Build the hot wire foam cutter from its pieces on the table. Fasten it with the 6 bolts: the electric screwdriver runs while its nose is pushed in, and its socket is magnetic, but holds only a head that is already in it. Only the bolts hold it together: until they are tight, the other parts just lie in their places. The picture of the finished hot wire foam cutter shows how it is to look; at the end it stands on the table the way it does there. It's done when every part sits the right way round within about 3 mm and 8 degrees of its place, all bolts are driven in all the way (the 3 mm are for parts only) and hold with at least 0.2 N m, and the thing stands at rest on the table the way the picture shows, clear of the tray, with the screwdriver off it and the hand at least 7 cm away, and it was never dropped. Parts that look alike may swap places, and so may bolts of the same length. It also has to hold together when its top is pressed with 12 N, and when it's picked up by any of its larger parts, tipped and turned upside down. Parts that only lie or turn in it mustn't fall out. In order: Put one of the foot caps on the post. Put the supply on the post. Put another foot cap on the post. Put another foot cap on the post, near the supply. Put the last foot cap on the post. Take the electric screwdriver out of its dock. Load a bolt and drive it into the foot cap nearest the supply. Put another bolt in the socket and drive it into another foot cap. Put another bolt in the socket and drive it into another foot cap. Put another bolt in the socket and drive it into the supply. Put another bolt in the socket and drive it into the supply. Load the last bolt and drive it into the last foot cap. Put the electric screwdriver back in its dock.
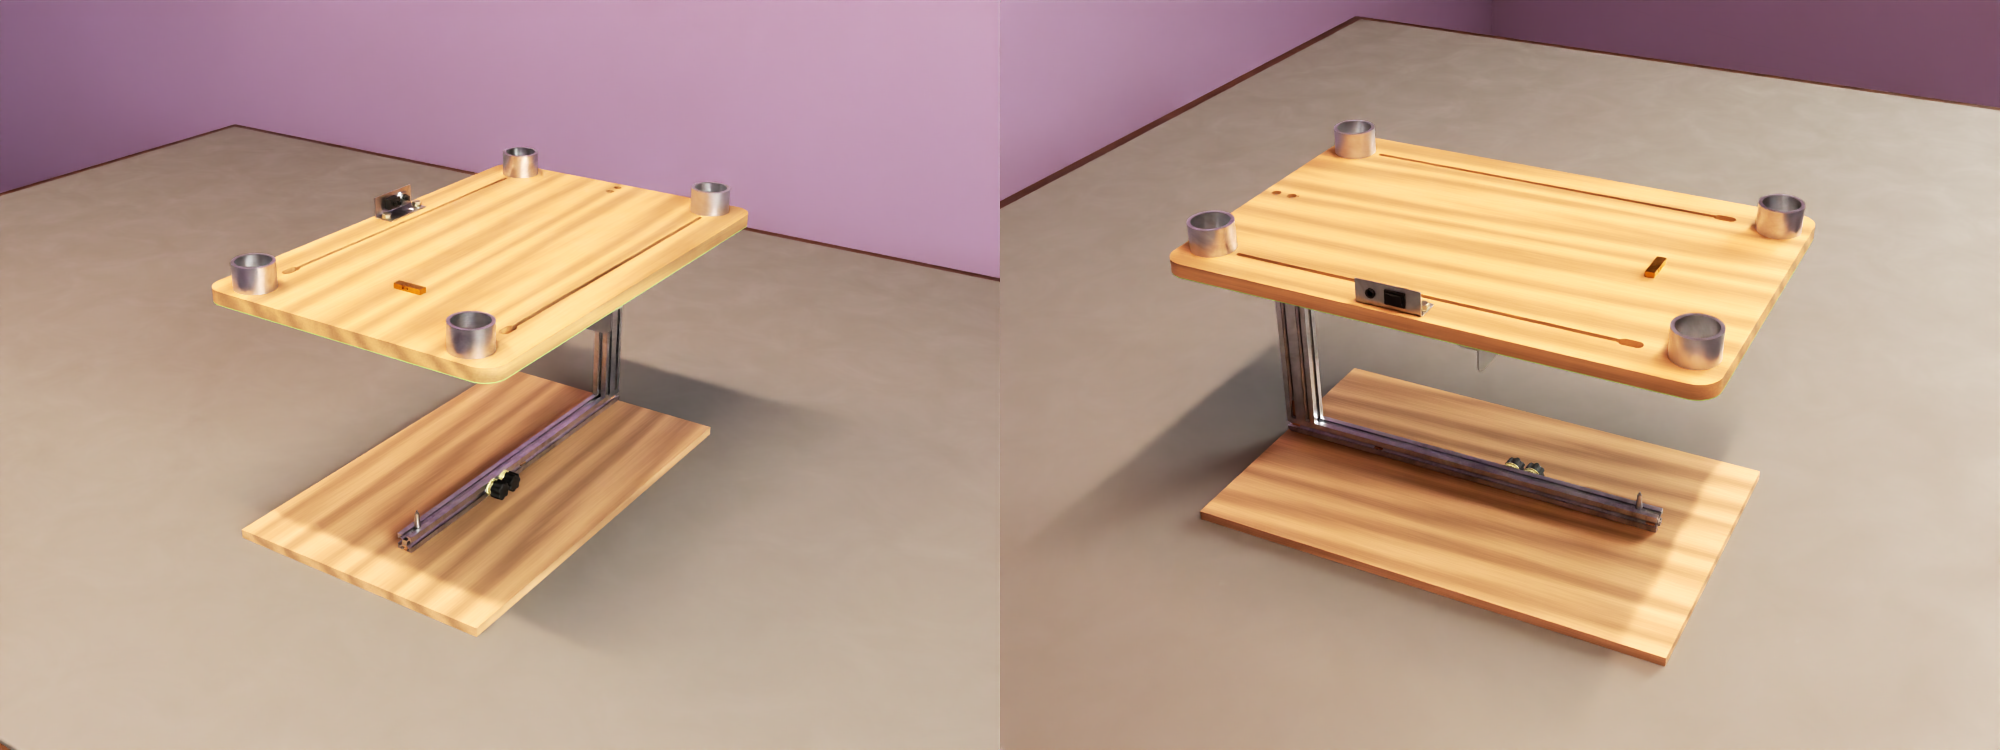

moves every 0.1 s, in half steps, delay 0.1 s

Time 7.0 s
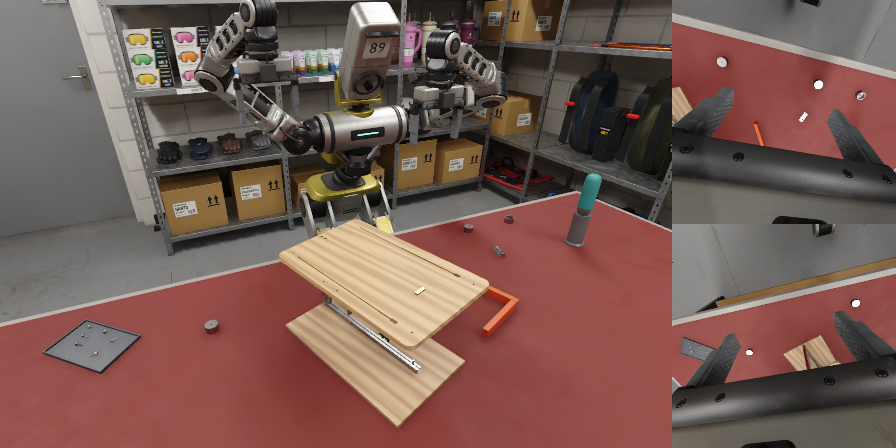C528 R460552476500600500594500534110e419531525 L561572488500600500594500534110e609549531

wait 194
R500498500 L500498500
R500490500 L500490500
R500476500e500476500 L500476500e500476500
R500462500e497458500 L500462500e503460500
R500452500e494446500 L500452500e504448498
R500446500e496442499 L500446500e504442498
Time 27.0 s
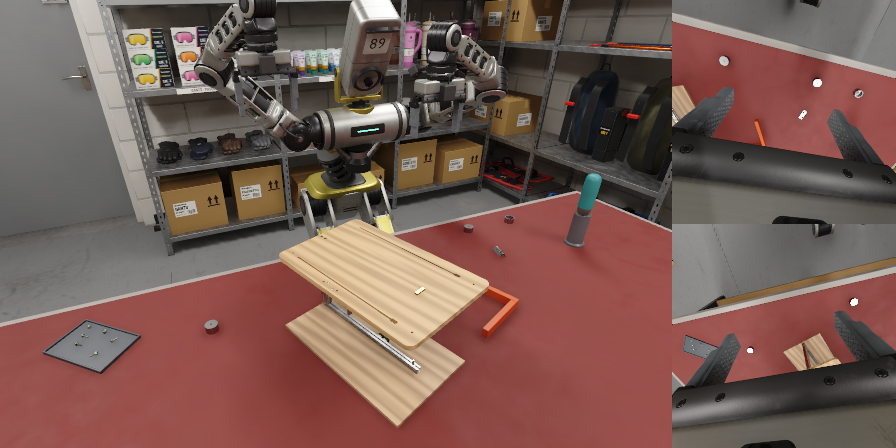C528 R460547476500600500594500534110e419526525 L561566488500600500594500534110e609544531

R500438500e496434499 L500438500e504436498
R500436500e491428498 L500436500e504432496
R500436500e487426496 L500436500e508432494
R500442500e483428492 L500442500e511436491
R500450500e477436490 L500450500e514442488
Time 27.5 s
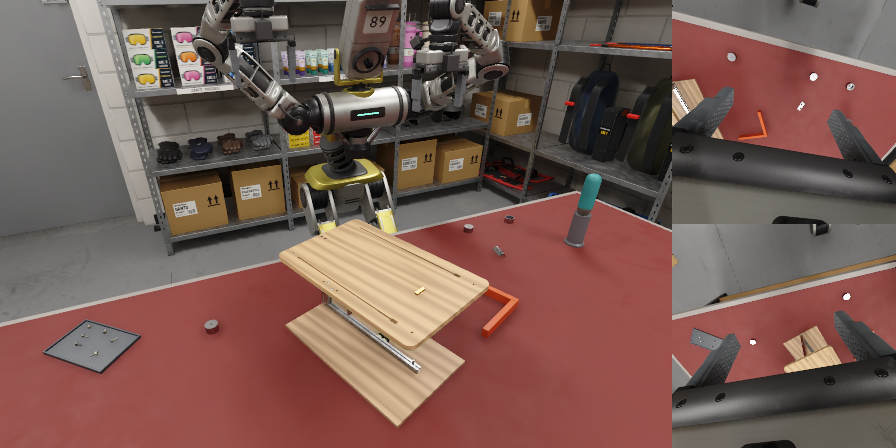C528 R460531476500600499594500534110e422511526 L561550489500600500594500534110e607529532

R500460500e474446487 L499462499e515452487
R500474500e474458487 L499476499e515466487
Re478474488 Le515482489
hold
hold
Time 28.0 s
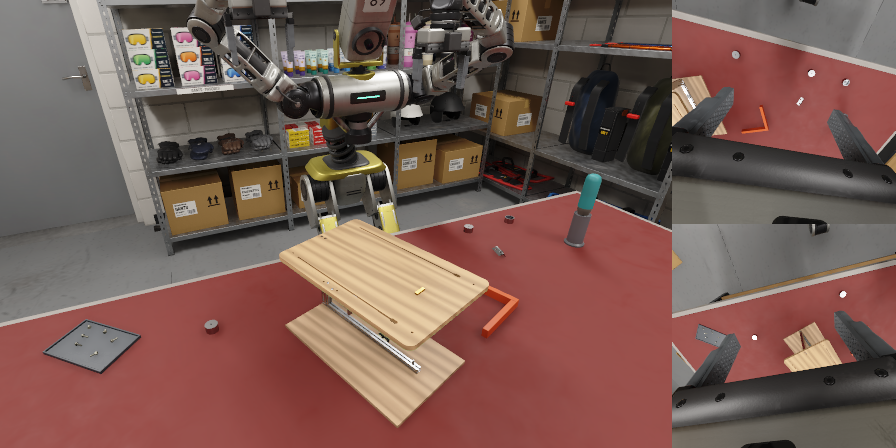C528 R460522476500600500594500534110e420501525 L560541489500600500594500534110e608519531

hold
L500496500
hold
R500498500
hold
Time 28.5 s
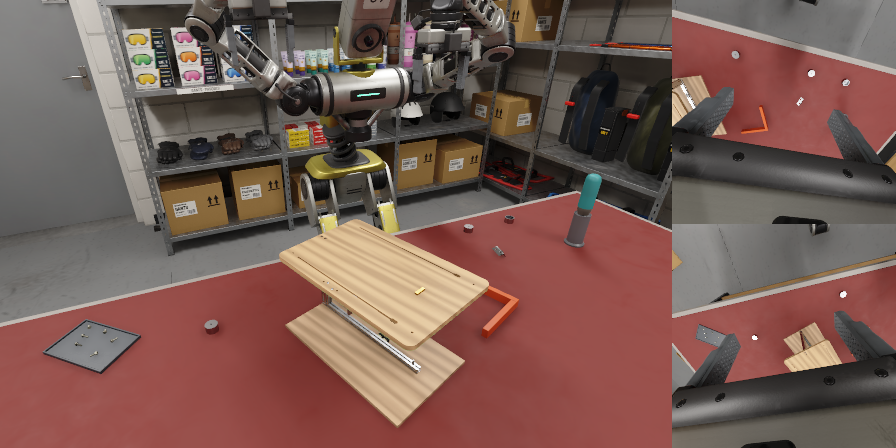C528 R460522476500600500594500534110e419501525 L560541488500600500594500534110e609519531

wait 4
B502500500
B512500500
B528500500
B542500499
B548500499
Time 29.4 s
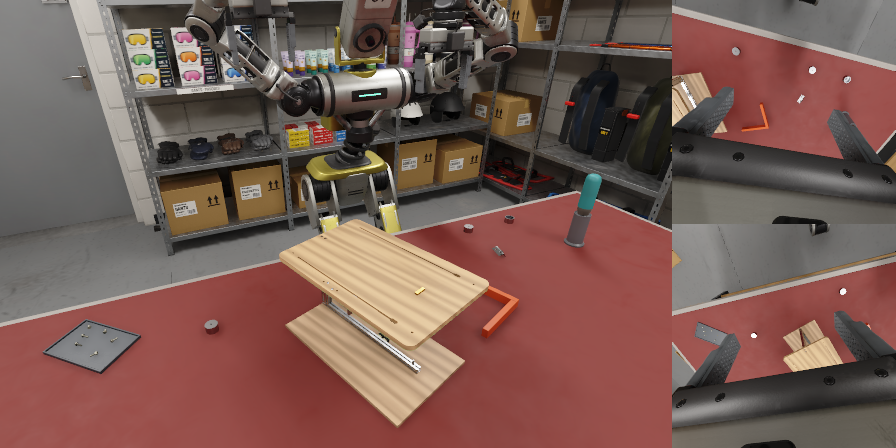C528 R462522472500600499594500534110e421501520 L562541484500600499594500534110e611519526

B546500500
B536500500
B519500500
R500498503 L500498506 B504500505
R507498501499498499500 L506496511499498499500 B498500517
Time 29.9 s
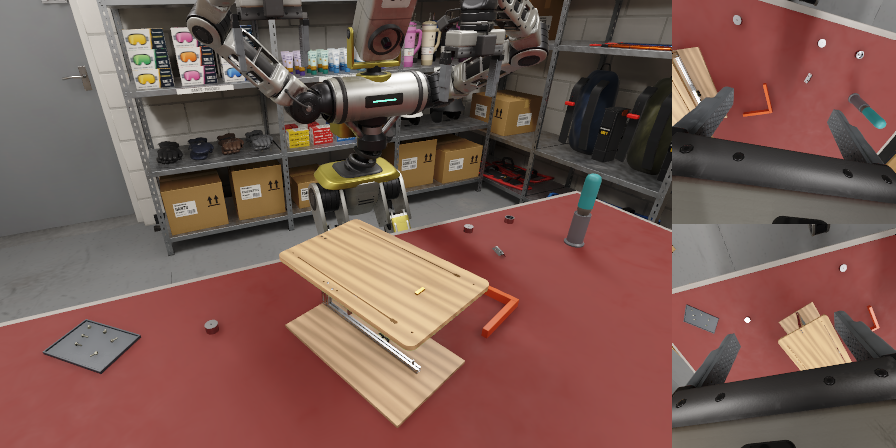C528 R469522451500600500594500534110e428501500 L570542463500600500594500534110e618519506

R525498490500492500500 L522498515500492500500 B498500533
R544500478501488501500 L537502515500488500500 B500500548
R551500479500488500500 L542502522500488500500e535500530 B500500560
R545500487499490499500 L534498525499488501500 B500500567
R531500493499490499500 L521498522500490500500 B500500569
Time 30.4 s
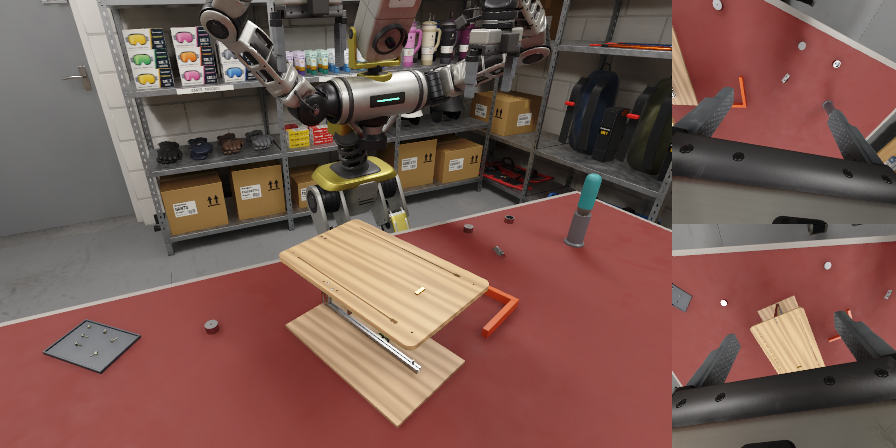C528 R492522443500600500585500553110e442498485 L587541476500600500585500553110e628519525

R518500495 L512500511 B501500566
R503500497500500500500 L500500500 B501500558
R486500501500504500500 L491500489500504500500 B500500547
R468500503500508500500 L482500481500508500500 B500500533
R455500502500510500500 L475500471500510500500 B500500516
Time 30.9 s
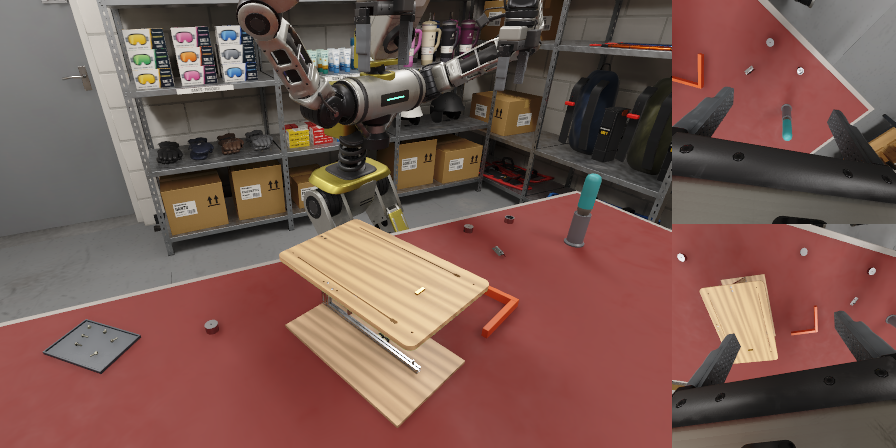C528 R522522438500600500568500573110e463497468 L605541495500600500568500573110e634519552

R448500501500512500500 L471500463500512500500
R450502501500512500500 L474500466500512500500
R468500503500508500500 L482500478500508500500
R486500503500504500500 L493500490500504500500
hold
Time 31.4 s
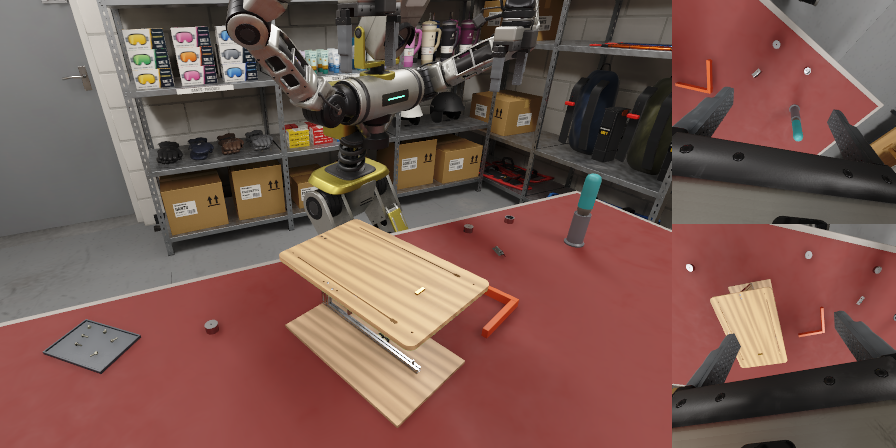C528 R513522439500600500573500568110e456501468 L601541489500600500573500568110e629518547

hold
hold
R500498500 L500500500
hold
hold
hold
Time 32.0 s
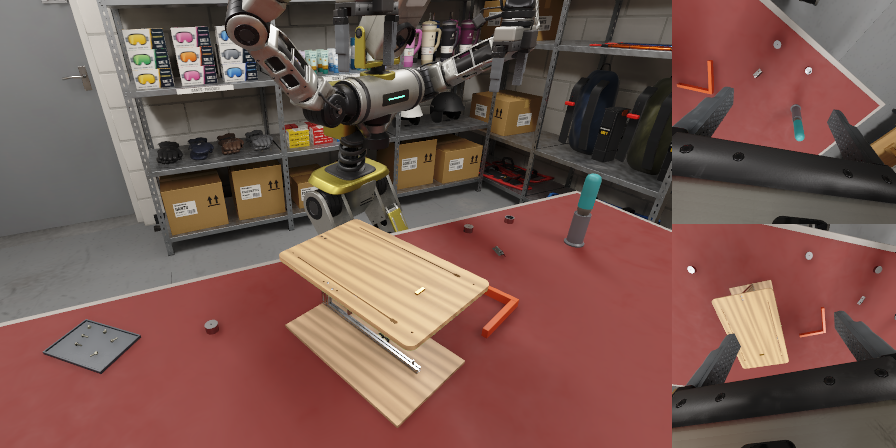C528 R513522439500600500573500568110e456501468 L601541489500600500573500568110e629518547

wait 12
R496500499500502500500
R493502496499506499500
R487502493498510496500
R480502492498514496500
R474502490497518494500e478510509
R473504488498520493500
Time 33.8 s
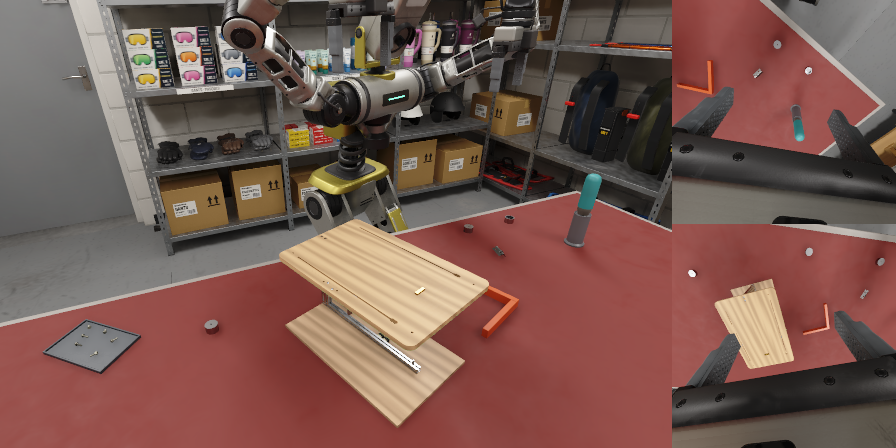C528 R510522438502600499578499562110e453502468 L601541489500600500573500568110e629518547

R468506487498522490500e471516511
R463508485498526490500
R460510485500530489500e464524513
R461516483501532487500
R461520483501532487500e462536509
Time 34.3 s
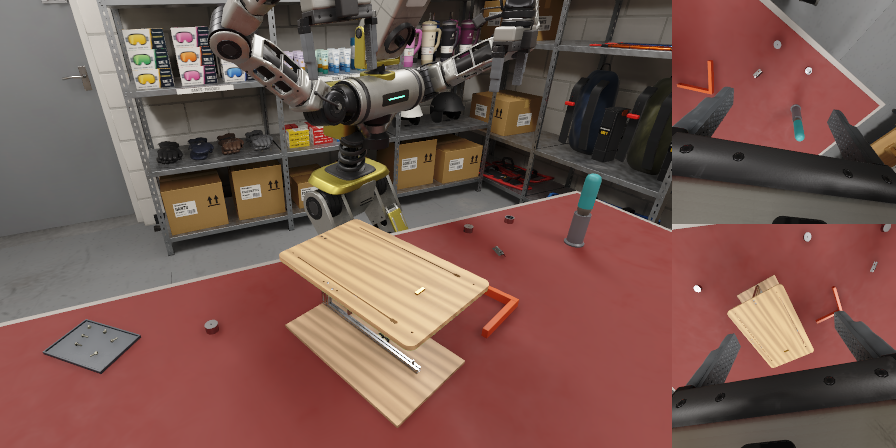C528 R501524434511599496590492543110e445508471 L601541489500600500573500568110e629518547

R462524482502534486500
R465528482504534484500e464544507
R468532482505534483500
R475534483505534483500
R482538481506532484500e476552497
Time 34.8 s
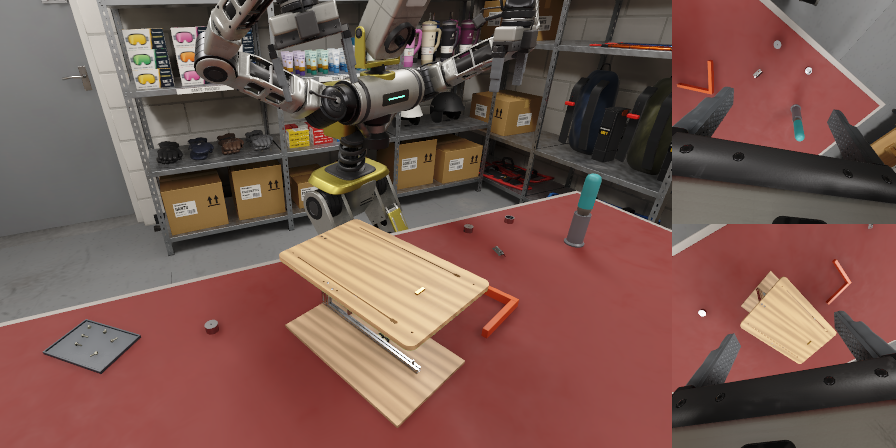C528 R491531429524597493597477512110e435520472 L601541489500600500573500568110e629518547

R492540482509530484500
R502542483511528483500e485554489
R513542482511528483500e491558481
R523540483512526484500e499556475
R536538487515526484500e507552471
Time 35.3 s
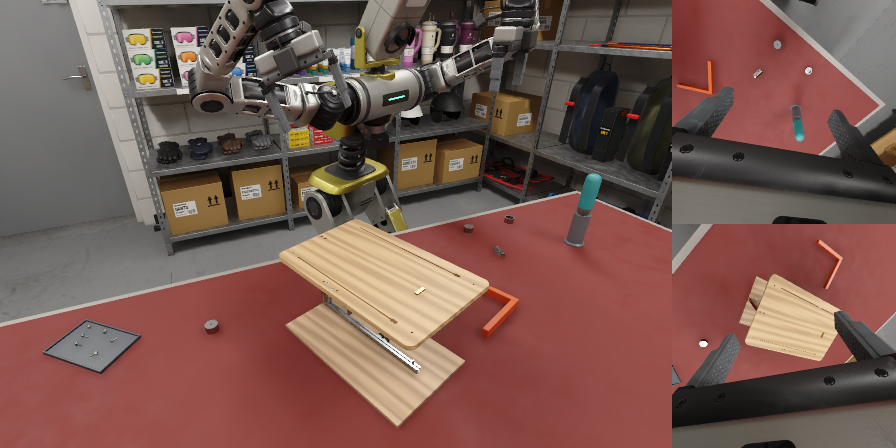C528 R490542424537592492591462483110e430535470 L601541489500600500573500568110e629518547

R550540489519524485500e514550467
R563538493521524486500e521544459
R574534500525524488500e527536459
R582530508528526490500
R586530513529524494500
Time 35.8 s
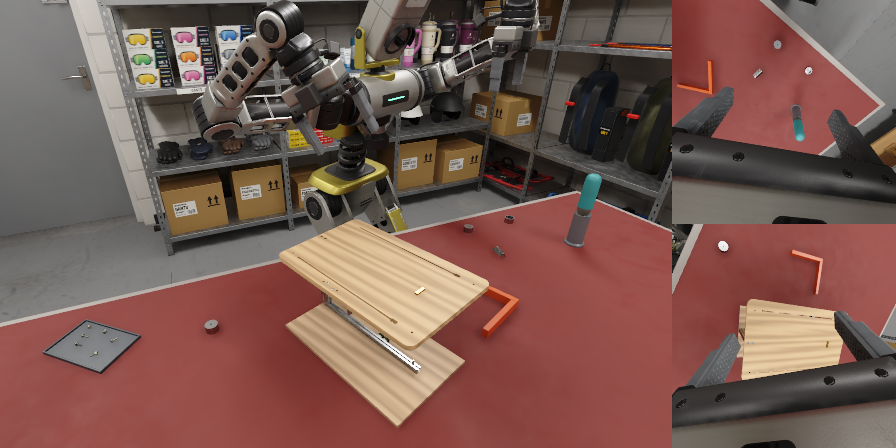C528 R505552422549587499578456455110e434547460 L601541489500600500573500568110e629519547

R586524519530524497500e539512460
R583520525527524500500e538498464
R579516529526522505500e537490469 Le500502500
R575514531524522506500
R579504535524526509500e548472465
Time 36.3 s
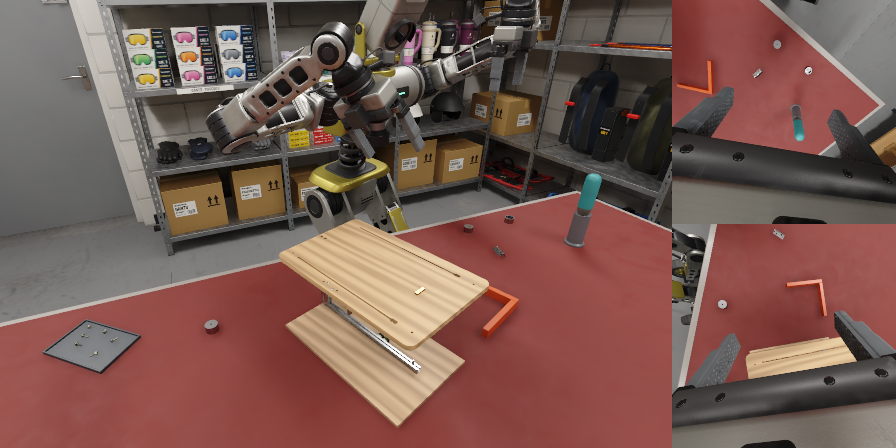C528 R526559427551586510565469431110e444551450 L601541489500600500573500568110e629518547

R584500542523530513500e551456468 Le500496500
R561508537516526515500e537464480
R542510528513522512500e531474487
R536508525509522511500e528470490
R532508524506522511500e524470492
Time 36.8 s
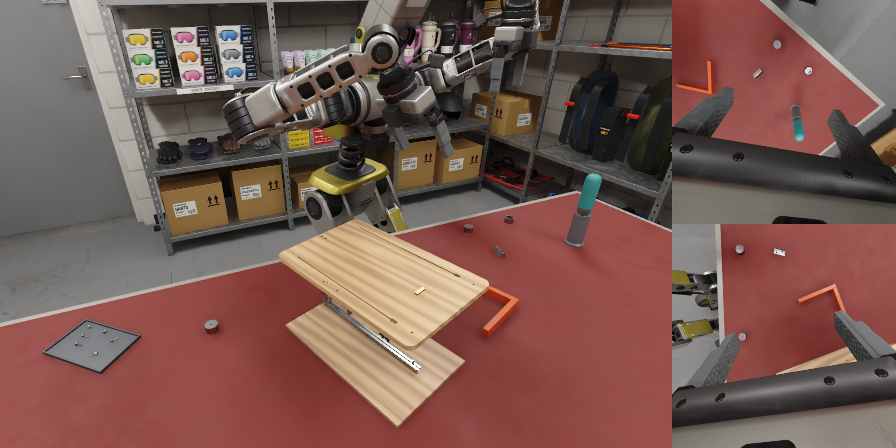C528 R543561436544588514550489414110e456543443 L601541489500600500573500568110e629519547

R528508520506520511500e522468493
R521510516505520510500
R515508514502518510500e516474501
R512506511502516510500
R510502507502514507500e511476502
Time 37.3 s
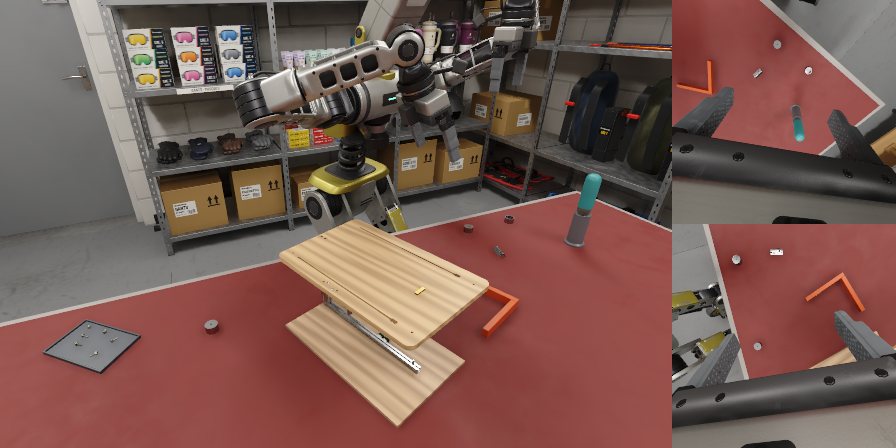C528 R550564441537592511533498406110e461535442 L601541489500600500573500568110e629519547

R507504504502512504500
R504504504500510503500
R503504503500508503500e504488501
hold
hold
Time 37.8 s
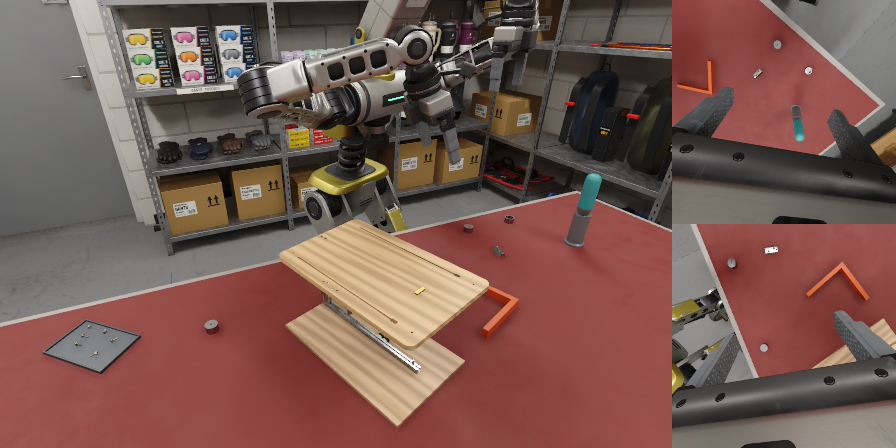C528 R552565442534594508522500402110e464531442 L601541489500600500573500568110e629519547

hold
hold
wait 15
L500502500500496500500
L500508497500488500500e498488509
L501516493500474500500e494476516
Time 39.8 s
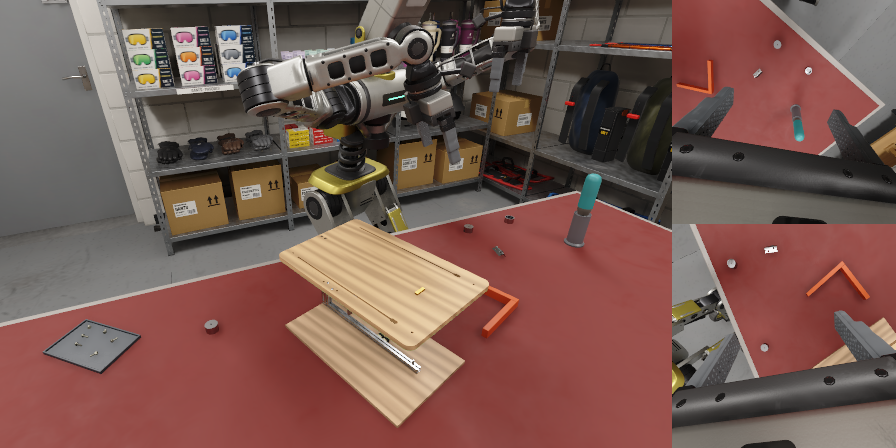C528 R552565443534594508522500402110e464531442 L601541489500600500572500569110e629518547

L500526489500458500500e490466520
L499534486500446500494e488468516
L501538484499440499500
L499540483499440499500
L499540483499440499500
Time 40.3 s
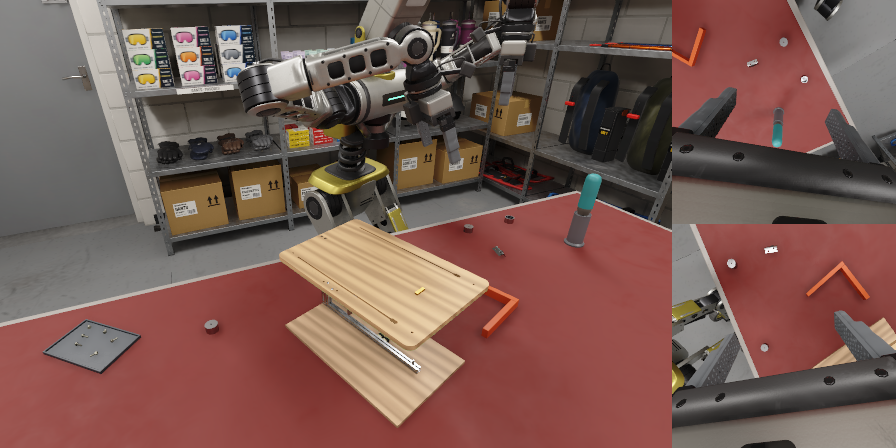C528 R552564443534594508522500402110e464531442 L601549486501600500539500592104e626512551

L499540483499438499494
L499540486500438500500e494498492
L501538484500438500500
L501538484499438499500
L502538483499438499495
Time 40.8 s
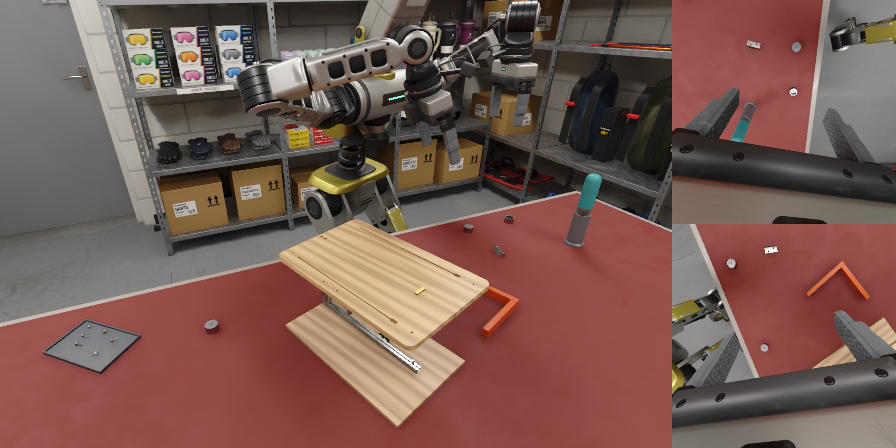C528 R552565443534594508522500402110e464531442 L601560482501600501482500598098e625513548

L501538482499438499500
L501540482499438499500
L499540483499438499500
L499540483497438497494e490500488
L499538483497440497500
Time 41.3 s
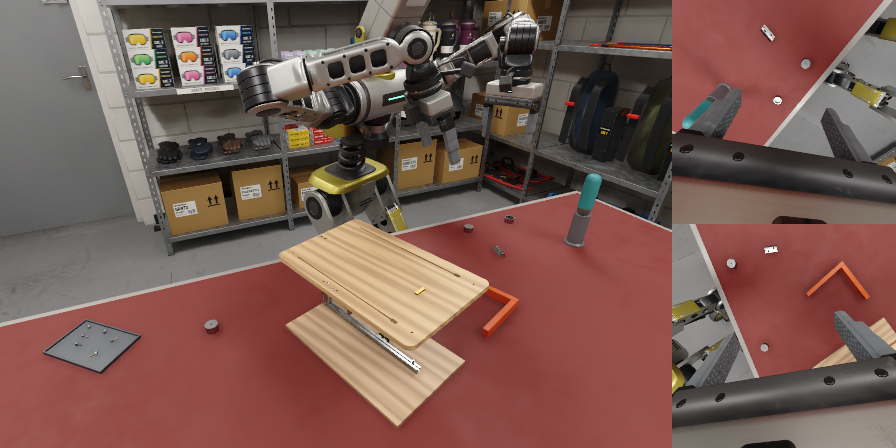C528 R552565443534594508522500402110e463531442 L601571477502600501431501572093e624514544

L499538486499440499500
L499540486497438500500
L501540484497438500495
L499538483497438497500e484500482
L499538483497438497500
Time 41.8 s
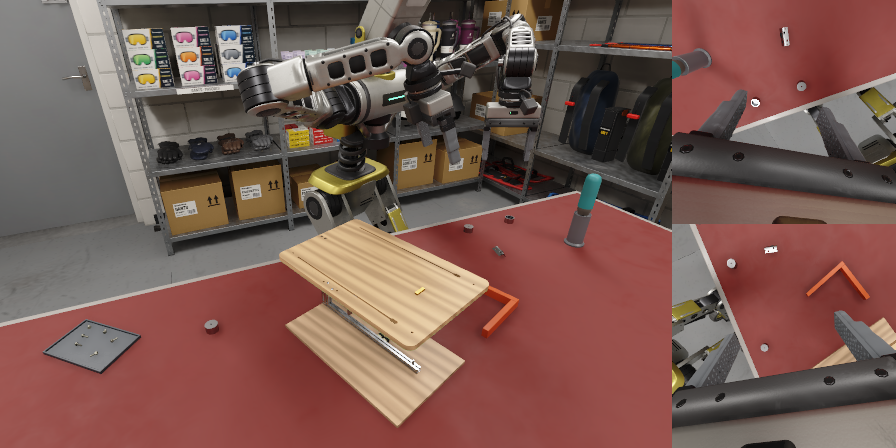C528 R552565443534594508522500402110e464531442 L601581473503600500403503523082e621515540

L499538483496438499500
L499540483497438500494
L499540483499438499500
L499540483497438497500
L501540484496438499500
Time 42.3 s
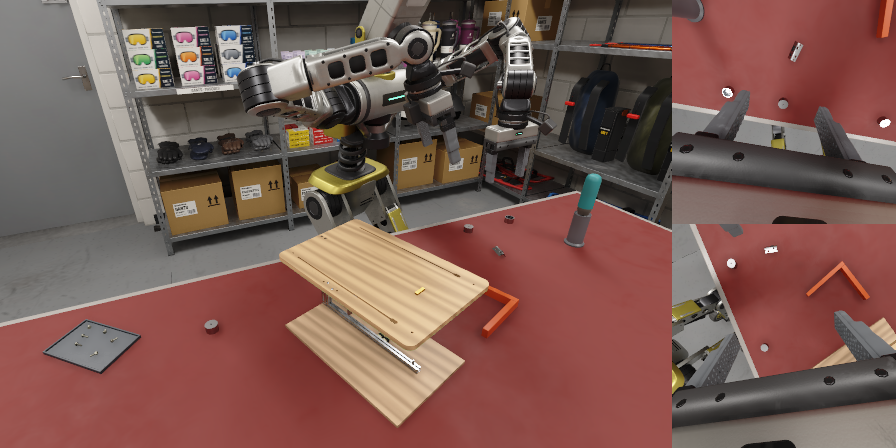C528 R552565443534594508522500402110e464531442 L601592468505600501407505465076e617517534

L501538484496438499495
L501540484496440499500e479508478
L499540483496440499500
L501538484497438497500e492526479
L501538484497438497491
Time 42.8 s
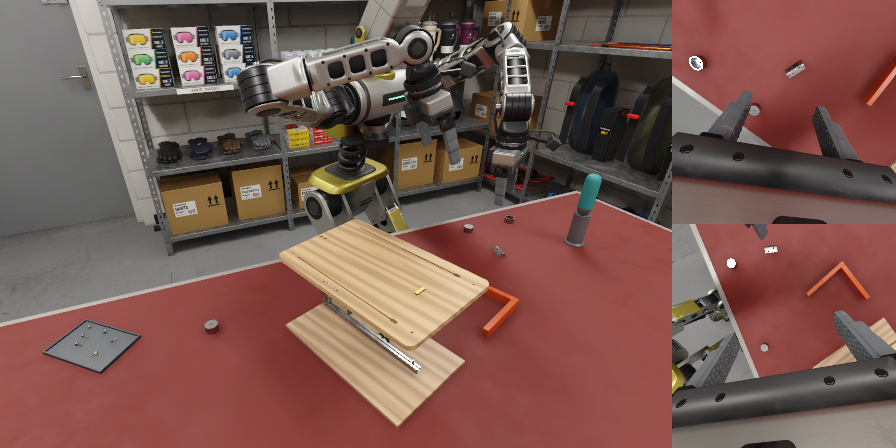C528 R552565443534594508522500402110e464531442 L600603463506600500441503419071e612520528

L499540483496438499500e501536482
L499544483496440499500e504544484
L501552484496444499500e504548484
L500558489496454499500e502550486
L501560493497470500500e505552488
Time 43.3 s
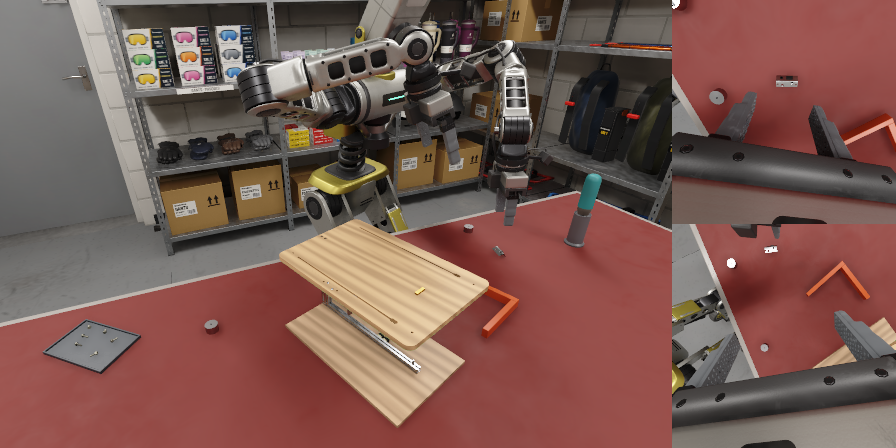C528 R552565443534594508522500402110e463531442 L601615459507600501494501400062e612532523

L501556496499486499500
L500538497
L500520500500500500500
L500508500
hold
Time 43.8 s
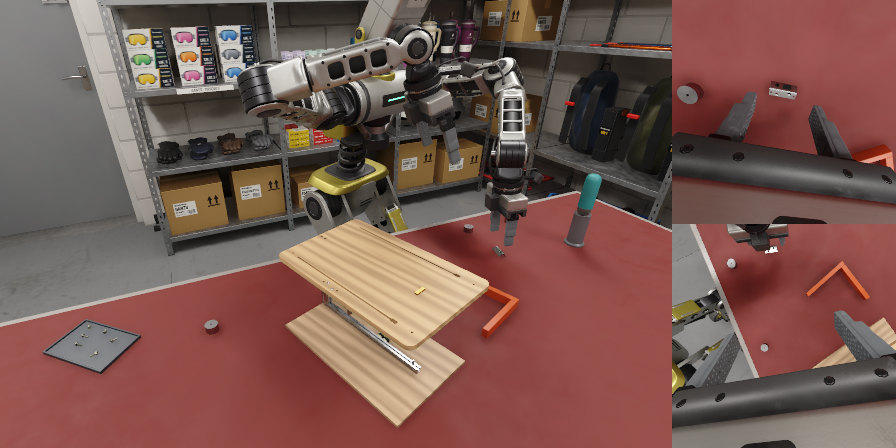C528 R552564443534594508522500402110e464531442 L601627458507600501508500400062e612541521

hold
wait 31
L500502500500500500496
L501510501e507512501
L504520501500498500496
L506528503500496500500
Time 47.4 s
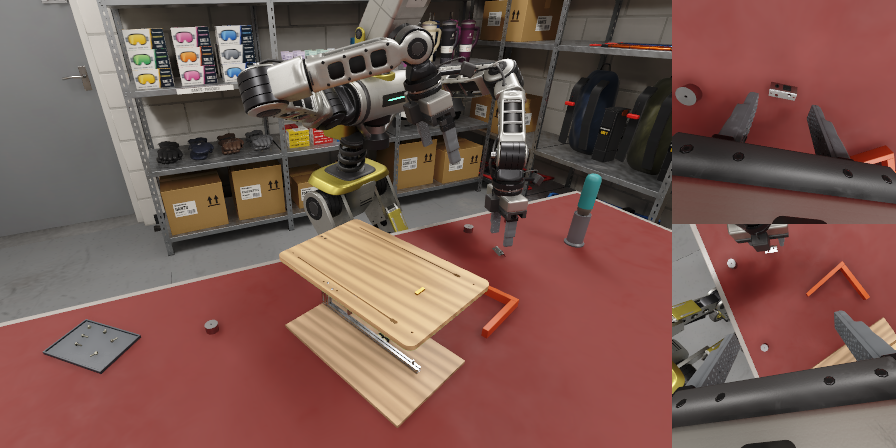C528 R552564443534594508522500402110e464531442 L601628458507600501508500400058e613542521

L506530503
L503528503
L501522501e506524503
L500518500
L503514500
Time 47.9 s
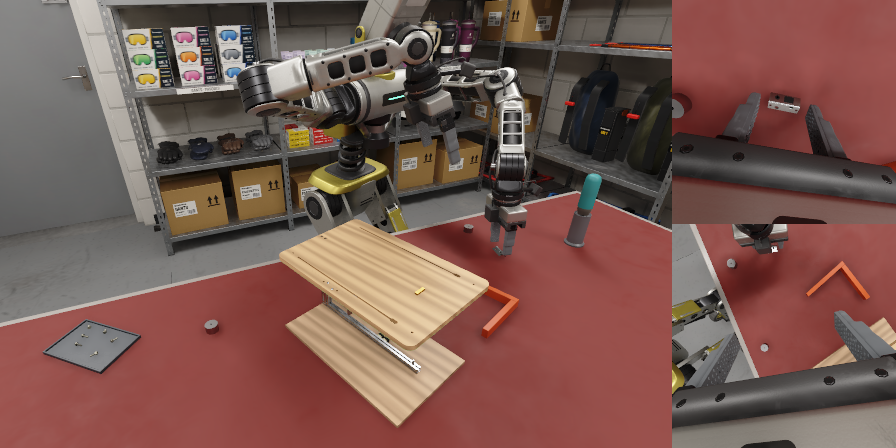C528 R552565443534594508522500402110e463531442 L602635459507600501510500400054e614548521

L500508500e504512501
hold
hold
hold
L501498499500500500471
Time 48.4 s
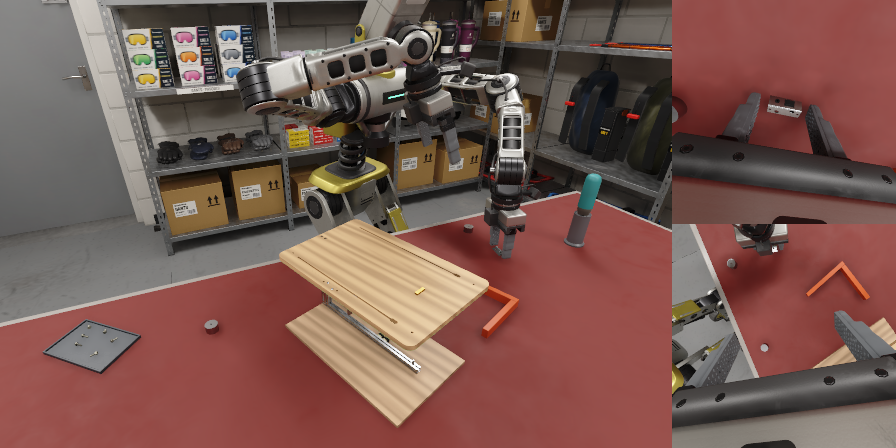C528 R552565443534594508522500402110e463530442 L602637459507600501510500400054e614550521

hold
L500500500
hold
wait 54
L500496500
L500488500
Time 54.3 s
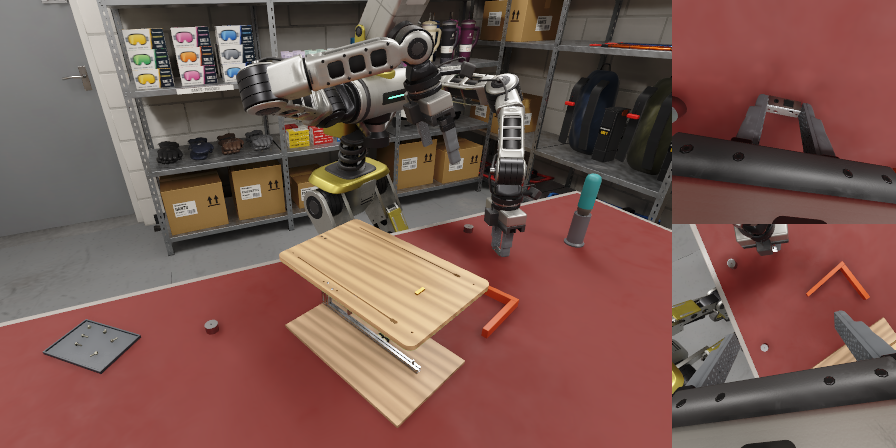C528 R552565443534594508522500402110e463530442 L602637459507600501510500400037e614550521

L501474501
L502458504
L506444514500498500500
L514440526500494500500
R506504505 L522444539500492500500
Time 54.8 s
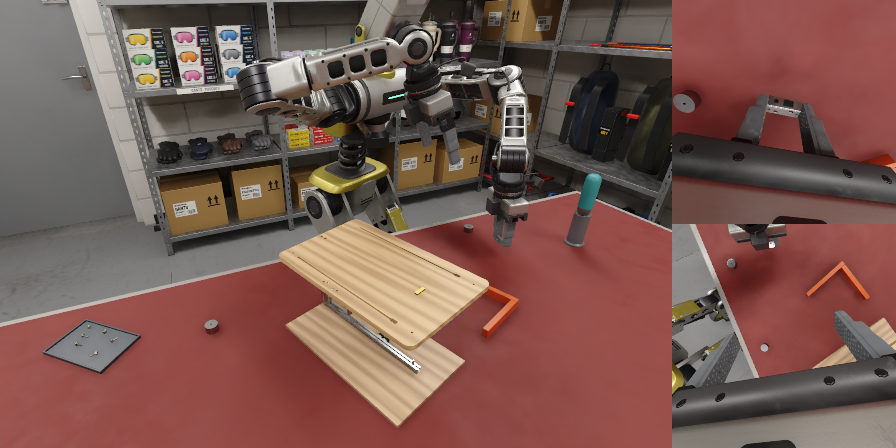C528 R552565443534594508522500402110e463530442 L603628460507600500510500401037e617544523

R516512512 L526452548501492501500
R534524525500498500492 L529456554501492501500
R551536542500498497500 L532460557501492501500
R565546551501496496491 L532460557500492500500
R569550555501496496500 L531460555500490500500
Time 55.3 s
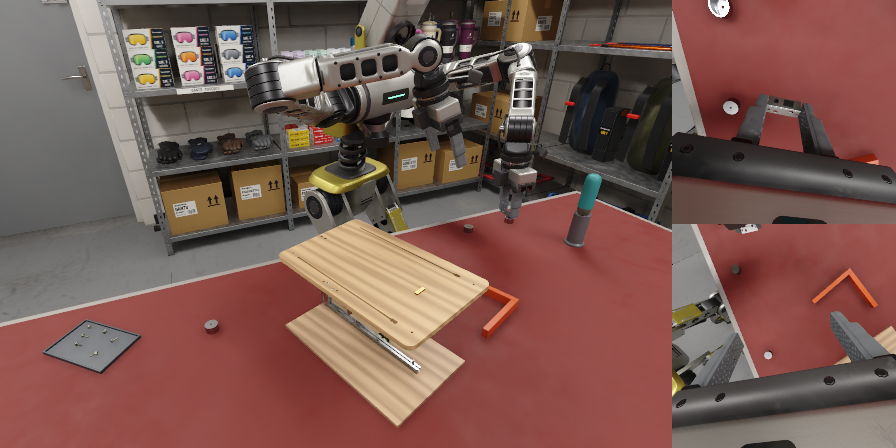C528 R559569448534594508523500403102e469529441 L610615473507600501518500402037e627532535

R572552558501496496493e570486488 L531460552501490501500
R572552558501498496500 L532460554503490500500
R572552558501498496493 L532460554501492499500
R570552556501496496500 L531460555500492500500
R572552555501496496494e586502503 L531458555501490501500
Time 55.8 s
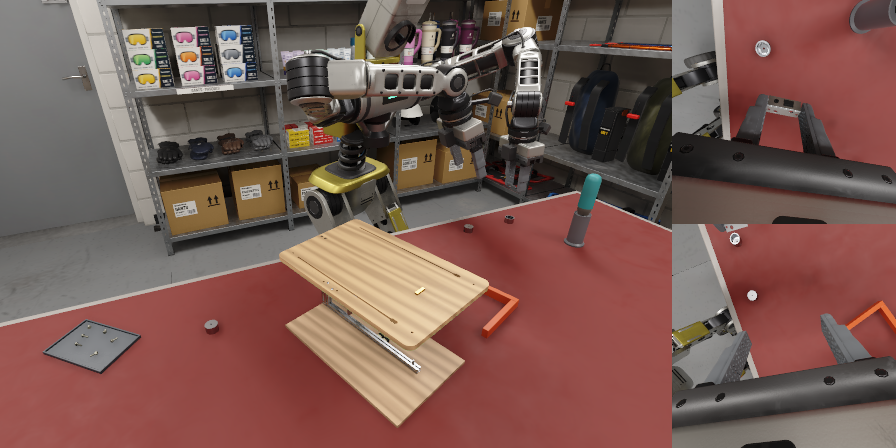C528 R578583463537592510526500403082e489526438 L618604487507600501526499403037e634523551

R572552555503496494500 L531458555501490501500
R573552556503498494493 L532458554500492500500e510478563
R575552555500498494500 L534460555501492499500
R575554555500496494494 L532460554501490499500
R572554555 L531460555501490501500
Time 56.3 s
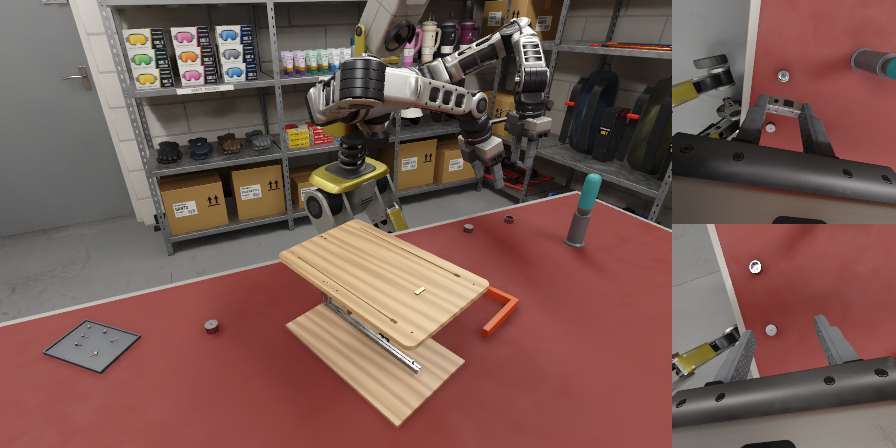C528 R598598479540591513529501404069e513529440 L627593502507600502534499406037e638517569

R569552555501498496493 L531458555501492501500
R572552555500498494500e581530539 L532458554500492500500
R570554551500498494495 L529462551501492499500
R563556547501498496500 L528466547501492499500e501512552
R548560533501498496500 L523470540500494500500
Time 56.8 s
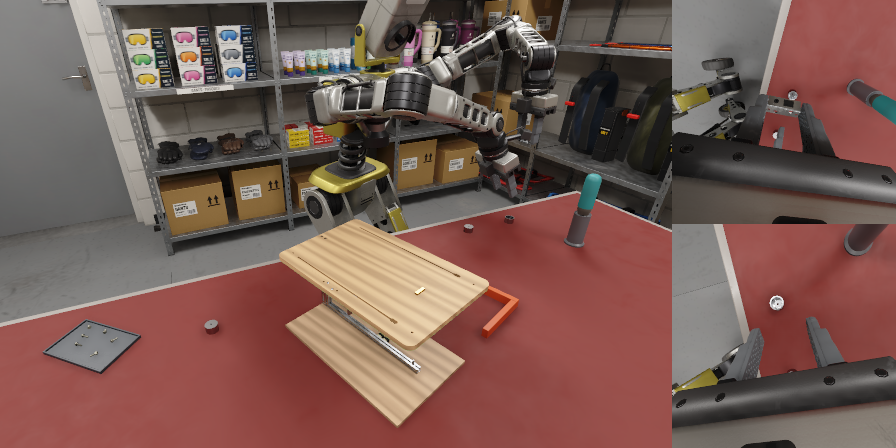C528 R617612494543589515532500405051e536538450 L635582517506600502542500409037e639516587

R530562517 L520476532500494500500
R516552506 L512482522
R507536501e512516511 L508490515
R503520500 L506494508
hold
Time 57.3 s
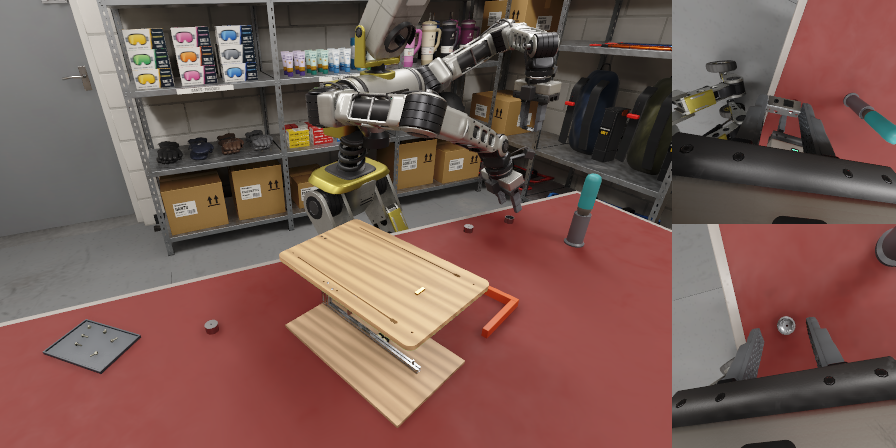C528 R624627500544588516533500406051e545548456 L640576525507600503546499411037e638519596

L500498500500498500500
hold
hold
hold
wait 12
R501508501
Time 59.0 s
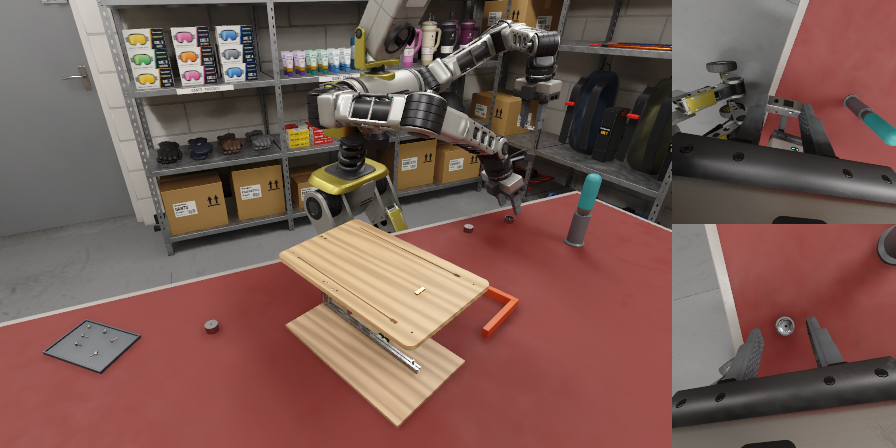C528 R624627499544588516533500406051e545548456 L640576526507600503546500411037e638519596

R507520504
R510530504500500500491
R509536505
R506534503
R503526500
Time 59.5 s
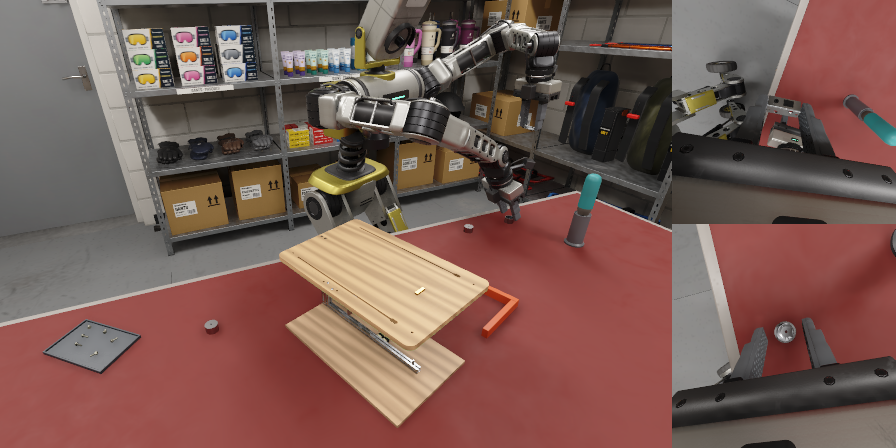C528 R626634500544588516533500406042e547552458 L640576526507600503546500411037e638519596

R500518500
hold
hold
hold
R500500500500500500470
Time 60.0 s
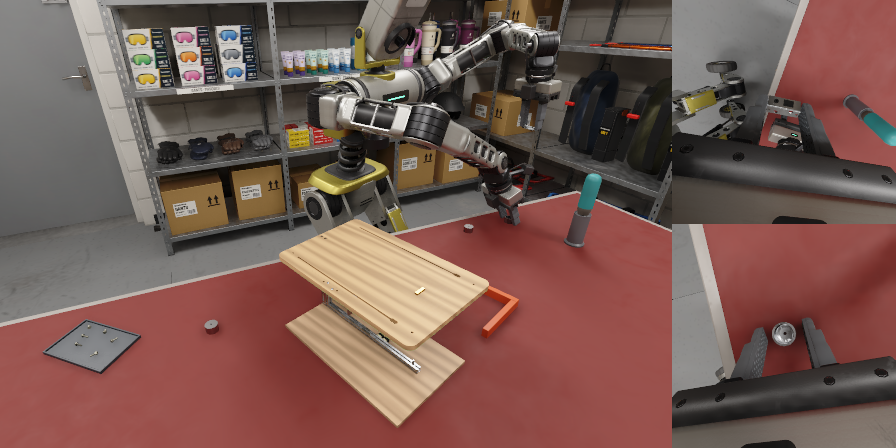C528 R626637500544588516533500406042e547555458 L640575526507600503546500411037e638519596

hold
hold
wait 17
R500498500
R500486500
R499470499
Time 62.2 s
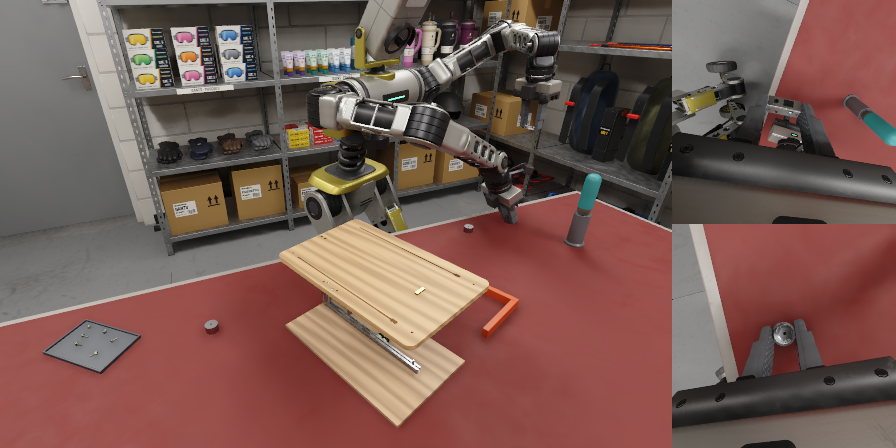C528 R626637500544588516533500406025e547555458 L640576526507600503546500411037e638519596

R491448486500502500500
R480432468500504500500
R468440443500508503500
R457460425500512503500e444460457
R450472416500516503500
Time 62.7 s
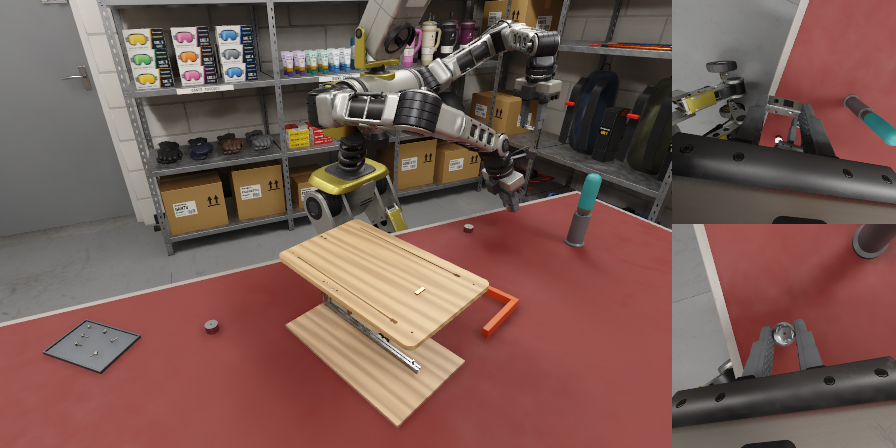C528 R621623491544589513529500404025e541546452 L640576526506600503546500411037e638519596

R448472412500516503500
R448472412500514503500
R449472413500514503500
R449470413499516501500
R448470412499516501500e428480478
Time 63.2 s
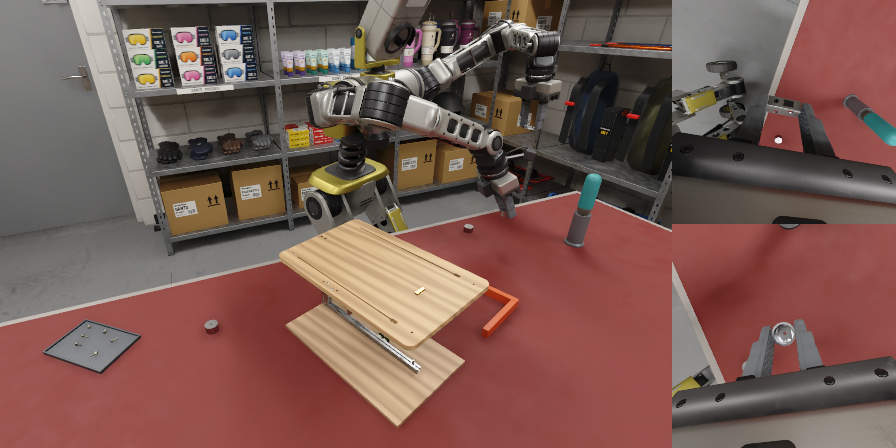C528 R607615467544589507515501401025e522539441 L640576526506600503546500411037e638519596

R448470412499516501500
R447472413500514503500
R448472414500514503500
R451470414500516500500
R451470414500516500500e439494496
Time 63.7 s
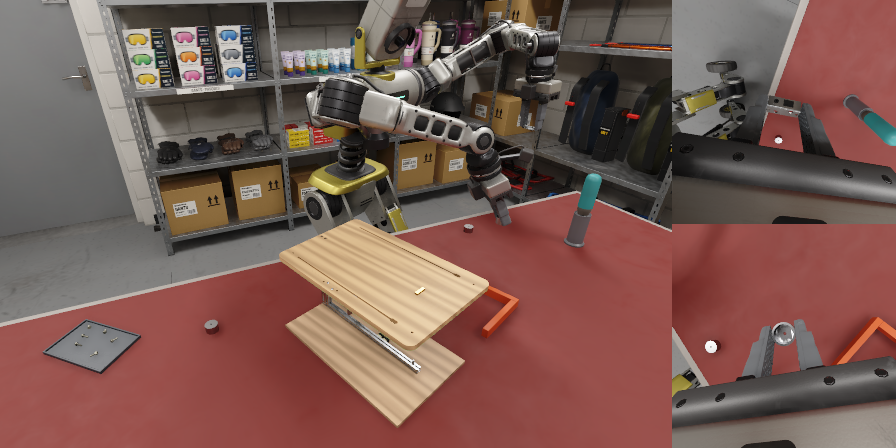C528 R593607444544590500500500400025e502536436 L640576526506600503546500411037e638519596

R449472413500516500500
R449470413499516501500 L500502500
R448470412499514501500
R448470412499514499500
R447472413499516499500
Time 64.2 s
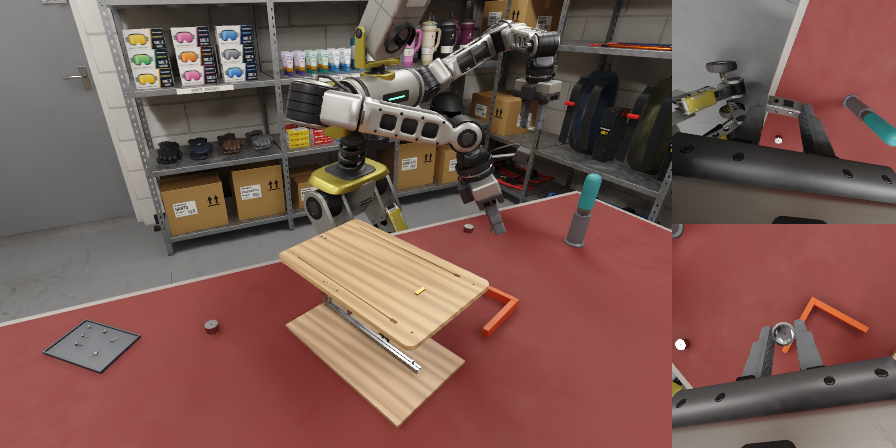C528 R579599420544590494486500401025e486536435 L640576526507600503546500411037e638519596

R448472414500516500500e468498506
R451472414500516500500
R449470413499516499500
R448470412499514499500
R448472412499514499500
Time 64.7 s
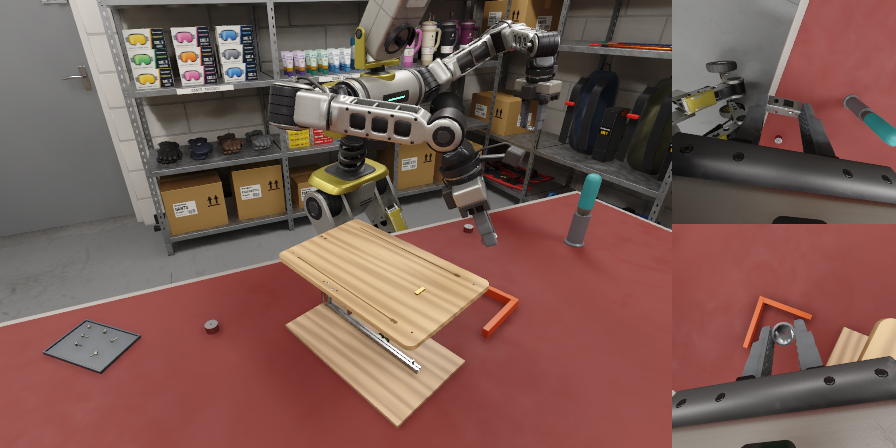C528 R565591397543589487472500404025e477537436 L640576526506600503546500411037e638520596

R449474413499516499500
R451474414499516499500
R454478420499514499500e513496498
R463504439500510500500
R477530460500508500500
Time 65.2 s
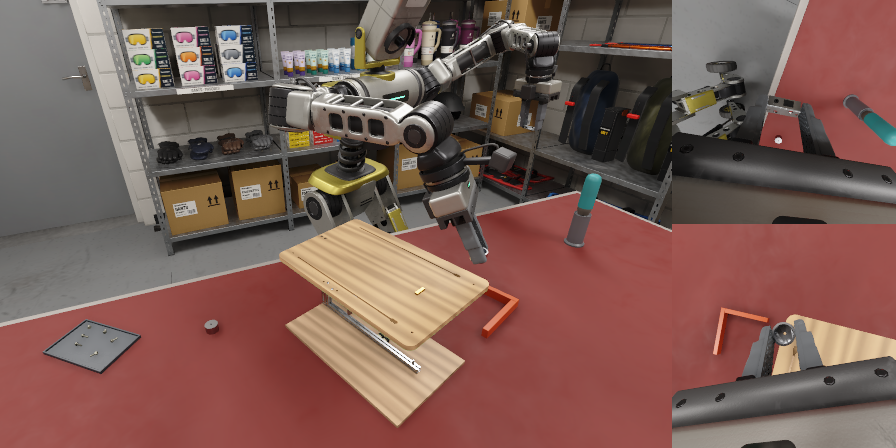C528 R551585374543588481459500409025e477538436 L640576526507600503546499411037e638519596

R489536482
R497526494
R500514500
hold
hold
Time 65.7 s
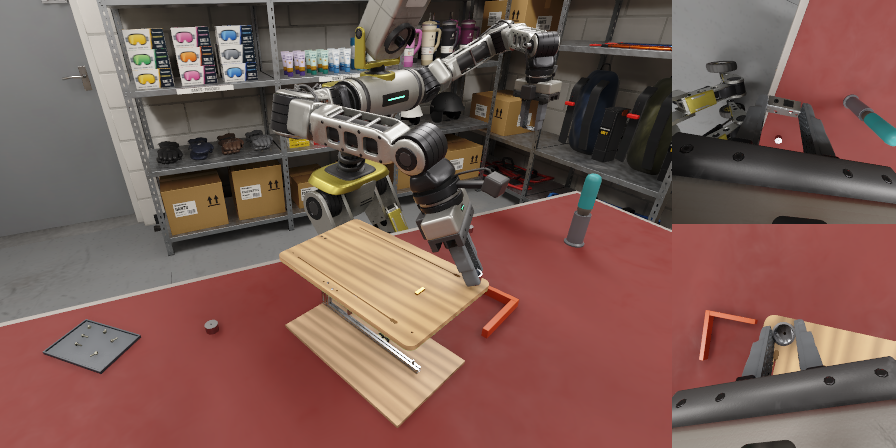C528 R549591370542589480457500410025e478540435 L640576526507600503546500411037e638519596

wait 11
R501502501
R503506503
R504510501
R504508501
R501506501
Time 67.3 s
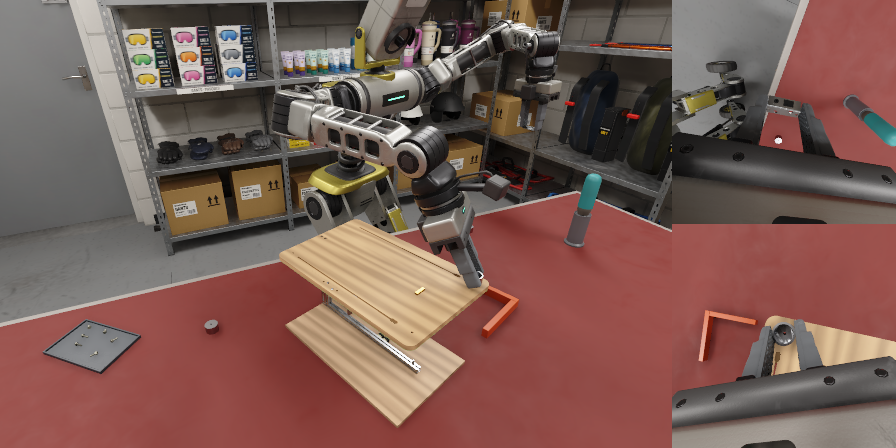C528 R550593371542589480457500410025e479541435 L640576526507600503546500411037e638519596

R500506500
R500506500
R500506500
R500508500500500500500
R500500500
hold
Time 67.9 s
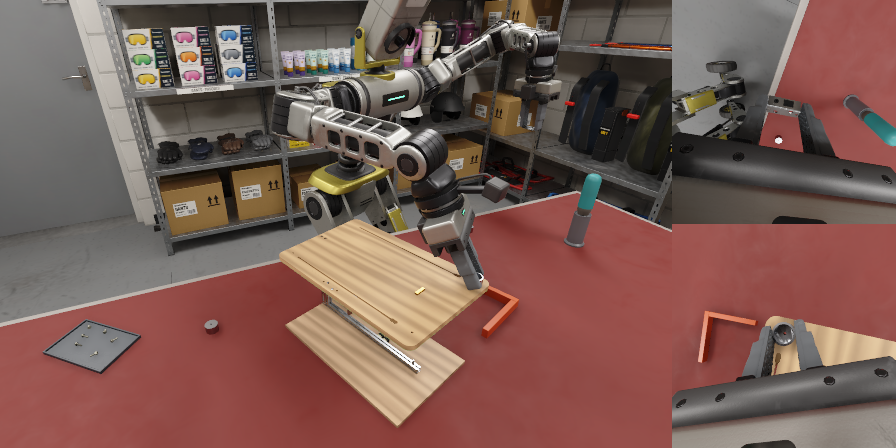C528 R550593371543588480457500410025e478541435 L640576526507600503546499411037e638519596

hold
hold
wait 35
R500500500500500500517
hold
hold
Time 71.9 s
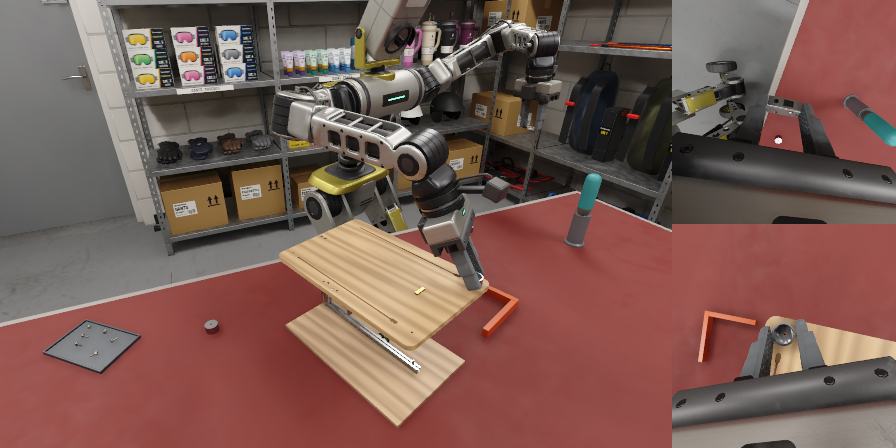C528 R550593371542588480457500410041e479541435 L640576526507600503546500411037e638519596

hold
R500494500 L497502497499500501500
R500480500 L491504489495502506500
R500464500503502497500 L482510475486504515500
R499448504514510491500 L470518456479504526500
R504444517528518485500 L459524441470506535500
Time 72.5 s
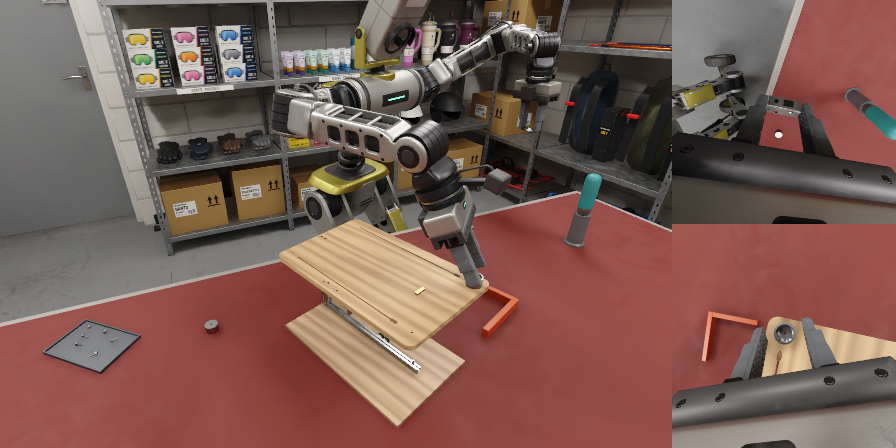C528 R550589371543588480456501410042e478540435 L638577523501600498545498411037e639521596

R516458542539526478500 L453526433465508538500
R526480567549530477504 L449524429464508540500
R530496582553532478500 L447524427462508541500
R536506588554530482500 L449524429459508541500
R539506590556528483500 L450522430459508541500
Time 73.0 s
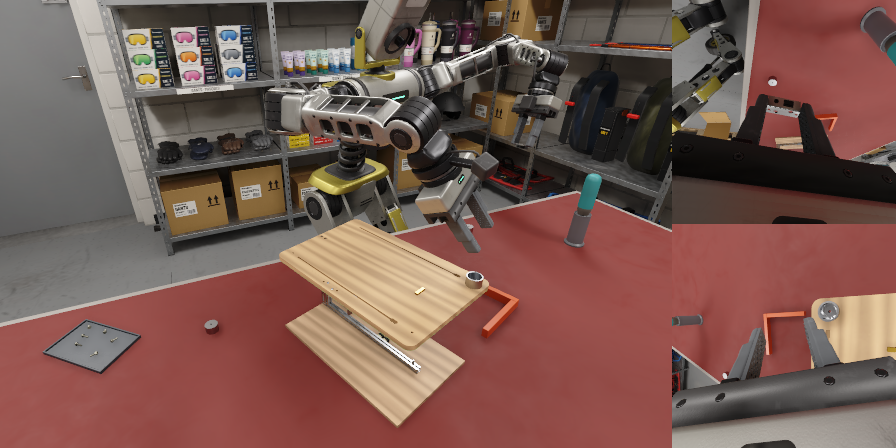C528 R555580384557582500441541431046e475540436 L625583505466589470542486410037e644531594

R538506589556528486500e479508505 L452520429461506540500e515552478
R536506588559526489500 L452520429459506539500
R535506589560524490504 L452518431458506537500
R535510589562522494500 L453518433458504540500
R534514588562518497500 L453518433458504540500
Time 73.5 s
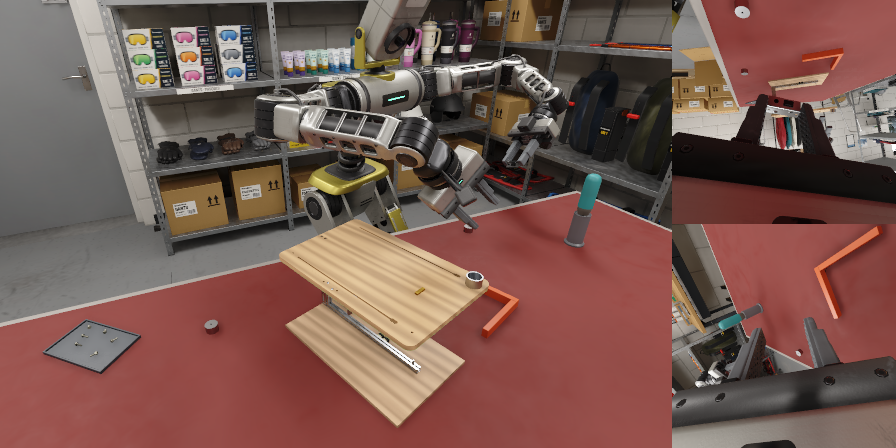C528 R565582408569568525435573479049e469543437 L612589486436555446544469416037e647547587

R532516586562516500500 L455518434458502537500
R532518584564514501500 L456516435458502537500
R532522584562512503500 L456516435458502537500
R535526583561510507504e517518494 L459516435459500539500
R533526582558506507500 L461514439461498537500
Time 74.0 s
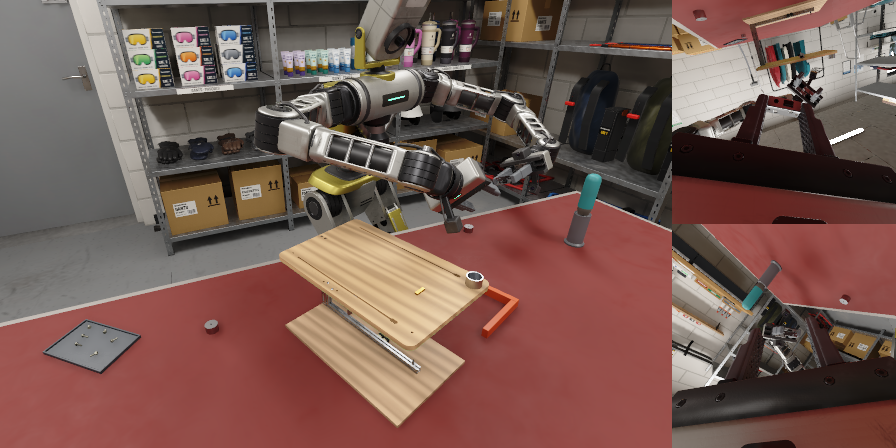C528 R574587432574546548436569533050e469549437 L600594468423507437555456429037e644575574

R534522575550504508500 L461510445466498531500
R537520561534502507500 L461502454478498521500
R535516545519500503500 L467494465488500510500
R525512529507500501500 L478494480
R516508515 L485498489499500501500
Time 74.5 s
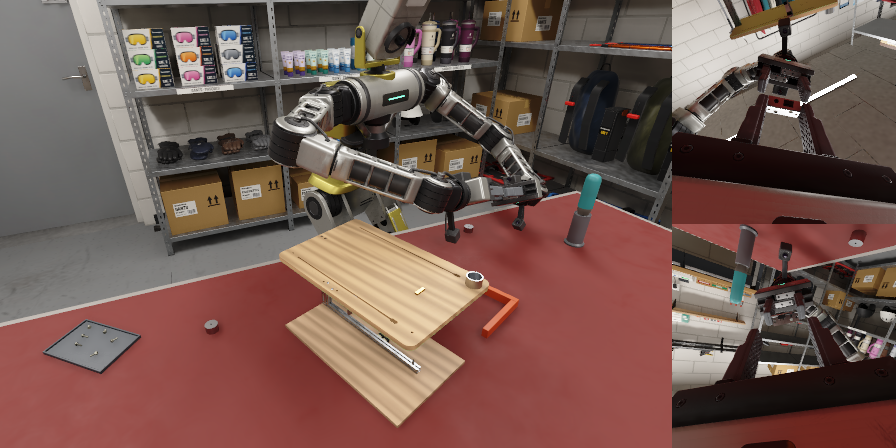C528 R584593450574530560434547559054e477554435 L590595455426472439566454441037e630594559

R507504507
hold
hold
hold
hold
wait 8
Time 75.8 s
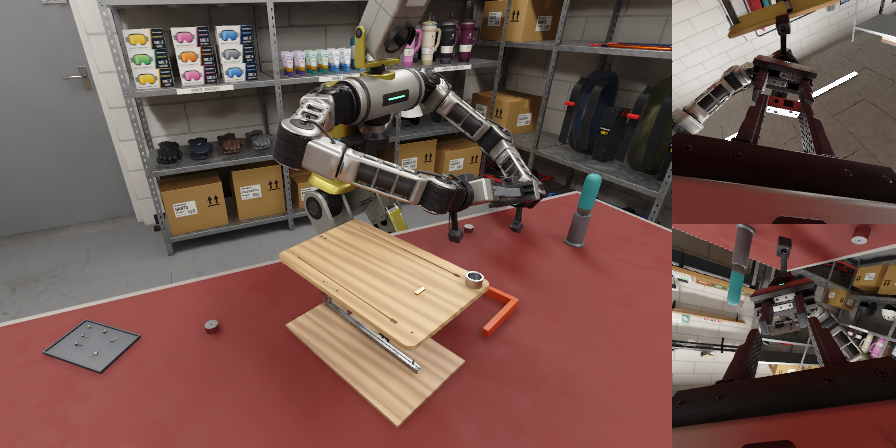C528 R586594452574529560434546559054e478555434 L588595453426471439566454441037e629595557

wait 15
R501500501
R507502504
R510506507500500500494
R510506507
R506504505
hold
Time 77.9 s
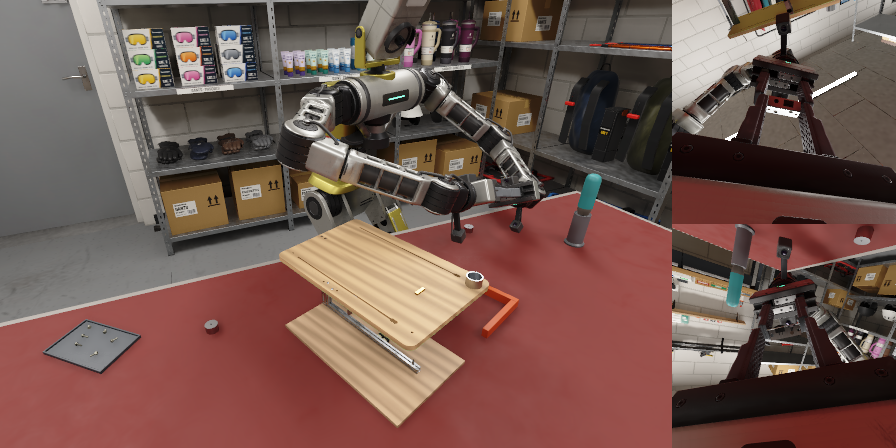C528 R588595453574529560434546559048e480555434 L588595453426471439566454441037e629595557

hold
R500500500500500500477
hold
hold
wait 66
L500500500500500500514
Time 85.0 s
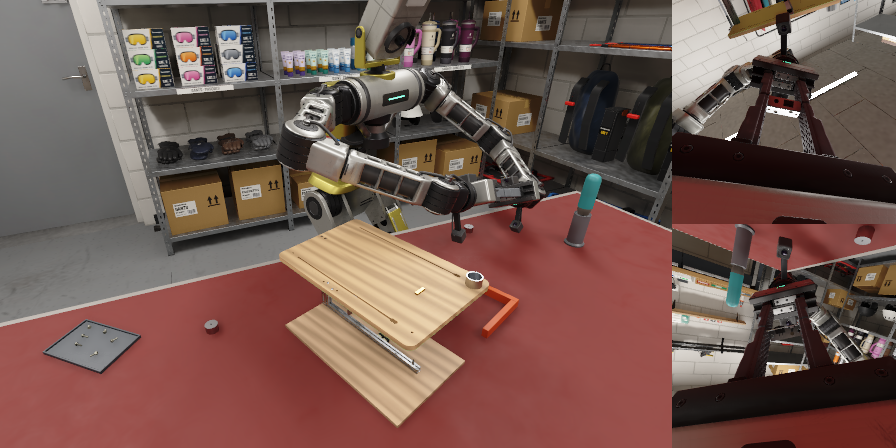C528 R588595453574529560434546559036e480555434 L588595454426471439566454441037e629595557

L500500500500500500513
hold
L500500500
L501500501
L510504509
L521508519500498497500
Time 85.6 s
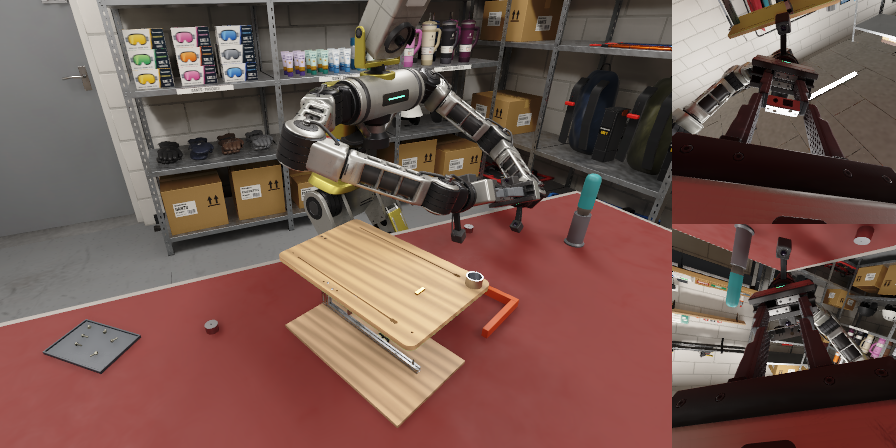C528 R588595453574529560434546559036e480555434 L589595454426471439566454441050e629595557

L528516531493494480500
R499498499 L526522537486490462500
L516520533479488451500
R499500499 L501516525478490444500
R497500497 L497516521478492442500
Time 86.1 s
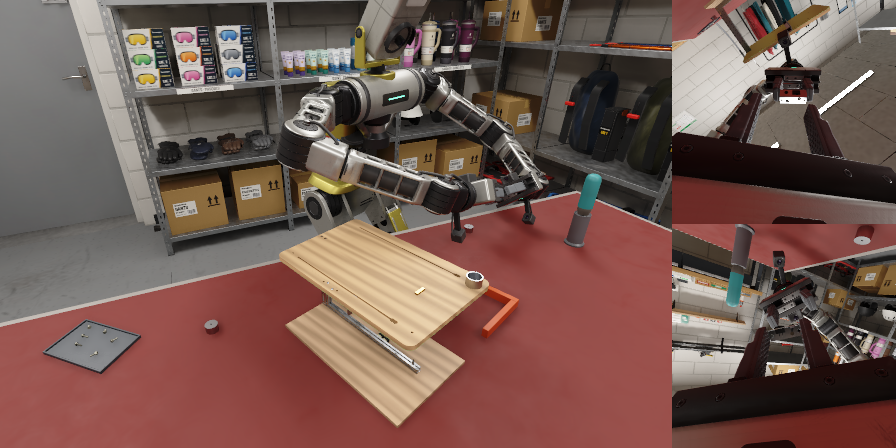C528 R588595453574529560434546559036e480555434 L594600462425486436553430453050e634592567

L497516521478496442500
R497498497 L497516521478500442500
R497498497 L497516521479502440500
R496498496 L497516524479504440500e523458519
R496498496 L497514524478508442500
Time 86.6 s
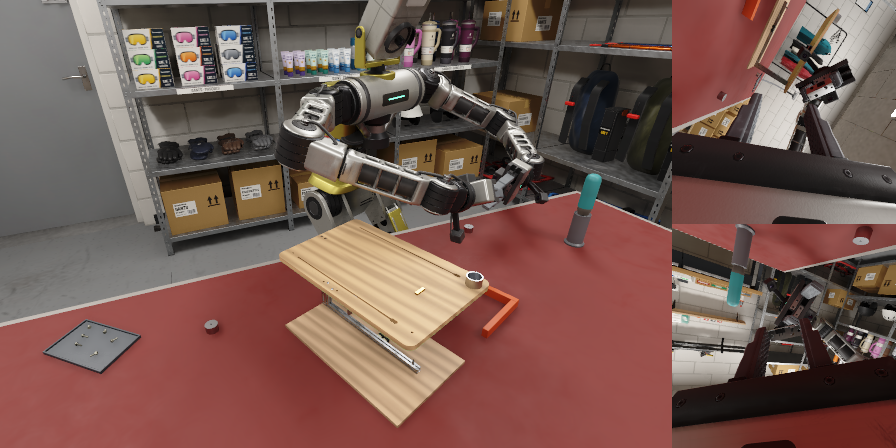C528 R587594452574529560434546559036e479555434 L593604468426515434506404471050e640585574

R496498496 L498516523478512442500
R496498496 L498516523480514441500
R496498496 L500516524482516443500
R496498496 L498514526482520443500
R497498497 L498514526485524443500
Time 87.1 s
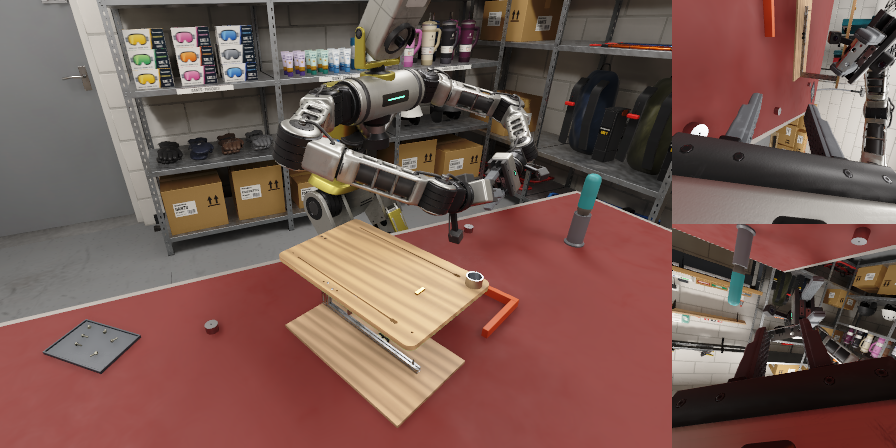C528 R586594451574529560434546559036e478555434 L593608474434541438452413493050e645574578

R497498497 L498514526486526444500
R497498497 L500514524488528445500
R497500497 L501514525488530445500
R497500497 L500514524489534447500
R497500497 L500516524492536449500e501462484
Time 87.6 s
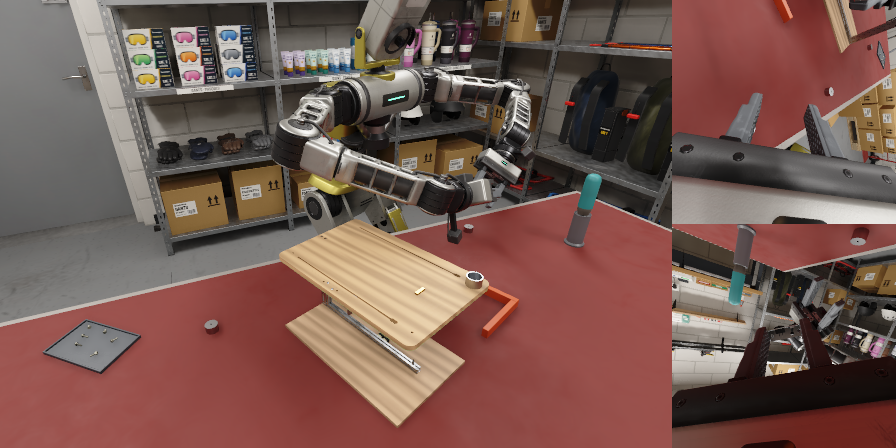C528 R585594450574529560434546559036e478555434 L592612481447566446416449521050e647562577

R497500497 L500514527494538451500
R497500500 L500514527495540452500
R497502500 L501524525497542453500
L501530523498542458500
R499498499 L498542514501530469500
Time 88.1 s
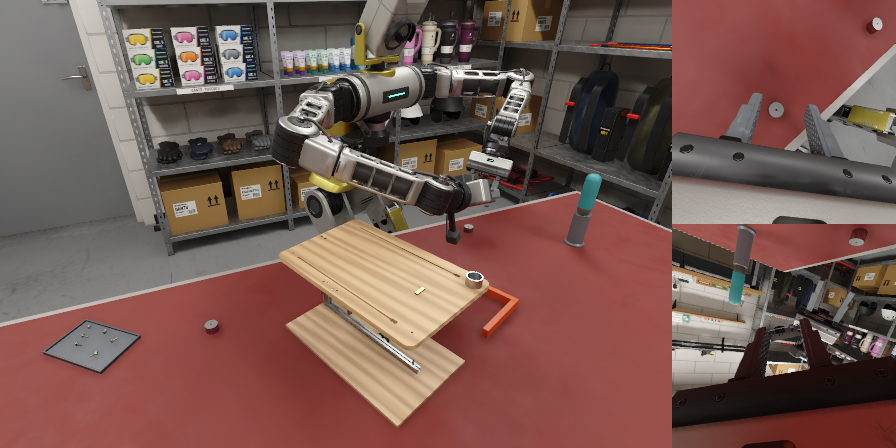C528 R584593450574529560434546559036e477554435 L593617488463584459417491555050e647554572

L497552506501518482500e494506471
L497546500501508493500
L499528499
L499512499500500500500
L499504501
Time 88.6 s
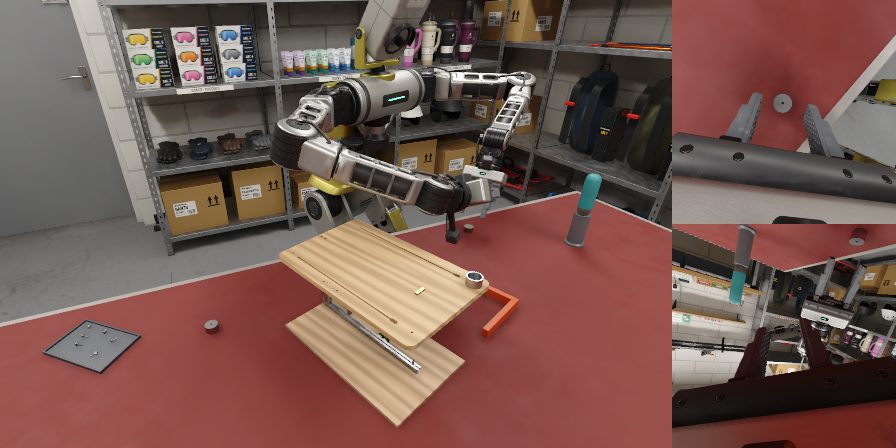C528 R584593450574529560434546559036e477555435 L592627489469588464424500565050e646555566

hold
hold
L500500500
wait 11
L500502500
L498512496
L495526493500500500492
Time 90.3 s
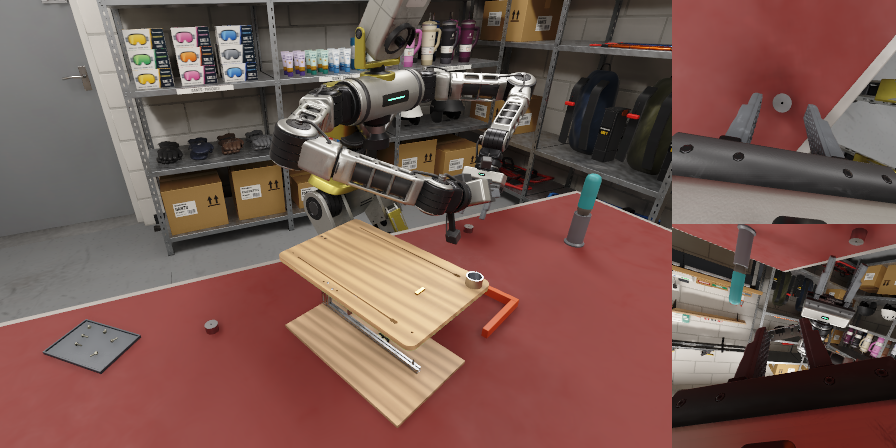C528 R584593450574529560434546559036e477555435 L592628489469588464424500565050e646555566

L494534495
L494536495
L496530496
L499524499
hold
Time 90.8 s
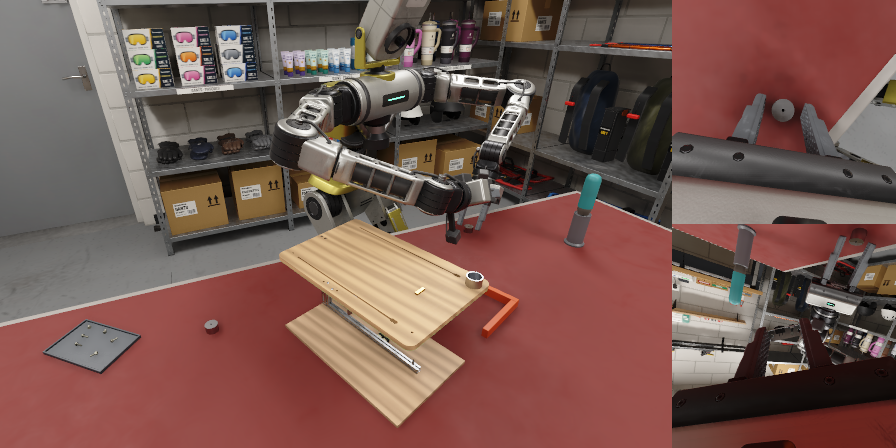C528 R584593450574529560434546559036e477555435 L591636488469588464424500565042e645560563

L500504500
L500500500
L500500500500500500470
hold
hold
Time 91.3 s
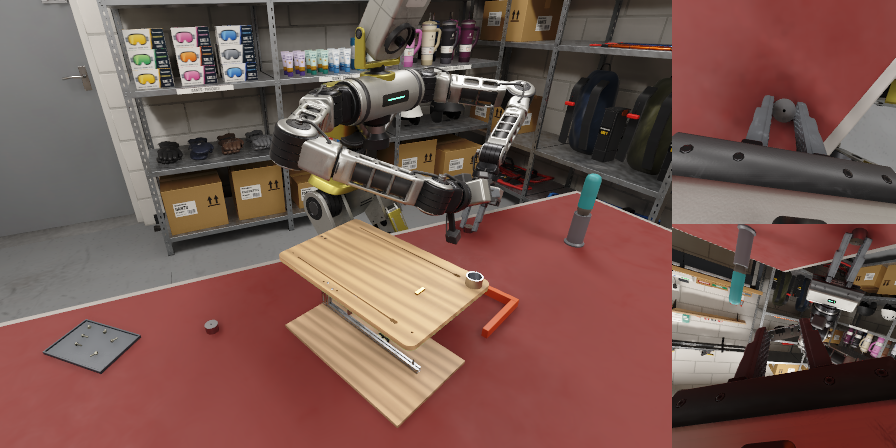C528 R584593450574529560434546559036e477555435 L591637488469588464424500565025e645561563

hold
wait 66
R497500497e500490500
R488496489496500507500
R475490477494502516500 L500498500
R453482460487504529500
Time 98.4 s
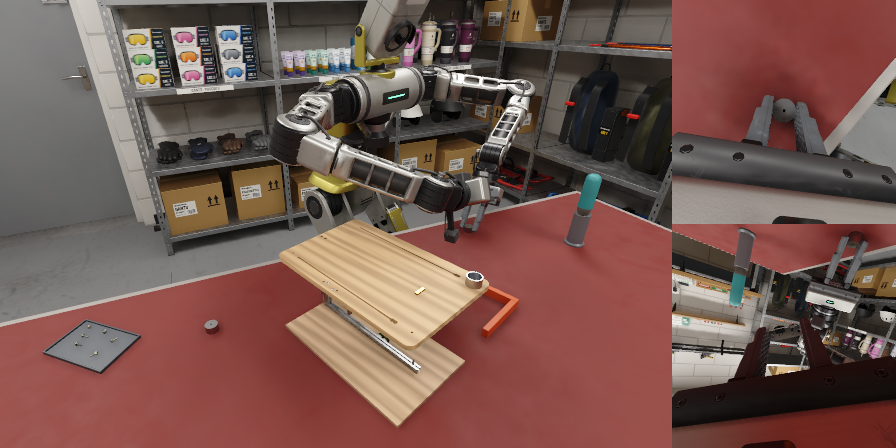C528 R582593448573533560432545558036e477553435 L591637488469588464424500565025e644560563

R434474445482506538500 L500494500
R424470438479506543500 L500490500
R422472434478508545500 L500490500
R419474431477508546500 L500488500
R415476430477510546500e485472513 L499486501
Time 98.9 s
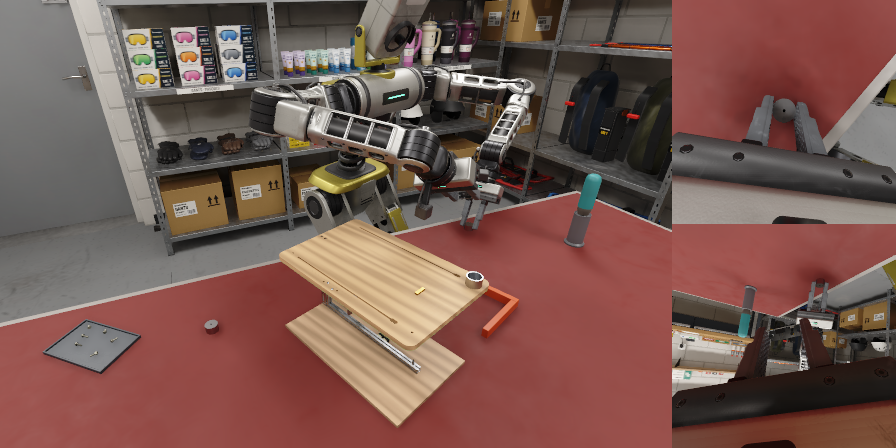C528 R564586433559566547423529556036e468540438 L591635488469588464424500565025e645560563

R413480429475510545500 L500486500
R413486426475512545500 L501486501
R412492425472512545500e496486504 L500482500
R410498423471512544500 L500486500
R409504422472514542500 L500486500
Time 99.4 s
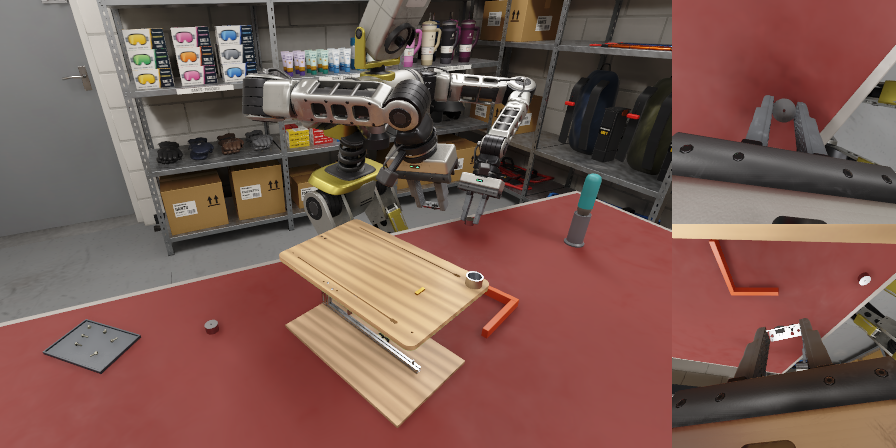C528 R540582413529593522421510560036e464534441 L591631488469588464424500565025e645558564

R409504422471514541500e499498501 L500488500
R407504423469514540500 L500488500
R407504423469514540500 L500490500
R410502423469512540500 L501490499
R412500425468512538500 L501492499
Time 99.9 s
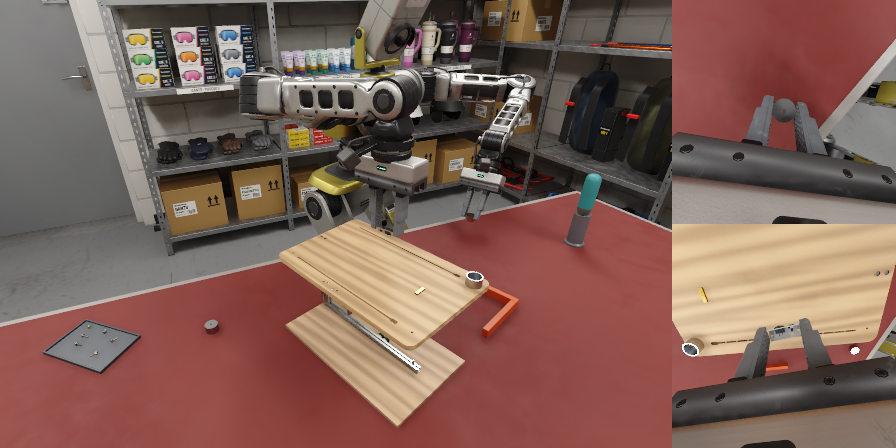C528 R516582392495600494428500570036e463533442 L591628488469588464424500565025e645557565

R413502426466512537500 L500494500
R421508436467512533500e493520496 L499494501
R444526454477508522500 L500496500
R468542473488504513500 L500496500
R487540488495500506500
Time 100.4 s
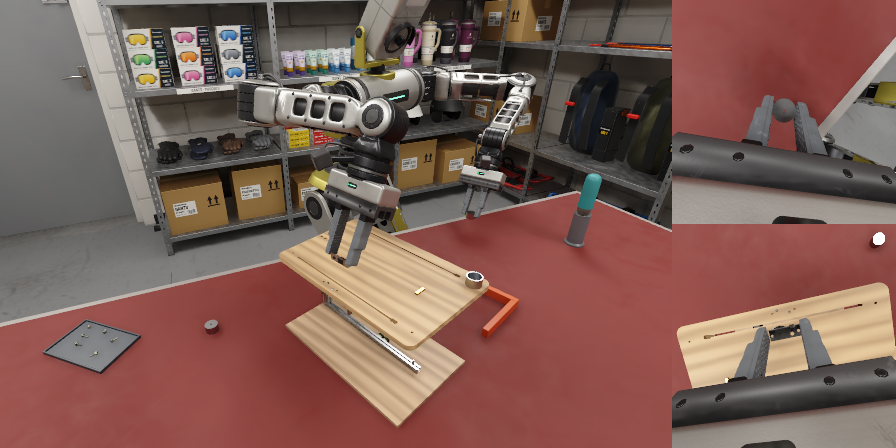C528 R496586377467590472435500576036e462536441 L591626488469588464424500565025e645555565

R496528496 L500498500
hold
R500504500
hold
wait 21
R496500499
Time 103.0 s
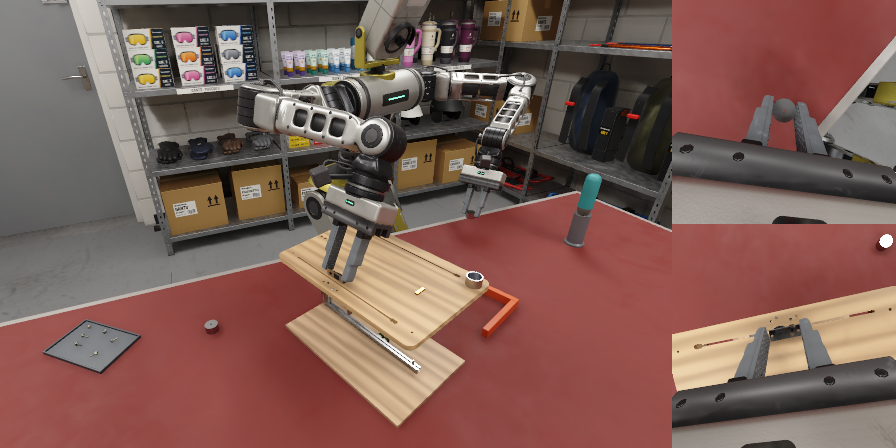C528 R495591376466589471435500576036e462538441 L591626488469588464424500565025e645555565

R493502496e499510499
R493502493499502501500
R491502492
R493500493
R491504495
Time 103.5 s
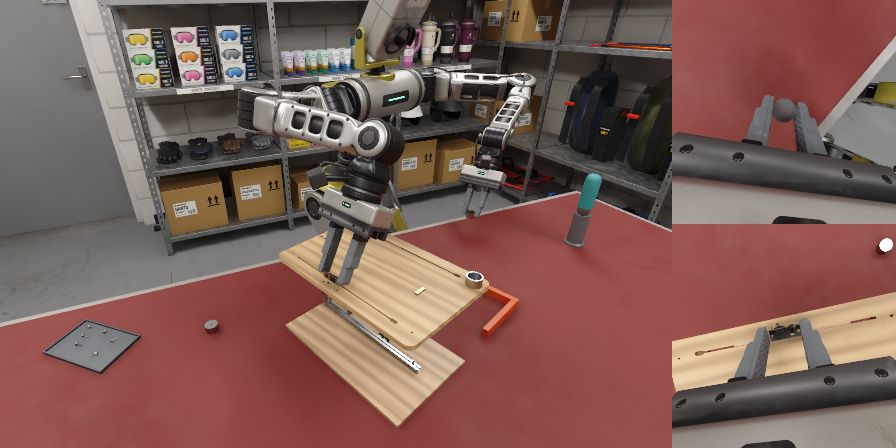C528 R494591374465589471436500577036e461539441 L591626488469588464424500565025e645556565

R491506495
R494508495
R497506497
R499506499
R500504500
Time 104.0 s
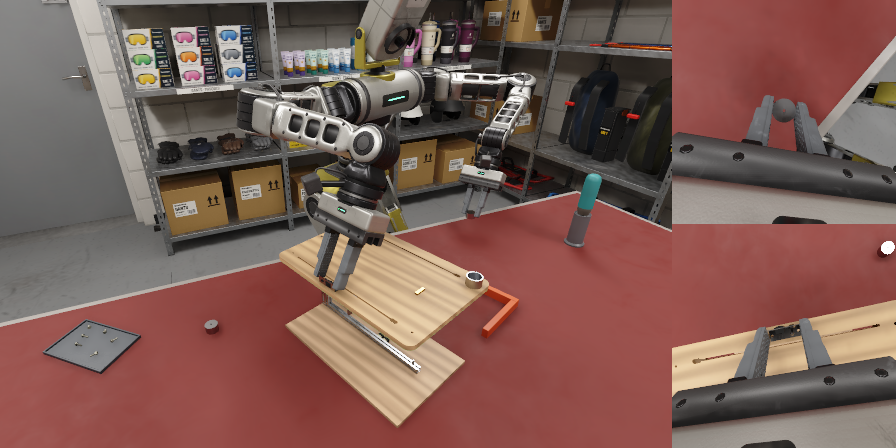C528 R492593373465589471436500577036e461540441 L591626488469588464424500565025e645556565

R500506500
R500506500
R500508500
R500510500
R500502500
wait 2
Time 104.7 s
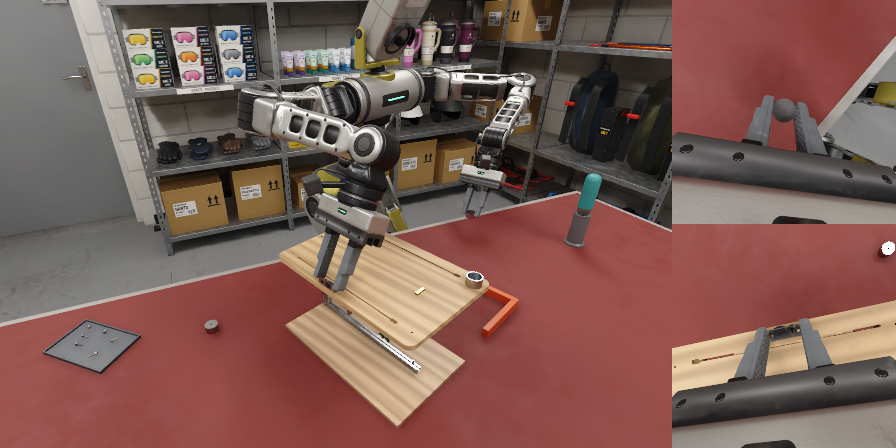C528 R492593373465589470436500577036e461540441 L591626488469588464424500565025e645556565

hold
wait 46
R500502500500500500514
hold
hold
hold
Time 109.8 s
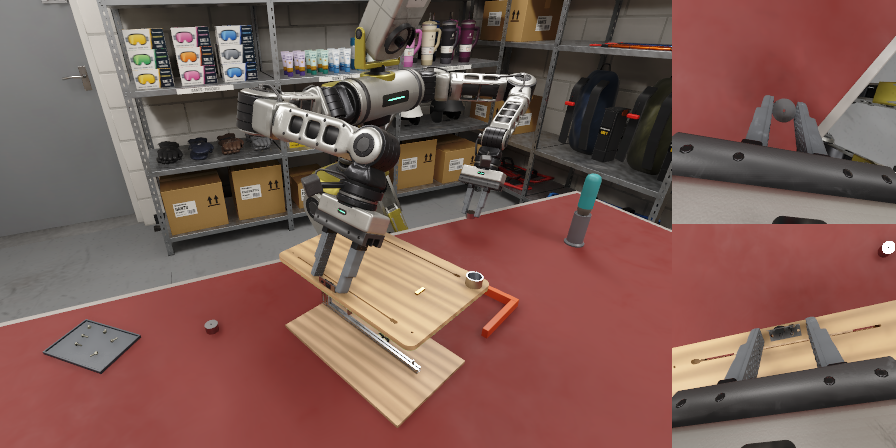C528 R492594373465589471436500577050e461540441 L591626488469588464424500565025e645556565

R500496500 L500498497
R500484500 L500496492497494506500
R501468501501502499500 L499492483496488513500
R507452504504502490500 L497484468493478523500
R517446511508502480505 L497478453490470532500
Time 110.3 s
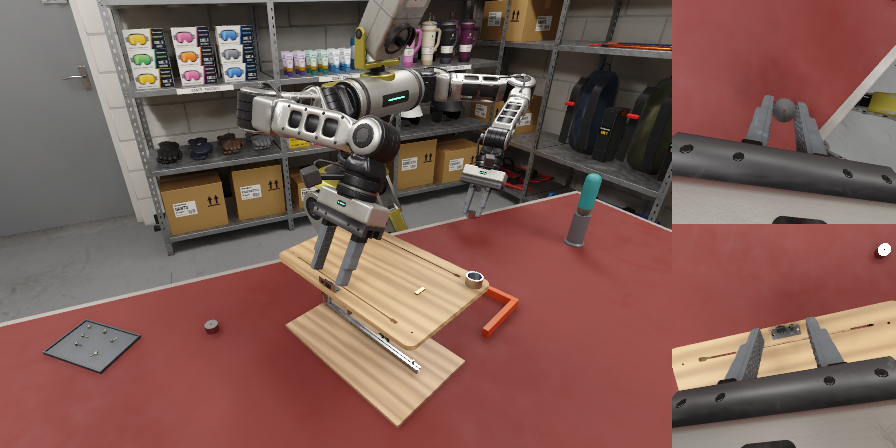C528 R492589373466590471436500577050e461540441 L590624485466585460420496560025e646556565

R548464530511502470500 L496472445489466539500
R580486549514502464496 L496472442489466544500
R595498560517504464500 L496472442489468547500
R596500561517504464500 L498472443491470549500
R596502561518504462500e503498500 L498470443492472550500
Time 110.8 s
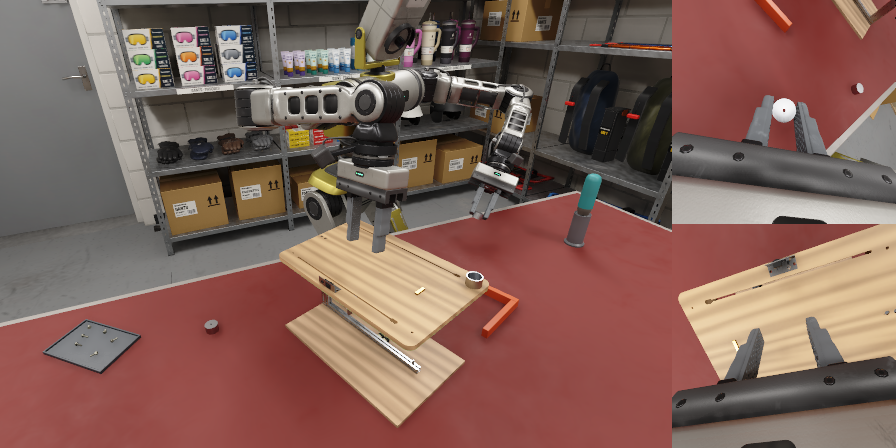C528 R510582384494598483440510579050e460538442 L589617470451564441413466535025e645564567

R596502561518504462500 L498470443495474550500
R598498562518504462500 L499468445497478551500
R598498562520504464505 L499468445495480553500
R598496562520504464500 L499470445497482554500
R596496561520502464497 L499468445497484554500
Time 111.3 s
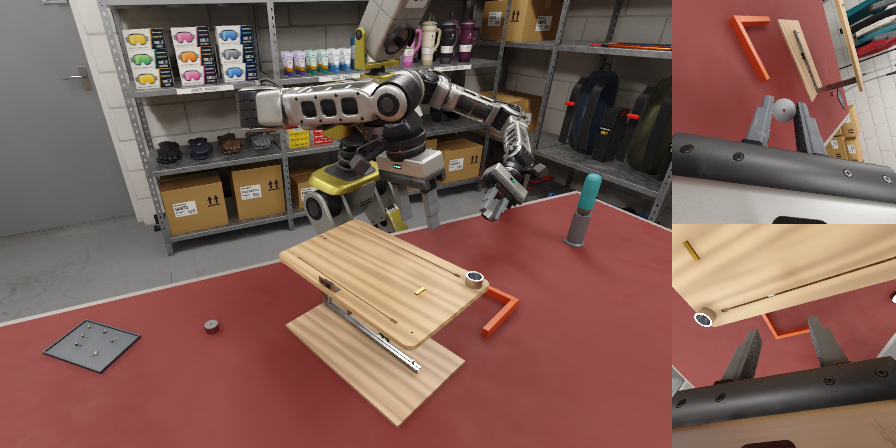C528 R536582401527596499447515584055e462539441 L589609455441535427433429520025e641579565

R596496561522502464500e510502495 L499468445497488557500
R595496560522504464500 L500468446497492557500
R595496560522504464500 L500470446498494555500
R589506557522502464500 L499468448498496555500
R573534545524502462500 L498468449498500555500
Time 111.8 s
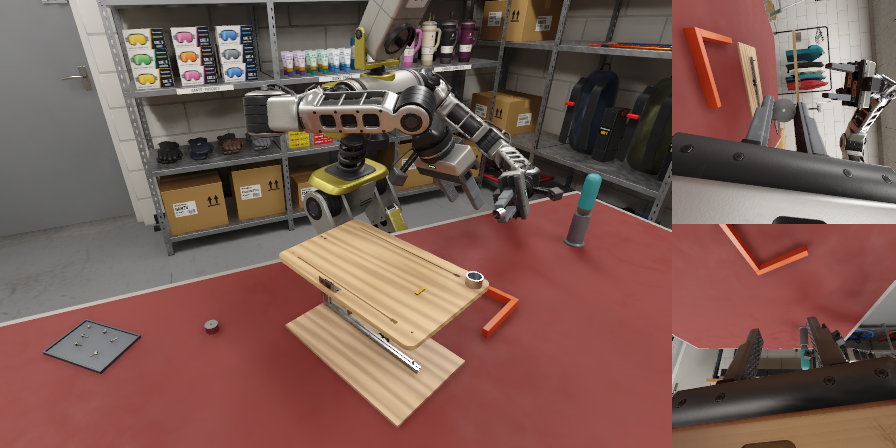C528 R561580417557581516455514588052e465541439 L589600440438501421476404517025e628596556

R557558533523502466500 L495470452499502551500
R549556526516502477500 L484474455499502540500
R548540522508500486500 L474480463500502527500
R536522517504500493500 L476488478499502513500
R522510509 L484494488500500503500
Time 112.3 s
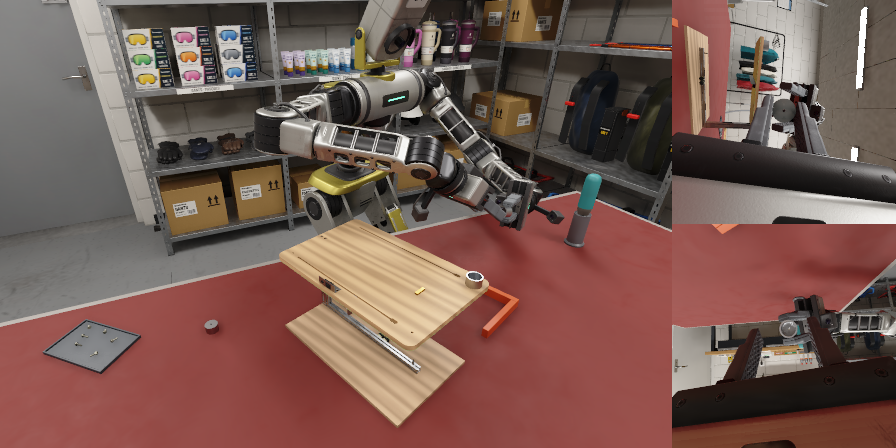C528 R576592426573564526458511590052e469549437 L585593428440478423513403518025e614602544

R509502505 L493498496
hold
hold
L500500500
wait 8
R504502501
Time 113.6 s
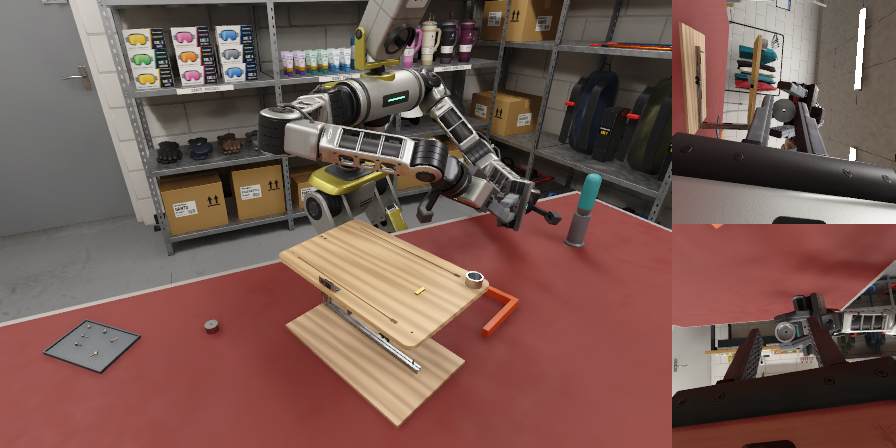C528 R578592426573563526458511590052e471549436 L584593428441478423513403518025e613602542

R510504504500500500492
R516506506
R519506506
R517506508
R513504507
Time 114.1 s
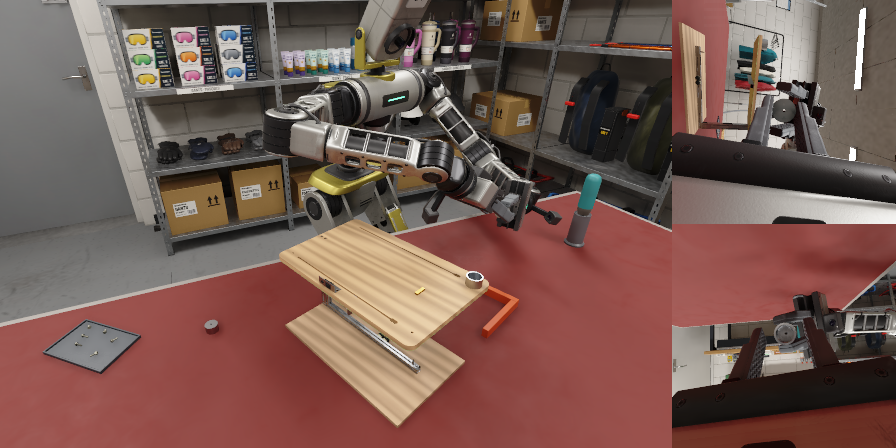C528 R582594428573563526458511590044e473549436 L584593428441478423513403518025e613602542

R507502504
hold
hold
R500500500500498500468
hold
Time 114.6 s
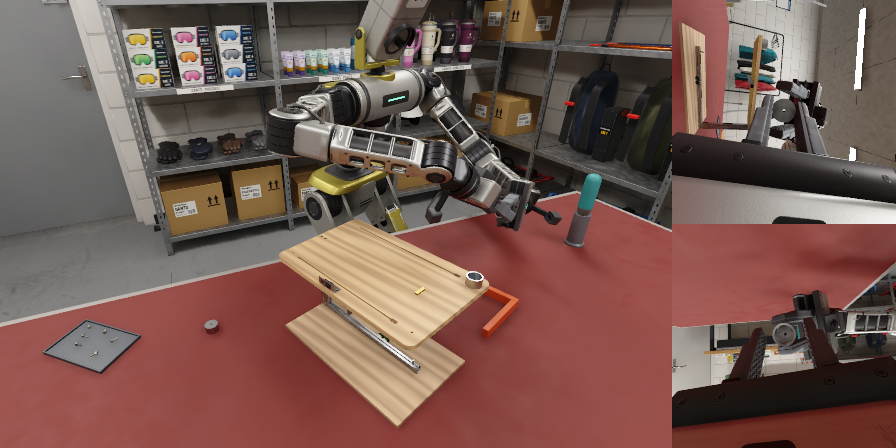C528 R583594428573563526458511590039e475549435 L584593428441478423513403518025e613602542

hold
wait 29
L500500500500500500517
hold
hold
hold
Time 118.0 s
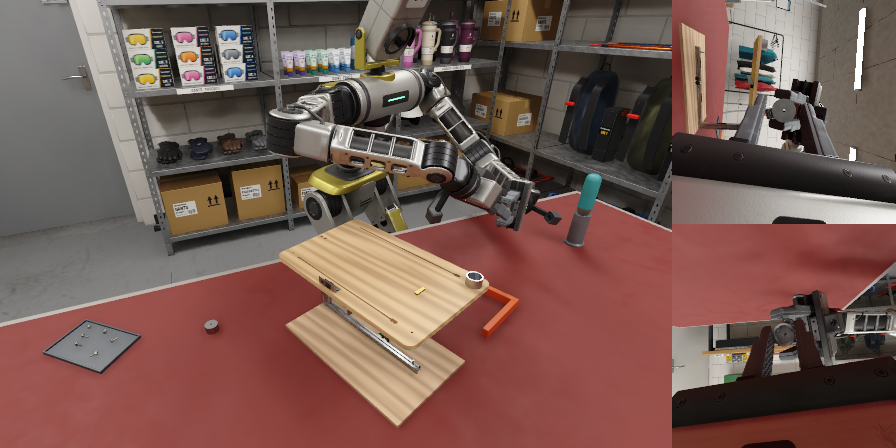C528 R583594428573563527458511590025e475549435 L584593428441478423513403518042e613602542

R497500500
R488498495
R475492486497500500500
R459478468486496503500 L501500501
R448464450472492507500 L503500503
R445456436461488510500e478470509 L507502504
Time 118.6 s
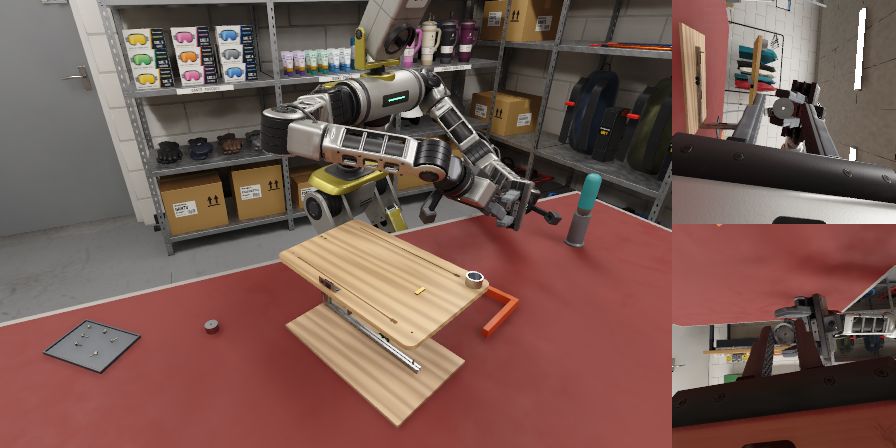C528 R578592425572565525456514589025e471549436 L584593428441478423513403518042e613602542

R446458426454484515500 L509502505
R444472419453482519500 L510502504
R442486415453480522500 L510502504
R441496411454478523500 L512504505
R441500411457478523500 L512504505
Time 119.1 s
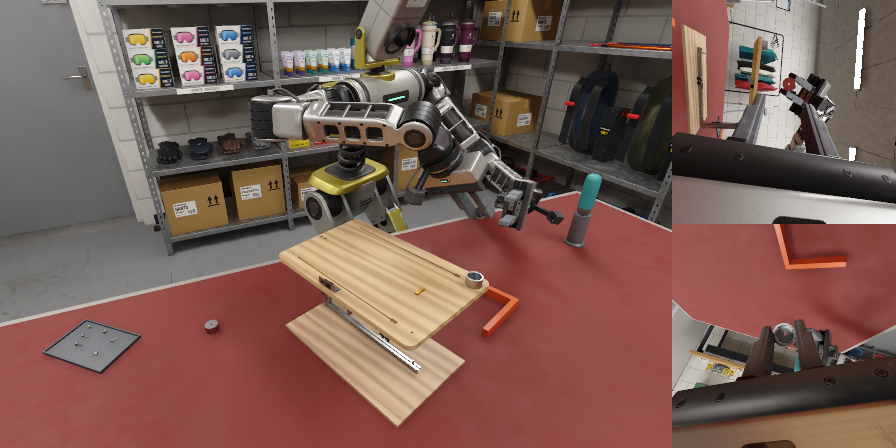C528 R562583405559580505440540569025e467543438 L586593429441478423513403518042e614602543

R440502412459478524500 L512502505
R438500414459478527500 L512502505
R440500415462476530500e515484498 L512502505
R441500413463476531500 L512502505
R438500414465476533500 L510502504
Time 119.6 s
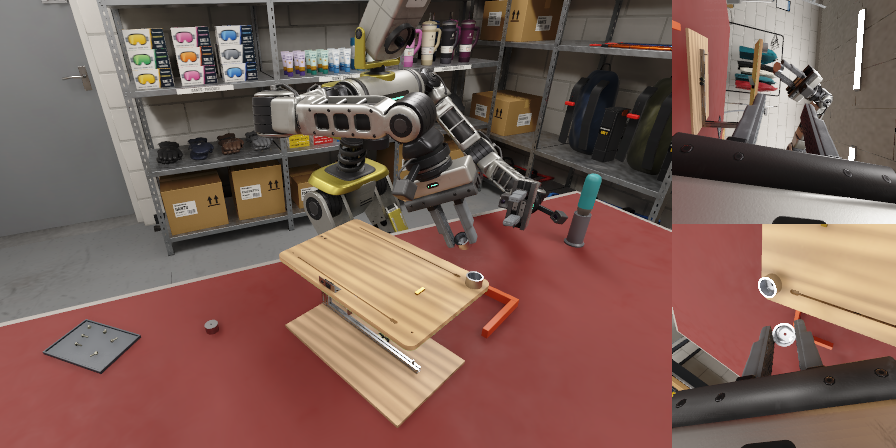C528 R546583381540590483418543537025e470540438 L589594430441478423513403518042e615602544

R438500414468474535500 L509502502
R437498412470474535500 L509502502
R438500414472476537500 L507500504
R441504419475476536500 L506500503
R449510426476478535500 L504500501
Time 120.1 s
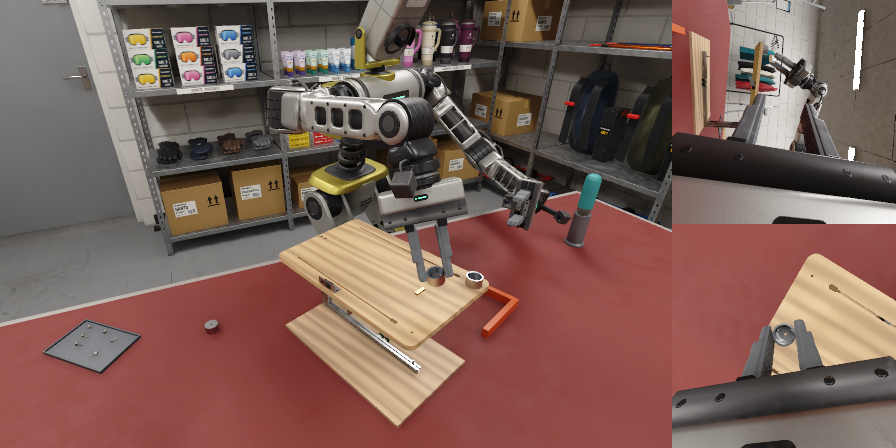C528 R529583358517591463402520506025e477539436 L592594431441478423513403518042e616601545

R462526446484486526500 L504502501
R480540468492492514500
R494540486 L501500501
R498528496 L501500501
R500514500
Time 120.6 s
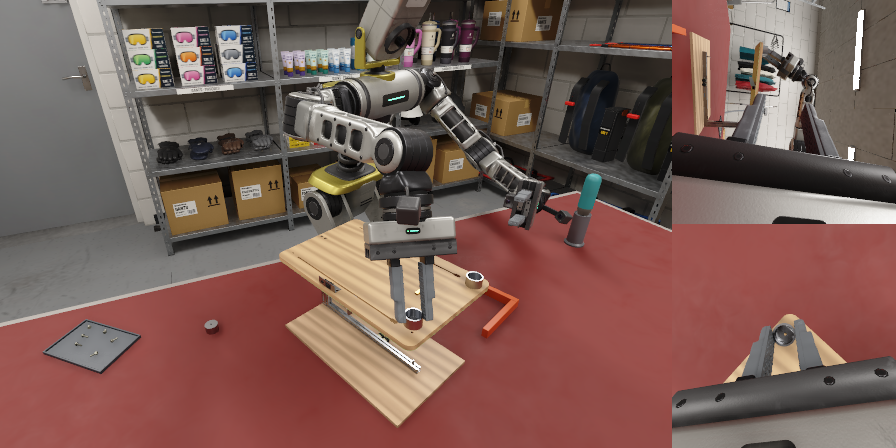C528 R520590345504589454400500492025e484542434 L593595432441478423513403518042e616601546

hold
hold
hold
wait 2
R500500500499500501500
hold
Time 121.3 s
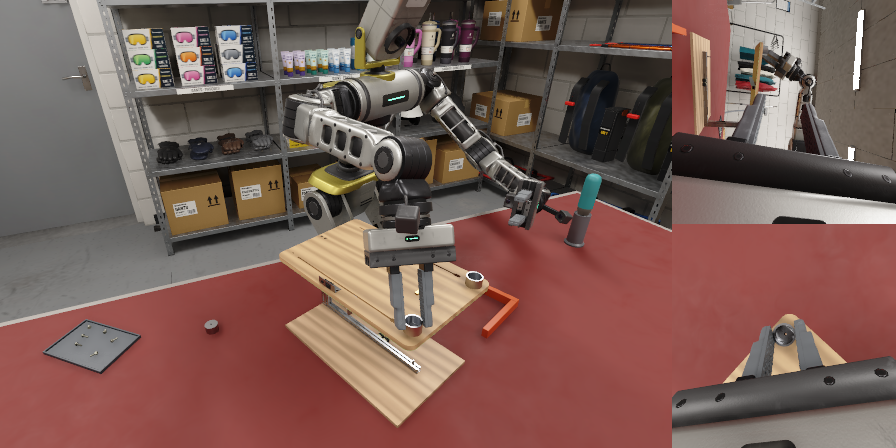C528 R520591345504588454400500492025e484543434 L593595432441478423513403518042e616601546

hold
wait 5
R501504501
R501508501
R500508500
R500506500
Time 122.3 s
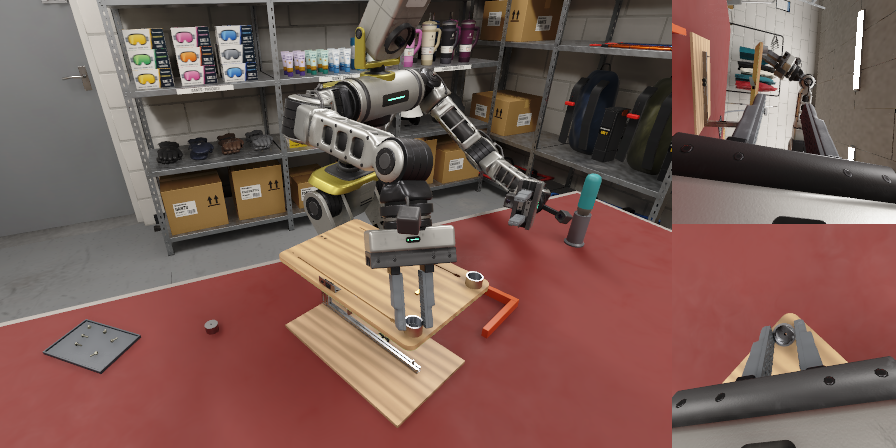C528 R520592345503588453400500492025e484543434 L593595432441478423513403518042e616601546

R500506500
R500508500
R500510500
R500502500
hold
hold
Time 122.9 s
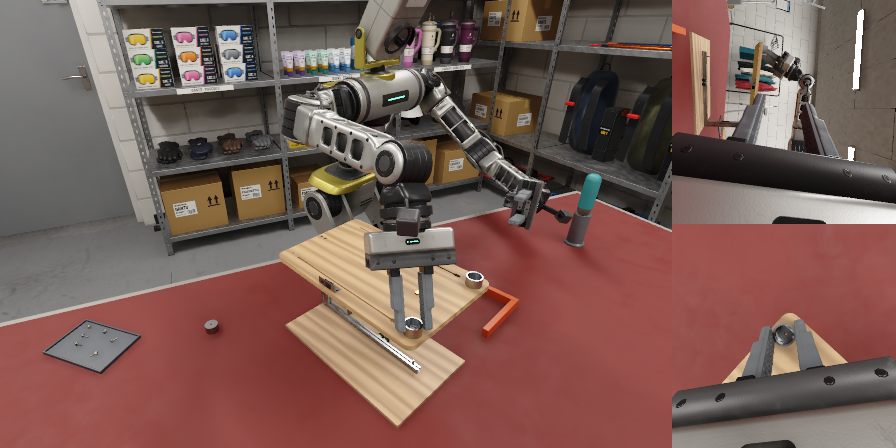C528 R520593345503588453400500492025e483543434 L593595432441478423513403518042e616601546

hold
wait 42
R500502500500500500517
hold
hold
R500498500
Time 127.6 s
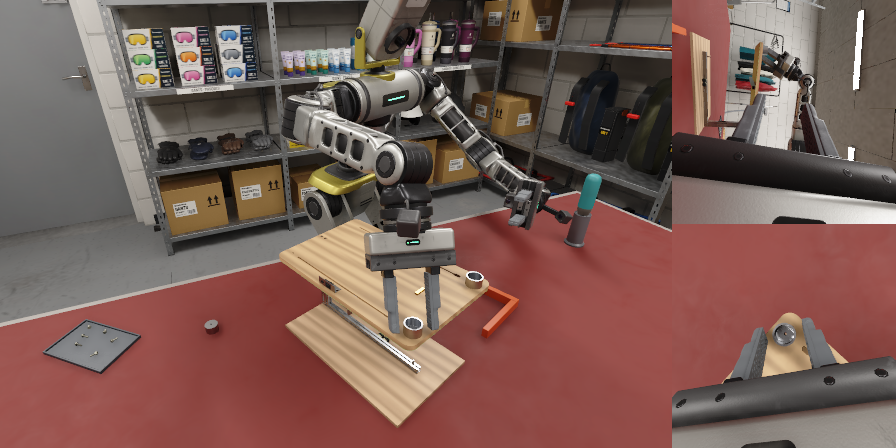C528 R520593345503588453400500492042e483543434 L593595432441478423513403518042e616601546

hold
R500492500 L506500508
R500482500 L511500521500498500500
R500468500 L522500539500496500500
R500456503 L529500554500496500500
R500454503 L532500557500496500500
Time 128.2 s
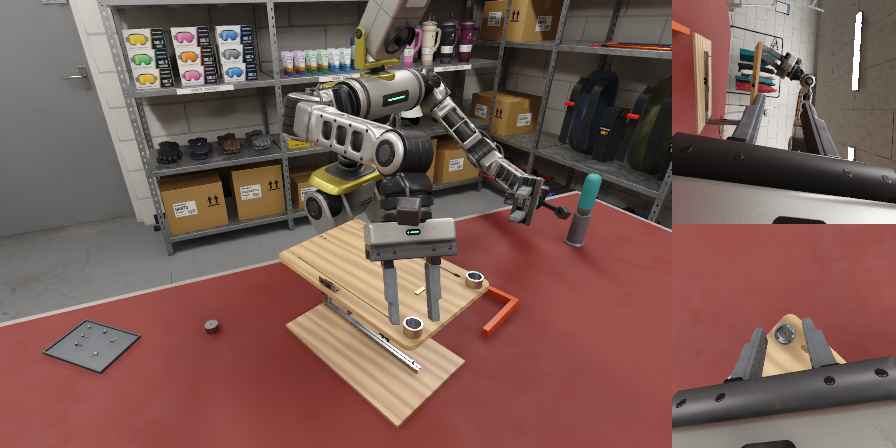C528 R520588345503588453400500492042e484542434 L596595438442478421513402518042e618603551

R500456506 L526500551500496500500
R499468504 L519500536
R499480501 L512500522500498500500
R500492500
hold
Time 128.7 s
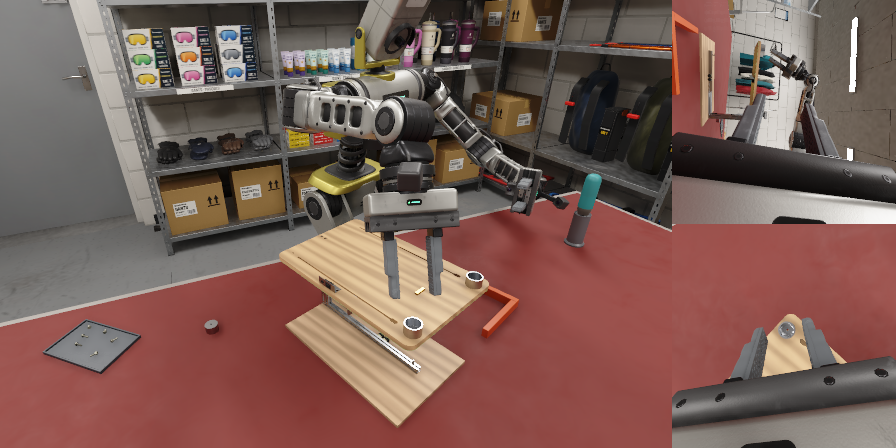C528 R520579346503588453400500492042e484538435 L601595448445478420512402518042e623605563

L500500500
R500500500
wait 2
B500500498
R489500500501502499500 L493500496 B500500490
R466500501501504499500 L481500488500504500500 B500500477
R438500503500508500500 L466500477500510500500 B500500463
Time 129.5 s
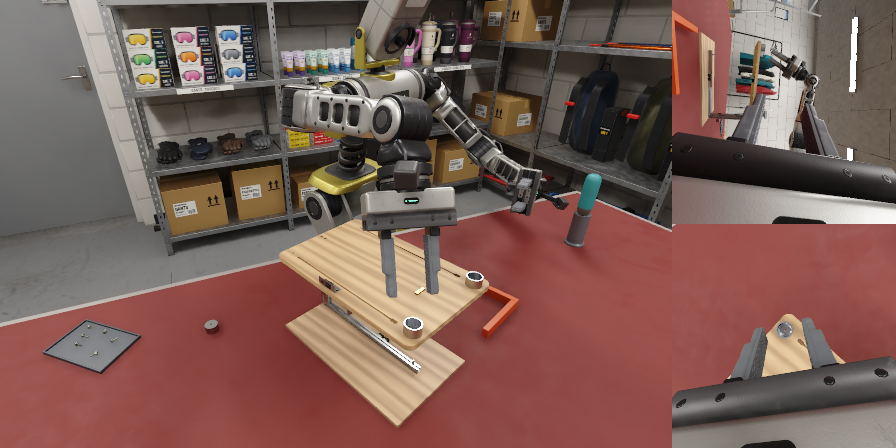C528 R517579347503588453400500494042e482538436 L600595447444478420512402518042e623605562

R420502505500510500500 L458500472500512500500 B500500450
R417500511500512500500 L452500475500512500500 B500500440
R426500516500510500500 L455500481500510500500 B500500432
R441500517500508500500 L464498486500508500500 B500500428
R460502515500506500500 L476500491 B500500427
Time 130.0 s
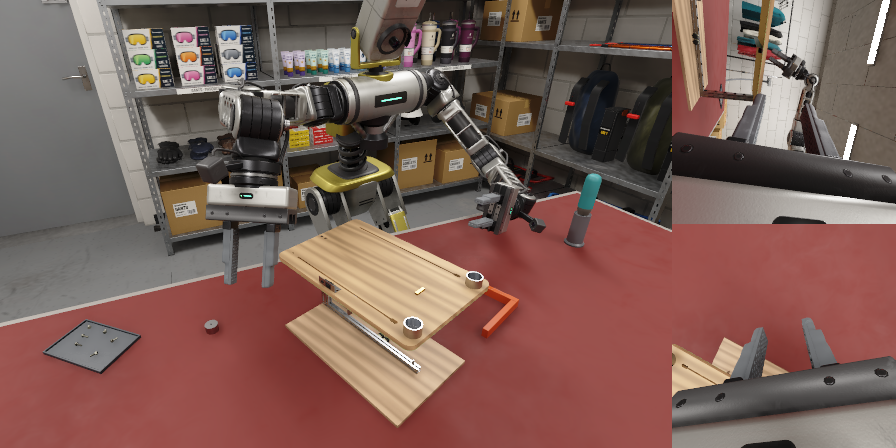C528 R459579357490588454402500522042e447539452 L566595430423478440517403514042e617604534

R481500509 L487500496500502500500 B500500429
R499498501 L500500500 B500500434
R515500492500498500500 L511500502500498500500 B500500442
R532500480500496500500 L526500502500494500500 B500500452
R548500468500492500500 L537502501500492500500 B500500465
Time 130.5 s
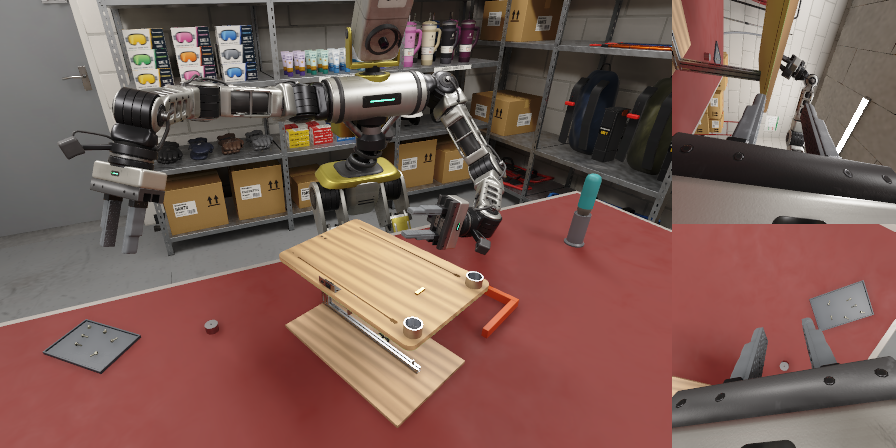C528 R407579383478588458412500548042e420540477 L530595423410478463520403509042e607604510

R562498459501490501500 L547500502500490500500 B500500479
R570500453501488501500 L554500503500488500500
R569498455500490500500 L552500502500488500500
R554500465500492500500 L541502502500492500500
R530500479 L523500502500496500500
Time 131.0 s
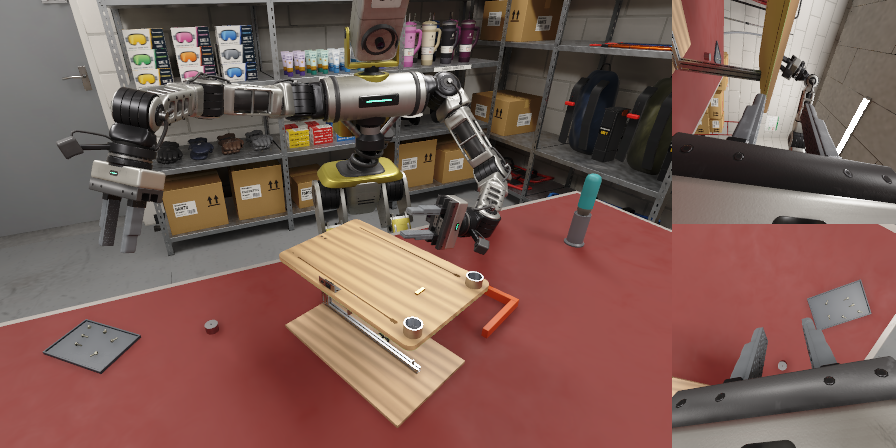C528 R410579380478588459411500547042e425539475 L533595423411478461520402509042e612605510

R511500491500498500500 L507498501
L503500500
hold
R500500500
hold
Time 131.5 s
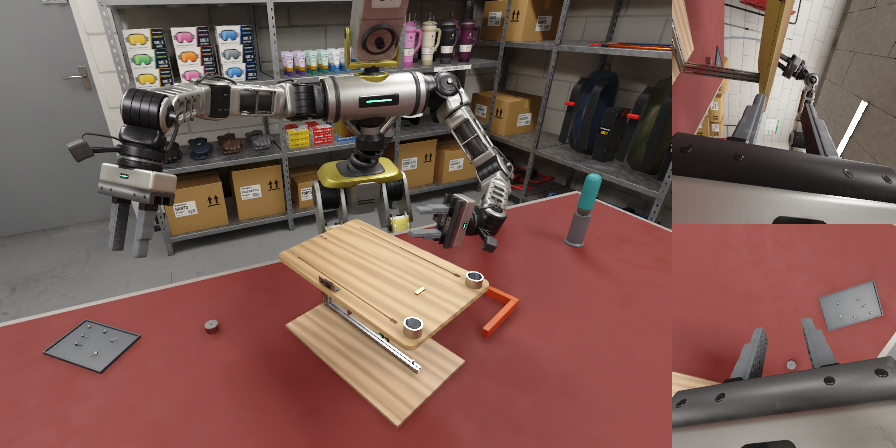C528 R415579377479588458410500544042e429539472 L536595423411478459520402510042e614605512

hold
L500500500
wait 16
L499502504497500494500
L498506509492498488500
L494510519486498477500
L490516529478500461500
L487520535472502453500
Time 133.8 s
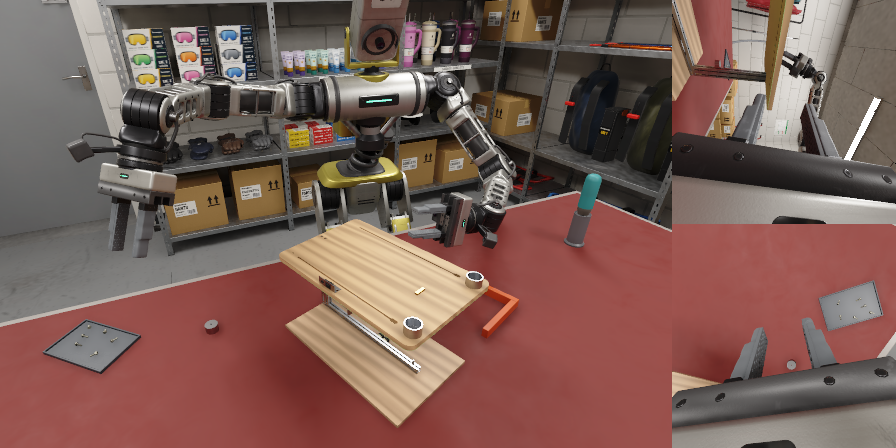C528 R415579377479588458410500544042e429539472 L536596425410484460510402515042e617604513

L489522539471506449500
L489522539469510448500
L489522539469512448504
L490522540468514449500
L490522540468518449500
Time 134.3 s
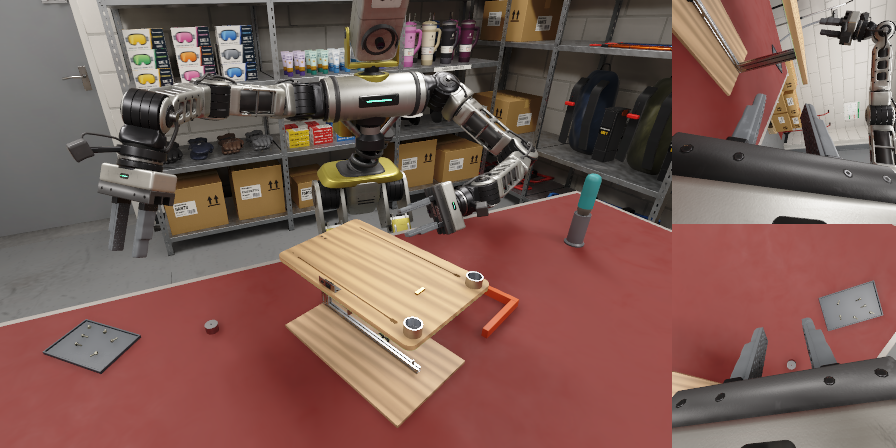C528 R415579377479588458410500544042e429539472 L532602435408518465468415542042e629591511

L490522540471522449500
L492522541472526450500
L495524541474528452500
L493524540474532454500
L492520541475534456500
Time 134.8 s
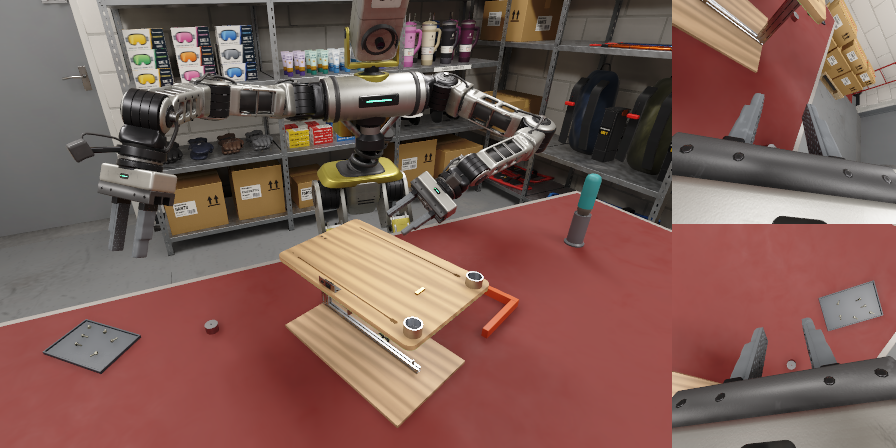C528 R415579377479588458410500544042e429539472 L530608447418550474448452571046e633573504

L493520543478536456500
L495520541480540457500
L495520541481542458504
L495524541485542460500
L493532540488542462500
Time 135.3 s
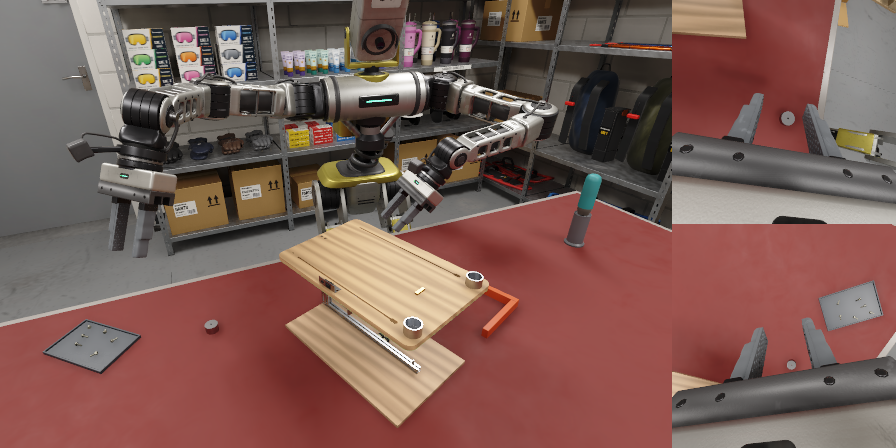C528 R415579377479588458410500544042e429538472 L529614458437576487466488593050e628563497

L493546531492536471500
L492556520495524482500
L493550510498510493500
L494534503
L497518500500500500500
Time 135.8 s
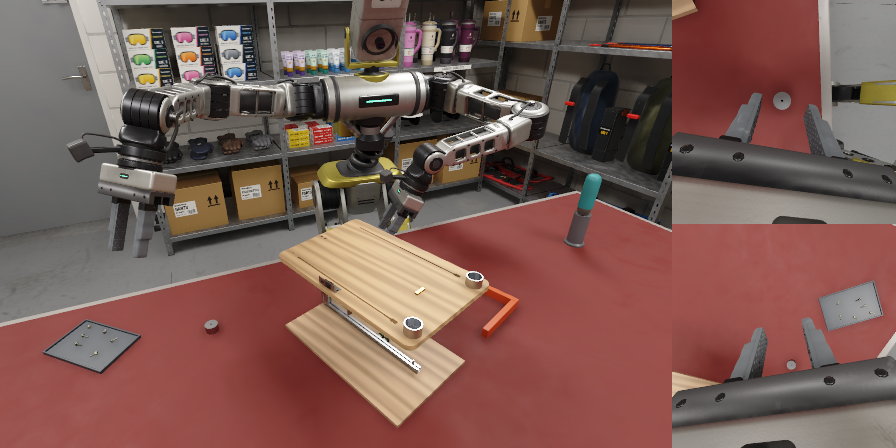C528 R415579377479588458410500544042e429539472 L527625465453588496491500600050e619563491

hold
hold
hold
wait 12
L497508500
L493520499500500500492e488504495
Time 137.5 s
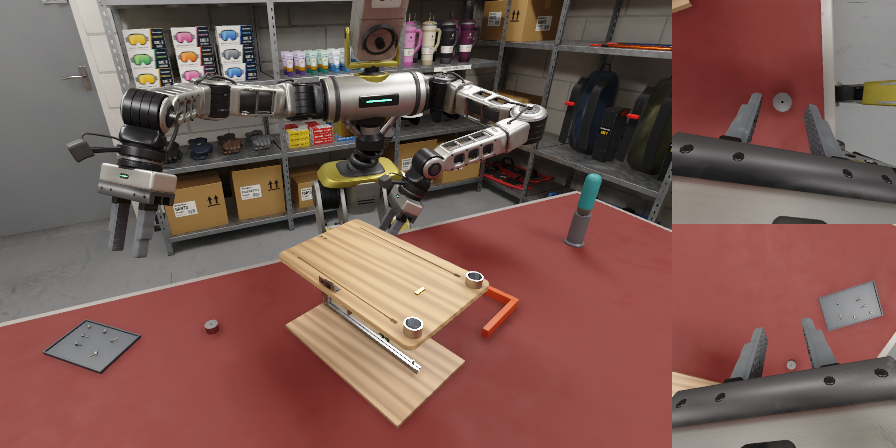C528 R415579377479588458410500544042e429538472 L526628465453588496491500600050e619564491

L490532499
L490536499
L494534500
L497524500
L500516500
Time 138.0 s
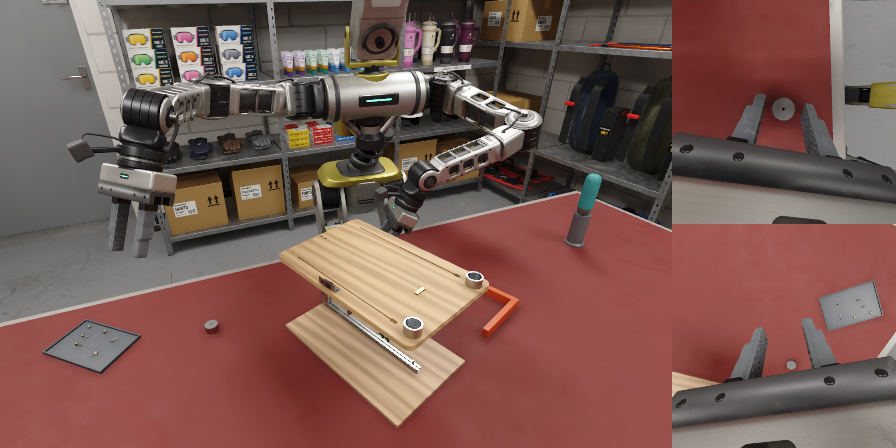C528 R415579377479588458410500544042e429538472 L524636465453588496491500600042e616567490

hold
hold
L500498500500500500470
hold
L500500500
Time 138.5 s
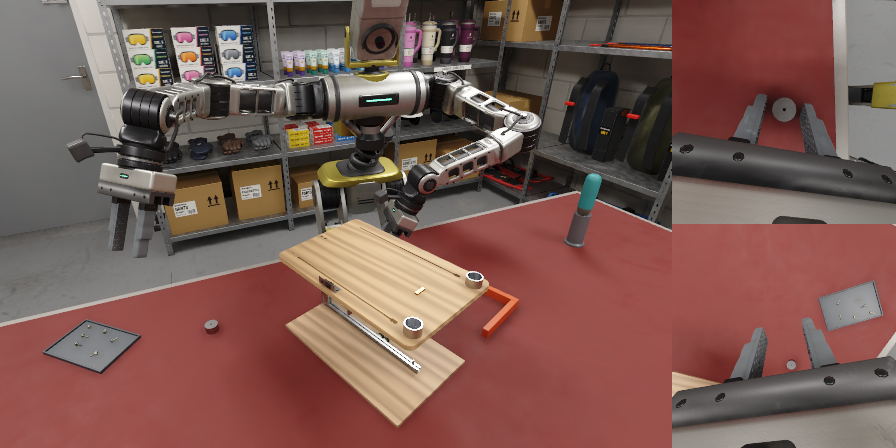C528 R415579377479588458410500544042e429538472 L524637464453588496491500600026e616568490

hold
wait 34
R506500503500498500500 L500492500
R514500508500492497500 L500480500
R529498516498482493500 L498456496502496504500
R551494525498472487500 L497432486505484515500
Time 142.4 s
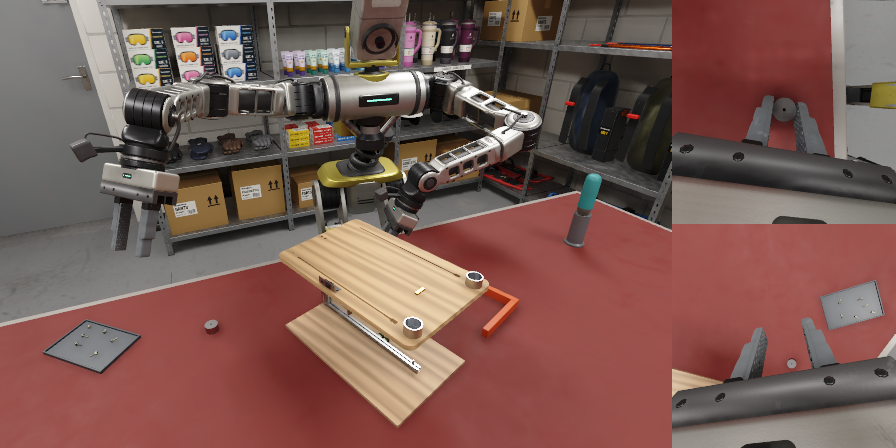C528 R416579378481589458409500542042e427538473 L524635465453588496491500600025e616567490

R568494532497464486500 L496428478511474526500
R578494539495458485500 L496440469516466536500
R581492542492454485500 L493454466519462542500
R583488543491454483500 L493460466522462544500
R583488543489454485504 L494460465526466546500
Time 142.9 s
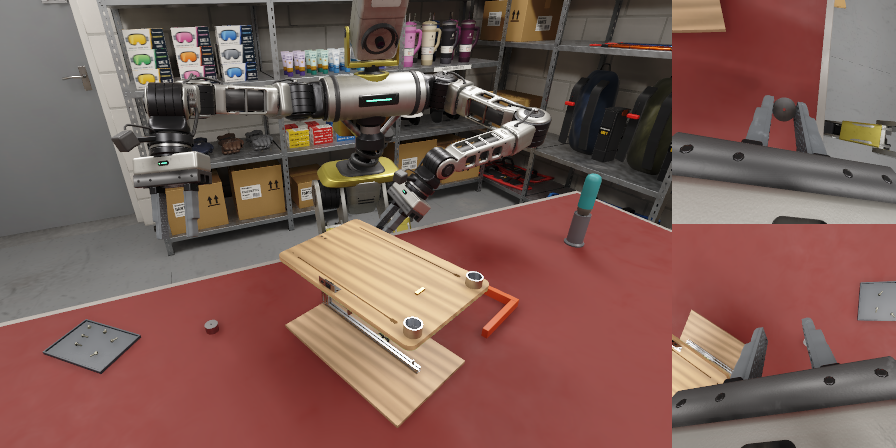C528 R434577387507587452401513509042e416541483 L523619458434574491469484594025e624568495

R584490542487456485500 L496460463527468544500
R584490542485456484500 L496462463529472545500
R581490545482456484500 L496460466530474547500
R581490545479458484500 L499460466532476548500
R581490545478460483500 L499460466533480547500
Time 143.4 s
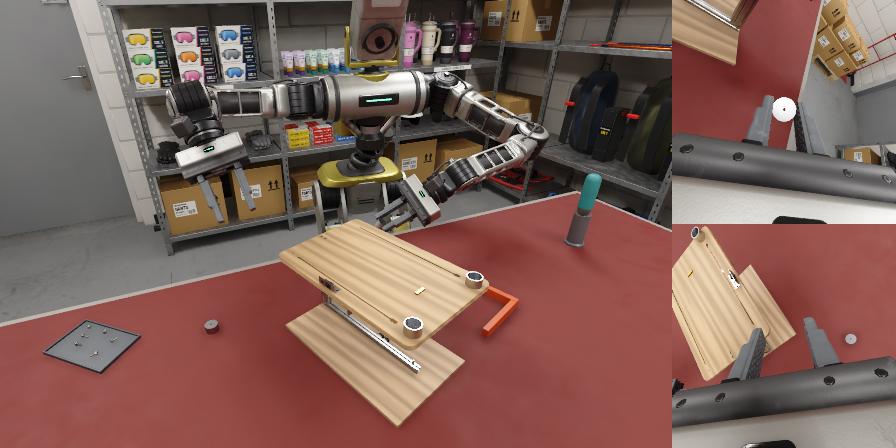C528 R456574399539577450409524466046e409545492 L522608449412544484459445573025e627579502

R581488545477460484500 L499460466533484547500
R580486543475462483500 L499460466535486548500
R580488543472462483506 L500460467536490549500
R580488543471464484500 L500460467536494549500
R578486545470466483505 L500460467536498549500
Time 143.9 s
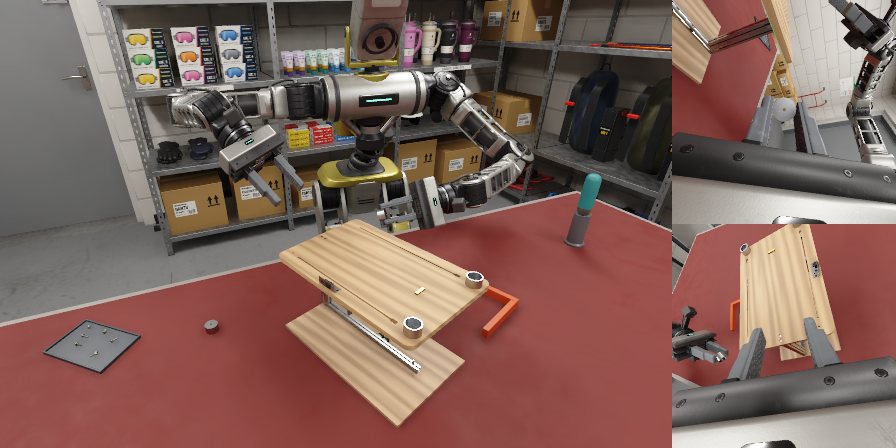C528 R478571411567558454432524431046e405549498 L522597440403508479483412544025e621594507

R577484543468468482500 L500458467536500549500
R576484545468470482500 L503458467536504549500
R580484546467470480500 L504458469533508550500
R577488541468474482500e508506486 L504460469533510550500
R572496534471480484500 L503460467532514548500e447512484
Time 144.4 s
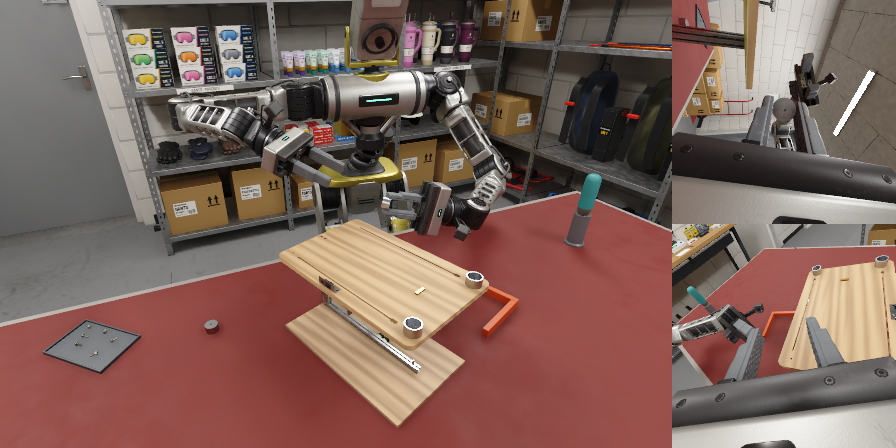C528 R500567423587532463458509409051e405552498 L523586431407470478528405511025e608603507

R560506523478486488504e513514474 L496458475529514543500
R549516509487492493500 L488456484521514533500
R535514500493496496500 L481462494512510522500
R521516498 L483476498506504511500
R510510495 L487488502
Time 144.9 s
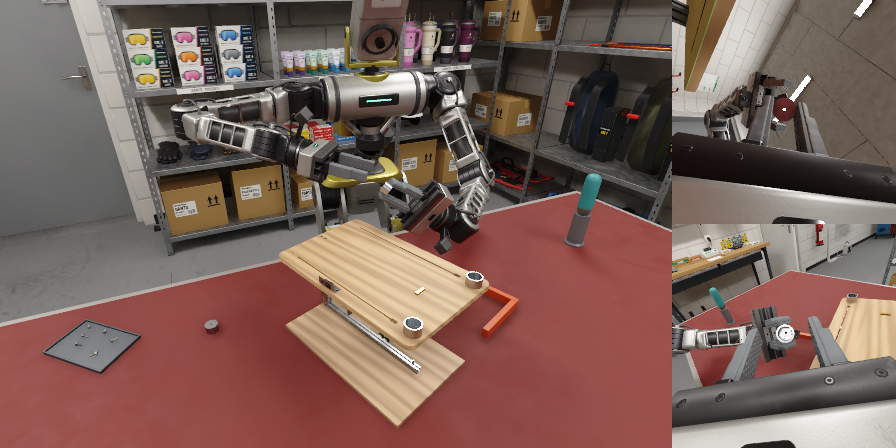C528 R515568428593518469469496405055e409556492 L521575425419445479559420486025e596605502

hold
R500500500500500500503
R500500500500500500503
R500500500500500500494
hold
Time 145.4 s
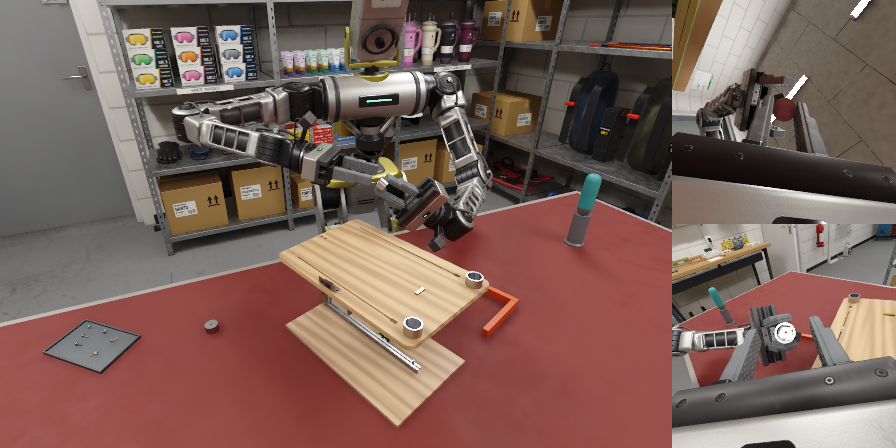C528 R516570427593518469469496405058e409556491 L519574426420444478560421485025e595605502

hold
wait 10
R503502500500500500496
R510508498
R517514496500498500495
R517514494
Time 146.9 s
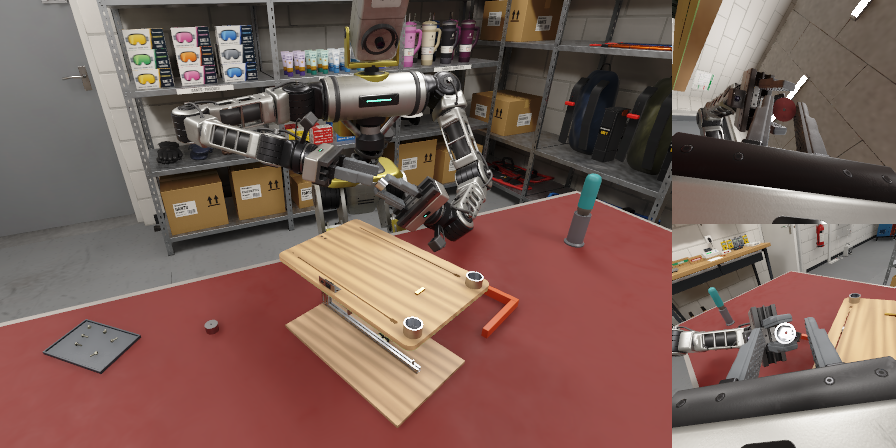C528 R517570427594518469469496405048e410557490 L519574426420444478560421485025e595605502

R513510495
hold
hold
R500500500500500500468
hold
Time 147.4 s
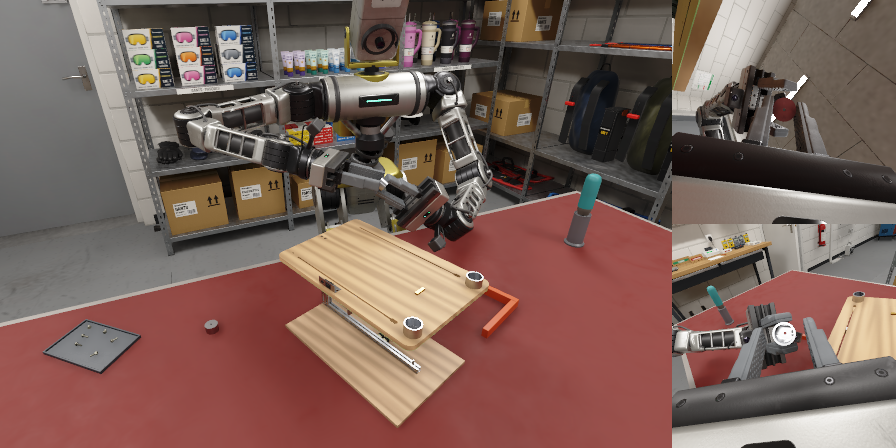C528 R519573426594518470470496405044e412558488 L519574426420444478560421485025e595605502

R500500500
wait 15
L500500500500500500517
hold
hold
hold
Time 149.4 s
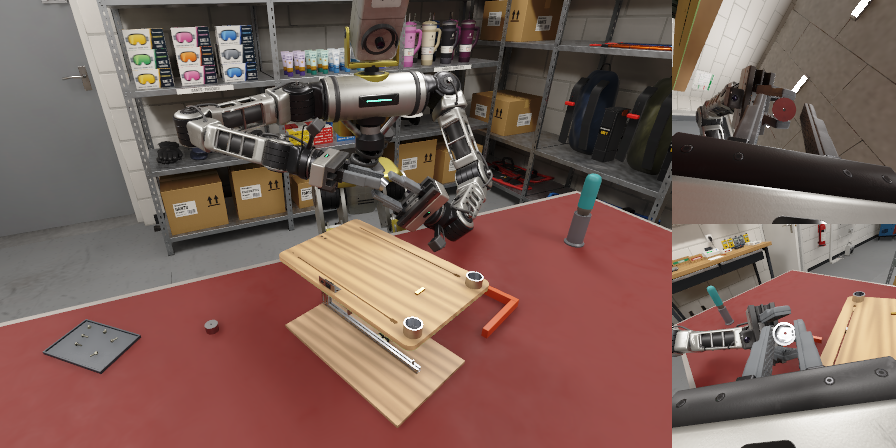C528 R519573426594518470470496405024e411558488 L519574426420444478560421485042e595605502

R499498501
R489492503 L501500499
R476484502500502503500 L504502498
R454490485506502517500 L507506498
R432508462516502536500 L510508498
R418522441522506547500 L513512495
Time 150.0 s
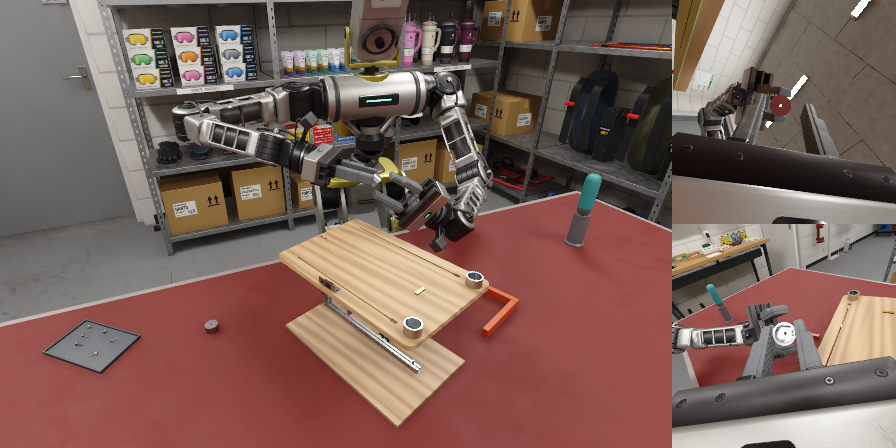C528 R514571426593523470470496405024e409555490 L520574425420444478560421485042e595605502

R415530433524510554500 L517514494
R412532430524510557500 L518514492
R412530430524510557500 L517514494
R415530433522510556500 L513512495
R422534440521510551500 L511510497
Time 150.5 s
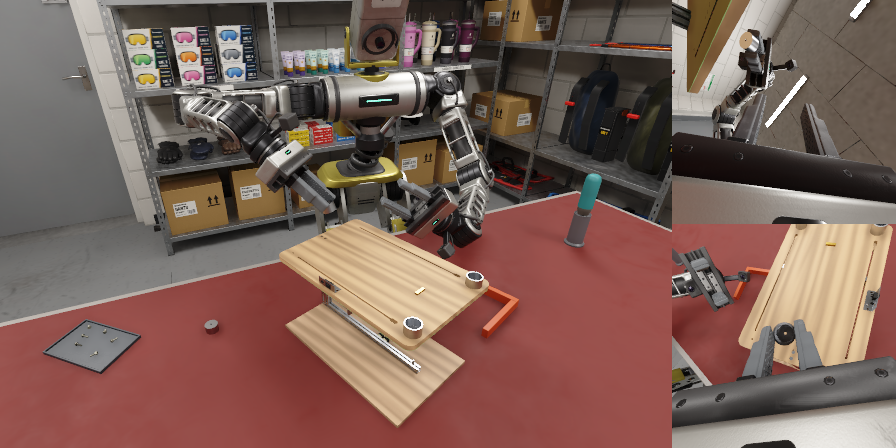C528 R491578408568569474464501407024e415545484 L524578424420444478560421485042e596604502

R443544456516508539500 L511508497
R466552475508504524500 L508506497
R485548489503502511500 L504504498
R497532497 L501502499
R503516500
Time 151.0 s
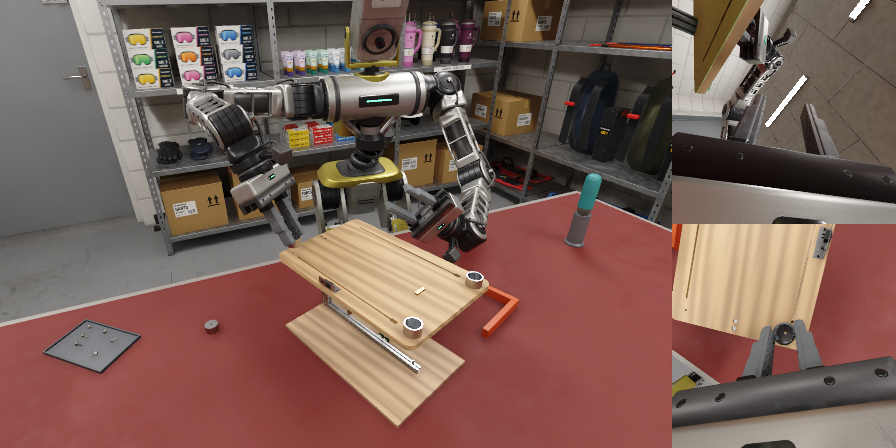C528 R477589398543588480458500409024e424542475 L526580423420444478560421485042e596604502

hold
L500500500
hold
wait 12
R497504500
R496508502
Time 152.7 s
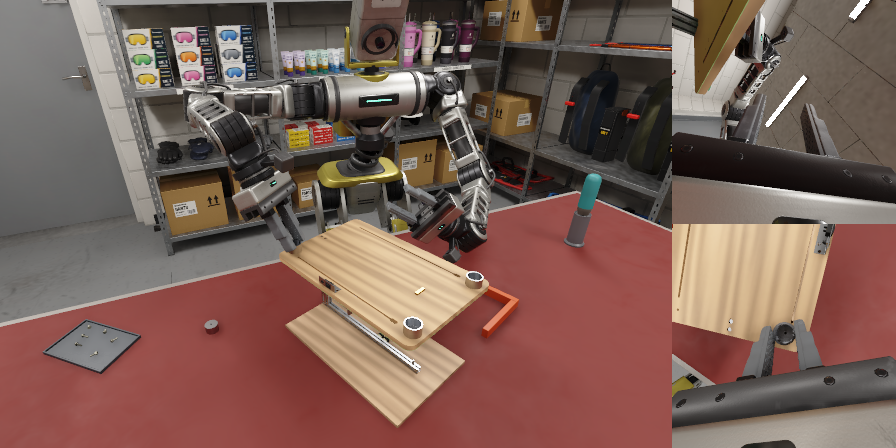C528 R478591398543588480458500409024e424543475 L527580423420444478560421485042e596604502

R494510503
R496508502
R497506500
R499508499
R499510499
R500500500
hold
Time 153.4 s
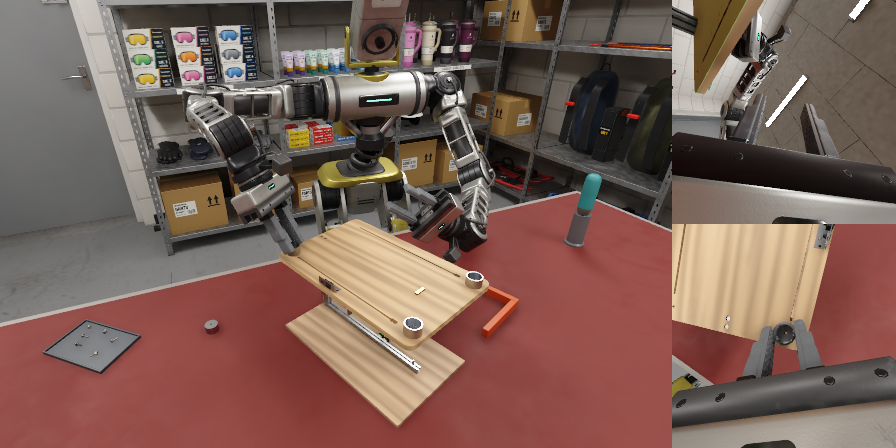C528 R477592399543588480458500409024e423544475 L527580423420444478560421485042e596604502

hold
hold
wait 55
R499500499500500500518
hold
hold
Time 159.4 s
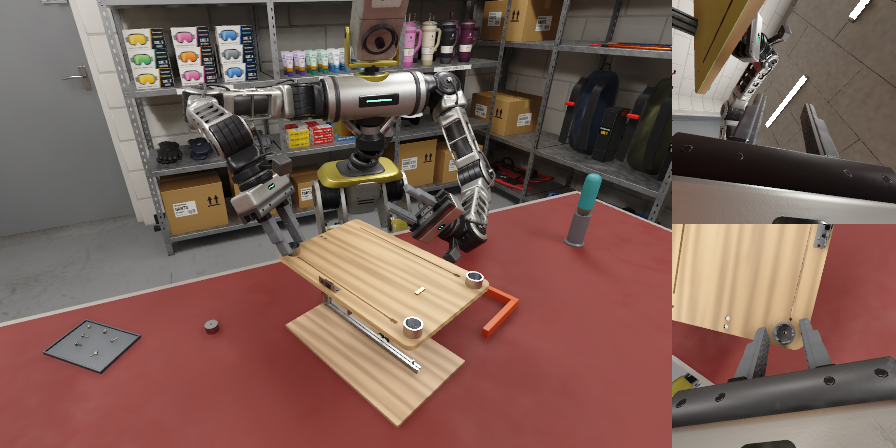C528 R477592399543588480458500409042e423544475 L527580423420444478560421485042e596604502

hold
R500496500
R500484500
R500466500500502500500
R497450500501512501500
R484450499503526506500
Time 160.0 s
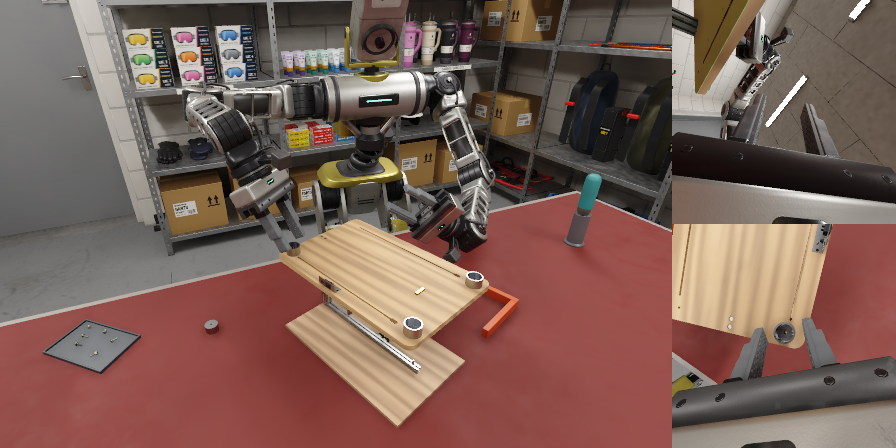C528 R477589399543588480457500410042e423542475 L527580423420444478560421485042e596604502

R459468503506542508500
R436498504507552507503
R427536503506556505500
R428562502503558506500
R429572500502558504500
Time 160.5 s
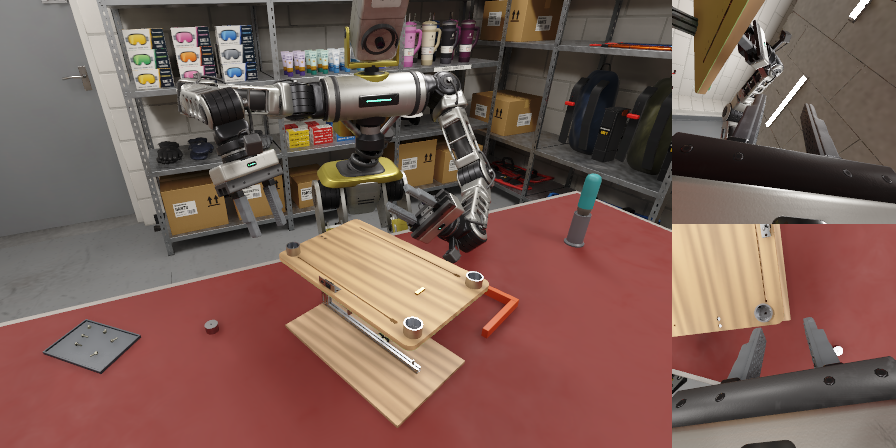C528 R465585399528591470426501433045e419540481 L527580423420444478560421485042e596604502

R426570500500558503500
R425570502497558500500e478514524
R427570503494558500505
R429568503492556500500
R434570504492552500500
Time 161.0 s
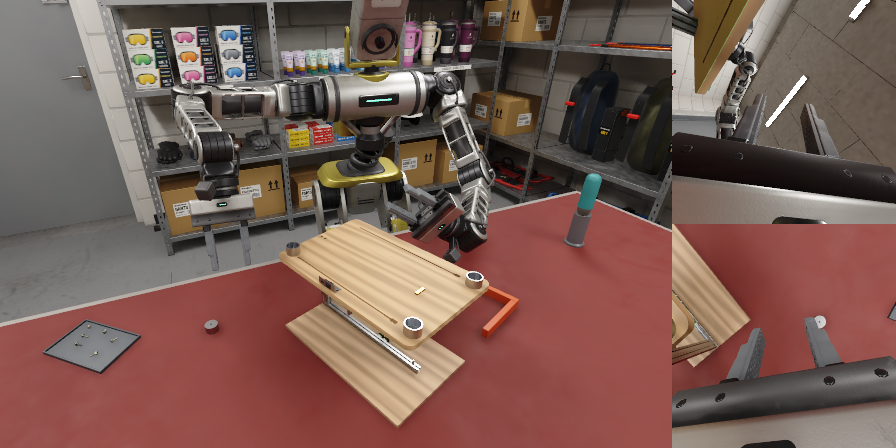C528 R445604400507591460402499481050e412545487 L527580423420444478560421485042e596604502

R443570500491544498500
R459566498493532499500
R476562497496518499500
R493552496497508500500
R498536496
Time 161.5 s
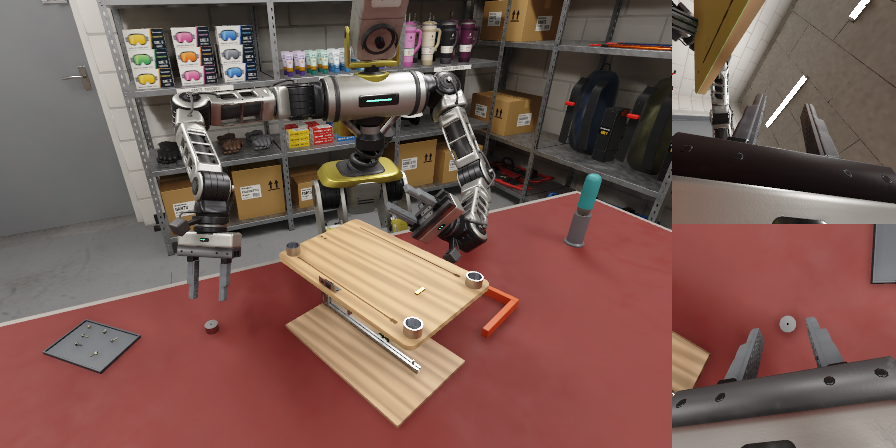C528 R432622399493588454401500516050e411550488 L527580423420444478560421485042e596604502

R500520497
hold
hold
hold
hold
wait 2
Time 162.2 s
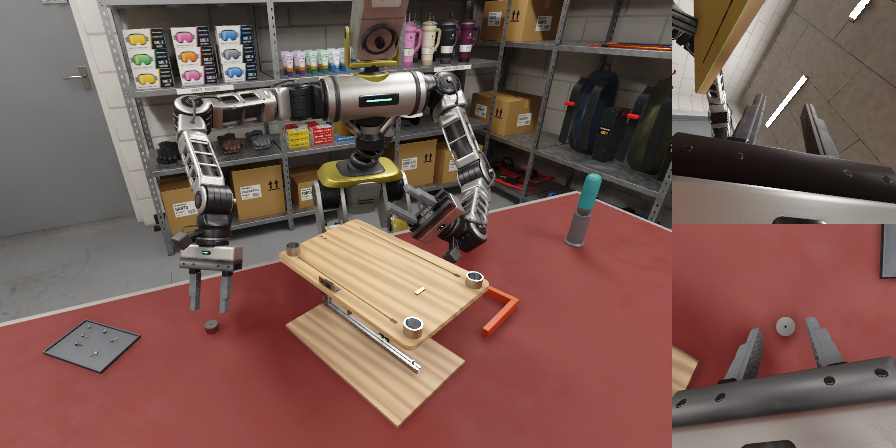C528 R432627399492588454402500517050e412551487 L527580423420444478560421485042e596604502

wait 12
R498510496
R500522492500500500492
R498532490
R500536492
R498534496e512504484
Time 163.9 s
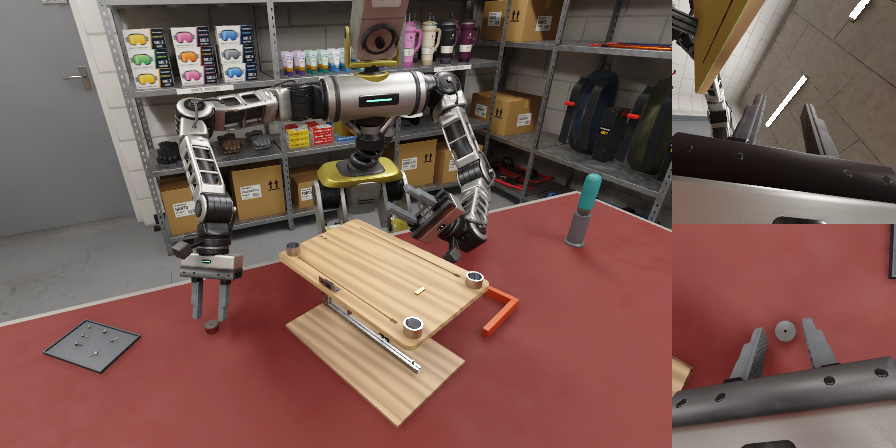C528 R431633397492588454402500517042e414553484 L527580423420444478560421485042e596604502

R500526497
R501512499
R500506500
hold
hold
R501500501501500499470
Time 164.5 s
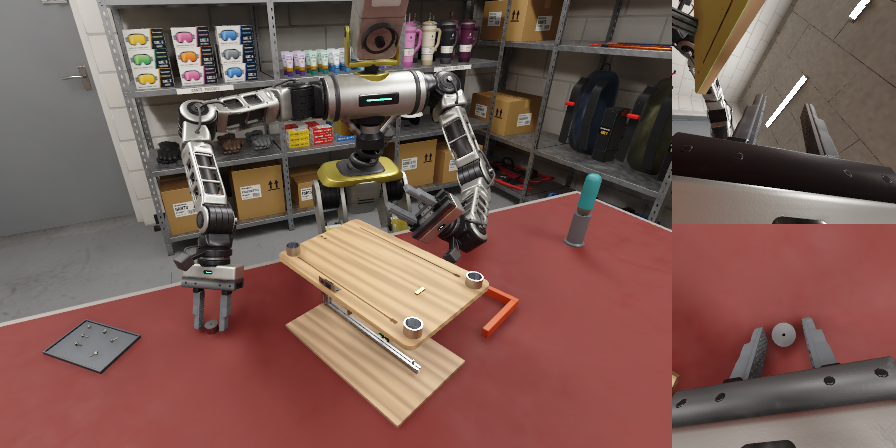C528 R431637397492588454402500517042e416554482 L527580423420444478560421485042e596604502

hold
hold
hold
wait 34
R500492500 L500500503497498500500
R500476500 L500498506491492498500
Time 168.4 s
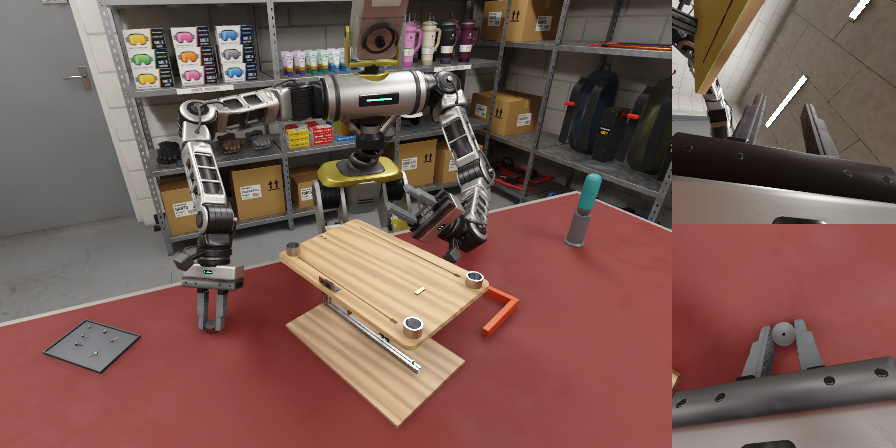C528 R431637397492588454402500517025e416554482 L527580423420444478560421485042e596604502

R507452504498498496500 L499498510481484494500
R523430510499496486500 L498498517473474491500
R548424522502494474500 L498498523464466489500
R572432534504490460500 L498498526460462488500
R588442543504486452500 L497498524458462486504
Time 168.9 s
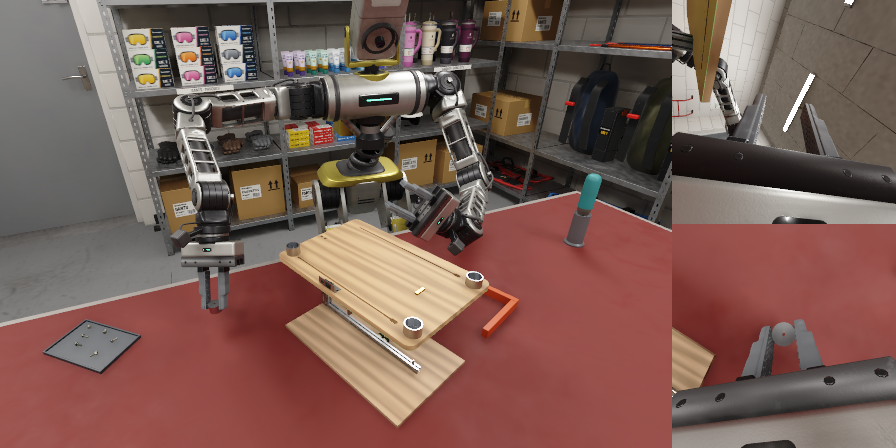C528 R437624399502589454402510515025e411550488 L526579426421444475555417512042e597608507

R594446545505486447500 L495496526458462483500
R595444547508486447500 L495496526458462483500
R594444548509484446500 L497498524458462483500
R594444548509484446500 L497496524460462482500
R593442550510484447500 L497496527460462482500
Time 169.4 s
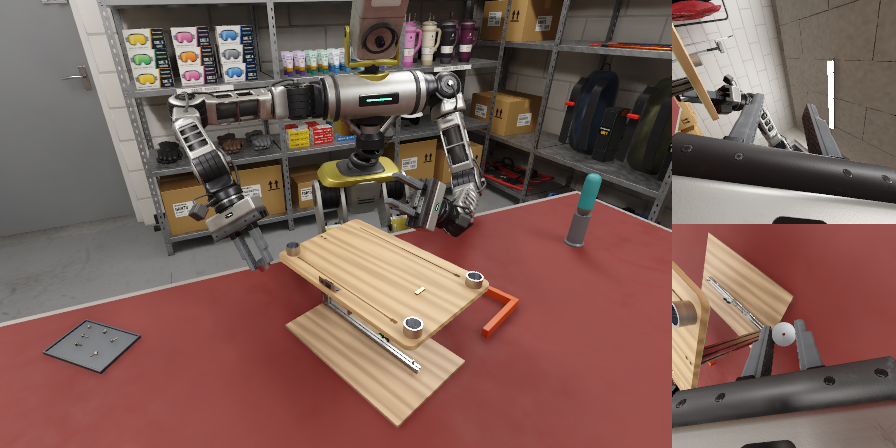C528 R461608412548579462415553505025e406551497 L525579433423445468529425559046e596615517

R593440550511484450500 L498496526460464482500
R591440548512482449500 L497496524461464480500
R590440550512482449500 L495496526461462480506
R587438550513482450500 L497498527461462480500
R586438551513480450500e508502483 L495496526462464479500
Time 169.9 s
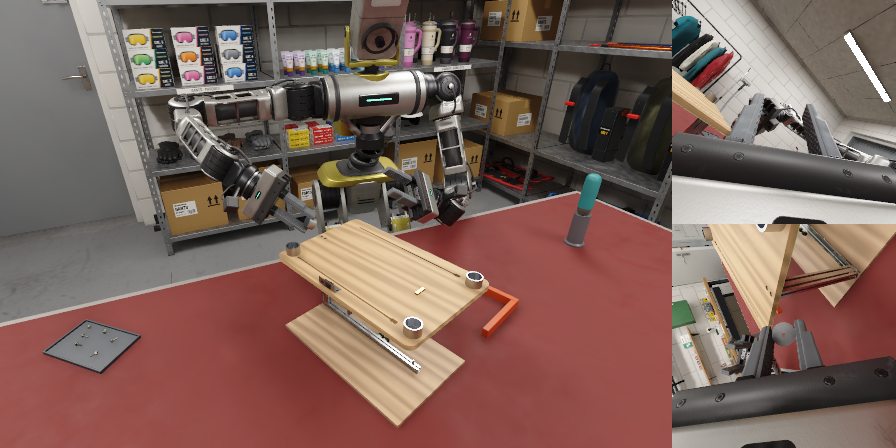C528 R486592425584550479449586501025e405553499 L524577440425446462491451587052e592621527

R584438550514480453500 L491496522464466478500e484516529
R578446545512482460500e513506474 L482496514468470479500
R567464540507486471500 L469496501475476486500
R551480528505492483500 L466494493484486491500
R533496517 L473498491493494496500
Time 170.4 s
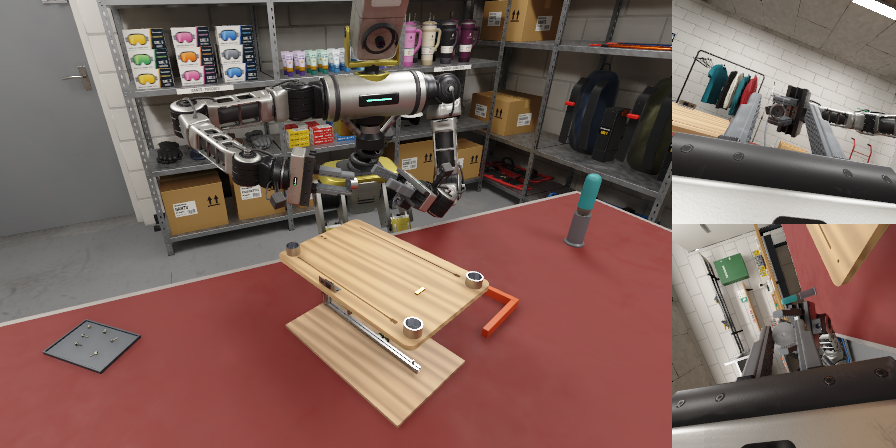C528 R507577437599516498484599506025e408554493 L520576444428446457458485589052e586624533

R519500509 L484498494499498499500
L494500497
hold
hold
hold
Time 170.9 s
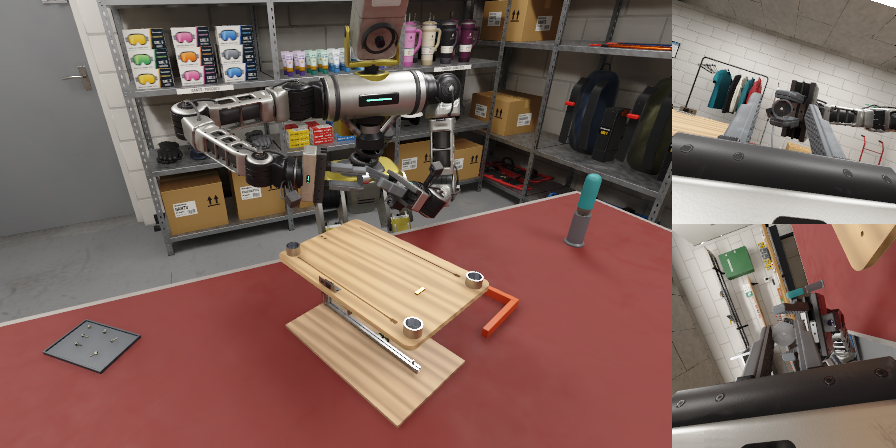C528 R512577440599513499487599507025e409555492 L516576443428447456455488588052e583624532

hold
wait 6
L497500500500500500496
L488498495
L481498491500500500496
L480498490
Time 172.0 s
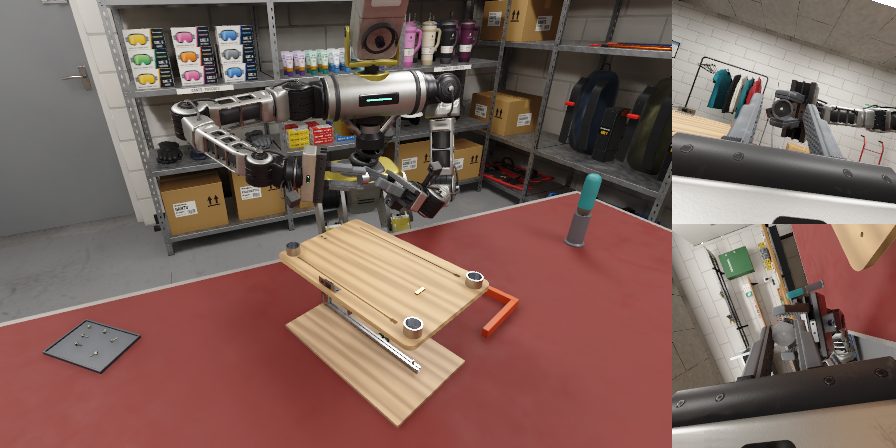C528 R512577440599513499487599507025e409555492 L515576442428447456455488588044e582623531

L483500492
L490500496
hold
L500498500500500500468
hold
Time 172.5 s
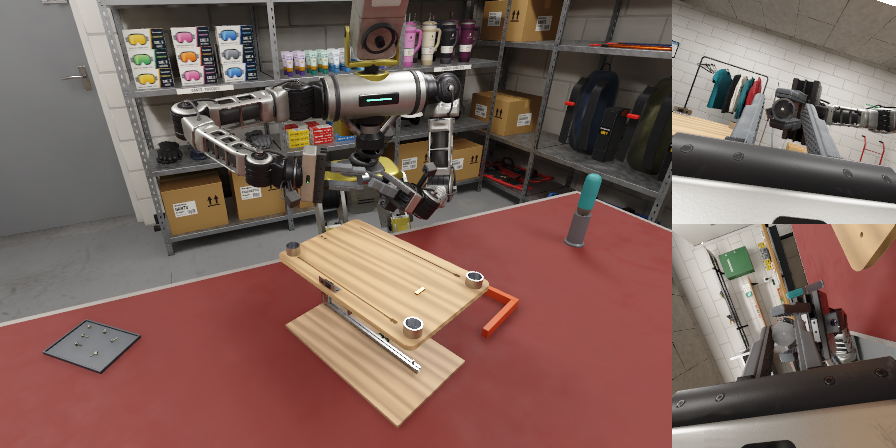C528 R512577440599513499487599507025e409555492 L512576441428447456455488588029e580623529

L500500500
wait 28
R500500500500500500517
hold
hold
hold
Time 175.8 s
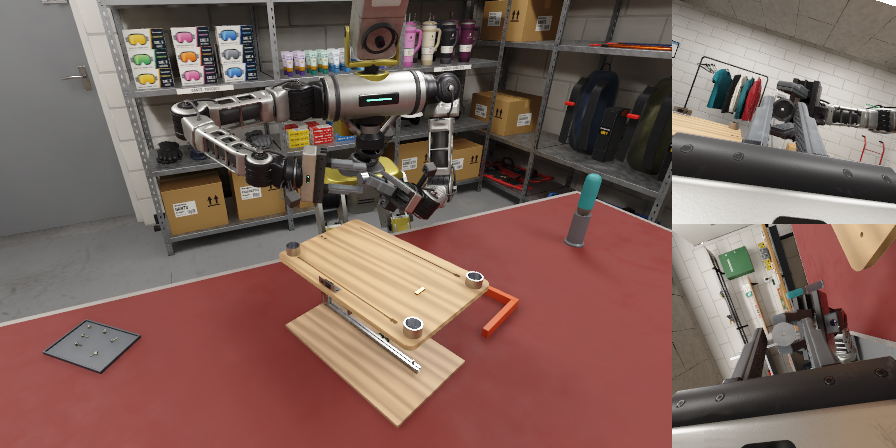C528 R512577440599513499487599507042e409555492 L512576441428447456455488588025e580623529

L504500501
R497498497 L514502508
R493498496 L522504509503500494500
R487498493 L513506501507502474500
R483498489 L500506489511506456500
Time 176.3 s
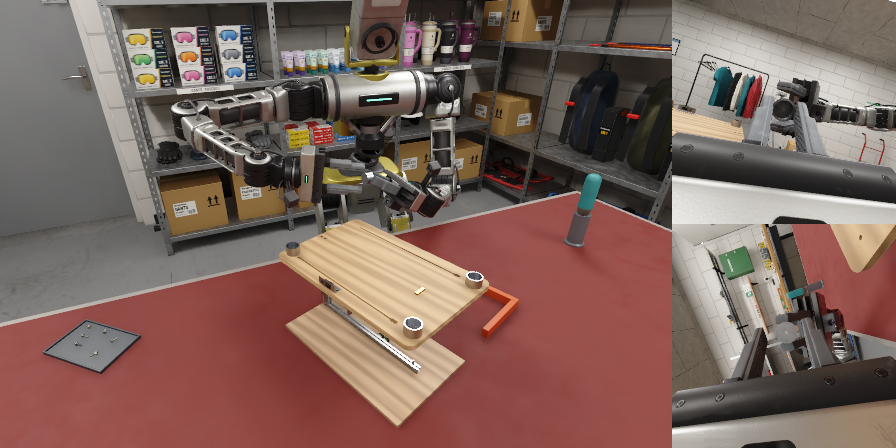C528 R511576440599513499487599507042e409555492 L515576442426450455455488588024e583623530

R477498487 L489508479512506449500e637422403
R471498487500502503500 L482508475513506447500e614396396
R464500492499502510500 L479508475515508446500e585380399
R459502498501502517500 L483508474516510444500
R458506505502504524500 L485512472516510441500
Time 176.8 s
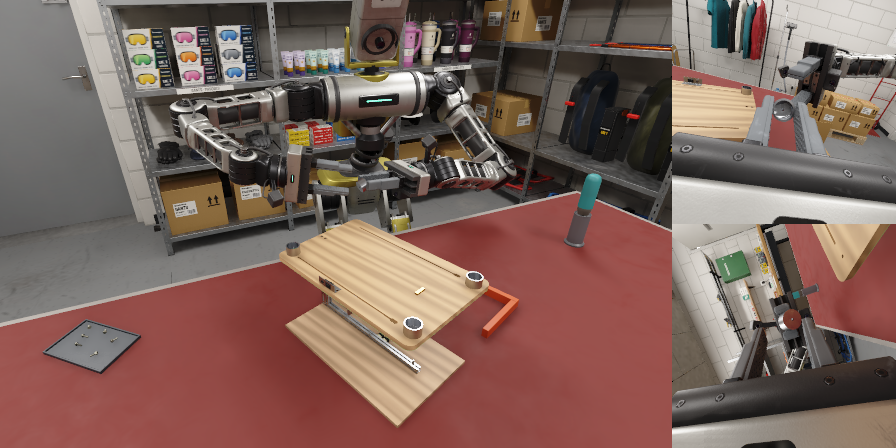C528 R503576437598518498482598507042e407554494 L511578437409496458458500591024e613602507

R462508512501504528500 L485510472516510441500
R467508513501504528500 L485510475516512441500
R469506513501504525500 L486508477516516441500
R472506513502504524500 L486506477516516441500
R475506510501504523500 L488506478516518441500
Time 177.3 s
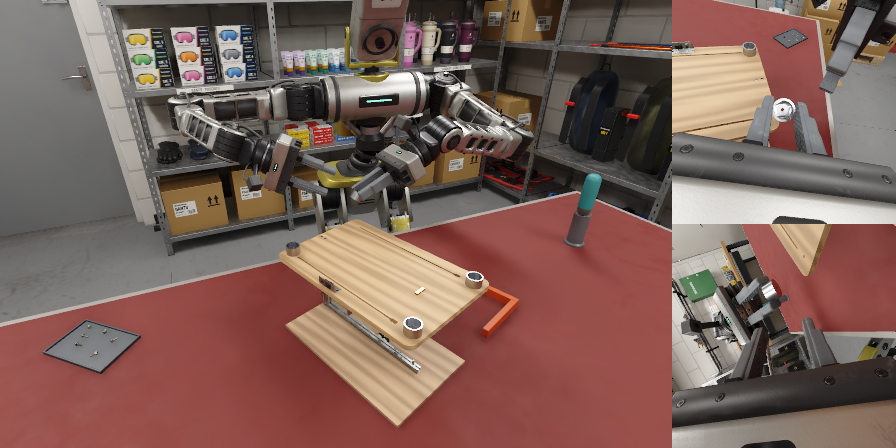C528 R494578440591541494460591510042e403552502 L507581429418550472471506596024e610574488

R478504509501502520500 L489508479517518443500
R482502508501502514500 L489512479517518445500
R486502506500502511500 L494524483514516456500
R487502505500502511500 L497538489511512467500
R493502505500502508500 L501540493506506481500
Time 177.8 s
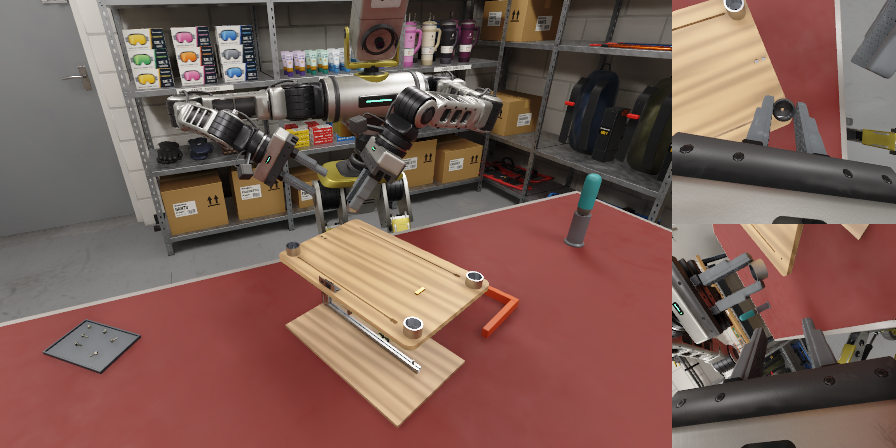C528 R488579442584554492446584512042e402552505 L504585424448585494490501599024e584553479

R496502502 L500530497501502493500
R499500501500500503500 L501518499
hold
hold
hold
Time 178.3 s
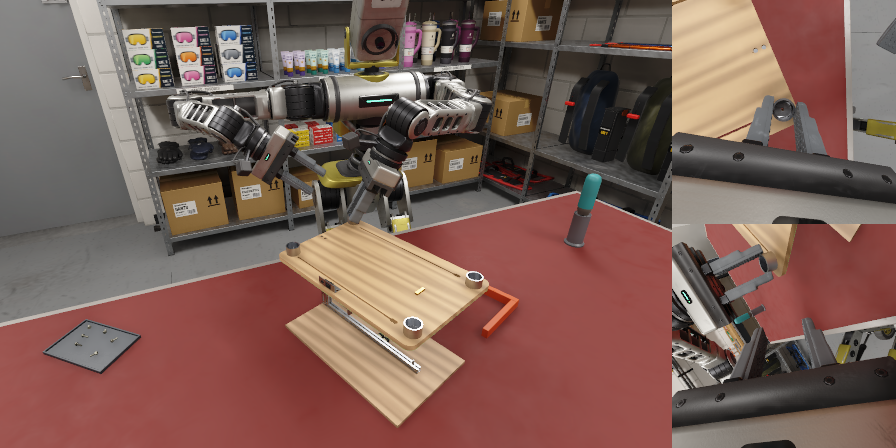C528 R488579442581557492444582512042e402552506 L504591424453588496491500600024e577553479

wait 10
L499504499
L499510499
L499512501
L500508500
L500506500
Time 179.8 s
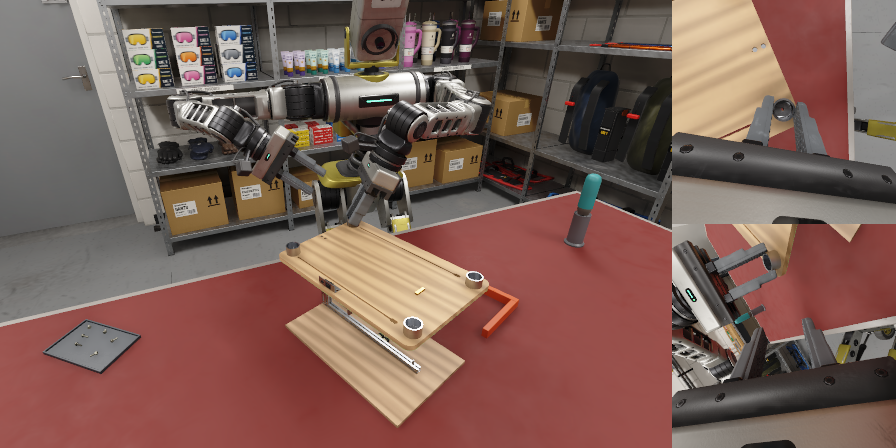C528 R488579442581557492444582512042e402552506 L504592424453588496491500600024e577554479

L500506500
L500510500
L500500500
hold
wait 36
L500500500500500500518
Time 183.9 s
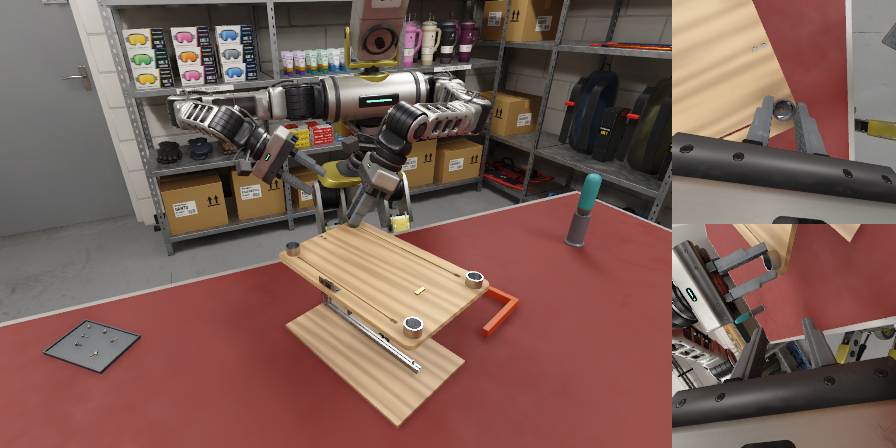C528 R488579442581557492444582512042e402552506 L504592424453588496491500600024e577554479

hold
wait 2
L500498500
L500486500
L500470500
L504448501500500494500
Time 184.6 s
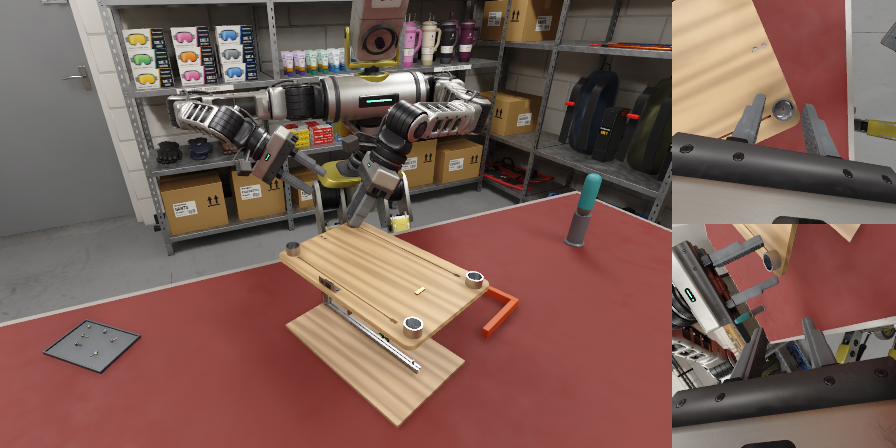C528 R488579442581557492444582512042e402552506 L504591424453588496491500600042e577553479

L516436504498502490504
L549452515497504486500
L582478526498504482500
L600496530498504479500
L603502532499504480504
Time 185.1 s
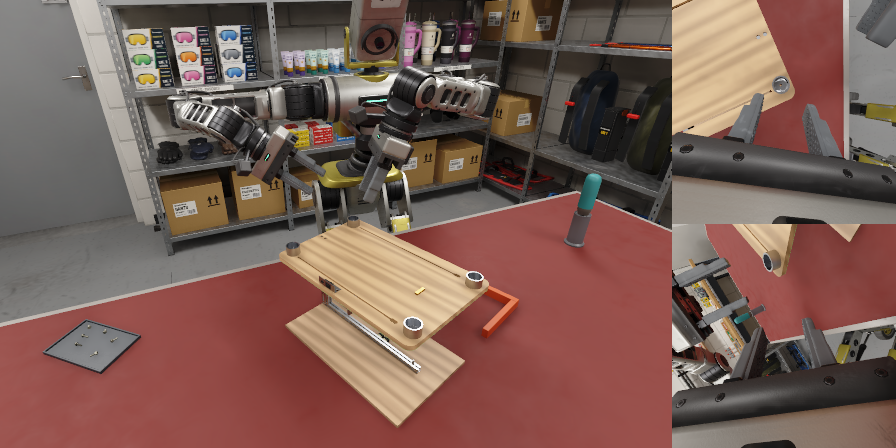C528 R488579442581557492444582512042e402552506 L514580427462592495494503600046e584545480

L605506534499504480500
L606506532499504480500
L606506532499506480500
L605506534499506480504
L606506535499506480500
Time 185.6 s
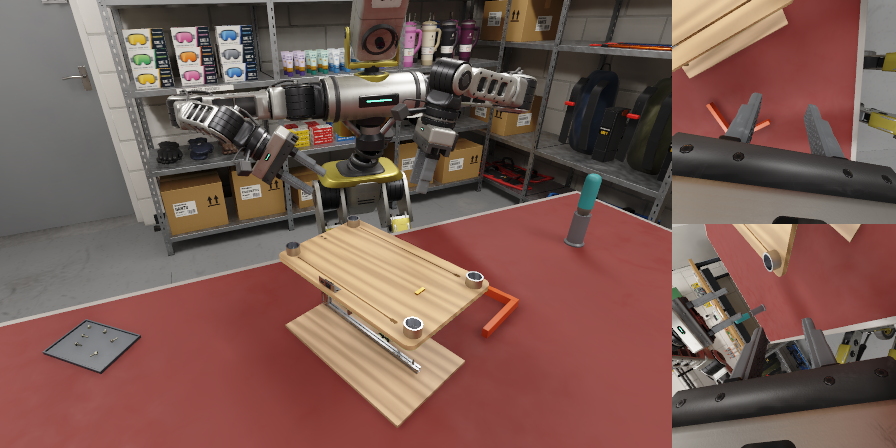C528 R488579442581557492444582512042e402552506 L542580435479598494498506600050e606544485

L606504535499504480500
L606504535499504480500
L606506535499504480504
L605506534502504480500
L602504534502506480500
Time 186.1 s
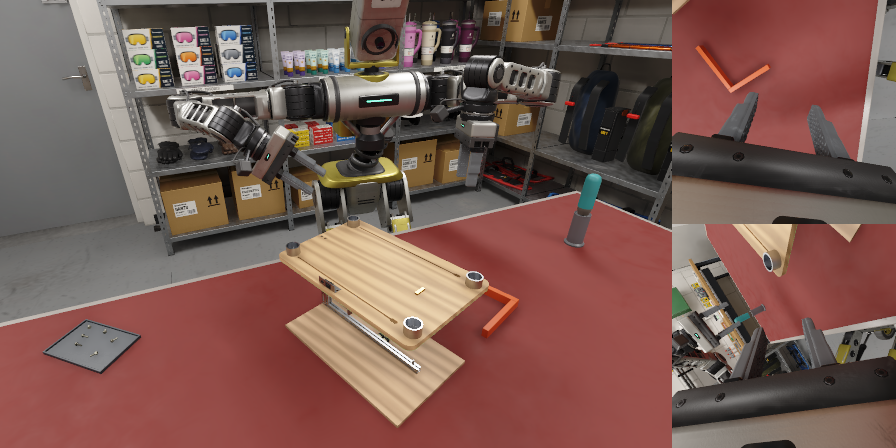C528 R488579442581557492444582512042e402552506 L571581445497600492504508600058e625543495

L602502534499506480500
L603502532499504480504
L603502532502504480500e543486556
L603502532502504480500e541480559
L603500532501504482500
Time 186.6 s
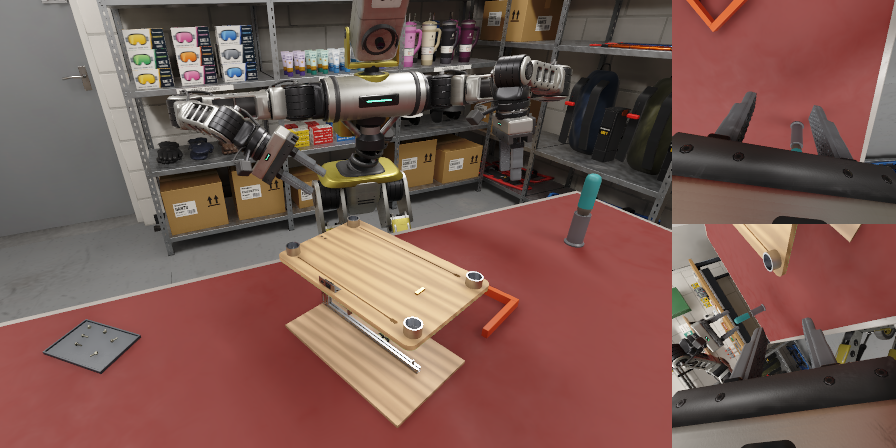C528 R488579442581557492444582512042e402552506 L599582454515599493509506599062e639542509

L603502532502504480508
L603504532502504480500
L602502534502504480500
L603502535502504480500
L601506532501504482500
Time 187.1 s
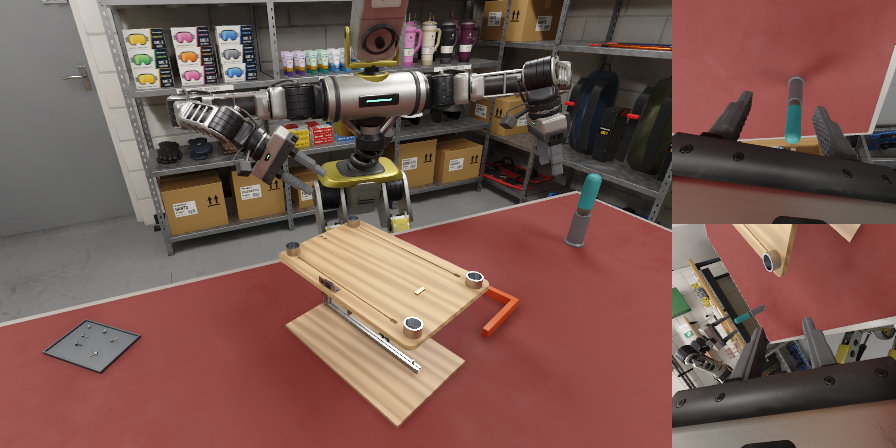C528 R488579442581557492444582512042e402552506 L627583463531595493514503599070e649542526

L587518526501504484500
L572534517501502487500
L551548506
L536552503501500496500
L523542499e503504508
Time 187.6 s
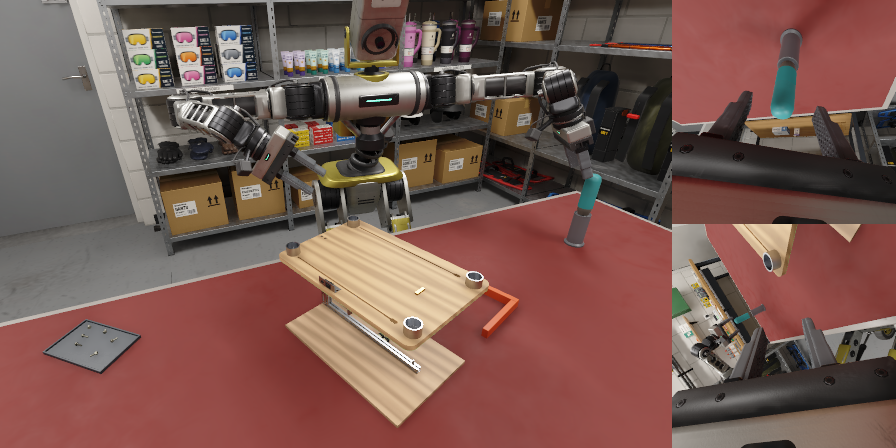C528 R488579442581557492444582512042e402552506 L648590469543590492517500599070e654547539

Re500502500 L511526497
L504512498e500500503
L500504500
hold
hold
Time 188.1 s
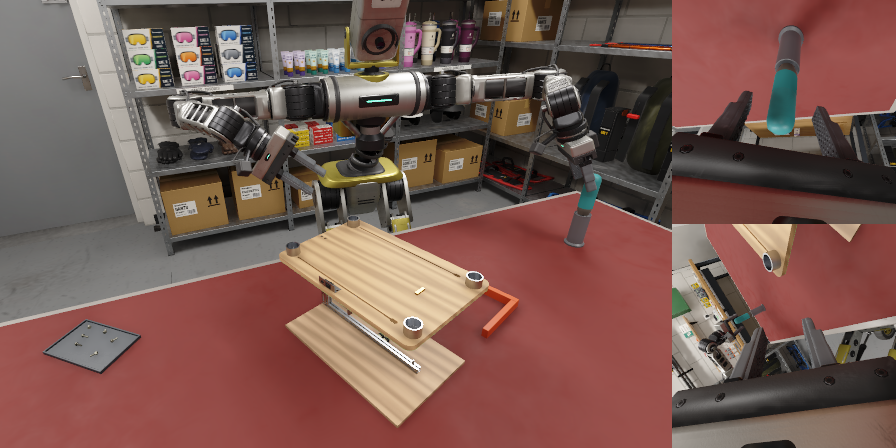C528 R488579442581557492444582512042e402552506 L652596468544590493517500599070e654548540

hold
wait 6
L500502500500500500495
L504510498
L510520498500500500490
L514532499
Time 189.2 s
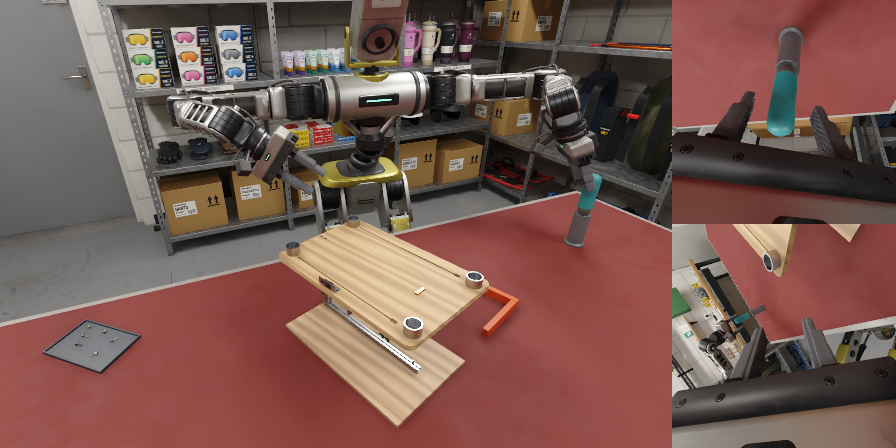C528 R488579442581557492444582512042e402552506 L652597468544590493517500599065e654548540

L518542498499500501494
L518542498
L515534498
L513524498
L510518498
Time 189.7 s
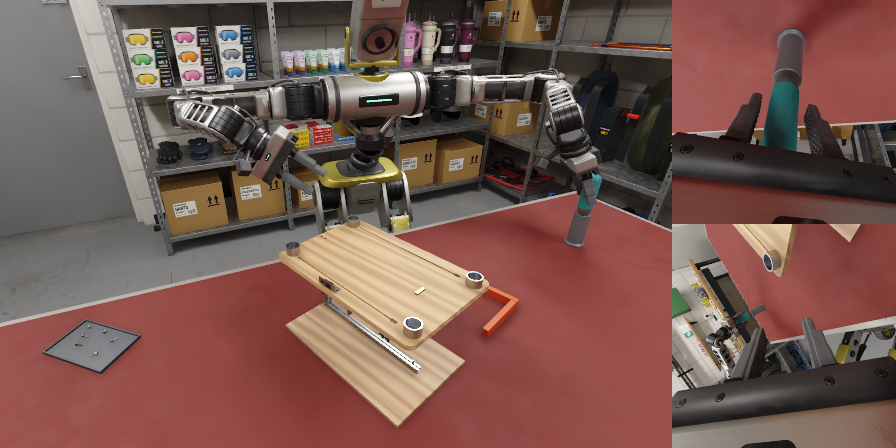C528 R488579442581557492444582512042e402552506 L656607468543590492517500599050e654551540

L506510500
hold
L500500500
L500500500500500500460
L500500500500500500460
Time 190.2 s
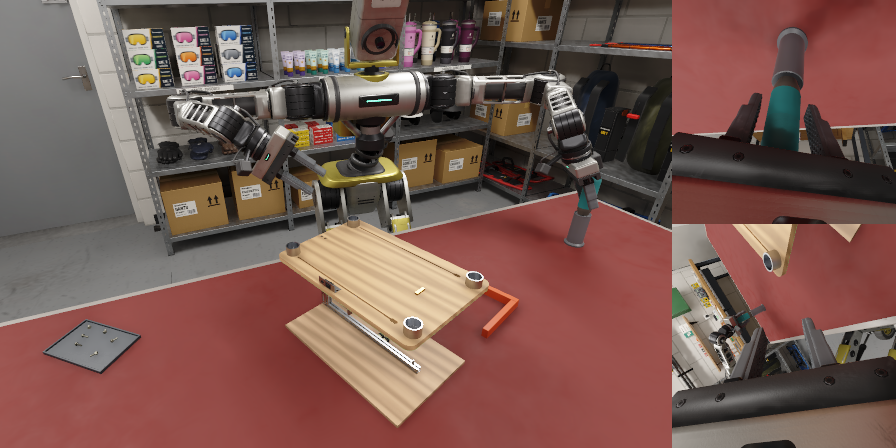C528 R488579442581557492444582512042e402552506 L657609467543590492517500599050e654552540

L500500500500500500466
hold
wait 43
L500488500
L500474500
L500450500
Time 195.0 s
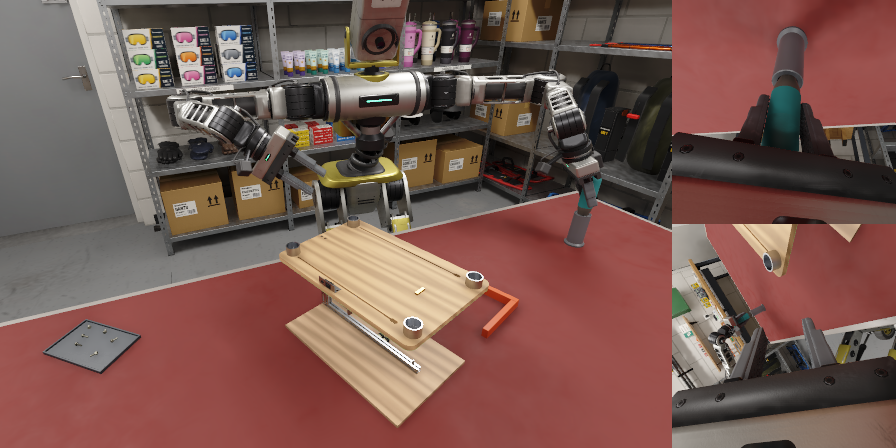C528 R488579442581558492444582512042e402552506 L657608467543590492517500599035e654551540

L499432499
L499426499
L499426499501500499500
L500424500
L500420500
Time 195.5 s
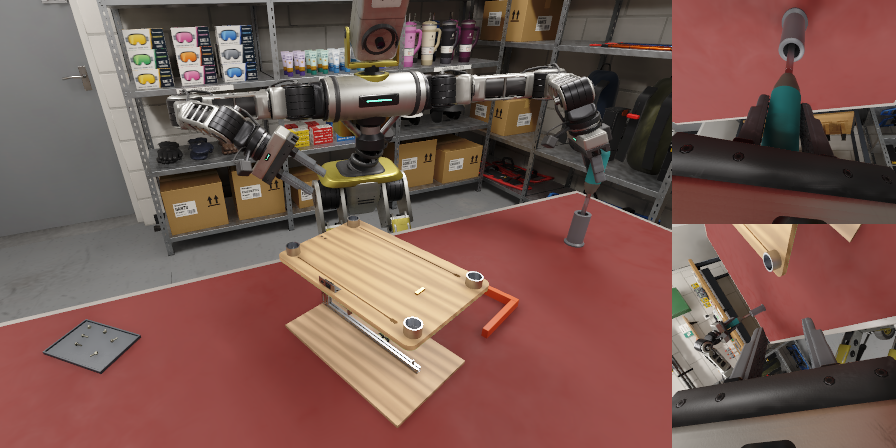C528 R488579442581558492444582512042e402552506 L657590467543590493517500598035e654548541

L500412500e494470492
L499404499
L499398499
L500400500
L500412500e490460488
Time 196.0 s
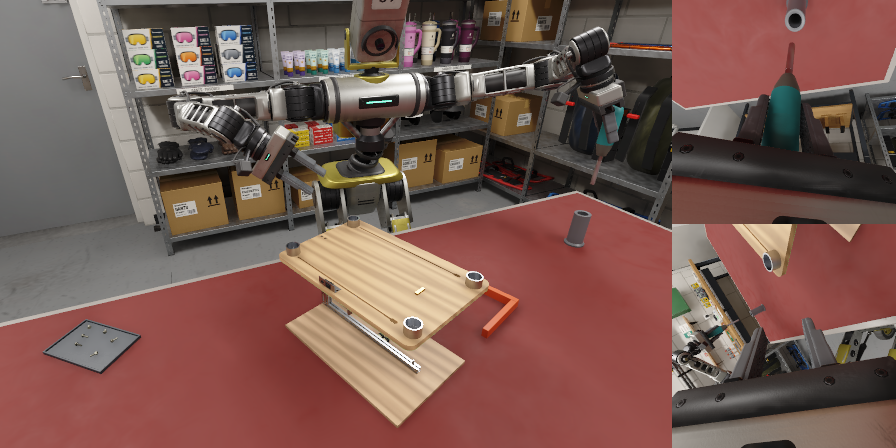C528 R488579442581558492444582512042e402553506 L657565467543590493517500598035e652540537

L500428500e490456493
L500448500
L500468500e492478500
L500484500
L500492500
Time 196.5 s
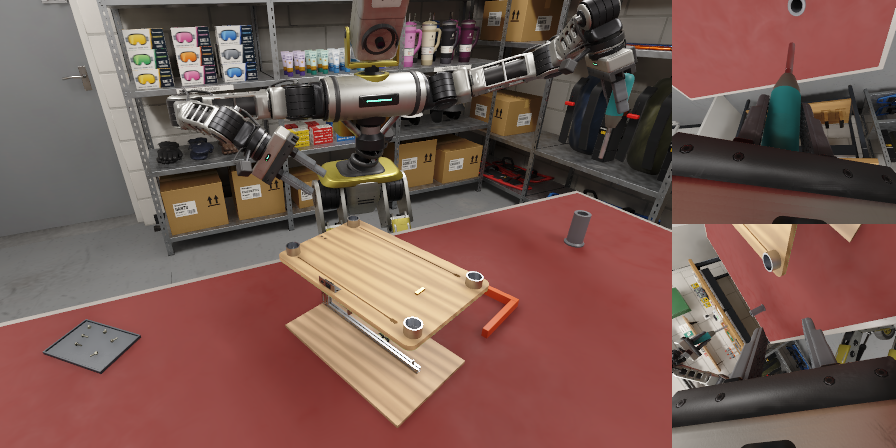C528 R488579442581558492444582512042e402552506 L657551467543590493517500598035e650531535

hold
hold
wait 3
R497500500 L497498497 B500500496
R492500503500502500500 L493498490500502500500 B500500489
R483500506500504500500 L485498481500506500500 B500500481
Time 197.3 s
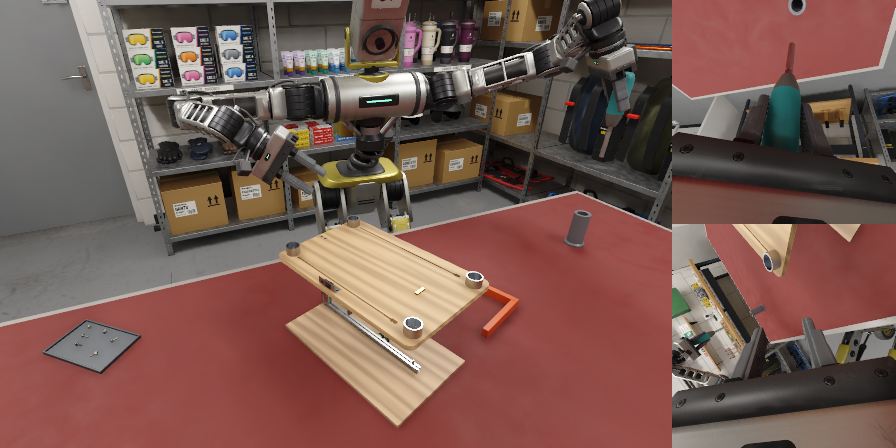C528 R487579442581558492443582512042e402552506 L657550467543590493518500598035e649531534

R476500508500506500500 L480498474500506500500 B500500474
R475500510500506500500 L479498473499506499500 B500500467
R475500510500506500500 L476498473499506499500 B500500460
R476500511500506500500 L475498474500506500500 B500500454
R477500514500506500500 L475498477500506500500 B500500448
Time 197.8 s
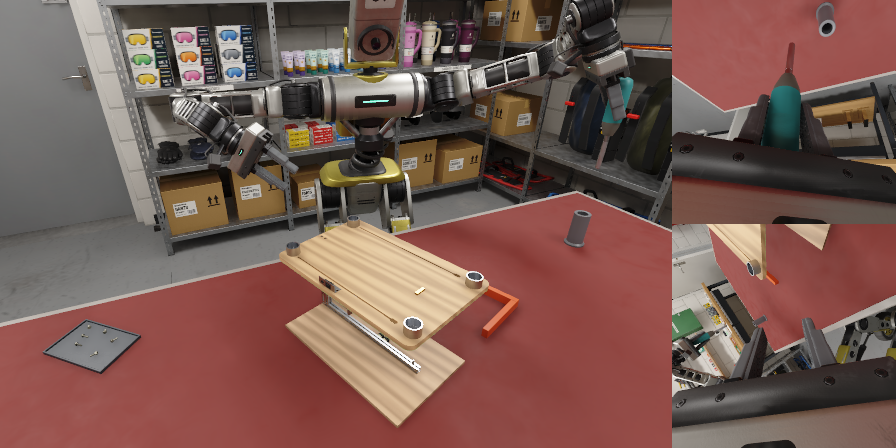C528 R470579449579558479446582521042e396553526 L642550447542590485533500594035e644529516

R479500514500506500500 L476498478500506500500 B500500442
R482500514500506500500 L477498481500506500500 B500500437
R484500512500506500500 L477498484500506500500 B500500432
R485500513 L480498487499504499500 B500500428
R488500513500504500500 L478496488499504499500 B500500425
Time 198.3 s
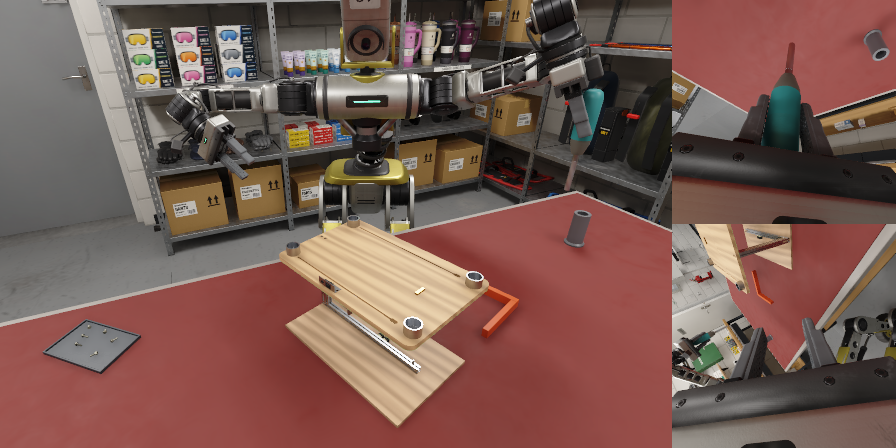C528 R443579468570558458454582535042e394555563 L607551419536590475558500582035e627528486

R489500512 L481496491500504500500 B500500422
R491500510500502500500 L484498494500504500500 B500500419
R492500509500502500500 L486498495 B500500417
R496500507500502500500 L489498498500502500500 B500500416
R499500504500502500500 L492498500 B500500416
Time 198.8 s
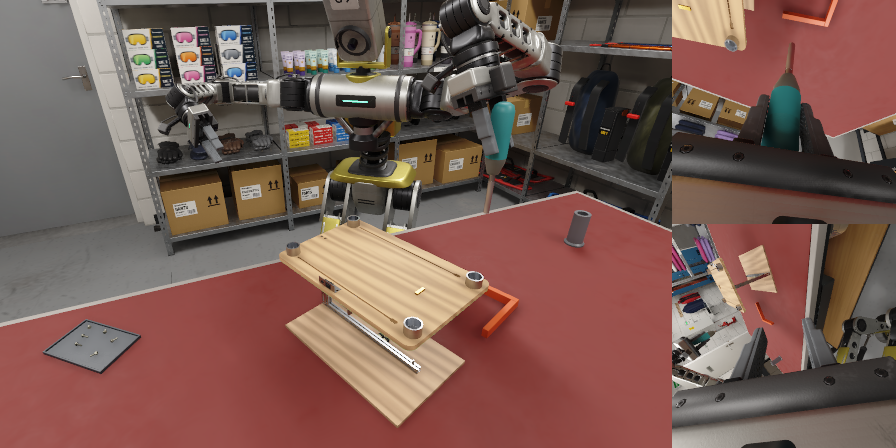C528 R419579500552558437468582548042e404555605 L558550399526590465581500558035e599527457

R500500503 B500500417
B500500418
R500500500 L504498501 B500500419
R500500497 L506498500 B500500421
R501500493500498500500 L508496500 B500500424
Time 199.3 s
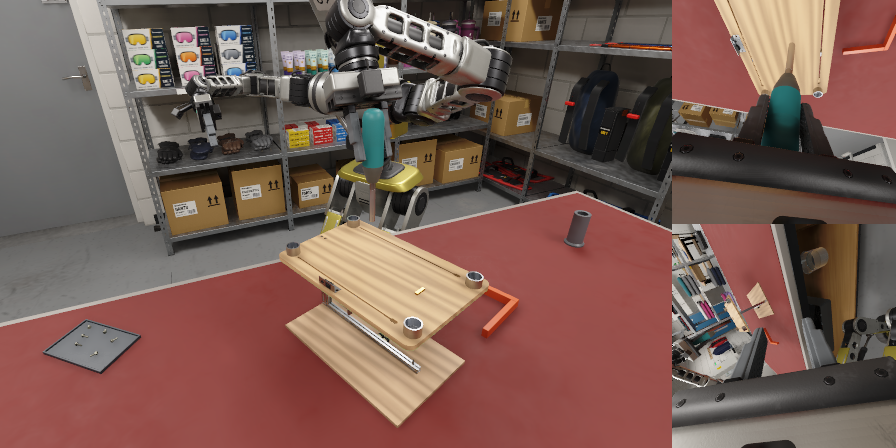C528 R407579535530558424485582556042e426556640 L507550396514590459595499530035e564527439

R501500490 L511496500499498501500 B500500428
R502500489500496500500 L515498498499496501500 B500500432
R501500487500496500500 L520498496 B500500436
R499500486500496500500 L522498493500496500500 B500500441
R499500483500496500500 L524498492500496500500 B500500447
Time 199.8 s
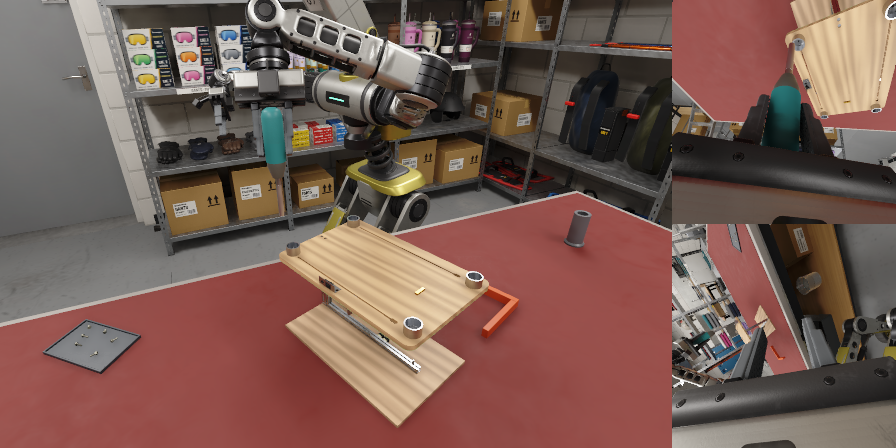C528 R406579564510558419499582558042e450555661 L469550405502590456600500505035e535527431

R498500479500496500500 L525498490500496500500 B500500453
R496500478500494500500 L528498487500494500500 B500500460
R496500478500494500500 L529498486500494500500 B500500467
R498500476500494500500 L531498487500494500500 B500500473
R496498475500494500500 L532498486500494500500 B500500480
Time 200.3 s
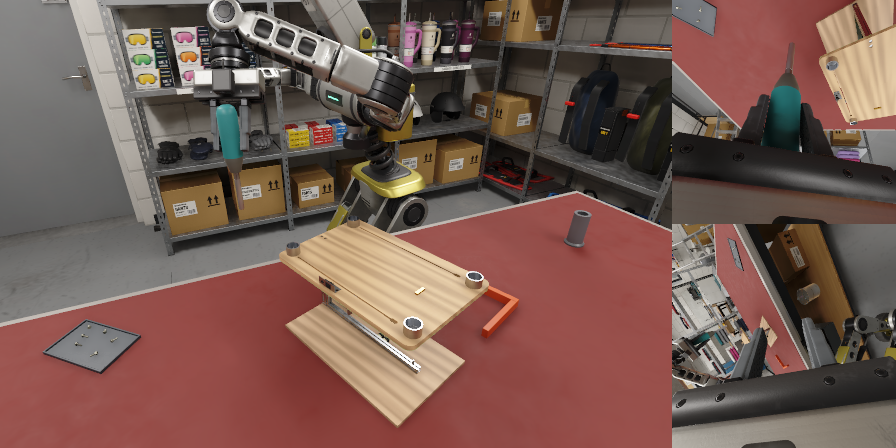C528 R408579579501558418506582558042e463554670 L451550412497590456600500493035e519529430

R495498473500494500500 L530498485500494500500 B500500488
R495500473500494500500 L533500484500492500500
R496500475500494500500 L533498484500492500500 B505500499
R496500480500494500500 L525498488 B514500500
R495502487 L511498494 B524500500
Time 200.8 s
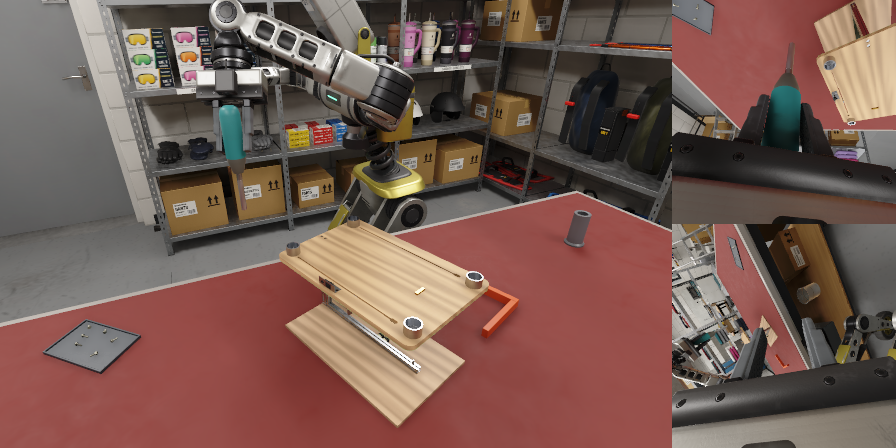C528 R408579576502558418505582558042e460553669 L454550411498590456600500496035e520531428

L503500497499498499500 B534500500
R499500499 B543500500
B550500500
B556500499
B561500499
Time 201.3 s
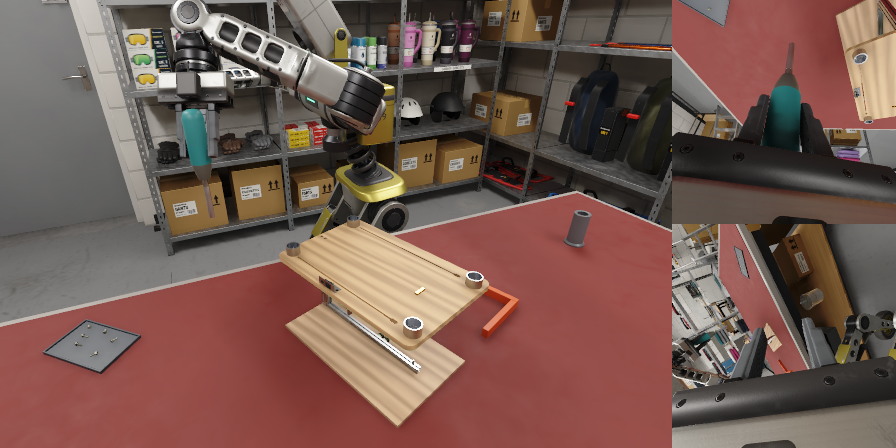C528 R389579568503558418504582558042e440552662 L437550403498590456600500497035e503531421

B565500500
B568500500
B569500500
B568500500
B566500500
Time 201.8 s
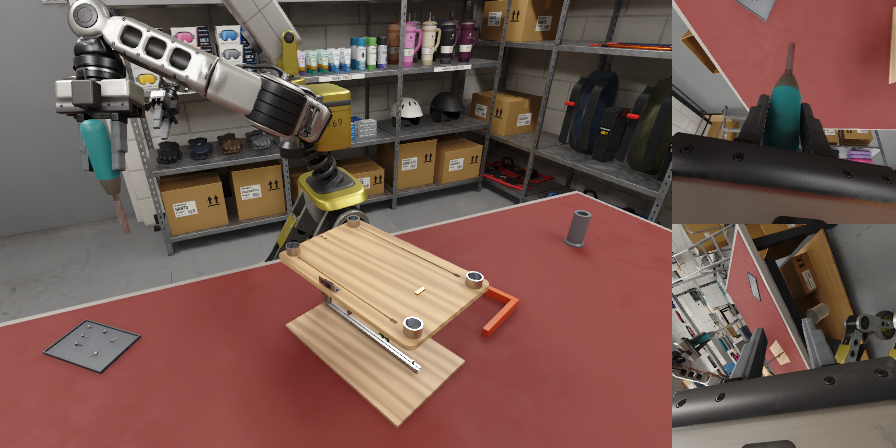C528 R355579556503558418504582558042e407552650 L404550391499590456600500497035e469531408

B562500499
B557500499
R501500501 B550500500
B543500500
B535500500
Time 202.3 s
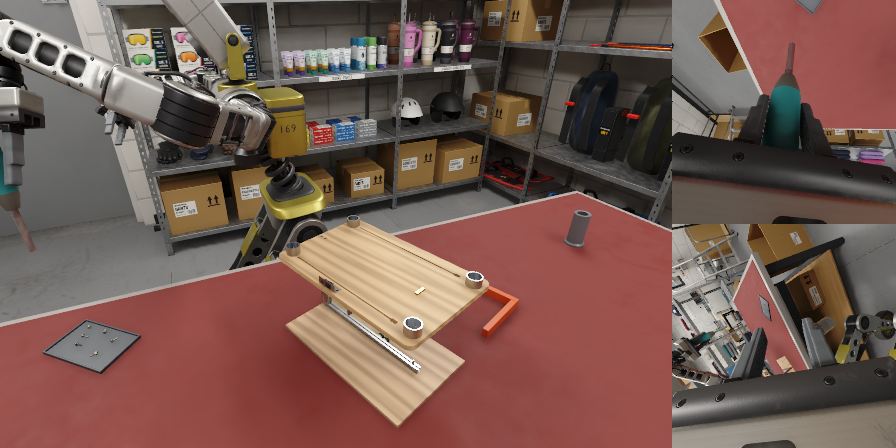C528 R325579545503558418504582558042e376552639 L373550380499590456600500496035e439531397

B526500500
B516500500
hold
R501498499 L506496500 B501500504
R500498492500498500500 L514496497500498500500 B500500512
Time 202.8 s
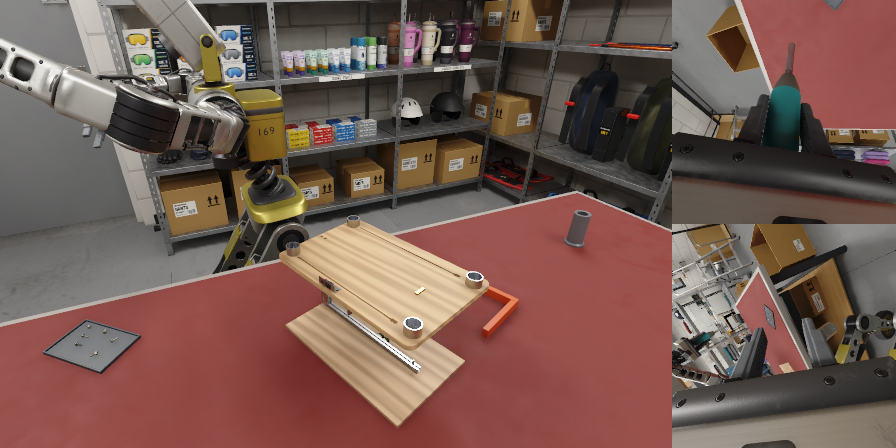C528 R313579541503558418504582558042e365552634 L361551376499590456600500496035e427531393

R496500480500494500500 L524498489500496500500e521500498 B500500521
R497500473500492500500 L532500486500494500500 B500500529
R499500472500494500500 L538498486501492501500e534498499 B500500537
R497500470500494500500 L539498487500492500500 B501500544
R499500472500492500500 L538498488500494500500e533498503 B501500551
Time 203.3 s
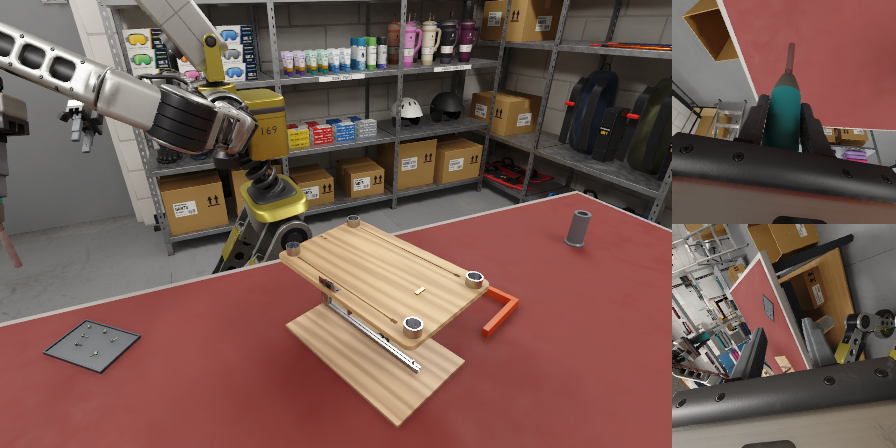C528 R312579525514558419497582558042e350551625 L381550368504590456600500509035e444532393

R500500473500494500500 L535500491500494500500 B500500558
R505500474500494500500 L535496494500492500500e527496506 B500500564
R505498477500494500500 L535496497 B500500569
R503500479500494500500 L528498499500496500500e524496509 B500500574
R505500483 L524500500500494500500 B500500577
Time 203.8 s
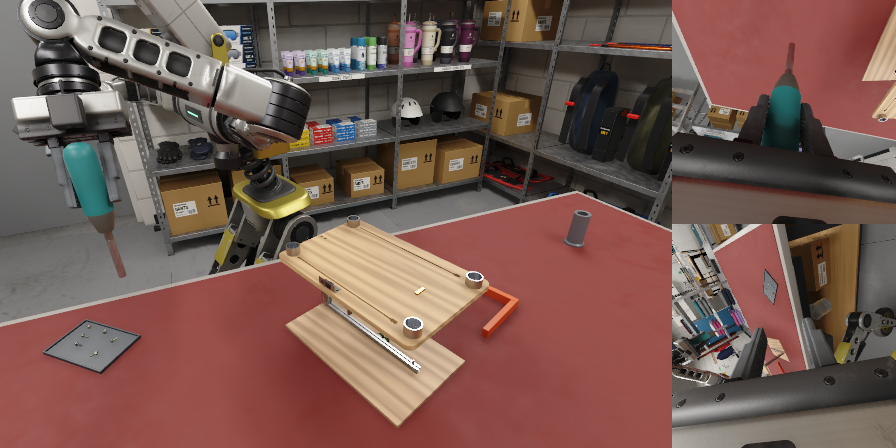C528 R315579492536558427481582555042e324550598 L426550361516590459593500537035e479532402

R505500486499498501500 L521496503e514496508 B500500580
R504500490499498501500 L517498502501496499500 B500500581
R504500493500498500500 L513498504 B500500583
R503500494500498500500 L507498504 B500500583
L503496503 B500500582
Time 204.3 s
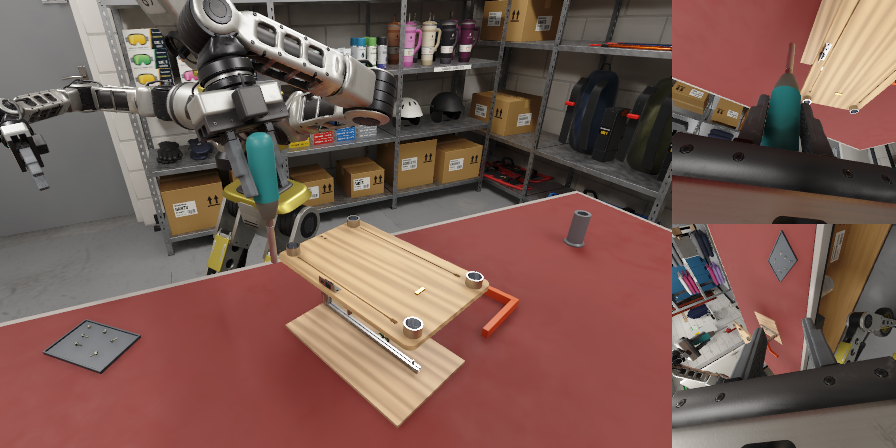C528 R331579455558558443464582545042e304550559 L479551368529590468575499566035e516532425

R500500503 L499496499 B500500579
R497500506500502500500 L494498497 B500500577
R495500506 L490498496499502499500 B500500574
R492500506500502500500 L487498493 B500500570
R489500509500504500500 L484496491500504500500 B500500564
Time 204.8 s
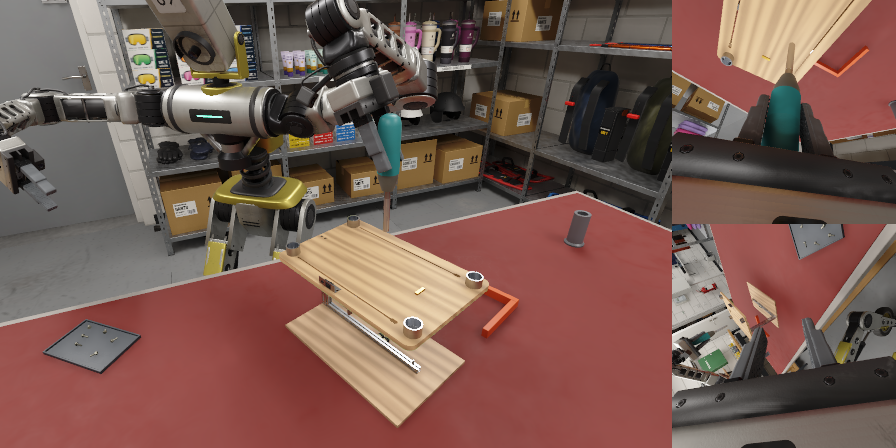C528 R354579429573558462452582532042e298550520 L521551389537590477553500585035e540532454

R486500512500506500500 L480496487500504500500e491500483 B500500558
R484498512 L477498484500504500500 B500500552
R481500512500504500500 L477500481500504500500e489502479 B500500546
R479500514500506500500 L476498478500506500500 B500500538
R477500514500508500500 L475498477500508500500e489502474 B500500530
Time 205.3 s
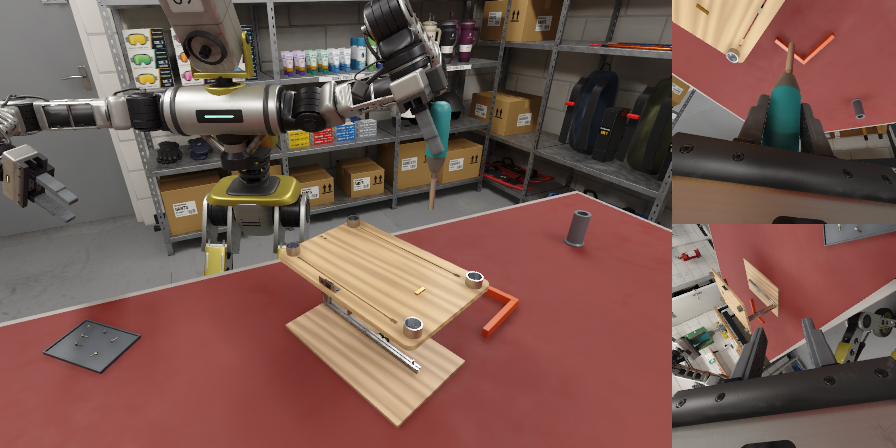C528 R371579418578558476447581523042e300550497 L542550407541590484537500593035e549531475

R474500514500508500500 L471496473499508499500 B500500521
R472502515500508500500 L470498470500506500500e486500471 B500500513
R471500517500508500500 L469498469500508500500
R474498514500506500500 L471498473500508500500
R481500512500504500500 L478496480
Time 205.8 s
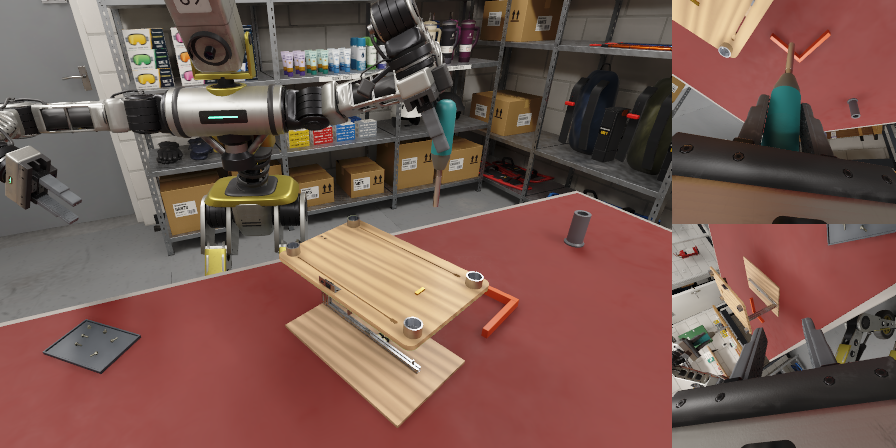C528 R371579417578558475447581524042e300552497 L543551408541590484537500593035e549531476

R489500506 L487498488500502500500
R496500502 L496498496500502500500
hold
R499500501 L497498500e501508496
hold
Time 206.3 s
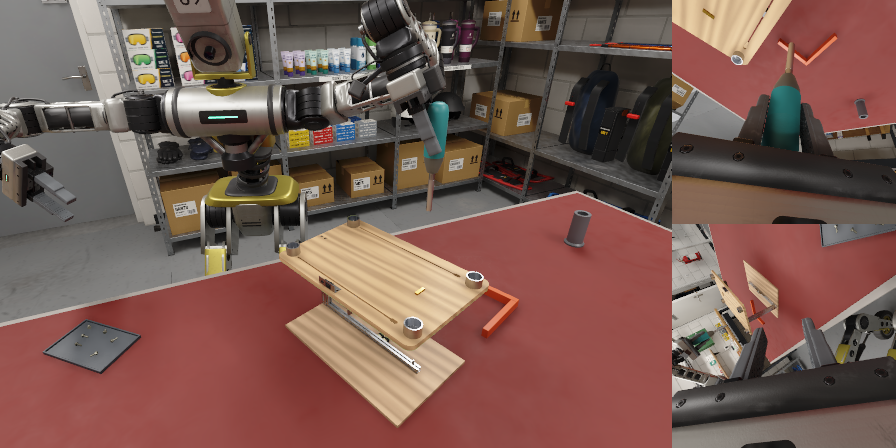C528 R369579419577558474447581525042e300552500 L539550404540590483540500592035e547529473

hold
hold
hold
hold
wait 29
R500502500 L493500502
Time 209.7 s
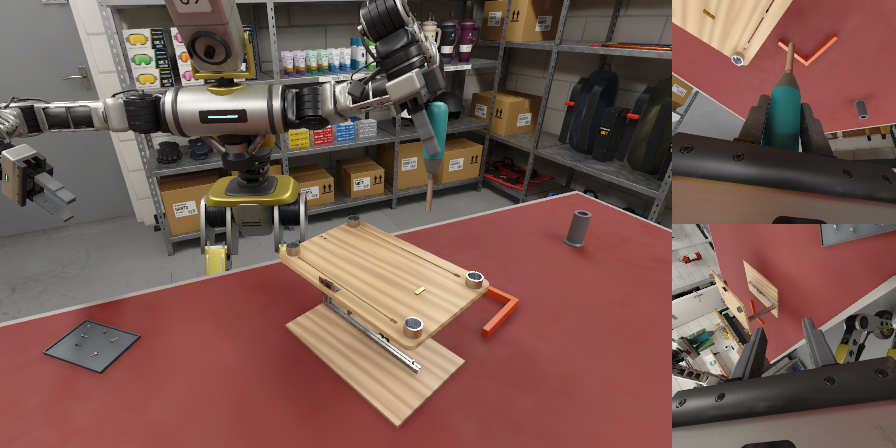C528 R368579419577558474447581525042e300552501 L539550404540590483540500592035e547530472

R500506497500500503500 L480504504499502501500e499494504
R500514492500498508504 L458508507497506503500e500486508
R501522484499496516500 L431514513495508506500e498482509
R500532479500494521505 L409516517493510507500
R502544472500492527500 L399514519495512509500
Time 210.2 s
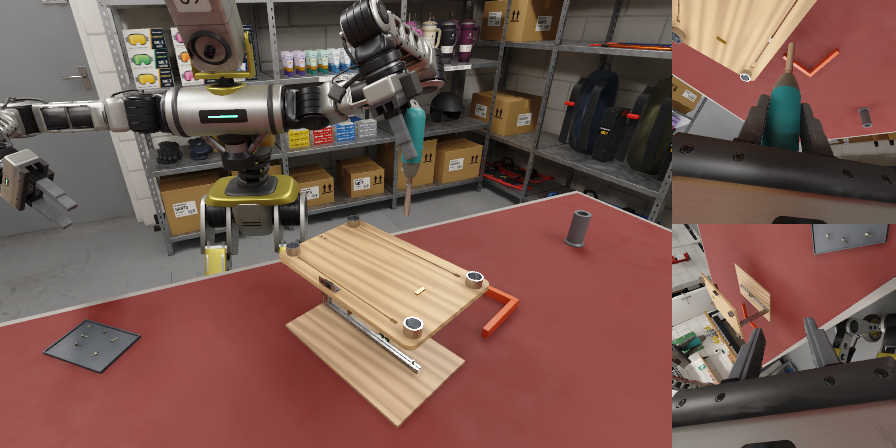C528 R369583417573564475440577523051e300551498 L528553406537590478544504590035e547528474

R503550467501492531504 L396510516493512510500
R501554466501490534500 L396506516492512509500e484482482
R500552465501490534505 L396500519492512509500
R501550463501490534500 L395498520492512509500
R503552464504488534505 L393500519492512509500
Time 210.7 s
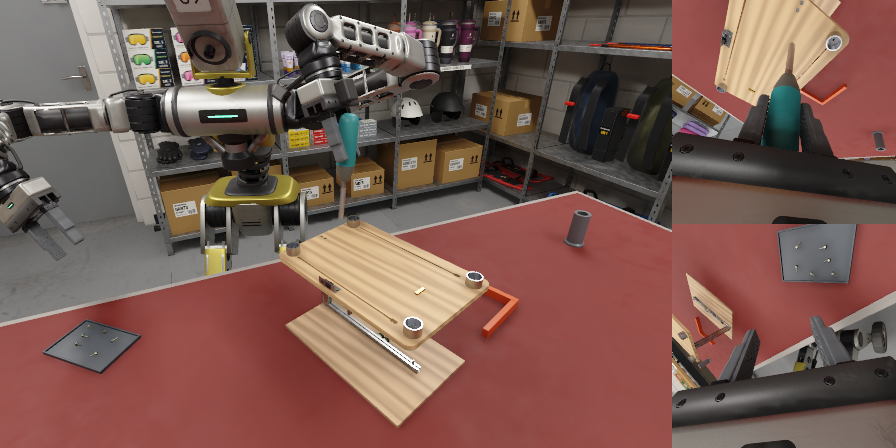C528 R369596408553583482419556518060e304550482 L500555411527591468553514584035e543524469

R503550464504488534500 L392502517492512509500e462472471
R500552465504488534505 L395506517492512509500
R500550465504488531500 L397518517492512509500
R500550465504486531504 L402534516492514509500
R500546467506488529500e551494441 L411552514490514507500e462498465
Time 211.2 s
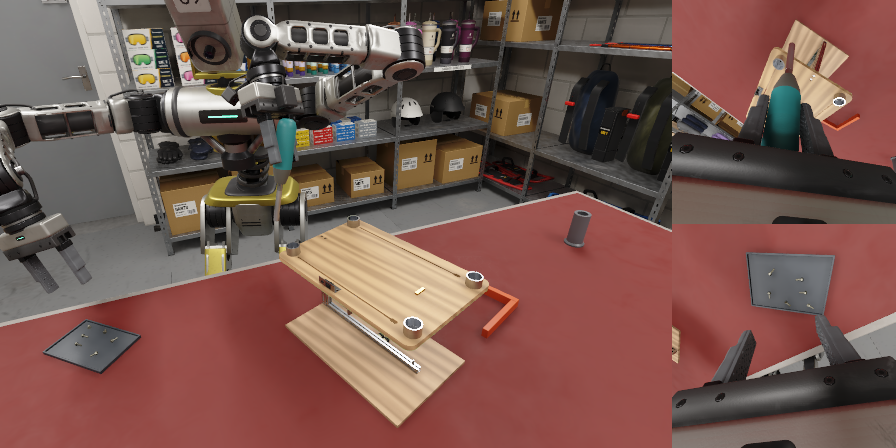C528 R369610398527596491404528509074e314549464 L471559416516590459560524576035e533518461

R499542472507488528500 L421566512489514509500
R500534473505490524500 L433576511491512510500
R500530479505492521506 L444574508493510507500
R501522484505494515500 L453568503495508506500e469518469
R500516489503496511500 L466554501496506504500
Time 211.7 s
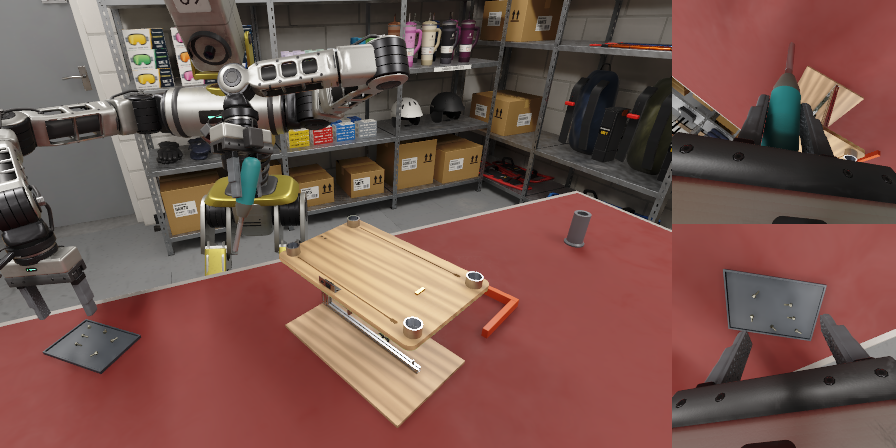C528 R369620391505600499400505500080e327549451 L453577419505587451566534567035e523521451

R500510492502496507500 L480536498
R498506496 L491520498
R499504499500500503500
R500502500499500501500
L500498500
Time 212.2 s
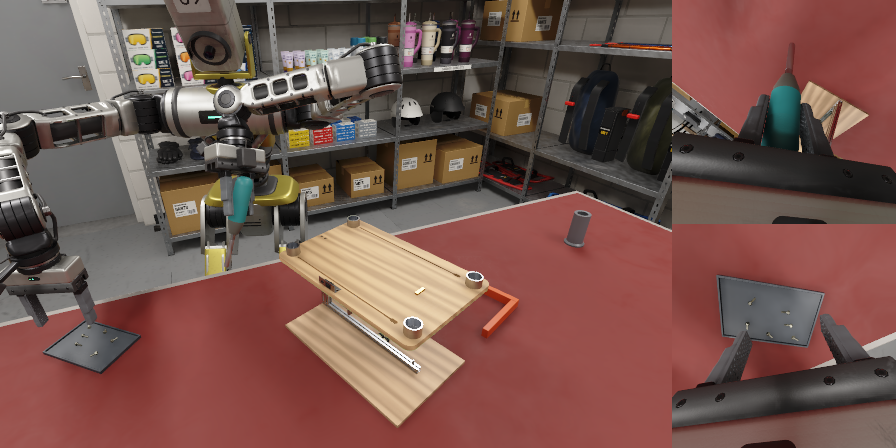C528 R369623389500600500400500498080e331550448 L449585418503586449567536565035e519524446

hold
hold
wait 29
R500500500500500500491
R509502502500506500500
R517504505500514500469
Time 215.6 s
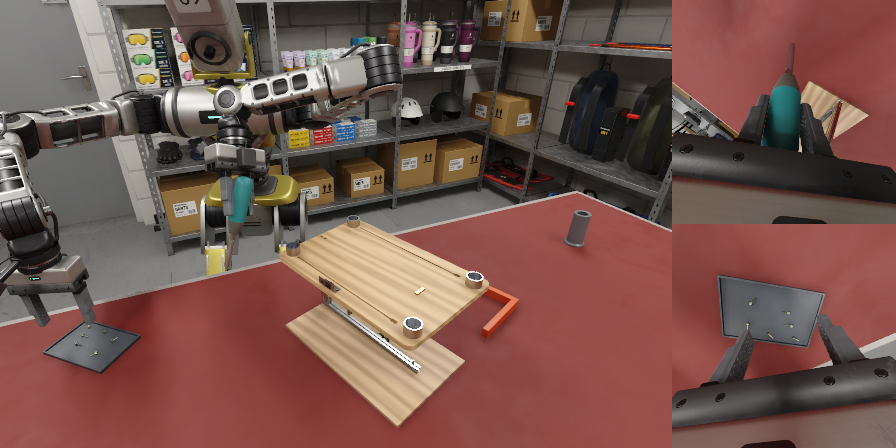C528 R369623389500600499400500498071e331550448 L449585418503586449567536565034e518524446

R534508510500528500500
R549512515500540500474
R557520517500546500500
R555528517500546500493
R540534512501534499500
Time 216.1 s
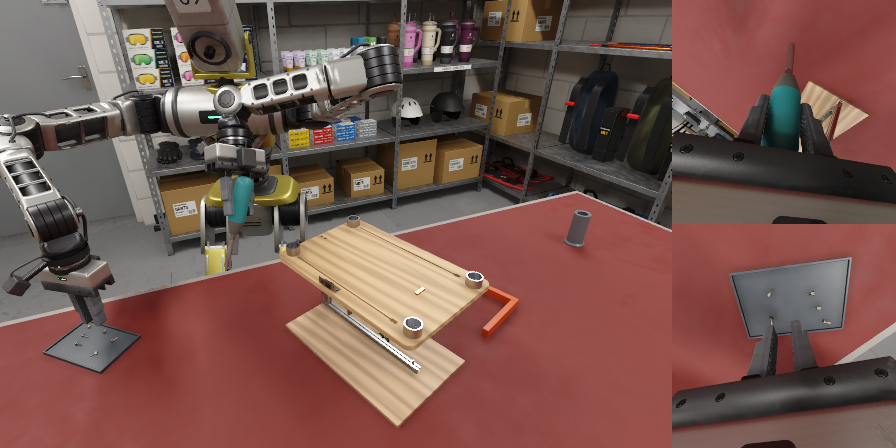C528 R381626392500600500405500530010e335551445 L449585418503586449567536565034e518524446

R523538507501520499500
R510534504500510500500
R503524503
R501512501
hold
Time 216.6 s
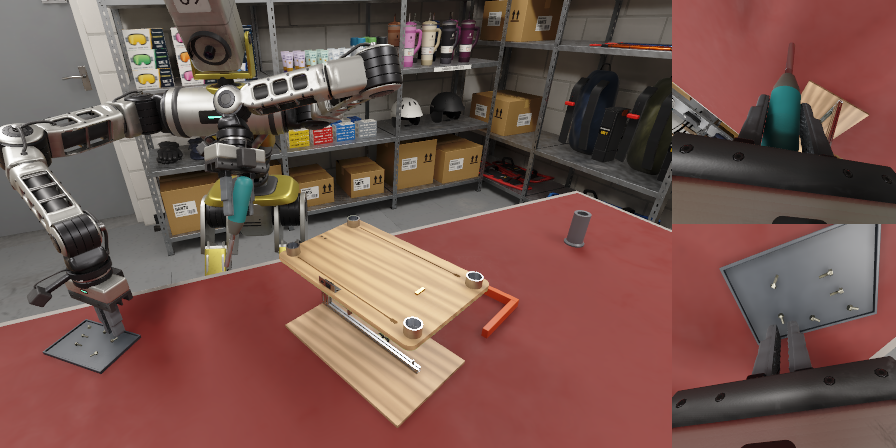C528 R386635394500600500410500543010e338555443 L449585418503586449567536565034e518524446

hold
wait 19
R500504500
R500510500
R500512500
R500510500
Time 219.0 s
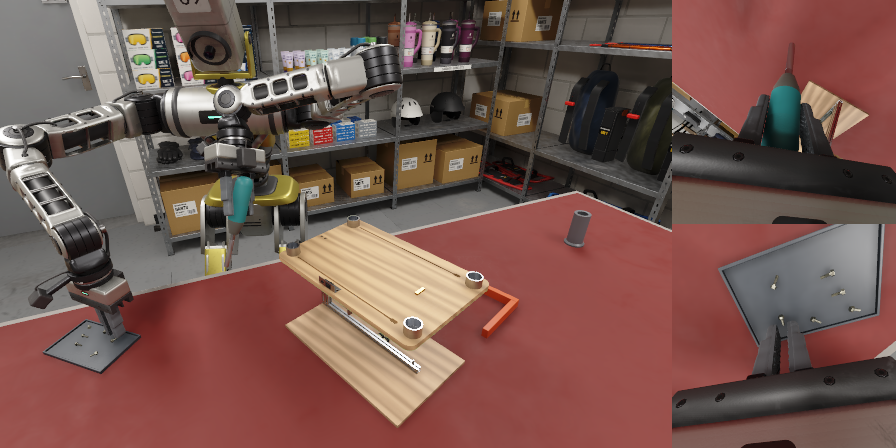C528 R386636394500600500410500543010e339556443 L449585418503586449567536565035e518524446

R500508500
R500508500
R500506500
R500506500
R500504500
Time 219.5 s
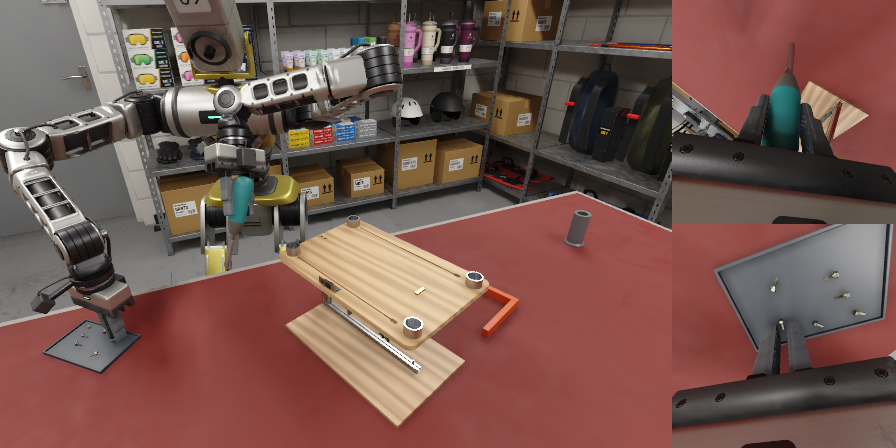C528 R386638394500600500410500543010e339557443 L449585418503586449567536565035e518524446

R500506500
R500508500 L500498500
R500500500
hold
hold
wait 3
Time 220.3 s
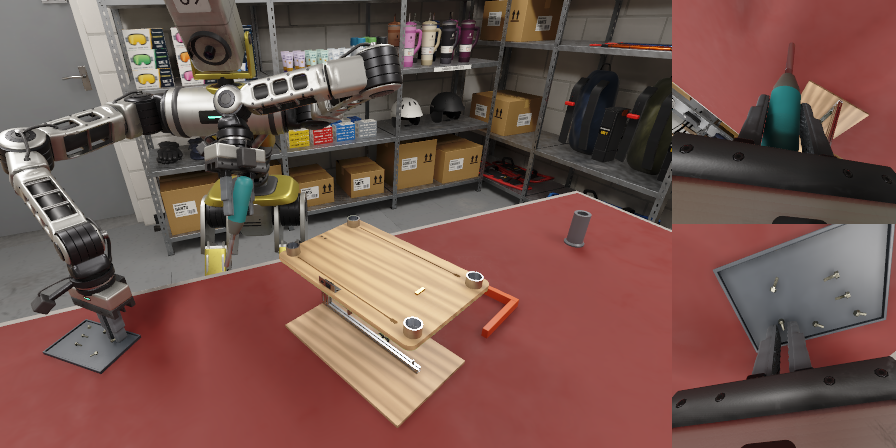C528 R386638394500600500410500543010e339557443 L449585418503586449567536565035e519524446

hold
R500500500500500500497
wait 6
R499500499
R497500494
R497500494
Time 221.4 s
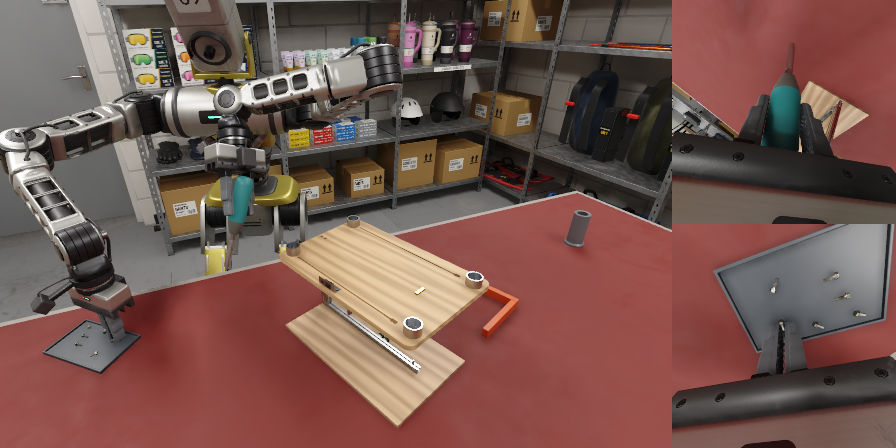C528 R385638394500600500410500543005e339557443 L449585418503586449567536565035e519524446

hold
hold
R500500500500500500495
hold
hold
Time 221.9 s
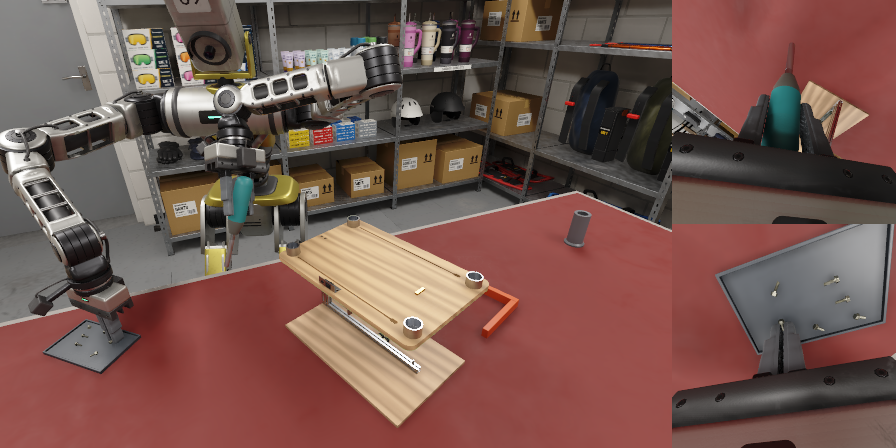C528 R385638393500600500410500543002e340557443 L449585418503586449567536565035e519524446

hold
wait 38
R500492500
R501478501
R507458504501490496500
R516442509505476491500
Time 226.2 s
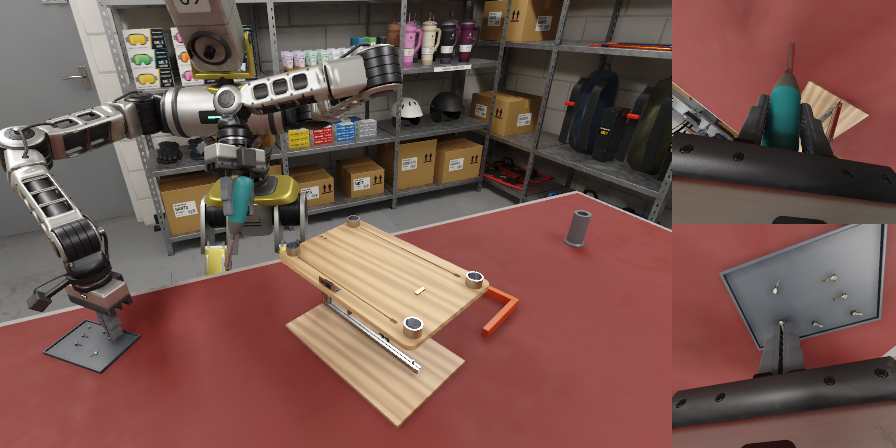C528 R385635393500600500409500542002e339556443 L449585418503586449567536565035e519524446

R526448513508462486500
R532470513509450481500
R536488511507444477500
R536494511507444474500
R536494511505444474500
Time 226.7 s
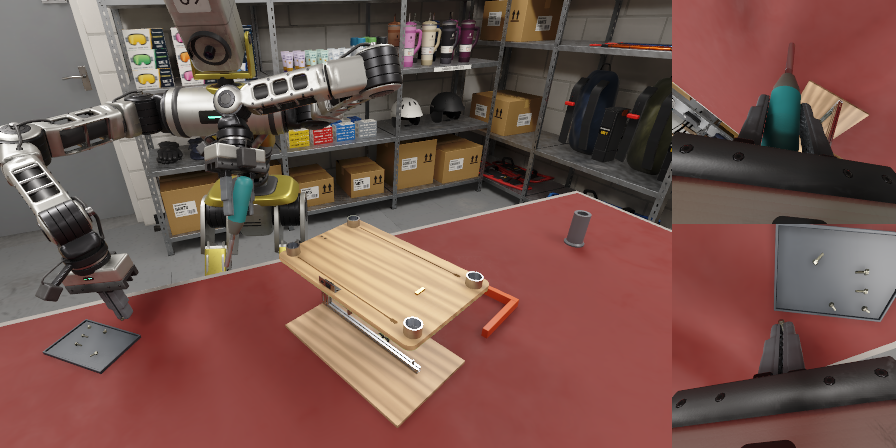C528 R393626396515598510401515502002e338555443 L449585418503586449567536565035e519524446

R536492511502444472500
R536492511500444470500
R534492510499446469500
R534492510496448466500
R536492511493448466500
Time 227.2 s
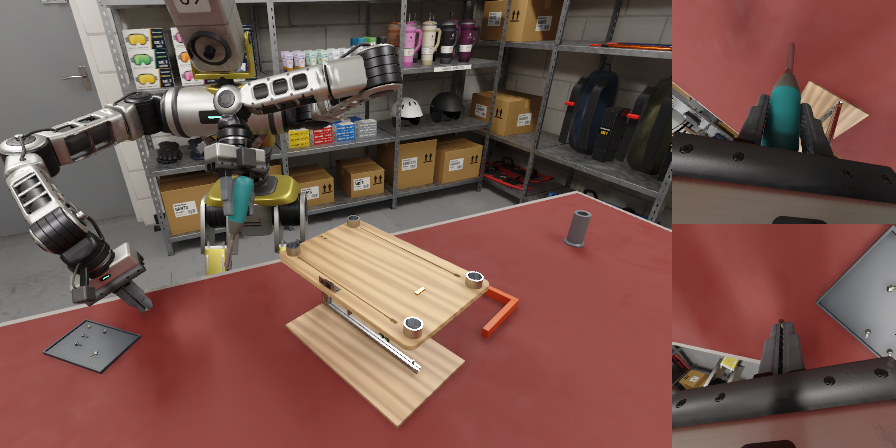C528 R403624399532592523420539454002e340560442 L449585418503586449567536565035e519524446

R536492511491448465500
R534492510490450464500
R534492510488452462500
R534492510485452460500
R534492510484454458500
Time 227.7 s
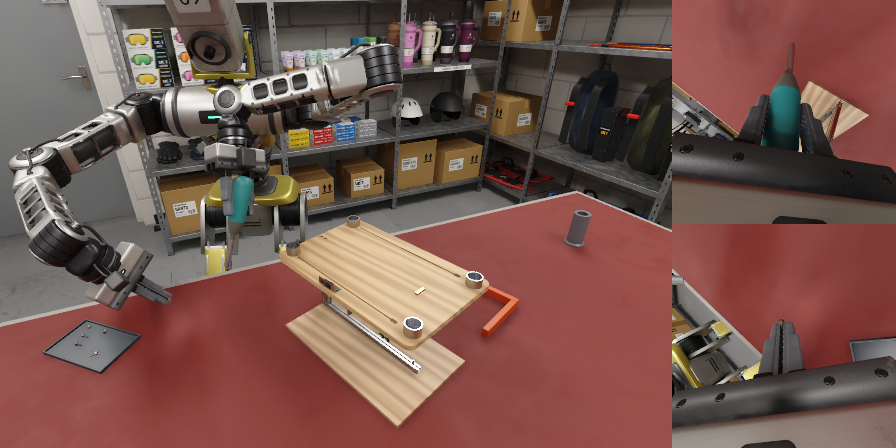C528 R412621402549581534467553422002e344567442 L449585418503586449567536565035e519524446

R533492511483456460500
R534490510481458458500
R534490510480460457500
R534490510478462456500
R533490508477464454500
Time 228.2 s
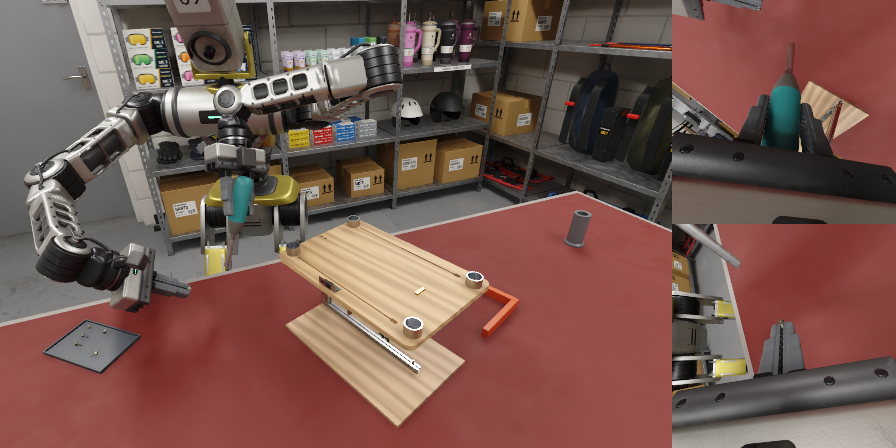C528 R422619405562565544520540411002e349574442 L449585418503586449567536565035e519524446

R536490511475466453500
R540492515475468453500
R546494521477474460500
R551498525483482471500
R544500526489490482500
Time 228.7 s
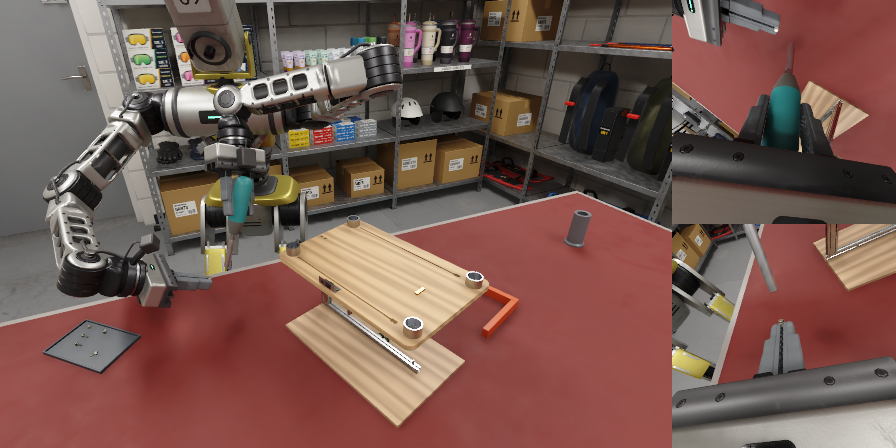C528 R433617409572548550555506417002e355581442 L449585418503586449567536565035e519524446

R529502519
R513500509
R504500504500500500500
hold
hold
R500500500
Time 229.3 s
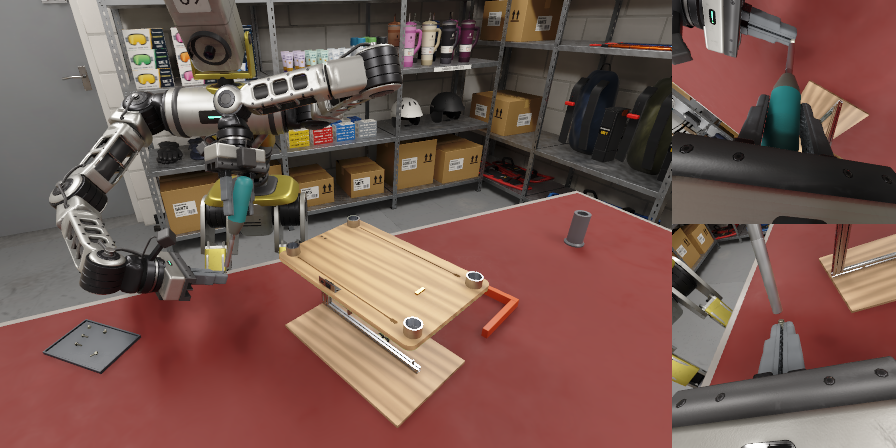C528 R438617412573546551557500418002e357584443 L449585418503586449567536565035e519524446

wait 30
L500502500
L499508499
L496512499
L497508497
L497506497
L499506499
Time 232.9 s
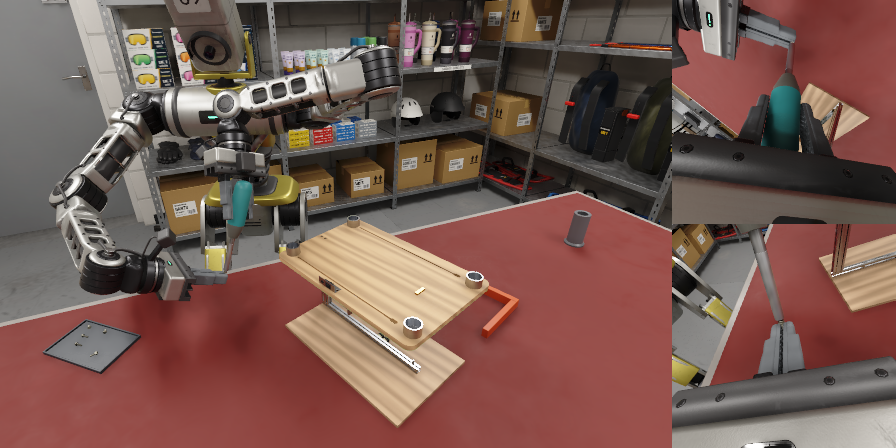C528 R438617412573546551557500418002e357584443 L448587418503586449567536565035e518525446

L497506500
L497508500
L496510499
L496510499
hold
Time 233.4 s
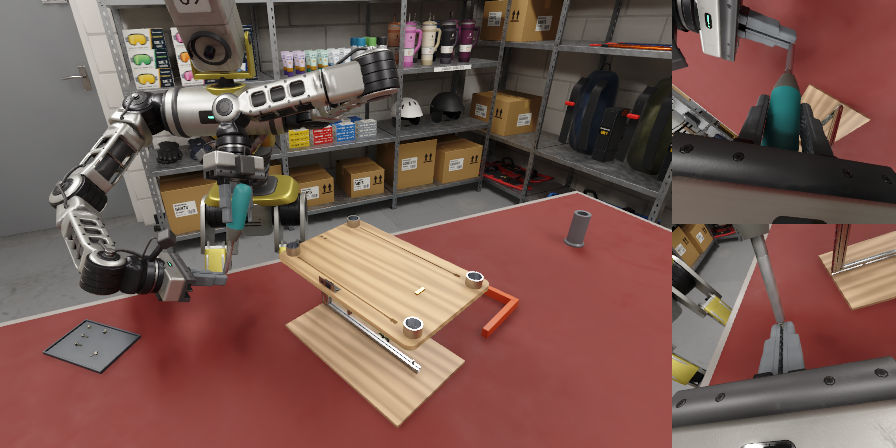C528 R438618412572547551557500418002e357584443 L448588417503586449567536565035e517526445

L499506499
L499506499
L499506499
hold
hold
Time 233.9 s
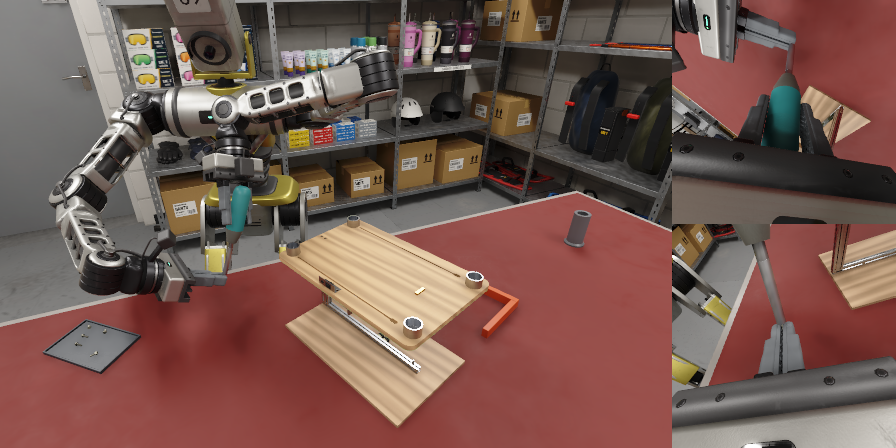C528 R438618412572547551557500418001e357584443 L447589417503586449567536565035e517526444

hold
hold
hold
hold
L499504499
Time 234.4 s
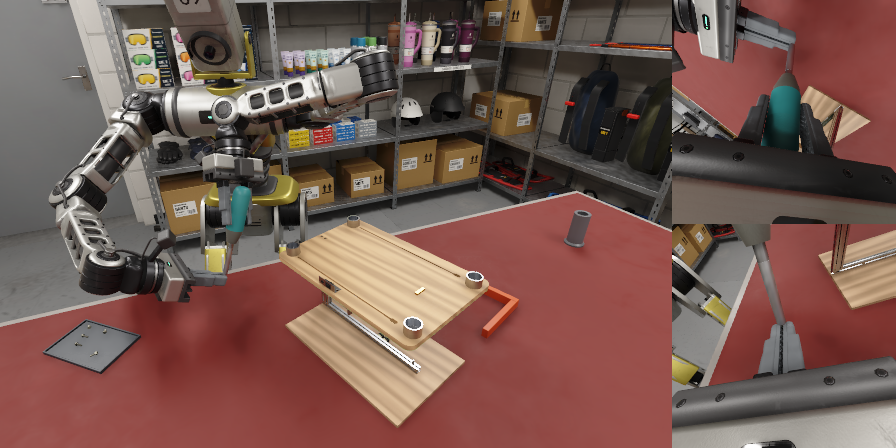C528 R438618412572547551557500418002e357584443 L447589417503586449567536565035e516526444

hold
L499502499
L500498500
L501496501
L501494501
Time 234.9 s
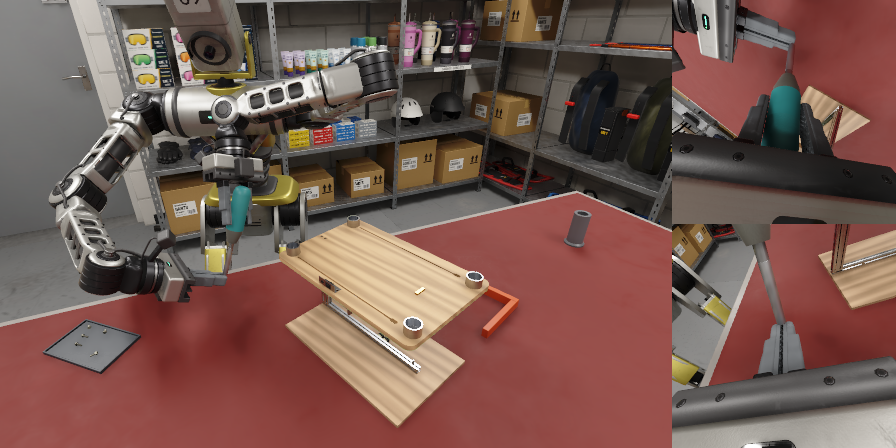C528 R438618412572547551557500418001e357584443 L448589417503586450567536565035e516526444

L501494501
hold
R500498500
hold
hold
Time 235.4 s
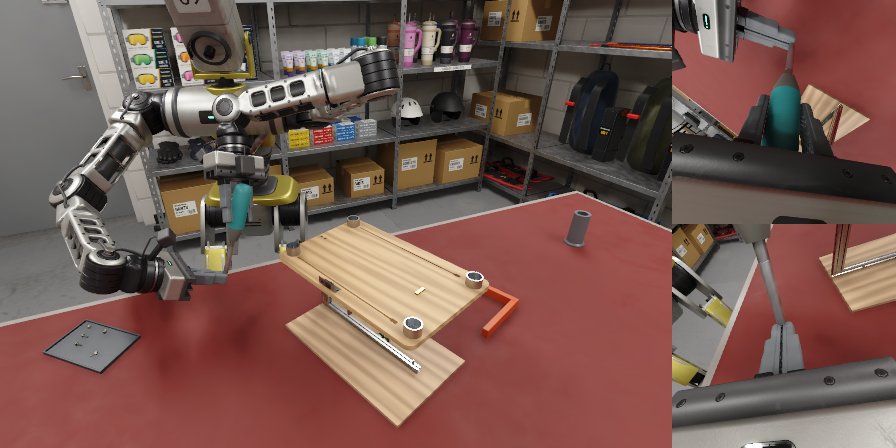C528 R438617412573546551558500418001e357584443 L448588417503586449567536565035e517526445

hold
hold
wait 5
R500500500500500500514
R501500501500500500509
hold
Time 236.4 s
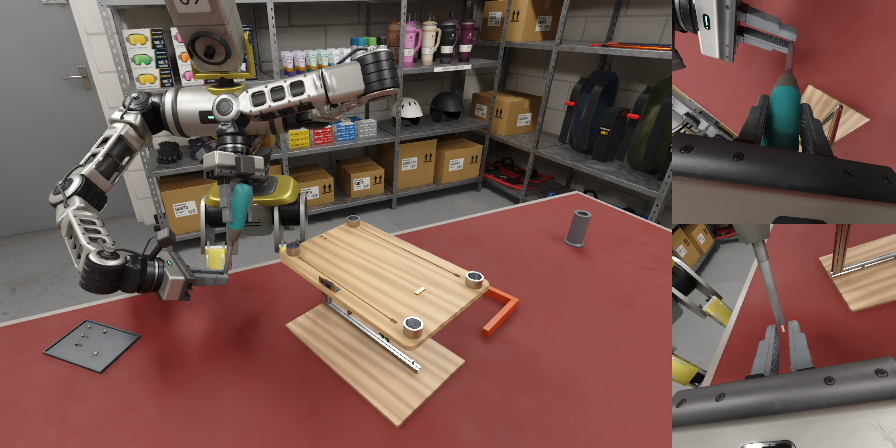C528 R438617412573546551558500418015e357584443 L448588417503586449567536565035e517526445

R500502500 L501490501
L504480504
L507474507
L507478507
L504484504
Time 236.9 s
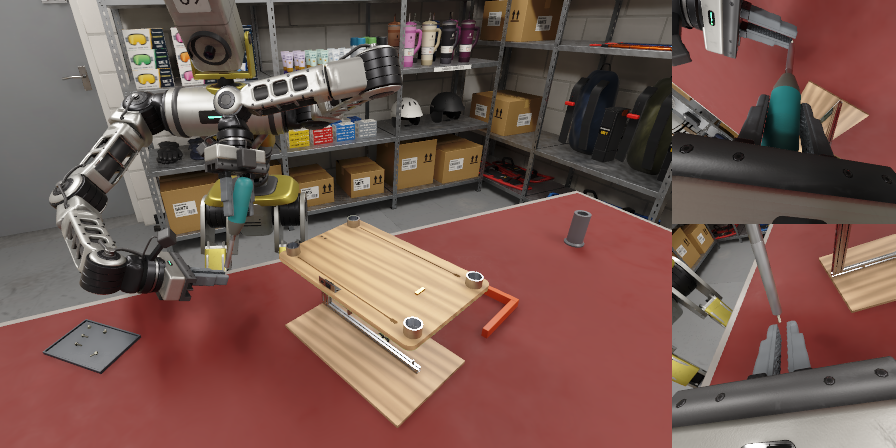C528 R438617412573546551558500418009e357584443 L449584418503586449567536565035e518525446

hold
hold
L500498500
hold
hold
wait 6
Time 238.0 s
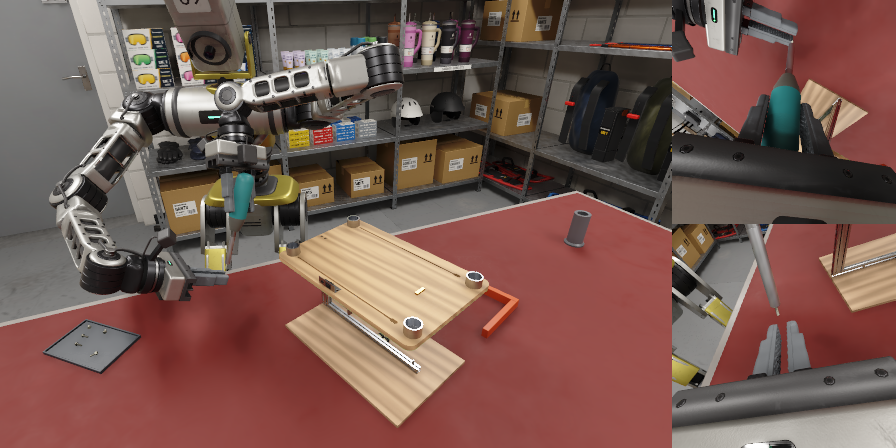C528 R438617412573546551558500418009e357584443 L449583419503586449567536565035e519524447

hold
hold
hold
hold
hold
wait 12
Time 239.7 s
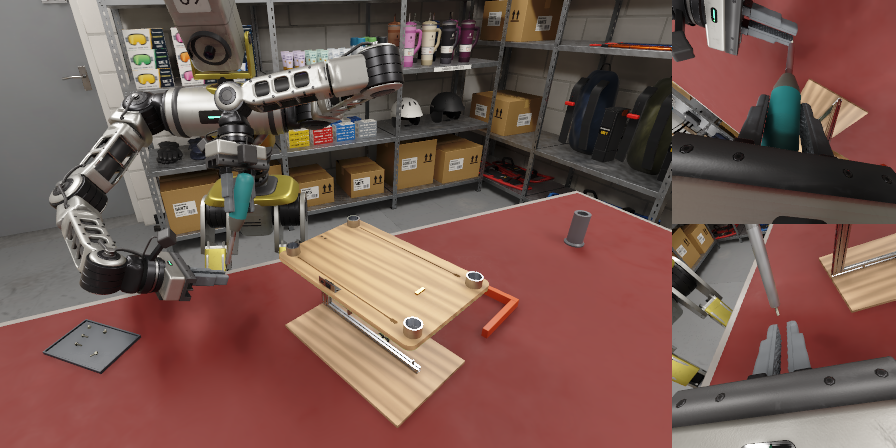C528 R438617412573546551558500418009e357584443 L449583419503586449567536565035e519524447

hold
hold
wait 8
R499500499
R488496492 L503490500500504497500
R477492484 L508482500501512496500
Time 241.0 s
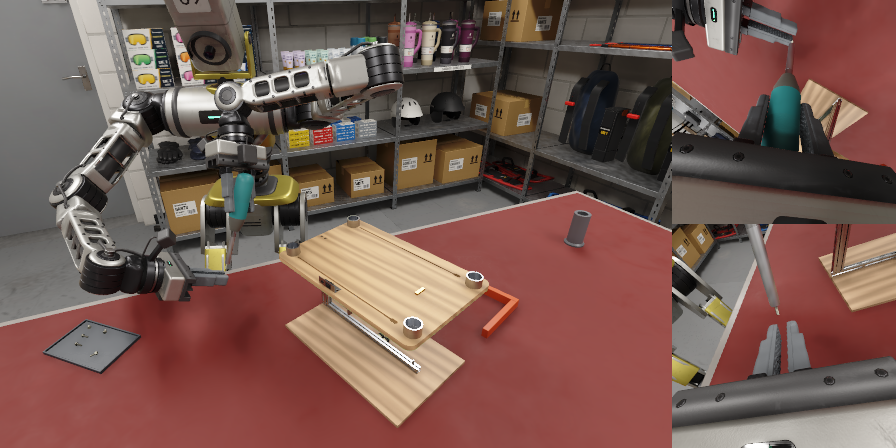C528 R438617412573546551558500418009e357584443 L450583419503586449567536565035e519524447

R451492471495500509500 L518470489502522491500
R427498458488500519500 L530460476504532484500
R409510454480502533500e467452492 L541452464503540481500
R400520455472504545500 L546450458503544481500
R398524455468504552500 L549448458503546481500
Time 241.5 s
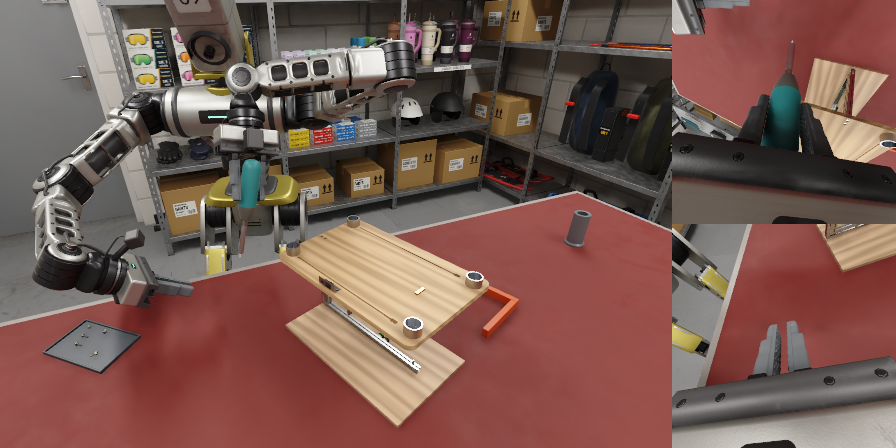C528 R420618402563564544556501417009e353577441 L457574413500588452586525544035e527523452

R395526452467504554500 L549446458502548480500
R394526449467504554500 L548446457502548480500
R396524451467504551500 L546448458503546481500
R399524451467506551500 L544452461502544483500e512496516
R403524455467506548500 L540460466499540486500
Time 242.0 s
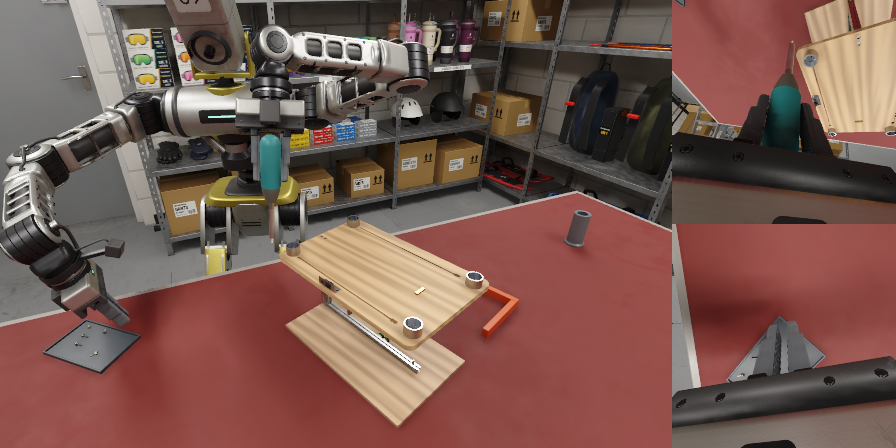C528 R392624389524596517552502415009e343566442 L470560401495590457600508504035e535525459

R425532466475504536500 L529482475500530489500
R452542478484502523500 L518506484500520492500
R477542490492500512500 L508518491
R493530496 L503514497
R500514500 L501506501
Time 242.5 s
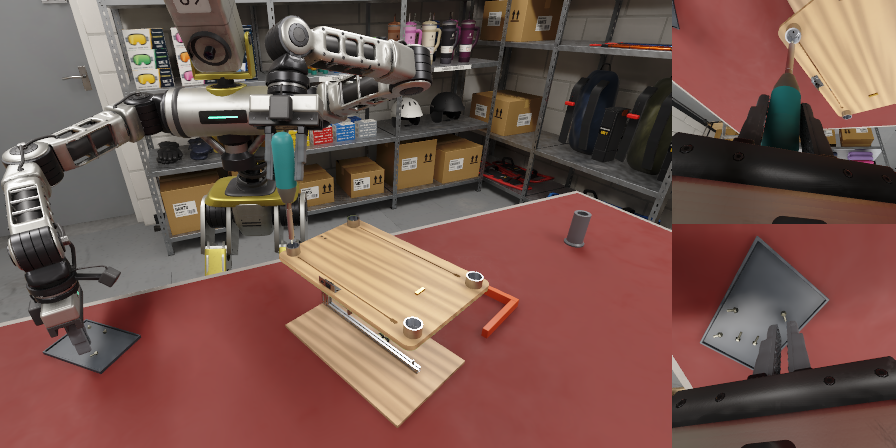C528 R377634382500600500549500413009e340565443 L476559396493590458599500484035e537526460

R500504500 L500500503500502500500
hold
hold
hold
hold
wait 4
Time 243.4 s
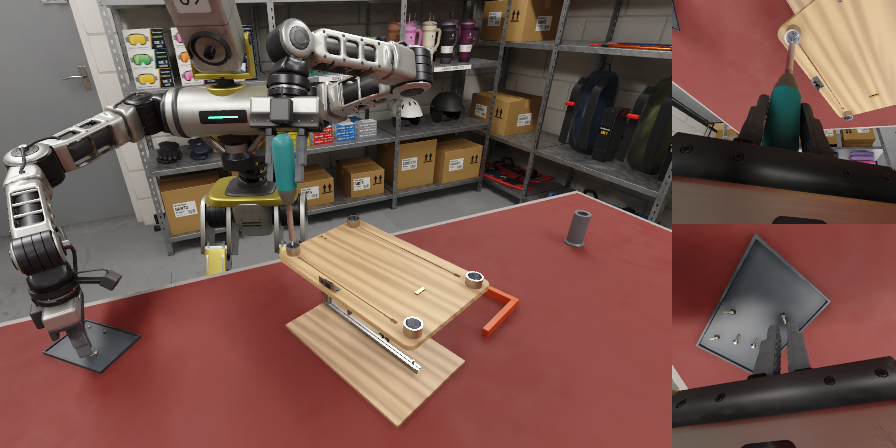C528 R377635382500600500550500413009e341565443 L476559396493590458599500483035e537527460

hold
hold
hold
hold
hold
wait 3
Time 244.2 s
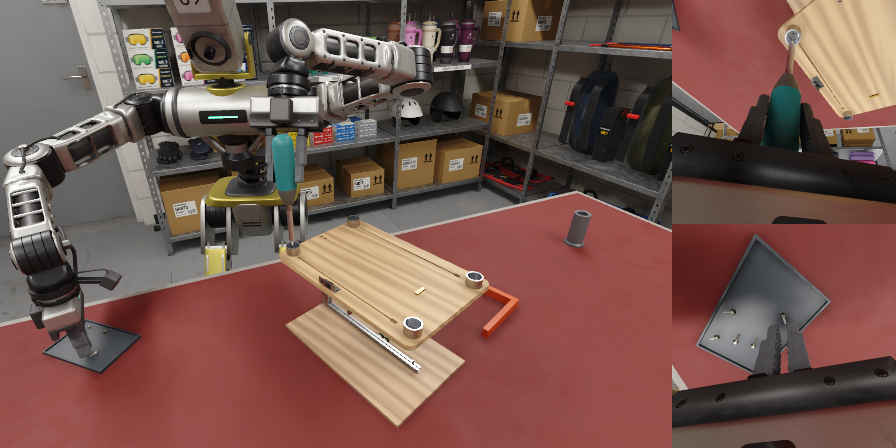C528 R377635382500600500550500413009e341565443 L476559396493590458599500483035e537526460

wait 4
R501506499
R501510499
R503512500
R500512500
R500510500
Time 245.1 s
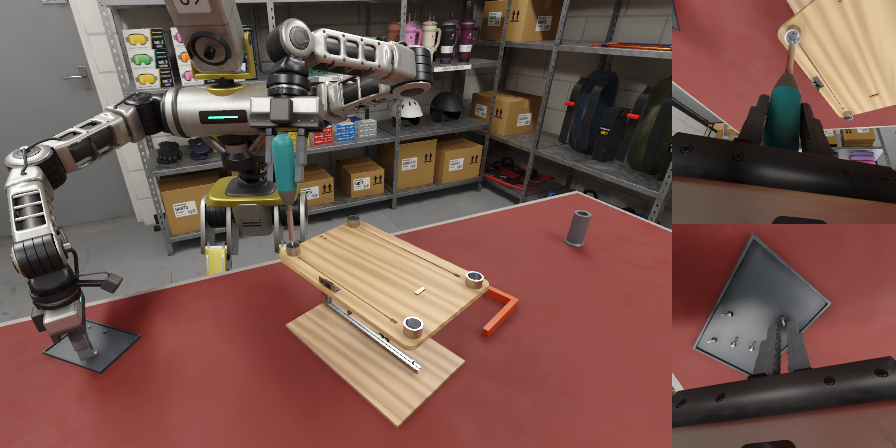C528 R377637382500600500550500413009e341566443 L476559396493590458599500483035e537526460

R500508500
hold
hold
R500502500500500500503
R500502500500500500503
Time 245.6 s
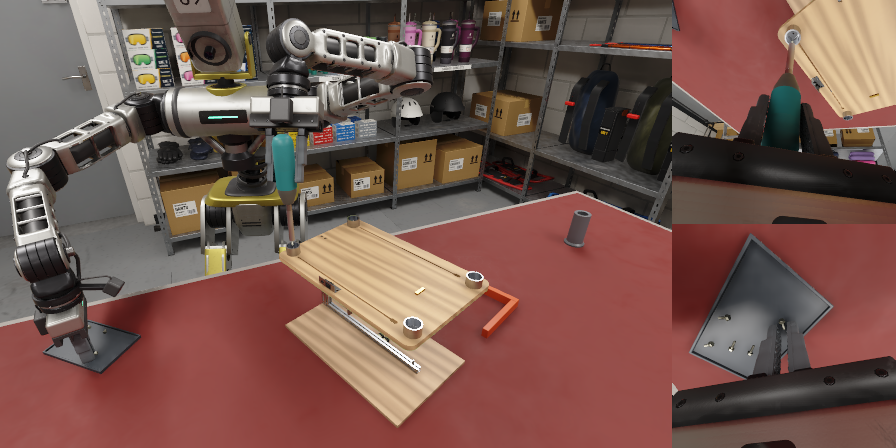C528 R377638382500600500550500413009e342567443 L476559396493590458599500483035e537526460

R500502500500500500503
R499502501500500500495
hold
hold
hold
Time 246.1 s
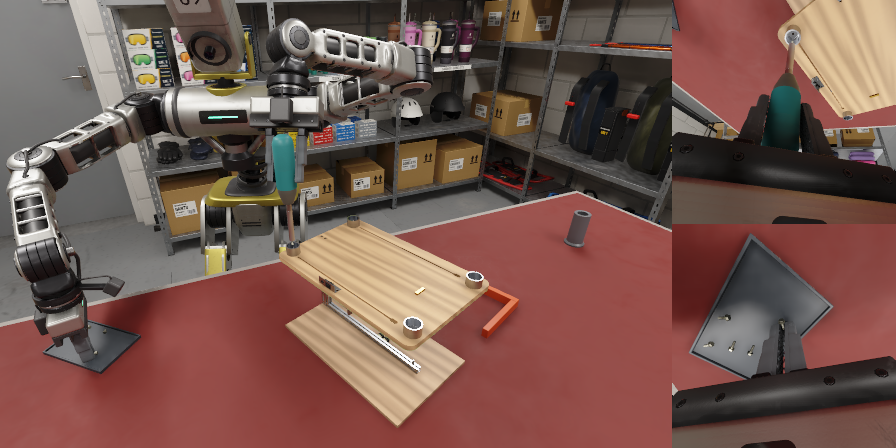C528 R377638382500600500550500413004e342567443 L476559396493590458599500483035e537526460

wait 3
R500502500
R504502501
R506502503
hold
hold
R503502503500500500495
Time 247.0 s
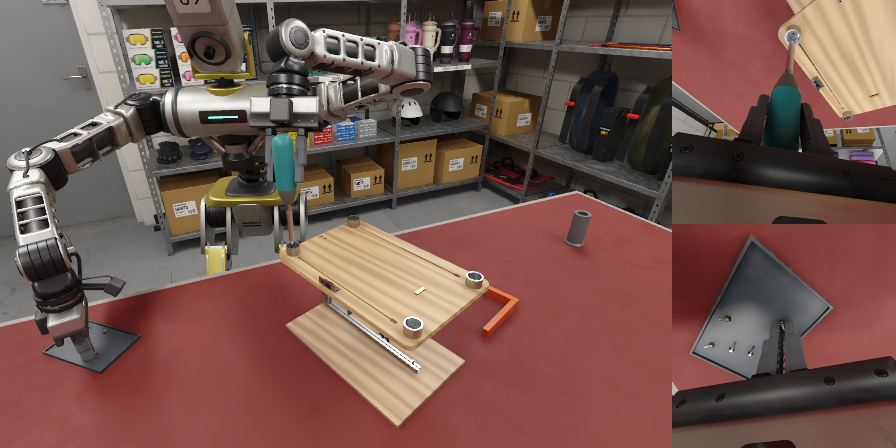C528 R378638382500600500550500413004e342567443 L476559396493590458599500483035e537526460

hold
hold
hold
hold
hold
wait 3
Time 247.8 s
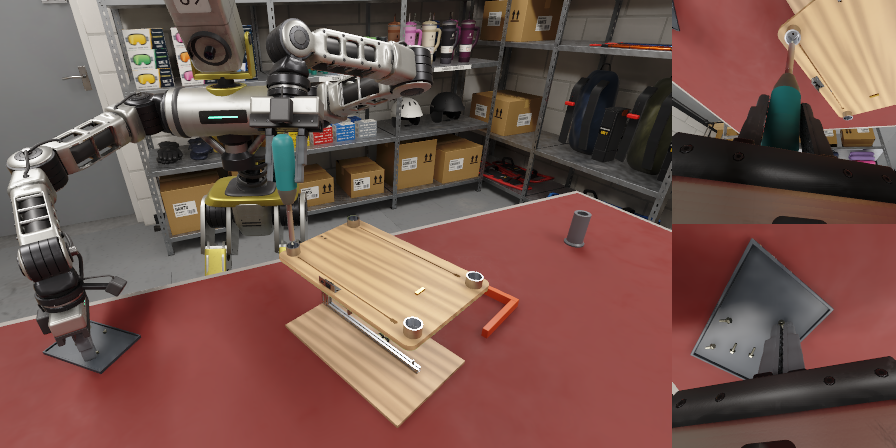C528 R378638382500600500550500413002e342567443 L476559396493590458599500483035e537526460

hold
hold
hold
hold
hold
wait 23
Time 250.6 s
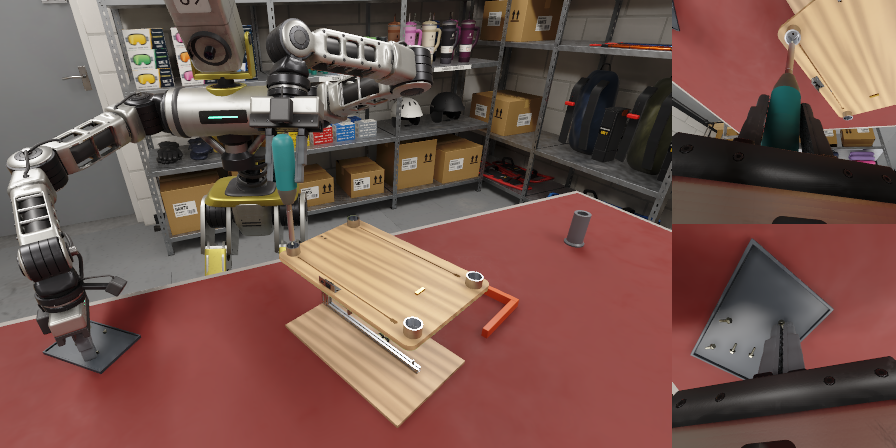C528 R378638382500600500550500413002e342567443 L476559396493590458599500483035e537526460

hold
hold
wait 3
L500502500
L500506503
L500508503
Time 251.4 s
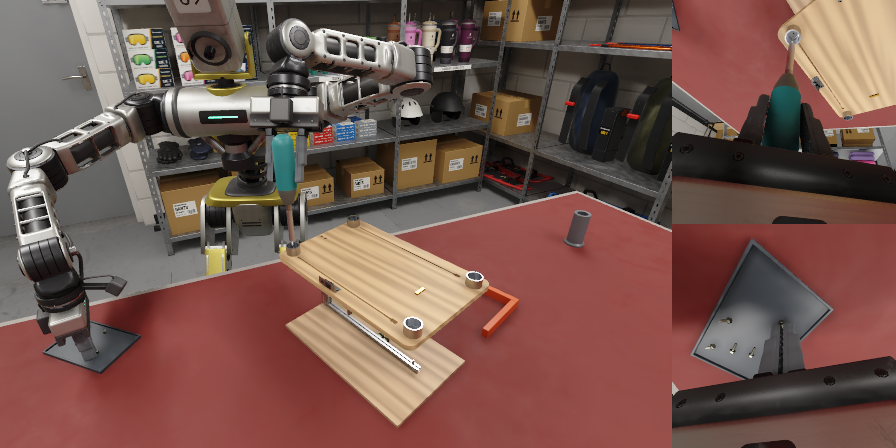C528 R378638382500600500550500413002e342567443 L476559396493590458599500483035e537527460

L500508503
L499508504
L500508506
L500508503
hold
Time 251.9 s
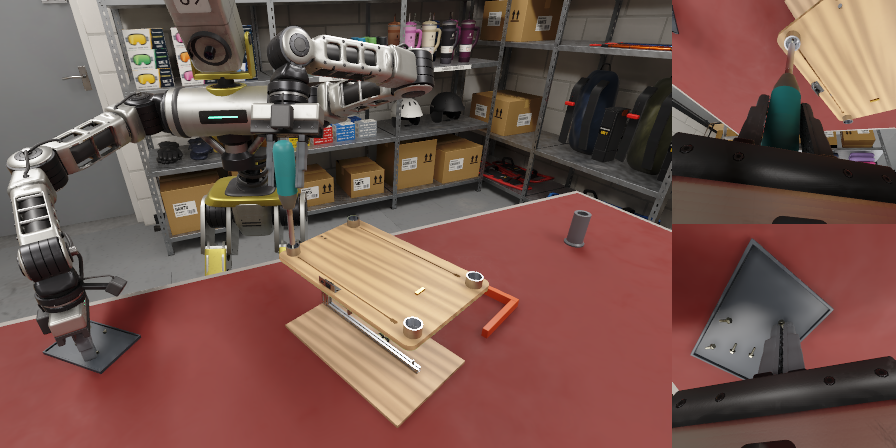C528 R378638382500600500550500413002e342567443 L476562398493590458599500483035e538528461

L499502499
L499502499
hold
L500502500
L500502500
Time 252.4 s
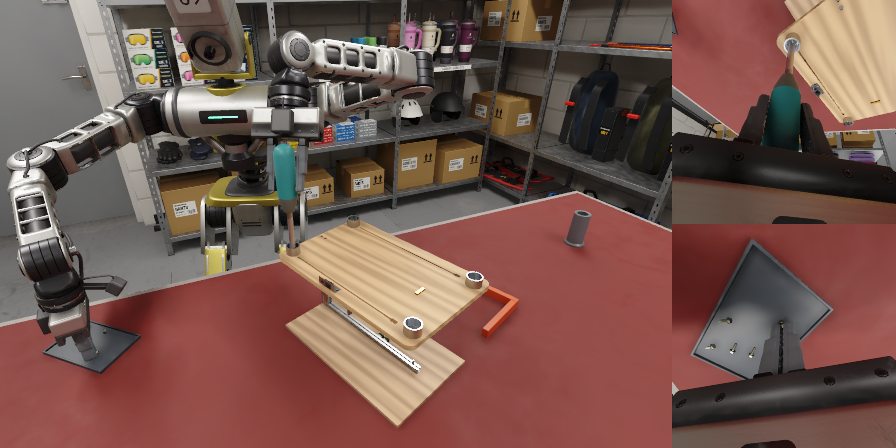C528 R378638382500600500550500413002e342567443 L476564397493590458599500483035e538528461

L500502500
L500502500
L500504500
L500504500
L500504500
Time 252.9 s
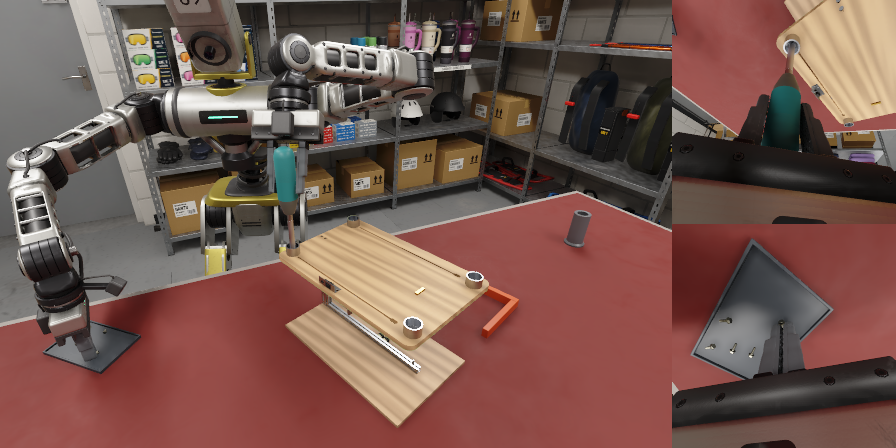C528 R378638382500600500550500413002e342567443 L476565397493590458599500483035e538529461

L500506500
R500500500 L500498500
L500498500
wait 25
L500500500
L500502500
L500504500
L500508500
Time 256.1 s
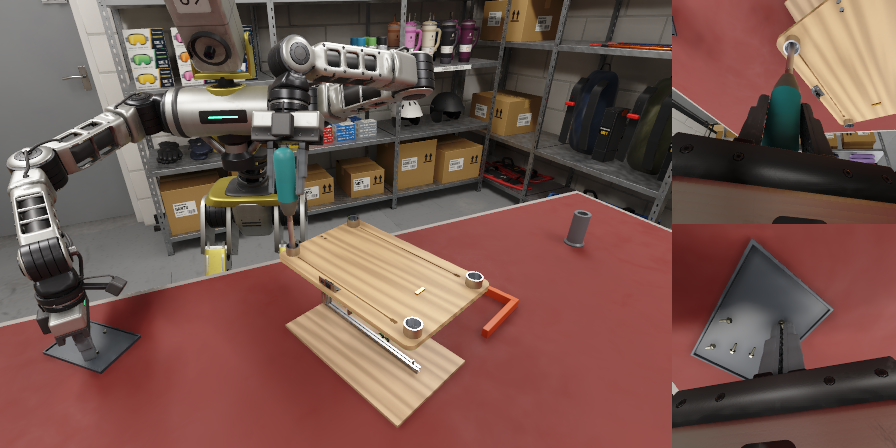C528 R378638382500600500550500413002e342567443 L476565397493590458599500483035e538529460

L500510500
L500510500
L500510500
hold
L499510499
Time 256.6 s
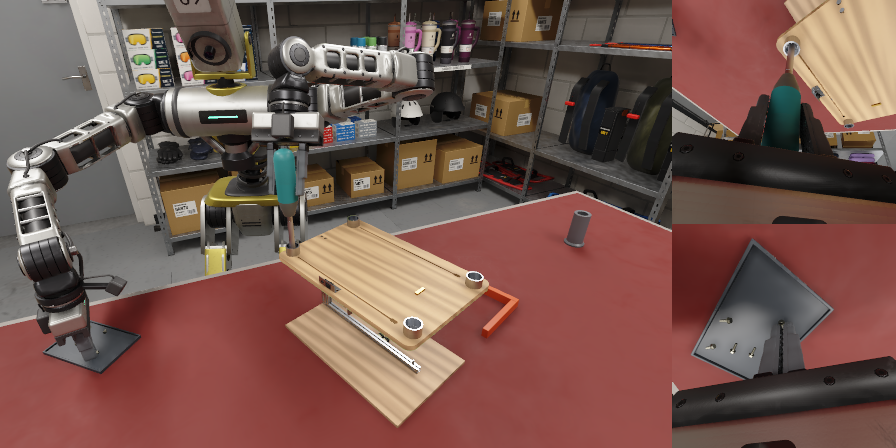C528 R378638383500600500550500413002e342567443 L476565397493590457599500483035e539529461

hold
L501510499
L501510499
hold
L499510499
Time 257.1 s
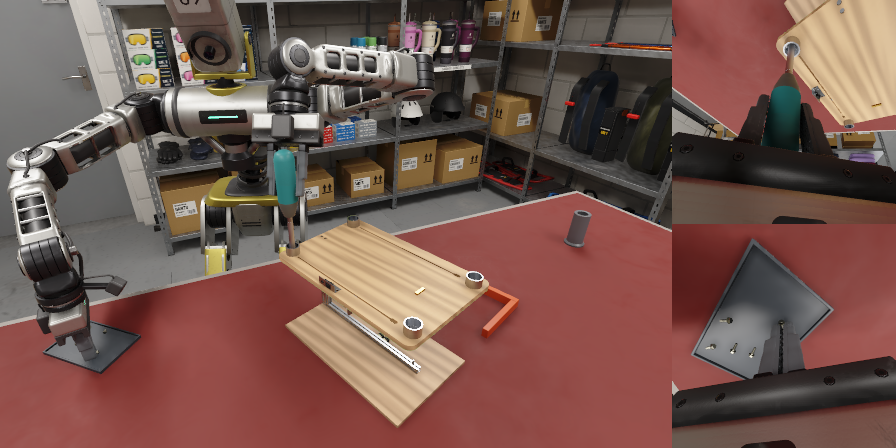C528 R378638383500600500550500413002e342567443 L476566397493590458599500483035e539529460

hold
hold
L501510499
hold
L501512499
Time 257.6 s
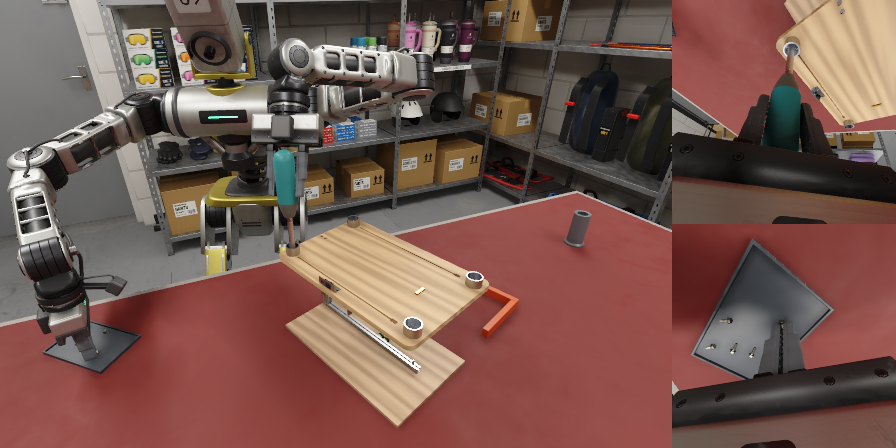C528 R378638383500600500550500413002e342567443 L476566397493590458599500483035e538529460

hold
hold
hold
hold
hold
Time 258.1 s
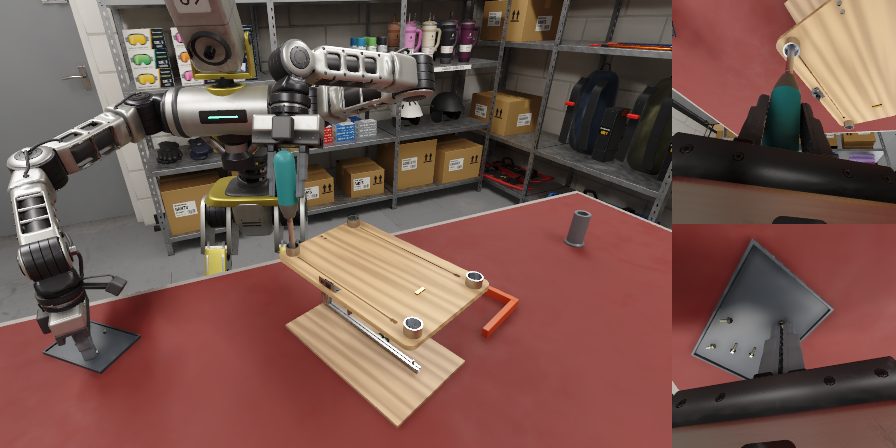C528 R378638383500600500550500413002e342567443 L476566397493590458599500483035e539530460

L500512497
hold
hold
hold
hold
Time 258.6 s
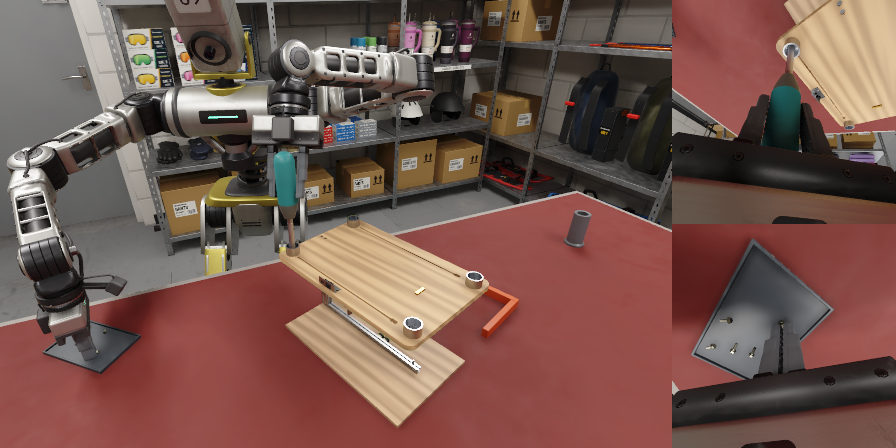C528 R378638383500600500550500413002e342567443 L476567397493590458599500483035e539530460

L500512500
hold
hold
hold
hold
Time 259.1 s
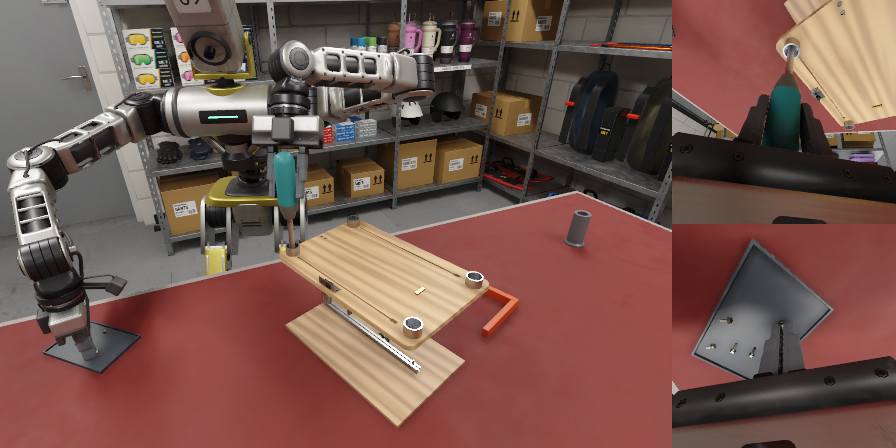C528 R378638383500600500550500413002e342567443 L476567397493590457599500483035e539530460

hold
hold
hold
hold
hold
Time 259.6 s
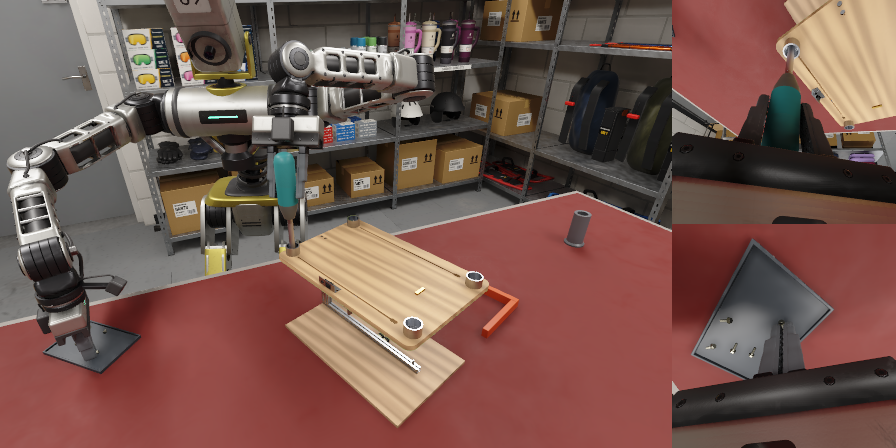C528 R378638383500600500550500413002e342567443 L476567398493590457599500483035e539530460

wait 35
R500498500 L500508497
R499490499 L500504497500498500500
R499478499 L500498497500496500500
R503456500500502497500 L501498499500494500500
R513442507498506490500 L501498499500494500500
R541450521495516479500 L500498500500494500500
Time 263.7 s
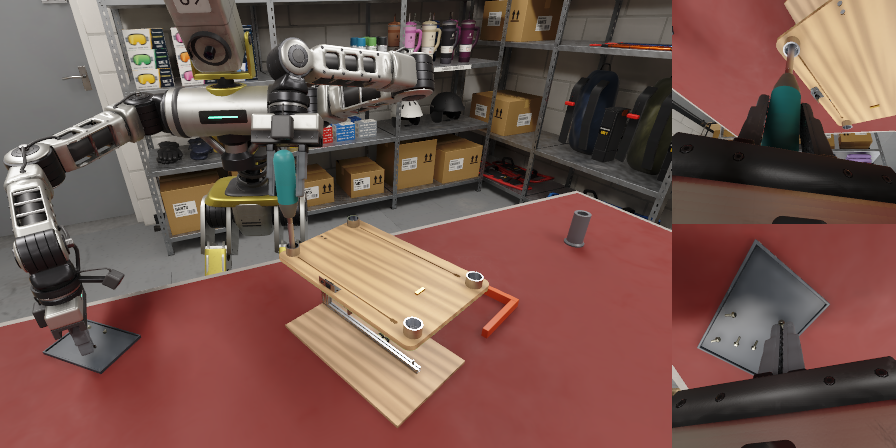C528 R378633383501600499549499413002e340565443 L476566397494590458599500486035e538529460

R564466534493526466500 L500496500
R575476539494530459500
R578480542497530456500 L500494500
R581482542498528455500
R581482542500528456500 L500492500
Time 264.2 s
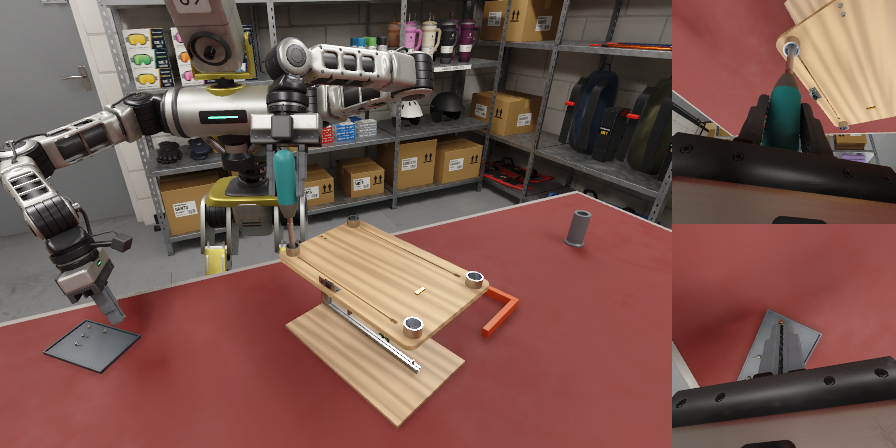C528 R394623391529595491526483405002e330565449 L476566397495591458599500488035e538529460

R580480543504528455500 L500490500
R578480542505526453500 L500486500
R578480542505524453500 L499476501
R578478542507522454500 L490472505500500506500
R575476542509522454500e495530517 L467500516504500520500
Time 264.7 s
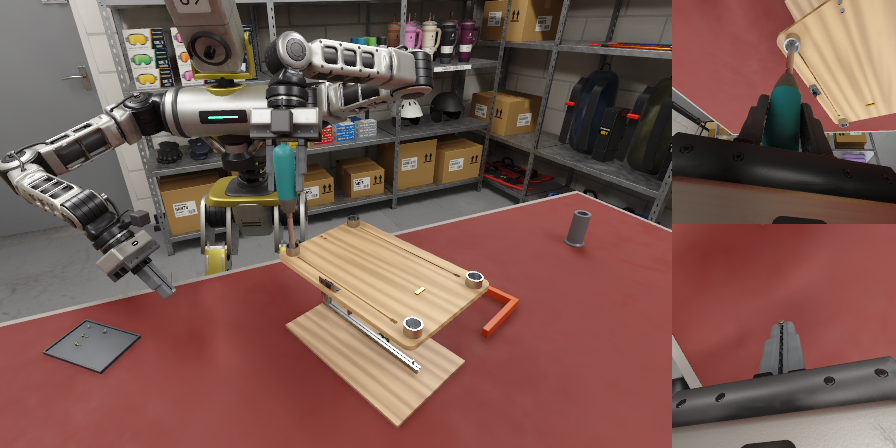C528 R416618402562576481493482402002e324573456 L476563397495590458599500488035e537528460

R574478541512520454500 L443538527507502534500
R575482534511514458500 L432560533510502539500
R572486522507510469500 L435562533512502538500
R561494507505506480500 L446558526508502529500e511530500
R548500498 L461548519507502520500
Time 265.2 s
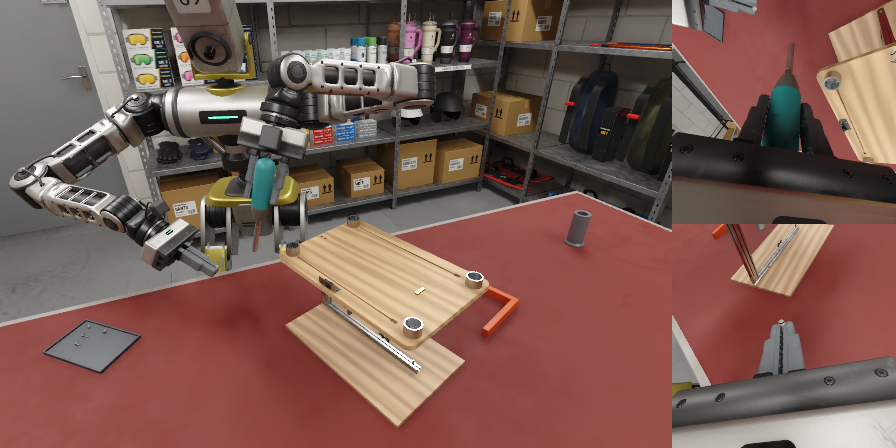C528 R436612412583550475473497404002e327582459 L462572403470588464595528488035e540535460

R529502494500502497500 L478534512
R517504496 L489522506500502503500
R507502498500500500500
L500502500
hold
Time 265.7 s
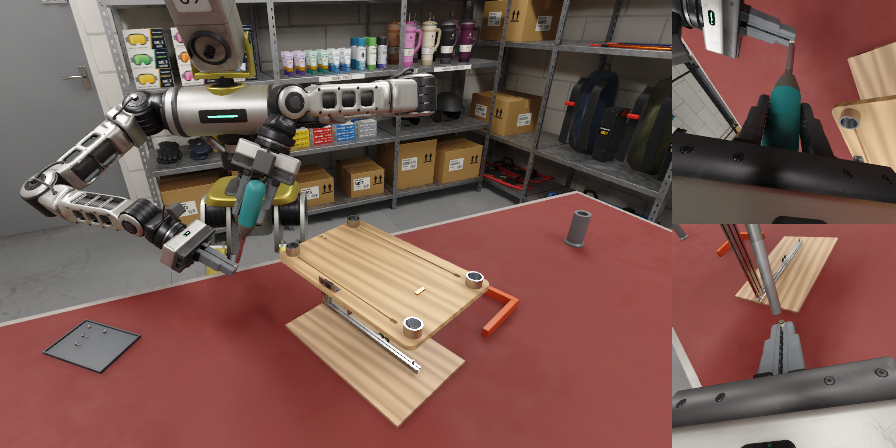C528 R444612411585546475471500404002e332585456 L456580406461586467592537487035e540538459

hold
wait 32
L497502500
L494508500
R500498500 L494510500501500501500
L494508500
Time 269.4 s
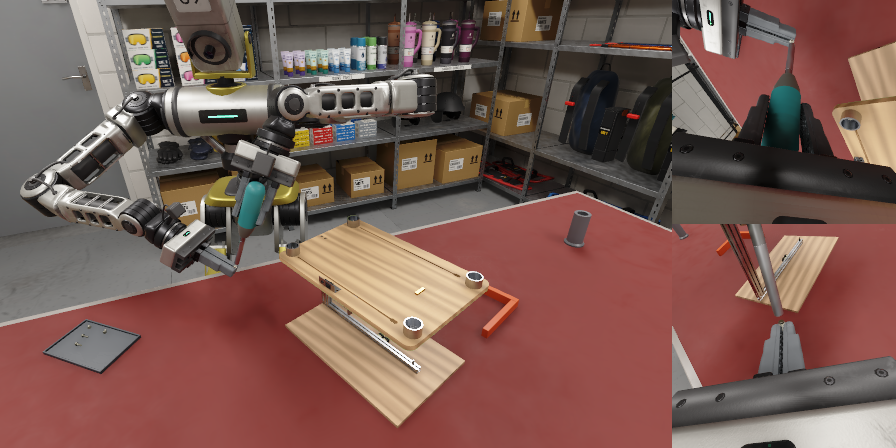C528 R444613411585546475472500404002e332585456 L455581406461586467592536487035e540539458

L497506500
L499506501
L497506503
L494510503
L494510503
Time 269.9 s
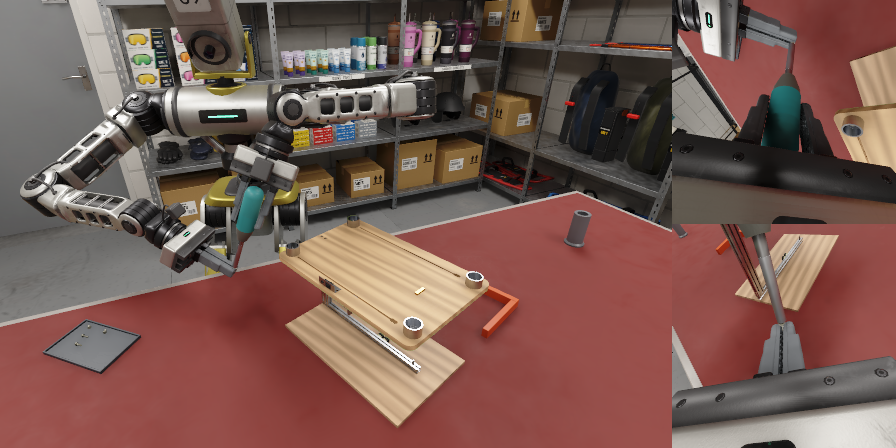C528 R444613411585547475472500404002e332585456 L455583406461586467592537488035e540540458

L496510502500500500500
L497510503
hold
L496508502
L496506502
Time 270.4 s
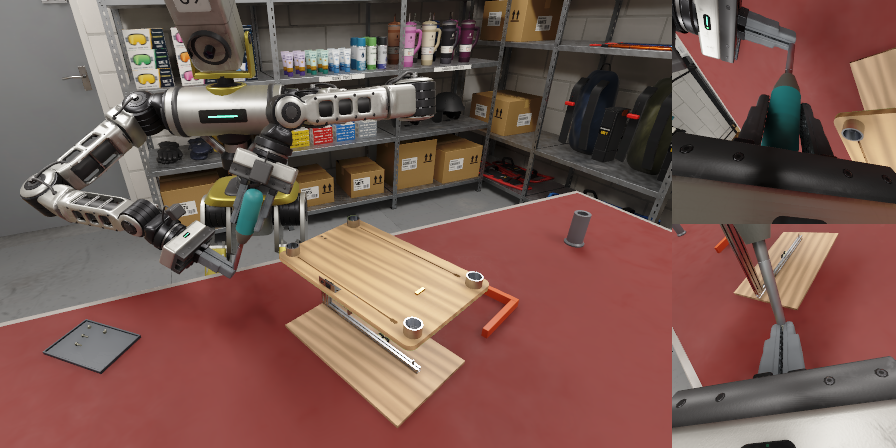C528 R444613411584548475472500404001e332585456 L454585406461586466592537488034e540540458

hold
hold
hold
hold
hold
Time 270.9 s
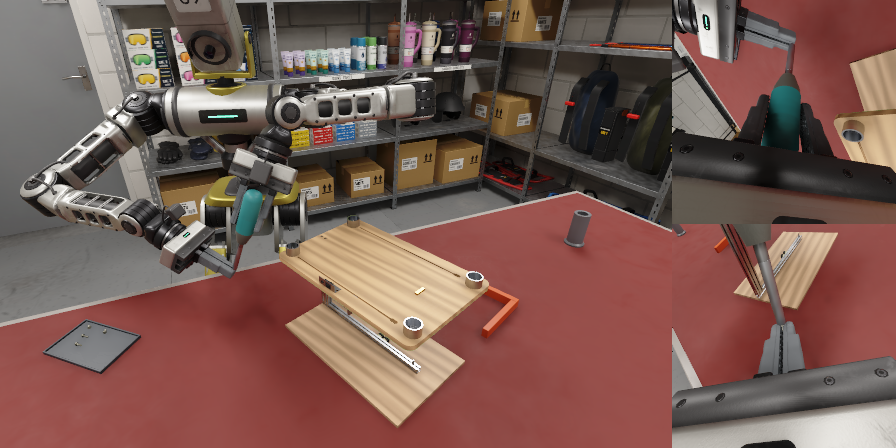C528 R444613411584548475471500404002e332585456 L454585406461586466592537488034e540540457

hold
hold
hold
hold
L499500501
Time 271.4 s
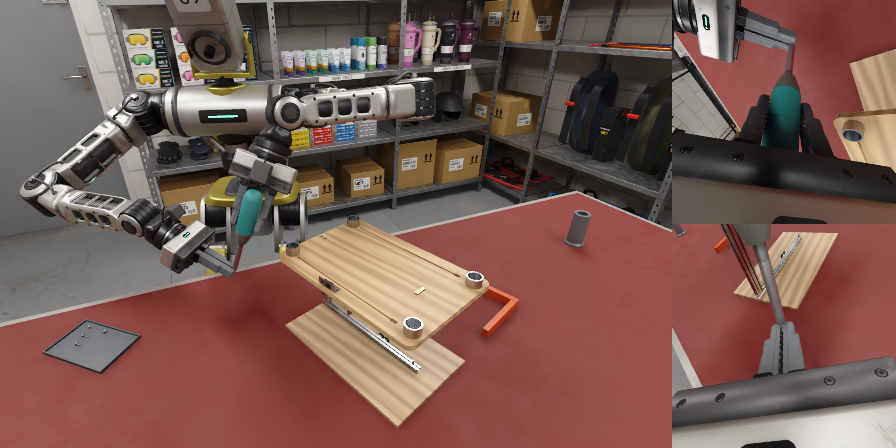C528 R444613411584548475471500404002e332585456 L454585406462586466592537488034e540540457

L500496500
L501494499
L500496500
L500498500
hold
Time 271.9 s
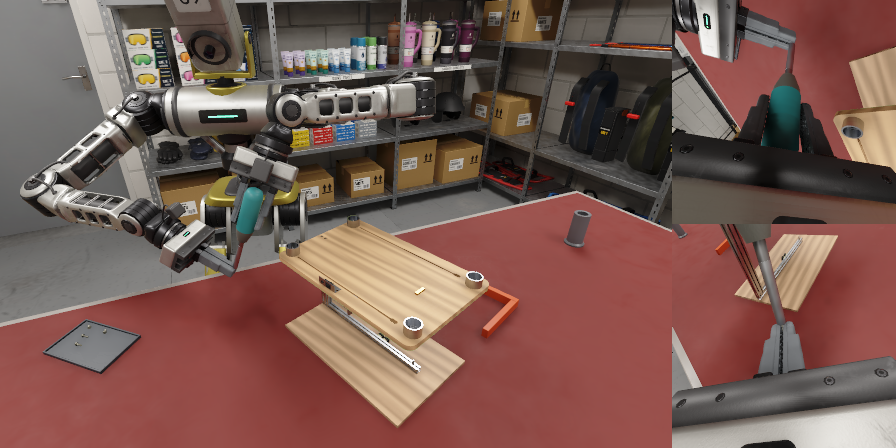C528 R444613411585547475472500404002e332585456 L454584406461586467592537488034e540540458

hold
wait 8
R500500500499500499514
R500500500499500499508
R499502501 L500498500
L504486498
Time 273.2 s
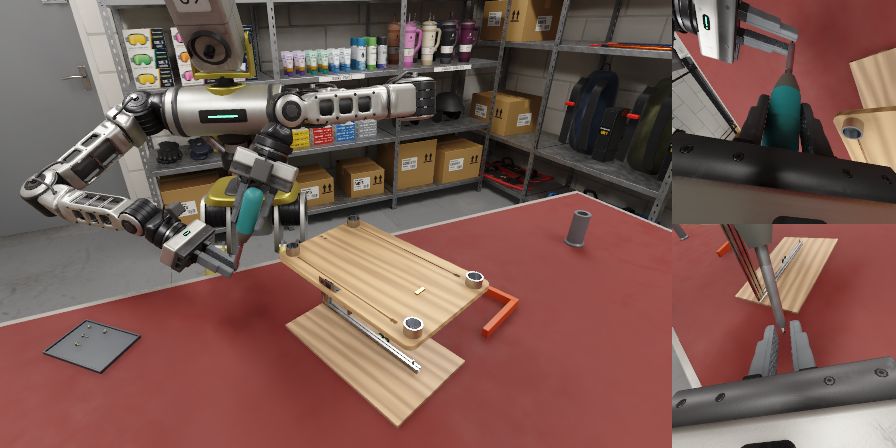C528 R444612411585546474472499404010e332585456 L454584406461586467592537488034e540540458

L508476497
R499504499501500501500 L511472497
R500502500 L508478500
L504486498
hold
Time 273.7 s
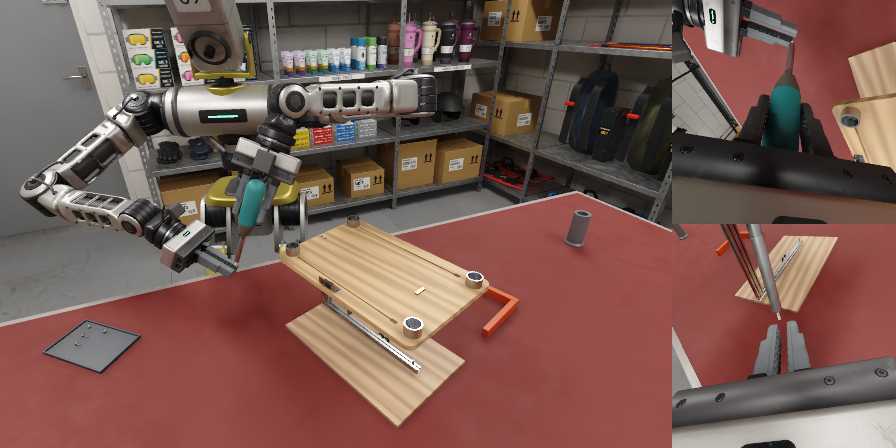C528 R444613411585546475472499404009e332585456 L456579406461586467592537488034e540539459

hold
L501498501
hold
hold
L500498500
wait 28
R497498500 L500496500
R485496505 L503490500500498500500
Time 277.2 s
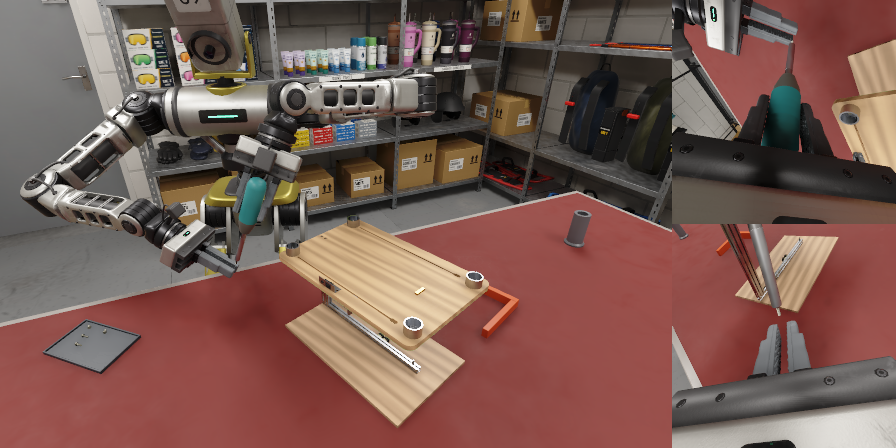C528 R444612411585546475472500404009e332585456 L456579406461586467592537488034e540539459

R469492507503502500500 L508482497501496499500
R448492507518510501500 L520468493501494496500
R432496503536518503500 L528454490503490494500e498474509
R435502494547526505500e467470513 L535442489504486493500
R447510487554532506500 L540436485502486491500
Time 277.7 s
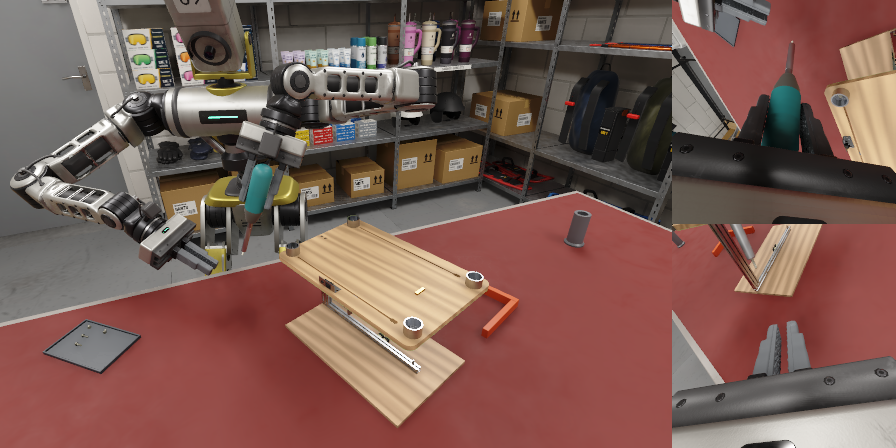C528 R432611412582552475462516409009e325582461 L461571404466588466594534494034e540535460

R454512482554536506500 L547440481502486491500
R457514482553536508500 L553448478502484491500
R458514483550538508500 L560458476502484491500
R457512482549540509500 L567468474502484491500
R457512482549542509500 L571478473501482490500
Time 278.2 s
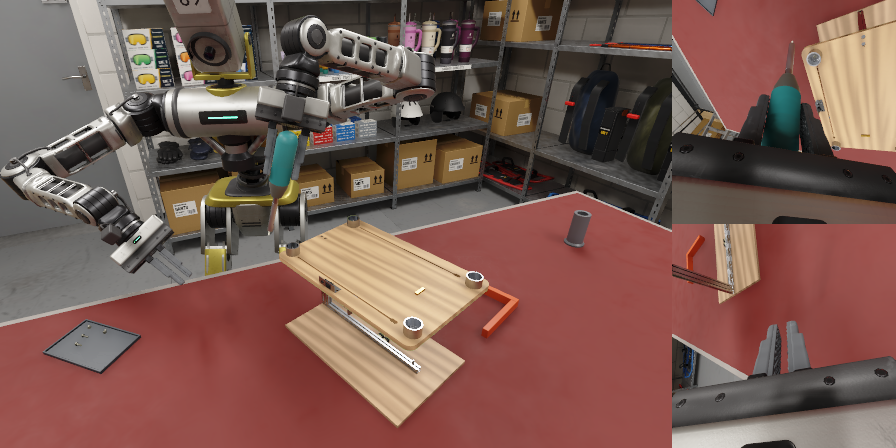C528 R419615407570568479434550444009e322577461 L476557398478591465596526509034e540530462

R457512482546544509500 L572488471501484490500e505492510
R457514485543546509500 L575494471502484491500
R457512485542548511500 L577496473500484492500
R455512484540550512500 L575498471500484492500
R455510484537550513500 L575498471500484492500
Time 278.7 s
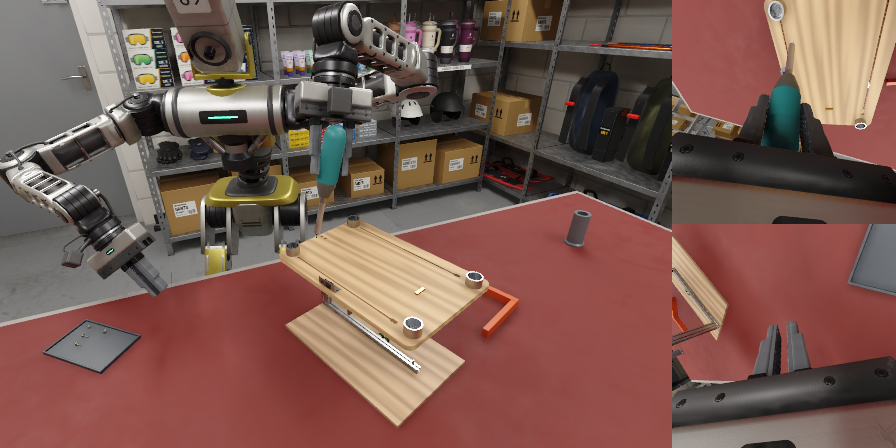C528 R407618403555582484417556500009e322573459 L496555391492593464596518524034e541529464

R455512484536552511500 L575498471501484490500
R455512484535554513500 L575498471500486492500
R455512484532554513500 L575498471500486492500
R457510482529554513500e508482488 L575496471500484492500
R457512482528556514500 L572494471500484492500
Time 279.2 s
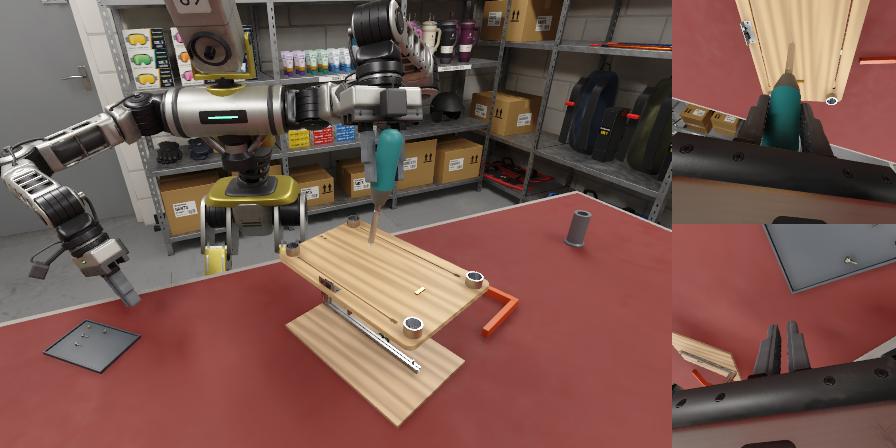C528 R395621398538592488426538556009e323570456 L517555383504593464592510537034e542530464

R455512484526558516500 L574494473498484490500
R454512485523558516500 L574496473497486492500
R455510484521558516500 L574494473497486492500
R455510484518558516500 L572496474497484492500
R455510484516560518500 L570496474497486492500
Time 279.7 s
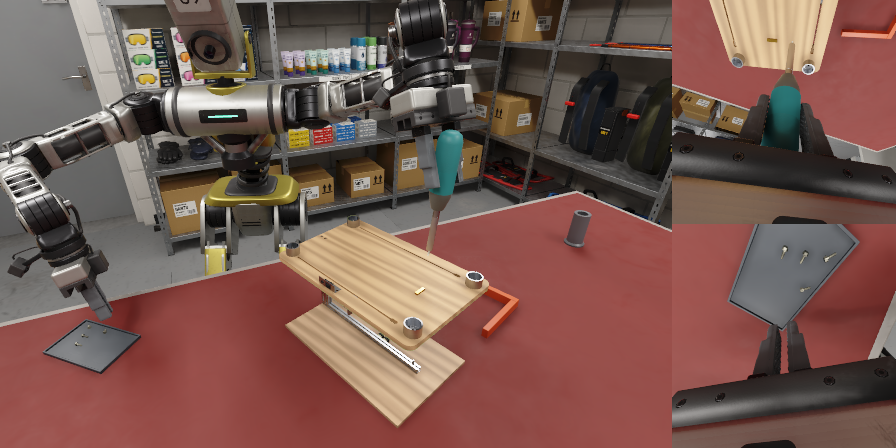C528 R383624394520598494465513593009e326566453 L537554375516592464586504550034e540529462

R455512484514560521500 L558500478498488493500
R457518485512556519500 L547504481498490493500
R463530487508548515500 L531516487
R473542491505536513500 L514524494499496499500
R484538494502520507500 L506520497499498499500
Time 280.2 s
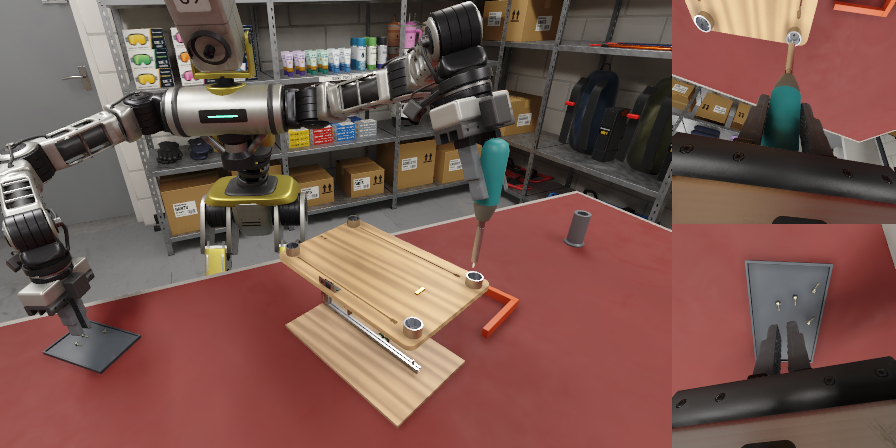C528 R372630390502600500513500599009e330566450 L550557370524591465582500557034e536530458

R494526497 L500512500
R497514500
hold
L500498500
hold
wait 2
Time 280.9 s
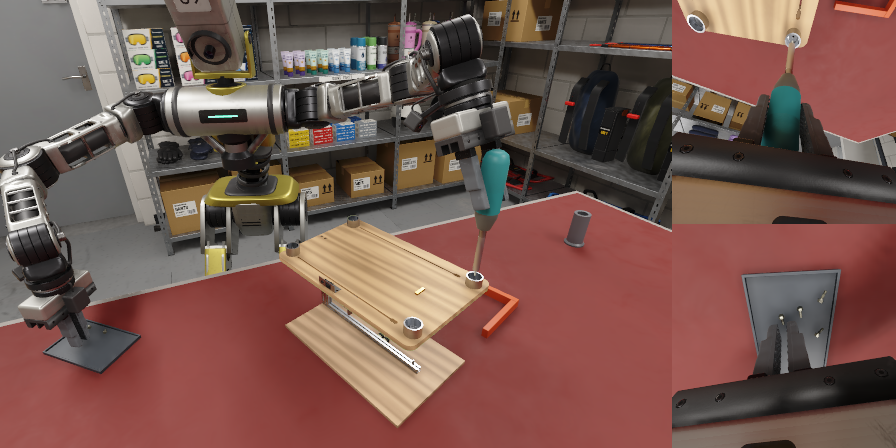C528 R371635389500600500519500598009e332569449 L550560370525590465582500558034e538531458

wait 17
R501504501
R501510501
R500516500
R500516500
R500510500
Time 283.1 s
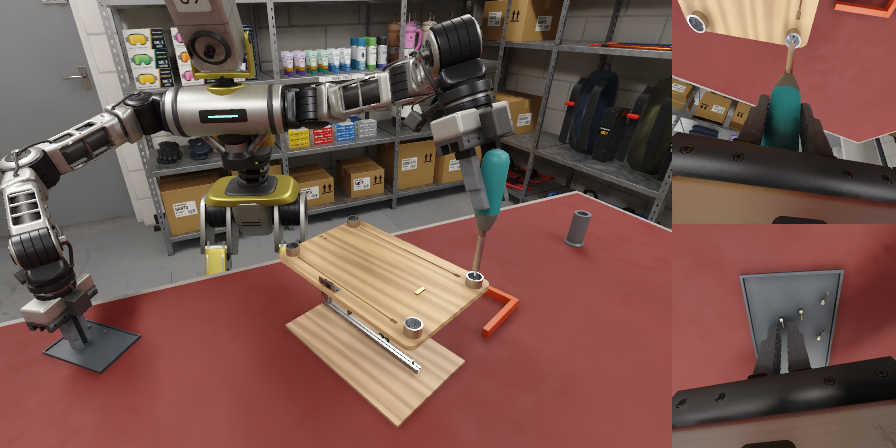C528 R371637389500600500519500598009e332569449 L550560370525590465582500558034e538531458

hold
hold
R501500501499500501503
R500500500499500501503
R499500501500500500503
R499500501500500500495
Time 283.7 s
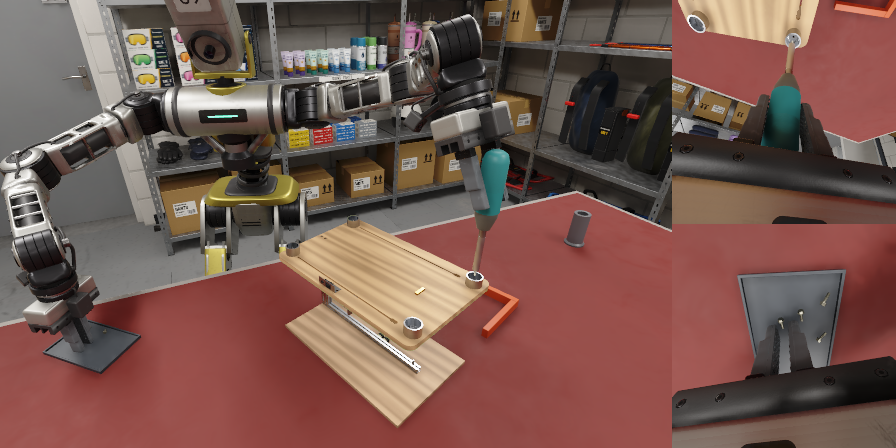C528 R371638389500600499519501598012e333570449 L550560370525590465582500558034e538531458

hold
R500500500
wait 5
R496500502
R493500502
hold
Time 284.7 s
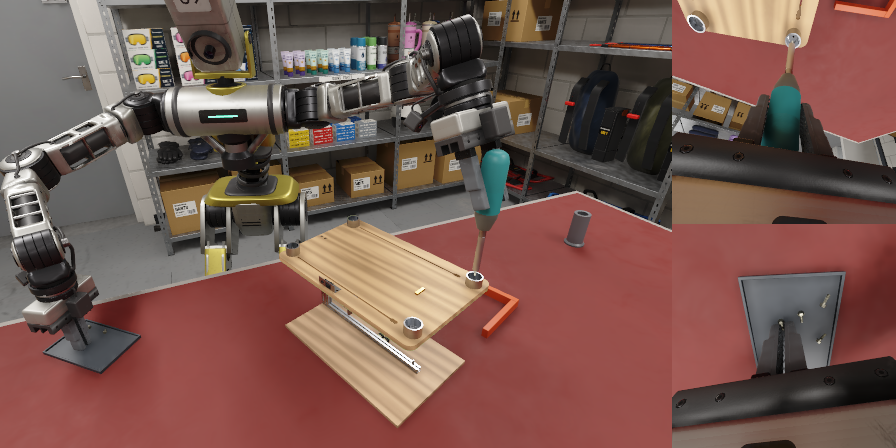C528 R370638389500600499519501598004e332570449 L550560370525590465582500558034e538531458

hold
R499500501500500500495
hold
hold
hold
hold
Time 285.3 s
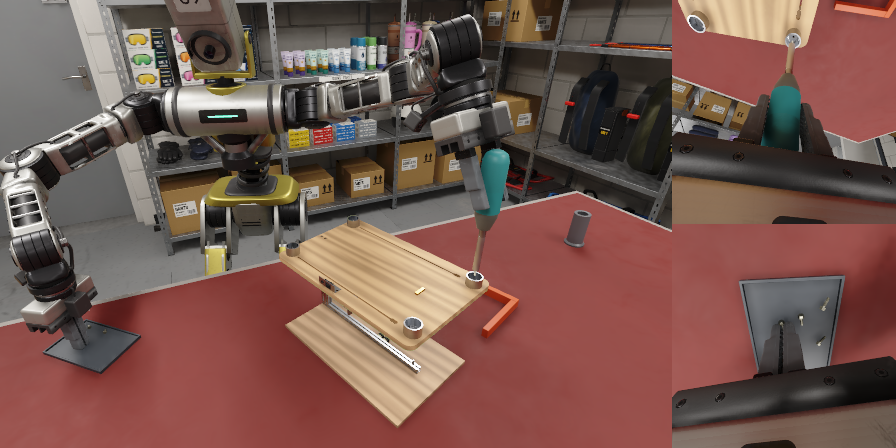C528 R370638390500600499519501598002e332570450 L550560370525590465582500558034e538531458

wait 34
L499500501
L499504501
L500508503
L500508503
L499508501
L500508500e500496503
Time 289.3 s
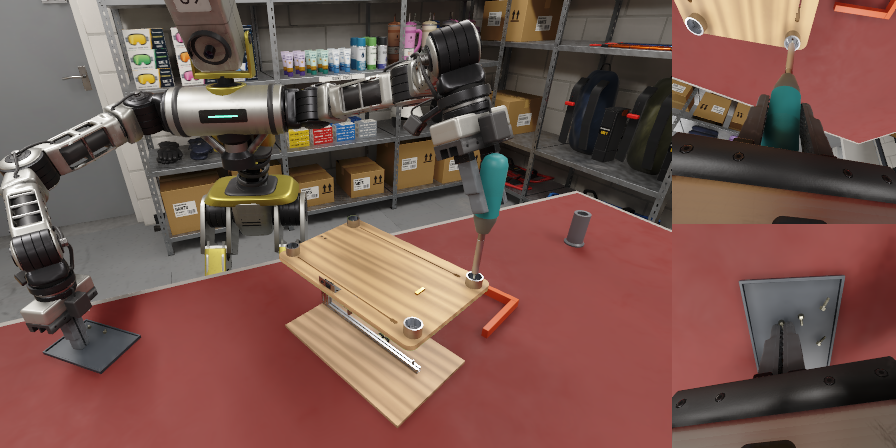C528 R370638390500600499519501598002e332570450 L550561370525590465582500558034e538532459

L500506500
hold
L499500499
L501502499
hold
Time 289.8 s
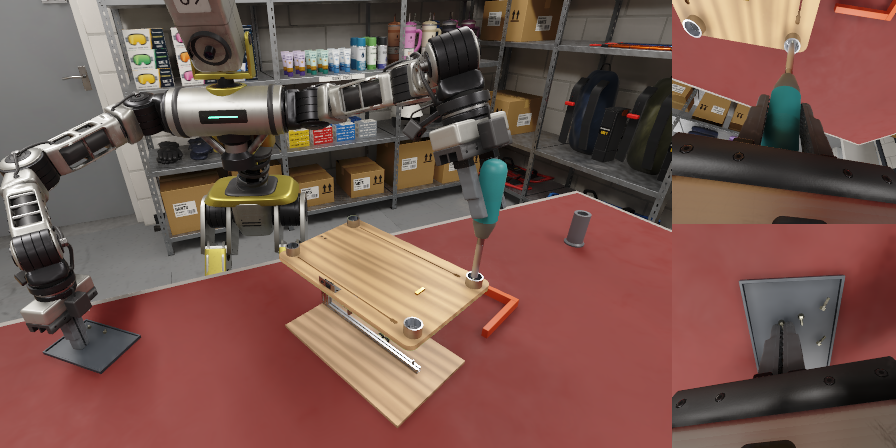C528 R370638390500600499519501598002e332570450 L550563370525590465582500558034e538532459

L500500500
L499502501
hold
L501502501
L501504501
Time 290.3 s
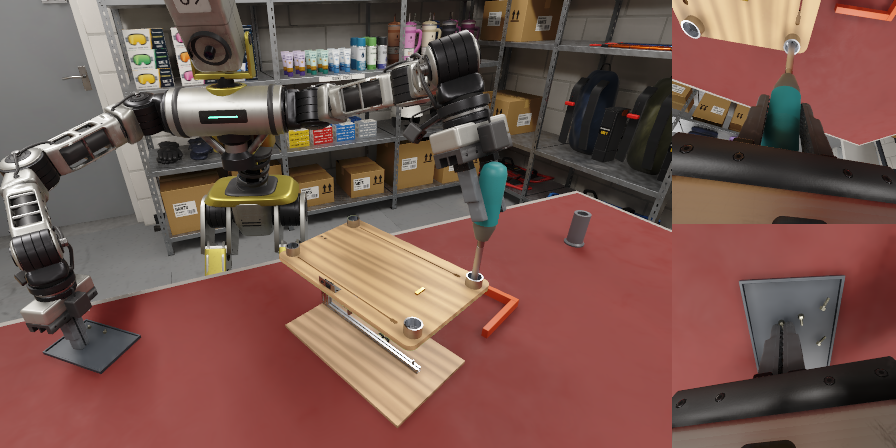C528 R370638390500600499519501598002e332570450 L550564370525590465582500558034e539532459

L499504501
L499502501
L500502500
L500504500
L500506500
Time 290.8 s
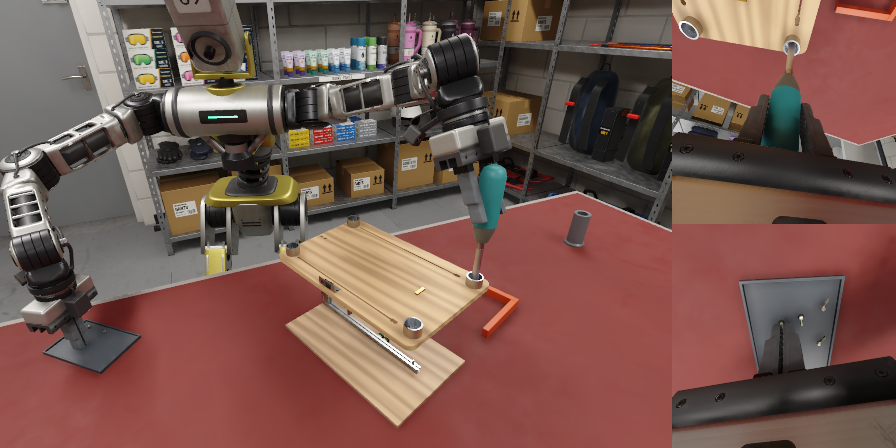C528 R370638390500600499519501598002e332570450 L550565370525590465582500558034e539533460

L500498500
hold
hold
hold
hold
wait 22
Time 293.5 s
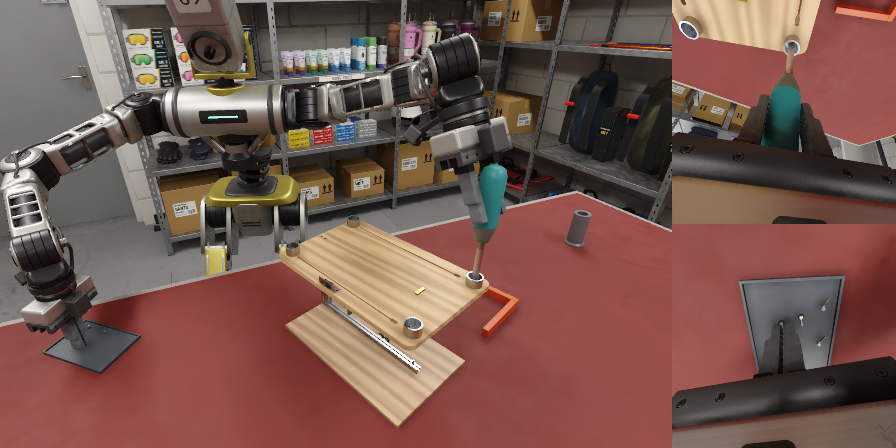C528 R370638390500600499519501598002e332570450 L550565370525590465582500558034e539533459

hold
L500500500
L500504500
L500506500
L500510500
L500512500
L500512500
L501512499
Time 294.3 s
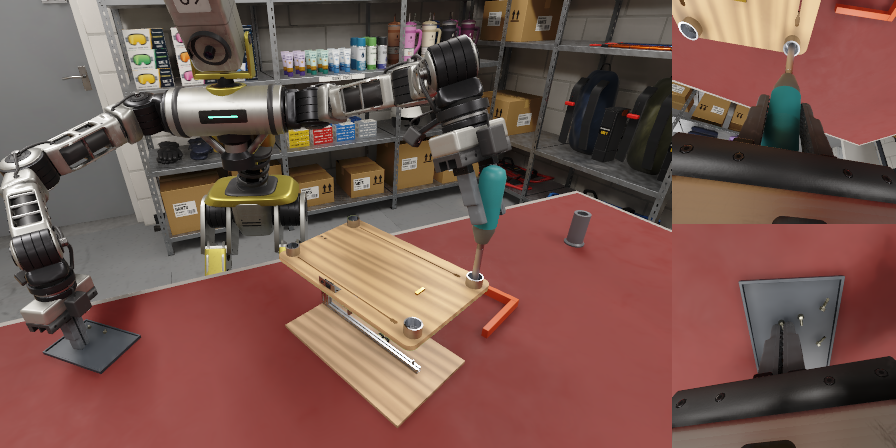C528 R370638390500600499519501598002e332570450 L550565370525590464582500558034e539533460

L501512499
L501512499
hold
L500512500
hold
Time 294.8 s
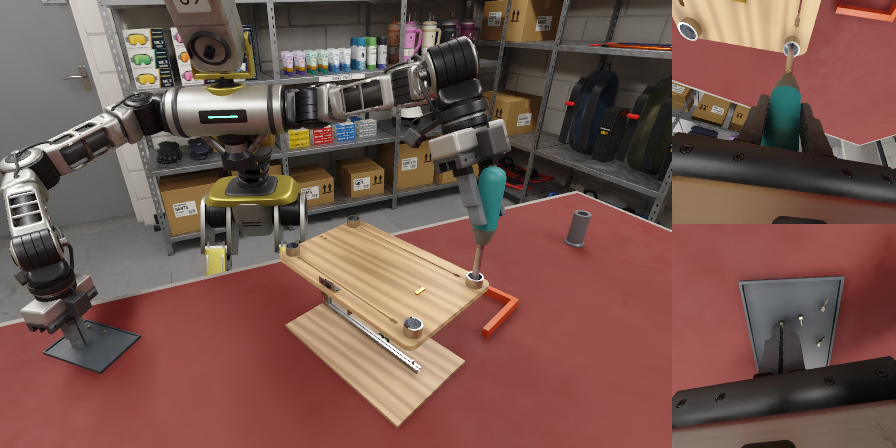C528 R370638390500600499519501598002e332570450 L550566370525590464582500558034e539533460

L501512499
L501512499
hold
hold
L501514499
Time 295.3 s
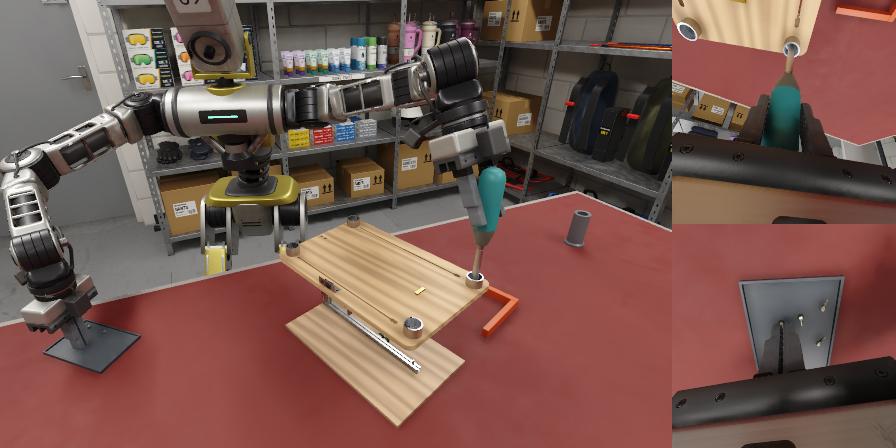C528 R370638390500600499519501598002e332570450 L550566370525590464582500558034e539533460

hold
hold
hold
hold
hold
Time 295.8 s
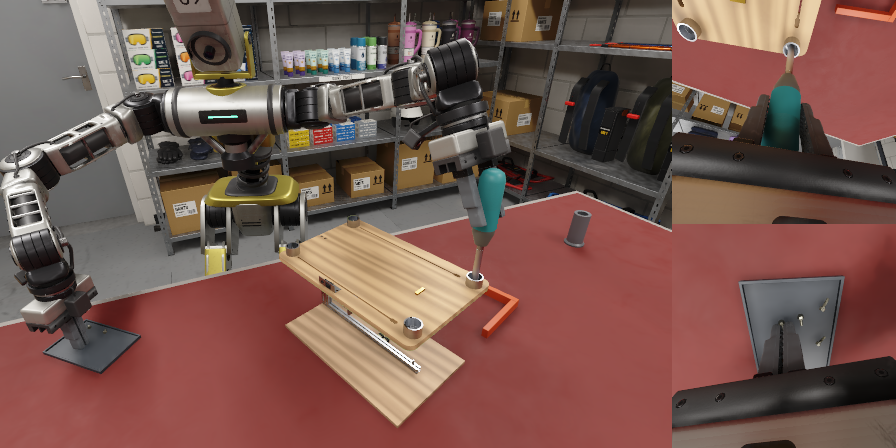C528 R370638390500600499519501598002e332570450 L550566370525590464582500558034e539533460

L501514499
hold
hold
hold
L500514500
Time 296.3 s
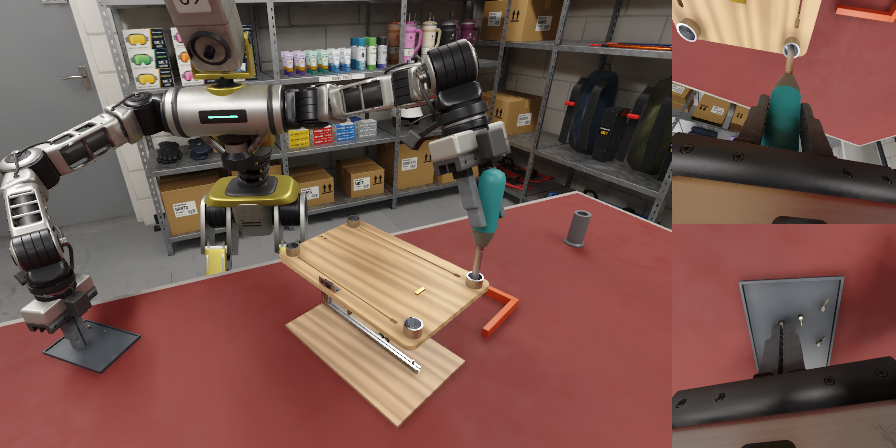C528 R370638390500600499519501598002e332570450 L550567370525590464582500558034e540534460

hold
hold
L501514499
hold
hold
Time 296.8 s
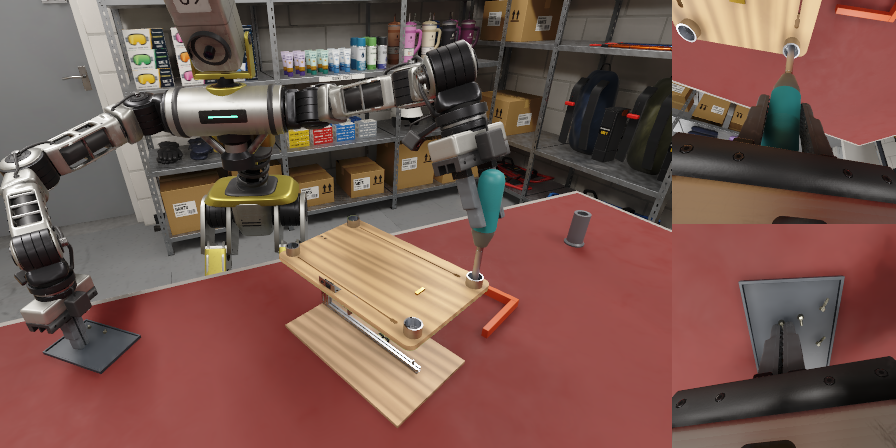C528 R370638390500600499519501598002e332570450 L550567370525590464582500558034e540534460

hold
hold
hold
hold
hold
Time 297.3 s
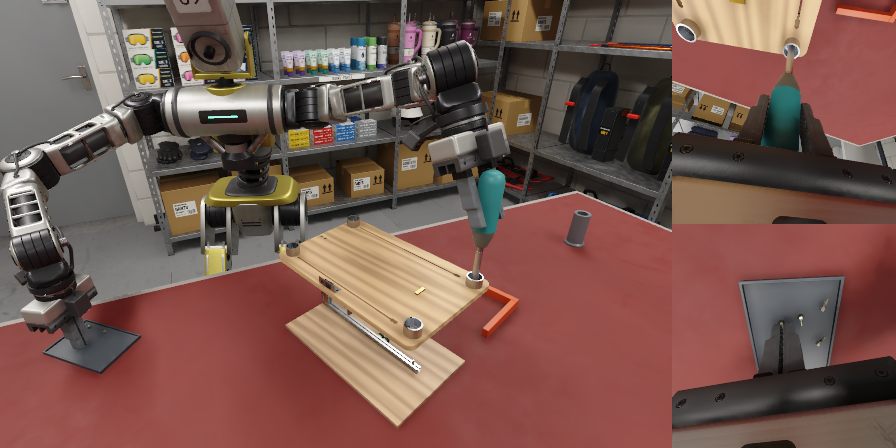C528 R370638390500600499519501598002e332570450 L550567370525590464582500558034e540534460

hold
hold
hold
hold
hold
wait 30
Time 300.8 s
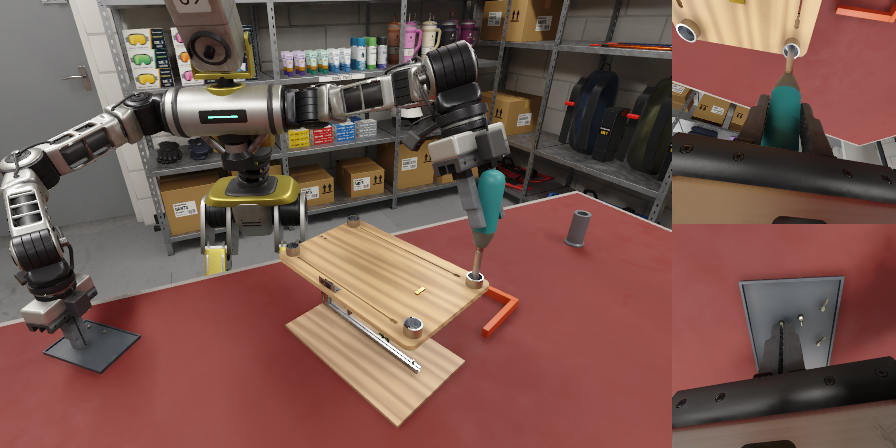C528 R370638390500600499519501598002e332570450 L550567370525590464582500558034e540534460

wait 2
R501496499 L501510499
R501484499 L501504499501498501500
R506468500499496499500 L501500499501496501500
R516450504498486496500 L500500500501494501500
R527444506497474492500 L500500500500492500500
R534458510495460487500 L500500500
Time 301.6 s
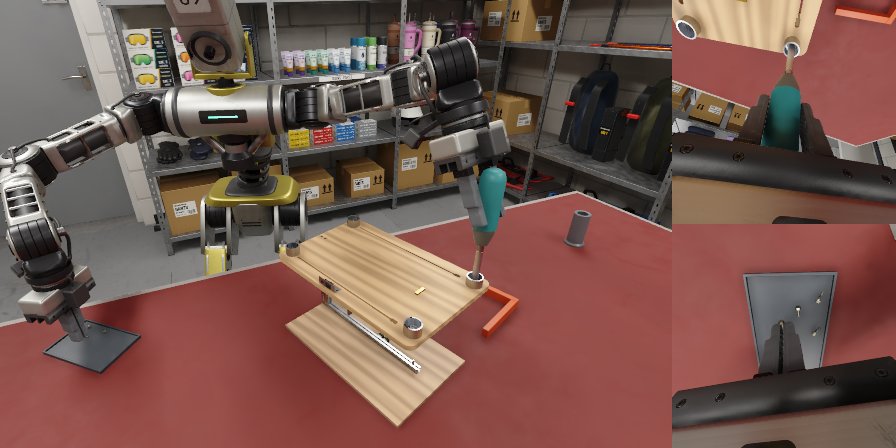C528 R371632390501600498514501599002e330568450 L550566370526590465580500560034e539533459

R539478514494450483500 L500498500
R543490515489446482500
R543492515486446482500 L500496500
R540492515485446484500 L500494500500498500500
R540492515482446484500 L500492500
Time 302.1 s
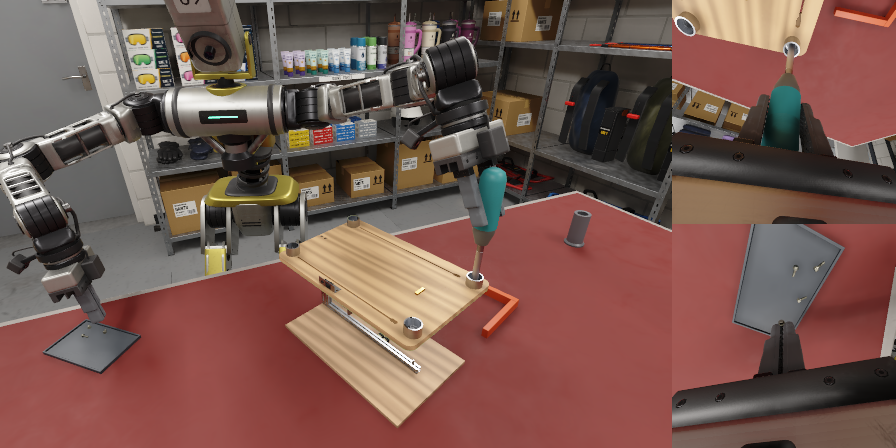C528 R382625393517598494470511595002e327567452 L550566370526590466579500562034e539533459

R540492515481448485500
R539490514480448487500 L499486501
R540490515478448485500 L499478501
R540492515475450486500 L487472505500504500500
R540492515474450487500 L462466514502508504500
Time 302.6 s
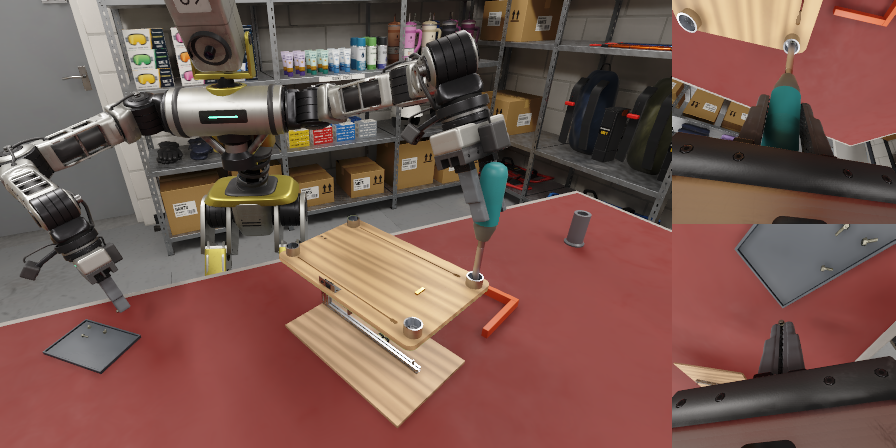C528 R393622397534593489432532566002e324569455 L551563370527590466578500562034e538532458

R540490515471450487500 L436468525502514507500
R540490515470452489500 L415480533502518510500
R540492515470454489500 L403492538503522511500
R540490515467454489500 L398496540503522514500
R540490515464454489500e495506509 L398496540503522514500
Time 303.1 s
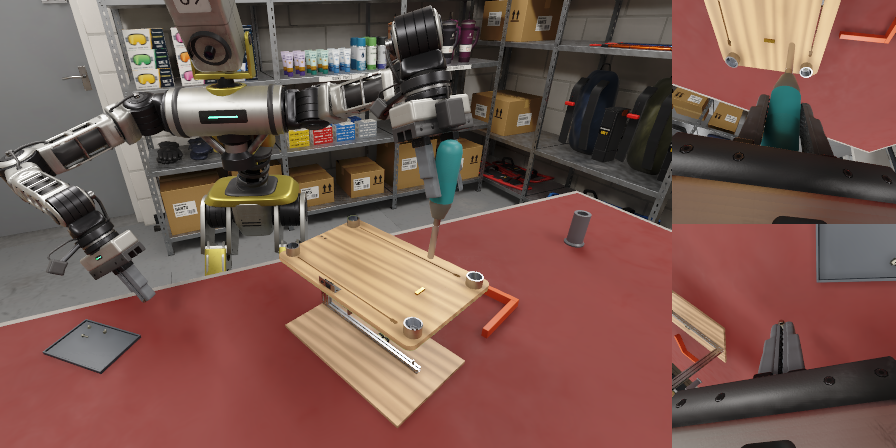C528 R404620401550585485417552518002e323573458 L533557377516592465586504551034e540530462

R540490515463456490500 L397496541502524513500
R539490517463458490500 L394496541500524511500
R539490517461458492500 L394498541499524513500e500496503
R539488517459460492500 L396498540501524514500
R542488517459460492500 L397496541499522513500
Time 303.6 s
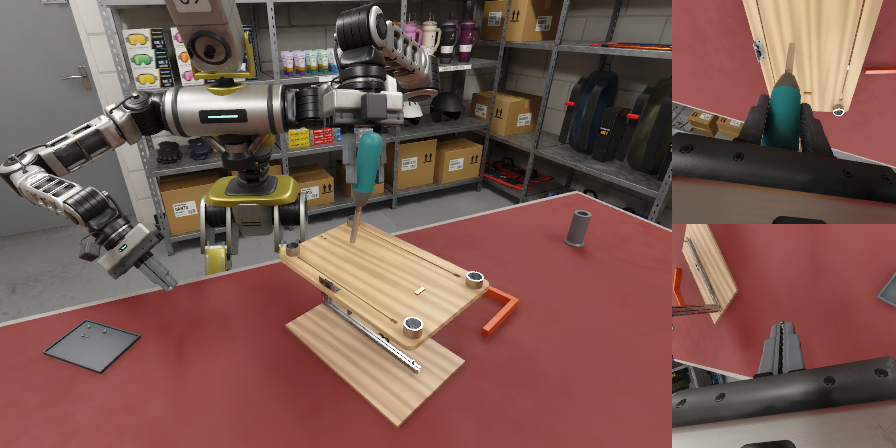C528 R415617406564574481425556465002e322575460 L505557387498593464594514531034e542530465

R540488515457462491500 L397496541499522513500
R539490517456464492500 L397500541498524514500e491494492
R537488515454466493500 L398512540496526513500
R539488517452468494500 L404532537496526513500
R543488515452470494500 L414554532495524514500
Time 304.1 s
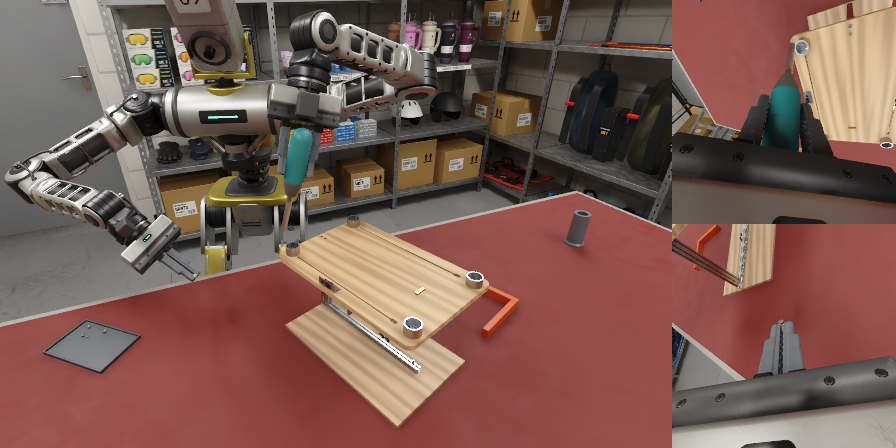C528 R426614410577560478449537423002e323580461 L477557398480591465596525510034e540529463

R550490513453472495500 L426570527495522514500
R553492508457476496500 L440572524495520512500
R554500500469482496500 L454566518496516510500e503524494
R549502494481490497500 L468554511497510506500
R535502494 L483538506499504504500
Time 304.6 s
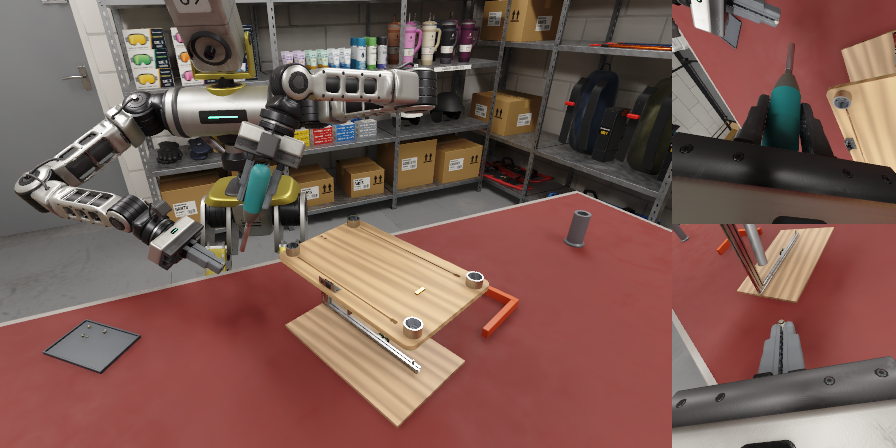C528 R439612412585547476471503404002e328585459 L458575405463587466593536490034e540536460

R520500496497500500500 L492522503
L496508502
hold
hold
hold
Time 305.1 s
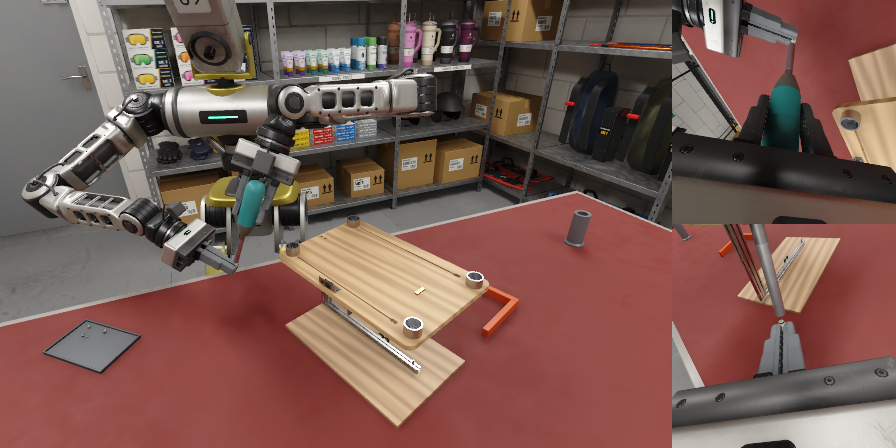C528 R444612412585546475472500404002e332587457 L455580406461586467592537488034e540538459

hold
hold
hold
hold
hold
hold
L501498501
hold
hold
L500498500
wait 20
L500500500
L499506501
L499510504
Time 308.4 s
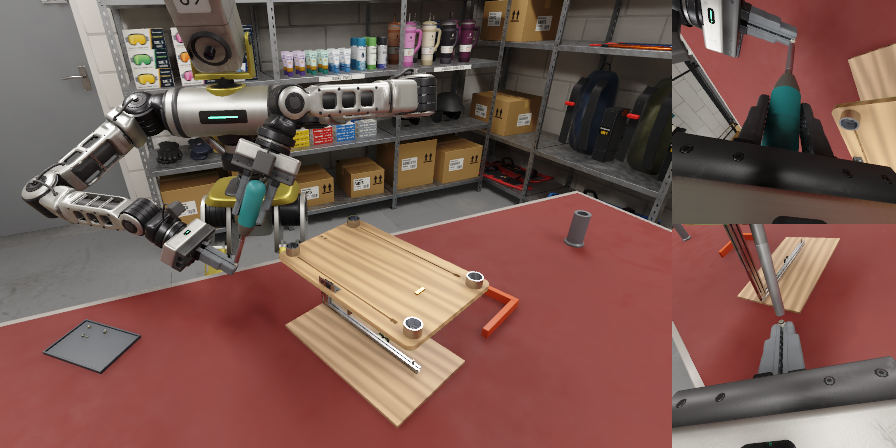C528 R444612412585546475472500404002e332587457 L456581406461586467592537488034e540539459

L499508504
L499504501
L497504500
L496506502
L496510502
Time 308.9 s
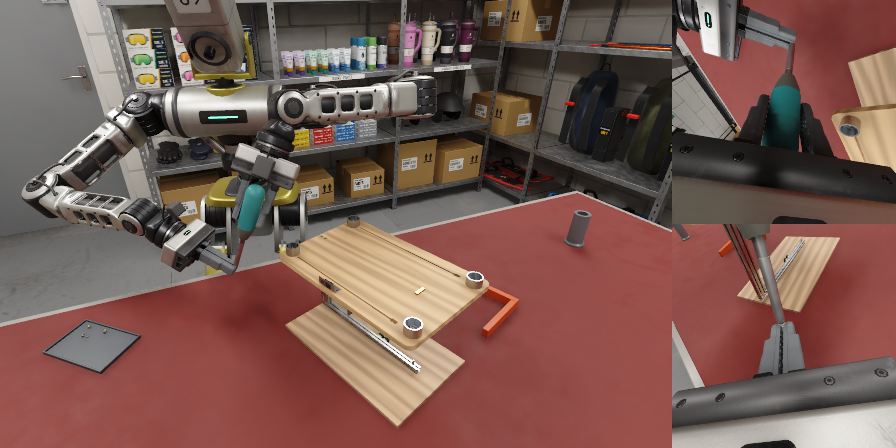C528 R444612412585546475472500404002e332587457 L455583407461586467592537488034e540539459

L496512502
L496510502
L497508503
L497508503
L496508502
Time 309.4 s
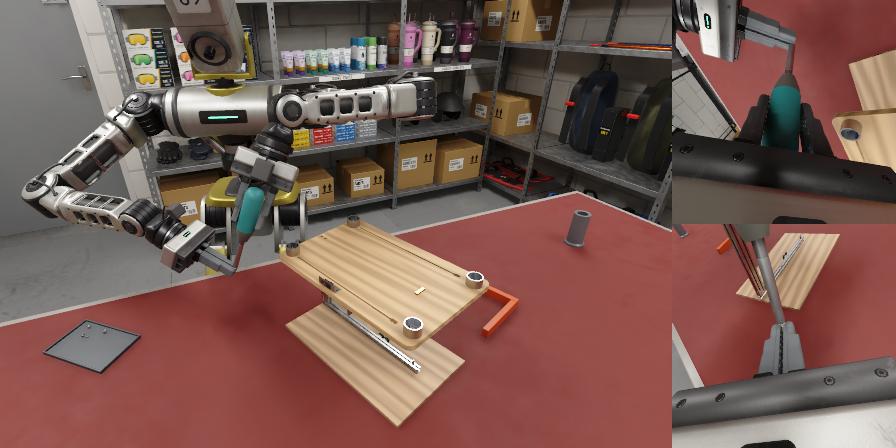C528 R444613412585547475472500404002e332587457 L454584407461586466592537488034e540540458

L496508502
hold
hold
L499506501500502500500
hold
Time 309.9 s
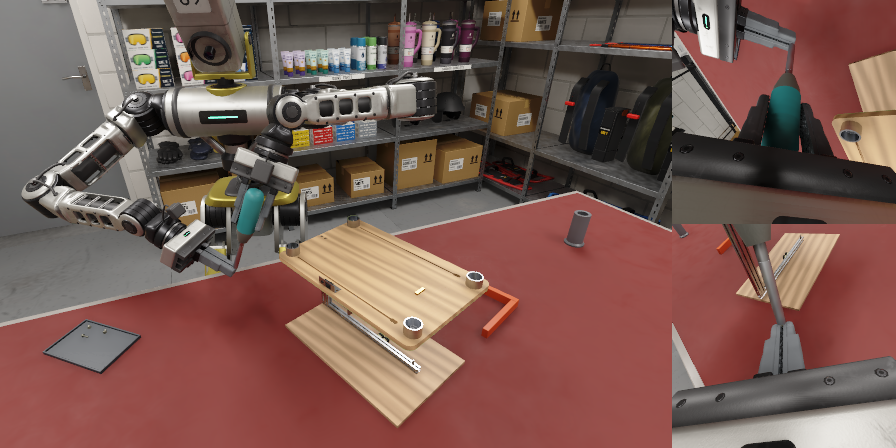C528 R444613412585547475472500404002e332587457 L454585407461586466592537488034e540540458

hold
hold
L496504502
hold
hold
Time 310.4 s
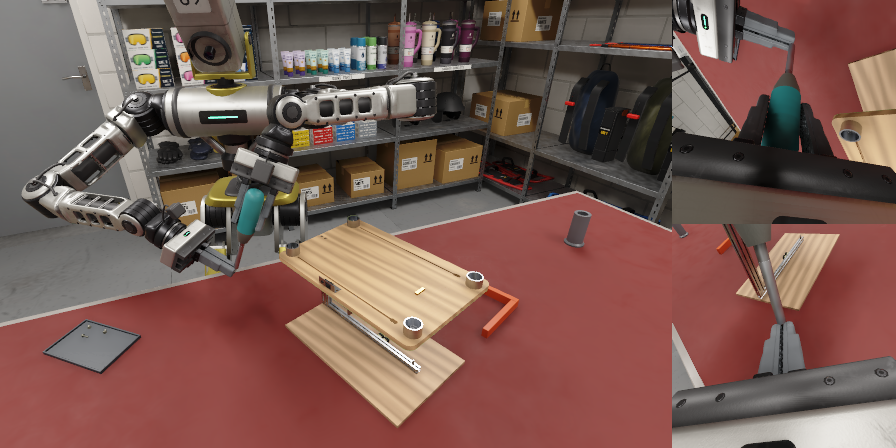C528 R444613412585547475472500404002e332587457 L454585407462586466592537488034e540540458

L499500501
L500494503
L501492501
L501494501
hold
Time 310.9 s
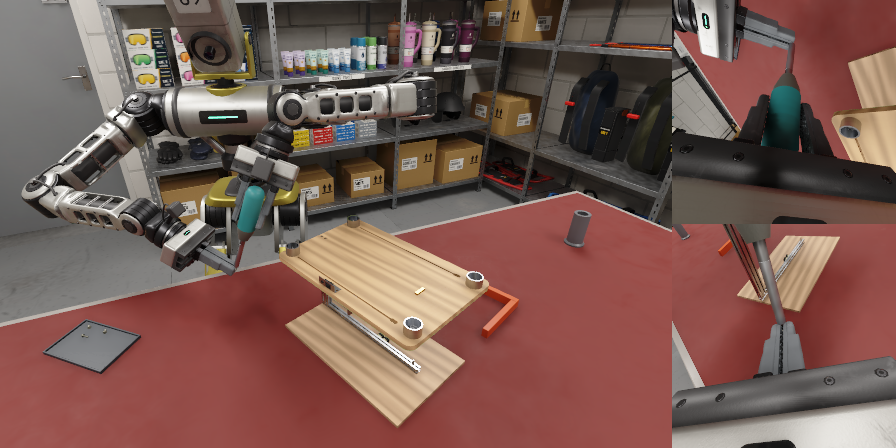C528 R444612412585546475472500404002e332587457 L455583407461586466592537488034e540540458

hold
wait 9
R500500500500500500515
R500500500500500500508
hold
L500498500
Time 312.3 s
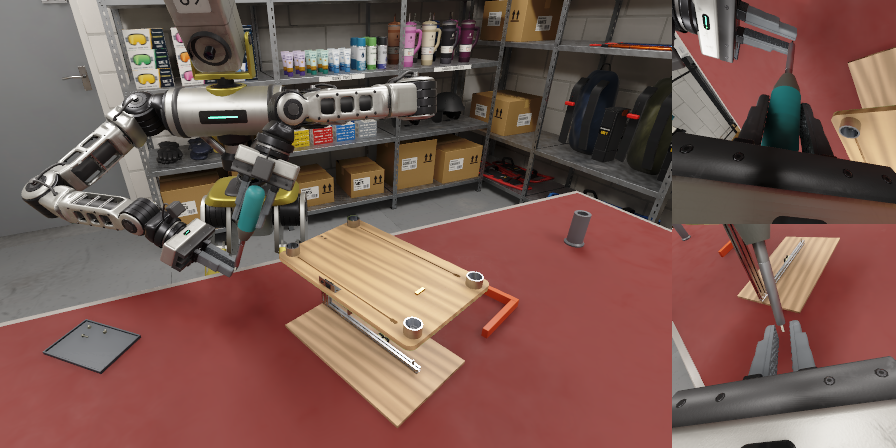C528 R444612412585546475472500404009e332587457 L455583407461586467592537488034e540540458

hold
L503490500
L507480498
L511474497
L508476497
L506484497
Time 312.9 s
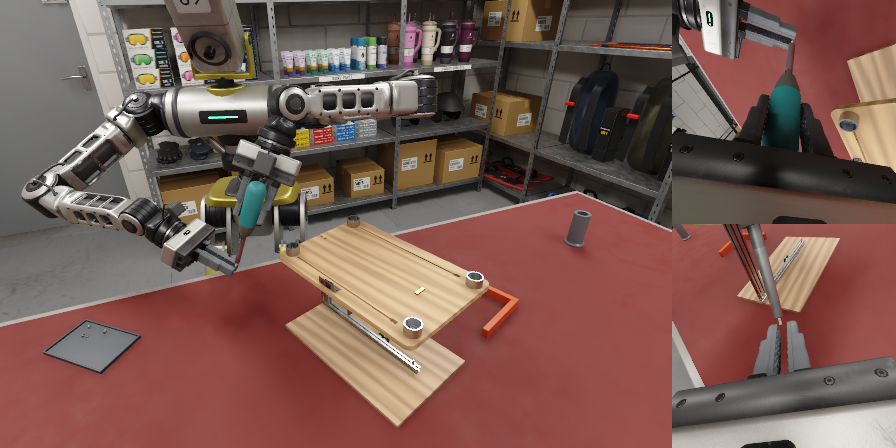C528 R444612412585546475472500404009e332587457 L456580407461586467592537488034e541539459

L503492500
hold
hold
hold
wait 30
R497500500e496492499
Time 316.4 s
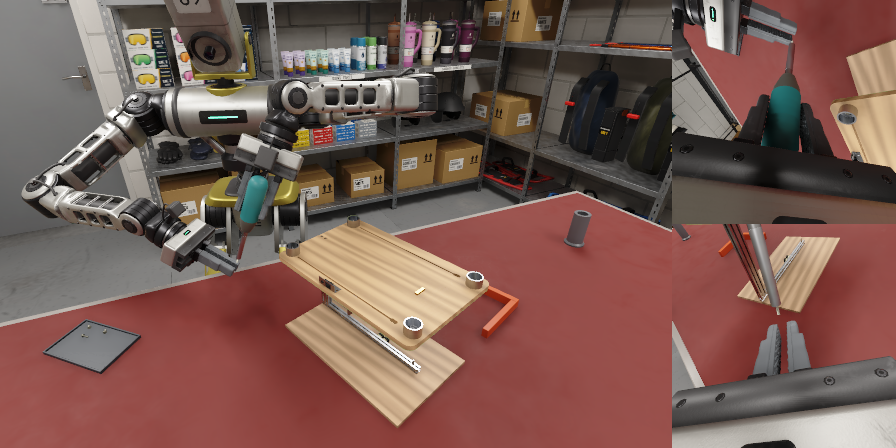C528 R444612412585546475472500404009e332587457 L457578406461586467592537488034e541539460

R485496505 L500494500500498500500
R466492507504502501500 L503490500501496499500
R445494507520510502500 L506482500501496496500
R432496503538520503500 L510476501501492496500
R436502496550528505500 L514468502503488494500
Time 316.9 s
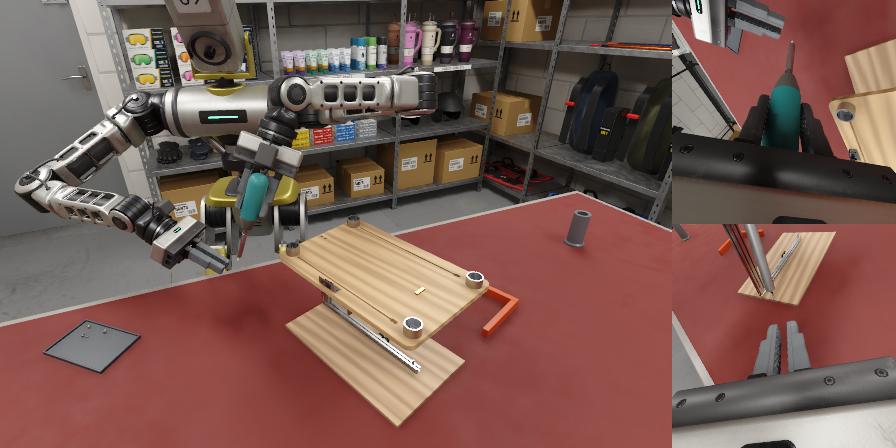C528 R437611413584548475469506405009e327583459 L457577406463587467593536490034e541537459

R447510490553532508500 L517460502504486493500
R454514488553534508500 L517454505502486491500e490466502
R456514486553536508500 L519452506504484490500
R456514486551540506500 L523454507504482490500
R456514486550542508500 L526456507504482490500
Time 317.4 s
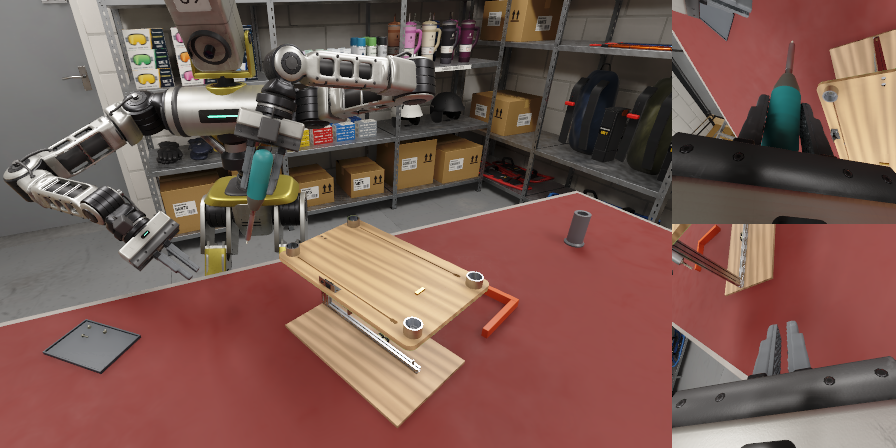C528 R423613410574564479442544431009e322578462 L462566407474590465596529503034e539530460

R456514486546542509500 L532460510502482489500
R457512488546544509500 L537464513501480490500
R456514486544548511500 L545474516501480490500
R457514488542548511500e498480490 L549482518502480489500
R457512485539550511500 L549490518501482490500e512492525
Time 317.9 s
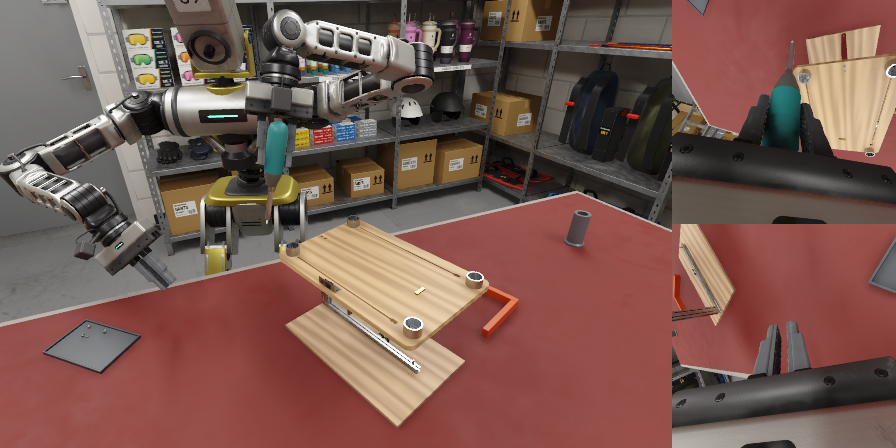C528 R411617407560578482420558484009e321574461 L471556410489593464596519521034e539525463

R457512485539550511500 L550492516501482490500
R456512486536552511500 L550494519500482489500
R454514488535554513500 L552498518498482490500
R456510486533554514500 L552496518500484492500
R457510488530556514500 L550494519500484492500
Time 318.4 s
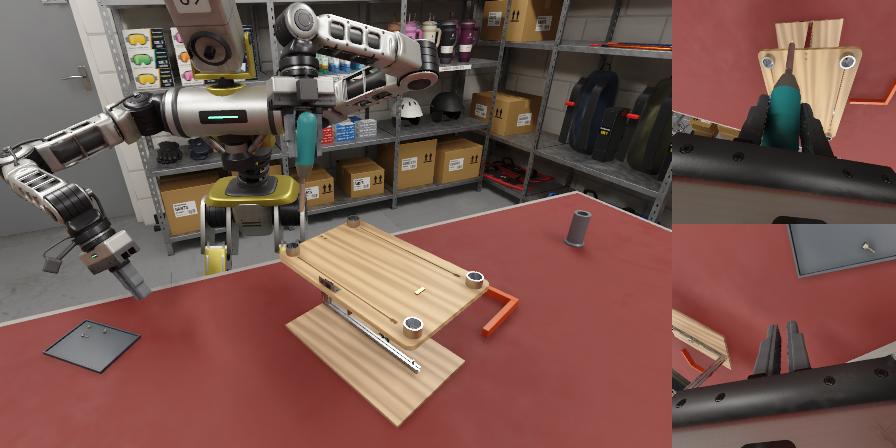C528 R398621403544589487422545543009e321570459 L485555415504593463592510537034e543525469

R457510488528556514500 L549494518498484490500
R456510486525558514500 L549496518498484490500
R456512486523558516500 L547496516500484492500
R453512486521558516500 L543496512498486493500
R454510488518560519500 L536500511498488493500
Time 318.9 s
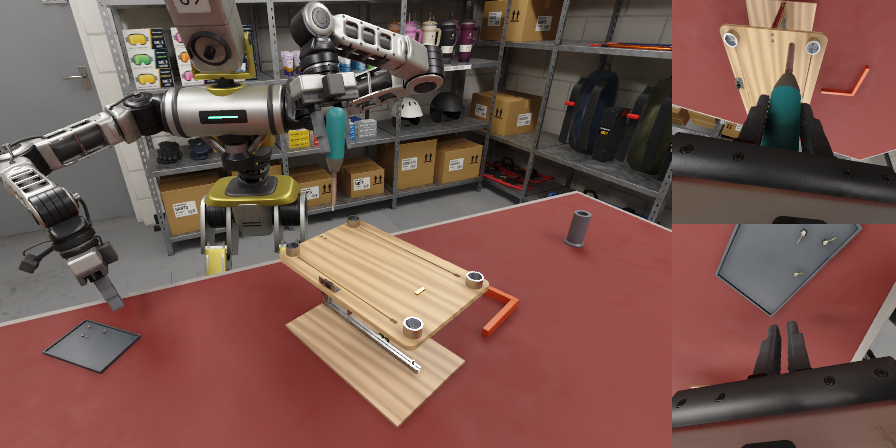C528 R386623399525596492453519586009e323568456 L499554420517592464586503551034e547527475

R457510488515560519500 L529506510498490493500
R457512488514560518500 L520514508498494496500e508504512
R456518489511558518500 L512518505500496497500
R464532489508548515500 L504516504
R474542493505534513500 L501514501
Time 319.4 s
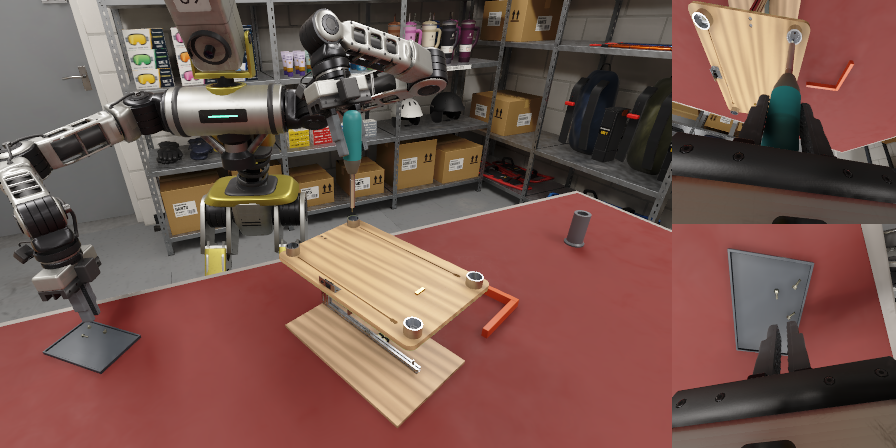C528 R374627396506600497505502600009e326567453 L506557422525590465582500557034e550530478

R486536498502518507500 L500510500
R496524499500506503500 L499504501
R499512499 L499500501
R500504500500500500500
hold
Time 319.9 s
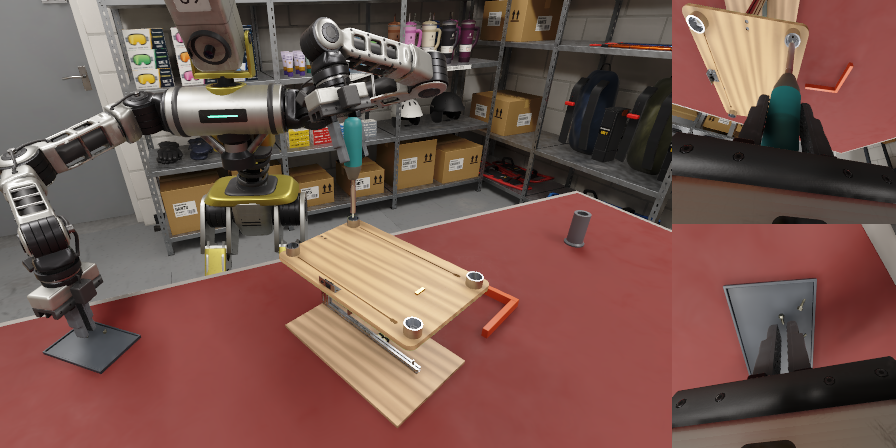C528 R371635395499600499521501598009e328570452 L506560422525590465582500558034e550531479

hold
hold
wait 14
R500502500
R500506500
R501510499
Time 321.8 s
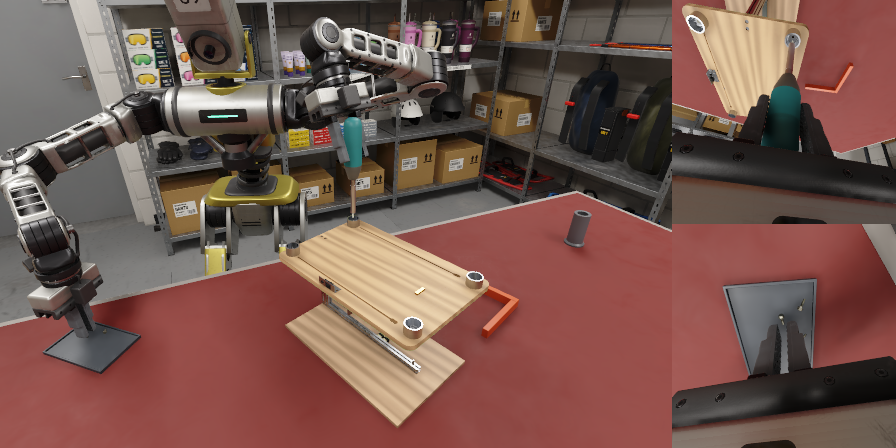C528 R371635395500600499521501598009e328570452 L506560422525590465582500558034e550531479

R500512500
R500512500
R500510500
R501508501
hold
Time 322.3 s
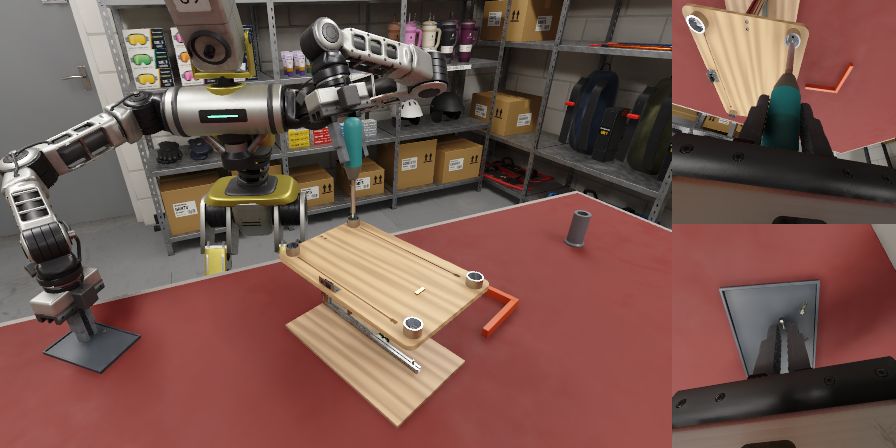C528 R371638395500600500521501598009e329571452 L506560422525590465582500558034e550531479

R500502500
R500502500501500499503
R500502500501500499503
R500502500500500500495
hold
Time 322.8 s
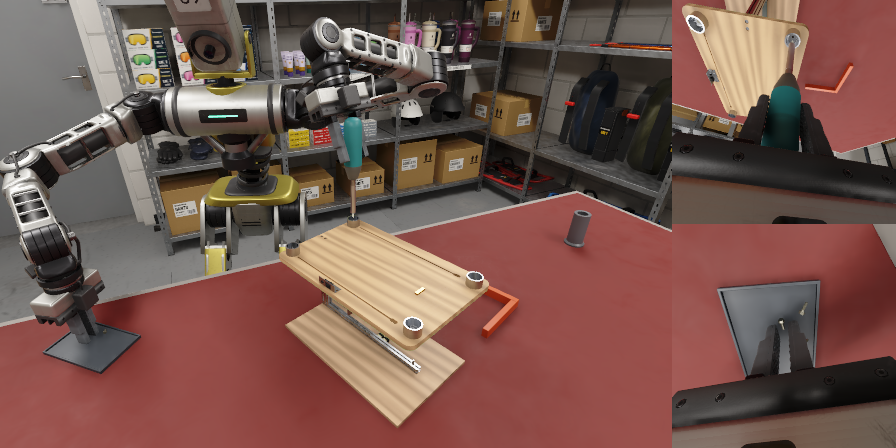C528 R371638395500600500521500598012e329571452 L506560422525590465582500558034e550531479

hold
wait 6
R494502500
R493502502
R493502502
hold
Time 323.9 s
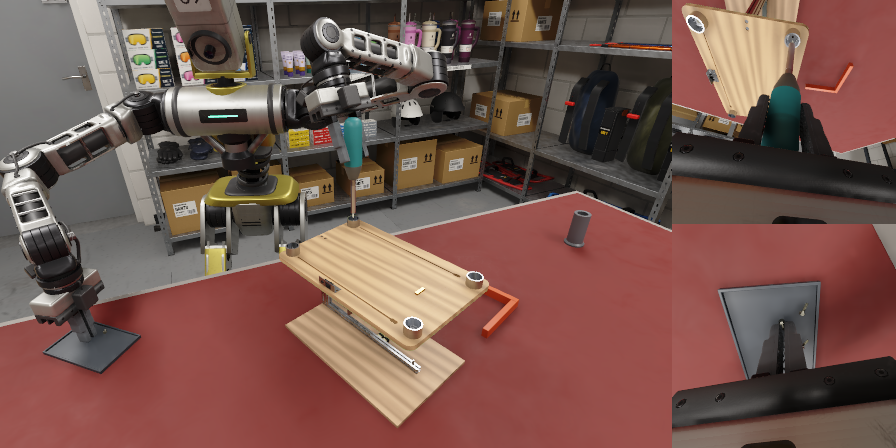C528 R370638395500600500521500598004e328571452 L506560422525590465582500558034e551531479

R496502502500500500495
hold
hold
hold
hold
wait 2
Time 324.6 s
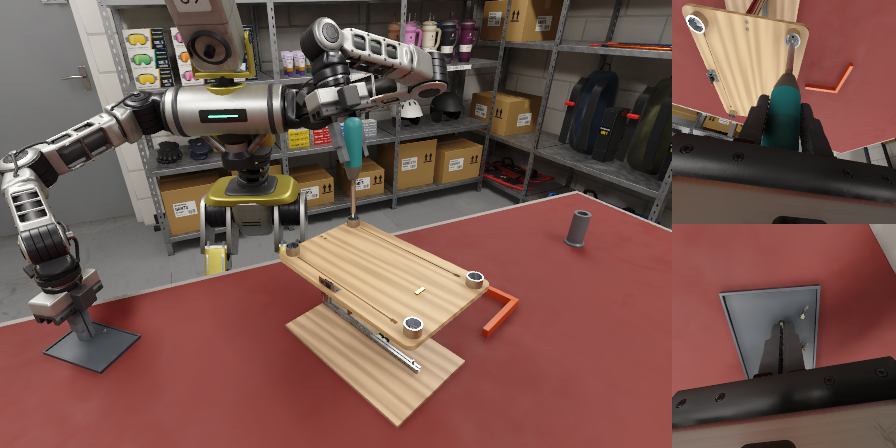C528 R370638395500600500521500598002e328571453 L506560422525590465582500558034e550531479

hold
hold
hold
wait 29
L499504501
L499508501
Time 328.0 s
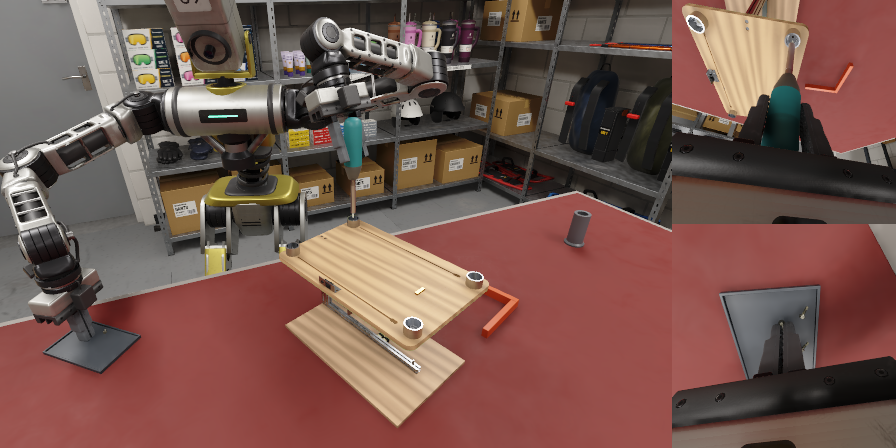C528 R370638395500600500521500598002e328571453 L506560422525590465582500558034e550531479

L499510501
L499510501
L500508500
L500506500
L499504499
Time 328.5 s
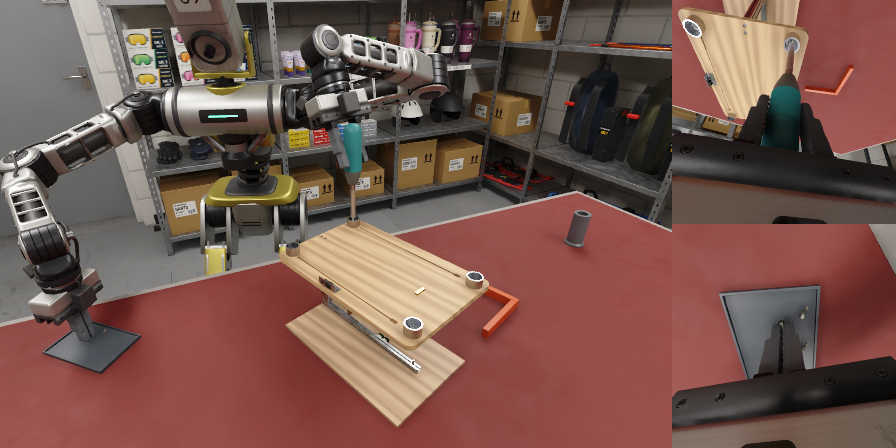C528 R370638395500600500521500598002e328571453 L506562423525590465582500558034e551532479

L500502497
L501500499
L501502499
L500502500
L500502500
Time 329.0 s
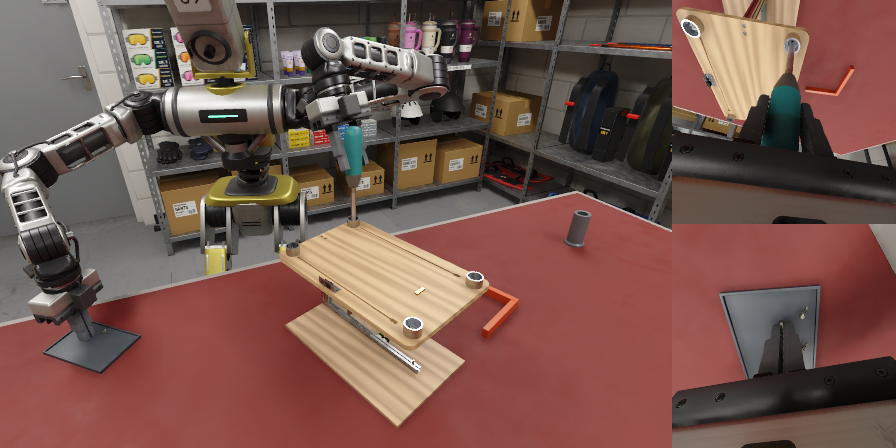C528 R370638395500600500521500598002e328571453 L506564422525590465582500557034e551533479

L499502501
L499502501
L500502500
L500504500
L500504500
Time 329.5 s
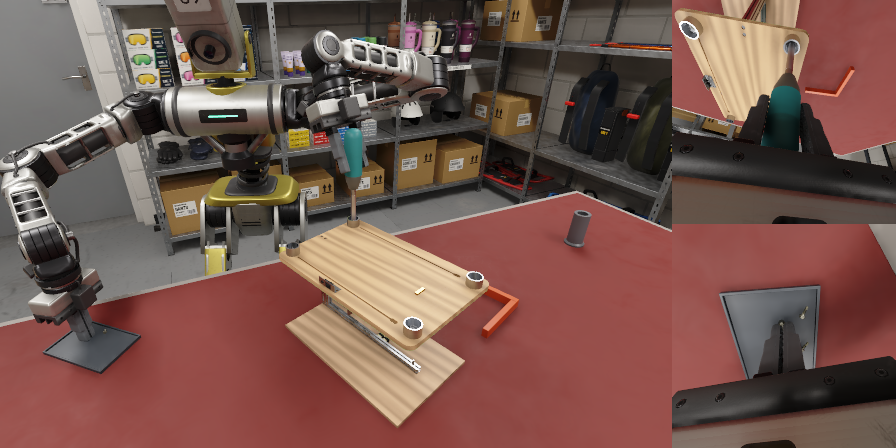C528 R370638395500600500521500598002e328571453 L506565422525590465582500558034e551533479

L500502500
L500504500
L500506500
R500500500 L500498500
hold
hold
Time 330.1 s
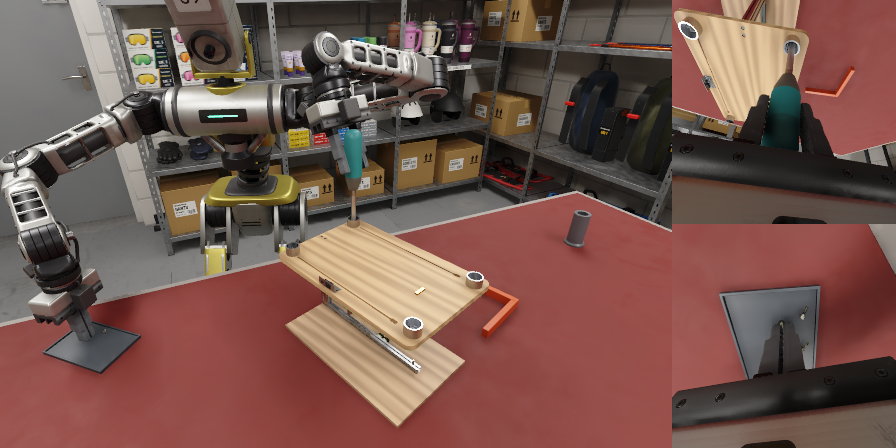C528 R370638395500600500521500598002e328571453 L506565422525590465582500558034e551533479

hold
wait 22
L499502501
L499506501
L499508501
L500510500
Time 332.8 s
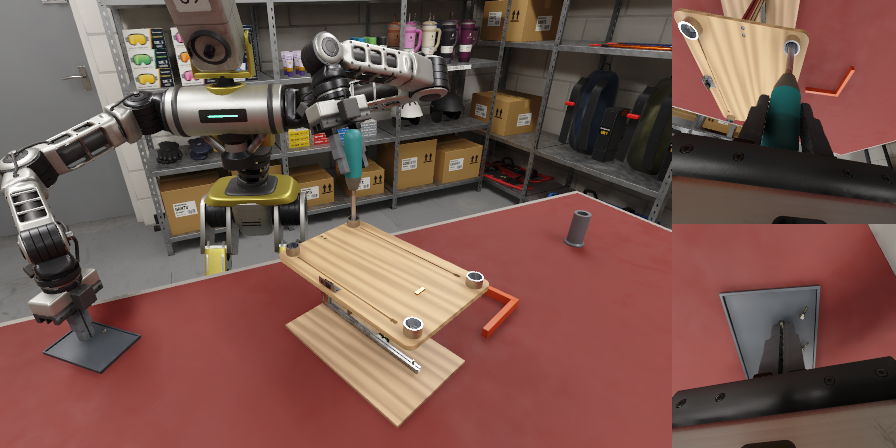C528 R370638395500600500521500598002e328571453 L506565422525590464582500558034e551533479

L500512500
L500512500
hold
L500510500
hold
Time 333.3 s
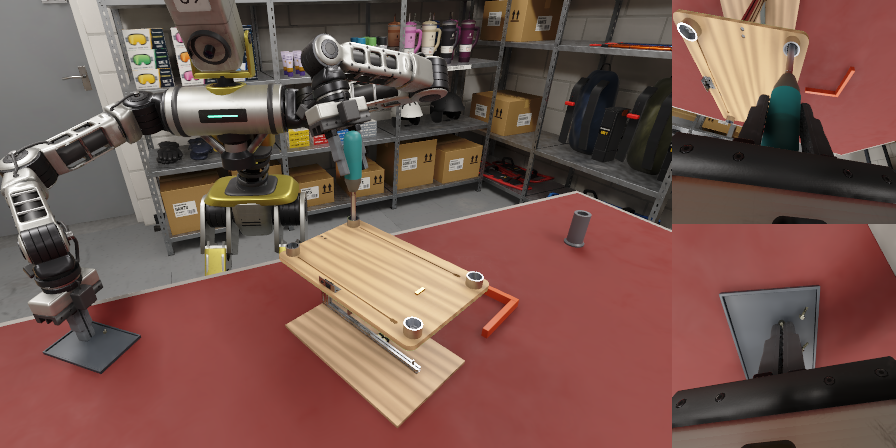C528 R370638395500600500521500598002e328571453 L506566422525590464582500558034e552534479

L500510500
L501510499
hold
hold
L500510500
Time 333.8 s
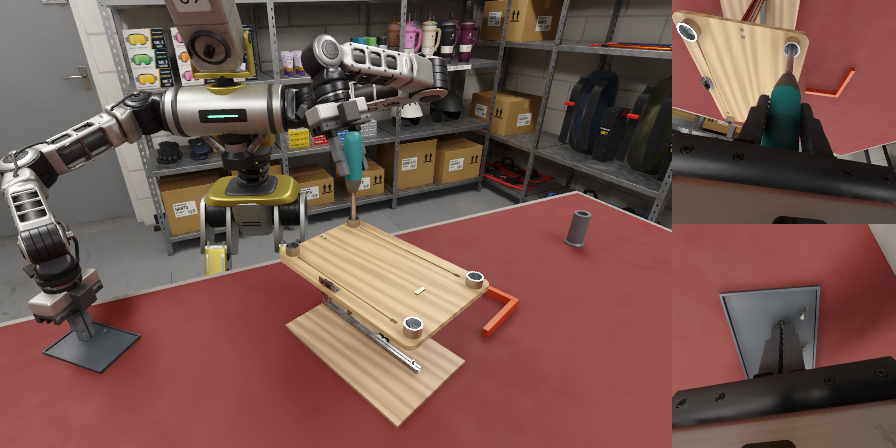C528 R370638395500600500521500598002e328571453 L506566422525590465582500558034e552534479

hold
hold
L501510499
hold
hold
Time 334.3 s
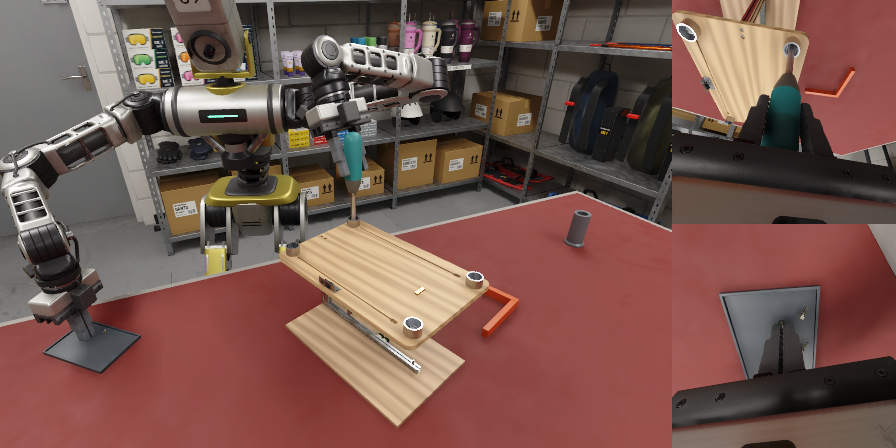C528 R370638395500600500521500598002e328571453 L506566422525590465582500558034e552534479

L500510500
hold
hold
L500510500
L500512500
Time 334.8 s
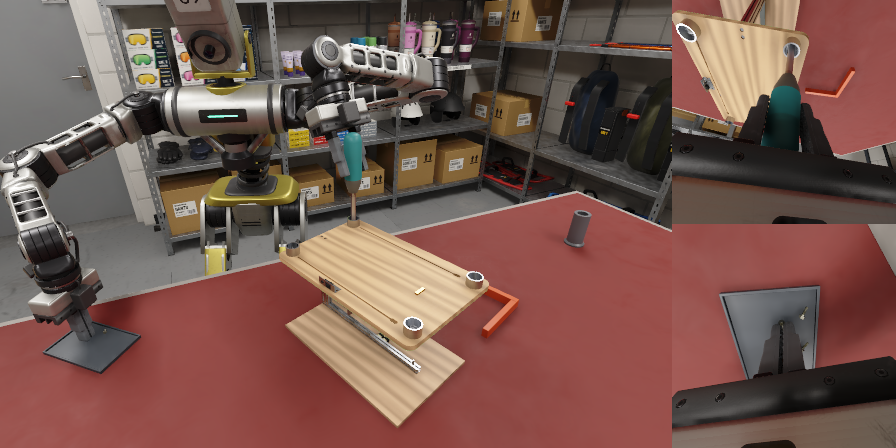C528 R370638395500600500521500598002e328571453 L506567422525590464582500558034e552534479

hold
hold
hold
L501512499
hold
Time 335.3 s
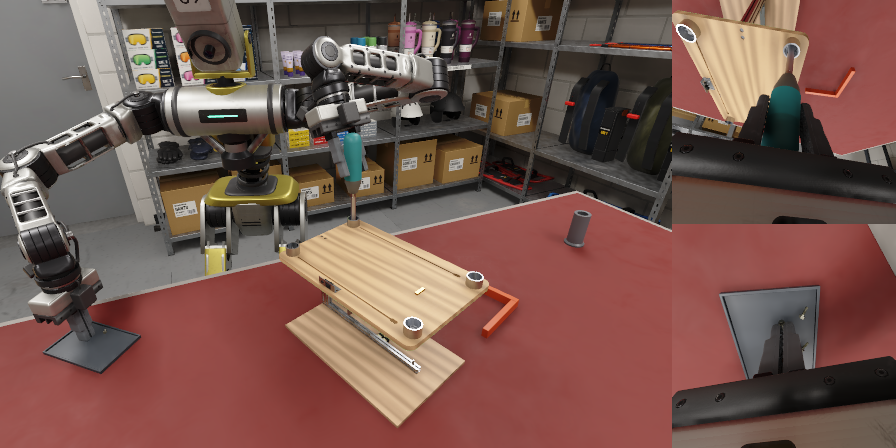C528 R370638395500600500521500598002e328571453 L506567422525590464582500558034e552534479

hold
hold
hold
hold
hold
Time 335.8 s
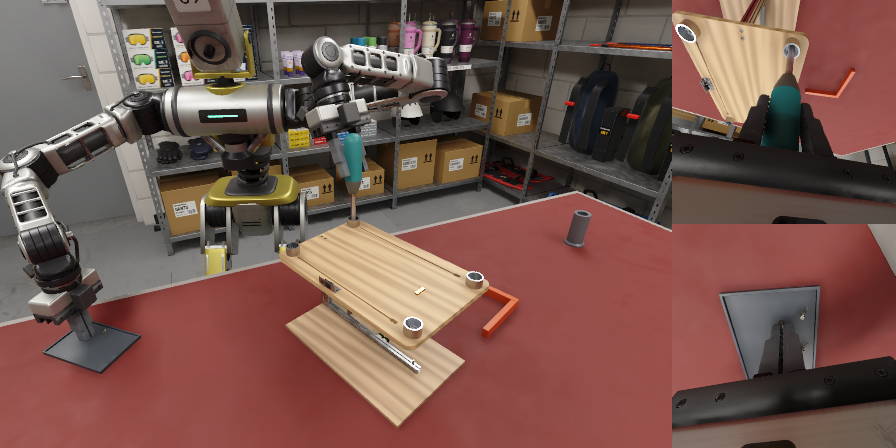C528 R370638395500600500521500598002e328571453 L506567422525590465581500558034e552534479

hold
hold
hold
hold
hold
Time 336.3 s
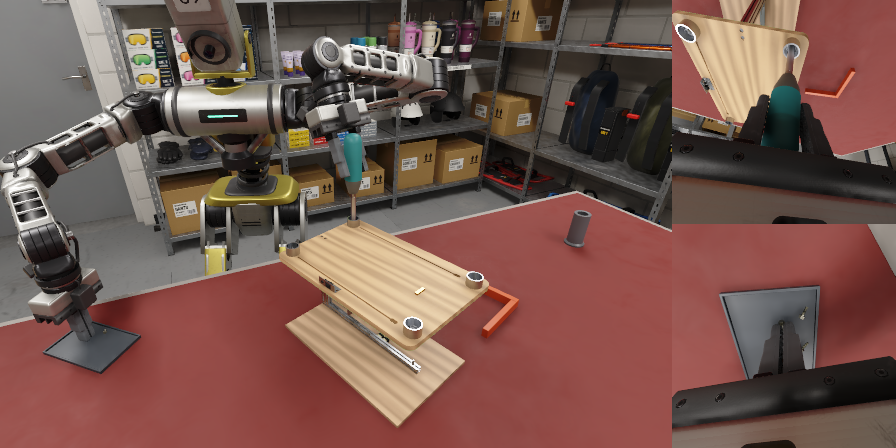C528 R370638395500600500521500598002e328571453 L506567422525590464582500558034e552534479

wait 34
R501496499
R501484499 L501504499501498501500
R507468498499496499500 L501500499501496501500
R517448502497484494500 L500498500500496500500
R527442506497470489500 L500498500500496500500
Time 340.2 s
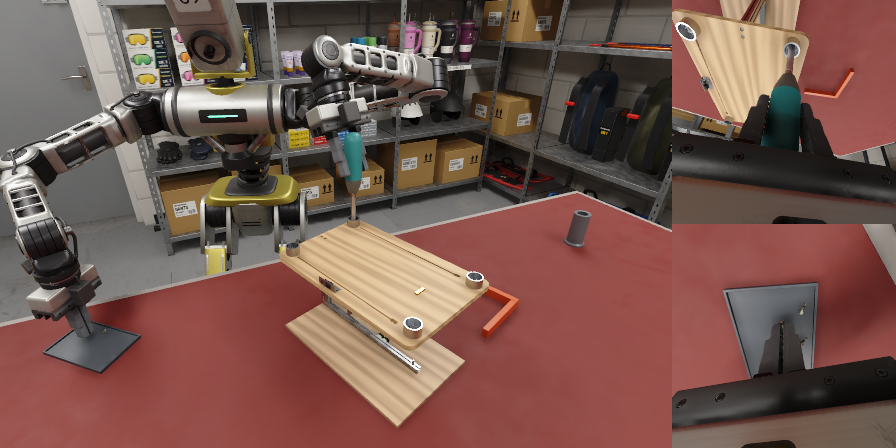C528 R370635395501600499520501598002e327570453 L506566422525590465581500559034e551534479

R537458510494454486500 L500498500500496500500
R542480511491446483500 L500498500500496500500
R544490511489442482500 L500498500500496500500
R543492512486442482500
R544492514482444484500 L500496500
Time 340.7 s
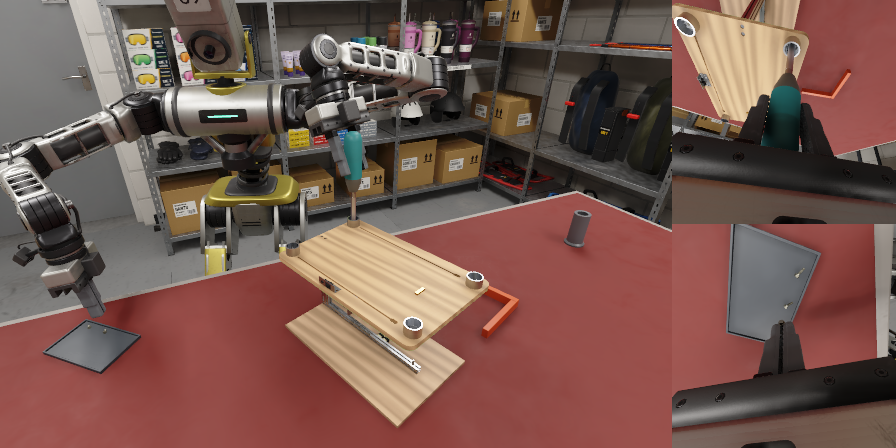C528 R380625397515599495479508597002e325568454 L506566422527590466579500562034e551533478

R543492512479444484500
R543492512479444484500 L500494500
R543492512478444485500 L500492500
R543490512475446486500
R543490512472446486500 L499494501
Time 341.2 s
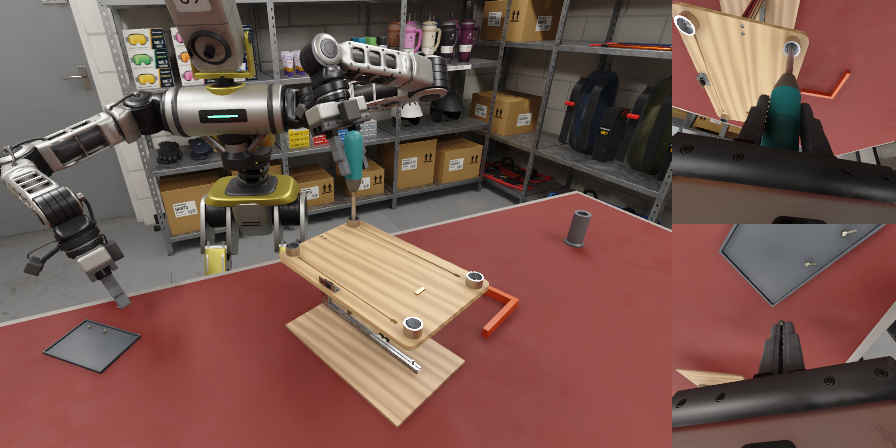C528 R392623401533594490435530570002e323570457 L506565422527590467579500562034e551533478

R543490512471446487500
R543490512468448487500 L500494500
R542490514465450487500 L500484500
R540490512464450489500e496506507 L493476499500502503500
R543490512464452489500 L476476494502510507500
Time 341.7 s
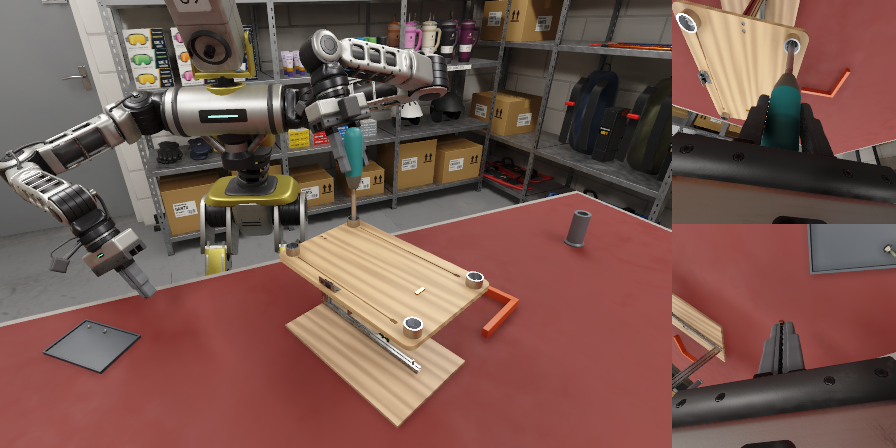C528 R404620404550585485417552520002e322573460 L506563422527590466579500562034e551532478

R543488512461454489500 L457486485502520510500
R543488515460454490500 L438506476503530514500
R542490514459456492500 L427522473502536518500
R543490512457458491500 L421528474501538520500
R543488512454458491500 L420528475501538520500e488504478
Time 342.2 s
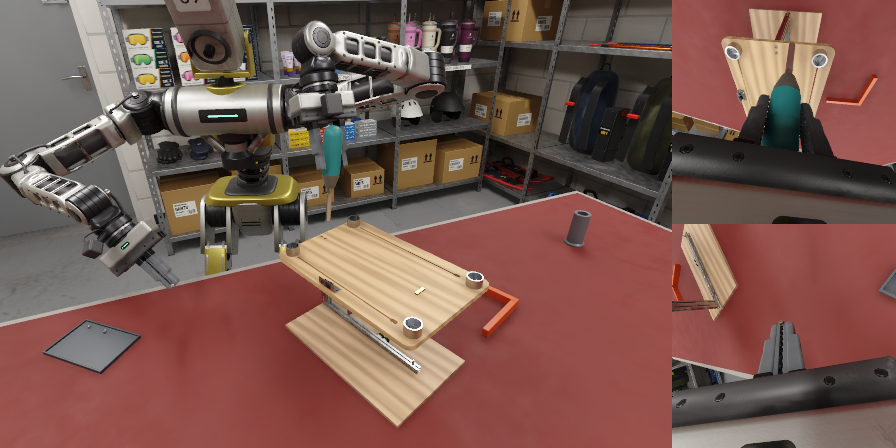C528 R415617408564574481425556464002e322576461 L493563418509593465589508544034e548531473

R540488512453460492500 L418528474498538520500
R542488514452462494500 L418526474495538520500
R542488514450464492500e506510503 L420526475494538522500
R542490514450466492500 L421528477492536520500
R547490511449468494500 L425528478491534519500
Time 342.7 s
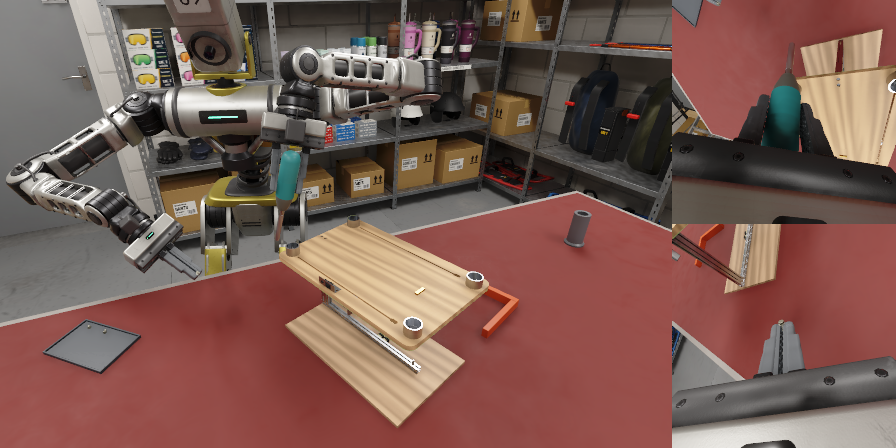C528 R427614411577559477450534420002e323580462 L472571411480591465596525511034e544533466

R553490508452472494500 L437528480494528516500
R558494502463480496500 L456528489495518512500
R554500495474488498500 L471526496496510507500
R541502494487494499500 L484520499
R524502495 L493512502
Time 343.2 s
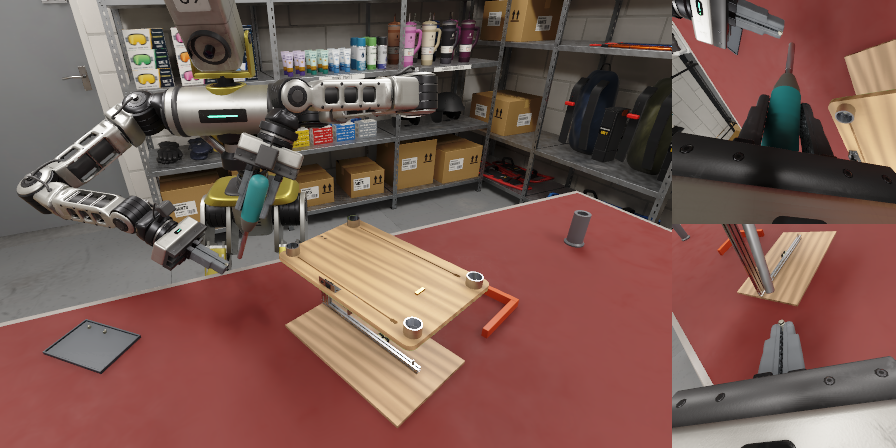C528 R441612412585547475471501404002e330585458 L457579406462586466592537489034e541538460

hold
R501500499 L499498501
L500498500
L500498500
hold
hold
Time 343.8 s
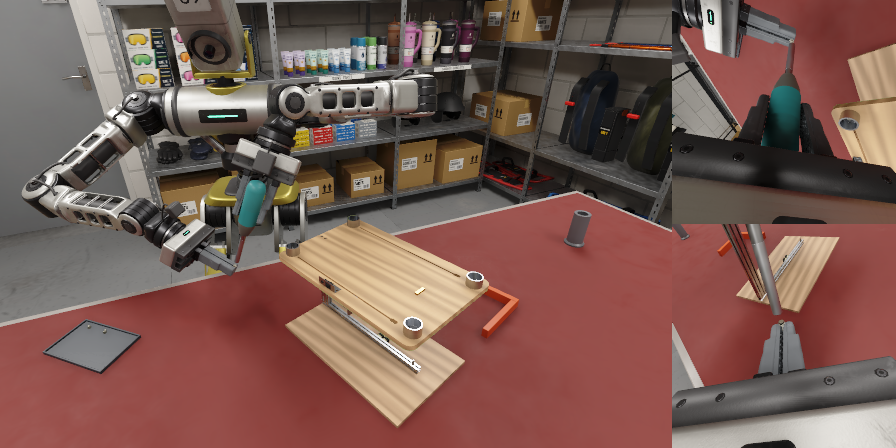C528 R444612411585546475472500404002e332586457 L456580407461586467592537488034e541539459

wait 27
L497504500
L494508500
L493508502
L496504502
L497504500
L497504500
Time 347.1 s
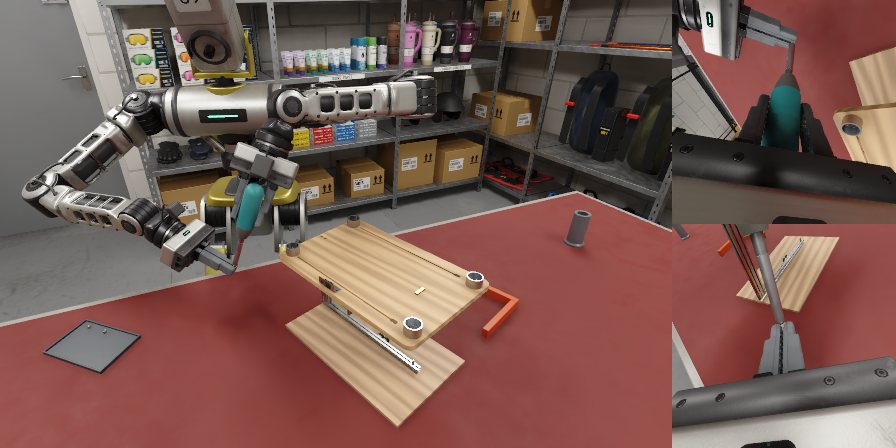C528 R444612411585546475472500404002e332586457 L455582407461586467592537488034e540539458

L497506500e500496500
L496506502
L496508502
L494510503
L496510502
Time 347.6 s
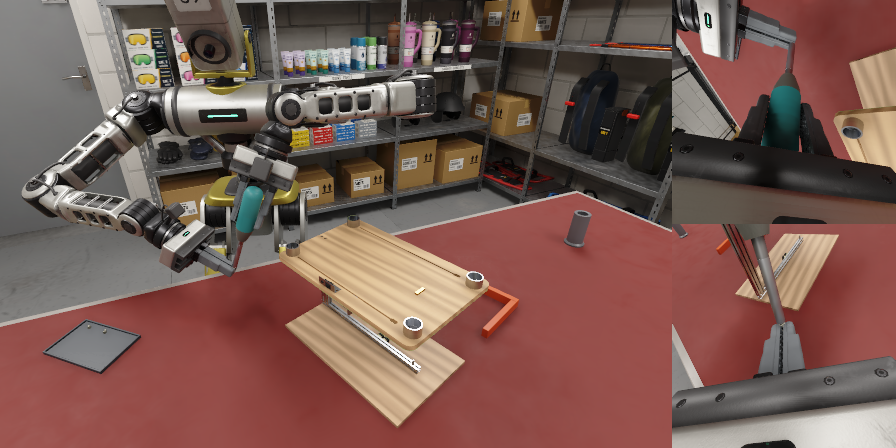C528 R444613411585547475472500404002e332586457 L454584407461586466592537488034e540539458

L496508502
hold
L496508502
hold
hold
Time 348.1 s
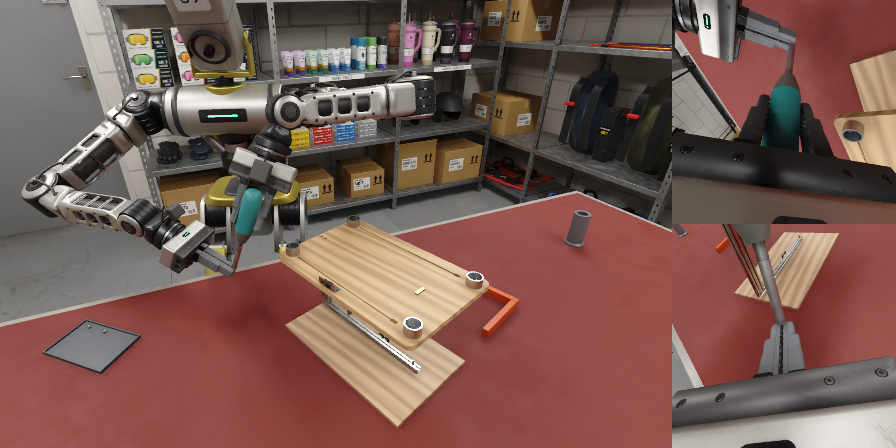C528 R443613411584547475472500404002e332586457 L454585407461586466592537488034e539539457

hold
hold
hold
hold
hold
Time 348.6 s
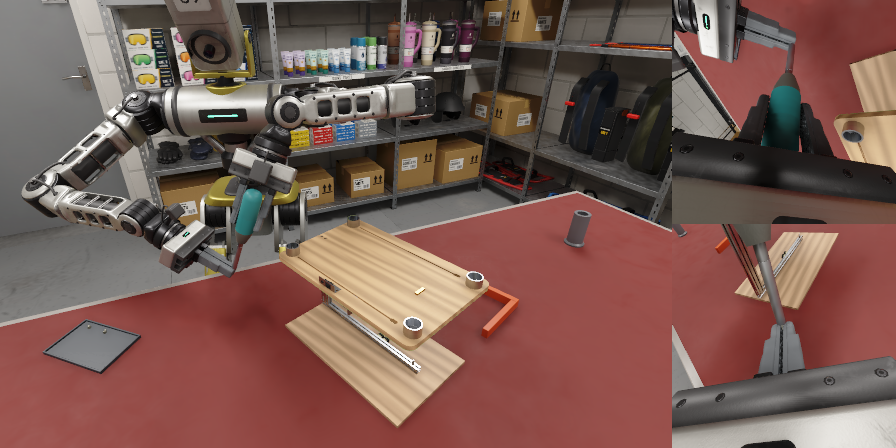C528 R443613411584547475472500404001e332586457 L454585407462586466592537489034e539539457

hold
hold
hold
L499502501
L500496500
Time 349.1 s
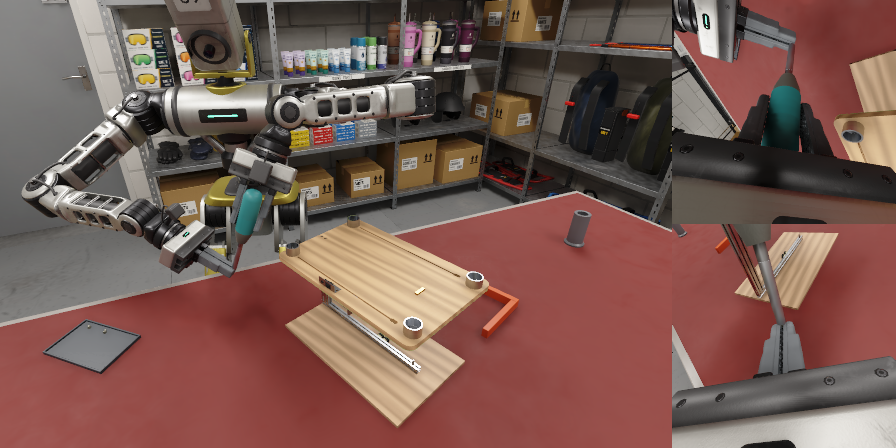C528 R443613411584547475471500404002e332586457 L454585407462586466592537489034e539539457

L501494501
L501494501
L500496500
hold
hold
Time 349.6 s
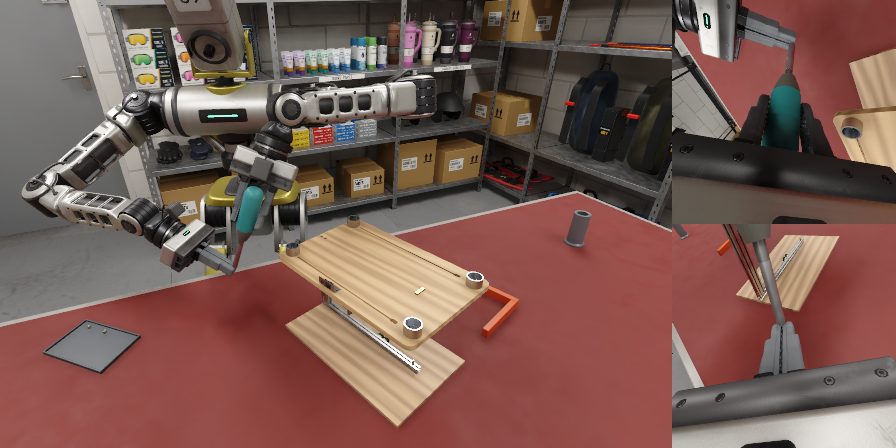C528 R444612411585546475472500404001e332586457 L454583407461586466592537488034e540539458

hold
hold
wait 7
R500500500500500500514
R500500500500500500509
L500498500
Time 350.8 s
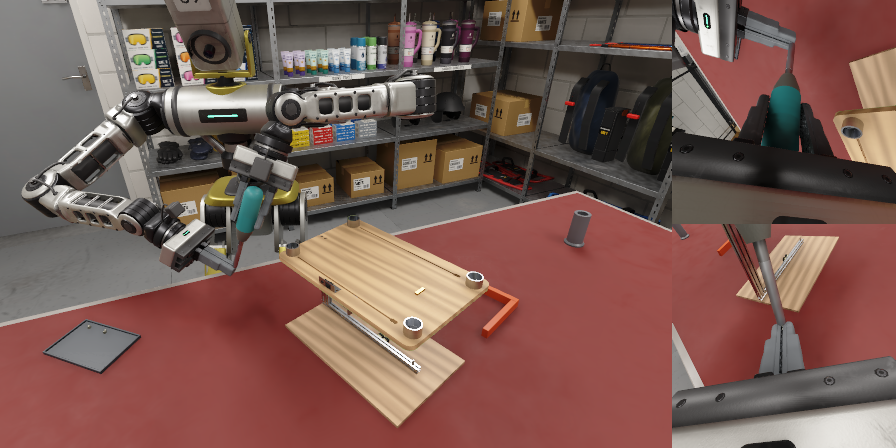C528 R444612411585546475472500404001e332586457 L454583407461586467592537488034e540539458

hold
L503492500
L506482500
L508474497
L508476497
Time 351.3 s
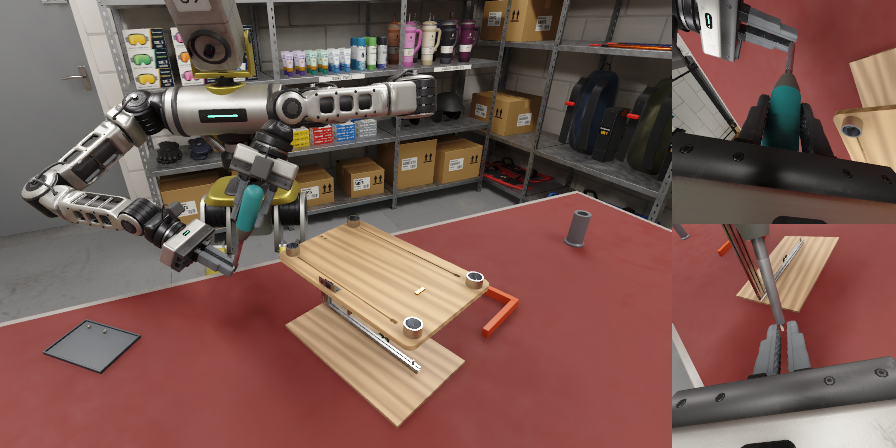C528 R444612411585546475472500404009e332586457 L455582407461586467592537488034e540539458

L507482498
L504488498
hold
hold
hold
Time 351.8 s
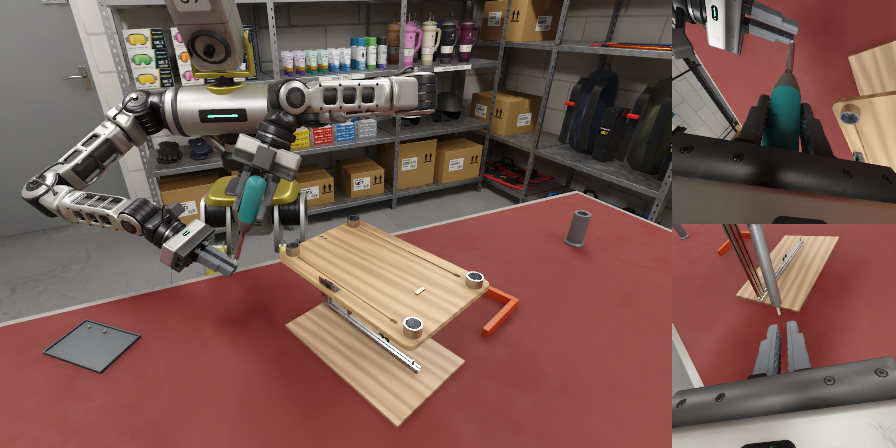C528 R444612411585546475472500404009e332586457 L456578406461586467592537488034e540538459

hold
hold
hold
hold
hold
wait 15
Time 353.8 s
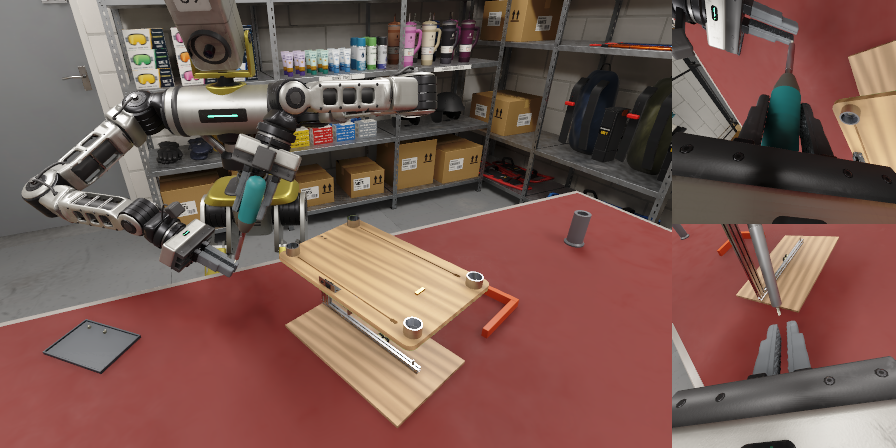C528 R444612411585546475472500404009e332586457 L456578406461586467592537488034e540538459

hold
hold
hold
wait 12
R494498503500500500504 L503494500
R482494505 L506488500500498497500
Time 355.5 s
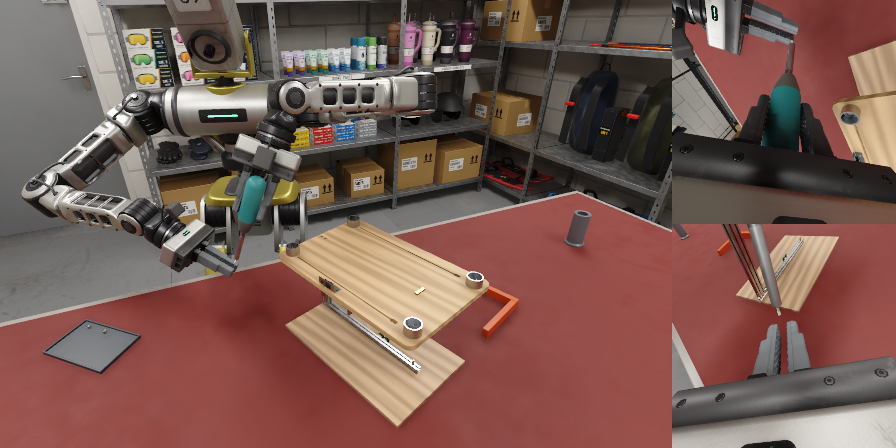C528 R444612411585546475472500404009e332586457 L456578406461586467592537488034e540538459

R459494506506502503500 L510472495500494494500
R431496504516506509500 L512454490501490490500
R418504498526514519500 L518438486501486487500
R420514486538520527500 L522428482501482487500e477454495
R423522478544526529503e487458491 L531430475501480484500
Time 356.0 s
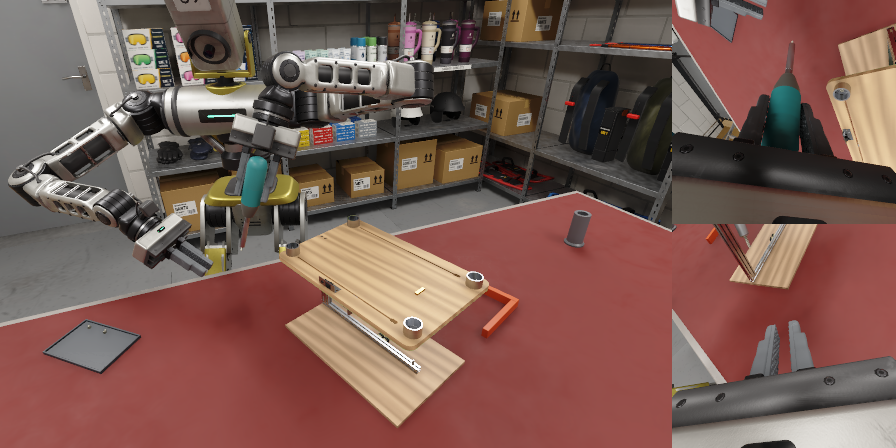C528 R428612412578558476464511407013e324581461 L460567404471589464595530497034e538533458

R422526475544530532500 L541440464499480483500
R421528474541532532497 L548456457499478483500
R422526475537534534500 L556472451499478483500
R422524475536536535500 L561484445498480485500
R424522476533538535500 L560490444498482485500
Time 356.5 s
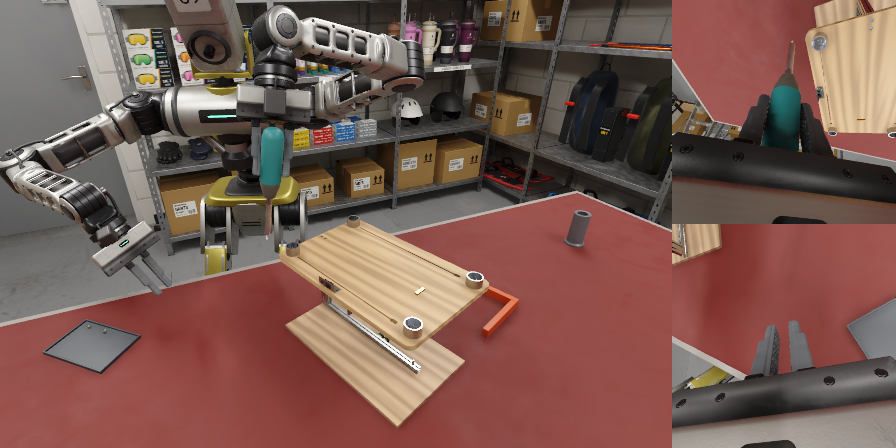C528 R407619405551585485433528431013e322572458 L472555392493592461598514516034e532524456

R421522477529540537500 L560494444498482485500
R421522477526542537500 L558496445497482486500e484490491
R422522475521542536500 L553500451497484489500
R425524478517540537500 L544502461497488489500
R437532483514534532500 L530514473497492492500
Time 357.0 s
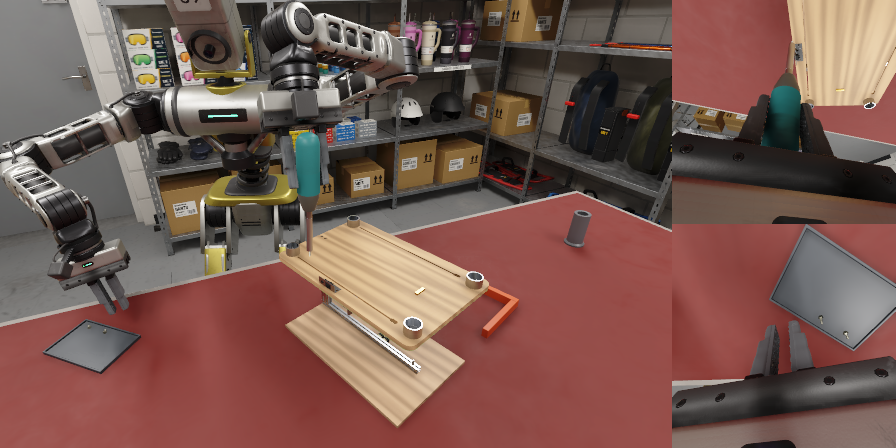C528 R386625398516599495406514468013e326567453 L488555378511591460595503531034e528522454

R457542488509524522500 L514524485498494496500
R474542493503514514500 L505526494
R489530498 L500518500
R497518500 L500510503
L499502501
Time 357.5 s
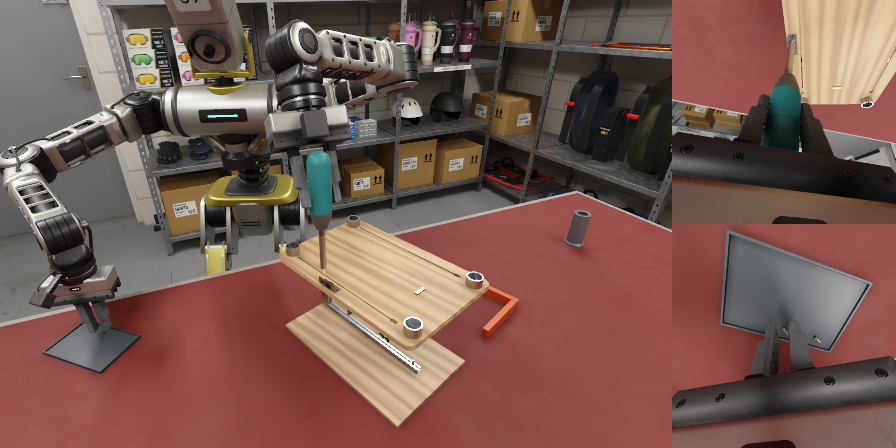C528 R377634396500600500401500484013e330568450 L491560375515590460594500535034e528524452

R501502499500500500500
hold
hold
hold
hold
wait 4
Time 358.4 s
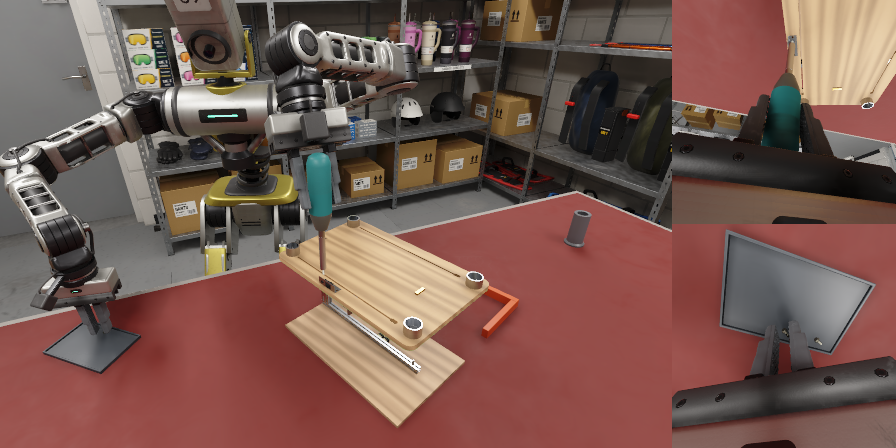C528 R378635396500600500401500484013e331568450 L491560375515590460594500535034e528524452

hold
hold
hold
hold
hold
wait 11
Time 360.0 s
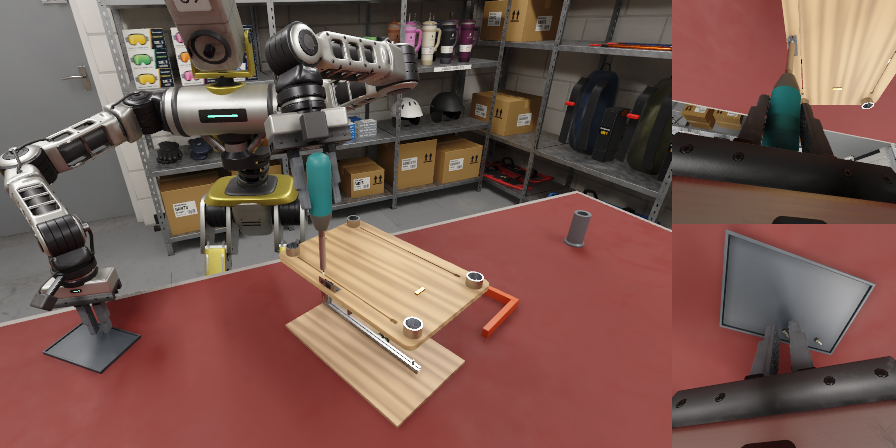C528 R377635396500600500401500484013e331568450 L491560375515590460594500535034e528524452

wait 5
R500506500
R499512499
R499514499
R499512501
R499508501
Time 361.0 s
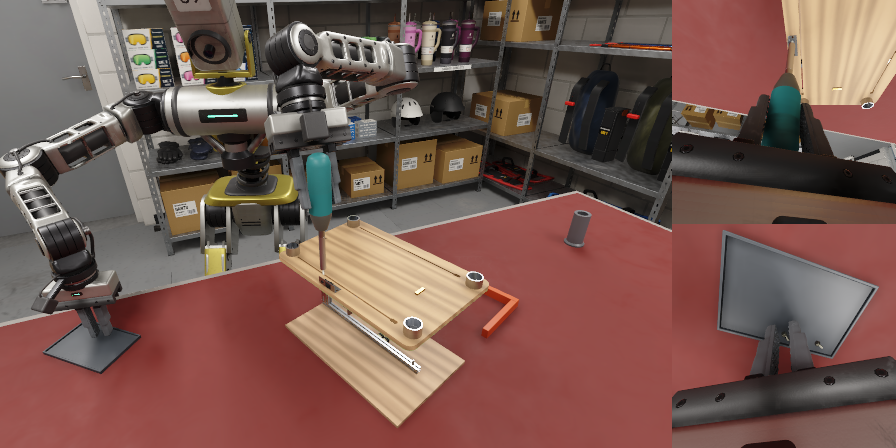C528 R377637396500600500401500484013e331569450 L491560375515590460594500535034e528524452

hold
R500500500
R500500500500502500493
hold
R500500500500500500500
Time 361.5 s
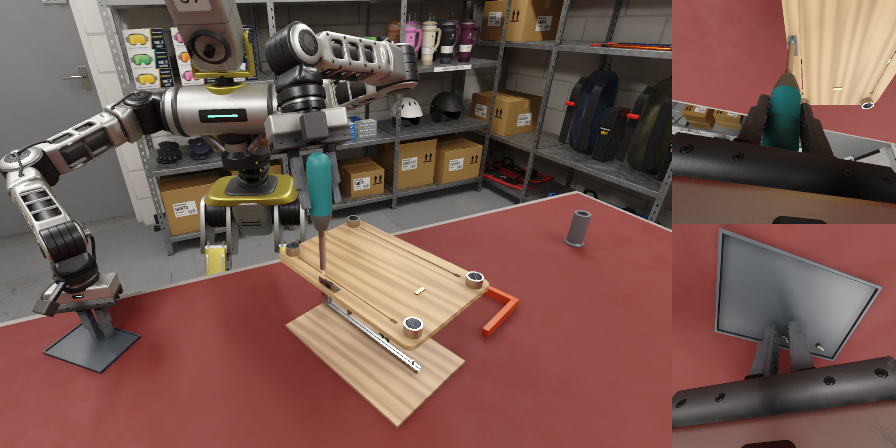C528 R377638396500600500401500485006e331570450 L491560375515590460594500535034e528524452

hold
hold
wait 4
R494498492
R488498484
R488498481 L500498500
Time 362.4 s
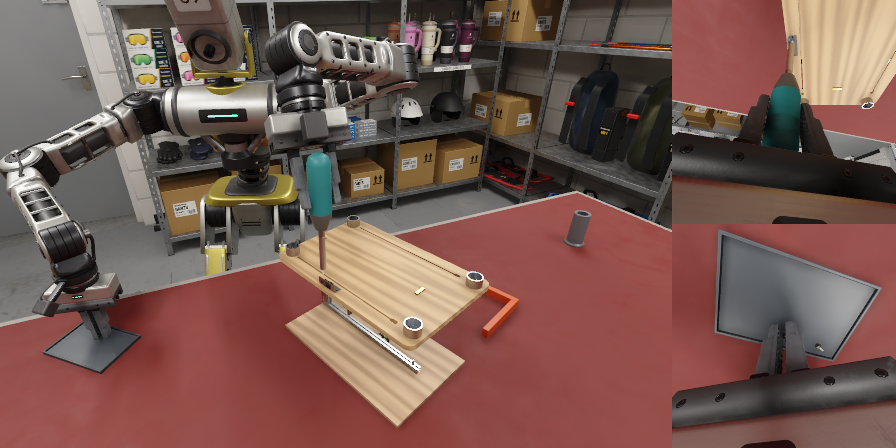C528 R377638395500600500401500485006e331570450 L491560375515590460594500535034e528524452

R489500482
hold
R500500497500500500507
R500500500
hold
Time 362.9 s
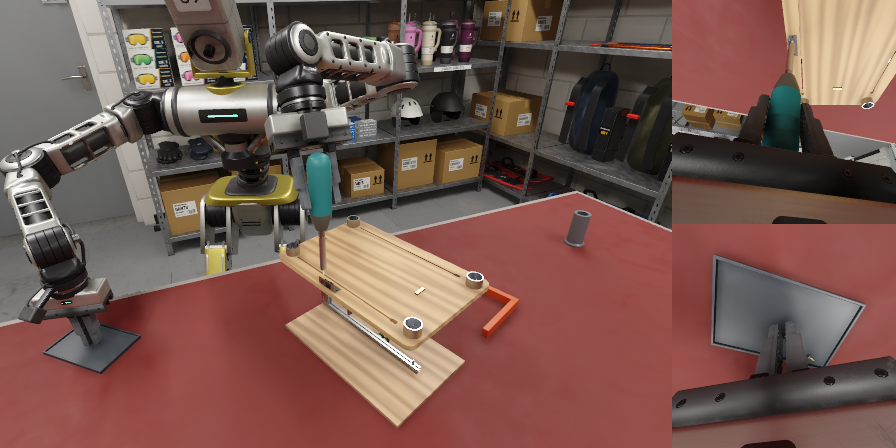C528 R375638392500600500401500485012e333570449 L491560375515590460594500535034e528524452

hold
hold
hold
hold
hold
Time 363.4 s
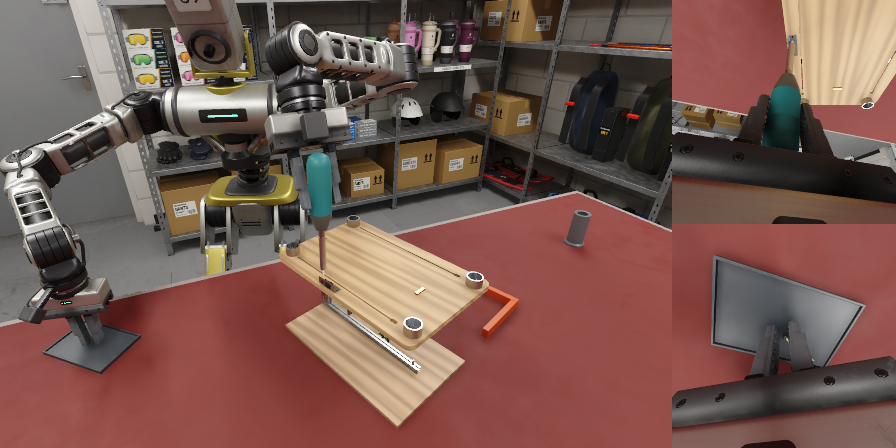C528 R375638392500600500401500485013e333570449 L491560375515590460594500535034e528524452

hold
R499500504500492500500
R498500511500482500500
R495498517500474500500
R495498520500470500500
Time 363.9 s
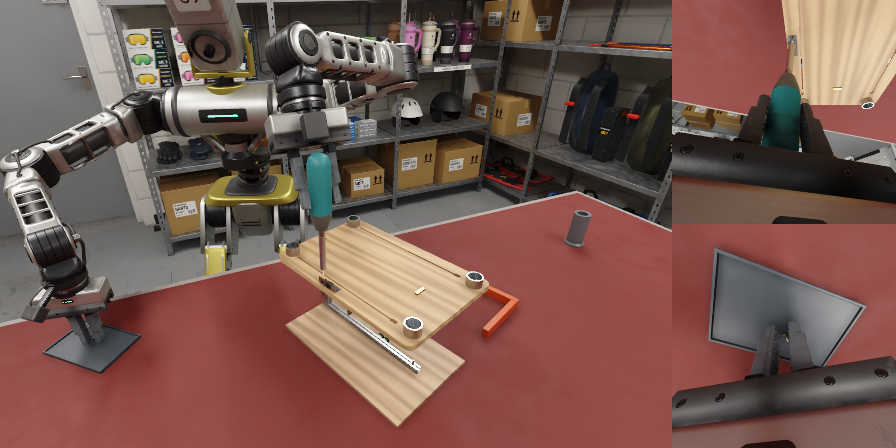C528 R374638393500600500402500478013e332569449 L491560375515590460594500535034e528524452

R496498516500474500500
R496498510500482500500
hold
R499500501500498500500
hold
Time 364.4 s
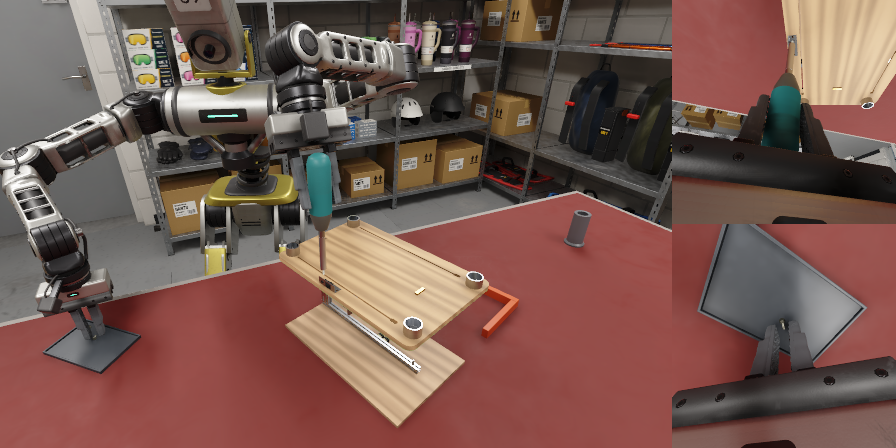C528 R373637396500600500408500460013e329569451 L491560375515590460594500535034e528524452

hold
hold
hold
hold
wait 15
R499504501
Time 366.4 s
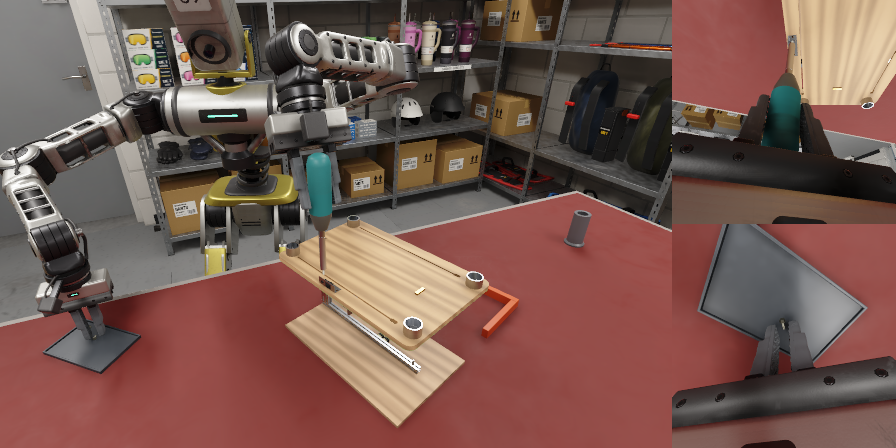C528 R373638396500600500408500460013e329569451 L491560375515590460594500535034e528524452

R499506501
hold
hold
R500500500500500500494
hold
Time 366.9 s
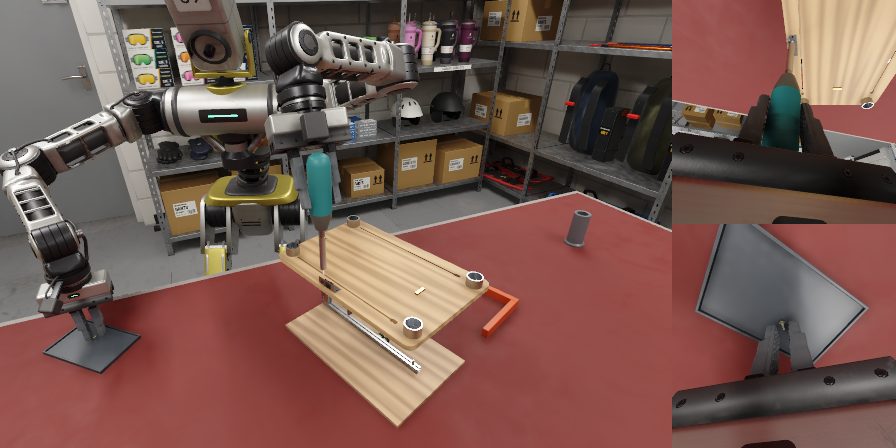C528 R373638396500600500408500460013e329569452 L491560375515590460594500535034e528524452

hold
hold
hold
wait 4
R501500496
R504500493
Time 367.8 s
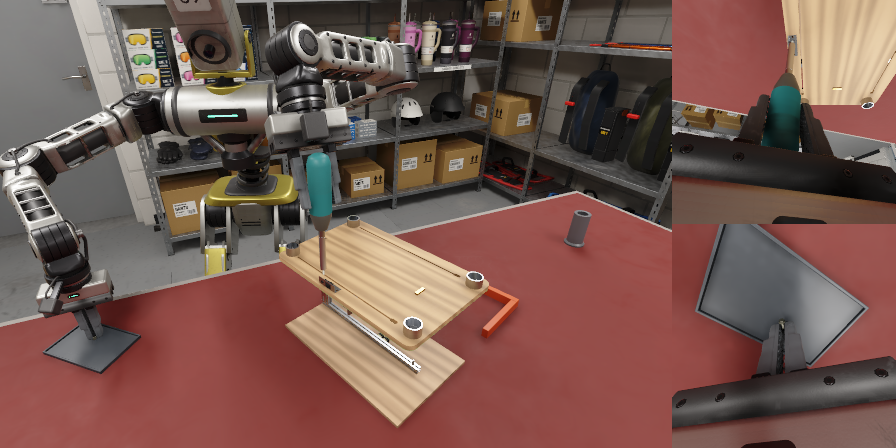C528 R373638396500600500408500460004e329569452 L491560375515590460594500535034e528524452

hold
hold
R499500501500500500495
hold
hold
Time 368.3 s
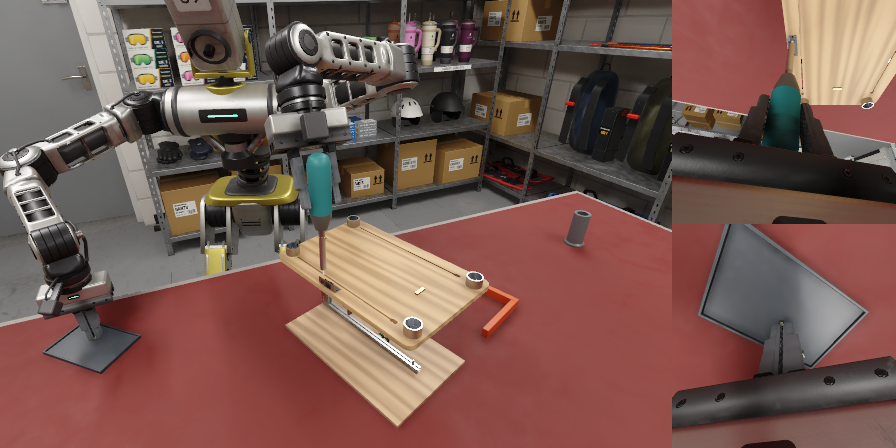C528 R374638395500600500408500460001e330569451 L491560375515590460594500535034e528524452

R500500500
hold
hold
hold
hold
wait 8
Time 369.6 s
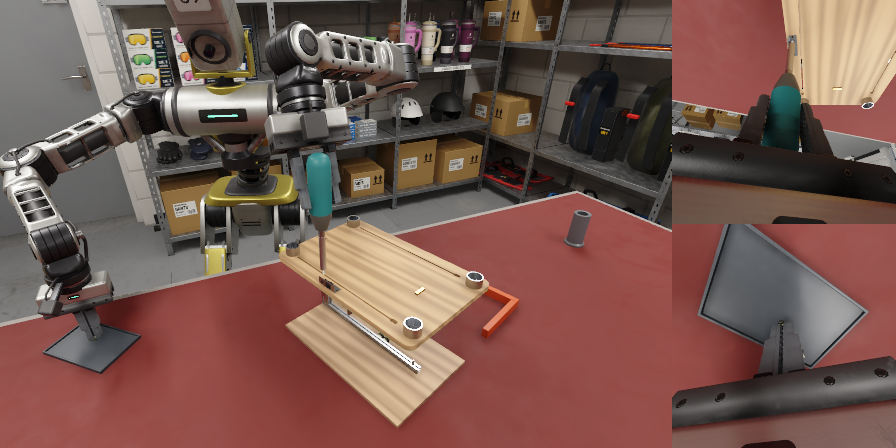C528 R374638395500600500408500460002e330569451 L491560375515590460594500535034e528524452

hold
hold
hold
hold
hold
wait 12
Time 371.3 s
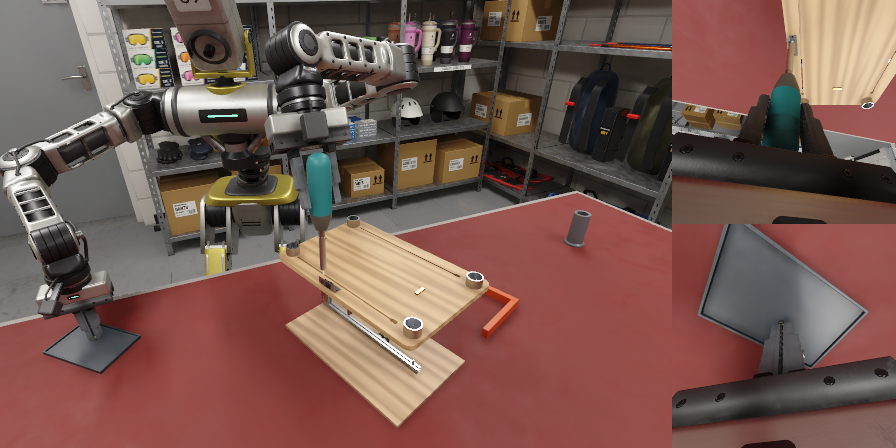C528 R374638395500600500408500460002e330569451 L491560375515590460594500535034e528524452

hold
hold
hold
hold
hold
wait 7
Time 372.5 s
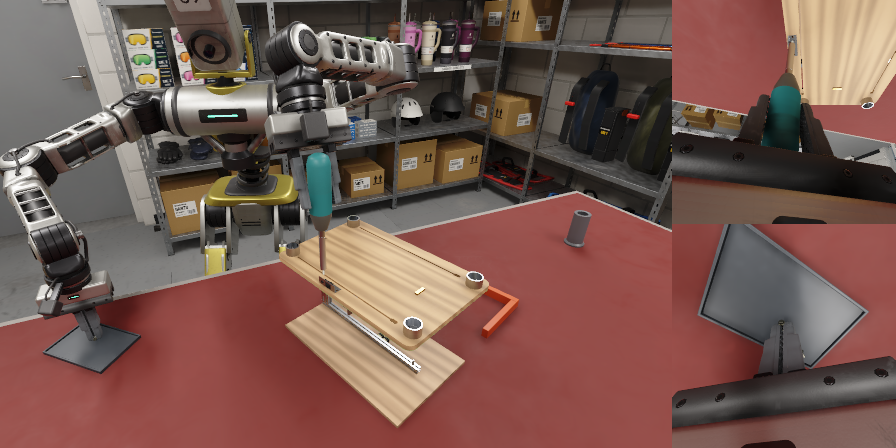C528 R374638395500600500408500460002e330569451 L491560375515590460594500535034e528524452

hold
hold
hold
hold
hold
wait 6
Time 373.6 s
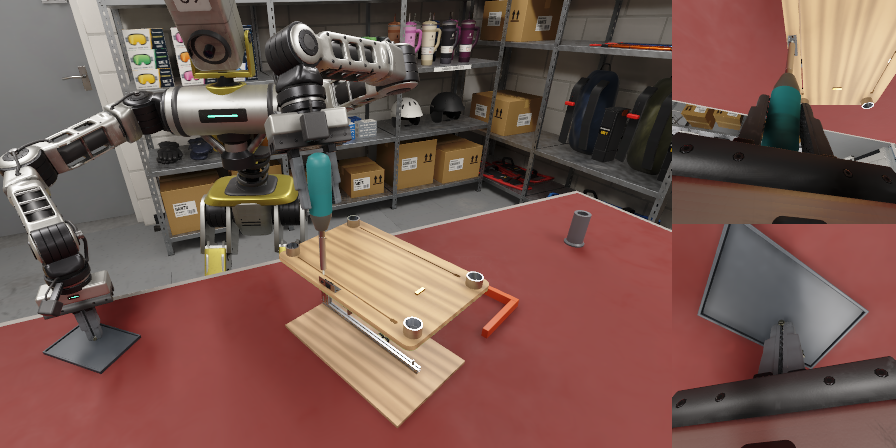C528 R374638395500600500408500460002e330569451 L491560375515590460594500535034e528524452

hold
hold
hold
hold
hold
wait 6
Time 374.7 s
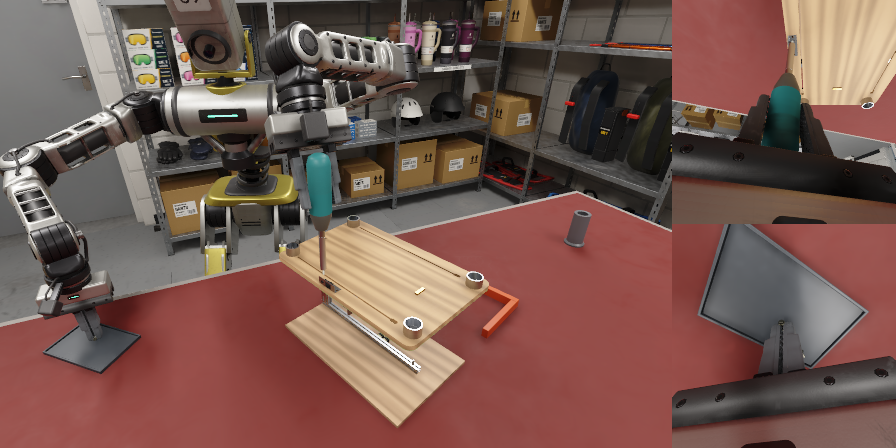C528 R374638395500600500408500460002e330569451 L491560375515590460594500535034e528524452

L499500501
L499504501
L499508501
L499510501
L499508501
L499506501
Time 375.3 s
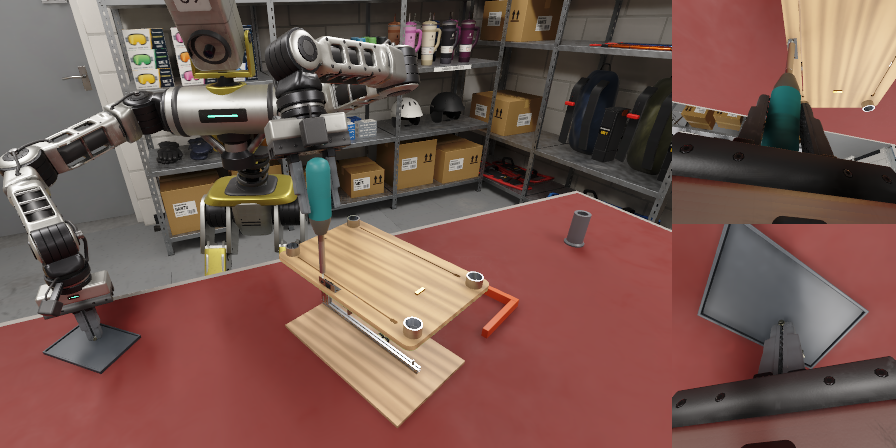C528 R374638395500600500408500460002e330569451 L491563375514590460594500534034e528525452

L500504500
hold
L501502499
hold
L501502501
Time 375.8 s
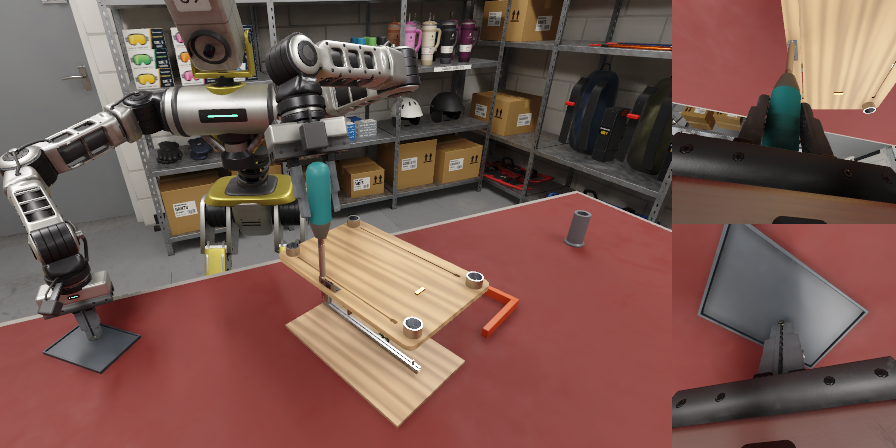C528 R374638395500600500408500460002e330569451 L491564375515590460594500535034e528526452

L501502501
L500506500
L500508500
L500498500500500500500
hold
hold
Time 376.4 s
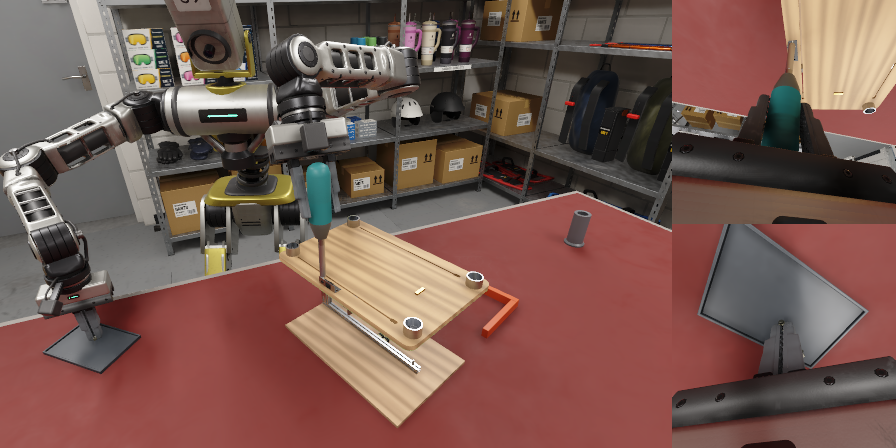C528 R374638395500600500408500460002e330569451 L491564375514590459594501535034e529526452

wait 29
L500500500
hold
L501500501
hold
L499500501
L497498500501500499500
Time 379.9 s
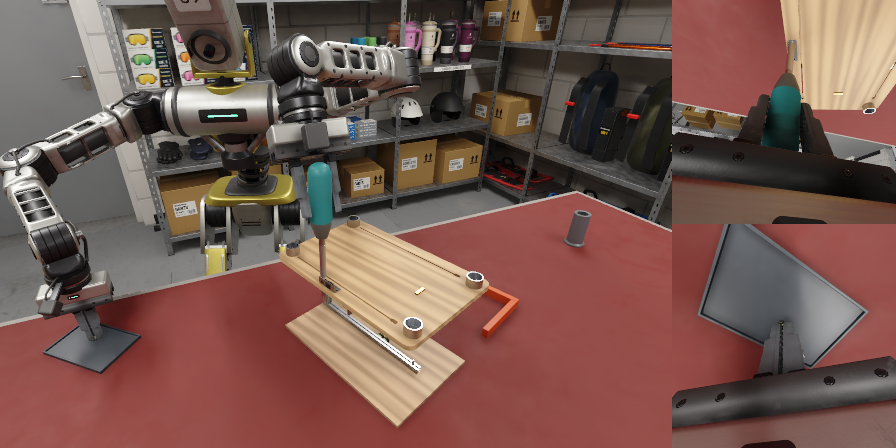C528 R374638395500600500408500460002e330569451 L491564375514590459594501535034e529526452

hold
L499498499
hold
L501498499
hold
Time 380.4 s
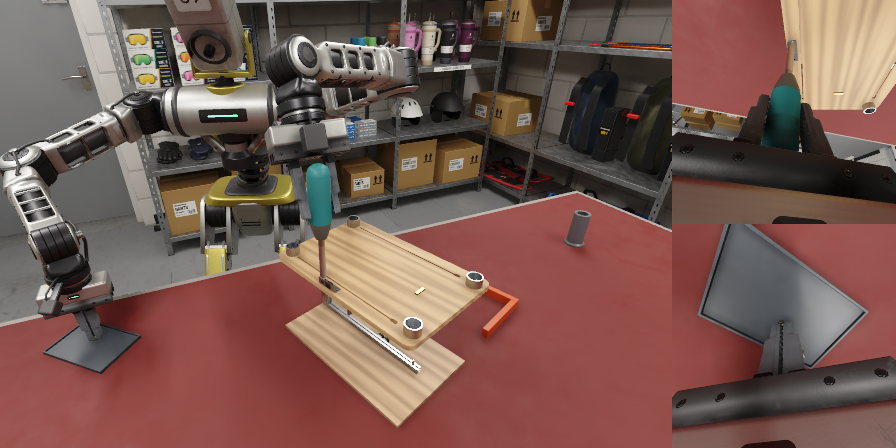C528 R374638395500600500408500460002e330569451 L491564375515590460594500535034e528526452

L503498503
L502498504
hold
L499498501
L497500500
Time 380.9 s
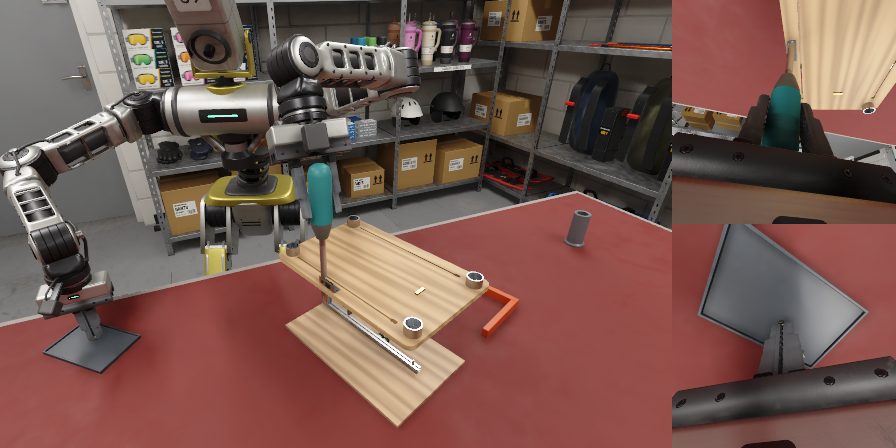C528 R374638395500600500408500460002e330569451 L491564375515590460594500535034e529526452

hold
hold
L500502500
hold
L500502500
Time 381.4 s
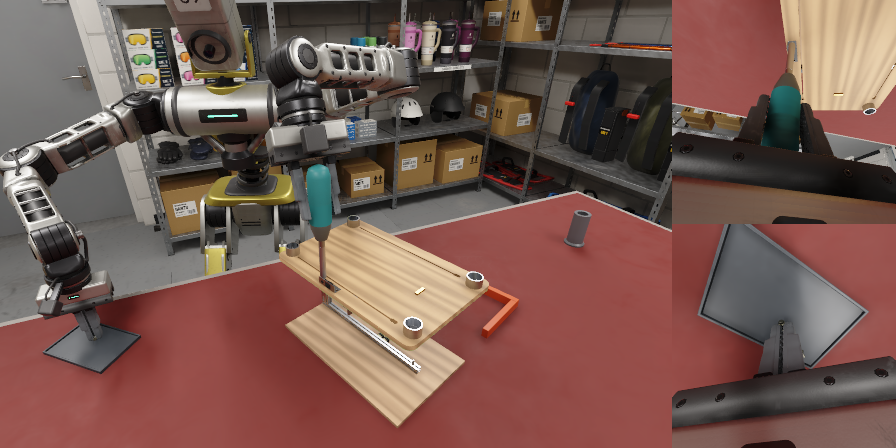C528 R374638395500600500408500460002e330569451 L491565375515590460594500535034e528526452

L499502501
L500502503
L499502501
L500504500
L500506500
hold
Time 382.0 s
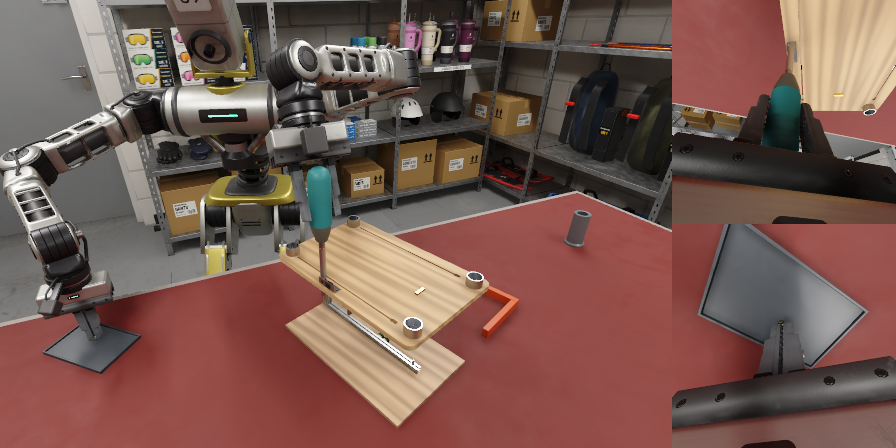C528 R374638395500600500408500460002e330569451 L491565375515590459594500535034e529527452

hold
L500498500500500500500
hold
L500500500
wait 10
L500502500
L500506500
L500508500
L500512500
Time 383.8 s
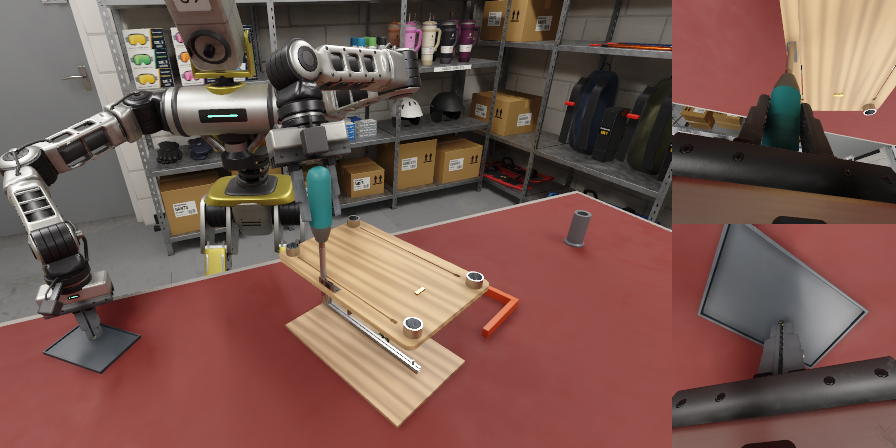C528 R374638395500600500408500460002e330569451 L491565375515590459594500535034e529527452

L501512499
L501514499
hold
L500512497
hold
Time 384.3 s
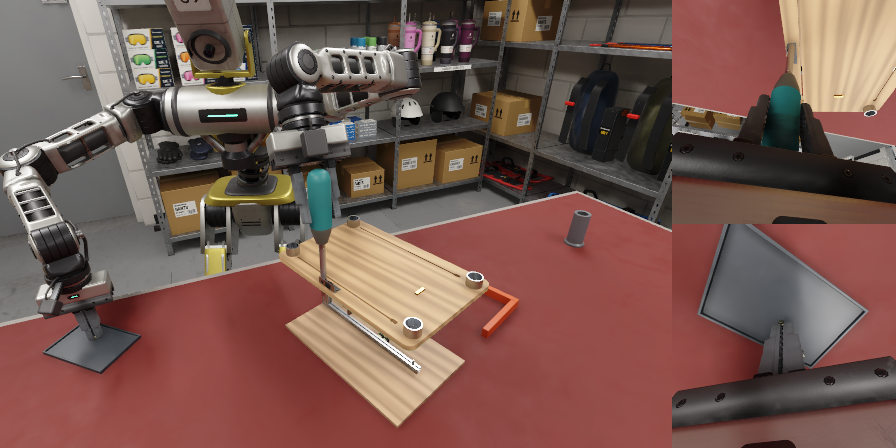C528 R374638396500600500408500460002e330569451 L491566375515590459594500535034e529527452

hold
L500512500
hold
hold
L500512497
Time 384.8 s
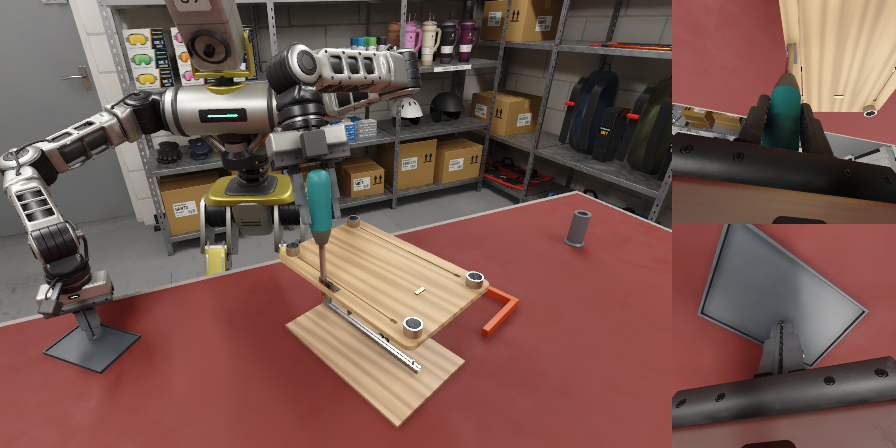C528 R374638396500600500408500460002e330569451 L491567375515590458594500535034e529527452

hold
hold
hold
L500512500
hold
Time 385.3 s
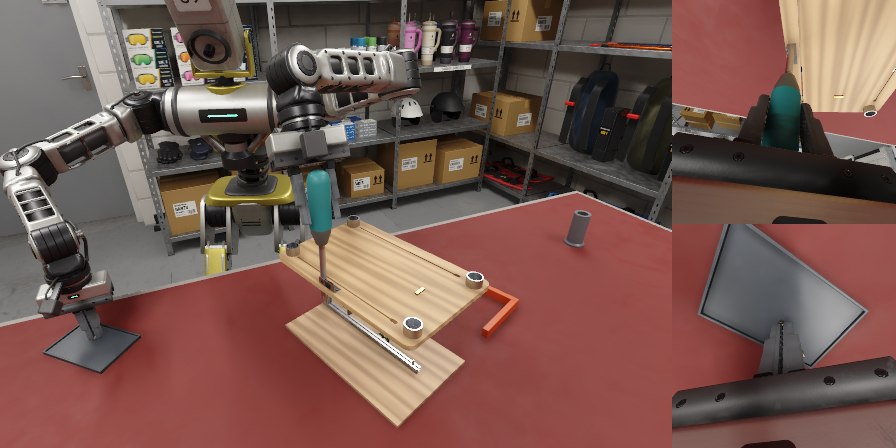C528 R374638396500600500408500460002e330569451 L491567375515590459594500535034e529527452

hold
L500512497
hold
L501514499
hold
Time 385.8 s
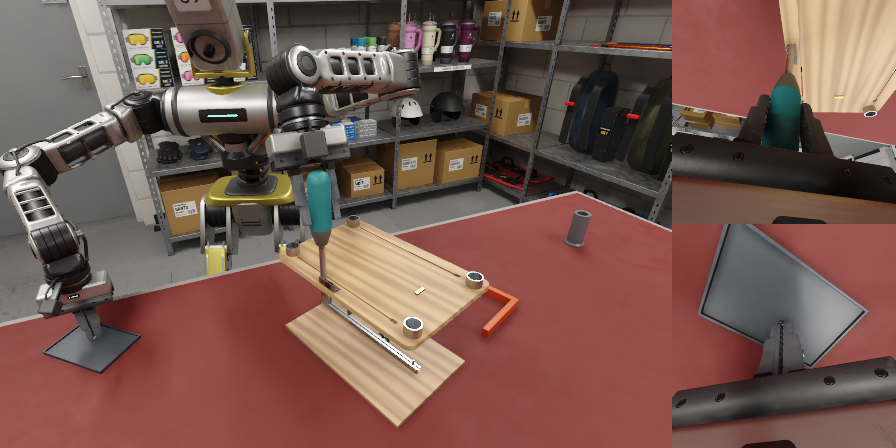C528 R374638396500600500408500460002e330569451 L491567375515590459594500535034e529527452

hold
hold
hold
L500514497
hold
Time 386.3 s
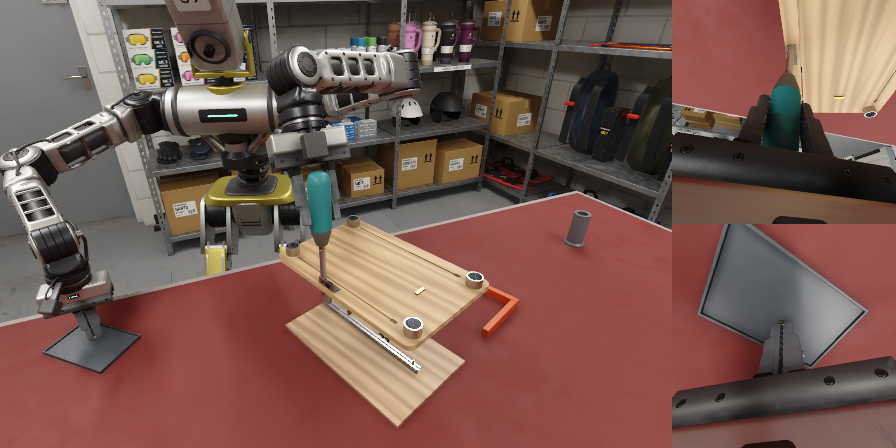C528 R374638396500600500408500460002e330569451 L491567375515590459594500535034e529527452

hold
L501514499
hold
hold
hold
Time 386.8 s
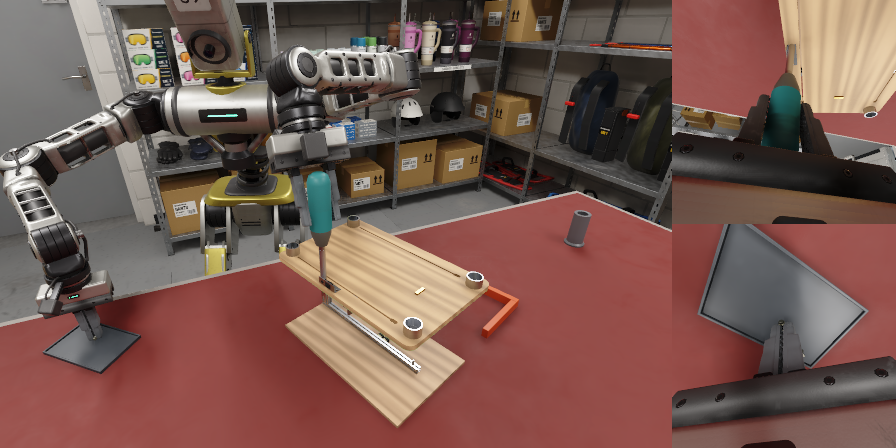C528 R374638396500600500408500460002e330569451 L491567375515590459594500535034e529527452

hold
hold
hold
hold
hold
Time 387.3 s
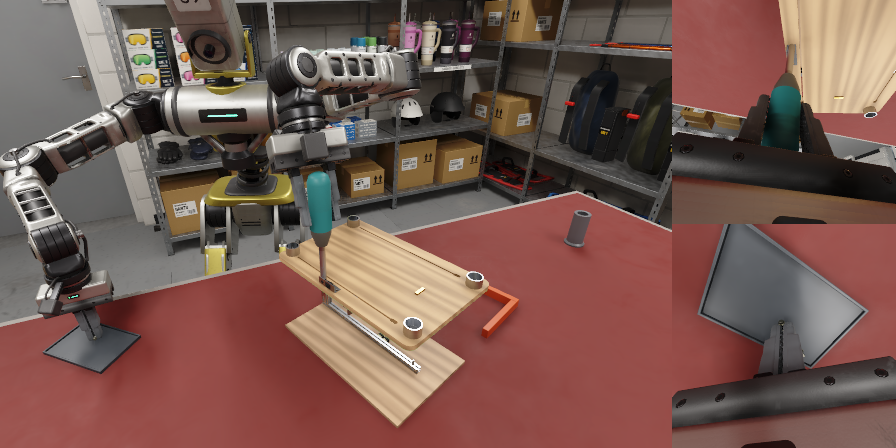C528 R374638396500600500408500460002e330569451 L491567375515590459594500535034e529527452

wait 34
R500498500
R500492500 L501506499501498501500
R500482500 L501502499501496501500
R500464503 L499500499501494501500
R507452507498496496500 L499498499501494499500
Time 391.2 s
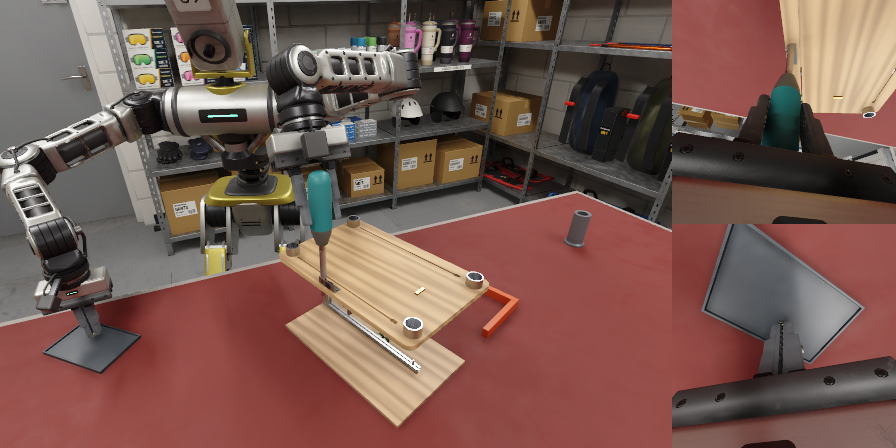C528 R374635396500600500408500460002e329568451 L491567375515590459593500536034e529527452

R529450510495488485500 L500500500500496500500
R547458516493480478500 L500500500
R565470518489476471500 L500498500
R570482518486474468500
R570486518484472467500 L500496500
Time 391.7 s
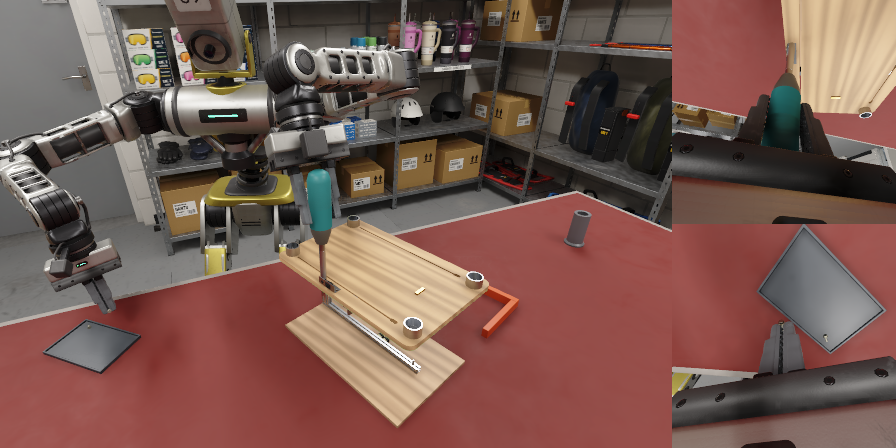C528 R385624400519598494417513446002e325566454 L491566375517590460592500539034e528527451

R570484518483472468500 L500494500
R572484520480474468500 L500490500500498500500
R572482520479476470500 L499482501
R569482520476476470500 L496462504499502501500
R569482520476476470500 L486454515502506504500
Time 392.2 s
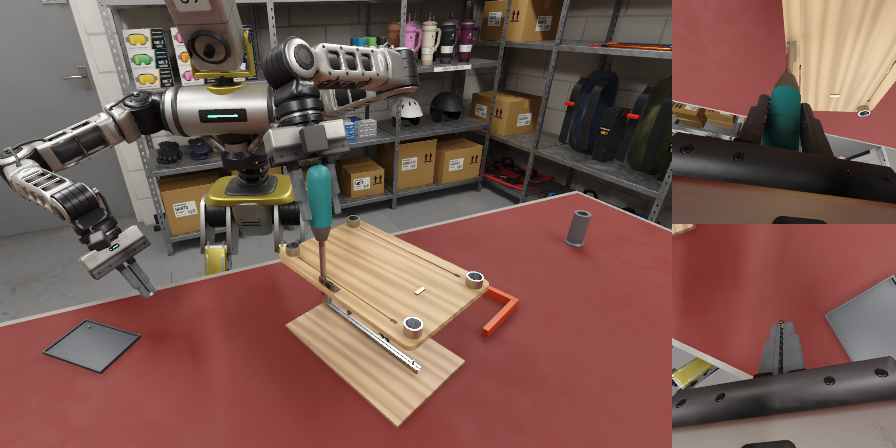C528 R404620405548587486438522424002e322571458 L491564375517590460592500539034e528526451

R569482520475478471500 L461462537503516511500
R569482520473478470500 L436480558502526518500
R570480521470480470500e503522508 L427500568501532523500
R570480521470482470500 L425522570502534524500
R570482518471484473500 L431544567502534524500
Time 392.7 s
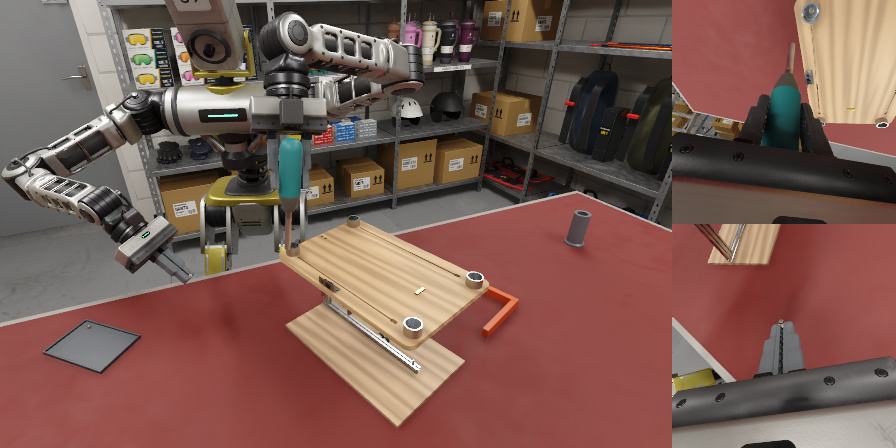C528 R423614410573565478461513409002e322577461 L477558388495592460597513519034e532525455

R569486514472486477500 L435556562501532525500
R564490507478490483500 L437562559498532526500
R555496502487494488500 L440560554498530523500e525536514
R544500497493496493500 L451554542498522517500
R532504494 L466546528499514510500
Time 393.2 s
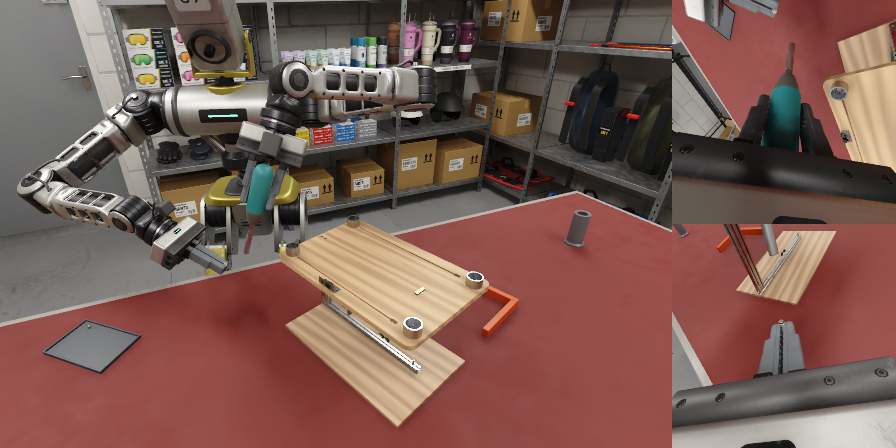C528 R440612412585547475472501404002e329585459 L460574403466587465594534492034e540535459

R521504495499500499500 L479536516500506506500
R513502498 L489522506500502503500
L494508503
hold
hold
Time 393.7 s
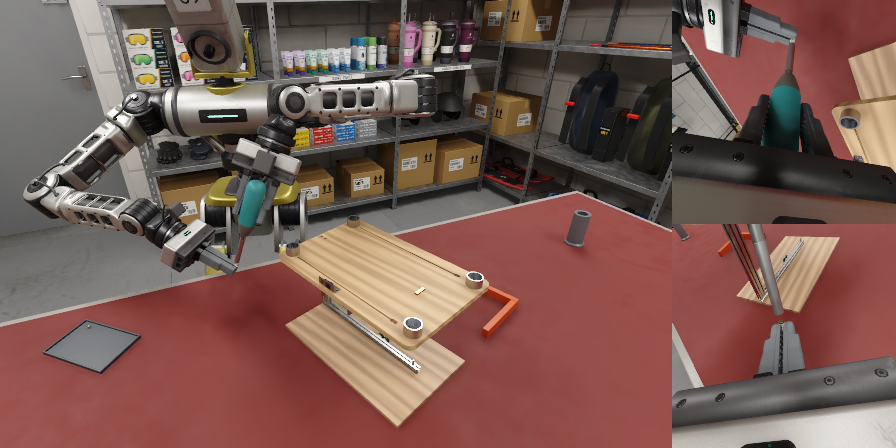C528 R444612411585546475472500404002e333587457 L456580406461586466592537487034e541539459

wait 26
L500500500
L497504500
L496510502
L496510502
L499506501
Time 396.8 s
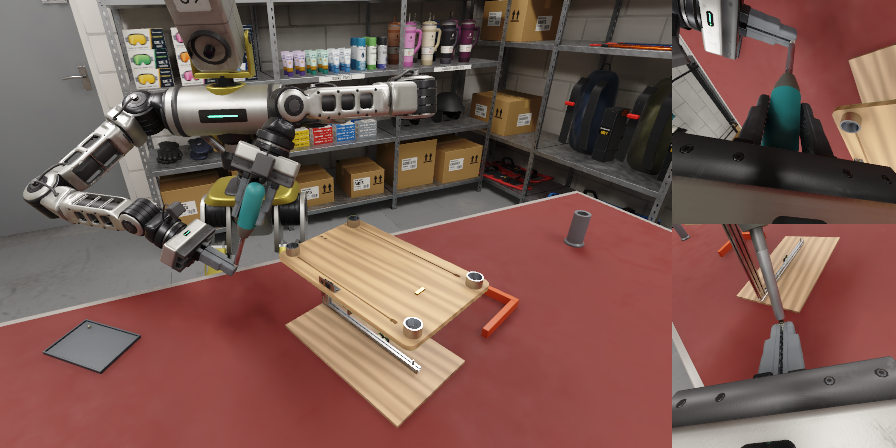C528 R444612411585546475472500404002e333587457 L455582407461586466592537488034e540539459

L499502501
L499504501
L496506502
L496510502
L494512503
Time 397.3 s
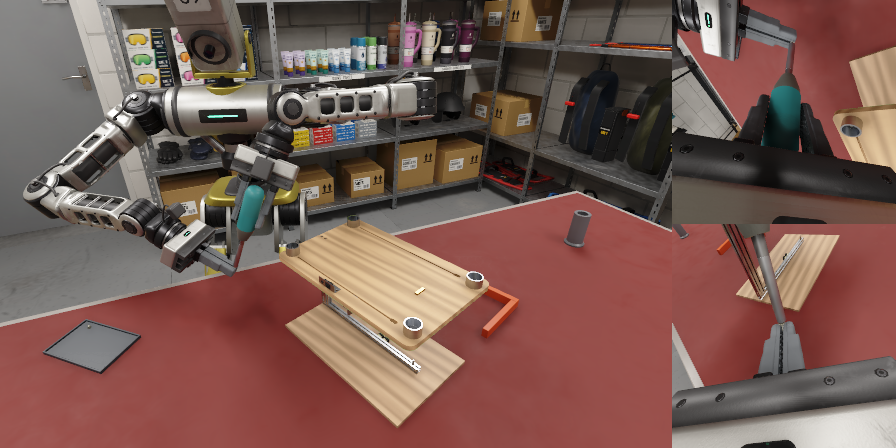C528 R444613411585547475472500404002e333587457 L455583407461586466592537487034e540540458

L494512503
hold
L496508502
L497510503
hold
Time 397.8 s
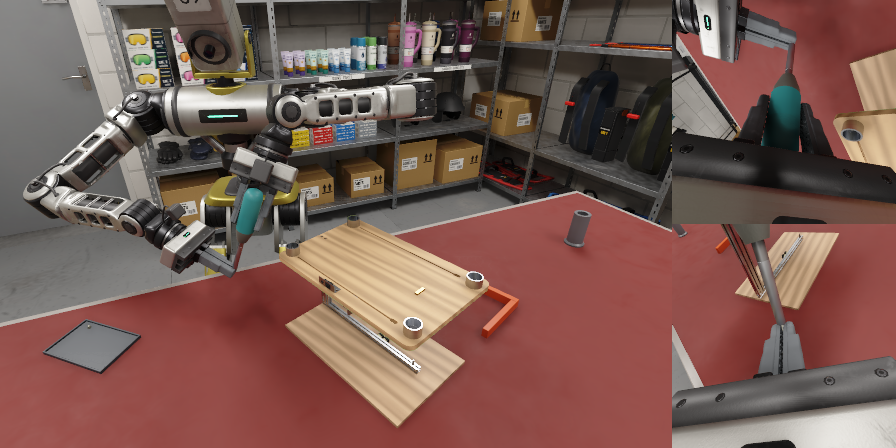C528 R444613411584547475472500404002e333587457 L454584407461586466592537488034e540540458

L496508502
hold
hold
hold
hold
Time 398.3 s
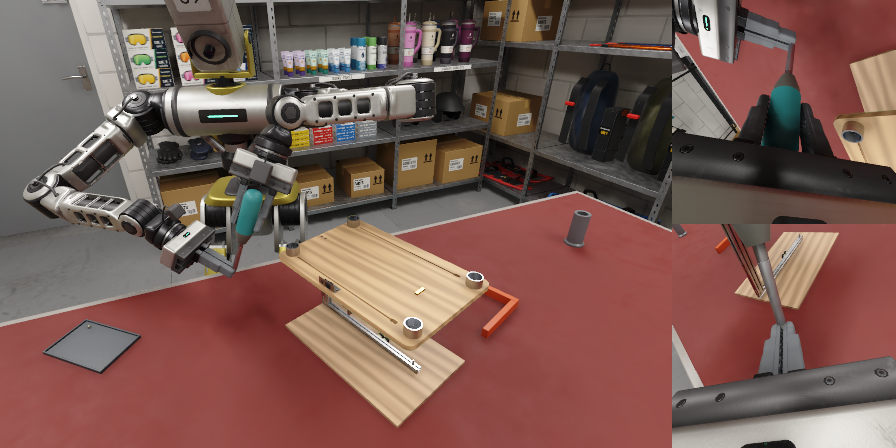C528 R444613411584547475471500404002e333587457 L454585407462586466592537488034e540540457

hold
hold
hold
hold
hold
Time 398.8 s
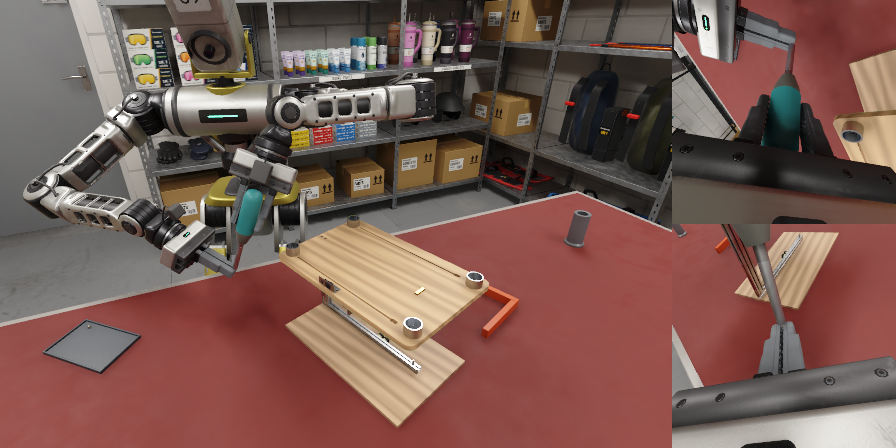C528 R444613411584547475471500404002e333587457 L454585407462586466592536488034e540540457

R506490500 L499502501
L501496501
L501494501
L500494500
L500496500
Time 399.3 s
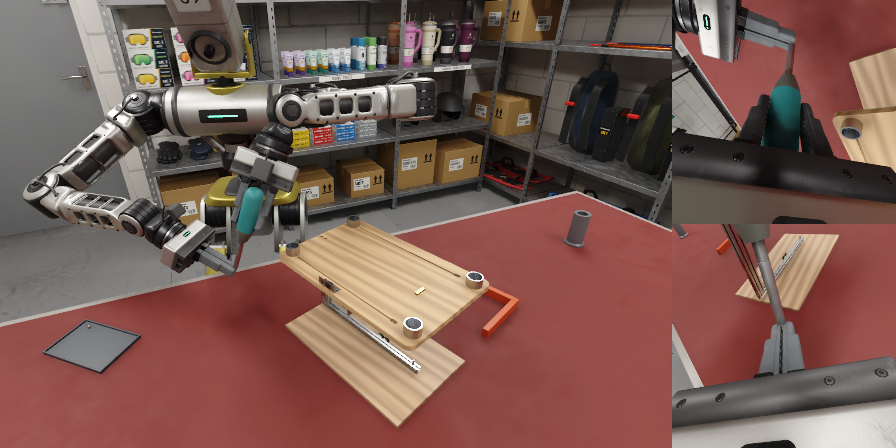C528 R444613411585547475472500404001e333587457 L454584407461586466592537487034e540540458

hold
hold
hold
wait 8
R501500501500500500514
R501500501500500500509
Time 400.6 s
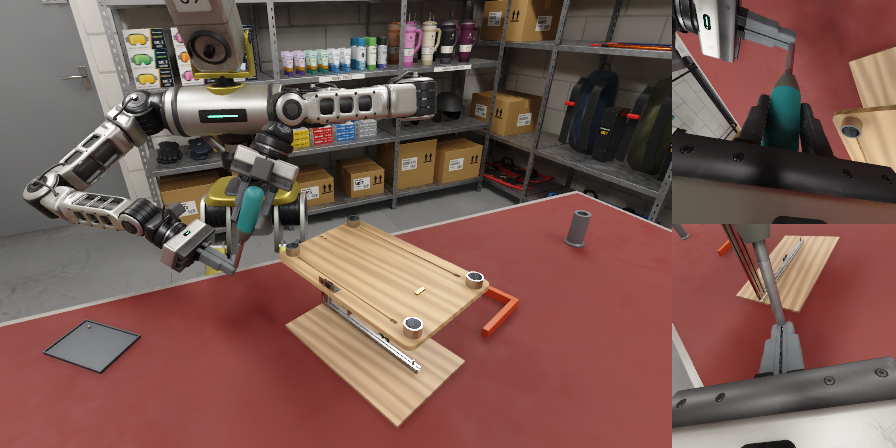C528 R444612411585546475472500404001e333587457 L455583407461586466592537487034e540540458

R500502500
hold
L501492499
L506482500
L510474498
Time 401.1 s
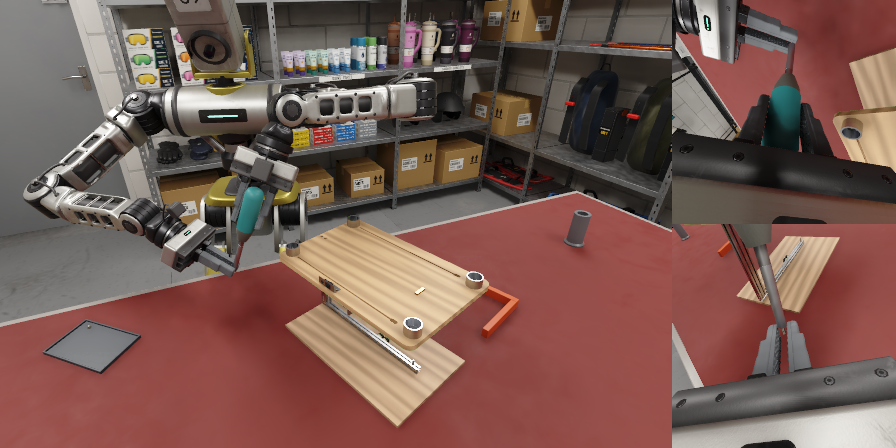C528 R445612411585546475472500404010e333587457 L454584407461586467592537488034e540540458

L510474498
L507480498
L503490500
hold
hold
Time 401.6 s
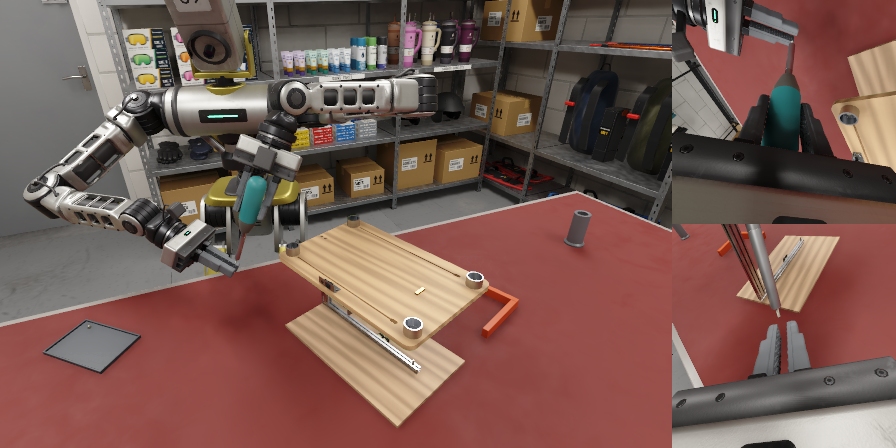C528 R444612411585546475472500404009e333587457 L456579406461586466592537488034e541539459

hold
hold
hold
hold
hold
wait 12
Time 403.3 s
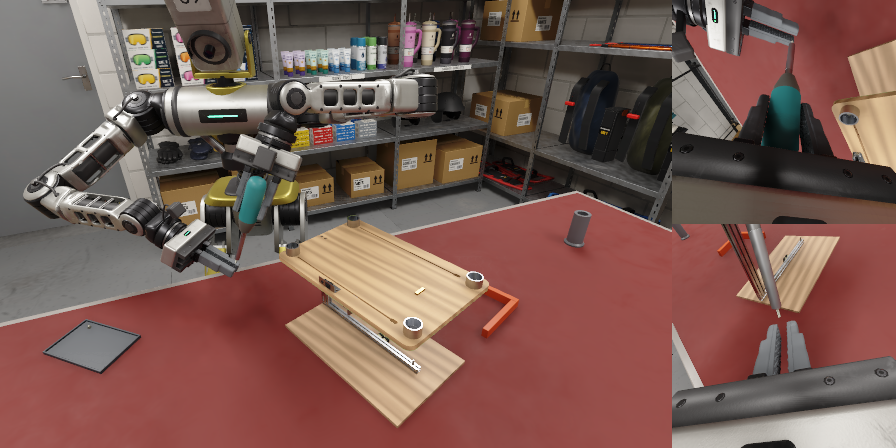C528 R444612411585546475472500404009e333587457 L456579406461586466592537487034e541539459

hold
hold
hold
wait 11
R497498500500500500505
R486496503 L504488498500498497500
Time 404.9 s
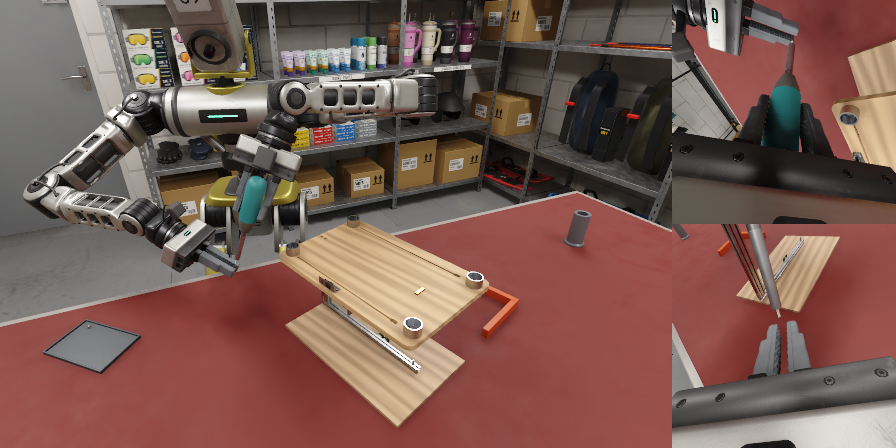C528 R444612411585546475472500404009e333587457 L456579406461586466592537487034e541539459

R471492508 L510474495501494496500
R441494508507504507496 L516448488501490493500e490466499
R414500505519508515497 L523428481501486487500
R399512492531516526500 L531420472501480484500
R397524482540522534500 L538424464501478482500
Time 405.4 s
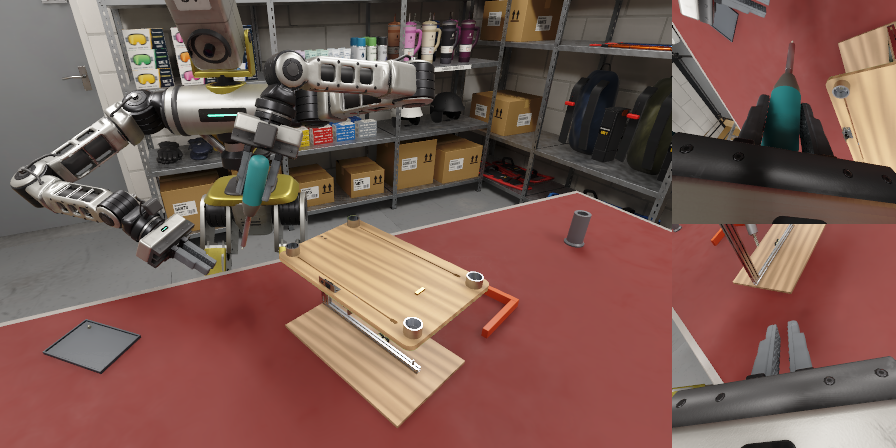C528 R429612413580555476467507406011e324582462 L461567403471589464595530496034e539532459

R394530476543526539500 L552438452501478482500
R391532476541528541500e488456492 L561458442499478483500
R391530476539532541500 L569478433499478483500
R393528475536536544500 L571490429498478485500
R391528476532536545500 L571496429496480483500
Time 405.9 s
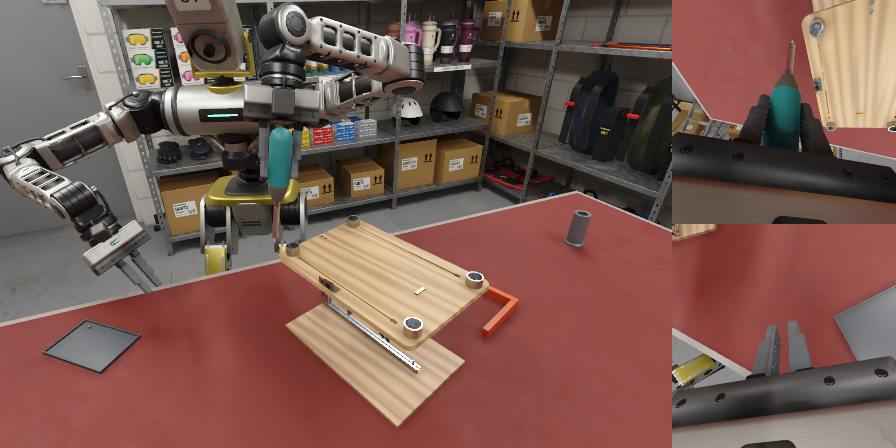C528 R400620406549586486438522425011e319571462 L476555388494592461598514517034e532525456

R390528478529536545500 L572498430496480483500e477490487
R392528479525538544500 L567496436497482486500
R399528480519538544500 L556498445495484487500
R423536484513528536500 L541514461497488489500
R450544489508518524500 L526528475498494493500
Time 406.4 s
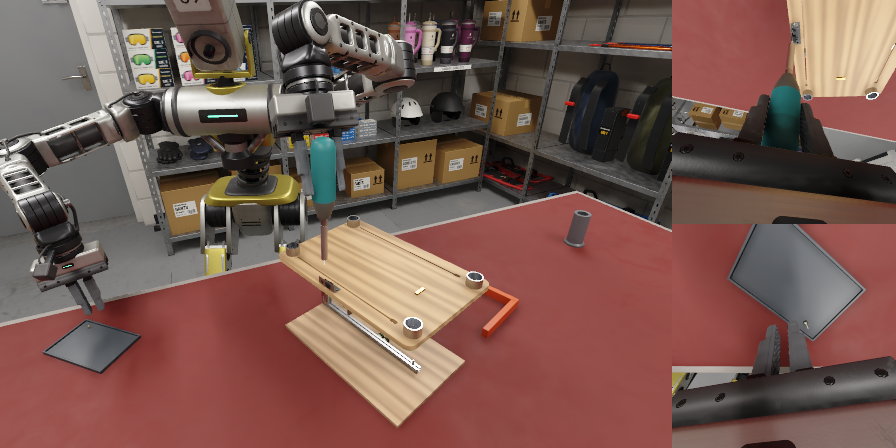C528 R372627401508600498411506455011e321566458 L493555371512591459594502533034e526523452

R474540495503510511500 L511528488
R490528499 L503520497
R500516500 L500510500
hold
hold
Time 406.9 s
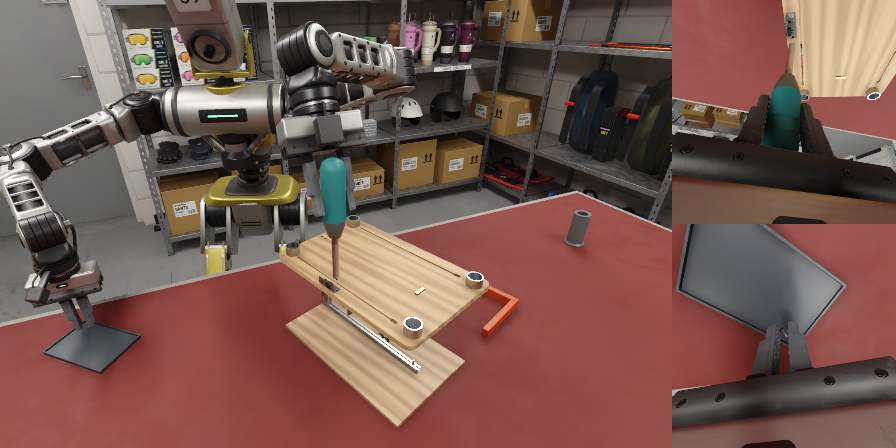C528 R367635400500600500408500461011e323568456 L496560369515590459594500534034e526526450

hold
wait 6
L499498501
hold
hold
hold
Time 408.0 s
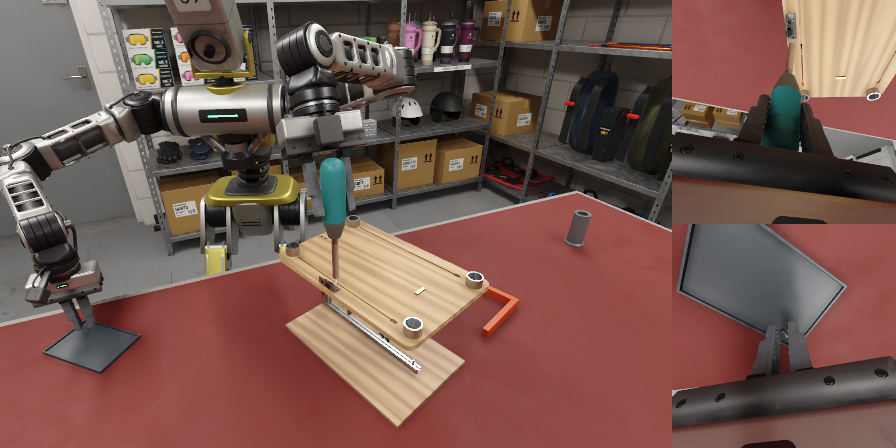C528 R367635400500600500408500461011e323568456 L496560369515590459594500534034e526526450

hold
hold
hold
hold
hold
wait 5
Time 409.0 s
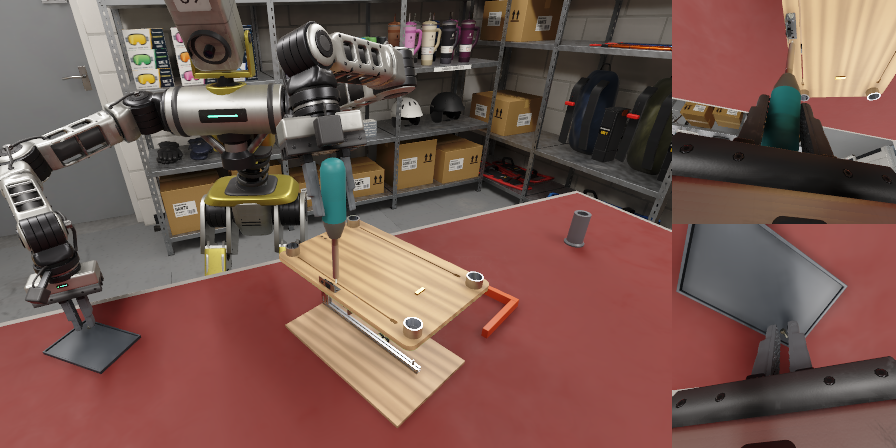C528 R367635400500600500408500461011e323568456 L496560369515590459594500534034e526526450

R500502500
R500510500
R500514500500498500500
R500514500
R501510501
hold
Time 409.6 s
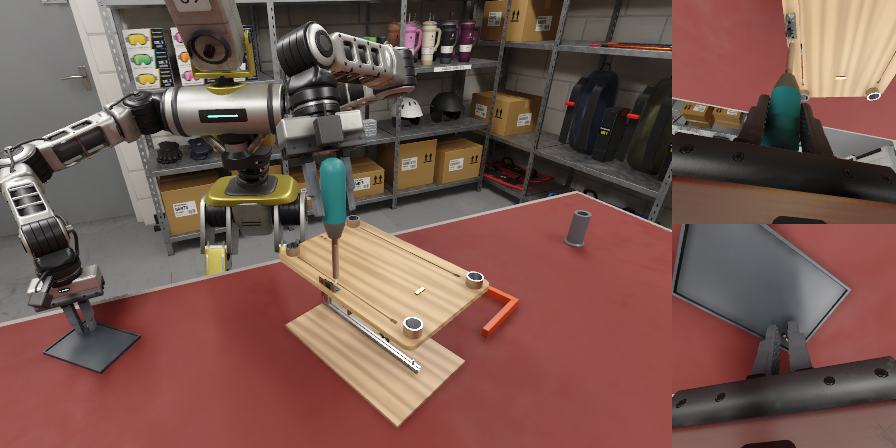C528 R368638400500600500408500460011e324569456 L496560369515590459594500534034e526526450

hold
R500500500500500500495
hold
hold
hold
hold
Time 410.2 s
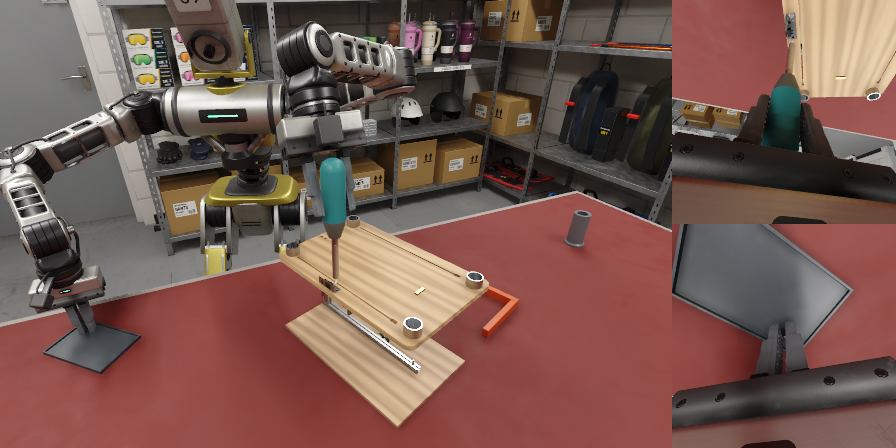C528 R368638400500600500408500460006e324570456 L496560369515590459594500534034e526526450

hold
R500498500
R501492493
R502488486
R503492479
R503500476
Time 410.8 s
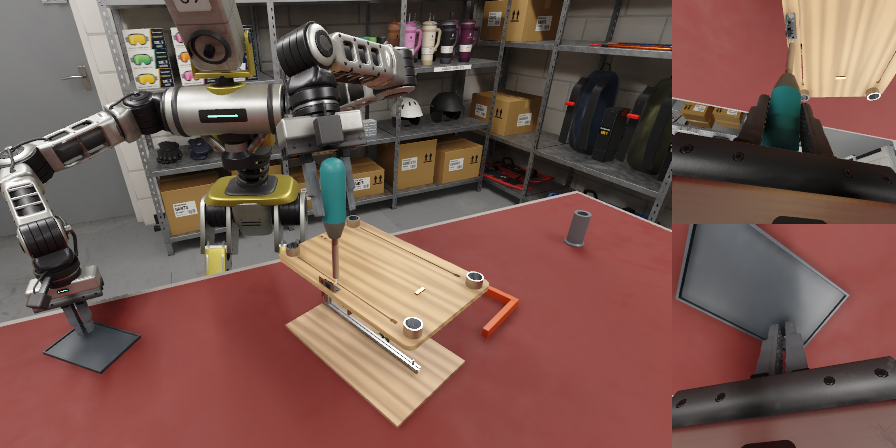C528 R368637398500600500408500460006e325569455 L496560369515590459594500534034e526526450

R503506481499500501500
R500510492
hold
R500502500500500500515
R500500500500500500507
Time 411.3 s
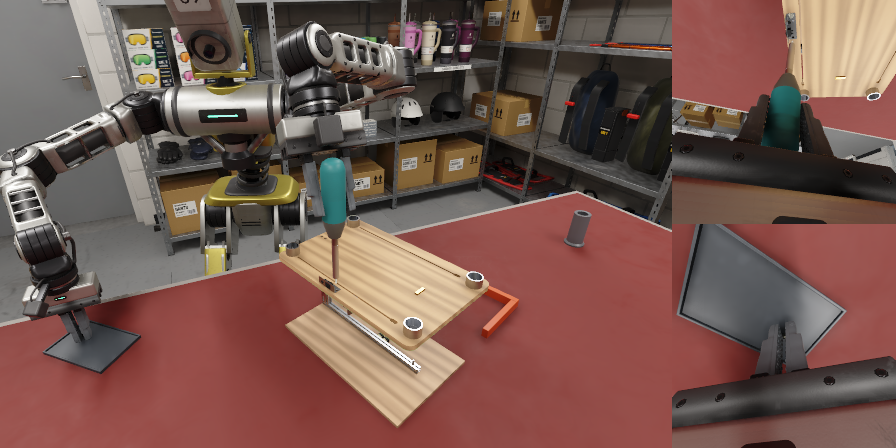C528 R368638394500600500408500460007e328570453 L496560369515590459594500534034e526526450

hold
hold
hold
hold
hold
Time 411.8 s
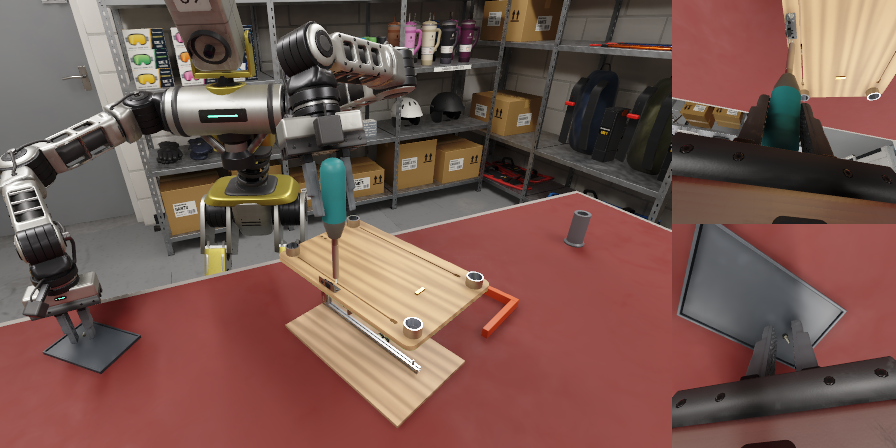C528 R368638394500600500408500460013e328570453 L496560369515590459594500534034e526526450

hold
hold
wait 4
R497500506500492500500
R495498512500482500500
R492498517500472500500
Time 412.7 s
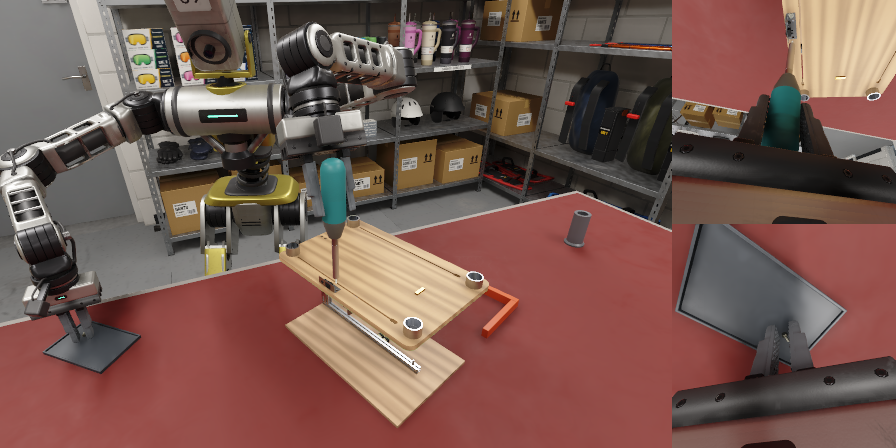C528 R368638395500600500410500456013e327570453 L496560369515590459594500534034e526526450

R492498517500468500500
R492498514500476500500
R495498509500484500500
hold
R499500501
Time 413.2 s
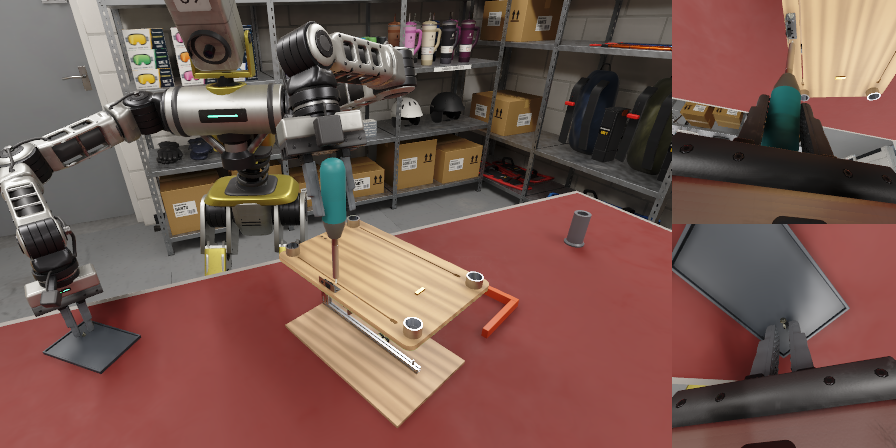C528 R366637399500600499421499438013e324569456 L496560369515590459594500534034e526526450

hold
hold
R500500500500498500500
hold
hold
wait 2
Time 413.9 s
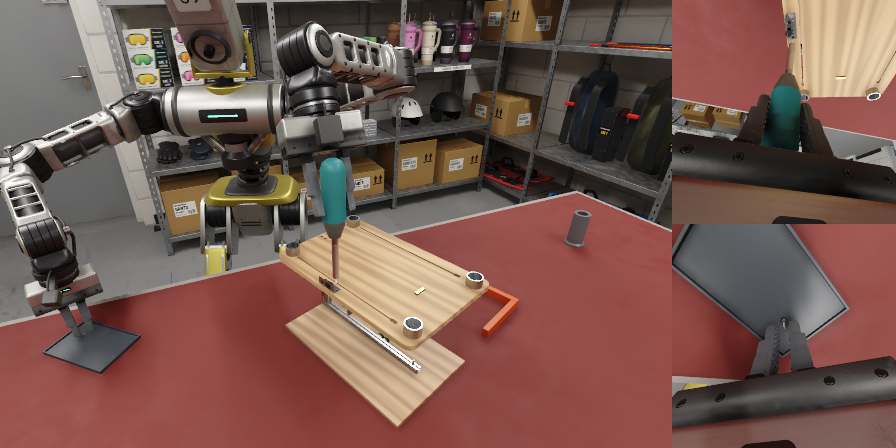C528 R366638399500600500422499437013e324569456 L496560369515590459594500534034e526526450

hold
hold
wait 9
R500502500
R497504500
R497506500501500499500
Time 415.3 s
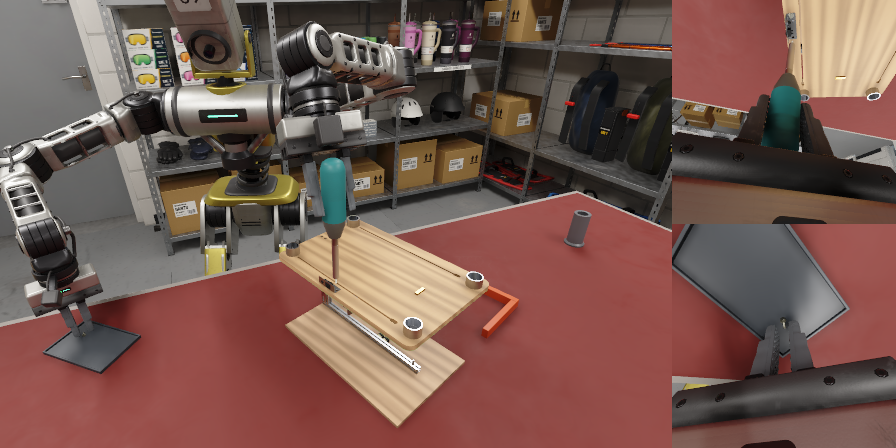C528 R366638399500600499422499437013e324569456 L496560369515590459594500534034e526526450

hold
hold
R500500500500500500494
hold
hold
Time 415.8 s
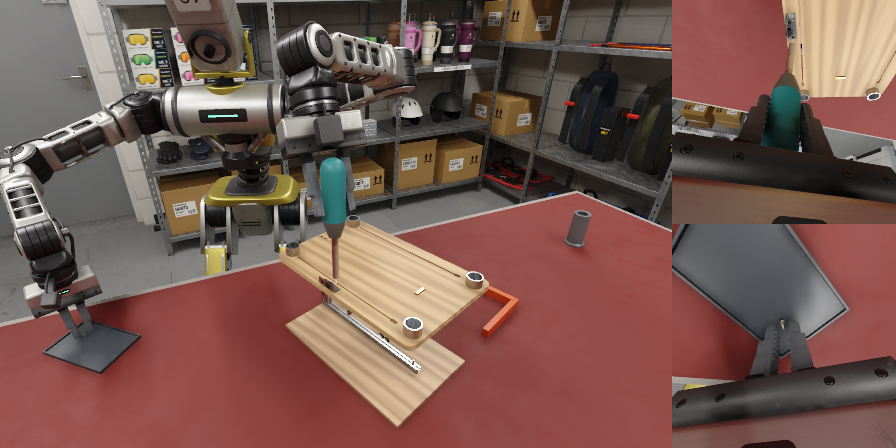C528 R366638399500600500422500437011e324569456 L496560369515590459594500534034e526526450

hold
hold
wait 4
R503500497
R505500494
hold
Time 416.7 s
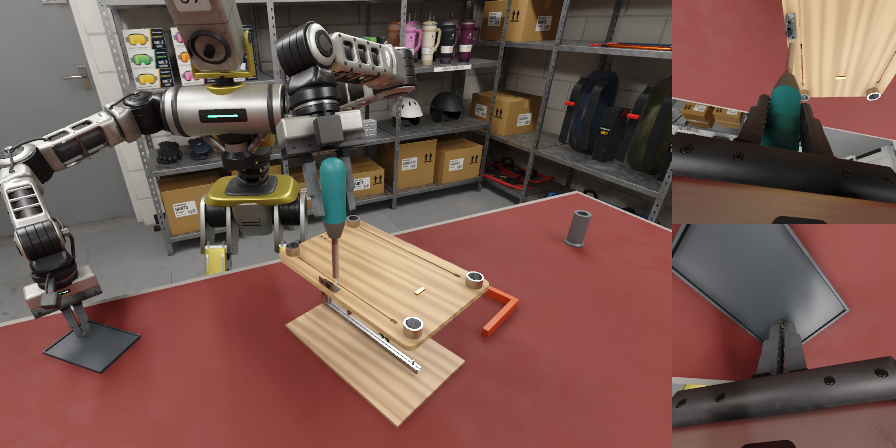C528 R366638398500600500422500437004e324569456 L496560369515590459594500534034e526526450

hold
R499500499500500500495
hold
hold
hold
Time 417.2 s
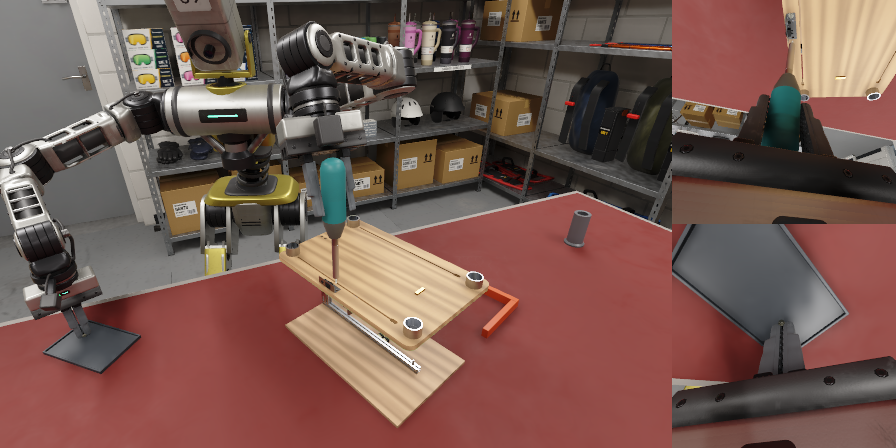C528 R366638398500600500422500437002e325569455 L496560369515590459594500534034e526526450

hold
hold
hold
hold
hold
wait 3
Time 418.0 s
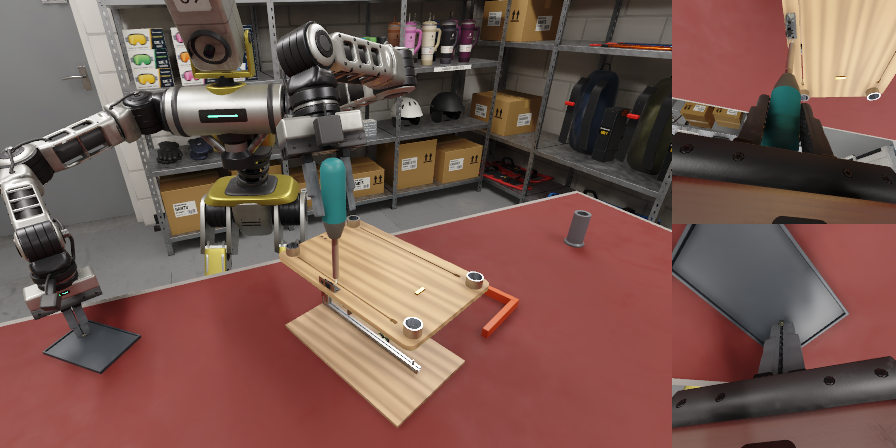C528 R366638398500600500422500437002e325569455 L496560369515590459594500534034e526526450

hold
hold
hold
hold
hold
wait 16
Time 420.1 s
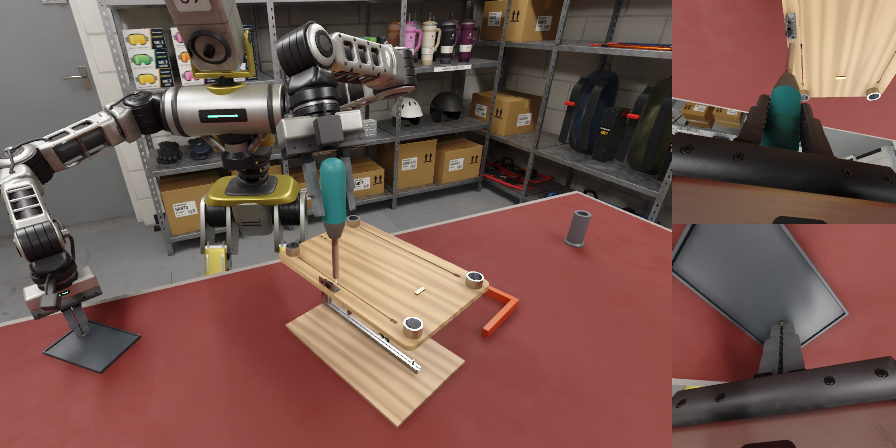C528 R366638398500600500422500437002e325569455 L496560369515590459594500534034e526526450

hold
hold
hold
hold
hold
hold
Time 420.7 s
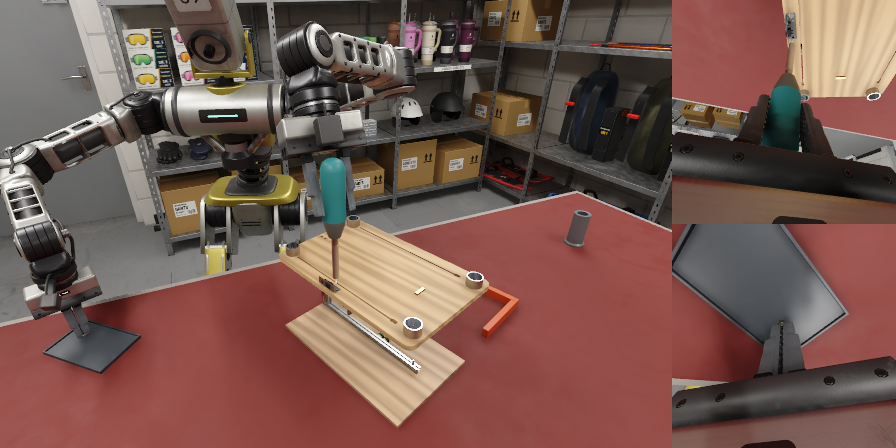C528 R366638398500600500422500437002e325569455 L496560369515590459594500534034e526526450

hold
hold
hold
hold
hold
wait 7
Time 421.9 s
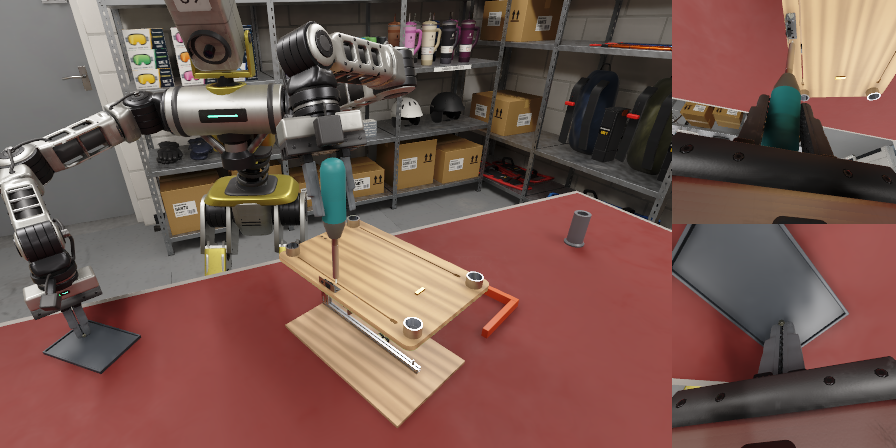C528 R366638398500600500422500437002e325569455 L496560369515590459594500534034e526526450

hold
hold
hold
hold
hold
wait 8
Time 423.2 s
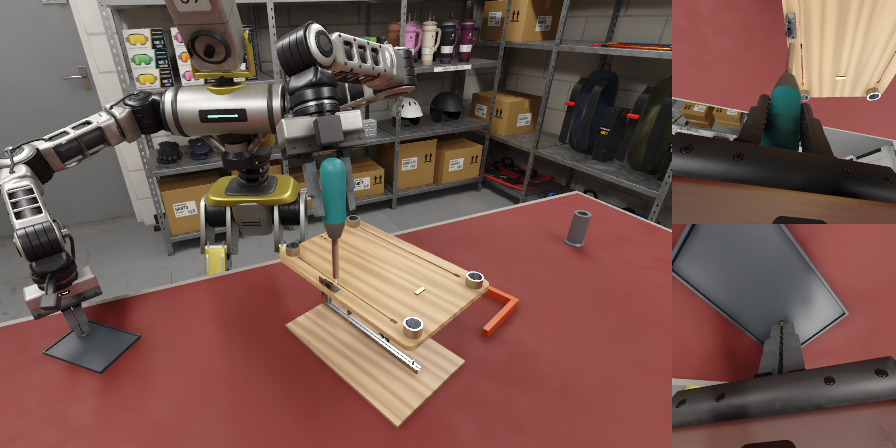C528 R366638398500600500422500437002e325569455 L496560369515590459594500534034e526526450

hold
hold
hold
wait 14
L500500500
L499504501
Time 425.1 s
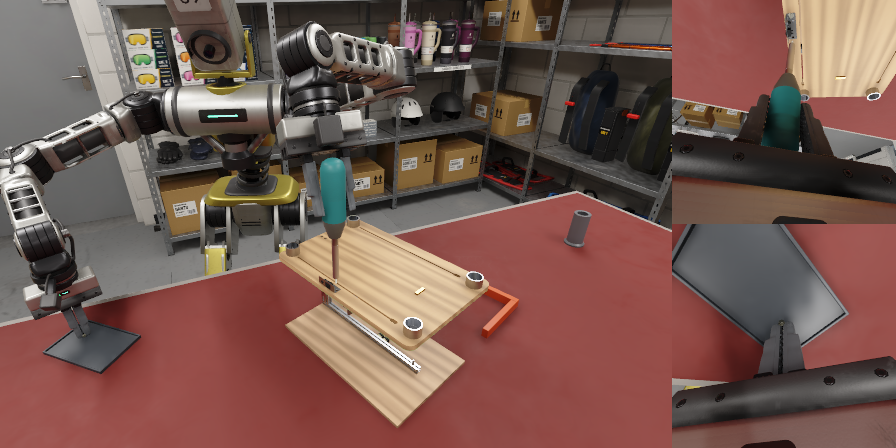C528 R366638398500600500422500437002e325569455 L496560369515590459594500534034e526526450

L499508501
L499510501
L499510501
L500506500
L500504500
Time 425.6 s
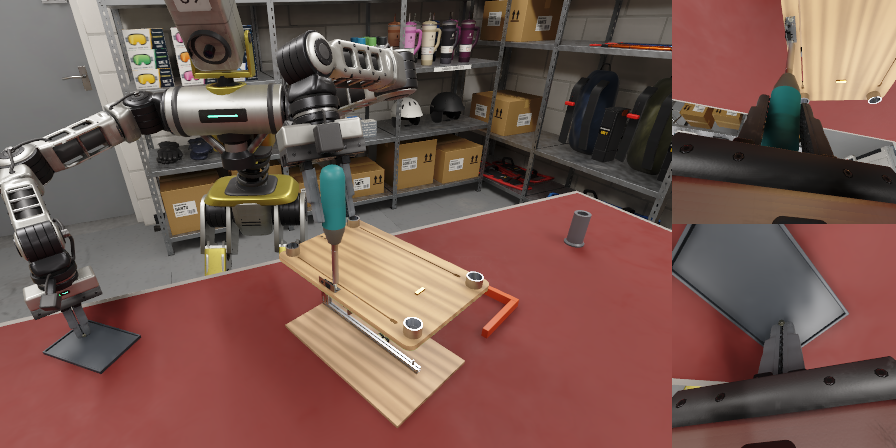C528 R366638398500600500422500437002e325569455 L496563369515590459594500534034e527527450

L500502500
L500502500
L500502500
L500502500
L500502500
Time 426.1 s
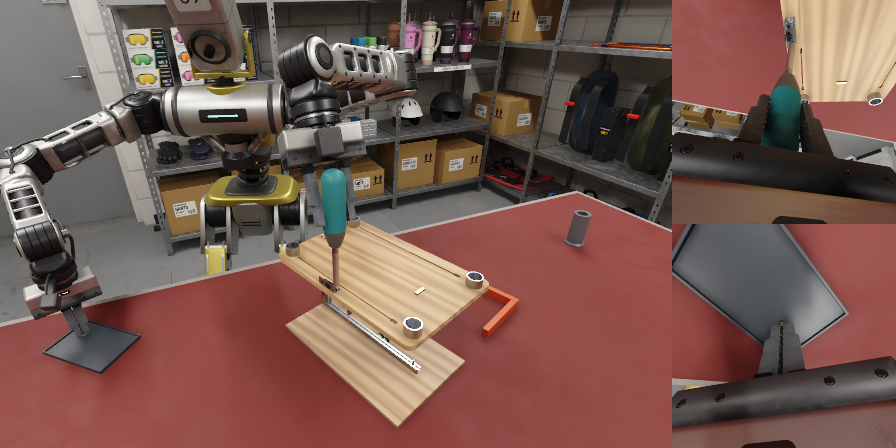C528 R366638398500600500422500437002e325569455 L496564369515590459594500534034e527527450

L500502500
L500502500
L499502501
L499502501
L499504501
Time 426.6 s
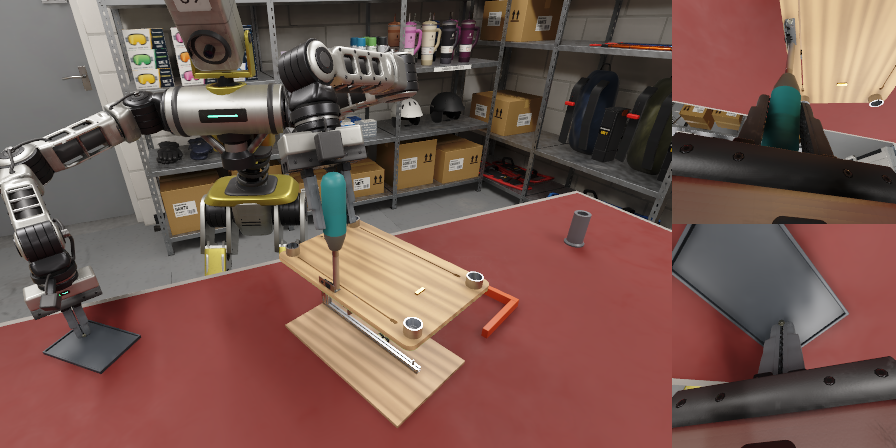C528 R366638398500600500422500437002e325569455 L496565369515590459594500534034e527528450

hold
L500506500
L500498500500500500500
hold
hold
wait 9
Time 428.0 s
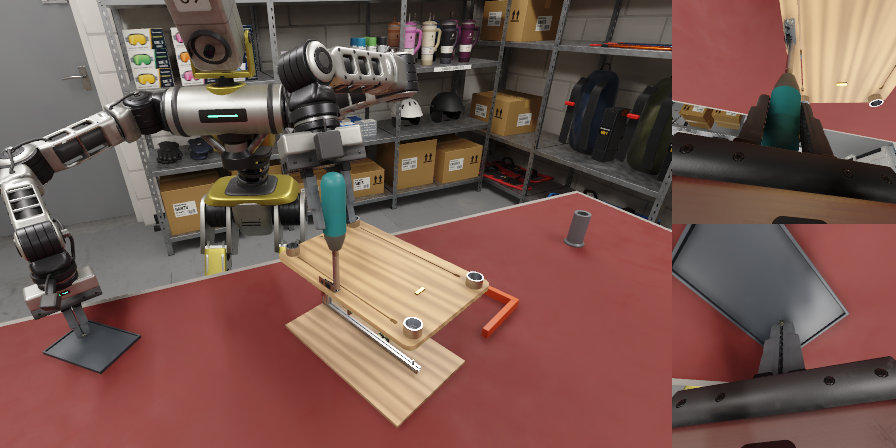C528 R366638398500600500422500437002e325569455 L496565369515590459594500534034e527528450

hold
L500500500
L500504500
L501506499
L501508499
L501512499
L501512499
L501512499
L501512499
L501512499
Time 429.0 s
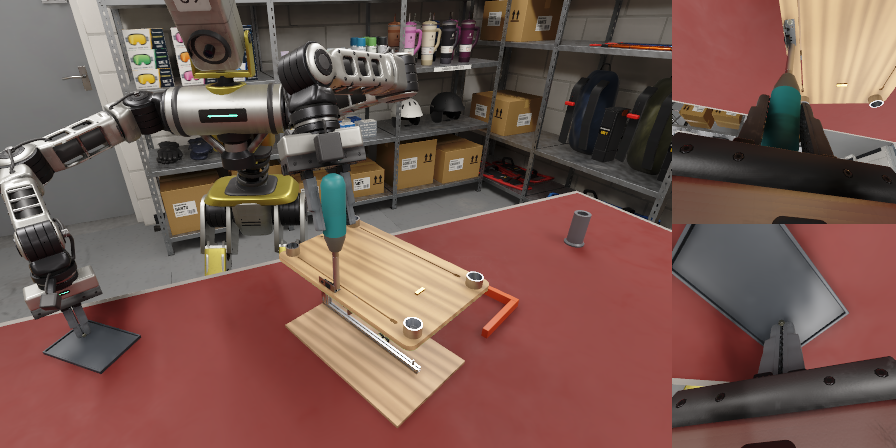C528 R366638398500600500422500437002e325569455 L496566369515590459594500534034e528528450

hold
L500512497501500501500
hold
hold
L500512500
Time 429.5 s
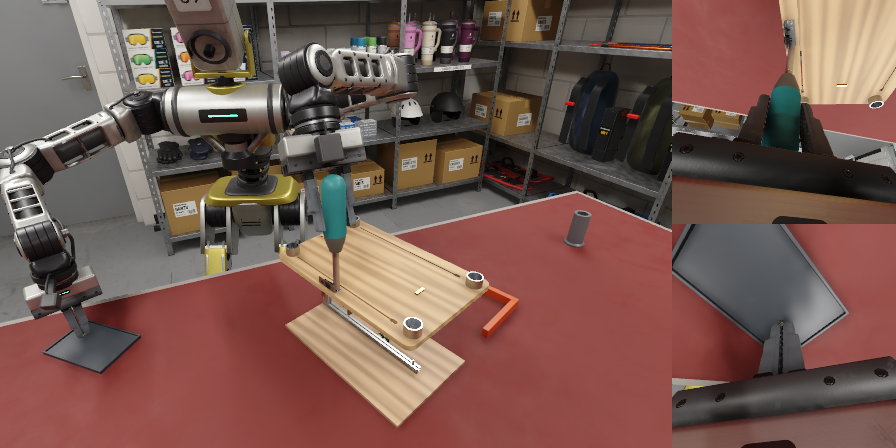C528 R366638398500600500422500437002e325569455 L496566369515590459594500534034e528528450

hold
hold
L500512497
hold
L500514500
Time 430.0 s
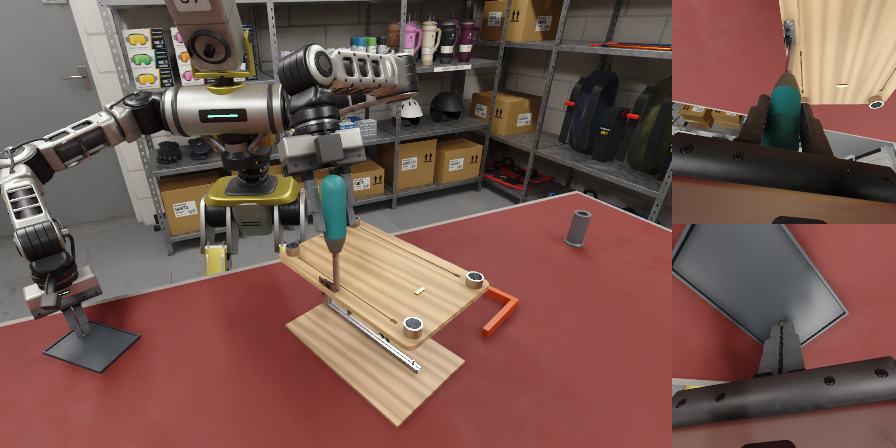C528 R366638398500600500422500437002e325569455 L496566369515590459594500534034e528528450

hold
hold
hold
hold
L500514497
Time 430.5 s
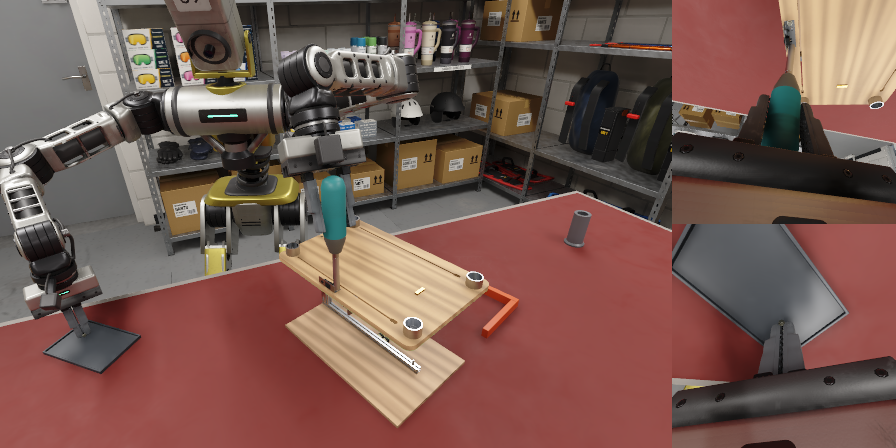C528 R366638398500600500422500437002e325569455 L496567369515590459594500534034e528529450

hold
L501514499
hold
hold
hold
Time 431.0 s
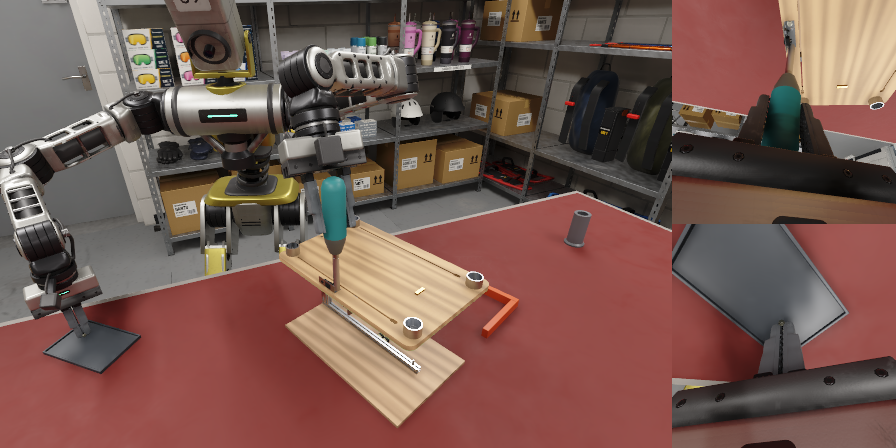C528 R366638398500600500422500437002e325569455 L496567369515590459594500534034e528529450

hold
hold
hold
hold
hold
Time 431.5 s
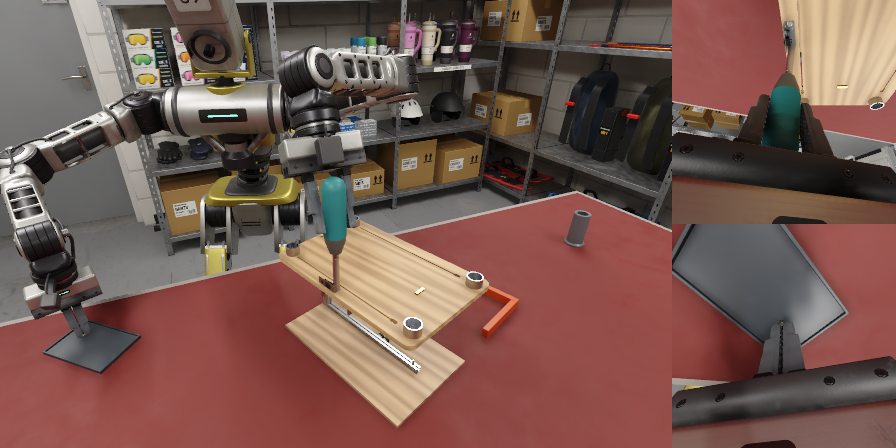C528 R366638398500600500422500437002e325569455 L496567369515590459594500534034e528529450

hold
hold
hold
hold
hold
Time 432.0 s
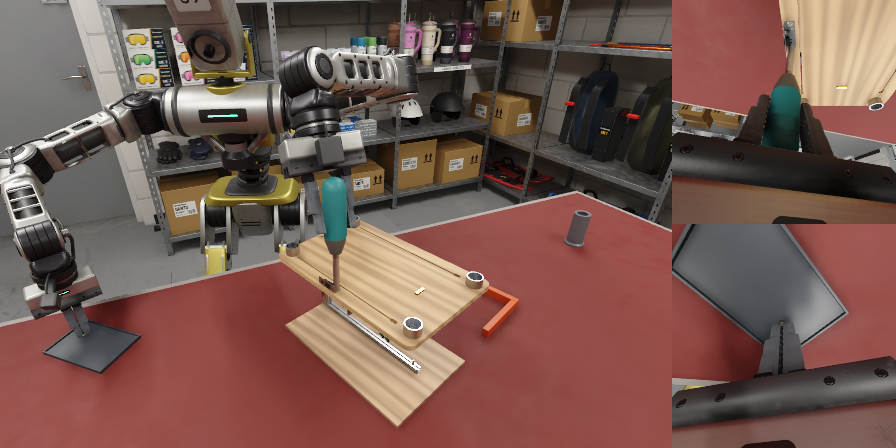C528 R366638398500600500422500437002e325569455 L496567369515590459594500535034e528529450

hold
hold
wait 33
R500496500 L501510499500498500500
R500490500 L501504499
R500478500 L501500499500496500500
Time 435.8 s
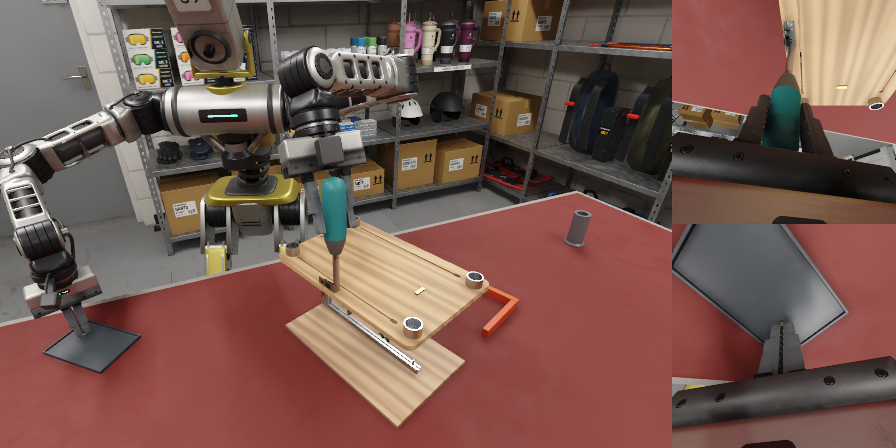C528 R366637398500600500422500437002e325569455 L496567369515590459594500535034e528529450

R499466501 L501500499500494500500
R509456505498498496500 L501498499500494500500
R529452510497492486500 L501498499500496500500
R549458515495486479500 L500498500500498500500
R563472514492484473500 L500496500
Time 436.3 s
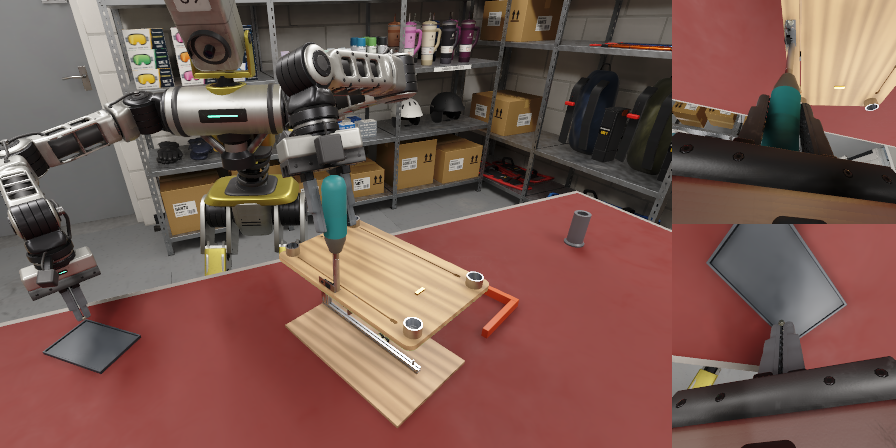C528 R370627399507600498425504434002e322566457 L496566369517590460592500539034e527528450

R571484514487482469500 L500494500
R573488515486482468500
R574488517487482469500 L500492500
R574486517485484470500 L500490500
R574484517485484470500 L500484500
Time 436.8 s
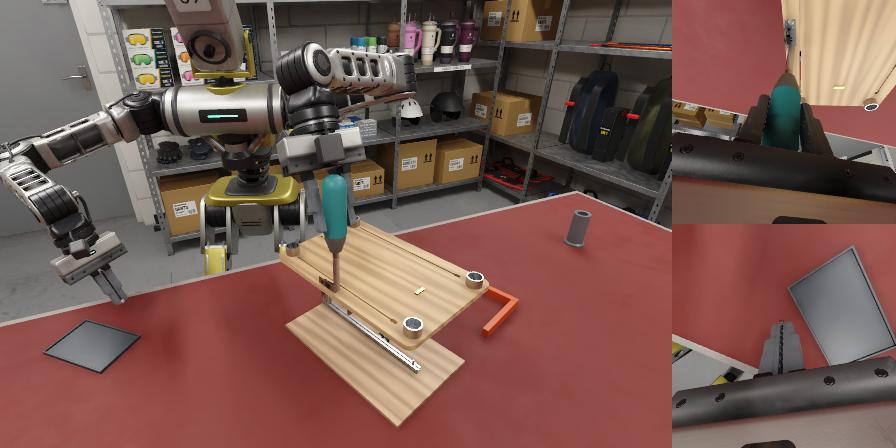C528 R390623403534593490439514422002e320569460 L496566369517590460592500539034e527528450

R574484517483484471500 L499480501
R574484517480484471500 L489472512500502503500
R573484515480484471500 L471464528502508507500
R572482517480484471500 L453466549503516511500
R572482517479486470500e504520504 L435476565504524517500
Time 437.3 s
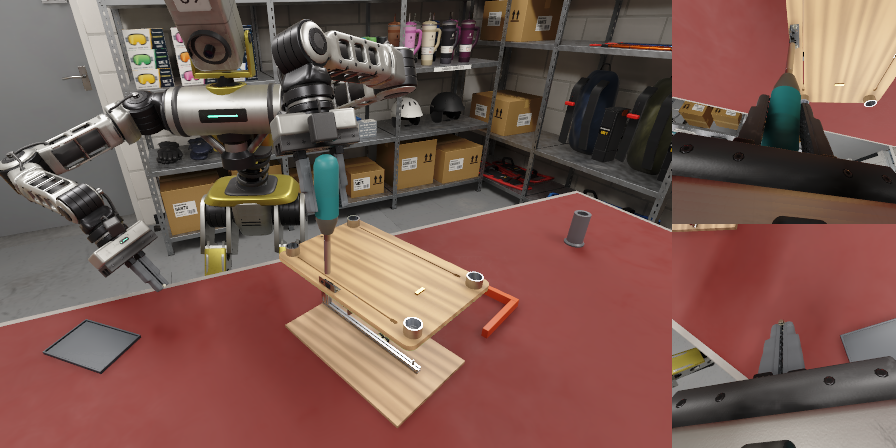C528 R410618408560578483456514411002e320574462 L492559373512591460594503535034e527526451

R572482517478488471500 L424494574504528520500
R570480515478488471500 L421506577502530521500
R571482514479488473500 L423522576501530523500
R571484511479490475500 L424540571501530523500e532524518
R565488508482494481500 L431554567501528523500
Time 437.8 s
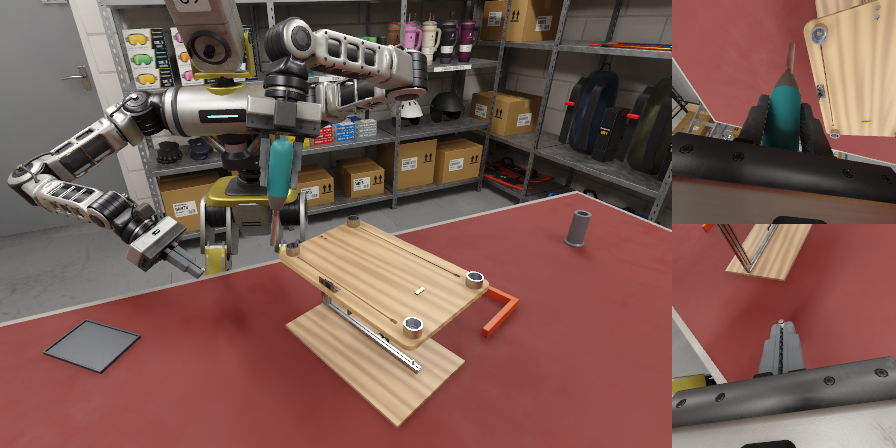C528 R429613412580556477470505405002e323581462 L472560392485591462597521509034e534528456

R557494503488496486500 L436564561500528521500
R547500497494498492500 L447566549498524520500
R536502493 L458562537498518514500
R527502495499500499500 L471548525499512510500
R515502495 L482532514
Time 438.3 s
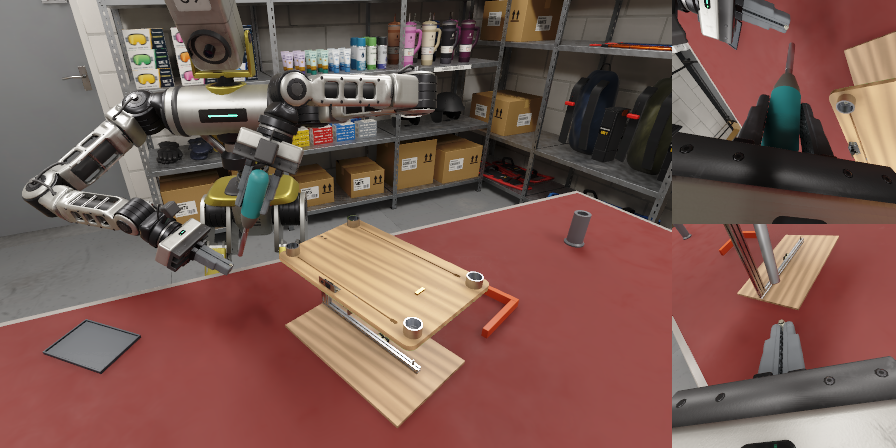C528 R443612412585546476472500404002e331587459 L457577405463586466593536489034e540537459

R507502498 L492518506
hold
L500500500
hold
hold
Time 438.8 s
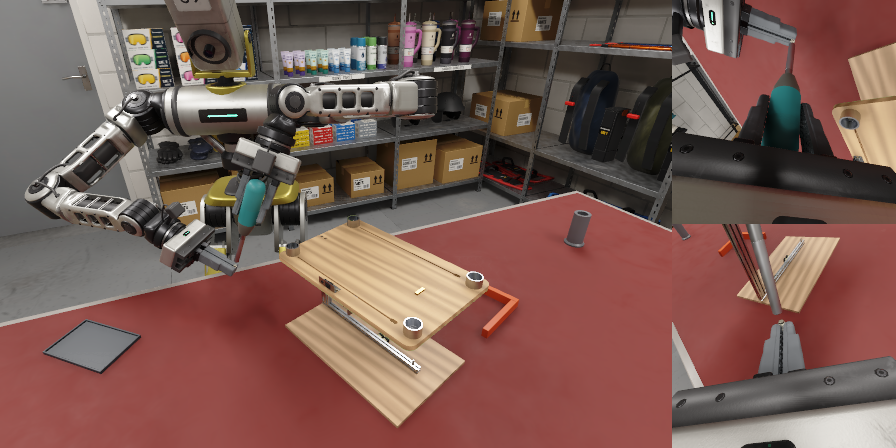C528 R444612411585546475472500404002e333588458 L456580406461586466592537488034e541540459

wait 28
L499500501
L496508502
L494512500
R500498500 L497508500
L497506500
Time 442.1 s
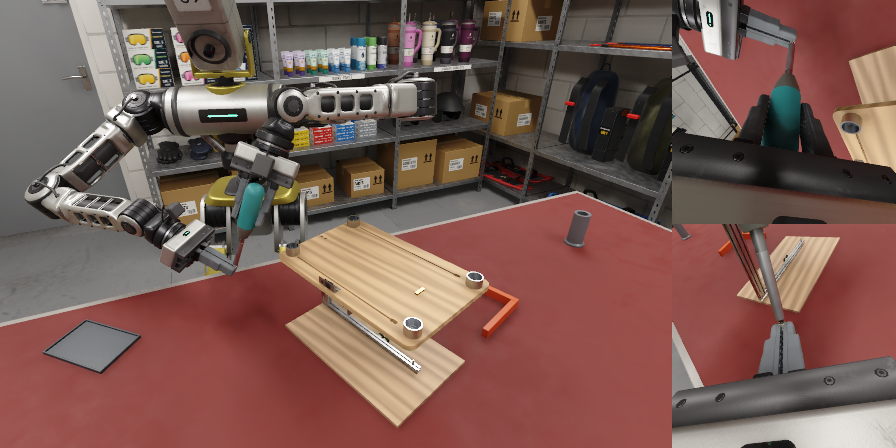C528 R444612411585546475472500404002e333588458 L455582406461586466592537488034e540540458

L497504500
R500500500 L497506500
L496508502
L494510503
L494512503
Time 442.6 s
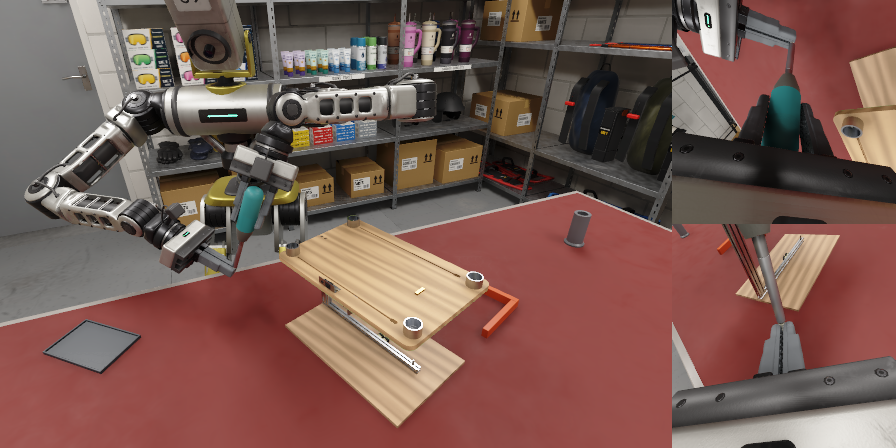C528 R444613411585547475472500404002e333588458 L454583406461586466592537488034e540541458

L496512502
L496510502
hold
L497508500
hold
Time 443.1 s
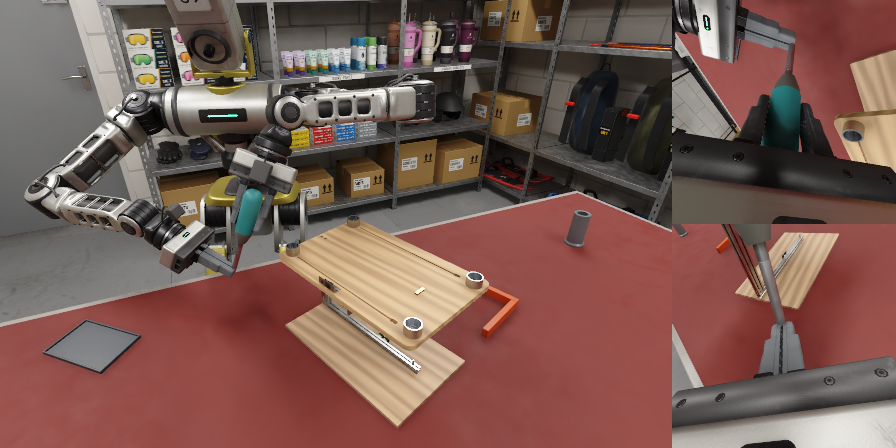C528 R444613411585547475472500404001e333588458 L454585407461586466592537488034e540541457

L497508503
hold
hold
hold
L496506502
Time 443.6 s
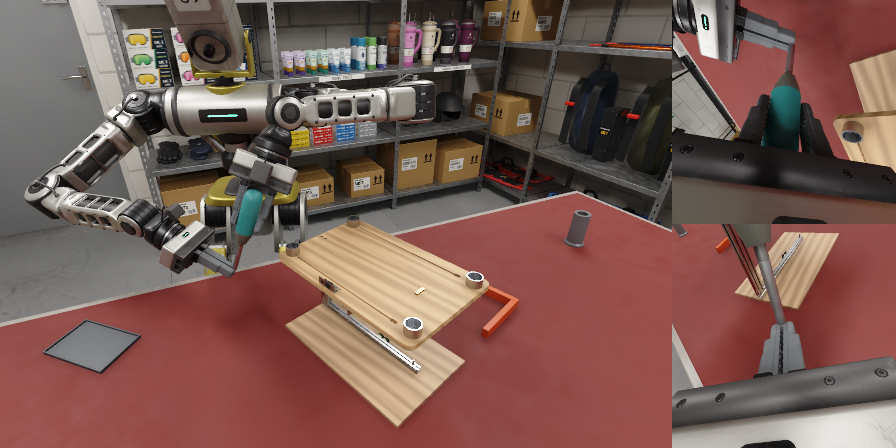C528 R443613411585547475472500404002e333588458 L454585407462586466592537488034e540541457

hold
hold
hold
hold
L499504501
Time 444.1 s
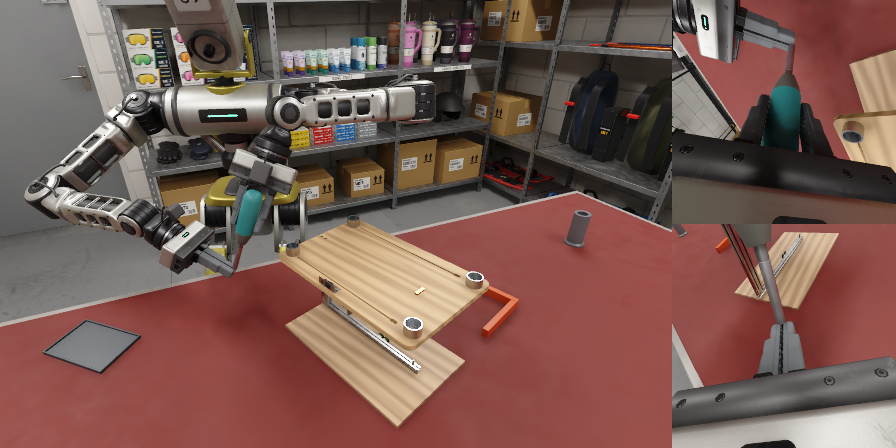C528 R443613411585547475472500404002e333588458 L454585407462586466592537488034e540541457

L499500501
L501496501
L501492501e502492504
L500494500
L500496500
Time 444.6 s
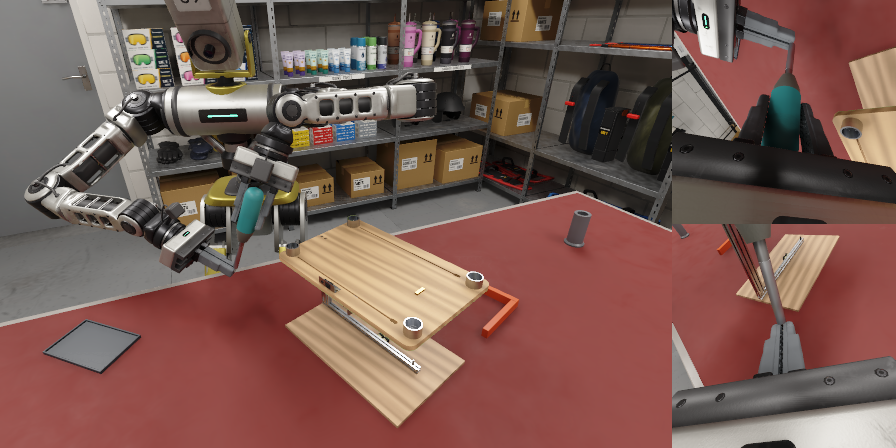C528 R444612411585546475472500404002e333588458 L455584407462586466592537488034e540540458

hold
hold
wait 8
R500498500500500500514
R501500499500500500508
hold
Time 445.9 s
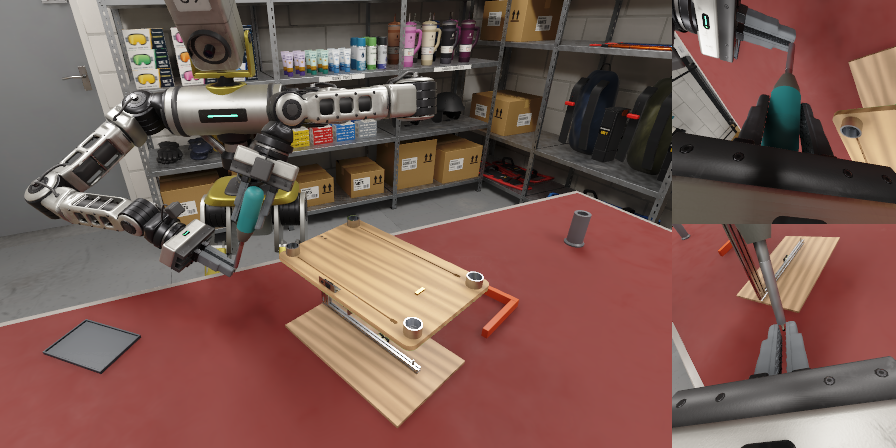C528 R444612411585546475472500404016e333588457 L454584407461586467592537488034e540540458

L500498500
hold
R499500501 L503490500
L507480498
L510474498
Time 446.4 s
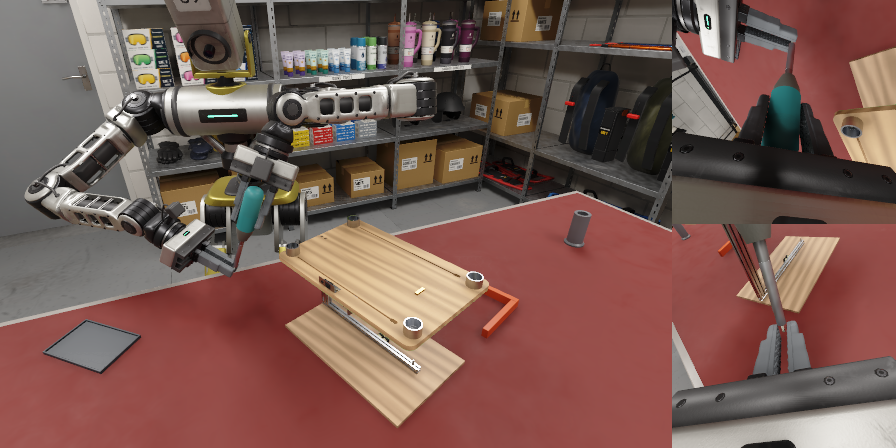C528 R444612411585546475472500404009e333588457 L455583406461586467592537488034e540540458

L510476498
L506484500
hold
hold
L500498500
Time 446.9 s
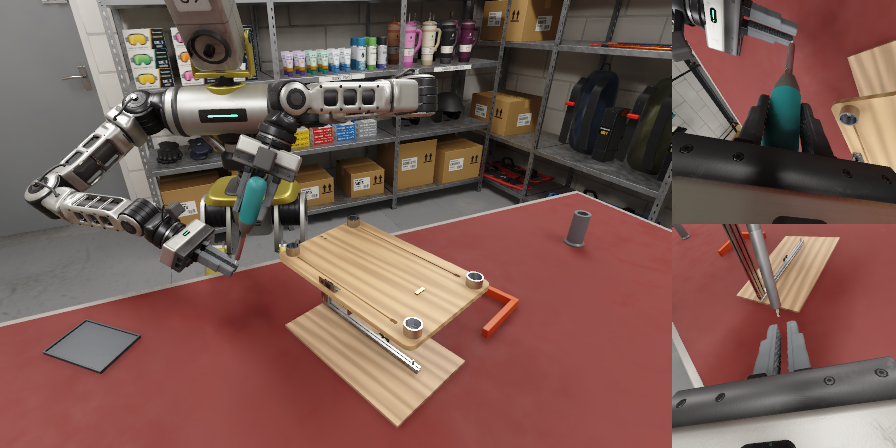C528 R444612411585546475472500404009e333588457 L456579406461586466592537488034e541539459

hold
hold
hold
hold
L500498500
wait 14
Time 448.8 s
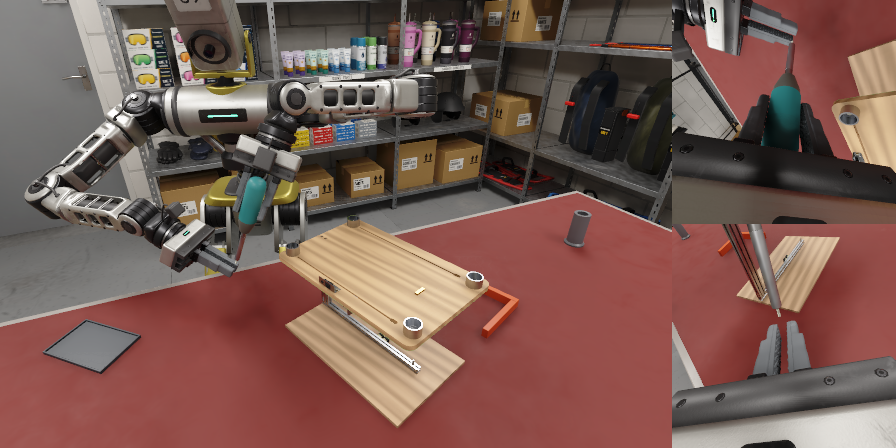C528 R444612411585546475472500404009e333588457 L456579406461586466592537488034e541539459

hold
hold
hold
hold
hold
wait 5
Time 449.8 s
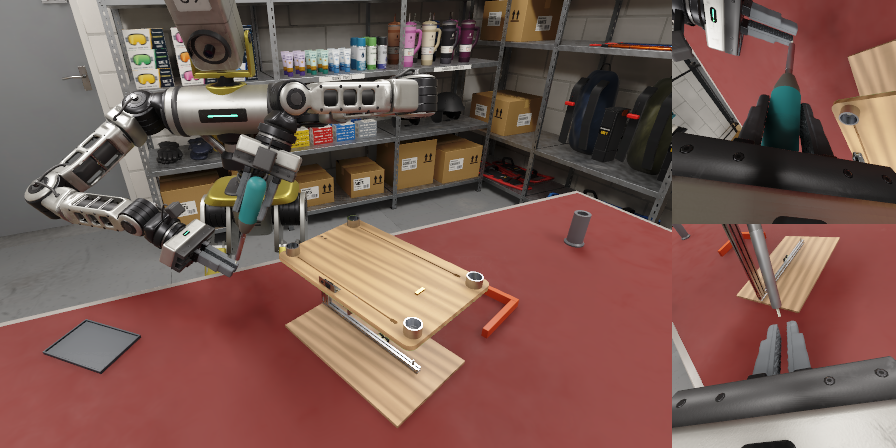C528 R444612411585546475472500404009e333588457 L456579406461586466592537488034e541539459

hold
hold
hold
hold
hold
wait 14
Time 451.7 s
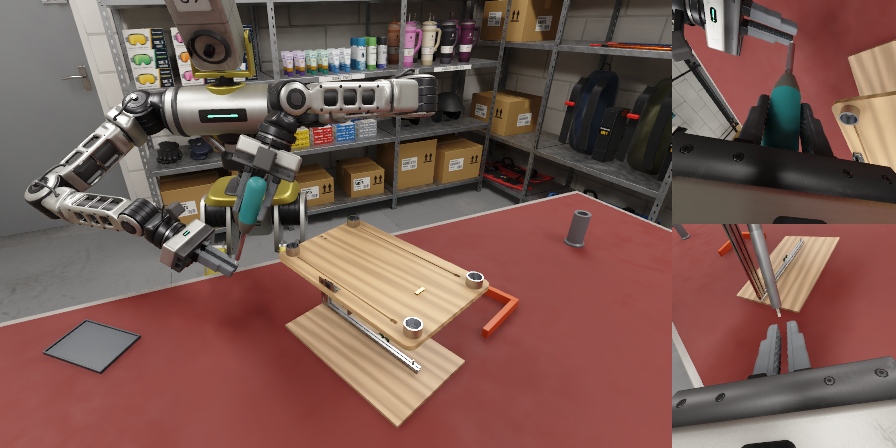C528 R444612411585546475472500404009e333588457 L456579406461586466592537488034e541539459

hold
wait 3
R497500500
R487496505 L500496500
R476492508 L503492500
R464490510 L503488500
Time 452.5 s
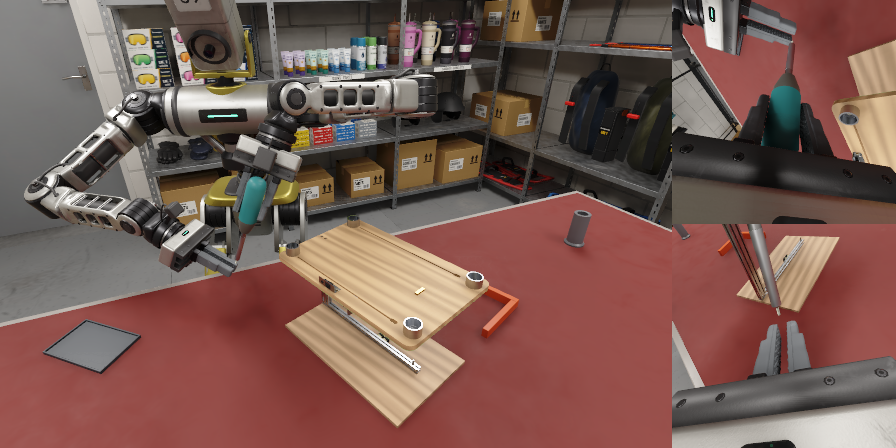C528 R443612412585546475472500404009e332587458 L456579406461586467592537488034e541539459

R462488512 L504488498
R471490508 L503490500
R483494506
hold
R499500501 L500498500
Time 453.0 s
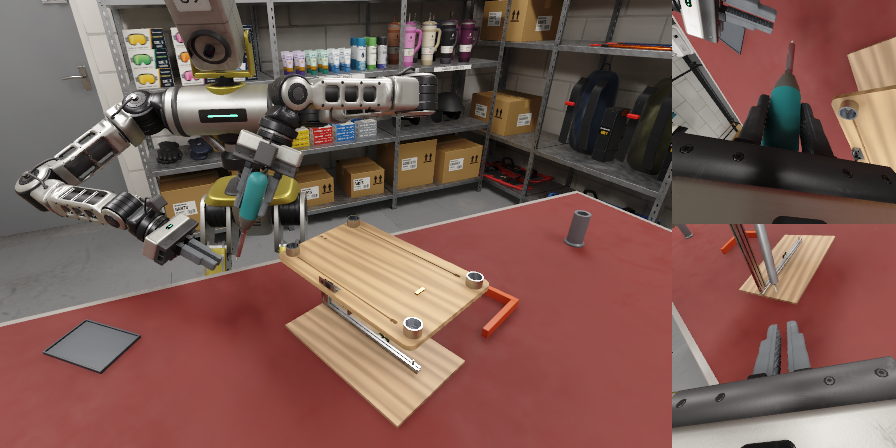C528 R435609414585546475472500404009e325585462 L457577406461586466592537488034e541538459

hold
hold
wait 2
R497500500 L499498499 B500500495
R487500499500502500500 L489498498500504500500 B500500482
R472500498500508500500 L470498494500508500500 B500500465
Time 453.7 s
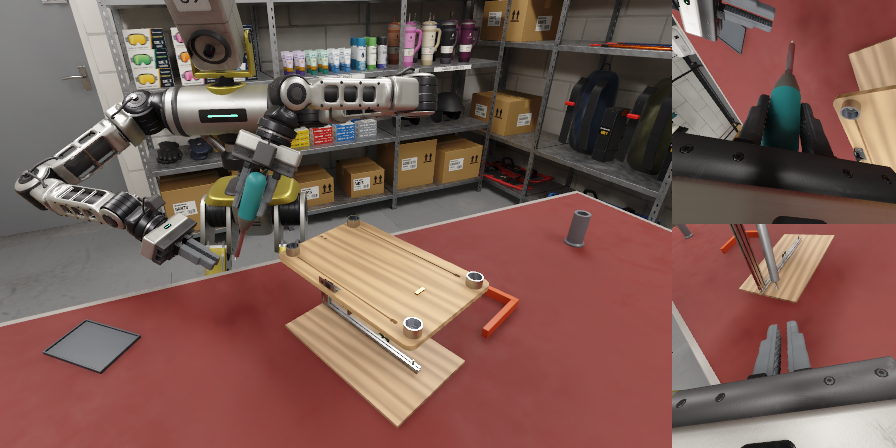C528 R433609414585546474471500404009e324585463 L456576405461586467592537486034e541538459

R457500499500512500500 L453498492500510500500 B500500451
R453500503500512500500 L447498495500512500500 B500500440
R459500506500510500500 L455498499500512500500 B500500433
R471500506500508500500 L466498501499508501500 B500500431
R483498504 L480498501499504501500 B500500433
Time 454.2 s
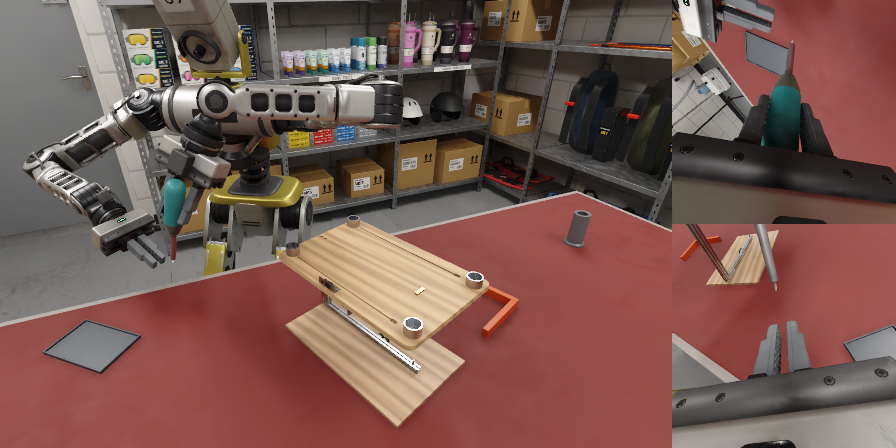C528 R401610418573546450444500417009e310582492 L419577403453586481584537459034e518537433

R497500503 L496498502 B500500439
R510500498500498500500 L511498500500498500500 B500500449
R522500491500494500500 L527498495500494500500e523494510 B500500462
R533500484500490500500 L539496490500490500500 B500500478
R542500481500488500500e514504458 L549496488500488500500
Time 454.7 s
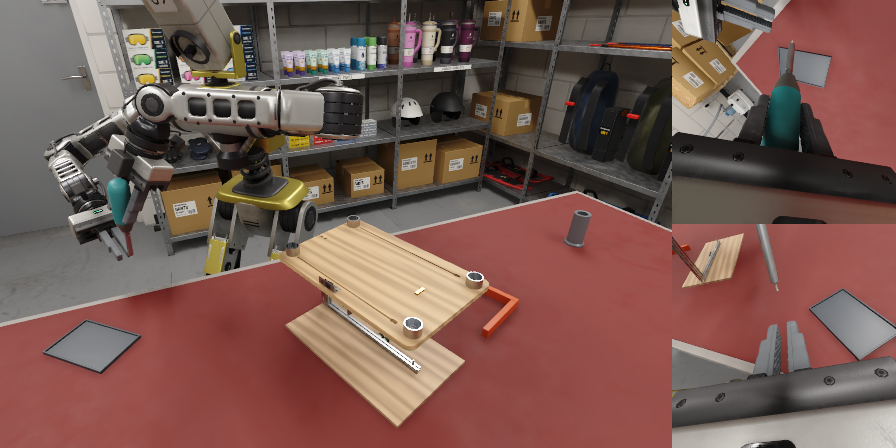C528 R383609424563546438430500428009e307583517 L399576406450586489575537445034e498537417

R543500483500488500500 L550500489500488500500
R532500486500492500500 L539500493500490500500
R517500494500496500500 L520498496
L507496498
hold
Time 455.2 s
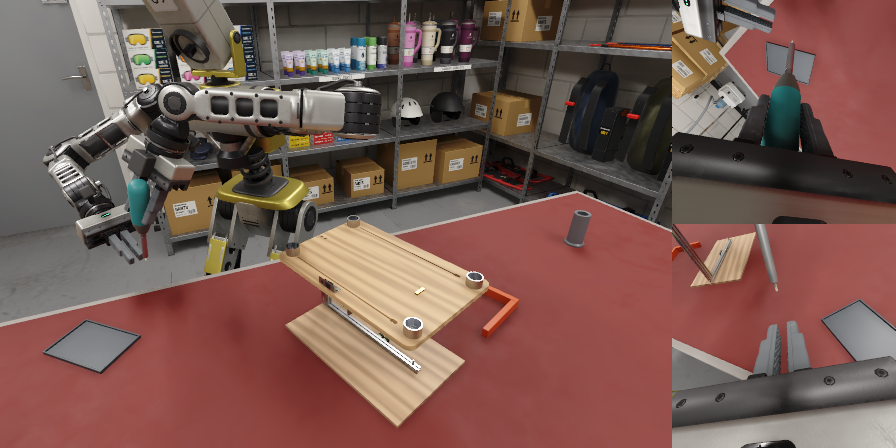C528 R391610421568546443435500424009e310584510 L408576405451586485579537451034e506538419

hold
hold
R500500500
hold
hold
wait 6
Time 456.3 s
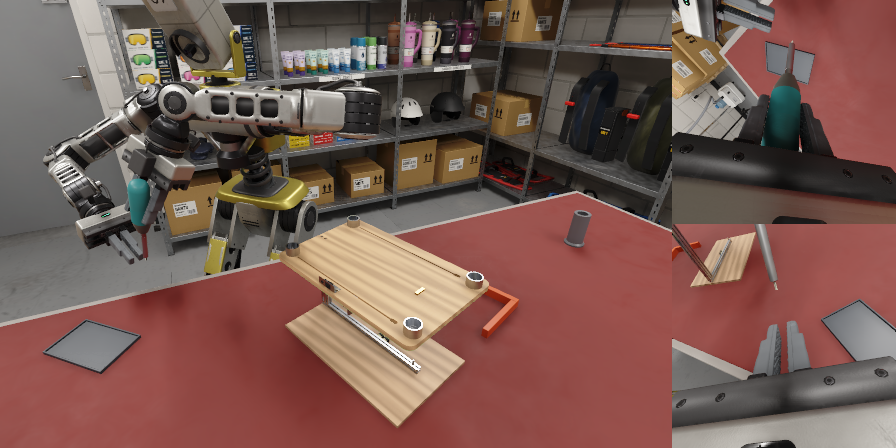C528 R391610421568546443435500424009e310584510 L408576404451586485579537451034e506538419

hold
hold
hold
hold
hold
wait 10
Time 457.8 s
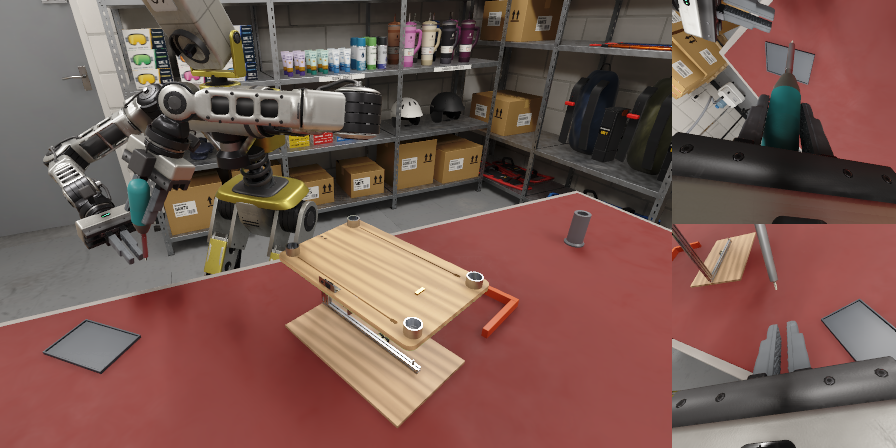C528 R391610421568546443435500424009e310584510 L408576404451586485579537451034e506538419

hold
hold
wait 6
L501496501
L504484498501496499500
L511468494504490496500
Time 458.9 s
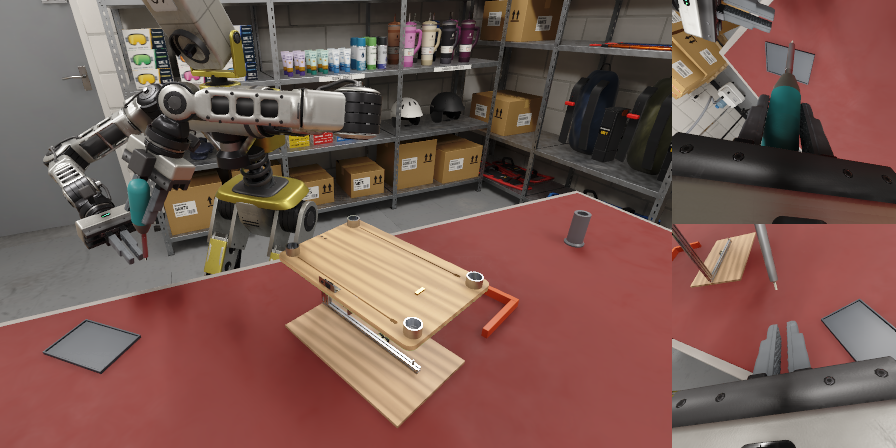C528 R391610421568546443435500424009e310584510 L408576404451586485579537451034e506538419

L528446485505480491500
L547434475509472487500
L569442466511468485500
L585464458508466486500
L594480453505468486500e535494521
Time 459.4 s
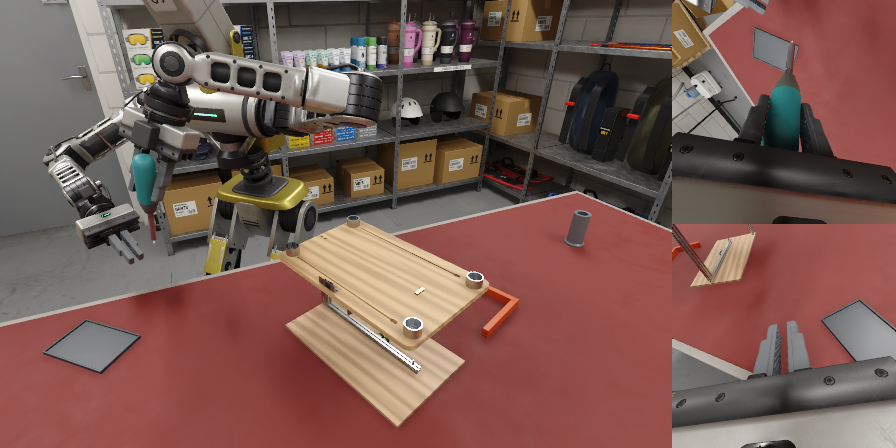C528 R391609421568546443435500424009e310584510 L418563399463591483590531470034e507532421

L598488452505468486500
L597492450505468486500
L597494450504468487500
L597494450502468489500
L598492452501468487500
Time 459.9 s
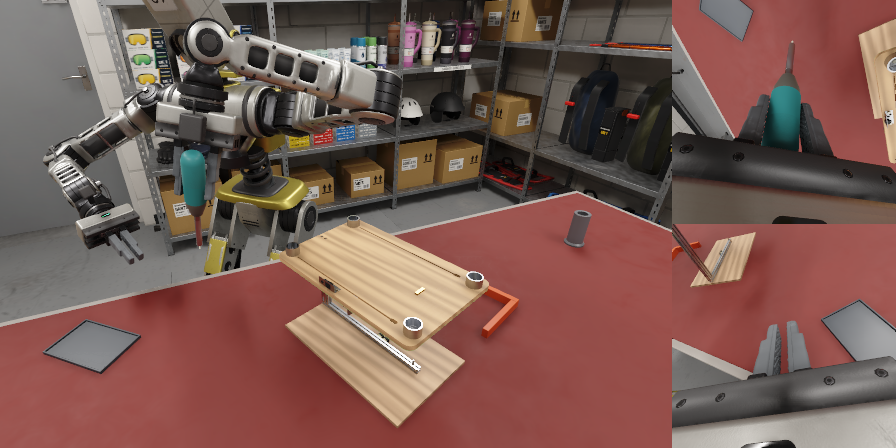C528 R391610421568546443435500424009e310584510 L444560386480596479598520500034e516533426

L597492450501468487500e519498515
L595492449501468487500
L597490450498468487500
L597492450495468487500
L597492450495468487500
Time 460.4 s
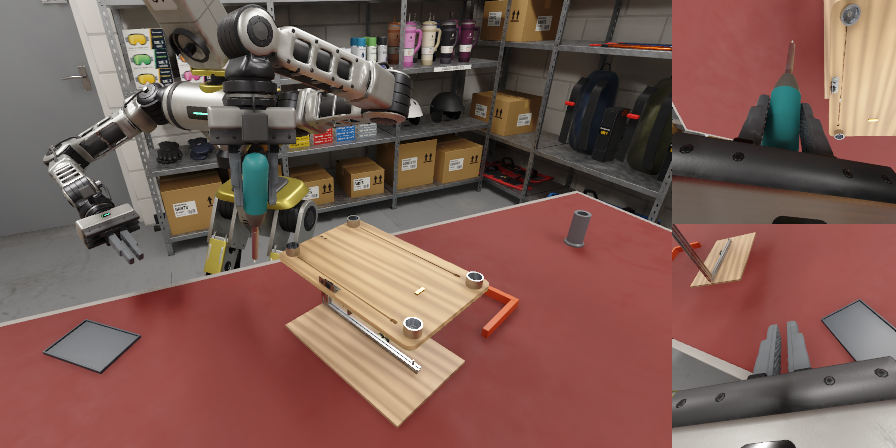C528 R391610421568546443435500424009e310584510 L470558373498597476595509530034e521533430

L597490450495468487500
L595490449494468489500
L595490449492468488500
L595490449492470488500e491488498
L594488451492470488500
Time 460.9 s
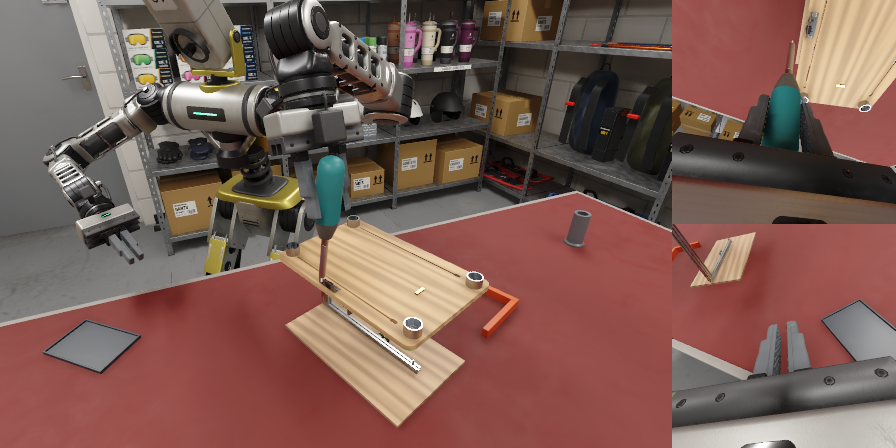C528 R391610421568546443435500424009e310584510 L497556359515595474582502557034e522534430

L591488454490470488500
L583492457490474488500
L565504465490480491500
L544518475493486493500
L523524486
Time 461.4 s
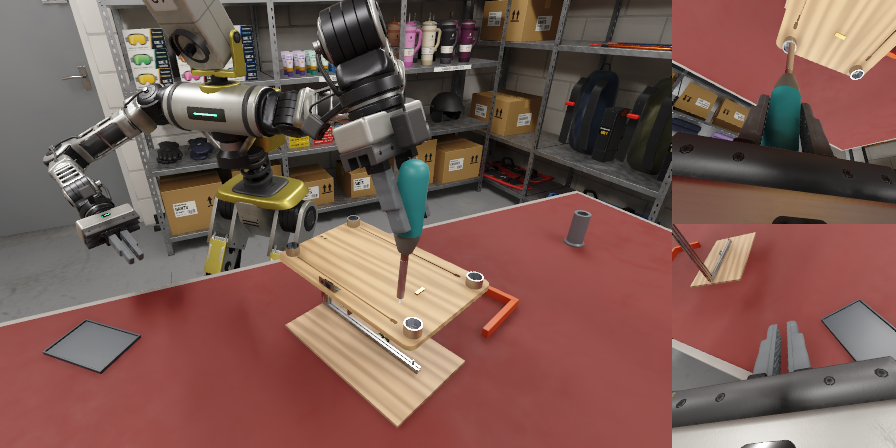C528 R391609421568546443435500424009e310584510 L519555348531591473566500575034e518532428

L507520495499498499500
L500510500
hold
hold
hold
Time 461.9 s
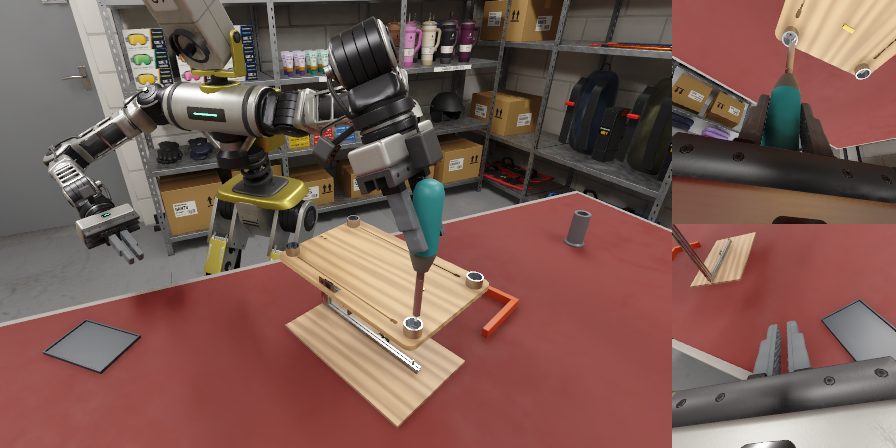C528 R391610421568546443435500424009e310584510 L523560346533590473563500577034e519534428

hold
hold
hold
hold
hold
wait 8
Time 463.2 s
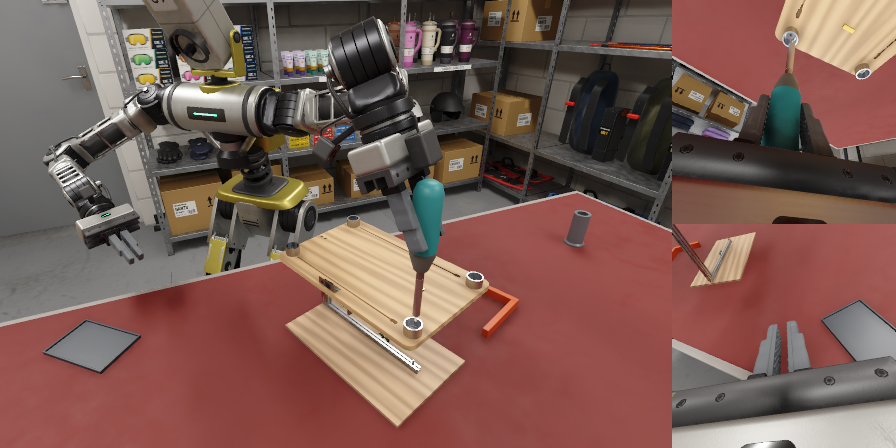C528 R391610421568546443435500424009e310584510 L523560346533590472563500577034e519534428

hold
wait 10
L497498500
L497502500
L496508499
L496510499
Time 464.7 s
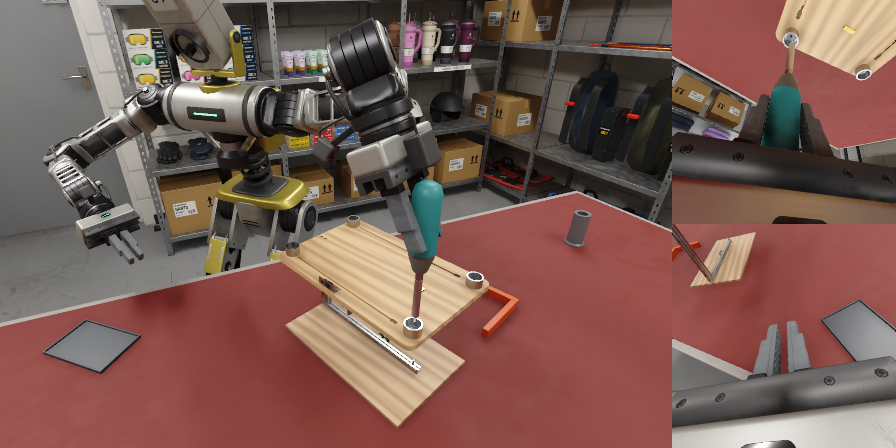C528 R391610421568546443435500424009e310584510 L522560346533590472563500577034e519534428

L496508499
L496508499
L497506500
L500504500
hold
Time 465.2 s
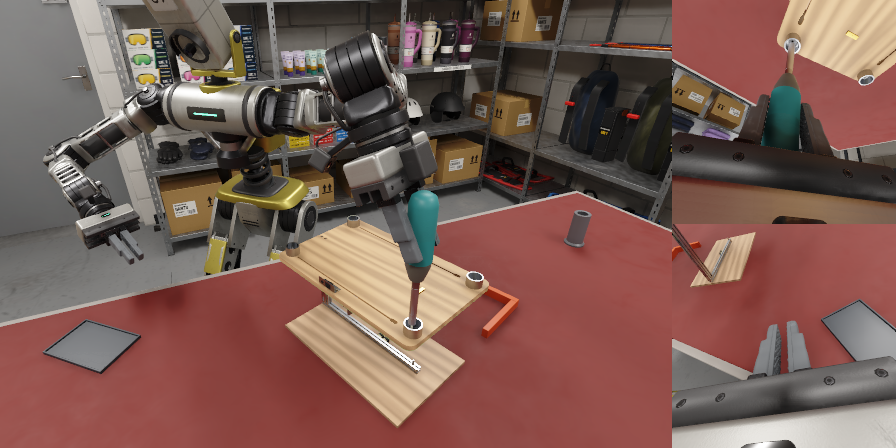C528 R391610421568546443435500424009e310584510 L521563346533590472563500577034e519535428

L500500500
L500502500
hold
L500502500
L500504500
L500506500
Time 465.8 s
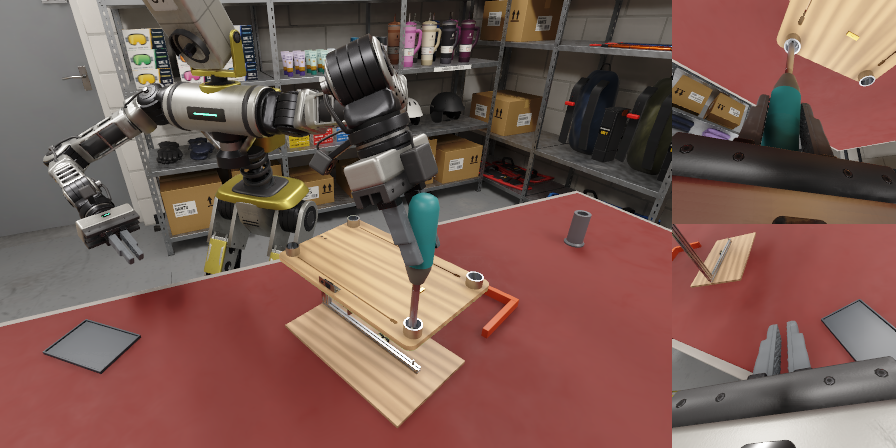C528 R391609421568546443435500424009e310584510 L521563346533590472563500577034e519535428

L500498500
hold
hold
hold
hold
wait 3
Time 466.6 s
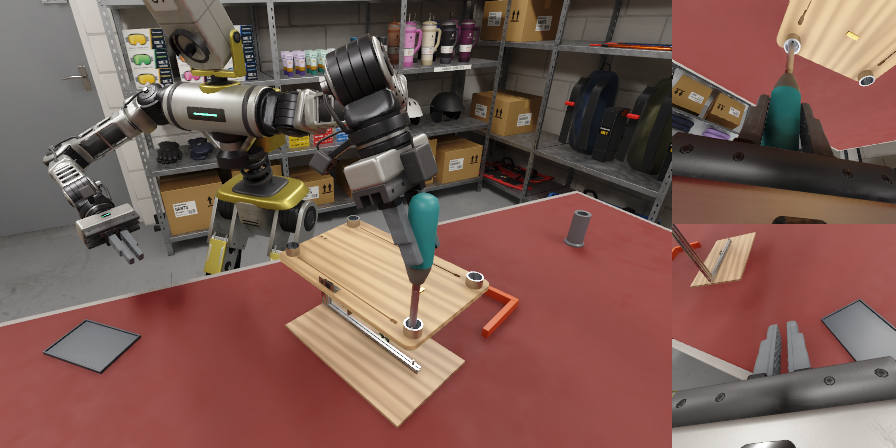C528 R391609421568546443435500424009e310584510 L521563346533590473563500577034e519535428

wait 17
L500500500
hold
L501500501
hold
hold
hold
L500500503
L499500501
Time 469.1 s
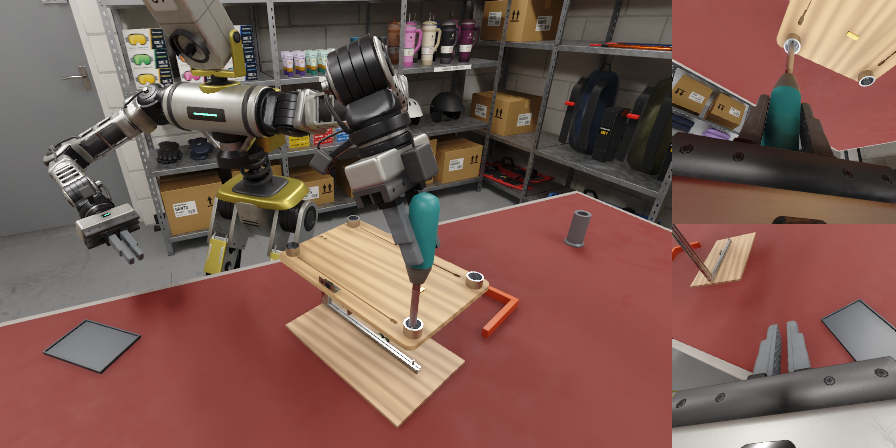C528 R391610421568546443435500424009e310584510 L522563346533590472563501577034e519535428

hold
L499502499
L499502499
L500502497
L501502499
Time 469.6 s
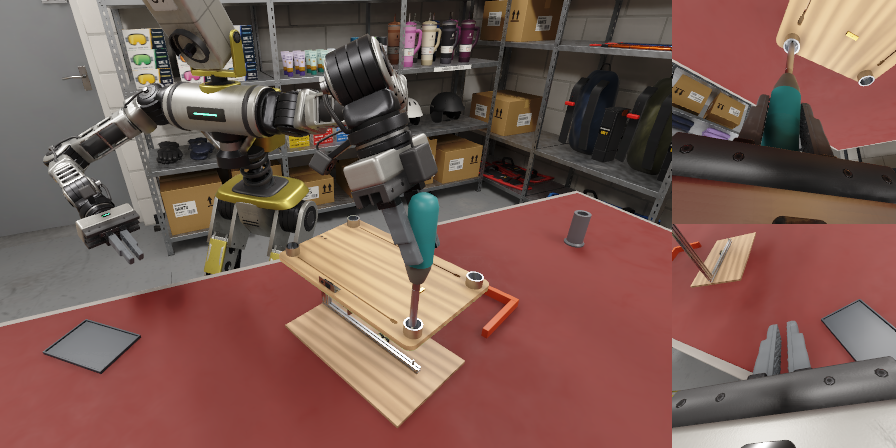C528 R391609421568546443435500424009e310584510 L521563346533590472563500577034e519535428

L503502500
hold
hold
L500504500
hold
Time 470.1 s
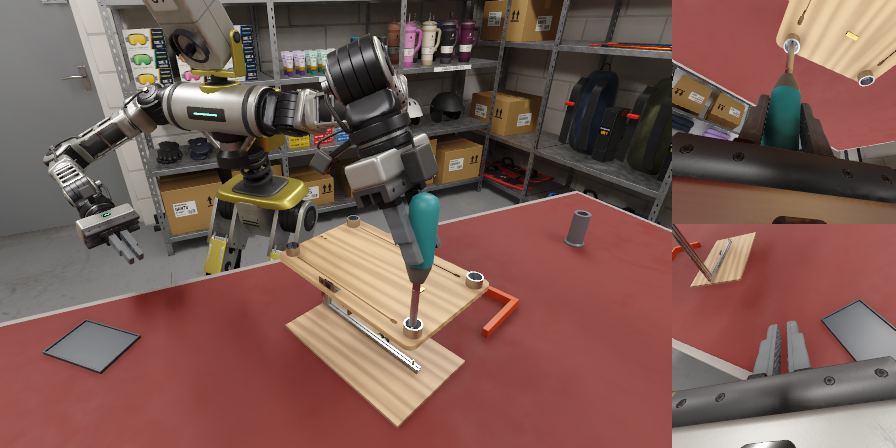C528 R391609421568546443435500424009e310584510 L522563346533590472564500577034e519535428

hold
L500504500
L499506499
hold
L500498500
L500498500
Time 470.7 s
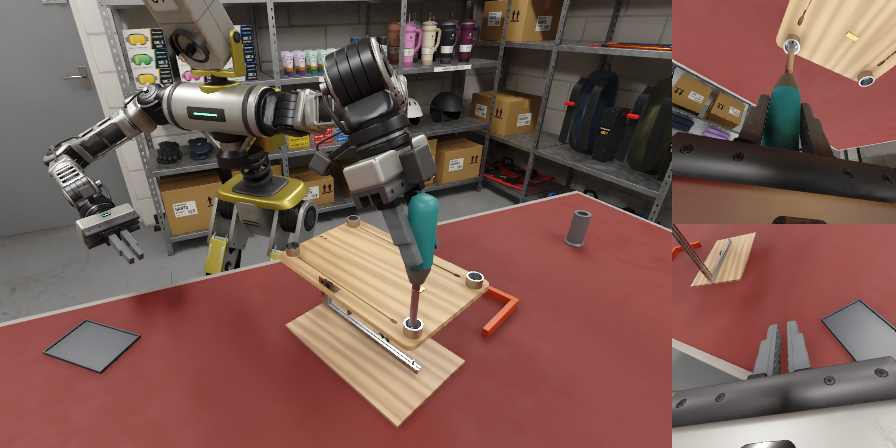C528 R391609421568546443435500424009e310584510 L521564346534590472563500577034e519535428

hold
hold
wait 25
L501500496
hold
L501500496
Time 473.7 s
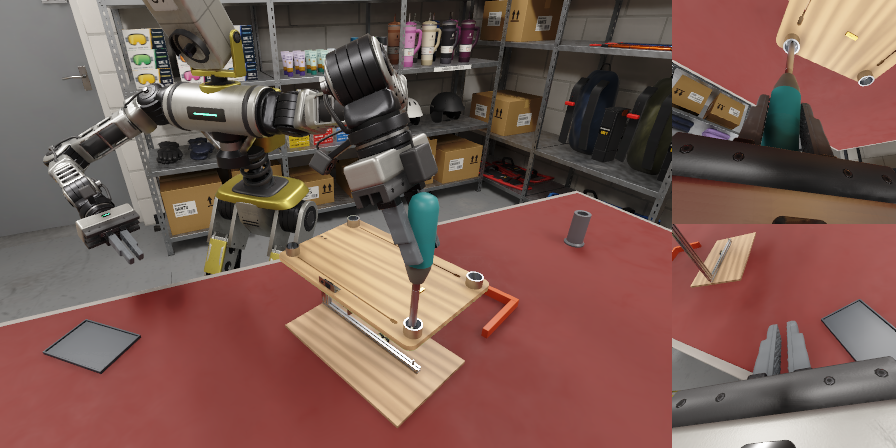C528 R391609421568546443435500424009e310584510 L521563346533590473563500577034e519535428

L501498499
L501498501
L502498504
L499498504
L496496504
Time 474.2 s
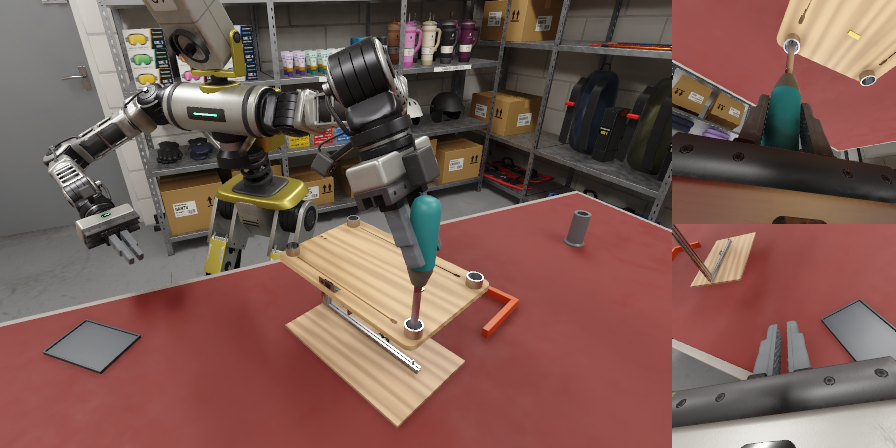C528 R391609421568546443435500424009e310584510 L522564345533590472564500577034e519535428

L494496500
L497498497
hold
L501498499
L501498499
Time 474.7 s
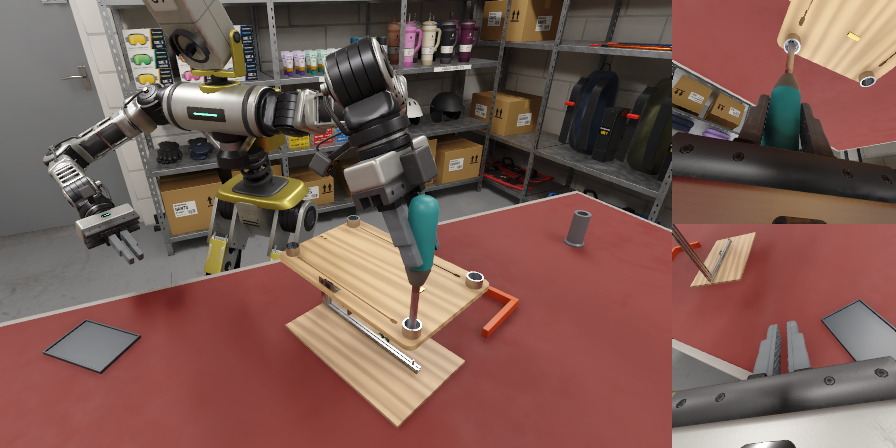C528 R391610421568546443435500424009e310584510 L521564345533590472563500577034e519535428

L503498500
hold
L500498503
hold
L499500501
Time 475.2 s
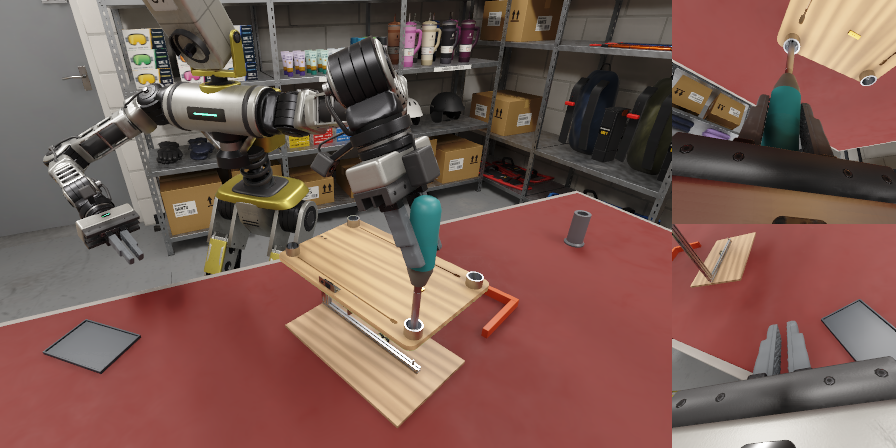C528 R391610421568546443435500424009e310584510 L522564345533590472564500577034e519535428

L499502501
hold
L497500500
L497502500
hold
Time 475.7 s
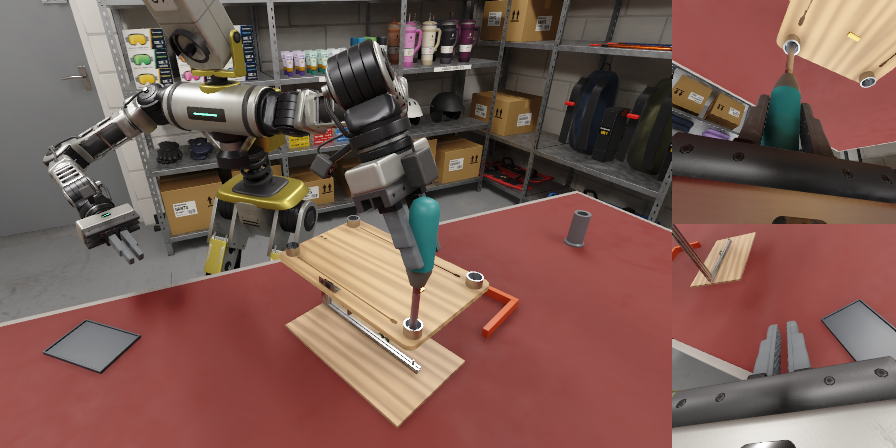C528 R391610421568546443435500424009e310584510 L522565345533590472563500577034e519536428

L500504500
hold
L500498500
hold
hold
hold
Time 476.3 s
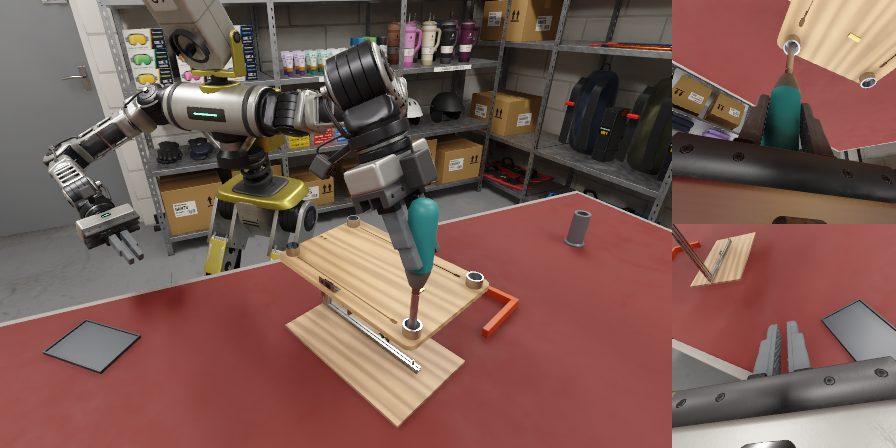C528 R391610421568546443435500424009e310584510 L521565345533590472563500577034e519536428

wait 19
L501498501
hold
hold
L500500503
hold
L501500499
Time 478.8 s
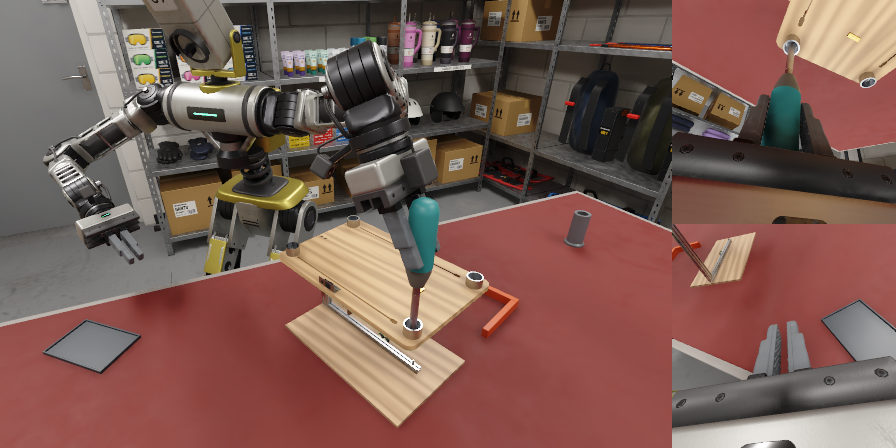C528 R391610421568546443435500424009e310584510 L522565346533590472563500577034e520536428

L499498499
hold
L499500501
hold
hold
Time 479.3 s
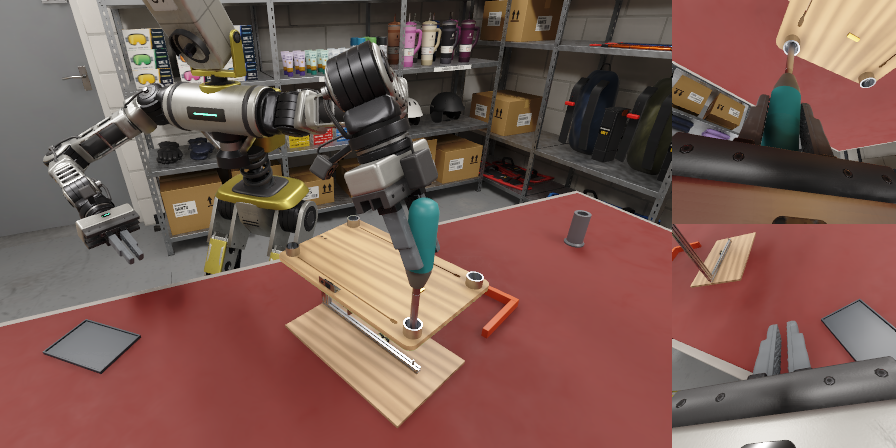C528 R391609421568546443435500424009e310584510 L522565346533590472563500577034e520536428

L500502500
hold
L500504500
L500506500
L500508500
L501510499
L501512499
hold
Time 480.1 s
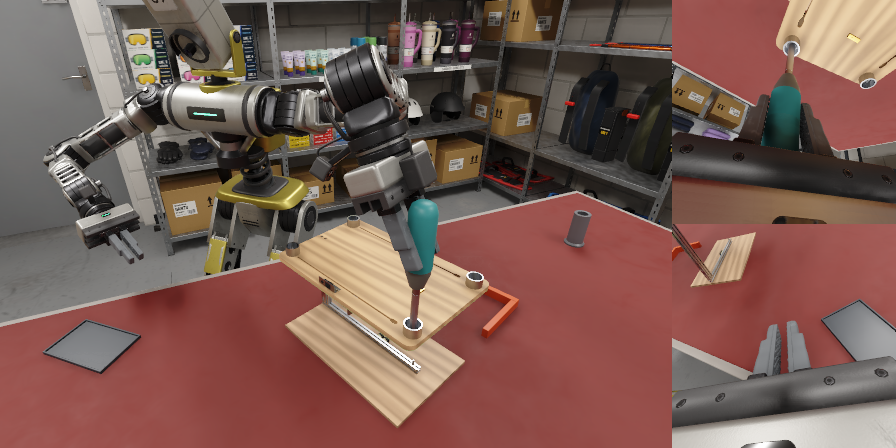C528 R391609421568546443435500424009e310584510 L521566346533590472564500577034e520536428

L500510500
L501510499
L501510499
L501510499
hold
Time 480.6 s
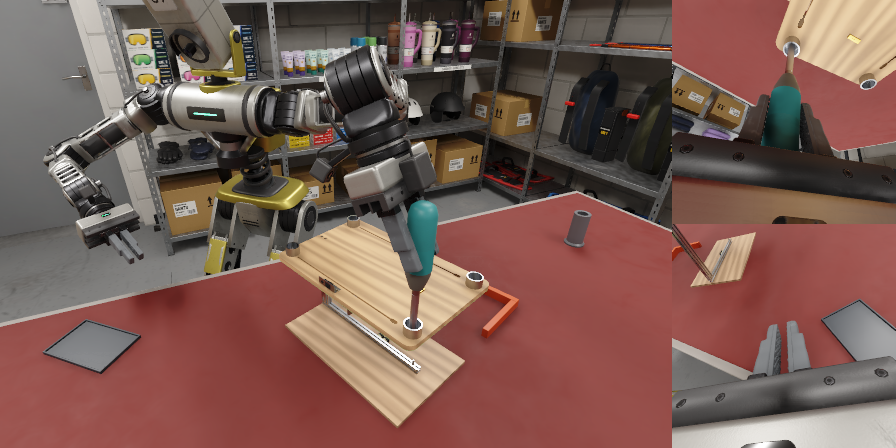C528 R391609421568546443435500424009e310584510 L521566346534590472564500577034e520536428

L501510499
hold
L501510499
hold
L501512499
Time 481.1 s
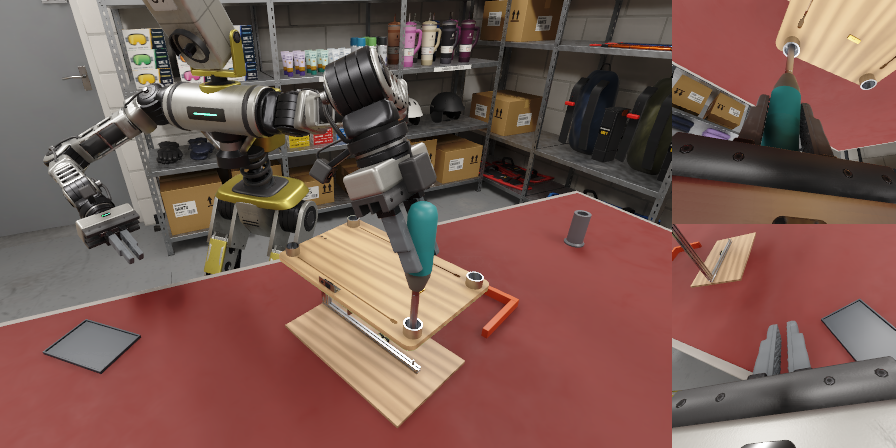C528 R391609421568546443435500424009e310584510 L521566346534590472564500577034e520536428

hold
hold
hold
hold
hold
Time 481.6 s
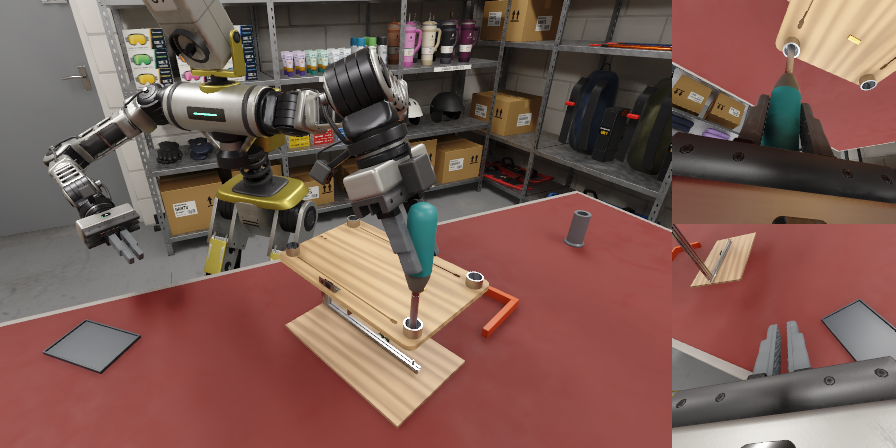C528 R391609421568546443435500424009e310584510 L521566346534590472564500577034e520537428

L501512499
hold
hold
hold
hold
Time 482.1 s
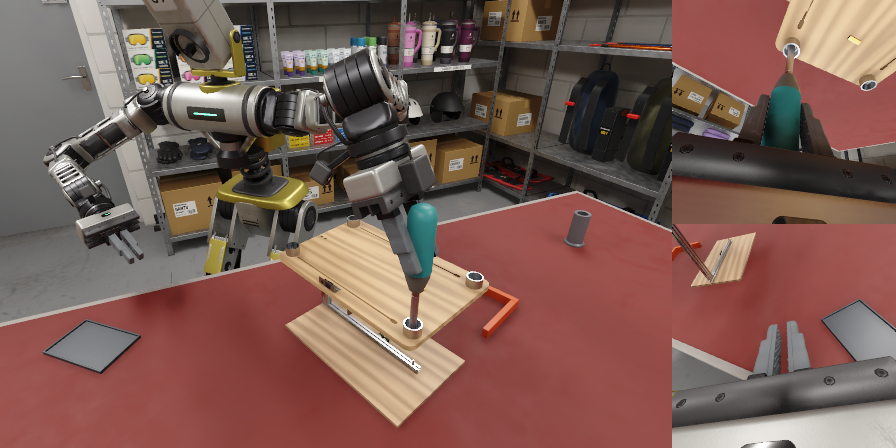C528 R391609421568546443435500424009e310584510 L521567346534590472564500577034e520537428

hold
L501512499
hold
hold
hold
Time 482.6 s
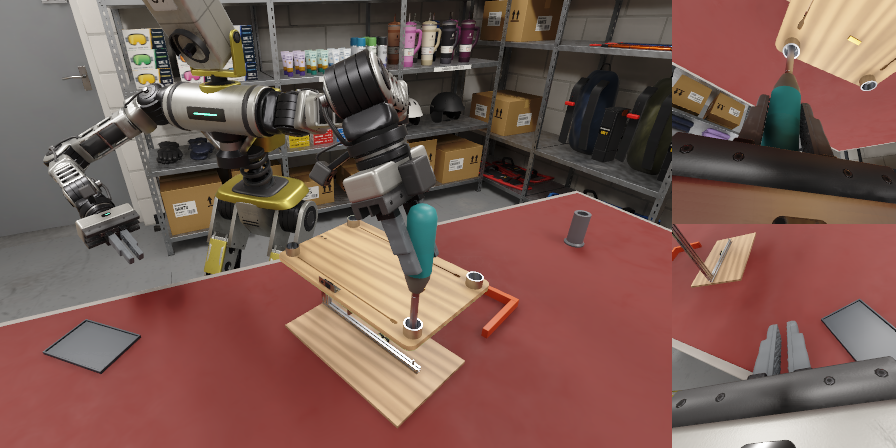C528 R391609421568546443435500424009e310584510 L521567346534590472564500577034e520537428

hold
hold
hold
hold
hold
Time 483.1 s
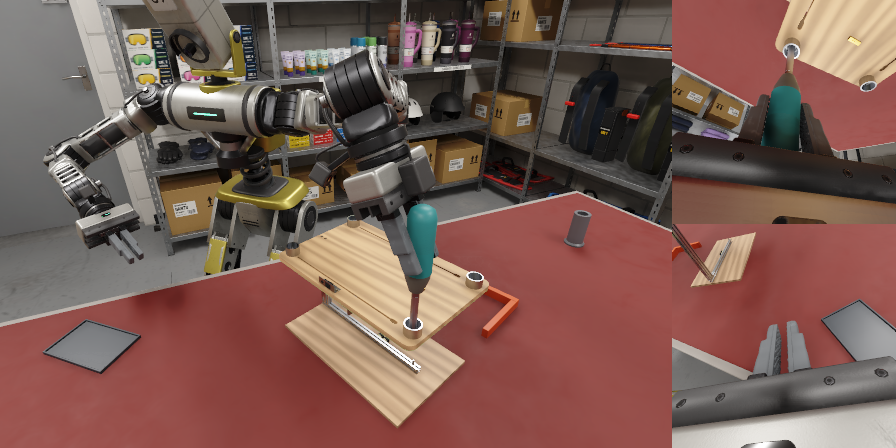C528 R391609421568546443435500424009e310584510 L521567346534590472563500577034e520537428

hold
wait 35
L501508499
L501504499501498501500
L501500499501496501500
L501498499501494501500
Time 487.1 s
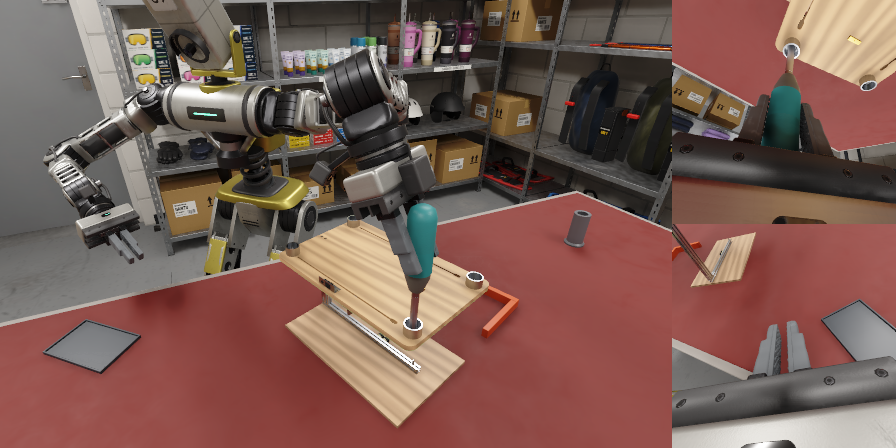C528 R391609421568546443435500424009e310584510 L521567346534590472563500578034e520537428

L501498499500494500500
L500498500500496500500
L501498501499496501500
L500496500
hold
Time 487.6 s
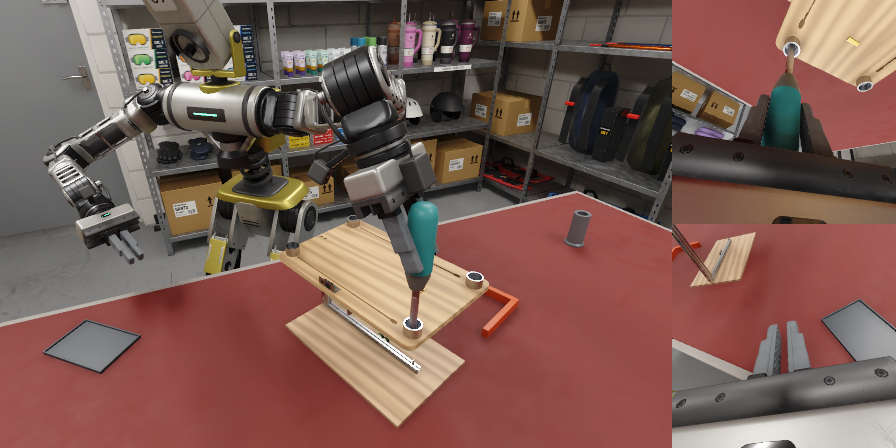C528 R391609421568546443435500424009e310584510 L522566346535590474560500580034e519536427

L499494499
hold
L500492500
L499490501499500499500
L499490501
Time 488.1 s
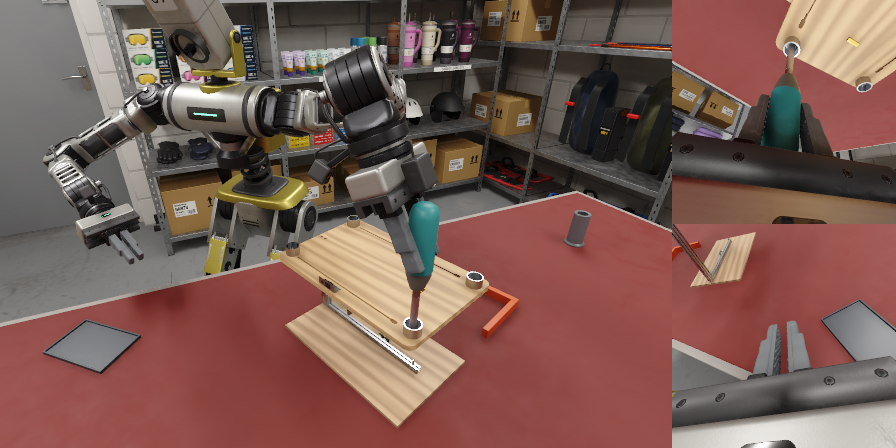C528 R391609421568546443435500424009e310584510 L522566345534590475559500580034e518536427

L500490500
L500474500
L499454501
L499442501
L500444500
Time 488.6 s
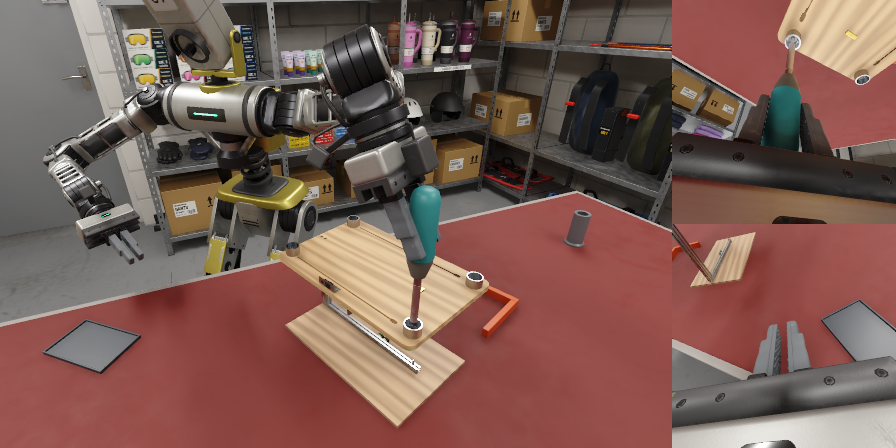C528 R391609421568546443435500424009e310584510 L522560345535590474559500581034e517533426

L500458500
L500474500
L501488501
hold
hold
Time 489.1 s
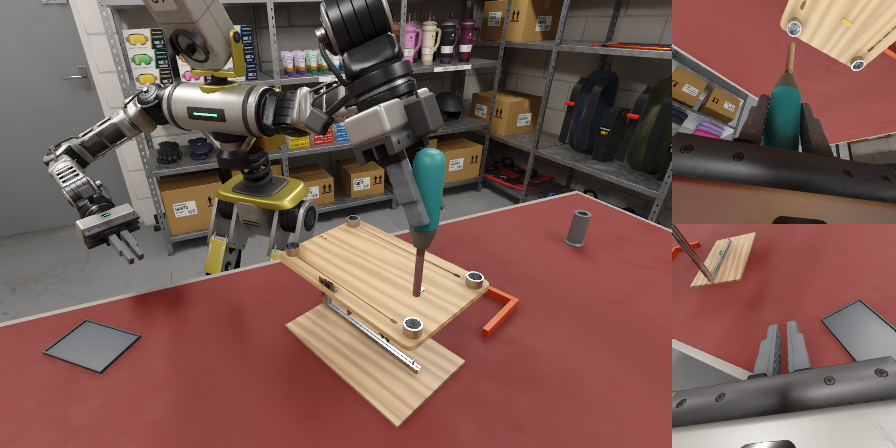C528 R391610421568546443435500424009e310584510 L522550345535590474559500581034e513529425

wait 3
R499500501 L496498499 B500500496
R490500505500502500500 L481498491500502500500 B500500483
R474500511500508500500 L452498478500508500500 B500500466
R460500517500512500500 L424496468500512500500 B500500450
R456500522500512500500 L414496470499512499500 B500500440
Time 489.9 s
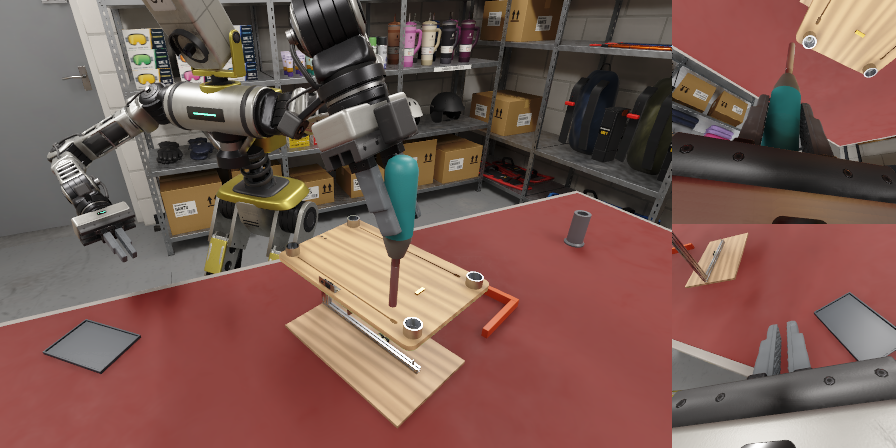C528 R384609424563546438430500429009e309583519 L509551339532590472565500576034e505528420

R464500521500510500500 L427496476499510499500 B500500436
R479500516500508500500 L454498488500508500500 B500500437
R495500506 L486498498 B500500445
R510500493500498500500 L520498505500498500500 B500500457
R523500481500492500500 L554498506500492500500 B500500473
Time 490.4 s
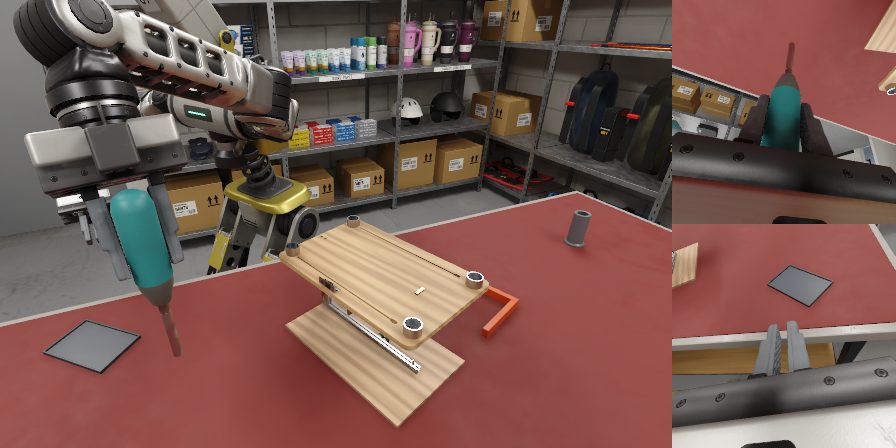C528 R357610443541547422411500454009e311582554 L449550324523590463585500552034e467527404

R531500472500488500500 L580498508499488501500 B499500490
R535498467500486500500 L591498510499486501500 B492500500
R531498472500488500500 L578498509500490500500 B480500502
R519498488 L546496509500494500500 B467500500
R507498498 L517494508 B456500500
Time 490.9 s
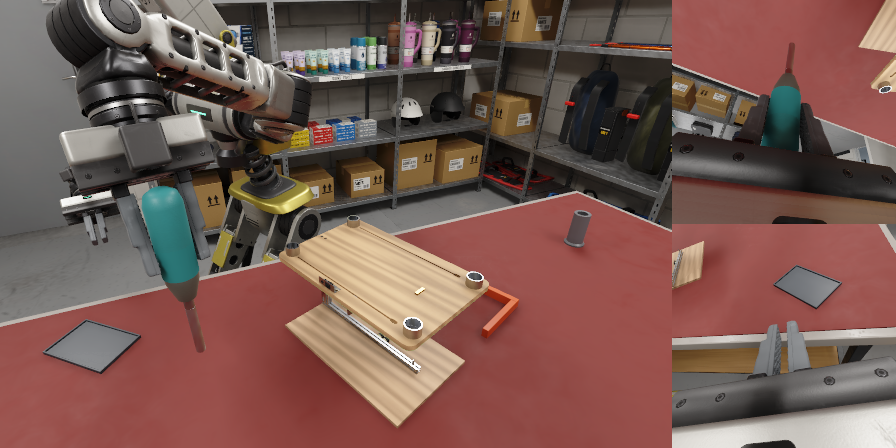C528 R363610441545547424414500449009e316584552 L461551327524590464583500556034e479529406

B448500500
L503498503 B441500500
L503498503 B437500500
B435500500
R500500500 B436500500
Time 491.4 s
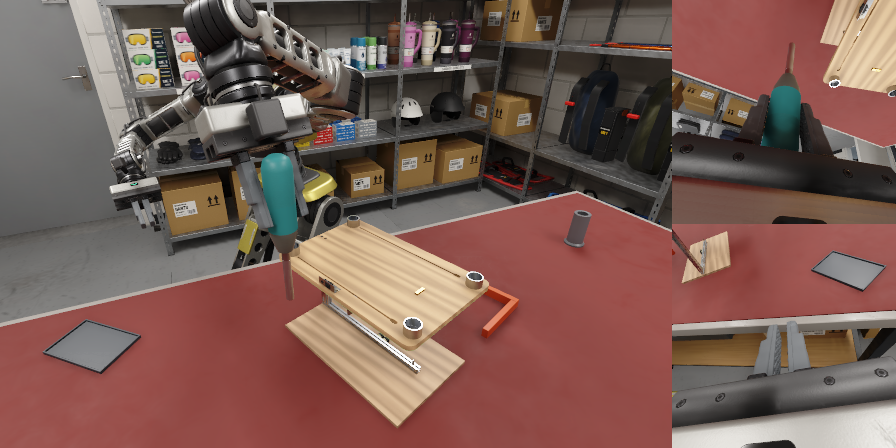C528 R384610462546547424414500449009e336584572 L484551349525590465582500557034e501529427

B440500500
B447500500
B455500500
R500500500500498500500 B465500500
R500500500 B476500500
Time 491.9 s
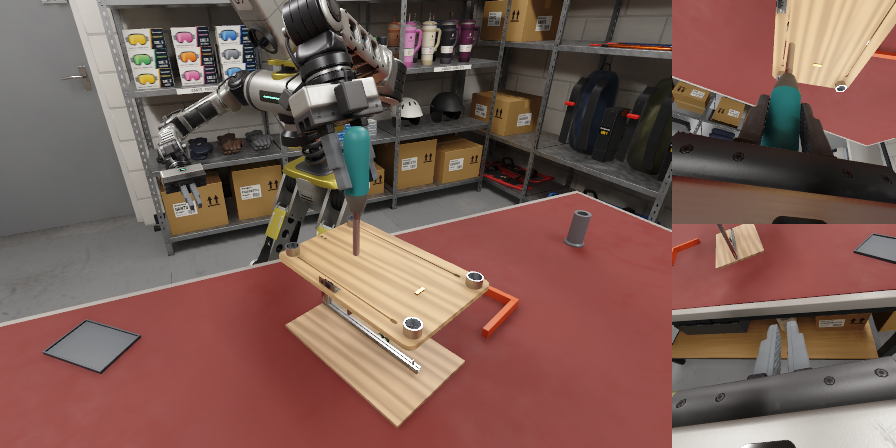C528 R405609484545546424414500449009e358584595 L505550371525590464582500557034e522529450

B488500500
L499500499 B498500503
R504502493500498500500 L510498501500498500500 B501500511
R514500488500496500500 L531498504500494500500 B501500522
R526498483500492500500 L556498510500492500500 B500500534
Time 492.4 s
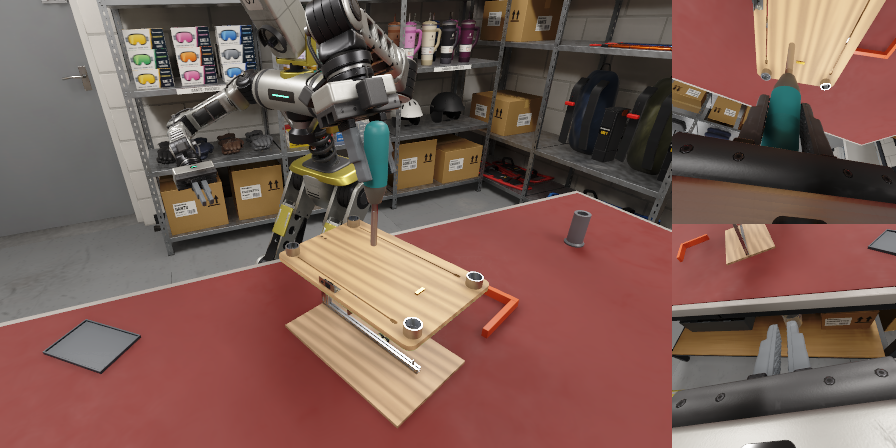C528 R411610487547546425415500447009e362585597 L513550376525590465581500559034e529529455

R529500480500492500500 L564500516500490500500 B499500544
R529500480500492500500 L562500519500490500500 B499500552
R526500486500492500500 L556496522500492500500 B499500560
R524500489500492500500 L549496521500494500500 B500500566
R522500491500492500500 L541498521500494500500 B500500572
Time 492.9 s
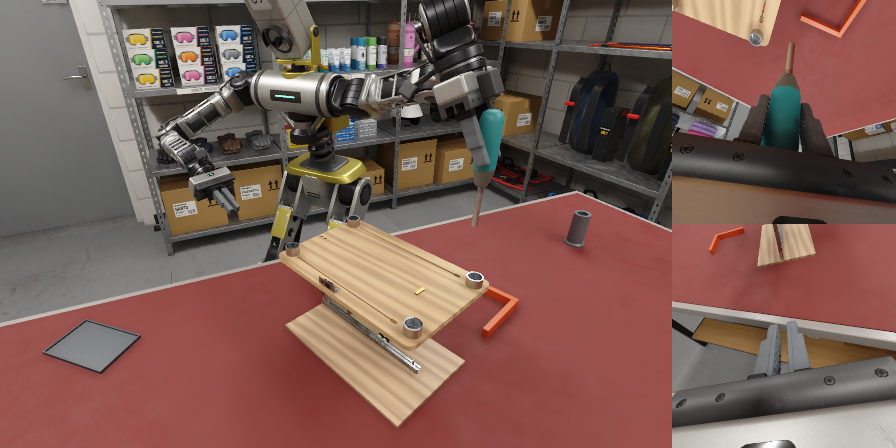C528 R434610474564546439431500427009e362586569 L561550391533590472563500577034e557532470

R520498493500494500500 L533498520500494500500 B500500576
R517498496500496500500 L526498519500494500500 B500500578
R513500498 L516498515 B500500579
R506500500500498500500 L507498507500498500500 B500500579
B500500577
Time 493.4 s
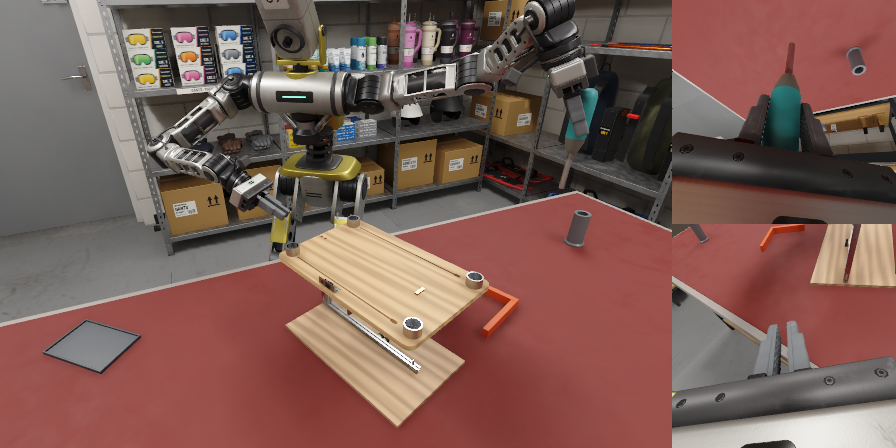C528 R469610464581546464459500409009e370587533 L615551429540590485535500594034e587534501

R496498502 L494496497 B500500573
R490500499500502500500 L488496489501502499500 B500500567
R484500499499504499500 L482498478501504499500 B500500561
R480500498499506499500 L479498470500506500500 B500500554
R477500495500508500500 L476498464500506500500 B500500545
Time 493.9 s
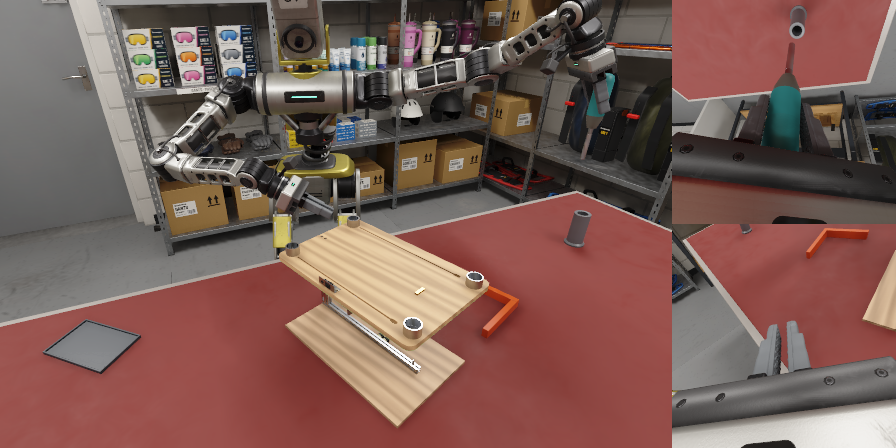C528 R496609466588546486484500401009e383587506 L647551468543590496509500600034e600533530

R473500494500508500500 L473496459500508500500 B500500535
R470500494500508500500 L471496452500508500500 B500500525
R467500494500508500500 L468496446499508499500 B500500514
R466500493500508500500e471488514 L468498443499508499500
R469500493500508500500 L471498449500510500500
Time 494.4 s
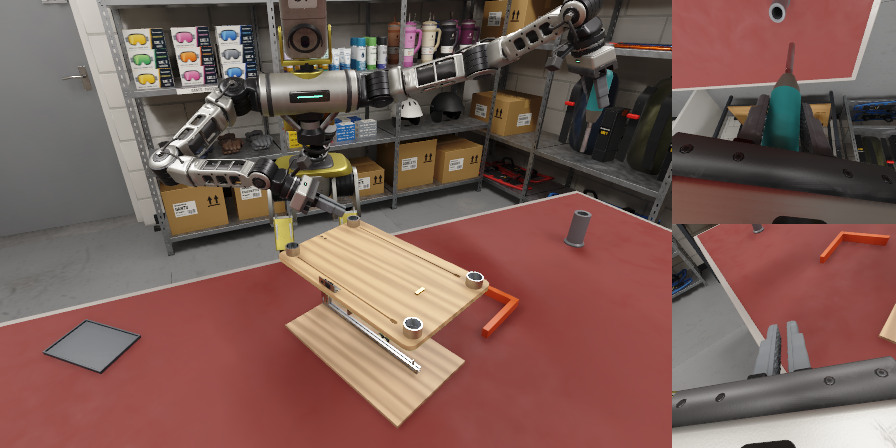C528 R501609467588546490489500401009e385586499 L652550477543590498504500600034e601531538

R477500495500506500500 L477498463
R487500499500504500500 L488498481500504500500
hold
hold
R500500500
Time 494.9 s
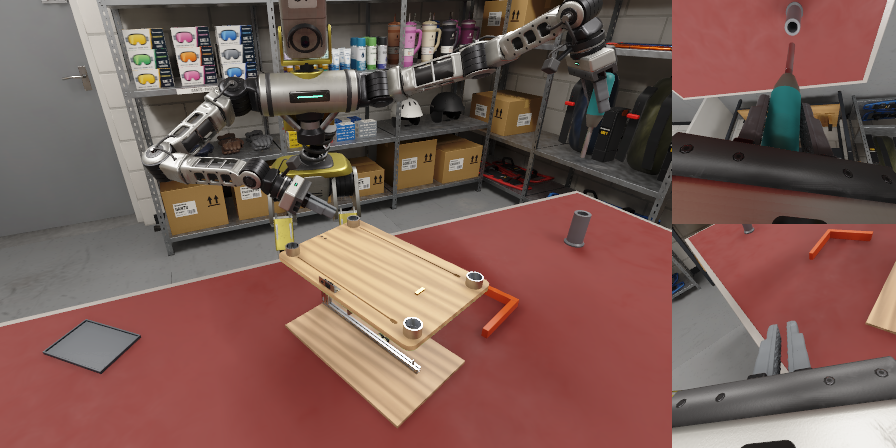C528 R496609466587546485484500401009e381584501 L647551468543590496510500600034e598530532

hold
L497496500
L497498497
L500498500
hold
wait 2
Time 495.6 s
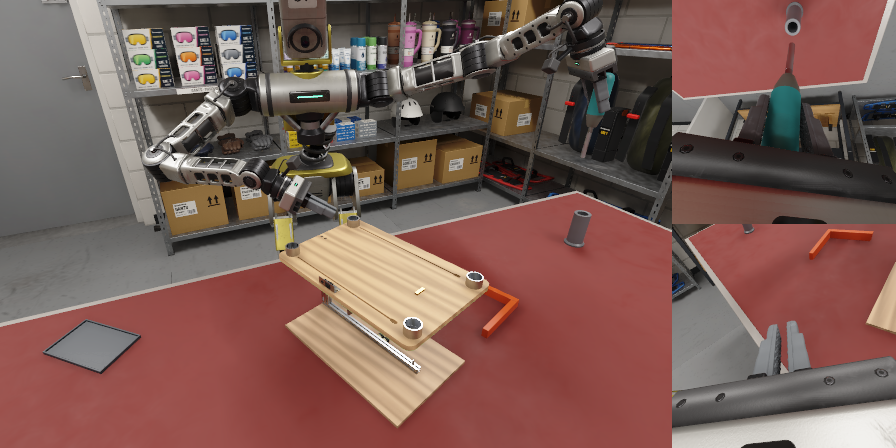C528 R496610466587546486484500401009e381584501 L647551468543590496510500600034e598530532

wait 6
L500502500
L504514498500506500500
L508532497500512500500
L520560493500522500500
L528580490500530500500
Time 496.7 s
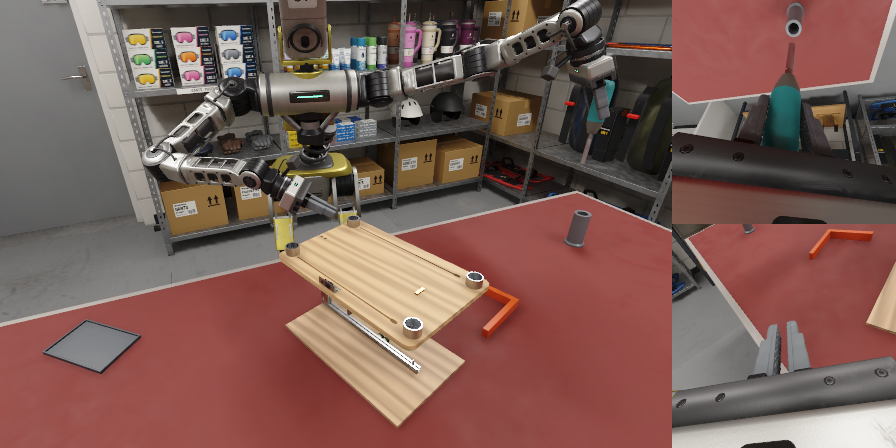C528 R496609466587546486484500401009e381584501 L648556467542590493516500599034e599532533

L531590490500532500500
L527588492499532499500
L518576495499524499500
L511560497500514500500
L504540498500506500500
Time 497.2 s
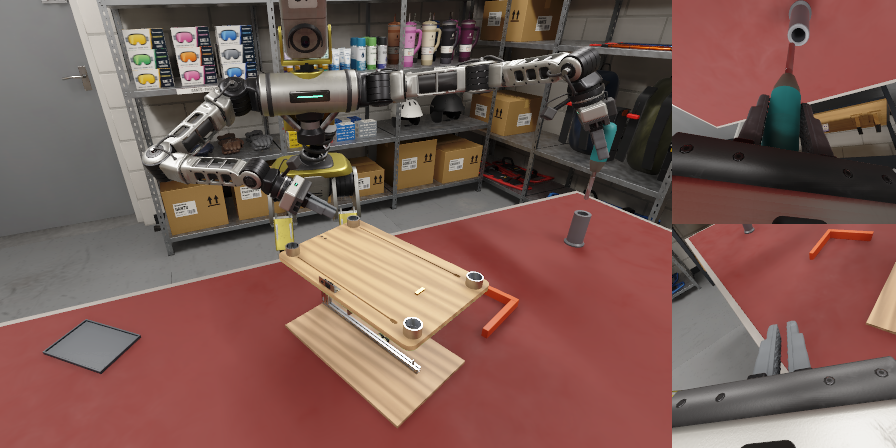C528 R496609466587546486484500401009e381584501 L655579465540590482541500591034e604542540

L501524501
L499510501
hold
hold
hold
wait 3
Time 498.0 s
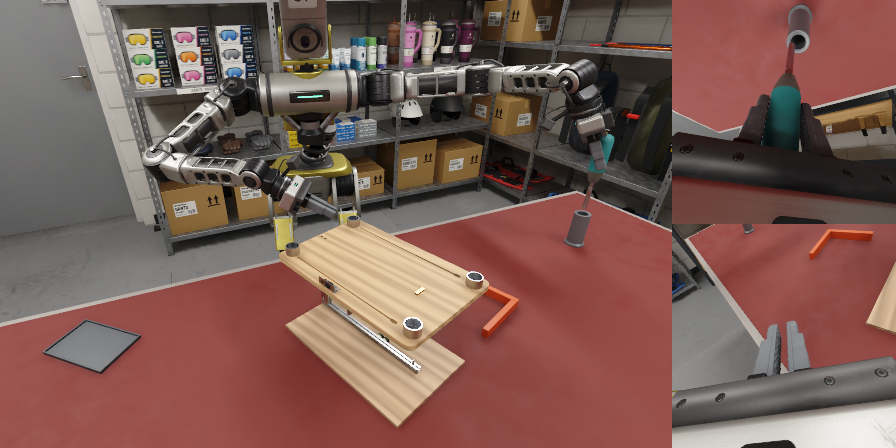C528 R496610466587546486484500401009e381584501 L655584465539590482542500591034e605544541

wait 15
L502502504
L506510508
L507518510
L505522510
L502522507
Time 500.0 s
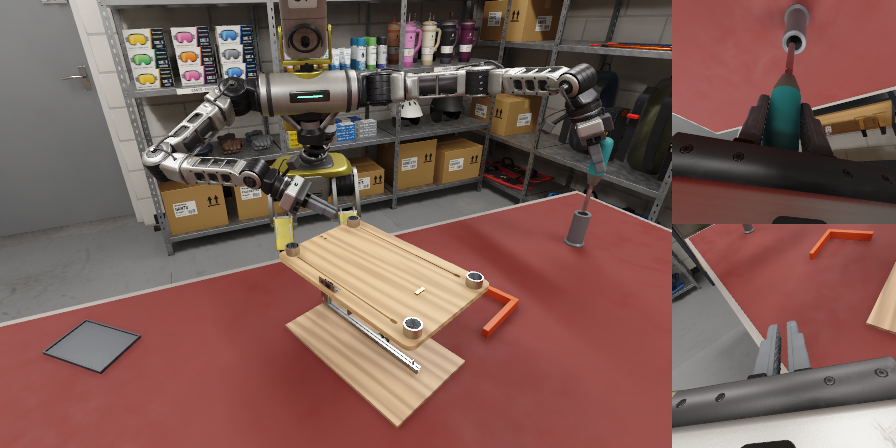C528 R496610466587546486484500401009e381584501 L657587467539590482542500591034e605545542

L502524504
L500532500
L499540499
L499544499
L499548501
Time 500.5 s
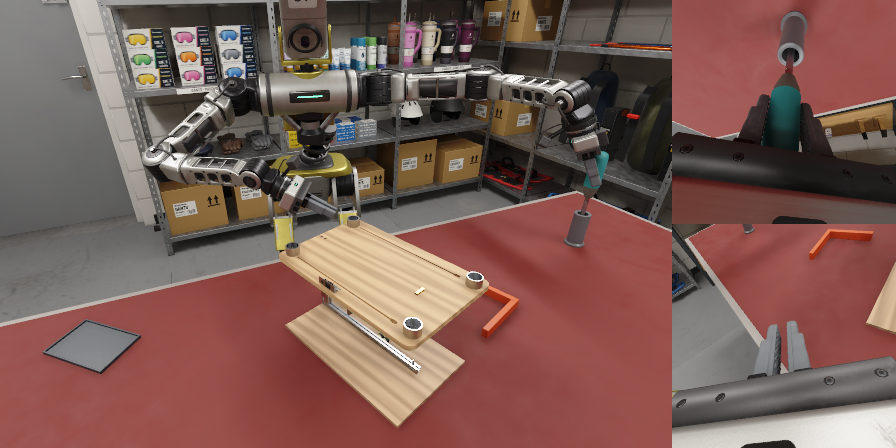C528 R496610466587546486484500401009e381584501 L657596467539590482542500591034e606547543

L499544501
L500536500
L500526500
L499520501
L497514500
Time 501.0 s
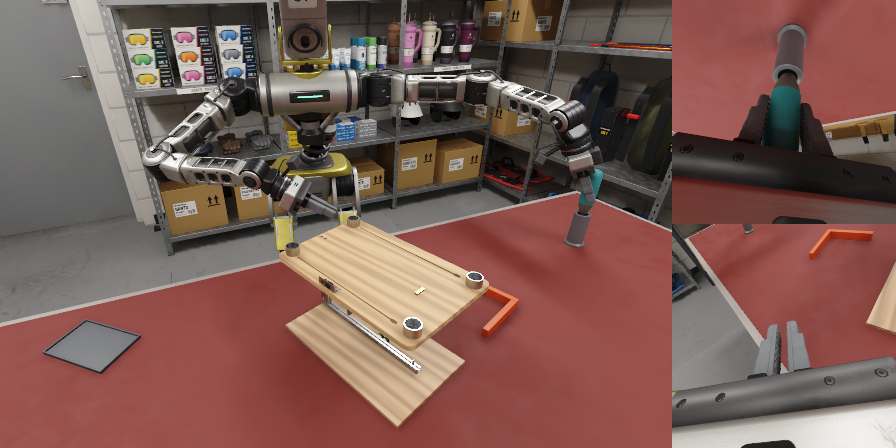C528 R496610466587546486484500401009e381584501 L657607467539590482542500591034e606551543

L500510500
L499506499
hold
hold
hold
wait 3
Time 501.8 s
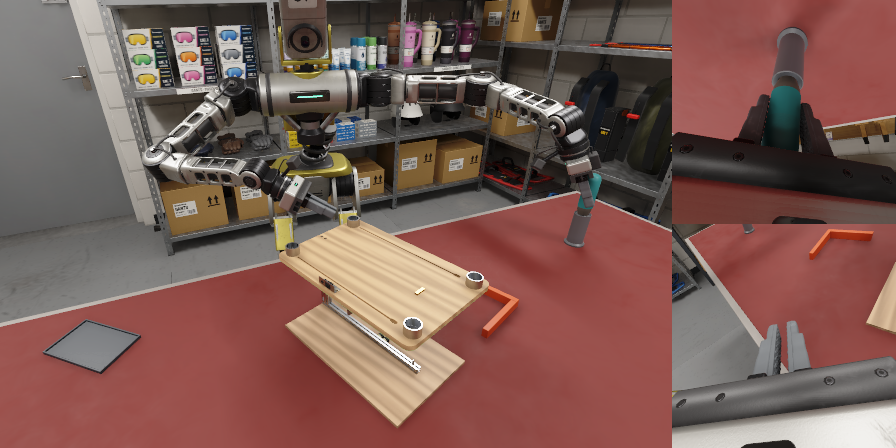C528 R496610466587546486484500401009e381584501 L657609467540590481542500591034e606551543

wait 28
L499500501500500500522
hold
hold
hold
R500500500500500500506 L499494501
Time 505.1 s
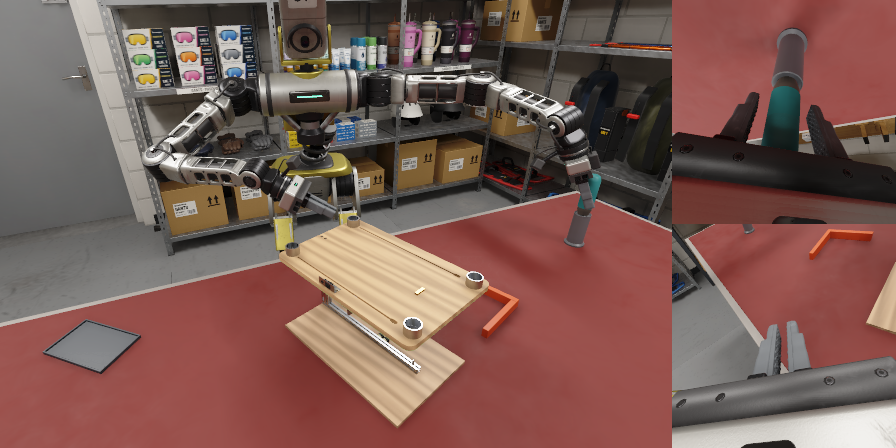C528 R496609466587546486484500401009e381584501 L657609467540590481542500591056e606551543

L494482503
R500500500500500500516 L487462505500500500506
L479440511
R500500500500500500516 L475422512501500501504
L476412511
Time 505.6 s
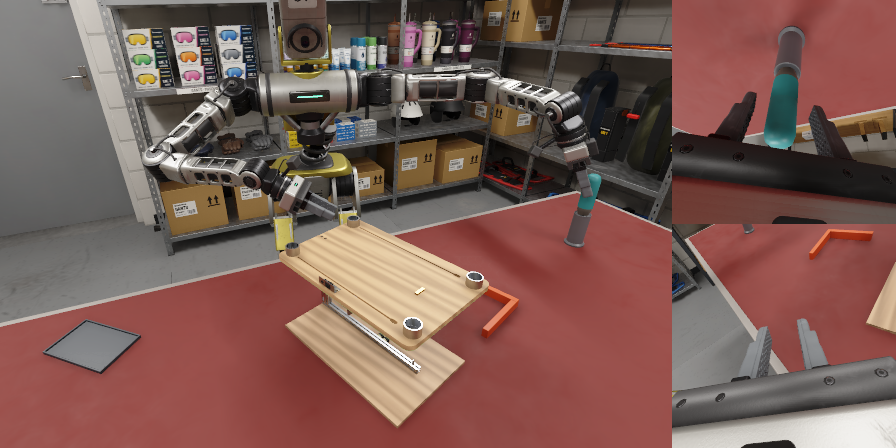C528 R496610466587546486484500401045e381584501 L653599469540590481542500591066e607550546

R500500500500500500513 L481416509
L485430508500500500500e500480506
L490448505500500500504
L492466503
L496482502
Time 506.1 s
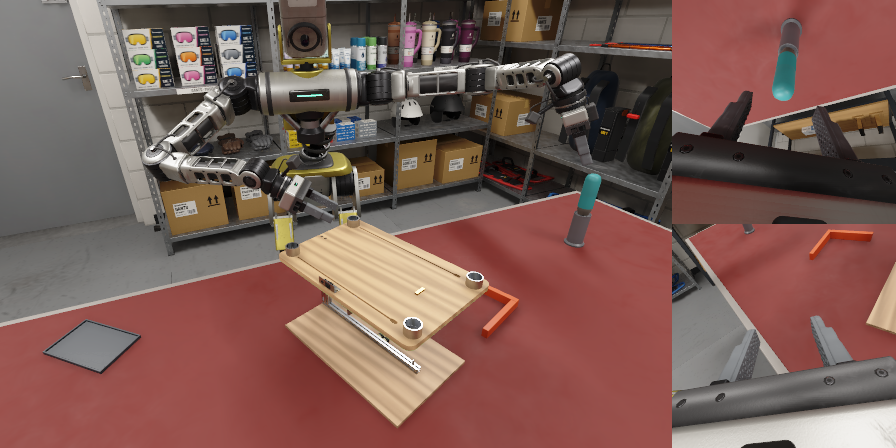C528 R496609466588546486484500401060e381584501 L649580471539590481542500591070e607545549

hold
L500498500
hold
hold
hold
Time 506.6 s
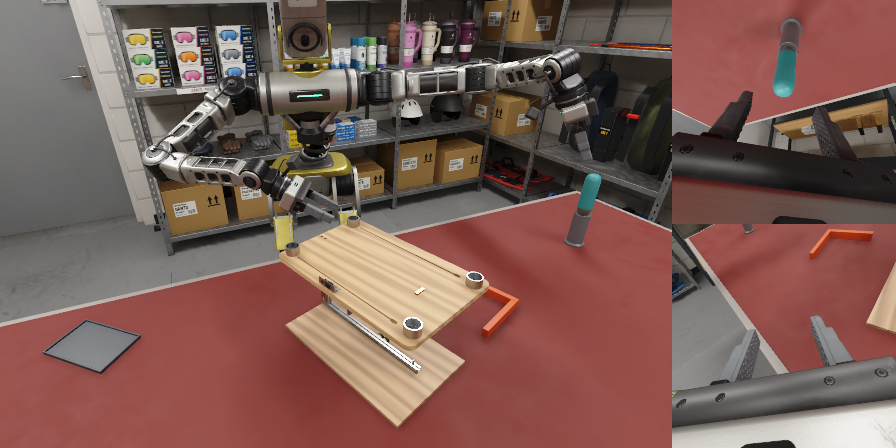C528 R496610466587546486484500401060e381584501 L649578471539590482542500591070e607544549

hold
hold
hold
hold
hold
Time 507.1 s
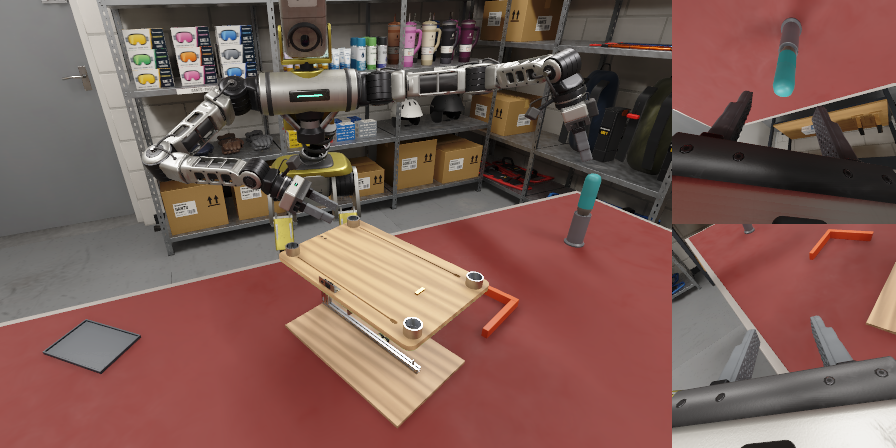C528 R496609466587546486484500401060e381584501 L649579471539590482542500591070e607544549

done
